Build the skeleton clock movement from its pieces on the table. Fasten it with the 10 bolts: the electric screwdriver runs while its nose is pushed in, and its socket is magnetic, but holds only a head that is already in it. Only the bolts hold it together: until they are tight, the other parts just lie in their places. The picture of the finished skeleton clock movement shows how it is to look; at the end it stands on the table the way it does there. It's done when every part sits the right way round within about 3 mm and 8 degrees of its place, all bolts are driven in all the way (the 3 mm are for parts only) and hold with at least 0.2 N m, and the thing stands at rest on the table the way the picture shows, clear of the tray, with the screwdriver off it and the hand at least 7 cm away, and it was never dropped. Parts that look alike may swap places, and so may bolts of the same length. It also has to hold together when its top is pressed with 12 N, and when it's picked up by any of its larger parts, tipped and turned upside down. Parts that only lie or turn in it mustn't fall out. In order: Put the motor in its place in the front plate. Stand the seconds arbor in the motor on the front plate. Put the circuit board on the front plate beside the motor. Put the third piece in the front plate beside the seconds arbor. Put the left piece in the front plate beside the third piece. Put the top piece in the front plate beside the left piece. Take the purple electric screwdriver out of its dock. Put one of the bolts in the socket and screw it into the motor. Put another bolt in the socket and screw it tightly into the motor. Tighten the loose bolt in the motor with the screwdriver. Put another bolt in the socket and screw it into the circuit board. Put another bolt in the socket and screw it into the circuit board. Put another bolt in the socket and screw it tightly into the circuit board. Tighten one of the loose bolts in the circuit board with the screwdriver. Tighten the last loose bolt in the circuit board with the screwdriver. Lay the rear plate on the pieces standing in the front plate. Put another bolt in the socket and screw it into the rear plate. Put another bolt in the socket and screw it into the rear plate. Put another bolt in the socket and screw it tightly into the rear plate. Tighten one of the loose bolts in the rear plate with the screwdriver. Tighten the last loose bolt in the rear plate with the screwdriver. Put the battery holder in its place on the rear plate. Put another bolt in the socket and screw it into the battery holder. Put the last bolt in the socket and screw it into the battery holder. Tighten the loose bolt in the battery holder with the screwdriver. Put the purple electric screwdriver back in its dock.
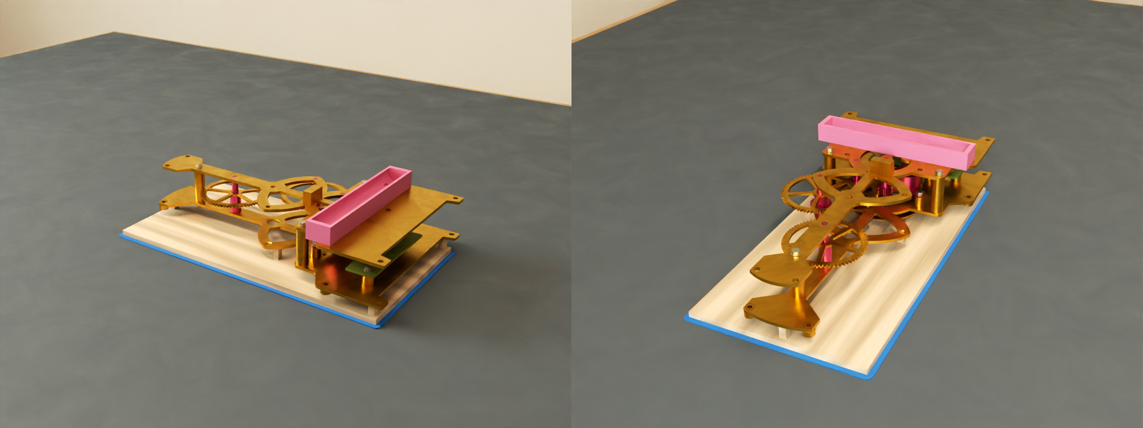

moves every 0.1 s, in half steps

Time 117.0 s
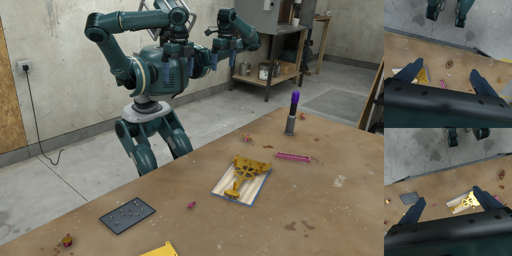C526 R491586534500600500569500573110e418545546 L537590596500600500568500573110e576569651

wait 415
R500500500500502500500
R498500496500508500500
R496500492500516502500
R491500489498526502500e500502498
R489500485498536504500
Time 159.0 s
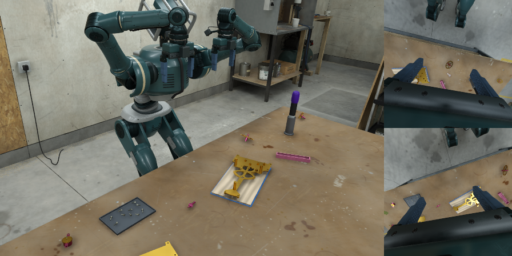C526 R490586532499600500576501565110e418544546 L537590596500600500568500573110e576569651

R485500481498546504500e498502496
R483500477496554506500e498504496
R480502475494562506500e498504496
R478502473494570506500e496502498
R474500471494574506500e496502498
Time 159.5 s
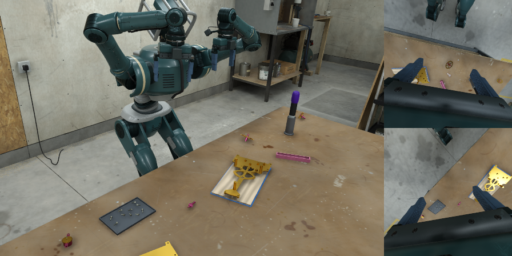C526 R485586526494600498598507518110e417545545 L537590596500600500568500573110e576569651

R472500470492578506500e496504498
R470500470490580507500e496504498
R470498470488582507500e496502498
R468498472489582509500e498502498
R470500472489580509500e498502498
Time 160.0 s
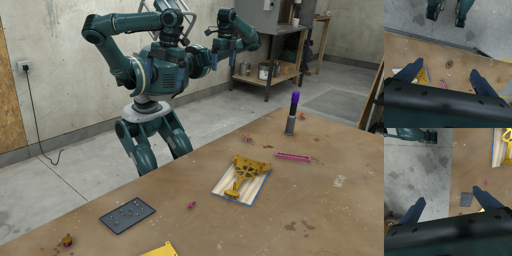C526 R477586518486599497584511447110e416546545 L537590596500600500568500573110e576569651

R470500474488578507500e498502498
R470500476486574507500e496502498
R473500480486568507500e496502498
R475500481486560507500e498502498
R477498485488554507500
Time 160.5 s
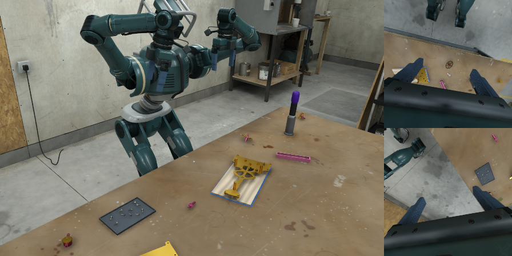C526 R470586512478598498534506406110e415547544 L537590596500600500568500573110e577569651

R481498487490546505500e498502500
R485498491492536502500
R490500493494526502500
R494500496496516502500e500502498
R498500498
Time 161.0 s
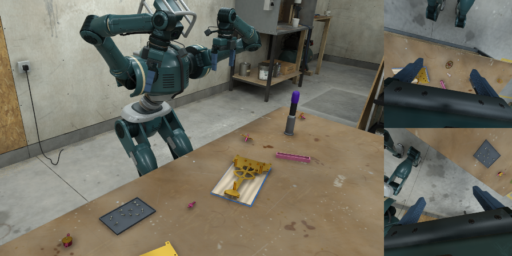C526 R466585510475597499504500400110e415547544 L537590596500600500568500573110e576569651

hold
hold
hold
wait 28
R496500496
R487498491498502498500
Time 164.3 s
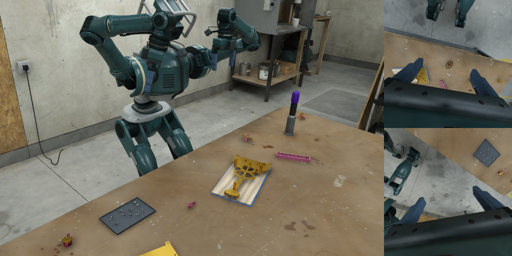C526 R466585510475597499503500400110e415547544 L537590596500600500568500573110e576569651

R475494483496504496500
R462490474496504494500e470506506
R450490467496504492500
R435492460496506492500e454514509
R423496457493508490500
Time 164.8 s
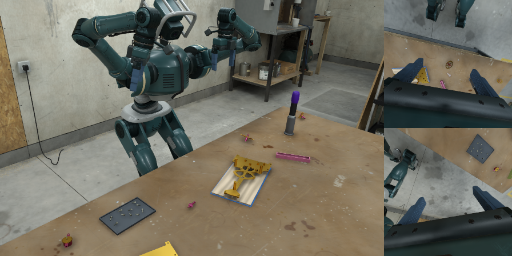C526 R455583502480598496499496400110e406550545 L537590596500600500568500573110e576569651

R413498455493506490500e440526510
R403506452495506490500
R397516452495506490500e438540508
R393532452497504490500
R395544456497502490500e440558504
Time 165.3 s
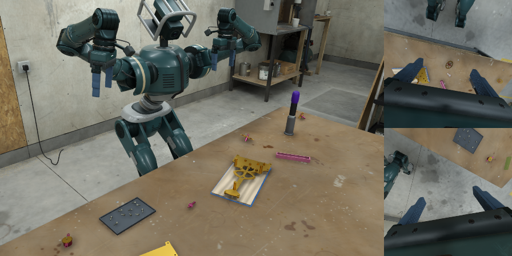C526 R429587490490599493493492401110e389560547 L537590596500600500568500573110e577569651

R399556456499498490500
R409568459502496492500
R423582461504492494500
R440592462504488494500e475578485
R458596462506482496500e485580479
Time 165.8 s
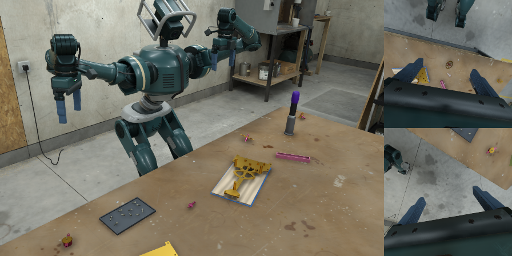C526 R407606479499600494498494400110e378580545 L537590596500600500568500573110e576570651

R478598463506478498500e498580472
R498594464504474500500e510574469
R516590465502472504500e520572467
R532576464502468504500
R546564463500466506500e540550460
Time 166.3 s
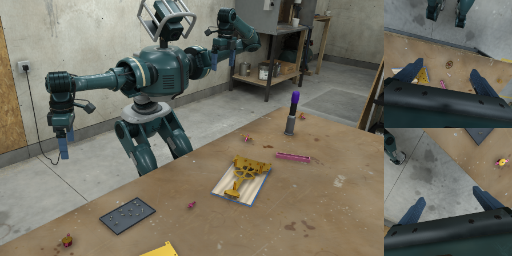C526 R408629470500600498522498403110e382599537 L537590596500600500568500573110e576570651

R556550463498464508500e544536461
R560536462495464510500e548526465 Le502498500
R564524464495466510500
R568508462491464513500e554512465
R568496466491466513500
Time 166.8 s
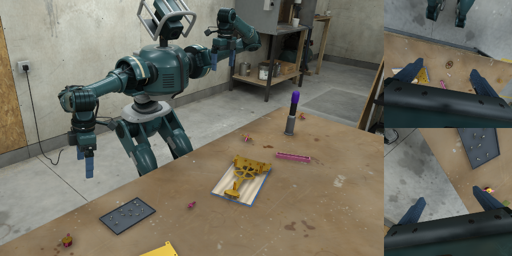C526 R424638460492599494552499415110e395607527 L537590596500600500568500573110e577569651

R554492473491472513500e541494478
R549488475493474512500
R541482480491478511500
R535484484492482508500e525490488
R527486486494488506500
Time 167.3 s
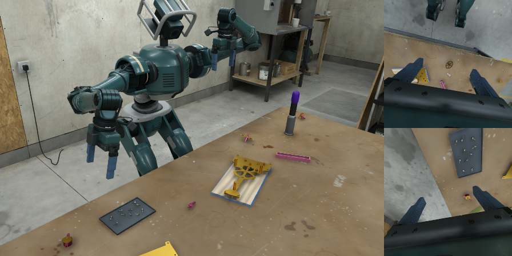C526 R436635454484597484570499428110e405605522 L537590596500600500568500573110e577569651

R519488491496492504500
R510494495496494504500
R504496498
hold
hold
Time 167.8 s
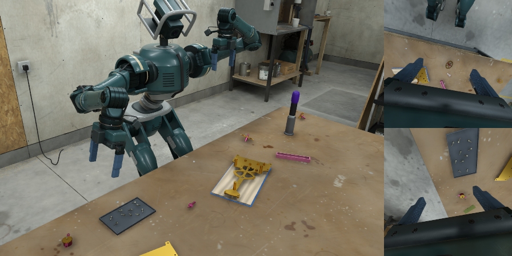C526 R439633453482597481573500432110e407604521 L537590596500600500568500573110e577569651

hold
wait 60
B501498499
B502495498
B503491497
B504487495
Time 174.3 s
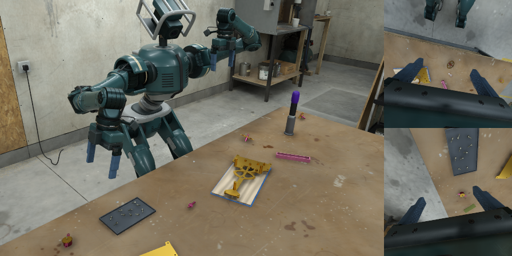C526 R436633450482596481573500431110e406604520 L536590593500600500569500573110e576569648

B505484494
B506481492
B508478491
B509475490
B509472490
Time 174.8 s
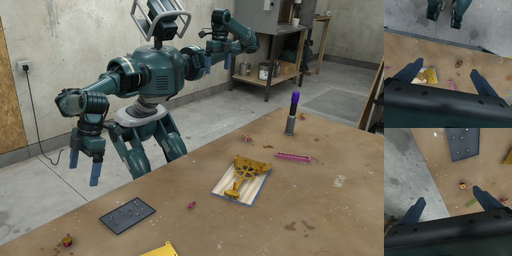C526 R425633440482597481570500429110e397604511 L529590580500600500571500570110e572569635

B510469489
B511467487
B512466486
B512464486
B512462486
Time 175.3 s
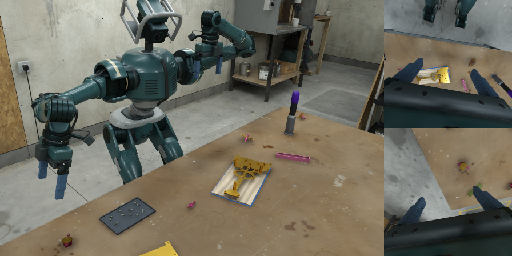C526 R407633425481596482567500426110e383604498 L518590560500600500574500567110e563569613

B512461485
B513460484
B514460484
B514460484
B513460484
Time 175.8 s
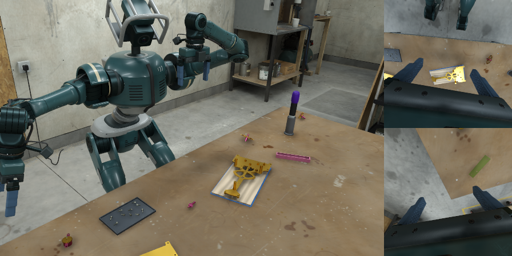C526 R385633409480597483562500422110e365604483 L503590537500600500578500562110e551569588

B512460485
B513461485
B513463485
B512464486
B511465487
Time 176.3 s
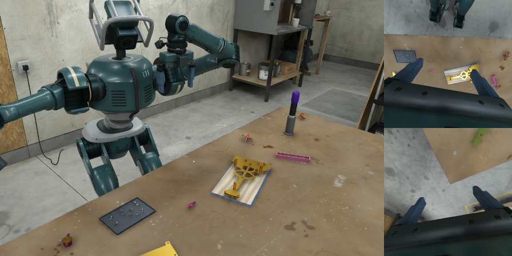C526 R363633395479597485558500419110e347604469 L488590516500600500581500558110e539569564

B511467488
B510470488
B509473489
B508475490
B508478491
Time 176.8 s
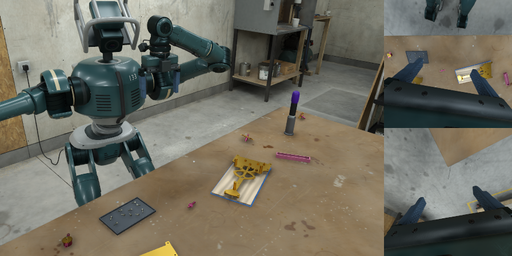C526 R346633385478597485555500416110e333604459 L476590501500600500584500555110e528569546

B507481493
B505484494
B504488495
B503491496
B502495498
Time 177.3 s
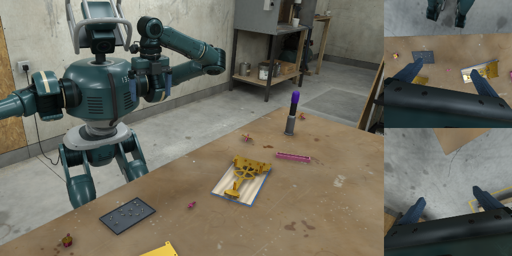C526 R338633380478597486553500415110e325604455 L470590494500600500585500553110e523569537

hold
hold
hold
hold
hold
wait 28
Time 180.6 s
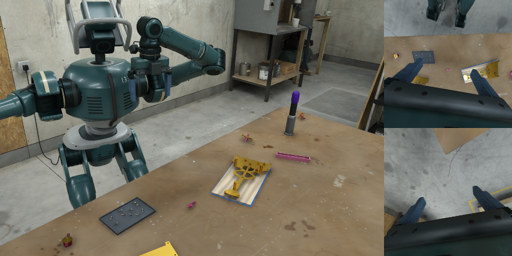C526 R338633380478597486553500415110e325604454 L470590494500600500585500553110e523569536

R502500500500500500460
R508502504500496500460
R521506509502490500460
R541512518504482498460
R562518524506474498460
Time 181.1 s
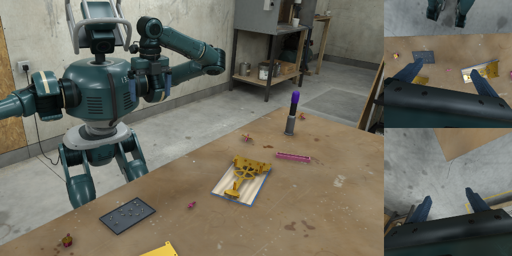C526 R345635383480597486561501421074e325605455 L470590494500600500585500553110e523569536

R578522533508466498462
R588524539510462495500
R595526540510460495500
R596526538510460495500
R596526538510460495500
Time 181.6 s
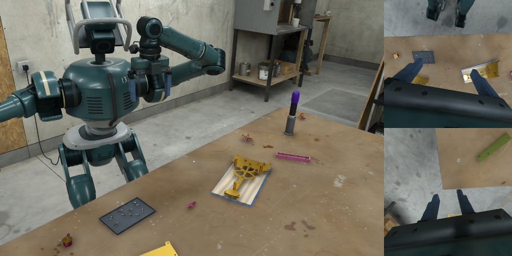C526 R368641393488598488585504447041e327608454 L470590494500600500585500553110e523569536

R594526538510460495500
R595528540510458495500
R595528540510458495500
R595526540510460495500
R595526540508460496500
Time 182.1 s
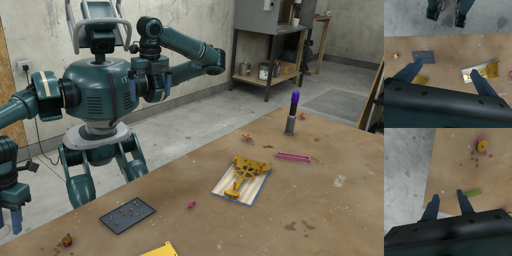C526 R394648403495600493598503482041e335612449 L470590494500600500585500553110e523569536

R595526540508460496500
R593526541510460495500
R584522537510462497500
R574520532508468498500
R553514523504478498500
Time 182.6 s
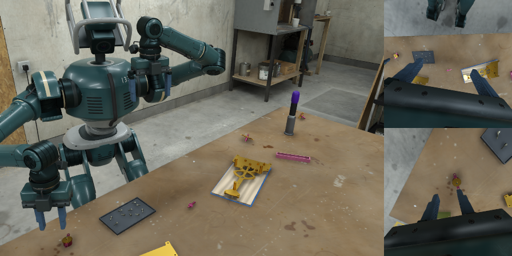C526 R416655413499600499599501515041e349616445 L470590494500600500585500553110e523569536

R533510516502486498500
R516506507502492498500
hold
R500500500
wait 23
R500502500
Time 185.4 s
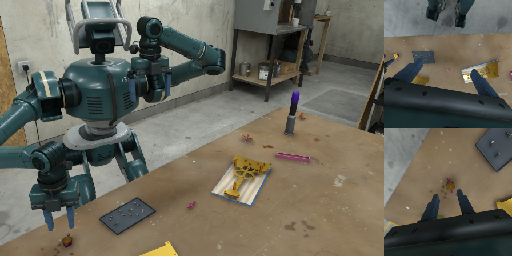C526 R419656414500600500598500520041e352617444 L470590494500600500585500553110e523569536

R502510502
R504520502
R508530502
R508536502500498500500
R506536504
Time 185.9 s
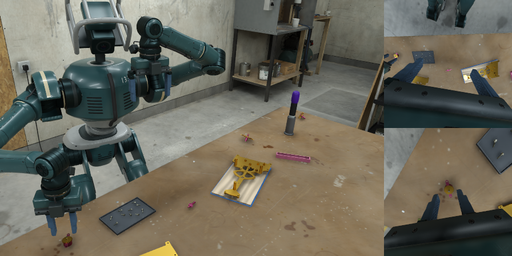C526 R420661415500600500598500521041e352620444 L470590494500600500585500553110e523569536

R504530502
R502524502
R500520500
R500514500
R500508500
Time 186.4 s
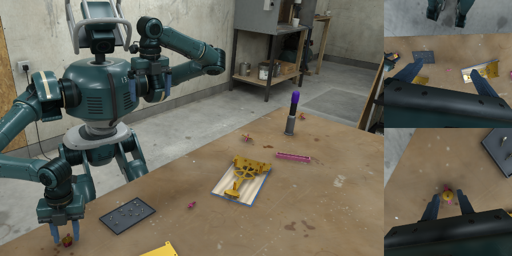C526 R421667415500600500598500521041e352622445 L470590494500600500585500553110e523569536

hold
R500502500500500500460
hold
hold
hold
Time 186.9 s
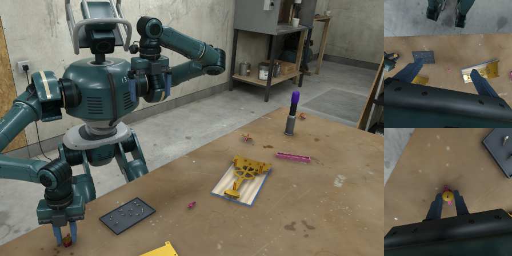C526 R421668415500600500598500521027e352622445 L470590494500600500585500553110e523569536

hold
hold
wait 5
Re496488498
R500496500
R500490500
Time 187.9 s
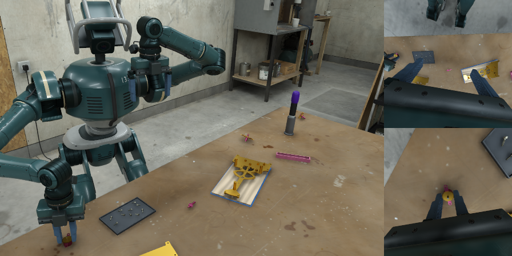C526 R421668415500600500598500521026e352621445 L470590494500600500585500553110e523569536

R500482500
R500470500
R500462500
R500460500
R500466500
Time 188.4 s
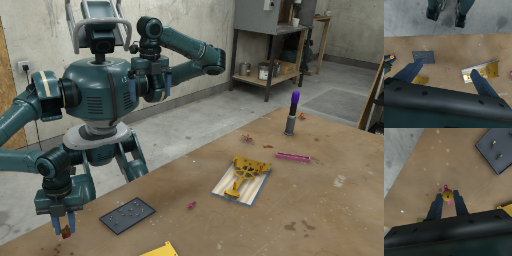C526 R421659415500600500598500521026e352618444 L470590494500600500585500553110e523569536

R500476500
R500486500
hold
hold
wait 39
R500498500 L500500498500500500460
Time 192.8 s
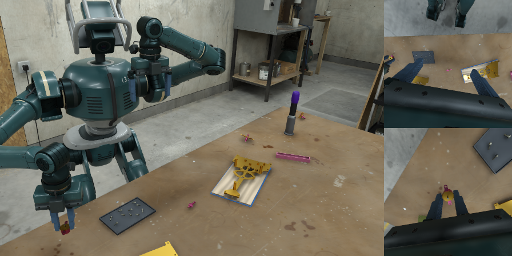C526 R421657415500600500598500521026e353616444 L470590494500600500585500553110e523569536

R499492510506500498500 L501500490500498508460e502498504
R497484524516500497500 L503500478503498516460e505496510
R497472546534500496500e498482496 L503496456506494532460e505498510
R498458566550500497500e498464494 L504494434507492546460e502504502
R499446580562502496500e502456494 L504496426507490552462e502514492
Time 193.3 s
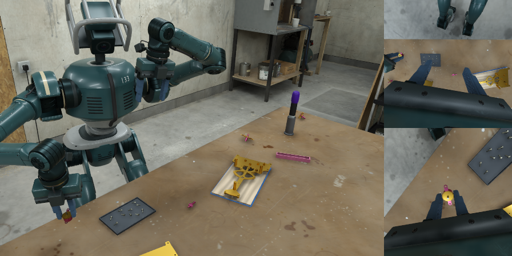C526 R420651424503597522598493520026e352613443 L471589485478598503581516557068e523569537

R503440588570504498500e508462494 L500502432507492548500
R505438588576504501500e514468495 L493512450504494536500
R507436586578504505500e520474495 L490520473501496520500
R511436581579504509500 L489518491500498508500
R515438575577504513500e526516496 L492514498
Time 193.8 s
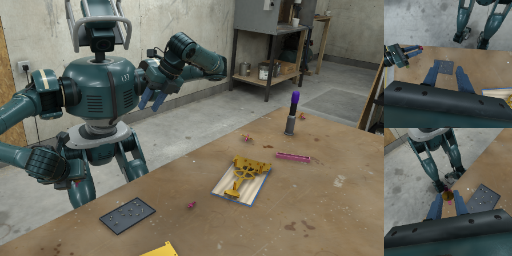C526 R422635447503563577599485508026e355606442 L470592474453588505571535561039e524574533

R516440569577504515500 L496508498
R520440563577502519500 L498502500
R521442557573502522500e520532501
R525448551572500524500
R527452544570500524500
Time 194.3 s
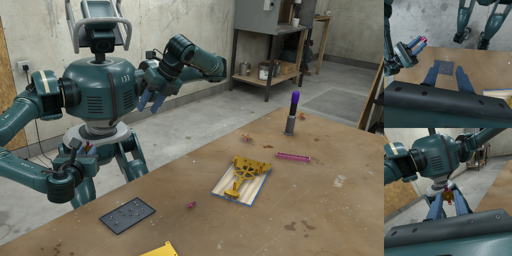C526 R427620463499501600600501501026e361614442 L469593474453588505571535561039e524575533

R530458538568500526500
R532460532566498528500
R536462528564498528500
R539466524564496530500
R541468520564496530500e503536510
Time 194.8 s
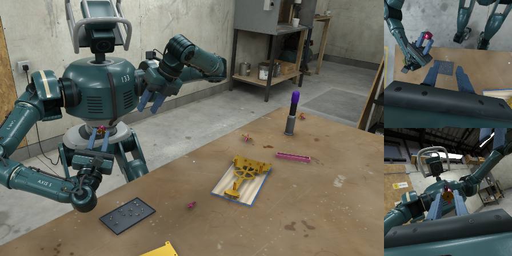C526 R436609471505445583597523510026e362626445 L469593474453588505571535561039e524575533

R545472517564494532500
R547476515562494532500
R549478511562494532500
R553480507562492534500e505534514
R556486505562490534500
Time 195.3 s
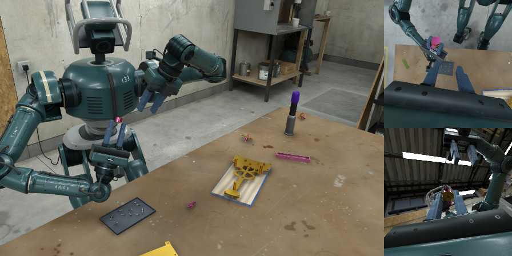C526 R449603474523411541586538535026e363635448 L469593474453588505571535561039e524576533

R560492504562492534500
R558496501558492531500e515534519
R554498499552492527500
R542502497537494522500
R526502496523496515500
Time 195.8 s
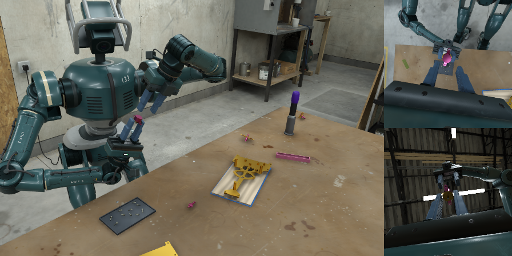C526 R463602475545411499572536559026e367644453 L469593474453588505571535561039e524575533

R512500497510498507500
R504500500504500502500
hold
hold
hold
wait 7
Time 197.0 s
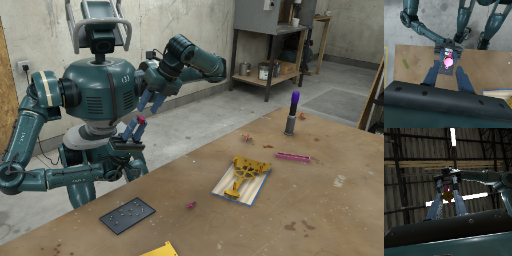C526 R465602474548412495571535562026e367645454 L469593474453588505571535561039e524575533

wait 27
L498502500
L496506502
L494512502
L492518502498500500500
L490522503
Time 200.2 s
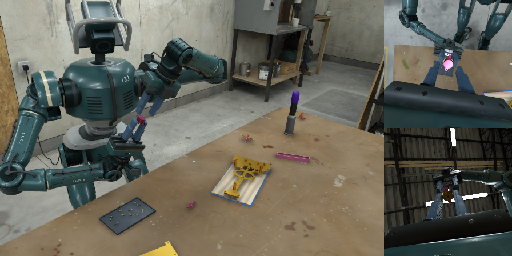C526 R465602474548412495571535562026e367645454 L467596474453588505571535561039e524577533

L490522503
L490520501
L490518501
L492512500
L496508500
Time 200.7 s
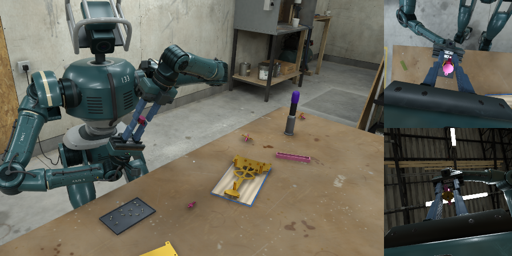C526 R465602474548412495571535562026e367645454 L465601474453588504571535561039e525579533

L498504502
hold
L500500500500500500461
hold
hold
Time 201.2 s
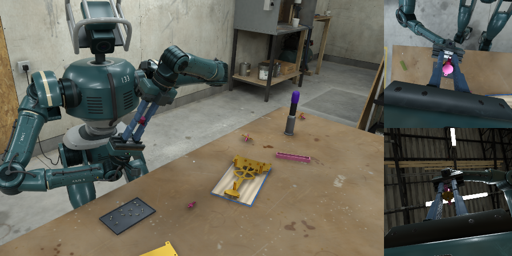C526 R465602474548412495571535562026e367645454 L465601474453588504571535561023e525579533

hold
hold
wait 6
Le496570468
R500500500500500500515
hold
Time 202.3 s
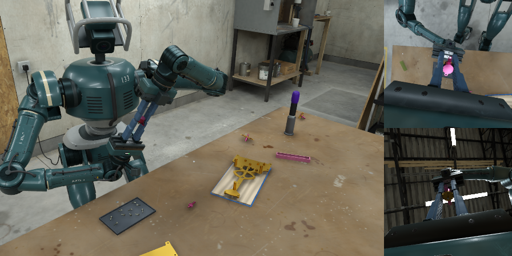C526 R465602474548412495571535562029e367645454 L465601474453588505571535561022e525588529

hold
hold
hold
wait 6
R498502500
R494510500
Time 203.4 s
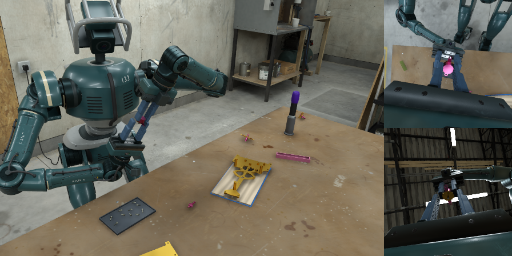C526 R464602474548412495571535562041e367645454 L465601474453588505571535561022e525588529

R488522501
R484532501
R480538503
R480536503
R486526501
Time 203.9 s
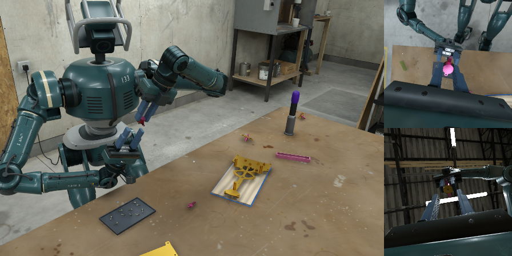C526 R460610475548412495571535562041e363647455 L465601474453588505571535561022e525588529

R492514500
hold
hold
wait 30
L500500500500498500500
L508498504502492500500
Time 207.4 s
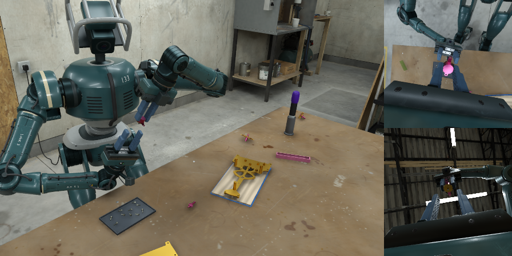C526 R459612475548412495571535562041e362648456 L465601475453588504570535562022e525588529

L520496507504484500500
L539494514508470498500
L557496519512454497500
L574498526514440497500
L584502531516432497500
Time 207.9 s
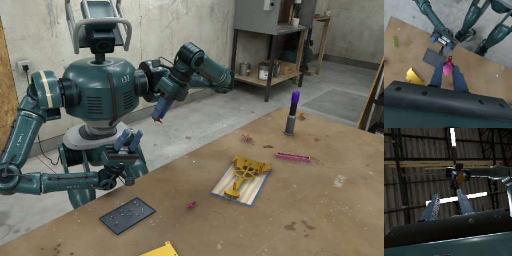C526 R459612475548412495571535562041e362648456 L479600479455589494541527587022e532587540

L590506533518428495500
L590510531520428495500
L590516533520428497500
L592522533518428497500e523500577
L592528535518428495500
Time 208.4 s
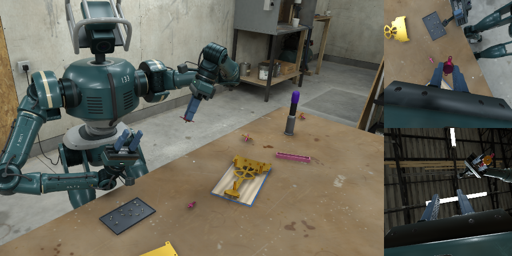C526 R459612475548412495571535562041e362648456 L503605488466592482478510597022e541588560

L592530535518428495500
L592536533518428495500
L592542533518428495500
L590546535518428495500
L588548537518430497500
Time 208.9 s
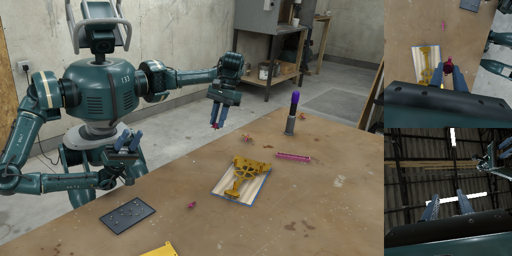C526 R459612475548412495571535562041e362648456 L525614496481596480427499568022e543591575

L584550535518434497500
L580552531516438495500e500508532
L578554531516438495500
L576556533514438495500
L576560531514440497500
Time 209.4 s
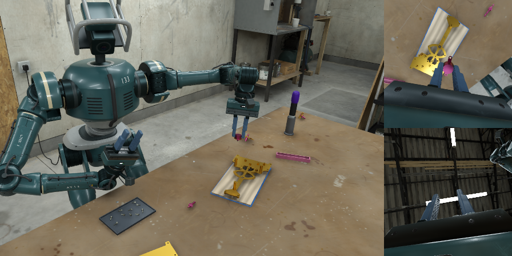C526 R459612475548412495571535562041e362648456 L549630505494599488401496510022e544594584

L576564531514442497500
L570566530514444497500
L564566526514448495500
L549564521510460497500
L535558514508474498500
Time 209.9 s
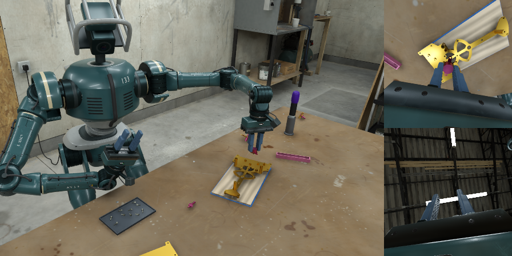C526 R459612475548412495571535562041e362648456 L564646511499600497405499468022e544599585

L521548511504486498500
L506538504502494498500
L500528502
L500518500500500500500
L500508500
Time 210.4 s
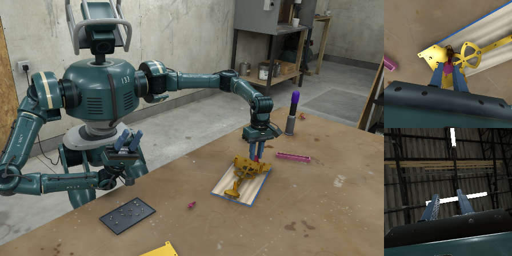C526 R459612475548412495571535562041e362648456 L567655513501600500408500461022e544601585

hold
hold
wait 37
L498506500
L498512500
L498520500
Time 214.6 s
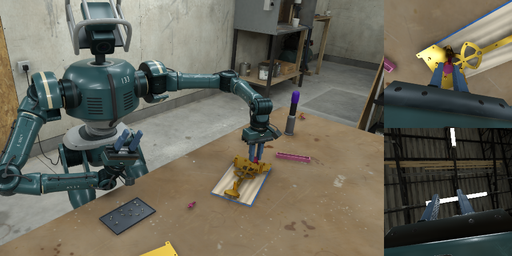C526 R459612475548412495571535562041e362648456 L567657513501600499408500461022e544602585

L498520498500498502500
L498518498
L498512500
hold
hold
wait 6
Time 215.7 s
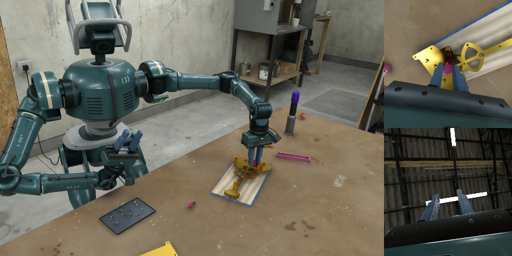C526 R459612475548412495571535562041e362648456 L566660513500600500408500461022e544603585

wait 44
L500502500
L500504500
L500504500
L500504500
L500504500
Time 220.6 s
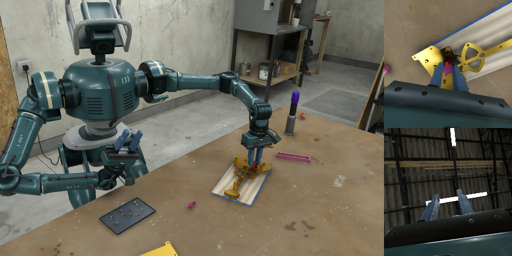C526 R459612475548412495571535562041e362648456 L566661513500600500408500461022e544603585

L500506500
L500506500
L500504500
L500504500
L500504500
L500506500
L500506500502500500500
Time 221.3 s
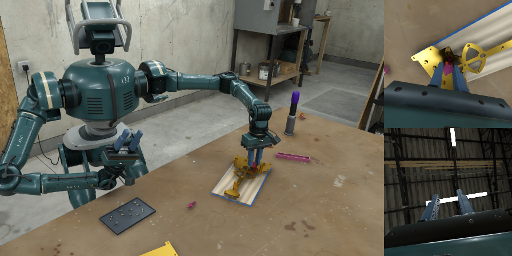C526 R459612475548412495571535562041e362648456 L566662513500600499408500461022e544603585

hold
hold
hold
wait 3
Le498542502
hold
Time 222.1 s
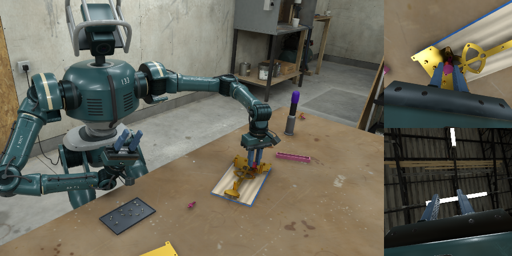C526 R459612475548412495571535562041e362649456 L566662513500600500408500460022e544606585

L500506500500500500500
hold
hold
hold
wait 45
L500506500500500500515
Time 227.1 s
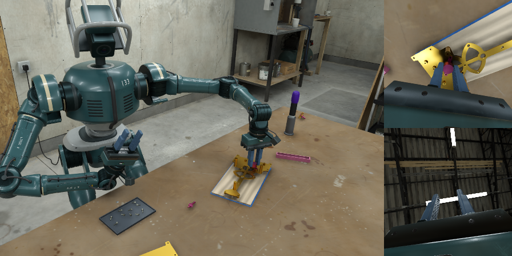C526 R459612475548412495571535562041e362650455 L566662513500600500408500461022e544609585

L500506500500500500508
hold
hold
hold
L500498500
hold
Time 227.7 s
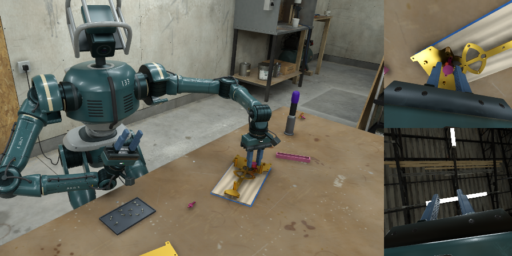C526 R459612475548412495571535562041e362650455 L566663513500600500408500461030e544609585

L500498500
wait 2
L500498500
hold
L500494500
L500486500
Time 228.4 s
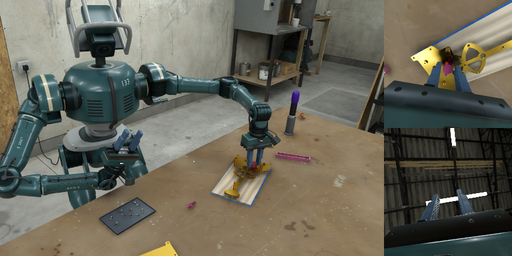C526 R459612475548412495571535562041e362650455 L566662513500600500408500461030e544608585

L500474500
L500462500
L500458500
L500464500
L500474500
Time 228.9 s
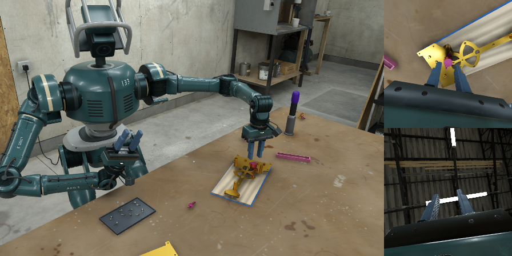C526 R459612475548412495571535562041e362650455 L566653513500600500408500460030e544606585

L500488500
hold
hold
hold
Le500534494
hold
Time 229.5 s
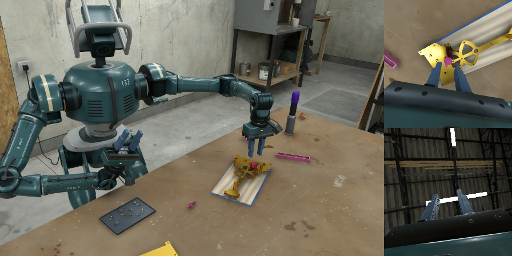C526 R459612475548412495571535562041e362651455 L566652513500600500408500461030e544608584

hold
hold
hold
hold
hold
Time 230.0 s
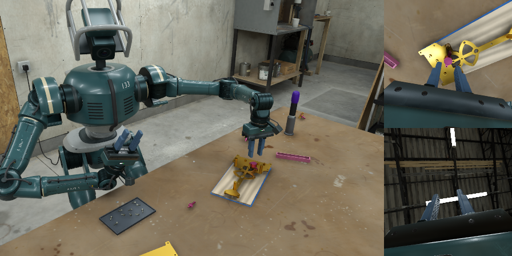C526 R459612475548412495571535562041e362652455 L566652513500600500408500461030e544610584

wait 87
R498500502 L500496500
R494500508 L500488500
R487502521 L500480500
R480502533 L500474500
R474500540 L500474498
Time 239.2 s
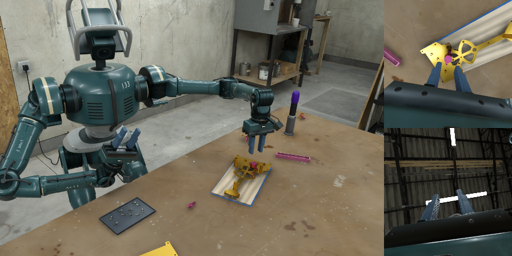C526 R456612480548412495571535562041e360653456 L566647513500600500408500461030e544609583

R472500542 L500476500
R476500537e488506507 L500482500
R484500529 L500490500
R491500517
R494500506
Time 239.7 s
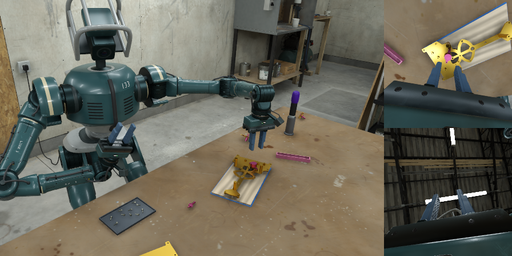C526 R451612488548412495571535562041e358655458 L566644513500600500408500461030e544608582

hold
R500500500
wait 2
B499502500
B498508500
B496517500
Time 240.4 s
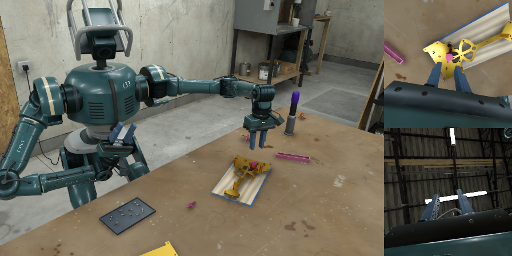C526 R452612489548412495571535562041e358655459 L567644514500600500408500461030e545608583

B494524501
B493529501
B492532501
B492532500
B492530500
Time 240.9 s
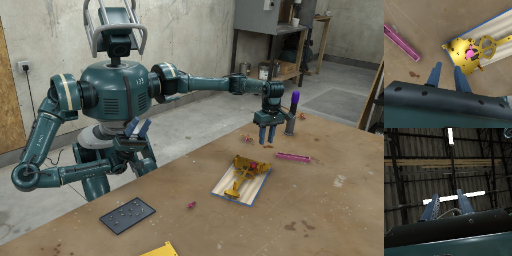C526 R464612501548412495570535562041e369655470 L579644526500600500408500460030e556608595

B494525501
B495518501
B497510500
hold
hold
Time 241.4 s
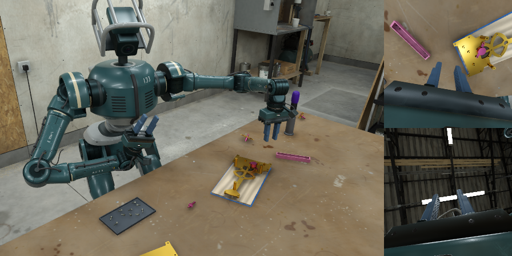C526 R469612506548412495570535562041e375655476 L584644532500600500408500460030e562608601

hold
hold
hold
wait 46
R500498502500500500487
R498490508494498494500
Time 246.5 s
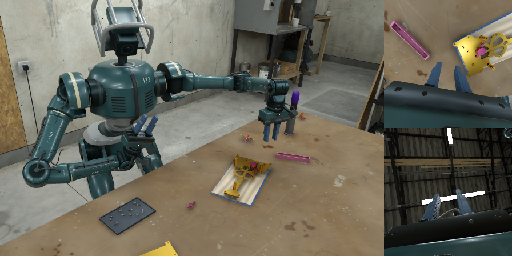C526 R469611507548412495570535562032e375655476 L584644532500600500408500460030e561608601

R495480516485496489500
R490466529473494478500
R485456543460490468500
R483458555450486463500e550458467
R482468563441486459500
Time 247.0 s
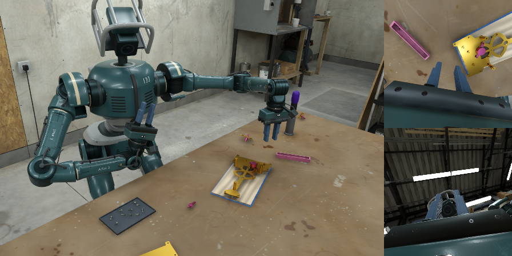C526 R465602517523407529574536556028e383650471 L584644532500600500408500460030e561608601

R484484563437486460500
R486502559436484462500e554442471
R491520553436484466500
R499536544434486468500e551434479
R506550534432488470500
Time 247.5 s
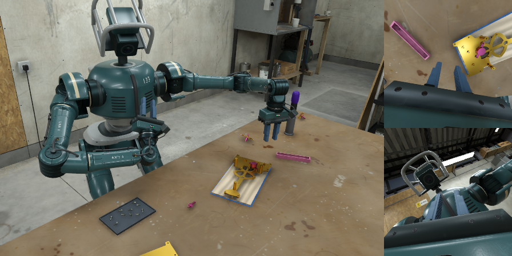C526 R463606531489438578580541543028e397635464 L584644531500600500408500460030e561608601

R513560521432490474500
R521570509432492476500e544434491
R528576494431494478500
R535582480431496480500
R540584468431498482500
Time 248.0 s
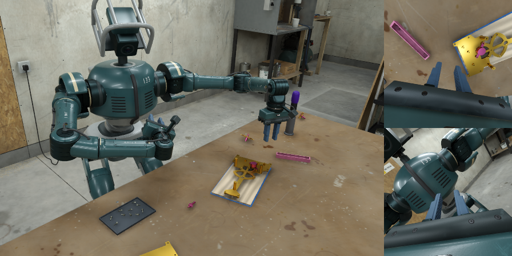C526 R470626530477499597587544521028e409618462 L584644532500600500408500460030e561608601

R545584453431500484500e539436508
R549580441431502486500 Le500498500
R552576431433504488500
R553572423437506490500e531452514
R553558415439508490500
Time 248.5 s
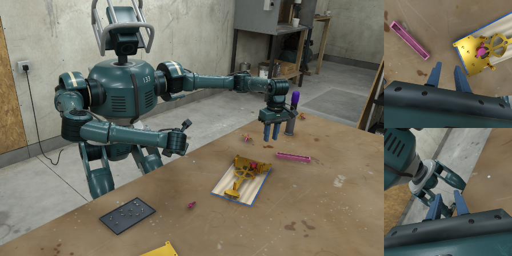C526 R483646512482556581592539493028e418604465 L584644531500600500408500460030e561608601

R551548411441510492500
R550542407444512493500
R548536407447512493500
R546528403448514495500e527466522
R542522401450514495500
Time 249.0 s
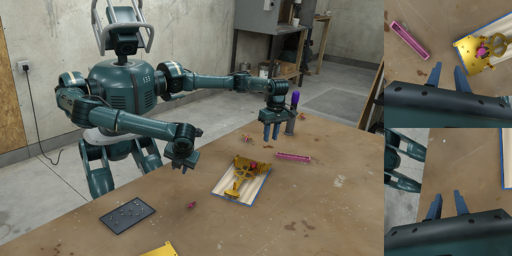C526 R496656486493589545591524467028e426595470 L584645532500600500408500460030e561608601

R540516397450516495500
R536512394450518495500
R530506400452518497500
R525504410458516497500
R516502435470510496500
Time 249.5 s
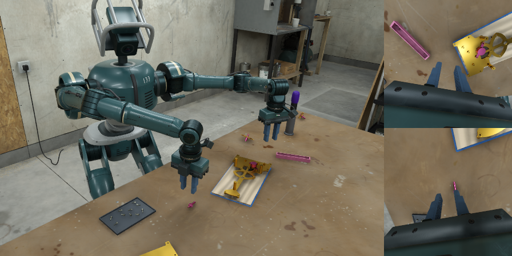C526 R504657461500600506585503448028e432590475 L584644532500600500408500460030e561608601

R510502459482506497500
R505502482490504499500
hold
hold
hold
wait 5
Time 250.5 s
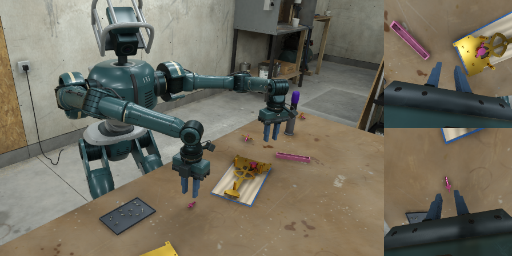C526 R505658457501600500584499446028e433590476 L584644532500600500408500460030e561608601

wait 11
R500502500
R500508500
R502520500500498502500
R504532502
R504536502500498500500
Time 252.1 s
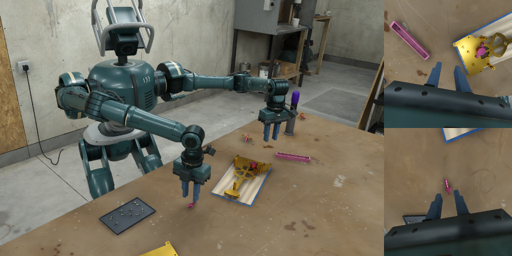C526 R505663457500600500585500447028e434592476 L584644532500600500408500460030e561608601

R502534500500498500500
R500532500
R500526500
R500520500
R500514500
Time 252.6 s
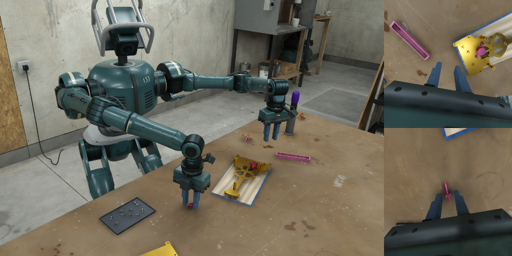C526 R506670457500600500585500448028e435596476 L584644532500600500408500460030e561608601

R500510500
hold
R500500500500500500472
hold
hold
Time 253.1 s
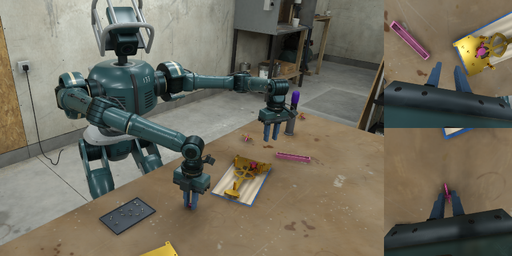C526 R505670457500600500585500448014e435597476 L584644532500600500408500460030e561608601

hold
hold
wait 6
Re489532489
R500498500
R498494498
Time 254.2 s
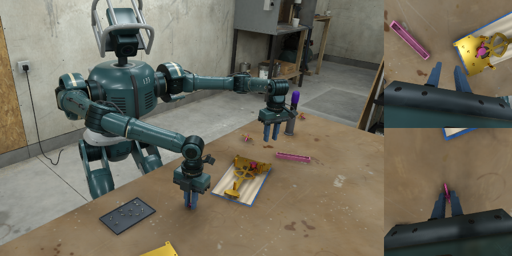C526 R506670458500600500585500448013e434601475 L584645532500600500408500460030e561609601

R500484500
R500474500
R500466500
R500460500
R500464500
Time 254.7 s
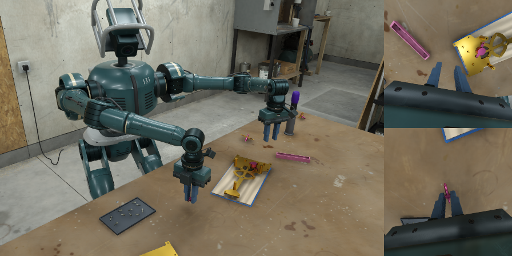C526 R506663457500600500585500448013e433597475 L584644531500600500408500460030e561609601

R500474500
R500484500
hold
hold
hold
hold
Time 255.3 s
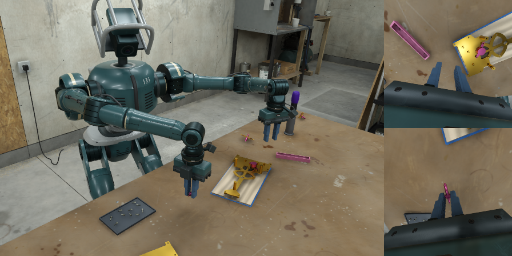C526 R506659457500600500585500448013e433595475 L584644532500600500408500460030e561609601

hold
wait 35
R500498504502500498500 L496498498500500500492
R501496510508498496500 L488496495498504500500
R503492520518496493500 L473490492496508500500
R506488534529494488500 L457484485492510498500
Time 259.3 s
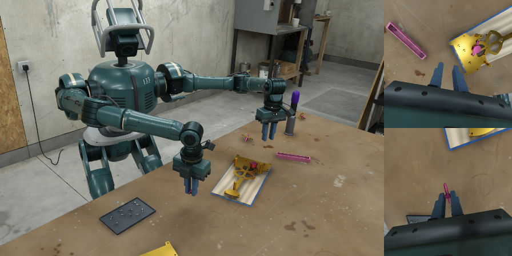C526 R506658461504600509586501449013e432596474 L580643530500600498407499464022e561609601

R509482548539490486500 L441478478490514499500
R510474560549488481500 L424474471488520499500
R510472568555488477500 L416470467486522499500e500490498
R508468570557488477500 L414470467486522499500
R508466570557488477500 L414470467486522499500
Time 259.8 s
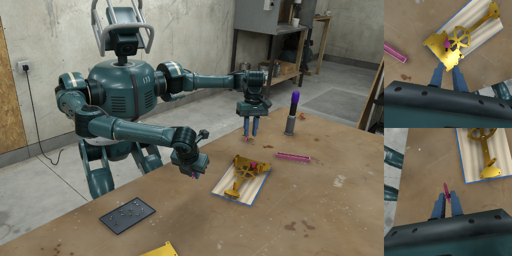C526 R508651477518583553592505461013e427603470 L559636522501599486402498481022e561607601

R510466568557488477500 L412472467486522501500
R508466566557486477500 L412470465486522501500
R508464564557486477500 L412468465486522499500
R506464562555488479500 L412468467486522499500
R505468554549490481500 L412468467486522499500
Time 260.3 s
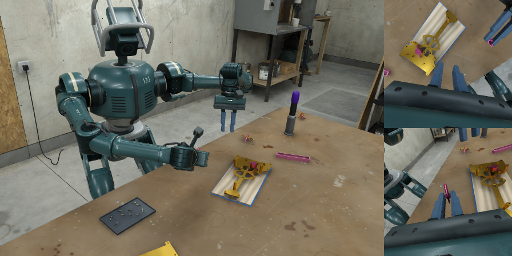C526 R510641494523542588596502473013e426616470 L536627514498596473400498502022e561605593

R503474544539492484500 L412470467486522499500e495484458
R502482528527494488500e506524508 L412470469486522501500
R501488516516496493500 L420474471486520501500
L432484472488518501500
R500502504502500500500 L451500477492514498500
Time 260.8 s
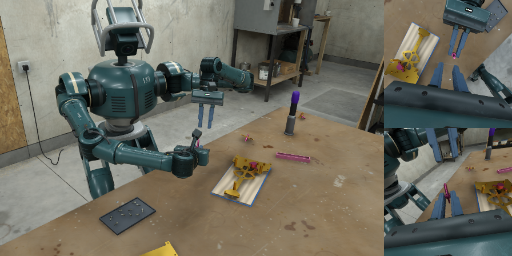C526 R511638500522524594597499477013e428622472 L515621506493593463402500520022e560601582

R500500500 L469510480
L483516487498504500500
L495516490
L500512494
L500506498
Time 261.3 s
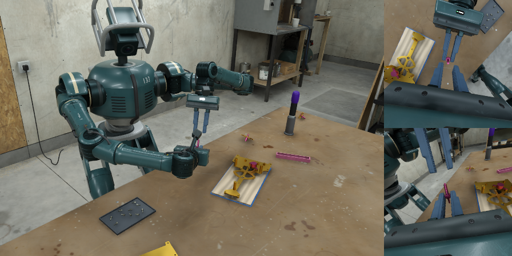C526 R511638500522524594597499477013e427622472 L512625503492592462403501522022e559603578

hold
hold
hold
L500500500
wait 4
L500504498
L500508496
L498514494500498500500
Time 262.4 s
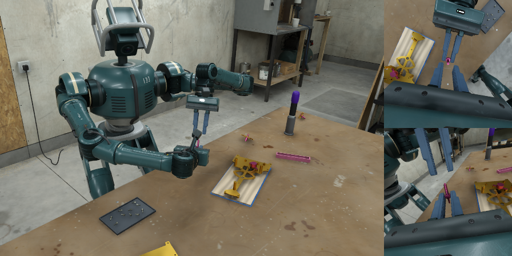C526 R511638500522524594597499477013e427622472 L512626503492592462403501522022e559603578

L498520492
L498522492
L500520492
L500518492
L500516494
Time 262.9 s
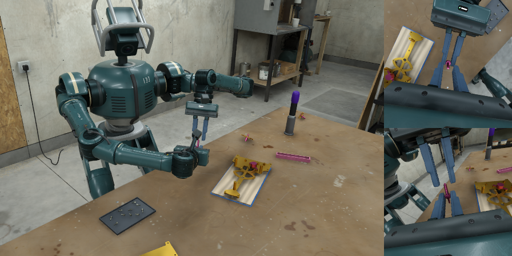C526 R511638500522524594597499477013e427622472 L511631501492592462402501522022e559605577

L500512496
L500506496
hold
L500502500500500500478
hold
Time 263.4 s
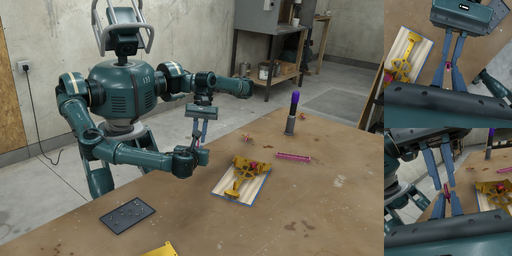C526 R511638500522524594597499477013e427622472 L511633500492592462402501522013e559606577

L500500500
hold
hold
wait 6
Le495540482
Re502500502
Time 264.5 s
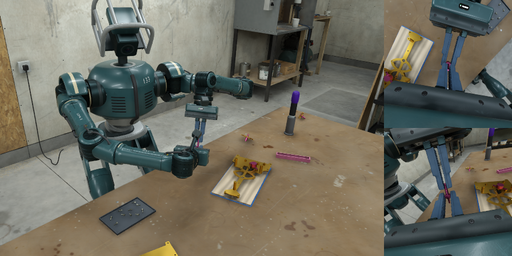C526 R511638500522524594597499477013e427623471 L511632500492592462402501522005e559609576

R500502500 Le498518492
R500498502500500500515
hold
hold
hold
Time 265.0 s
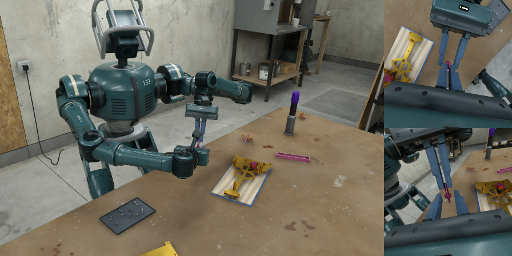C526 R511638500522524594597499477028e427624471 L511632500492592462402501521005e558611575

hold
hold
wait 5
R500500498
R498498496
R497496486
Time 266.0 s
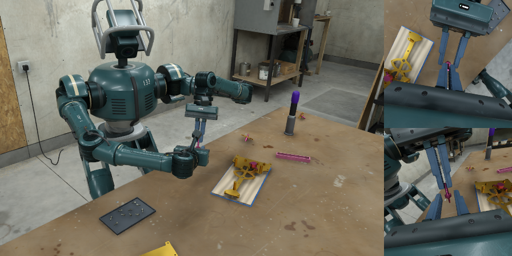C526 R511638499522524595597499477028e427624471 L511633500492592462402501522005e558611575

R494494474
R492492466
R490490461
R492490464
R494492474
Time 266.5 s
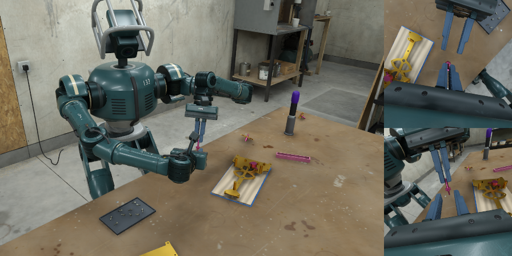C526 R509636490522524594597499477028e429621472 L511633500492592462402501522005e558611575

R497496486
hold
hold
R500500500
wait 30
L504498502500498500500
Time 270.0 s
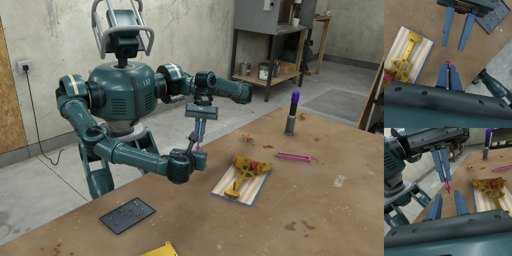C526 R508635489522524594597499477028e430620472 L511633500492592462402501522005e558611575

L512496503502492500500
L528494506506482502500
L549492511512468503500
L569490518514456503500
L585494521516448503500
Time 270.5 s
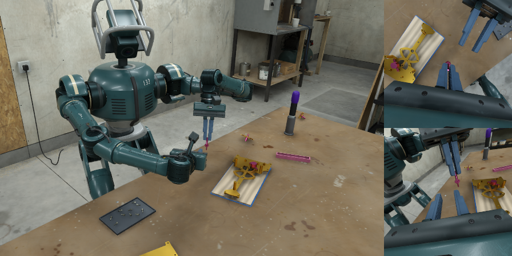C526 R508635489522524594597499477028e430620472 L521631502498595468400498500005e559610578

L594504524518442505500
L594514524520440505500
L594524524520440505500e503486524
L594536522520442505500
L590542523518444503500
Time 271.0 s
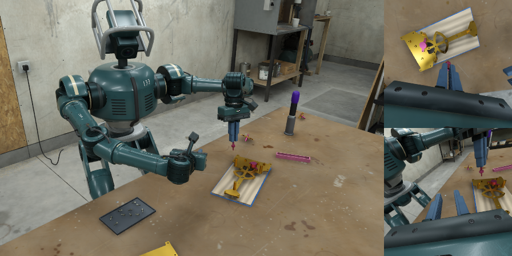C526 R508635489522524594597499477028e430621472 L546635508505599487415498448005e560607584

L577550519516450503500
L563554516512460503500e503510510
L543554511508472502500
L522550507504484500500
L508544504
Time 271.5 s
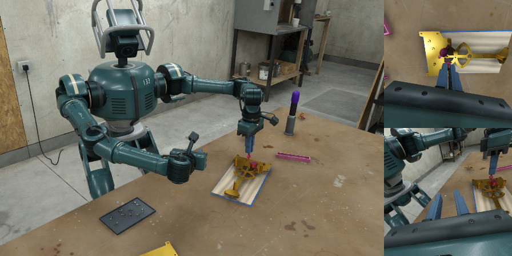C526 R508635489522524594597499477028e430620473 L560649512505600499436503423005e561611586

L502534500500498500500
L500522500
L500514500
hold
hold
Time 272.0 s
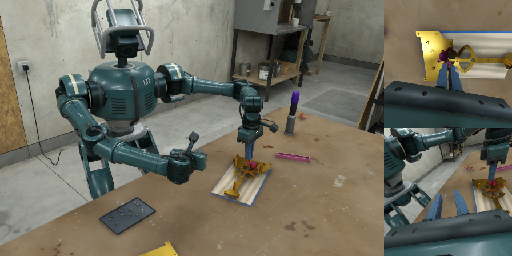C526 R508635489522524594597499477028e430620473 L561655512505600499436503423005e561613587

hold
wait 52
L500502500500502500500
L500504500500504500500
L500506500
L502506502500502500500
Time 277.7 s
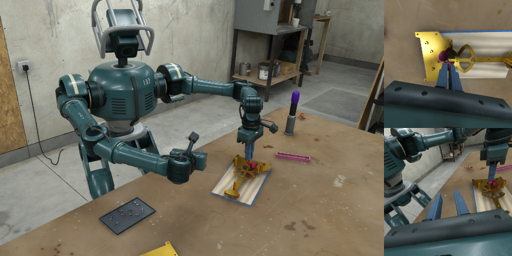C526 R508635489522524594597499477028e430620473 L561655512505600499435503424005e561613587

L502506502500502500500
hold
L500504500
hold
L500504500
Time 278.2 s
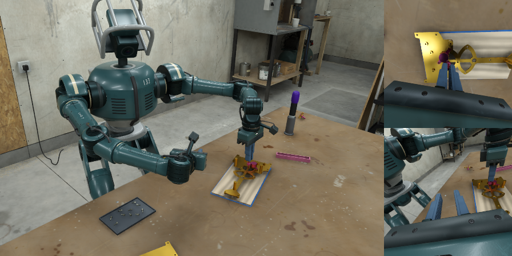C526 R508635489522524594597499477028e430620473 L561657512505600499434503425005e561614587

hold
L500504500
hold
L500504500
L500504500
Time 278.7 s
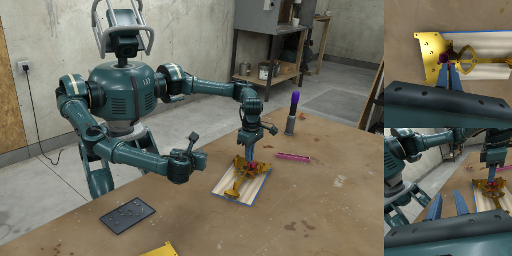C526 R508635489522524594597499477028e430620473 L561657512505600499434503425005e561614587

hold
hold
hold
hold
Le498524496
hold
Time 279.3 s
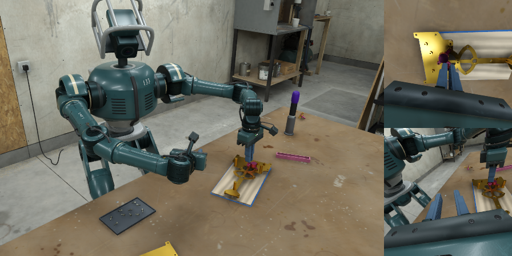C526 R508635489522524594597499477028e430620473 L561658512505600499434503425005e561616587

hold
hold
hold
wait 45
L500502500
L500502500500500502500
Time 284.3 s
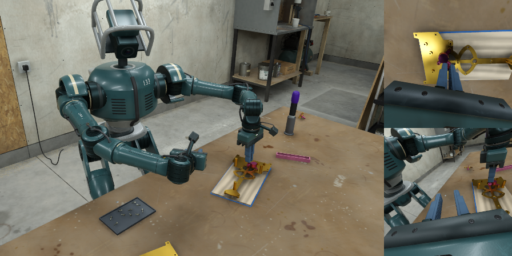C526 R508635489522524594597499477028e430620472 L561658512505600499434503425005e560617587

L500504500
hold
L498504500
L498504500
hold
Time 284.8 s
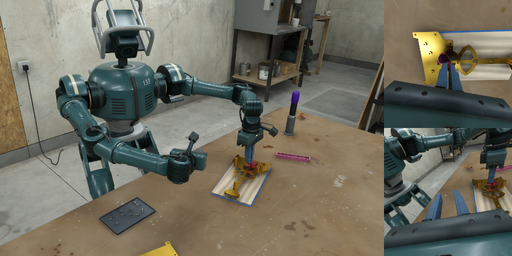C526 R508635489522524594597499477028e430620472 L561658512505600499434502425005e560617587

L500506500
L500504500
hold
hold
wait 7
Le498518496
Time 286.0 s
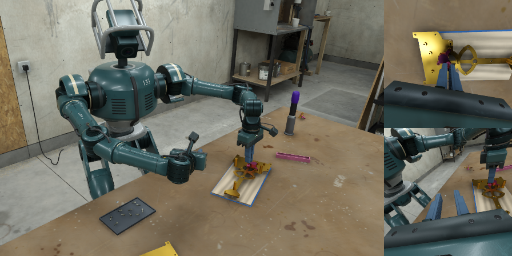C526 R508635489522524594597499477028e430620472 L561658512505600499434502425005e560617587

hold
hold
hold
hold
hold
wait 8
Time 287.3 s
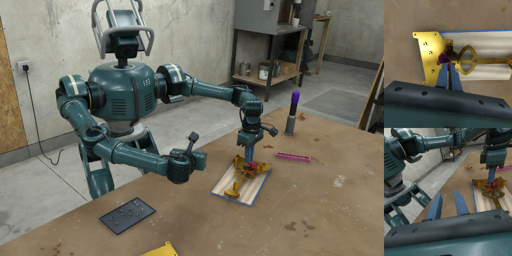C526 R508635489522524594597499477028e430621472 L561658512505600499434502425005e560620586

hold
hold
hold
hold
hold
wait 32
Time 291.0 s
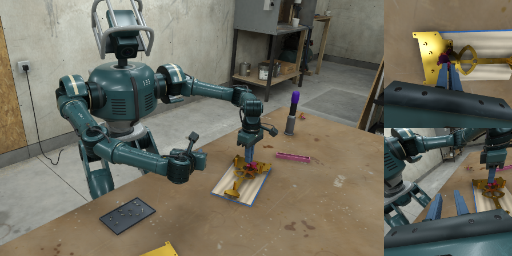C526 R508635489522524594597499477028e430621472 L561659512505600499434502425005e560620586

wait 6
L500502500
L500500500
L500498498502500502500
L500496498502506502500
L500496498502514502500
L500496498502524500500
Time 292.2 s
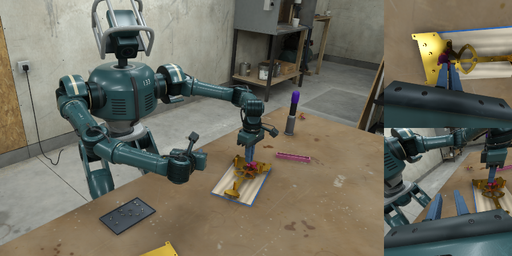C526 R508635489522524594597499477028e430621472 L561658512503600501429503429005e560619586

L500498498502532500500
L500500500500536500500
L500500500500536502500
L500500500502536502500
L500500498502536500500
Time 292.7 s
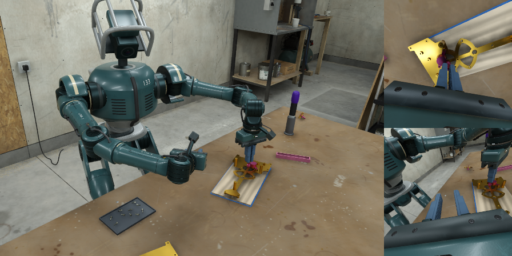C526 R508635489522524594597499477028e430621472 L561658512503600501410504456005e560619585

L500500500502536500500
L500500500502536500500
L500500500502536500500
L500500500502536500500
L500500500502536502500
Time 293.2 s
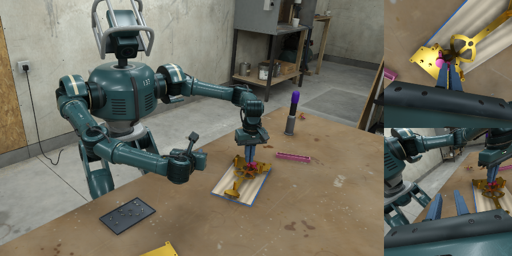C526 R508635489522524594597499477028e430621472 L561658512504600502401504488005e560619585

L500500500502536502500
L500500500502536500500
L500500500502536500500
L500500500502534500500
L500500500502534500500
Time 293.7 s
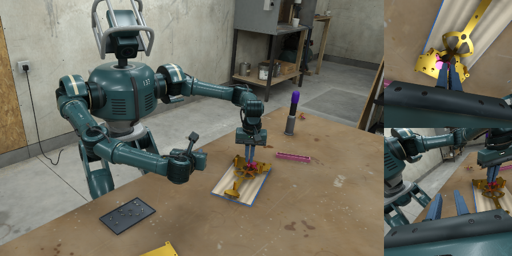C526 R508635489522524594597499477028e430621472 L561658512504600503402504521005e560618585

L500500500502536500500
L500500500502536502500
L500500500500530502500
L500500500500522500500
L500500500500512500500
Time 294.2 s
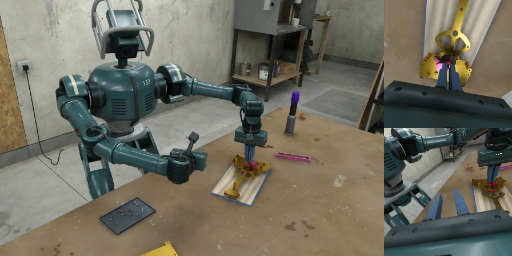C526 R508635489522524594597499477028e430621472 L561658512505600502411503546005e560618585

hold
hold
hold
Le498514496
hold
hold
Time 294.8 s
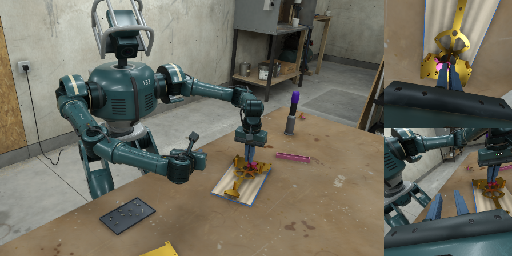C526 R508635489522524594597499477028e430621472 L561658512504600502411503546005e560620584

hold
hold
hold
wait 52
L500500500500502498500
L498502500498504498500
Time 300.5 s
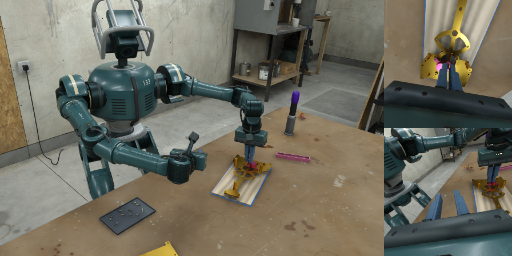C526 R508635489522524594597499477028e430621472 L561658512505600502412503547005e560620584

hold
L500504500
hold
hold
L500502502
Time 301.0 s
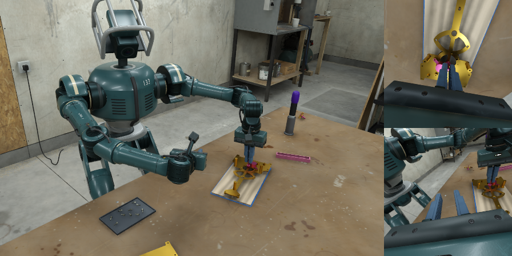C526 R508635489522524594597499477028e430621472 L561659512505600501412504548005e560620585

hold
L500504500
hold
hold
hold
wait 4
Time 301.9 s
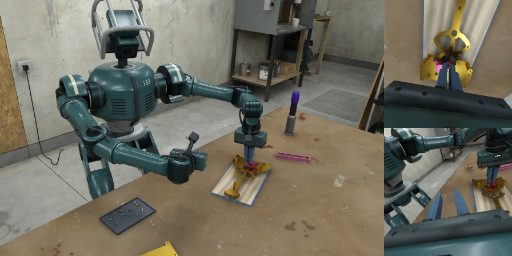C526 R508635489522524594597499477028e430621472 L561659512505600501412504548005e560620585

Le498508498
hold
hold
hold
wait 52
L500502500
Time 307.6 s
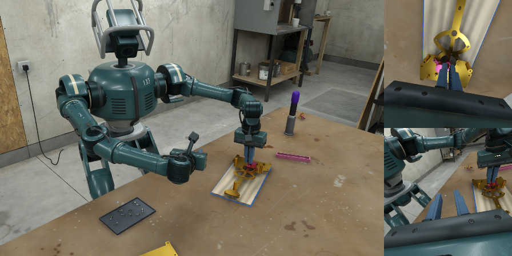C526 R508635489522524594597499477028e430620473 L561659512505600501412504548005e560621585

L500502500498500502500
L500504500498500504500
L500504502498500506500
L502504502498502506500
L502504502498502506500
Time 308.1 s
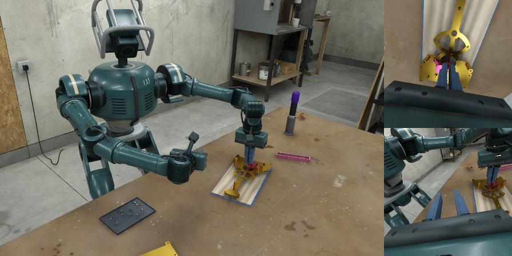C526 R508635489522524594597499477028e430620473 L561660512502600500412502548005e560621586

L502504502498502506500
L500504502498500504500
L500504500500500502500
hold
hold
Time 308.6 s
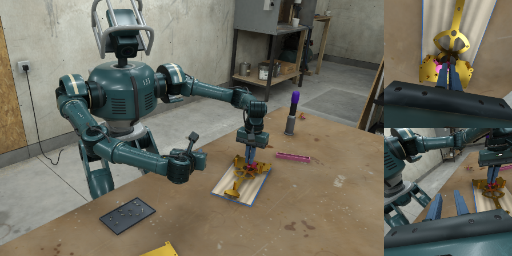C526 R508635489522524594597499477028e430620473 L561660512499600498412500548005e560622587

hold
hold
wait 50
L500504500500500500514
L500504500500500500508
hold
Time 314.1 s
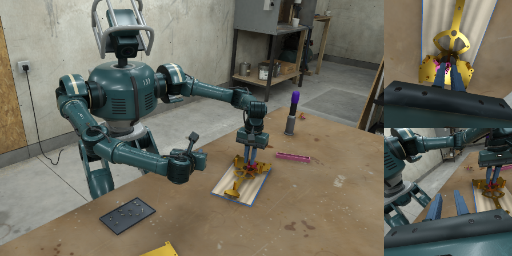C526 R508635489522524594597499477028e430620473 L561660512499600498412500548013e560622587

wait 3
L500498500
hold
L500498500
hold
hold
L500498500
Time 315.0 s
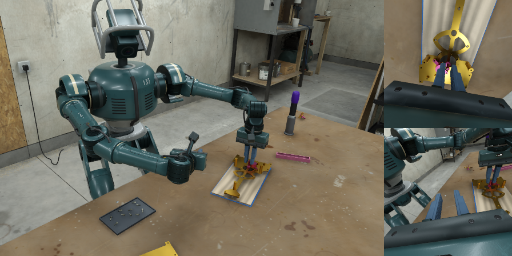C526 R508635489522524594597499477028e430620473 L561660512499600498412500548013e560622587

L500494500
L500484500
L500476500
L500464500
L500458500
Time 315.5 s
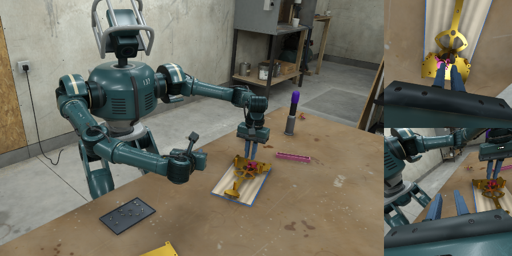C526 R508635489522524594597499477028e430620473 L561653512499600498413500548013e560620586

L500462500
L500474500
L500488500
hold
hold
hold
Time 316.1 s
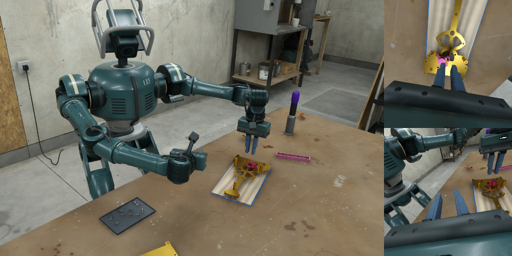C526 R508635489522524594597499477028e430620473 L561649512499600498413500548013e560618585

Le498510498
hold
hold
hold
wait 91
R498500498500502500540
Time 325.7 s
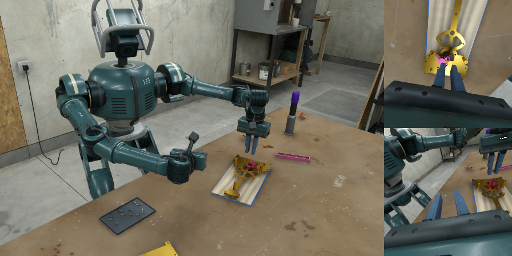C526 R508635489522524594597499477028e430620473 L561649512499600498412500548013e560619584

R491502490500508504540
R479504477501516510540
R466508460503528516540
R453510447503540520540
R442512435503550524540
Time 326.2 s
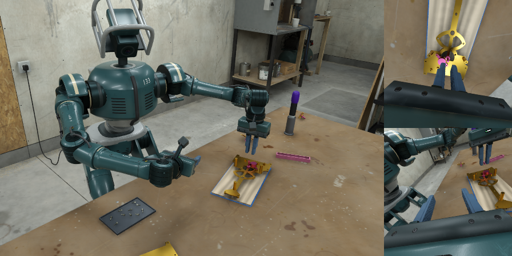C526 R502637481538526589591510459067e413622464 L561649512499600498412500548013e560619584

R434514428506554528534
R431514424506556530500
R431516424506556530500
R429514424506554528500
R427516422504554528500
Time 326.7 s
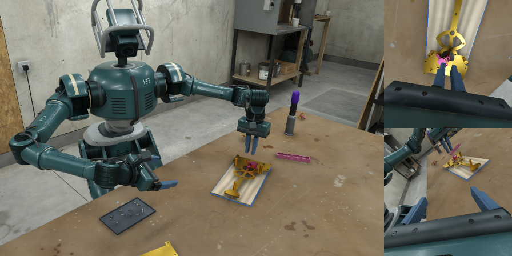C526 R484641462569537562554532422101e378620460 L561649512499600498412500548013e560619584

R429516422504554530500e405464514
R429516422506554530500
R427518422506554530500
R423518420504556530500
R423518420504556530500
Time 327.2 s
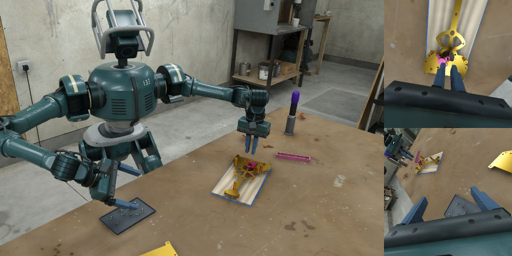C526 R464645441579555526499543410101e356612465 L561649512499600498412500548013e560620584

R421518419504556530500
R421518421506554530500e463470520
R419518425506554528500
R417518423504556530500
R415518423504556530500
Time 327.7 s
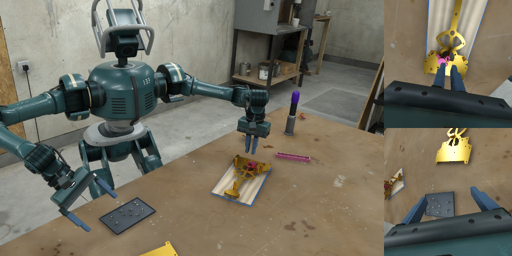C526 R443650420566574491445539426101e346605470 L561649512499600498412500548013e560619584

R413516423506556530500
R413518425506556530500
R413518425504556530500e514480495
R415516427504556530500 Le500498500
R412514429504556530500e529482486
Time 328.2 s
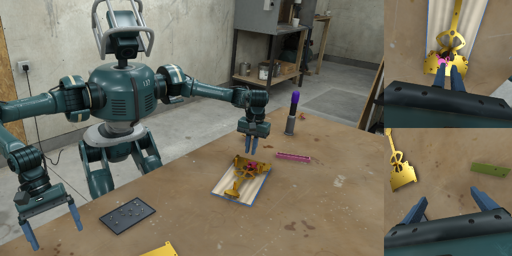C526 R420655400533589469409522466101e348600470 L561649512499600499413500548013e560620584

R416514433504554530500 Le500494502
R422518441506550528500e539498480
R439508452503540522500
R456512467503528514500
R477506479500516508500
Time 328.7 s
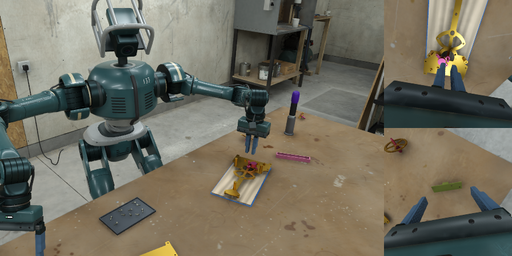C526 R401658386501594465400503505101e356599466 L561649512499600498413500548013e560618585

R490502493
hold
hold
R502500500
hold
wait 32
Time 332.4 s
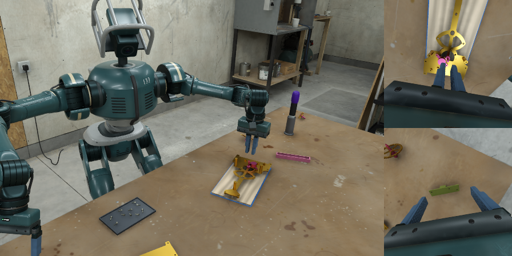C526 R400658385498594465400501508101e357599465 L561649512499600498412500548013e560618585

R502504500
R504508498500500502500
R510518495
R514528495
R514532493
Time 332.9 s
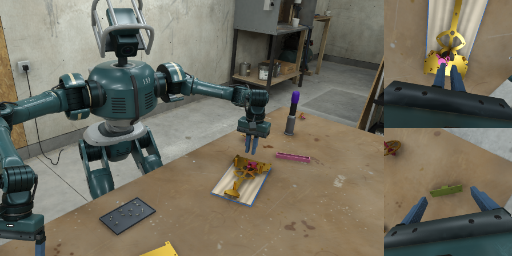C526 R402662384497594465400500508101e360600464 L561649512499600498412500548013e560618585

R510532493502500502500
R506526492
R502524492
R500518494
R500512496
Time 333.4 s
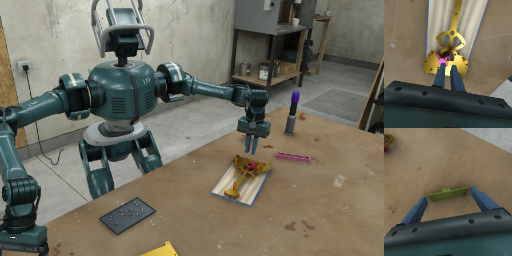C526 R403669382496594466400499508101e364603462 L561649512499600498413500548013e560618585

R500506496
hold
R500500500500500500460
R500500502500500500460
R500500500500502500460
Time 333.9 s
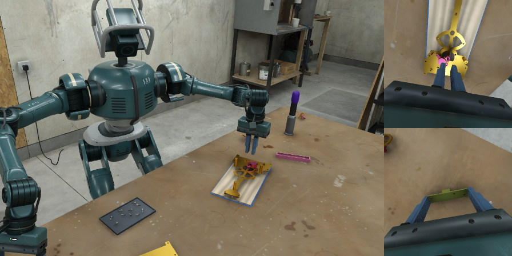C526 R403669382497594466400499508087e364603462 L561649512499600498412500548013e560618585

R500500500500500500460
R500500500500500500490
R500500500500500500490
R500500500500500500490
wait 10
R500496500
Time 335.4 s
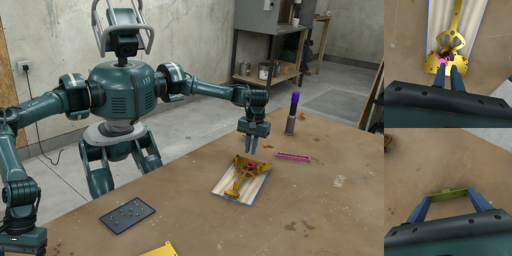C526 R403669382496594466400499508086e364603462 L561649512499600498412500548013e560618585

R500490500
R500480500
R500470500
R498462500
R498462500
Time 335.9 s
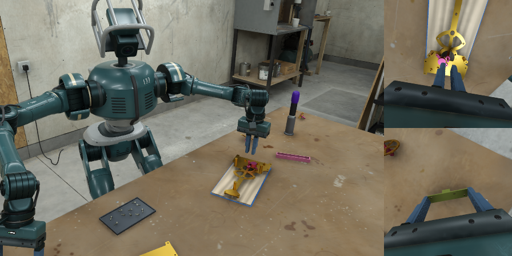C526 R403663382497594466400499508086e363601463 L561649512499600498412500548013e560618585

R500468500
R500478500
R500488500
R500494500
hold
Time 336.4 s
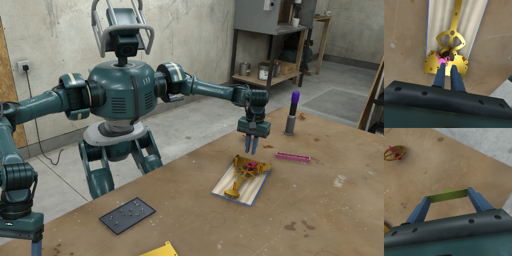C526 R403658382496594466400499508086e363599463 L561649512499600498412500548013e560618585

hold
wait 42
L500500500500500502521
R506498506498498496500 L494494498498500502500
R515494515495494490500 L484488497496500502500e502490502
R528488530493486480500 L463474492494502504500e502478504
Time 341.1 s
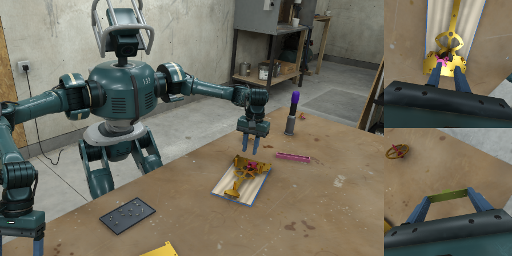C526 R404658383499594465400501507086e361599464 L560648512498600498413499549029e560618585

R543480546492478470500 L443460489490502509500e504468504
R560472561488472461500e426510535 L427448486487502511500
R569470574485468455500 L419444485485500513500
R575462582485464451500 L411436481485502515500
R573466586485462451500 L409440483485502515500
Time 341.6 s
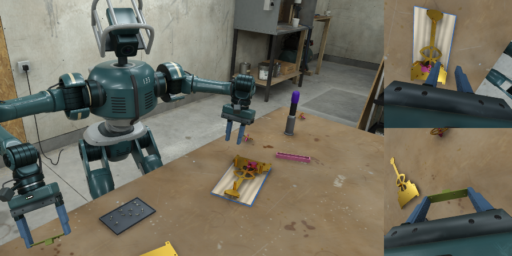C526 R420650400541582459409535479086e342602473 L541635509488598486414496550034e560611584

R573464586485464451500 L411436481485502515500
R573462586485464451500 L413436481485502515500
R573460586485462451500 L413436481485502515500
R569460586485462451500 L413436481485504515500
R563462582485466453500 L417438483485502515500
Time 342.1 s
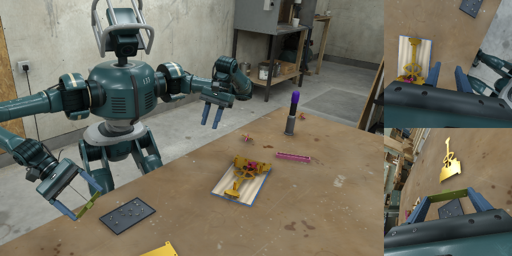C526 R439640423582549471443563447086e332608481 L517617504475593473415492553034e559607576

R557466575485470457500 L423442485485502513500
R552468569487470459500 L429448484487502513500
R550468567488472461500 L431450484489502511500
R548466567488472463500 L431450484489502511500
R551462575486470459500 L433456486489502511500
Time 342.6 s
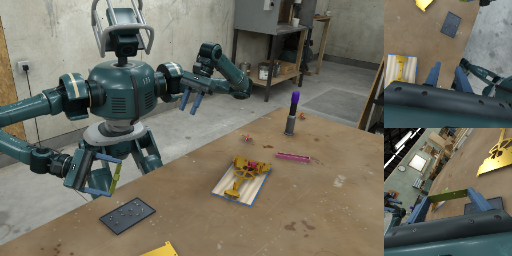C526 R453631442599513492485569429086e333614481 L498603500465586463417490555034e555602566

R555460585483466455500e531566482 L435466484489502511500
R557458589483466451500 L447480483490502509500
R553458589485466451500 L461496484
R551458589485464451500 L477508487496500502500
R552458591483464451500 L487512491
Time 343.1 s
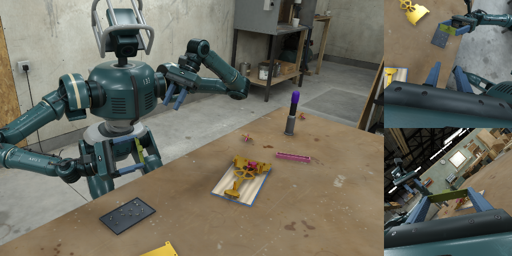C526 R467620465593472524536554424086e345633476 L485599496459581458418489557034e551600560

R552460591483466451500 L496508494
R552462591485466451500e607562482
R545468585485466455500 L500502500
R539472576486470461500
R529480556490478471500
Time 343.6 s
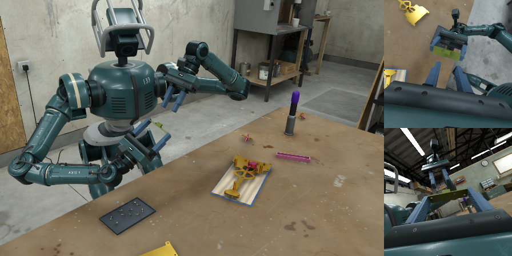C526 R480611487563444554574520435086e371649472 L485600495459581457418489557034e551601559

R520486537493486480500
R511494521495492490500
hold
hold
hold
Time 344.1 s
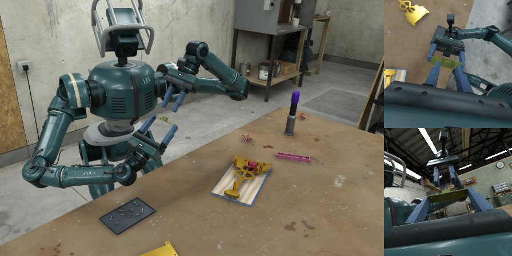C526 R482609493553440560579510440086e380651472 L484600495459581457418489557034e551601559

hold
hold
hold
hold
hold
hold
hold
R500498500
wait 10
L500504498
L498512496
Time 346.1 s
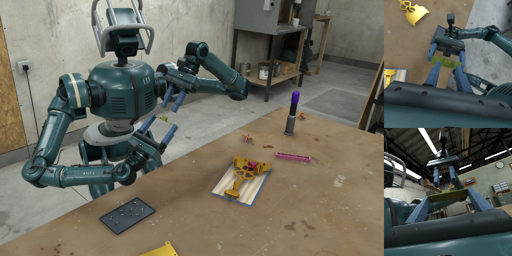C526 R482609493553440560579510440086e379651472 L485600495459581457418489557034e551601559

L494520492
L491522490
L491522489
L491520490500502500500
L492514492
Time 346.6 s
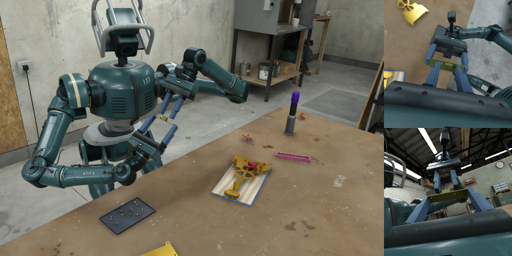C526 R482609493553440560579510440086e379651472 L483606493459581458419489557034e551604558

L496508494
L498504496
L500502500500500500466
hold
hold
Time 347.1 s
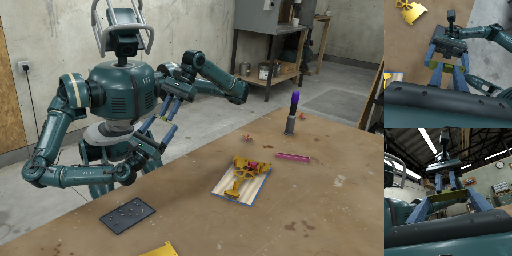C526 R482609493553440560579510440086e379651472 L482607492459581458419489558019e551605558

hold
hold
hold
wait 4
R498500500500500500515
hold
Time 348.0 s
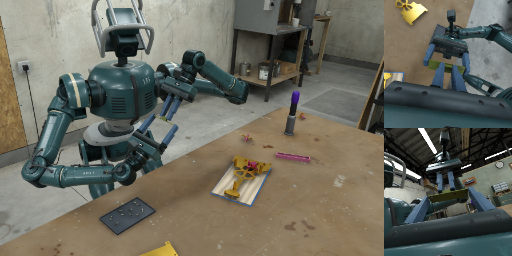C526 R482609493553441560579511440095e379651472 L482607492459581458419489558017e551605558

hold
hold
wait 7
R500502498
R498506496
R489512489
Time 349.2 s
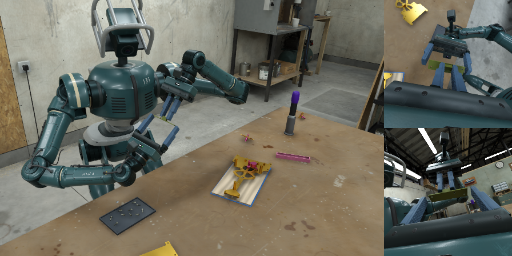C526 R482610492553440560579511440101e379651472 L482607492459581458419489558017e551605558

R483518481
R478524475
R478526473
R483520479
R489514487
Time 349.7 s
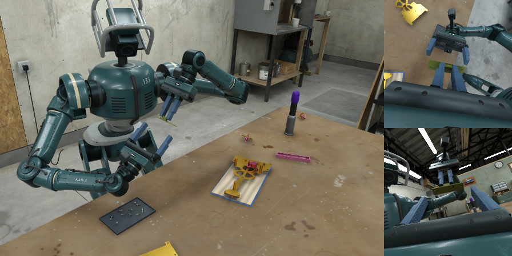C526 R477615486553441560579511440101e375652473 L482607492459581458419489558017e551605558

hold
hold
R500500500
hold
Re527574552
hold
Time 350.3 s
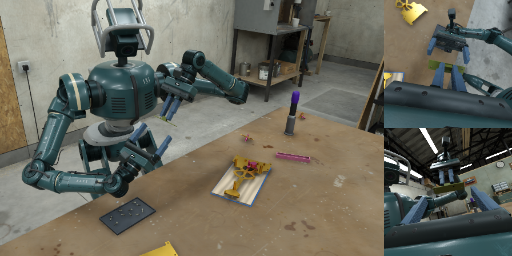C526 R477616486553440560580510440101e377656476 L482607492459581458419489558017e551605558

hold
hold
hold
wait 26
L510504503
L522510507504498498500
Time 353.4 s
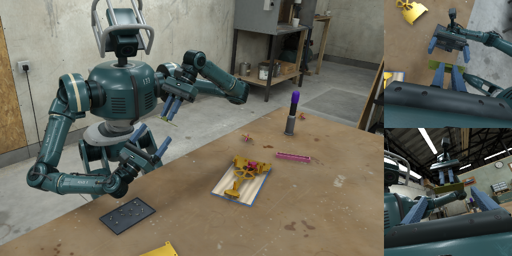C526 R476616486553440560579511440101e378661480 L483608493459581458419489557017e551605558

L543522515508498496500
L563532522510498491500
L582538527511496489500
L592542531515496487500
L596546530517496487500
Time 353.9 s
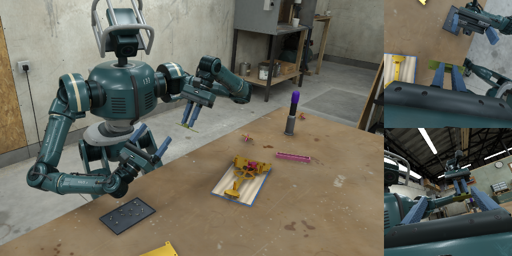C526 R476616486553440560579511440101e378661480 L503617499468588466416490554017e556608569

L596544530515496487500
L596544530515496485500
L594544532515496485500
L594544532515496487500
L594544532515496487500
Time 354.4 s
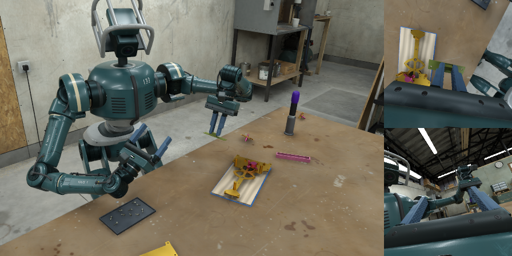C526 R476616486553440560579511440101e378661480 L528629507479595477413493550017e560611582

L596542532515496485500
L594540532515496485500
L596540534515496487500
L596542534515496487500
L592542533515498487500
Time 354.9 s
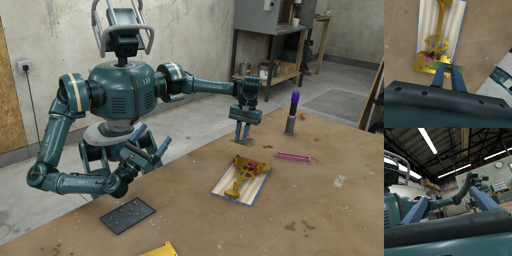C526 R476616486553440560579511440101e378661480 L553640516492599490411497546017e561613591

L588542529515498487500
L574544524511496489500
L555544519508496492500
L531546512504498494500
L512548505
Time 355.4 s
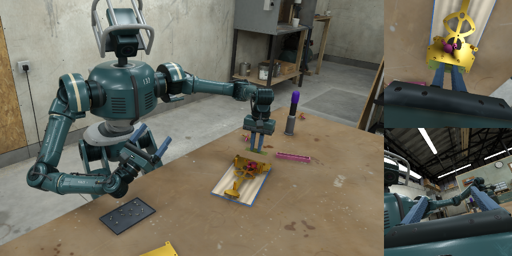C526 R476616486553440560579511440101e378661480 L568652521499600498410500544017e561615594

L504548500
L502542500
L500530500
L498518500
L498508498
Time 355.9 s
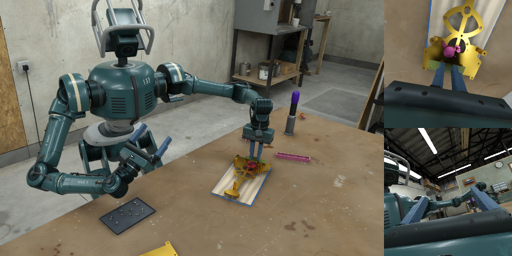C526 R476616486553440560579511440101e378661480 L568660521499600498410500544017e561618596

hold
hold
L500500500
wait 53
L500502500502502500500
L498504500
L498506500
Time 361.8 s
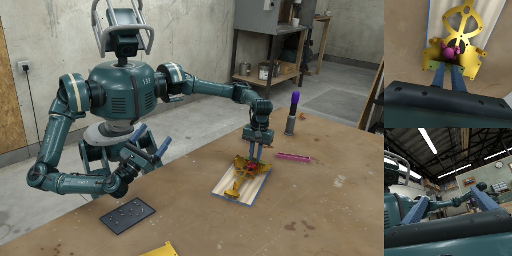C526 R476616486553440560579511440101e378661480 L568661521499600499411500545017e561619595

L500506500
L500506500
L500506500
L500506500
hold
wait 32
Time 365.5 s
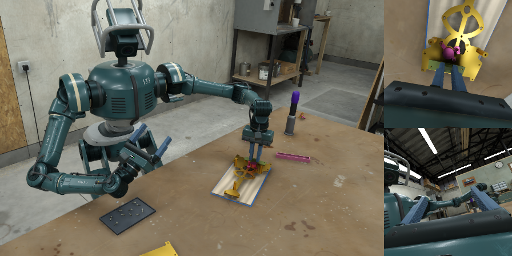C526 R476616486553440560579511440101e378661480 L568662521499600499411500545017e561619595

hold
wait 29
L500506500500500500515
L500506500500500500508
hold
hold
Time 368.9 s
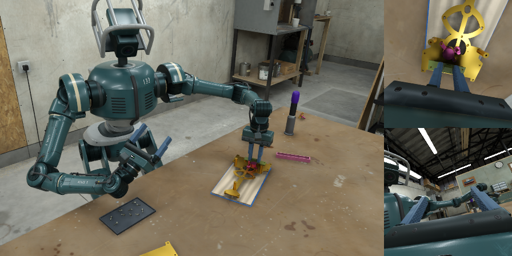C526 R476616486553440560579511440101e378661480 L568662521500600499411500545024e561619595

hold
hold
L500500502
hold
L500500500
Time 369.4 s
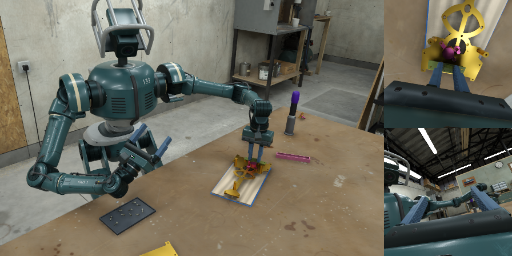C526 R476616486553440560579511440101e378661480 L568662521499600499411500545025e561619596

hold
L500498500
L500496500
L500492500
L500484500
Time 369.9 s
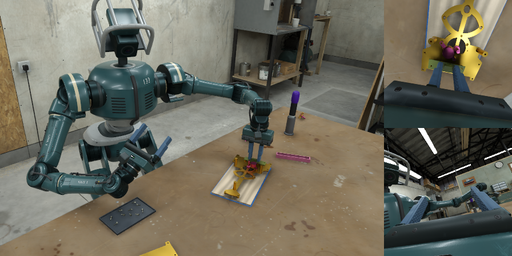C526 R476616486553440560579511440101e378661480 L568661521499600499411500545025e561619595

L500472500
L500460498
L500458498
L500466500
L500478502
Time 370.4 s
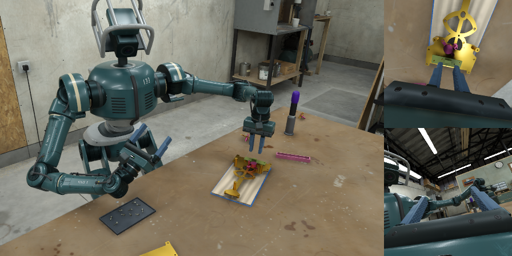C526 R476616486553440560579511440101e378661480 L568652521499600499411500545025e561616594

L500490500
hold
hold
hold
Le498520496
hold
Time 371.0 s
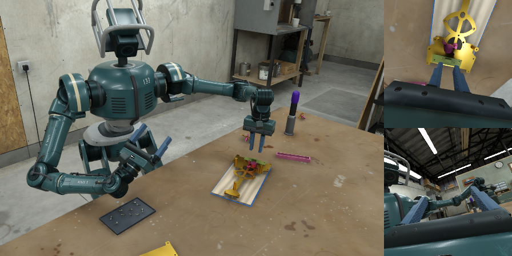C526 R476616486553440560579511440101e378661480 L568651521500600499411500545025e561617593

hold
hold
hold
R500500500
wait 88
R500498500 L500498502
R500490500 L496492506
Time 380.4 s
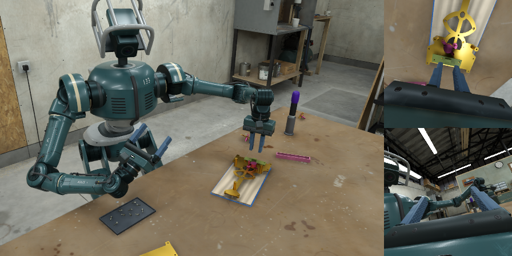C526 R476616486553440560579511440101e378661479 L568651521499600499411500545025e561618593

R500478500 L491482515e501486516
R500458500 L482468527e504470530
R500438500 L476456539e502462540
R500422500 L473450544
R500408502 L472448542e500470536
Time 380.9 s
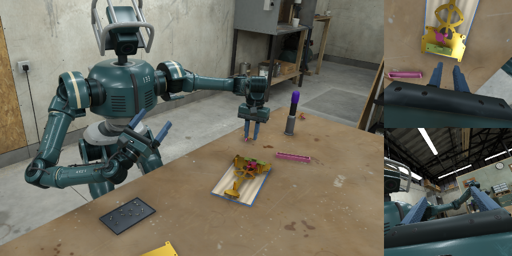C526 R477600486553441560579510440101e379656476 L562641530500600499411500545025e561611600

R500420500 L480464533
R500428498 L487474521
R500448500 L493488510e498490508
R500468500e505488488
R498484500 Le500496502
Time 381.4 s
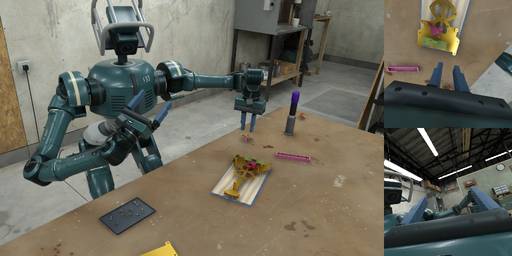C526 R476586486553441560579510440101e381649472 L560636534500600499411500545025e561608604

Re504506494
R498496500500500498500 Le500490502
hold
hold
hold
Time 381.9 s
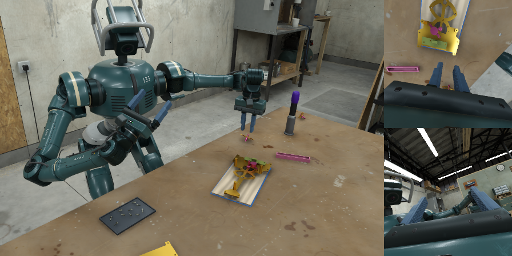C526 R476586486553440560579510440101e381649471 L560636534499600499411500545025e561608605

hold
B499504504
B498510510
B496517517
B495523523
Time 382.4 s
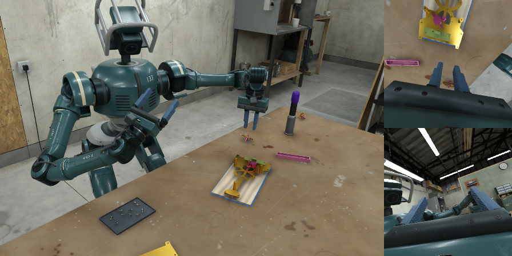C526 R483586491551440562581510443101e387649473 L565636542500600499409500542025e563608611

B493528529
B492532533
B492534535
B492535535
B492535535
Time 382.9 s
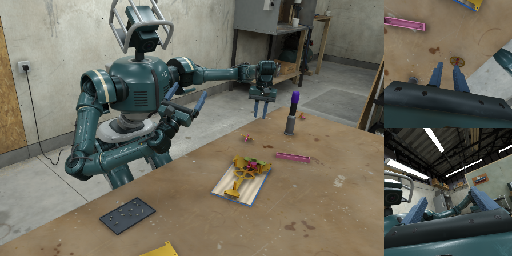C526 R505586511543440568588510453101e411649481 L580636572500600499405500530025e570608639

B492533534
B493529531
B494524526
B495519520
B497514513
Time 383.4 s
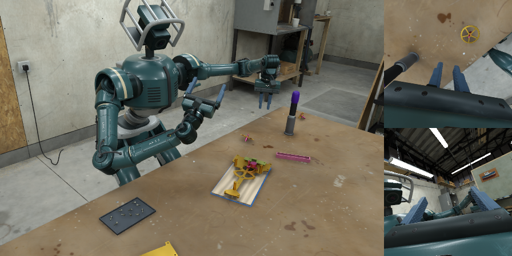C526 R521586530536440572592510462101e431649491 L590636597500600499402500521025e573608665

B499507507
B500504504
B501507507
B503514514
B505521521
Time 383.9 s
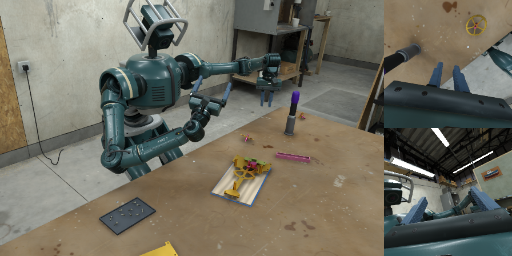C526 R527586535534440573593510465101e438649494 L594636605500600499402500517025e574608672

B505527527
B506531532
B506534535
B507535536
B506535536
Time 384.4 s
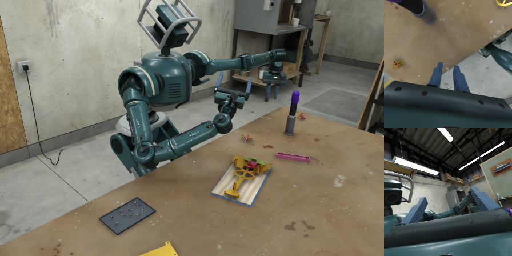C526 R549586555524440576597510477101e465649503 L607636633500600499400500505025e579608696

B506534535
B506531531
B505527527
B504521522
B503515516
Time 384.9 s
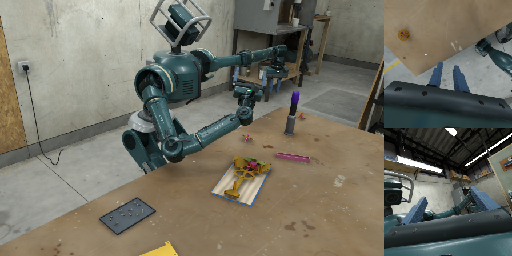C526 R565586575516440578599510487101e488649515 L615636658500600499400500495025e581608719

B502508509
hold
hold
hold
hold
hold
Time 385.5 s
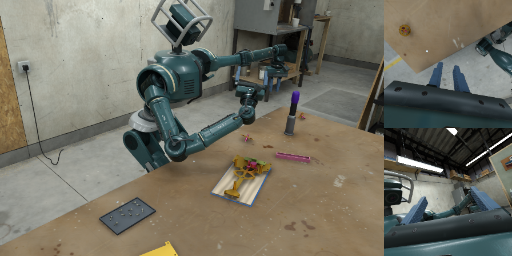C526 R567586576516440579599510488101e491649516 L615636660500600499400500494025e581608722

hold
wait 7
L504502500500498500529
L512506497500490500500
L524512495500478500500
L540520492500464500500
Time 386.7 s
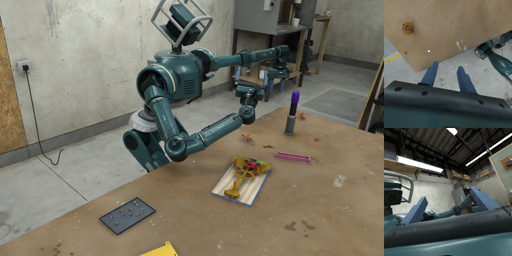C526 R567586576516440579599510488101e492649516 L618637659500600499401500486044e582608721

L556526491500450500500
L569532486500438500500
L577536483500432500500
L581536483502428500500
L583536483502428498500
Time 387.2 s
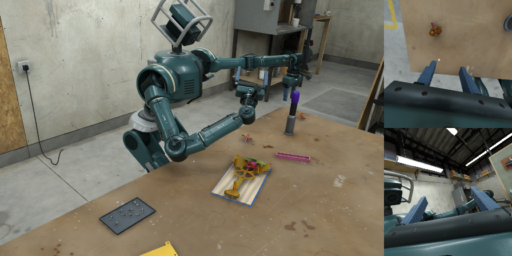C526 R567586576516440579599510488101e492649516 L638647655499600499428499431054e588611710

L583536481500428498500
L579536483500430498500
L569534486500438498500
L555526489502450498500
L540516492500466498500
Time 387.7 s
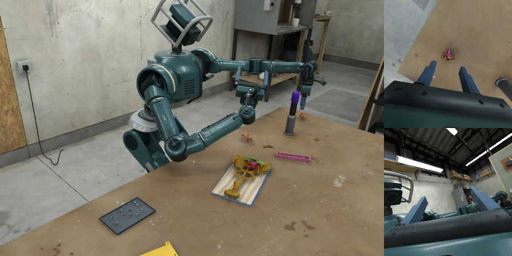C526 R567586576516440579599510488101e492649516 L655655651500600500474500403054e593612693

L524508495500480498500
hold
hold
hold
L500500500500500500500
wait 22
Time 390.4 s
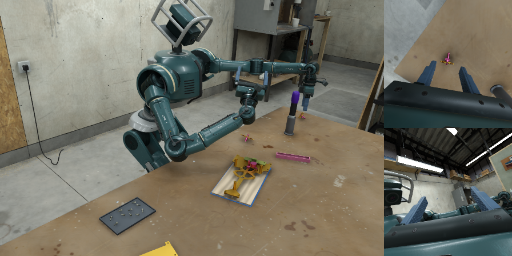C526 R567586576516440579599510488101e492649516 L657656651500600500480500402054e594612690

L498504500
L496512500
L494522502500498500500
L492532502
L492536502
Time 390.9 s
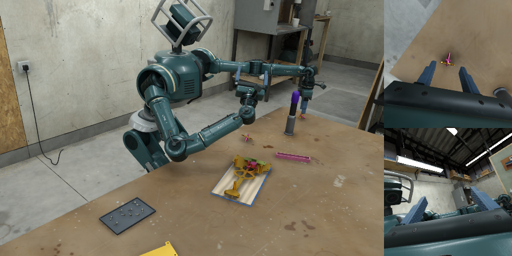C526 R567586576516440579599510488101e492649516 L656661651500600500481500402054e593614692

L494534502
L496530502
L498526500
L500520500
L500512500
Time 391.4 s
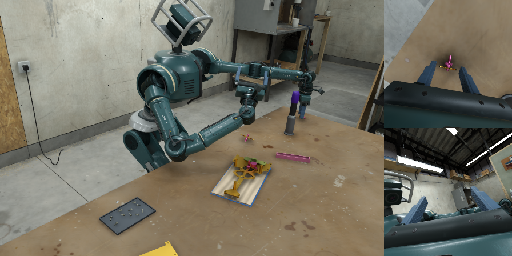C526 R567586576516440579599510488101e492649516 L655668652500600500481500402054e593617693

L500506500
L500502500500498498460
L500500500500498500460
L500500500500500500460
L500500498500500500460
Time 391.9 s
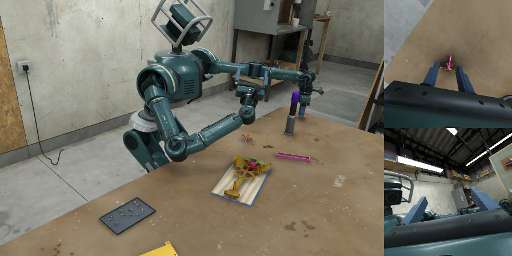C526 R567586576516440579599510488101e492649516 L655668651501600500481500402039e593618693

L500500500
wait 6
L500496500
L500490500
L500478500
L500468500
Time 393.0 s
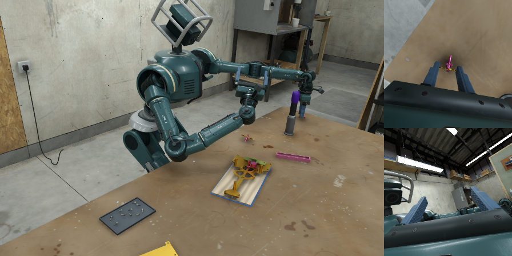C526 R567586576516440579599510488101e492649516 L655666652501600500482500402038e593617694

L502460500
L502460500
L500468500
L500480500
L500490500
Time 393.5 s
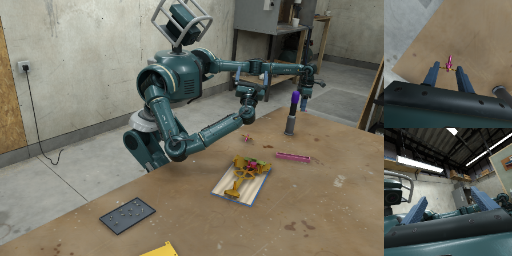C526 R567586576516440579599510488101e492649516 L656657652501600500482500402038e593613693

hold
hold
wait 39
R500500500500500500460 L500498500
R500502500496500498460 L494496494496504500500
R500506498488498495460 L485492487494506498500
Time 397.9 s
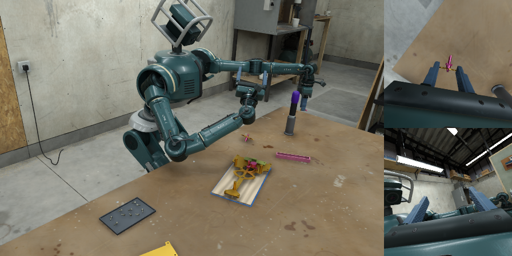C526 R567586576515441579599510488089e492649516 L655657651501600499481499402038e593613693

R502512498475496489460 L470484476490512497500
R502518496465492484460 L456476467486518495500
R504522494453490479460 L441468455480522495500
R506528494444490473460 L431464446476526495500
R506530492440488472500 L426460442476528493500
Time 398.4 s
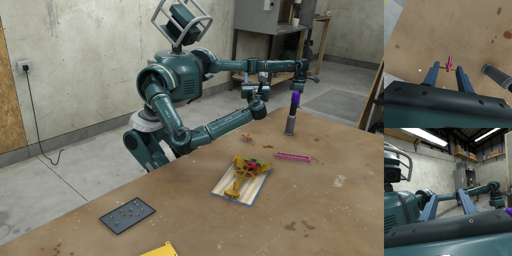C526 R568591575502470595599490495044e498637512 L643650641504599484464486408038e590614703

R505532488438488472500 L426460442474528494500
R507532488438490474500 L427460444474528494500
R507532488440490474500 L426460442474530494500
R506530494449490477500 L426460442476530495500
R504526502461492482500 L426460442476528495500
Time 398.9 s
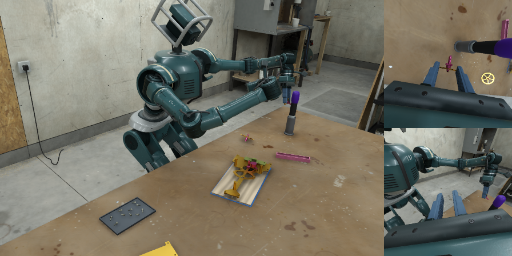C526 R569599572492524597594469516022e507619512 L623639626503592461441471425038e587616709

R503522512475496489500 L424460442474528494500
R501516518486498495500 L424458442474528494500e498500506
R499510518e500494500 L424458442474528494500
R499506514498500498500 L424456442476528493500e503502490
L424456442476530493500
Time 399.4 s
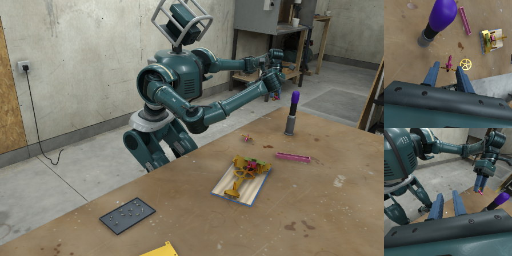C526 R569603576491537593592467522022e508616512 L603628611496581441422461451038e587615710

L427460444476530493500
L427458444474528494500
L423458445474528494500
L423458445474528494500
L423456447476528493500
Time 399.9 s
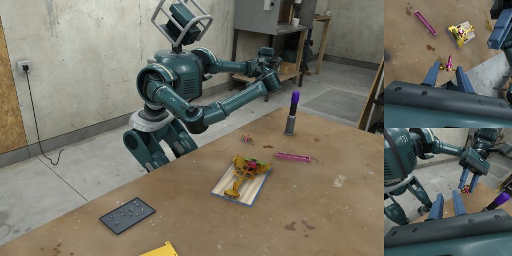C526 R569603576491537593592466522022e508616512 L583617597484566427411458482038e590618702

L429460452478526493500
L437464460480522493500
L454474471484516495500
L471484480490512499500
L485492489494506500500
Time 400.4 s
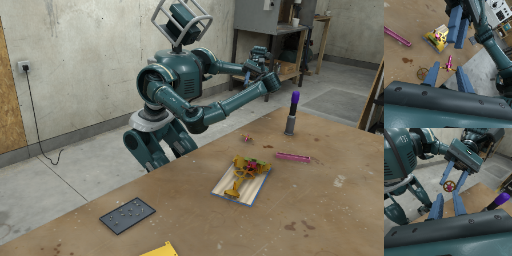C526 R569603576491537593592466522022e508616512 L568609587473555421408462505038e592620693

hold
hold
hold
hold
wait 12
R498500504
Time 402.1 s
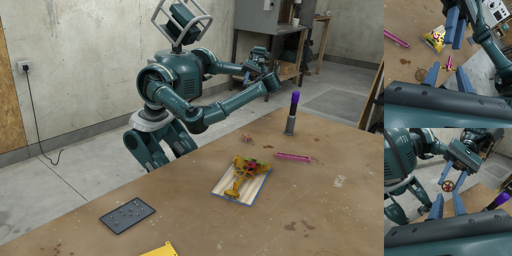C526 R569603576491537593592466522022e508616512 L568609587472554421408462506038e592620693

R498502508
R499504512
R497506518502500500500
R497508522
R497508522
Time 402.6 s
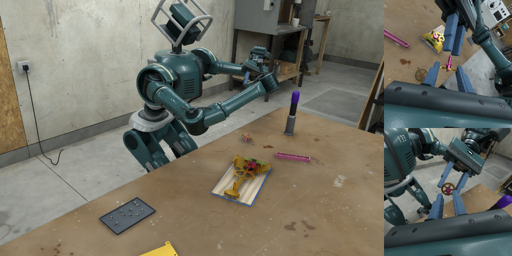C526 R569605580491536593592466522022e508618512 L568609587472554421408462506038e592620693

R497508520
R499506516
R499504512
R498504508
hold
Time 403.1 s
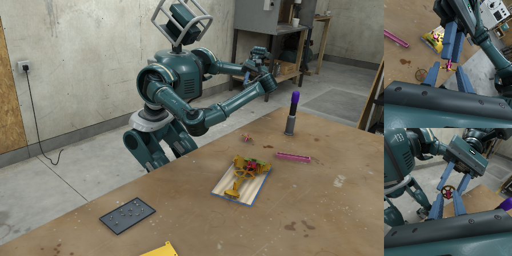C526 R568606584491536593592466522022e509619513 L568609587472554421408462506038e592620693

R500500502500500500478
hold
hold
hold
hold
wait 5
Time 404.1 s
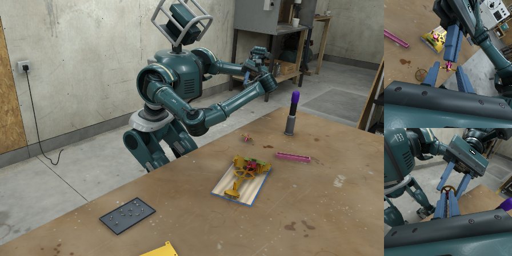C526 R568606584491536593592466522006e509619513 L568609587472554421408462506038e592620692

L500500500500500500515
hold
hold
hold
hold
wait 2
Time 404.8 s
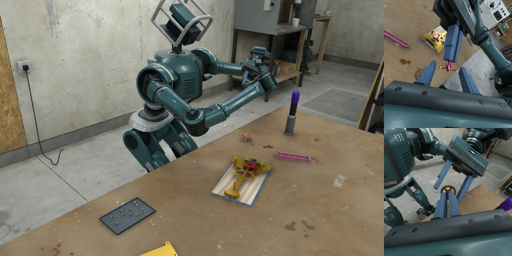C526 R568606584491536593592466522006e509619513 L568609587472554421408462506053e592620692

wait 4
L500500502
L502498504
L505492512
L507484522
L510480529
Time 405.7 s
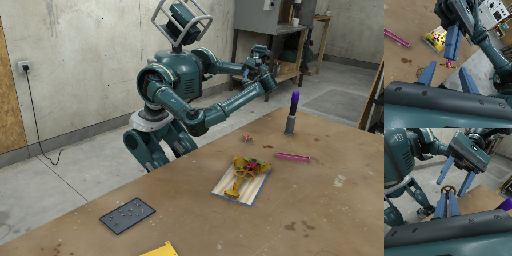C526 R568606584491536593592466522006e509619513 L569606590472554421408462506053e592620694

L512476533
L512480529
L507486522
L503494510
L500498504
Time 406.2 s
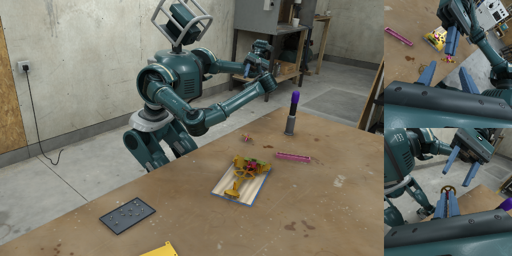C526 R568606584491536593592466522006e509619513 L571603596472554421408462506053e591618699

hold
L500500500
Le501510490
hold
hold
R500500500
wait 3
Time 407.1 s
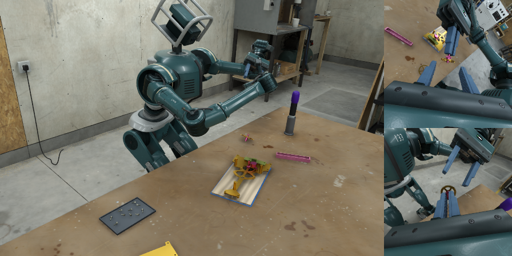C526 R568606584491536593592466522006e509619513 L571603596472554421408462506053e591619698

hold
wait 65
R496496500498502504500
R490492503497506510500
R478484503491512521500
R468478506486516533500
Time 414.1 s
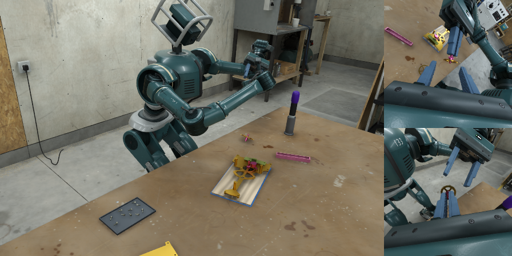C526 R566605585492538592595474519006e507617511 L571603596472554421408462506053e591619698

R460474504481522543500
R456476503479528551500
R456476497477532553500 L500502494502500500500
R460478494477534553500 L499508488502498504500
R463484490477536553500 L500516474505496510500
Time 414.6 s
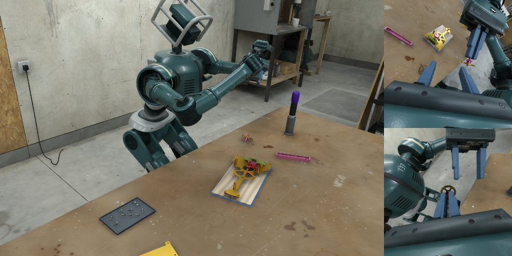C526 R555598585495552585598520494006e500605506 L571603594472554421408461506053e591619697

R465488488477540551500 L501526458509494513500
R467490486479542549500 L502536440511490517500
R469492484479542549500e465452492 L502544428513488523500
R473496482479544549500 L501548424514488525500
R475498477479546547500 L503550422514488525500
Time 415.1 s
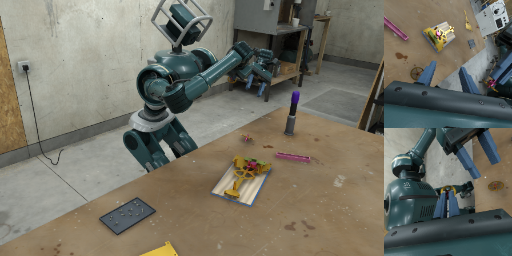C526 R547596581498567574569555453006e491593504 L571613578468557424417445493053e593622683

R476502475479548545500 L503550422514488525500
R480504475481550543500 L503550422516488525500
R482508471480552541500 L503548422516488525500
R484510469480552541500 L501548424514488525500
R488512467480554539500 L501548424514488525500
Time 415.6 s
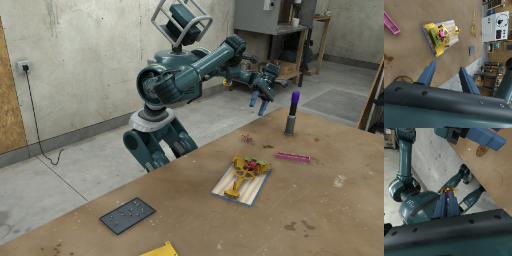C526 R541597574501579562516561422006e483585503 L572626558462559429433429477053e592625665

R490516465482556537500 L503548424514488525500
R492520460482558535500e472480500 L502542428513488523500
R495524456482558533500 L502536438511488519500
R499528456482558531500 L503528454509492515500
R501530454482560531500 L502520470505494510500
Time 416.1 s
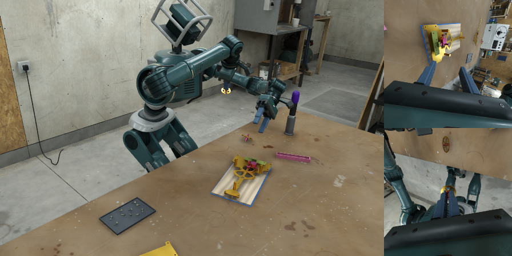C526 R540603563503588547456543421006e477581503 L572637540456559432451421463053e587627649

R503532452482562529500 L501510482502496504500
R505534450481562525500
R507540445483564523500 L500500500500500500500
R511542443483564521500e486494501
R514544441483564521500 L500500500
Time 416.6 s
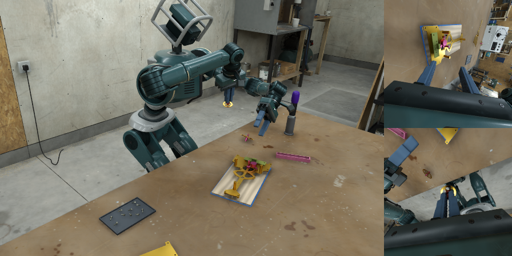C526 R541613549503595531412517457006e473580503 L572638538456559432453421461053e586627647

R516546439483566519500
R518550437483566515500
R518554435483566513500
R520556435483566511500
R524560430483568509500
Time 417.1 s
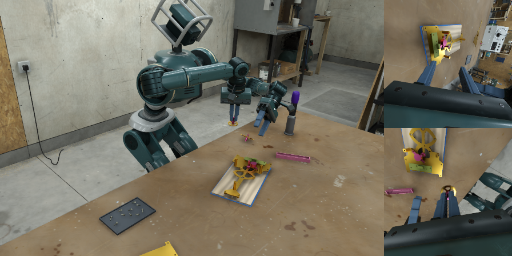C526 R546627532503599514401501514006e473581503 L572638538456559432453421461053e586627647

R526562430484566507500e514502501
R530564430484564507500
R528564436486556503500
R525564446488544501500
R518556461492530500500
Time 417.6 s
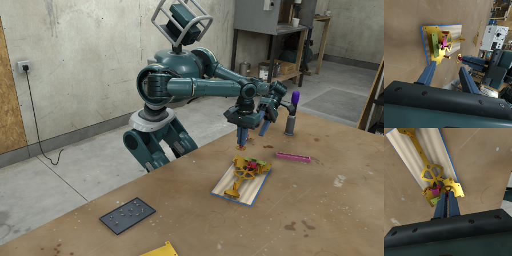C526 R553644515502600500422502563006e478584503 L572638538456559432453421461053e586627647

R513544477496518500500
R507532490498508500500
R502520496
R500510500
hold
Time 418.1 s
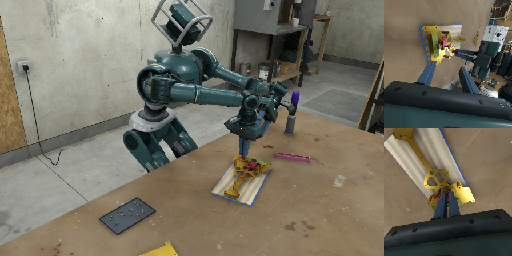C526 R555651512502600498428503569006e480586502 L572638538456559432453421461053e586627647

hold
hold
R500500500
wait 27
R500504500
R500508500
R498516500500498500500
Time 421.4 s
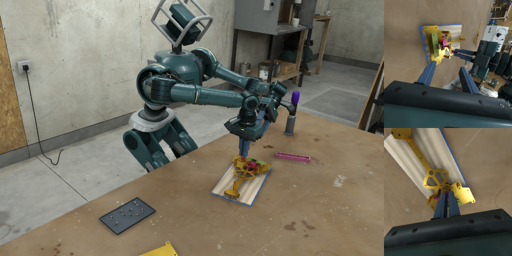C526 R555652512502600498427503569006e480586502 L572638538456559432453421461053e586627647

R498522500
R498524500500498500500
R498522500500498500500
R498516500500498500500
R498510500500498500500
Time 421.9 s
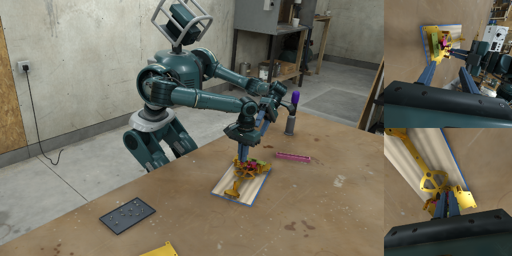C526 R554658512502600498426503567006e480589502 L572638538456559432453421461053e586627647

hold
R500502500
hold
hold
Re498528492
hold
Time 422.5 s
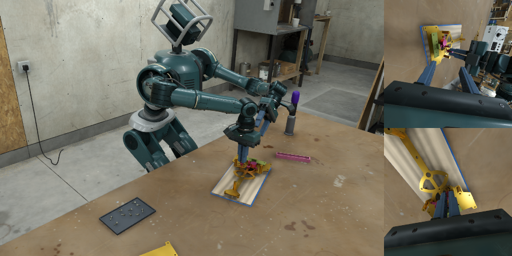C526 R554658512502600498426503567006e480591501 L572638538456559432453420461053e586627647

hold
hold
hold
hold
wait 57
R500502498
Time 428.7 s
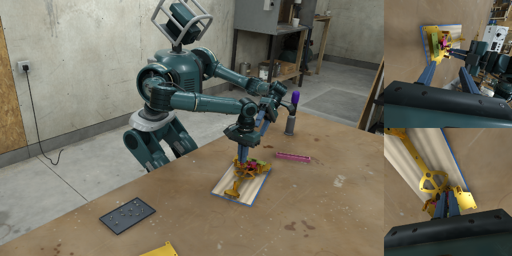C526 R554659512502600498426503567006e480592501 L572638538456559432453421461053e586627647

R500502498502500500500
R500502498
R500502500
R500504500
hold
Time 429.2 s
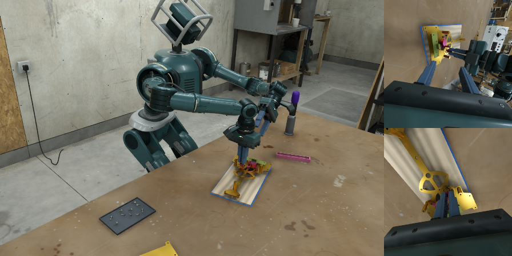C526 R554659512502600499426502567006e480593500 L572638538456559432453421461053e586627647

hold
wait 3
Re498524496
hold
hold
hold
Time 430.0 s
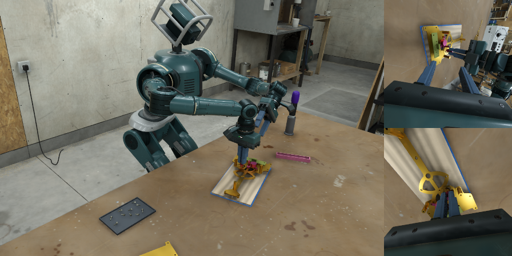C526 R554659512502600499426502567006e479596500 L572638538456559432453421461053e586627647

hold
hold
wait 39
R502502502
R504502502498500498500
hold
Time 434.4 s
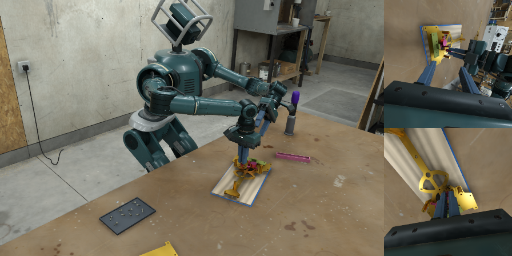C526 R555660512502600498426503567006e480596500 L572638538456559432453421461053e586627647

hold
hold
R500502500
hold
hold
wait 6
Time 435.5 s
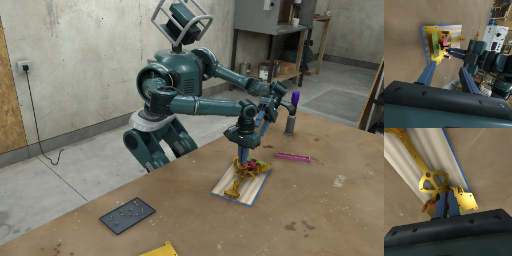C526 R555660512503600498426503567006e480596500 L572638538456559432453421461053e586627647

Re498538496
hold
hold
hold
hold
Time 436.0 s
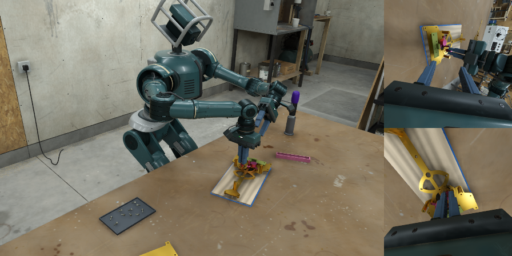C526 R555660512503600498426503567006e479601499 L572638538456559432453420461053e586627647

hold
hold
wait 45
R500502500500498500500
R500502500500496502500
R500504500
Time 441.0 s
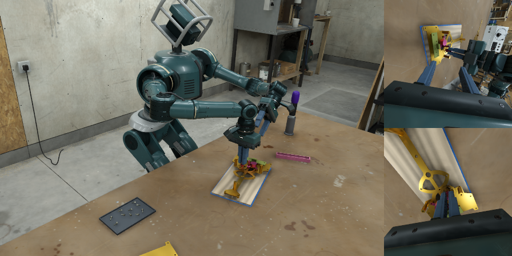C526 R555660512502600498425503566006e480601500 L572638538456559432453421461053e586627647

R500504500500498502500
R500504500500498502500
hold
R500504500
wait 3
R500502500
hold
hold
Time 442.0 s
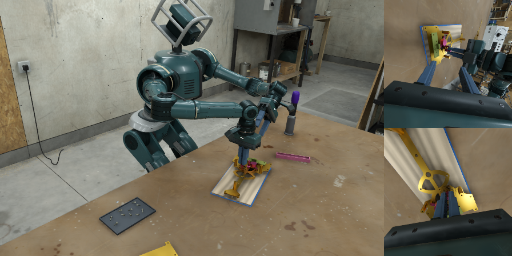C526 R555661512501600498424502565006e480601500 L572638538456559432453421461053e586627647

hold
hold
hold
Re500540498
hold
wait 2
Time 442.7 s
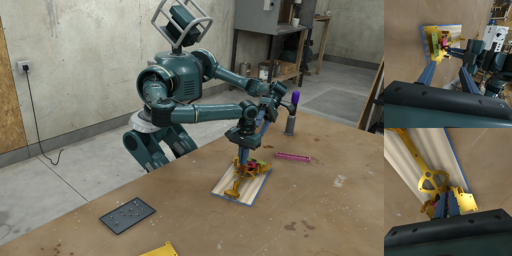C526 R555661512501600498424502565006e480606499 L572638538456559432453421461053e586628647

hold
hold
hold
hold
hold
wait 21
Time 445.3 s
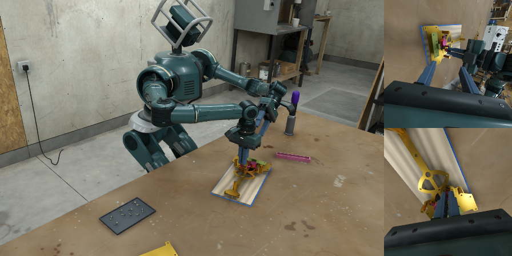C526 R555661512501600498424502565005e480606499 L572638538456559432453421461053e586628647

hold
hold
hold
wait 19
R500502498500500500515
R500502498500500500508
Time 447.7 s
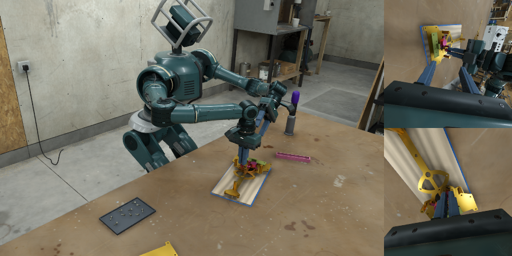C526 R555661512501600498424502565005e480606499 L572638538456559432453421461053e586628647

hold
hold
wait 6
R500498500
R500496500
R500490500
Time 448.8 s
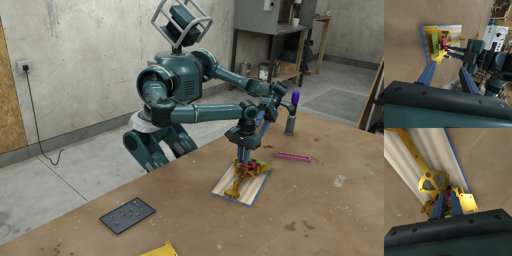C526 R555661512501600498424502565013e480606499 L572638538456559432453421461053e586628647

R500482500
R502472500
R502460500
R500458502
R500466502
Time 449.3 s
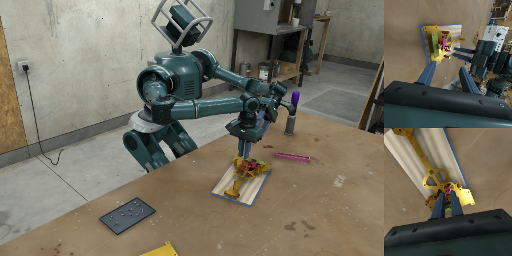C526 R555652512501600498424502565013e481603500 L572638538456559432453421461053e586628647

R500480500
hold
hold
R500500500
hold
Re506548500
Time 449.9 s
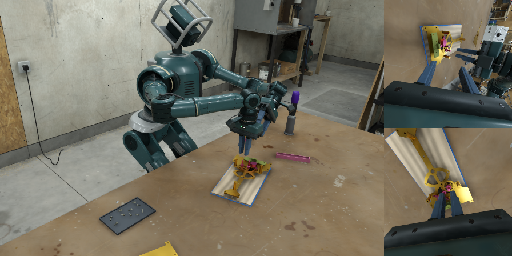C526 R555650512501600498424502565013e481602500 L572638538456559432453421461053e586628647

hold
R498502498
hold
hold
hold
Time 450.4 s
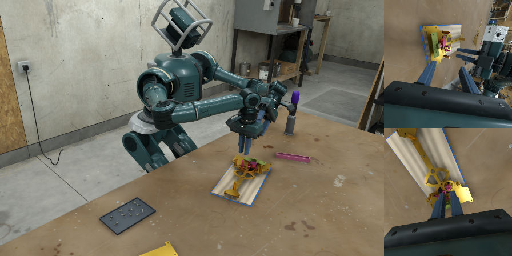C526 R555650512501600498424502565013e482608500 L572638538456559432453421461053e587629647

hold
hold
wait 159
B499498500
B499495500
B498492500
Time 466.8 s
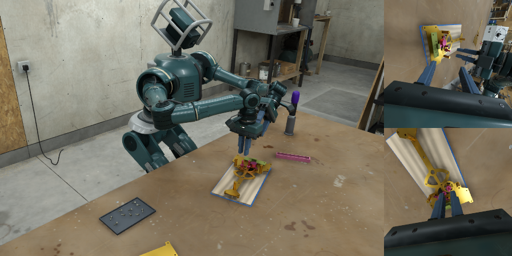C526 R554650511501600498424502565013e481608499 L572638538456559432453420461053e586629646

B497489500
B496487500
B496484500
B496482500
B495480500
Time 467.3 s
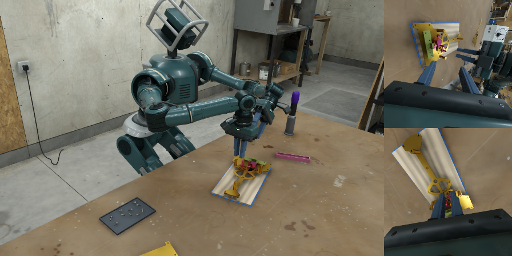C526 R549650506501600498424502565013e476608493 L567638532456559432453420461053e581629640

B494477500
B493475500
B493473500
B492471500
B492469500
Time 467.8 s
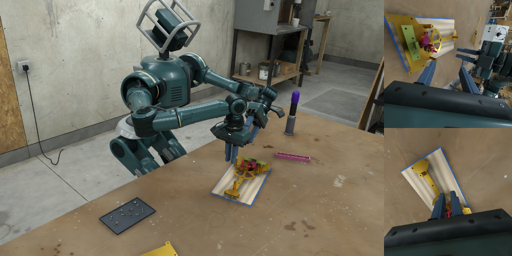C526 R540650495501600498424502565013e466608483 L557638522456559432453420461053e571629630

B491468500
B491466500
B491464500
B491463500
B490462500
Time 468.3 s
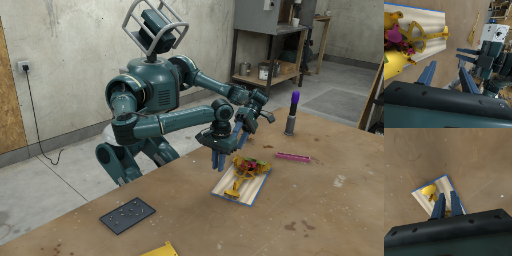C526 R527650481501600498424502565013e454608469 L544638508456559432453421461053e559629616

B489461500
B489460499
B490460499
B490459500
B489459500
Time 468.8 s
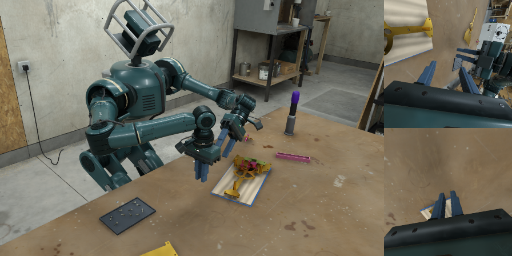C526 R512650465501600498424502565013e439608453 L530638491456559432453420461053e544629600

B489459500
B489459500
B489459500
B489459500
B490460500
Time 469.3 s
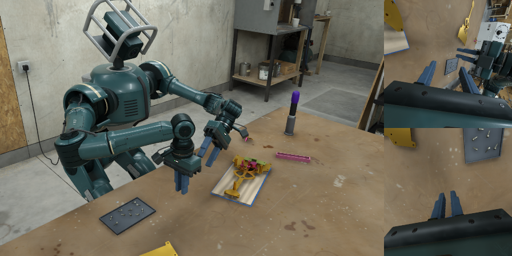C526 R497650448501600498424502565013e423608436 L514638475456559432453421461053e529629583

B490461500
B490462500
B490463500
B491464500
B491466500
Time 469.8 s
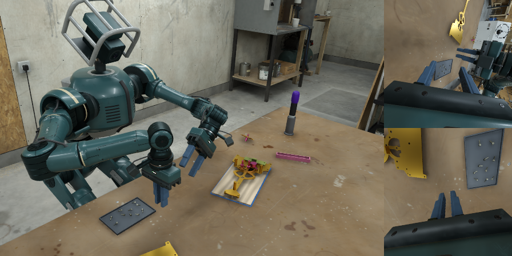C526 R483650433501600498424502565013e409608421 L500638460456559432453421461053e515629568

B491467500
B491469500
B492471500
B493473500
B494475500
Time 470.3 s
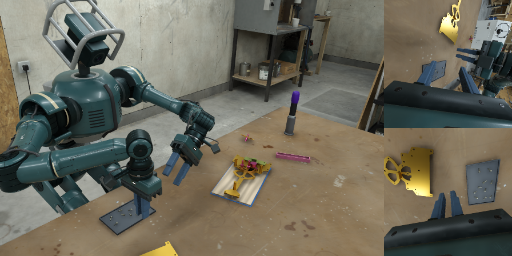C526 R471650421501600498424502565013e398608409 L489638447456559432453421461053e503629556

B494477500
B494479500
B495481500
B496484499
B497487499
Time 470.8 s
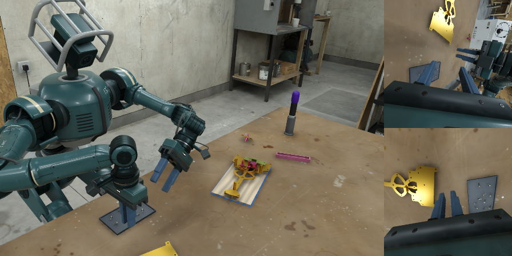C526 R464650413501600498424502565013e390608401 L481638439456559432453421461053e496629547

B497490500
B498492501
B499494500
hold
hold
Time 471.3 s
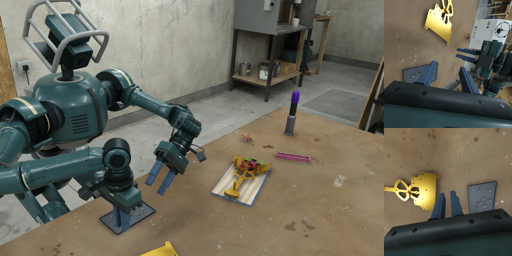C526 R461650409501600498424502565013e388608398 L479638436456559432453421461053e493629544

hold
hold
hold
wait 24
R500500500500500500509
R498500496500494500500
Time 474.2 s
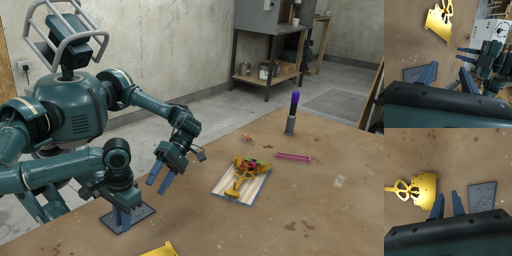C526 R461650410501600498424502565022e388608398 L479638436456559432453421461053e493629544

R495500490500484500500
R491502481500468502500
R486502471500452502500
R482502461502438502500
R479502455502428502500
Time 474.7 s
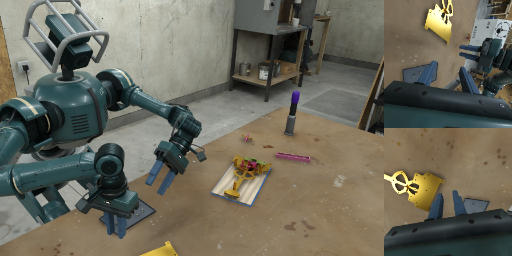C526 R458650402500600499405500530022e385609397 L479638436456559432453421462053e493629544

R477502455500424502500
R479502455500422500500
R479500453502424500500
R479502453502424502500
R477502453500422502500
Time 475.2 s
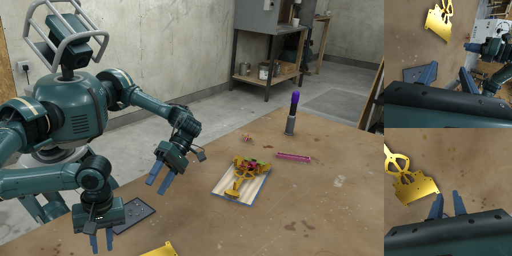C526 R452651390499600500408499461022e379609396 L479638436456559432453421461053e493629544

R477502453500422500500
R479502451500424500500
R479504451500424500500
R479504453500424500500
R479502455502424500500e486494499
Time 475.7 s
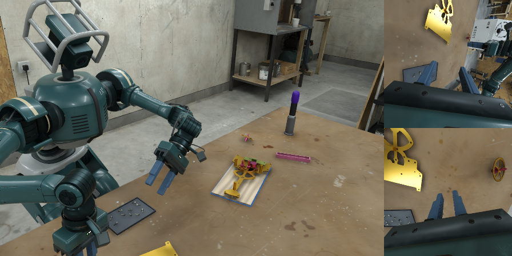C526 R446651378499600500454499411022e375610396 L479638436456559432453420461053e493629544

R479502453500422500500
R479502453500422500500
R479504453500424500500
R479502453500424500500
R479502453500424500500
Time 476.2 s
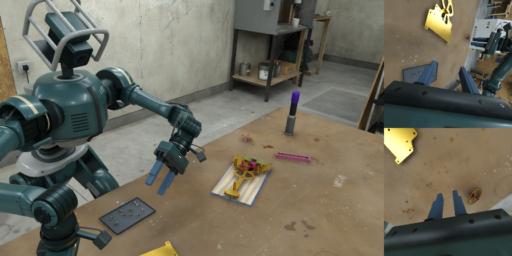C526 R440652365499600500522500403022e374609396 L479638436456559432453421461053e493628545

R479502453500422500500
R479502453498422500500
R479502453498424500500
R477502453498424500500
R479502453498424500500
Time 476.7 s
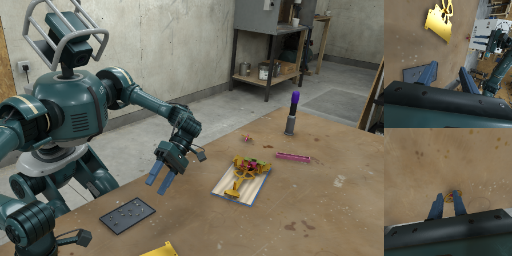C526 R435653353500600498580499440022e374609396 L479638436456559432453421461053e493628545

R479502457498428502500
R484500461498436502500
R488500473498452500500
R491500481498468500500
R493502490500484500500
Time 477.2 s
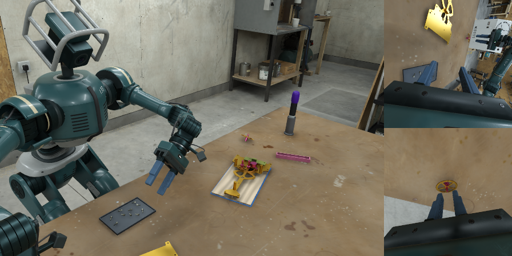C526 R431653345500600497598499480022e375608396 L479638436456559432453421461053e493628545

hold
R500500500
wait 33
R500502500
R500508498498502502500
R498516494498504502500
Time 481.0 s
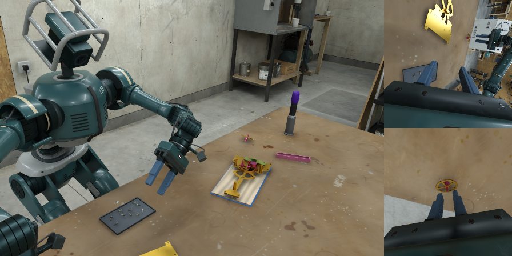C526 R431654345500600497598500480022e376609396 L479638436456559432453421461053e493628545

R496528492500506500500
R493536490500508500500
R493536490
R498530494500504500500
R500526498
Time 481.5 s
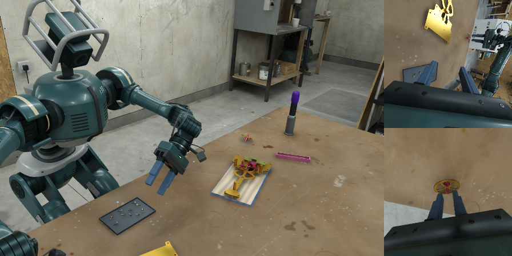C526 R430662342499600497597500475022e376611396 L479638436456559432453421461053e493628545

R500522500
R500516500
R500510500
hold
R500500500500500500478
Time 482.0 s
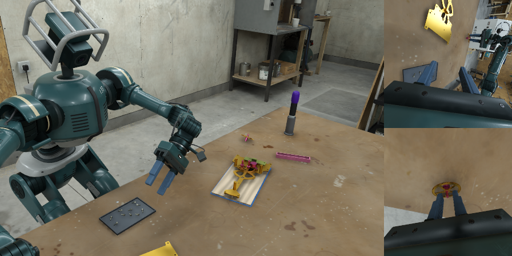C526 R430665342499600497597500475022e376613396 L479638436456559432453421461053e493628545

hold
hold
hold
hold
hold
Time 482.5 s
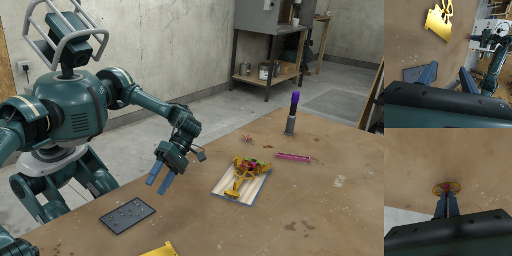C526 R430665342499600497597500475005e376613396 L479638436456559432453421461053e493628545

hold
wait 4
Re500514500
R500498500
R500492500
R500482500
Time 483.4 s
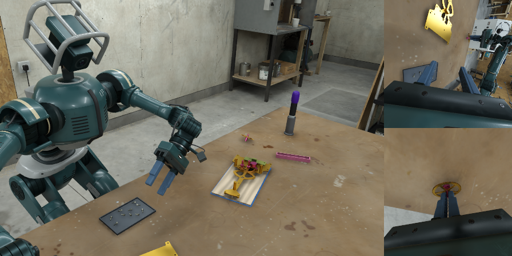C526 R430665342499600497597500475005e376614396 L479638436456559432453420461053e493630544

R500470500
R500462498
R500460500
R500466500
R500476500
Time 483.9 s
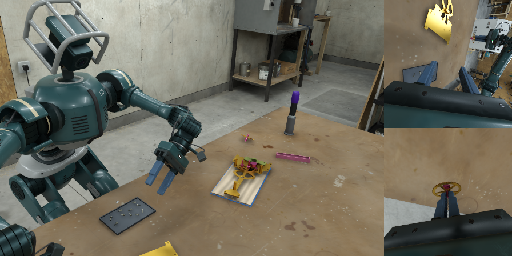C526 R430656342499600497597500475005e377611396 L479638436456559432453421462053e493630544

R500486500
hold
hold
hold
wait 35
B500503500
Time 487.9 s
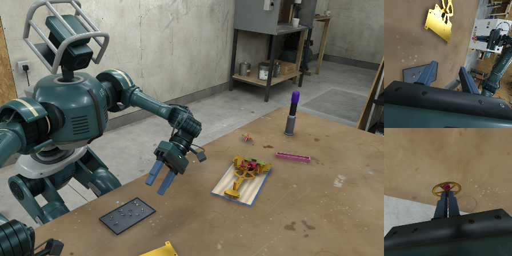C526 R430654342499600497597500475005e377610396 L479638436456559432453421461053e493630544

B501509500
B503515500
B504521500
B504527499
B505531499
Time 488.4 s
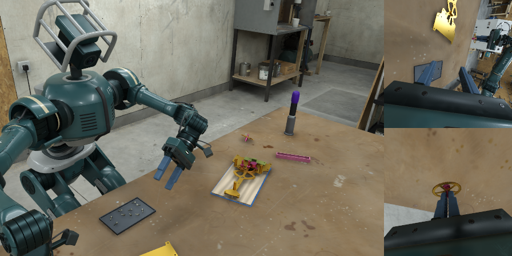C526 R436654351499600497597500475005e382610403 L485638444456559432453421462053e499630551

B505534499
B506535500
B506535499
B505534499
B505531499
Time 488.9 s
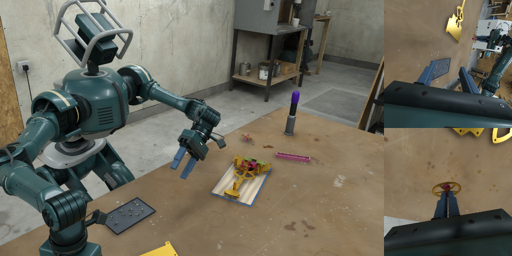C526 R446654365499600497597500474005e393610418 L496638459456559432453420462053e510630566

B504527500
B504522500
B502516500
B501510500
hold
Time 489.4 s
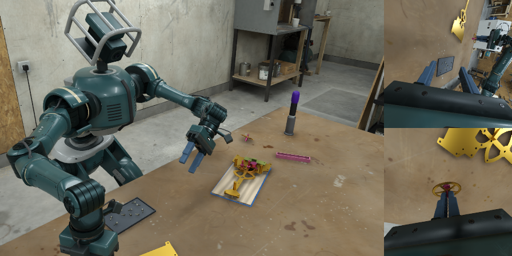C526 R452654373499600497597500474005e399610427 L501638466456559432453420462053e516630574

hold
hold
hold
hold
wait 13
R504496506500498500500 L500498506502500500500
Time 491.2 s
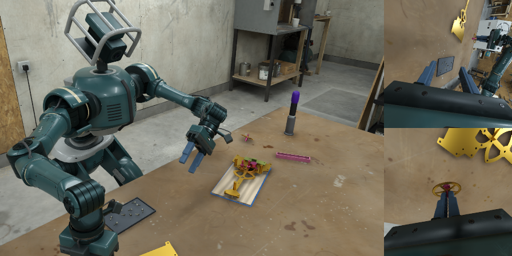C526 R452654373499600497597500474005e399610427 L501638466456559432453421462053e516630574

R509492513498496498500 L503496516504500498500
R520484529496490498500 L508492536508502496500
R533476546496484496500 L511486555512504495500
R546468563494478494500 L517482575518504495500
R555466575492476494500 L521478589522504493500
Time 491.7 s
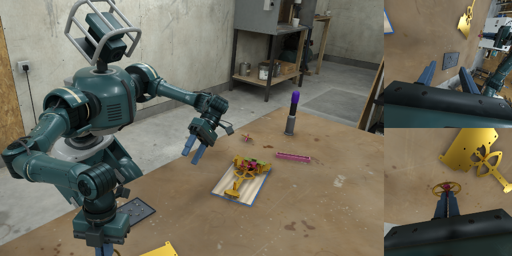C526 R459649382502600493599497486005e396610427 L503636477457566439450426456053e520626581

R559466581492474494500 L522476599523504491500
R561468582492472494500 L522476601523506491500
R559470583492472494500 L522478601523506491500
R559474585492472494500 L522476601525506490500
R557476585492472492500 L522476601526506492500
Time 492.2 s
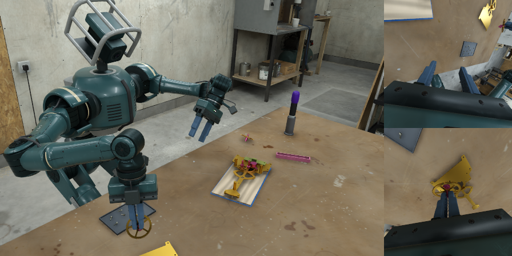C526 R474641404510598485599492511005e398609427 L509629503461581456442441444053e524617596

R557476585492472492500 L522476601524506493500
R557478585492474492500 L522476601523506491500
R559480583492474494500 L522476601525504490500
R559484583492472494500e545486507 L522476599525504490500e497452554
R559486585490472495500 L524474601525506490500e492434563
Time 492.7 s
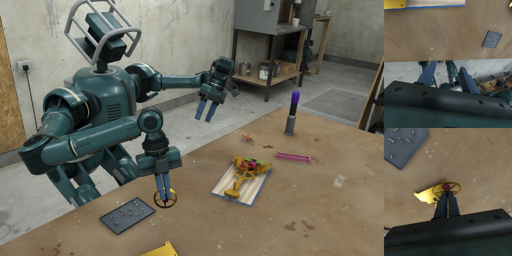C526 R490636426520596481592488536005e408607428 L515623530467591476435459436053e525608609

R559490585490472493500 L522472603523506491500e484426567
R559494583492472494500e551494515 L522474601524506493500e478432565
R559492583492472494500 L522472601524506493500e474432562
R559494585490472493500 L522472603523504491500e469438558
R559500585490474493500 L524472601523504491500e465444554
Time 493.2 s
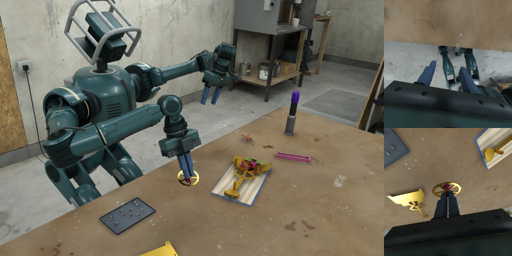C526 R506634448530593479579488559005e423605432 L521616557474597497429479432053e519590627

R559502585492474492500 L524472601525504490500e463446548
R557502585492472494500 L522474595523504491500e457440545
R557504585492472494500 L519476585520504493500e450436539
R557506585492472492500 L516480567516504495500e456446529
R557508585490472493500 L511486547512502495500e469464518
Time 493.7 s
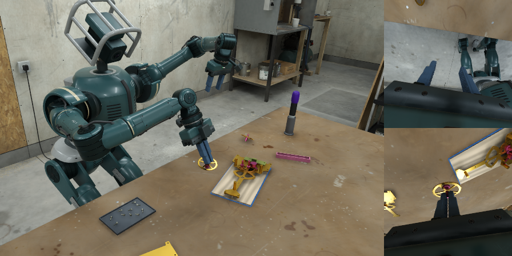C526 R521634471541589480561490578005e438604441 L527610580481597515426496433053e507575638

R559510585490472493500 L506494526508502498500
R559512585492472492500 L503498510
R559516585492474494500
R557520585490474495500
R555522583490472493500
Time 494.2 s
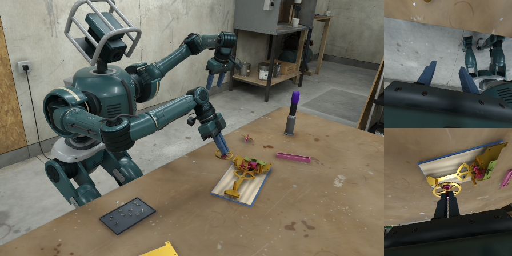C526 R537638493550585483540495592005e453604455 L527609583483597519425500433053e506573639

R553526581492474492500
R546528569494478494500
R535532554496482496500
R522530533498488496500
R511522513
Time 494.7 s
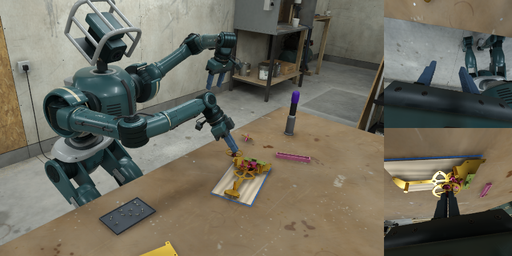C526 R547646510556582488522499598005e461608466 L528609583483597519425500433053e506574639

R504512504
R500504500500500500500
hold
hold
R500500500
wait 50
R500502500
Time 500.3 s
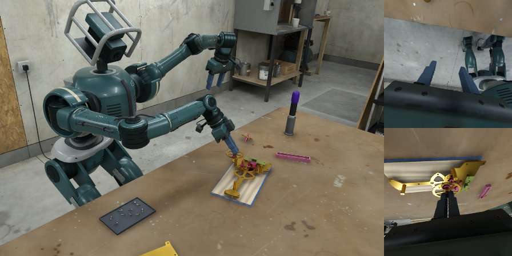C526 R548648510557582488522499598005e461608466 L527609583483597519425500433053e506574639

R500504498
R500510494
R501516490498502500500
R503522488
R503526488500502500500
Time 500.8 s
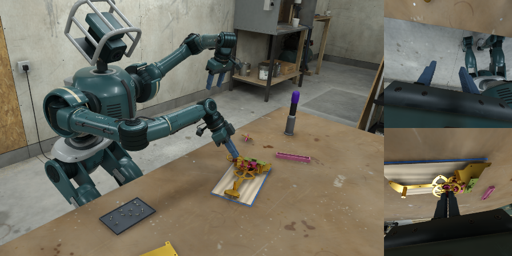C526 R548652508556582487523500597005e461610466 L527609583483597519425500433053e506574639

R503526486500502500500
R501524486500502500500
R501520488
R502516492
R502510496
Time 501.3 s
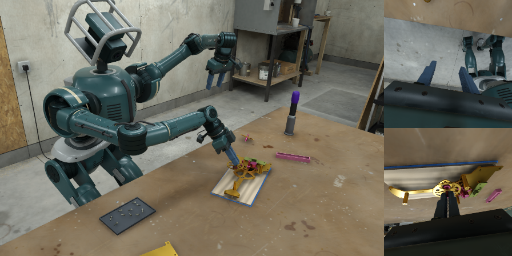C526 R549657505556582486524500597005e460613465 L527609583483597519425500433053e506574639

hold
hold
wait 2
Re502480502
hold
hold
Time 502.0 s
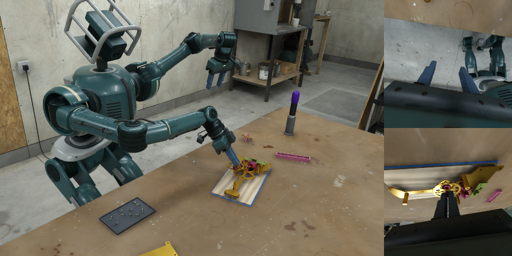C526 R549657505556582486524500597005e460610465 L527608583483597519425500433053e506572639

hold
hold
hold
hold
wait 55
R500500498
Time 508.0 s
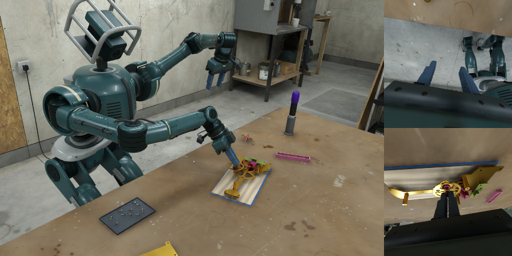C526 R549657505556582486524500597005e460611465 L527609583483597519425500433053e506572639

R500502498
R500504498500502498500
R500506498
R500506500
R500506500
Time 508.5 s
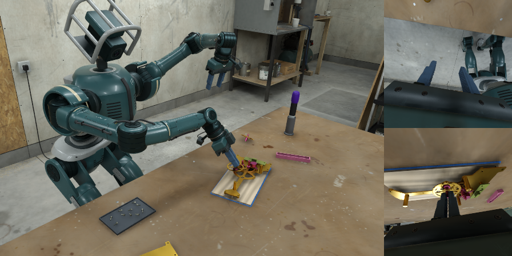C526 R549659505557581486525500597005e460611464 L527609583483597519425500433053e506572639

R500504500
R500504500
R500506500
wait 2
R500504500
hold
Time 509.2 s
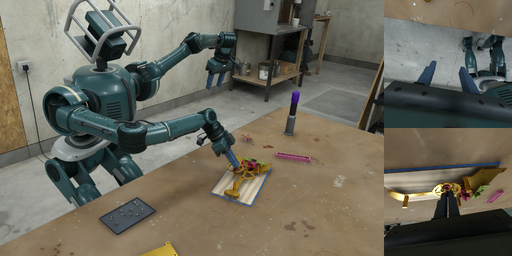C526 R549659505557581486525500597005e460612464 L527609583483597519425500433053e506572639

R500506500
hold
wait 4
Re502478502
hold
hold
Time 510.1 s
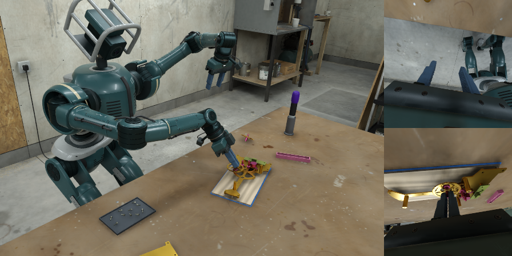C526 R549659505557581486525500597005e460609465 L527609583483597519425500433053e506572640

hold
hold
hold
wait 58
R500506498500500502514
R500506498500500502508
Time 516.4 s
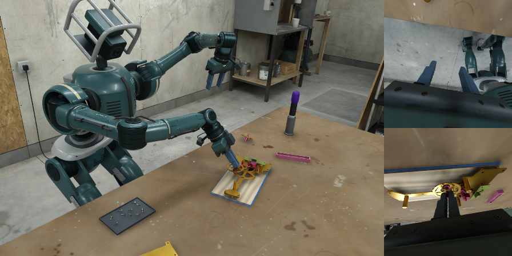C526 R549660505557581486525500597009e460609465 L527609583483597519425500433053e506572640

hold
hold
R500500500
hold
hold
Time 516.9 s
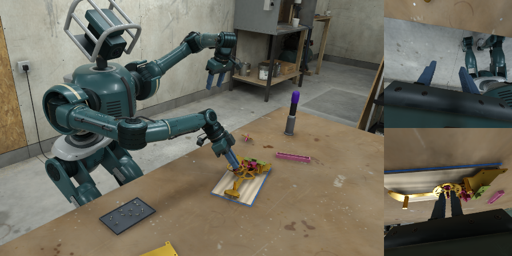C526 R549660505556581486525500597013e460609465 L527609583483597519425500433053e506572640

R500498500
hold
hold
R500496500
R500490500
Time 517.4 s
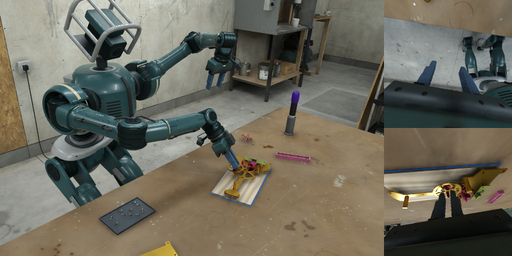C526 R549660505556581486525500597013e460609465 L527609583483597519425500433053e506572640

R500480500
R500468500
R500458500
R500460500
R500470500
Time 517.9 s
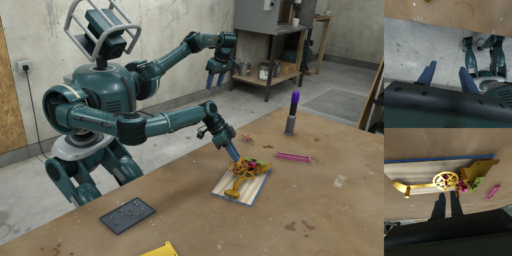C526 R549651505556581486525500597013e460604464 L527609583483597519425500433053e506572640

R502480500
hold
hold
hold
hold
Re498482500
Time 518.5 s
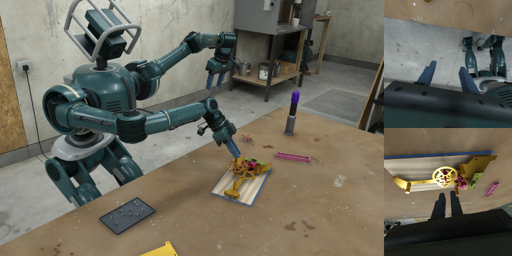C526 R549649505556581486525500597013e460603465 L527609583483597519425500433053e506572640

hold
hold
hold
hold
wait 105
L502504500500502500468
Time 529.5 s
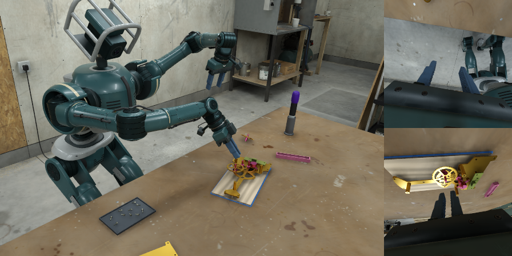C526 R549649505556581486525500597013e460601465 L527609583483597519425500433053e506571640

L510510499496508500500
L524522501492520498500
L540536502488532499500
L554552501484546499500
L566564500478556501500
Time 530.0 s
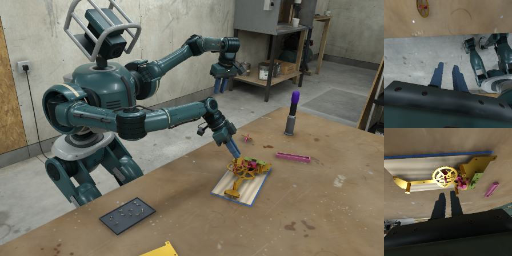C526 R549649505556581486525500597013e460601465 L535616583487598514412495452021e508576641

L572570500476564499500
L576570499476566499500
L576570499476566499500
L574570500474566500500
L574570500474566500500e513532491
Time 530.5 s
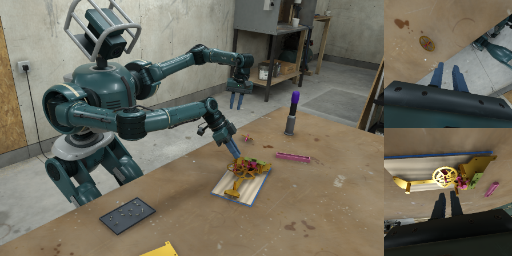C526 R549649505556581486525500597013e460601465 L555635583490599499401490511021e513588642

L574570500474566498500
L570568498476562497500
L560560500478556499500
L548548499482546499500
L534532500488532499500
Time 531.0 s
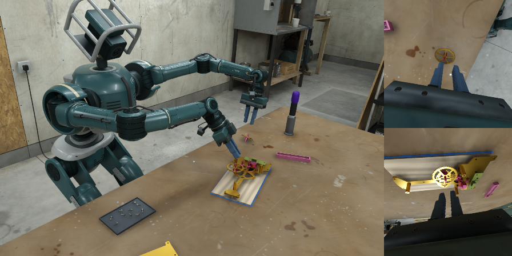C526 R549649505556581486525500597013e460601465 L572651583486598485420498561021e518596635

L520518499494520498500
hold
L502502498
hold
L500500500
hold
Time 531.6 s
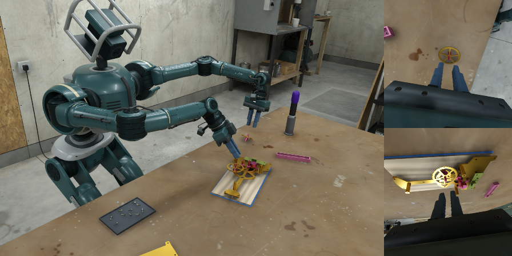C526 R549649505556581486525500597013e460601465 L574654583485597483426500567021e519598633

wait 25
L500502500
L498508498498500500500
L496520498
L494530496500498500500
L494536496
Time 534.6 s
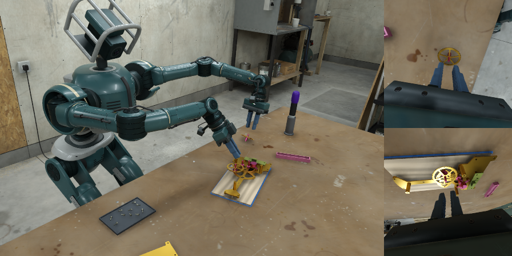C526 R549649505556581486525500597013e460601465 L573657583485597483426501567021e519599633

L494534496500498500500
L496530496
L496524496
L496520496
L498514498
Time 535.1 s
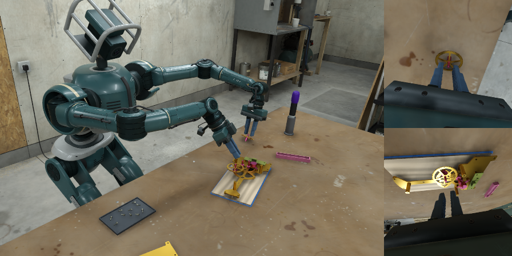C526 R549649505556581486525500597013e460601465 L572665581485597483425501566021e519602634

hold
L500502500
L500500500500500500478
hold
hold
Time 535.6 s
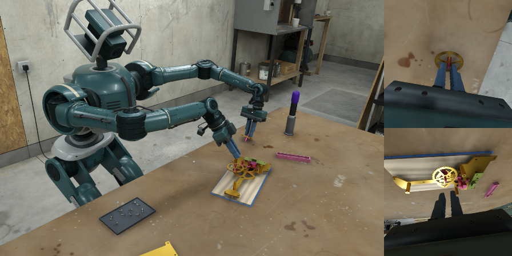C526 R549649505556581486525500597013e460601465 L572666581485597483425501566007e519602634

hold
hold
hold
hold
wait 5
L500498500
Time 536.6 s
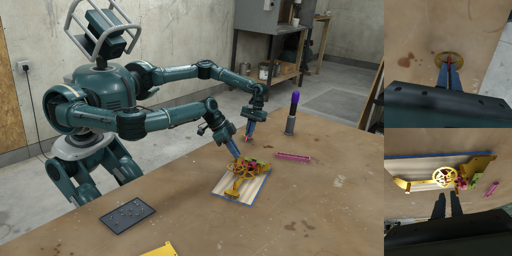C526 R549649505556581486525500597013e460601465 L572666581485597483425501566005e519602634

L500492498
L500480498
L498468500
L500462500
L500460500
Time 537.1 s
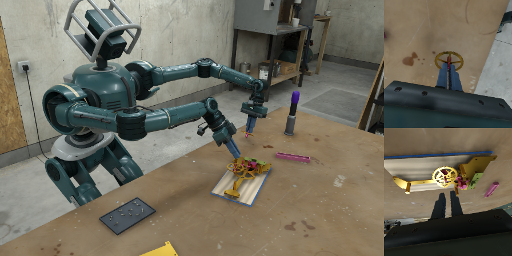C526 R549649505556581486525500597013e460601465 L572660581485597482425501566005e519600634

L500468500
L500476500
L500488500
hold
L500498500
hold
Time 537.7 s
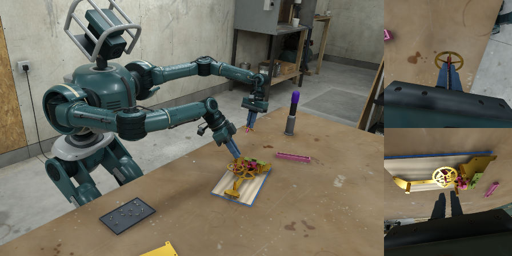C526 R549649505556581486525500597013e460601465 L572654581485597483425501566005e519599634

hold
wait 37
R494500494 L498496494
R487500485 L497490486500502498500
R472500468 L492478468502508496500
R455500451 L489466451504512492500
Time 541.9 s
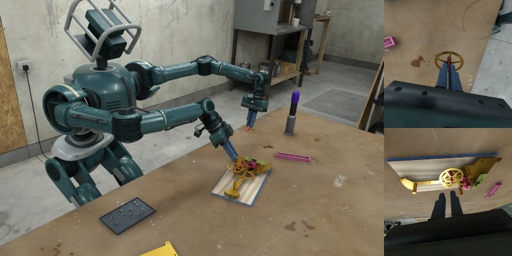C526 R545649500556581486525500597013e457601461 L571651577487598484428502569005e519598633

R440500433 L484458435505516490500
R431502424 L481454425507520488500
R429502420 L481456417507522486500e509466449
R427502418 L481460411507522486500
R425500418 L481464409505522486500
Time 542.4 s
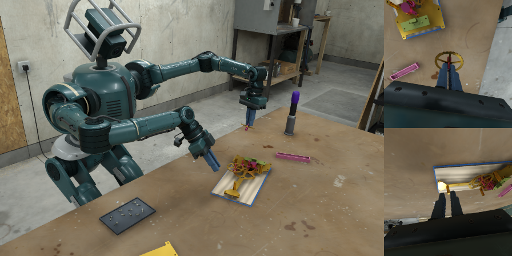C526 R526649480557581486524500597013e439600442 L566640556496600492442505581005e521590621

R425502418 L479470409505522486500
R427500418 L478474407507522486500
R427500416 L480478405507524484500
R427500416 L480486405507524484500
R429500420 L478490405507524484500e487482417
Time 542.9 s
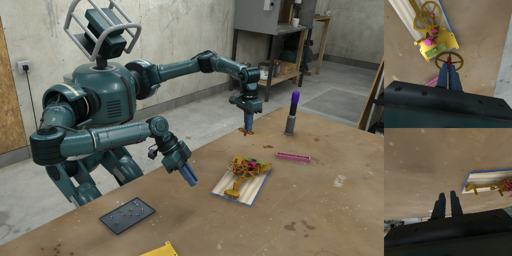C526 R506649458557581486524500597013e413602429 L560635531509600497461506592005e521585601

R431500426 L478498403507524486500
R438500432 L480502403507524484500
R453500447 L480510405505522484500
R468500466 L480516403507522484500
R483500481 L480524403507524486500
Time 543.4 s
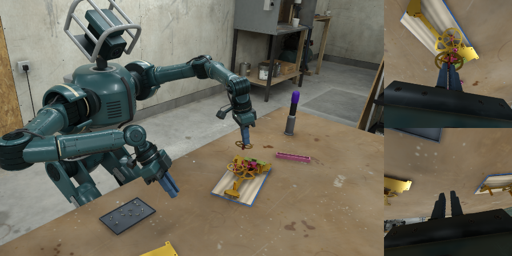C526 R494649444557581486524500597013e392605427 L555637505523597501482503598005e516585577

L480528403507524486500
L483534417505520486500
L486540431503516488500
L489542453502512492500
L492538472502508494500
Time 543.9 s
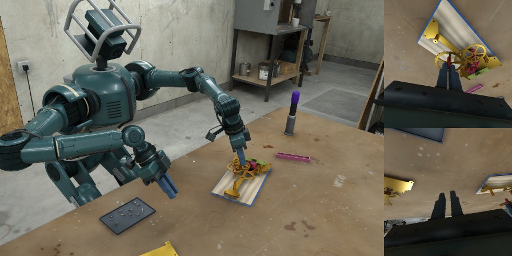C526 R493649444556581486525500597013e391605427 L550647487533595501498500600005e507592558

L497530490
L498522498
L500510500
hold
L500500500
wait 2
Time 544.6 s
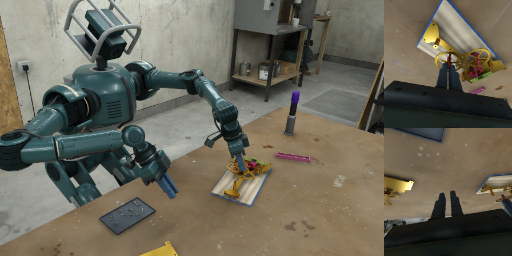C526 R493649444556581486525500597013e391605427 L550650486533594501499500600005e507595557

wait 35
L500502500
L500506500
L500512500
L500518502
L498522502
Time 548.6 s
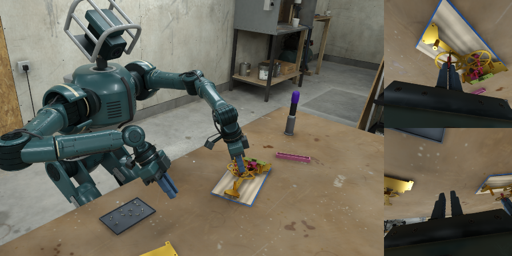C526 R493649444556581486525500597013e391605427 L550652486534594501499500600005e507596557

L498524502
L500522500
L502516500
L500510500
hold
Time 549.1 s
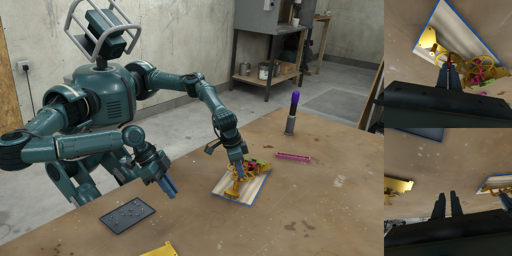C526 R493649444556581486525500597013e391605427 L550658487533594501499500600005e507598557

hold
hold
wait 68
L500502500502500498500
L500504500
L500506500
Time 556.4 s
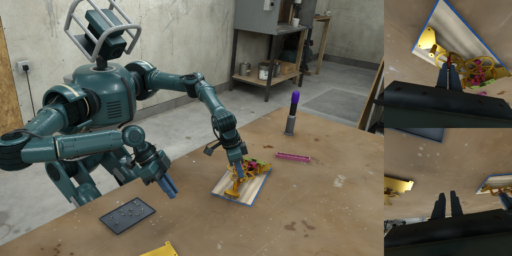C526 R493649444556581486525500597013e391605427 L550658487534594501499499600005e507598557

L500506500
L500506500
L500504500
L500504500
L500504500
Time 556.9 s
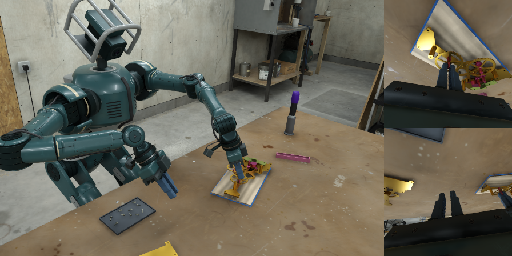C526 R493649444556581486525500597013e391605427 L550659487534594501499499600005e507599557

L500506500
hold
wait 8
Le504514502
hold
hold
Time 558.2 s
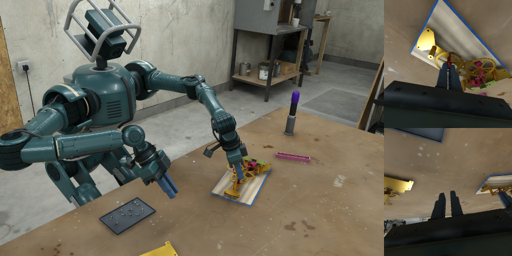C526 R493649444556581486525500597013e391605427 L550659487535594501499499600005e508600557

hold
hold
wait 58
L500506502502500500515
L500506502502500500508
hold
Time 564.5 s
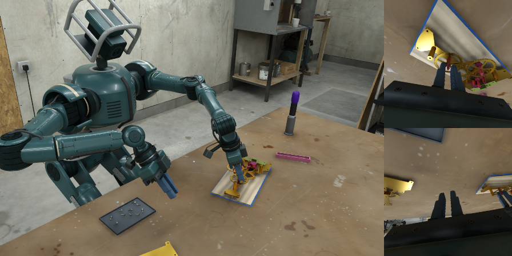C526 R493649444556581486525500597013e391605427 L550660487535594502499498600013e508601557

L500500500
hold
hold
hold
L500498500
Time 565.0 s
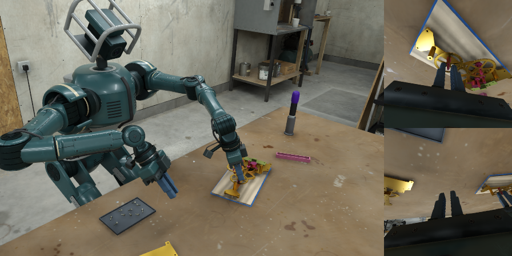C526 R493649444556581486525500597013e391605427 L550660487535594502499498600013e508601557

hold
hold
L500498500
L500496500
L500492500
L500484500
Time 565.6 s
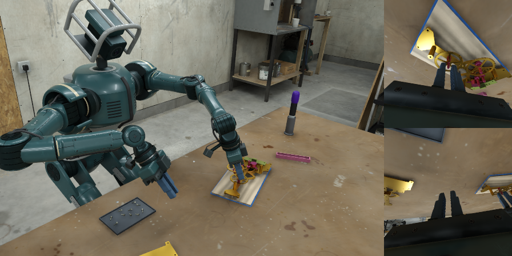C526 R493649444556581486525500597013e391605427 L550659487535594502499498600013e508600557

L500472500
L500460500
L500458500
L500466500
L500480500
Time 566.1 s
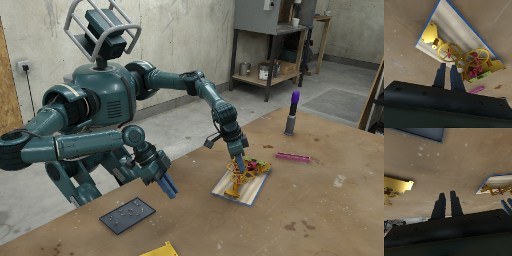C526 R493649444556581486525500597013e391605427 L550650487535594502499498600013e507596557

L500490500
hold
hold
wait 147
B500501500
B501504500
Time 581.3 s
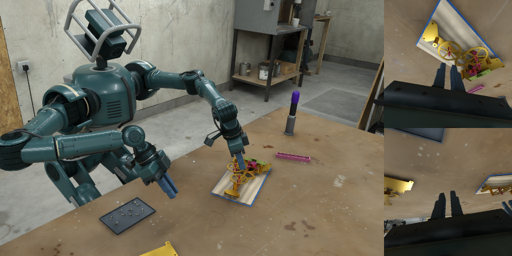C526 R493649444556581486525500597013e391605427 L550649487535594502499498600013e507595557

B503509500
B505514500
B506519500
B507523500
B508527500
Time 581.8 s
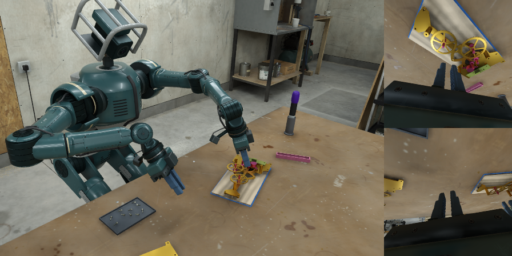C526 R499649450556581486525500597013e397605432 L556649493535594502499498600013e513595563

B509530500
B510533500
B511535500
B512537500
B512538500
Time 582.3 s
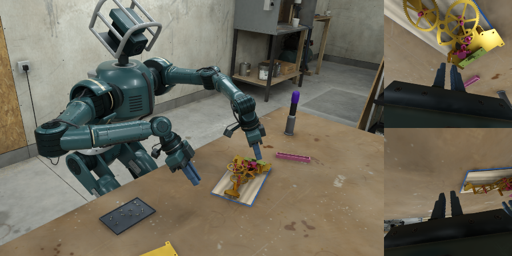C526 R512649463556581486525500597013e411605445 L569649506535594502499498600013e526595576

B512538500
B512538500
B512536500
B511535500
B510532500
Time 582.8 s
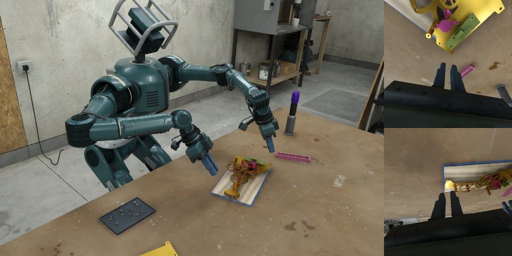C526 R527649477556581486525500597013e425605460 L584649520535594502499498600013e541595590

B509530500
B508526500
B507522500
B505517500
B504512500
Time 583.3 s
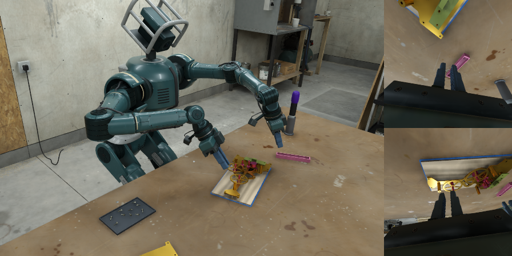C526 R537649487556581486525500597013e435605469 L594649530535594502499498600013e550595600

B502508500
R500500498
hold
hold
hold
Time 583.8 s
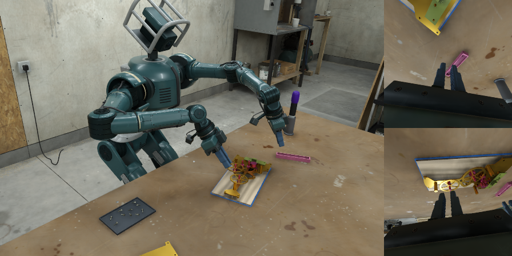C526 R538649488556581486525500597013e436605471 L595649531535594502499498600013e552595601

hold
hold
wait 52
L500496502500500500540
L502490508500500500540
L507476518500500500538
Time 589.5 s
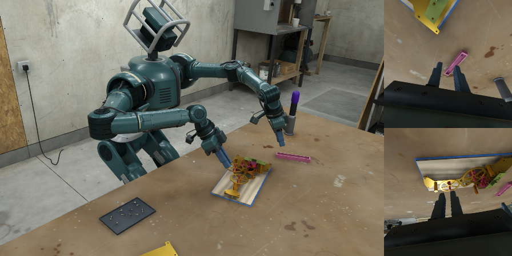C526 R538649488556581486525500597013e436605471 L595648532535594502499498600031e552595602

L514460531500500502500
L521444543
L525436553
L528432558498500502500
L530434564498498504500
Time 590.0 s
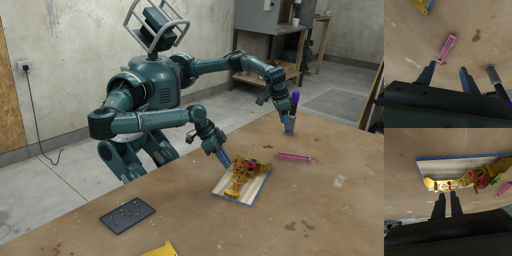C526 R538649488556581486525500597013e436605471 L601632545533594501499499600056e557586614

L530436566
L532440570
L532442572500500504500
L532446572
L535452574
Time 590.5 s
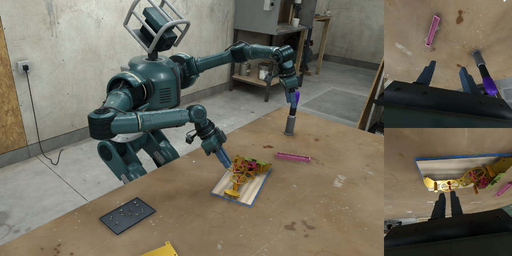C526 R538649488556581486525500597013e436605471 L610616564531595501498500600056e561579628

L535458576500498502500
L537464580500498504500
L539470584500500504500
L541478588500500504500
L541488588
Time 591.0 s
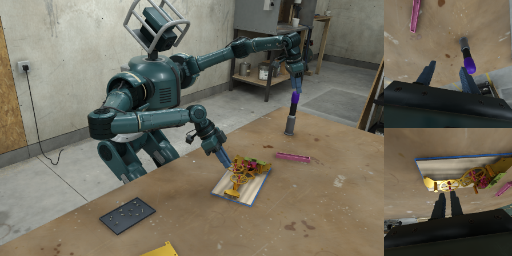C526 R538649488556581486525500597013e436605471 L620608586528596501498500600056e563577643

L539496584498498502500
L535504576500498504500
L528506562
L518508541500500502500
L511504523
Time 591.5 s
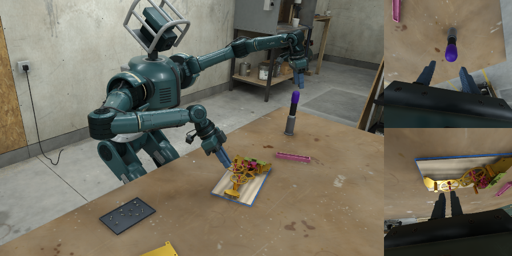C526 R538649488556581486525500597013e436605471 L628609602526597500497500600056e564579653

L505502510
hold
hold
L500500500
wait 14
L500502500
L500508500
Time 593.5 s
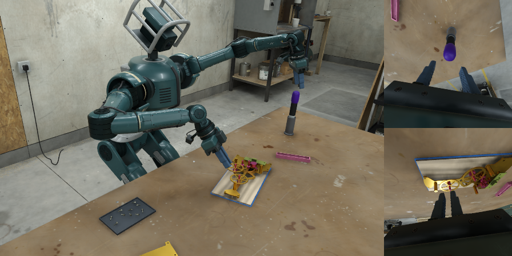C526 R538649488556581486525500597013e436605471 L628610603526597500497500600056e564579654

L500516500
L500528500
L500540500
L500546502
L500548500
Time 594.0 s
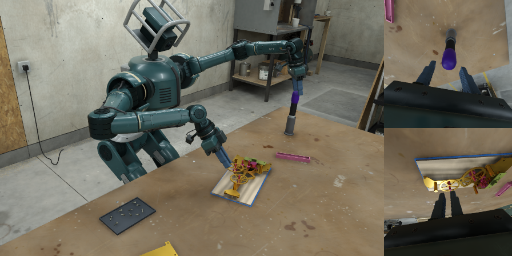C526 R538649488556581486525500597013e436605471 L628619603526597500497500600056e565583657

L500546500
L500546500
L500542500
L500540500
L498528500
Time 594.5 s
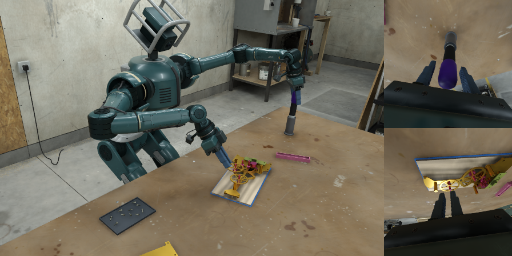C526 R538649488556581486525500597013e436605471 L628630603526597501497500600056e566588660

L498518500
L500508500
L500504500500500500460
L500500500500500500460
L500498500500500500460
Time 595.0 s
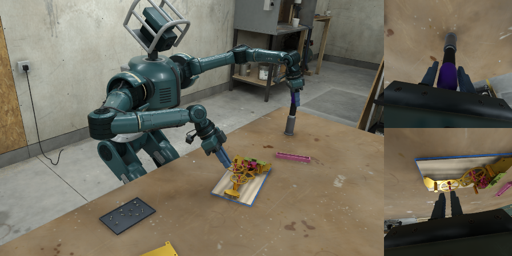C526 R538649488556581486525500597013e436605471 L628632603526597500497500600039e567589660

L500498500500500500460
L500500500500500500465
hold
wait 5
Le508530498
L500496500
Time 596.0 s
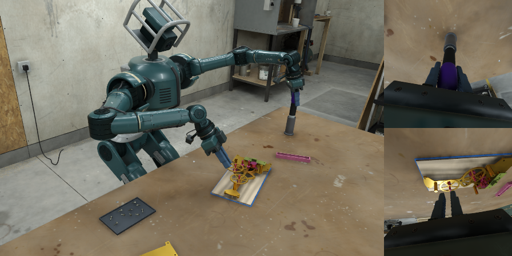C526 R538649488556581486525500597013e436605471 L628632603526597501497500600034e567591660

L500490500
L500480500
L500464500
L500448500
L500436500
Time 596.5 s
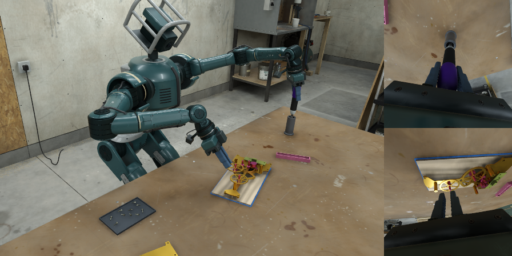C526 R539649488556581486525500597013e436605471 L628624603526597500497500600034e567590659

L500430498
L500430500
L500432498
L500442500
L500454500
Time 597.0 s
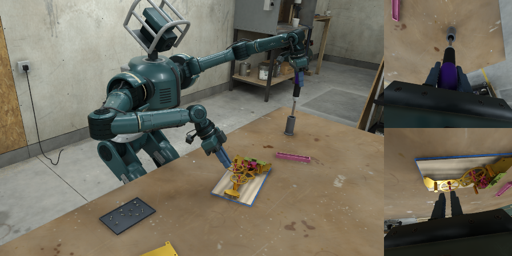C526 R538649488556581486525500597013e436605471 L628607603526597500497500600034e565582653

L500468500
L500480500
L500490500
hold
hold
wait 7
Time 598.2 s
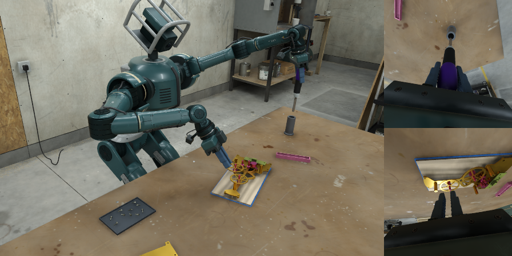C526 R538649488556581486525500597013e436605471 L628604603526597501497500600034e564580651

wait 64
L498492500
L498484500
L500476498
L500472500
L500470500
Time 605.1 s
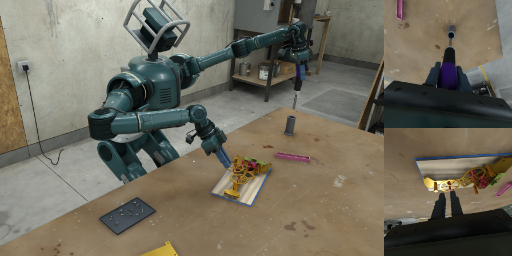C526 R538649488556581486525500597013e436605471 L628600603526597501497500600034e563578648

L500472500
L498482500
L498492500
hold
L500498500
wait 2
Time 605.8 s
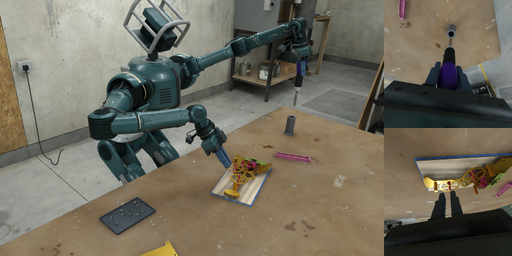C526 R538649488556581486525500597013e436605471 L628596603526597501497500600034e563576646

B499497495
B497491482
B495483465
B492476450
B490471442
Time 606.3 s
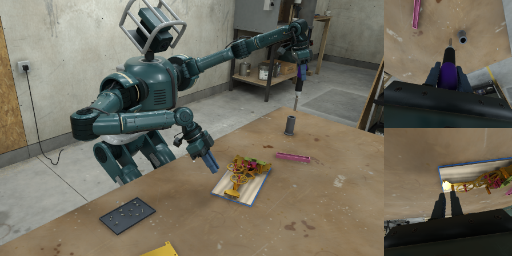C526 R523649477555581481533500594013e420605469 L623597583526597498506500600034e561576632

B490471441
B491474447
B493480459
B496488475
B499494488
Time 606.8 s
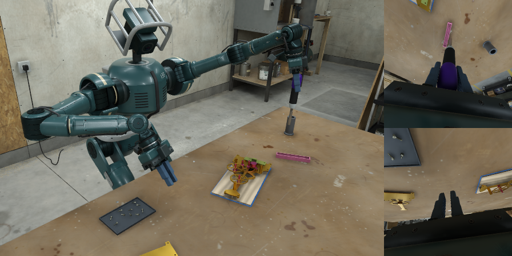C526 R490649458551581472549500587013e387605468 L606596545525597494523500597034e554576605

B502494485
B505486470
B507477453
B507471443
B507470440
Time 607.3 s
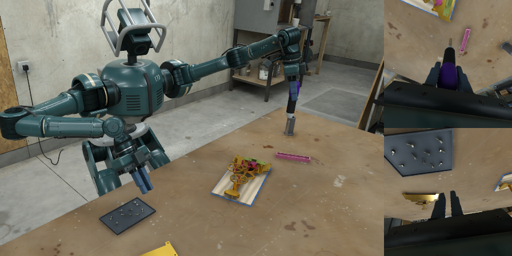C526 R469649445547581465559500580013e368605468 L595596517524597491535500594034e551576582

B507472444
B506477454
B504485470
B501494487
hold
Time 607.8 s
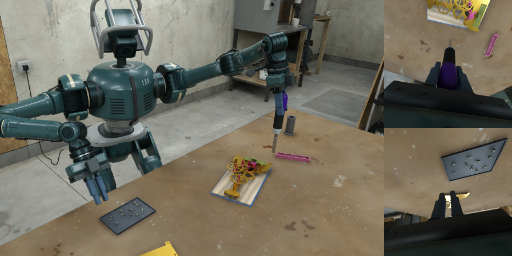C526 R442649433542581459570500571013e345605470 L577596487523597488548500588034e542576558

hold
hold
hold
hold
hold
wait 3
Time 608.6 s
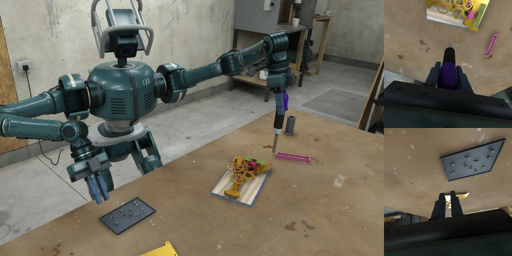C526 R442649434542581459570500571013e346605470 L578596488523597487548500588034e543576558

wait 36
R500500500500500500495
R500502502502508500500
R502504504506516500500
R506508508512530497500
R509510510518546497500
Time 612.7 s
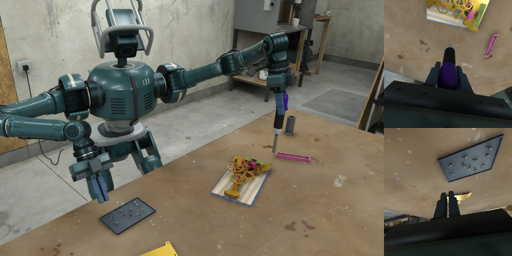C526 R443650435537583458578496562006e348605469 L578596488523597487548500588034e543576558

R513514513522560495500
R515516517526568494500
R515518519528570494500
R515516519528572494500
R515516519526572494500e559494482
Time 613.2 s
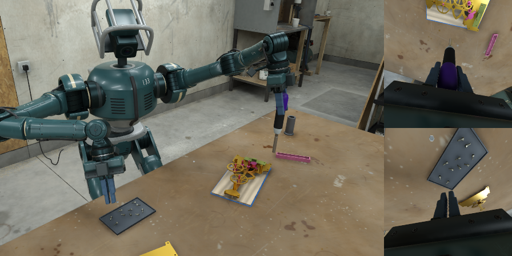C526 R447654439517591462599484505006e362605463 L578596488523597487548500588034e543576558

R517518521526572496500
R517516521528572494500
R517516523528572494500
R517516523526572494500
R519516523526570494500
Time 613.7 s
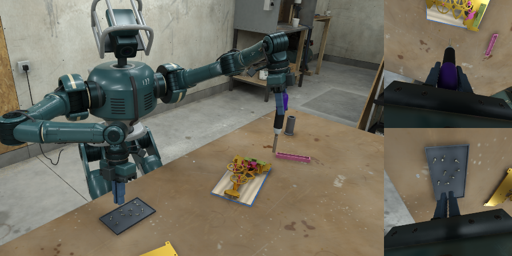C526 R451658444502598480579487440006e376606459 L578596488523597487548500588034e543576558

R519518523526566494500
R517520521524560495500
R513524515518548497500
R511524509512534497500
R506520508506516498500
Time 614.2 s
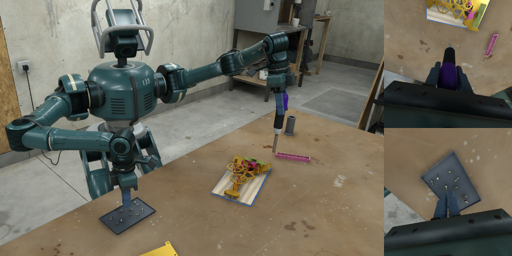C526 R456664449500600499541499409006e381610459 L578596488523597487548500588034e543576558

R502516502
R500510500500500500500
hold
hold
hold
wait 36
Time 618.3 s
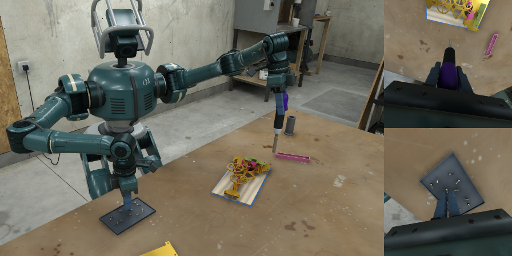C526 R456666449500600500539500408006e381611459 L578596488523597487548500588034e543576558

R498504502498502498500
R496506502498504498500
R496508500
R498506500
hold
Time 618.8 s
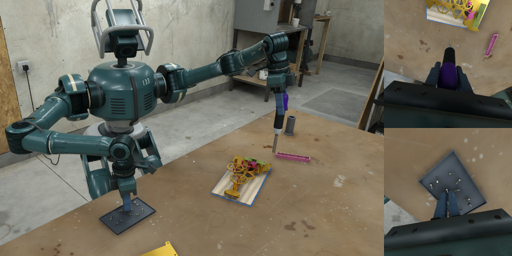C526 R455668450501600499537499407006e380612459 L578596488523597487548500588034e543576558

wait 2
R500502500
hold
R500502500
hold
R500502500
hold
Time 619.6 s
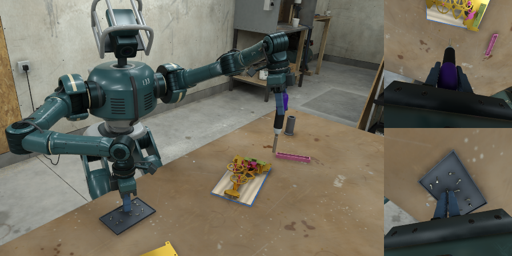C526 R455668450501600499537499407006e380612459 L578596488523597487548500588034e543576558

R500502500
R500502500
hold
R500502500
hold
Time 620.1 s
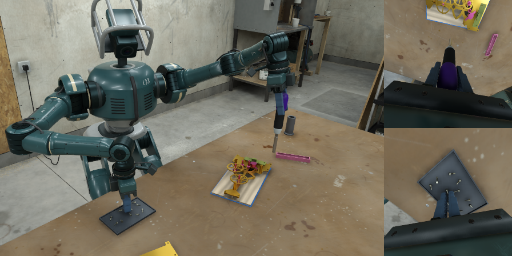C526 R455669450501600499537499407006e380612459 L578596488523597487548500588034e543576558

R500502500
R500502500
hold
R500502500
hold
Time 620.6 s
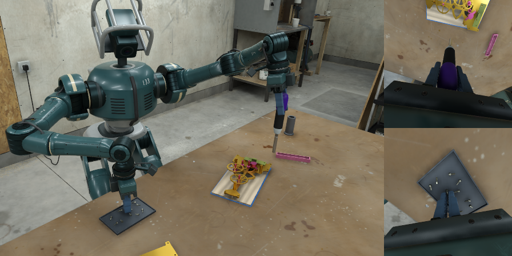C526 R455669450501600499537499407006e380612459 L578596488523597487548500588034e543576558

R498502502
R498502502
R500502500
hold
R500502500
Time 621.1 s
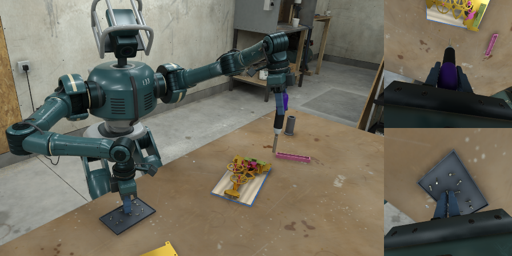C526 R455670450501600499537499407006e380613459 L578596488523597487548500588034e543576558

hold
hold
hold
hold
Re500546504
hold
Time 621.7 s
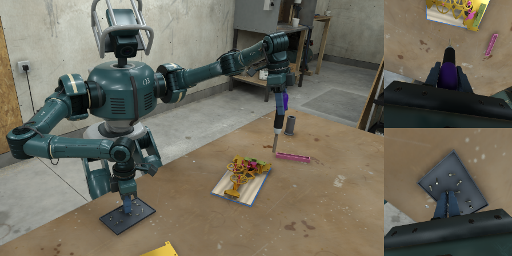C526 R455670450501600499537499407006e380616459 L578596488523597487548500588034e543576558

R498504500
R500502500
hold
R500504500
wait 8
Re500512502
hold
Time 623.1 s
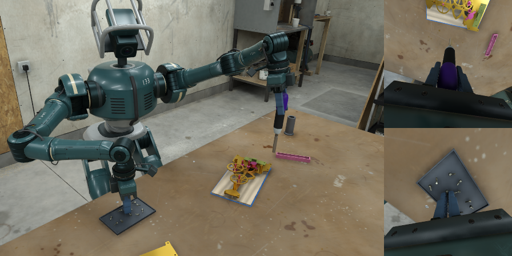C526 R455670450501600499537499407006e380619460 L578596488523597487548500588034e543576558

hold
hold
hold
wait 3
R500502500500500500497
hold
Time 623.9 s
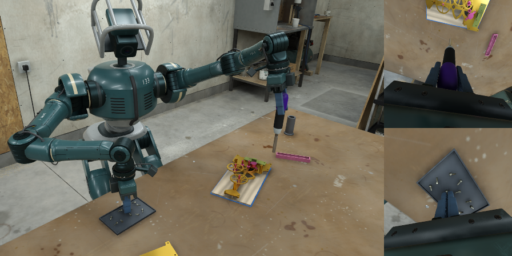C526 R455670450501600499537499407002e380620460 L578596488523597487548500588034e543576558

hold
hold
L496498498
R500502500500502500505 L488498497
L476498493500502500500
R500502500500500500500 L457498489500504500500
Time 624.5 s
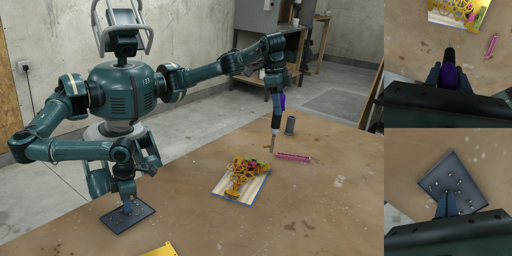C526 R455670450501600499536499407002e380620460 L574596487523597487548500587034e543576559

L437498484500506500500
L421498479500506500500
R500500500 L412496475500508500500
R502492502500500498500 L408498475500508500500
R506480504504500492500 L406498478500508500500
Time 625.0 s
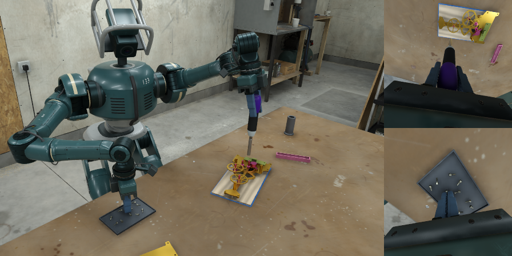C526 R456669450502600499537498407002e380620460 L552596481522596486554500584034e542575557

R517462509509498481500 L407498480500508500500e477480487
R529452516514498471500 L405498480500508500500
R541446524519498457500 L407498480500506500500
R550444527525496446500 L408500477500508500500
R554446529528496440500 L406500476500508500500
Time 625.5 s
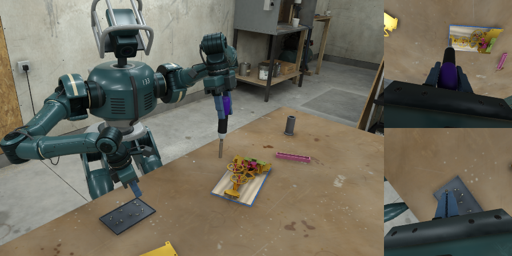C526 R466656455537592516539500408002e374621460 L528597475521596484560500580034e535572552

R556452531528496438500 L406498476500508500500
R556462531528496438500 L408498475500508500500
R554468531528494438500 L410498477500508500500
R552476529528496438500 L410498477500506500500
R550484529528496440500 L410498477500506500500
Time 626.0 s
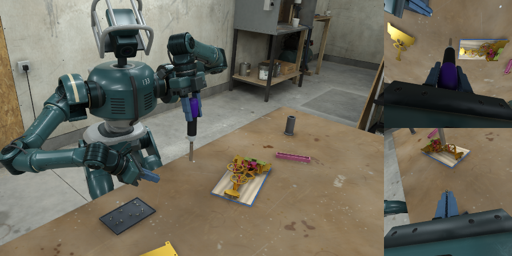C526 R480647463577552537543501410002e368633465 L503597469521596483565499576034e524570543

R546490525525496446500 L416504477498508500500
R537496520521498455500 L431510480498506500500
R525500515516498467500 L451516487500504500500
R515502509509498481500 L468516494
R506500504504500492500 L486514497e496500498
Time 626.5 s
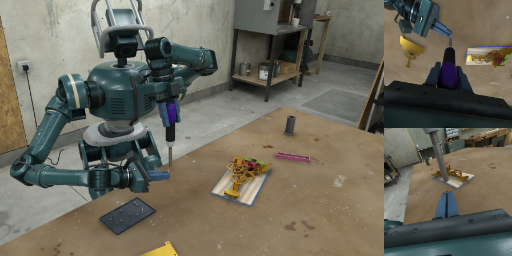C526 R487646467587521544545500411002e371649471 L489600465520596482568499574034e515570537

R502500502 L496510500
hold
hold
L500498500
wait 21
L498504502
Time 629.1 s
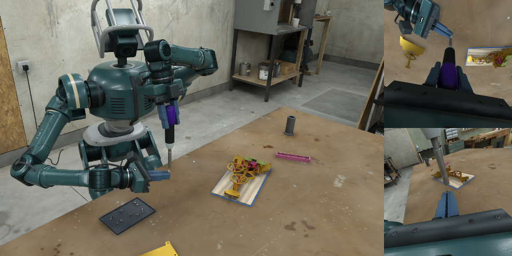C526 R487646467588520544545500411002e371649472 L489601465520596482568500574034e515570537

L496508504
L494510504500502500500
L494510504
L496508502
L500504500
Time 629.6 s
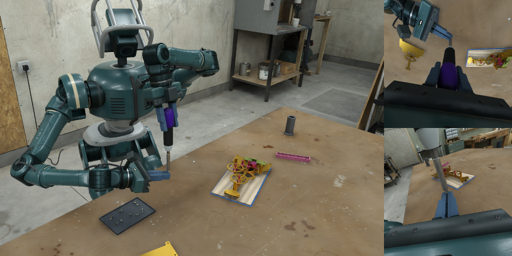C526 R487646467588520544545500411002e371649472 L488604466520596482568500573034e516571537

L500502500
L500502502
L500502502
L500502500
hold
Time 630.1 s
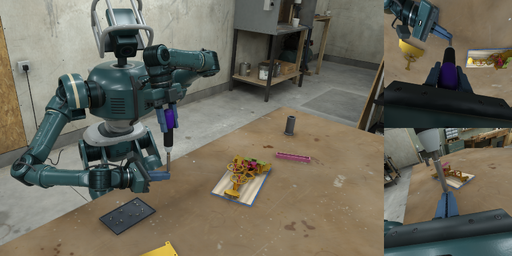C526 R487647467587520544545500411002e371649472 L488605466520596482568500573034e517571537

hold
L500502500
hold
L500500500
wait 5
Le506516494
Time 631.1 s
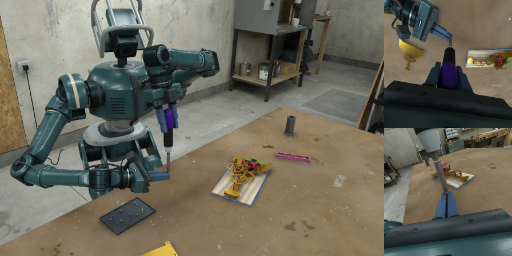C526 R487646467587520544545500411002e371649472 L488605466520596482568499573034e516571537

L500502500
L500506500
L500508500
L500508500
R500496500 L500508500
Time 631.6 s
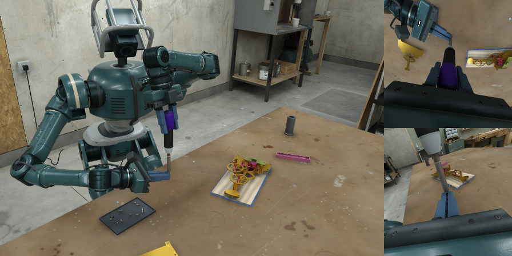C526 R487647467587521544545500411003e371649472 L488606466520596482568499573034e517574536

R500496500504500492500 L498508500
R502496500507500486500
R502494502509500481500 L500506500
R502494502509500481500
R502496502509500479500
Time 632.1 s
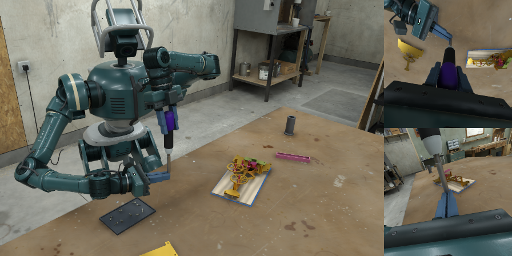C526 R488646467589507545545500411002e372654475 L488607466520596482568499573034e518574536

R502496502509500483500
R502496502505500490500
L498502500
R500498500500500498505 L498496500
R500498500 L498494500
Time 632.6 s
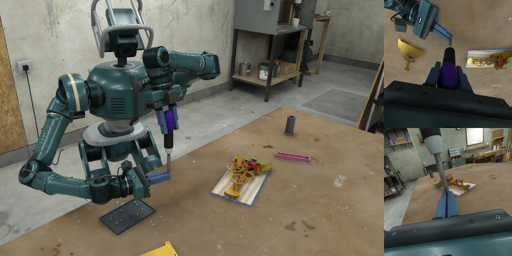C526 R488646467589500545545500411002e373658477 L488606466520596482568499573034e517574536

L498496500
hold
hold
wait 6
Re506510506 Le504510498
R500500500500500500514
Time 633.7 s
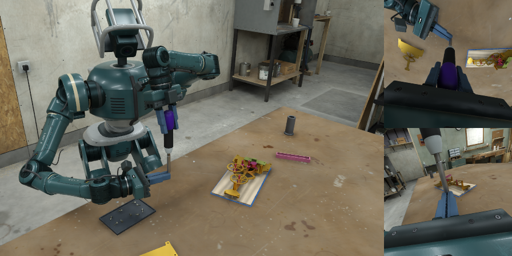C526 R488646467589500545545500411002e373658478 L488606466520596482568499573034e517574535

R500500500500500500507
R500500502 L500498500500500502500
hold
hold
R500500500
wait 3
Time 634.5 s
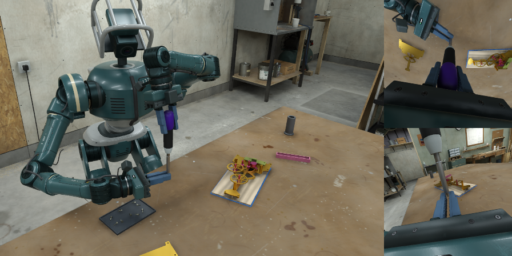C526 R488646467589500545545500411007e374659478 L488606466519596482569500573034e518575535

hold
L500494502
L500490502e496490506
L500486500
L500480500e490480507
L498478500
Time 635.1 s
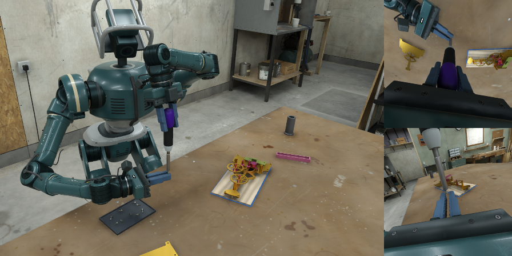C526 R488646467589500545545500411007e374659478 L488604466519597482569500573034e516573536

L500480500
L500488500
hold
hold
hold
hold
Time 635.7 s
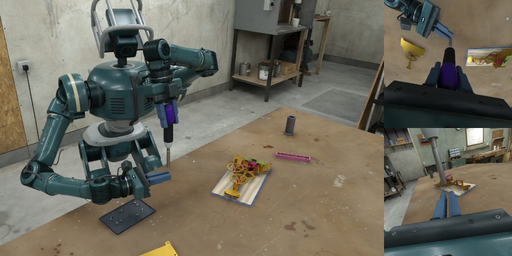C526 R488646467589500545545500411007e374659478 L488601466519596482569500573034e515571536

hold
hold
hold
hold
hold
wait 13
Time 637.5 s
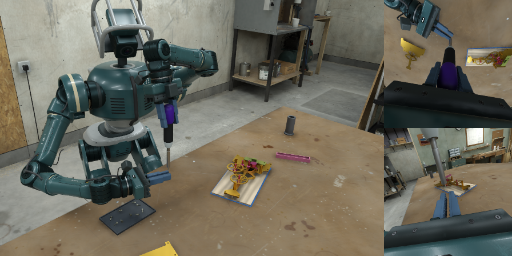C526 R488646467589500545545500411007e374659478 L488601466519596482569500573034e515571536

hold
hold
hold
hold
hold
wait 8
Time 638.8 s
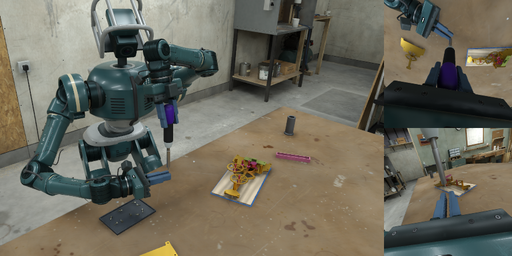C526 R488646467589500545545500411007e374659478 L488601466519596482569500573034e515571536

R498500498 L500496502
R494500496 L504494504
R488500493500500502500 L513490509
R479504489498502508500 L527486518e521488523
R473506482497504518505 L544486529
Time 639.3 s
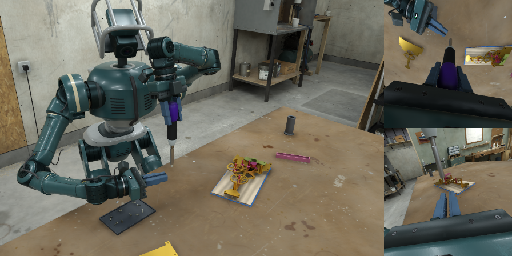C526 R484647465590504544544501410008e371658478 L492599468519596482569500573034e518570539

R469512478494508530500 L561486540
R466516476490512541500 L571488548e560486557
R466520476489514551500 L577490551e558478567
R466522474487514557500 L579494553
R466524470488516561500 L579500553
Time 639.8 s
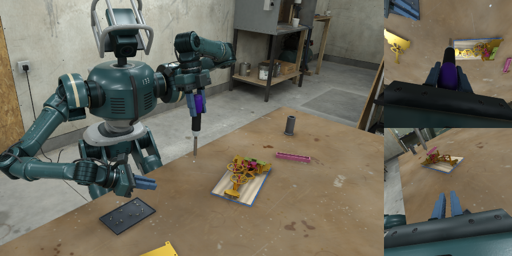C526 R477651460585540534533508406012e362642470 L509597480519596482569500573034e533567553

R464524470488516561503 L579504553
R460522470488516561500 L579506555
R458522470488518561497 L581510555e548518567
R458520470488518561500 L581512553
R458520472488516561500 L579514553
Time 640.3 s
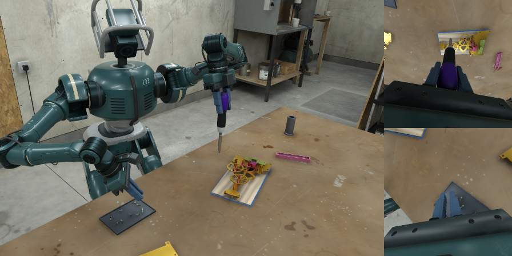C526 R465658451550585514510510401010e366627464 L533600495519596482569500573034e547572570

R458518472486516561500 L579518553
R458518474488514559500 L579524553
R461518476489514553500 L579526553
R467520482491512545500 L577530553e524530567
R477522487492508533500 L575532552
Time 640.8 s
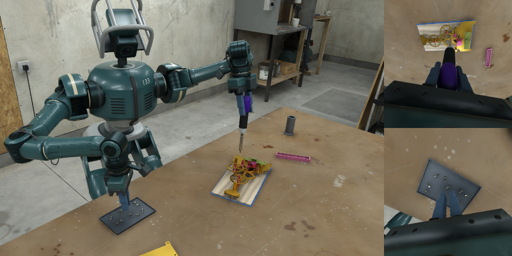C526 R455663445507600501495501400010e378620460 L554608509519596482569500573034e555581587

R486520493495504520500 L567530546
R494518496 L554528537500498498500
R498512498 L537522524
L521516513500500500500
L510508505
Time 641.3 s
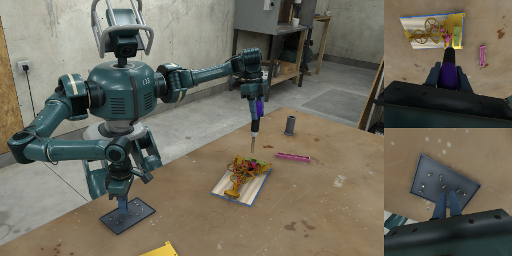C526 R454666444500600500494500400010e381620460 L565615517520596482568500573034e558587597

hold
L500498502
hold
hold
hold
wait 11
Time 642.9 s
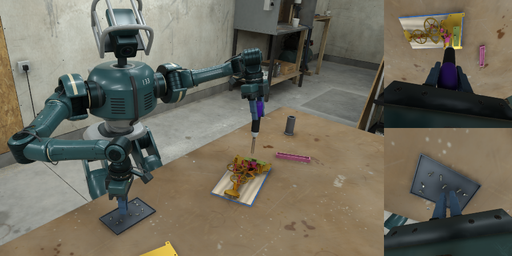C526 R454666444501600500494500400010e381620460 L565615517520596482568500573034e558587597

hold
hold
hold
hold
hold
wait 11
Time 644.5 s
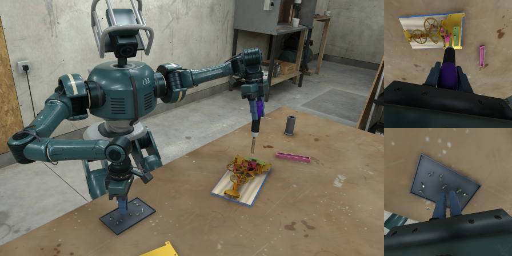C526 R454666444501600500494500400010e381620460 L565615517520596482568500573034e558587597

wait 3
L498500500
L498504500
L498512500
L496518502
L496522502
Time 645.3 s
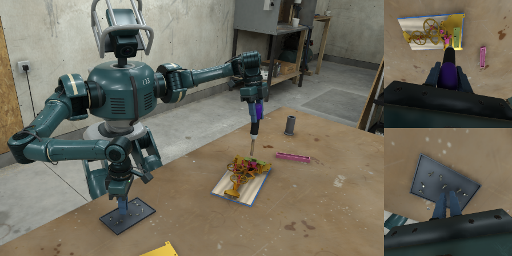C526 R454666444501600500494500400010e381620460 L565618517520596482568500573034e559588598

L498524500
L500520500
L500512500
L500506500
hold
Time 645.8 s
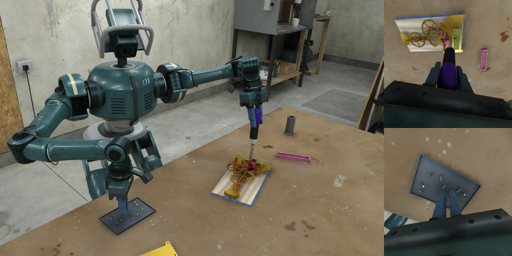C526 R454666444501600500494500400010e381620460 L565622517520596482568500573034e559590599

hold
hold
hold
hold
hold
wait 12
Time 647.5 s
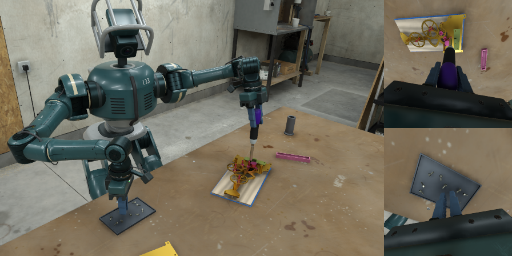C526 R454666444501600500494500400010e381620460 L565622517520596482568500573034e559590599

hold
hold
hold
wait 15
L498498500
L498500500502500500500
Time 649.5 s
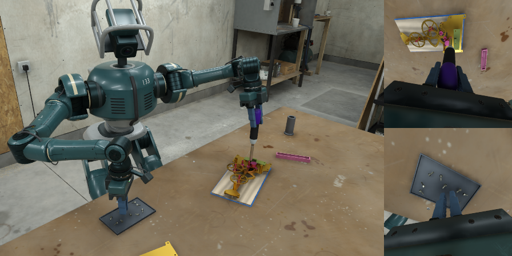C526 R454666444501600500494500400010e381620460 L565622517520596482568500573034e559590599

hold
L500502500
hold
L500500500
L498500500
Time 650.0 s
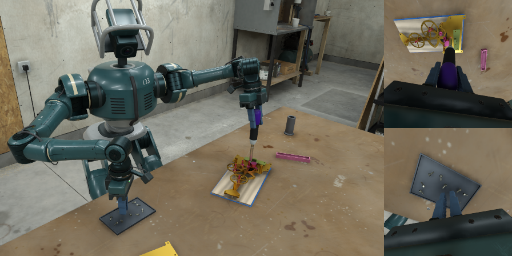C526 R454666444501600500494500400010e381620460 L565623517520596483568499573034e559590598

hold
L500500500
L500502500
hold
L500500500
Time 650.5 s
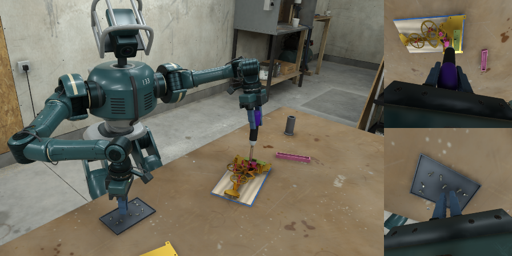C526 R454666444501600500494500400010e381620460 L565624517520596483568499573034e559591599

L500500500
hold
L498500500
L498500500
L500502500
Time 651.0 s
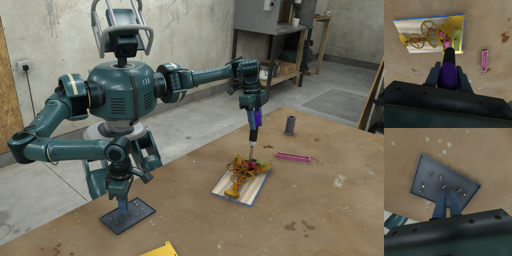C526 R454666444501600500494500400010e381620460 L565624517520596483568499573034e559591599

hold
L500500502
hold
hold
L500502500
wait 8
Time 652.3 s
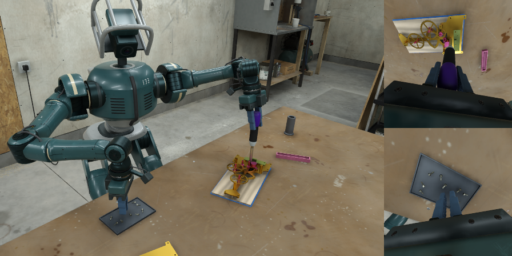C526 R454666444501600500494500400010e381620460 L565625517520596482568499573034e559591599

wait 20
L500500500
hold
L500500502
L498498502
L498498500
hold
L500500498
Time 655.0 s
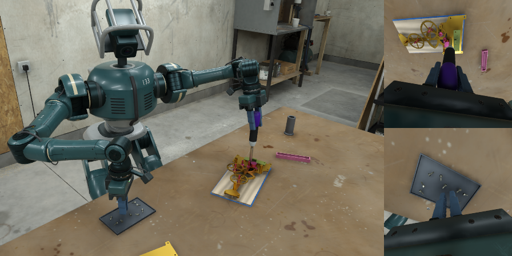C526 R454666444501600500494500400010e381620460 L565625517520596482568499573034e559591599

hold
L502500500
hold
L500500502
hold
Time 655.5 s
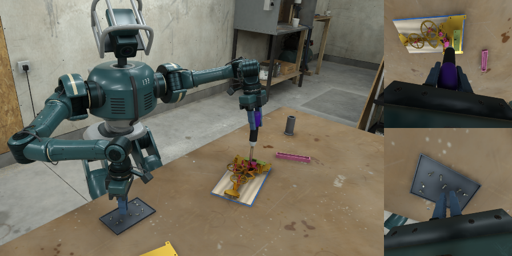C526 R454666444501600500494500400010e381620460 L565625517520596482568499573034e559591599

hold
hold
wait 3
Le509542485
hold
hold
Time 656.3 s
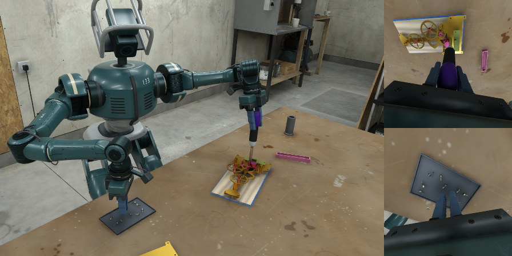C526 R454666444501600500494500400010e380620460 L565624517520596482568499573034e560597597

L500500500
hold
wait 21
L502500502
hold
L500500500
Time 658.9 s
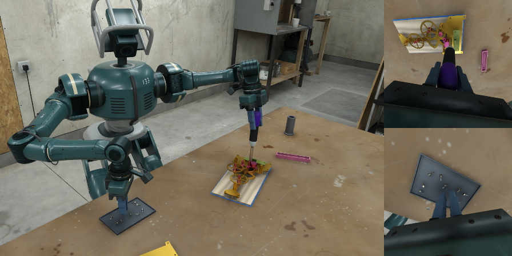C526 R454666444501600500494500400010e380620460 L565624517520596482568500573034e560597597

L500498498
L500500496
L502500498
L502498502
hold
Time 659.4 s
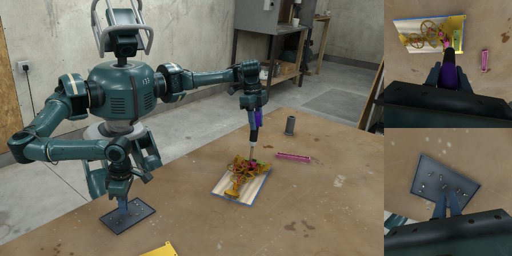C526 R454666444501600500494500400010e380620460 L565625517519597482568500573034e560597597

L500498504
L498500502
hold
L498500500
L496500500
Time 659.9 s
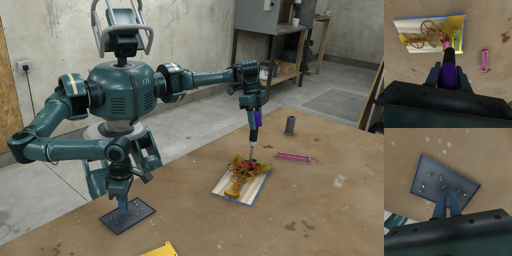C526 R454666444501600500494500400010e381620460 L565625517520596482568499573034e560597597

L498500498
hold
L502500498
L502500498
L502500498
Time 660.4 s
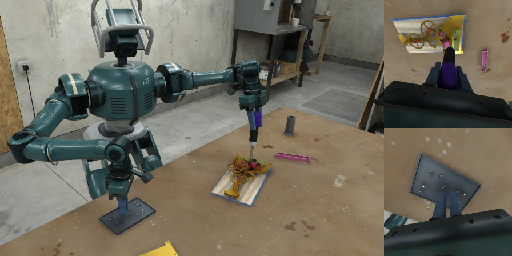C526 R454666444501600500494500400010e381620460 L565625516520597483568499573034e560597597

L502500500
hold
L504500502
L502500502
hold
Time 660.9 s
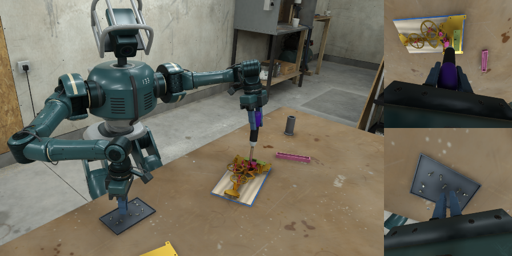C526 R454666444501600500494500400010e380620460 L565625517519597482568500573034e560597597

L498500502
L498500500
hold
hold
hold
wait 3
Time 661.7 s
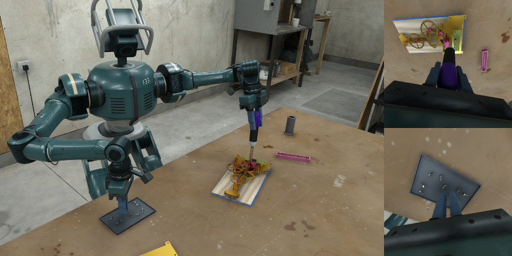C526 R454666444501600500494500400010e380620460 L565625517520596482568499573034e560597597

Le506564472
hold
L502500502
hold
hold
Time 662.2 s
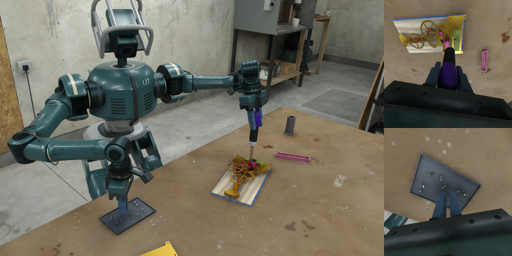C526 R454666444501600500494500400010e381620460 L565625517520596482568499573034e561605594

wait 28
L500500500
L500502500
L500504500
L500506500
L500508500
L500508500
L500508500
L502510500
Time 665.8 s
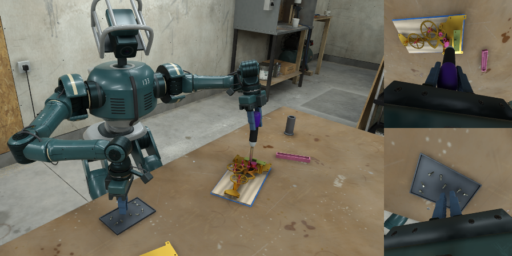C526 R454666444501600500494500400010e381620460 L565625517520596482568499573034e561605594

hold
hold
hold
hold
hold
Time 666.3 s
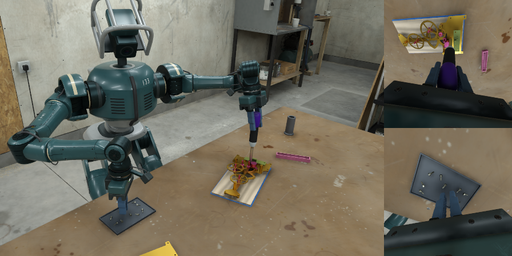C526 R454666444501600500494500400010e381620460 L565625517520596482568499573034e561605594

hold
hold
hold
hold
hold
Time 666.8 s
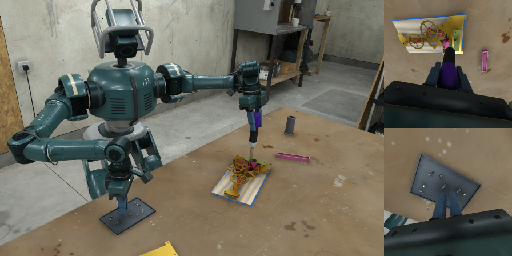C526 R454666444501600500494500400010e381620460 L565625517520596482568499573034e561605594

hold
hold
hold
hold
hold
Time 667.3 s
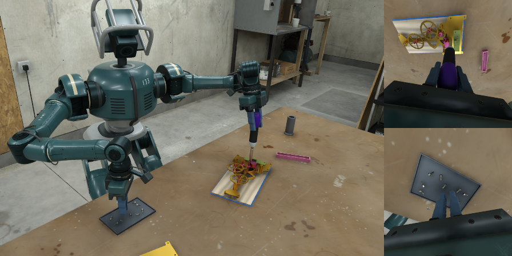C526 R454666444501600500494500400010e381620460 L565625517520596482568499573034e561605594

Le501524490
hold
hold
hold
hold
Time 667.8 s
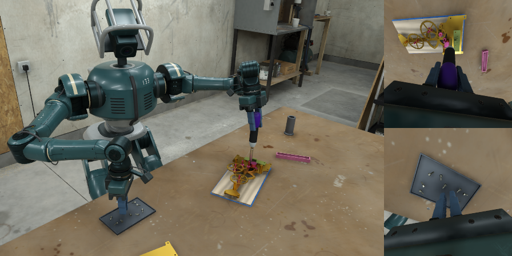C526 R454666444501600500494500400010e381620460 L565625517520596482568499573034e561608592

hold
hold
hold
hold
hold
hold
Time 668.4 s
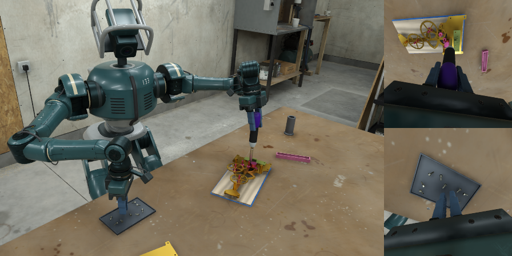C526 R454666444501600500494500400010e381620460 L565625517520596482568499573034e561608592

hold
hold
hold
hold
hold
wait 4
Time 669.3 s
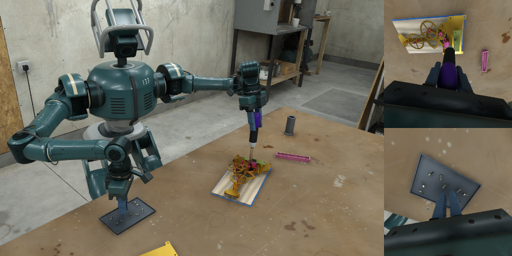C526 R454666444501600500494500400010e381620460 L565625517520596482568499573034e561608592

hold
hold
hold
hold
hold
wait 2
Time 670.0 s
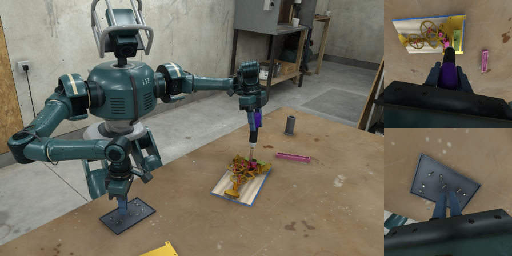C526 R454666444501600500494500400010e381620460 L565625517520596482568499573034e561608592

hold
hold
hold
hold
hold
hold
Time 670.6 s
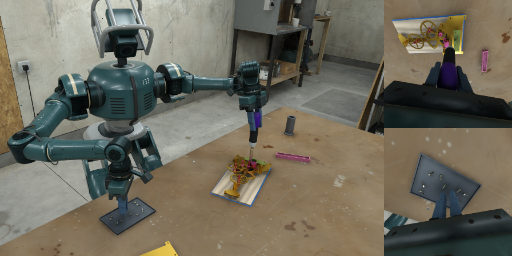C526 R454666444501600500494500400010e381620460 L565625517520596482568499573034e561608592

hold
hold
hold
hold
hold
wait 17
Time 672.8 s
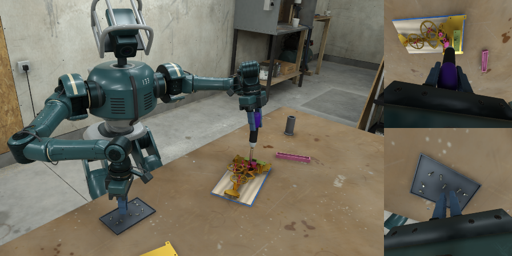C526 R454666444501600500494500400010e381620460 L565625517520596482568499573034e561608592

hold
hold
hold
hold
hold
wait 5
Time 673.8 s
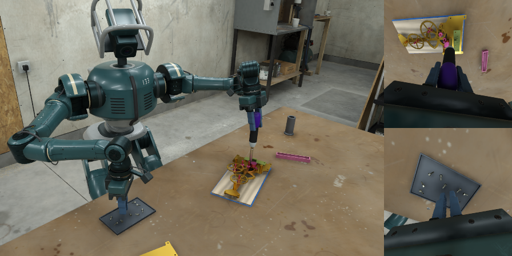C526 R454666444501600500494500400010e381620460 L565625517520596482568499573034e561608592

hold
hold
hold
hold
hold
hold
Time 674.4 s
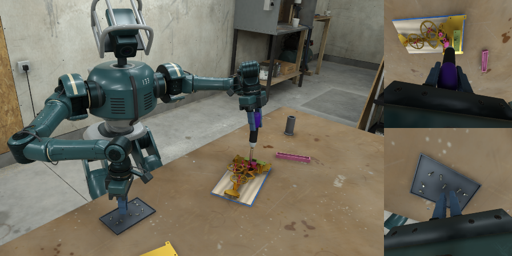C526 R454666444501600500494500400010e381620460 L565625517520596482568499573034e561608592

hold
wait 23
R502498500500498500503
R502492500500490500503 L500502500
R502484500500478500497 L500498500e500490504
R502476498500464500500 L500492500
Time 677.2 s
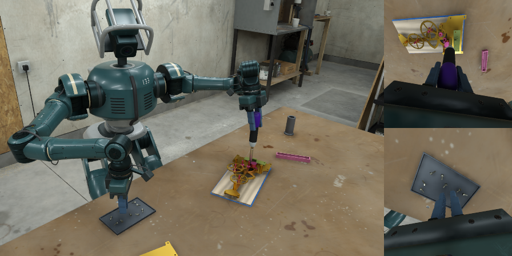C526 R454664444501600500502500400013e381619460 L565625517520596483568499573034e561607592

R504470498500452500500 L502484502e498480504
R504468498500440500500 L500470502e498472502
R504470498500432500500 L500460502
R506478498500430500500 L498464498e498472498
R504494498500428500500 L500478500
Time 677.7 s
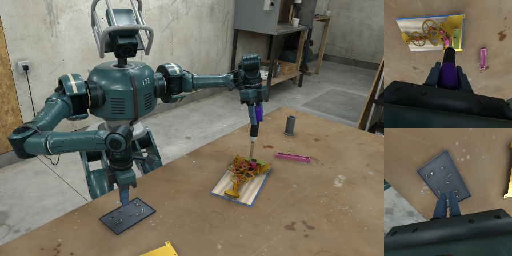C526 R455657444501600500553499416007e383615459 L565619517520596483568499573034e561601592

R504502498500428500503 L500484500e498484504
R504514498500432500503 L500492500498500500500
R504526498500440500500 L500496500
R502532498500450500497
R502532498500464500500
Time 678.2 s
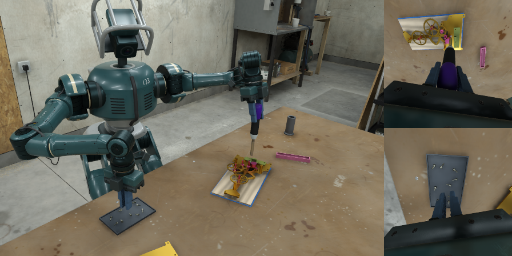C526 R456661443501600500591500458009e383617459 L565617517520596482568500573034e561599593

R502528498500480500500
R500522500500492500500
R498514502
hold
R500500500
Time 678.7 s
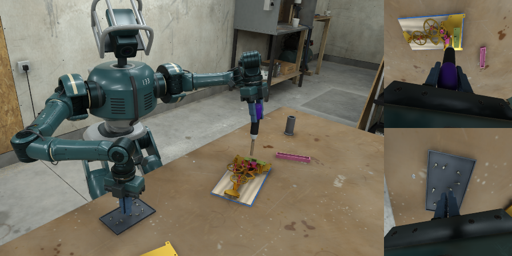C526 R456666443500600500594500467005e383619459 L565617517520596482568500573034e561599593

hold
hold
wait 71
R500496500500506500500
R500490500500516500500
R500482502500532500500
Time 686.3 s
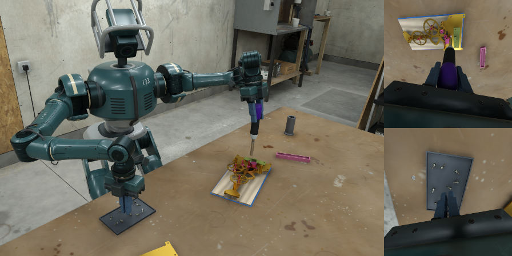C526 R456665443501600500591500459005e383618459 L565617517520596482568500573034e561599593

R498478504500546500500
R498476504500558500500
R498474502500568500500
R498476504500572500500
R498480504500572500500
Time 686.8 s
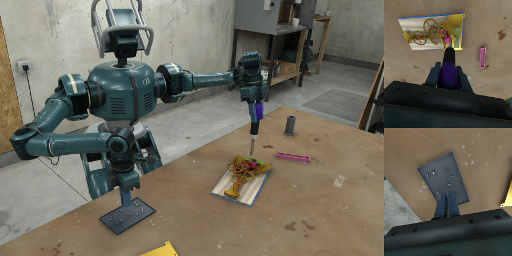C526 R456659444501600500554500416005e383616459 L565617517520596482568500573034e561599593

R500484504500572500500
R500488504500572500500
R498494504500572500500
R498498504500572500500
R498502504500572500500
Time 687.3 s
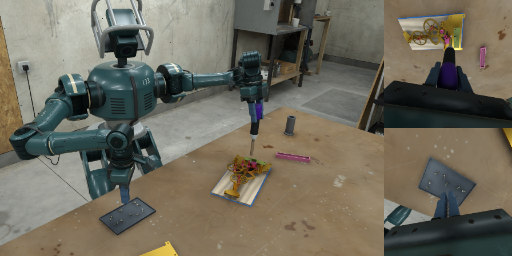C526 R456656445501600500492500400005e383616459 L565617517520596482568500573034e561599593

R498506504500572500500
R498510504500572500500
R498514504500570500500
R500520504500566500500
R498526502500558500500
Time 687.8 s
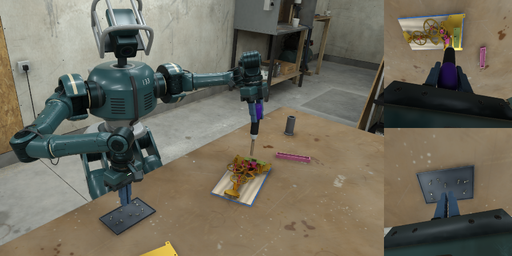C526 R456660446501600500435500424005e383619459 L565617517520596482568500573034e561599593

R498528502500544500500
R498528502500528500500
R500522502500514500500
R500514500
R500508500
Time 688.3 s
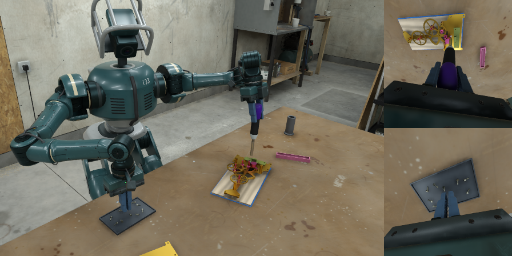C526 R455666446500600500422500438005e382622460 L565617517520596482568500573034e561599593

hold
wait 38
R502500502500502500500
R504502502500504500500
R506504502500506500500
R508504502500508502500
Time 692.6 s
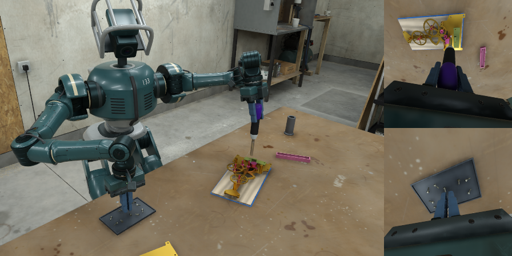C526 R456667446500600500420500439005e383622460 L565617517520596482568500573034e561599593

R508502502500508502500
R504502502
R502502502
hold
hold
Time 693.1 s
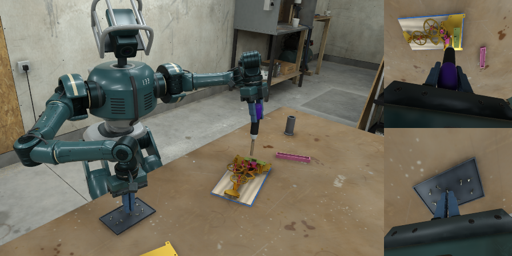C526 R457667447500600500418499442005e384622460 L565617517520596482568500573034e561599593

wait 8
R498504500500502498500
R498510500498502496500
R498510500
R500506498500500498500
R500504500
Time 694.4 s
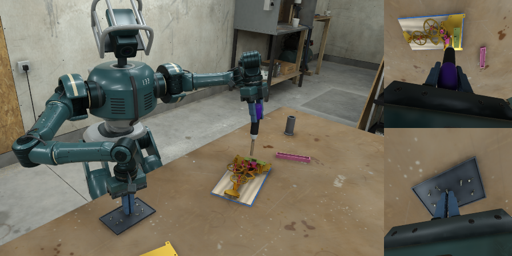C526 R457669447501600499418500443005e383623460 L565617517520596482568500573034e561599593

R500504500
R500504500
R500504500
R500504500
R500504500
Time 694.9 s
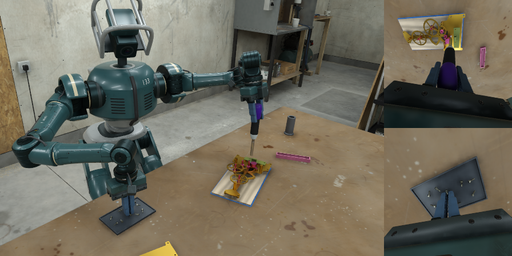C526 R457670447502600499418501443005e383624460 L565617517520596482568500573034e561599593

R500504500
R500504500
R500506500
hold
R498504500
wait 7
Re502510502
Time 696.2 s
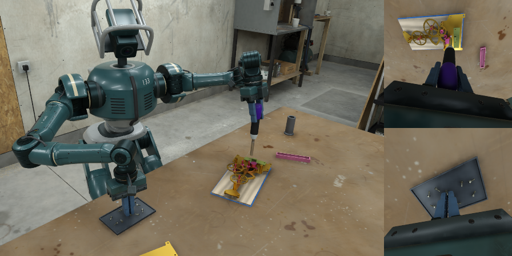C526 R457670447502600499418501443004e383624460 L565617517520596482568500573034e561599593

hold
hold
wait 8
R500504500500500500497
hold
hold
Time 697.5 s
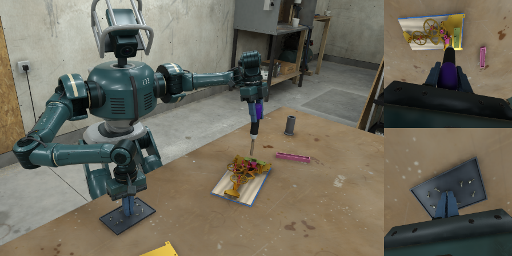C526 R457670447502600499418501443002e383625460 L565617517520596482568500573034e561599593

hold
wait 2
R500504502500500500505 L498496498
L490492493e498488494
L479484485
L462474474e493464476
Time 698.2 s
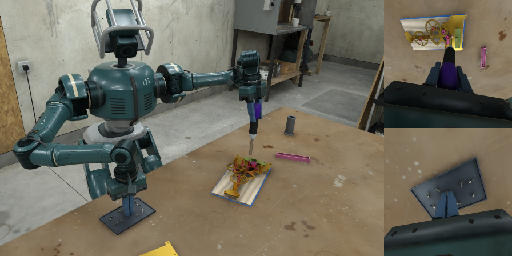C526 R457670447501600498418500443002e383625460 L563616515520596482568500573034e560597592

R500498502 L448468463e486446469
R502490502500498496500 L433462454e481438457
R506478504499492490500 L425460448e475436449
R516464507497484480500 L421458447
R527456510492474470500 L421462447e463442444
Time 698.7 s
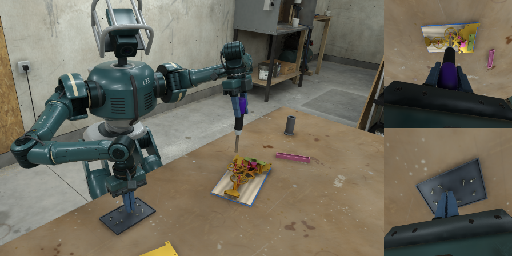C526 R459666448509600498422506438002e381624460 L545606503520596482568499573034e555583580

R537450516489464457500 L421466447
R543450521487456447500 L421468447e458456440
R546454525487452443500 L421474447
R548458527486452441500 L421478447
R546462529486452441500 L421480445
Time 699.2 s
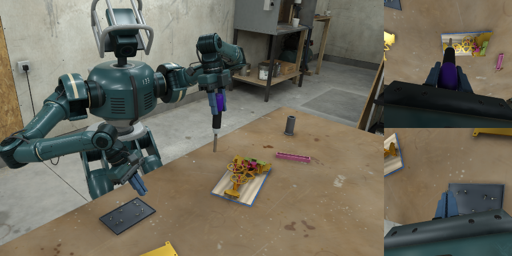C526 R470654453553585499459525412002e369627463 L524599489520596482568500573034e543572563

R544468531486452441500 L421482445
R542474532486450441500 L419486447
R542480532486450441500 L421488447
R540484532484452441500 L423490447
R538490532485454443500 L425496446
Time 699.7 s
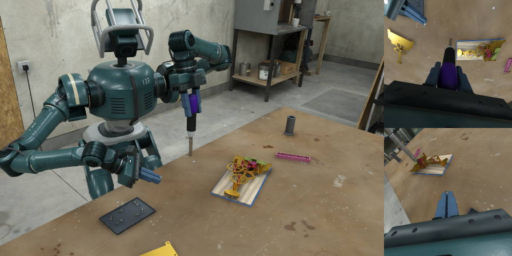C526 R481647462585547522515519403002e364639468 L503596475520596482568500573034e527568546

R532496530487458449500 L431504452e433494456
R526500525489464457500 L441512459
R517502519492474470500 L458516472
R509502511495486482500 L473518482
R504502506498494492500 L488516493
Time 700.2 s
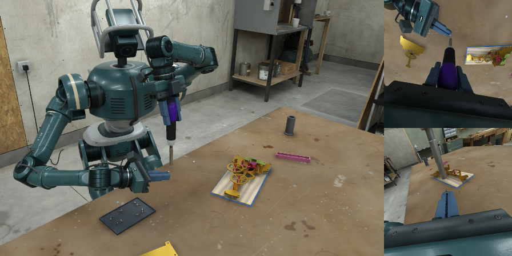C526 R487647467588521544544502410002e372652473 L490599465520596482568500573034e514568538

L496510498
L500504502
hold
hold
hold
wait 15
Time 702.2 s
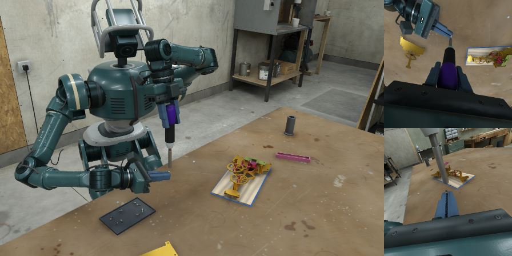C526 R488647467587520544545501411002e373652473 L489601465520596482568500573034e515569538

L498502500
L496506502
L496510502500500498500
L498508504
L496508504
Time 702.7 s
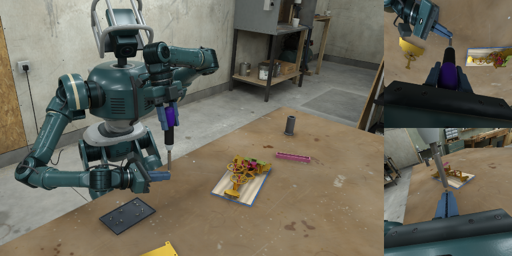C526 R487647467587520544545501411002e373652473 L488603466521596482568499573034e515570537

R500498500 L496508502
L498508502
hold
L500502502
hold
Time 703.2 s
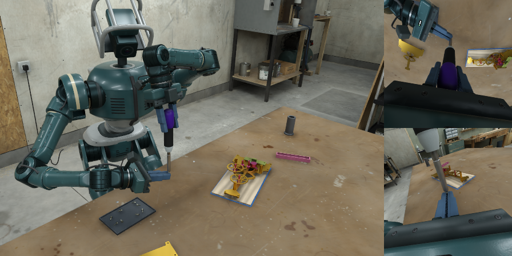C526 R488647467587520544545501411002e373652473 L488605466520596482568499573034e516570537

L500502500
L500502500
hold
L498502500
hold
hold
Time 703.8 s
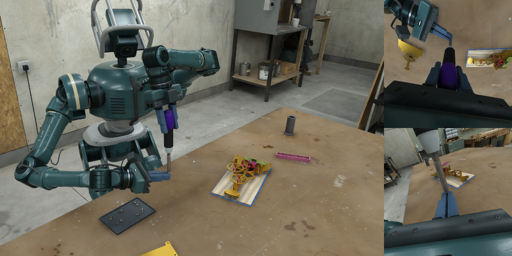C526 R487647467587520544545501411002e373652473 L488606466521596482568499573034e516571537

L500500500
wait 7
Le507522490
hold
L500506500
L498506500
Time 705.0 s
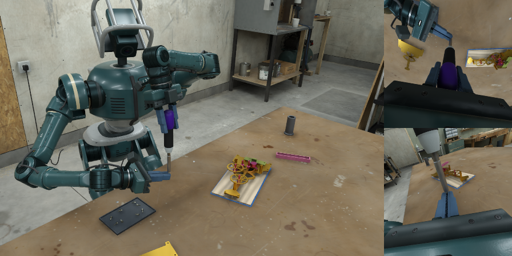C526 R488647467587521544545501411002e373652473 L488606466521596482568499573034e517573536

L500508500
R500496500500500498500 L500510500
R500496502502500494500
R500496502505500488500 L498508500
R502494502509500483500
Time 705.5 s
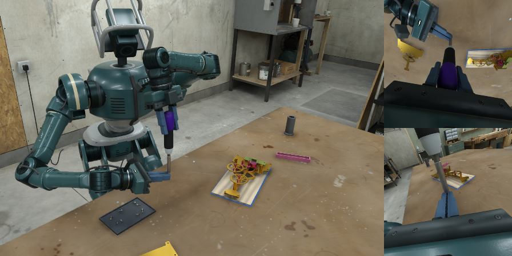C526 R487647467588517544545500411002e373654474 L488607466521596482568499573034e518574536

R502494500509500481500
R502494502509500479500
R502496502509500481500
R502496502507500488500
L500504500
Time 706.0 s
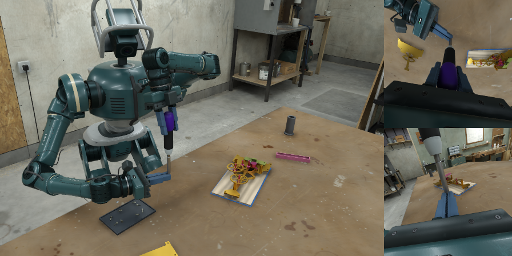C526 R488647467589501545545500411002e374660479 L488607466521596482568499573034e518574536

L500500500
L500494500
hold
hold
hold
hold
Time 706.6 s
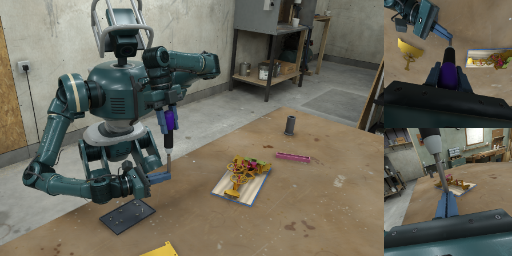C526 R488646468589500545545500411002e375660479 L488606466521596482568499573034e517573536

Re504508506 Le502510496
R500500500500500500514
R500500500500500500507
hold
hold
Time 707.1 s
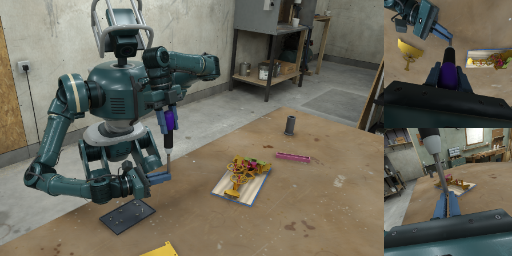C526 R488647468589501545545500411007e375661480 L488606466520596482568499573034e518575535

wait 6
L500498500
L500494500
L500488500e494484506
L500482500
L500476500e489478509
L498480500
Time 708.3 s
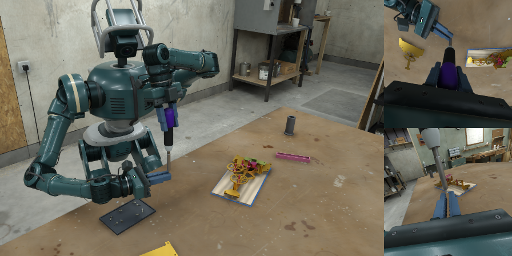C526 R488646468589500545545500411007e375661480 L488604466520596482568499573034e516572537

L498484500
hold
hold
hold
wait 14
R496500498 L502494502
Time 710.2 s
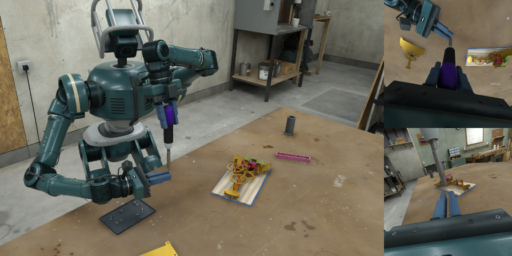C526 R488647468589500545545500411007e375661480 L488602466520596482568499573034e515571537

R490500495 L508492504
R481502489500502506500 L523488513
R477506483499506514503 L537486522
R475512479498512528503 L558486531e546490537
R474518475497516542503 L572488538e553482551
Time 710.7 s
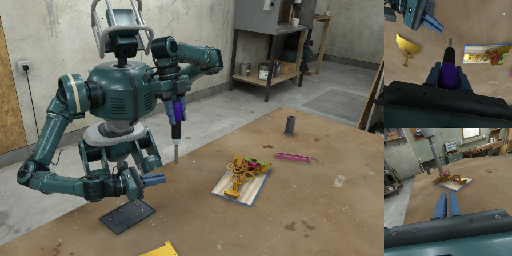C526 R483648464591510541541505409007e369657478 L496599470521596482568499573034e522569541

R474522471497522556503 L583492543
R472526472496526566503 L587496545
R470528470496528570497 L589500545
R470528468496528570500 L587502547
R468526468496528570500 L587504547
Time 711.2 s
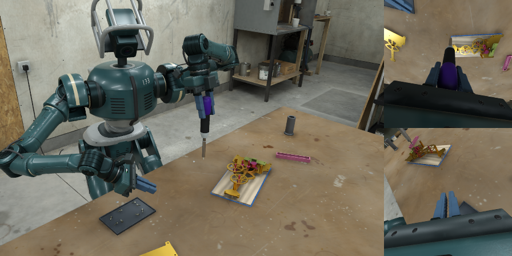C526 R476655457576561520512517402005e364637467 L518599481520596481568500573034e538570556

R466524470494528570500 L587508545e548514559
R464522470494530572500 L585514543
R462520472494530572500 L585516543
R464518474496528568500 L589520545
R467518478496524560500 L589524545
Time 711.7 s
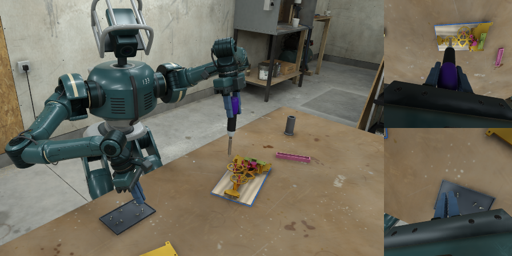C526 R466661449527596503477509403005e379624460 L542603493521596482568499573034e549576571

R473522484497518548500 L589528545
R479524489498514534500 L587528545
R490522495499508520500 L581532541e521524551
R496516498 L572534536
R498510500 L556536527
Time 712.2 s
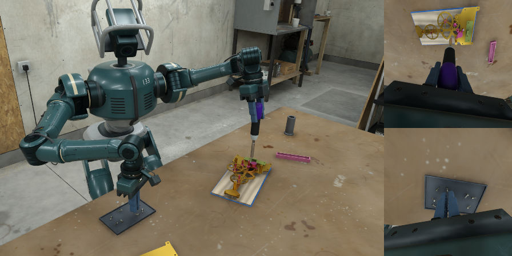C526 R462666446500600500465500406005e389621460 L564612504520596482568499573034e556584585

L539538520
L521534509
L508530504
L500522500
L498514502500498502500
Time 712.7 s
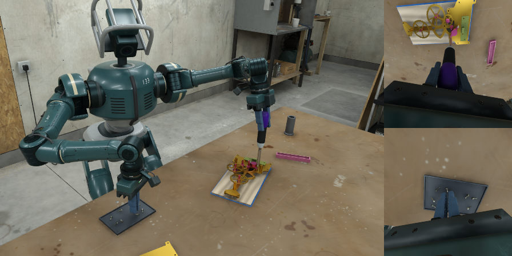C526 R462666446500600500465500406005e389621460 L570621506521596482568499573034e558588589

hold
L498500500
hold
hold
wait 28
L498498502498502498500
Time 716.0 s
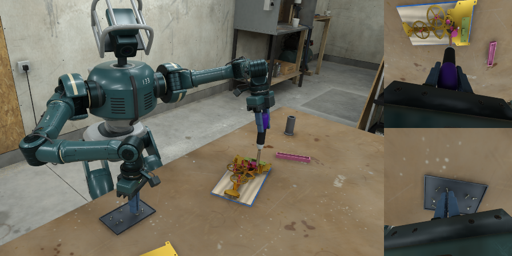C526 R462666446500600500465500406005e389622460 L569622507520596482568500574034e558589589

L498500502
L498502502
hold
L500502502
hold
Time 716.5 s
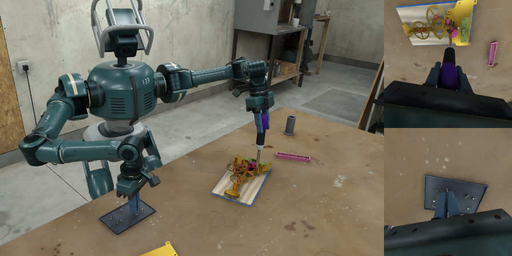C526 R462666446500600500465500406005e389622460 L569623507521596481568500573034e559589590

L500502500
hold
L498502500
hold
L500500502
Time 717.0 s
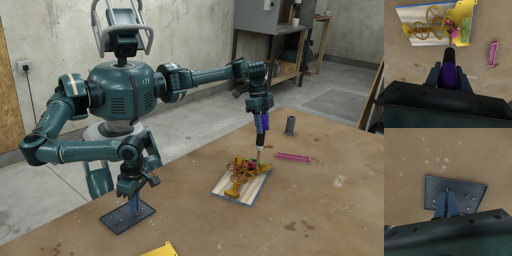C526 R462666446500600500465500406005e389622460 L569623507521596481568500573034e559590590

L500500502
L500502500
hold
L500500500
L498500500
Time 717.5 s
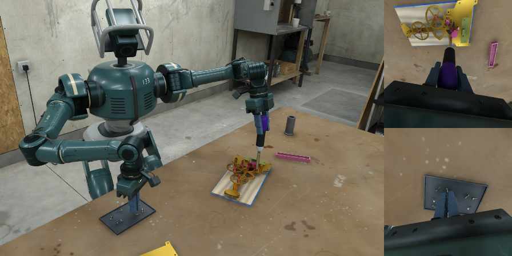C526 R462666446500600500465500406005e389622460 L569624507521596481568500573034e559590590

L498502500
hold
L500500500
hold
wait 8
Le511568481
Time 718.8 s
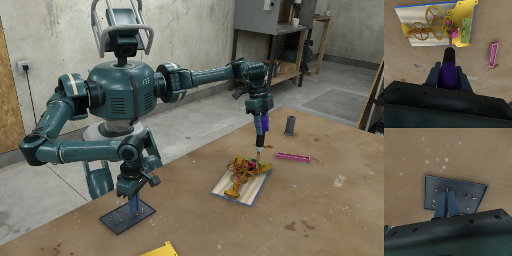C526 R462666446500600500465500406005e389622460 L569625507521596481568500573034e559590590

hold
hold
L502502502500500500500
hold
hold
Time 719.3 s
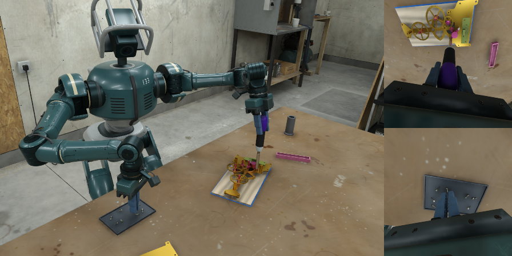C526 R462666446500600500465500406005e389622460 L569624507520596480569500573034e560599588

hold
hold
hold
hold
hold
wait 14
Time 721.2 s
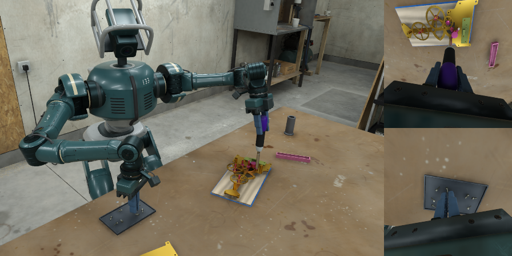C526 R462666446500600500465500406005e389622460 L569624507520596480569500573034e560599588

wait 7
L500502502
L500500504
hold
hold
L500500500
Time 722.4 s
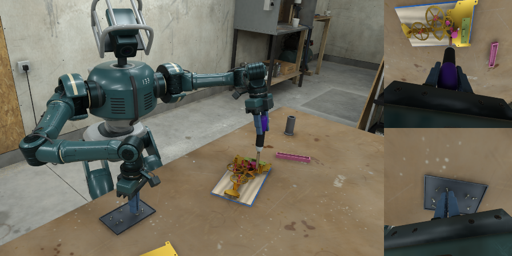C526 R462666446500600500465500406005e389622460 L569625507521596480569501573034e560599589

L500500498
hold
L502500500
L502500502
L502500504
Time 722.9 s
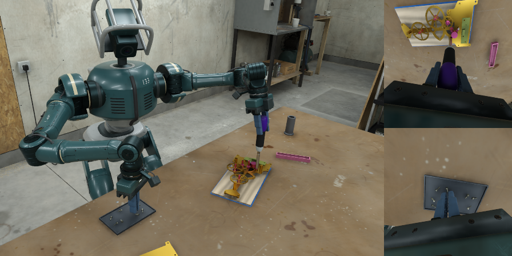C526 R462666446500600500465500406005e389622460 L569625507520596480569500573034e560599588

L500500504
L498500502
hold
L498500500
L498500500
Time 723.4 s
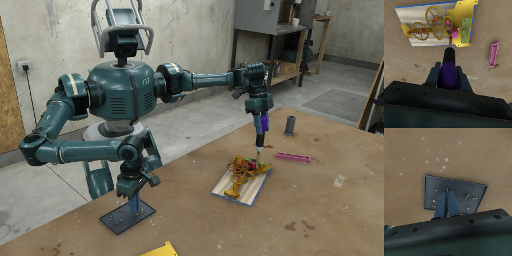C526 R462666446500600500465500406005e389622460 L569625507521596480569500573034e560599589

L498500498
L500500498
L502500498
hold
L502500500
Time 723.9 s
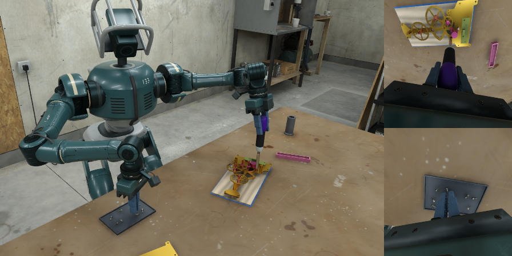C526 R462666446500600500465500406005e389622460 L569625507521596481569500573034e560599588

L502498502
L504500502
hold
L502500502
L500500502
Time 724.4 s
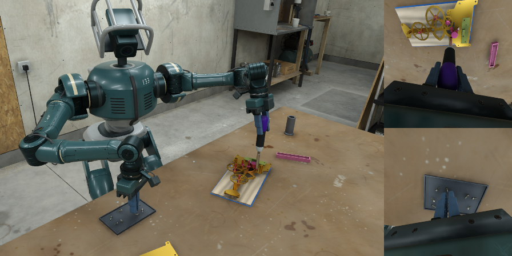C526 R462666446500600500465500406005e389622460 L569625507520596480569501573034e560599588

hold
L498500500
hold
hold
hold
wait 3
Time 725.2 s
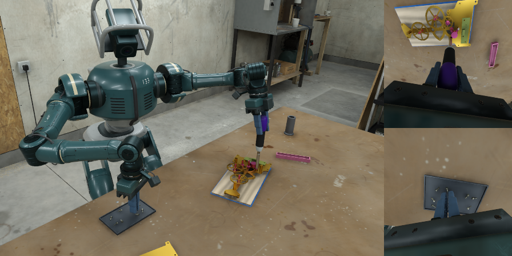C526 R462666446500600500465500406005e389622460 L569625507521596480569500573034e560599588

Le501542482
hold
hold
hold
hold
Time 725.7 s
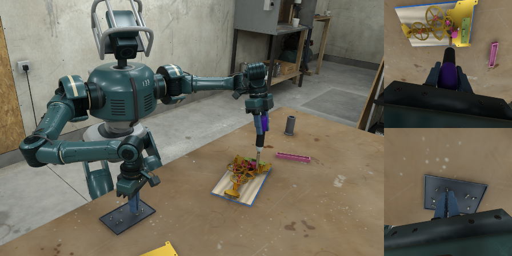C526 R462666446500600500465500406005e389622460 L569625507521596480569500573034e560604586

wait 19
L500504500
L500506500
L500508500
L502508500
L502510502
hold
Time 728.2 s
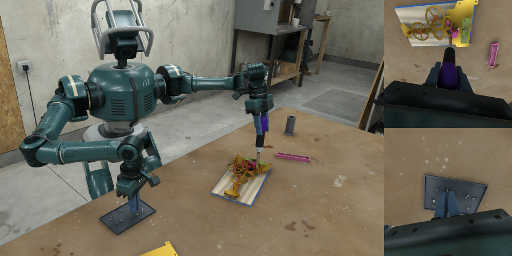C526 R462666446500600500465500406005e389622460 L569625507521596480569500573034e560604586

hold
L502508500
hold
hold
L500508500
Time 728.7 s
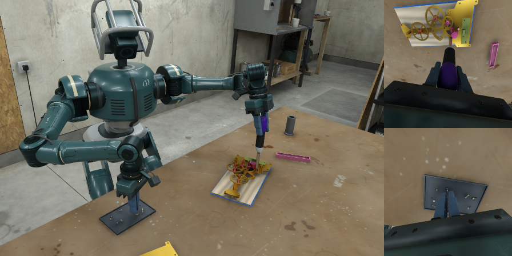C526 R462666446500600500465500406005e389623460 L569625507521596480569501573034e561604586

hold
hold
hold
hold
hold
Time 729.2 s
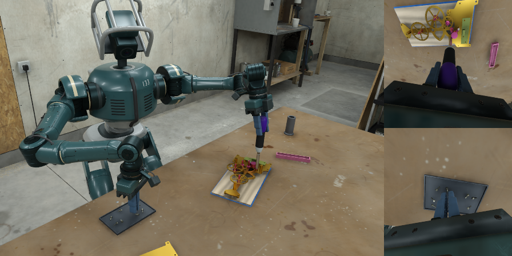C526 R462666446500600500465500406005e389623460 L569625507521596480568500573034e561604586

hold
hold
hold
hold
hold
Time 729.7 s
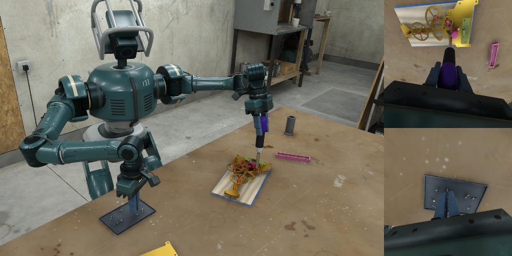C526 R462666446500600500465500406005e389622460 L569625507521596480568500573034e561604586

Le500518492
hold
hold
hold
hold
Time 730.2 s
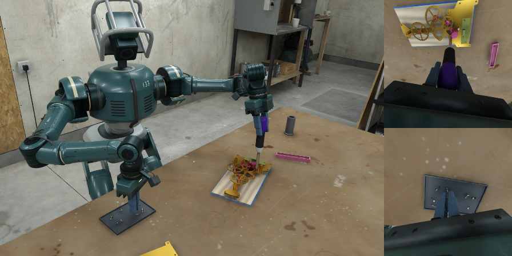C526 R462666446500600500465500406005e389623460 L569625507521596480569500573034e560606585

hold
hold
hold
hold
hold
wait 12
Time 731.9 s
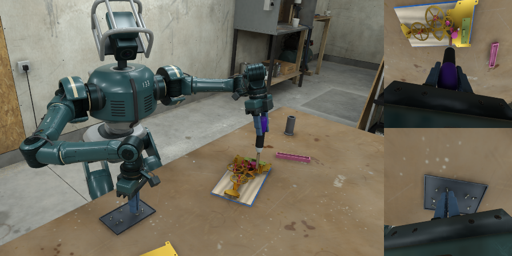C526 R462666446500600500465500406005e389623460 L569625507521596480569500573034e560606585

hold
hold
L502508500
L502510500
hold
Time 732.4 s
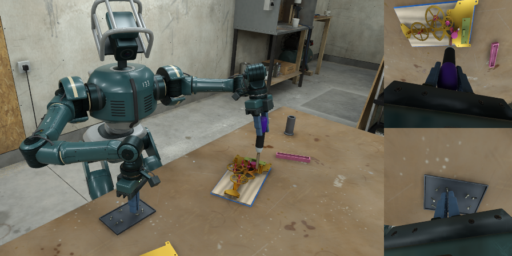C526 R462666446500600500465500406005e389623460 L569626507521596480569500573034e560607585

L500510502
hold
L502510500
L502510500
L502512500
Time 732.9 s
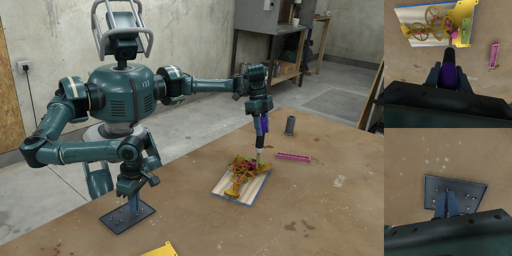C526 R462666446500600500465500406005e389623460 L569626507521596480569501573034e560607586

hold
hold
hold
hold
L500510500
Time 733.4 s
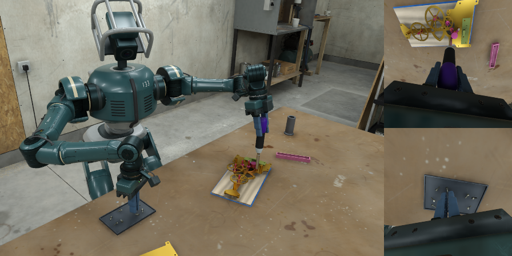C526 R462666446500600500465500406005e389623460 L569626507521596480569501573034e561607586

L500512500
hold
hold
hold
hold
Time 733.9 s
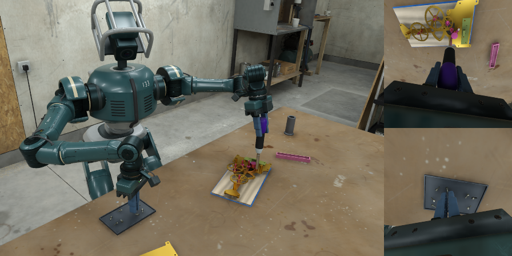C526 R462666446500600500465500406005e389623460 L569627507521596480568500573034e561607586

hold
hold
hold
hold
Le500514496
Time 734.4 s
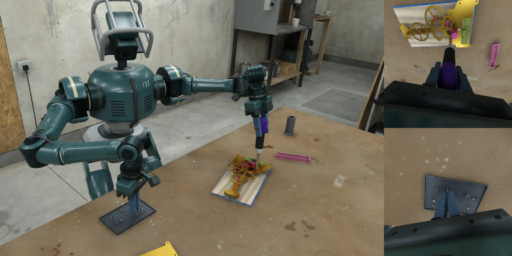C526 R462666446500600500465500406005e389623460 L569627507521596480568500573034e561607586

hold
hold
hold
L502508500
L502504500
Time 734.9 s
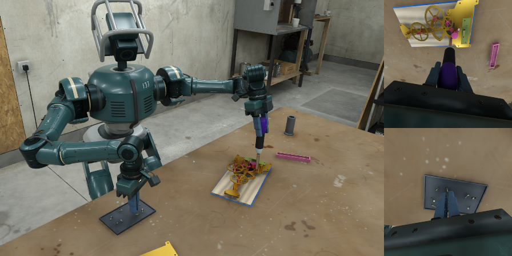C526 R462666446500600500465500406005e389624459 L569626507521596480569500573034e560608585

L502498502
L502492502e500486502
L500480502
L500468502500500498500e498472498
L498460500e496468498
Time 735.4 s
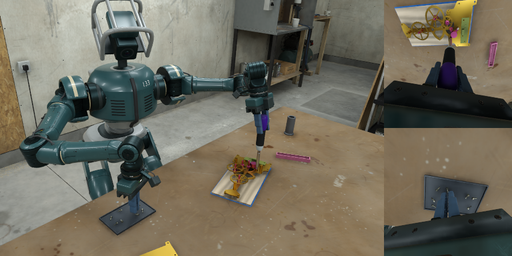C526 R462667446500600500465500406005e389623460 L569623508521596480569500573034e560605585

L498464498e496468500
L498470500
L496474506e498478506
L493476514
L489480525500498500500e499482522
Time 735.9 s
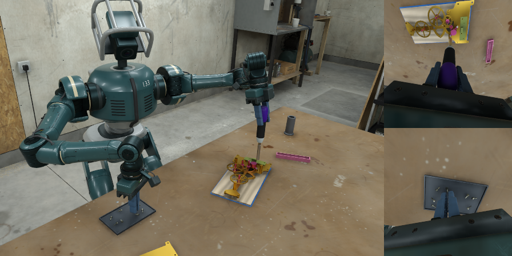C526 R462666446500600500465500406005e389623460 L568615509521596480569500573034e560598586

R500500500 L486492533e500484532
L486506535502500502500
L486526531
L489538523502500502500
L495536512
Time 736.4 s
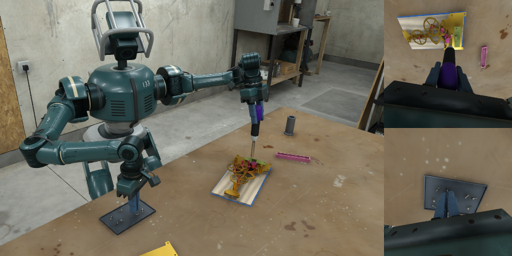C526 R462666446500600500465500406005e389623460 L565619516521596481568500573034e560599594

L498526504
L500518500e500500508
L500508500
hold
L500500500
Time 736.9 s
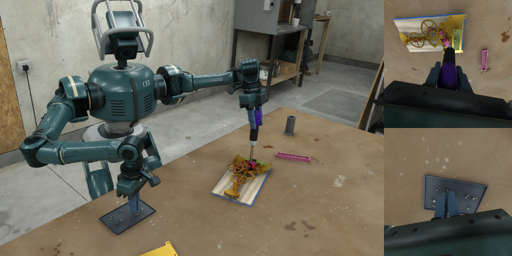C526 R462666446500600500465500406005e389623460 L565624517520596481568500573034e561600596

hold
hold
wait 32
L498498500
L498500500502500502500
L498502500
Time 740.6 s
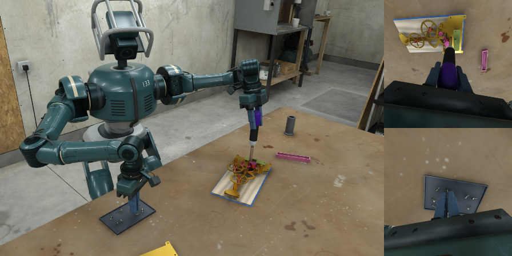C526 R462666446500600500465500406005e389623460 L565624517520596482568499573034e561600596

L500502500
L500500500
L500500500
hold
hold
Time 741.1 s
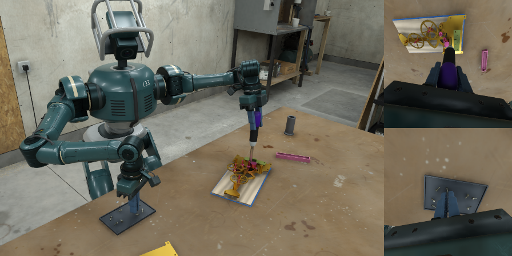C526 R462666446500600500465500406005e389623460 L565625517520596482568499573034e561600596

hold
hold
hold
hold
L500502500
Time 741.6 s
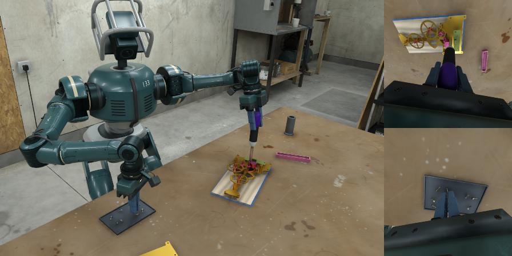C526 R462666446500600500465500406005e389623460 L565625517520596482568500573034e561600596

L500506500
L498510500
L498512500
L500512500
hold
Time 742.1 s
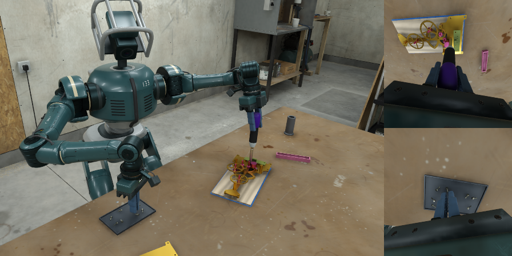C526 R462666446500600500465500406005e389623460 L565626517520596482568499573034e561601596

L500510500
L500510500
hold
L500512500
hold
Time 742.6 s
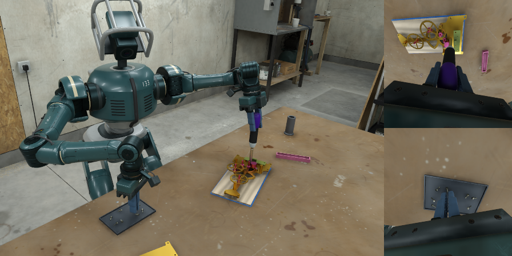C526 R462666446500600500465500406005e389623460 L565626517520596482568499573034e561601596

hold
hold
L500512500
hold
hold
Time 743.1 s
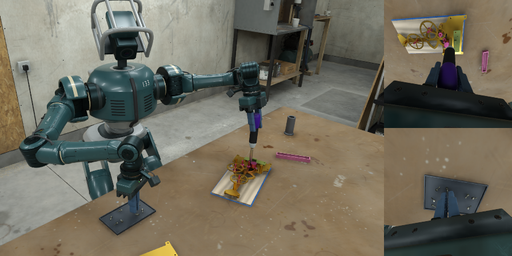C526 R462666446500600500465500406005e389623460 L565626517520596482568500573034e561601596

hold
L500512500
hold
hold
hold
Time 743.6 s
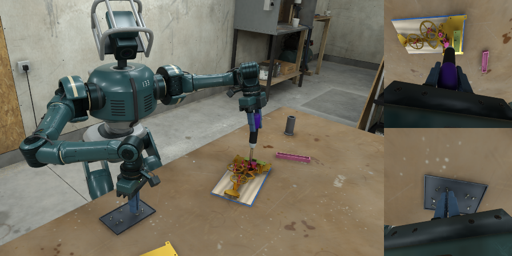C526 R462666446500600500465500406005e389623460 L565627517520596482568500573034e561601596

L500512498
hold
hold
L500512500
hold
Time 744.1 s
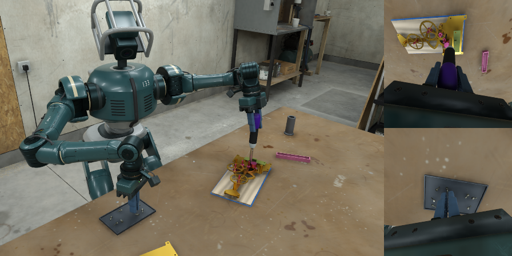C526 R462666446500600500465500406005e389623460 L565627517520596482568499573034e561601596

hold
hold
hold
hold
hold
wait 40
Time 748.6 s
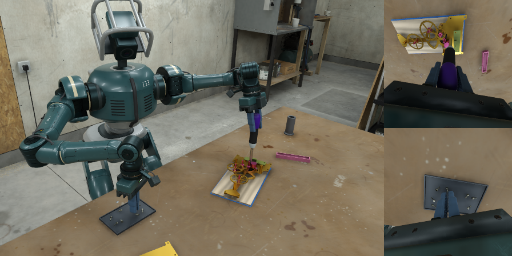C526 R462666446500600500465500406005e389623460 L565627517520596482568499573034e561601596

hold
hold
hold
hold
hold
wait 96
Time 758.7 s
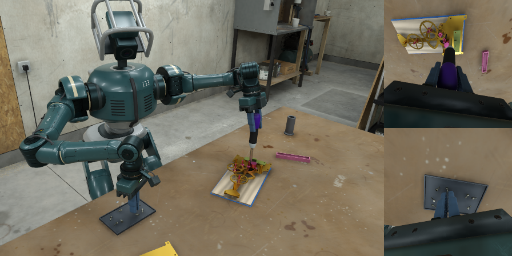C526 R462666446500600500465500406005e389623460 L565627517520596482568499573034e561601596

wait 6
R500504500500502500500
R500506500500504500500
R502506500500504502500
R502504500
R502504500500504502500
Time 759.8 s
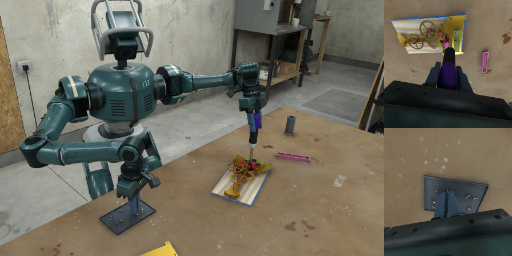C526 R462667446499600500463499407005e389623460 L565627517520596482568500573034e561601596

R502506500
hold
R500502500500502500500
hold
R500502500
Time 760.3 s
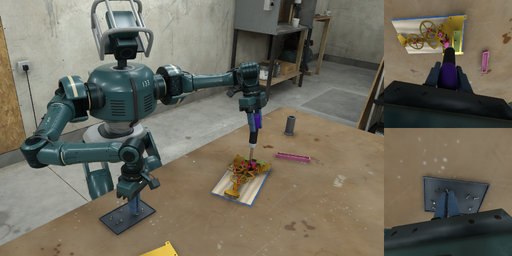C526 R462668446499600500461499408005e389623460 L565627517520596482568499573034e561601596

R502504500
hold
hold
R500502500
R500504500
hold
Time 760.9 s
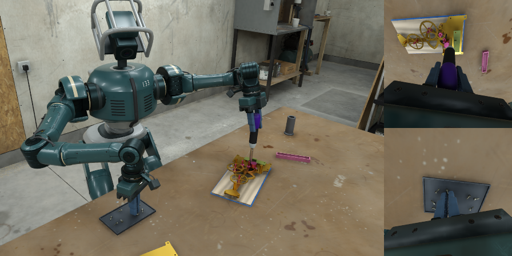C526 R462669446499600500461499408005e389624460 L565627517520596482568499573034e561601596

hold
R502502498
R502504498
hold
R500502500
R500502500
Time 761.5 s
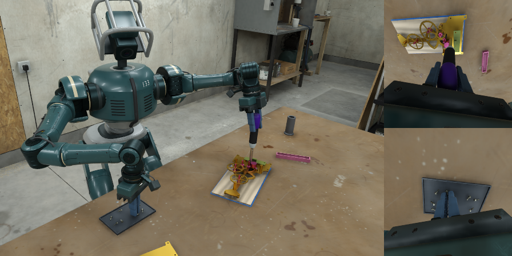C526 R462669446499600500461499408005e389624460 L565627517520596482568499573034e561601596

R500504500
hold
hold
R500502500
R500504500
hold
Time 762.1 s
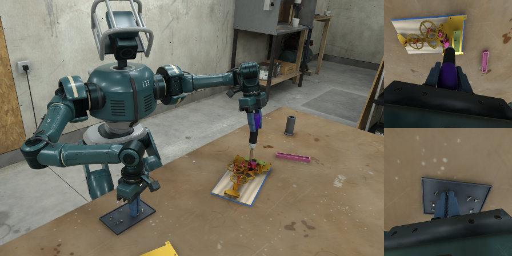C526 R462670446499600500461499408005e389624460 L565627517520596482568499573034e561601596

hold
R502502500
hold
hold
hold
hold
hold
hold
hold
R500504500
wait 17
R500504500500500500497
L500510500
L500508500
R500504500502500502505 L500502500
L500496500
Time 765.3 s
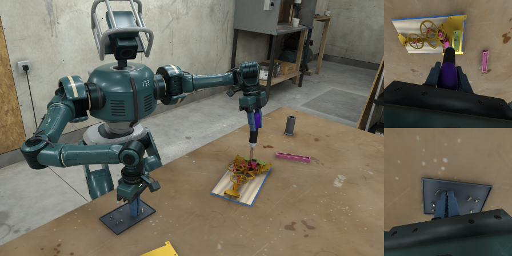C526 R462670446499600500461500408003e389625460 L565626517520596482568500573034e561601596

R500504498500500500505 L500488500
R500504498500500500505 L500476500
L498462500500500500500
L498460500498500498500
R500496500500500498500 L498468498
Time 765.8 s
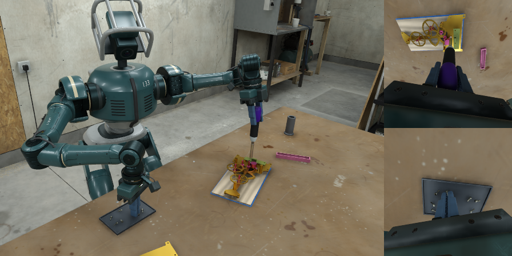C526 R462670446499600500461500408002e389624460 L565619517520596482568500573034e560599595

R500488502500498496500 L496476496
R508472508499492486500 L483478489
R519458513500486474500 L469476480e495478476
R531448518501478458500 L450468467e490462465
R540446526505472444500 L435462456e481446455
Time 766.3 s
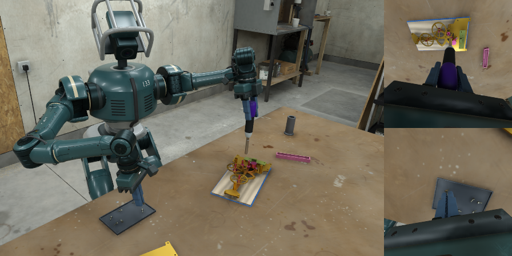C526 R467660449523597502474508404002e384624460 L557612512520596482568500573034e559593589

R544448533504466434500 L425458446e473432450
R544452535504464432500 L421458445e469436444
R546456537504466432500 L419460445e464444440
R544464537504466430500 L418466443e458446440
R542472538504464430500 L418468443
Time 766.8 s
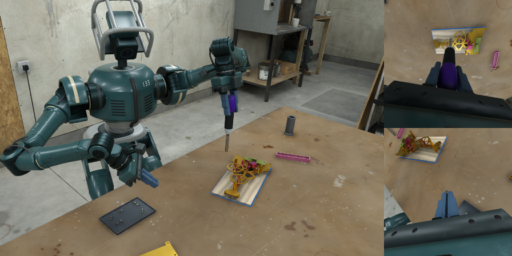C526 R478650458569571518510515402002e370633464 L538603498520596482568500573034e550577574

R538480536504464430500 L419470445
R536488534504468436500 L419476445
R530494530503472442500 L418480443e444472437
R522498525501478456500 L418484443
R513502517500486470500 L418488443
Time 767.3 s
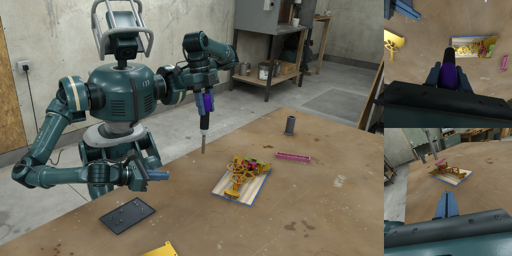C526 R487646467588524542543502410002e371651472 L514597482520596482568499573034e536570557

R507502510501492484500 L418490443
L417494445
L421500449
L427506452
L442512461
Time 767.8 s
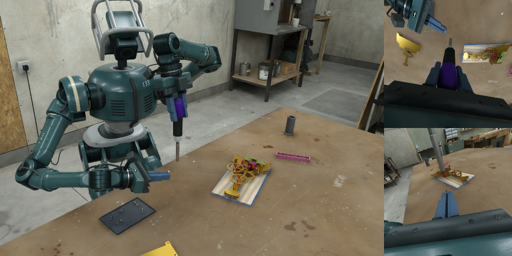C526 R487647467588520544545501411002e373654473 L493597468520596482568499573034e518568541

L458516472
L477518485
L492514494
L498508500
hold
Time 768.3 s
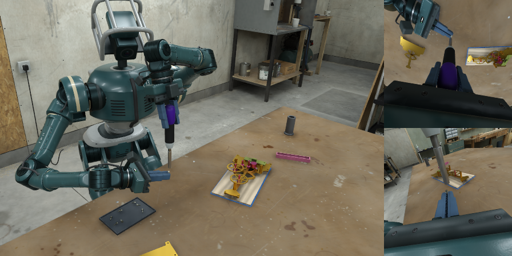C526 R487647467588520544545501411002e373654473 L489601465520596482568500573034e514570538

hold
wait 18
L500500502
L500502504
L498506504
L496508502498500500500
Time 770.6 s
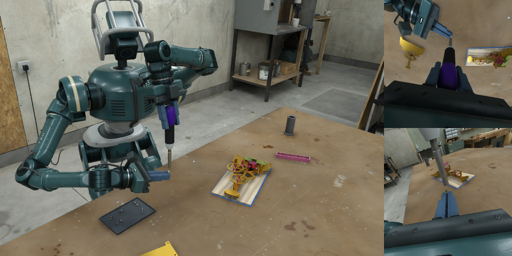C526 R487647467588520544545501411002e373654473 L489602466520596481568500573034e515570538

L496508502
L496506504
L496506506
L498504504
L500504502
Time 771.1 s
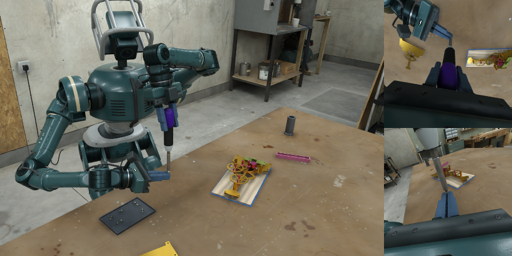C526 R487647467588520544545501411002e373654473 L488604467520596481568500573034e516571538

hold
L500502500
L500502500
L500502500
L500502500
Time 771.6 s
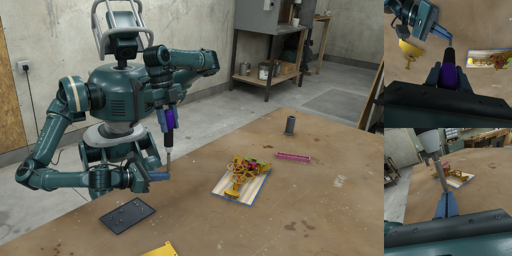C526 R487647467588520544545501411002e373654473 L488605466520596481568500573034e516571538

L500502500
L500502500
hold
hold
hold
L500502500
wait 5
Le507522490
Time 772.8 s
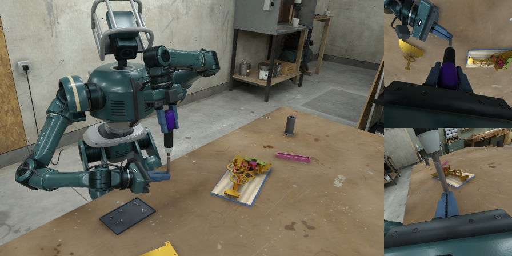C526 R487647467587521544545501411002e373654473 L488606466520596481568500573034e517571538

hold
L500506500
L500506502
L500508500
R500496500502500496500 L500508500
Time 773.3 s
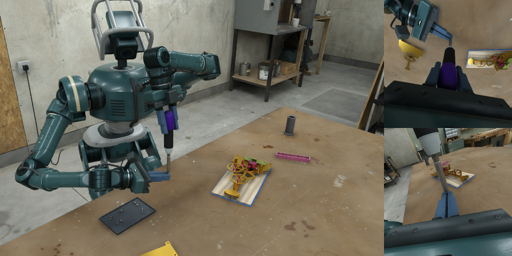C526 R487647467587521544545501411002e373654473 L488607466520596481568501573034e518574537

R500496500504500492500 L500508500
R500494502505500488500 L500508500
R502494502509500483500 L500508500
R502494502511500479505
R502496500511500479500
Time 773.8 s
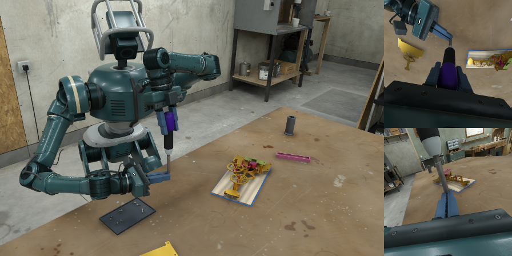C526 R488647468589507545545501411003e373659477 L488607467520596481568500573034e518575537

R502496502507500484500
R502496500503500490500
L500502500
R500496500502498498500 L500498500
L500494500
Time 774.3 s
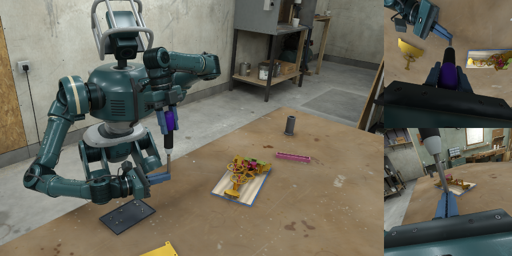C526 R488647468589500545545500411002e375662479 L488607466520596481568500573034e518574537

hold
hold
hold
hold
Le502510496
R500500500500500500514
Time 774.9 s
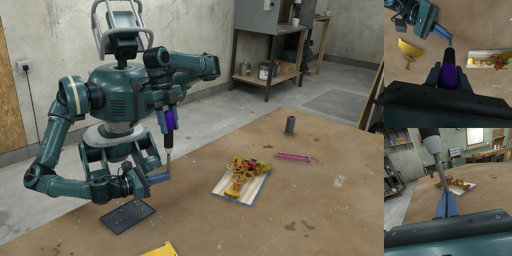C526 R488647468589500545545500411002e375662479 L488607466520596481568500573034e518575537

R500500500500500500507
hold
hold
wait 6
L500496500
L500492500
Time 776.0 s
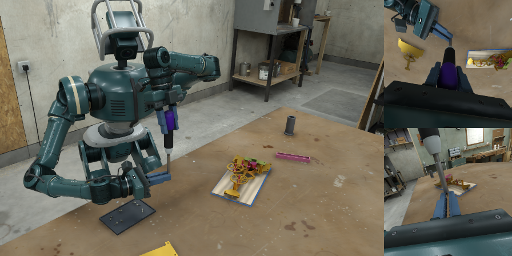C526 R488647467589500545545500411007e375662479 L488607466520596481568500573034e518576536

L498486500e494484506
L498480502
L500478502e490480509
L500482500
L500488500
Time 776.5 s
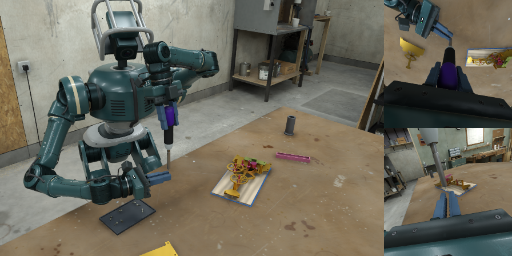C526 R488647468589500545545500411007e375663479 L488603467520596481568500573034e516572538

L500492500
hold
hold
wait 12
R498500500 L500496502
R494500498 L504494504
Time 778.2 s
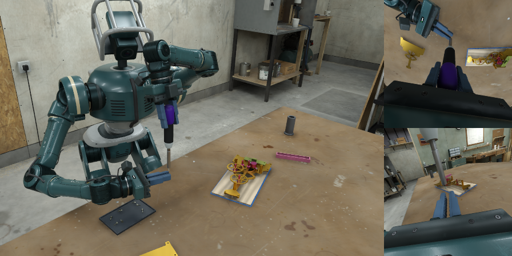C526 R488647467589500545545500411007e375663479 L488602467520596481568500573034e516572538

R486502495498498500500 L511490509
R479502489494494500500 L525488521
R477504487486488501503 L542486536e540486536
R477506487474480502503 L559486549
R477510489462470502497 L571486556e560480565
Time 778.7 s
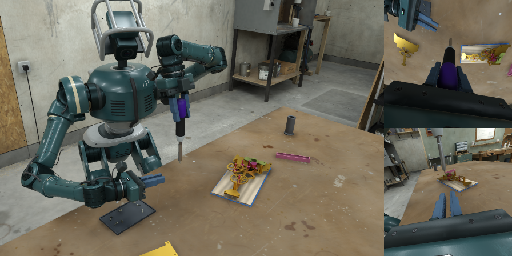C526 R482648465583508555555488417010e375660477 L499599475520596480568501573034e524570545

R481516489454462503500 L576492560
R483518489448460507500 L578496561e560496571
R483520487446460509500 L578502561
R483520487447460513500 L576504564
R483522485445462515500 L576506564
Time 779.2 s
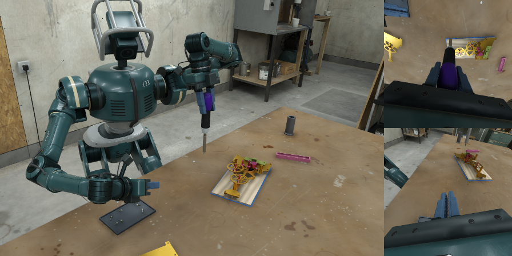C526 R477653461558544569581463455004e385647468 L519599491520596480568501573034e540570563

R483520481445464517500 L578510563
R481520479445468519500 L578514561
R481520477443470521500 L578516561502498500500e538524572
R483520477443472523500 L578520559
R482518473443476525500 L578524561
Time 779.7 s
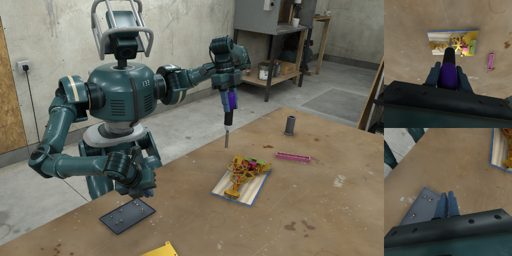C526 R473659456528583548595469499004e392634462 L540604507520596481568500574034e552577582

R484516473443480525500 L578530561
R484514471443484525500e507458490 L576530560
R484516473445488525500 L569534556
R486518475455492521500 L559536549e511532557
R491520483467494516500 L544538535
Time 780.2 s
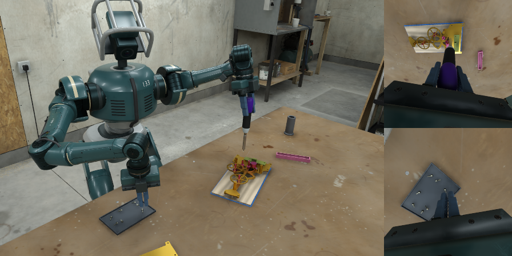C526 R469663448504600507598495519004e395625460 L559614522520596481568500574034e558588600

R493520488479496509500 L528538524
R496520494490498505500 L513536511
R498514498 L504528504
L500518500
L500510500
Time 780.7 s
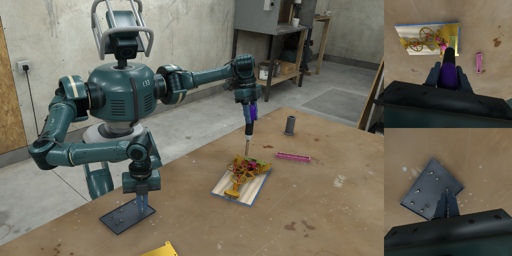C526 R468667447500600500598500521004e395625460 L561622524520596481568500574034e559593605

hold
hold
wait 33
L498498502
L498500504
L500500504
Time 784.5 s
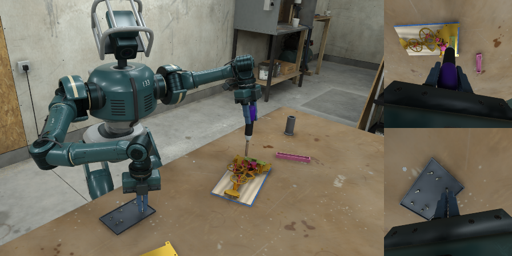C526 R468667447501600500598499521004e395625460 L561622524520596481568500574034e559593605

L502500504500502502500
L502500502
L500502500
L500502500498500500500
hold
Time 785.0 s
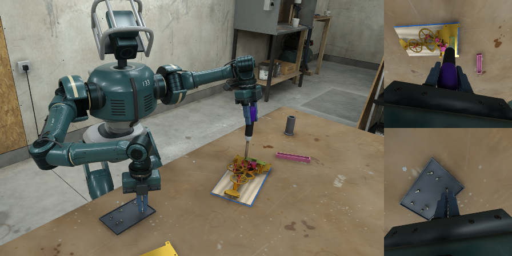C526 R468667447501600500598499521004e395625460 L562623524519596481568501573034e559594606

L500500502
L498502500
hold
L500502500
hold
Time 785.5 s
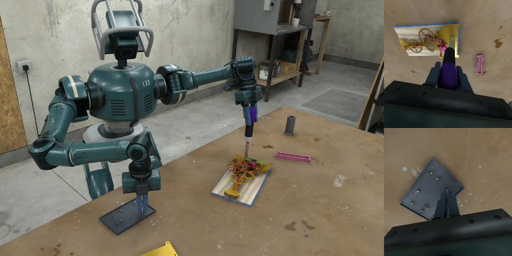C526 R468667447501600500598499521004e395625461 L562624524519596480568501573034e559594606

L498502500
hold
L500500500
L500500500
L500502500
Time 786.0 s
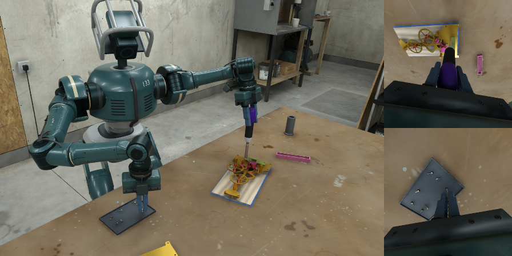C526 R468667447501600500598499521004e395625460 L562624524519596480568501573034e559594606

hold
L500502502
hold
hold
L500500500
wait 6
Le514574467
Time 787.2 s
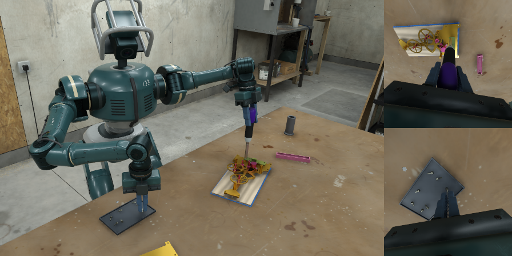C526 R468667447501600500598499521004e395625460 L562625524519596480568501573034e559594607

Re500496498
hold
hold
hold
hold
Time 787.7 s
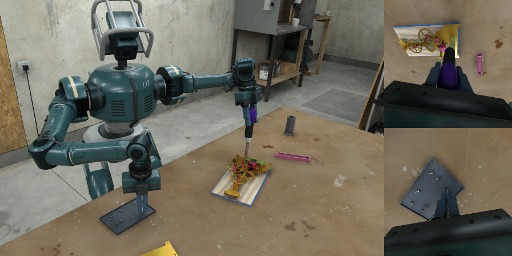C526 R468666447501600500598499521004e395625460 L562625524519596480568501573034e561604603

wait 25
L500502500
L500504500
L500506500
L500508500
L500508500
L500510500
hold
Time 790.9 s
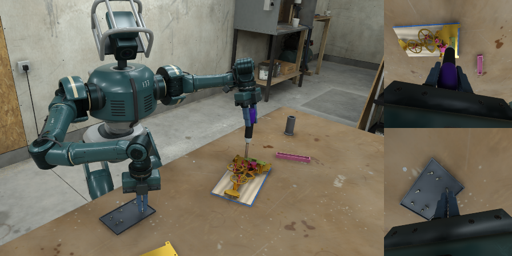C526 R468666448501600500598499521004e395625460 L561625524520596480568501573034e561604603

L500510500
hold
hold
hold
hold
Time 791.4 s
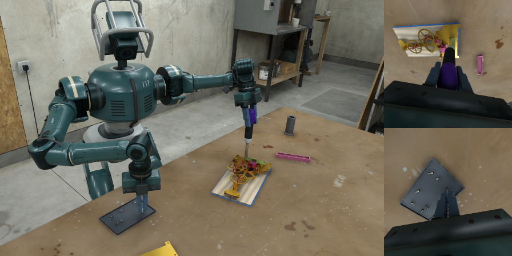C526 R468666447501600500598499521004e395625460 L561625524520596480568501573034e561604603

hold
hold
hold
hold
hold
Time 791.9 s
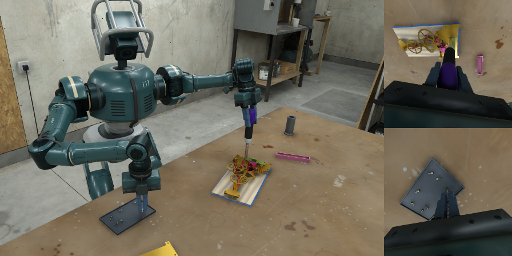C526 R468666447501600500598499521004e395625460 L561625524520596480568501573034e561604603

hold
hold
hold
hold
hold
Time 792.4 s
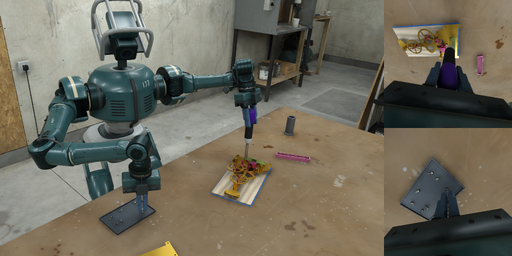C526 R468666447501600500598499521004e395625460 L561626524520596480568501573034e561604603

hold
hold
hold
hold
hold
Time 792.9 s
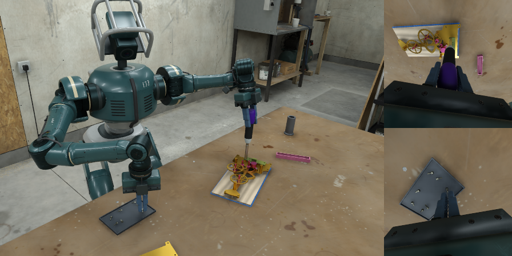C526 R468666447501600500598499521004e395625460 L561626524520596480568501573034e561604603

hold
hold
hold
hold
hold
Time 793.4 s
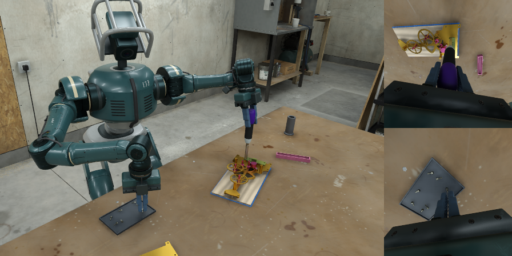C526 R468666447501600500598499521004e395625460 L561626524520596480568501573034e561604603

hold
hold
hold
hold
hold
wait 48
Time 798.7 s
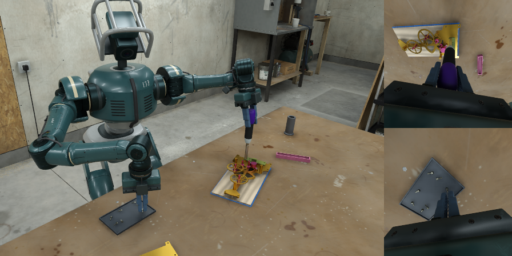C526 R468666447501600500598499521004e395625460 L561626524520596480568501573034e561604603

hold
hold
hold
hold
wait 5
R500504500498502500500
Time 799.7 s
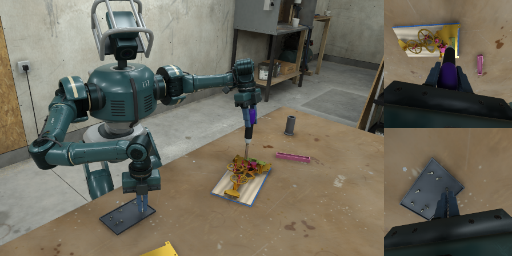C526 R468666447501600500598499521004e395625460 L561626524520596480568501573034e561604603

R500508500498504500500
R500510500
R500510500
R500508500
R500506500
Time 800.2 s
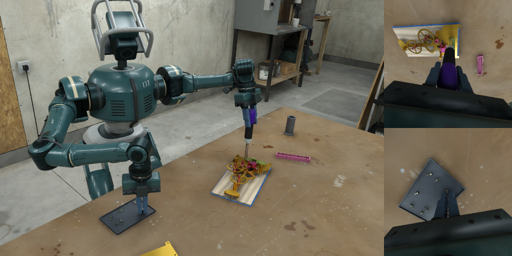C526 R468669448501600499598500519004e394626460 L561626524520596480568501573034e561604603

R502504500
R502504500
R500504500
R500504500
R500504498
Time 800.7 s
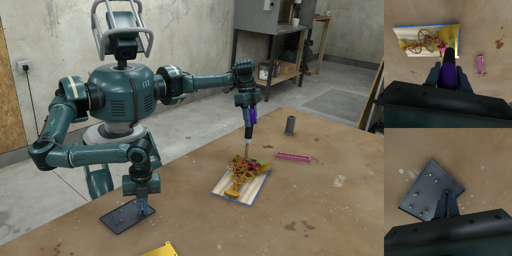C526 R468670448501600499598500519004e394626460 L561626524520596480568501573034e561604603

R502504500
R500504500
R500504500
R500504500
R500506500
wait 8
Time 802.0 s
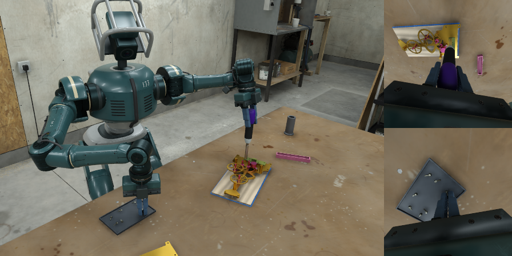C526 R468670448501600499598499519004e394626461 L561626524520596480568501573034e561604603

Re496480496
hold
hold
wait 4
R500504500500500500497 L500504500
L500502500
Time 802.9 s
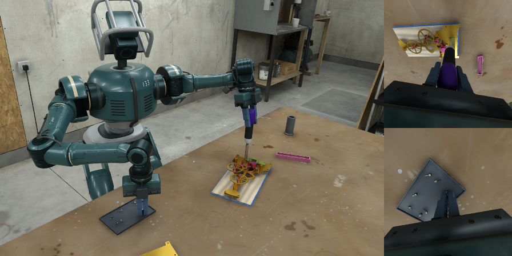C526 R468670448501600499598500519003e394624460 L561626525520596480568501573034e561604603

L500498500
L500492500
L500484500
R500504500500500500505 L500470500
L498464500
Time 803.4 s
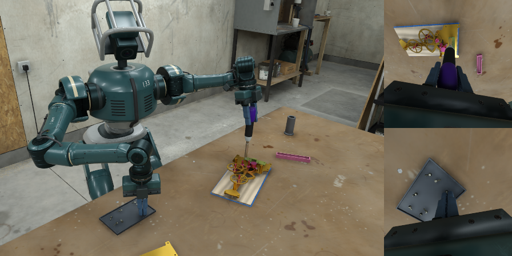C526 R468670447501600499598500519002e394624460 L561623525519596480568501573034e561603602

L500468500498500498500
R500500500 L496474496
R500494500 L492480492
R504482506506504496500 L481480485
R509468511515508489500 L468474474e494468472
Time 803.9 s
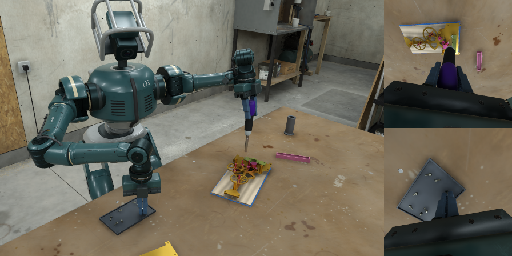C526 R468669448502600501598498518002e394623460 L560616523520596480568501573034e561600599

R513458519529512482500 L452468461e490448465
R518452527543516475500 L439462452e483436453
R524450533550522471500 L431460444e479432445
R526454532552528469500 L426458440e472432438
R526458531552532471500 L424460438500500500500e464430436
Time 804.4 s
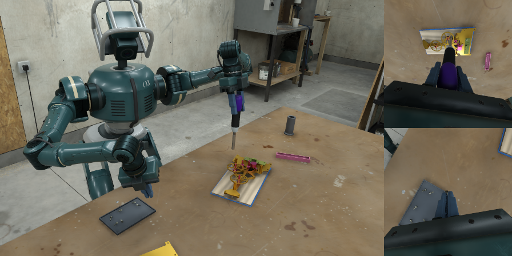C526 R474656455526590534596473496002e390626460 L544607510520596480568501573034e556584586

R524464531553532475500 L422466437
R524468529553534477500 L422470435
R526472525551536479500 L422474435500500500500e453462425
R523476523551538481500 L422476435
R523482523551540483500 L422478437
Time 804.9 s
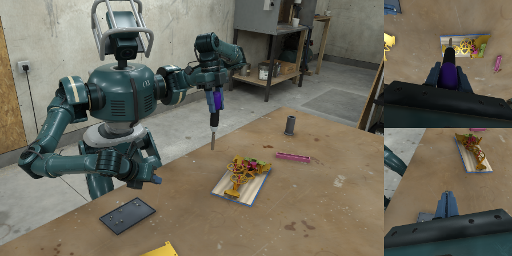C526 R480648462558559556581467452002e383636463 L523599493520596481568501573034e544572567

R523488523553542485500 L424482436500500500500
R523492519553542487500 L424486436
R519496515549540489500 L422490437
R517500513544536493500 L424494438
R515502511534528496500 L428500440
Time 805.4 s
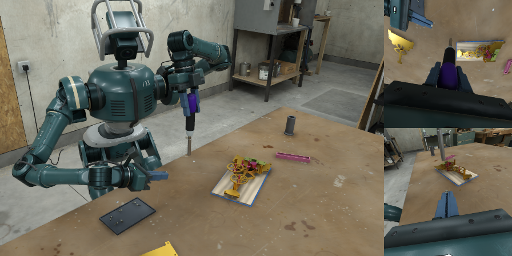C526 R486646467583527550553491416002e373648469 L502596476520596481568500573034e527568548

R510502507522518497500 L435506444500500498500
R504502504512510497500 L445512453
R502500500506504500500 L458518468
L475518481
R500500502500500500500 L490514493
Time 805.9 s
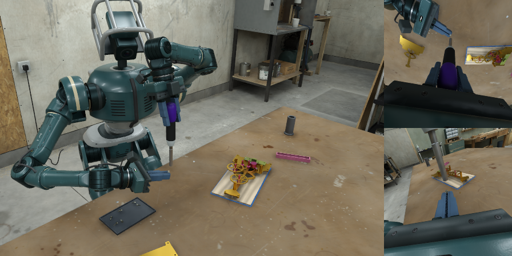C526 R487646467587520544545501411002e371651471 L489600465521596481568500574034e514570538

L498508498
hold
R500500500
hold
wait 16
L498500502
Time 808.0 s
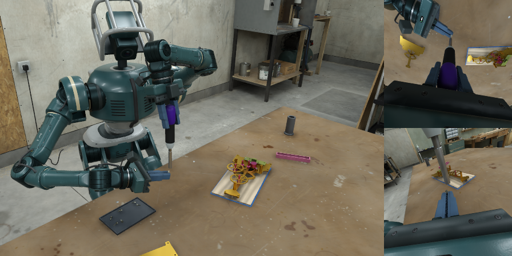C526 R487647467587520544545500411002e371651471 L489601465520596481568500573034e514570538

L496504502
L494508504
L494508504
L496508504
R500498500 L496508504
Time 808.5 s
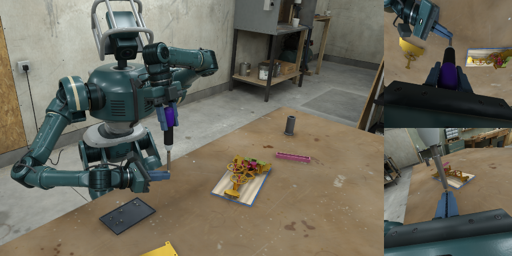C526 R487647467587520544545501411002e371651471 L488604466521596481568500573034e515571538

L496506502
L498502500
L500502500
L500502502
L500502502
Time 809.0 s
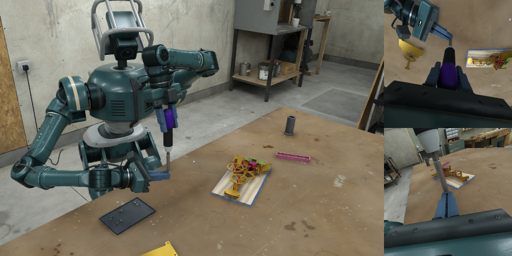C526 R487646467587520544545500411002e371651471 L488605466520596481568500573034e516571538

L500502500
L500502500
hold
hold
hold
hold
hold
L500502500
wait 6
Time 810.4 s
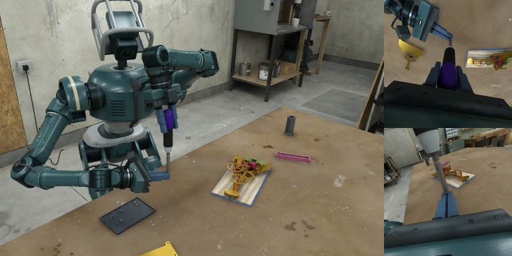C526 R487647467587521544545501411002e371651471 L488606466520596481568500573034e516572538

hold
hold
L500506500
L500508500
L500508500500500502500
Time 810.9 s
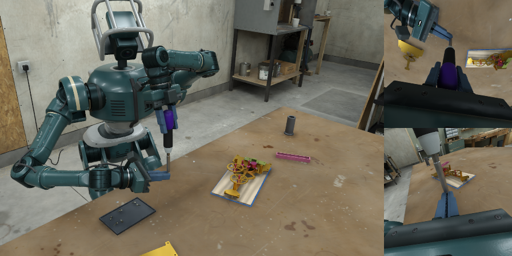C526 R487647467587521544545501411002e371651471 L488606466521596481568500573034e516572538

R500496500502500496500 L500508500
R500496500505500490500 L498508500
R502496502507500484500 L498508500
R502496502509500481500
R504496502511500479500
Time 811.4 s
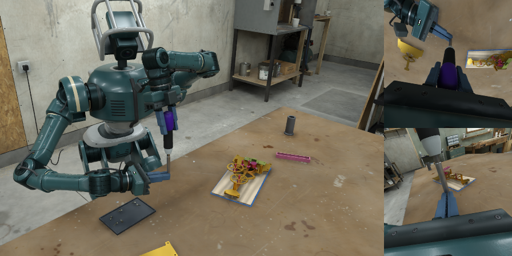C526 R487647468589511545545500411002e371655474 L488607466521596482568500573034e516572538

R502496502511500481500
R502496502507500486500
hold
L498500500
L500494500
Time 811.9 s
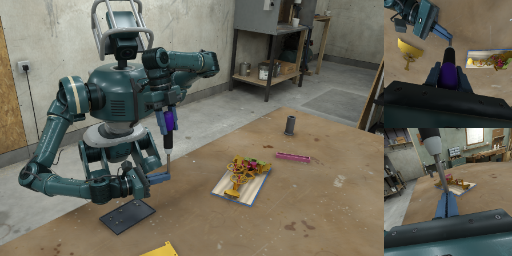C526 R488647468589501545545500411002e373659477 L488607466521596482568500574034e516572538

L498494500
hold
hold
hold
Re506512508 Le507530486
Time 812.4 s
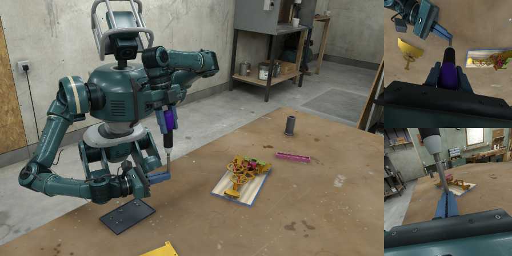C526 R488646468589500545545500411002e373659477 L488606466521596482568499573034e516572538

R500502500500500500515
R500502500500500500507
hold
hold
hold
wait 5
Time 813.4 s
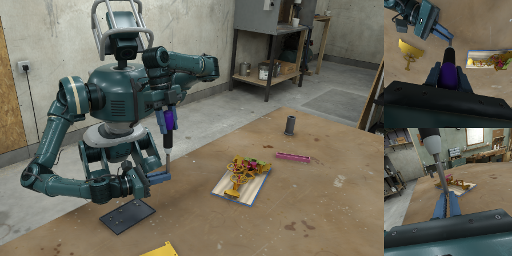C526 R488646468589500545545500411008e374661478 L488606466520596482568500573034e517576536

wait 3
L500496500
L500492500
L500488502e494484506
L500482502
L500478500e488480507
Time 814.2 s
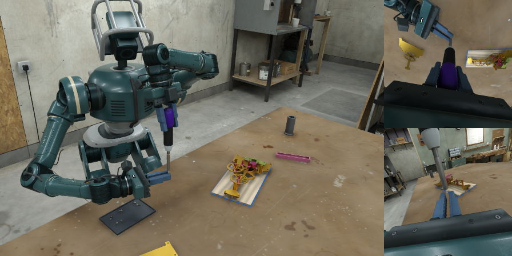C526 R488646468589500545545500411008e374661478 L488604466520596482568500574034e516574537

L498480500
L498486500
hold
L500496500
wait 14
R496500498 L502496502
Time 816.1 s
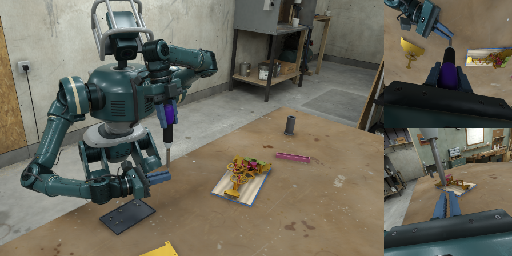C526 R488646468589500545545500411008e374661478 L488602466520596481568500573034e515572537

R490500495 L508492506
R483502487502504504500 L523486515
R477502481505510510500 L537484524e532486528
R473506478509518521500 L558486537
R472510474514524529500 L571488544
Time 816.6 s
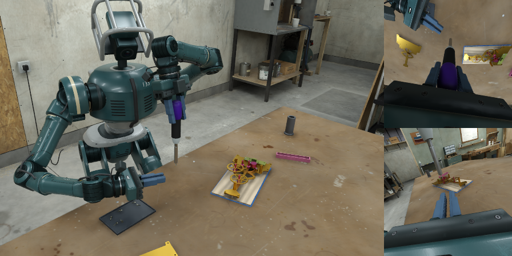C526 R483647464592506539539507408008e367658477 L495599471520596481568500573034e521570543

R474514469516532539500 L579492549e558486561
R474516469519538545500 L579496549
R472516470521540547500 L581498551
R472518470523540549500 L581502551e554508559
R472520470523540549500 L583504551
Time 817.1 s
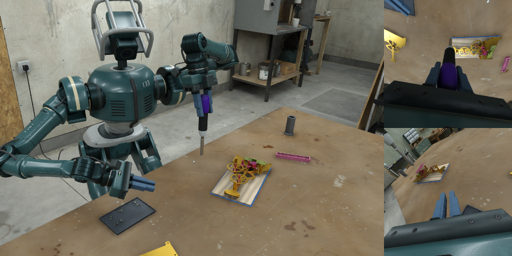C526 R476652456591539512499531405008e354639471 L517599484520596481568500573034e537570559

R470518470521542549500 L581506551
R468520470521542549500 L581510551
R468518472521542549500 L581512551
R466518474521542549500 L583516551
R464516474521542549500 L583518551e532524560
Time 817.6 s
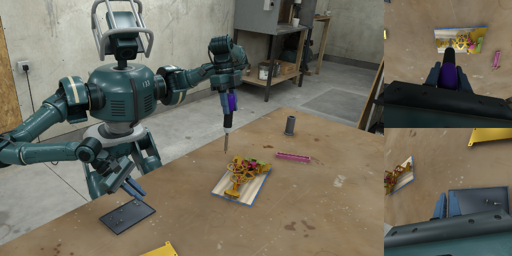C526 R467657449567574493450537421008e358628466 L539602497520596481568500573034e549576575

R464516474523542549500 L583522549
R465516476523542549500 L581522549
R465514478521542549500 L581528549
R463512480521540549500 L579528549
R465514482519536545500 L573530548
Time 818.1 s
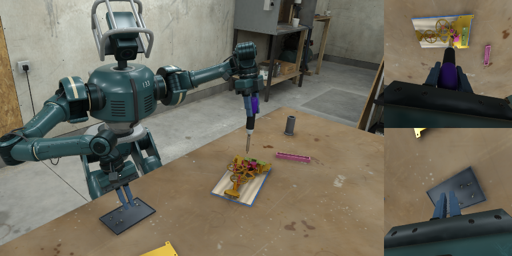C526 R458660442525596492413519454008e372622461 L561609511520596481568500573034e556584590

R469516486516532541500 L567534542e511524545
R477520489512524531500 L552536531
R486520493509516519500 L535534522
R492518494505508510500 L517532511502500500500
R498514500 L504526504
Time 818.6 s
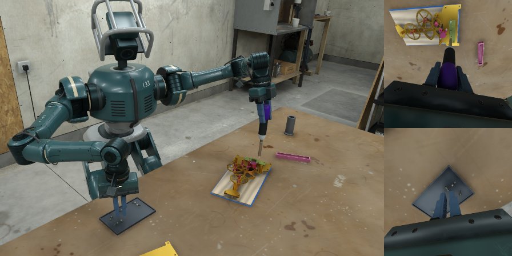C526 R453665440500600500404500473008e381621459 L573619518520596482568500573034e558591599

R498508500 L500520500
L500512500
R500500500
hold
hold
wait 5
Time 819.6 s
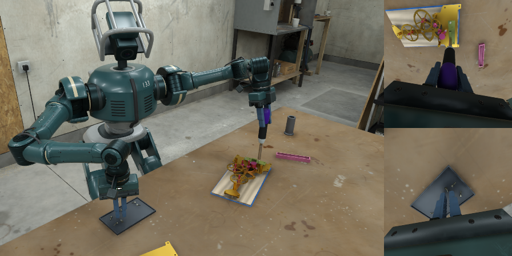C526 R453666440500600500404500473008e381621459 L573622518520596482568500573034e559592599

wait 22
L498500502
L498500504498500500500
hold
L500500502
hold
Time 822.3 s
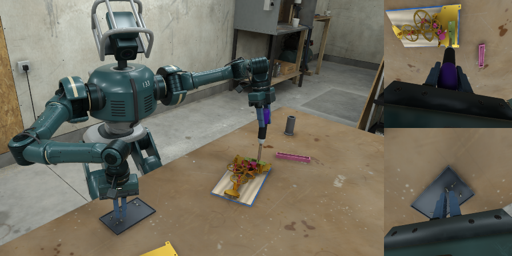C526 R453666440500600500404500473008e381621459 L573622518520596481568500573034e559592600

L500502500
hold
L500502500
hold
L500500500
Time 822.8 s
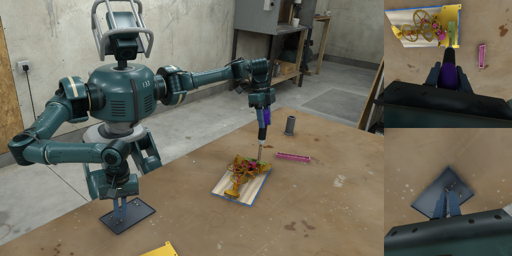C526 R453666440500600500404500473008e381621459 L573623518520596481568500573034e559593600

L498500500
L498502500
hold
L500500502
L500500502
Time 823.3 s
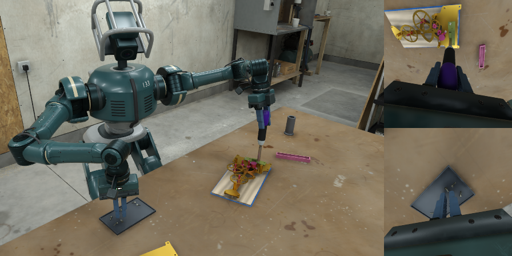C526 R453666440500600500404500473008e381621459 L573624518520596481568500573034e559593601

L500500500
L500500500
L500500500
L500502500
hold
hold
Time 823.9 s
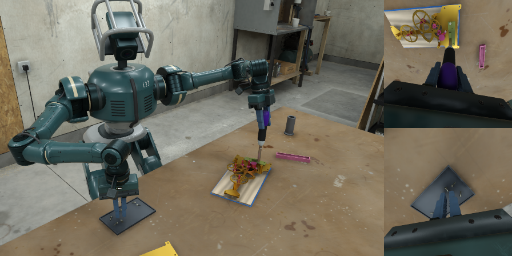C526 R452666440500600500404500473008e381621459 L573624518520596481568500573034e559593601

hold
hold
L500500500
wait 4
Le515574475
hold
hold
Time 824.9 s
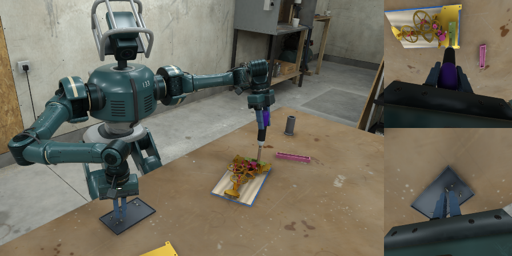C526 R453666440500600500404500473008e381621459 L573624518520596481568500573034e561601598

hold
L500500500500500500500
hold
hold
hold
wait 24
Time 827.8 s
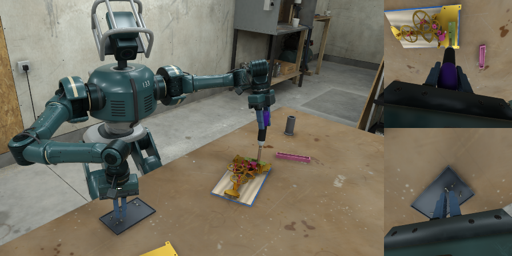C526 R453666440500600500404500473008e381621459 L573625518520596481568500573034e561602597

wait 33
L500500500
L500502500
L500504500
L500506500
L500508500
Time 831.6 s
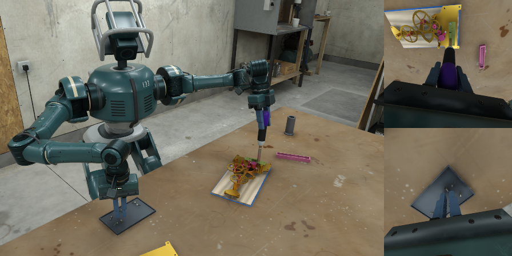C526 R452666440500600500404500473008e381621459 L573625518520596481568500573034e561602597

L500510500
hold
L502510500
hold
hold
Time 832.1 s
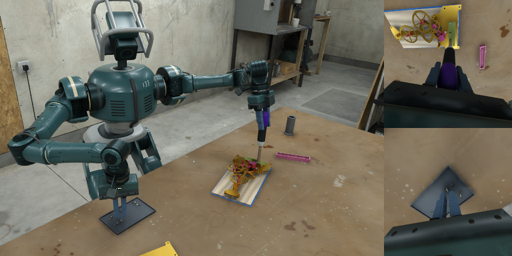C526 R452666440500600500404500473008e381621459 L573625518520596481568501573034e561603598

hold
hold
hold
hold
hold
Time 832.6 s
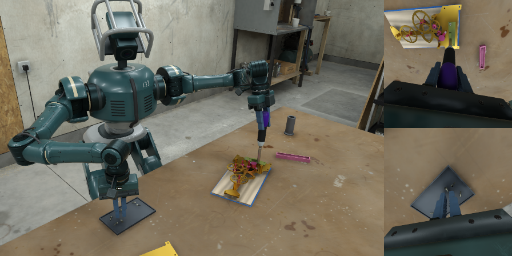C526 R452666440500600500404500473008e381621459 L573625518520596481568501573034e561603598

hold
hold
hold
hold
hold
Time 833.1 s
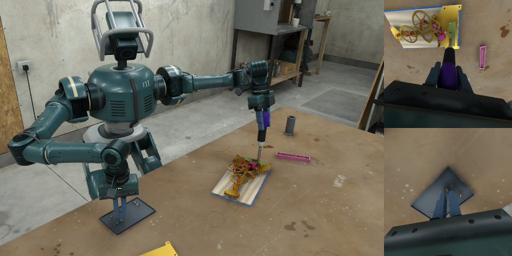C526 R452666440500600500404500473008e381621459 L573625518520596481568501573034e561603598

hold
hold
hold
Le503536486
hold
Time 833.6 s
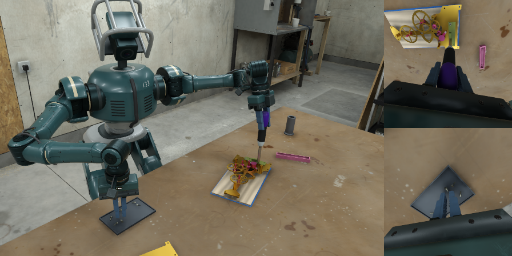C526 R452666440500600500404500473008e381622459 L573625518520596481568501573034e561605597

hold
hold
hold
hold
hold
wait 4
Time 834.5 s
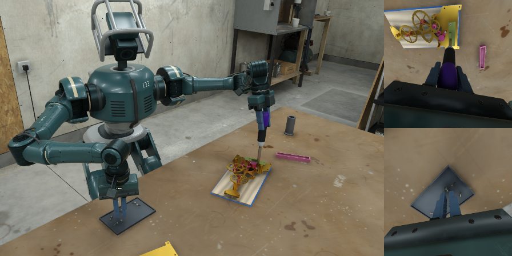C526 R452666440500600500404500473008e381622459 L573625519520596481568501573034e561607596

hold
hold
hold
hold
hold
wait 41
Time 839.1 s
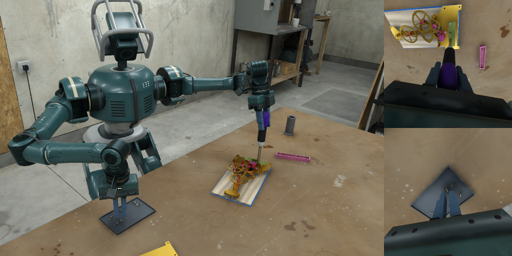C526 R452666440500600500404500473008e381622459 L573625519520596481568501573034e561607596

hold
R500502498
R502506498502502502500
R502508498
R502508500
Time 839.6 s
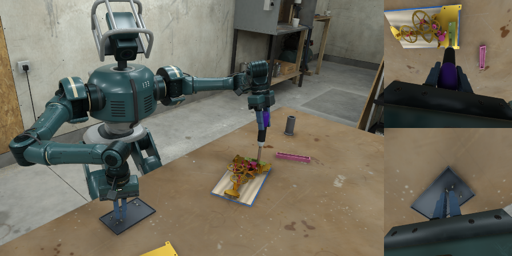C526 R453667439499600501403500474008e381622459 L573625519520596481568501573034e561607596

hold
R500504500
hold
R500502500
R500502500
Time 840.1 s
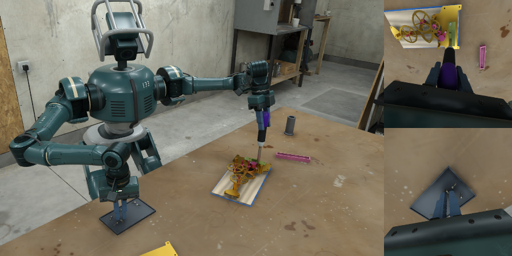C526 R453668439499600501403500474008e381622459 L573625519520596481568501573034e561607596

R500504500
hold
hold
R500502500
hold
R500504500
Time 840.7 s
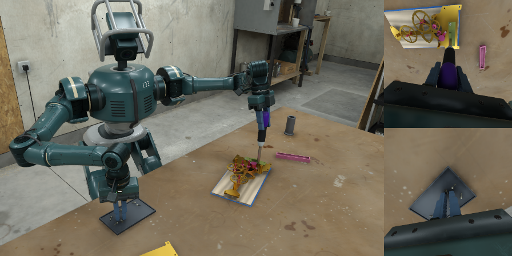C526 R453669440499600501403500474008e381623460 L573625519520596481568501573034e561607596

hold
hold
R502502500
hold
R502504500
hold
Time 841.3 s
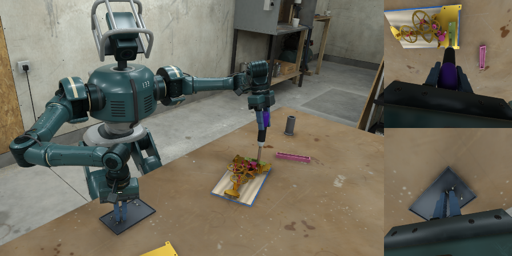C526 R453669440499600501403500474008e381623460 L573625519520596481568501573034e561607596

R500502500
R500502500
hold
R500504500
hold
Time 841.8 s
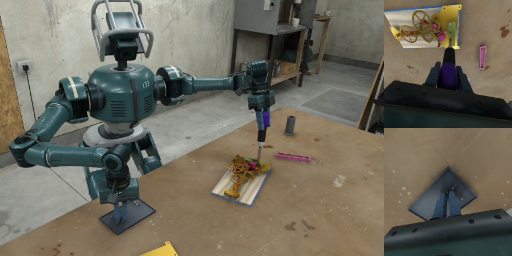C526 R453670440499600501403500474008e381623460 L573625519520596481568501573034e561607596

hold
R500502498
hold
hold
hold
hold
hold
hold
hold
R500504500
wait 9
Re504518504
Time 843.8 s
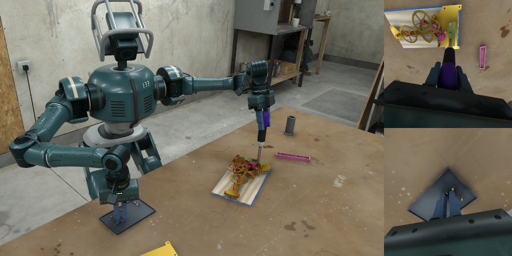C526 R453670439500600501403500474008e381623460 L573625519520596481568501573034e561607596

hold
hold
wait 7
R502504500500498502497
L500504498
R500504500500500500500 L500502498
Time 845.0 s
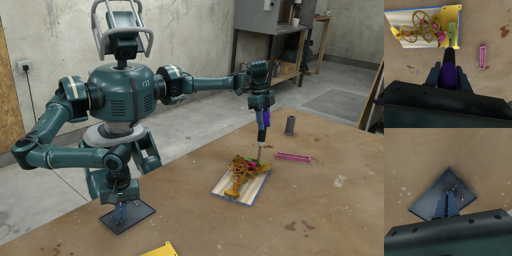C526 R453670439499600501404499473003e382625460 L573625519520596481568501573034e561606596

R498504500500500500497 L500496500
L500488500
L500476500
R498504500500500500505 L500464500
L498466500e498480494
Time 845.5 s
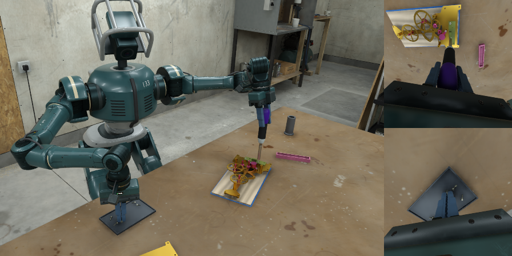C526 R453670439500600500404500473002e382625460 L573621518520596481568501573034e561605595

R500500500 L498472500
R500494502500498500500 L492476494e498480494
R504484504500496496500 L481478487
R512470507495486486500 L463474476e495468480
R523462513489476477500 L446468465e490454473
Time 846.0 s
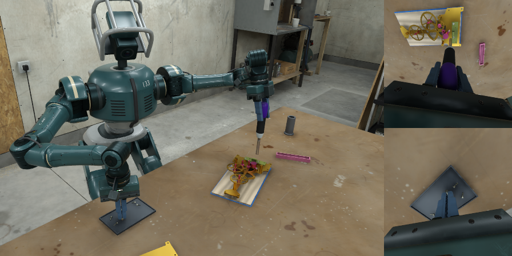C526 R454667440504600499405503469002e380625460 L569615516519596481568501573034e560599592

R533456518484464465500 L429460454500500498500e484440463
R543456523481454455500 L419458449e477432455
R546458527481450451500 L413460445e469428452
R548460531479448449500 L413462445
R546464531479448447500 L415466445e462448442
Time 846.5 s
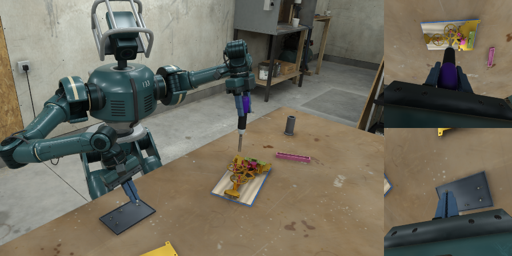C526 R465656447543590492431527432002e370626462 L548605503520596481568500574034e554583580

R546466533479448447500 L414470443e458446442
R544472533479448449500 L415472445
R542476536479448449500 L415474447500500500500
R542480538479448447500 L415478447
R540482538479448447500 L417480447
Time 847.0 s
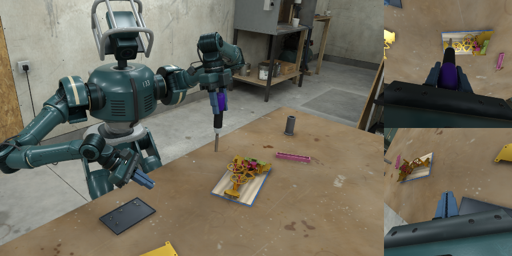C526 R477648456580560507486530406002e361635467 L525598488520596482568500574034e542572563

R540488538479448449500 L417484445e440476439
R538492540477448449500 L415488445
R532496538479452453500 L413492445
R526500532482460459500 L415496447
R520502525486470469500 L419502449
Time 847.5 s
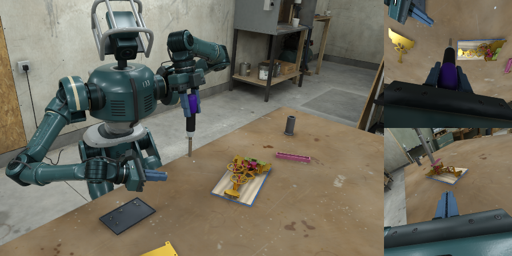C526 R486646465589526537536508407002e369650471 L503596474520596482568500574034e525568547

R511504515491480481500 L425506454
R504502508 L442514465
R502500504498498498500 L461520476500500500500
L481520487
R500500500 L494514494
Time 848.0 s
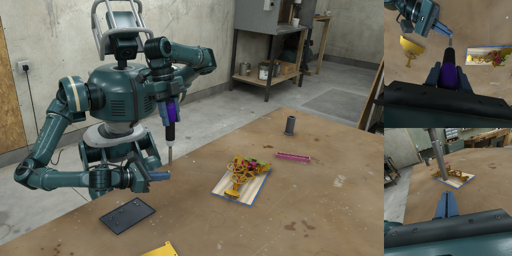C526 R487647467588520544545500411002e372653473 L489600465520596482568500574034e513570538

hold
hold
L500498500
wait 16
L500500502
L498506504
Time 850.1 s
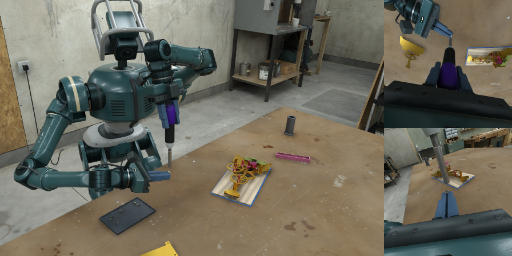C526 R487647467588520544545500411002e372653473 L489601465520596482568500574034e514570538

L498508506
L496510504498502502500
L496508504
L498508506
R500498500 L498506504
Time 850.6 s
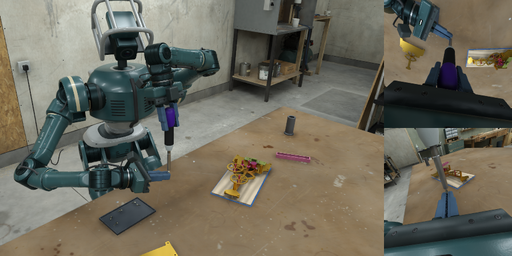C526 R487647467588520544545500411002e372653473 L488604466519596481568501573034e516571539

L498506502
hold
L500502500
L500502500
L500502500
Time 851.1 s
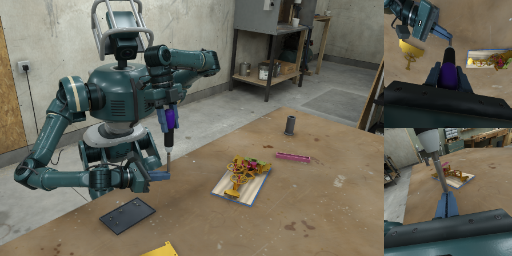C526 R487647467587520544545500411002e372653473 L488605467519596481568501573034e517572538

L500502500
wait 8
L500502500
hold
hold
hold
hold
L500502502
L500506502
L500508500
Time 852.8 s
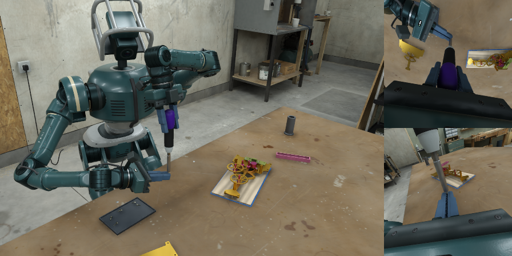C526 R487647467587521544545500411002e372653472 L488606467519596481568501573034e517572539

L500510500
R500496500502500494500 L498508500
R500496500505500490500 L498508500
R502496502509500485500 L500508500
R502498502509500481500 L500506500
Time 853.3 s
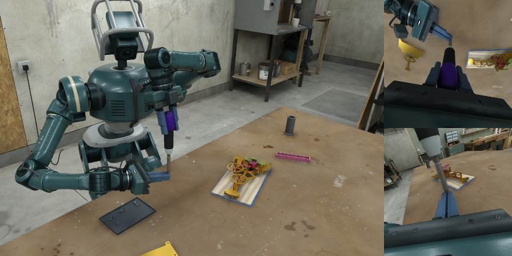C526 R487647467588515544545501411002e372656474 L488607467519596481568501573034e518572538

R502496502509500479500
R502496502511500481500
R502496502507498486500
hold
R500496500502500498500 L500498500
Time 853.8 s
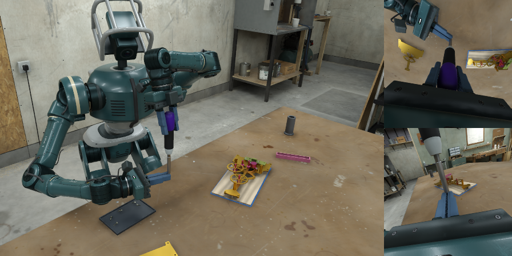C526 R488647468589501545545500411002e374662478 L488607467519596481568501573034e518572538

L500494500
L498494500
hold
hold
hold
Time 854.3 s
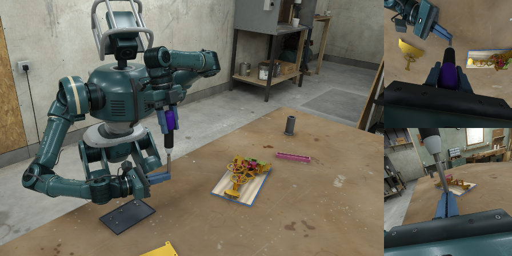C526 R488647468589500545545501411002e374662478 L488606467519596481568501573034e517572538

Re504508506 Le509534483
R500500500500500500514
R500502500500500500507
hold
hold
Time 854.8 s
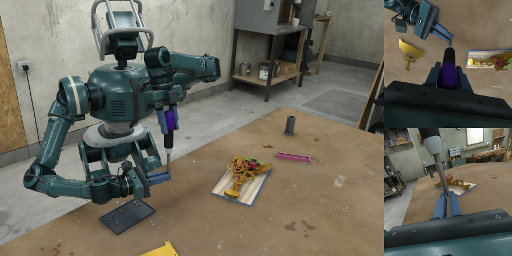C526 R488647468589500545545500411008e375663479 L488607467519596481568501573034e518576536

hold
hold
hold
hold
hold
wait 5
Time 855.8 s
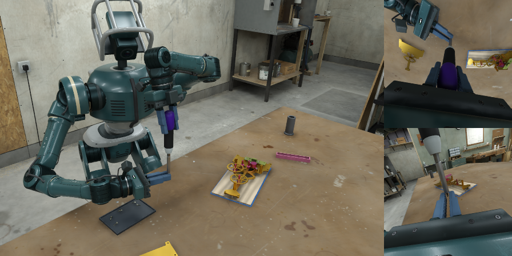C526 R488647468589500545545500411008e375663479 L488607467519596481568501573034e518576536

L500494500
L500490500e494486506
L500484502
L500478502e490478509
L500478500
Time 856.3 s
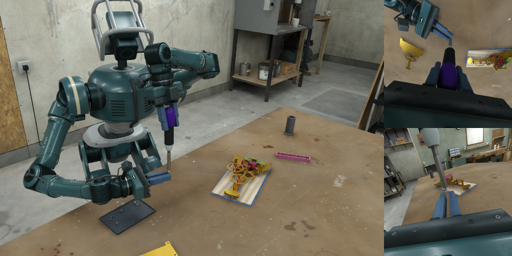C526 R488647468589500545545500411008e375663479 L488603467519596481568501573034e517573537

L498484500
L500492500
hold
hold
hold
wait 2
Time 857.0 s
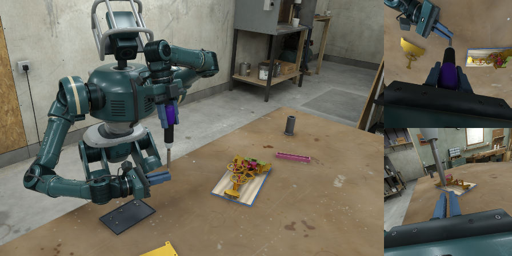C526 R488647468589500545545500411008e375663479 L488602467519596481568501573034e516572538

hold
hold
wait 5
R498500498 L500496502
R492500496 L504492504
R481500491 L515490509
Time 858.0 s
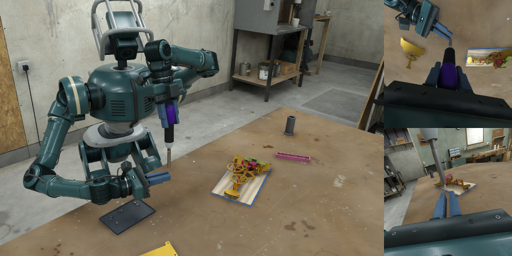C526 R487647467589500545545500411008e374663479 L489601467519596481568501573034e516572538

R469500484 L531488518
R461500480 L550486529e538488534
R459500478 L567486540e549480551
R465500482 L579488545
R473500486 L585492549
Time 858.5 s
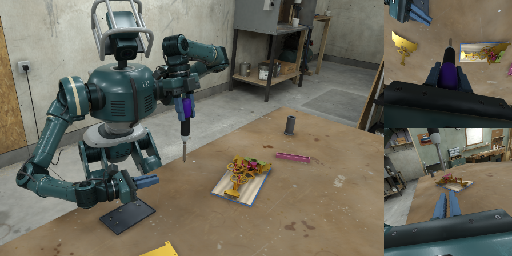C526 R478647462589500545545500411008e368662480 L503599475519596481569501573034e527569548

R485500491 L589496549502500500500
L589498551
L589500553
L587504553e550514565
L587508551
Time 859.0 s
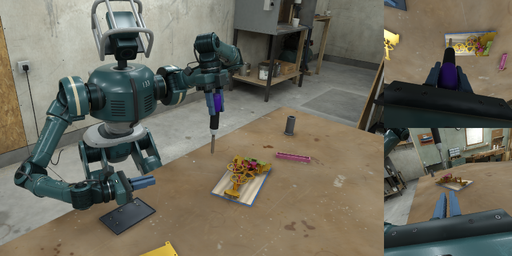C526 R476647461589500545545500411008e367661480 L527599488519596481569501573034e543573564

L585512551
L587514551
L587516551
L585520549
R498500500 L585524549e526524559
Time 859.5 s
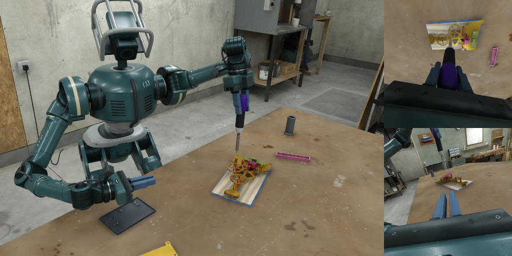C526 R476647461589500545545500411008e367661480 L550604501519596481569501573034e553580579

L585526549
L583528549
L581530545
L575532542
L562532534
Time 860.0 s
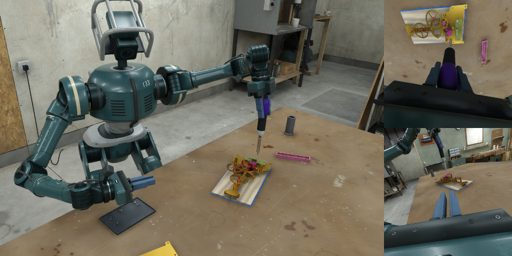C526 R476647461589500545545500411008e367661480 L572612514519596481569501573034e558588593

L546534527502498498500
L529534516
L514530507
L506524504
L500516500
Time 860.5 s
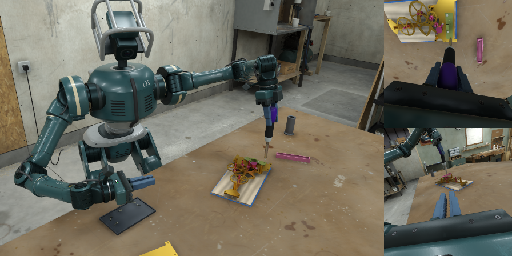C526 R476647461589500545545500411008e367661480 L579621518520596482568499573034e559593598

L498508500
hold
hold
hold
hold
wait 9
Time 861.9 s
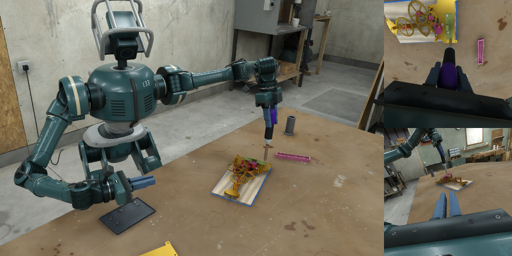C526 R476647461589500545545500411008e367661480 L579622518520596482568499573034e559593598

hold
hold
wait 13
L498498498
L496500498
L496502498
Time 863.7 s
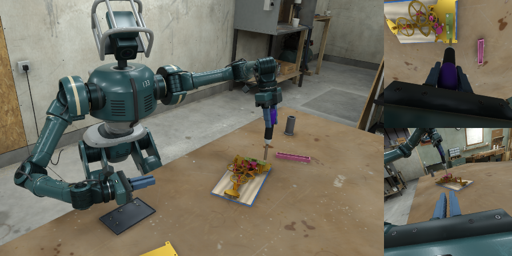C526 R476647461589500545545500411008e367661480 L579622517520596482568499573034e559593598

L498502500502500498500
L498500500
L498500498
L498500500
L500502500
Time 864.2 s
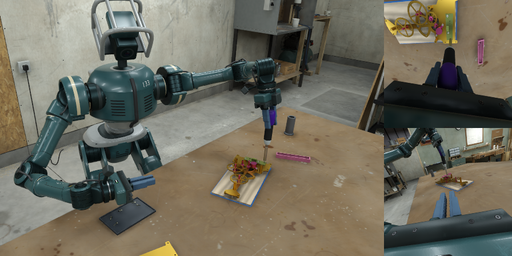C526 R476647461589500545545500411008e367661480 L578623517521596483568498573034e559593597

hold
L500502500
hold
L498502500
hold
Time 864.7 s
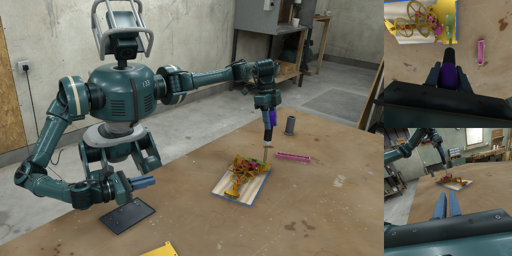C526 R476647461589500545545500411008e367661480 L578624517521596483568498573034e559594598

L500500500
L500500502
L500502502
hold
L500502498
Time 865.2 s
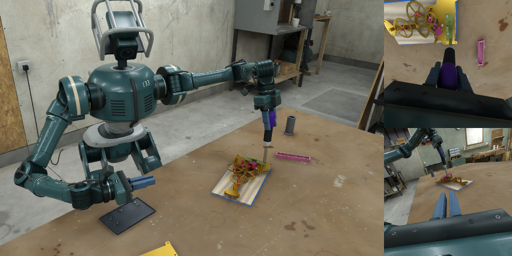C526 R476647461589500545545500411008e367661480 L578625517521596483568498573034e559594598

hold
hold
hold
L500500500
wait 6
Le511564481
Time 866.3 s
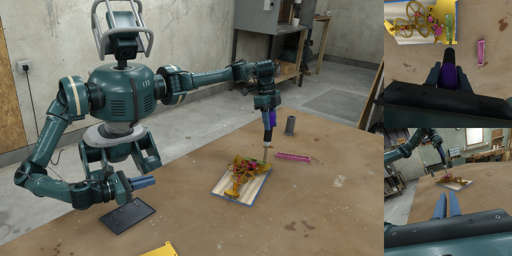C526 R476647461589500545545500411008e367661480 L578624517521596483568498573034e559594598

hold
hold
hold
hold
hold
hold
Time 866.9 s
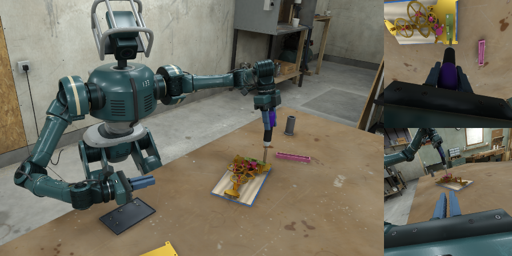C526 R476647461589500545545500411008e367661480 L578624517521596483568499573034e561602595

hold
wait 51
L500500502
L500500504
L500500502
hold
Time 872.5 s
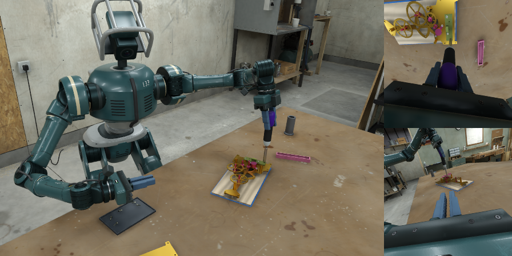C526 R476647461589500545545500411008e367661480 L578624518521596483568498573034e561602596

L500500498
L500500498
L502500498
L502500500
L500498502
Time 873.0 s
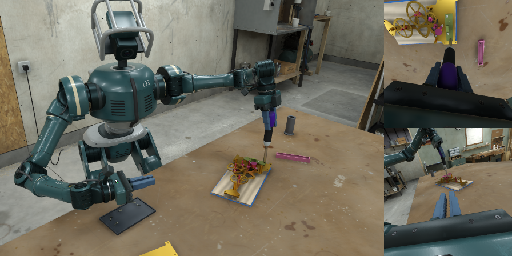C526 R476647461589500545545500411008e367661480 L578625517521596483568498573034e561602595

L498498504
hold
L498500500
L496500498
L496502498
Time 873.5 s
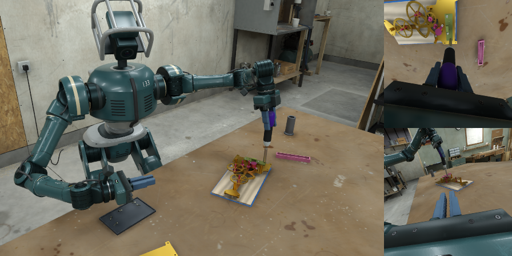C526 R476647461589500545545500411008e367661480 L578625517522596483568498573034e561602596

L498502498
L500502498
L502502498
L502500498
hold
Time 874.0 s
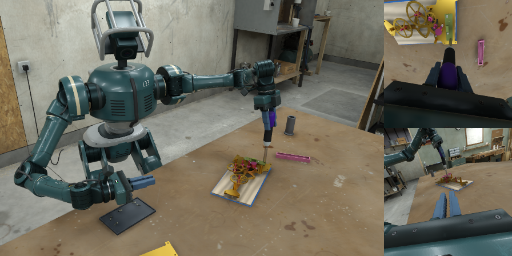C526 R476647461589500545545500411008e367661480 L578625517521596484568498573034e561602595

L502500500
L502500502
hold
L502500502
L500500502
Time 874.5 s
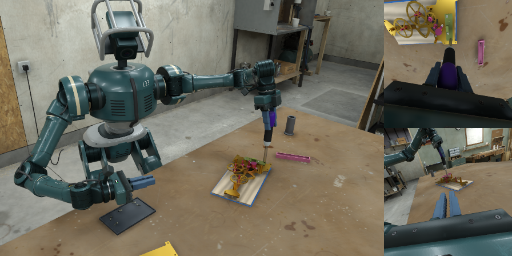C526 R476647461589500545545500411008e367661480 L578625517521596483568498573034e561602595

hold
L498500500
hold
hold
hold
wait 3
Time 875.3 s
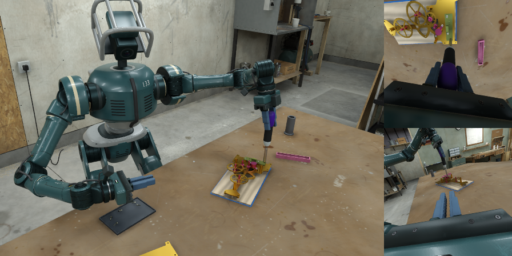C526 R476647461589500545545500411008e367661480 L578625517521596483568498573034e561602595

Le503540482
hold
L502502500
L500498500
L500500500
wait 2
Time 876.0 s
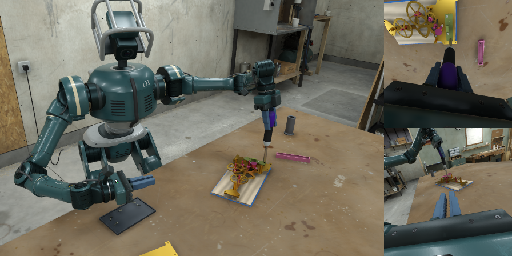C526 R476647461589500545545500411008e367661480 L578625517521596483568498573034e561607593

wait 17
L500502500
L500506500
L500508500
L500508500
L500508500
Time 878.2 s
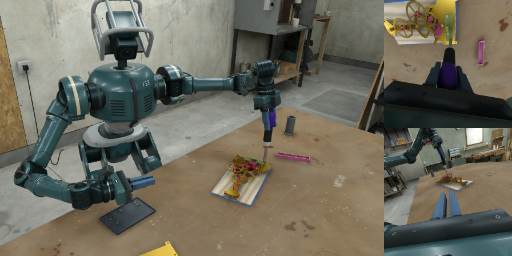C526 R476647461589500545545500411008e367661480 L578625517521596483568498573034e561607593

L500510500
hold
hold
hold
hold
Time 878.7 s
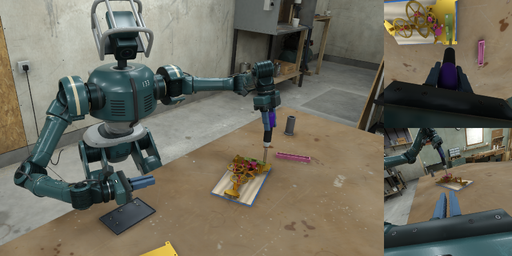C526 R476647461589500545545500411008e367661480 L578625518521596483568498573034e561607593

hold
hold
hold
hold
hold
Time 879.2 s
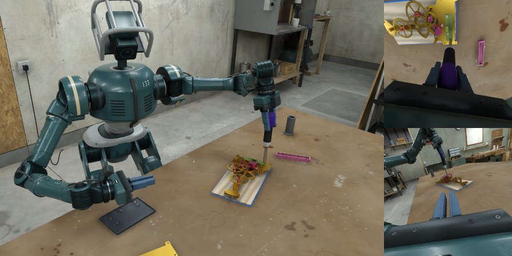C526 R476647461589500545545500411008e367661480 L578625518521596483568498573034e561607593

hold
hold
hold
hold
hold
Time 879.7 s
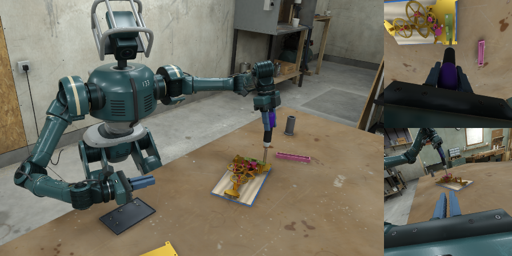C526 R476647461589500545545500411008e367661480 L578625518521596483568498573034e561607593

hold
hold
Le500516494
hold
hold
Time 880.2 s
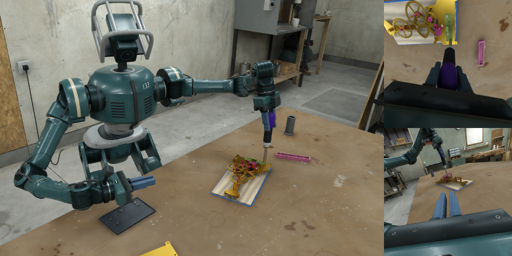C526 R476647461589500545545500411008e367662479 L578625517521596483568498573034e561609592

hold
L500508500
hold
hold
hold
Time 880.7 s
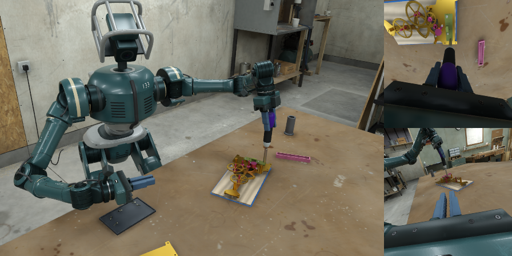C526 R476647461589500545545500411008e367662479 L578625518521596483568498573034e561609592

hold
hold
hold
hold
hold
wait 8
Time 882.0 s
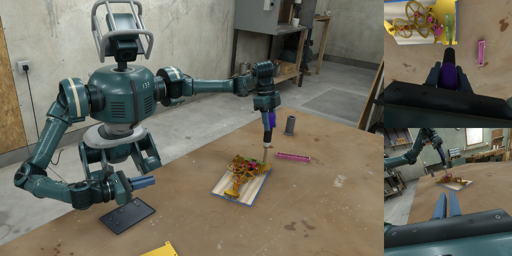C526 R476647461589500545545500411008e367662479 L578625518521596483568498573034e561609592

hold
hold
hold
hold
hold
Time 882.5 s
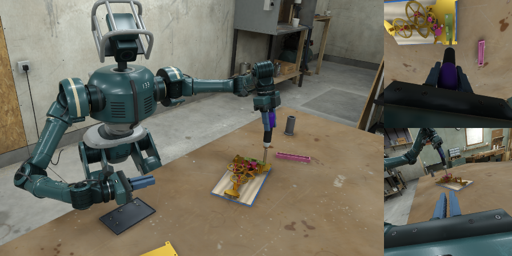C526 R476647461589500545545500411008e367662479 L578625518521596483568498573034e561609592

hold
hold
hold
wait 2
L500508500
L500510500
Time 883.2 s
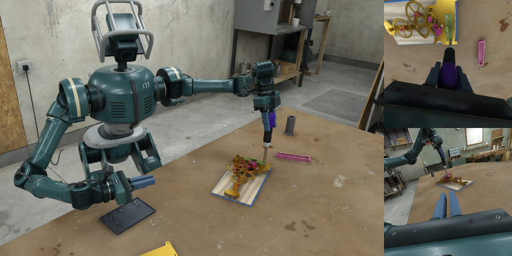C526 R476647461589500545545500411008e367662479 L578626518522596483568498573034e561609593

hold
L500510500
hold
L500512500
hold
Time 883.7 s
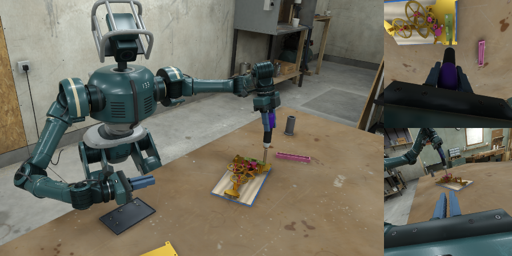C526 R476647461589500545545500411008e367662479 L578626518522596483568498573034e561609593

hold
hold
hold
L500510500
L500512500
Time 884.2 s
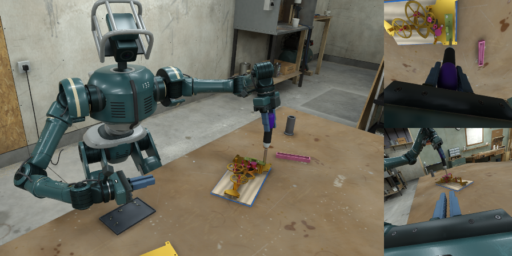C526 R476647461589500545545500411008e367662479 L578626518522596483568498573034e561609593

hold
hold
hold
hold
hold
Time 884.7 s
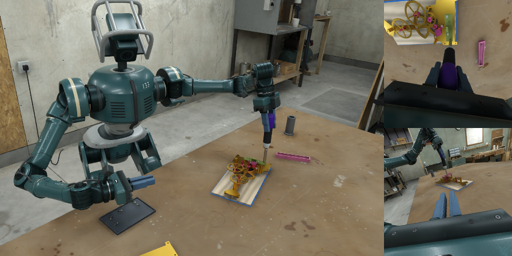C526 R476647461589500545545500411008e367662479 L578626518522596483568498573034e561610593

hold
L500512498
hold
L500510500500502502500
L500510500
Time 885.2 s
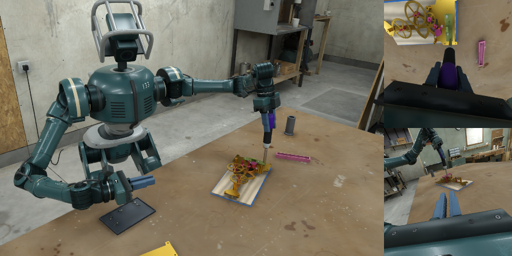C526 R476647461589500545545500411008e367662479 L578626518522596482568498573034e561610593

Le500514496
hold
hold
hold
L500506498
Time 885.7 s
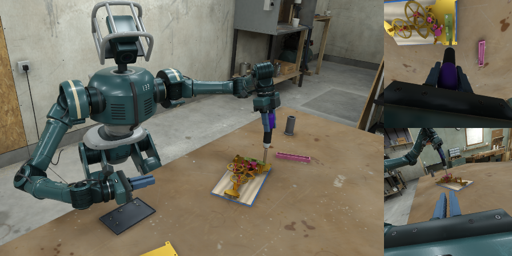C526 R476647461589500545545500411008e367664479 L578626518522596482568498573034e561611592

R502502500 L500502498e500490502
L500496498
L500486500e498480502
L500474500e496474500
L498458500e496468498
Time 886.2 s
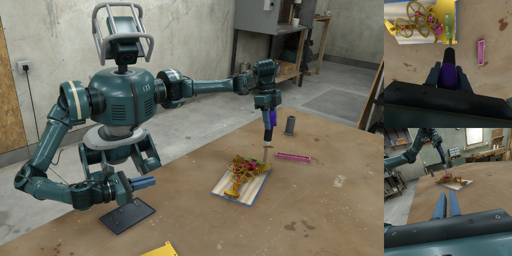C526 R476647461589500545545501411008e367664479 L578623517520596483568499573034e561607593

L496456500500500498500e496466498
L498468500
L498474500e496478500
L492478500
L484482503498500500500e496484506
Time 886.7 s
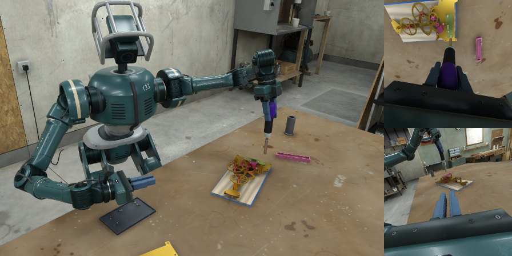C526 R476647461589500545545500411008e367663479 L577615518521596483568498573034e560600592

L478498501498500502500
L478516501
L484530501500500502500
L490536503
L496530502
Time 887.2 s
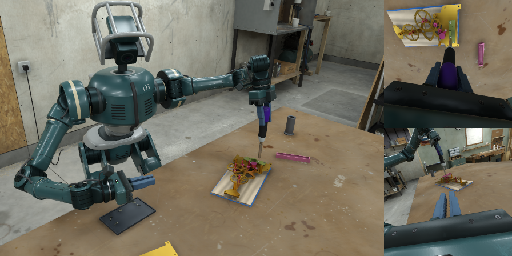C526 R476647461589500545545500411008e367664479 L573621518520596482568499573034e560602595

L500520500
L500510500
hold
hold
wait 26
L498500500
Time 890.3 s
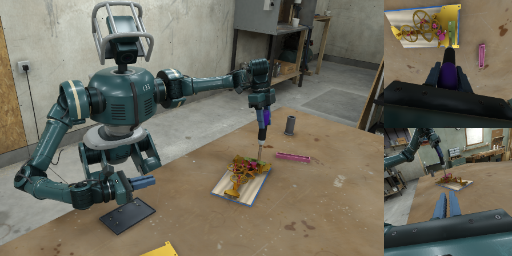C526 R476647461589500545545500411008e367664479 L573624518520596482568499573034e560603596

hold
L498502500
hold
L500502500
L500502500
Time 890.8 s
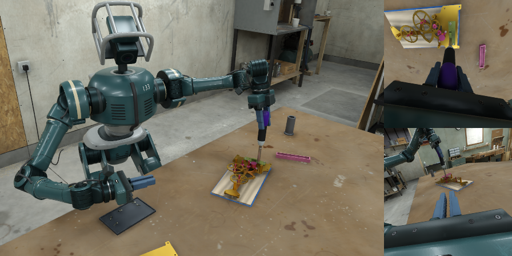C526 R476647461589500545545500411008e367664479 L573624518520596482568499573034e560603596

hold
L498502502
hold
hold
hold
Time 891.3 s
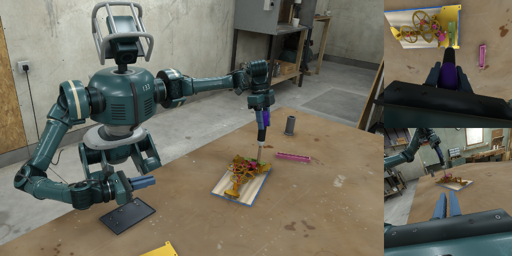C526 R476647461589500545545500411008e367664479 L573625518520596482568499573034e560604596

hold
L500498500e502514492
hold
L500502500
L500506500
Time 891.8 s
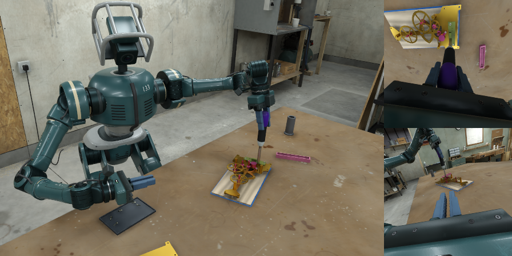C526 R476647461589500545545500411008e367664479 L573625518520596482568499573034e561606595

L500508500
hold
L500508500
L500510500
hold
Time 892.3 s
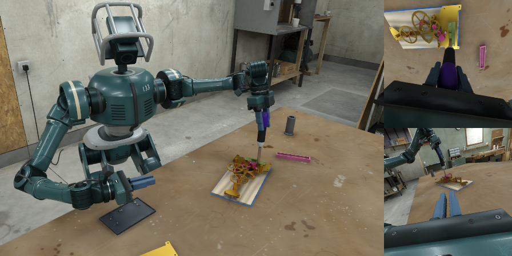C526 R476647461589500545545500411008e367664479 L572626518521596482568499573034e561606596

hold
L502510500
hold
L500510498
L500510498
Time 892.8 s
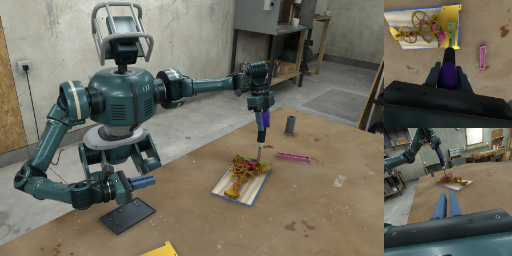C526 R476647461589500545545500411008e367664479 L572626518521596482568499573034e561606596

hold
L502510500
hold
L500510500
L500512500
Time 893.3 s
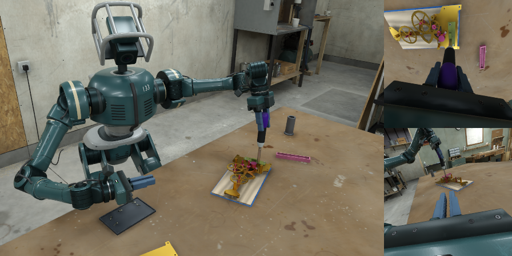C526 R476647461589500545545500411008e367664479 L572626518521596482568499573034e561606596

hold
hold
hold
hold
hold
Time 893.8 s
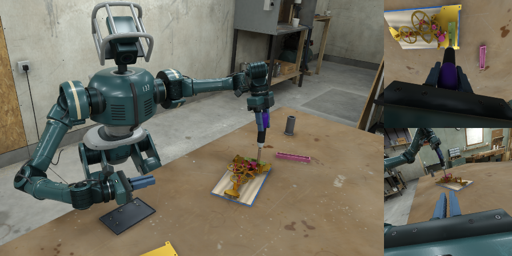C526 R476647461589500545545500411008e367664479 L572626518521596482568499573034e561606596

hold
L500512498
L500512498
hold
hold
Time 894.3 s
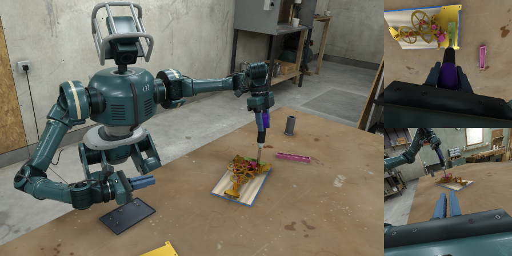C526 R476647461589500545545500411008e367664479 L572627518521596482568499573034e561606596

hold
Le503540484
hold
hold
hold
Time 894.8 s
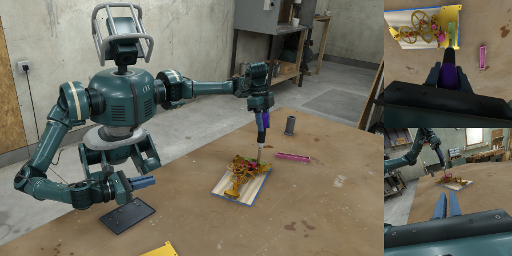C526 R476647461589500545545500411008e367665478 L573627518521596482568499573034e561611593

L500508500
L500506500e500494504
L500500500
L500494500e498486502
L500484498e498478500
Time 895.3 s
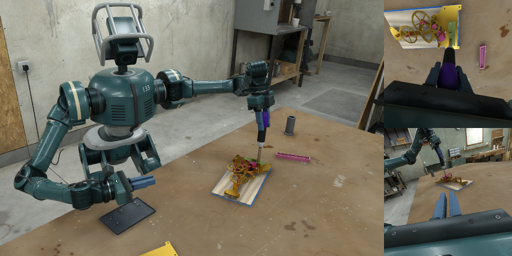C526 R476647461589500545545501411008e367664478 L573626518520596482568499573034e561609594

L500472498e496472500
L498460500e496466498
L498464500500500498500e494470498
L500470500
L496476502e496480502
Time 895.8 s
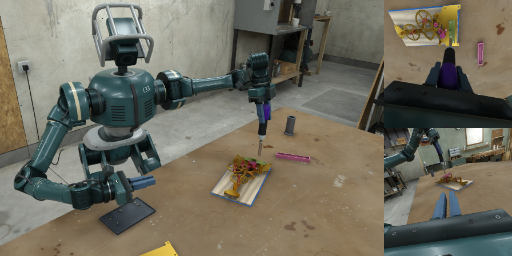C526 R476647461589500545545501411008e367665478 L572618518521596482568499573034e560602593

L488474507
L477474513e495474514
L465484518
L459498522500500502500e497492524
L461522520
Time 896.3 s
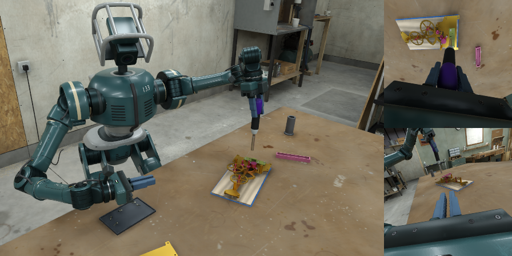C526 R476647461589500545545501411008e367664478 L565615522520596482568499573034e559598597

L469536516
L483540509
L492532504
L496520500
L498510500
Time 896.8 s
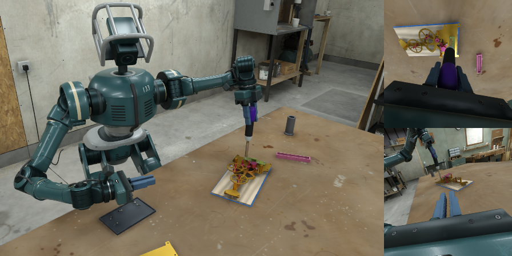C526 R476647461589500545545500411008e367665478 L561623524520596482568500573034e560601601

hold
hold
L500498500
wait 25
L500500500
L500502500500500502500
hold
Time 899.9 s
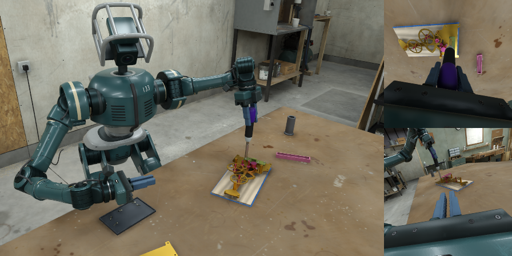C526 R476647461589500545545500411008e367665478 L561624524519596482568500573034e560602602

L500502500
L500502500
L500502502
L500502502
hold
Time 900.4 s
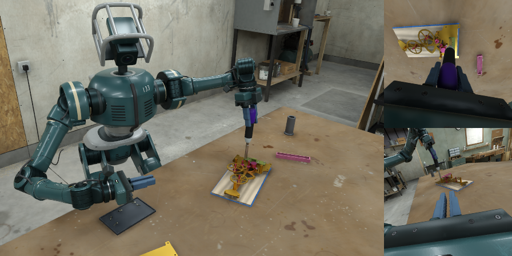C526 R476647461589500545545500411008e367665478 L561625524519597482568500573034e560602602

hold
hold
hold
hold
Le505522490
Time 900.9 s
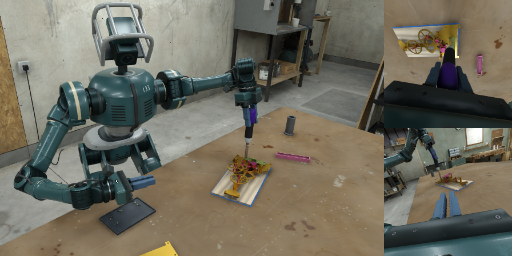C526 R476647461589500545545500411008e367665478 L561625524519597482568500573034e560602602

L500502500
L500504500
L500508500
hold
L500508500
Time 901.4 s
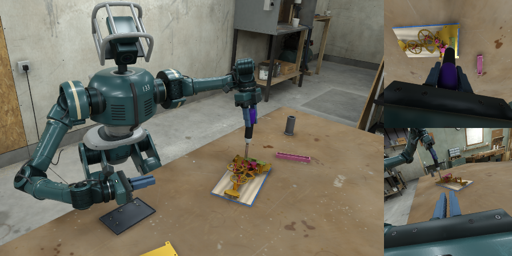C526 R476647461589500545545500411008e367664479 L561625524519596482568500573034e561605601

L500508500
hold
L500508500
L500508500
hold
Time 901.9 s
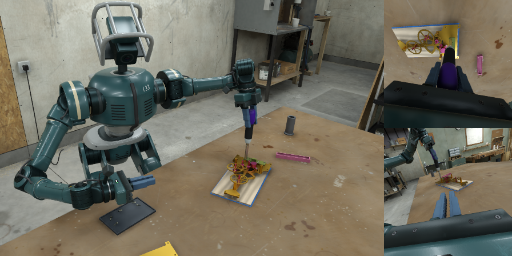C526 R476647461589500545545500411008e367664479 L561626524519596482568500573034e561605601

L500508500
L500508500
L500510500
hold
hold
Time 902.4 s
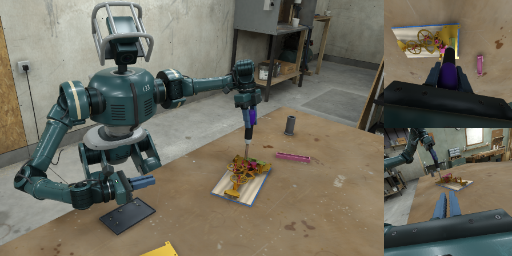C526 R476647461589500545545500411008e367664479 L561626524519596482568500573034e561606601

hold
L500510500
hold
hold
hold
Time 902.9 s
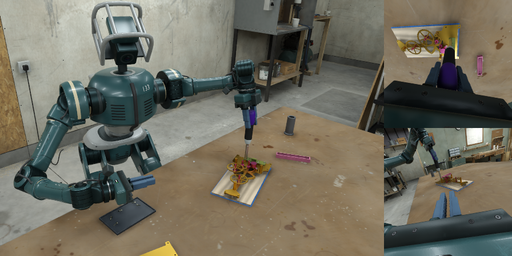C526 R476647461589500545545500411008e367664479 L561626524519596482567500574034e561606601

L500510498
hold
hold
hold
L500510500
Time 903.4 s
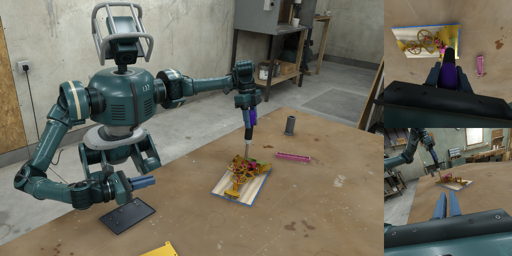C526 R476647461589500545545500411008e367664479 L561627524519596482568500573034e561606601

hold
hold
hold
hold
Le507556476
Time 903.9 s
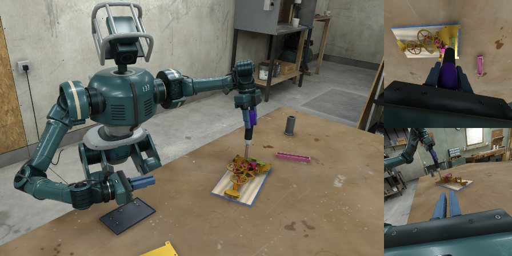C526 R476647461589500545545500411008e367664479 L561627524519596482568500573034e561606601

hold
L502510500
L500502500e500498504
L500496500
L500488500e498484502
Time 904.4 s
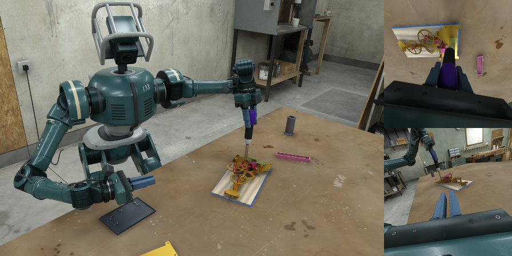C526 R476647461589500545545500411008e367664479 L561626524519596482568500573034e561611598

L500476500e498476500
L498462500e496470498
L496456500e496466496
L500466500500500498500e496472498
L500476500
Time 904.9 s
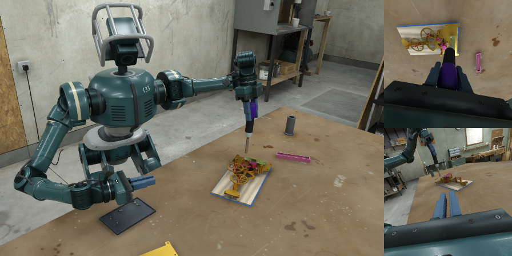C526 R476647461589500545545500411008e367664478 L561618524519597482568500573034e560604597

L500490500e498486504
hold
hold
hold
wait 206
L498492500
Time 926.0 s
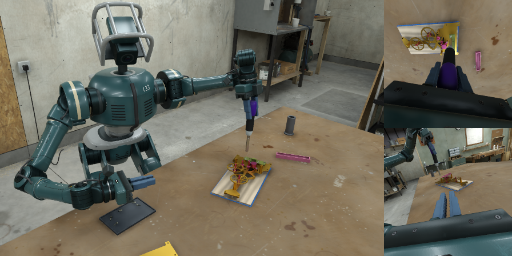C526 R476647461589500545545500411008e367664478 L561617524520596482568500573034e560602598

L498486500
L500472500e494480498
L500460500e492466498
L498448500e490460497
L498446500e490460495
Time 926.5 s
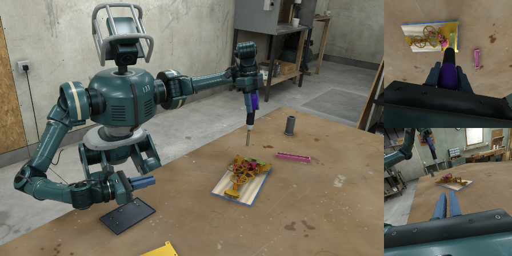C526 R476647461589500545545500411008e367664478 L561609524519596482568500573034e559596597

L500454500
L500468502e492474498
L500480502
hold
hold
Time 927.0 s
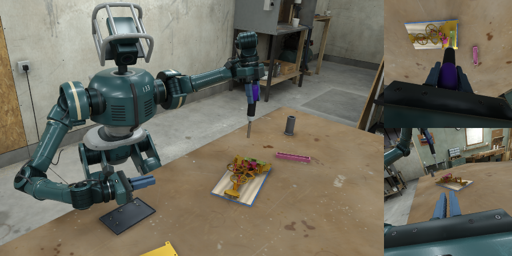C526 R476647461589500545545500411008e367664478 L561602524520596482568500573034e557591596

hold
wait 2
B500501500
L500498500 B499504500
B498509500
B496513500
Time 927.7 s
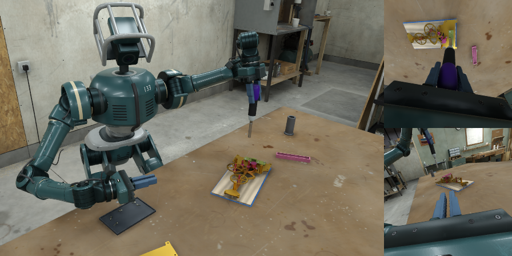C526 R477647463589500545545500411008e368665480 L563602526520596482568500573034e558591597

B495517500
B494521501
B494525501
B493528501
B492531500
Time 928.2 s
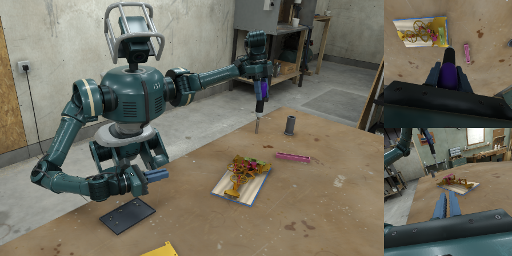C526 R487647473589500545545500411008e377664488 L572602535520596482568500573034e566591606

B491533500
B490535500
B490537501
B490539501
B490539501
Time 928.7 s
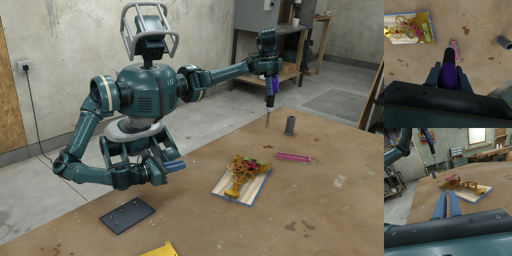C526 R501647487589500546546500411008e390664502 L586602550520596482568500573034e580591621

B489539501
B489539501
B490538500
B490537500
B491535501
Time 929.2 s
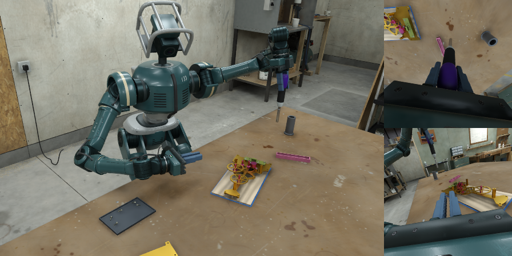C526 R515647503589500546546501411008e405664518 L600602566520596482568500573034e594591636

B491532501
B492530501
B493527500
B494524500
B495520500
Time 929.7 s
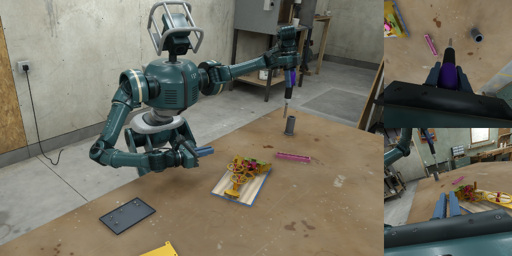C526 R526647514589500546546500411008e416664529 L611602577520596482568500574034e605591648

B495516500
B496512500
B498507500
hold
hold
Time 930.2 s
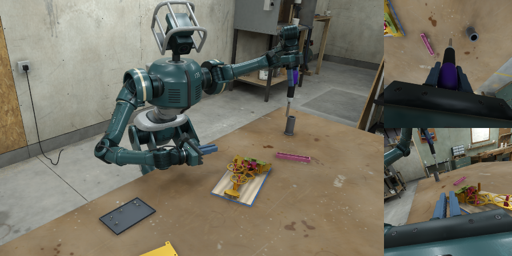C526 R529647517589500546546500411008e420664533 L614602580520596482568500574034e609591653

hold
hold
hold
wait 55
R500500500500500500508
R504500500498502506500
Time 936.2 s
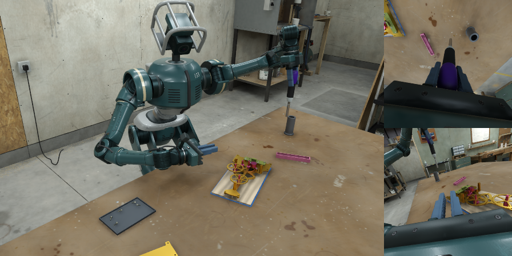C526 R529647517589501546546501411016e420664533 L614602580520596482568500574034e609591653

R510502499495504514500
R522504499492506527500
R532508498488508541500
R540508496483512555500
R542508493480514563500
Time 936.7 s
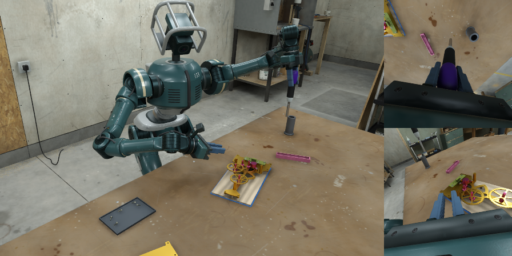C526 R537649517585536537538506408016e422653525 L614602580520596482568500574034e609591653

R544506491478516567500
R544506491478518569500
R540506492478518569500
R537504490478518569500
R535502490478518569500
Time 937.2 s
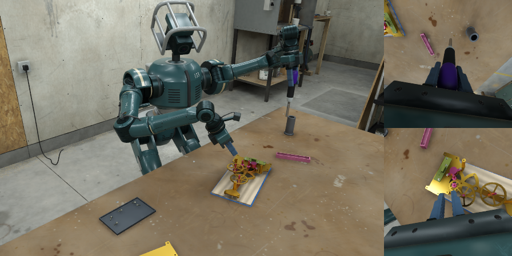C526 R547650514550586515520505402016e446629515 L614602580520596482568500574034e609591653

R535500490478518569500
R532498492480516563500
R528496494481512555500
R520496497486508541500
R514496499492506527500
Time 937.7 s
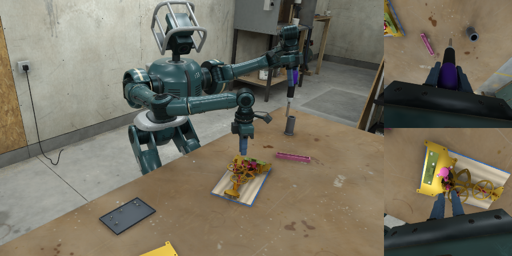C526 R554649512504600497507497400016e478611525 L614602580520596482568500574034e609591653

R506498500497504512500
hold
hold
hold
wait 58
R500502500
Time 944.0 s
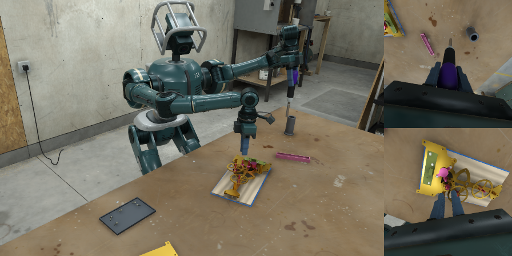C526 R555649512501600496506496400016e482609527 L614602580520596482568500574034e609591653

R500508500
R500516500
R500526500
R500532500
R500534500
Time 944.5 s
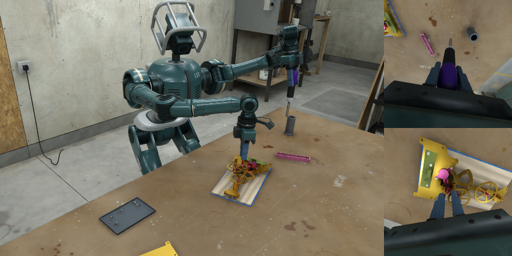C526 R555655512500600496506496400016e482612527 L614602580520596482568500574034e609591653

R500530500
R500524500
R500518500
R500510500
R500506500
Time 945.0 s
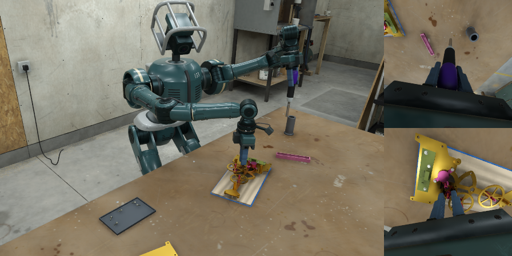C526 R555660512501600496506496400016e481615527 L614602580520596482568500574034e609591653

hold
R500502500500498500484
R500500500
hold
hold
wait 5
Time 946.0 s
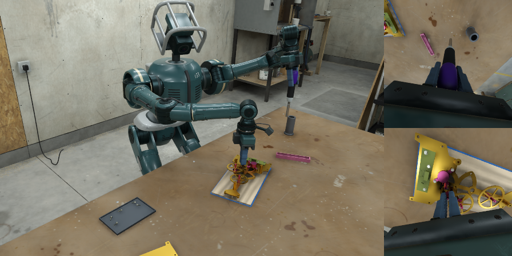C526 R555661512501600496507496400007e481615527 L614602580520596482568500574034e609591653

Re500490500
hold
hold
hold
hold
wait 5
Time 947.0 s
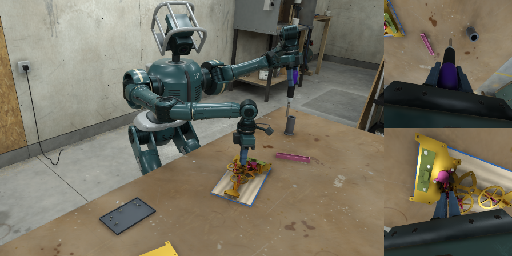C526 R555661512501600496507496400007e481614527 L614602580520596482568500574034e609591652

hold
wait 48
R498500500502500500500
R498500500504500500500
hold
R500502500504498502500
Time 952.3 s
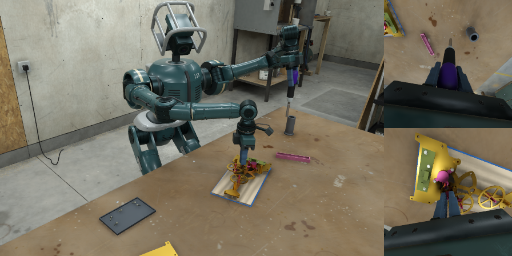C526 R555661512501600498507498400007e481614526 L614602580520596482568500574034e609591652

R502502500506498502500
R502502500506500502500
R500502500504498500500
R500502500502498500500
hold
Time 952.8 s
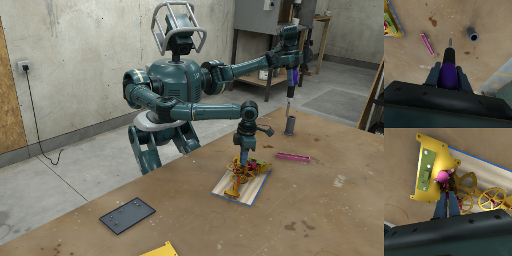C526 R555661512500600502508502400007e482614527 L614602580520596482568500574034e609591652

hold
hold
hold
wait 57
R500502500500500500515
R500502500500500500507
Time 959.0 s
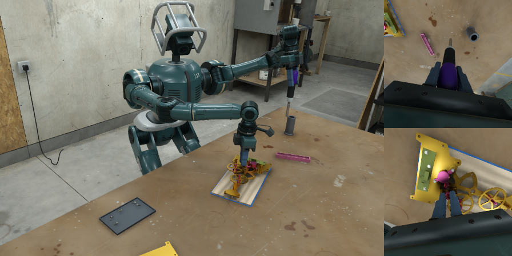C526 R555661512500600502509502400015e483614527 L614602580520596482568500574034e609591652

hold
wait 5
R500498500
hold
R500498500
R500496500
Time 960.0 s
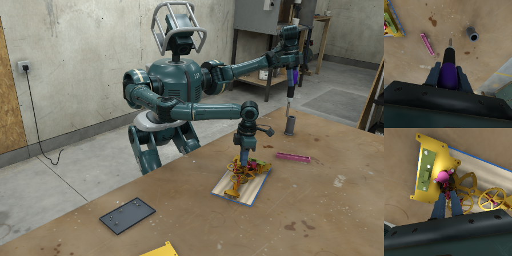C526 R555661512500600502508502400014e483614527 L614602580520596482568500574034e609591652

R500490500
R500482500
R500470500
R500458500
R500458500
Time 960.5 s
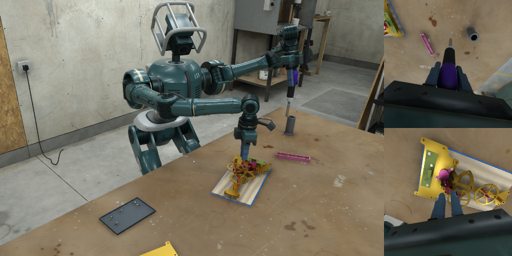C526 R555653512500600502508502400014e483611528 L614602580520596482568500574034e609591652

R500468500
R500480500
hold
hold
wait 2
Re498490498
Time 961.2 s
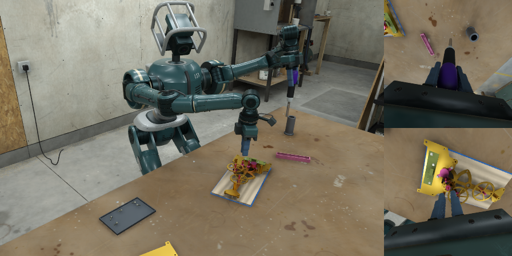C526 R555650512500600502508502400014e484608529 L614602580520596482568500574034e609591652

hold
R498498500
hold
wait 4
R500500500
hold
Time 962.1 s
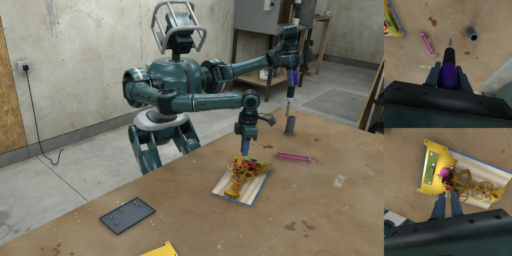C526 R555650512500600502508502400014e483607529 L614602580520596482568500574034e609590653

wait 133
B500498502
B500494507
B500489513
B500484519
B500479524
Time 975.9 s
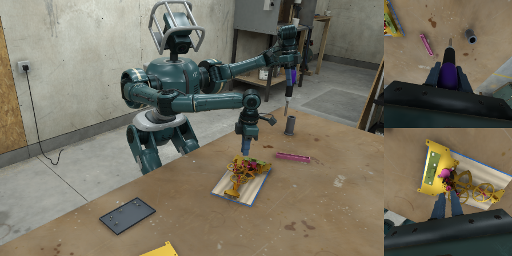C526 R556650512500600501512502401014e483607527 L612602583520596483565500576034e605590655

B501475529
B501472533
B501469537
B501467540
B502464543
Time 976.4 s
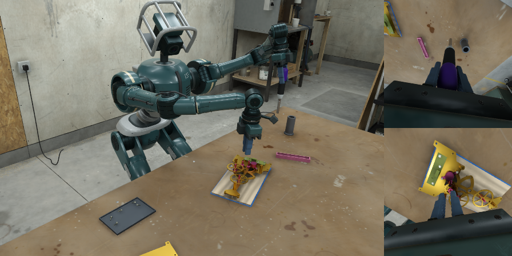C526 R558650514500600501524501403014e484607519 L605602591522596485555500583034e588590662

B502462544
B501462545
B501462545
B502462545
B502463544
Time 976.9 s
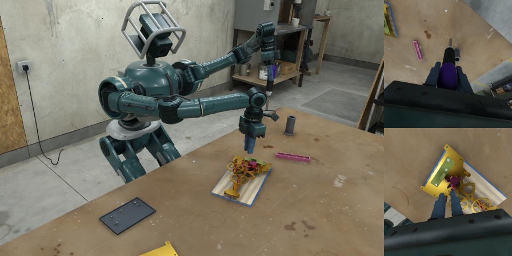C526 R560650516499600501540501408014e487607509 L594602600524596489541500591034e566590667

B501465542
B501467539
B501470536
B501473532
B500477528
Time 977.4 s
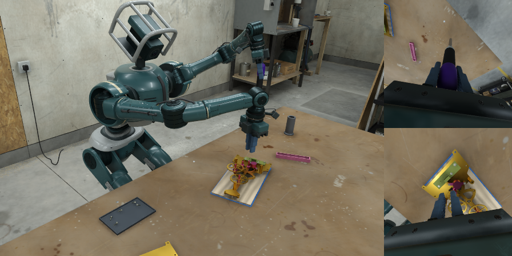C526 R562650518499600501552502415014e490607501 L584602606526596493528500596034e547590669

B500481523
B500485518
B500490512
B500495506
hold
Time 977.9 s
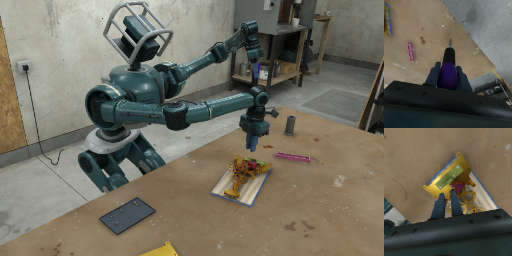C526 R563650520499600501557502418014e492607498 L579602608526596495522500598034e538590669

hold
hold
hold
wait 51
R500500498500500500519
R495498490500504500500
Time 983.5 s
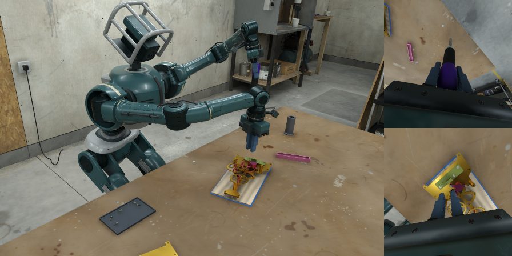C526 R563650519499600501557502418018e492607498 L579602608526596494522500598034e539590669

R489496479500508498500
R478492459500514498500
R466490442500520496500
R458488426498526496500
R453488417498530496500
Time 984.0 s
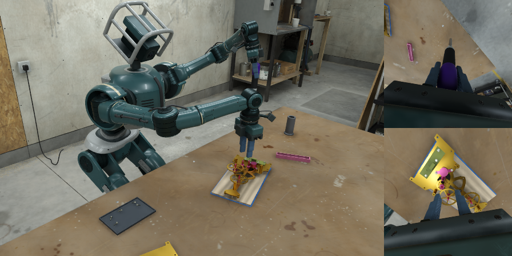C526 R555648505502600500542499409033e485607485 L579602608526596494522500598034e539590669

R451490413500532496500
R449492411500532496500
R451496411498532496500
R451496411498532496500
R451496413500532496500
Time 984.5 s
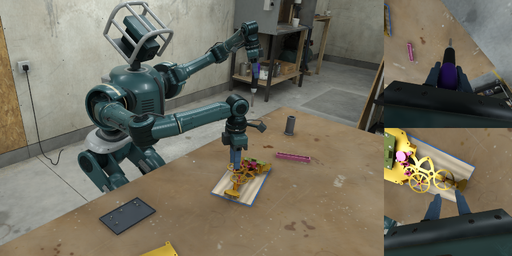C526 R542646482507600498513497401033e468608468 L579602608526596494522500598034e539590669

R451498411500532496500
R451498411498532496500
R453500413498530496500
R451500413498530494500
R451502411498532494500
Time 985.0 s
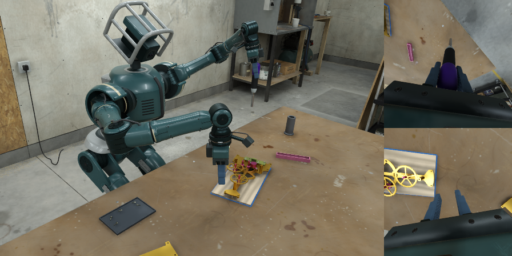C526 R528646458510599494484496401033e452609459 L579602608526596494522500598034e539590669

R449502411498532496500
R449504411500532496500
R449506411500532496500
R448508409498532496500
R451508411498532496500
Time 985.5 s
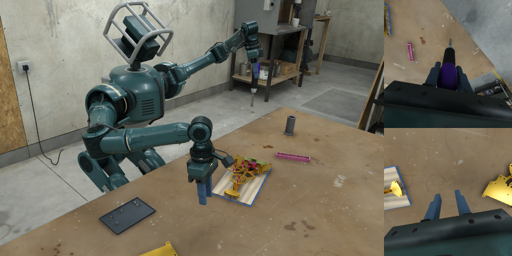C526 R515647435512599490456496410033e438611454 L579602608526596494522500598034e539590669

R449510413498532494500
R449512413498532494500
R449512413498530496500
R449514411498530496500
R449516411498532494500
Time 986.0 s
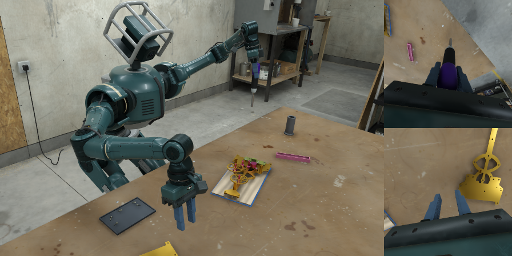C526 R501651411512598485432497426033e430613453 L579602608526596494522500598034e539590669

R449518411498532494500
R451518411498532496500
R453518419498528496500
R460518430498526496500
R471514448498520496500
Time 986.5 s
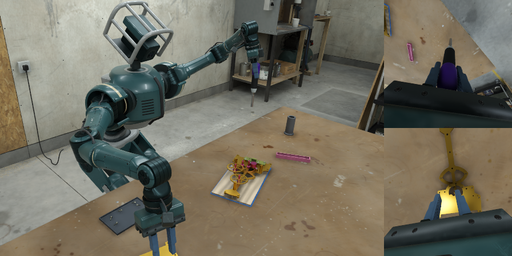C526 R489655390512597481415500447033e429614453 L579602608526596494522500598034e539590669

R482508467498512498500
R491504485
hold
R500500500
hold
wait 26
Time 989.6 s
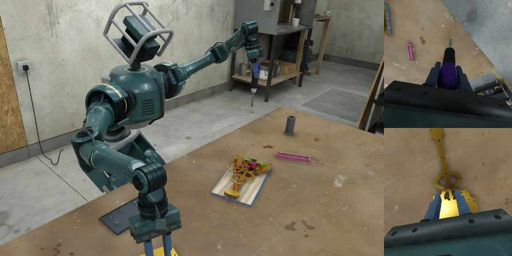C526 R487656387512597480414500450033e430614453 L579602608526596494522500598034e539590669

R500504500
R502512500
R504522500
R506532500500502500500
R506536498
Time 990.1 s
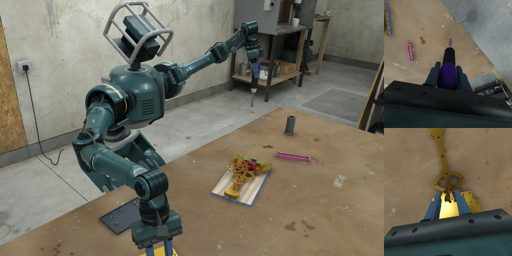C526 R488661387512597479413500450033e431616453 L579602608526596494522500598034e539590669

R504532496
R504528496
R504524496
R502518496
R500510496
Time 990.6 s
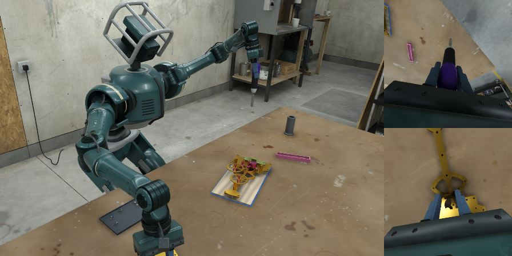C526 R489668386511597479413500451033e432618453 L579602608526596494522500598034e539590669

R500504498
R500502500500500500468
hold
hold
R500500500
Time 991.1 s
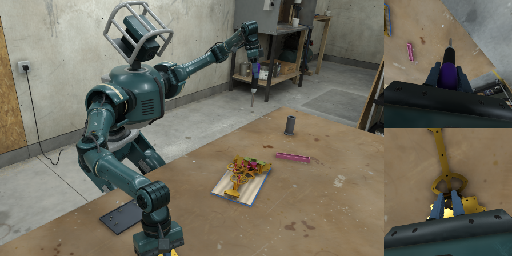C526 R489668386511597479413500450018e433618453 L579602608526596494522500598034e539590669

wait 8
R500500500
R500494500
R500488500
R500472500
R500462502
R500456502
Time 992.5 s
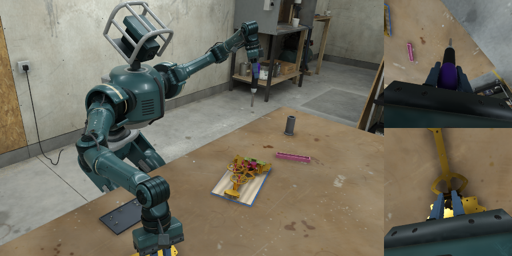C526 R489664386512597479413500451018e433617453 L579602608526596495522500598034e539590669

R500458502
R500468502
R500478500
R500490500
hold
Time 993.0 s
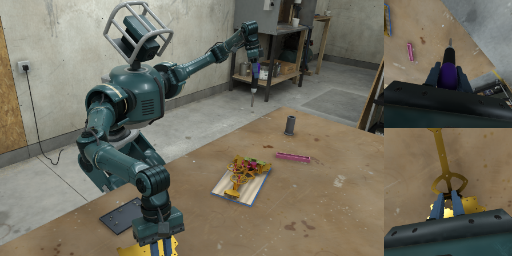C526 R489657386512597479413500450018e434614453 L579602608526596495522500598034e539590669

hold
hold
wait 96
R500496502
R505492510500502500500 L494500494500502500500
R511488519500504500500 L487504485e498492498
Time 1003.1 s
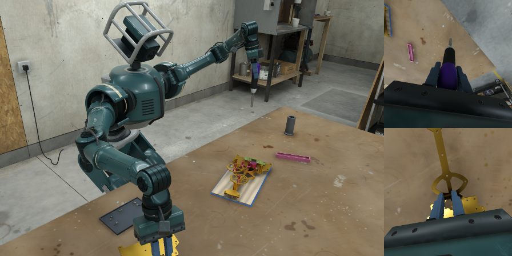C526 R490656388511597479413500451018e433614453 L578602607526596494523500597034e539590668

R522482539500508500500 L476510469500506500500e494484498
R534476558500514500500 L467514456500508500500e492476494
R542470574500518500500 L454520443500512500500
R547470583500518500500 L448522435500514500500
R551472587500520500500 L446526431500514500500e510488471
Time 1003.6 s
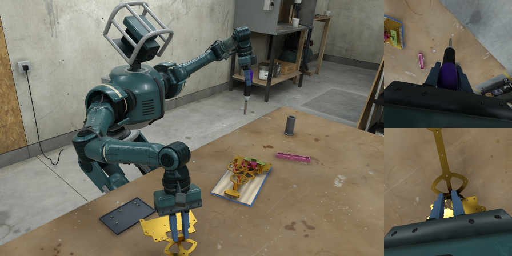C526 R500650405509597477407500464018e431613453 L568608593525596492532499595034e539586665

R553474587500520500500 L446528429500514500500
R553476587500520500500 L446528429498514500500
R553476589500520500500 L444528429498514500500
R551476589500520500500 L444524429500514500500
R551476589502520500500 L444526427500514500500e511484445
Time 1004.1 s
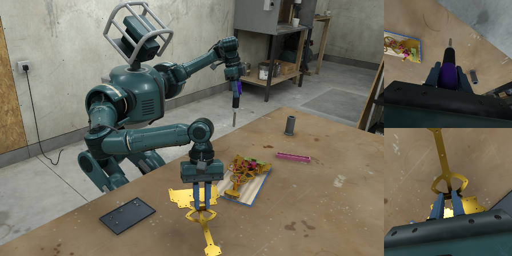C526 R514644428504597475401500483018e439611455 L553616574524596489543499590034e542584654

R549480587502520502500 L446526427500514500500
R551482587500520502500 L446526431500514500500
R551484589500520500500e557484523 L450522437498512500500
R551486589500520498500e554468527 L457520445498510500500
R549488589500520500500e554460531 L470514460500508500500e502494462
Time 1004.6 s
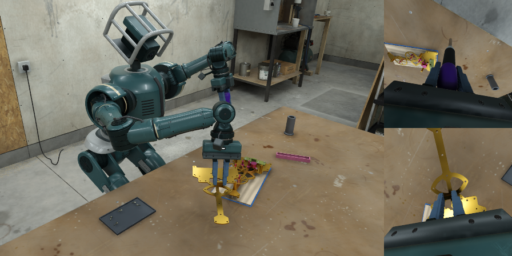C526 R528641451499597475400500502018e454607460 L540623558523596486553500585034e544581639

R549488587500522500500e558462537 L480508475
R551490589500522500500e561460542 L491502489500502500500
R553494587500520500500
R553494589500520500500e563474556
R551494589500520500500e562474562
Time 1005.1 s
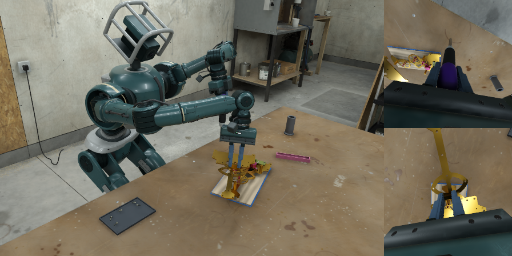C526 R542640474494597475402499522018e471599472 L539624555523596486554499584034e544580635

R551494587500520500500
R551498587500520500500
R551504587500520500500
R549506587500518498500
R543510578500516498500
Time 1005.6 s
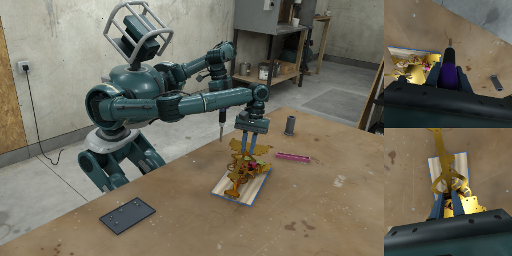C526 R555640497490597477408500539018e487597492 L539623555523596486554499584034e544580635

R536518564498514500500
R525528543500510500500
R515536523500506500500
R506538508
R500536504
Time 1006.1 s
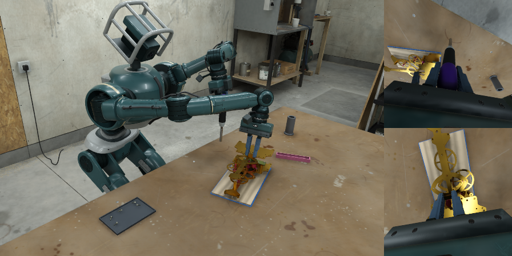C526 R560649505488596477411499545018e494602503 L539623555523596486554499584034e544580635

R498526500
R498514500
R500506500
hold
hold
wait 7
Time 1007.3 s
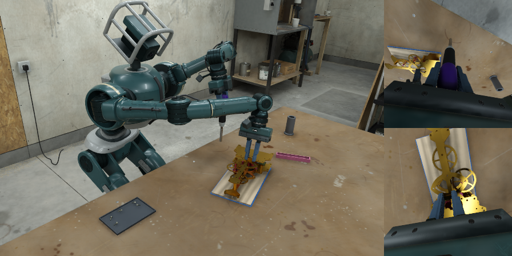C526 R560653505488596477411500545018e493604502 L539623555523596486554499584034e544580635

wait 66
R498500500
R498502500502500498500
R498504500
R498504500
R498504502502500500500
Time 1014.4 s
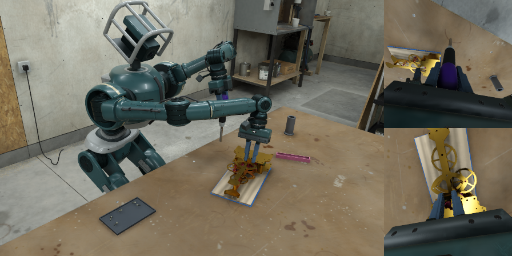C526 R560654505489597477411500545018e493605500 L539623555523596486554499584034e544580635

hold
hold
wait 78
R500500500
R500502500
R498502500
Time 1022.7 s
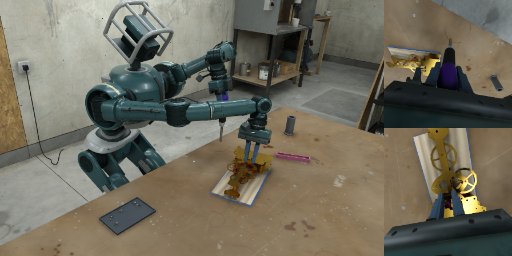C526 R560655505489597478411500545018e493605500 L539623555523596486554499584034e544580635

R498500500
R500500500
R500500500
R500502502
hold
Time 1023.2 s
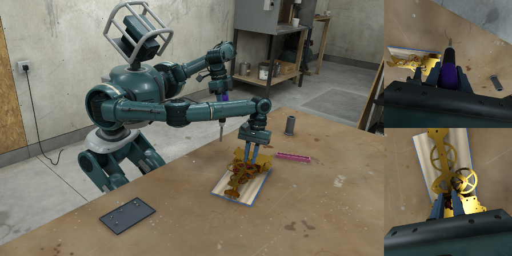C526 R560656505489597478411500545018e493605500 L539623555523596486554499584034e544580635

R500500500
R500500500
hold
R498500500
R498500500
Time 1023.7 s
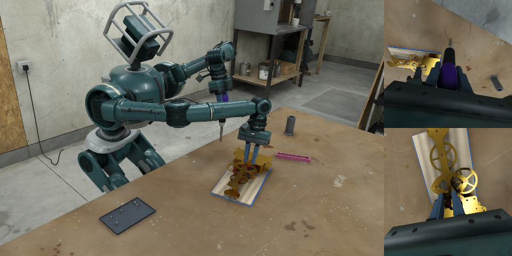C526 R560656505489597478411500545018e493606500 L539623555523596486554499584034e544580635

R500502500
hold
hold
R500500500
hold
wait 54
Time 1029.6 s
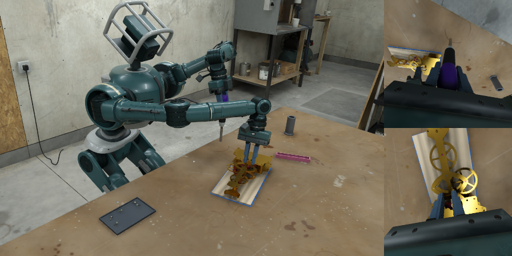C526 R560656505489597478411500545018e493606500 L538623555523596486554499584034e544580635

hold
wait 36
R500502500500500500515
R500502500500500500507
hold
hold
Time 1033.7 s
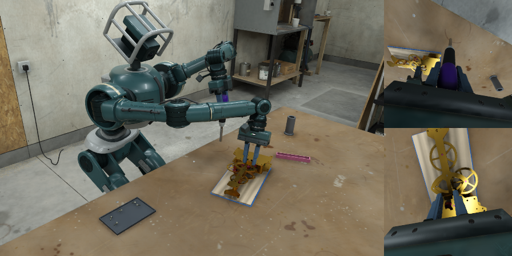C526 R560656505489597478411500545025e493606500 L538623555523596486554499584034e544580635

hold
hold
R500498500
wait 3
R500498500
R500496500
R500490500
R500480500
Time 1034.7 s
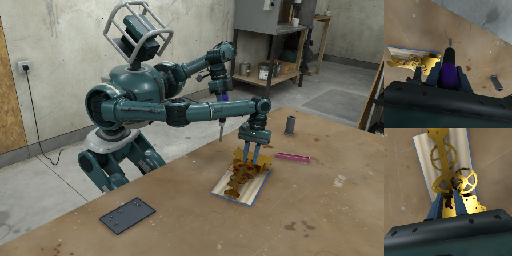C526 R560655505489597478411500545025e493605500 L538623555523596486554499584034e544580635

R500470500
R498458500
R498458502
R500466502
R500480500
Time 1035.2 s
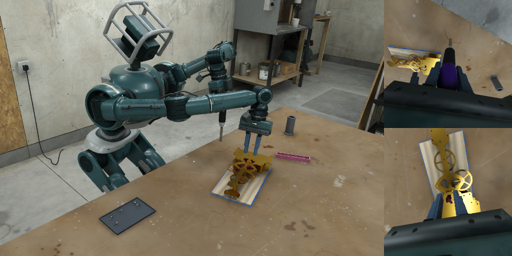C526 R560646505489597478411500545025e493601501 L538623555523596486554499584034e544580635

hold
hold
hold
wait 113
B499497492
B497492476
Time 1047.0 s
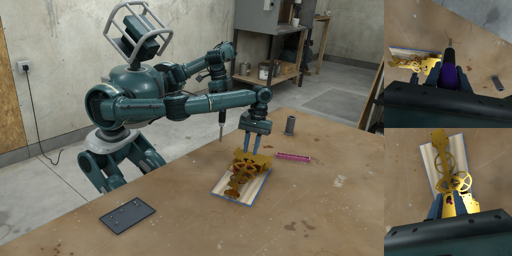C526 R558645503488597478411500546025e492600501 L538623554522596486555500583034e544580634

B494486458
L496496498500500500500 B492482444
B491480438
B491481440
B493484449
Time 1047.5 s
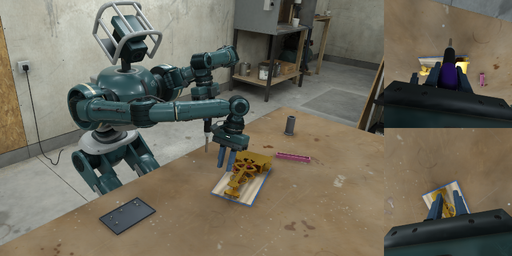C526 R530645474485597481423500563025e466600486 L520623528519596481571499570034e544580607

B495489464
B498494482
B500496488
B503492477
B505486458
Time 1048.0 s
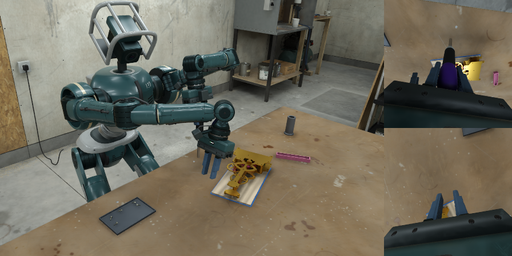C526 R517645463483597482429500570025e454600481 L512623517517596479577500563034e542580594

B507481443
B507479437
L500498500 B506480440
B505483450
B503488466
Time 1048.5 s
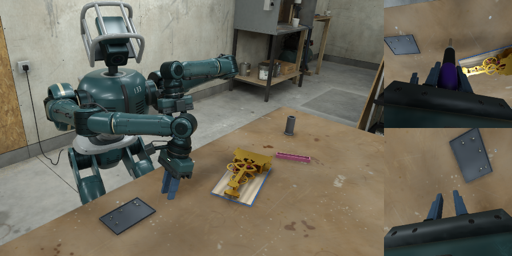C526 R486645437480597487445500583025e428600468 L492623491513596477589499546034e538580560

B502495485
hold
hold
hold
hold
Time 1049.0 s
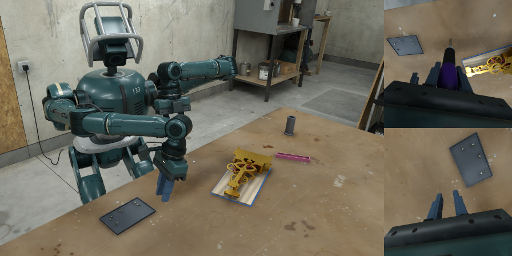C526 R484645436479597487446500584025e425600467 L491623490512596476589500545034e537580556

hold
hold
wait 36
R500500500500500500485
R498500500502494500500
R494502500504486502500
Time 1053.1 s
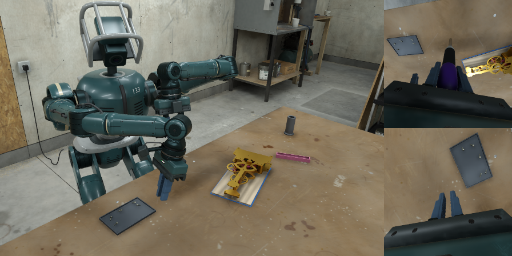C526 R484645436480597487443499582009e424600466 L491623490512596476589500545034e537580556

R490504503506472504500
R486506503510458503500
R482506503514446503500
R478508501514436505500
R476510503514432505500
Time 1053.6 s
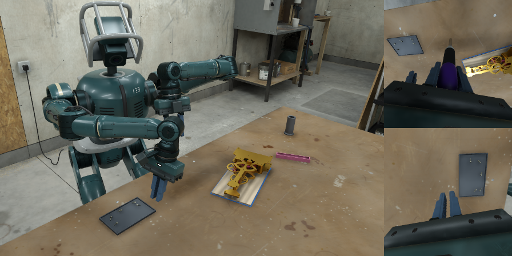C526 R479647436481598488413489548009e418601462 L491623490512596476589500545034e537580556

R476510501516432505500
R476510501516432505500
R476510503514432505500
R476508503514432503500
R478508503514432503500
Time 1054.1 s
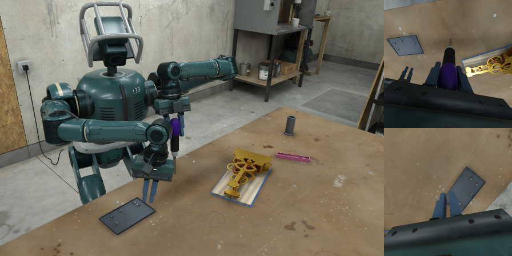C526 R473650437484598491402483486009e409602457 L491623490512596476589500545034e537580556

R478510503514430503500
R478510503512430503500
R476510503512432503500
R476510503512432501500
R478510503512430501500
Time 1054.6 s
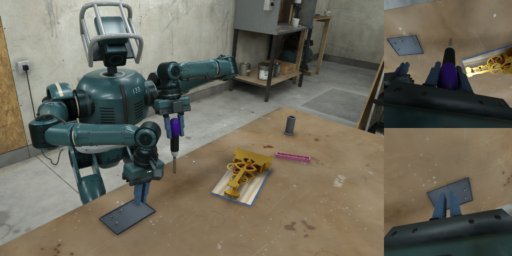C526 R467652438488599493431486429009e401604453 L491623490512596476589500545034e537580556

R478510503512430501500
R478510503510432501500
R476510503510432501500
R476508503510430501500
R476508501510430499500
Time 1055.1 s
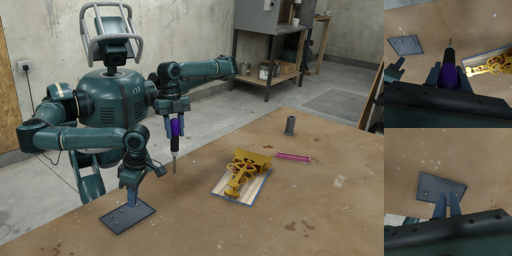C526 R462655439490599495481493402009e393607451 L491623490512596476589500545034e537580556

R478508501508430500500
R478510503508430500500
R478510503508430500500
R476510503508432500500
R476510503506432498500
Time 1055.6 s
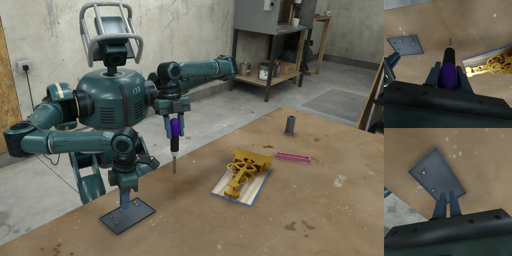C526 R455657440494600497549500413009e385609450 L491623490512596476589500545034e537580556

R478510503506430498500
R478508501506430498500
R478508501506430498500
R476510501504430498500
R476510503504430498500
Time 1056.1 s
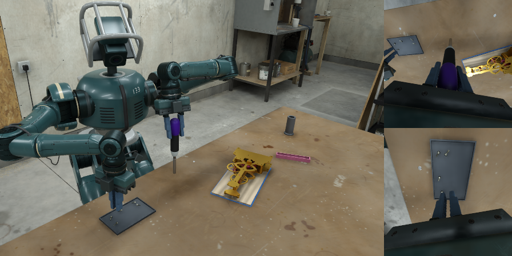C526 R449660440498600498591501459009e376612449 L491623490512596476589500545034e537580556

R478512503504436498500
R480514503502442498500
R484518503502454498500e480504501
R490522501502468498500
R494520500500482500500
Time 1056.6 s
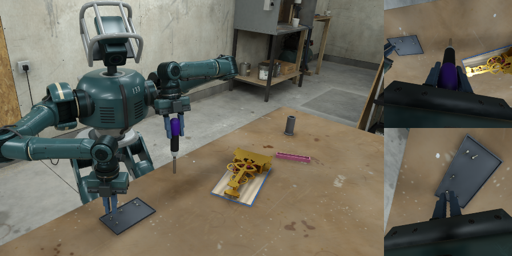C526 R445665441501600500600499501009e370614450 L491623490512596476589500545034e537580556

R498516500
R500508500500498500500
R500504500
hold
hold
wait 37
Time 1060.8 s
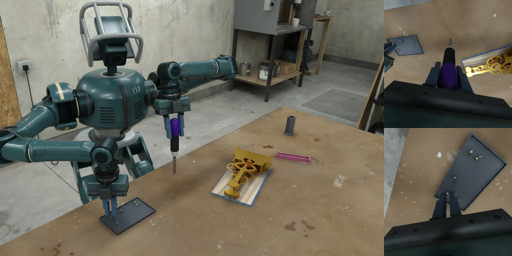C526 R445666441500600500600500502009e370615450 L491623490512596476589500545034e537580556

R500500500500500500503
R500500498500500500503
R500502494500500500495
R499504490500502500500
R499504488
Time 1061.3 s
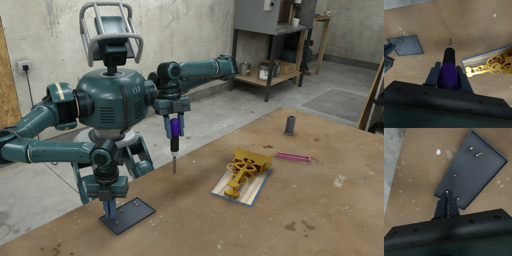C526 R445667439500600500600500501004e370615450 L491623490512596476589500545034e537580556

R499504490
R500502492
hold
R500500498
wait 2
Re502512500
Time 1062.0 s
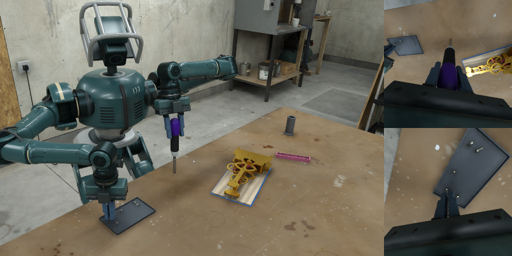C526 R445667438500600500600500501004e370615450 L491623490512596476589500545034e537580556

hold
R500500500
hold
hold
hold
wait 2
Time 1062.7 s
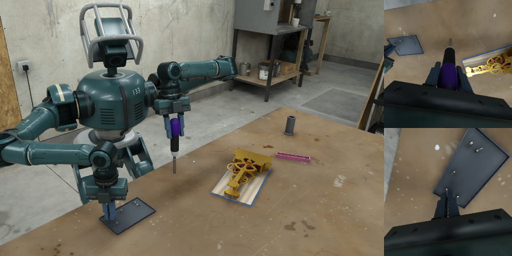C526 R445667438500600500600500501004e370617450 L491623490512596476589500545034e537581556

R500504500
R500508500502500500500
R500508500
R500506500
R500504502
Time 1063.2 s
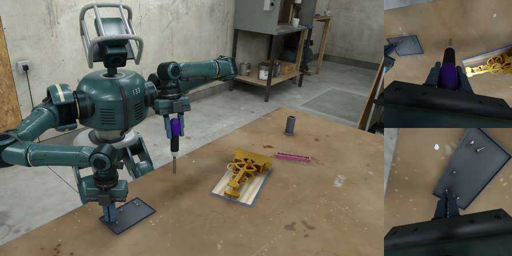C526 R445669438500600501600500501004e371617450 L491623490512596476589500545034e537581556

R500504500
R500504500
R500504500
R500504500
R500504500
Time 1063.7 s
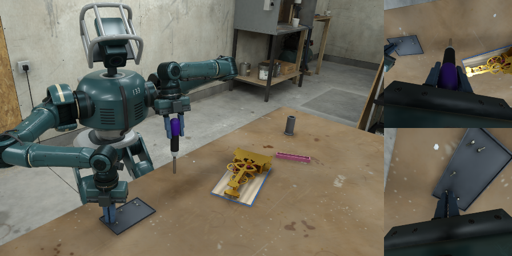C526 R445670438500600501600500501004e371618450 L491623490512596476589500545034e537581556

R500504500
R500504500
hold
R500504500
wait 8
Re502534502
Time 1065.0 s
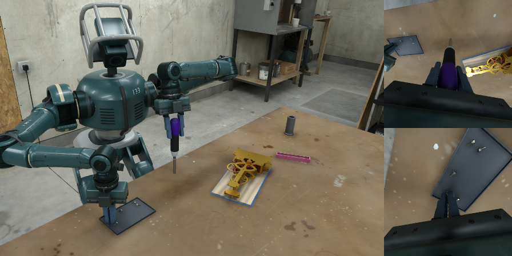C526 R445670438500600501600500501004e371618450 L491623490512596476589500545034e537581556

hold
hold
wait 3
R498504500500500500497
hold
hold
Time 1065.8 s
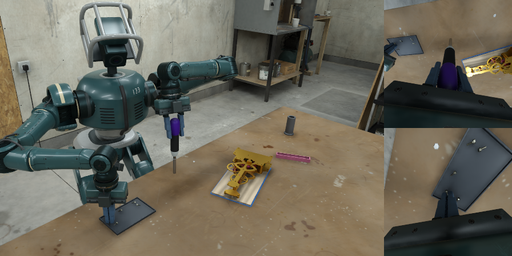C526 R445670438500600500600500501002e371622450 L491623490512596476589500545034e537580556

hold
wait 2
R500504500502500500505
hold
R500504500500500500500
hold
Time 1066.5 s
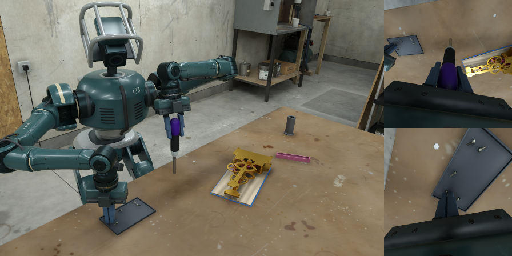C526 R445670438500600501600500501002e371622450 L491623490512596476589500545034e537580556

R502500502
R502492502502500500500
R510480505508504498500
R523466509516508493500
R539456518527512490500
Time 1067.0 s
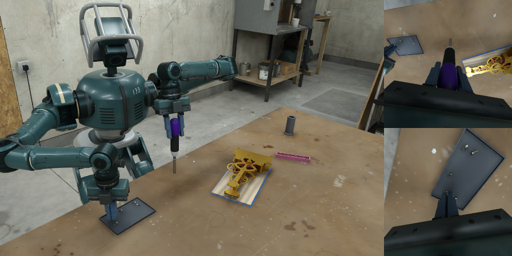C526 R447666439503600506600498498002e373621450 L491623490512596476589500545034e537580556

R556450525539516488500
R570450530549520485500 L502494498
R576452531553524483500 L504484492500498500500
R578458533555524481500 L507468480502494500500
R580464531557524481500 L508450465502490500500
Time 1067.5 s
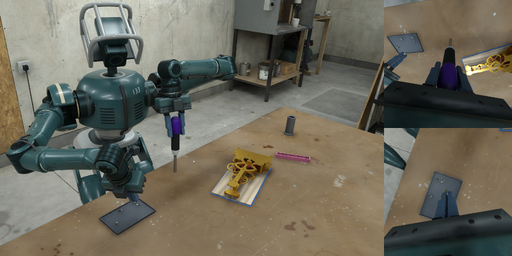C526 R465654446521587545597489477002e386623450 L492620488513597477588499547034e535579555

R582470529557524481500 L513436451502486500500
R582474529555526481500 L516428439500482500500
R582478529555526481500 L518428431500478500500
R580484525557524481500 L519436423500476500500
R575490522553522483500 L521450421498476498500
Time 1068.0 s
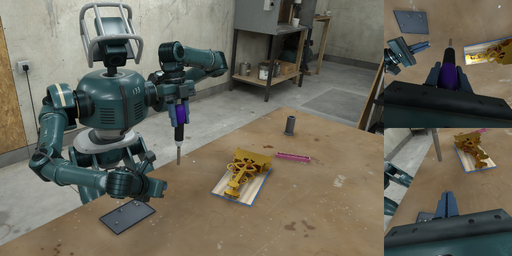C526 R487647454546549574587492451002e399632454 L496603472516597482579499561034e523573544

R567496520547522485500 L523466418496478498500
R553498515535518488500 L520484431496480498500
R535500510525512490500 L515504447496484498500
R520500505514506495500 L508514467
L505514486498496500500
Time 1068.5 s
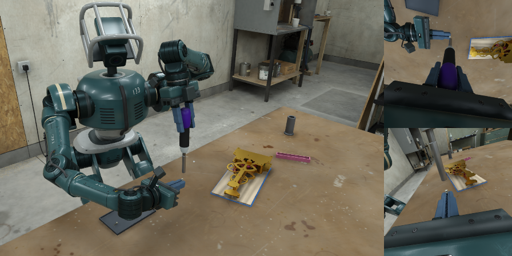C526 R499647457560521577579501439002e405640458 L500600456520596482568499573034e511574533

L502508496
hold
R500500502
hold
hold
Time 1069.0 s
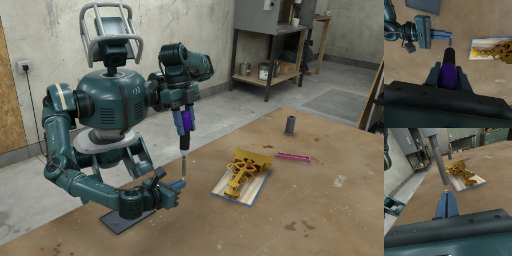C526 R499647457560521577579501439002e405640458 L501601455519596482568500573034e511574532

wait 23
L498500502
L498504504
L498506504
L496508504498500498500
L496508502
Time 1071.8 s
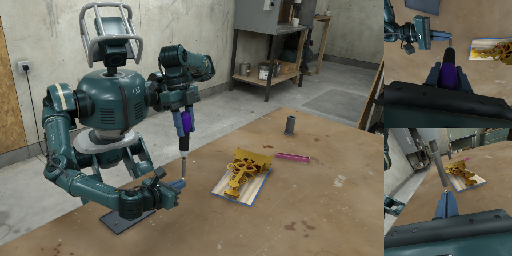C526 R499647457560521577579501439002e405640458 L500603456520596482568500574034e512575533

R500498500 L496508504
L498506504
hold
hold
L498500502
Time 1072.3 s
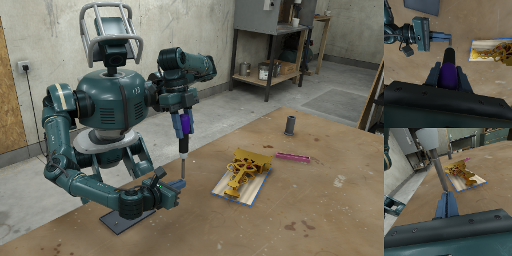C526 R499646457560521577579501439002e405640458 L500605456520596481568500573034e514575534

L498502502
L500502500
L500502500
L500502500
L500502500
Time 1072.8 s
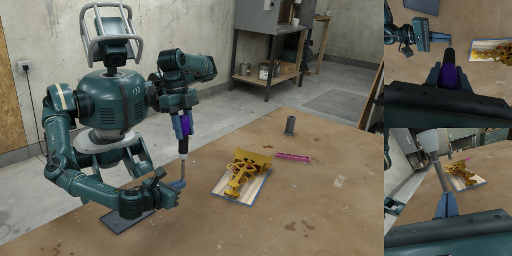C526 R499647457560521577579501439002e405640458 L500605456520596481568500573034e514575534

L500502500
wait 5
L500502500
hold
hold
R500498500502500498500
hold
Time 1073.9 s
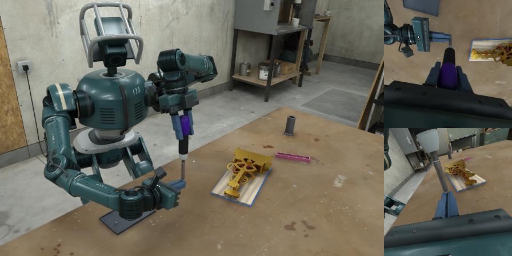C526 R499647457560521577579501439002e405640458 L500606456520596481568500573034e514575534

hold
Le507524490
hold
L502506500
R498496500 L500506500
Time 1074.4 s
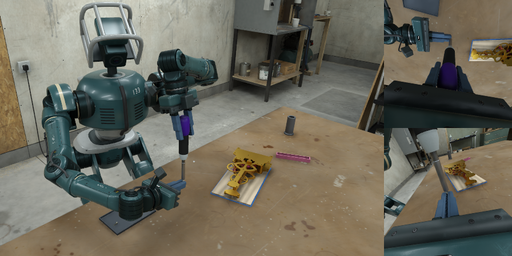C526 R499647457560521577579501439002e405640458 L500606456520596481568500573034e515578532

L500508500
R500496500502500498500 L500510500
R500496500506500494500 L502510500
R500494502511500491500
R500494502517500487500
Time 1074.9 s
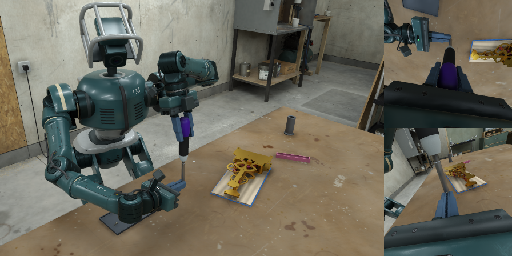C526 R499647457561515578579501438002e405642459 L500607456520596481568500574034e516579533

R502496504517500485500 L500506500
R502496502517500487500
R500496502515500489500 L500504500
R500496502
L500502500
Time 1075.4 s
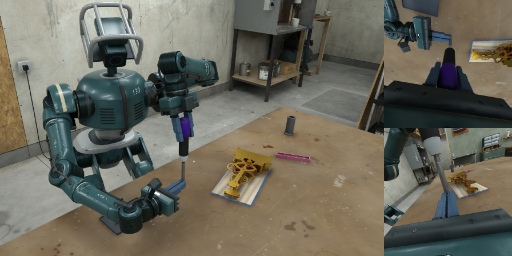C526 R499647458562501579579501438002e406646461 L500607456520596481568500574034e516579532

L500496500
L500494500
L500496500
hold
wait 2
Le504512496
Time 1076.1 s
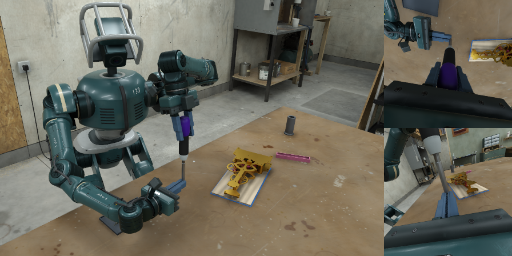C526 R500646458562500579579501438002e407646461 L500606456520596481568500573034e515579532

R500502500500500500514
R500502500500500500507
hold
hold
hold
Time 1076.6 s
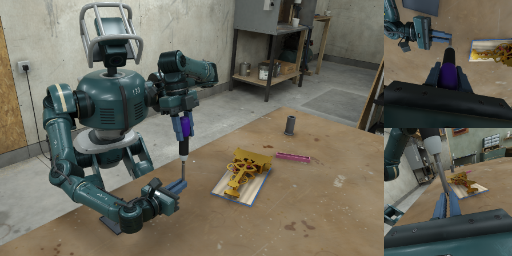C526 R500646458562500579579501438008e407646461 L500607456520596481568500573034e516580532

hold
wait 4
L498496500
L498492500
L498486500
L500480502
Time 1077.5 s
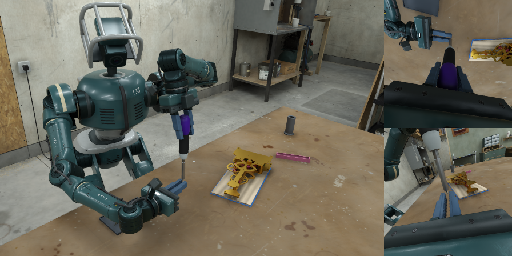C526 R500647458562500579579501438008e407646461 L500605456520596481568500573034e515580532

L500478502
L500480500
L500486500
hold
hold
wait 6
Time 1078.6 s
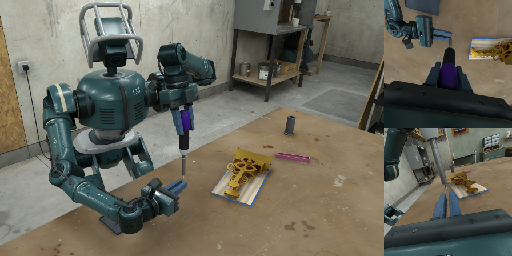C526 R500647458562500579579501438008e407646461 L500602456520596481568500573034e514578532

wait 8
R496500496 L502496502
R492500492 L506492506e500490508
R485500485496500502500 L521486515
R477504479490500509500 L538482526e524484531
R462510474479500517500 L558480539
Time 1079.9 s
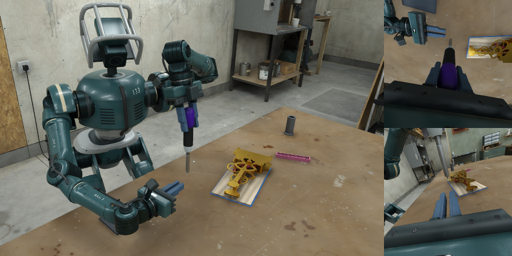C526 R496647455562504579579501438008e405645460 L504600459520596481568500573034e516576535

R450518473468500526500 L575482548e546484557
R440524474456500533500 L583486555
R434526474446498539500 L586492557
R430528472443498544500e444456475 L586498557
R428528470443500544500 L585502555e546508559
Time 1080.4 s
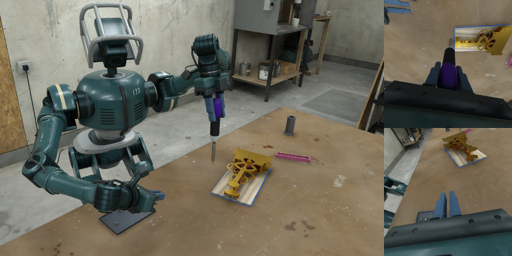C526 R481653448552553567579500439008e390635452 L526597473520596481568500573034e530576550

R426526470445500543500 L584504557
R426522468445500543500 L584506557
R426524468443500546500 L586514557
R426520466443500544500 L586518557
R432520470448498539500 L584522557
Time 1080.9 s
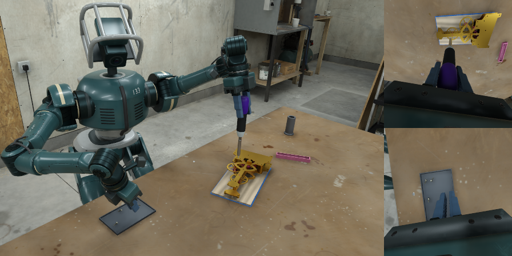C526 R461660439522594527579499438008e380623449 L549601488520596481568500573034e541580566

R438522474456500537500 L581524555502500500500
R455524479466500528500 L579528551
R469522486477500517500 L573532550
R484518493489500509500 L563530542
R494514498496500504500 L548526533
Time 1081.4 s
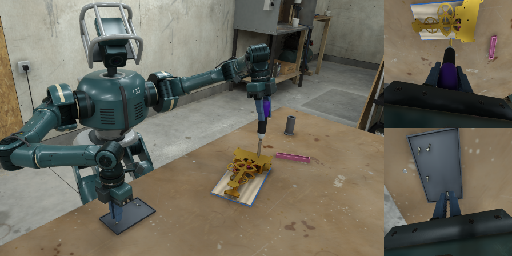C526 R450665435501600500579499438008e377620449 L569609501520596482568500573034e547588578

L531518522e505508522
L515512513
R500500500 L504504506
hold
L500498500
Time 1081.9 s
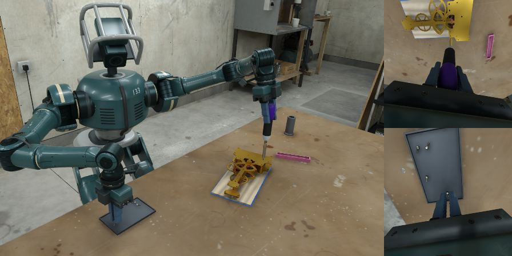C526 R450666434500600500579500438008e377620449 L573612504520596482568499573034e548590581

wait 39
L498500500
L496506500
L496512500
L496516500
L498514500
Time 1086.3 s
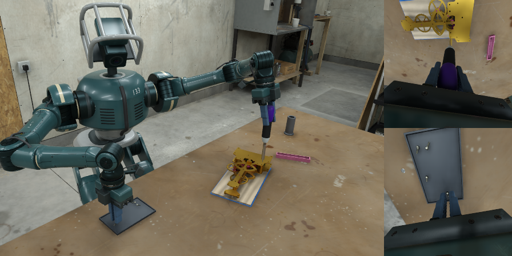C526 R450666434500600500579500438008e377620449 L573615504520596482568499573034e548591582

L500510500
hold
hold
hold
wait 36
L500498500500500502500
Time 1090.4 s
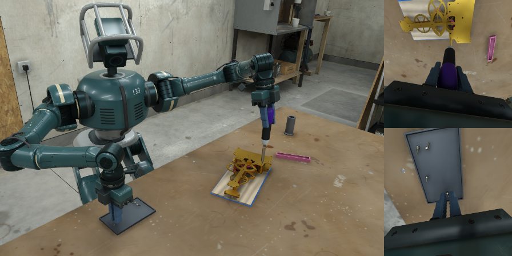C526 R450666434500600500579500438008e377620449 L573616504520596482568499573034e549592583

L500500500502500504500
L502502500
hold
L500500500
L498502500
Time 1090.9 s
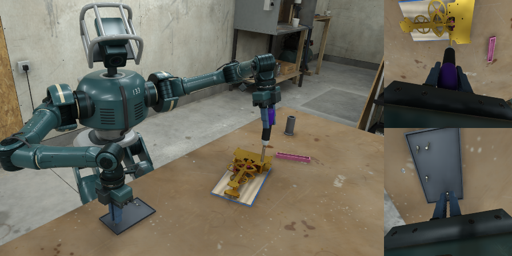C526 R450666434500600500579500438008e377620449 L573617504519597483568500573034e548592582

hold
L500500500
L500500500
L500502500
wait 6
L500500500
hold
hold
hold
L500498500
hold
L500500500
hold
hold
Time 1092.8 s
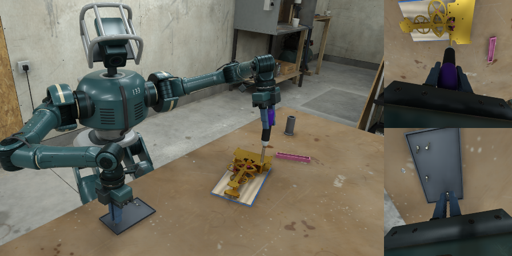C526 R450666434500600500579500438008e377620449 L573617504519597483568500573034e549592582

hold
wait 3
Le515558475
hold
hold
hold
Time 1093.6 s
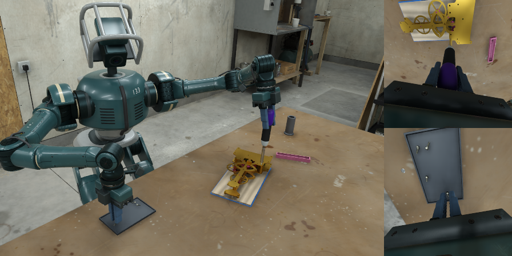C526 R450666434500600500579500438008e377620449 L573617504518597483568500573034e550599579

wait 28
L500498500
L500496500
hold
L498496500500500496500
L496496500
hold
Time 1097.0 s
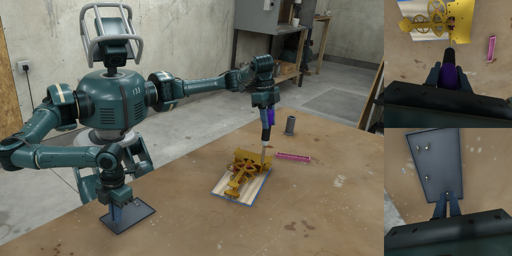C526 R450666434500600500579500438008e377620449 L573617504520596483568499574034e550599579

hold
L500500500
hold
L500502500
hold
L498502500
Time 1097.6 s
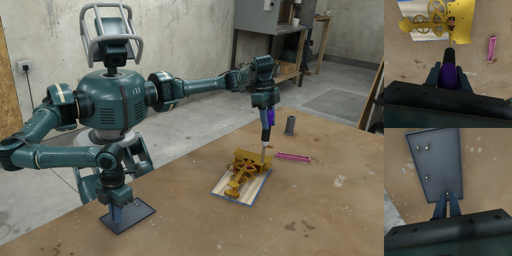C526 R450666434500600500579500438008e377620449 L573618504520596483568499573034e550600579

hold
L500502500
hold
L500502502
hold
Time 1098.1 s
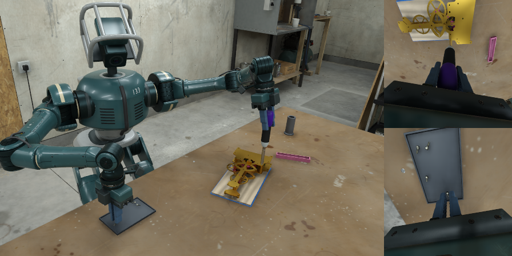C526 R450666434500600500579500438008e377620449 L573619504520596483568499573034e551600579

L500502500
L500502500
hold
hold
L500502500
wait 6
Le503530484
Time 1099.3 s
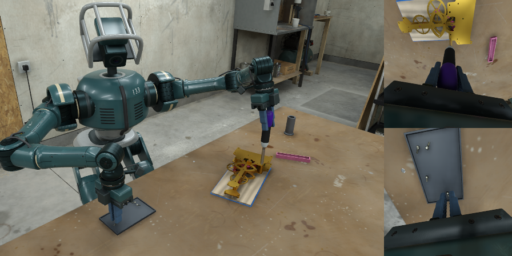C526 R450666434501600500579500438008e377620449 L573619504520596483568499573034e551600580

hold
hold
L500500502
hold
hold
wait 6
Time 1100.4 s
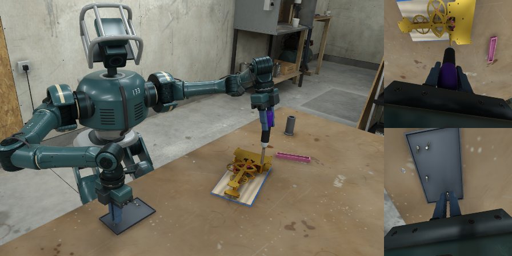C526 R450666434501600500579500438008e377620449 L573619504520596482568499573034e551604578

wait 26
L500500502
hold
L498498500
hold
L500500498
hold
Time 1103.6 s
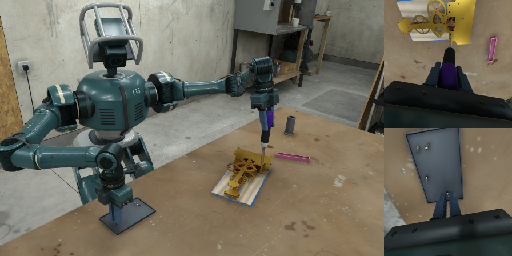C526 R450666434500600500579500438008e377620449 L572619504520596483568499573034e551604578

L502500500
hold
L500500502
hold
hold
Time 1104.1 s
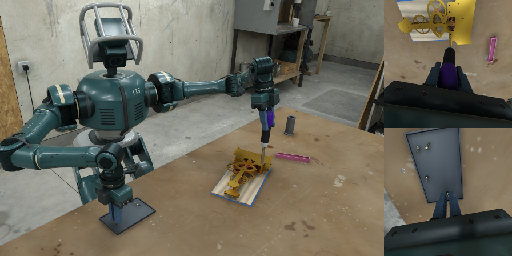C526 R450666434500600500579500438008e377620449 L573619504520596482568499573034e551604578

hold
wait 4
Le502510494
hold
hold
hold
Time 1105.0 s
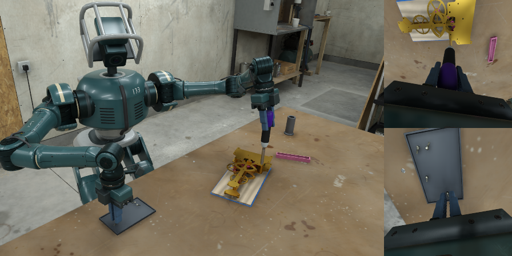C526 R450666434500600500579500438008e377620449 L573619504520596482568499573034e551605577

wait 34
L500502500
L500506500
hold
L500508500
L500508500
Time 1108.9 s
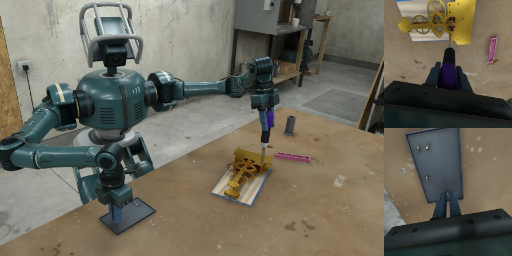C526 R450666434501600500579500438008e377620449 L572619504520596482568499573034e551605577

L500510500
hold
hold
hold
hold
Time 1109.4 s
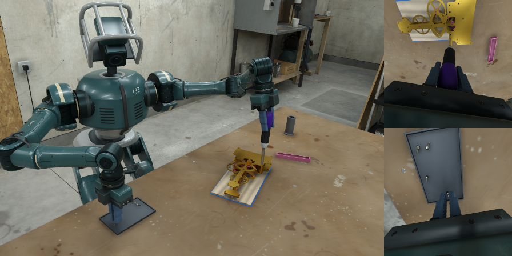C526 R450666434501600500579500438008e377620449 L572619504521596482568499574034e551605577

hold
hold
L500508500
hold
hold
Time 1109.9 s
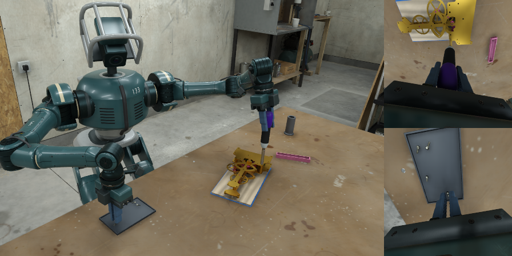C526 R450666434501600500579500438008e377620449 L572619504521596482568499574034e551606577

hold
hold
hold
hold
hold
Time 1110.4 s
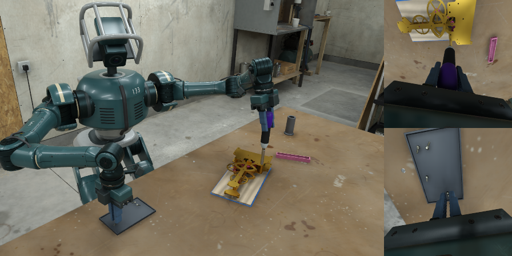C526 R450666434501600500579500438008e377620449 L572620504521596482568499574034e551606577

hold
hold
Le500512496
hold
hold
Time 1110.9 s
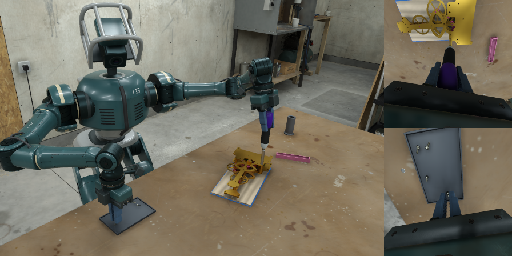C526 R450666434501600500579500438008e377620449 L572620504521596482568499574034e551607577

hold
hold
hold
hold
hold
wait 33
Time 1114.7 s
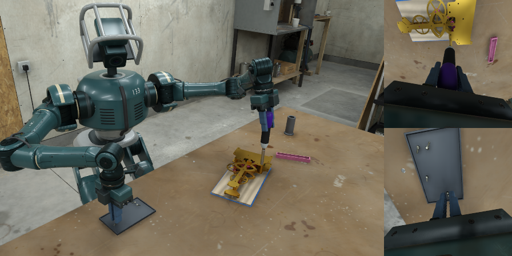C526 R450666434501600500579500438008e377620449 L572620504521596482568499573034e551607577

hold
hold
hold
hold
hold
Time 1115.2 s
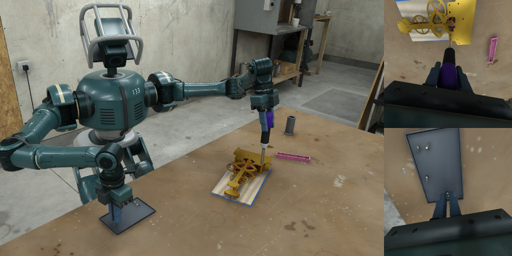C526 R450666434501600500579500438008e377620449 L572620504521596482568499574034e551607577

hold
hold
hold
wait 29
R502500500500498500500
R502502500500492500500
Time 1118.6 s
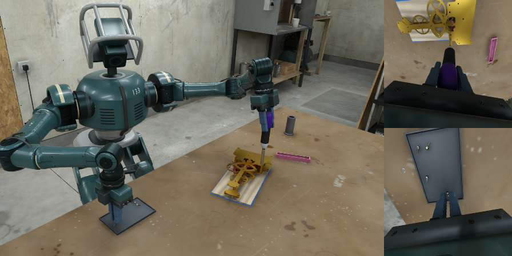C526 R450666434501600500579500439008e377620449 L572620504521596482568499574034e551607577

R502502500500484500500
R500504502500478500500
R502504502500476500500
R502504500498478500500
R502502500498484500500
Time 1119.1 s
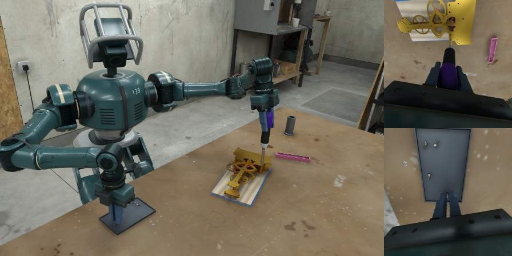C526 R451667435501600500589499454008e377620449 L572620504521596482568499574034e551607577

hold
hold
hold
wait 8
R500502500500502502500
R500504500500504502500
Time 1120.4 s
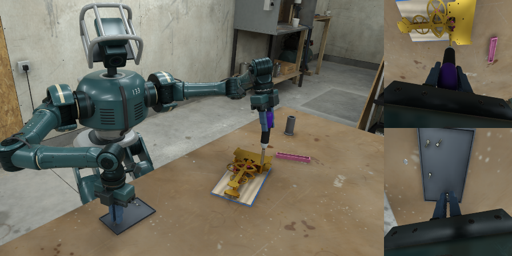C526 R451667435501600499590499457008e377620449 L572620504521596482568499574034e551607577

R500504500500506500500
R500504500
R500504500500504500500
R500504500500506500500
R500504500
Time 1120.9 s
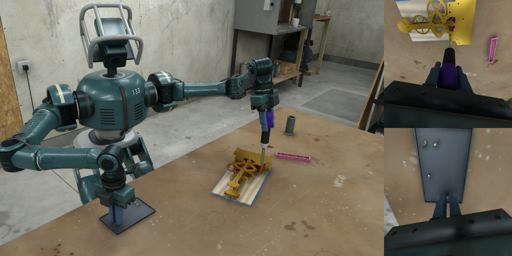C526 R451668435500600499588500452008e377621449 L572620504521596482568499574034e551607577

R500504500500504500500
R500504500500504500500
R500504500500506500500
R500504500500506500500
R500504500502504500500
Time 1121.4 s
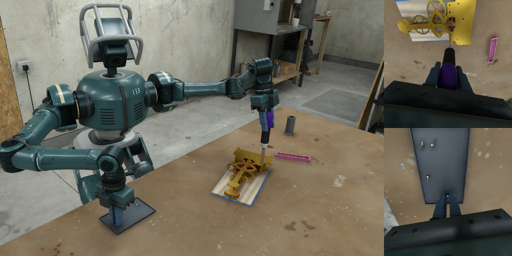C526 R450669435500600499586499448008e377621449 L572620504521596482568499574034e551607577

R500504500502504498500
R500504500502504498500
R500504500500506500500
R502504500500506500500
R502504500500504500500
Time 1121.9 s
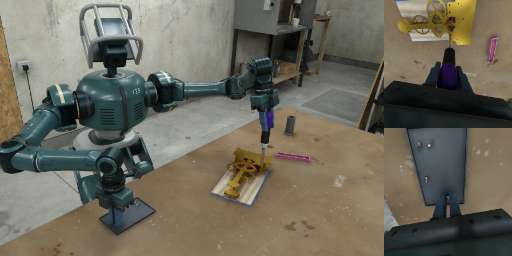C526 R451670435501600500583499445008e377622449 L572620504521596482568499573034e551607577

R500504500500504500500
R498506500500504500500
R498506500500504500500
R498504500500506500500
hold
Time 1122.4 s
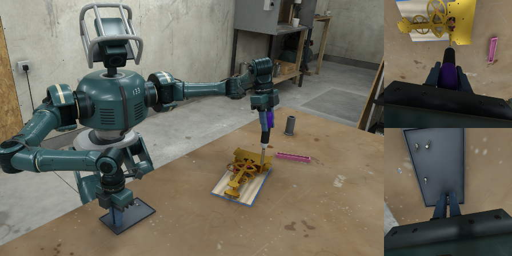C526 R451670435502600500581499441008e376622449 L572620504521596482568499573034e551607577

R498504500502504502500
R498504500502504502500
R498504500500506500500
hold
hold
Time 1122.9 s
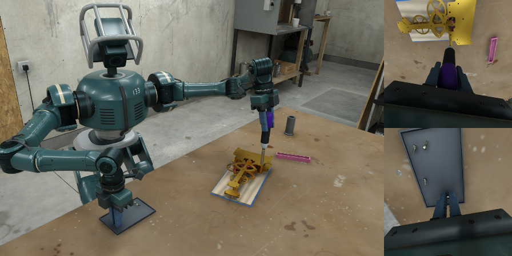C526 R450670435502600500578498438008e376622449 L572620504521596482568499574034e551607577

hold
hold
hold
Re504524502
R500504500502500502492
R500504500
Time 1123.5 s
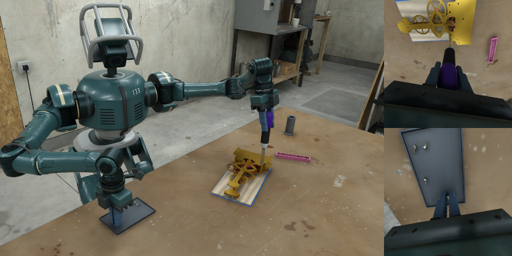C526 R450670435501600500578499438007e377625450 L572620504521596482568499574034e551607577

R500504500500500500500
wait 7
R500502500
R500498500
R502492502
R508488506
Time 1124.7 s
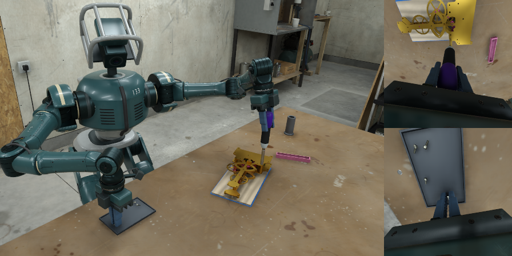C526 R450670435501600500578499438006e377625450 L572620504521596482568499574034e551607577

R513492509498500498500
R508502508
R504508504500500500514
R502510502500500500504
R502506500
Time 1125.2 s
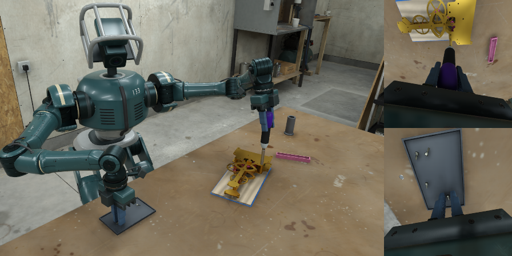C526 R452670436502600500578498438013e378625450 L572620504521596482568499574034e551607577

hold
hold
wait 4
R500496500
R498490498
R496484494500500502500
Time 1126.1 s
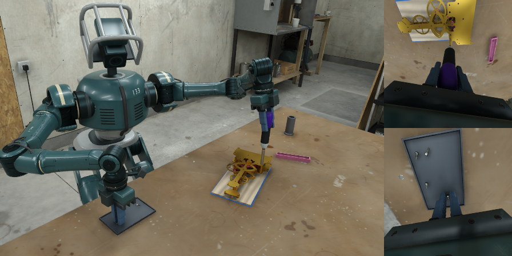C526 R452669436502600499578498438010e378625450 L572620504521596482568499573034e551607577

R493484490500500502497
R491488489500498502505
R491492489
hold
hold
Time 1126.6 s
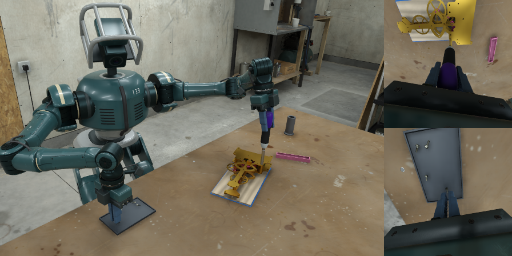C526 R450666434501600499579499439005e377623449 L572620504521596482568499573034e551607577

hold
hold
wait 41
R500504500
R500508500500498500500
R500510498502496502500
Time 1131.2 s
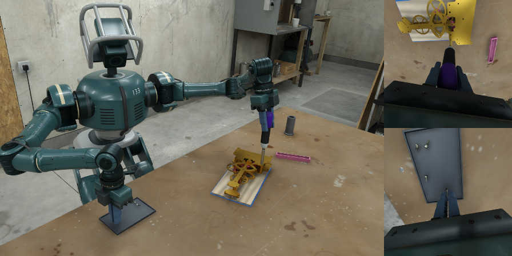C526 R450667434501600499579499439005e377623449 L572620504521596482568499573034e551607577

R500510498502494502500
R500508500502496502500
R500506500
R500504500
R500504498
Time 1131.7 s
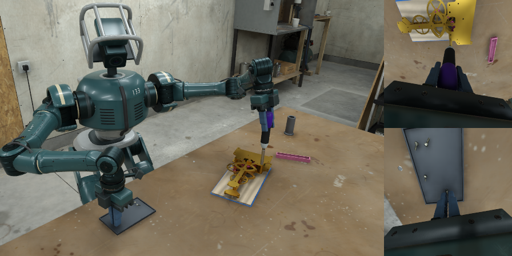C526 R450669434499600501581501441005e378624450 L572620504521596482568499573034e551607577

R500504498
R500504500
R500504500
R500504500
R500506500
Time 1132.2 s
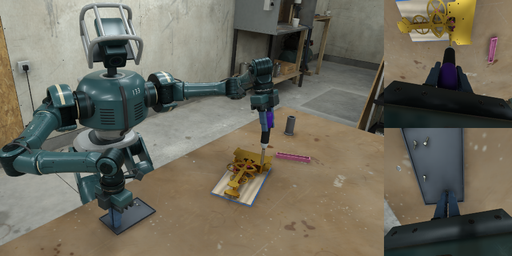C526 R450670434499600501581501441005e378624450 L572620504521596482568499573034e551607577

hold
R500504500
hold
R500506500
hold
R500504500
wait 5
Re502510502
hold
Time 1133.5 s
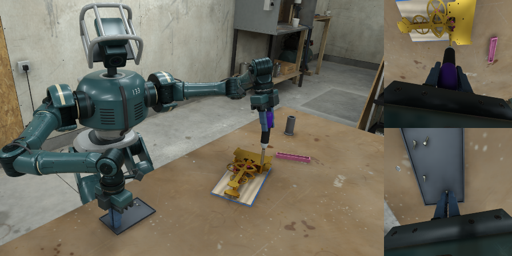C526 R450670434500600500581501441005e378625450 L572620504521596482568499573034e551607577

hold
hold
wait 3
R500504500500500500497
L502504500
L502502500
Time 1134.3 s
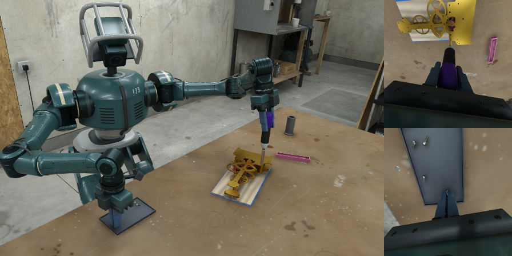C526 R450670434500600500581500441002e378626450 L573620504520596482568499573034e551606577

L500496500e498490502
L500490500
L500482500e496482502
R500504500500500502505 L498474500
L496474500498500498500e496480502
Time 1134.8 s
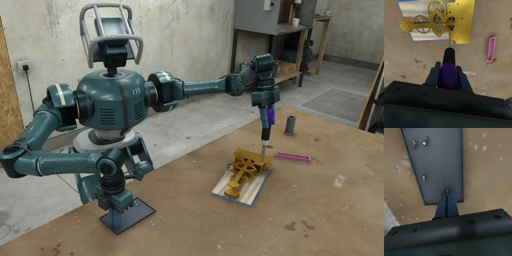C526 R450670434499600500581501441002e378626450 L572616504520596483568499573034e551603577

R500502500 L496482498
R502494502502500498500 L488482493e496478498
R506484506506500496500 L475480481e492468492
R521468511513500489500 L458470470e487460483
R537456520523500483500 L446464461e482452473
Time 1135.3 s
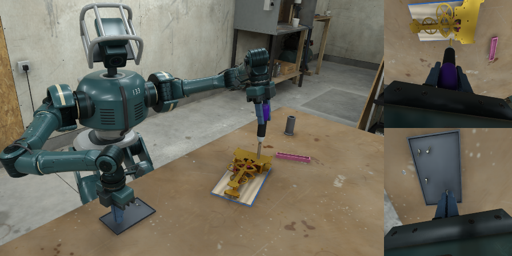C526 R453666435504600507581501441002e379625450 L566610500521596482568499574034e549596575

R558448531536500474500 L435462456e476442469
R574444538546502465500 L427462452e472444464
R583448541550502461500 L423464449e467448458
R585452543552502459500 L421464445e463450452
R585460543554502459500 L419468445
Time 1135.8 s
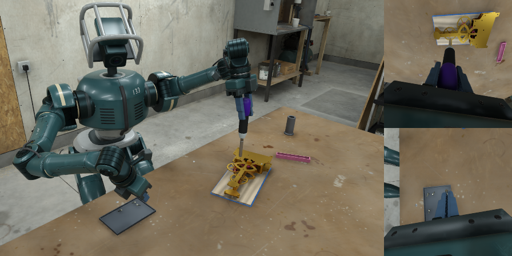C526 R473652446535581547580500440002e388628451 L546601486521596482568499574034e541582565

R585466541554502459500 L416470443
R582476539554502459500 L416478443
R580482537554502459500 L417480445e447464449
R574490534548502463500 L416486443
R562494528540502468500 L416488443
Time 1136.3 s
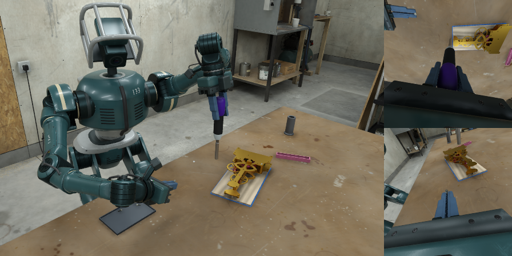C526 R494647455557535574579500439002e401639456 L524596471521596482568499574034e528574550

R545498519529502476500 L416494443
R527502512519502485500 L417498445
R512500505510502493500 L423506449
L431512454
L450518465e460502470
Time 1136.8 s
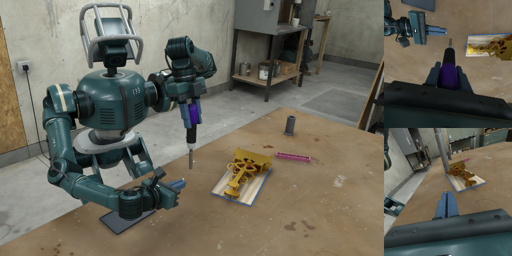C526 R499647457561520577579500438002e406644460 L504598458520596482568499573034e513573535

L466520476
L485516489
L494512496
L500506500
hold
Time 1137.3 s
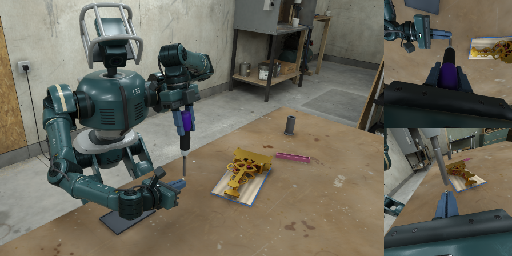C526 R499647457560520577579500438002e406644460 L501602455520596482568499573034e511574533

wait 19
L498500500
L496504500
L496506502
L496506504502500502500
L496504502
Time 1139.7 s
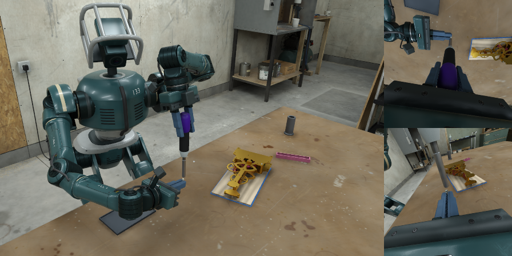C526 R499647457560520577579500438002e406644460 L500603456520596482568499574034e511574533

L496506500
L496506500
L498504502
L498502502
L500502500
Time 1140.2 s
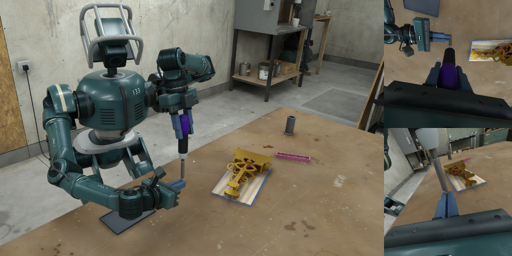C526 R499647457560520577579500438002e406644460 L499605456520597483568499573034e512575533

L500502500
L500502500
L500502500
L500502500
L500504500
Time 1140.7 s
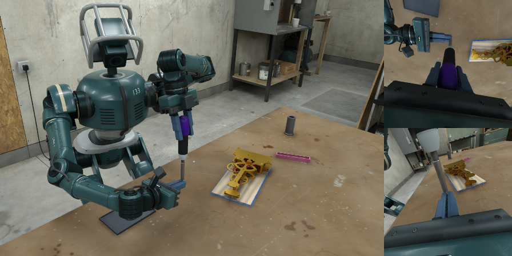C526 R499647457560521577579500438002e406644460 L500606456520597483568499573034e512575533

hold
L500500502
hold
L500500500
hold
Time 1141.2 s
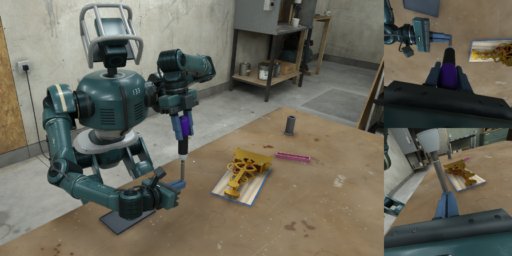C526 R499647457560521577579500438002e406644460 L500606456520597483568499573034e512575533

hold
hold
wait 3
Le511524489
L500504500
L504508500
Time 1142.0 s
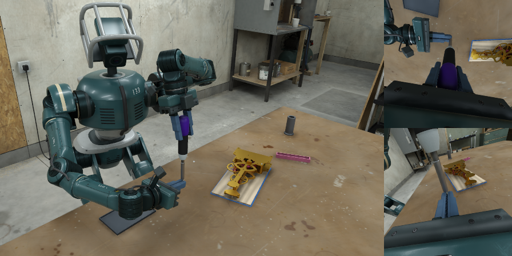C526 R499647457560521577579500438002e406643460 L499606456520596483568499573034e513578531

L504508502
L502508502
R500496500504498496500 L502508500
R500496502508498494500 L502508500
R500496502511500489500 L502508500
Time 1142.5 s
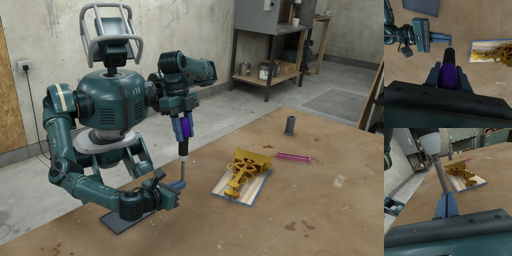C526 R499647457560518578579500439002e407644460 L500607456519597483568500573034e514579532

R500494502515500487500 L500506500500500498500
R502494502517500487500 L500506498
R502496502517500487500
R500496502513500489500
R500496502
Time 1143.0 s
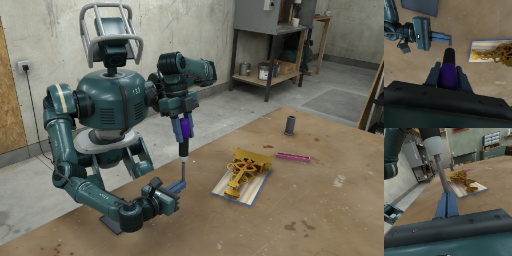C526 R500647458562502579579500438002e408648463 L500607456520596483568499573034e514579531

L500500500
L500496500
L500494498
L500496498
R500500500502500500500
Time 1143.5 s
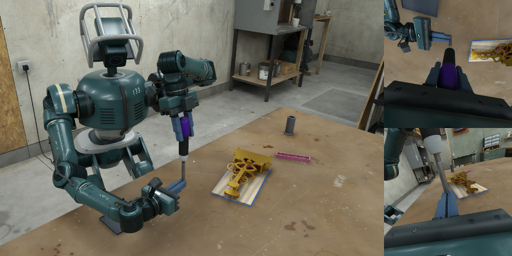C526 R500646458562501579579500438002e408648463 L500606456520597483568498573034e514579531

hold
hold
R500500502500500500515 Le504512496
R500502502500500500507
hold
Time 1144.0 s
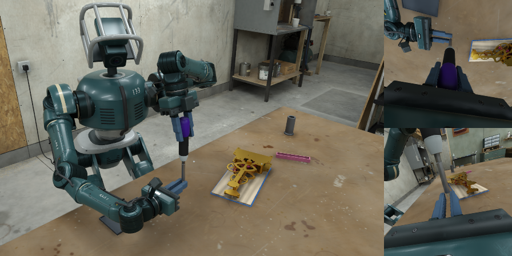C526 R500646458562500579579500438012e408648463 L500607456520596483568499573034e514580531

hold
hold
hold
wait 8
L500494500
L500490500
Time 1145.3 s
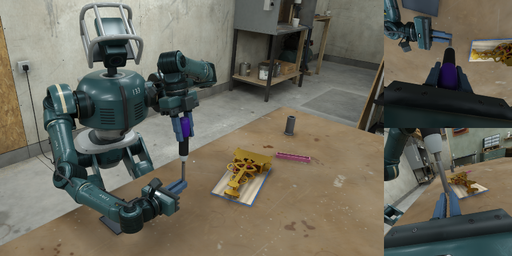C526 R500647458562500579579500438008e408648463 L500606456520596483568499573034e514580531

L500484502
L498478502
L498478500
L498484500
L500490500
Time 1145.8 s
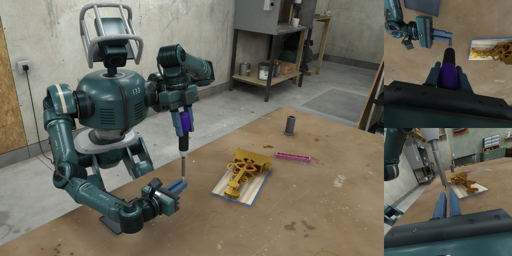C526 R500647458562500579579500438008e408648463 L500602456520596483568499573034e512578531

hold
hold
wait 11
R498500498
R496500494 L502494504
R491500490 L507492510e505490512
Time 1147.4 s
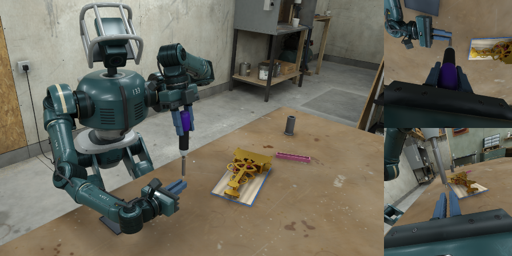C526 R499647457561500579579500439008e408648463 L500602456520596483568499573034e512578531

R483502487496502506500 L517486523e518482525
R473506484491506515500 L530482538
R463512482484512527500 L545480555e546476557
R455518487478518539500 L556484567
R445522491471522550500 L563488574e557482581
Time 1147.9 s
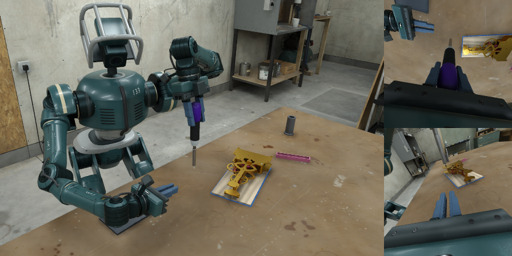C526 R491649453566520572573507432008e396648458 L510598467520596482568499573034e522573542

R442526495467526558500 L563494576e553486585
R438528494466528560500 L563500578
R436526494466528562500 L561506578
R434524494466526562500 L563514576500500502500
R432522494466526562500 L565516576e545524581
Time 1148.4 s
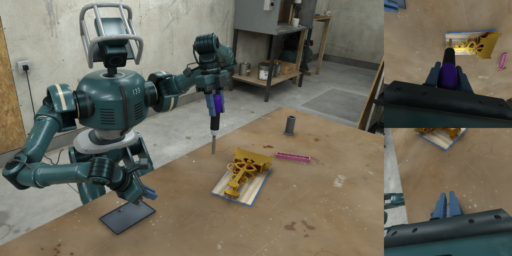C526 R475656452554573542546516413008e377636452 L526599487520596482568500573034e536575564

R429522492466526562500 L565520576
R427520492466528562500 L563524576
R431520492467526558500 L561530576
R440520494471522552500 L558534573
R454522497478516539500 L552536563
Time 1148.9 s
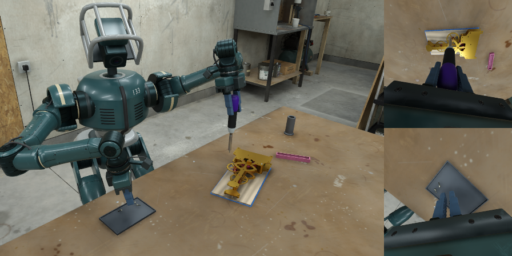C526 R457662450513599507518505402008e377624449 L543607507520596482568500573034e546584585

R468522498486512527500 L543536550
R482520499493506514500 L528532534
R494516500496502506500 L517528523e504516530
L507520512
L502510502
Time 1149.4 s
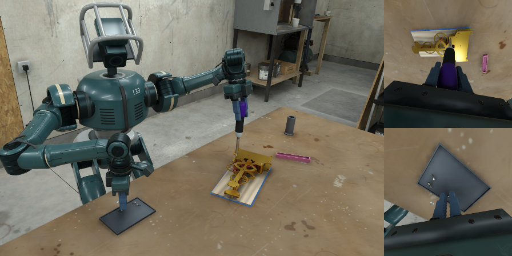C526 R453666450500600499512499401008e378623449 L550616516520596482568500573034e548591595

R500500500 L500504500
hold
hold
hold
hold
hold
hold
hold
hold
L498498500
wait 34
L500498500498500500500
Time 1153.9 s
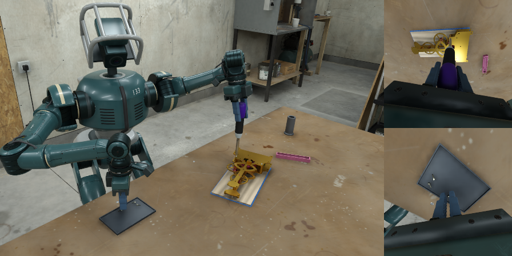C526 R453666450500600499512499401008e378623449 L550616516520596482568500573034e548592595

L498500500
hold
L498500500
L500500502
L500502502
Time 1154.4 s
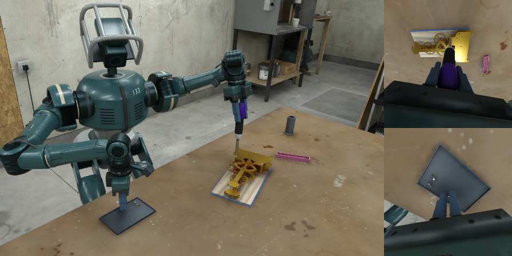C526 R453666450500600499512499401008e378623449 L550617516519596481568500573034e548592595

L500502500
hold
L498500500
L498500500
L500502500
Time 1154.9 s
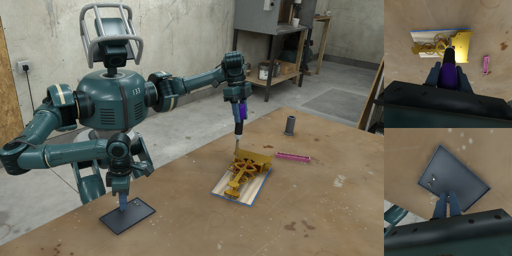C526 R453666450500600499512499401008e378623449 L550618516520596481568500573034e548592595

hold
L500502500
hold
hold
L500500502
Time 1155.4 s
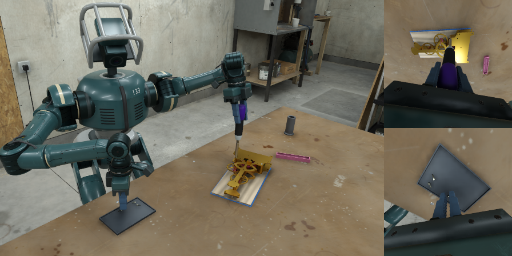C526 R453666450500600499512499401008e378623449 L550618516519596481568500573034e548593595

L500502502
L500502500
L498502500
hold
hold
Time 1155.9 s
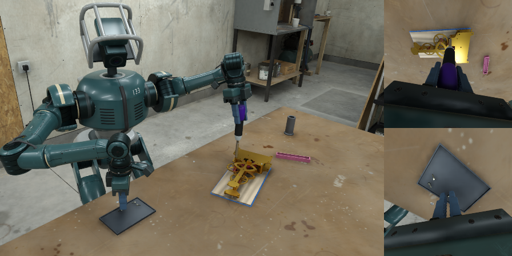C526 R453666450500600499512499401008e378623449 L550619516520596481568500573034e549593596

hold
L500500500
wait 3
Le524578461
hold
hold
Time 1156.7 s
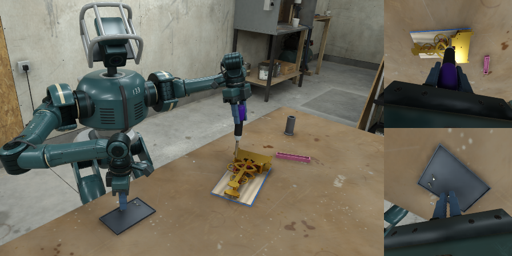C526 R453666450500600499512499401008e378623449 L550619516520596481568500573034e551600591

hold
hold
hold
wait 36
L502500502
hold
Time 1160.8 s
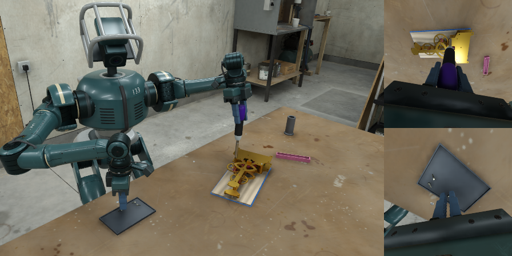C526 R453666450500600499512499401008e378623449 L550619516519596481568501573034e551603591

L500500500
hold
L500498498
L502500498
hold
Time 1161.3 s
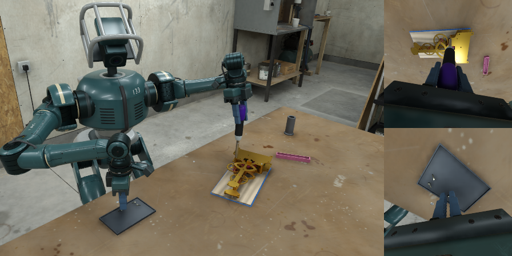C526 R453666450500600499512499401008e378623449 L550619516519596482568500573034e551603590

L502498500
L500498502
hold
L498500500
hold
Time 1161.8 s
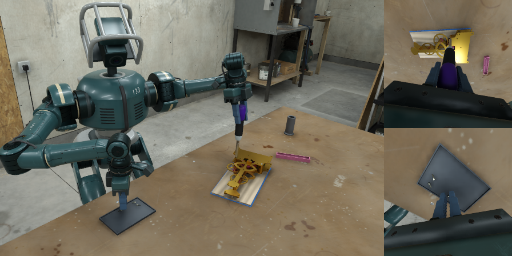C526 R453666450500600499512499401008e378623449 L550619516519596481568500573034e551603591

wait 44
L500502500
L500504500
L500506500
L500508500
L500508500
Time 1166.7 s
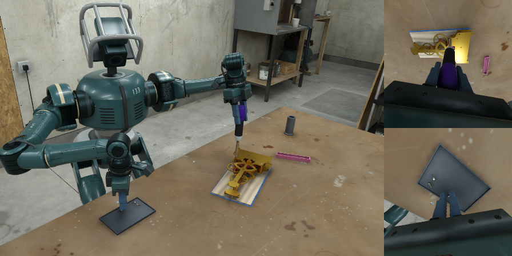C526 R453666450500600499512499401008e378623449 L550619516520596481568500573034e551603591

L500508500
L500510500
hold
hold
L502508500
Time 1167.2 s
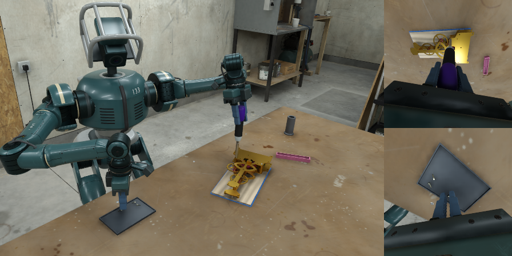C526 R453666450500600499512499401008e378623449 L550620516520596481568500573034e552603591

hold
hold
hold
hold
L500508500500500500500
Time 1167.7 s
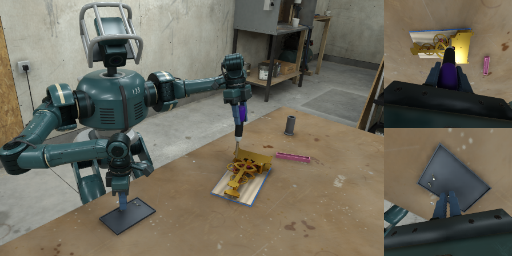C526 R453666450500600499512499401008e378623449 L550620516520596481568501573034e552603591

hold
hold
hold
hold
hold
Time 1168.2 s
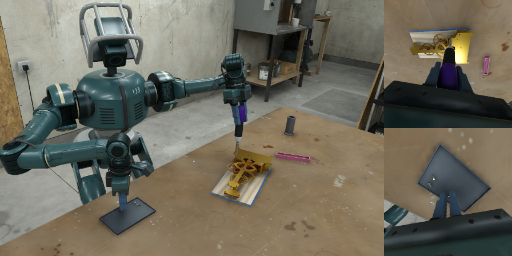C526 R453666450500600499512499401008e378623449 L550620516520596481568501573034e552603591

hold
hold
hold
Le506544474
hold
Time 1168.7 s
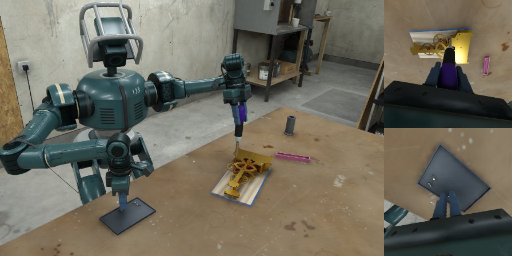C526 R453666450500600499512499401008e378623449 L550619516520596481568500573034e552606589

hold
hold
hold
hold
hold
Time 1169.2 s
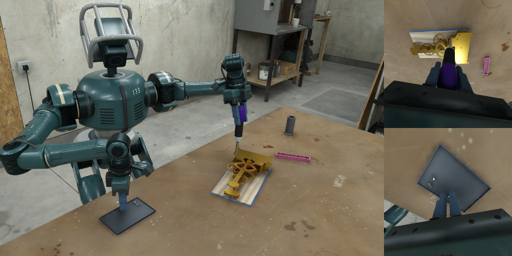C526 R453666450500600499512499401008e378623449 L550620516520596481568501574034e552609588

hold
hold
hold
hold
hold
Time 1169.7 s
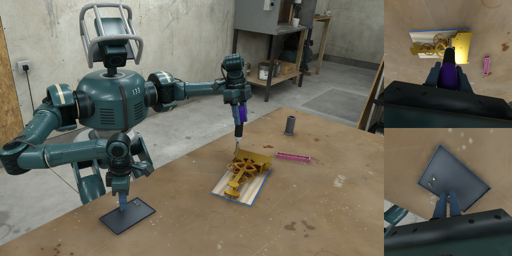C526 R453666450500600499512499401008e378623449 L550620516520596481568501573034e552609588

hold
hold
hold
hold
hold
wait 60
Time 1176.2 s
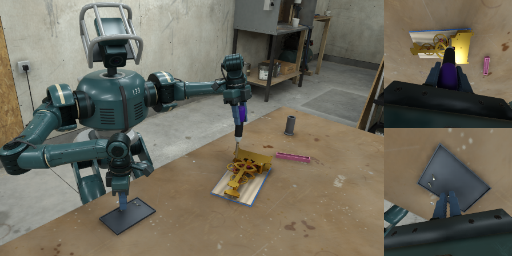C526 R453666450500600499512499401008e378623449 L550620516520596481568501573034e552609588

hold
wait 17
R500498500 L500504498
R502494500500504500500 L500502498
R504490498500506500500 L500498498e498490504
R506492498500508500500 L500494500
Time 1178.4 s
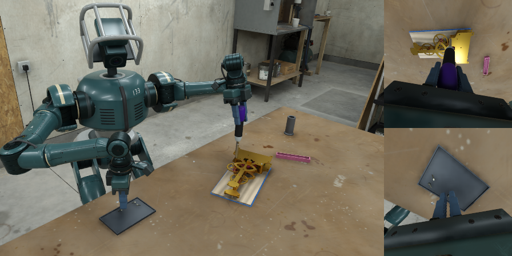C526 R453665450500600499509499400008e379623449 L550620516520596481568500573034e552608588

R504496500500508500500 L500488500e498484504
R504500500500506500500 L500478500
R502506500500504500500 L498472502e498480500
R502512500 L498480502
L500486500e498484504
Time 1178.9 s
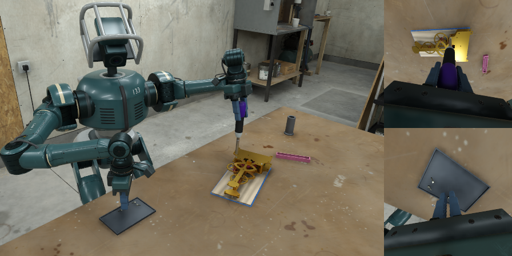C526 R454666449500600500505500400008e380623449 L550615516520596481568501573034e552604588

R500504500 L500490500
hold
hold
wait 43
R500500500500498500500
R498500500500492500500
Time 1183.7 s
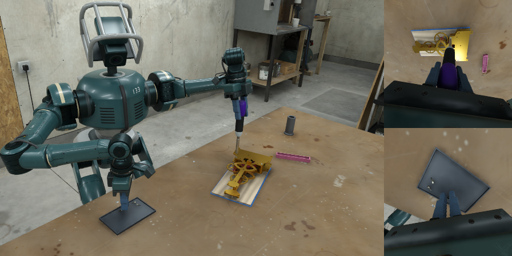C526 R454666449500600500506500400008e380623450 L550615516520596481568501573034e552602589

R496502502500486500500
R494504502500480500500
R494504502502476500500
R494502502502478500500
R496500500500486500500
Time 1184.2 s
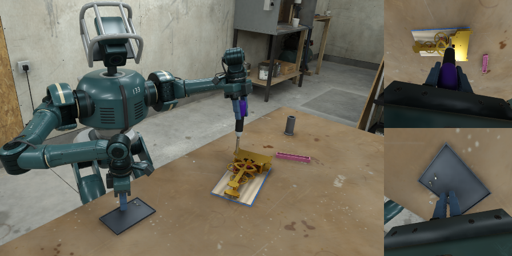C526 R453667450500600500524500403008e378623450 L550615516520596481568501573034e552602589

R498500500
R498500500500498500500
hold
R500500500
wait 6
R500504500
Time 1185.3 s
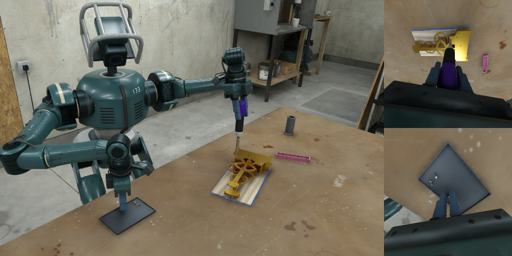C526 R452667450500600500525500403008e378623450 L550615516520596481568501573034e552602589

R500510498502500502500
R500510498
R500506500
R500504500
R500504500
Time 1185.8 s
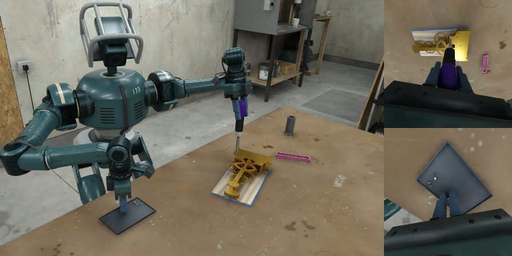C526 R453669450499600501525501403008e378624450 L550615516520596481568501573034e552602589

R500504500
R500504500
R500504500
R500504500
R500506500
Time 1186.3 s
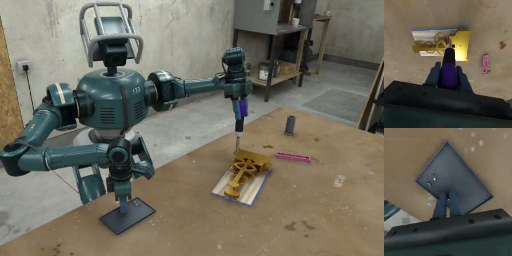C526 R453670450499600501525501403008e378624450 L550615516520596481568501573034e552602589

hold
R500506500
hold
hold
hold
R500504502
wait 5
Re502520502
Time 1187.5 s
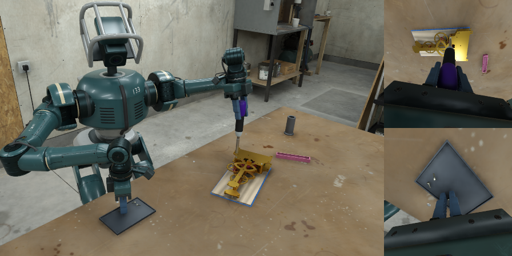C526 R453670450499600501525501403008e378624450 L550615516520596481568501573034e552602589

R500504500500500500492 Le498496504
hold
R500504502
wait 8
R500500502
R500494502
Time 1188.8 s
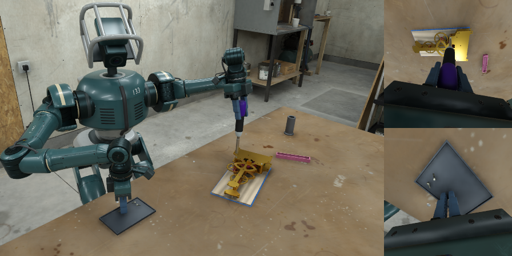C526 R453670450499600501525501403006e379627450 L550615516520596481568501573034e551602589

R504492498
R506490494
R506498494
R502508496500500500514
R500510500500500500504
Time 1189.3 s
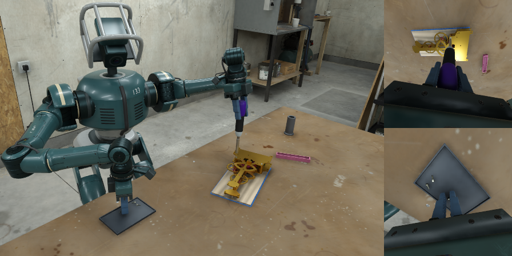C526 R454670449499600501525501403014e380626450 L550615516520596481568501573034e551602589

R500506500
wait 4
R500500500
R500498500
R498492500500498500500
R498486498500494500503
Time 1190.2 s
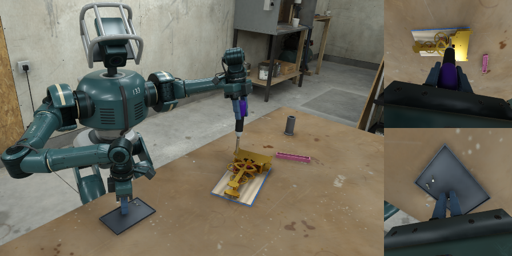C526 R453669449499600501526501403010e380626450 L550615516520596481568501573034e551602589

R494486496500484500500
R488490495500474500494
R486494493500468498500
R486494493500464498500
R486496493500468500500
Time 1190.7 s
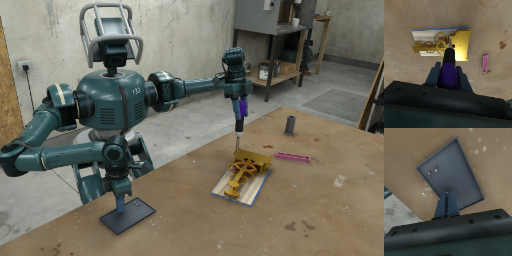C526 R450667447500600500550500413004e377625450 L550615516520596481568501573034e551602589

R490496495500476500500
R494498496500488500500
hold
hold
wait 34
R500500500500498500504
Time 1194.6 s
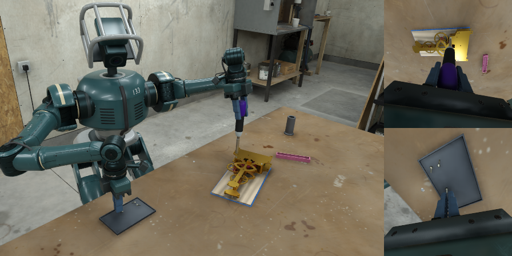C526 R449667446500600500557500418004e375624450 L550615516520596481568501573034e551602589

hold
R500500502498500500500
R498502502498502498500
R498502500500504498500
R498504500500504500500
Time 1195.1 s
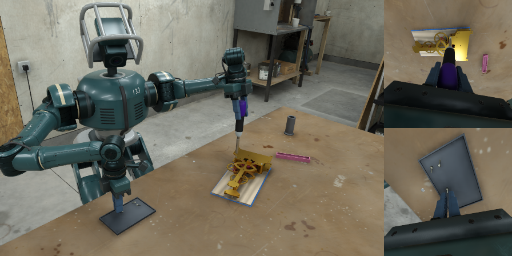C526 R449667447501600500556499417006e375625450 L550615516520596481568501573034e551602589

hold
hold
hold
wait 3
Re500510502
hold
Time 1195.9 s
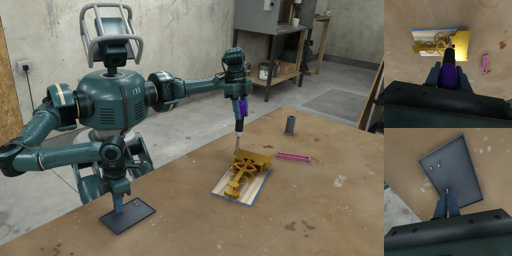C526 R449667447500600500556499417006e375626450 L550615516520596481568501573034e551602589

hold
hold
hold
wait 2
R498504500502502500500
R498510498
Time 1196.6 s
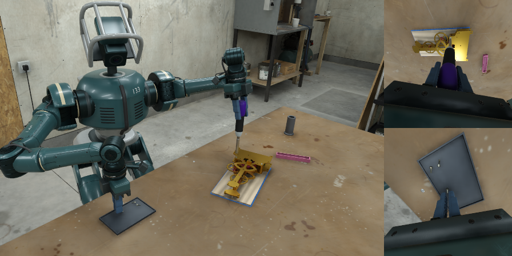C526 R449668447500600500555500416006e375626450 L550615516520596481568501573034e551601589

R500510498502502502500
R500506500
R500504502
R498504500
R500504500
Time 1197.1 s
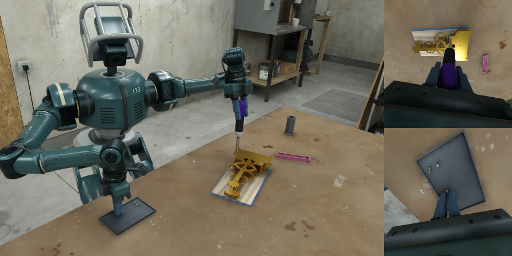C526 R449669446500600501554501416006e375627450 L550615516520596481568501573034e551601589

R500504500
R500504500
R500504500
R500504500
R500504500
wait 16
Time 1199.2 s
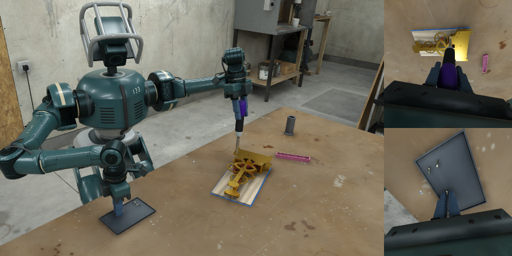C526 R449670447500600501554501416006e375627450 L550615516520596481568501573034e551601589

R500504500502500500497
hold
hold
hold
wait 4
L498496498
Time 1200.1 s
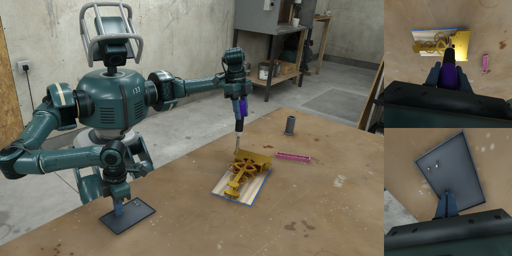C526 R449670446500600501554501416002e375627450 L550615516520596481568501573034e551601589

R498502502 L494492492
L485484481e495478486
R500496502 L472474466e488458473
R504488502502498498500 L459462450e484444459
R516472505507498490500 L448458437e475432447
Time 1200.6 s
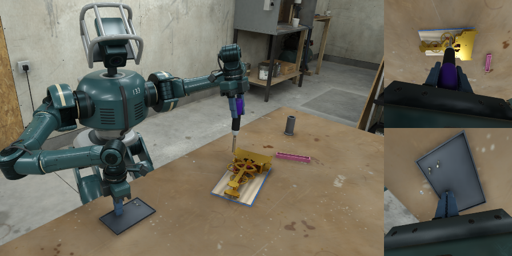C526 R449669447500600502555502416002e375628450 L545610509519596481568501573034e549594583

R533458508517496481500 L442458431e467422444
R553450513528492470500 L440460427e458426440
R571444516536488460500 L439462424e452432435
R583448519541488453500 L437468420500500500500
R589450519545488449500 L433472418e447460421
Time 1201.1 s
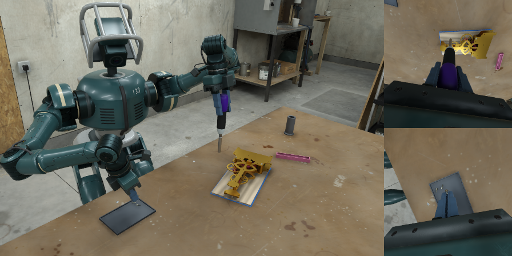C526 R464656450527592528562506422002e380629450 L529600490519596482568500574034e538576566

R591458521549486447500 L431478418
R589464521549486445500 L433482420
R589474521547488445500 L435488420
R585480519545488447500 L437494420500500500500
R577488517541488453500 L437502422
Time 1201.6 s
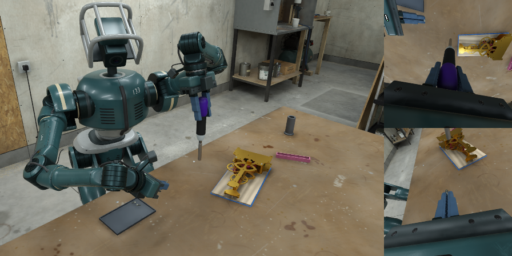C526 R488647455557550566574504433002e394640455 L511596468519597482568500574034e522571544

R565494514536490460500 L444508429
R547498509526494470500 L459516446
R528498504517496481500 L472520464
R514498503508498492500 L485520483
R504500502 L494514494
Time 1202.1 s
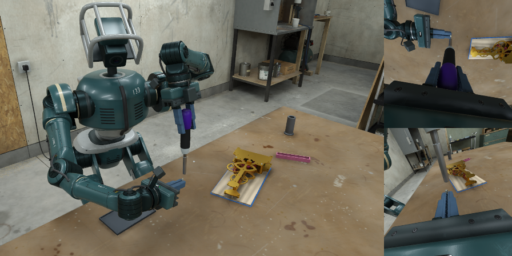C526 R499647457561520577579500438002e406644460 L501601455519596482568500574034e511574533

hold
hold
hold
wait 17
L498500502
L496504502
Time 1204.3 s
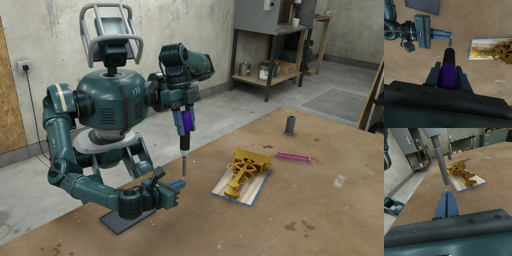C526 R499647457561520577579500438002e406644460 L501602455519596482568500574034e511574533

L496506502
L496506502502500498500
L496506502
R500498500 L494506502
L496506502
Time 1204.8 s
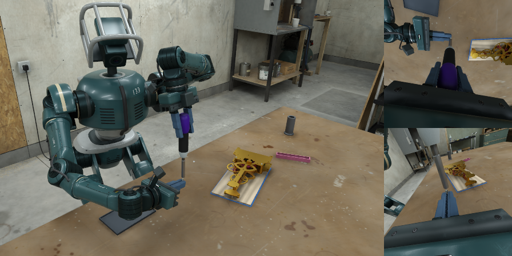C526 R499647457561520577579500438002e406644460 L500604456520596483568499573034e512574533

L498504502
L500502500
L500502500
L500502500
L500502500
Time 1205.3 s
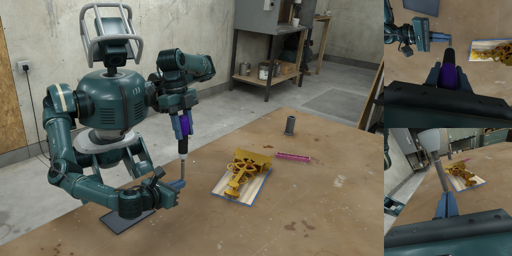C526 R499646457561520577579500438002e406644460 L499605456520596483568499573034e512575533

L500502500
hold
hold
hold
L498502502
hold
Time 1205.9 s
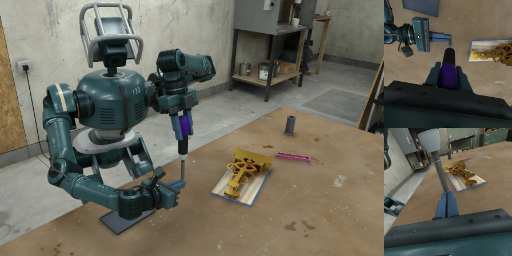C526 R499647457561521577579500438002e406644460 L499606456520596483568499574034e513575533

L500500500
hold
hold
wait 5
L500502500
L500506500
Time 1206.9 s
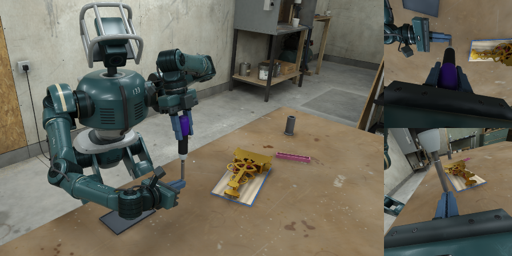C526 R499647457561521577579500438002e406644460 L499606456520596483568499573034e512575533

L500508500
L500508500
R500496500504500496505 L500508500
R500496502508500494500 L500510500
R502496502513500491500
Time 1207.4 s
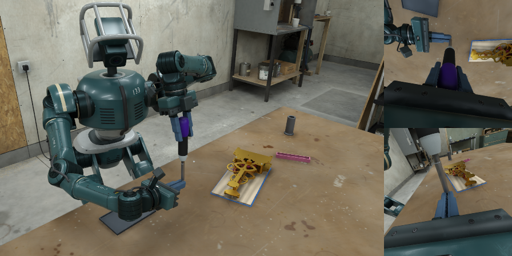C526 R499647457561518577579500438003e406645461 L499607456521596483568499573034e513575533

R502496502517500487500
R502494502519500485500
R500496502517500487500
R500496504511500491500
hold
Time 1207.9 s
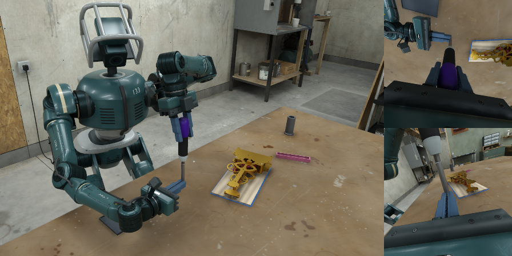C526 R499647458562501578578500438002e408649463 L499607456521596483568499573034e513575533

R500496502502500498500 L500500500
L500494500
R500498500 L500494498
hold
hold
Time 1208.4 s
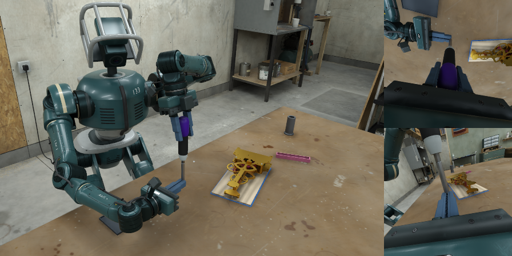C526 R499646458562500578578500438002e408649463 L499606456520596483568498573034e513575533

hold
hold
R500502500500500500514 L498498500
R500500500500500500507
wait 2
R500502500
hold
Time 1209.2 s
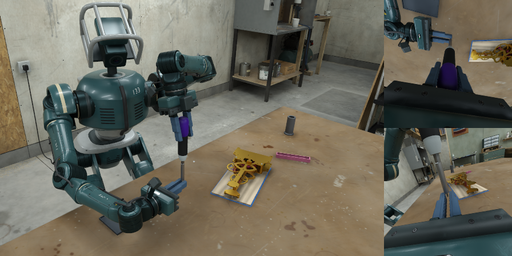C526 R499646458562500578578500438008e408649463 L499607456520596483568499573034e513575533

hold
hold
hold
hold
L500496500
L500492500
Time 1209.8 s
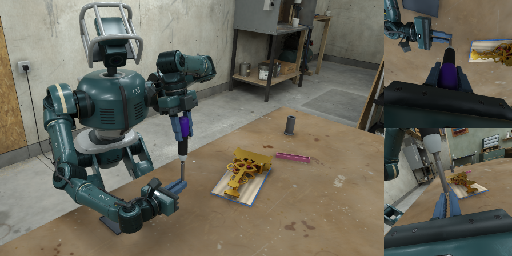C526 R499647458562500578578500438008e408649463 L499606456520596483568499574034e513575533

L500488502
L500482502
L500478502
L498480500
L498486498
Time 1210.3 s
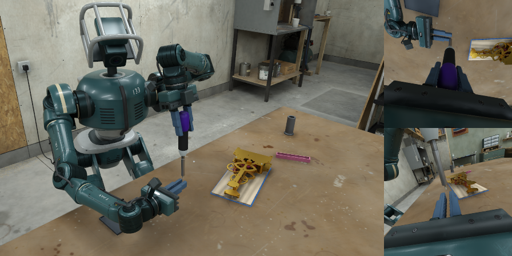C526 R499647458562500578578500438008e408649463 L499602456520596483568499574034e511574533

hold
hold
hold
hold
hold
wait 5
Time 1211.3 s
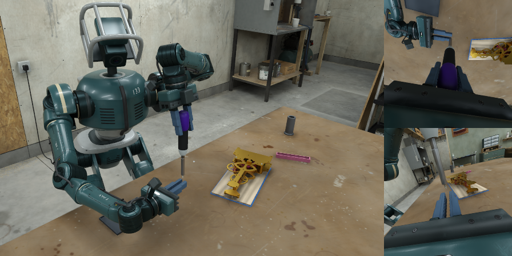C526 R499647458562500578578500438008e408649463 L499602456520596483568499574034e511574533

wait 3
R496500496 L502496502
R491500489 L506494504
R483498477 L519496511
R474498468 L533500516
R472500464 L552506525
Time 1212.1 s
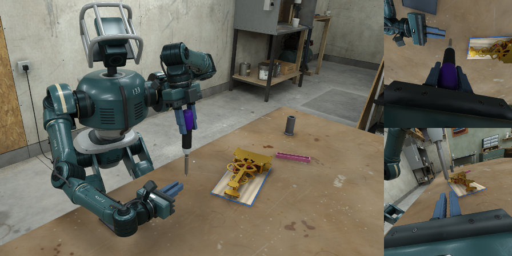C526 R496646454562500578578500438008e407647462 L503602458520596483568499573034e514574535

R474500464 L564512530
R478500471 L574518534
R485500483 L578520535500500502500
R492500492 L580520537
L580516537
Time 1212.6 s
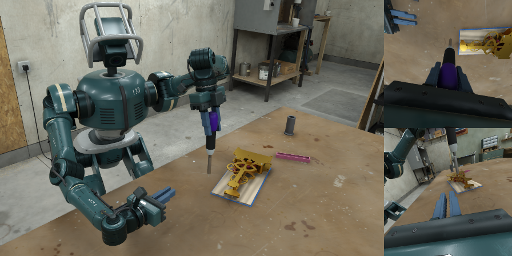C526 R491647447562500578578500438008e407644461 L523606466520596482568500573034e528578545

L578516535
R500500500 L576518535
L568522530
L556522525
L537522518
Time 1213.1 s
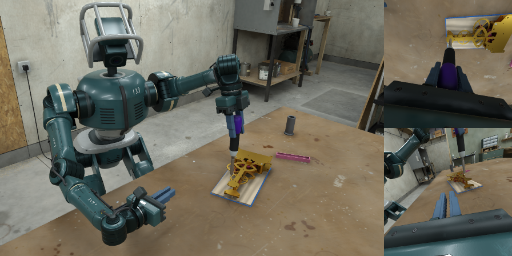C526 R491647447562500578578500438008e407644461 L542612475520596482568500573034e538583555

L521520511e511506517
L508516504
R500500500 L502508502
L500504500
L500500500
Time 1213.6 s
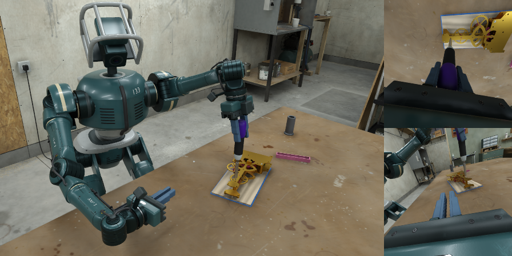C526 R491647447562500578578500438008e407644461 L545616476520596483568499574034e539584558

hold
hold
hold
hold
hold
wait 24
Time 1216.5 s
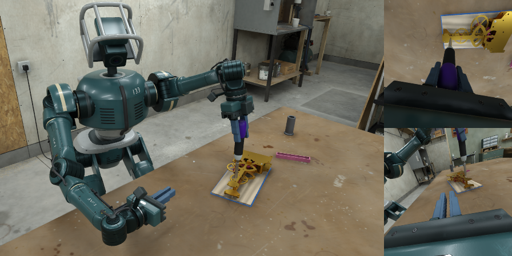C526 R491647447562500578578500438008e407644461 L545616476520596483568499574034e539584558

hold
hold
hold
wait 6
L500498500500500502500
L502500500
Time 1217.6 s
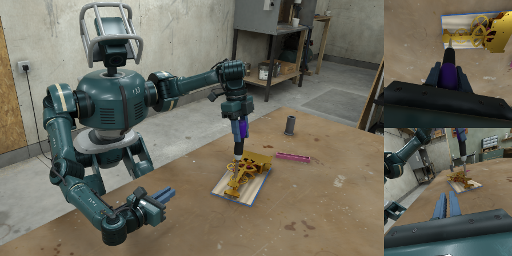C526 R491647447562500578578500438008e407644461 L545616476519597483568500574034e539584557

L500502500
hold
L500500500
L500500500
L500502500
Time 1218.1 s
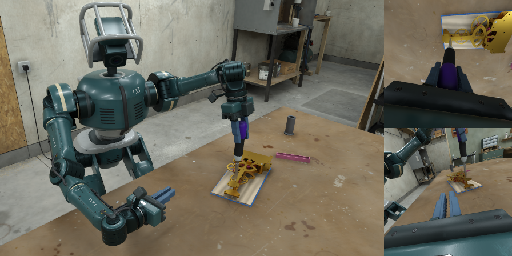C526 R491647447562500578578500438008e407644461 L545617476519597483568500574034e540585557

hold
L500500502
L500500502
L500502500
hold
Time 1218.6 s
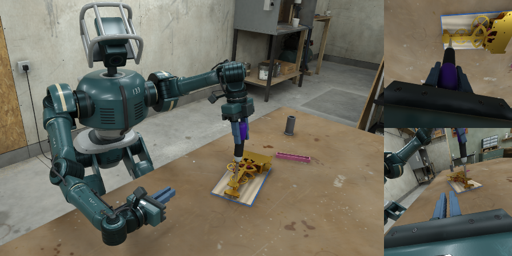C526 R491647447562500578578500438008e407644461 L545618476519597483568500574034e540585558

L498500500
L498500500
L500502500
hold
L500500502
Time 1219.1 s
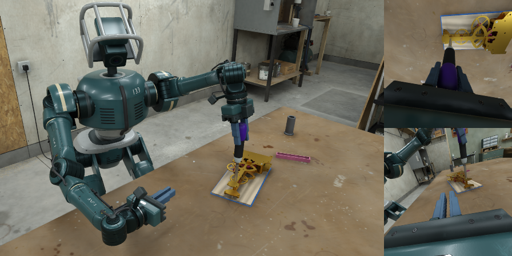C526 R491647447562500578578500438008e407644461 L545619476519597483568500574034e540585558

L498500500
L498502500
hold
hold
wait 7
Le515554483
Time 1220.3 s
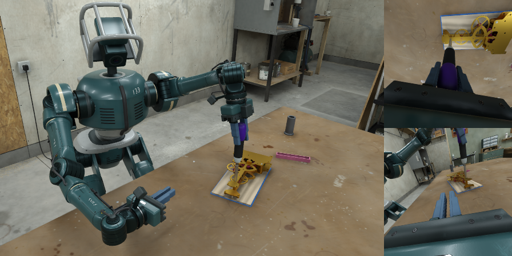C526 R491647447562500578578500438008e407644461 L545619476519597483568500574034e540585558

hold
hold
hold
L500502500
hold
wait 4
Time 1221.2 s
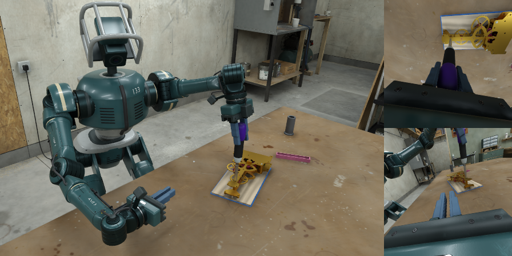C526 R491647447562500578578500438008e407643461 L545619476519597482568500574034e542592556

hold
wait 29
L500506500
hold
L500508500
L500508500
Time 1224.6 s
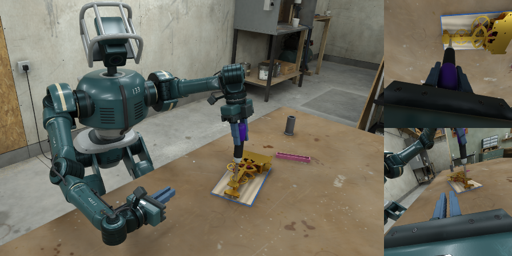C526 R491647447562500578578500438008e407643461 L545619476519597482568500574034e542592556

L502508500
L502508500
L502510500
hold
hold
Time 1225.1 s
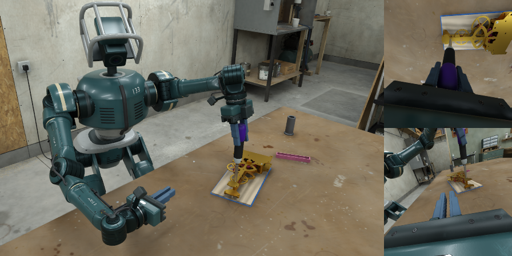C526 R491647447562500578578500438008e407643461 L545620476519597482568500574034e542592556

hold
hold
hold
hold
hold
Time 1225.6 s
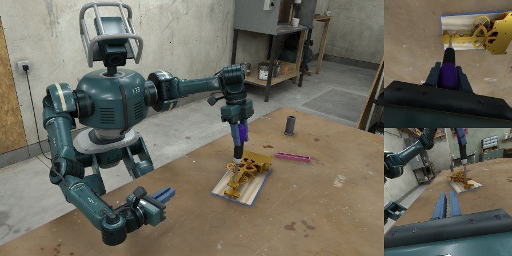C526 R491647447562500578578500438008e407643461 L545620476519597482568500574034e542593556

hold
hold
hold
hold
hold
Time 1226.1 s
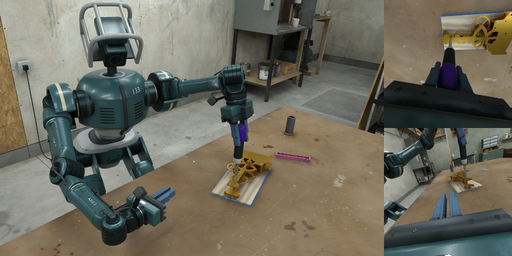C526 R491647447562500578578500438008e407643461 L545620476519597482568500574034e542593556

hold
hold
Le504526492
hold
hold
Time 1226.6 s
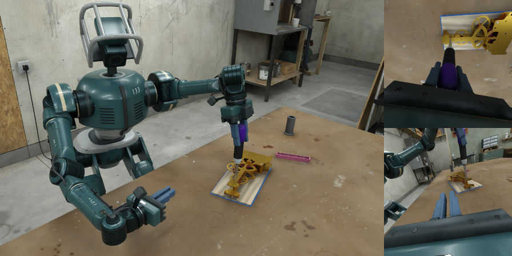C526 R491647447562500578578500438008e407644461 L545620476519597482568500574034e543596555

L500504500
hold
hold
hold
hold
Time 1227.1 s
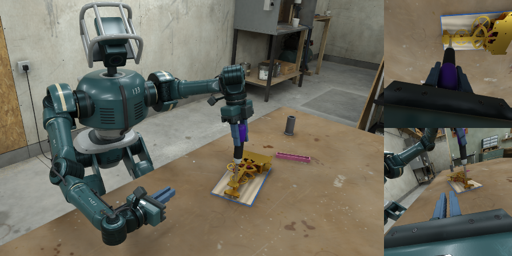C526 R491646447562500578578500438008e407644461 L545620476519597482568500574034e543596555

hold
hold
hold
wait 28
L500508500
hold
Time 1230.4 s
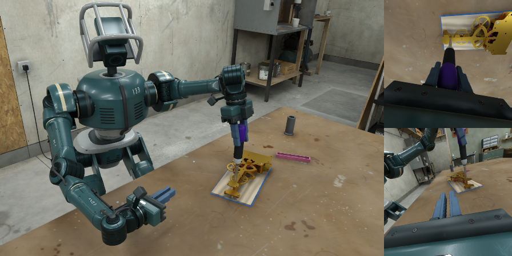C526 R491647447562500578578500438008e407644461 L545620476519597482568500574034e543596555

L500508500
L502510500
hold
hold
L500510498
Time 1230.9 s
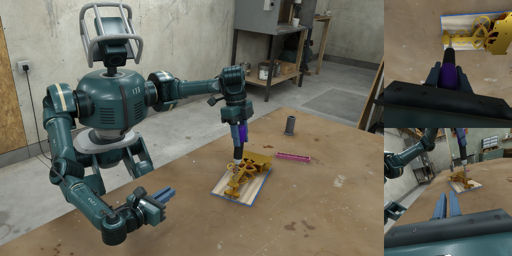C526 R491646447562500578578500438008e407644461 L545620476519597482568500574034e543596555

hold
hold
L502510500
hold
hold
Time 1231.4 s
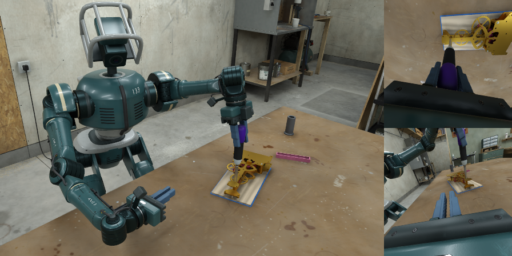C526 R491646447562500578578500438008e407644461 L545621476519597482568500574034e543596555

hold
L500510500
L500512500
hold
hold
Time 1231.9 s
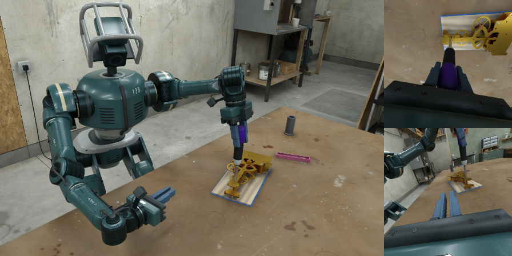C526 R491646447562500578578500438008e407644461 L545621476520596482567500574034e543596555

hold
hold
hold
hold
hold
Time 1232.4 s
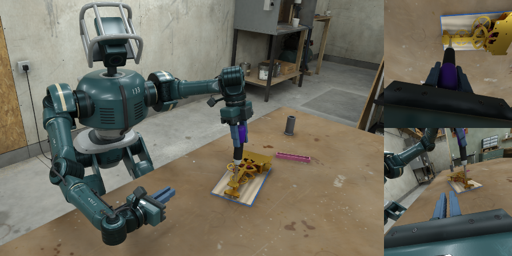C526 R491646447562500578578500438008e407644461 L545621476520596482568500574034e543596555

Le502518496
hold
L502510498
hold
L502508498
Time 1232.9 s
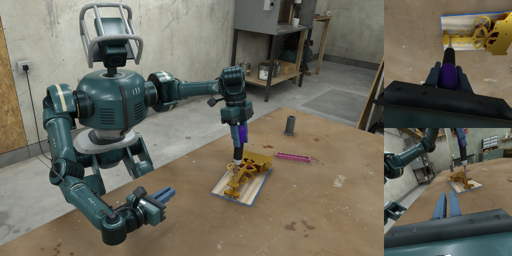C526 R491646447562500578578500438008e407644460 L545621476519597482568500574034e543598554

L500504500
L500498500
L500492500
L500484500
L498476500e494478500
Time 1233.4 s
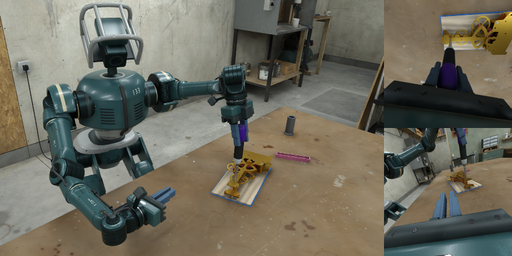C526 R491647447562500578578500438008e407644460 L545620476519597483568500574034e542597554

L498466502
L500470504e494474504
L506480508500500498500
L517480517
L530476530e506480532
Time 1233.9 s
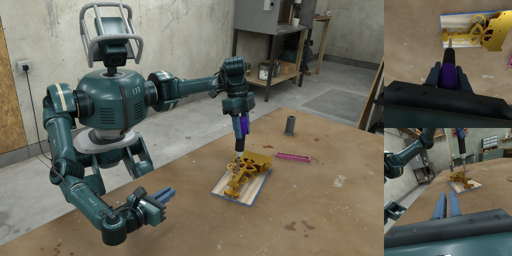C526 R491647447562500578578500438008e407643461 L546613478520597483568499573034e542592555

L545472543
L558472557
L566480566
L570494570
L566508566
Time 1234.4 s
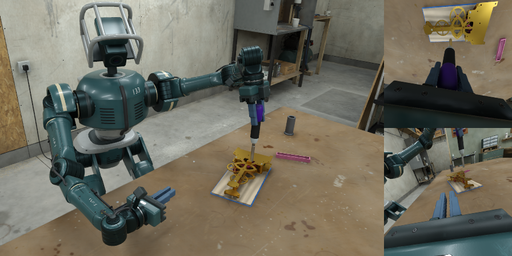C526 R491647447562500578578500438008e407644461 L561608493520596482568500574034e546591568

L560526559
L549534549
L534534534
L519526521
L506516508
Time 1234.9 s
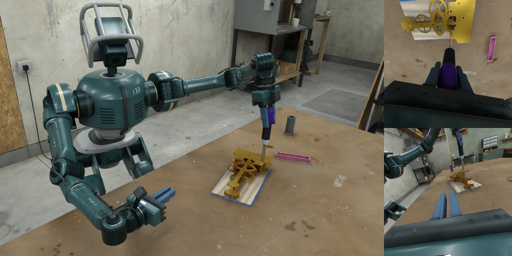C526 R491647447562500578578500438008e407644461 L573616504520596483568499573034e550597580

L502508504
L500504500
hold
hold
hold
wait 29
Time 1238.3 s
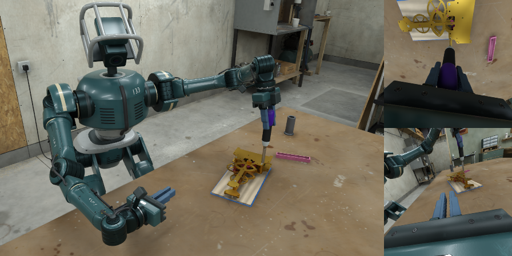C526 R491647447562500578578500438008e407644461 L573618504520596483568499574034e550597580

L498498502498500502500
L496500504
L498502504
L498502500
L500502500
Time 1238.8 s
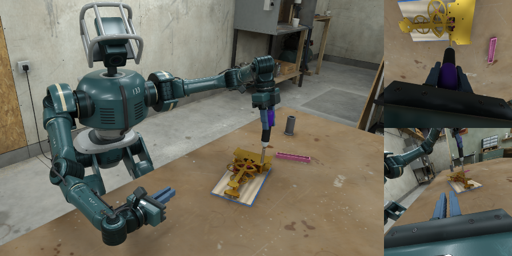C526 R491647447562500578578500438008e407644461 L573618505519597482568501574034e550598581

L500502500
L500502500
L498502500
hold
hold
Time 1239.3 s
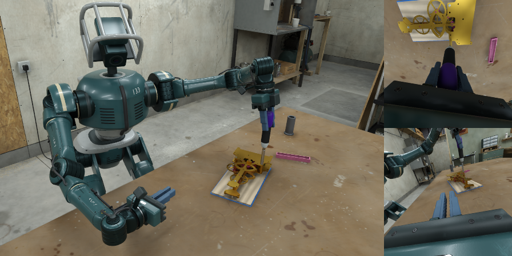C526 R491647447562500578578500438008e407644461 L573619505519596482568501574034e550598581

hold
hold
Le502512494
L500498500
L500502500
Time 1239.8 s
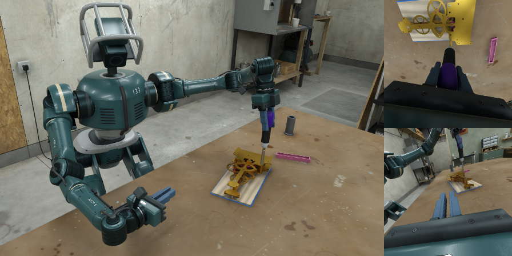C526 R491647447562500578578500438008e407644461 L573619504519597482568501574034e551600581

L500508500
L500512502
L500512500
L500510500
L500512500
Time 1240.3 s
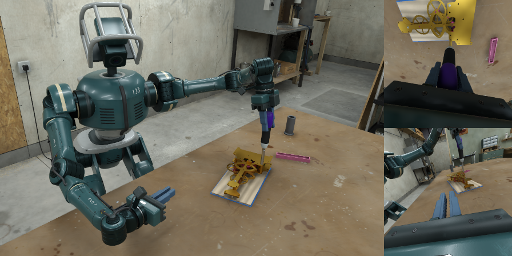C526 R491647447562500578578500438008e407644461 L573620505519596482568501574034e551600581

hold
hold
hold
L500512500
hold
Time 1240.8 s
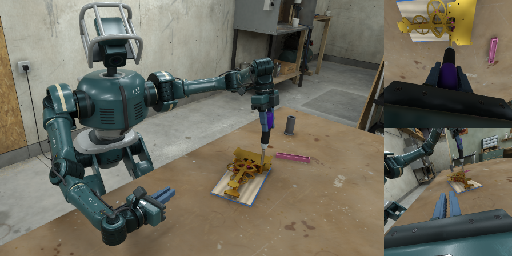C526 R491647447562500578578500438008e407644461 L573620505519596481568501574034e551601581

hold
L502512500
hold
hold
L500512500
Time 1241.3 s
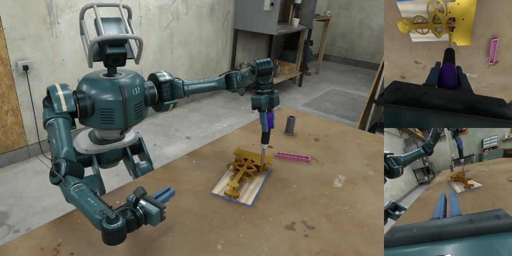C526 R491647447562500578578500438008e407644461 L573621505519596481568501574034e551601581

hold
hold
L502512500
L502514500
hold
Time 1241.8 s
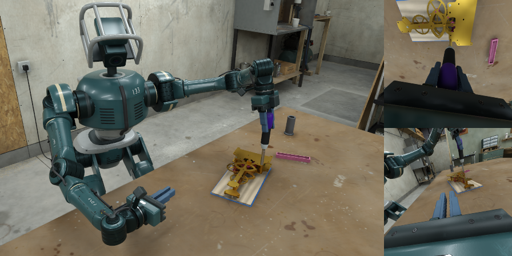C526 R491646447562500578578500438008e407644461 L573621505519596481567501574034e551601582

hold
hold
hold
hold
hold
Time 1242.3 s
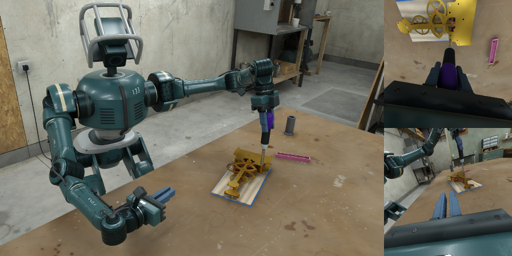C526 R491646447562500578578500438008e407644461 L573621505519596481568501574034e551601582

hold
hold
Le505540484
hold
L502514500
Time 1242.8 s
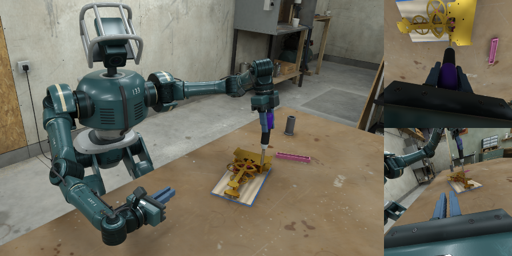C526 R491647447562500578578500438008e407644460 L573621505519596481568501574034e552605579

hold
hold
hold
L500510500
L500506500
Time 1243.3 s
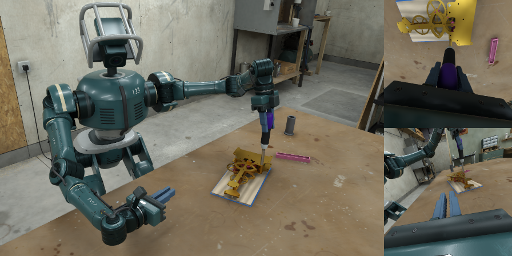C526 R491646447562500578578500438008e407644461 L573621505519596481568501574034e552605579

L500500500
L500494500e498486502
L500484500
L500476502
L498470502e496478498
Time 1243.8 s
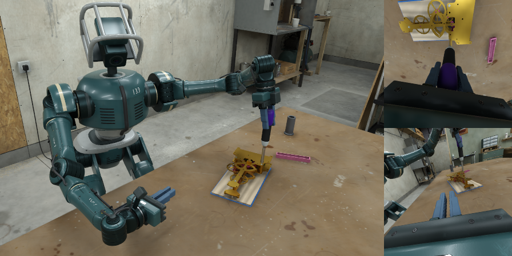C526 R491647447562500578578500438008e407644461 L573617505519597482568501574034e551602579

L496474500
L492478502e496480506
L481478509e495480514
L465472518e493474524
L449476525500500498500e494474532
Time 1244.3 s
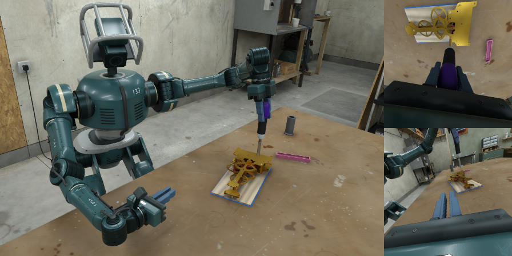C526 R491647447562500579579500438008e407644461 L567611507519596482568501574034e550597581

L436484532e496480538
L432502534502500500500e499486542
L436518532
L449530525
L465534516
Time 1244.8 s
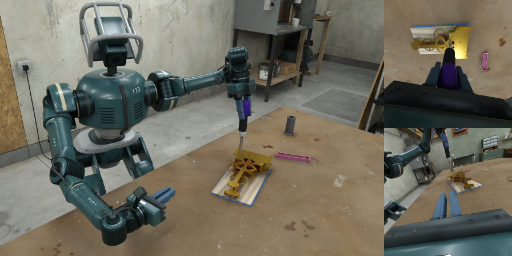C526 R491647447562500578578500438008e407643461 L552614515520596482568499574034e550595591

L481528509
L492516502
L498508502
hold
hold
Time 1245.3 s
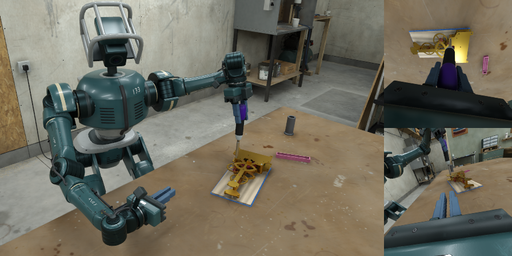C526 R491647447562500578578500438008e408643461 L550618516520596483568500574034e550597593

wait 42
L498500500
L496500500
L496502498
L496502498500500498500
L498502498
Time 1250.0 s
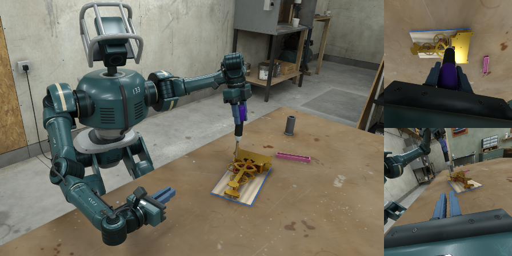C526 R491647447562500578578500438008e407643461 L550619515520596483568499574034e550597593

L500502500
hold
hold
hold
hold
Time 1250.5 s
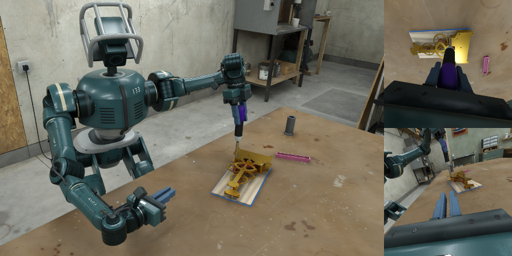C526 R491647447562500578578500438008e407643461 L550619515520596483568499574034e550597593

Le504518492
hold
L500504500
L500506500
L500508500
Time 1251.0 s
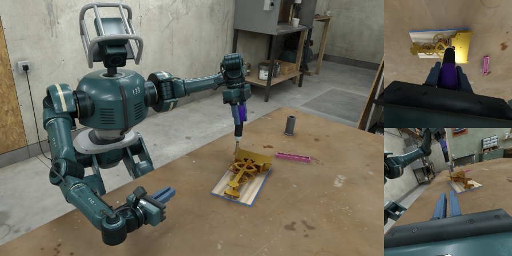C526 R491646447562500578578500438008e407644461 L550619516521596482568499574034e551599592

L500510500
hold
hold
L502508500
hold
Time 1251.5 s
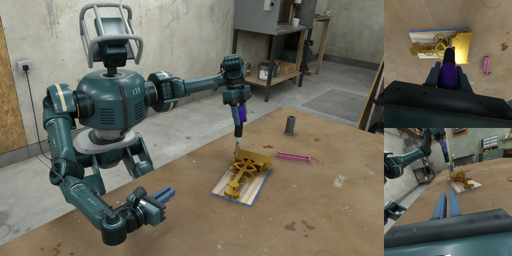C526 R491647447562500578578500438008e407644461 L550620516521596482568499574034e551600592

L500510498
hold
hold
L500510500
hold
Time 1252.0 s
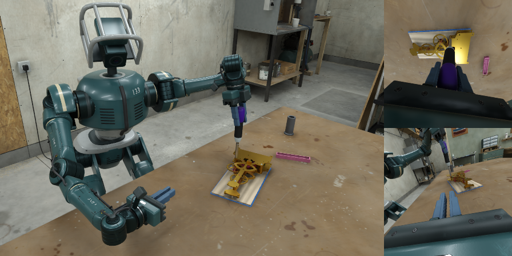C526 R491647447562500578578500438008e407644461 L550621516521596482568499574034e551600592

hold
hold
L500510498
hold
L500510498
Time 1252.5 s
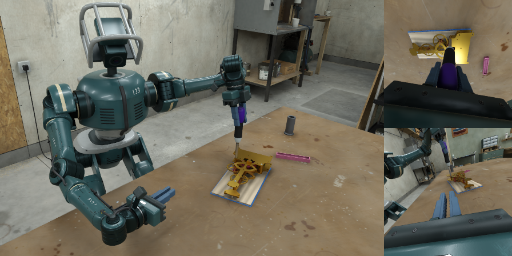C526 R491647447562500578578500438008e407644461 L550621515521596483567499574034e551600592

L500510500
hold
L500512500
hold
hold
L502510498
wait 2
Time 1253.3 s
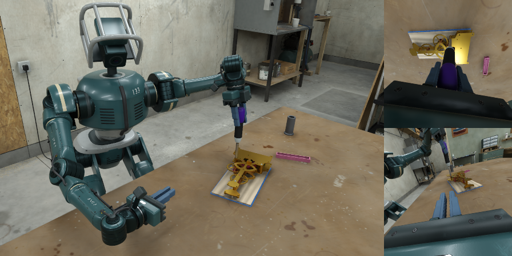C526 R491647447562500578578500438008e407644461 L550621515521596483568499574034e551600592

L500510500
hold
Le512566467
hold
L502510500
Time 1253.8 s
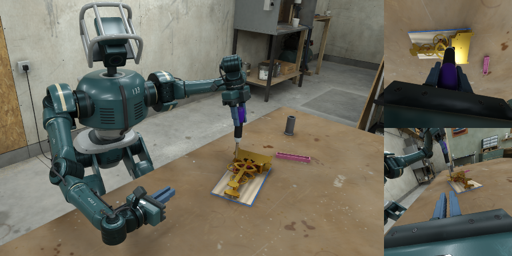C526 R491646447562500578578500438008e407644461 L549621515521596483568498573034e552607588

L502504500e500504502
L500498500
L500492500e498484504
L500484500e496478502
L500474500e496472502
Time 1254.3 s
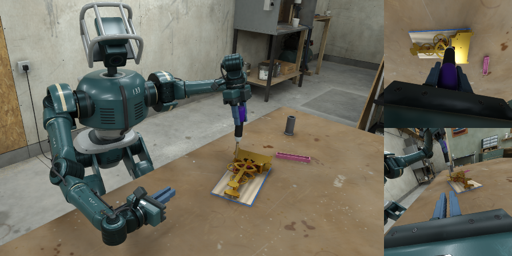C526 R491647447562500579579500438008e407644461 L550619515520596483568499574034e552605588

L500468500
L500474500e496478498
L500488500
hold
Le498492504
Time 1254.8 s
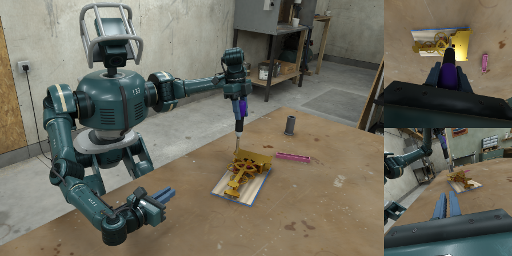C526 R491647447562500578578500438008e407644460 L550614515520596483568499574034e551601588

L500498500
hold
hold
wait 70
R500498500
R500490500 L500490502
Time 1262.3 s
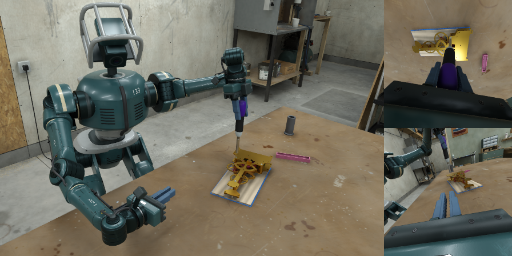C526 R491646447562500578578500438008e407644460 L550614515520596483568499574034e551600588

R500478500 L500482502
R500460498 L498468500e494474498
R500442498 L500456500e490462499
R500422500 L500446500e488458497
R500410502 L500448500e488460495
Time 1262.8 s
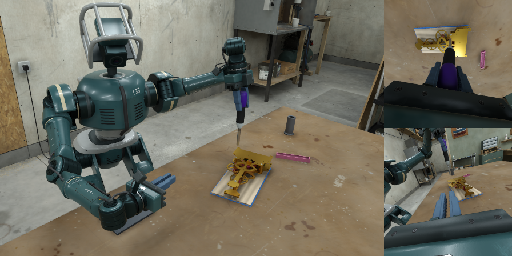C526 R491632447562500579579500438008e406641459 L550604515520596483568499574034e549593588

R500414502 L498458500
R500426500 L498472500e492478498
R500446500 L500486500
R500464500
R500482500
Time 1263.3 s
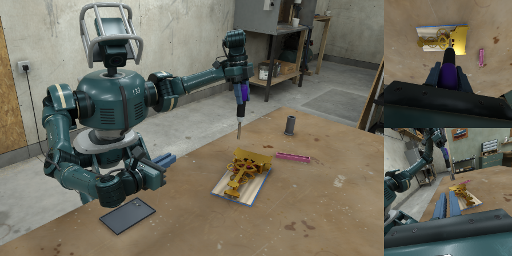C526 R491617447562500578578500438008e406634457 L550600516520596482568499574034e547588587

hold
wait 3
B500500501
B500503509
B499508522
B498513537
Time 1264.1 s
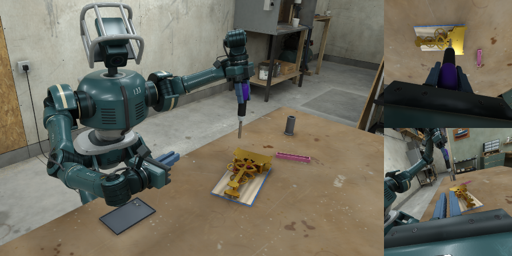C526 R495616450560500580580500440008e410633457 L552600520521596483566499575034e548588592

B497517550
B496520561
B496523569
B495525574
B495526575
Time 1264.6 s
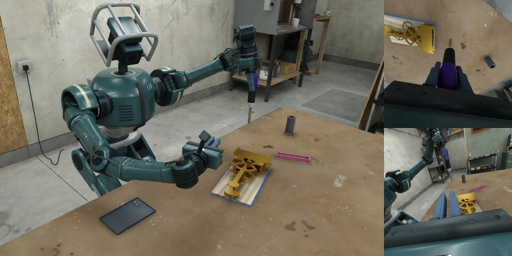C526 R528616478540500592592500460008e443633466 L568600559524596488547499588034e547588628

R498500500 B495525573
B496523568
B497520560
B497516550
B498512537
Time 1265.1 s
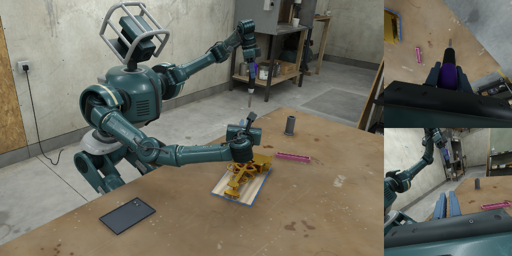C526 R554617514517500598598500483008e475633482 L574600602526596494525499597034e538588664

L498496498 B499507523
B500503510
B502503510
B505506522
B508511539
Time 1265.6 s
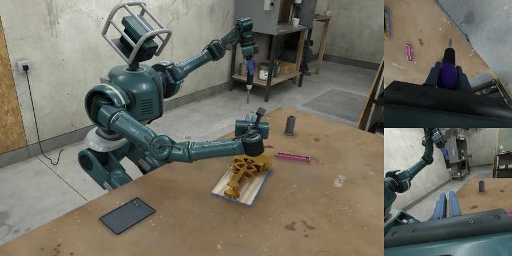C526 R561616524511500599599500489008e484634487 L574599614527596496518499598034e534588673

B510515552
B512518562
B513520570
B514522574
B514522575
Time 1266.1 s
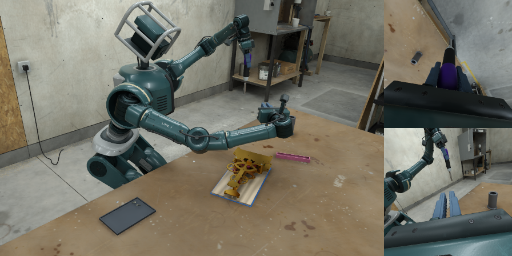C526 R582617561488500599599500512008e515633507 L574600651527596502495499600034e522588700

B514521573
B513519567
B511517558
B509513547
B506509534
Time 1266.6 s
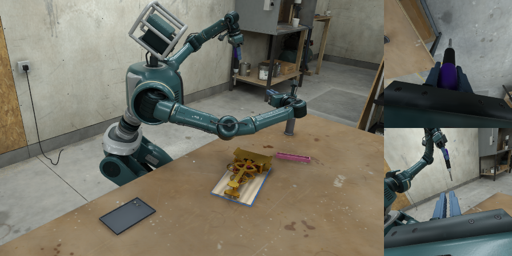C526 R594617602465500594594500535008e541633534 L566600688526596508472499596034e503588723

B504505519
hold
hold
hold
hold
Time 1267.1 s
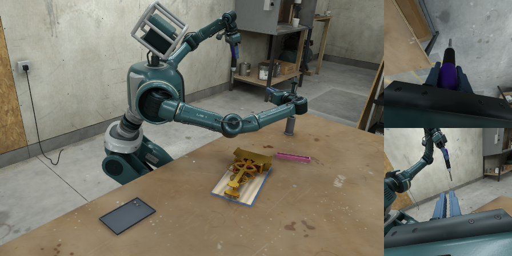C526 R595616608462500593593500538008e545633538 L564600692525596509469499595034e500588726

hold
hold
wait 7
R500500498500500498528
R502506492496500494500
R505514480491498487500
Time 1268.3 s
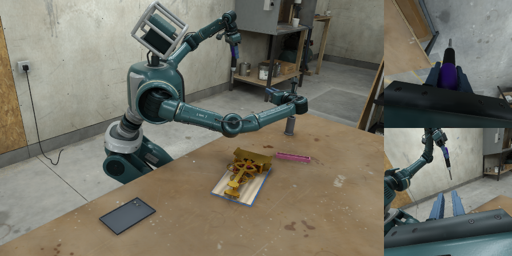C526 R595617607462503592592498538022e545633538 L564600693525596509469499595034e500588726

R510526461482498473500
R515538447474496460500
R518548433467492452500
R521552423463488446500
R523556416461486446500
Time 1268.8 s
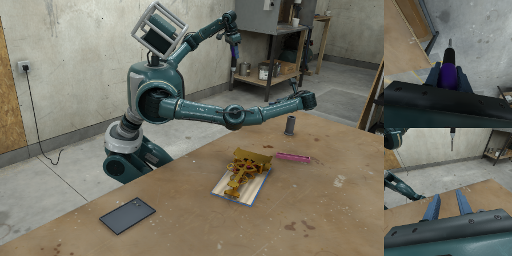C526 R599629590465542584583473548036e546623535 L564600693525596509469499595034e500588726

R525556414459484446500
R525556414457480450500
R525554414455478453500
R527554412453476457500
R527554408451474459500
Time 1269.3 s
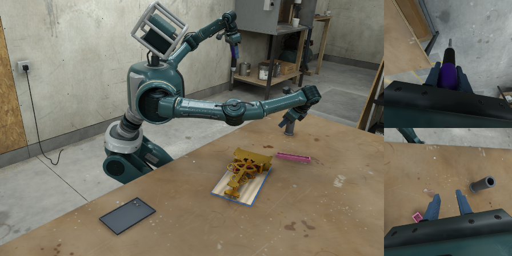C526 R606644567479583552557467575036e545615530 L564600693525596509469499595034e500588726

R526552404450472461500
R524550402448470465500
R525548408450470471500
R523542418455474477500
R518530437465480482500
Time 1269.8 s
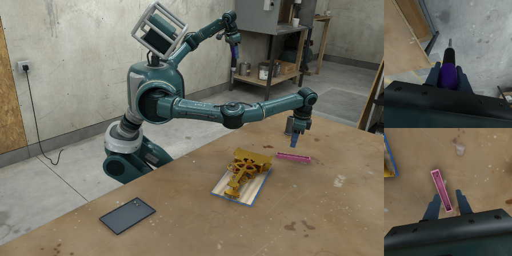C526 R613656543497600508529493595036e543615522 L564600693525596509469499595034e500588726

R512518459477488489500
R505508482488494495500
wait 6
R500500500
hold
hold
hold
hold
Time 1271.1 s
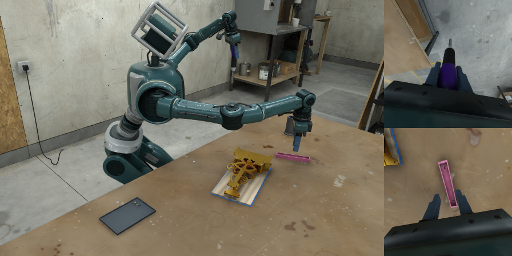C526 R614658540500600500525500597036e542615520 L564600693525596509469499595034e500588726

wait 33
R500502500
R500508502
R498516502
R498526504
R498534504
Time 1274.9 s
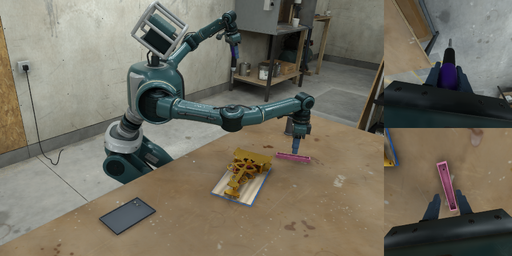C526 R613662541500600500525500597036e542617520 L564600693525596509469499595034e500588726

R500536504
R500532502
R500526500
R500522500
R500516500
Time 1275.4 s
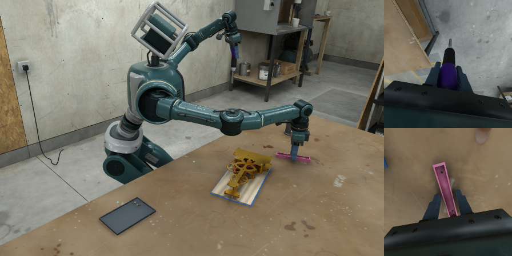C526 R613669541500600500525500597036e542621519 L564600693525596509469499595034e500588726

R500510500
hold
R500502498500498500464
hold
hold
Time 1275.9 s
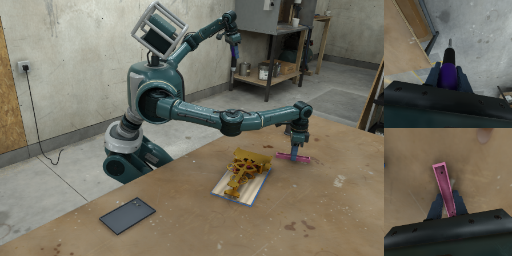C526 R613670541500600500524500597022e541621519 L564600693525596509469499595034e500588726

hold
hold
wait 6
Re500492496
R500498500
R498492500
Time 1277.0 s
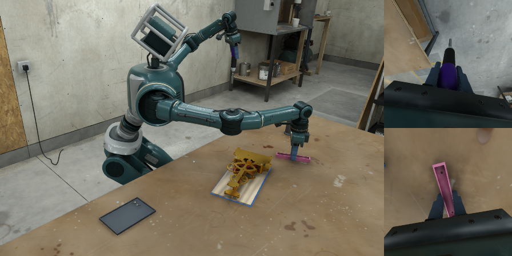C526 R613670541500600500524500597021e542620519 L564600693525596509469499595034e501590725

R498484500
R498474500
R500466502
R500460502
R500462500
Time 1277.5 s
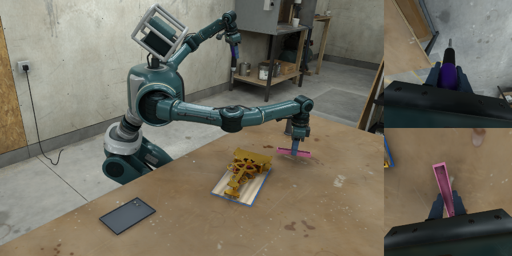C526 R613663541500600500524500597021e542617519 L564600693525596509469499595034e501589725

R500472498
R500482500
hold
hold
hold
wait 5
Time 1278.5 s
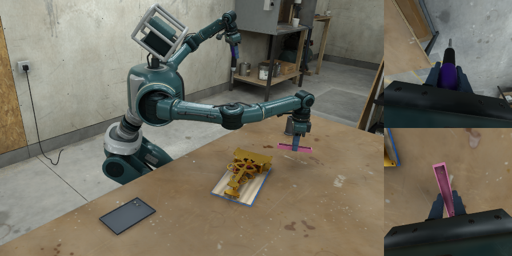C526 R613659541500600500524500597021e542615520 L564600693525596509469499595034e501589725

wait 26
R496496498
R490490495500502500500
R477480487500504500500
R461468480500506500500
R444456473502508500500
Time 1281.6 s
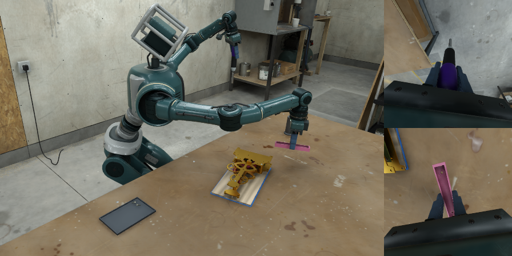C526 R608655539500600500527500596021e539614513 L564600693525596509469499595034e501589725

R432450468502510500500
R424452463500510502500
R419456461500510502500e444480431
R415462459500512502500
R411470457500512502500
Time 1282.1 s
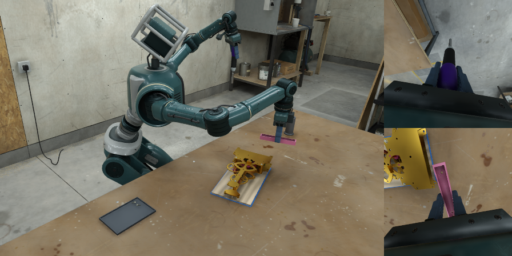C526 R589643529501600500536500593021e525610495 L564600693525596509469499595034e501590725

R411480457500512502500e428486438
R409490457500512502500
R416500461500512502500
R432514468500510502500
R453528477500506502500
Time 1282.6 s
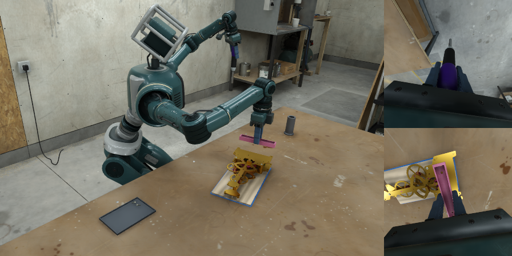C526 R567642519501600500545500589021e507611481 L564600693525596509469499595034e501590725

R471538486
R486542493500502502500
R496538496
R498532498
R500522500
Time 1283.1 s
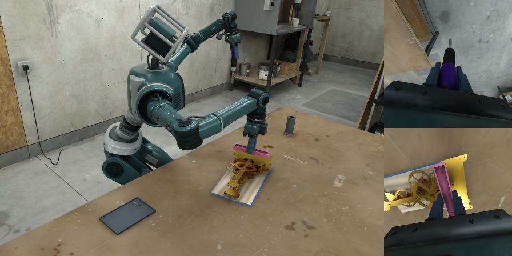C526 R563651517500600500547500588021e502614478 L564600693525596509469499595034e501590725

R500512500
R500504500
hold
R500500500
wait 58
R500502500
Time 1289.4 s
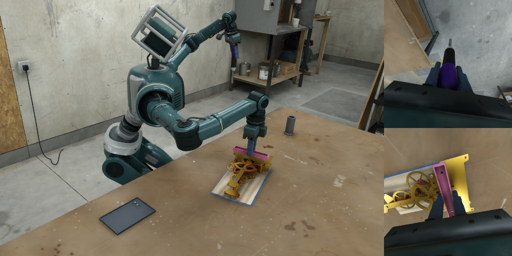C526 R563653517500600500547500588021e501615478 L564600693525596509469499595034e501590725

R502506498500498498500
R502508498500496498500
R502508498
R500506498502498500500
hold
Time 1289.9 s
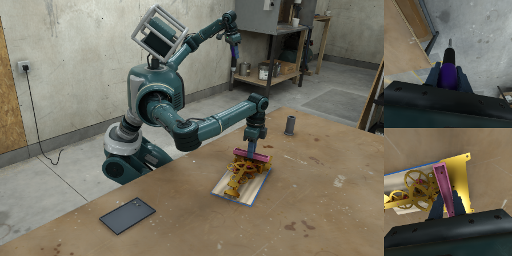C526 R563655517501600500545499589021e501615477 L564600693525596509469499595034e501590725

hold
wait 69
R500502500498500500500
R500504500
R500506500
hold
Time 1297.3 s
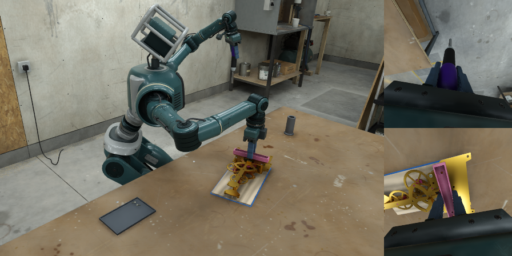C526 R563656517501600500545500589021e501616477 L564600693525596509469499595034e501590725

R500504500
R500504500
R500506500
hold
R500504500
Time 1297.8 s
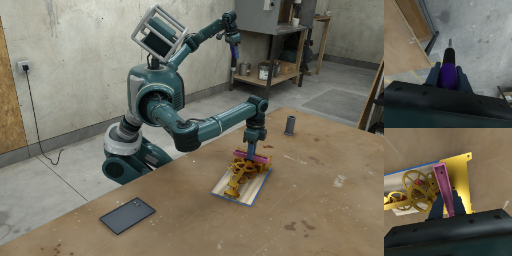C526 R563657517501600500545500589021e501616477 L564600693525596509469499595034e501590725

R500504500
hold
R500504500
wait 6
Re506538502
Le498502492
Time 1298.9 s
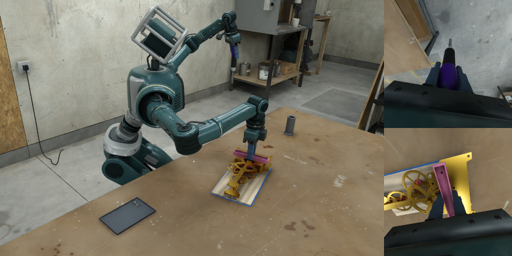C526 R563657517501600500545500589021e501618477 L564600693525596509469499595034e501590724

hold
hold
hold
hold
hold
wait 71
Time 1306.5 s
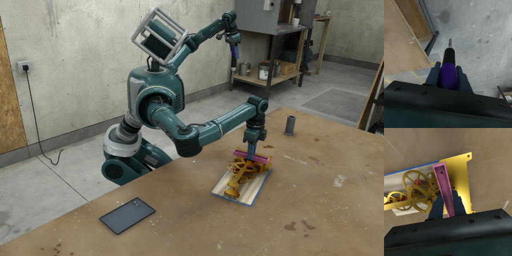C526 R563657517501600500545500589021e502621478 L564600693525596509469499595034e501590724

R500504500500500500515
R500504500500500500508
hold
hold
hold
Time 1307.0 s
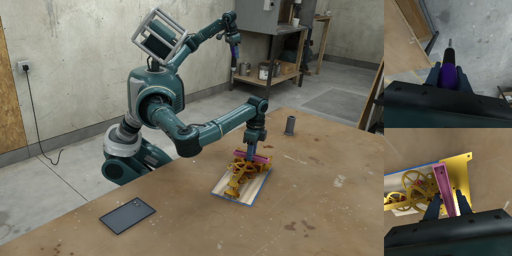C526 R563657517501600500545500589033e502621478 L564600693525596509469499595034e501590724

hold
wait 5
R500498500
hold
R500498500
R500496500
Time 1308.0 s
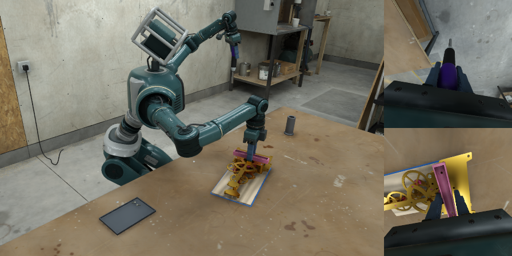C526 R563657517501600500545500589029e502621478 L564600693525596509469499595034e501590724

R500488500
R500480500
R500468500
R500458498
R500460500
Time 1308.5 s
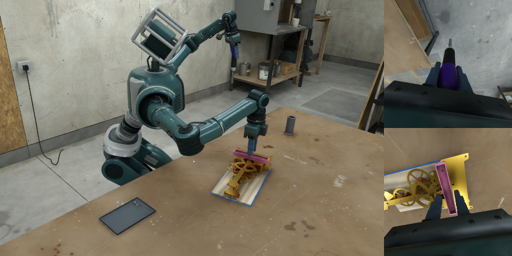C526 R563650517501600500545500589029e503619478 L564600693525596509469499595034e501590724

R500470500
R500484500
R498494500
hold
hold
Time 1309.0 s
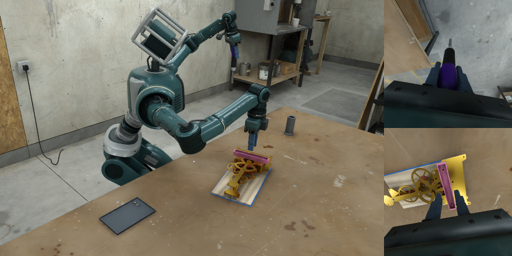C526 R563646517501600500545500589029e504618479 L564600693525596509469499595034e501590724

Re516538507
Le496502492
hold
hold
R500500500
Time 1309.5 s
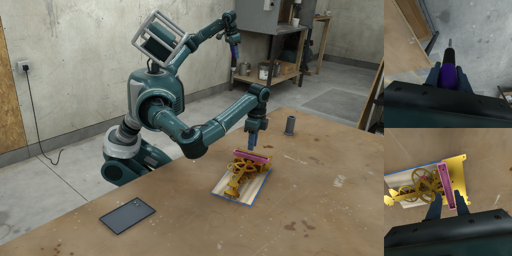C526 R563646517501600500545500589029e506623480 L564599693525596509469499595034e500590723

hold
hold
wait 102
B500500498
B498498489
B496495475
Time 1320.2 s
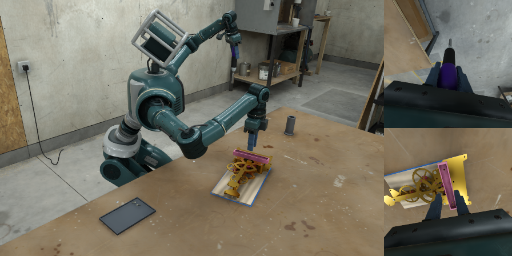C526 R562646515500600500546500589029e504623479 L565600691525596509470499595034e501590722

B493492460
B491489448
B489488438
B488487430
B487486426
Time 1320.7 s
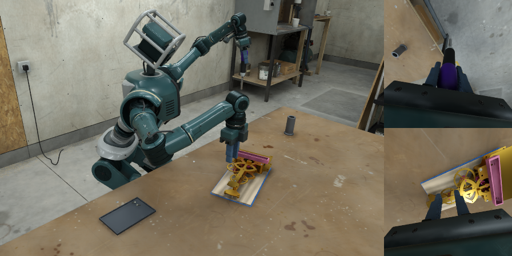C526 R538646491500600500562500578029e474623466 L575600663527596504489499599034e518590705

B487485425
B488486427
R500500500 B489487432
B490489441
B492491452
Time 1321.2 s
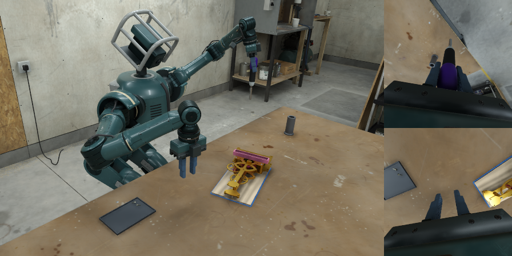C526 R499646466501600500580500560029e431623459 L579600623527596497515499599034e535590679

B494493465
B496496479
B499498490
B501497489
B501494477
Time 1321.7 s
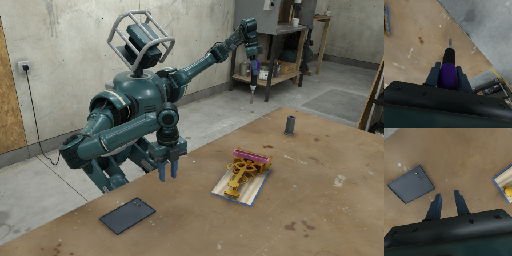C526 R486646461500600499585500553029e418623459 L579600611526596494523499597034e539590669

B501490461
B502486447
B502483437
B502481430
B502480426
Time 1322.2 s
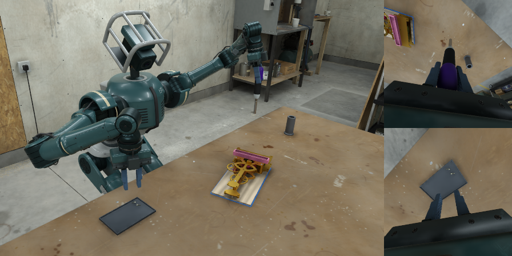C526 R456646447500600499594500535029e389623459 L576600576525596490542499591034e549590641

B502481425
B502481428
B502483433
B501485442
B501488453
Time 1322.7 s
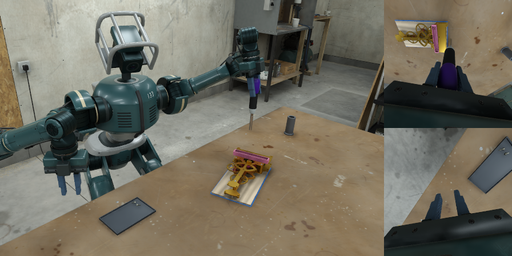C526 R415646439500600499599500511029e353623467 L563600533521596484563499577034e554590604

B501491466
B501495481
hold
hold
hold
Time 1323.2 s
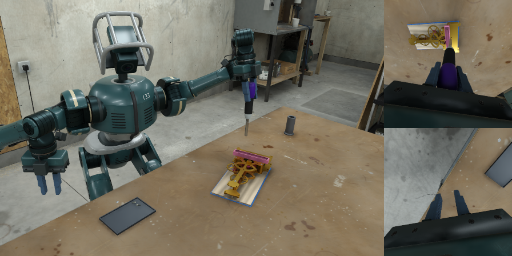C526 R404646439500600499600500504029e344623471 L558600523520596482568499573034e554590594

hold
hold
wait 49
R500500500500500500488
R506502502
R516504505500498500500
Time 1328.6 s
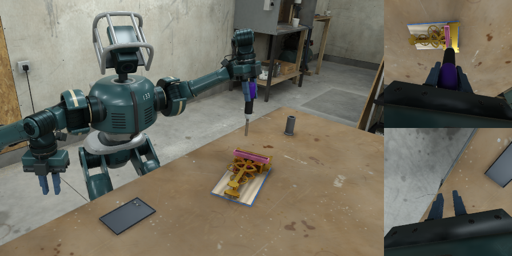C526 R404646439500600499600500504018e344623471 L558600523520596482568499573034e554590594

R533508510500496500500e515490491
R551512515500494500500e523480487
R571518520500494500500e537478482 Le500502500
R584524523500492500500e549480477
R592524525500492500500
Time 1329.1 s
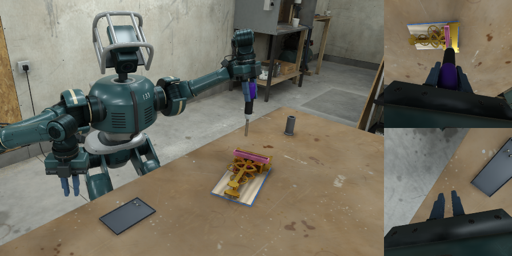C526 R419650443499600499600501509017e352619466 L558600523520596482568499573034e554591594

R594520526500490498500
R594524528502490498500
R594524528502490498500e575498477
R594524528500492500500
R594522528500492500500
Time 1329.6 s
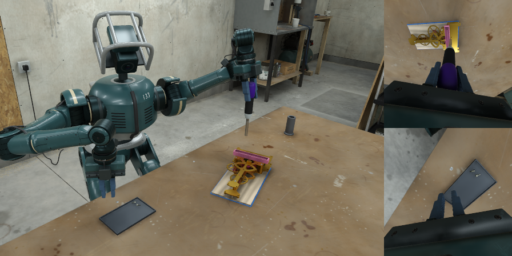C526 R442655449500600500598500517017e372618460 L558599523520596482568499573034e554590594

R588526527500492498500
R578526523500492498500
R561528518500492498500
R545528513
R524524507
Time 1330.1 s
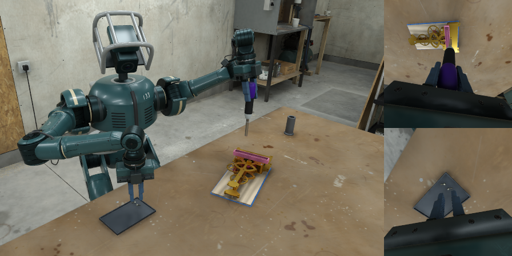C526 R463663456500600500597500524017e389621458 L558600523520596482568499573034e554590594

R510518501
R502510500
hold
hold
hold
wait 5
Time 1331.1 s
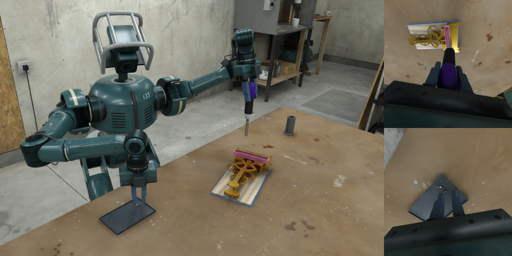C526 R464666456501600500597499524017e390622458 L558600523520596482568499573034e554590594

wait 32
R498502500
R498504500
R496508498500502500500
R496510498498504500500
R496512496498506498500
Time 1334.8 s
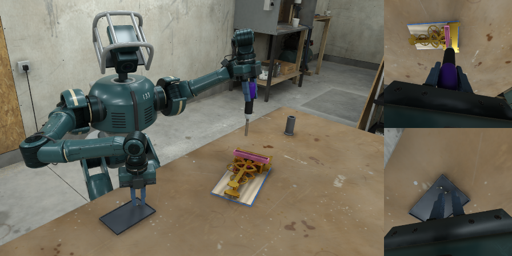C526 R464668456501600500597499523017e389623458 L558600523520596482568499573034e554590594

R498508498
R500506500
hold
R500504500
R500504500
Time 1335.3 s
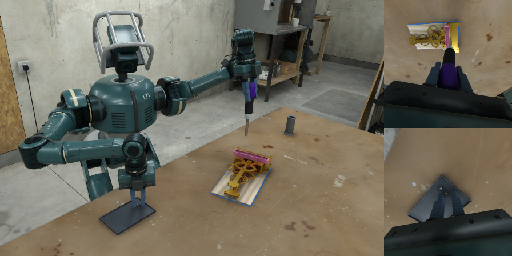C526 R464669455501600499598499521017e388624458 L558600523520596482568499573034e554590594

R500504500
R500504500
hold
R498502500
R500502500
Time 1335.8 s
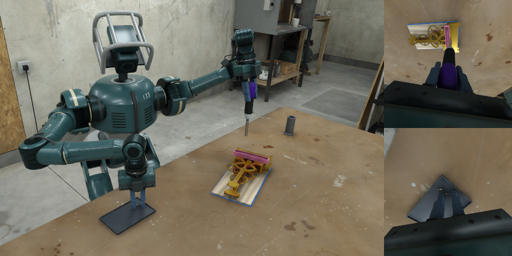C526 R463670455501600499598499521017e388624458 L558600523520596482568499573034e554590594

R500504500
R500504500
R500504500
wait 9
Re502526500
R500504500500500500483 Le492502498
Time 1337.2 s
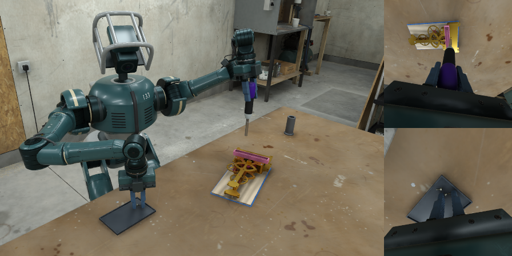C526 R464670455501600499598499521017e388626458 L558600523520596482568499573034e553591594

hold
hold
hold
hold
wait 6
R500500500
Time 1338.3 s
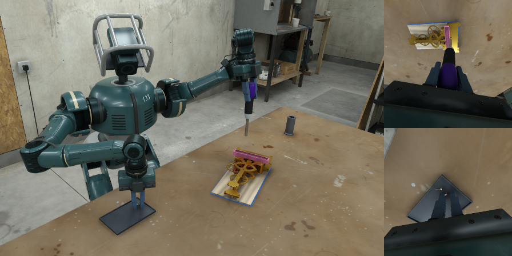C526 R463670455501600499598499521013e389627458 L558600523520596482568499573034e553591594

R500494500
R500490492
R497488484
R497498486
R500508492500500500514
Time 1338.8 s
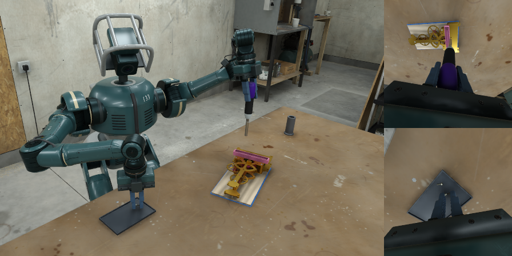C526 R463669453501600500598499521013e388626458 L558600523520596482568499573034e553591594

R500510498500500500505
R500506500
hold
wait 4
R500498500
R500492500
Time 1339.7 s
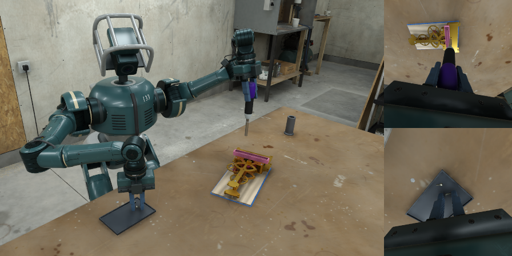C526 R463670453501600500598499521018e388627458 L558600523520596482568499573034e553591594

R500484500
R500480500
R500482500
R500490500
hold
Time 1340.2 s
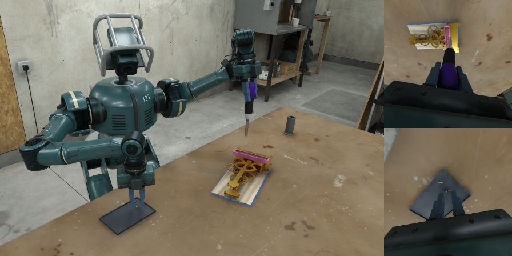C526 R463666453501600499598499521018e389625458 L558600523520596482568499573034e553591594

hold
hold
Re504516500
hold
hold
hold
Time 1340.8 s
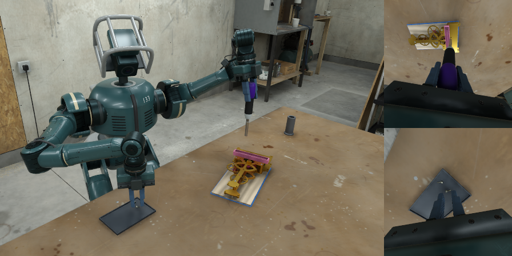C526 R463666453501600500598499521018e389627458 L558600523520596482568499573034e552591593

hold
hold
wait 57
R500500500500500500490
R500498500500504500500
R500496500500512500500
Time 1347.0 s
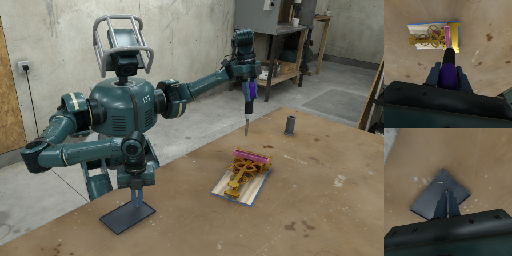C526 R463666453501600500598499519005e389627458 L558600523520596482568499573034e552591593

R500492500500526500500
R500488500500542500500
R500486502502554500500e498474500
R500484502502564500500
R500486500500568500500
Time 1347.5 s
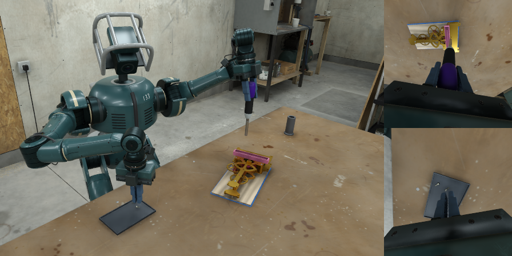C526 R463663453501600500597499474005e389623458 L558599523520596482568499573034e553590594

R502490500500570500500
R502486502500568500500
R502486502500568500500
R500488502502570500500
R500490502502570500500
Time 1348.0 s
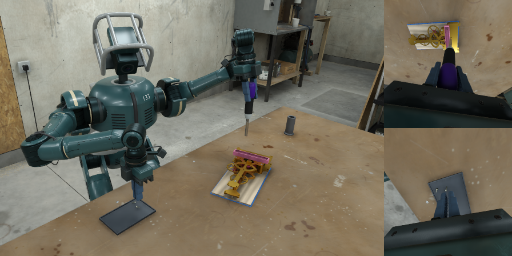C526 R464659453501600500562500422005e390622458 L558600523520596482568499573034e553590594

R500490500500570500500
R502492500500570500500
R502492500500570500500e500488502
R500492502500570500500
R500492502500570500500
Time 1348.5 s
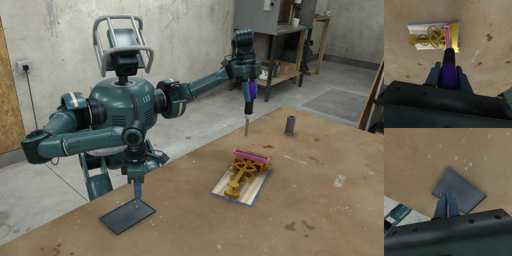C526 R464657453501600500503500400005e390620459 L558600523520596482568499573034e553591593

R500494502500570500500
R500496502500570500500
R502498502500570500500
R502498502500570500500
R500498500502570500500
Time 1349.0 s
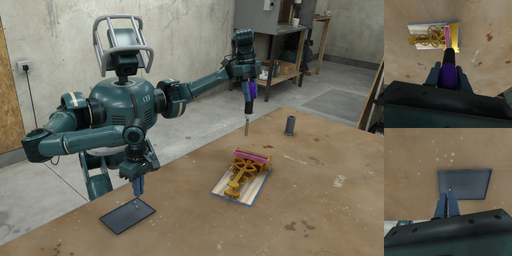C526 R464656454501600500443500418005e391619459 L558600523520596482568499573034e553591593

R500498500502570500500
R500498500500570500500
R502500502500570502500
R502502502500570502500
R500502502500570500500
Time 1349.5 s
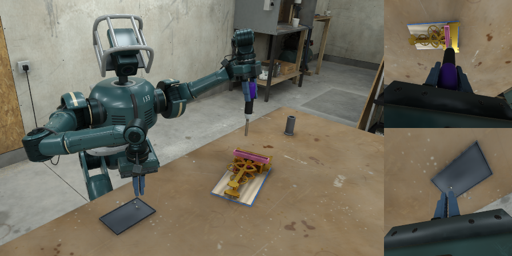C526 R465657454500600500405500469005e391618459 L558600523520596482568499573034e553591593

R500502502500570500500
R500504500500570500500
R502506500500572500500
R500506502500572500500
R500506502500570500500
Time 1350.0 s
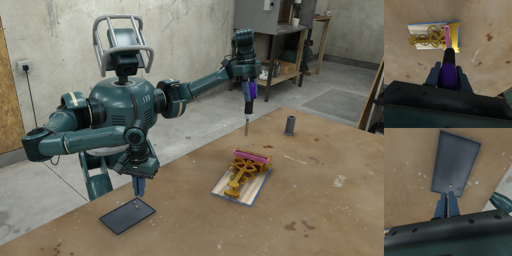C526 R465658454500600500406500533005e391618459 L558600523520596482568499573034e553591593

R502506500500570500500
R502506500500570502500
R500504500500552502500e500492500
R500502500500526500500
hold
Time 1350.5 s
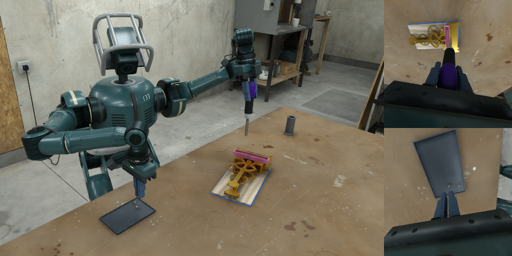C526 R465659454500600500428500570005e391617459 L558599523520596482568499573034e553590594

hold
hold
hold
R500502500500518500500
R500506502500546500500
R500512502500562500500
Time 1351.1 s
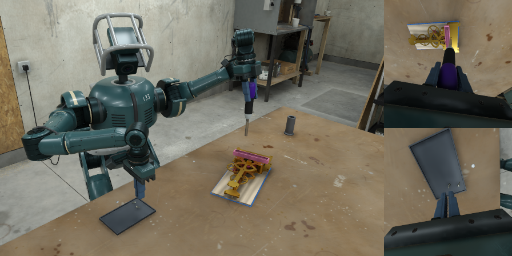C526 R465659454500600500440500580005e391617459 L558600523520596482568499573034e553590594

R502516502500564500500
R502520500500552500500
R500524500500538500500
R500524500500524500500
R500518500
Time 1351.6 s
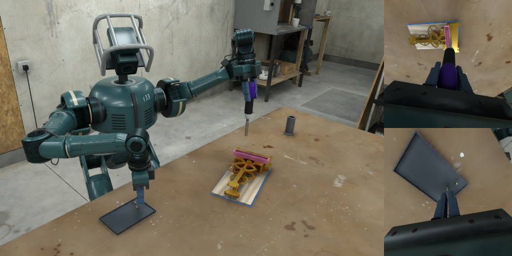C526 R466665455500600500478500598005e391619459 L558600523520596482568499573034e553590594

R500510500
hold
hold
hold
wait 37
R500504500500502500500
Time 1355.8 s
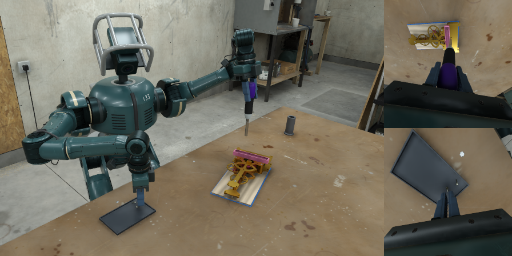C526 R466666455500600500478500598005e391620459 L558600523520596482568499573034e553590594

R500508500500504500500
R498508502500504500500
R498506502
R498504500502502500500
hold
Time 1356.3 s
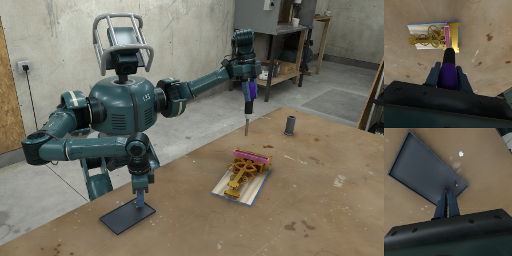C526 R465668455500600501481499598005e391621458 L558600523520596482568499573034e553590594

hold
R500502500
hold
R500502500
R500502502
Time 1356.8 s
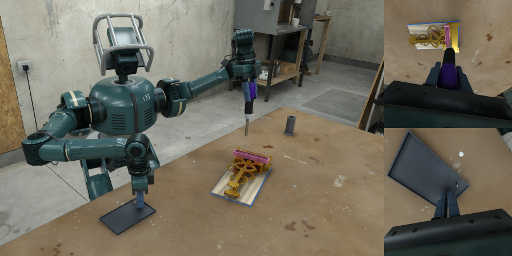C526 R465668455500600501481499598005e390621458 L558600523520596482568499573034e553590594

hold
R500502500
R500502500
R500502500
R498502500
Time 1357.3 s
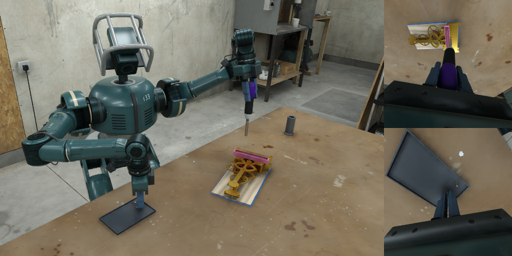C526 R465669455500600501481499598005e390621458 L558600523520596482568499573034e553590594

R498502500
R500502500
R500502500
R500502500
R500502500
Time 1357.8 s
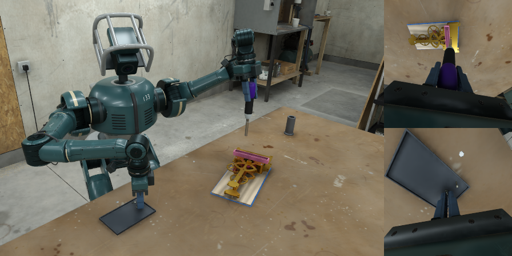C526 R465669455500600501481499598005e390621458 L558600523520596482568499573034e553590594

R500502500
R500502500
R500502500
R500502500
R500502500
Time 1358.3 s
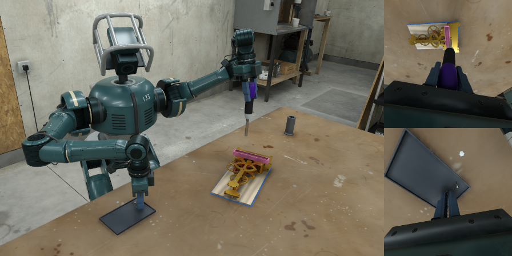C526 R465670455500600501481499598005e390622458 L558600523520596482568499573034e553590594

hold
hold
hold
hold
hold
hold
R498502500
hold
R500502500
R500504500
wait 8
Re504542500
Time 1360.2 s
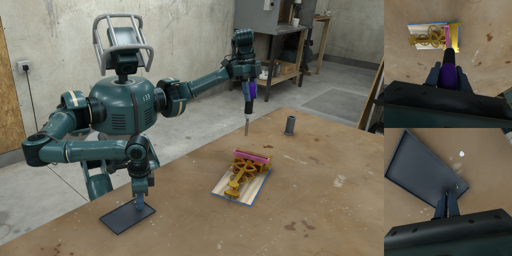C526 R465670455500600501481499598005e390622458 L558600523520596482568499573034e553590594

Le498502498
Re502520500
hold
hold
hold
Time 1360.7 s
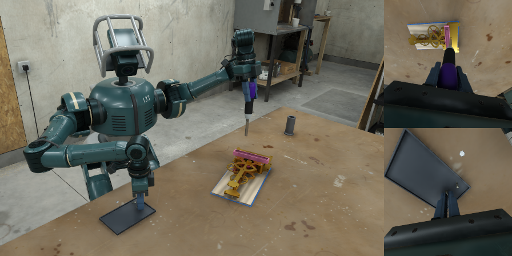C526 R465670455500600501481499598005e391627458 L558600523520596482568499573034e553591593

hold
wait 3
R498504500500500500497
hold
hold
hold
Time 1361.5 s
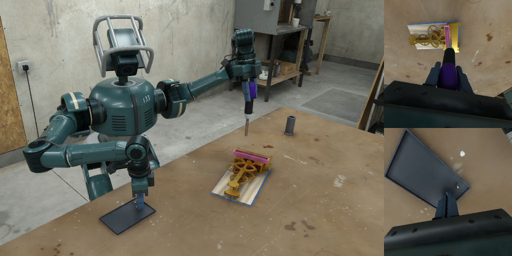C526 R465670455500600500481500598002e391627458 L558600523520596482568499573034e552591593

hold
R500504502502500500505
hold
R500502502
R500500502
R500494502502498500500
R500486502502494498500
R502478504504484496500
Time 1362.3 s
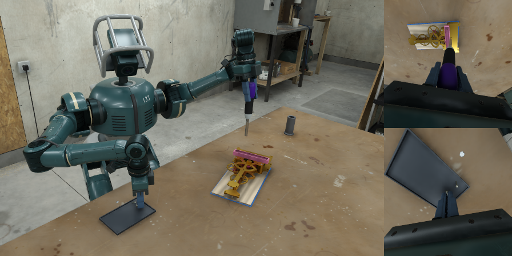C526 R465668455501600502478498598002e391627458 L558600523520596482568499573034e552591593

R502472508508472492500
R505472512513458485500
R505474514515446479500
R505478516515438477500
R505478518512438473500
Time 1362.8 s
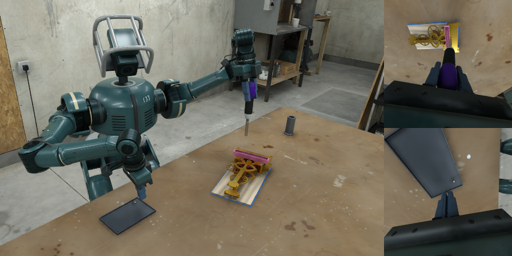C526 R466662458511598515442495581002e388627458 L558600523520596482568499573034e552591593

R507478518510438471500
R507478518510438467500
R507478518508438463500
R507480518504438460500
R507480520501438456500 L494498496
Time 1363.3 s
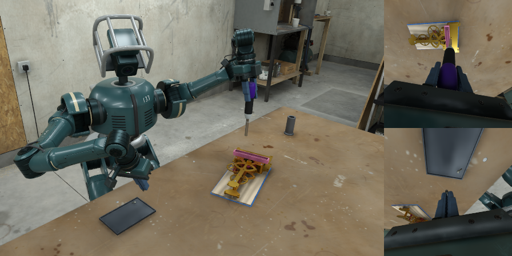C526 R468656463528590533408515537002e384632458 L558600523520596482568499573034e552591593

R507480520499438454500 L483498491e496486500
R507482518495442450500 L467498482e488474497
R507482518491446448500 L450496473e480462493
R507484518489448447500 L432496462e469454484
R507484516487450445500 L421494457e466452474
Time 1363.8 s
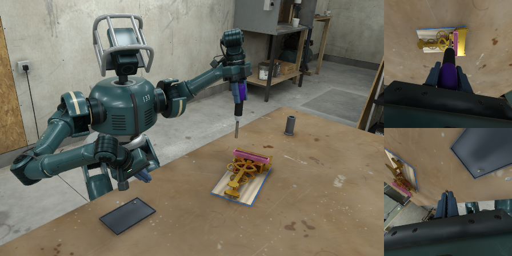C526 R471651468546575548422560482002e379639460 L546599516520596482568499573034e548584591

R507486516485454445500 L417494453
R507486516481458443500 L417494451
R507488516479462443500 L417496451e467472450
R507488516477466443500 L417496453
R507490516473468444500 L417496453
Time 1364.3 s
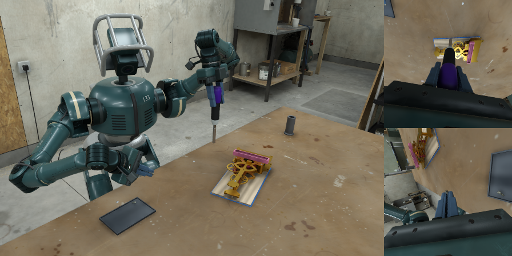C526 R472648472562557555472581448002e375649462 L524598504520596483568499573034e540575579

R507492514470472442500 L417496453
R507492514468476442500 L417496453e451476447
R505494514465478444500 L415494451
R505496514463482446500 L417494451
R507498512461486446500 L417496451498500502500
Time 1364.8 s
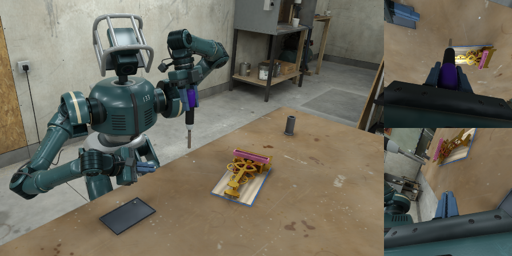C526 R474646475575539553523560424002e370659467 L502598491520596483568499573034e526570564

R507498512459488446500 L417496453e437488448
R507498514455490447500 L417496453
R505502512455494451500 L421498455500500500500
R505504512457496456500 L429504458
R505504510466498466500 L444510469
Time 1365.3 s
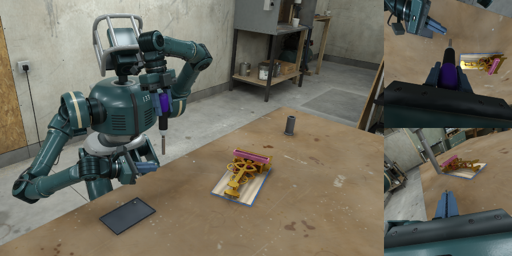C526 R476646478586523546545511411002e367669474 L481598479519597483568500573034e509569550

R504502506477500477500 L463514480
R502502502487500489500 L481514489
L492512494
L498508500
R500500502500500500500
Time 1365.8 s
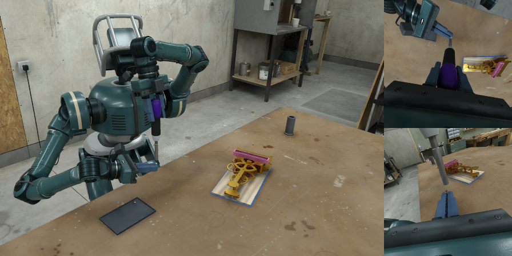C526 R476647479587520544545501411002e366672476 L477602477519597482568500573034e506570547

hold
R500500500
hold
hold
hold
hold
L500498500
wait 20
L500502502
L500508504
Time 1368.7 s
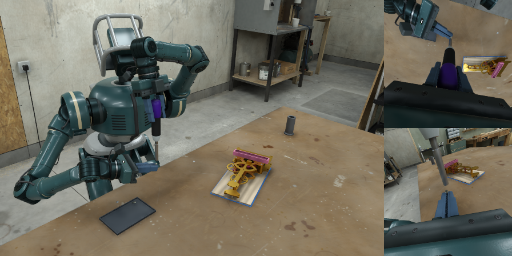C526 R476647479587520544545501411002e366672476 L477602477519597482568500573034e506570547

L498512504
L498514504498500502500
R498498500 L498510504
L500504502
L498502500
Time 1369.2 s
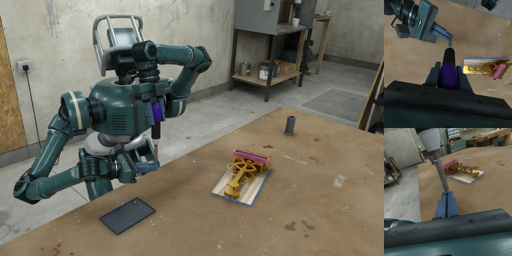C526 R476646479587520544545501411002e366672476 L477605478518597482568501573034e509571548

L500502500
L500502502
hold
L500502500
hold
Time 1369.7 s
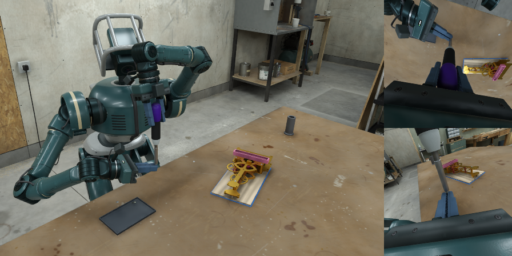C526 R476647479587520544545501411002e366672476 L477606478518597481568501573034e509571548

hold
hold
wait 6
Le524542468
hold
L502506498
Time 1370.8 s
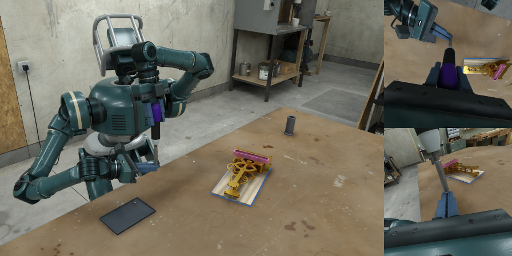C526 R476647479587520544545500411002e366672476 L477606478519596481568501573034e512576544

R500496502500500498500 L500506502
L500508500
L500508500
R500496500504500494500 L500508500
R500496500505500488500 L500510500
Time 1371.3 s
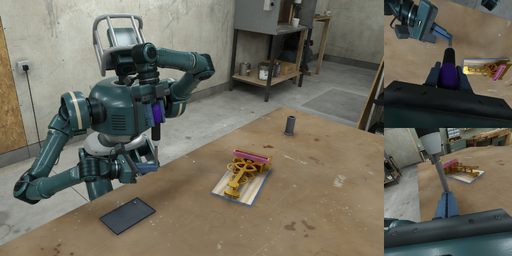C526 R476647479588519544545500411002e366673477 L477607478519596481568501573034e512576544

R502496500509500483500
R502496502511500479500
R502496502511500479500
R502496502509500481500
hold
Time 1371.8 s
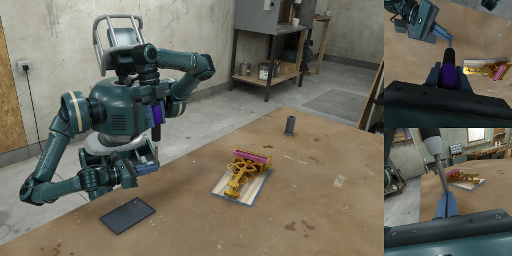C526 R476647479589502545545500411002e367680483 L477607478518597482568501573034e513576544

hold
L498498500
L498494500
hold
L500498500
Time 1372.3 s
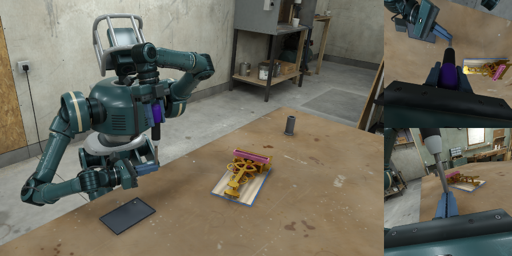C526 R476646479589500545545500411002e367680483 L477606478519597482568501573034e512576544

hold
hold
Le511530479
R500502500500500500514
R500502500500500500507
R500500500
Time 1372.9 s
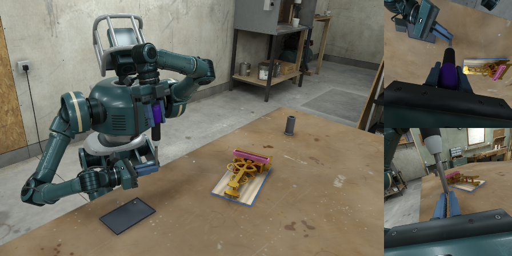C526 R476646479589500545545500411009e367681483 L477606478519597482568501573034e513580541

hold
hold
hold
hold
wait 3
L500496500
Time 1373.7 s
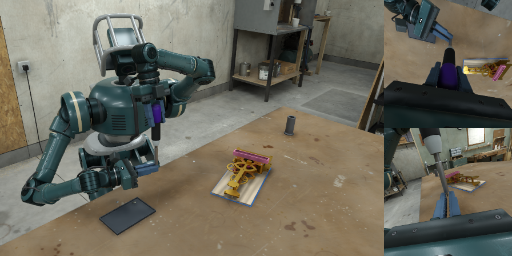C526 R477646479589500545545500411007e367681483 L477606478518597482568501573034e513580541

L500492500e496490506
L500486500
L500480500e489482511
L498478500
L498482500e489482511
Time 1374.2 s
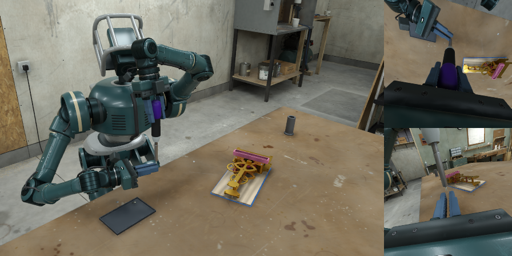C526 R477646479589500545545500411007e367681483 L477603478518597482568501573034e511577542

L500488502
hold
L500496500
hold
hold
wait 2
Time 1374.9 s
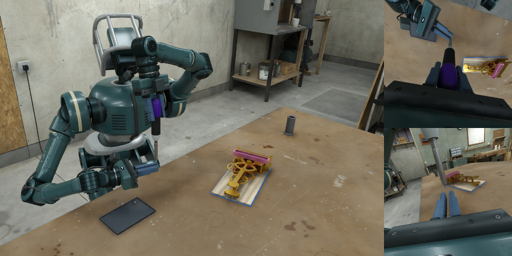C526 R477646479589500545545500411007e367680484 L477602478518597482568501573034e510575543

hold
hold
hold
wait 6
R494500498 L504496502e498494508
R490500495500498500500 L508492506
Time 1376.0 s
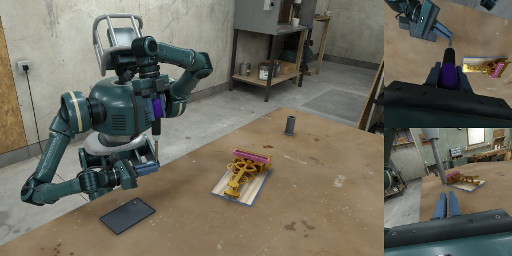C526 R476646479589500545545500411007e367680484 L478601478518597482568501573034e510575544

R484502493500494502500 L523486515e512482527
R479504489500488506505 L539484524e522478539
R477508487497478514500 L560482536e541480550
R477512487493468522500 L575484544e550482561
R479516489490462535497 L583488549
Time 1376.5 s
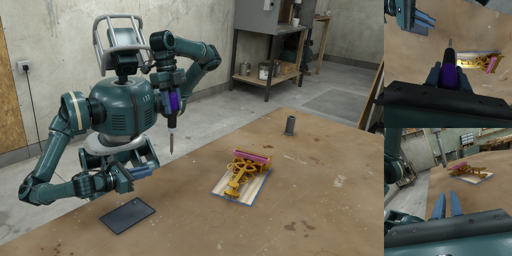C526 R470649476578512561561504421012e368676478 L492598486519596481568501573034e518570555

R481518489487462543500 L585492551e558500561
R483520487483466549500 L585498549
R483520485477472555500 L585502549
R485520483473482558500 L585506549
R485520481469492558500 L587508551e552522559
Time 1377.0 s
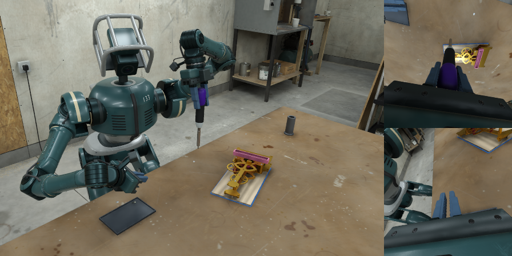C526 R466654472545555571572525435009e380658465 L515599499518596481568501573034e534573570

R487520479463502556500 L585512551
R487518477459508553500e515420475 L585516551
R487518477459514549500e503408478 L585522549
R486516475457522545500e499410484 L583524549502500500500
R488514473454528541500e503424490 L581526547
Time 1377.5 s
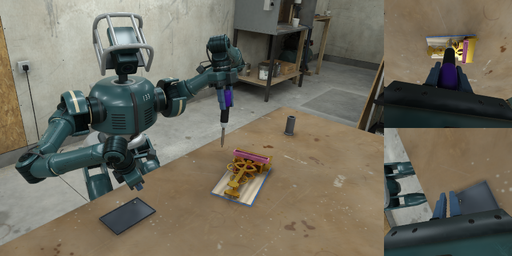C526 R462659466518590539549526417009e384637459 L537604512519597482568501573034e547581586

R488512473452532535500e508434494 L577528545
R491514477456532529500e506444498 L567532542
R491516481459530522500 L554534535e516538541
R493520484469524516500e508480500 L535532522
R495522488479516509500 L523528513
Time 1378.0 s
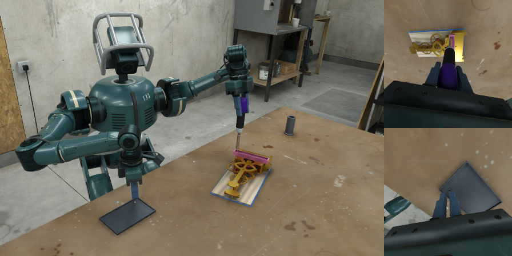C526 R460663460501600503522502402009e386626458 L552613521519597482568500573034e554591598

R498512494488508503500 L508514506
R498514498 L502512504
R500510498 L500504500
hold
L498498500
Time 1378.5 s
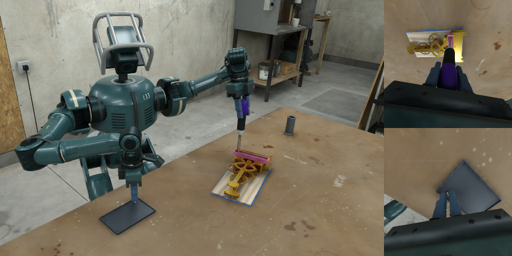C526 R460666459501600499520499402009e386625458 L553616522519597482568500573034e554593599

hold
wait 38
L500498498
L502500496502500498500
hold
L500502500
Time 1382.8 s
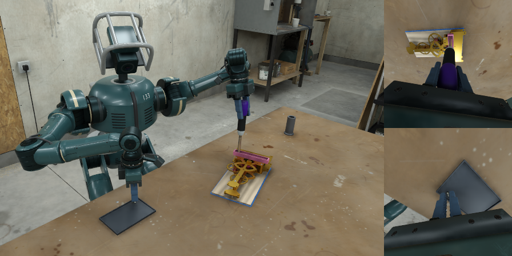C526 R460666459501600499520499402009e386625458 L553616521520597483568499573034e554592599

hold
L500502500
hold
L500502500
hold
hold
hold
hold
hold
L500500500
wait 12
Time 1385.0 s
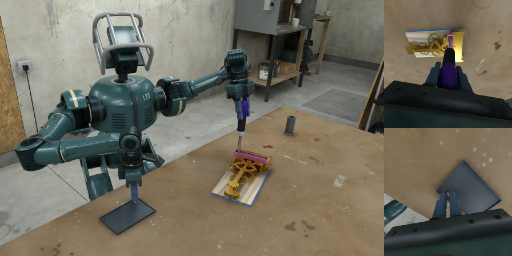C526 R460666460501600499520499402009e386625458 L553617521520597483568499573034e554593599

Le533586448
hold
L504502504
hold
hold
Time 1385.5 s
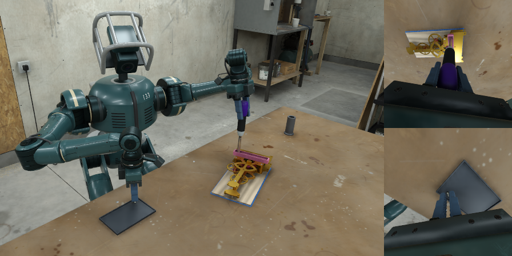C526 R460666460501600499520499402009e386625458 L553617521519597483568499573034e559604592

hold
hold
hold
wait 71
L500496500
hold
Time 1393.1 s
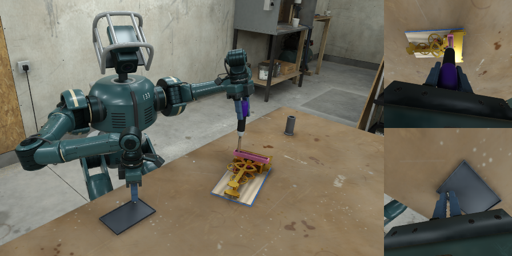C526 R460666460501600499520499402009e386625458 L553617521519597483568499573034e559603592

L498496500
hold
hold
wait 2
L498500500
hold
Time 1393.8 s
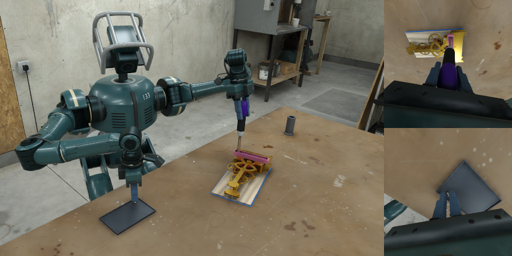C526 R460666460501600499520499402009e386625458 L553617521520597483568499573034e559603592

L500502500
L500502500
L500502500
hold
L500500502
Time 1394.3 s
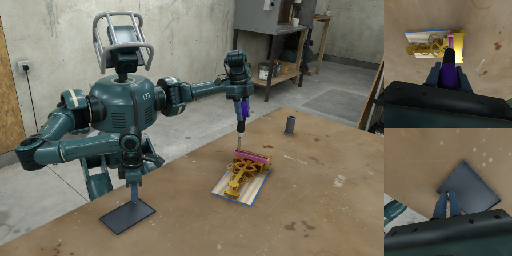C526 R460666460501600499520499402009e386625458 L553618521520597483568499573034e559604592

L500502502
hold
L500500500
L500500500
L500502500
hold
hold
L500500500
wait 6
Le503514490
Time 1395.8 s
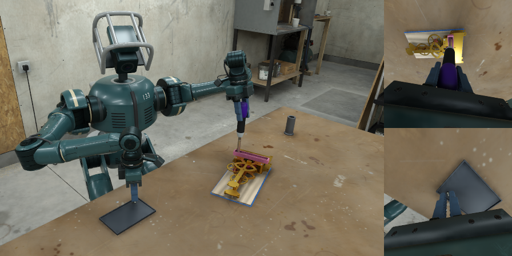C526 R460666460501600499520499402009e386625458 L553618521520597483568499573034e559604593

hold
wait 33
L500502500
L500504500
L500506500
L500508500
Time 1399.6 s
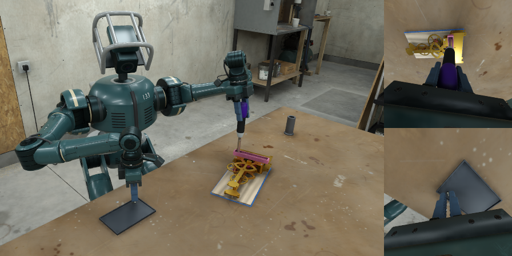C526 R460666460501600499520499402009e386625458 L553618521520596483568499573034e559606592

L500508500
L500508500
hold
L502508500
hold
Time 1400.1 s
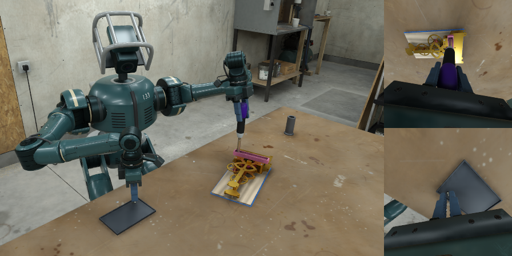C526 R460666460501600499520499402009e386625458 L552619521520596483568499573034e559606592

hold
L500508498
hold
hold
hold
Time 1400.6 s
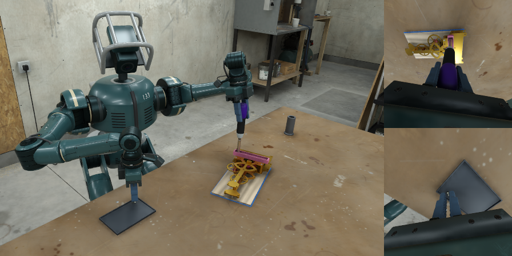C526 R460666460501600499520499402009e386625458 L552619521520596483568499573034e559606592

hold
hold
hold
hold
hold
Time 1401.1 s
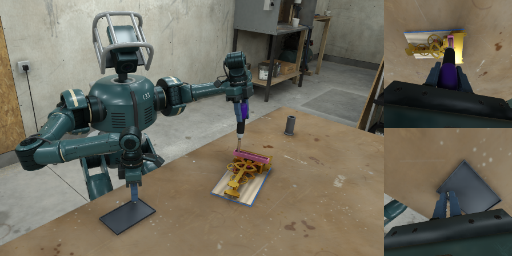C526 R460666460501600499520499402009e386625458 L552619521520596483568499573034e559606592

hold
hold
hold
hold
hold
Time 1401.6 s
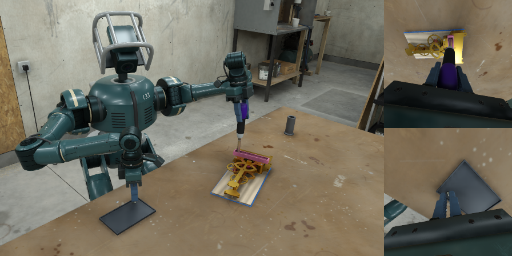C526 R460666460501600499520499402009e386625458 L552619521520596483568499573034e559606592

hold
hold
hold
hold
hold
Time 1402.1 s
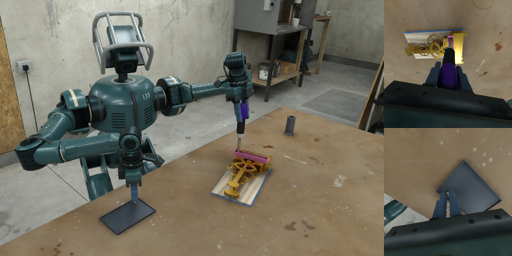C526 R460666460501600499520499402009e386625458 L552619521520597483568499573034e559606592

hold
hold
hold
hold
hold
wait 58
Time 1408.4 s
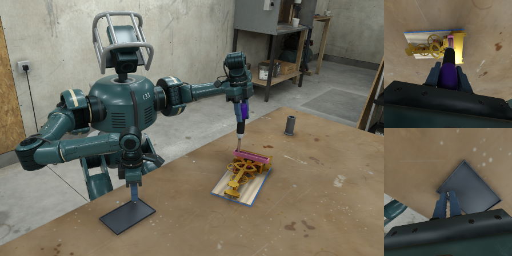C526 R460666460501600499520499402009e386625458 L552619521520597483568499573034e559606592

R500502500502500502500
R500504500504502504500
R502506500504504504500
R502508500
hold
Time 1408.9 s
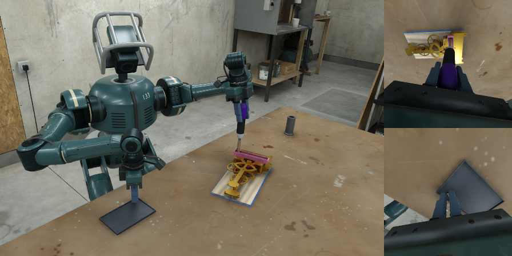C526 R460667460499600502518502402009e387626458 L552619521520597483568499573034e559606592

hold
R500500500
R500502500
R500504500
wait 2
R500502500
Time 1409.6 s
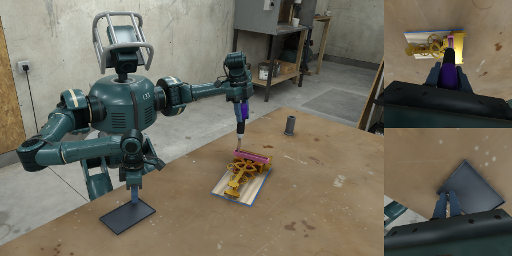C526 R460667460499600502518502402009e387626458 L552619521520597483568499573034e559606592

hold
R500504500
hold
hold
R502502500
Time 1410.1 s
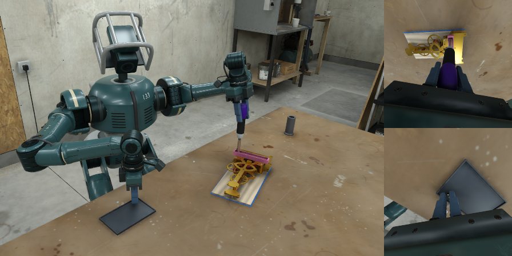C526 R460668460499600502518502402009e386626458 L552619521520597483568499573034e559606592

hold
R500502500
R500502500
R500504498
hold
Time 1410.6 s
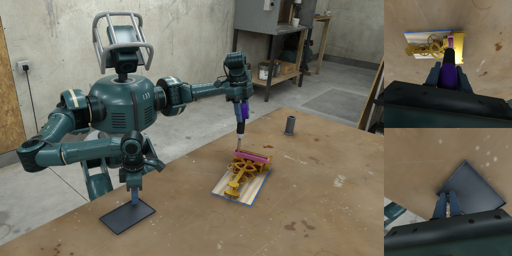C526 R460669460499600502518502402009e387626458 L552619521520597483568499573034e559606592

R500502500
R500502500
R500504500
hold
hold
R500502500
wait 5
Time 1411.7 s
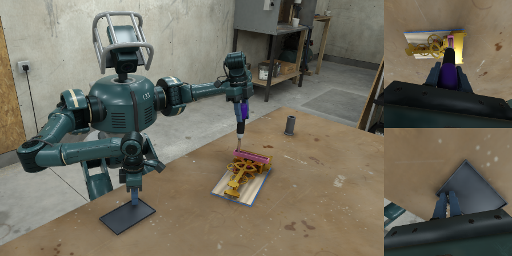C526 R460669460499600502518502402009e386627458 L552619521520596483568499573034e559606592

Re506530502
R500504500
hold
hold
hold
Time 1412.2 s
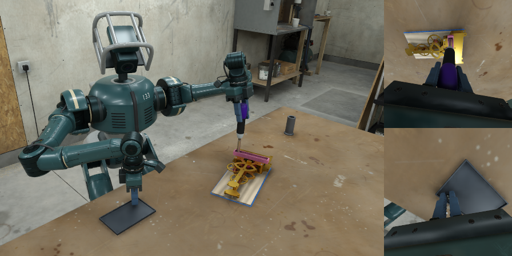C526 R460669460499600502518502402009e387631458 L552619521520596483568499573034e559606592

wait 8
R502504500500500500503
R502504500500500500503
hold
R500504502500500500497
hold
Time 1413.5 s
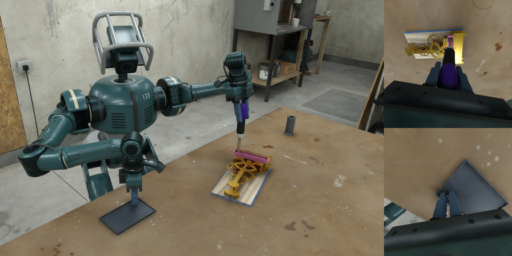C526 R460669460499600502518502402007e387631458 L552619521520596483568499573034e559606592

R502504498498500500497
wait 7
R502504498
hold
R504502494
R509502489
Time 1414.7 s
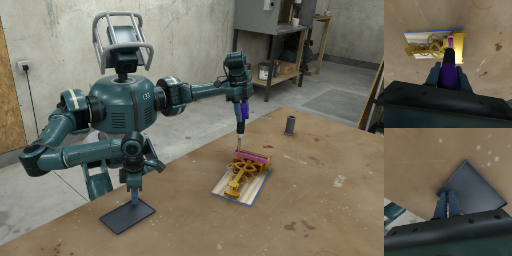C526 R460669459498600502518502402006e387630458 L552619521520596483568499573034e559606592

R513502485500500498500
R515500485500500498504
R511500487500500500500
hold
hold
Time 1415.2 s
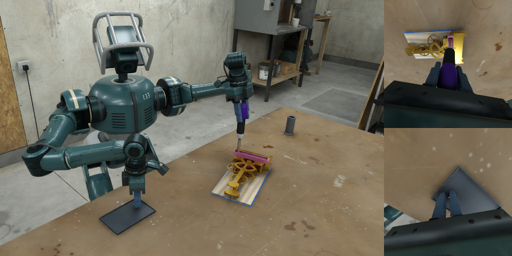C526 R462669457499600502518502402010e390630458 L552619521520597483568499573034e559606592

hold
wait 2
R500498500
R500496500
R498492500
R494486498498500498497
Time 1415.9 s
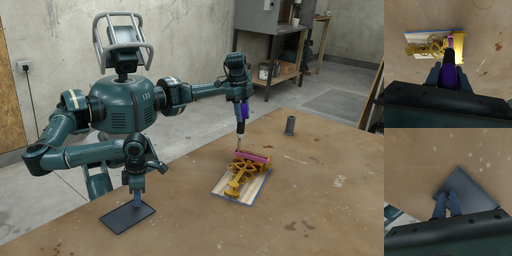C526 R462668457499600502518502402010e390630458 L552619521520597483568499573034e559606592

R488486497498500498505
R484492497498500498500
R488496499
hold
hold
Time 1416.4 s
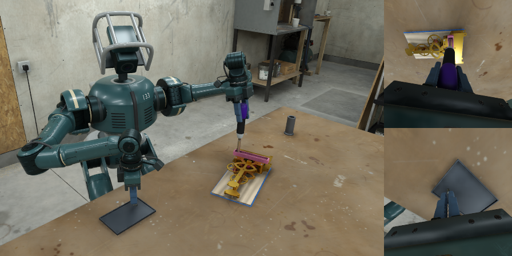C526 R460666456500600500518500402005e387629458 L552619521520597483568499573034e559606592

hold
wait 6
Re500508500
hold
hold
hold
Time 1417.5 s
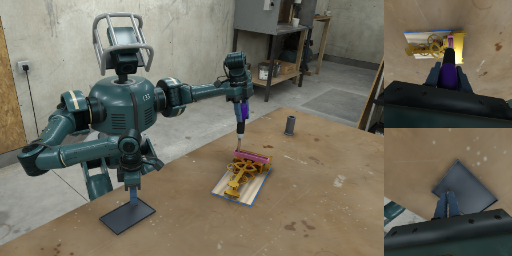C526 R460666456500600500518500402005e387630458 L552619521520596483568499573034e559607591

hold
R500502498
hold
hold
R500500500
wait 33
R500500500498502500500
R500502500498508500500
R498502500500516500500
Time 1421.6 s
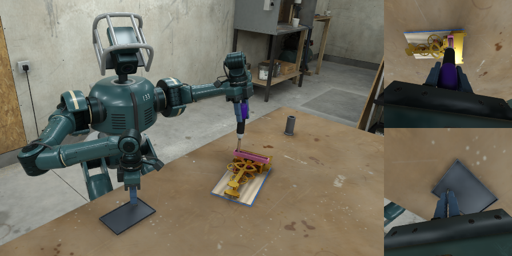C526 R459666456500600499516499401005e387630458 L552619521520596483568499573034e559607591

R498504500500524500500
R496504500500532500500
R496504500500532500500
R498502500500526500500
R500500500500516500500
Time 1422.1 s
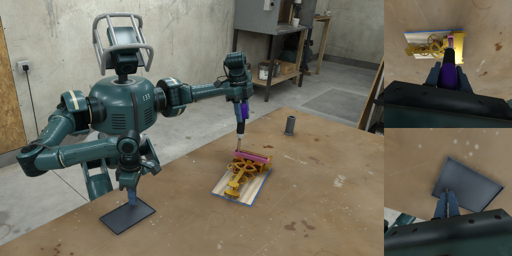C526 R459667456500600499491500400005e386630458 L552619521520596483568499573034e559607591

R500500500
hold
hold
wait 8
R500502500
R500504500500502500500
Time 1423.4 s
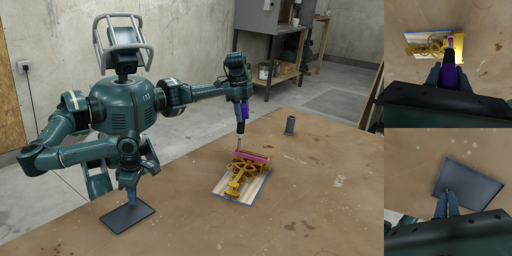C526 R459667456500600500488500401005e386630458 L552619521520596483568499573034e559607591

R500504500500504500500
R500504502500504500500
R500504502500504500500
R500504500500504500500
R500504500
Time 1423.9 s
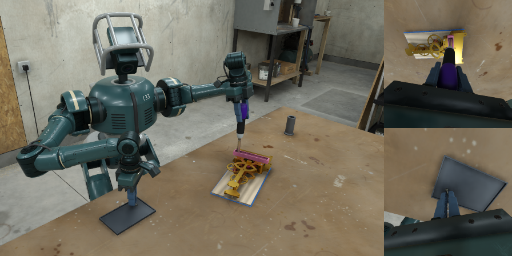C526 R459668457500600499485499401005e385631458 L552619521520596483568499573034e559607591

R500504500
R500504500
R500504500
R502504500
R502504500
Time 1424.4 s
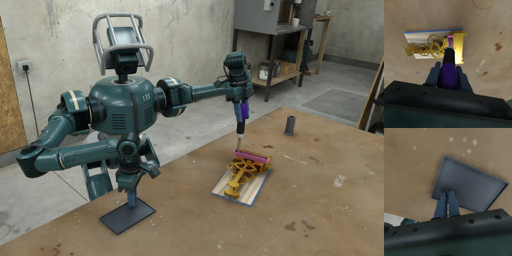C526 R459669457500600499485499401005e385631458 L552619521520596483568499573034e559607591

R500504500
R500504500
R500504500
R500504500
R500504500
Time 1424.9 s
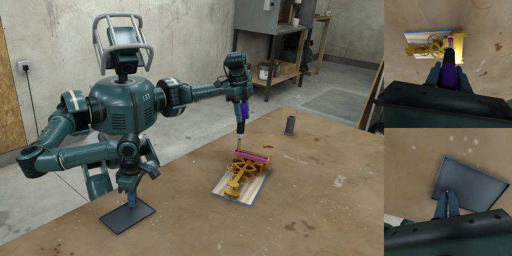C526 R458670457500600499485500401005e385632458 L552619521520596483568499573034e559607591

R500504500
R502504500
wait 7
Re502512502
hold
hold
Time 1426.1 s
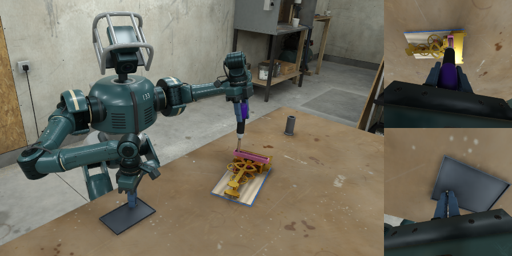C526 R459670457500600500485500401005e386633459 L552619521520596483568499573034e559606592

hold
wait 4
R500504500500500500497
L500502500
R500504498
L500496500
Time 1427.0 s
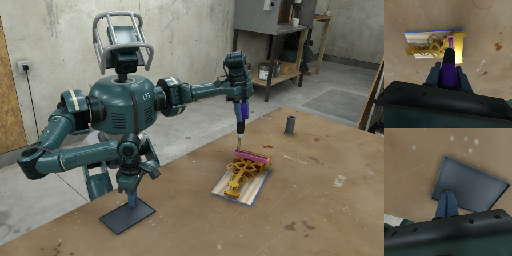C526 R459670457500600499485499401002e386633459 L552619521520596483568499573034e559606592

L500492500e496488502
R500504498500502500505 L500484500
L500474500
L498472498e496480496
L498478498
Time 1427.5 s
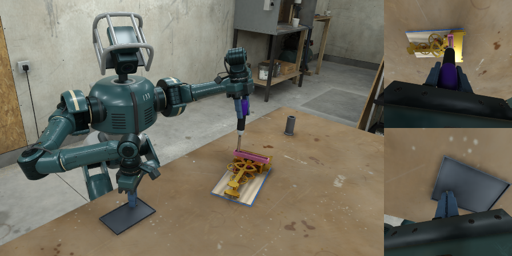C526 R459670457500600500484500401002e386633459 L553615521519597483568499573034e558603591

R500500500e496484498 L490482495e494478498
R500494500500498498500 L481482489e490472495
R504480504502496492500e488482499 L465474480e483460487
R509466510503494482500 L448468469e476448475
R515456515504488470500 L434464462e468436470
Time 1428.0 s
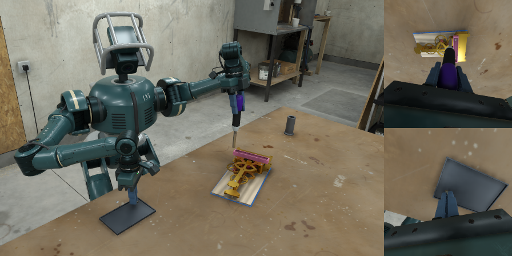C526 R460666458507600500487501401002e383630458 L545609517519597483568499573034e555594588

R519452523507484457500 L425462456e458426468
R526450529509480449500 L421464453e448422469
R528452530511478443500e447536511 L417466451498500500500e442426467
R528458532510478441500 L415468451
R528462532510478441500 L415470451e447456445
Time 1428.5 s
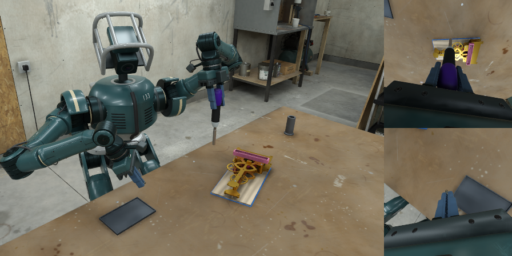C526 R466654465549586512507510401002e370636461 L524600505519597483568500573034e541576578

R528466534510478441500 L413476449
R526472534510478439500 L413480449
R524480535510478439500 L413486449
R522484535510476441500 L413490449e436480442
R520490531509478445500 L413492449
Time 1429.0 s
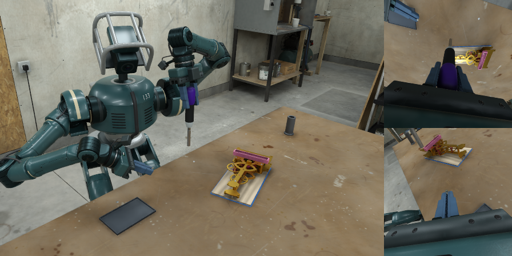C526 R473647474581548533533508406002e359649467 L501596491519597483568500573034e526569562

R516496527507482451500 L413496447
R511500521506486462500 L417504449
R509500513504490474500 L425510454498500500500
R504500508503494486500 L440516466
L456522475e467504478
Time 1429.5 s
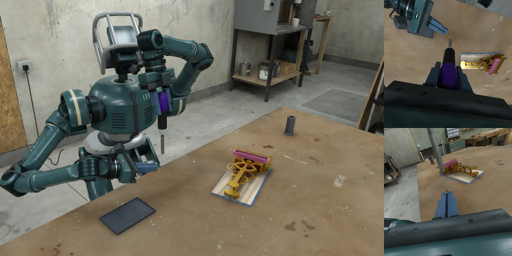C526 R476646479588520544545500411002e359661473 L481598479519596482568500573034e509568548

L475520485
R500500502 L492514494
L500508500
hold
L500498500
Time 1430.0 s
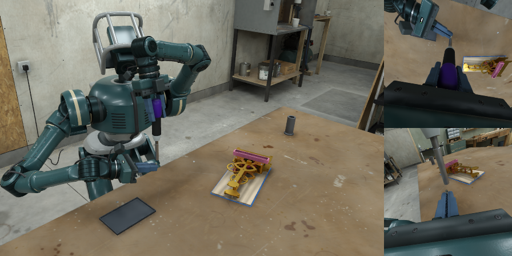C526 R476646479587520544545500411002e359661473 L478602477519596482568500573034e508569547

hold
hold
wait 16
L498500500
L496502502502500500500
L496506502
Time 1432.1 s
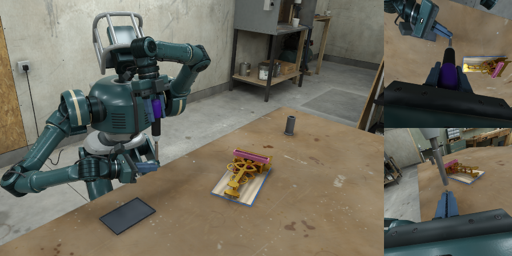C526 R476646479587520544545500411002e359661473 L477602477519597483568500573034e508569547

L496506500
L496506500500500498500
L496506500502500498500
L496506500
L498506500
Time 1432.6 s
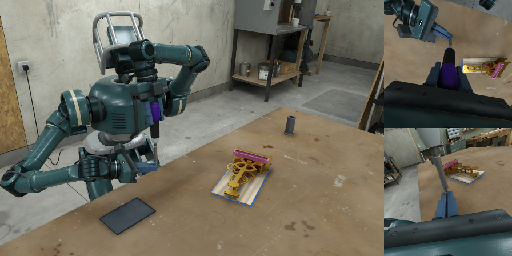C526 R476646479587520544545500411002e359661473 L476604477520597484568498573034e507570546

L498504502
L500502502
hold
L500502500
L500502500
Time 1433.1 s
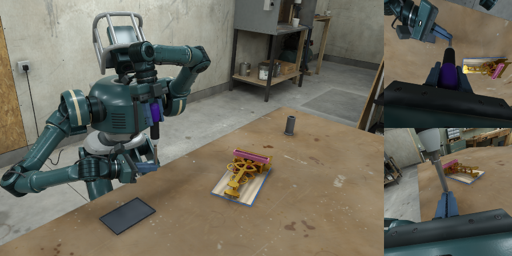C526 R476646479587520544545500411002e359661473 L476605477520597484568498573034e508570546

L500502500
L500502500
R500498500
L500502500
hold
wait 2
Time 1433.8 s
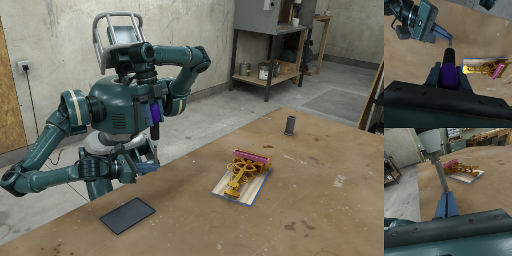C526 R476647479587520544545500411002e359661473 L476606477520597484568498573034e508570546

hold
hold
hold
hold
hold
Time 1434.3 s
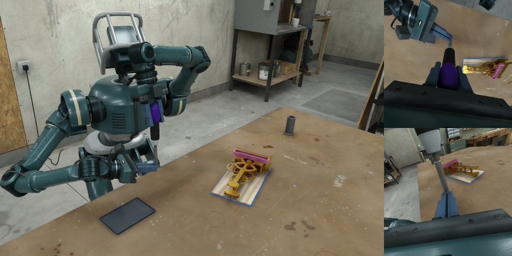C526 R476647479587520544545500411002e360661473 L476606477520597484568498573034e508570546

Le526552462
hold
L502506498
L500506502
L498508500
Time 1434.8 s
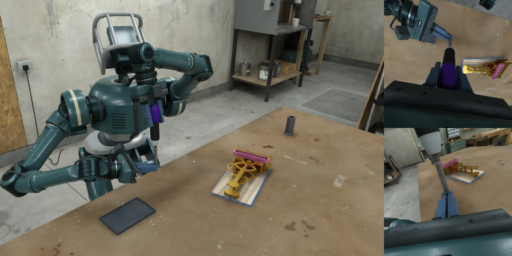C526 R476647479587521544545500411002e360661473 L476606477521596483568498573034e511577541

R502498500502500496500 L500508500
R500496500504500492500 L498508500
R502496500507500486500 L498508500
R502496500509500481500
R502496502511500479500
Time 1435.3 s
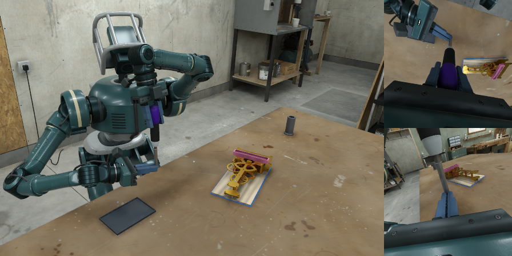C526 R476647479589510545545500411002e360665475 L476607477521596483568498574034e511577541

R502496502511500481500
R502496502507500486500
R502496500504500492500
L500502500
L500498500
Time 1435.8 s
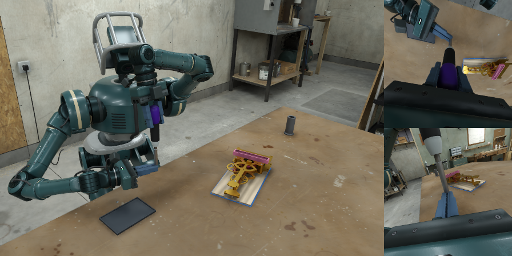C526 R476647479589500545545500411002e361671479 L476607477521596483568498573034e511577541

L500494500
R500498502
hold
L498500500
hold
Re506512508 Le507524484
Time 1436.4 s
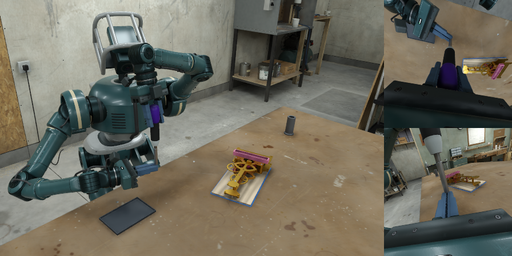C526 R476646479589500545545500411002e361671479 L476606477521596484568498573034e511577541

R500500500500500500514
R502502500502500500507
hold
hold
hold
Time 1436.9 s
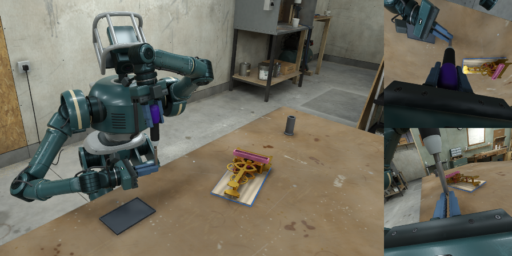C526 R476646479589500545545501411007e362672480 L476607477520597484568498573034e512580539

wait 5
L500496500
L500490500e494488506
L500484502
L500478502e487480511
L500480500
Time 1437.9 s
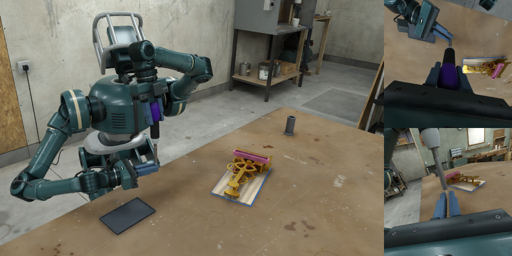C526 R477646479589500545545501411007e362672480 L476604477520597484568498573034e511577540

L498482500e487482509
L498488500
L500494500
hold
hold
hold
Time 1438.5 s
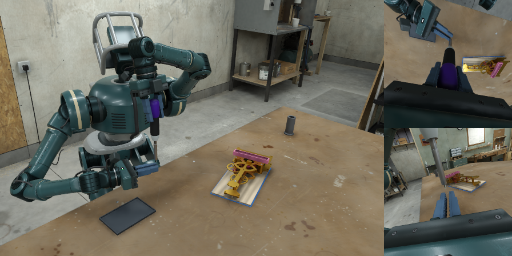C526 R477646479589500545545501411007e362672480 L476602477520597484568498573034e509575541

hold
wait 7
R496500498 L502496502
R490500495 L504492502e499490510
R477500489 L516488507e503482520
R467500484 L535484512e516478529
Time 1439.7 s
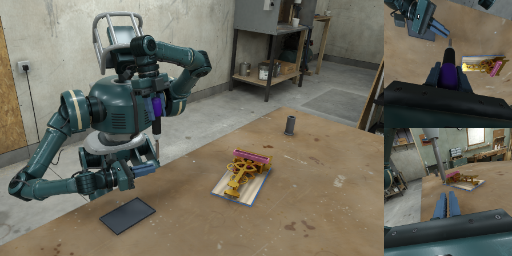C526 R473646477589500545545501411007e360672480 L478600478520597484568498573034e509573543

R461500480 L557484519e528478540
R459500478 L572484524e541482546
R465500482 L584486527e545482551
R475498487 L588488529
R486500493 L590494531
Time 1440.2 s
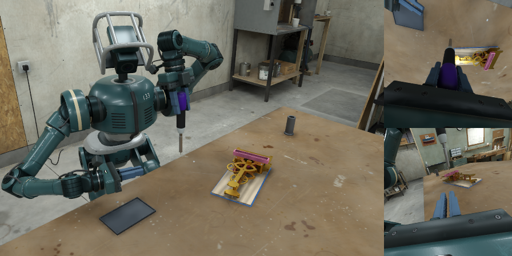C526 R464646473589500545545501411007e353670482 L499597485520597483568499573034e520569555

L590498531e553510545
R500500500 L588500529
L588500531
L590504531
L590506531
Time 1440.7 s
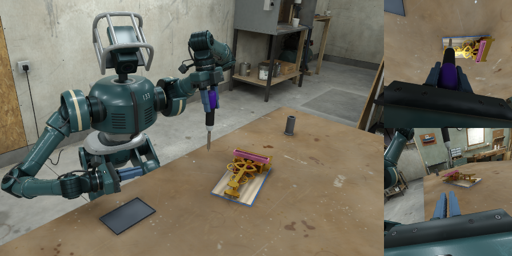C526 R464646473589500545545501411007e353670483 L523598492520597483568498573034e534573566

L588506531498500500500e539518544
L588508531
L588510531
L588514531
L588518531
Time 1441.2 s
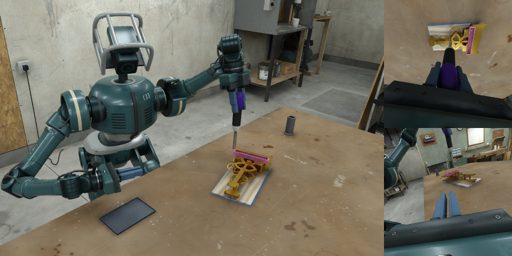C526 R464646473589500545545501411007e353670482 L547602500520596482568499573034e544579577

L588520531e526522534
L588522529
L588524529
L582528527
L572532524
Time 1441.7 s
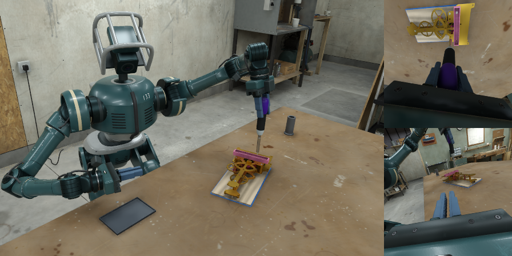C526 R464646473589500545545501411007e353670483 L569609508520596483568499573034e551586585

L551530517
L533528512
L516520505
L506514504500500502500
L500508500
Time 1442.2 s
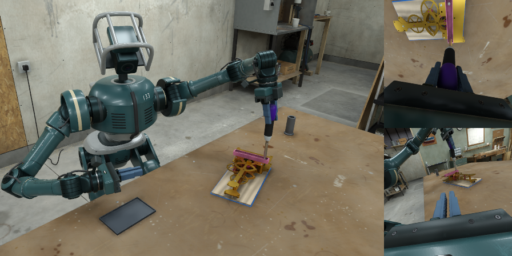C526 R464646473589500545545501411007e353670483 L576615510519597483568499573034e553591588

hold
hold
hold
hold
hold
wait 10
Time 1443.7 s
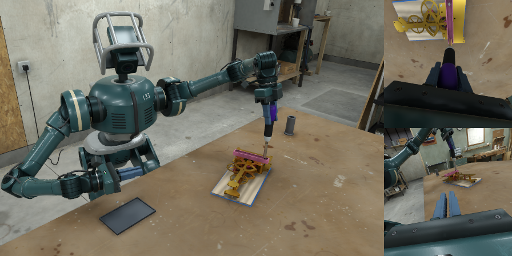C526 R464646473589500545545501411007e353670483 L576616510519597483568500573034e553591588

hold
hold
hold
hold
hold
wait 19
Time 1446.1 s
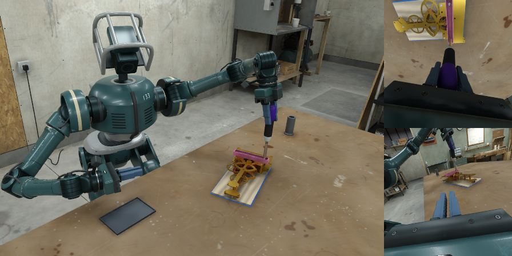C526 R464646473589500545545501411007e353670483 L576616510519597483568500573034e553591588

hold
L498498500
L498500500
L498502500
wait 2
L500500502
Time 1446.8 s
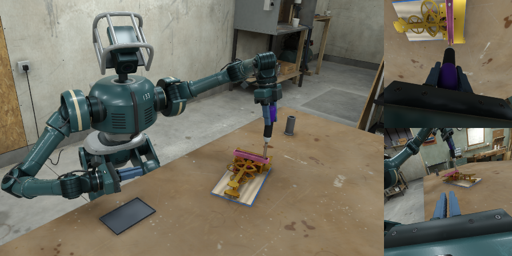C526 R464646473589500545545501411007e353670483 L576616510519597483568500573034e554591588

L500502502
L500502500
hold
L498500500
L498502500
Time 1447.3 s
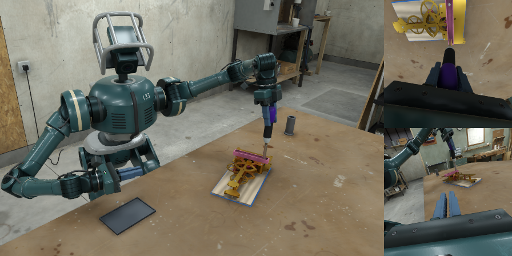C526 R464646473589500545545501411007e353670483 L576617510519597483568500573034e554592588

hold
L500500500
L500500502
L500502502
hold
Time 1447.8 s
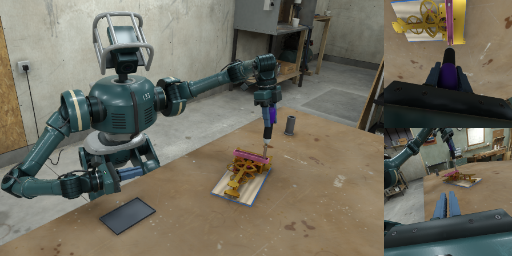C526 R464646473589500545545501411007e353670483 L576618510519597482568500573034e554592589

L500500500
L498500500
L498502500
hold
hold
L500500500
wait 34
L500502500
L500504500
L500506500
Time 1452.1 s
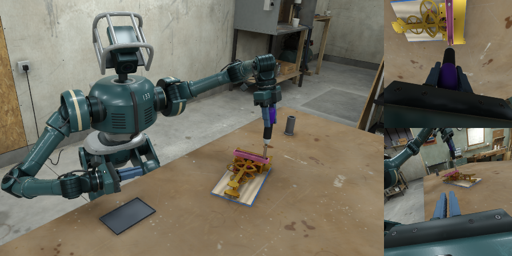C526 R464646473589500545545501411007e353670483 L576618510520596482568499573034e554592589

L500508500
L500510500
hold
L500510500
hold
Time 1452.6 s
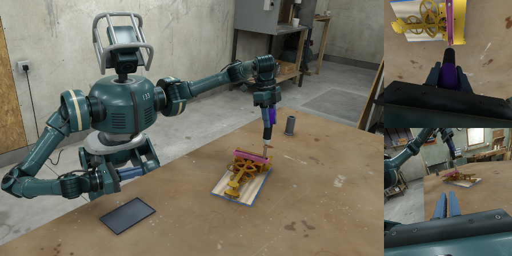C526 R464646473589500545545501411007e353670483 L575619510520596482568499573034e554593589

hold
hold
hold
hold
hold
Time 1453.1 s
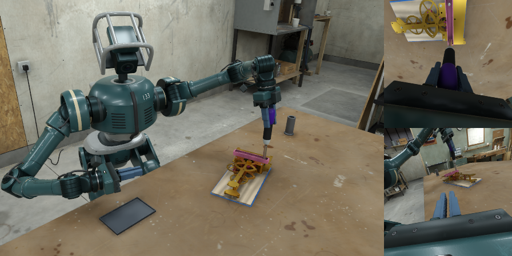C526 R464646473589500545545501411007e353670483 L575619510520596482568499573034e554593589

hold
hold
hold
hold
hold
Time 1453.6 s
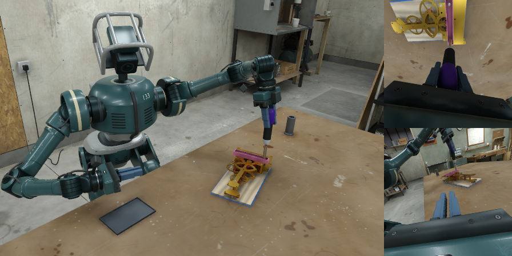C526 R464646473589500545545501411007e353670483 L575619510520596482568499573034e554593589

hold
hold
hold
hold
Le523562479
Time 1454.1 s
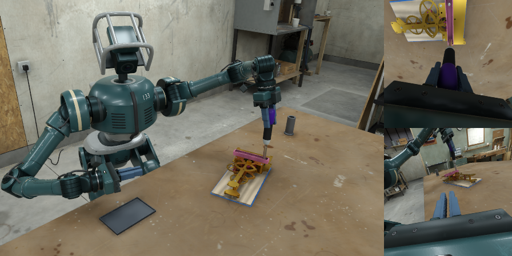C526 R464646473589500545545501411007e353670483 L575619510520596482568499573034e554593589

hold
hold
hold
hold
hold
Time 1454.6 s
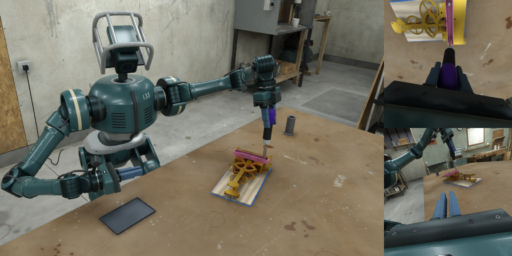C526 R464646473589500545545501411007e353670483 L575619510520596482568499573034e557600586

hold
hold
hold
hold
hold
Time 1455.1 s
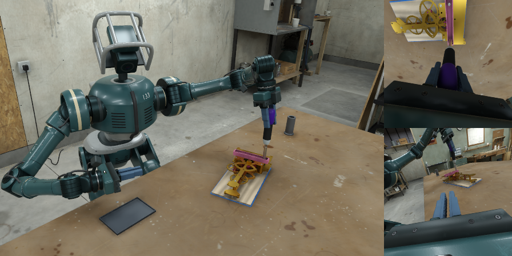C526 R464646473589500545545501411007e353670483 L575619510520596482568499573034e557600586

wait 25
L502508500
L502510500
hold
L500510500
L500510500
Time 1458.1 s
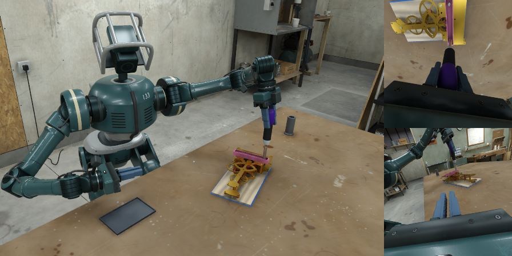C526 R464646473589500545545501411007e353670483 L575619510520596482568499573034e557600586

L500512500
hold
hold
hold
L502512498
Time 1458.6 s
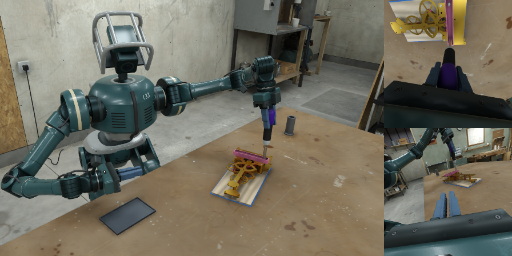C526 R464646473589500545545501411007e353670483 L575620510520596482568499573034e557601587

hold
hold
L500510500
hold
L500512500
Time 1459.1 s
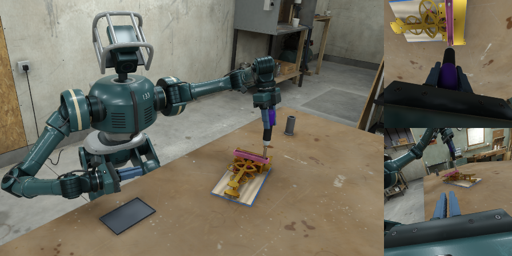C526 R464646473589500545545501411007e353670483 L575620510520596482568499573034e557601587

hold
hold
hold
hold
hold
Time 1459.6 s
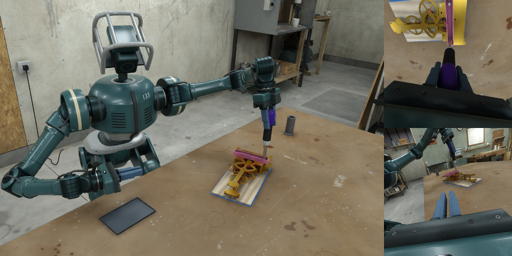C526 R464646473589500545545501411007e353670483 L575620510520596482568499573034e557601587

hold
L502510500500500502500
hold
Le509542481
hold
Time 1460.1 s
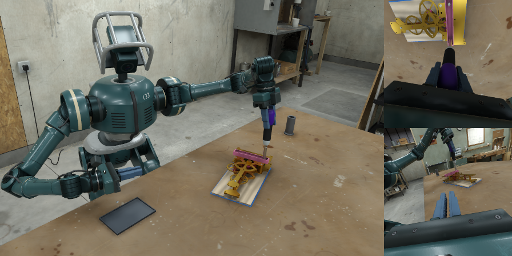C526 R464646473589500545545501411007e353670483 L575620510520596482568499573034e558603585

L502514498
hold
L502508500
L502504500e498492504
L500500500
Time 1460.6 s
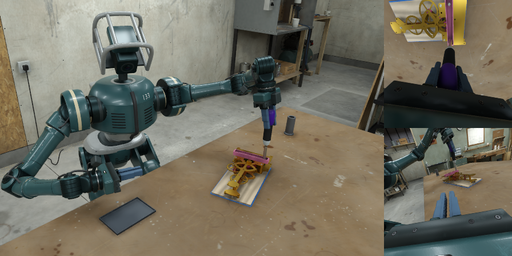C526 R464646473589500545545501411007e353670483 L576620510520596482568500573034e558605584

L500492500e496484502
L500484498e492476502
L498474500500500500500
L496466500
L496472502500500498500e494480498
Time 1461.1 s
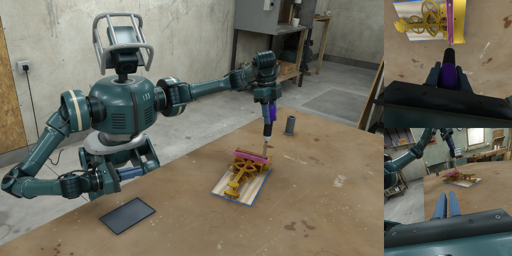C526 R464646473589500545545501411007e353670482 L575615510520596482568499573034e557600584

L492478504
L481478509e495480512
L467476516e491472521
L453474525e490468533
L438480532e490472539
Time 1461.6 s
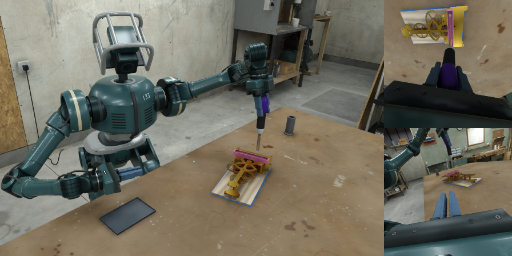C526 R464646473589500545545501411007e353670483 L567609514521596482568499573034e555594588

L432496534500500502500
L436516532
L448530527
L461534520
L477530511
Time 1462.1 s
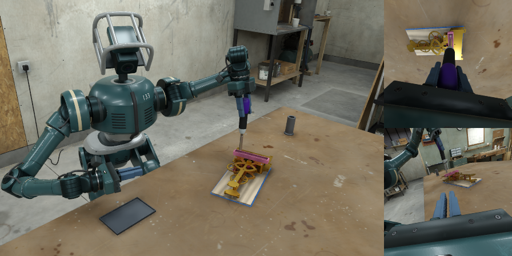C526 R464646473589500545545501411007e353670482 L553615521520596482568500574034e555595597

L488520505e501504510
L496510502
hold
L500500500
hold
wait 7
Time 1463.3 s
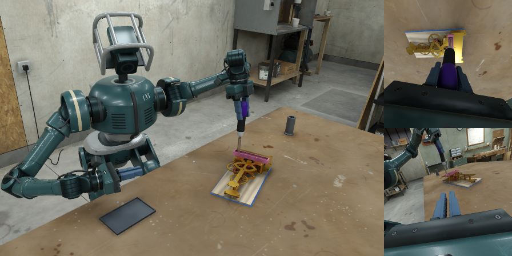C526 R464646473589500545545501411007e353670482 L553617521520596482568500573034e556596598

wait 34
L502500500500500502500
L502502500
hold
L498502500
L498502500
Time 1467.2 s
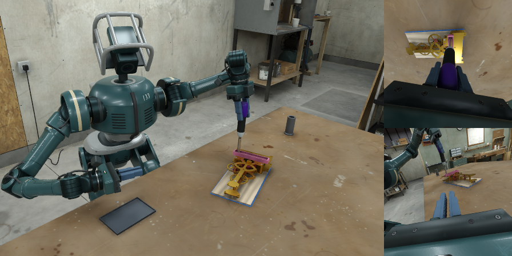C526 R464646473589500545545501411007e353670482 L553618521519597482568500573034e556596598

L500502500
hold
hold
hold
hold
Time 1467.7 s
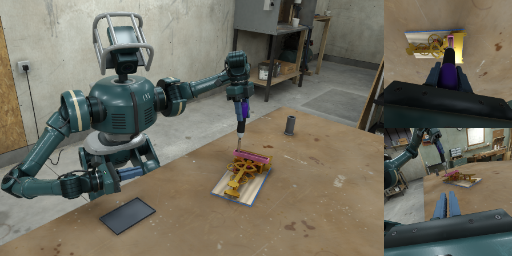C526 R464646473589500545545501411007e353670482 L553618521519597482568500574034e556596598

Le511524485
L500500500
L500506502
L500510502
hold
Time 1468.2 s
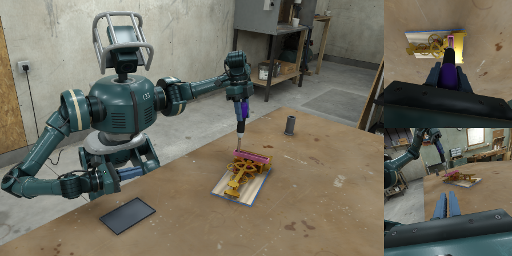C526 R464646473589500545545501411007e353670483 L553619521519596482568500573034e557600597

L502510500
hold
L502510500
hold
L500508500
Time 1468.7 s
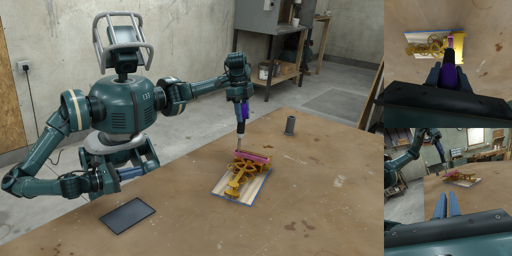C526 R464646473589500545545501411007e353670483 L553619522519596482568500573034e558600597

L500508500
L500510500
hold
hold
L500510500
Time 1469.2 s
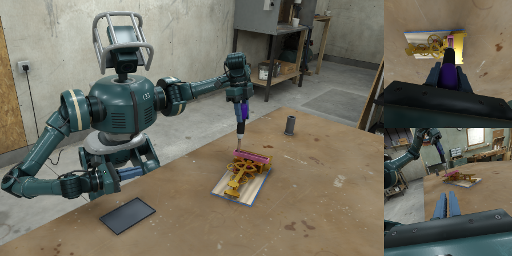C526 R464646473589500545545501411007e353670483 L553620522519596482568500573034e558600597

hold
hold
L502510500
hold
L500512498
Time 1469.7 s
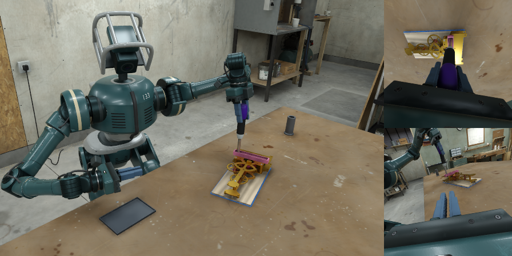C526 R464646473589500545545501411007e353670483 L553620522519596482567500574034e558600597

hold
L500510500
hold
hold
hold
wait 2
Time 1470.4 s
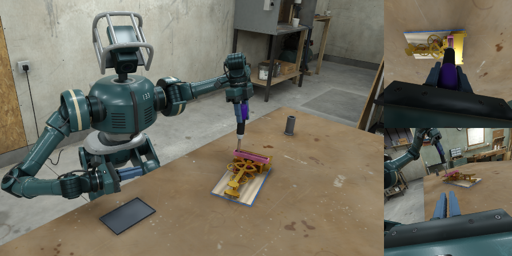C526 R464646473589500545545501411007e353670483 L553620522519596482568500574034e558600597

hold
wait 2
Le517572457
hold
L504514500
hold
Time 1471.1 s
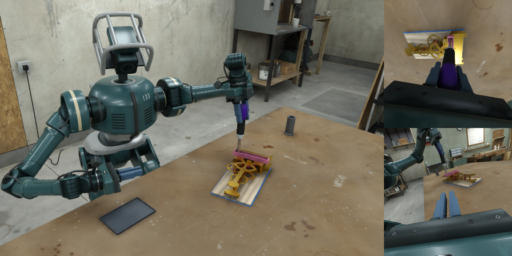C526 R464646473589500545545501411007e353670482 L553620522519596482568500574034e560609591

hold
hold
hold
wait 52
L500510498
L500508498
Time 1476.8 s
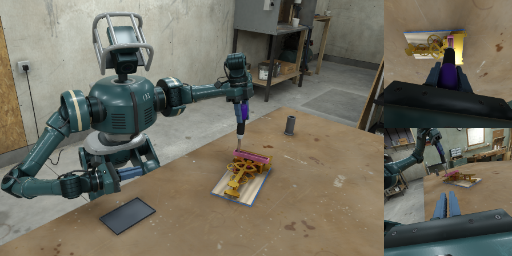C526 R464646473589500545545501411007e353670482 L553620522519596482568500574034e560609591

L500506500e498492506
L500500500
L500494500e498486504
L500486500
L498476500
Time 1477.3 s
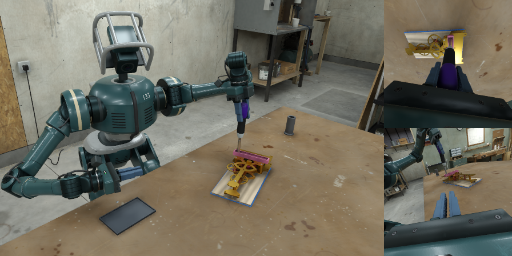C526 R464646473589500545545501411007e353670483 L553618521519597482568500574034e559606592

L498468502e494478498
L498474500500500498500
L500478500e492478504
L500474500
L498460500e488466503
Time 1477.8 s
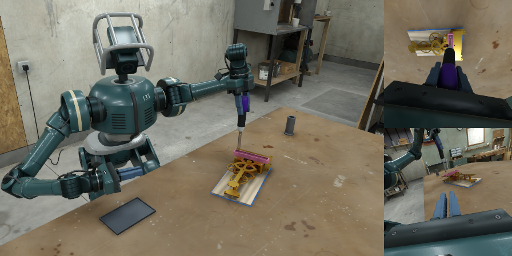C526 R464646473589500545545501411007e353671482 L553611522519597482568500573034e558601592

L498450500e484454503
L500444500e482450503
L500448500e482456501
L500462500
L500476500e488480501
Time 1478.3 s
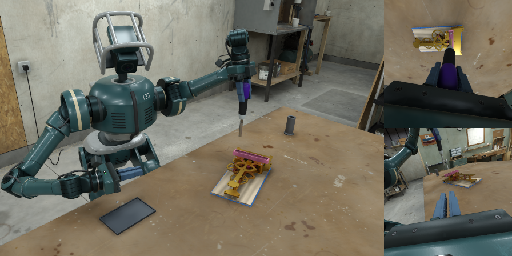C526 R464646473589500545545501411007e353670483 L553599522519597482568500574034e553590592

hold
hold
hold
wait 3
B499502500
B499505500
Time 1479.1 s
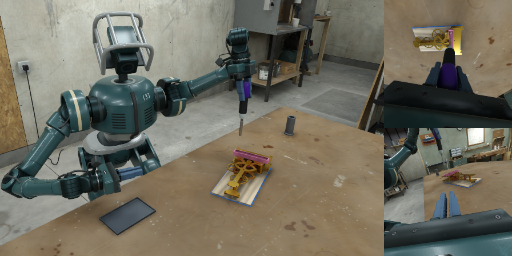C526 R464646473589500545545501411007e353670483 L553599522519596482568500574034e553589592

B498509500
B497512500
B496514500
B495516501
B494519501
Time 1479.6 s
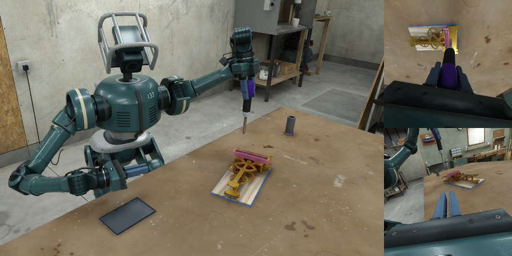C526 R469646478589500545545501411007e357670487 L557599527519596482568500574034e557589597

B494522500
B494525500
B493527500
B492529501
B491530501
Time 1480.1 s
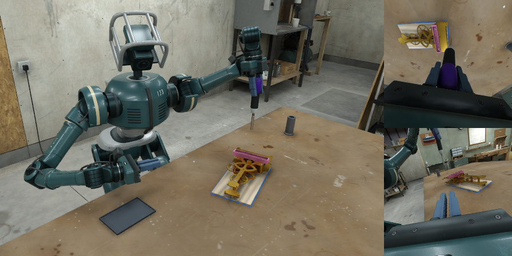C526 R479646488589500545545501411007e367670497 L567599537520596482568500574034e567589607

B491532501
B490534500
B490536500
B490538501
B490538501
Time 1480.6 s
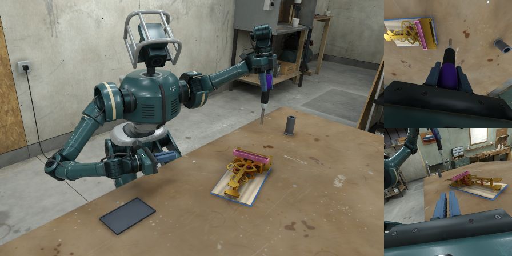C526 R492646502589500546546501411007e380670511 L580599551520596482567500574034e580589621

B489539501
B488540500
B488541501
B489541501
B489541501
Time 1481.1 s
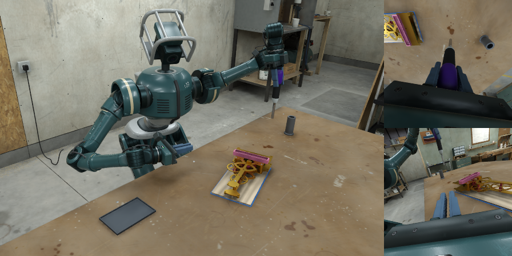C526 R507646518589500546546501411007e395670527 L595599568520596482567500574034e594589638

B489541500
B489541500
B489540501
B489539501
B489538501
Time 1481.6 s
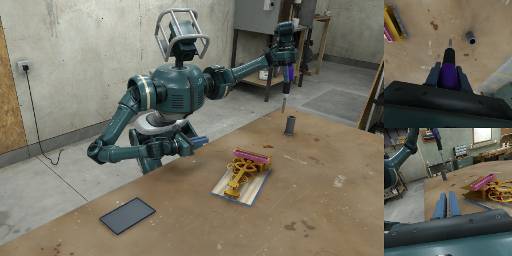C526 R521646533589500546546501411007e411670543 L609599583520596482567500574034e610589655

B490537501
B490535501
B491534500
B491532500
B491531500
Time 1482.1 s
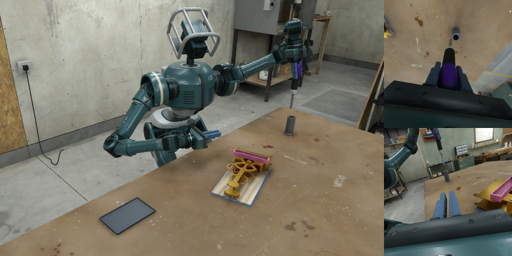C526 R536646549589500546546501411007e424670557 L624599599520596482567500574034e623589669

B492529501
B493527501
B494524501
B494521500
B494518500
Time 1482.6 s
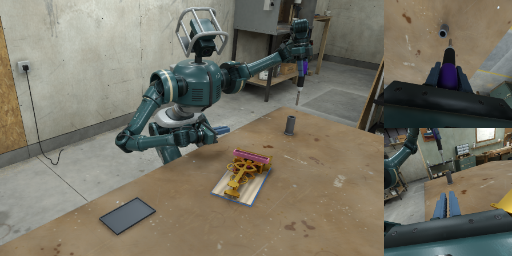C526 R545646560589500546546501411007e434670568 L633599610520596483567500574034e632589680

B495516500
B496514500
B497511500
B498508500
B499505500
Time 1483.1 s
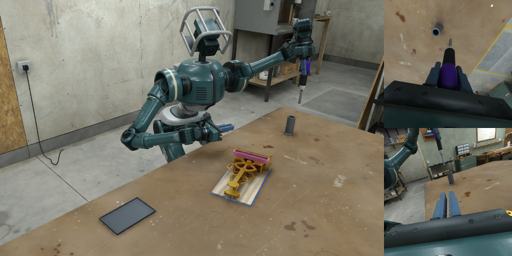C526 R550646565589500546546501411007e438670573 L638599615520596482567500574034e637589685

hold
hold
hold
hold
hold
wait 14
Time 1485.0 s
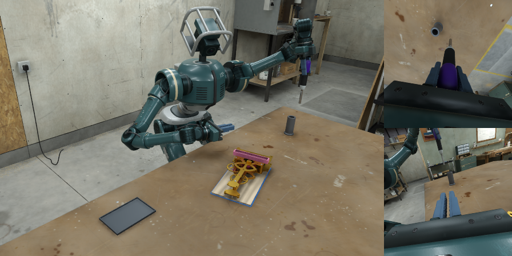C526 R550646565589500546546501411007e439670573 L638599615520596483567500574034e637589686

L494498494500504500500
L485500485500510500500e496492494
L472504468500518500500e489482489
L459506452500526500500e483472483
L457510448500528500500
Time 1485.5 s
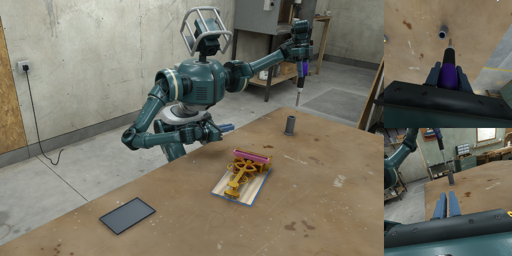C526 R550646565589500546546501411007e439670573 L632600607517596480577500564034e635586683

L461512454500528500500
L474514468500520500500e495496482
L485510483500510500500
L494504494
hold
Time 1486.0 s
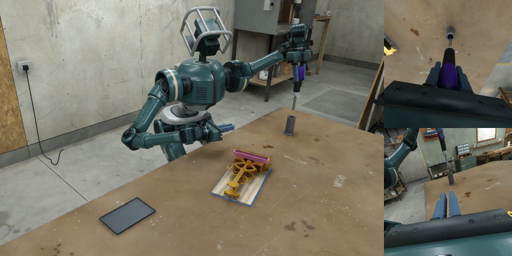C526 R550646565589500546546501411007e439670573 L627603602514597478584499554034e634584679

hold
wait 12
L500500500
L500504500
L500510500
L498516500
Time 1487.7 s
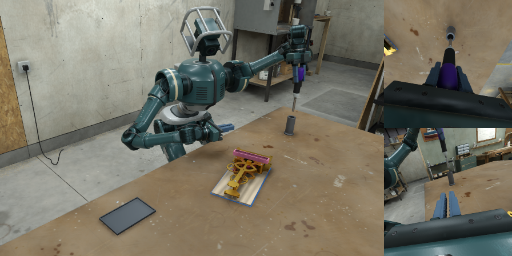C526 R550646565589500546546501411007e439670573 L627605601514597478584500554034e634585679

L498524500498500500500
L500532500
L500540500
L500546500
L498550500
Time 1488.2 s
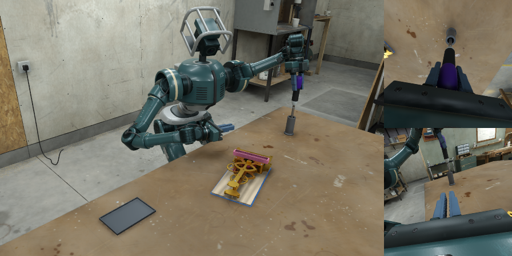C526 R550646565589500546546501411007e439670573 L627615601514596477584500554034e637589681

L500550500
L500548500
L500542502
L498536502
L498528500
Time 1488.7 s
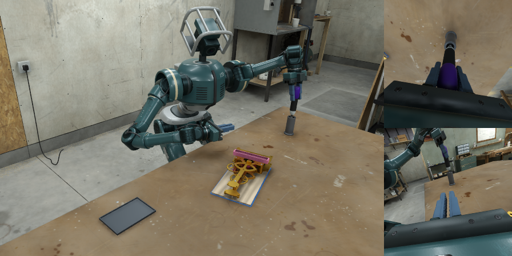C526 R550646565589500546546501411007e439670573 L626627601514596477584500554034e640595683

L500522500
L500514500
L500508500
hold
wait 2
L498498500
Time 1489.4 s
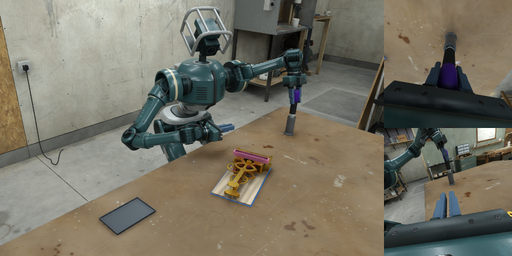C526 R550646565589500546546501411007e439670573 L627630601514596477584500554034e640597683

Le518564471
hold
L504504502
hold
L498500500
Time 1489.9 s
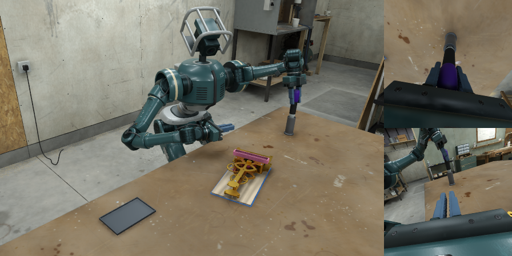C526 R550646565589500546546501411007e439670573 L627631601514596477584500554034e643605680

L500502500
L500502500
L500502500
L500502500
L500502502
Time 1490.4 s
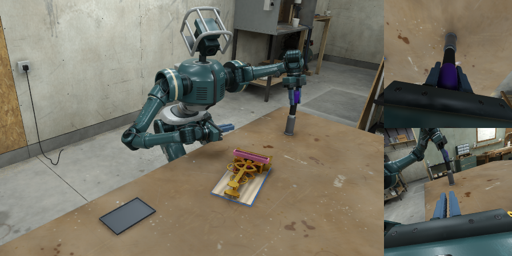C526 R550646565589500546546501411007e439670573 L627632601514596477584500554034e643605680

hold
L498502500
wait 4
L500502500
hold
L500500500
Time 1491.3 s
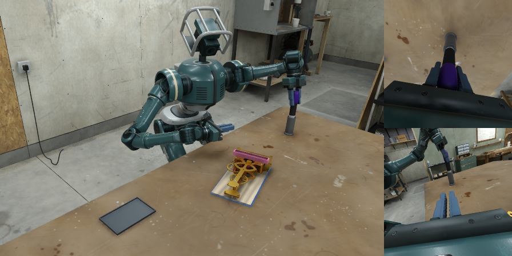C526 R550646565589500546546501411007e439670573 L627632601515596477584500554034e643606680

hold
hold
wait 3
Le508556471
L498502502500502500522
L500504502500500502500
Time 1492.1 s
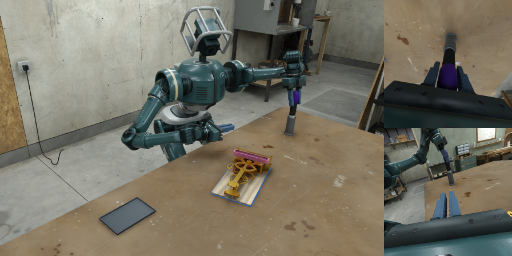C526 R550646565589500546546501411007e439670573 L627633601515596477585500553042e644613676

hold
hold
hold
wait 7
L500494500
L500482500
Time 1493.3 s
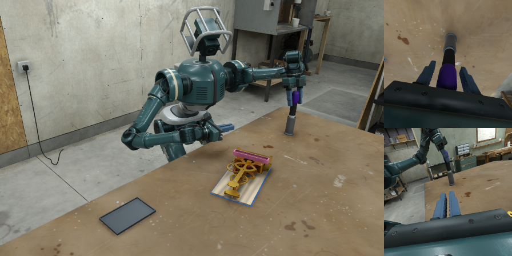C526 R550646565589500546546501411007e439670573 L627632601514596477584500554056e644613676

L500466498e494470498
L500446498e488448501
L500430500e484436501
L500424500e480436499
L500434500e480442499
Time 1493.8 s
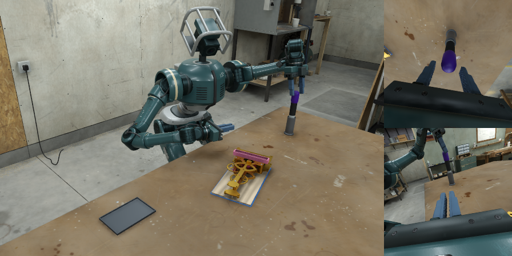C526 R550646565589500546546501411007e439670573 L627617601514596477584500554056e641600676

L500452500
L500472500e490476501
L500488500
hold
hold
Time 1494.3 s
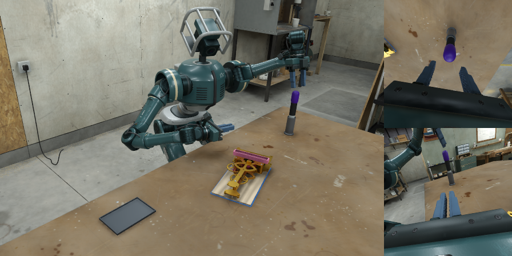C526 R550646565589500546546501411007e439671573 L627610601514596477584500554056e638594676

hold
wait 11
R496494500
R490484503
R482470505
R474460506
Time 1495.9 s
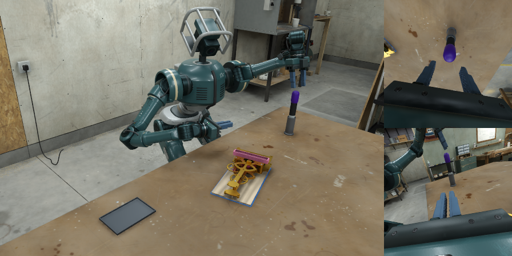C526 R548642566589500546546501411007e437669573 L627610601514596477584500554056e638594676

R466448508
R460438508
R459432511
R459432511
R463440510
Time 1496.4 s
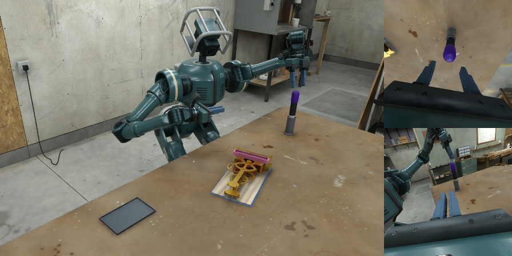C526 R538627568589500546546501411007e429660572 L627610601514596477584500554056e638594676

R468452506
R478466503
R488478503
R494490502
hold
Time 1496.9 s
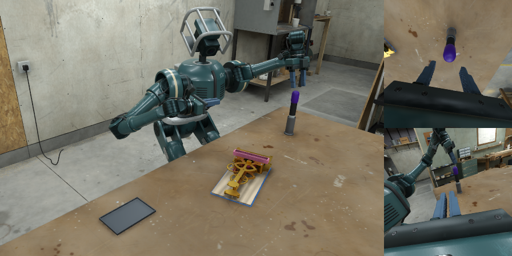C526 R533619569589500546546501411007e426656573 L627610601514596477584500554056e638594676

hold
hold
hold
hold
hold
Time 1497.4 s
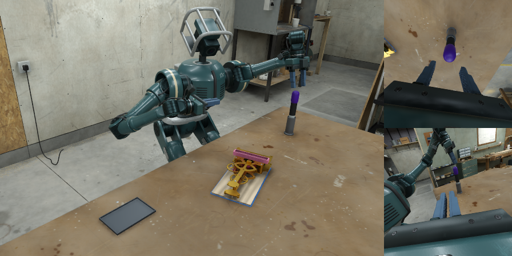C526 R533619569589500546547501411007e426656573 L627610601514596477584500554056e638594676

hold
hold
hold
hold
hold
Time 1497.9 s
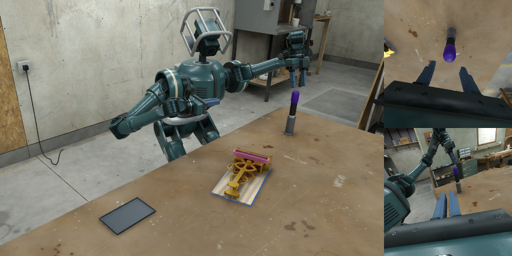C526 R533619569589500546546501411007e426656573 L627610601514596477584500554056e638594676

done
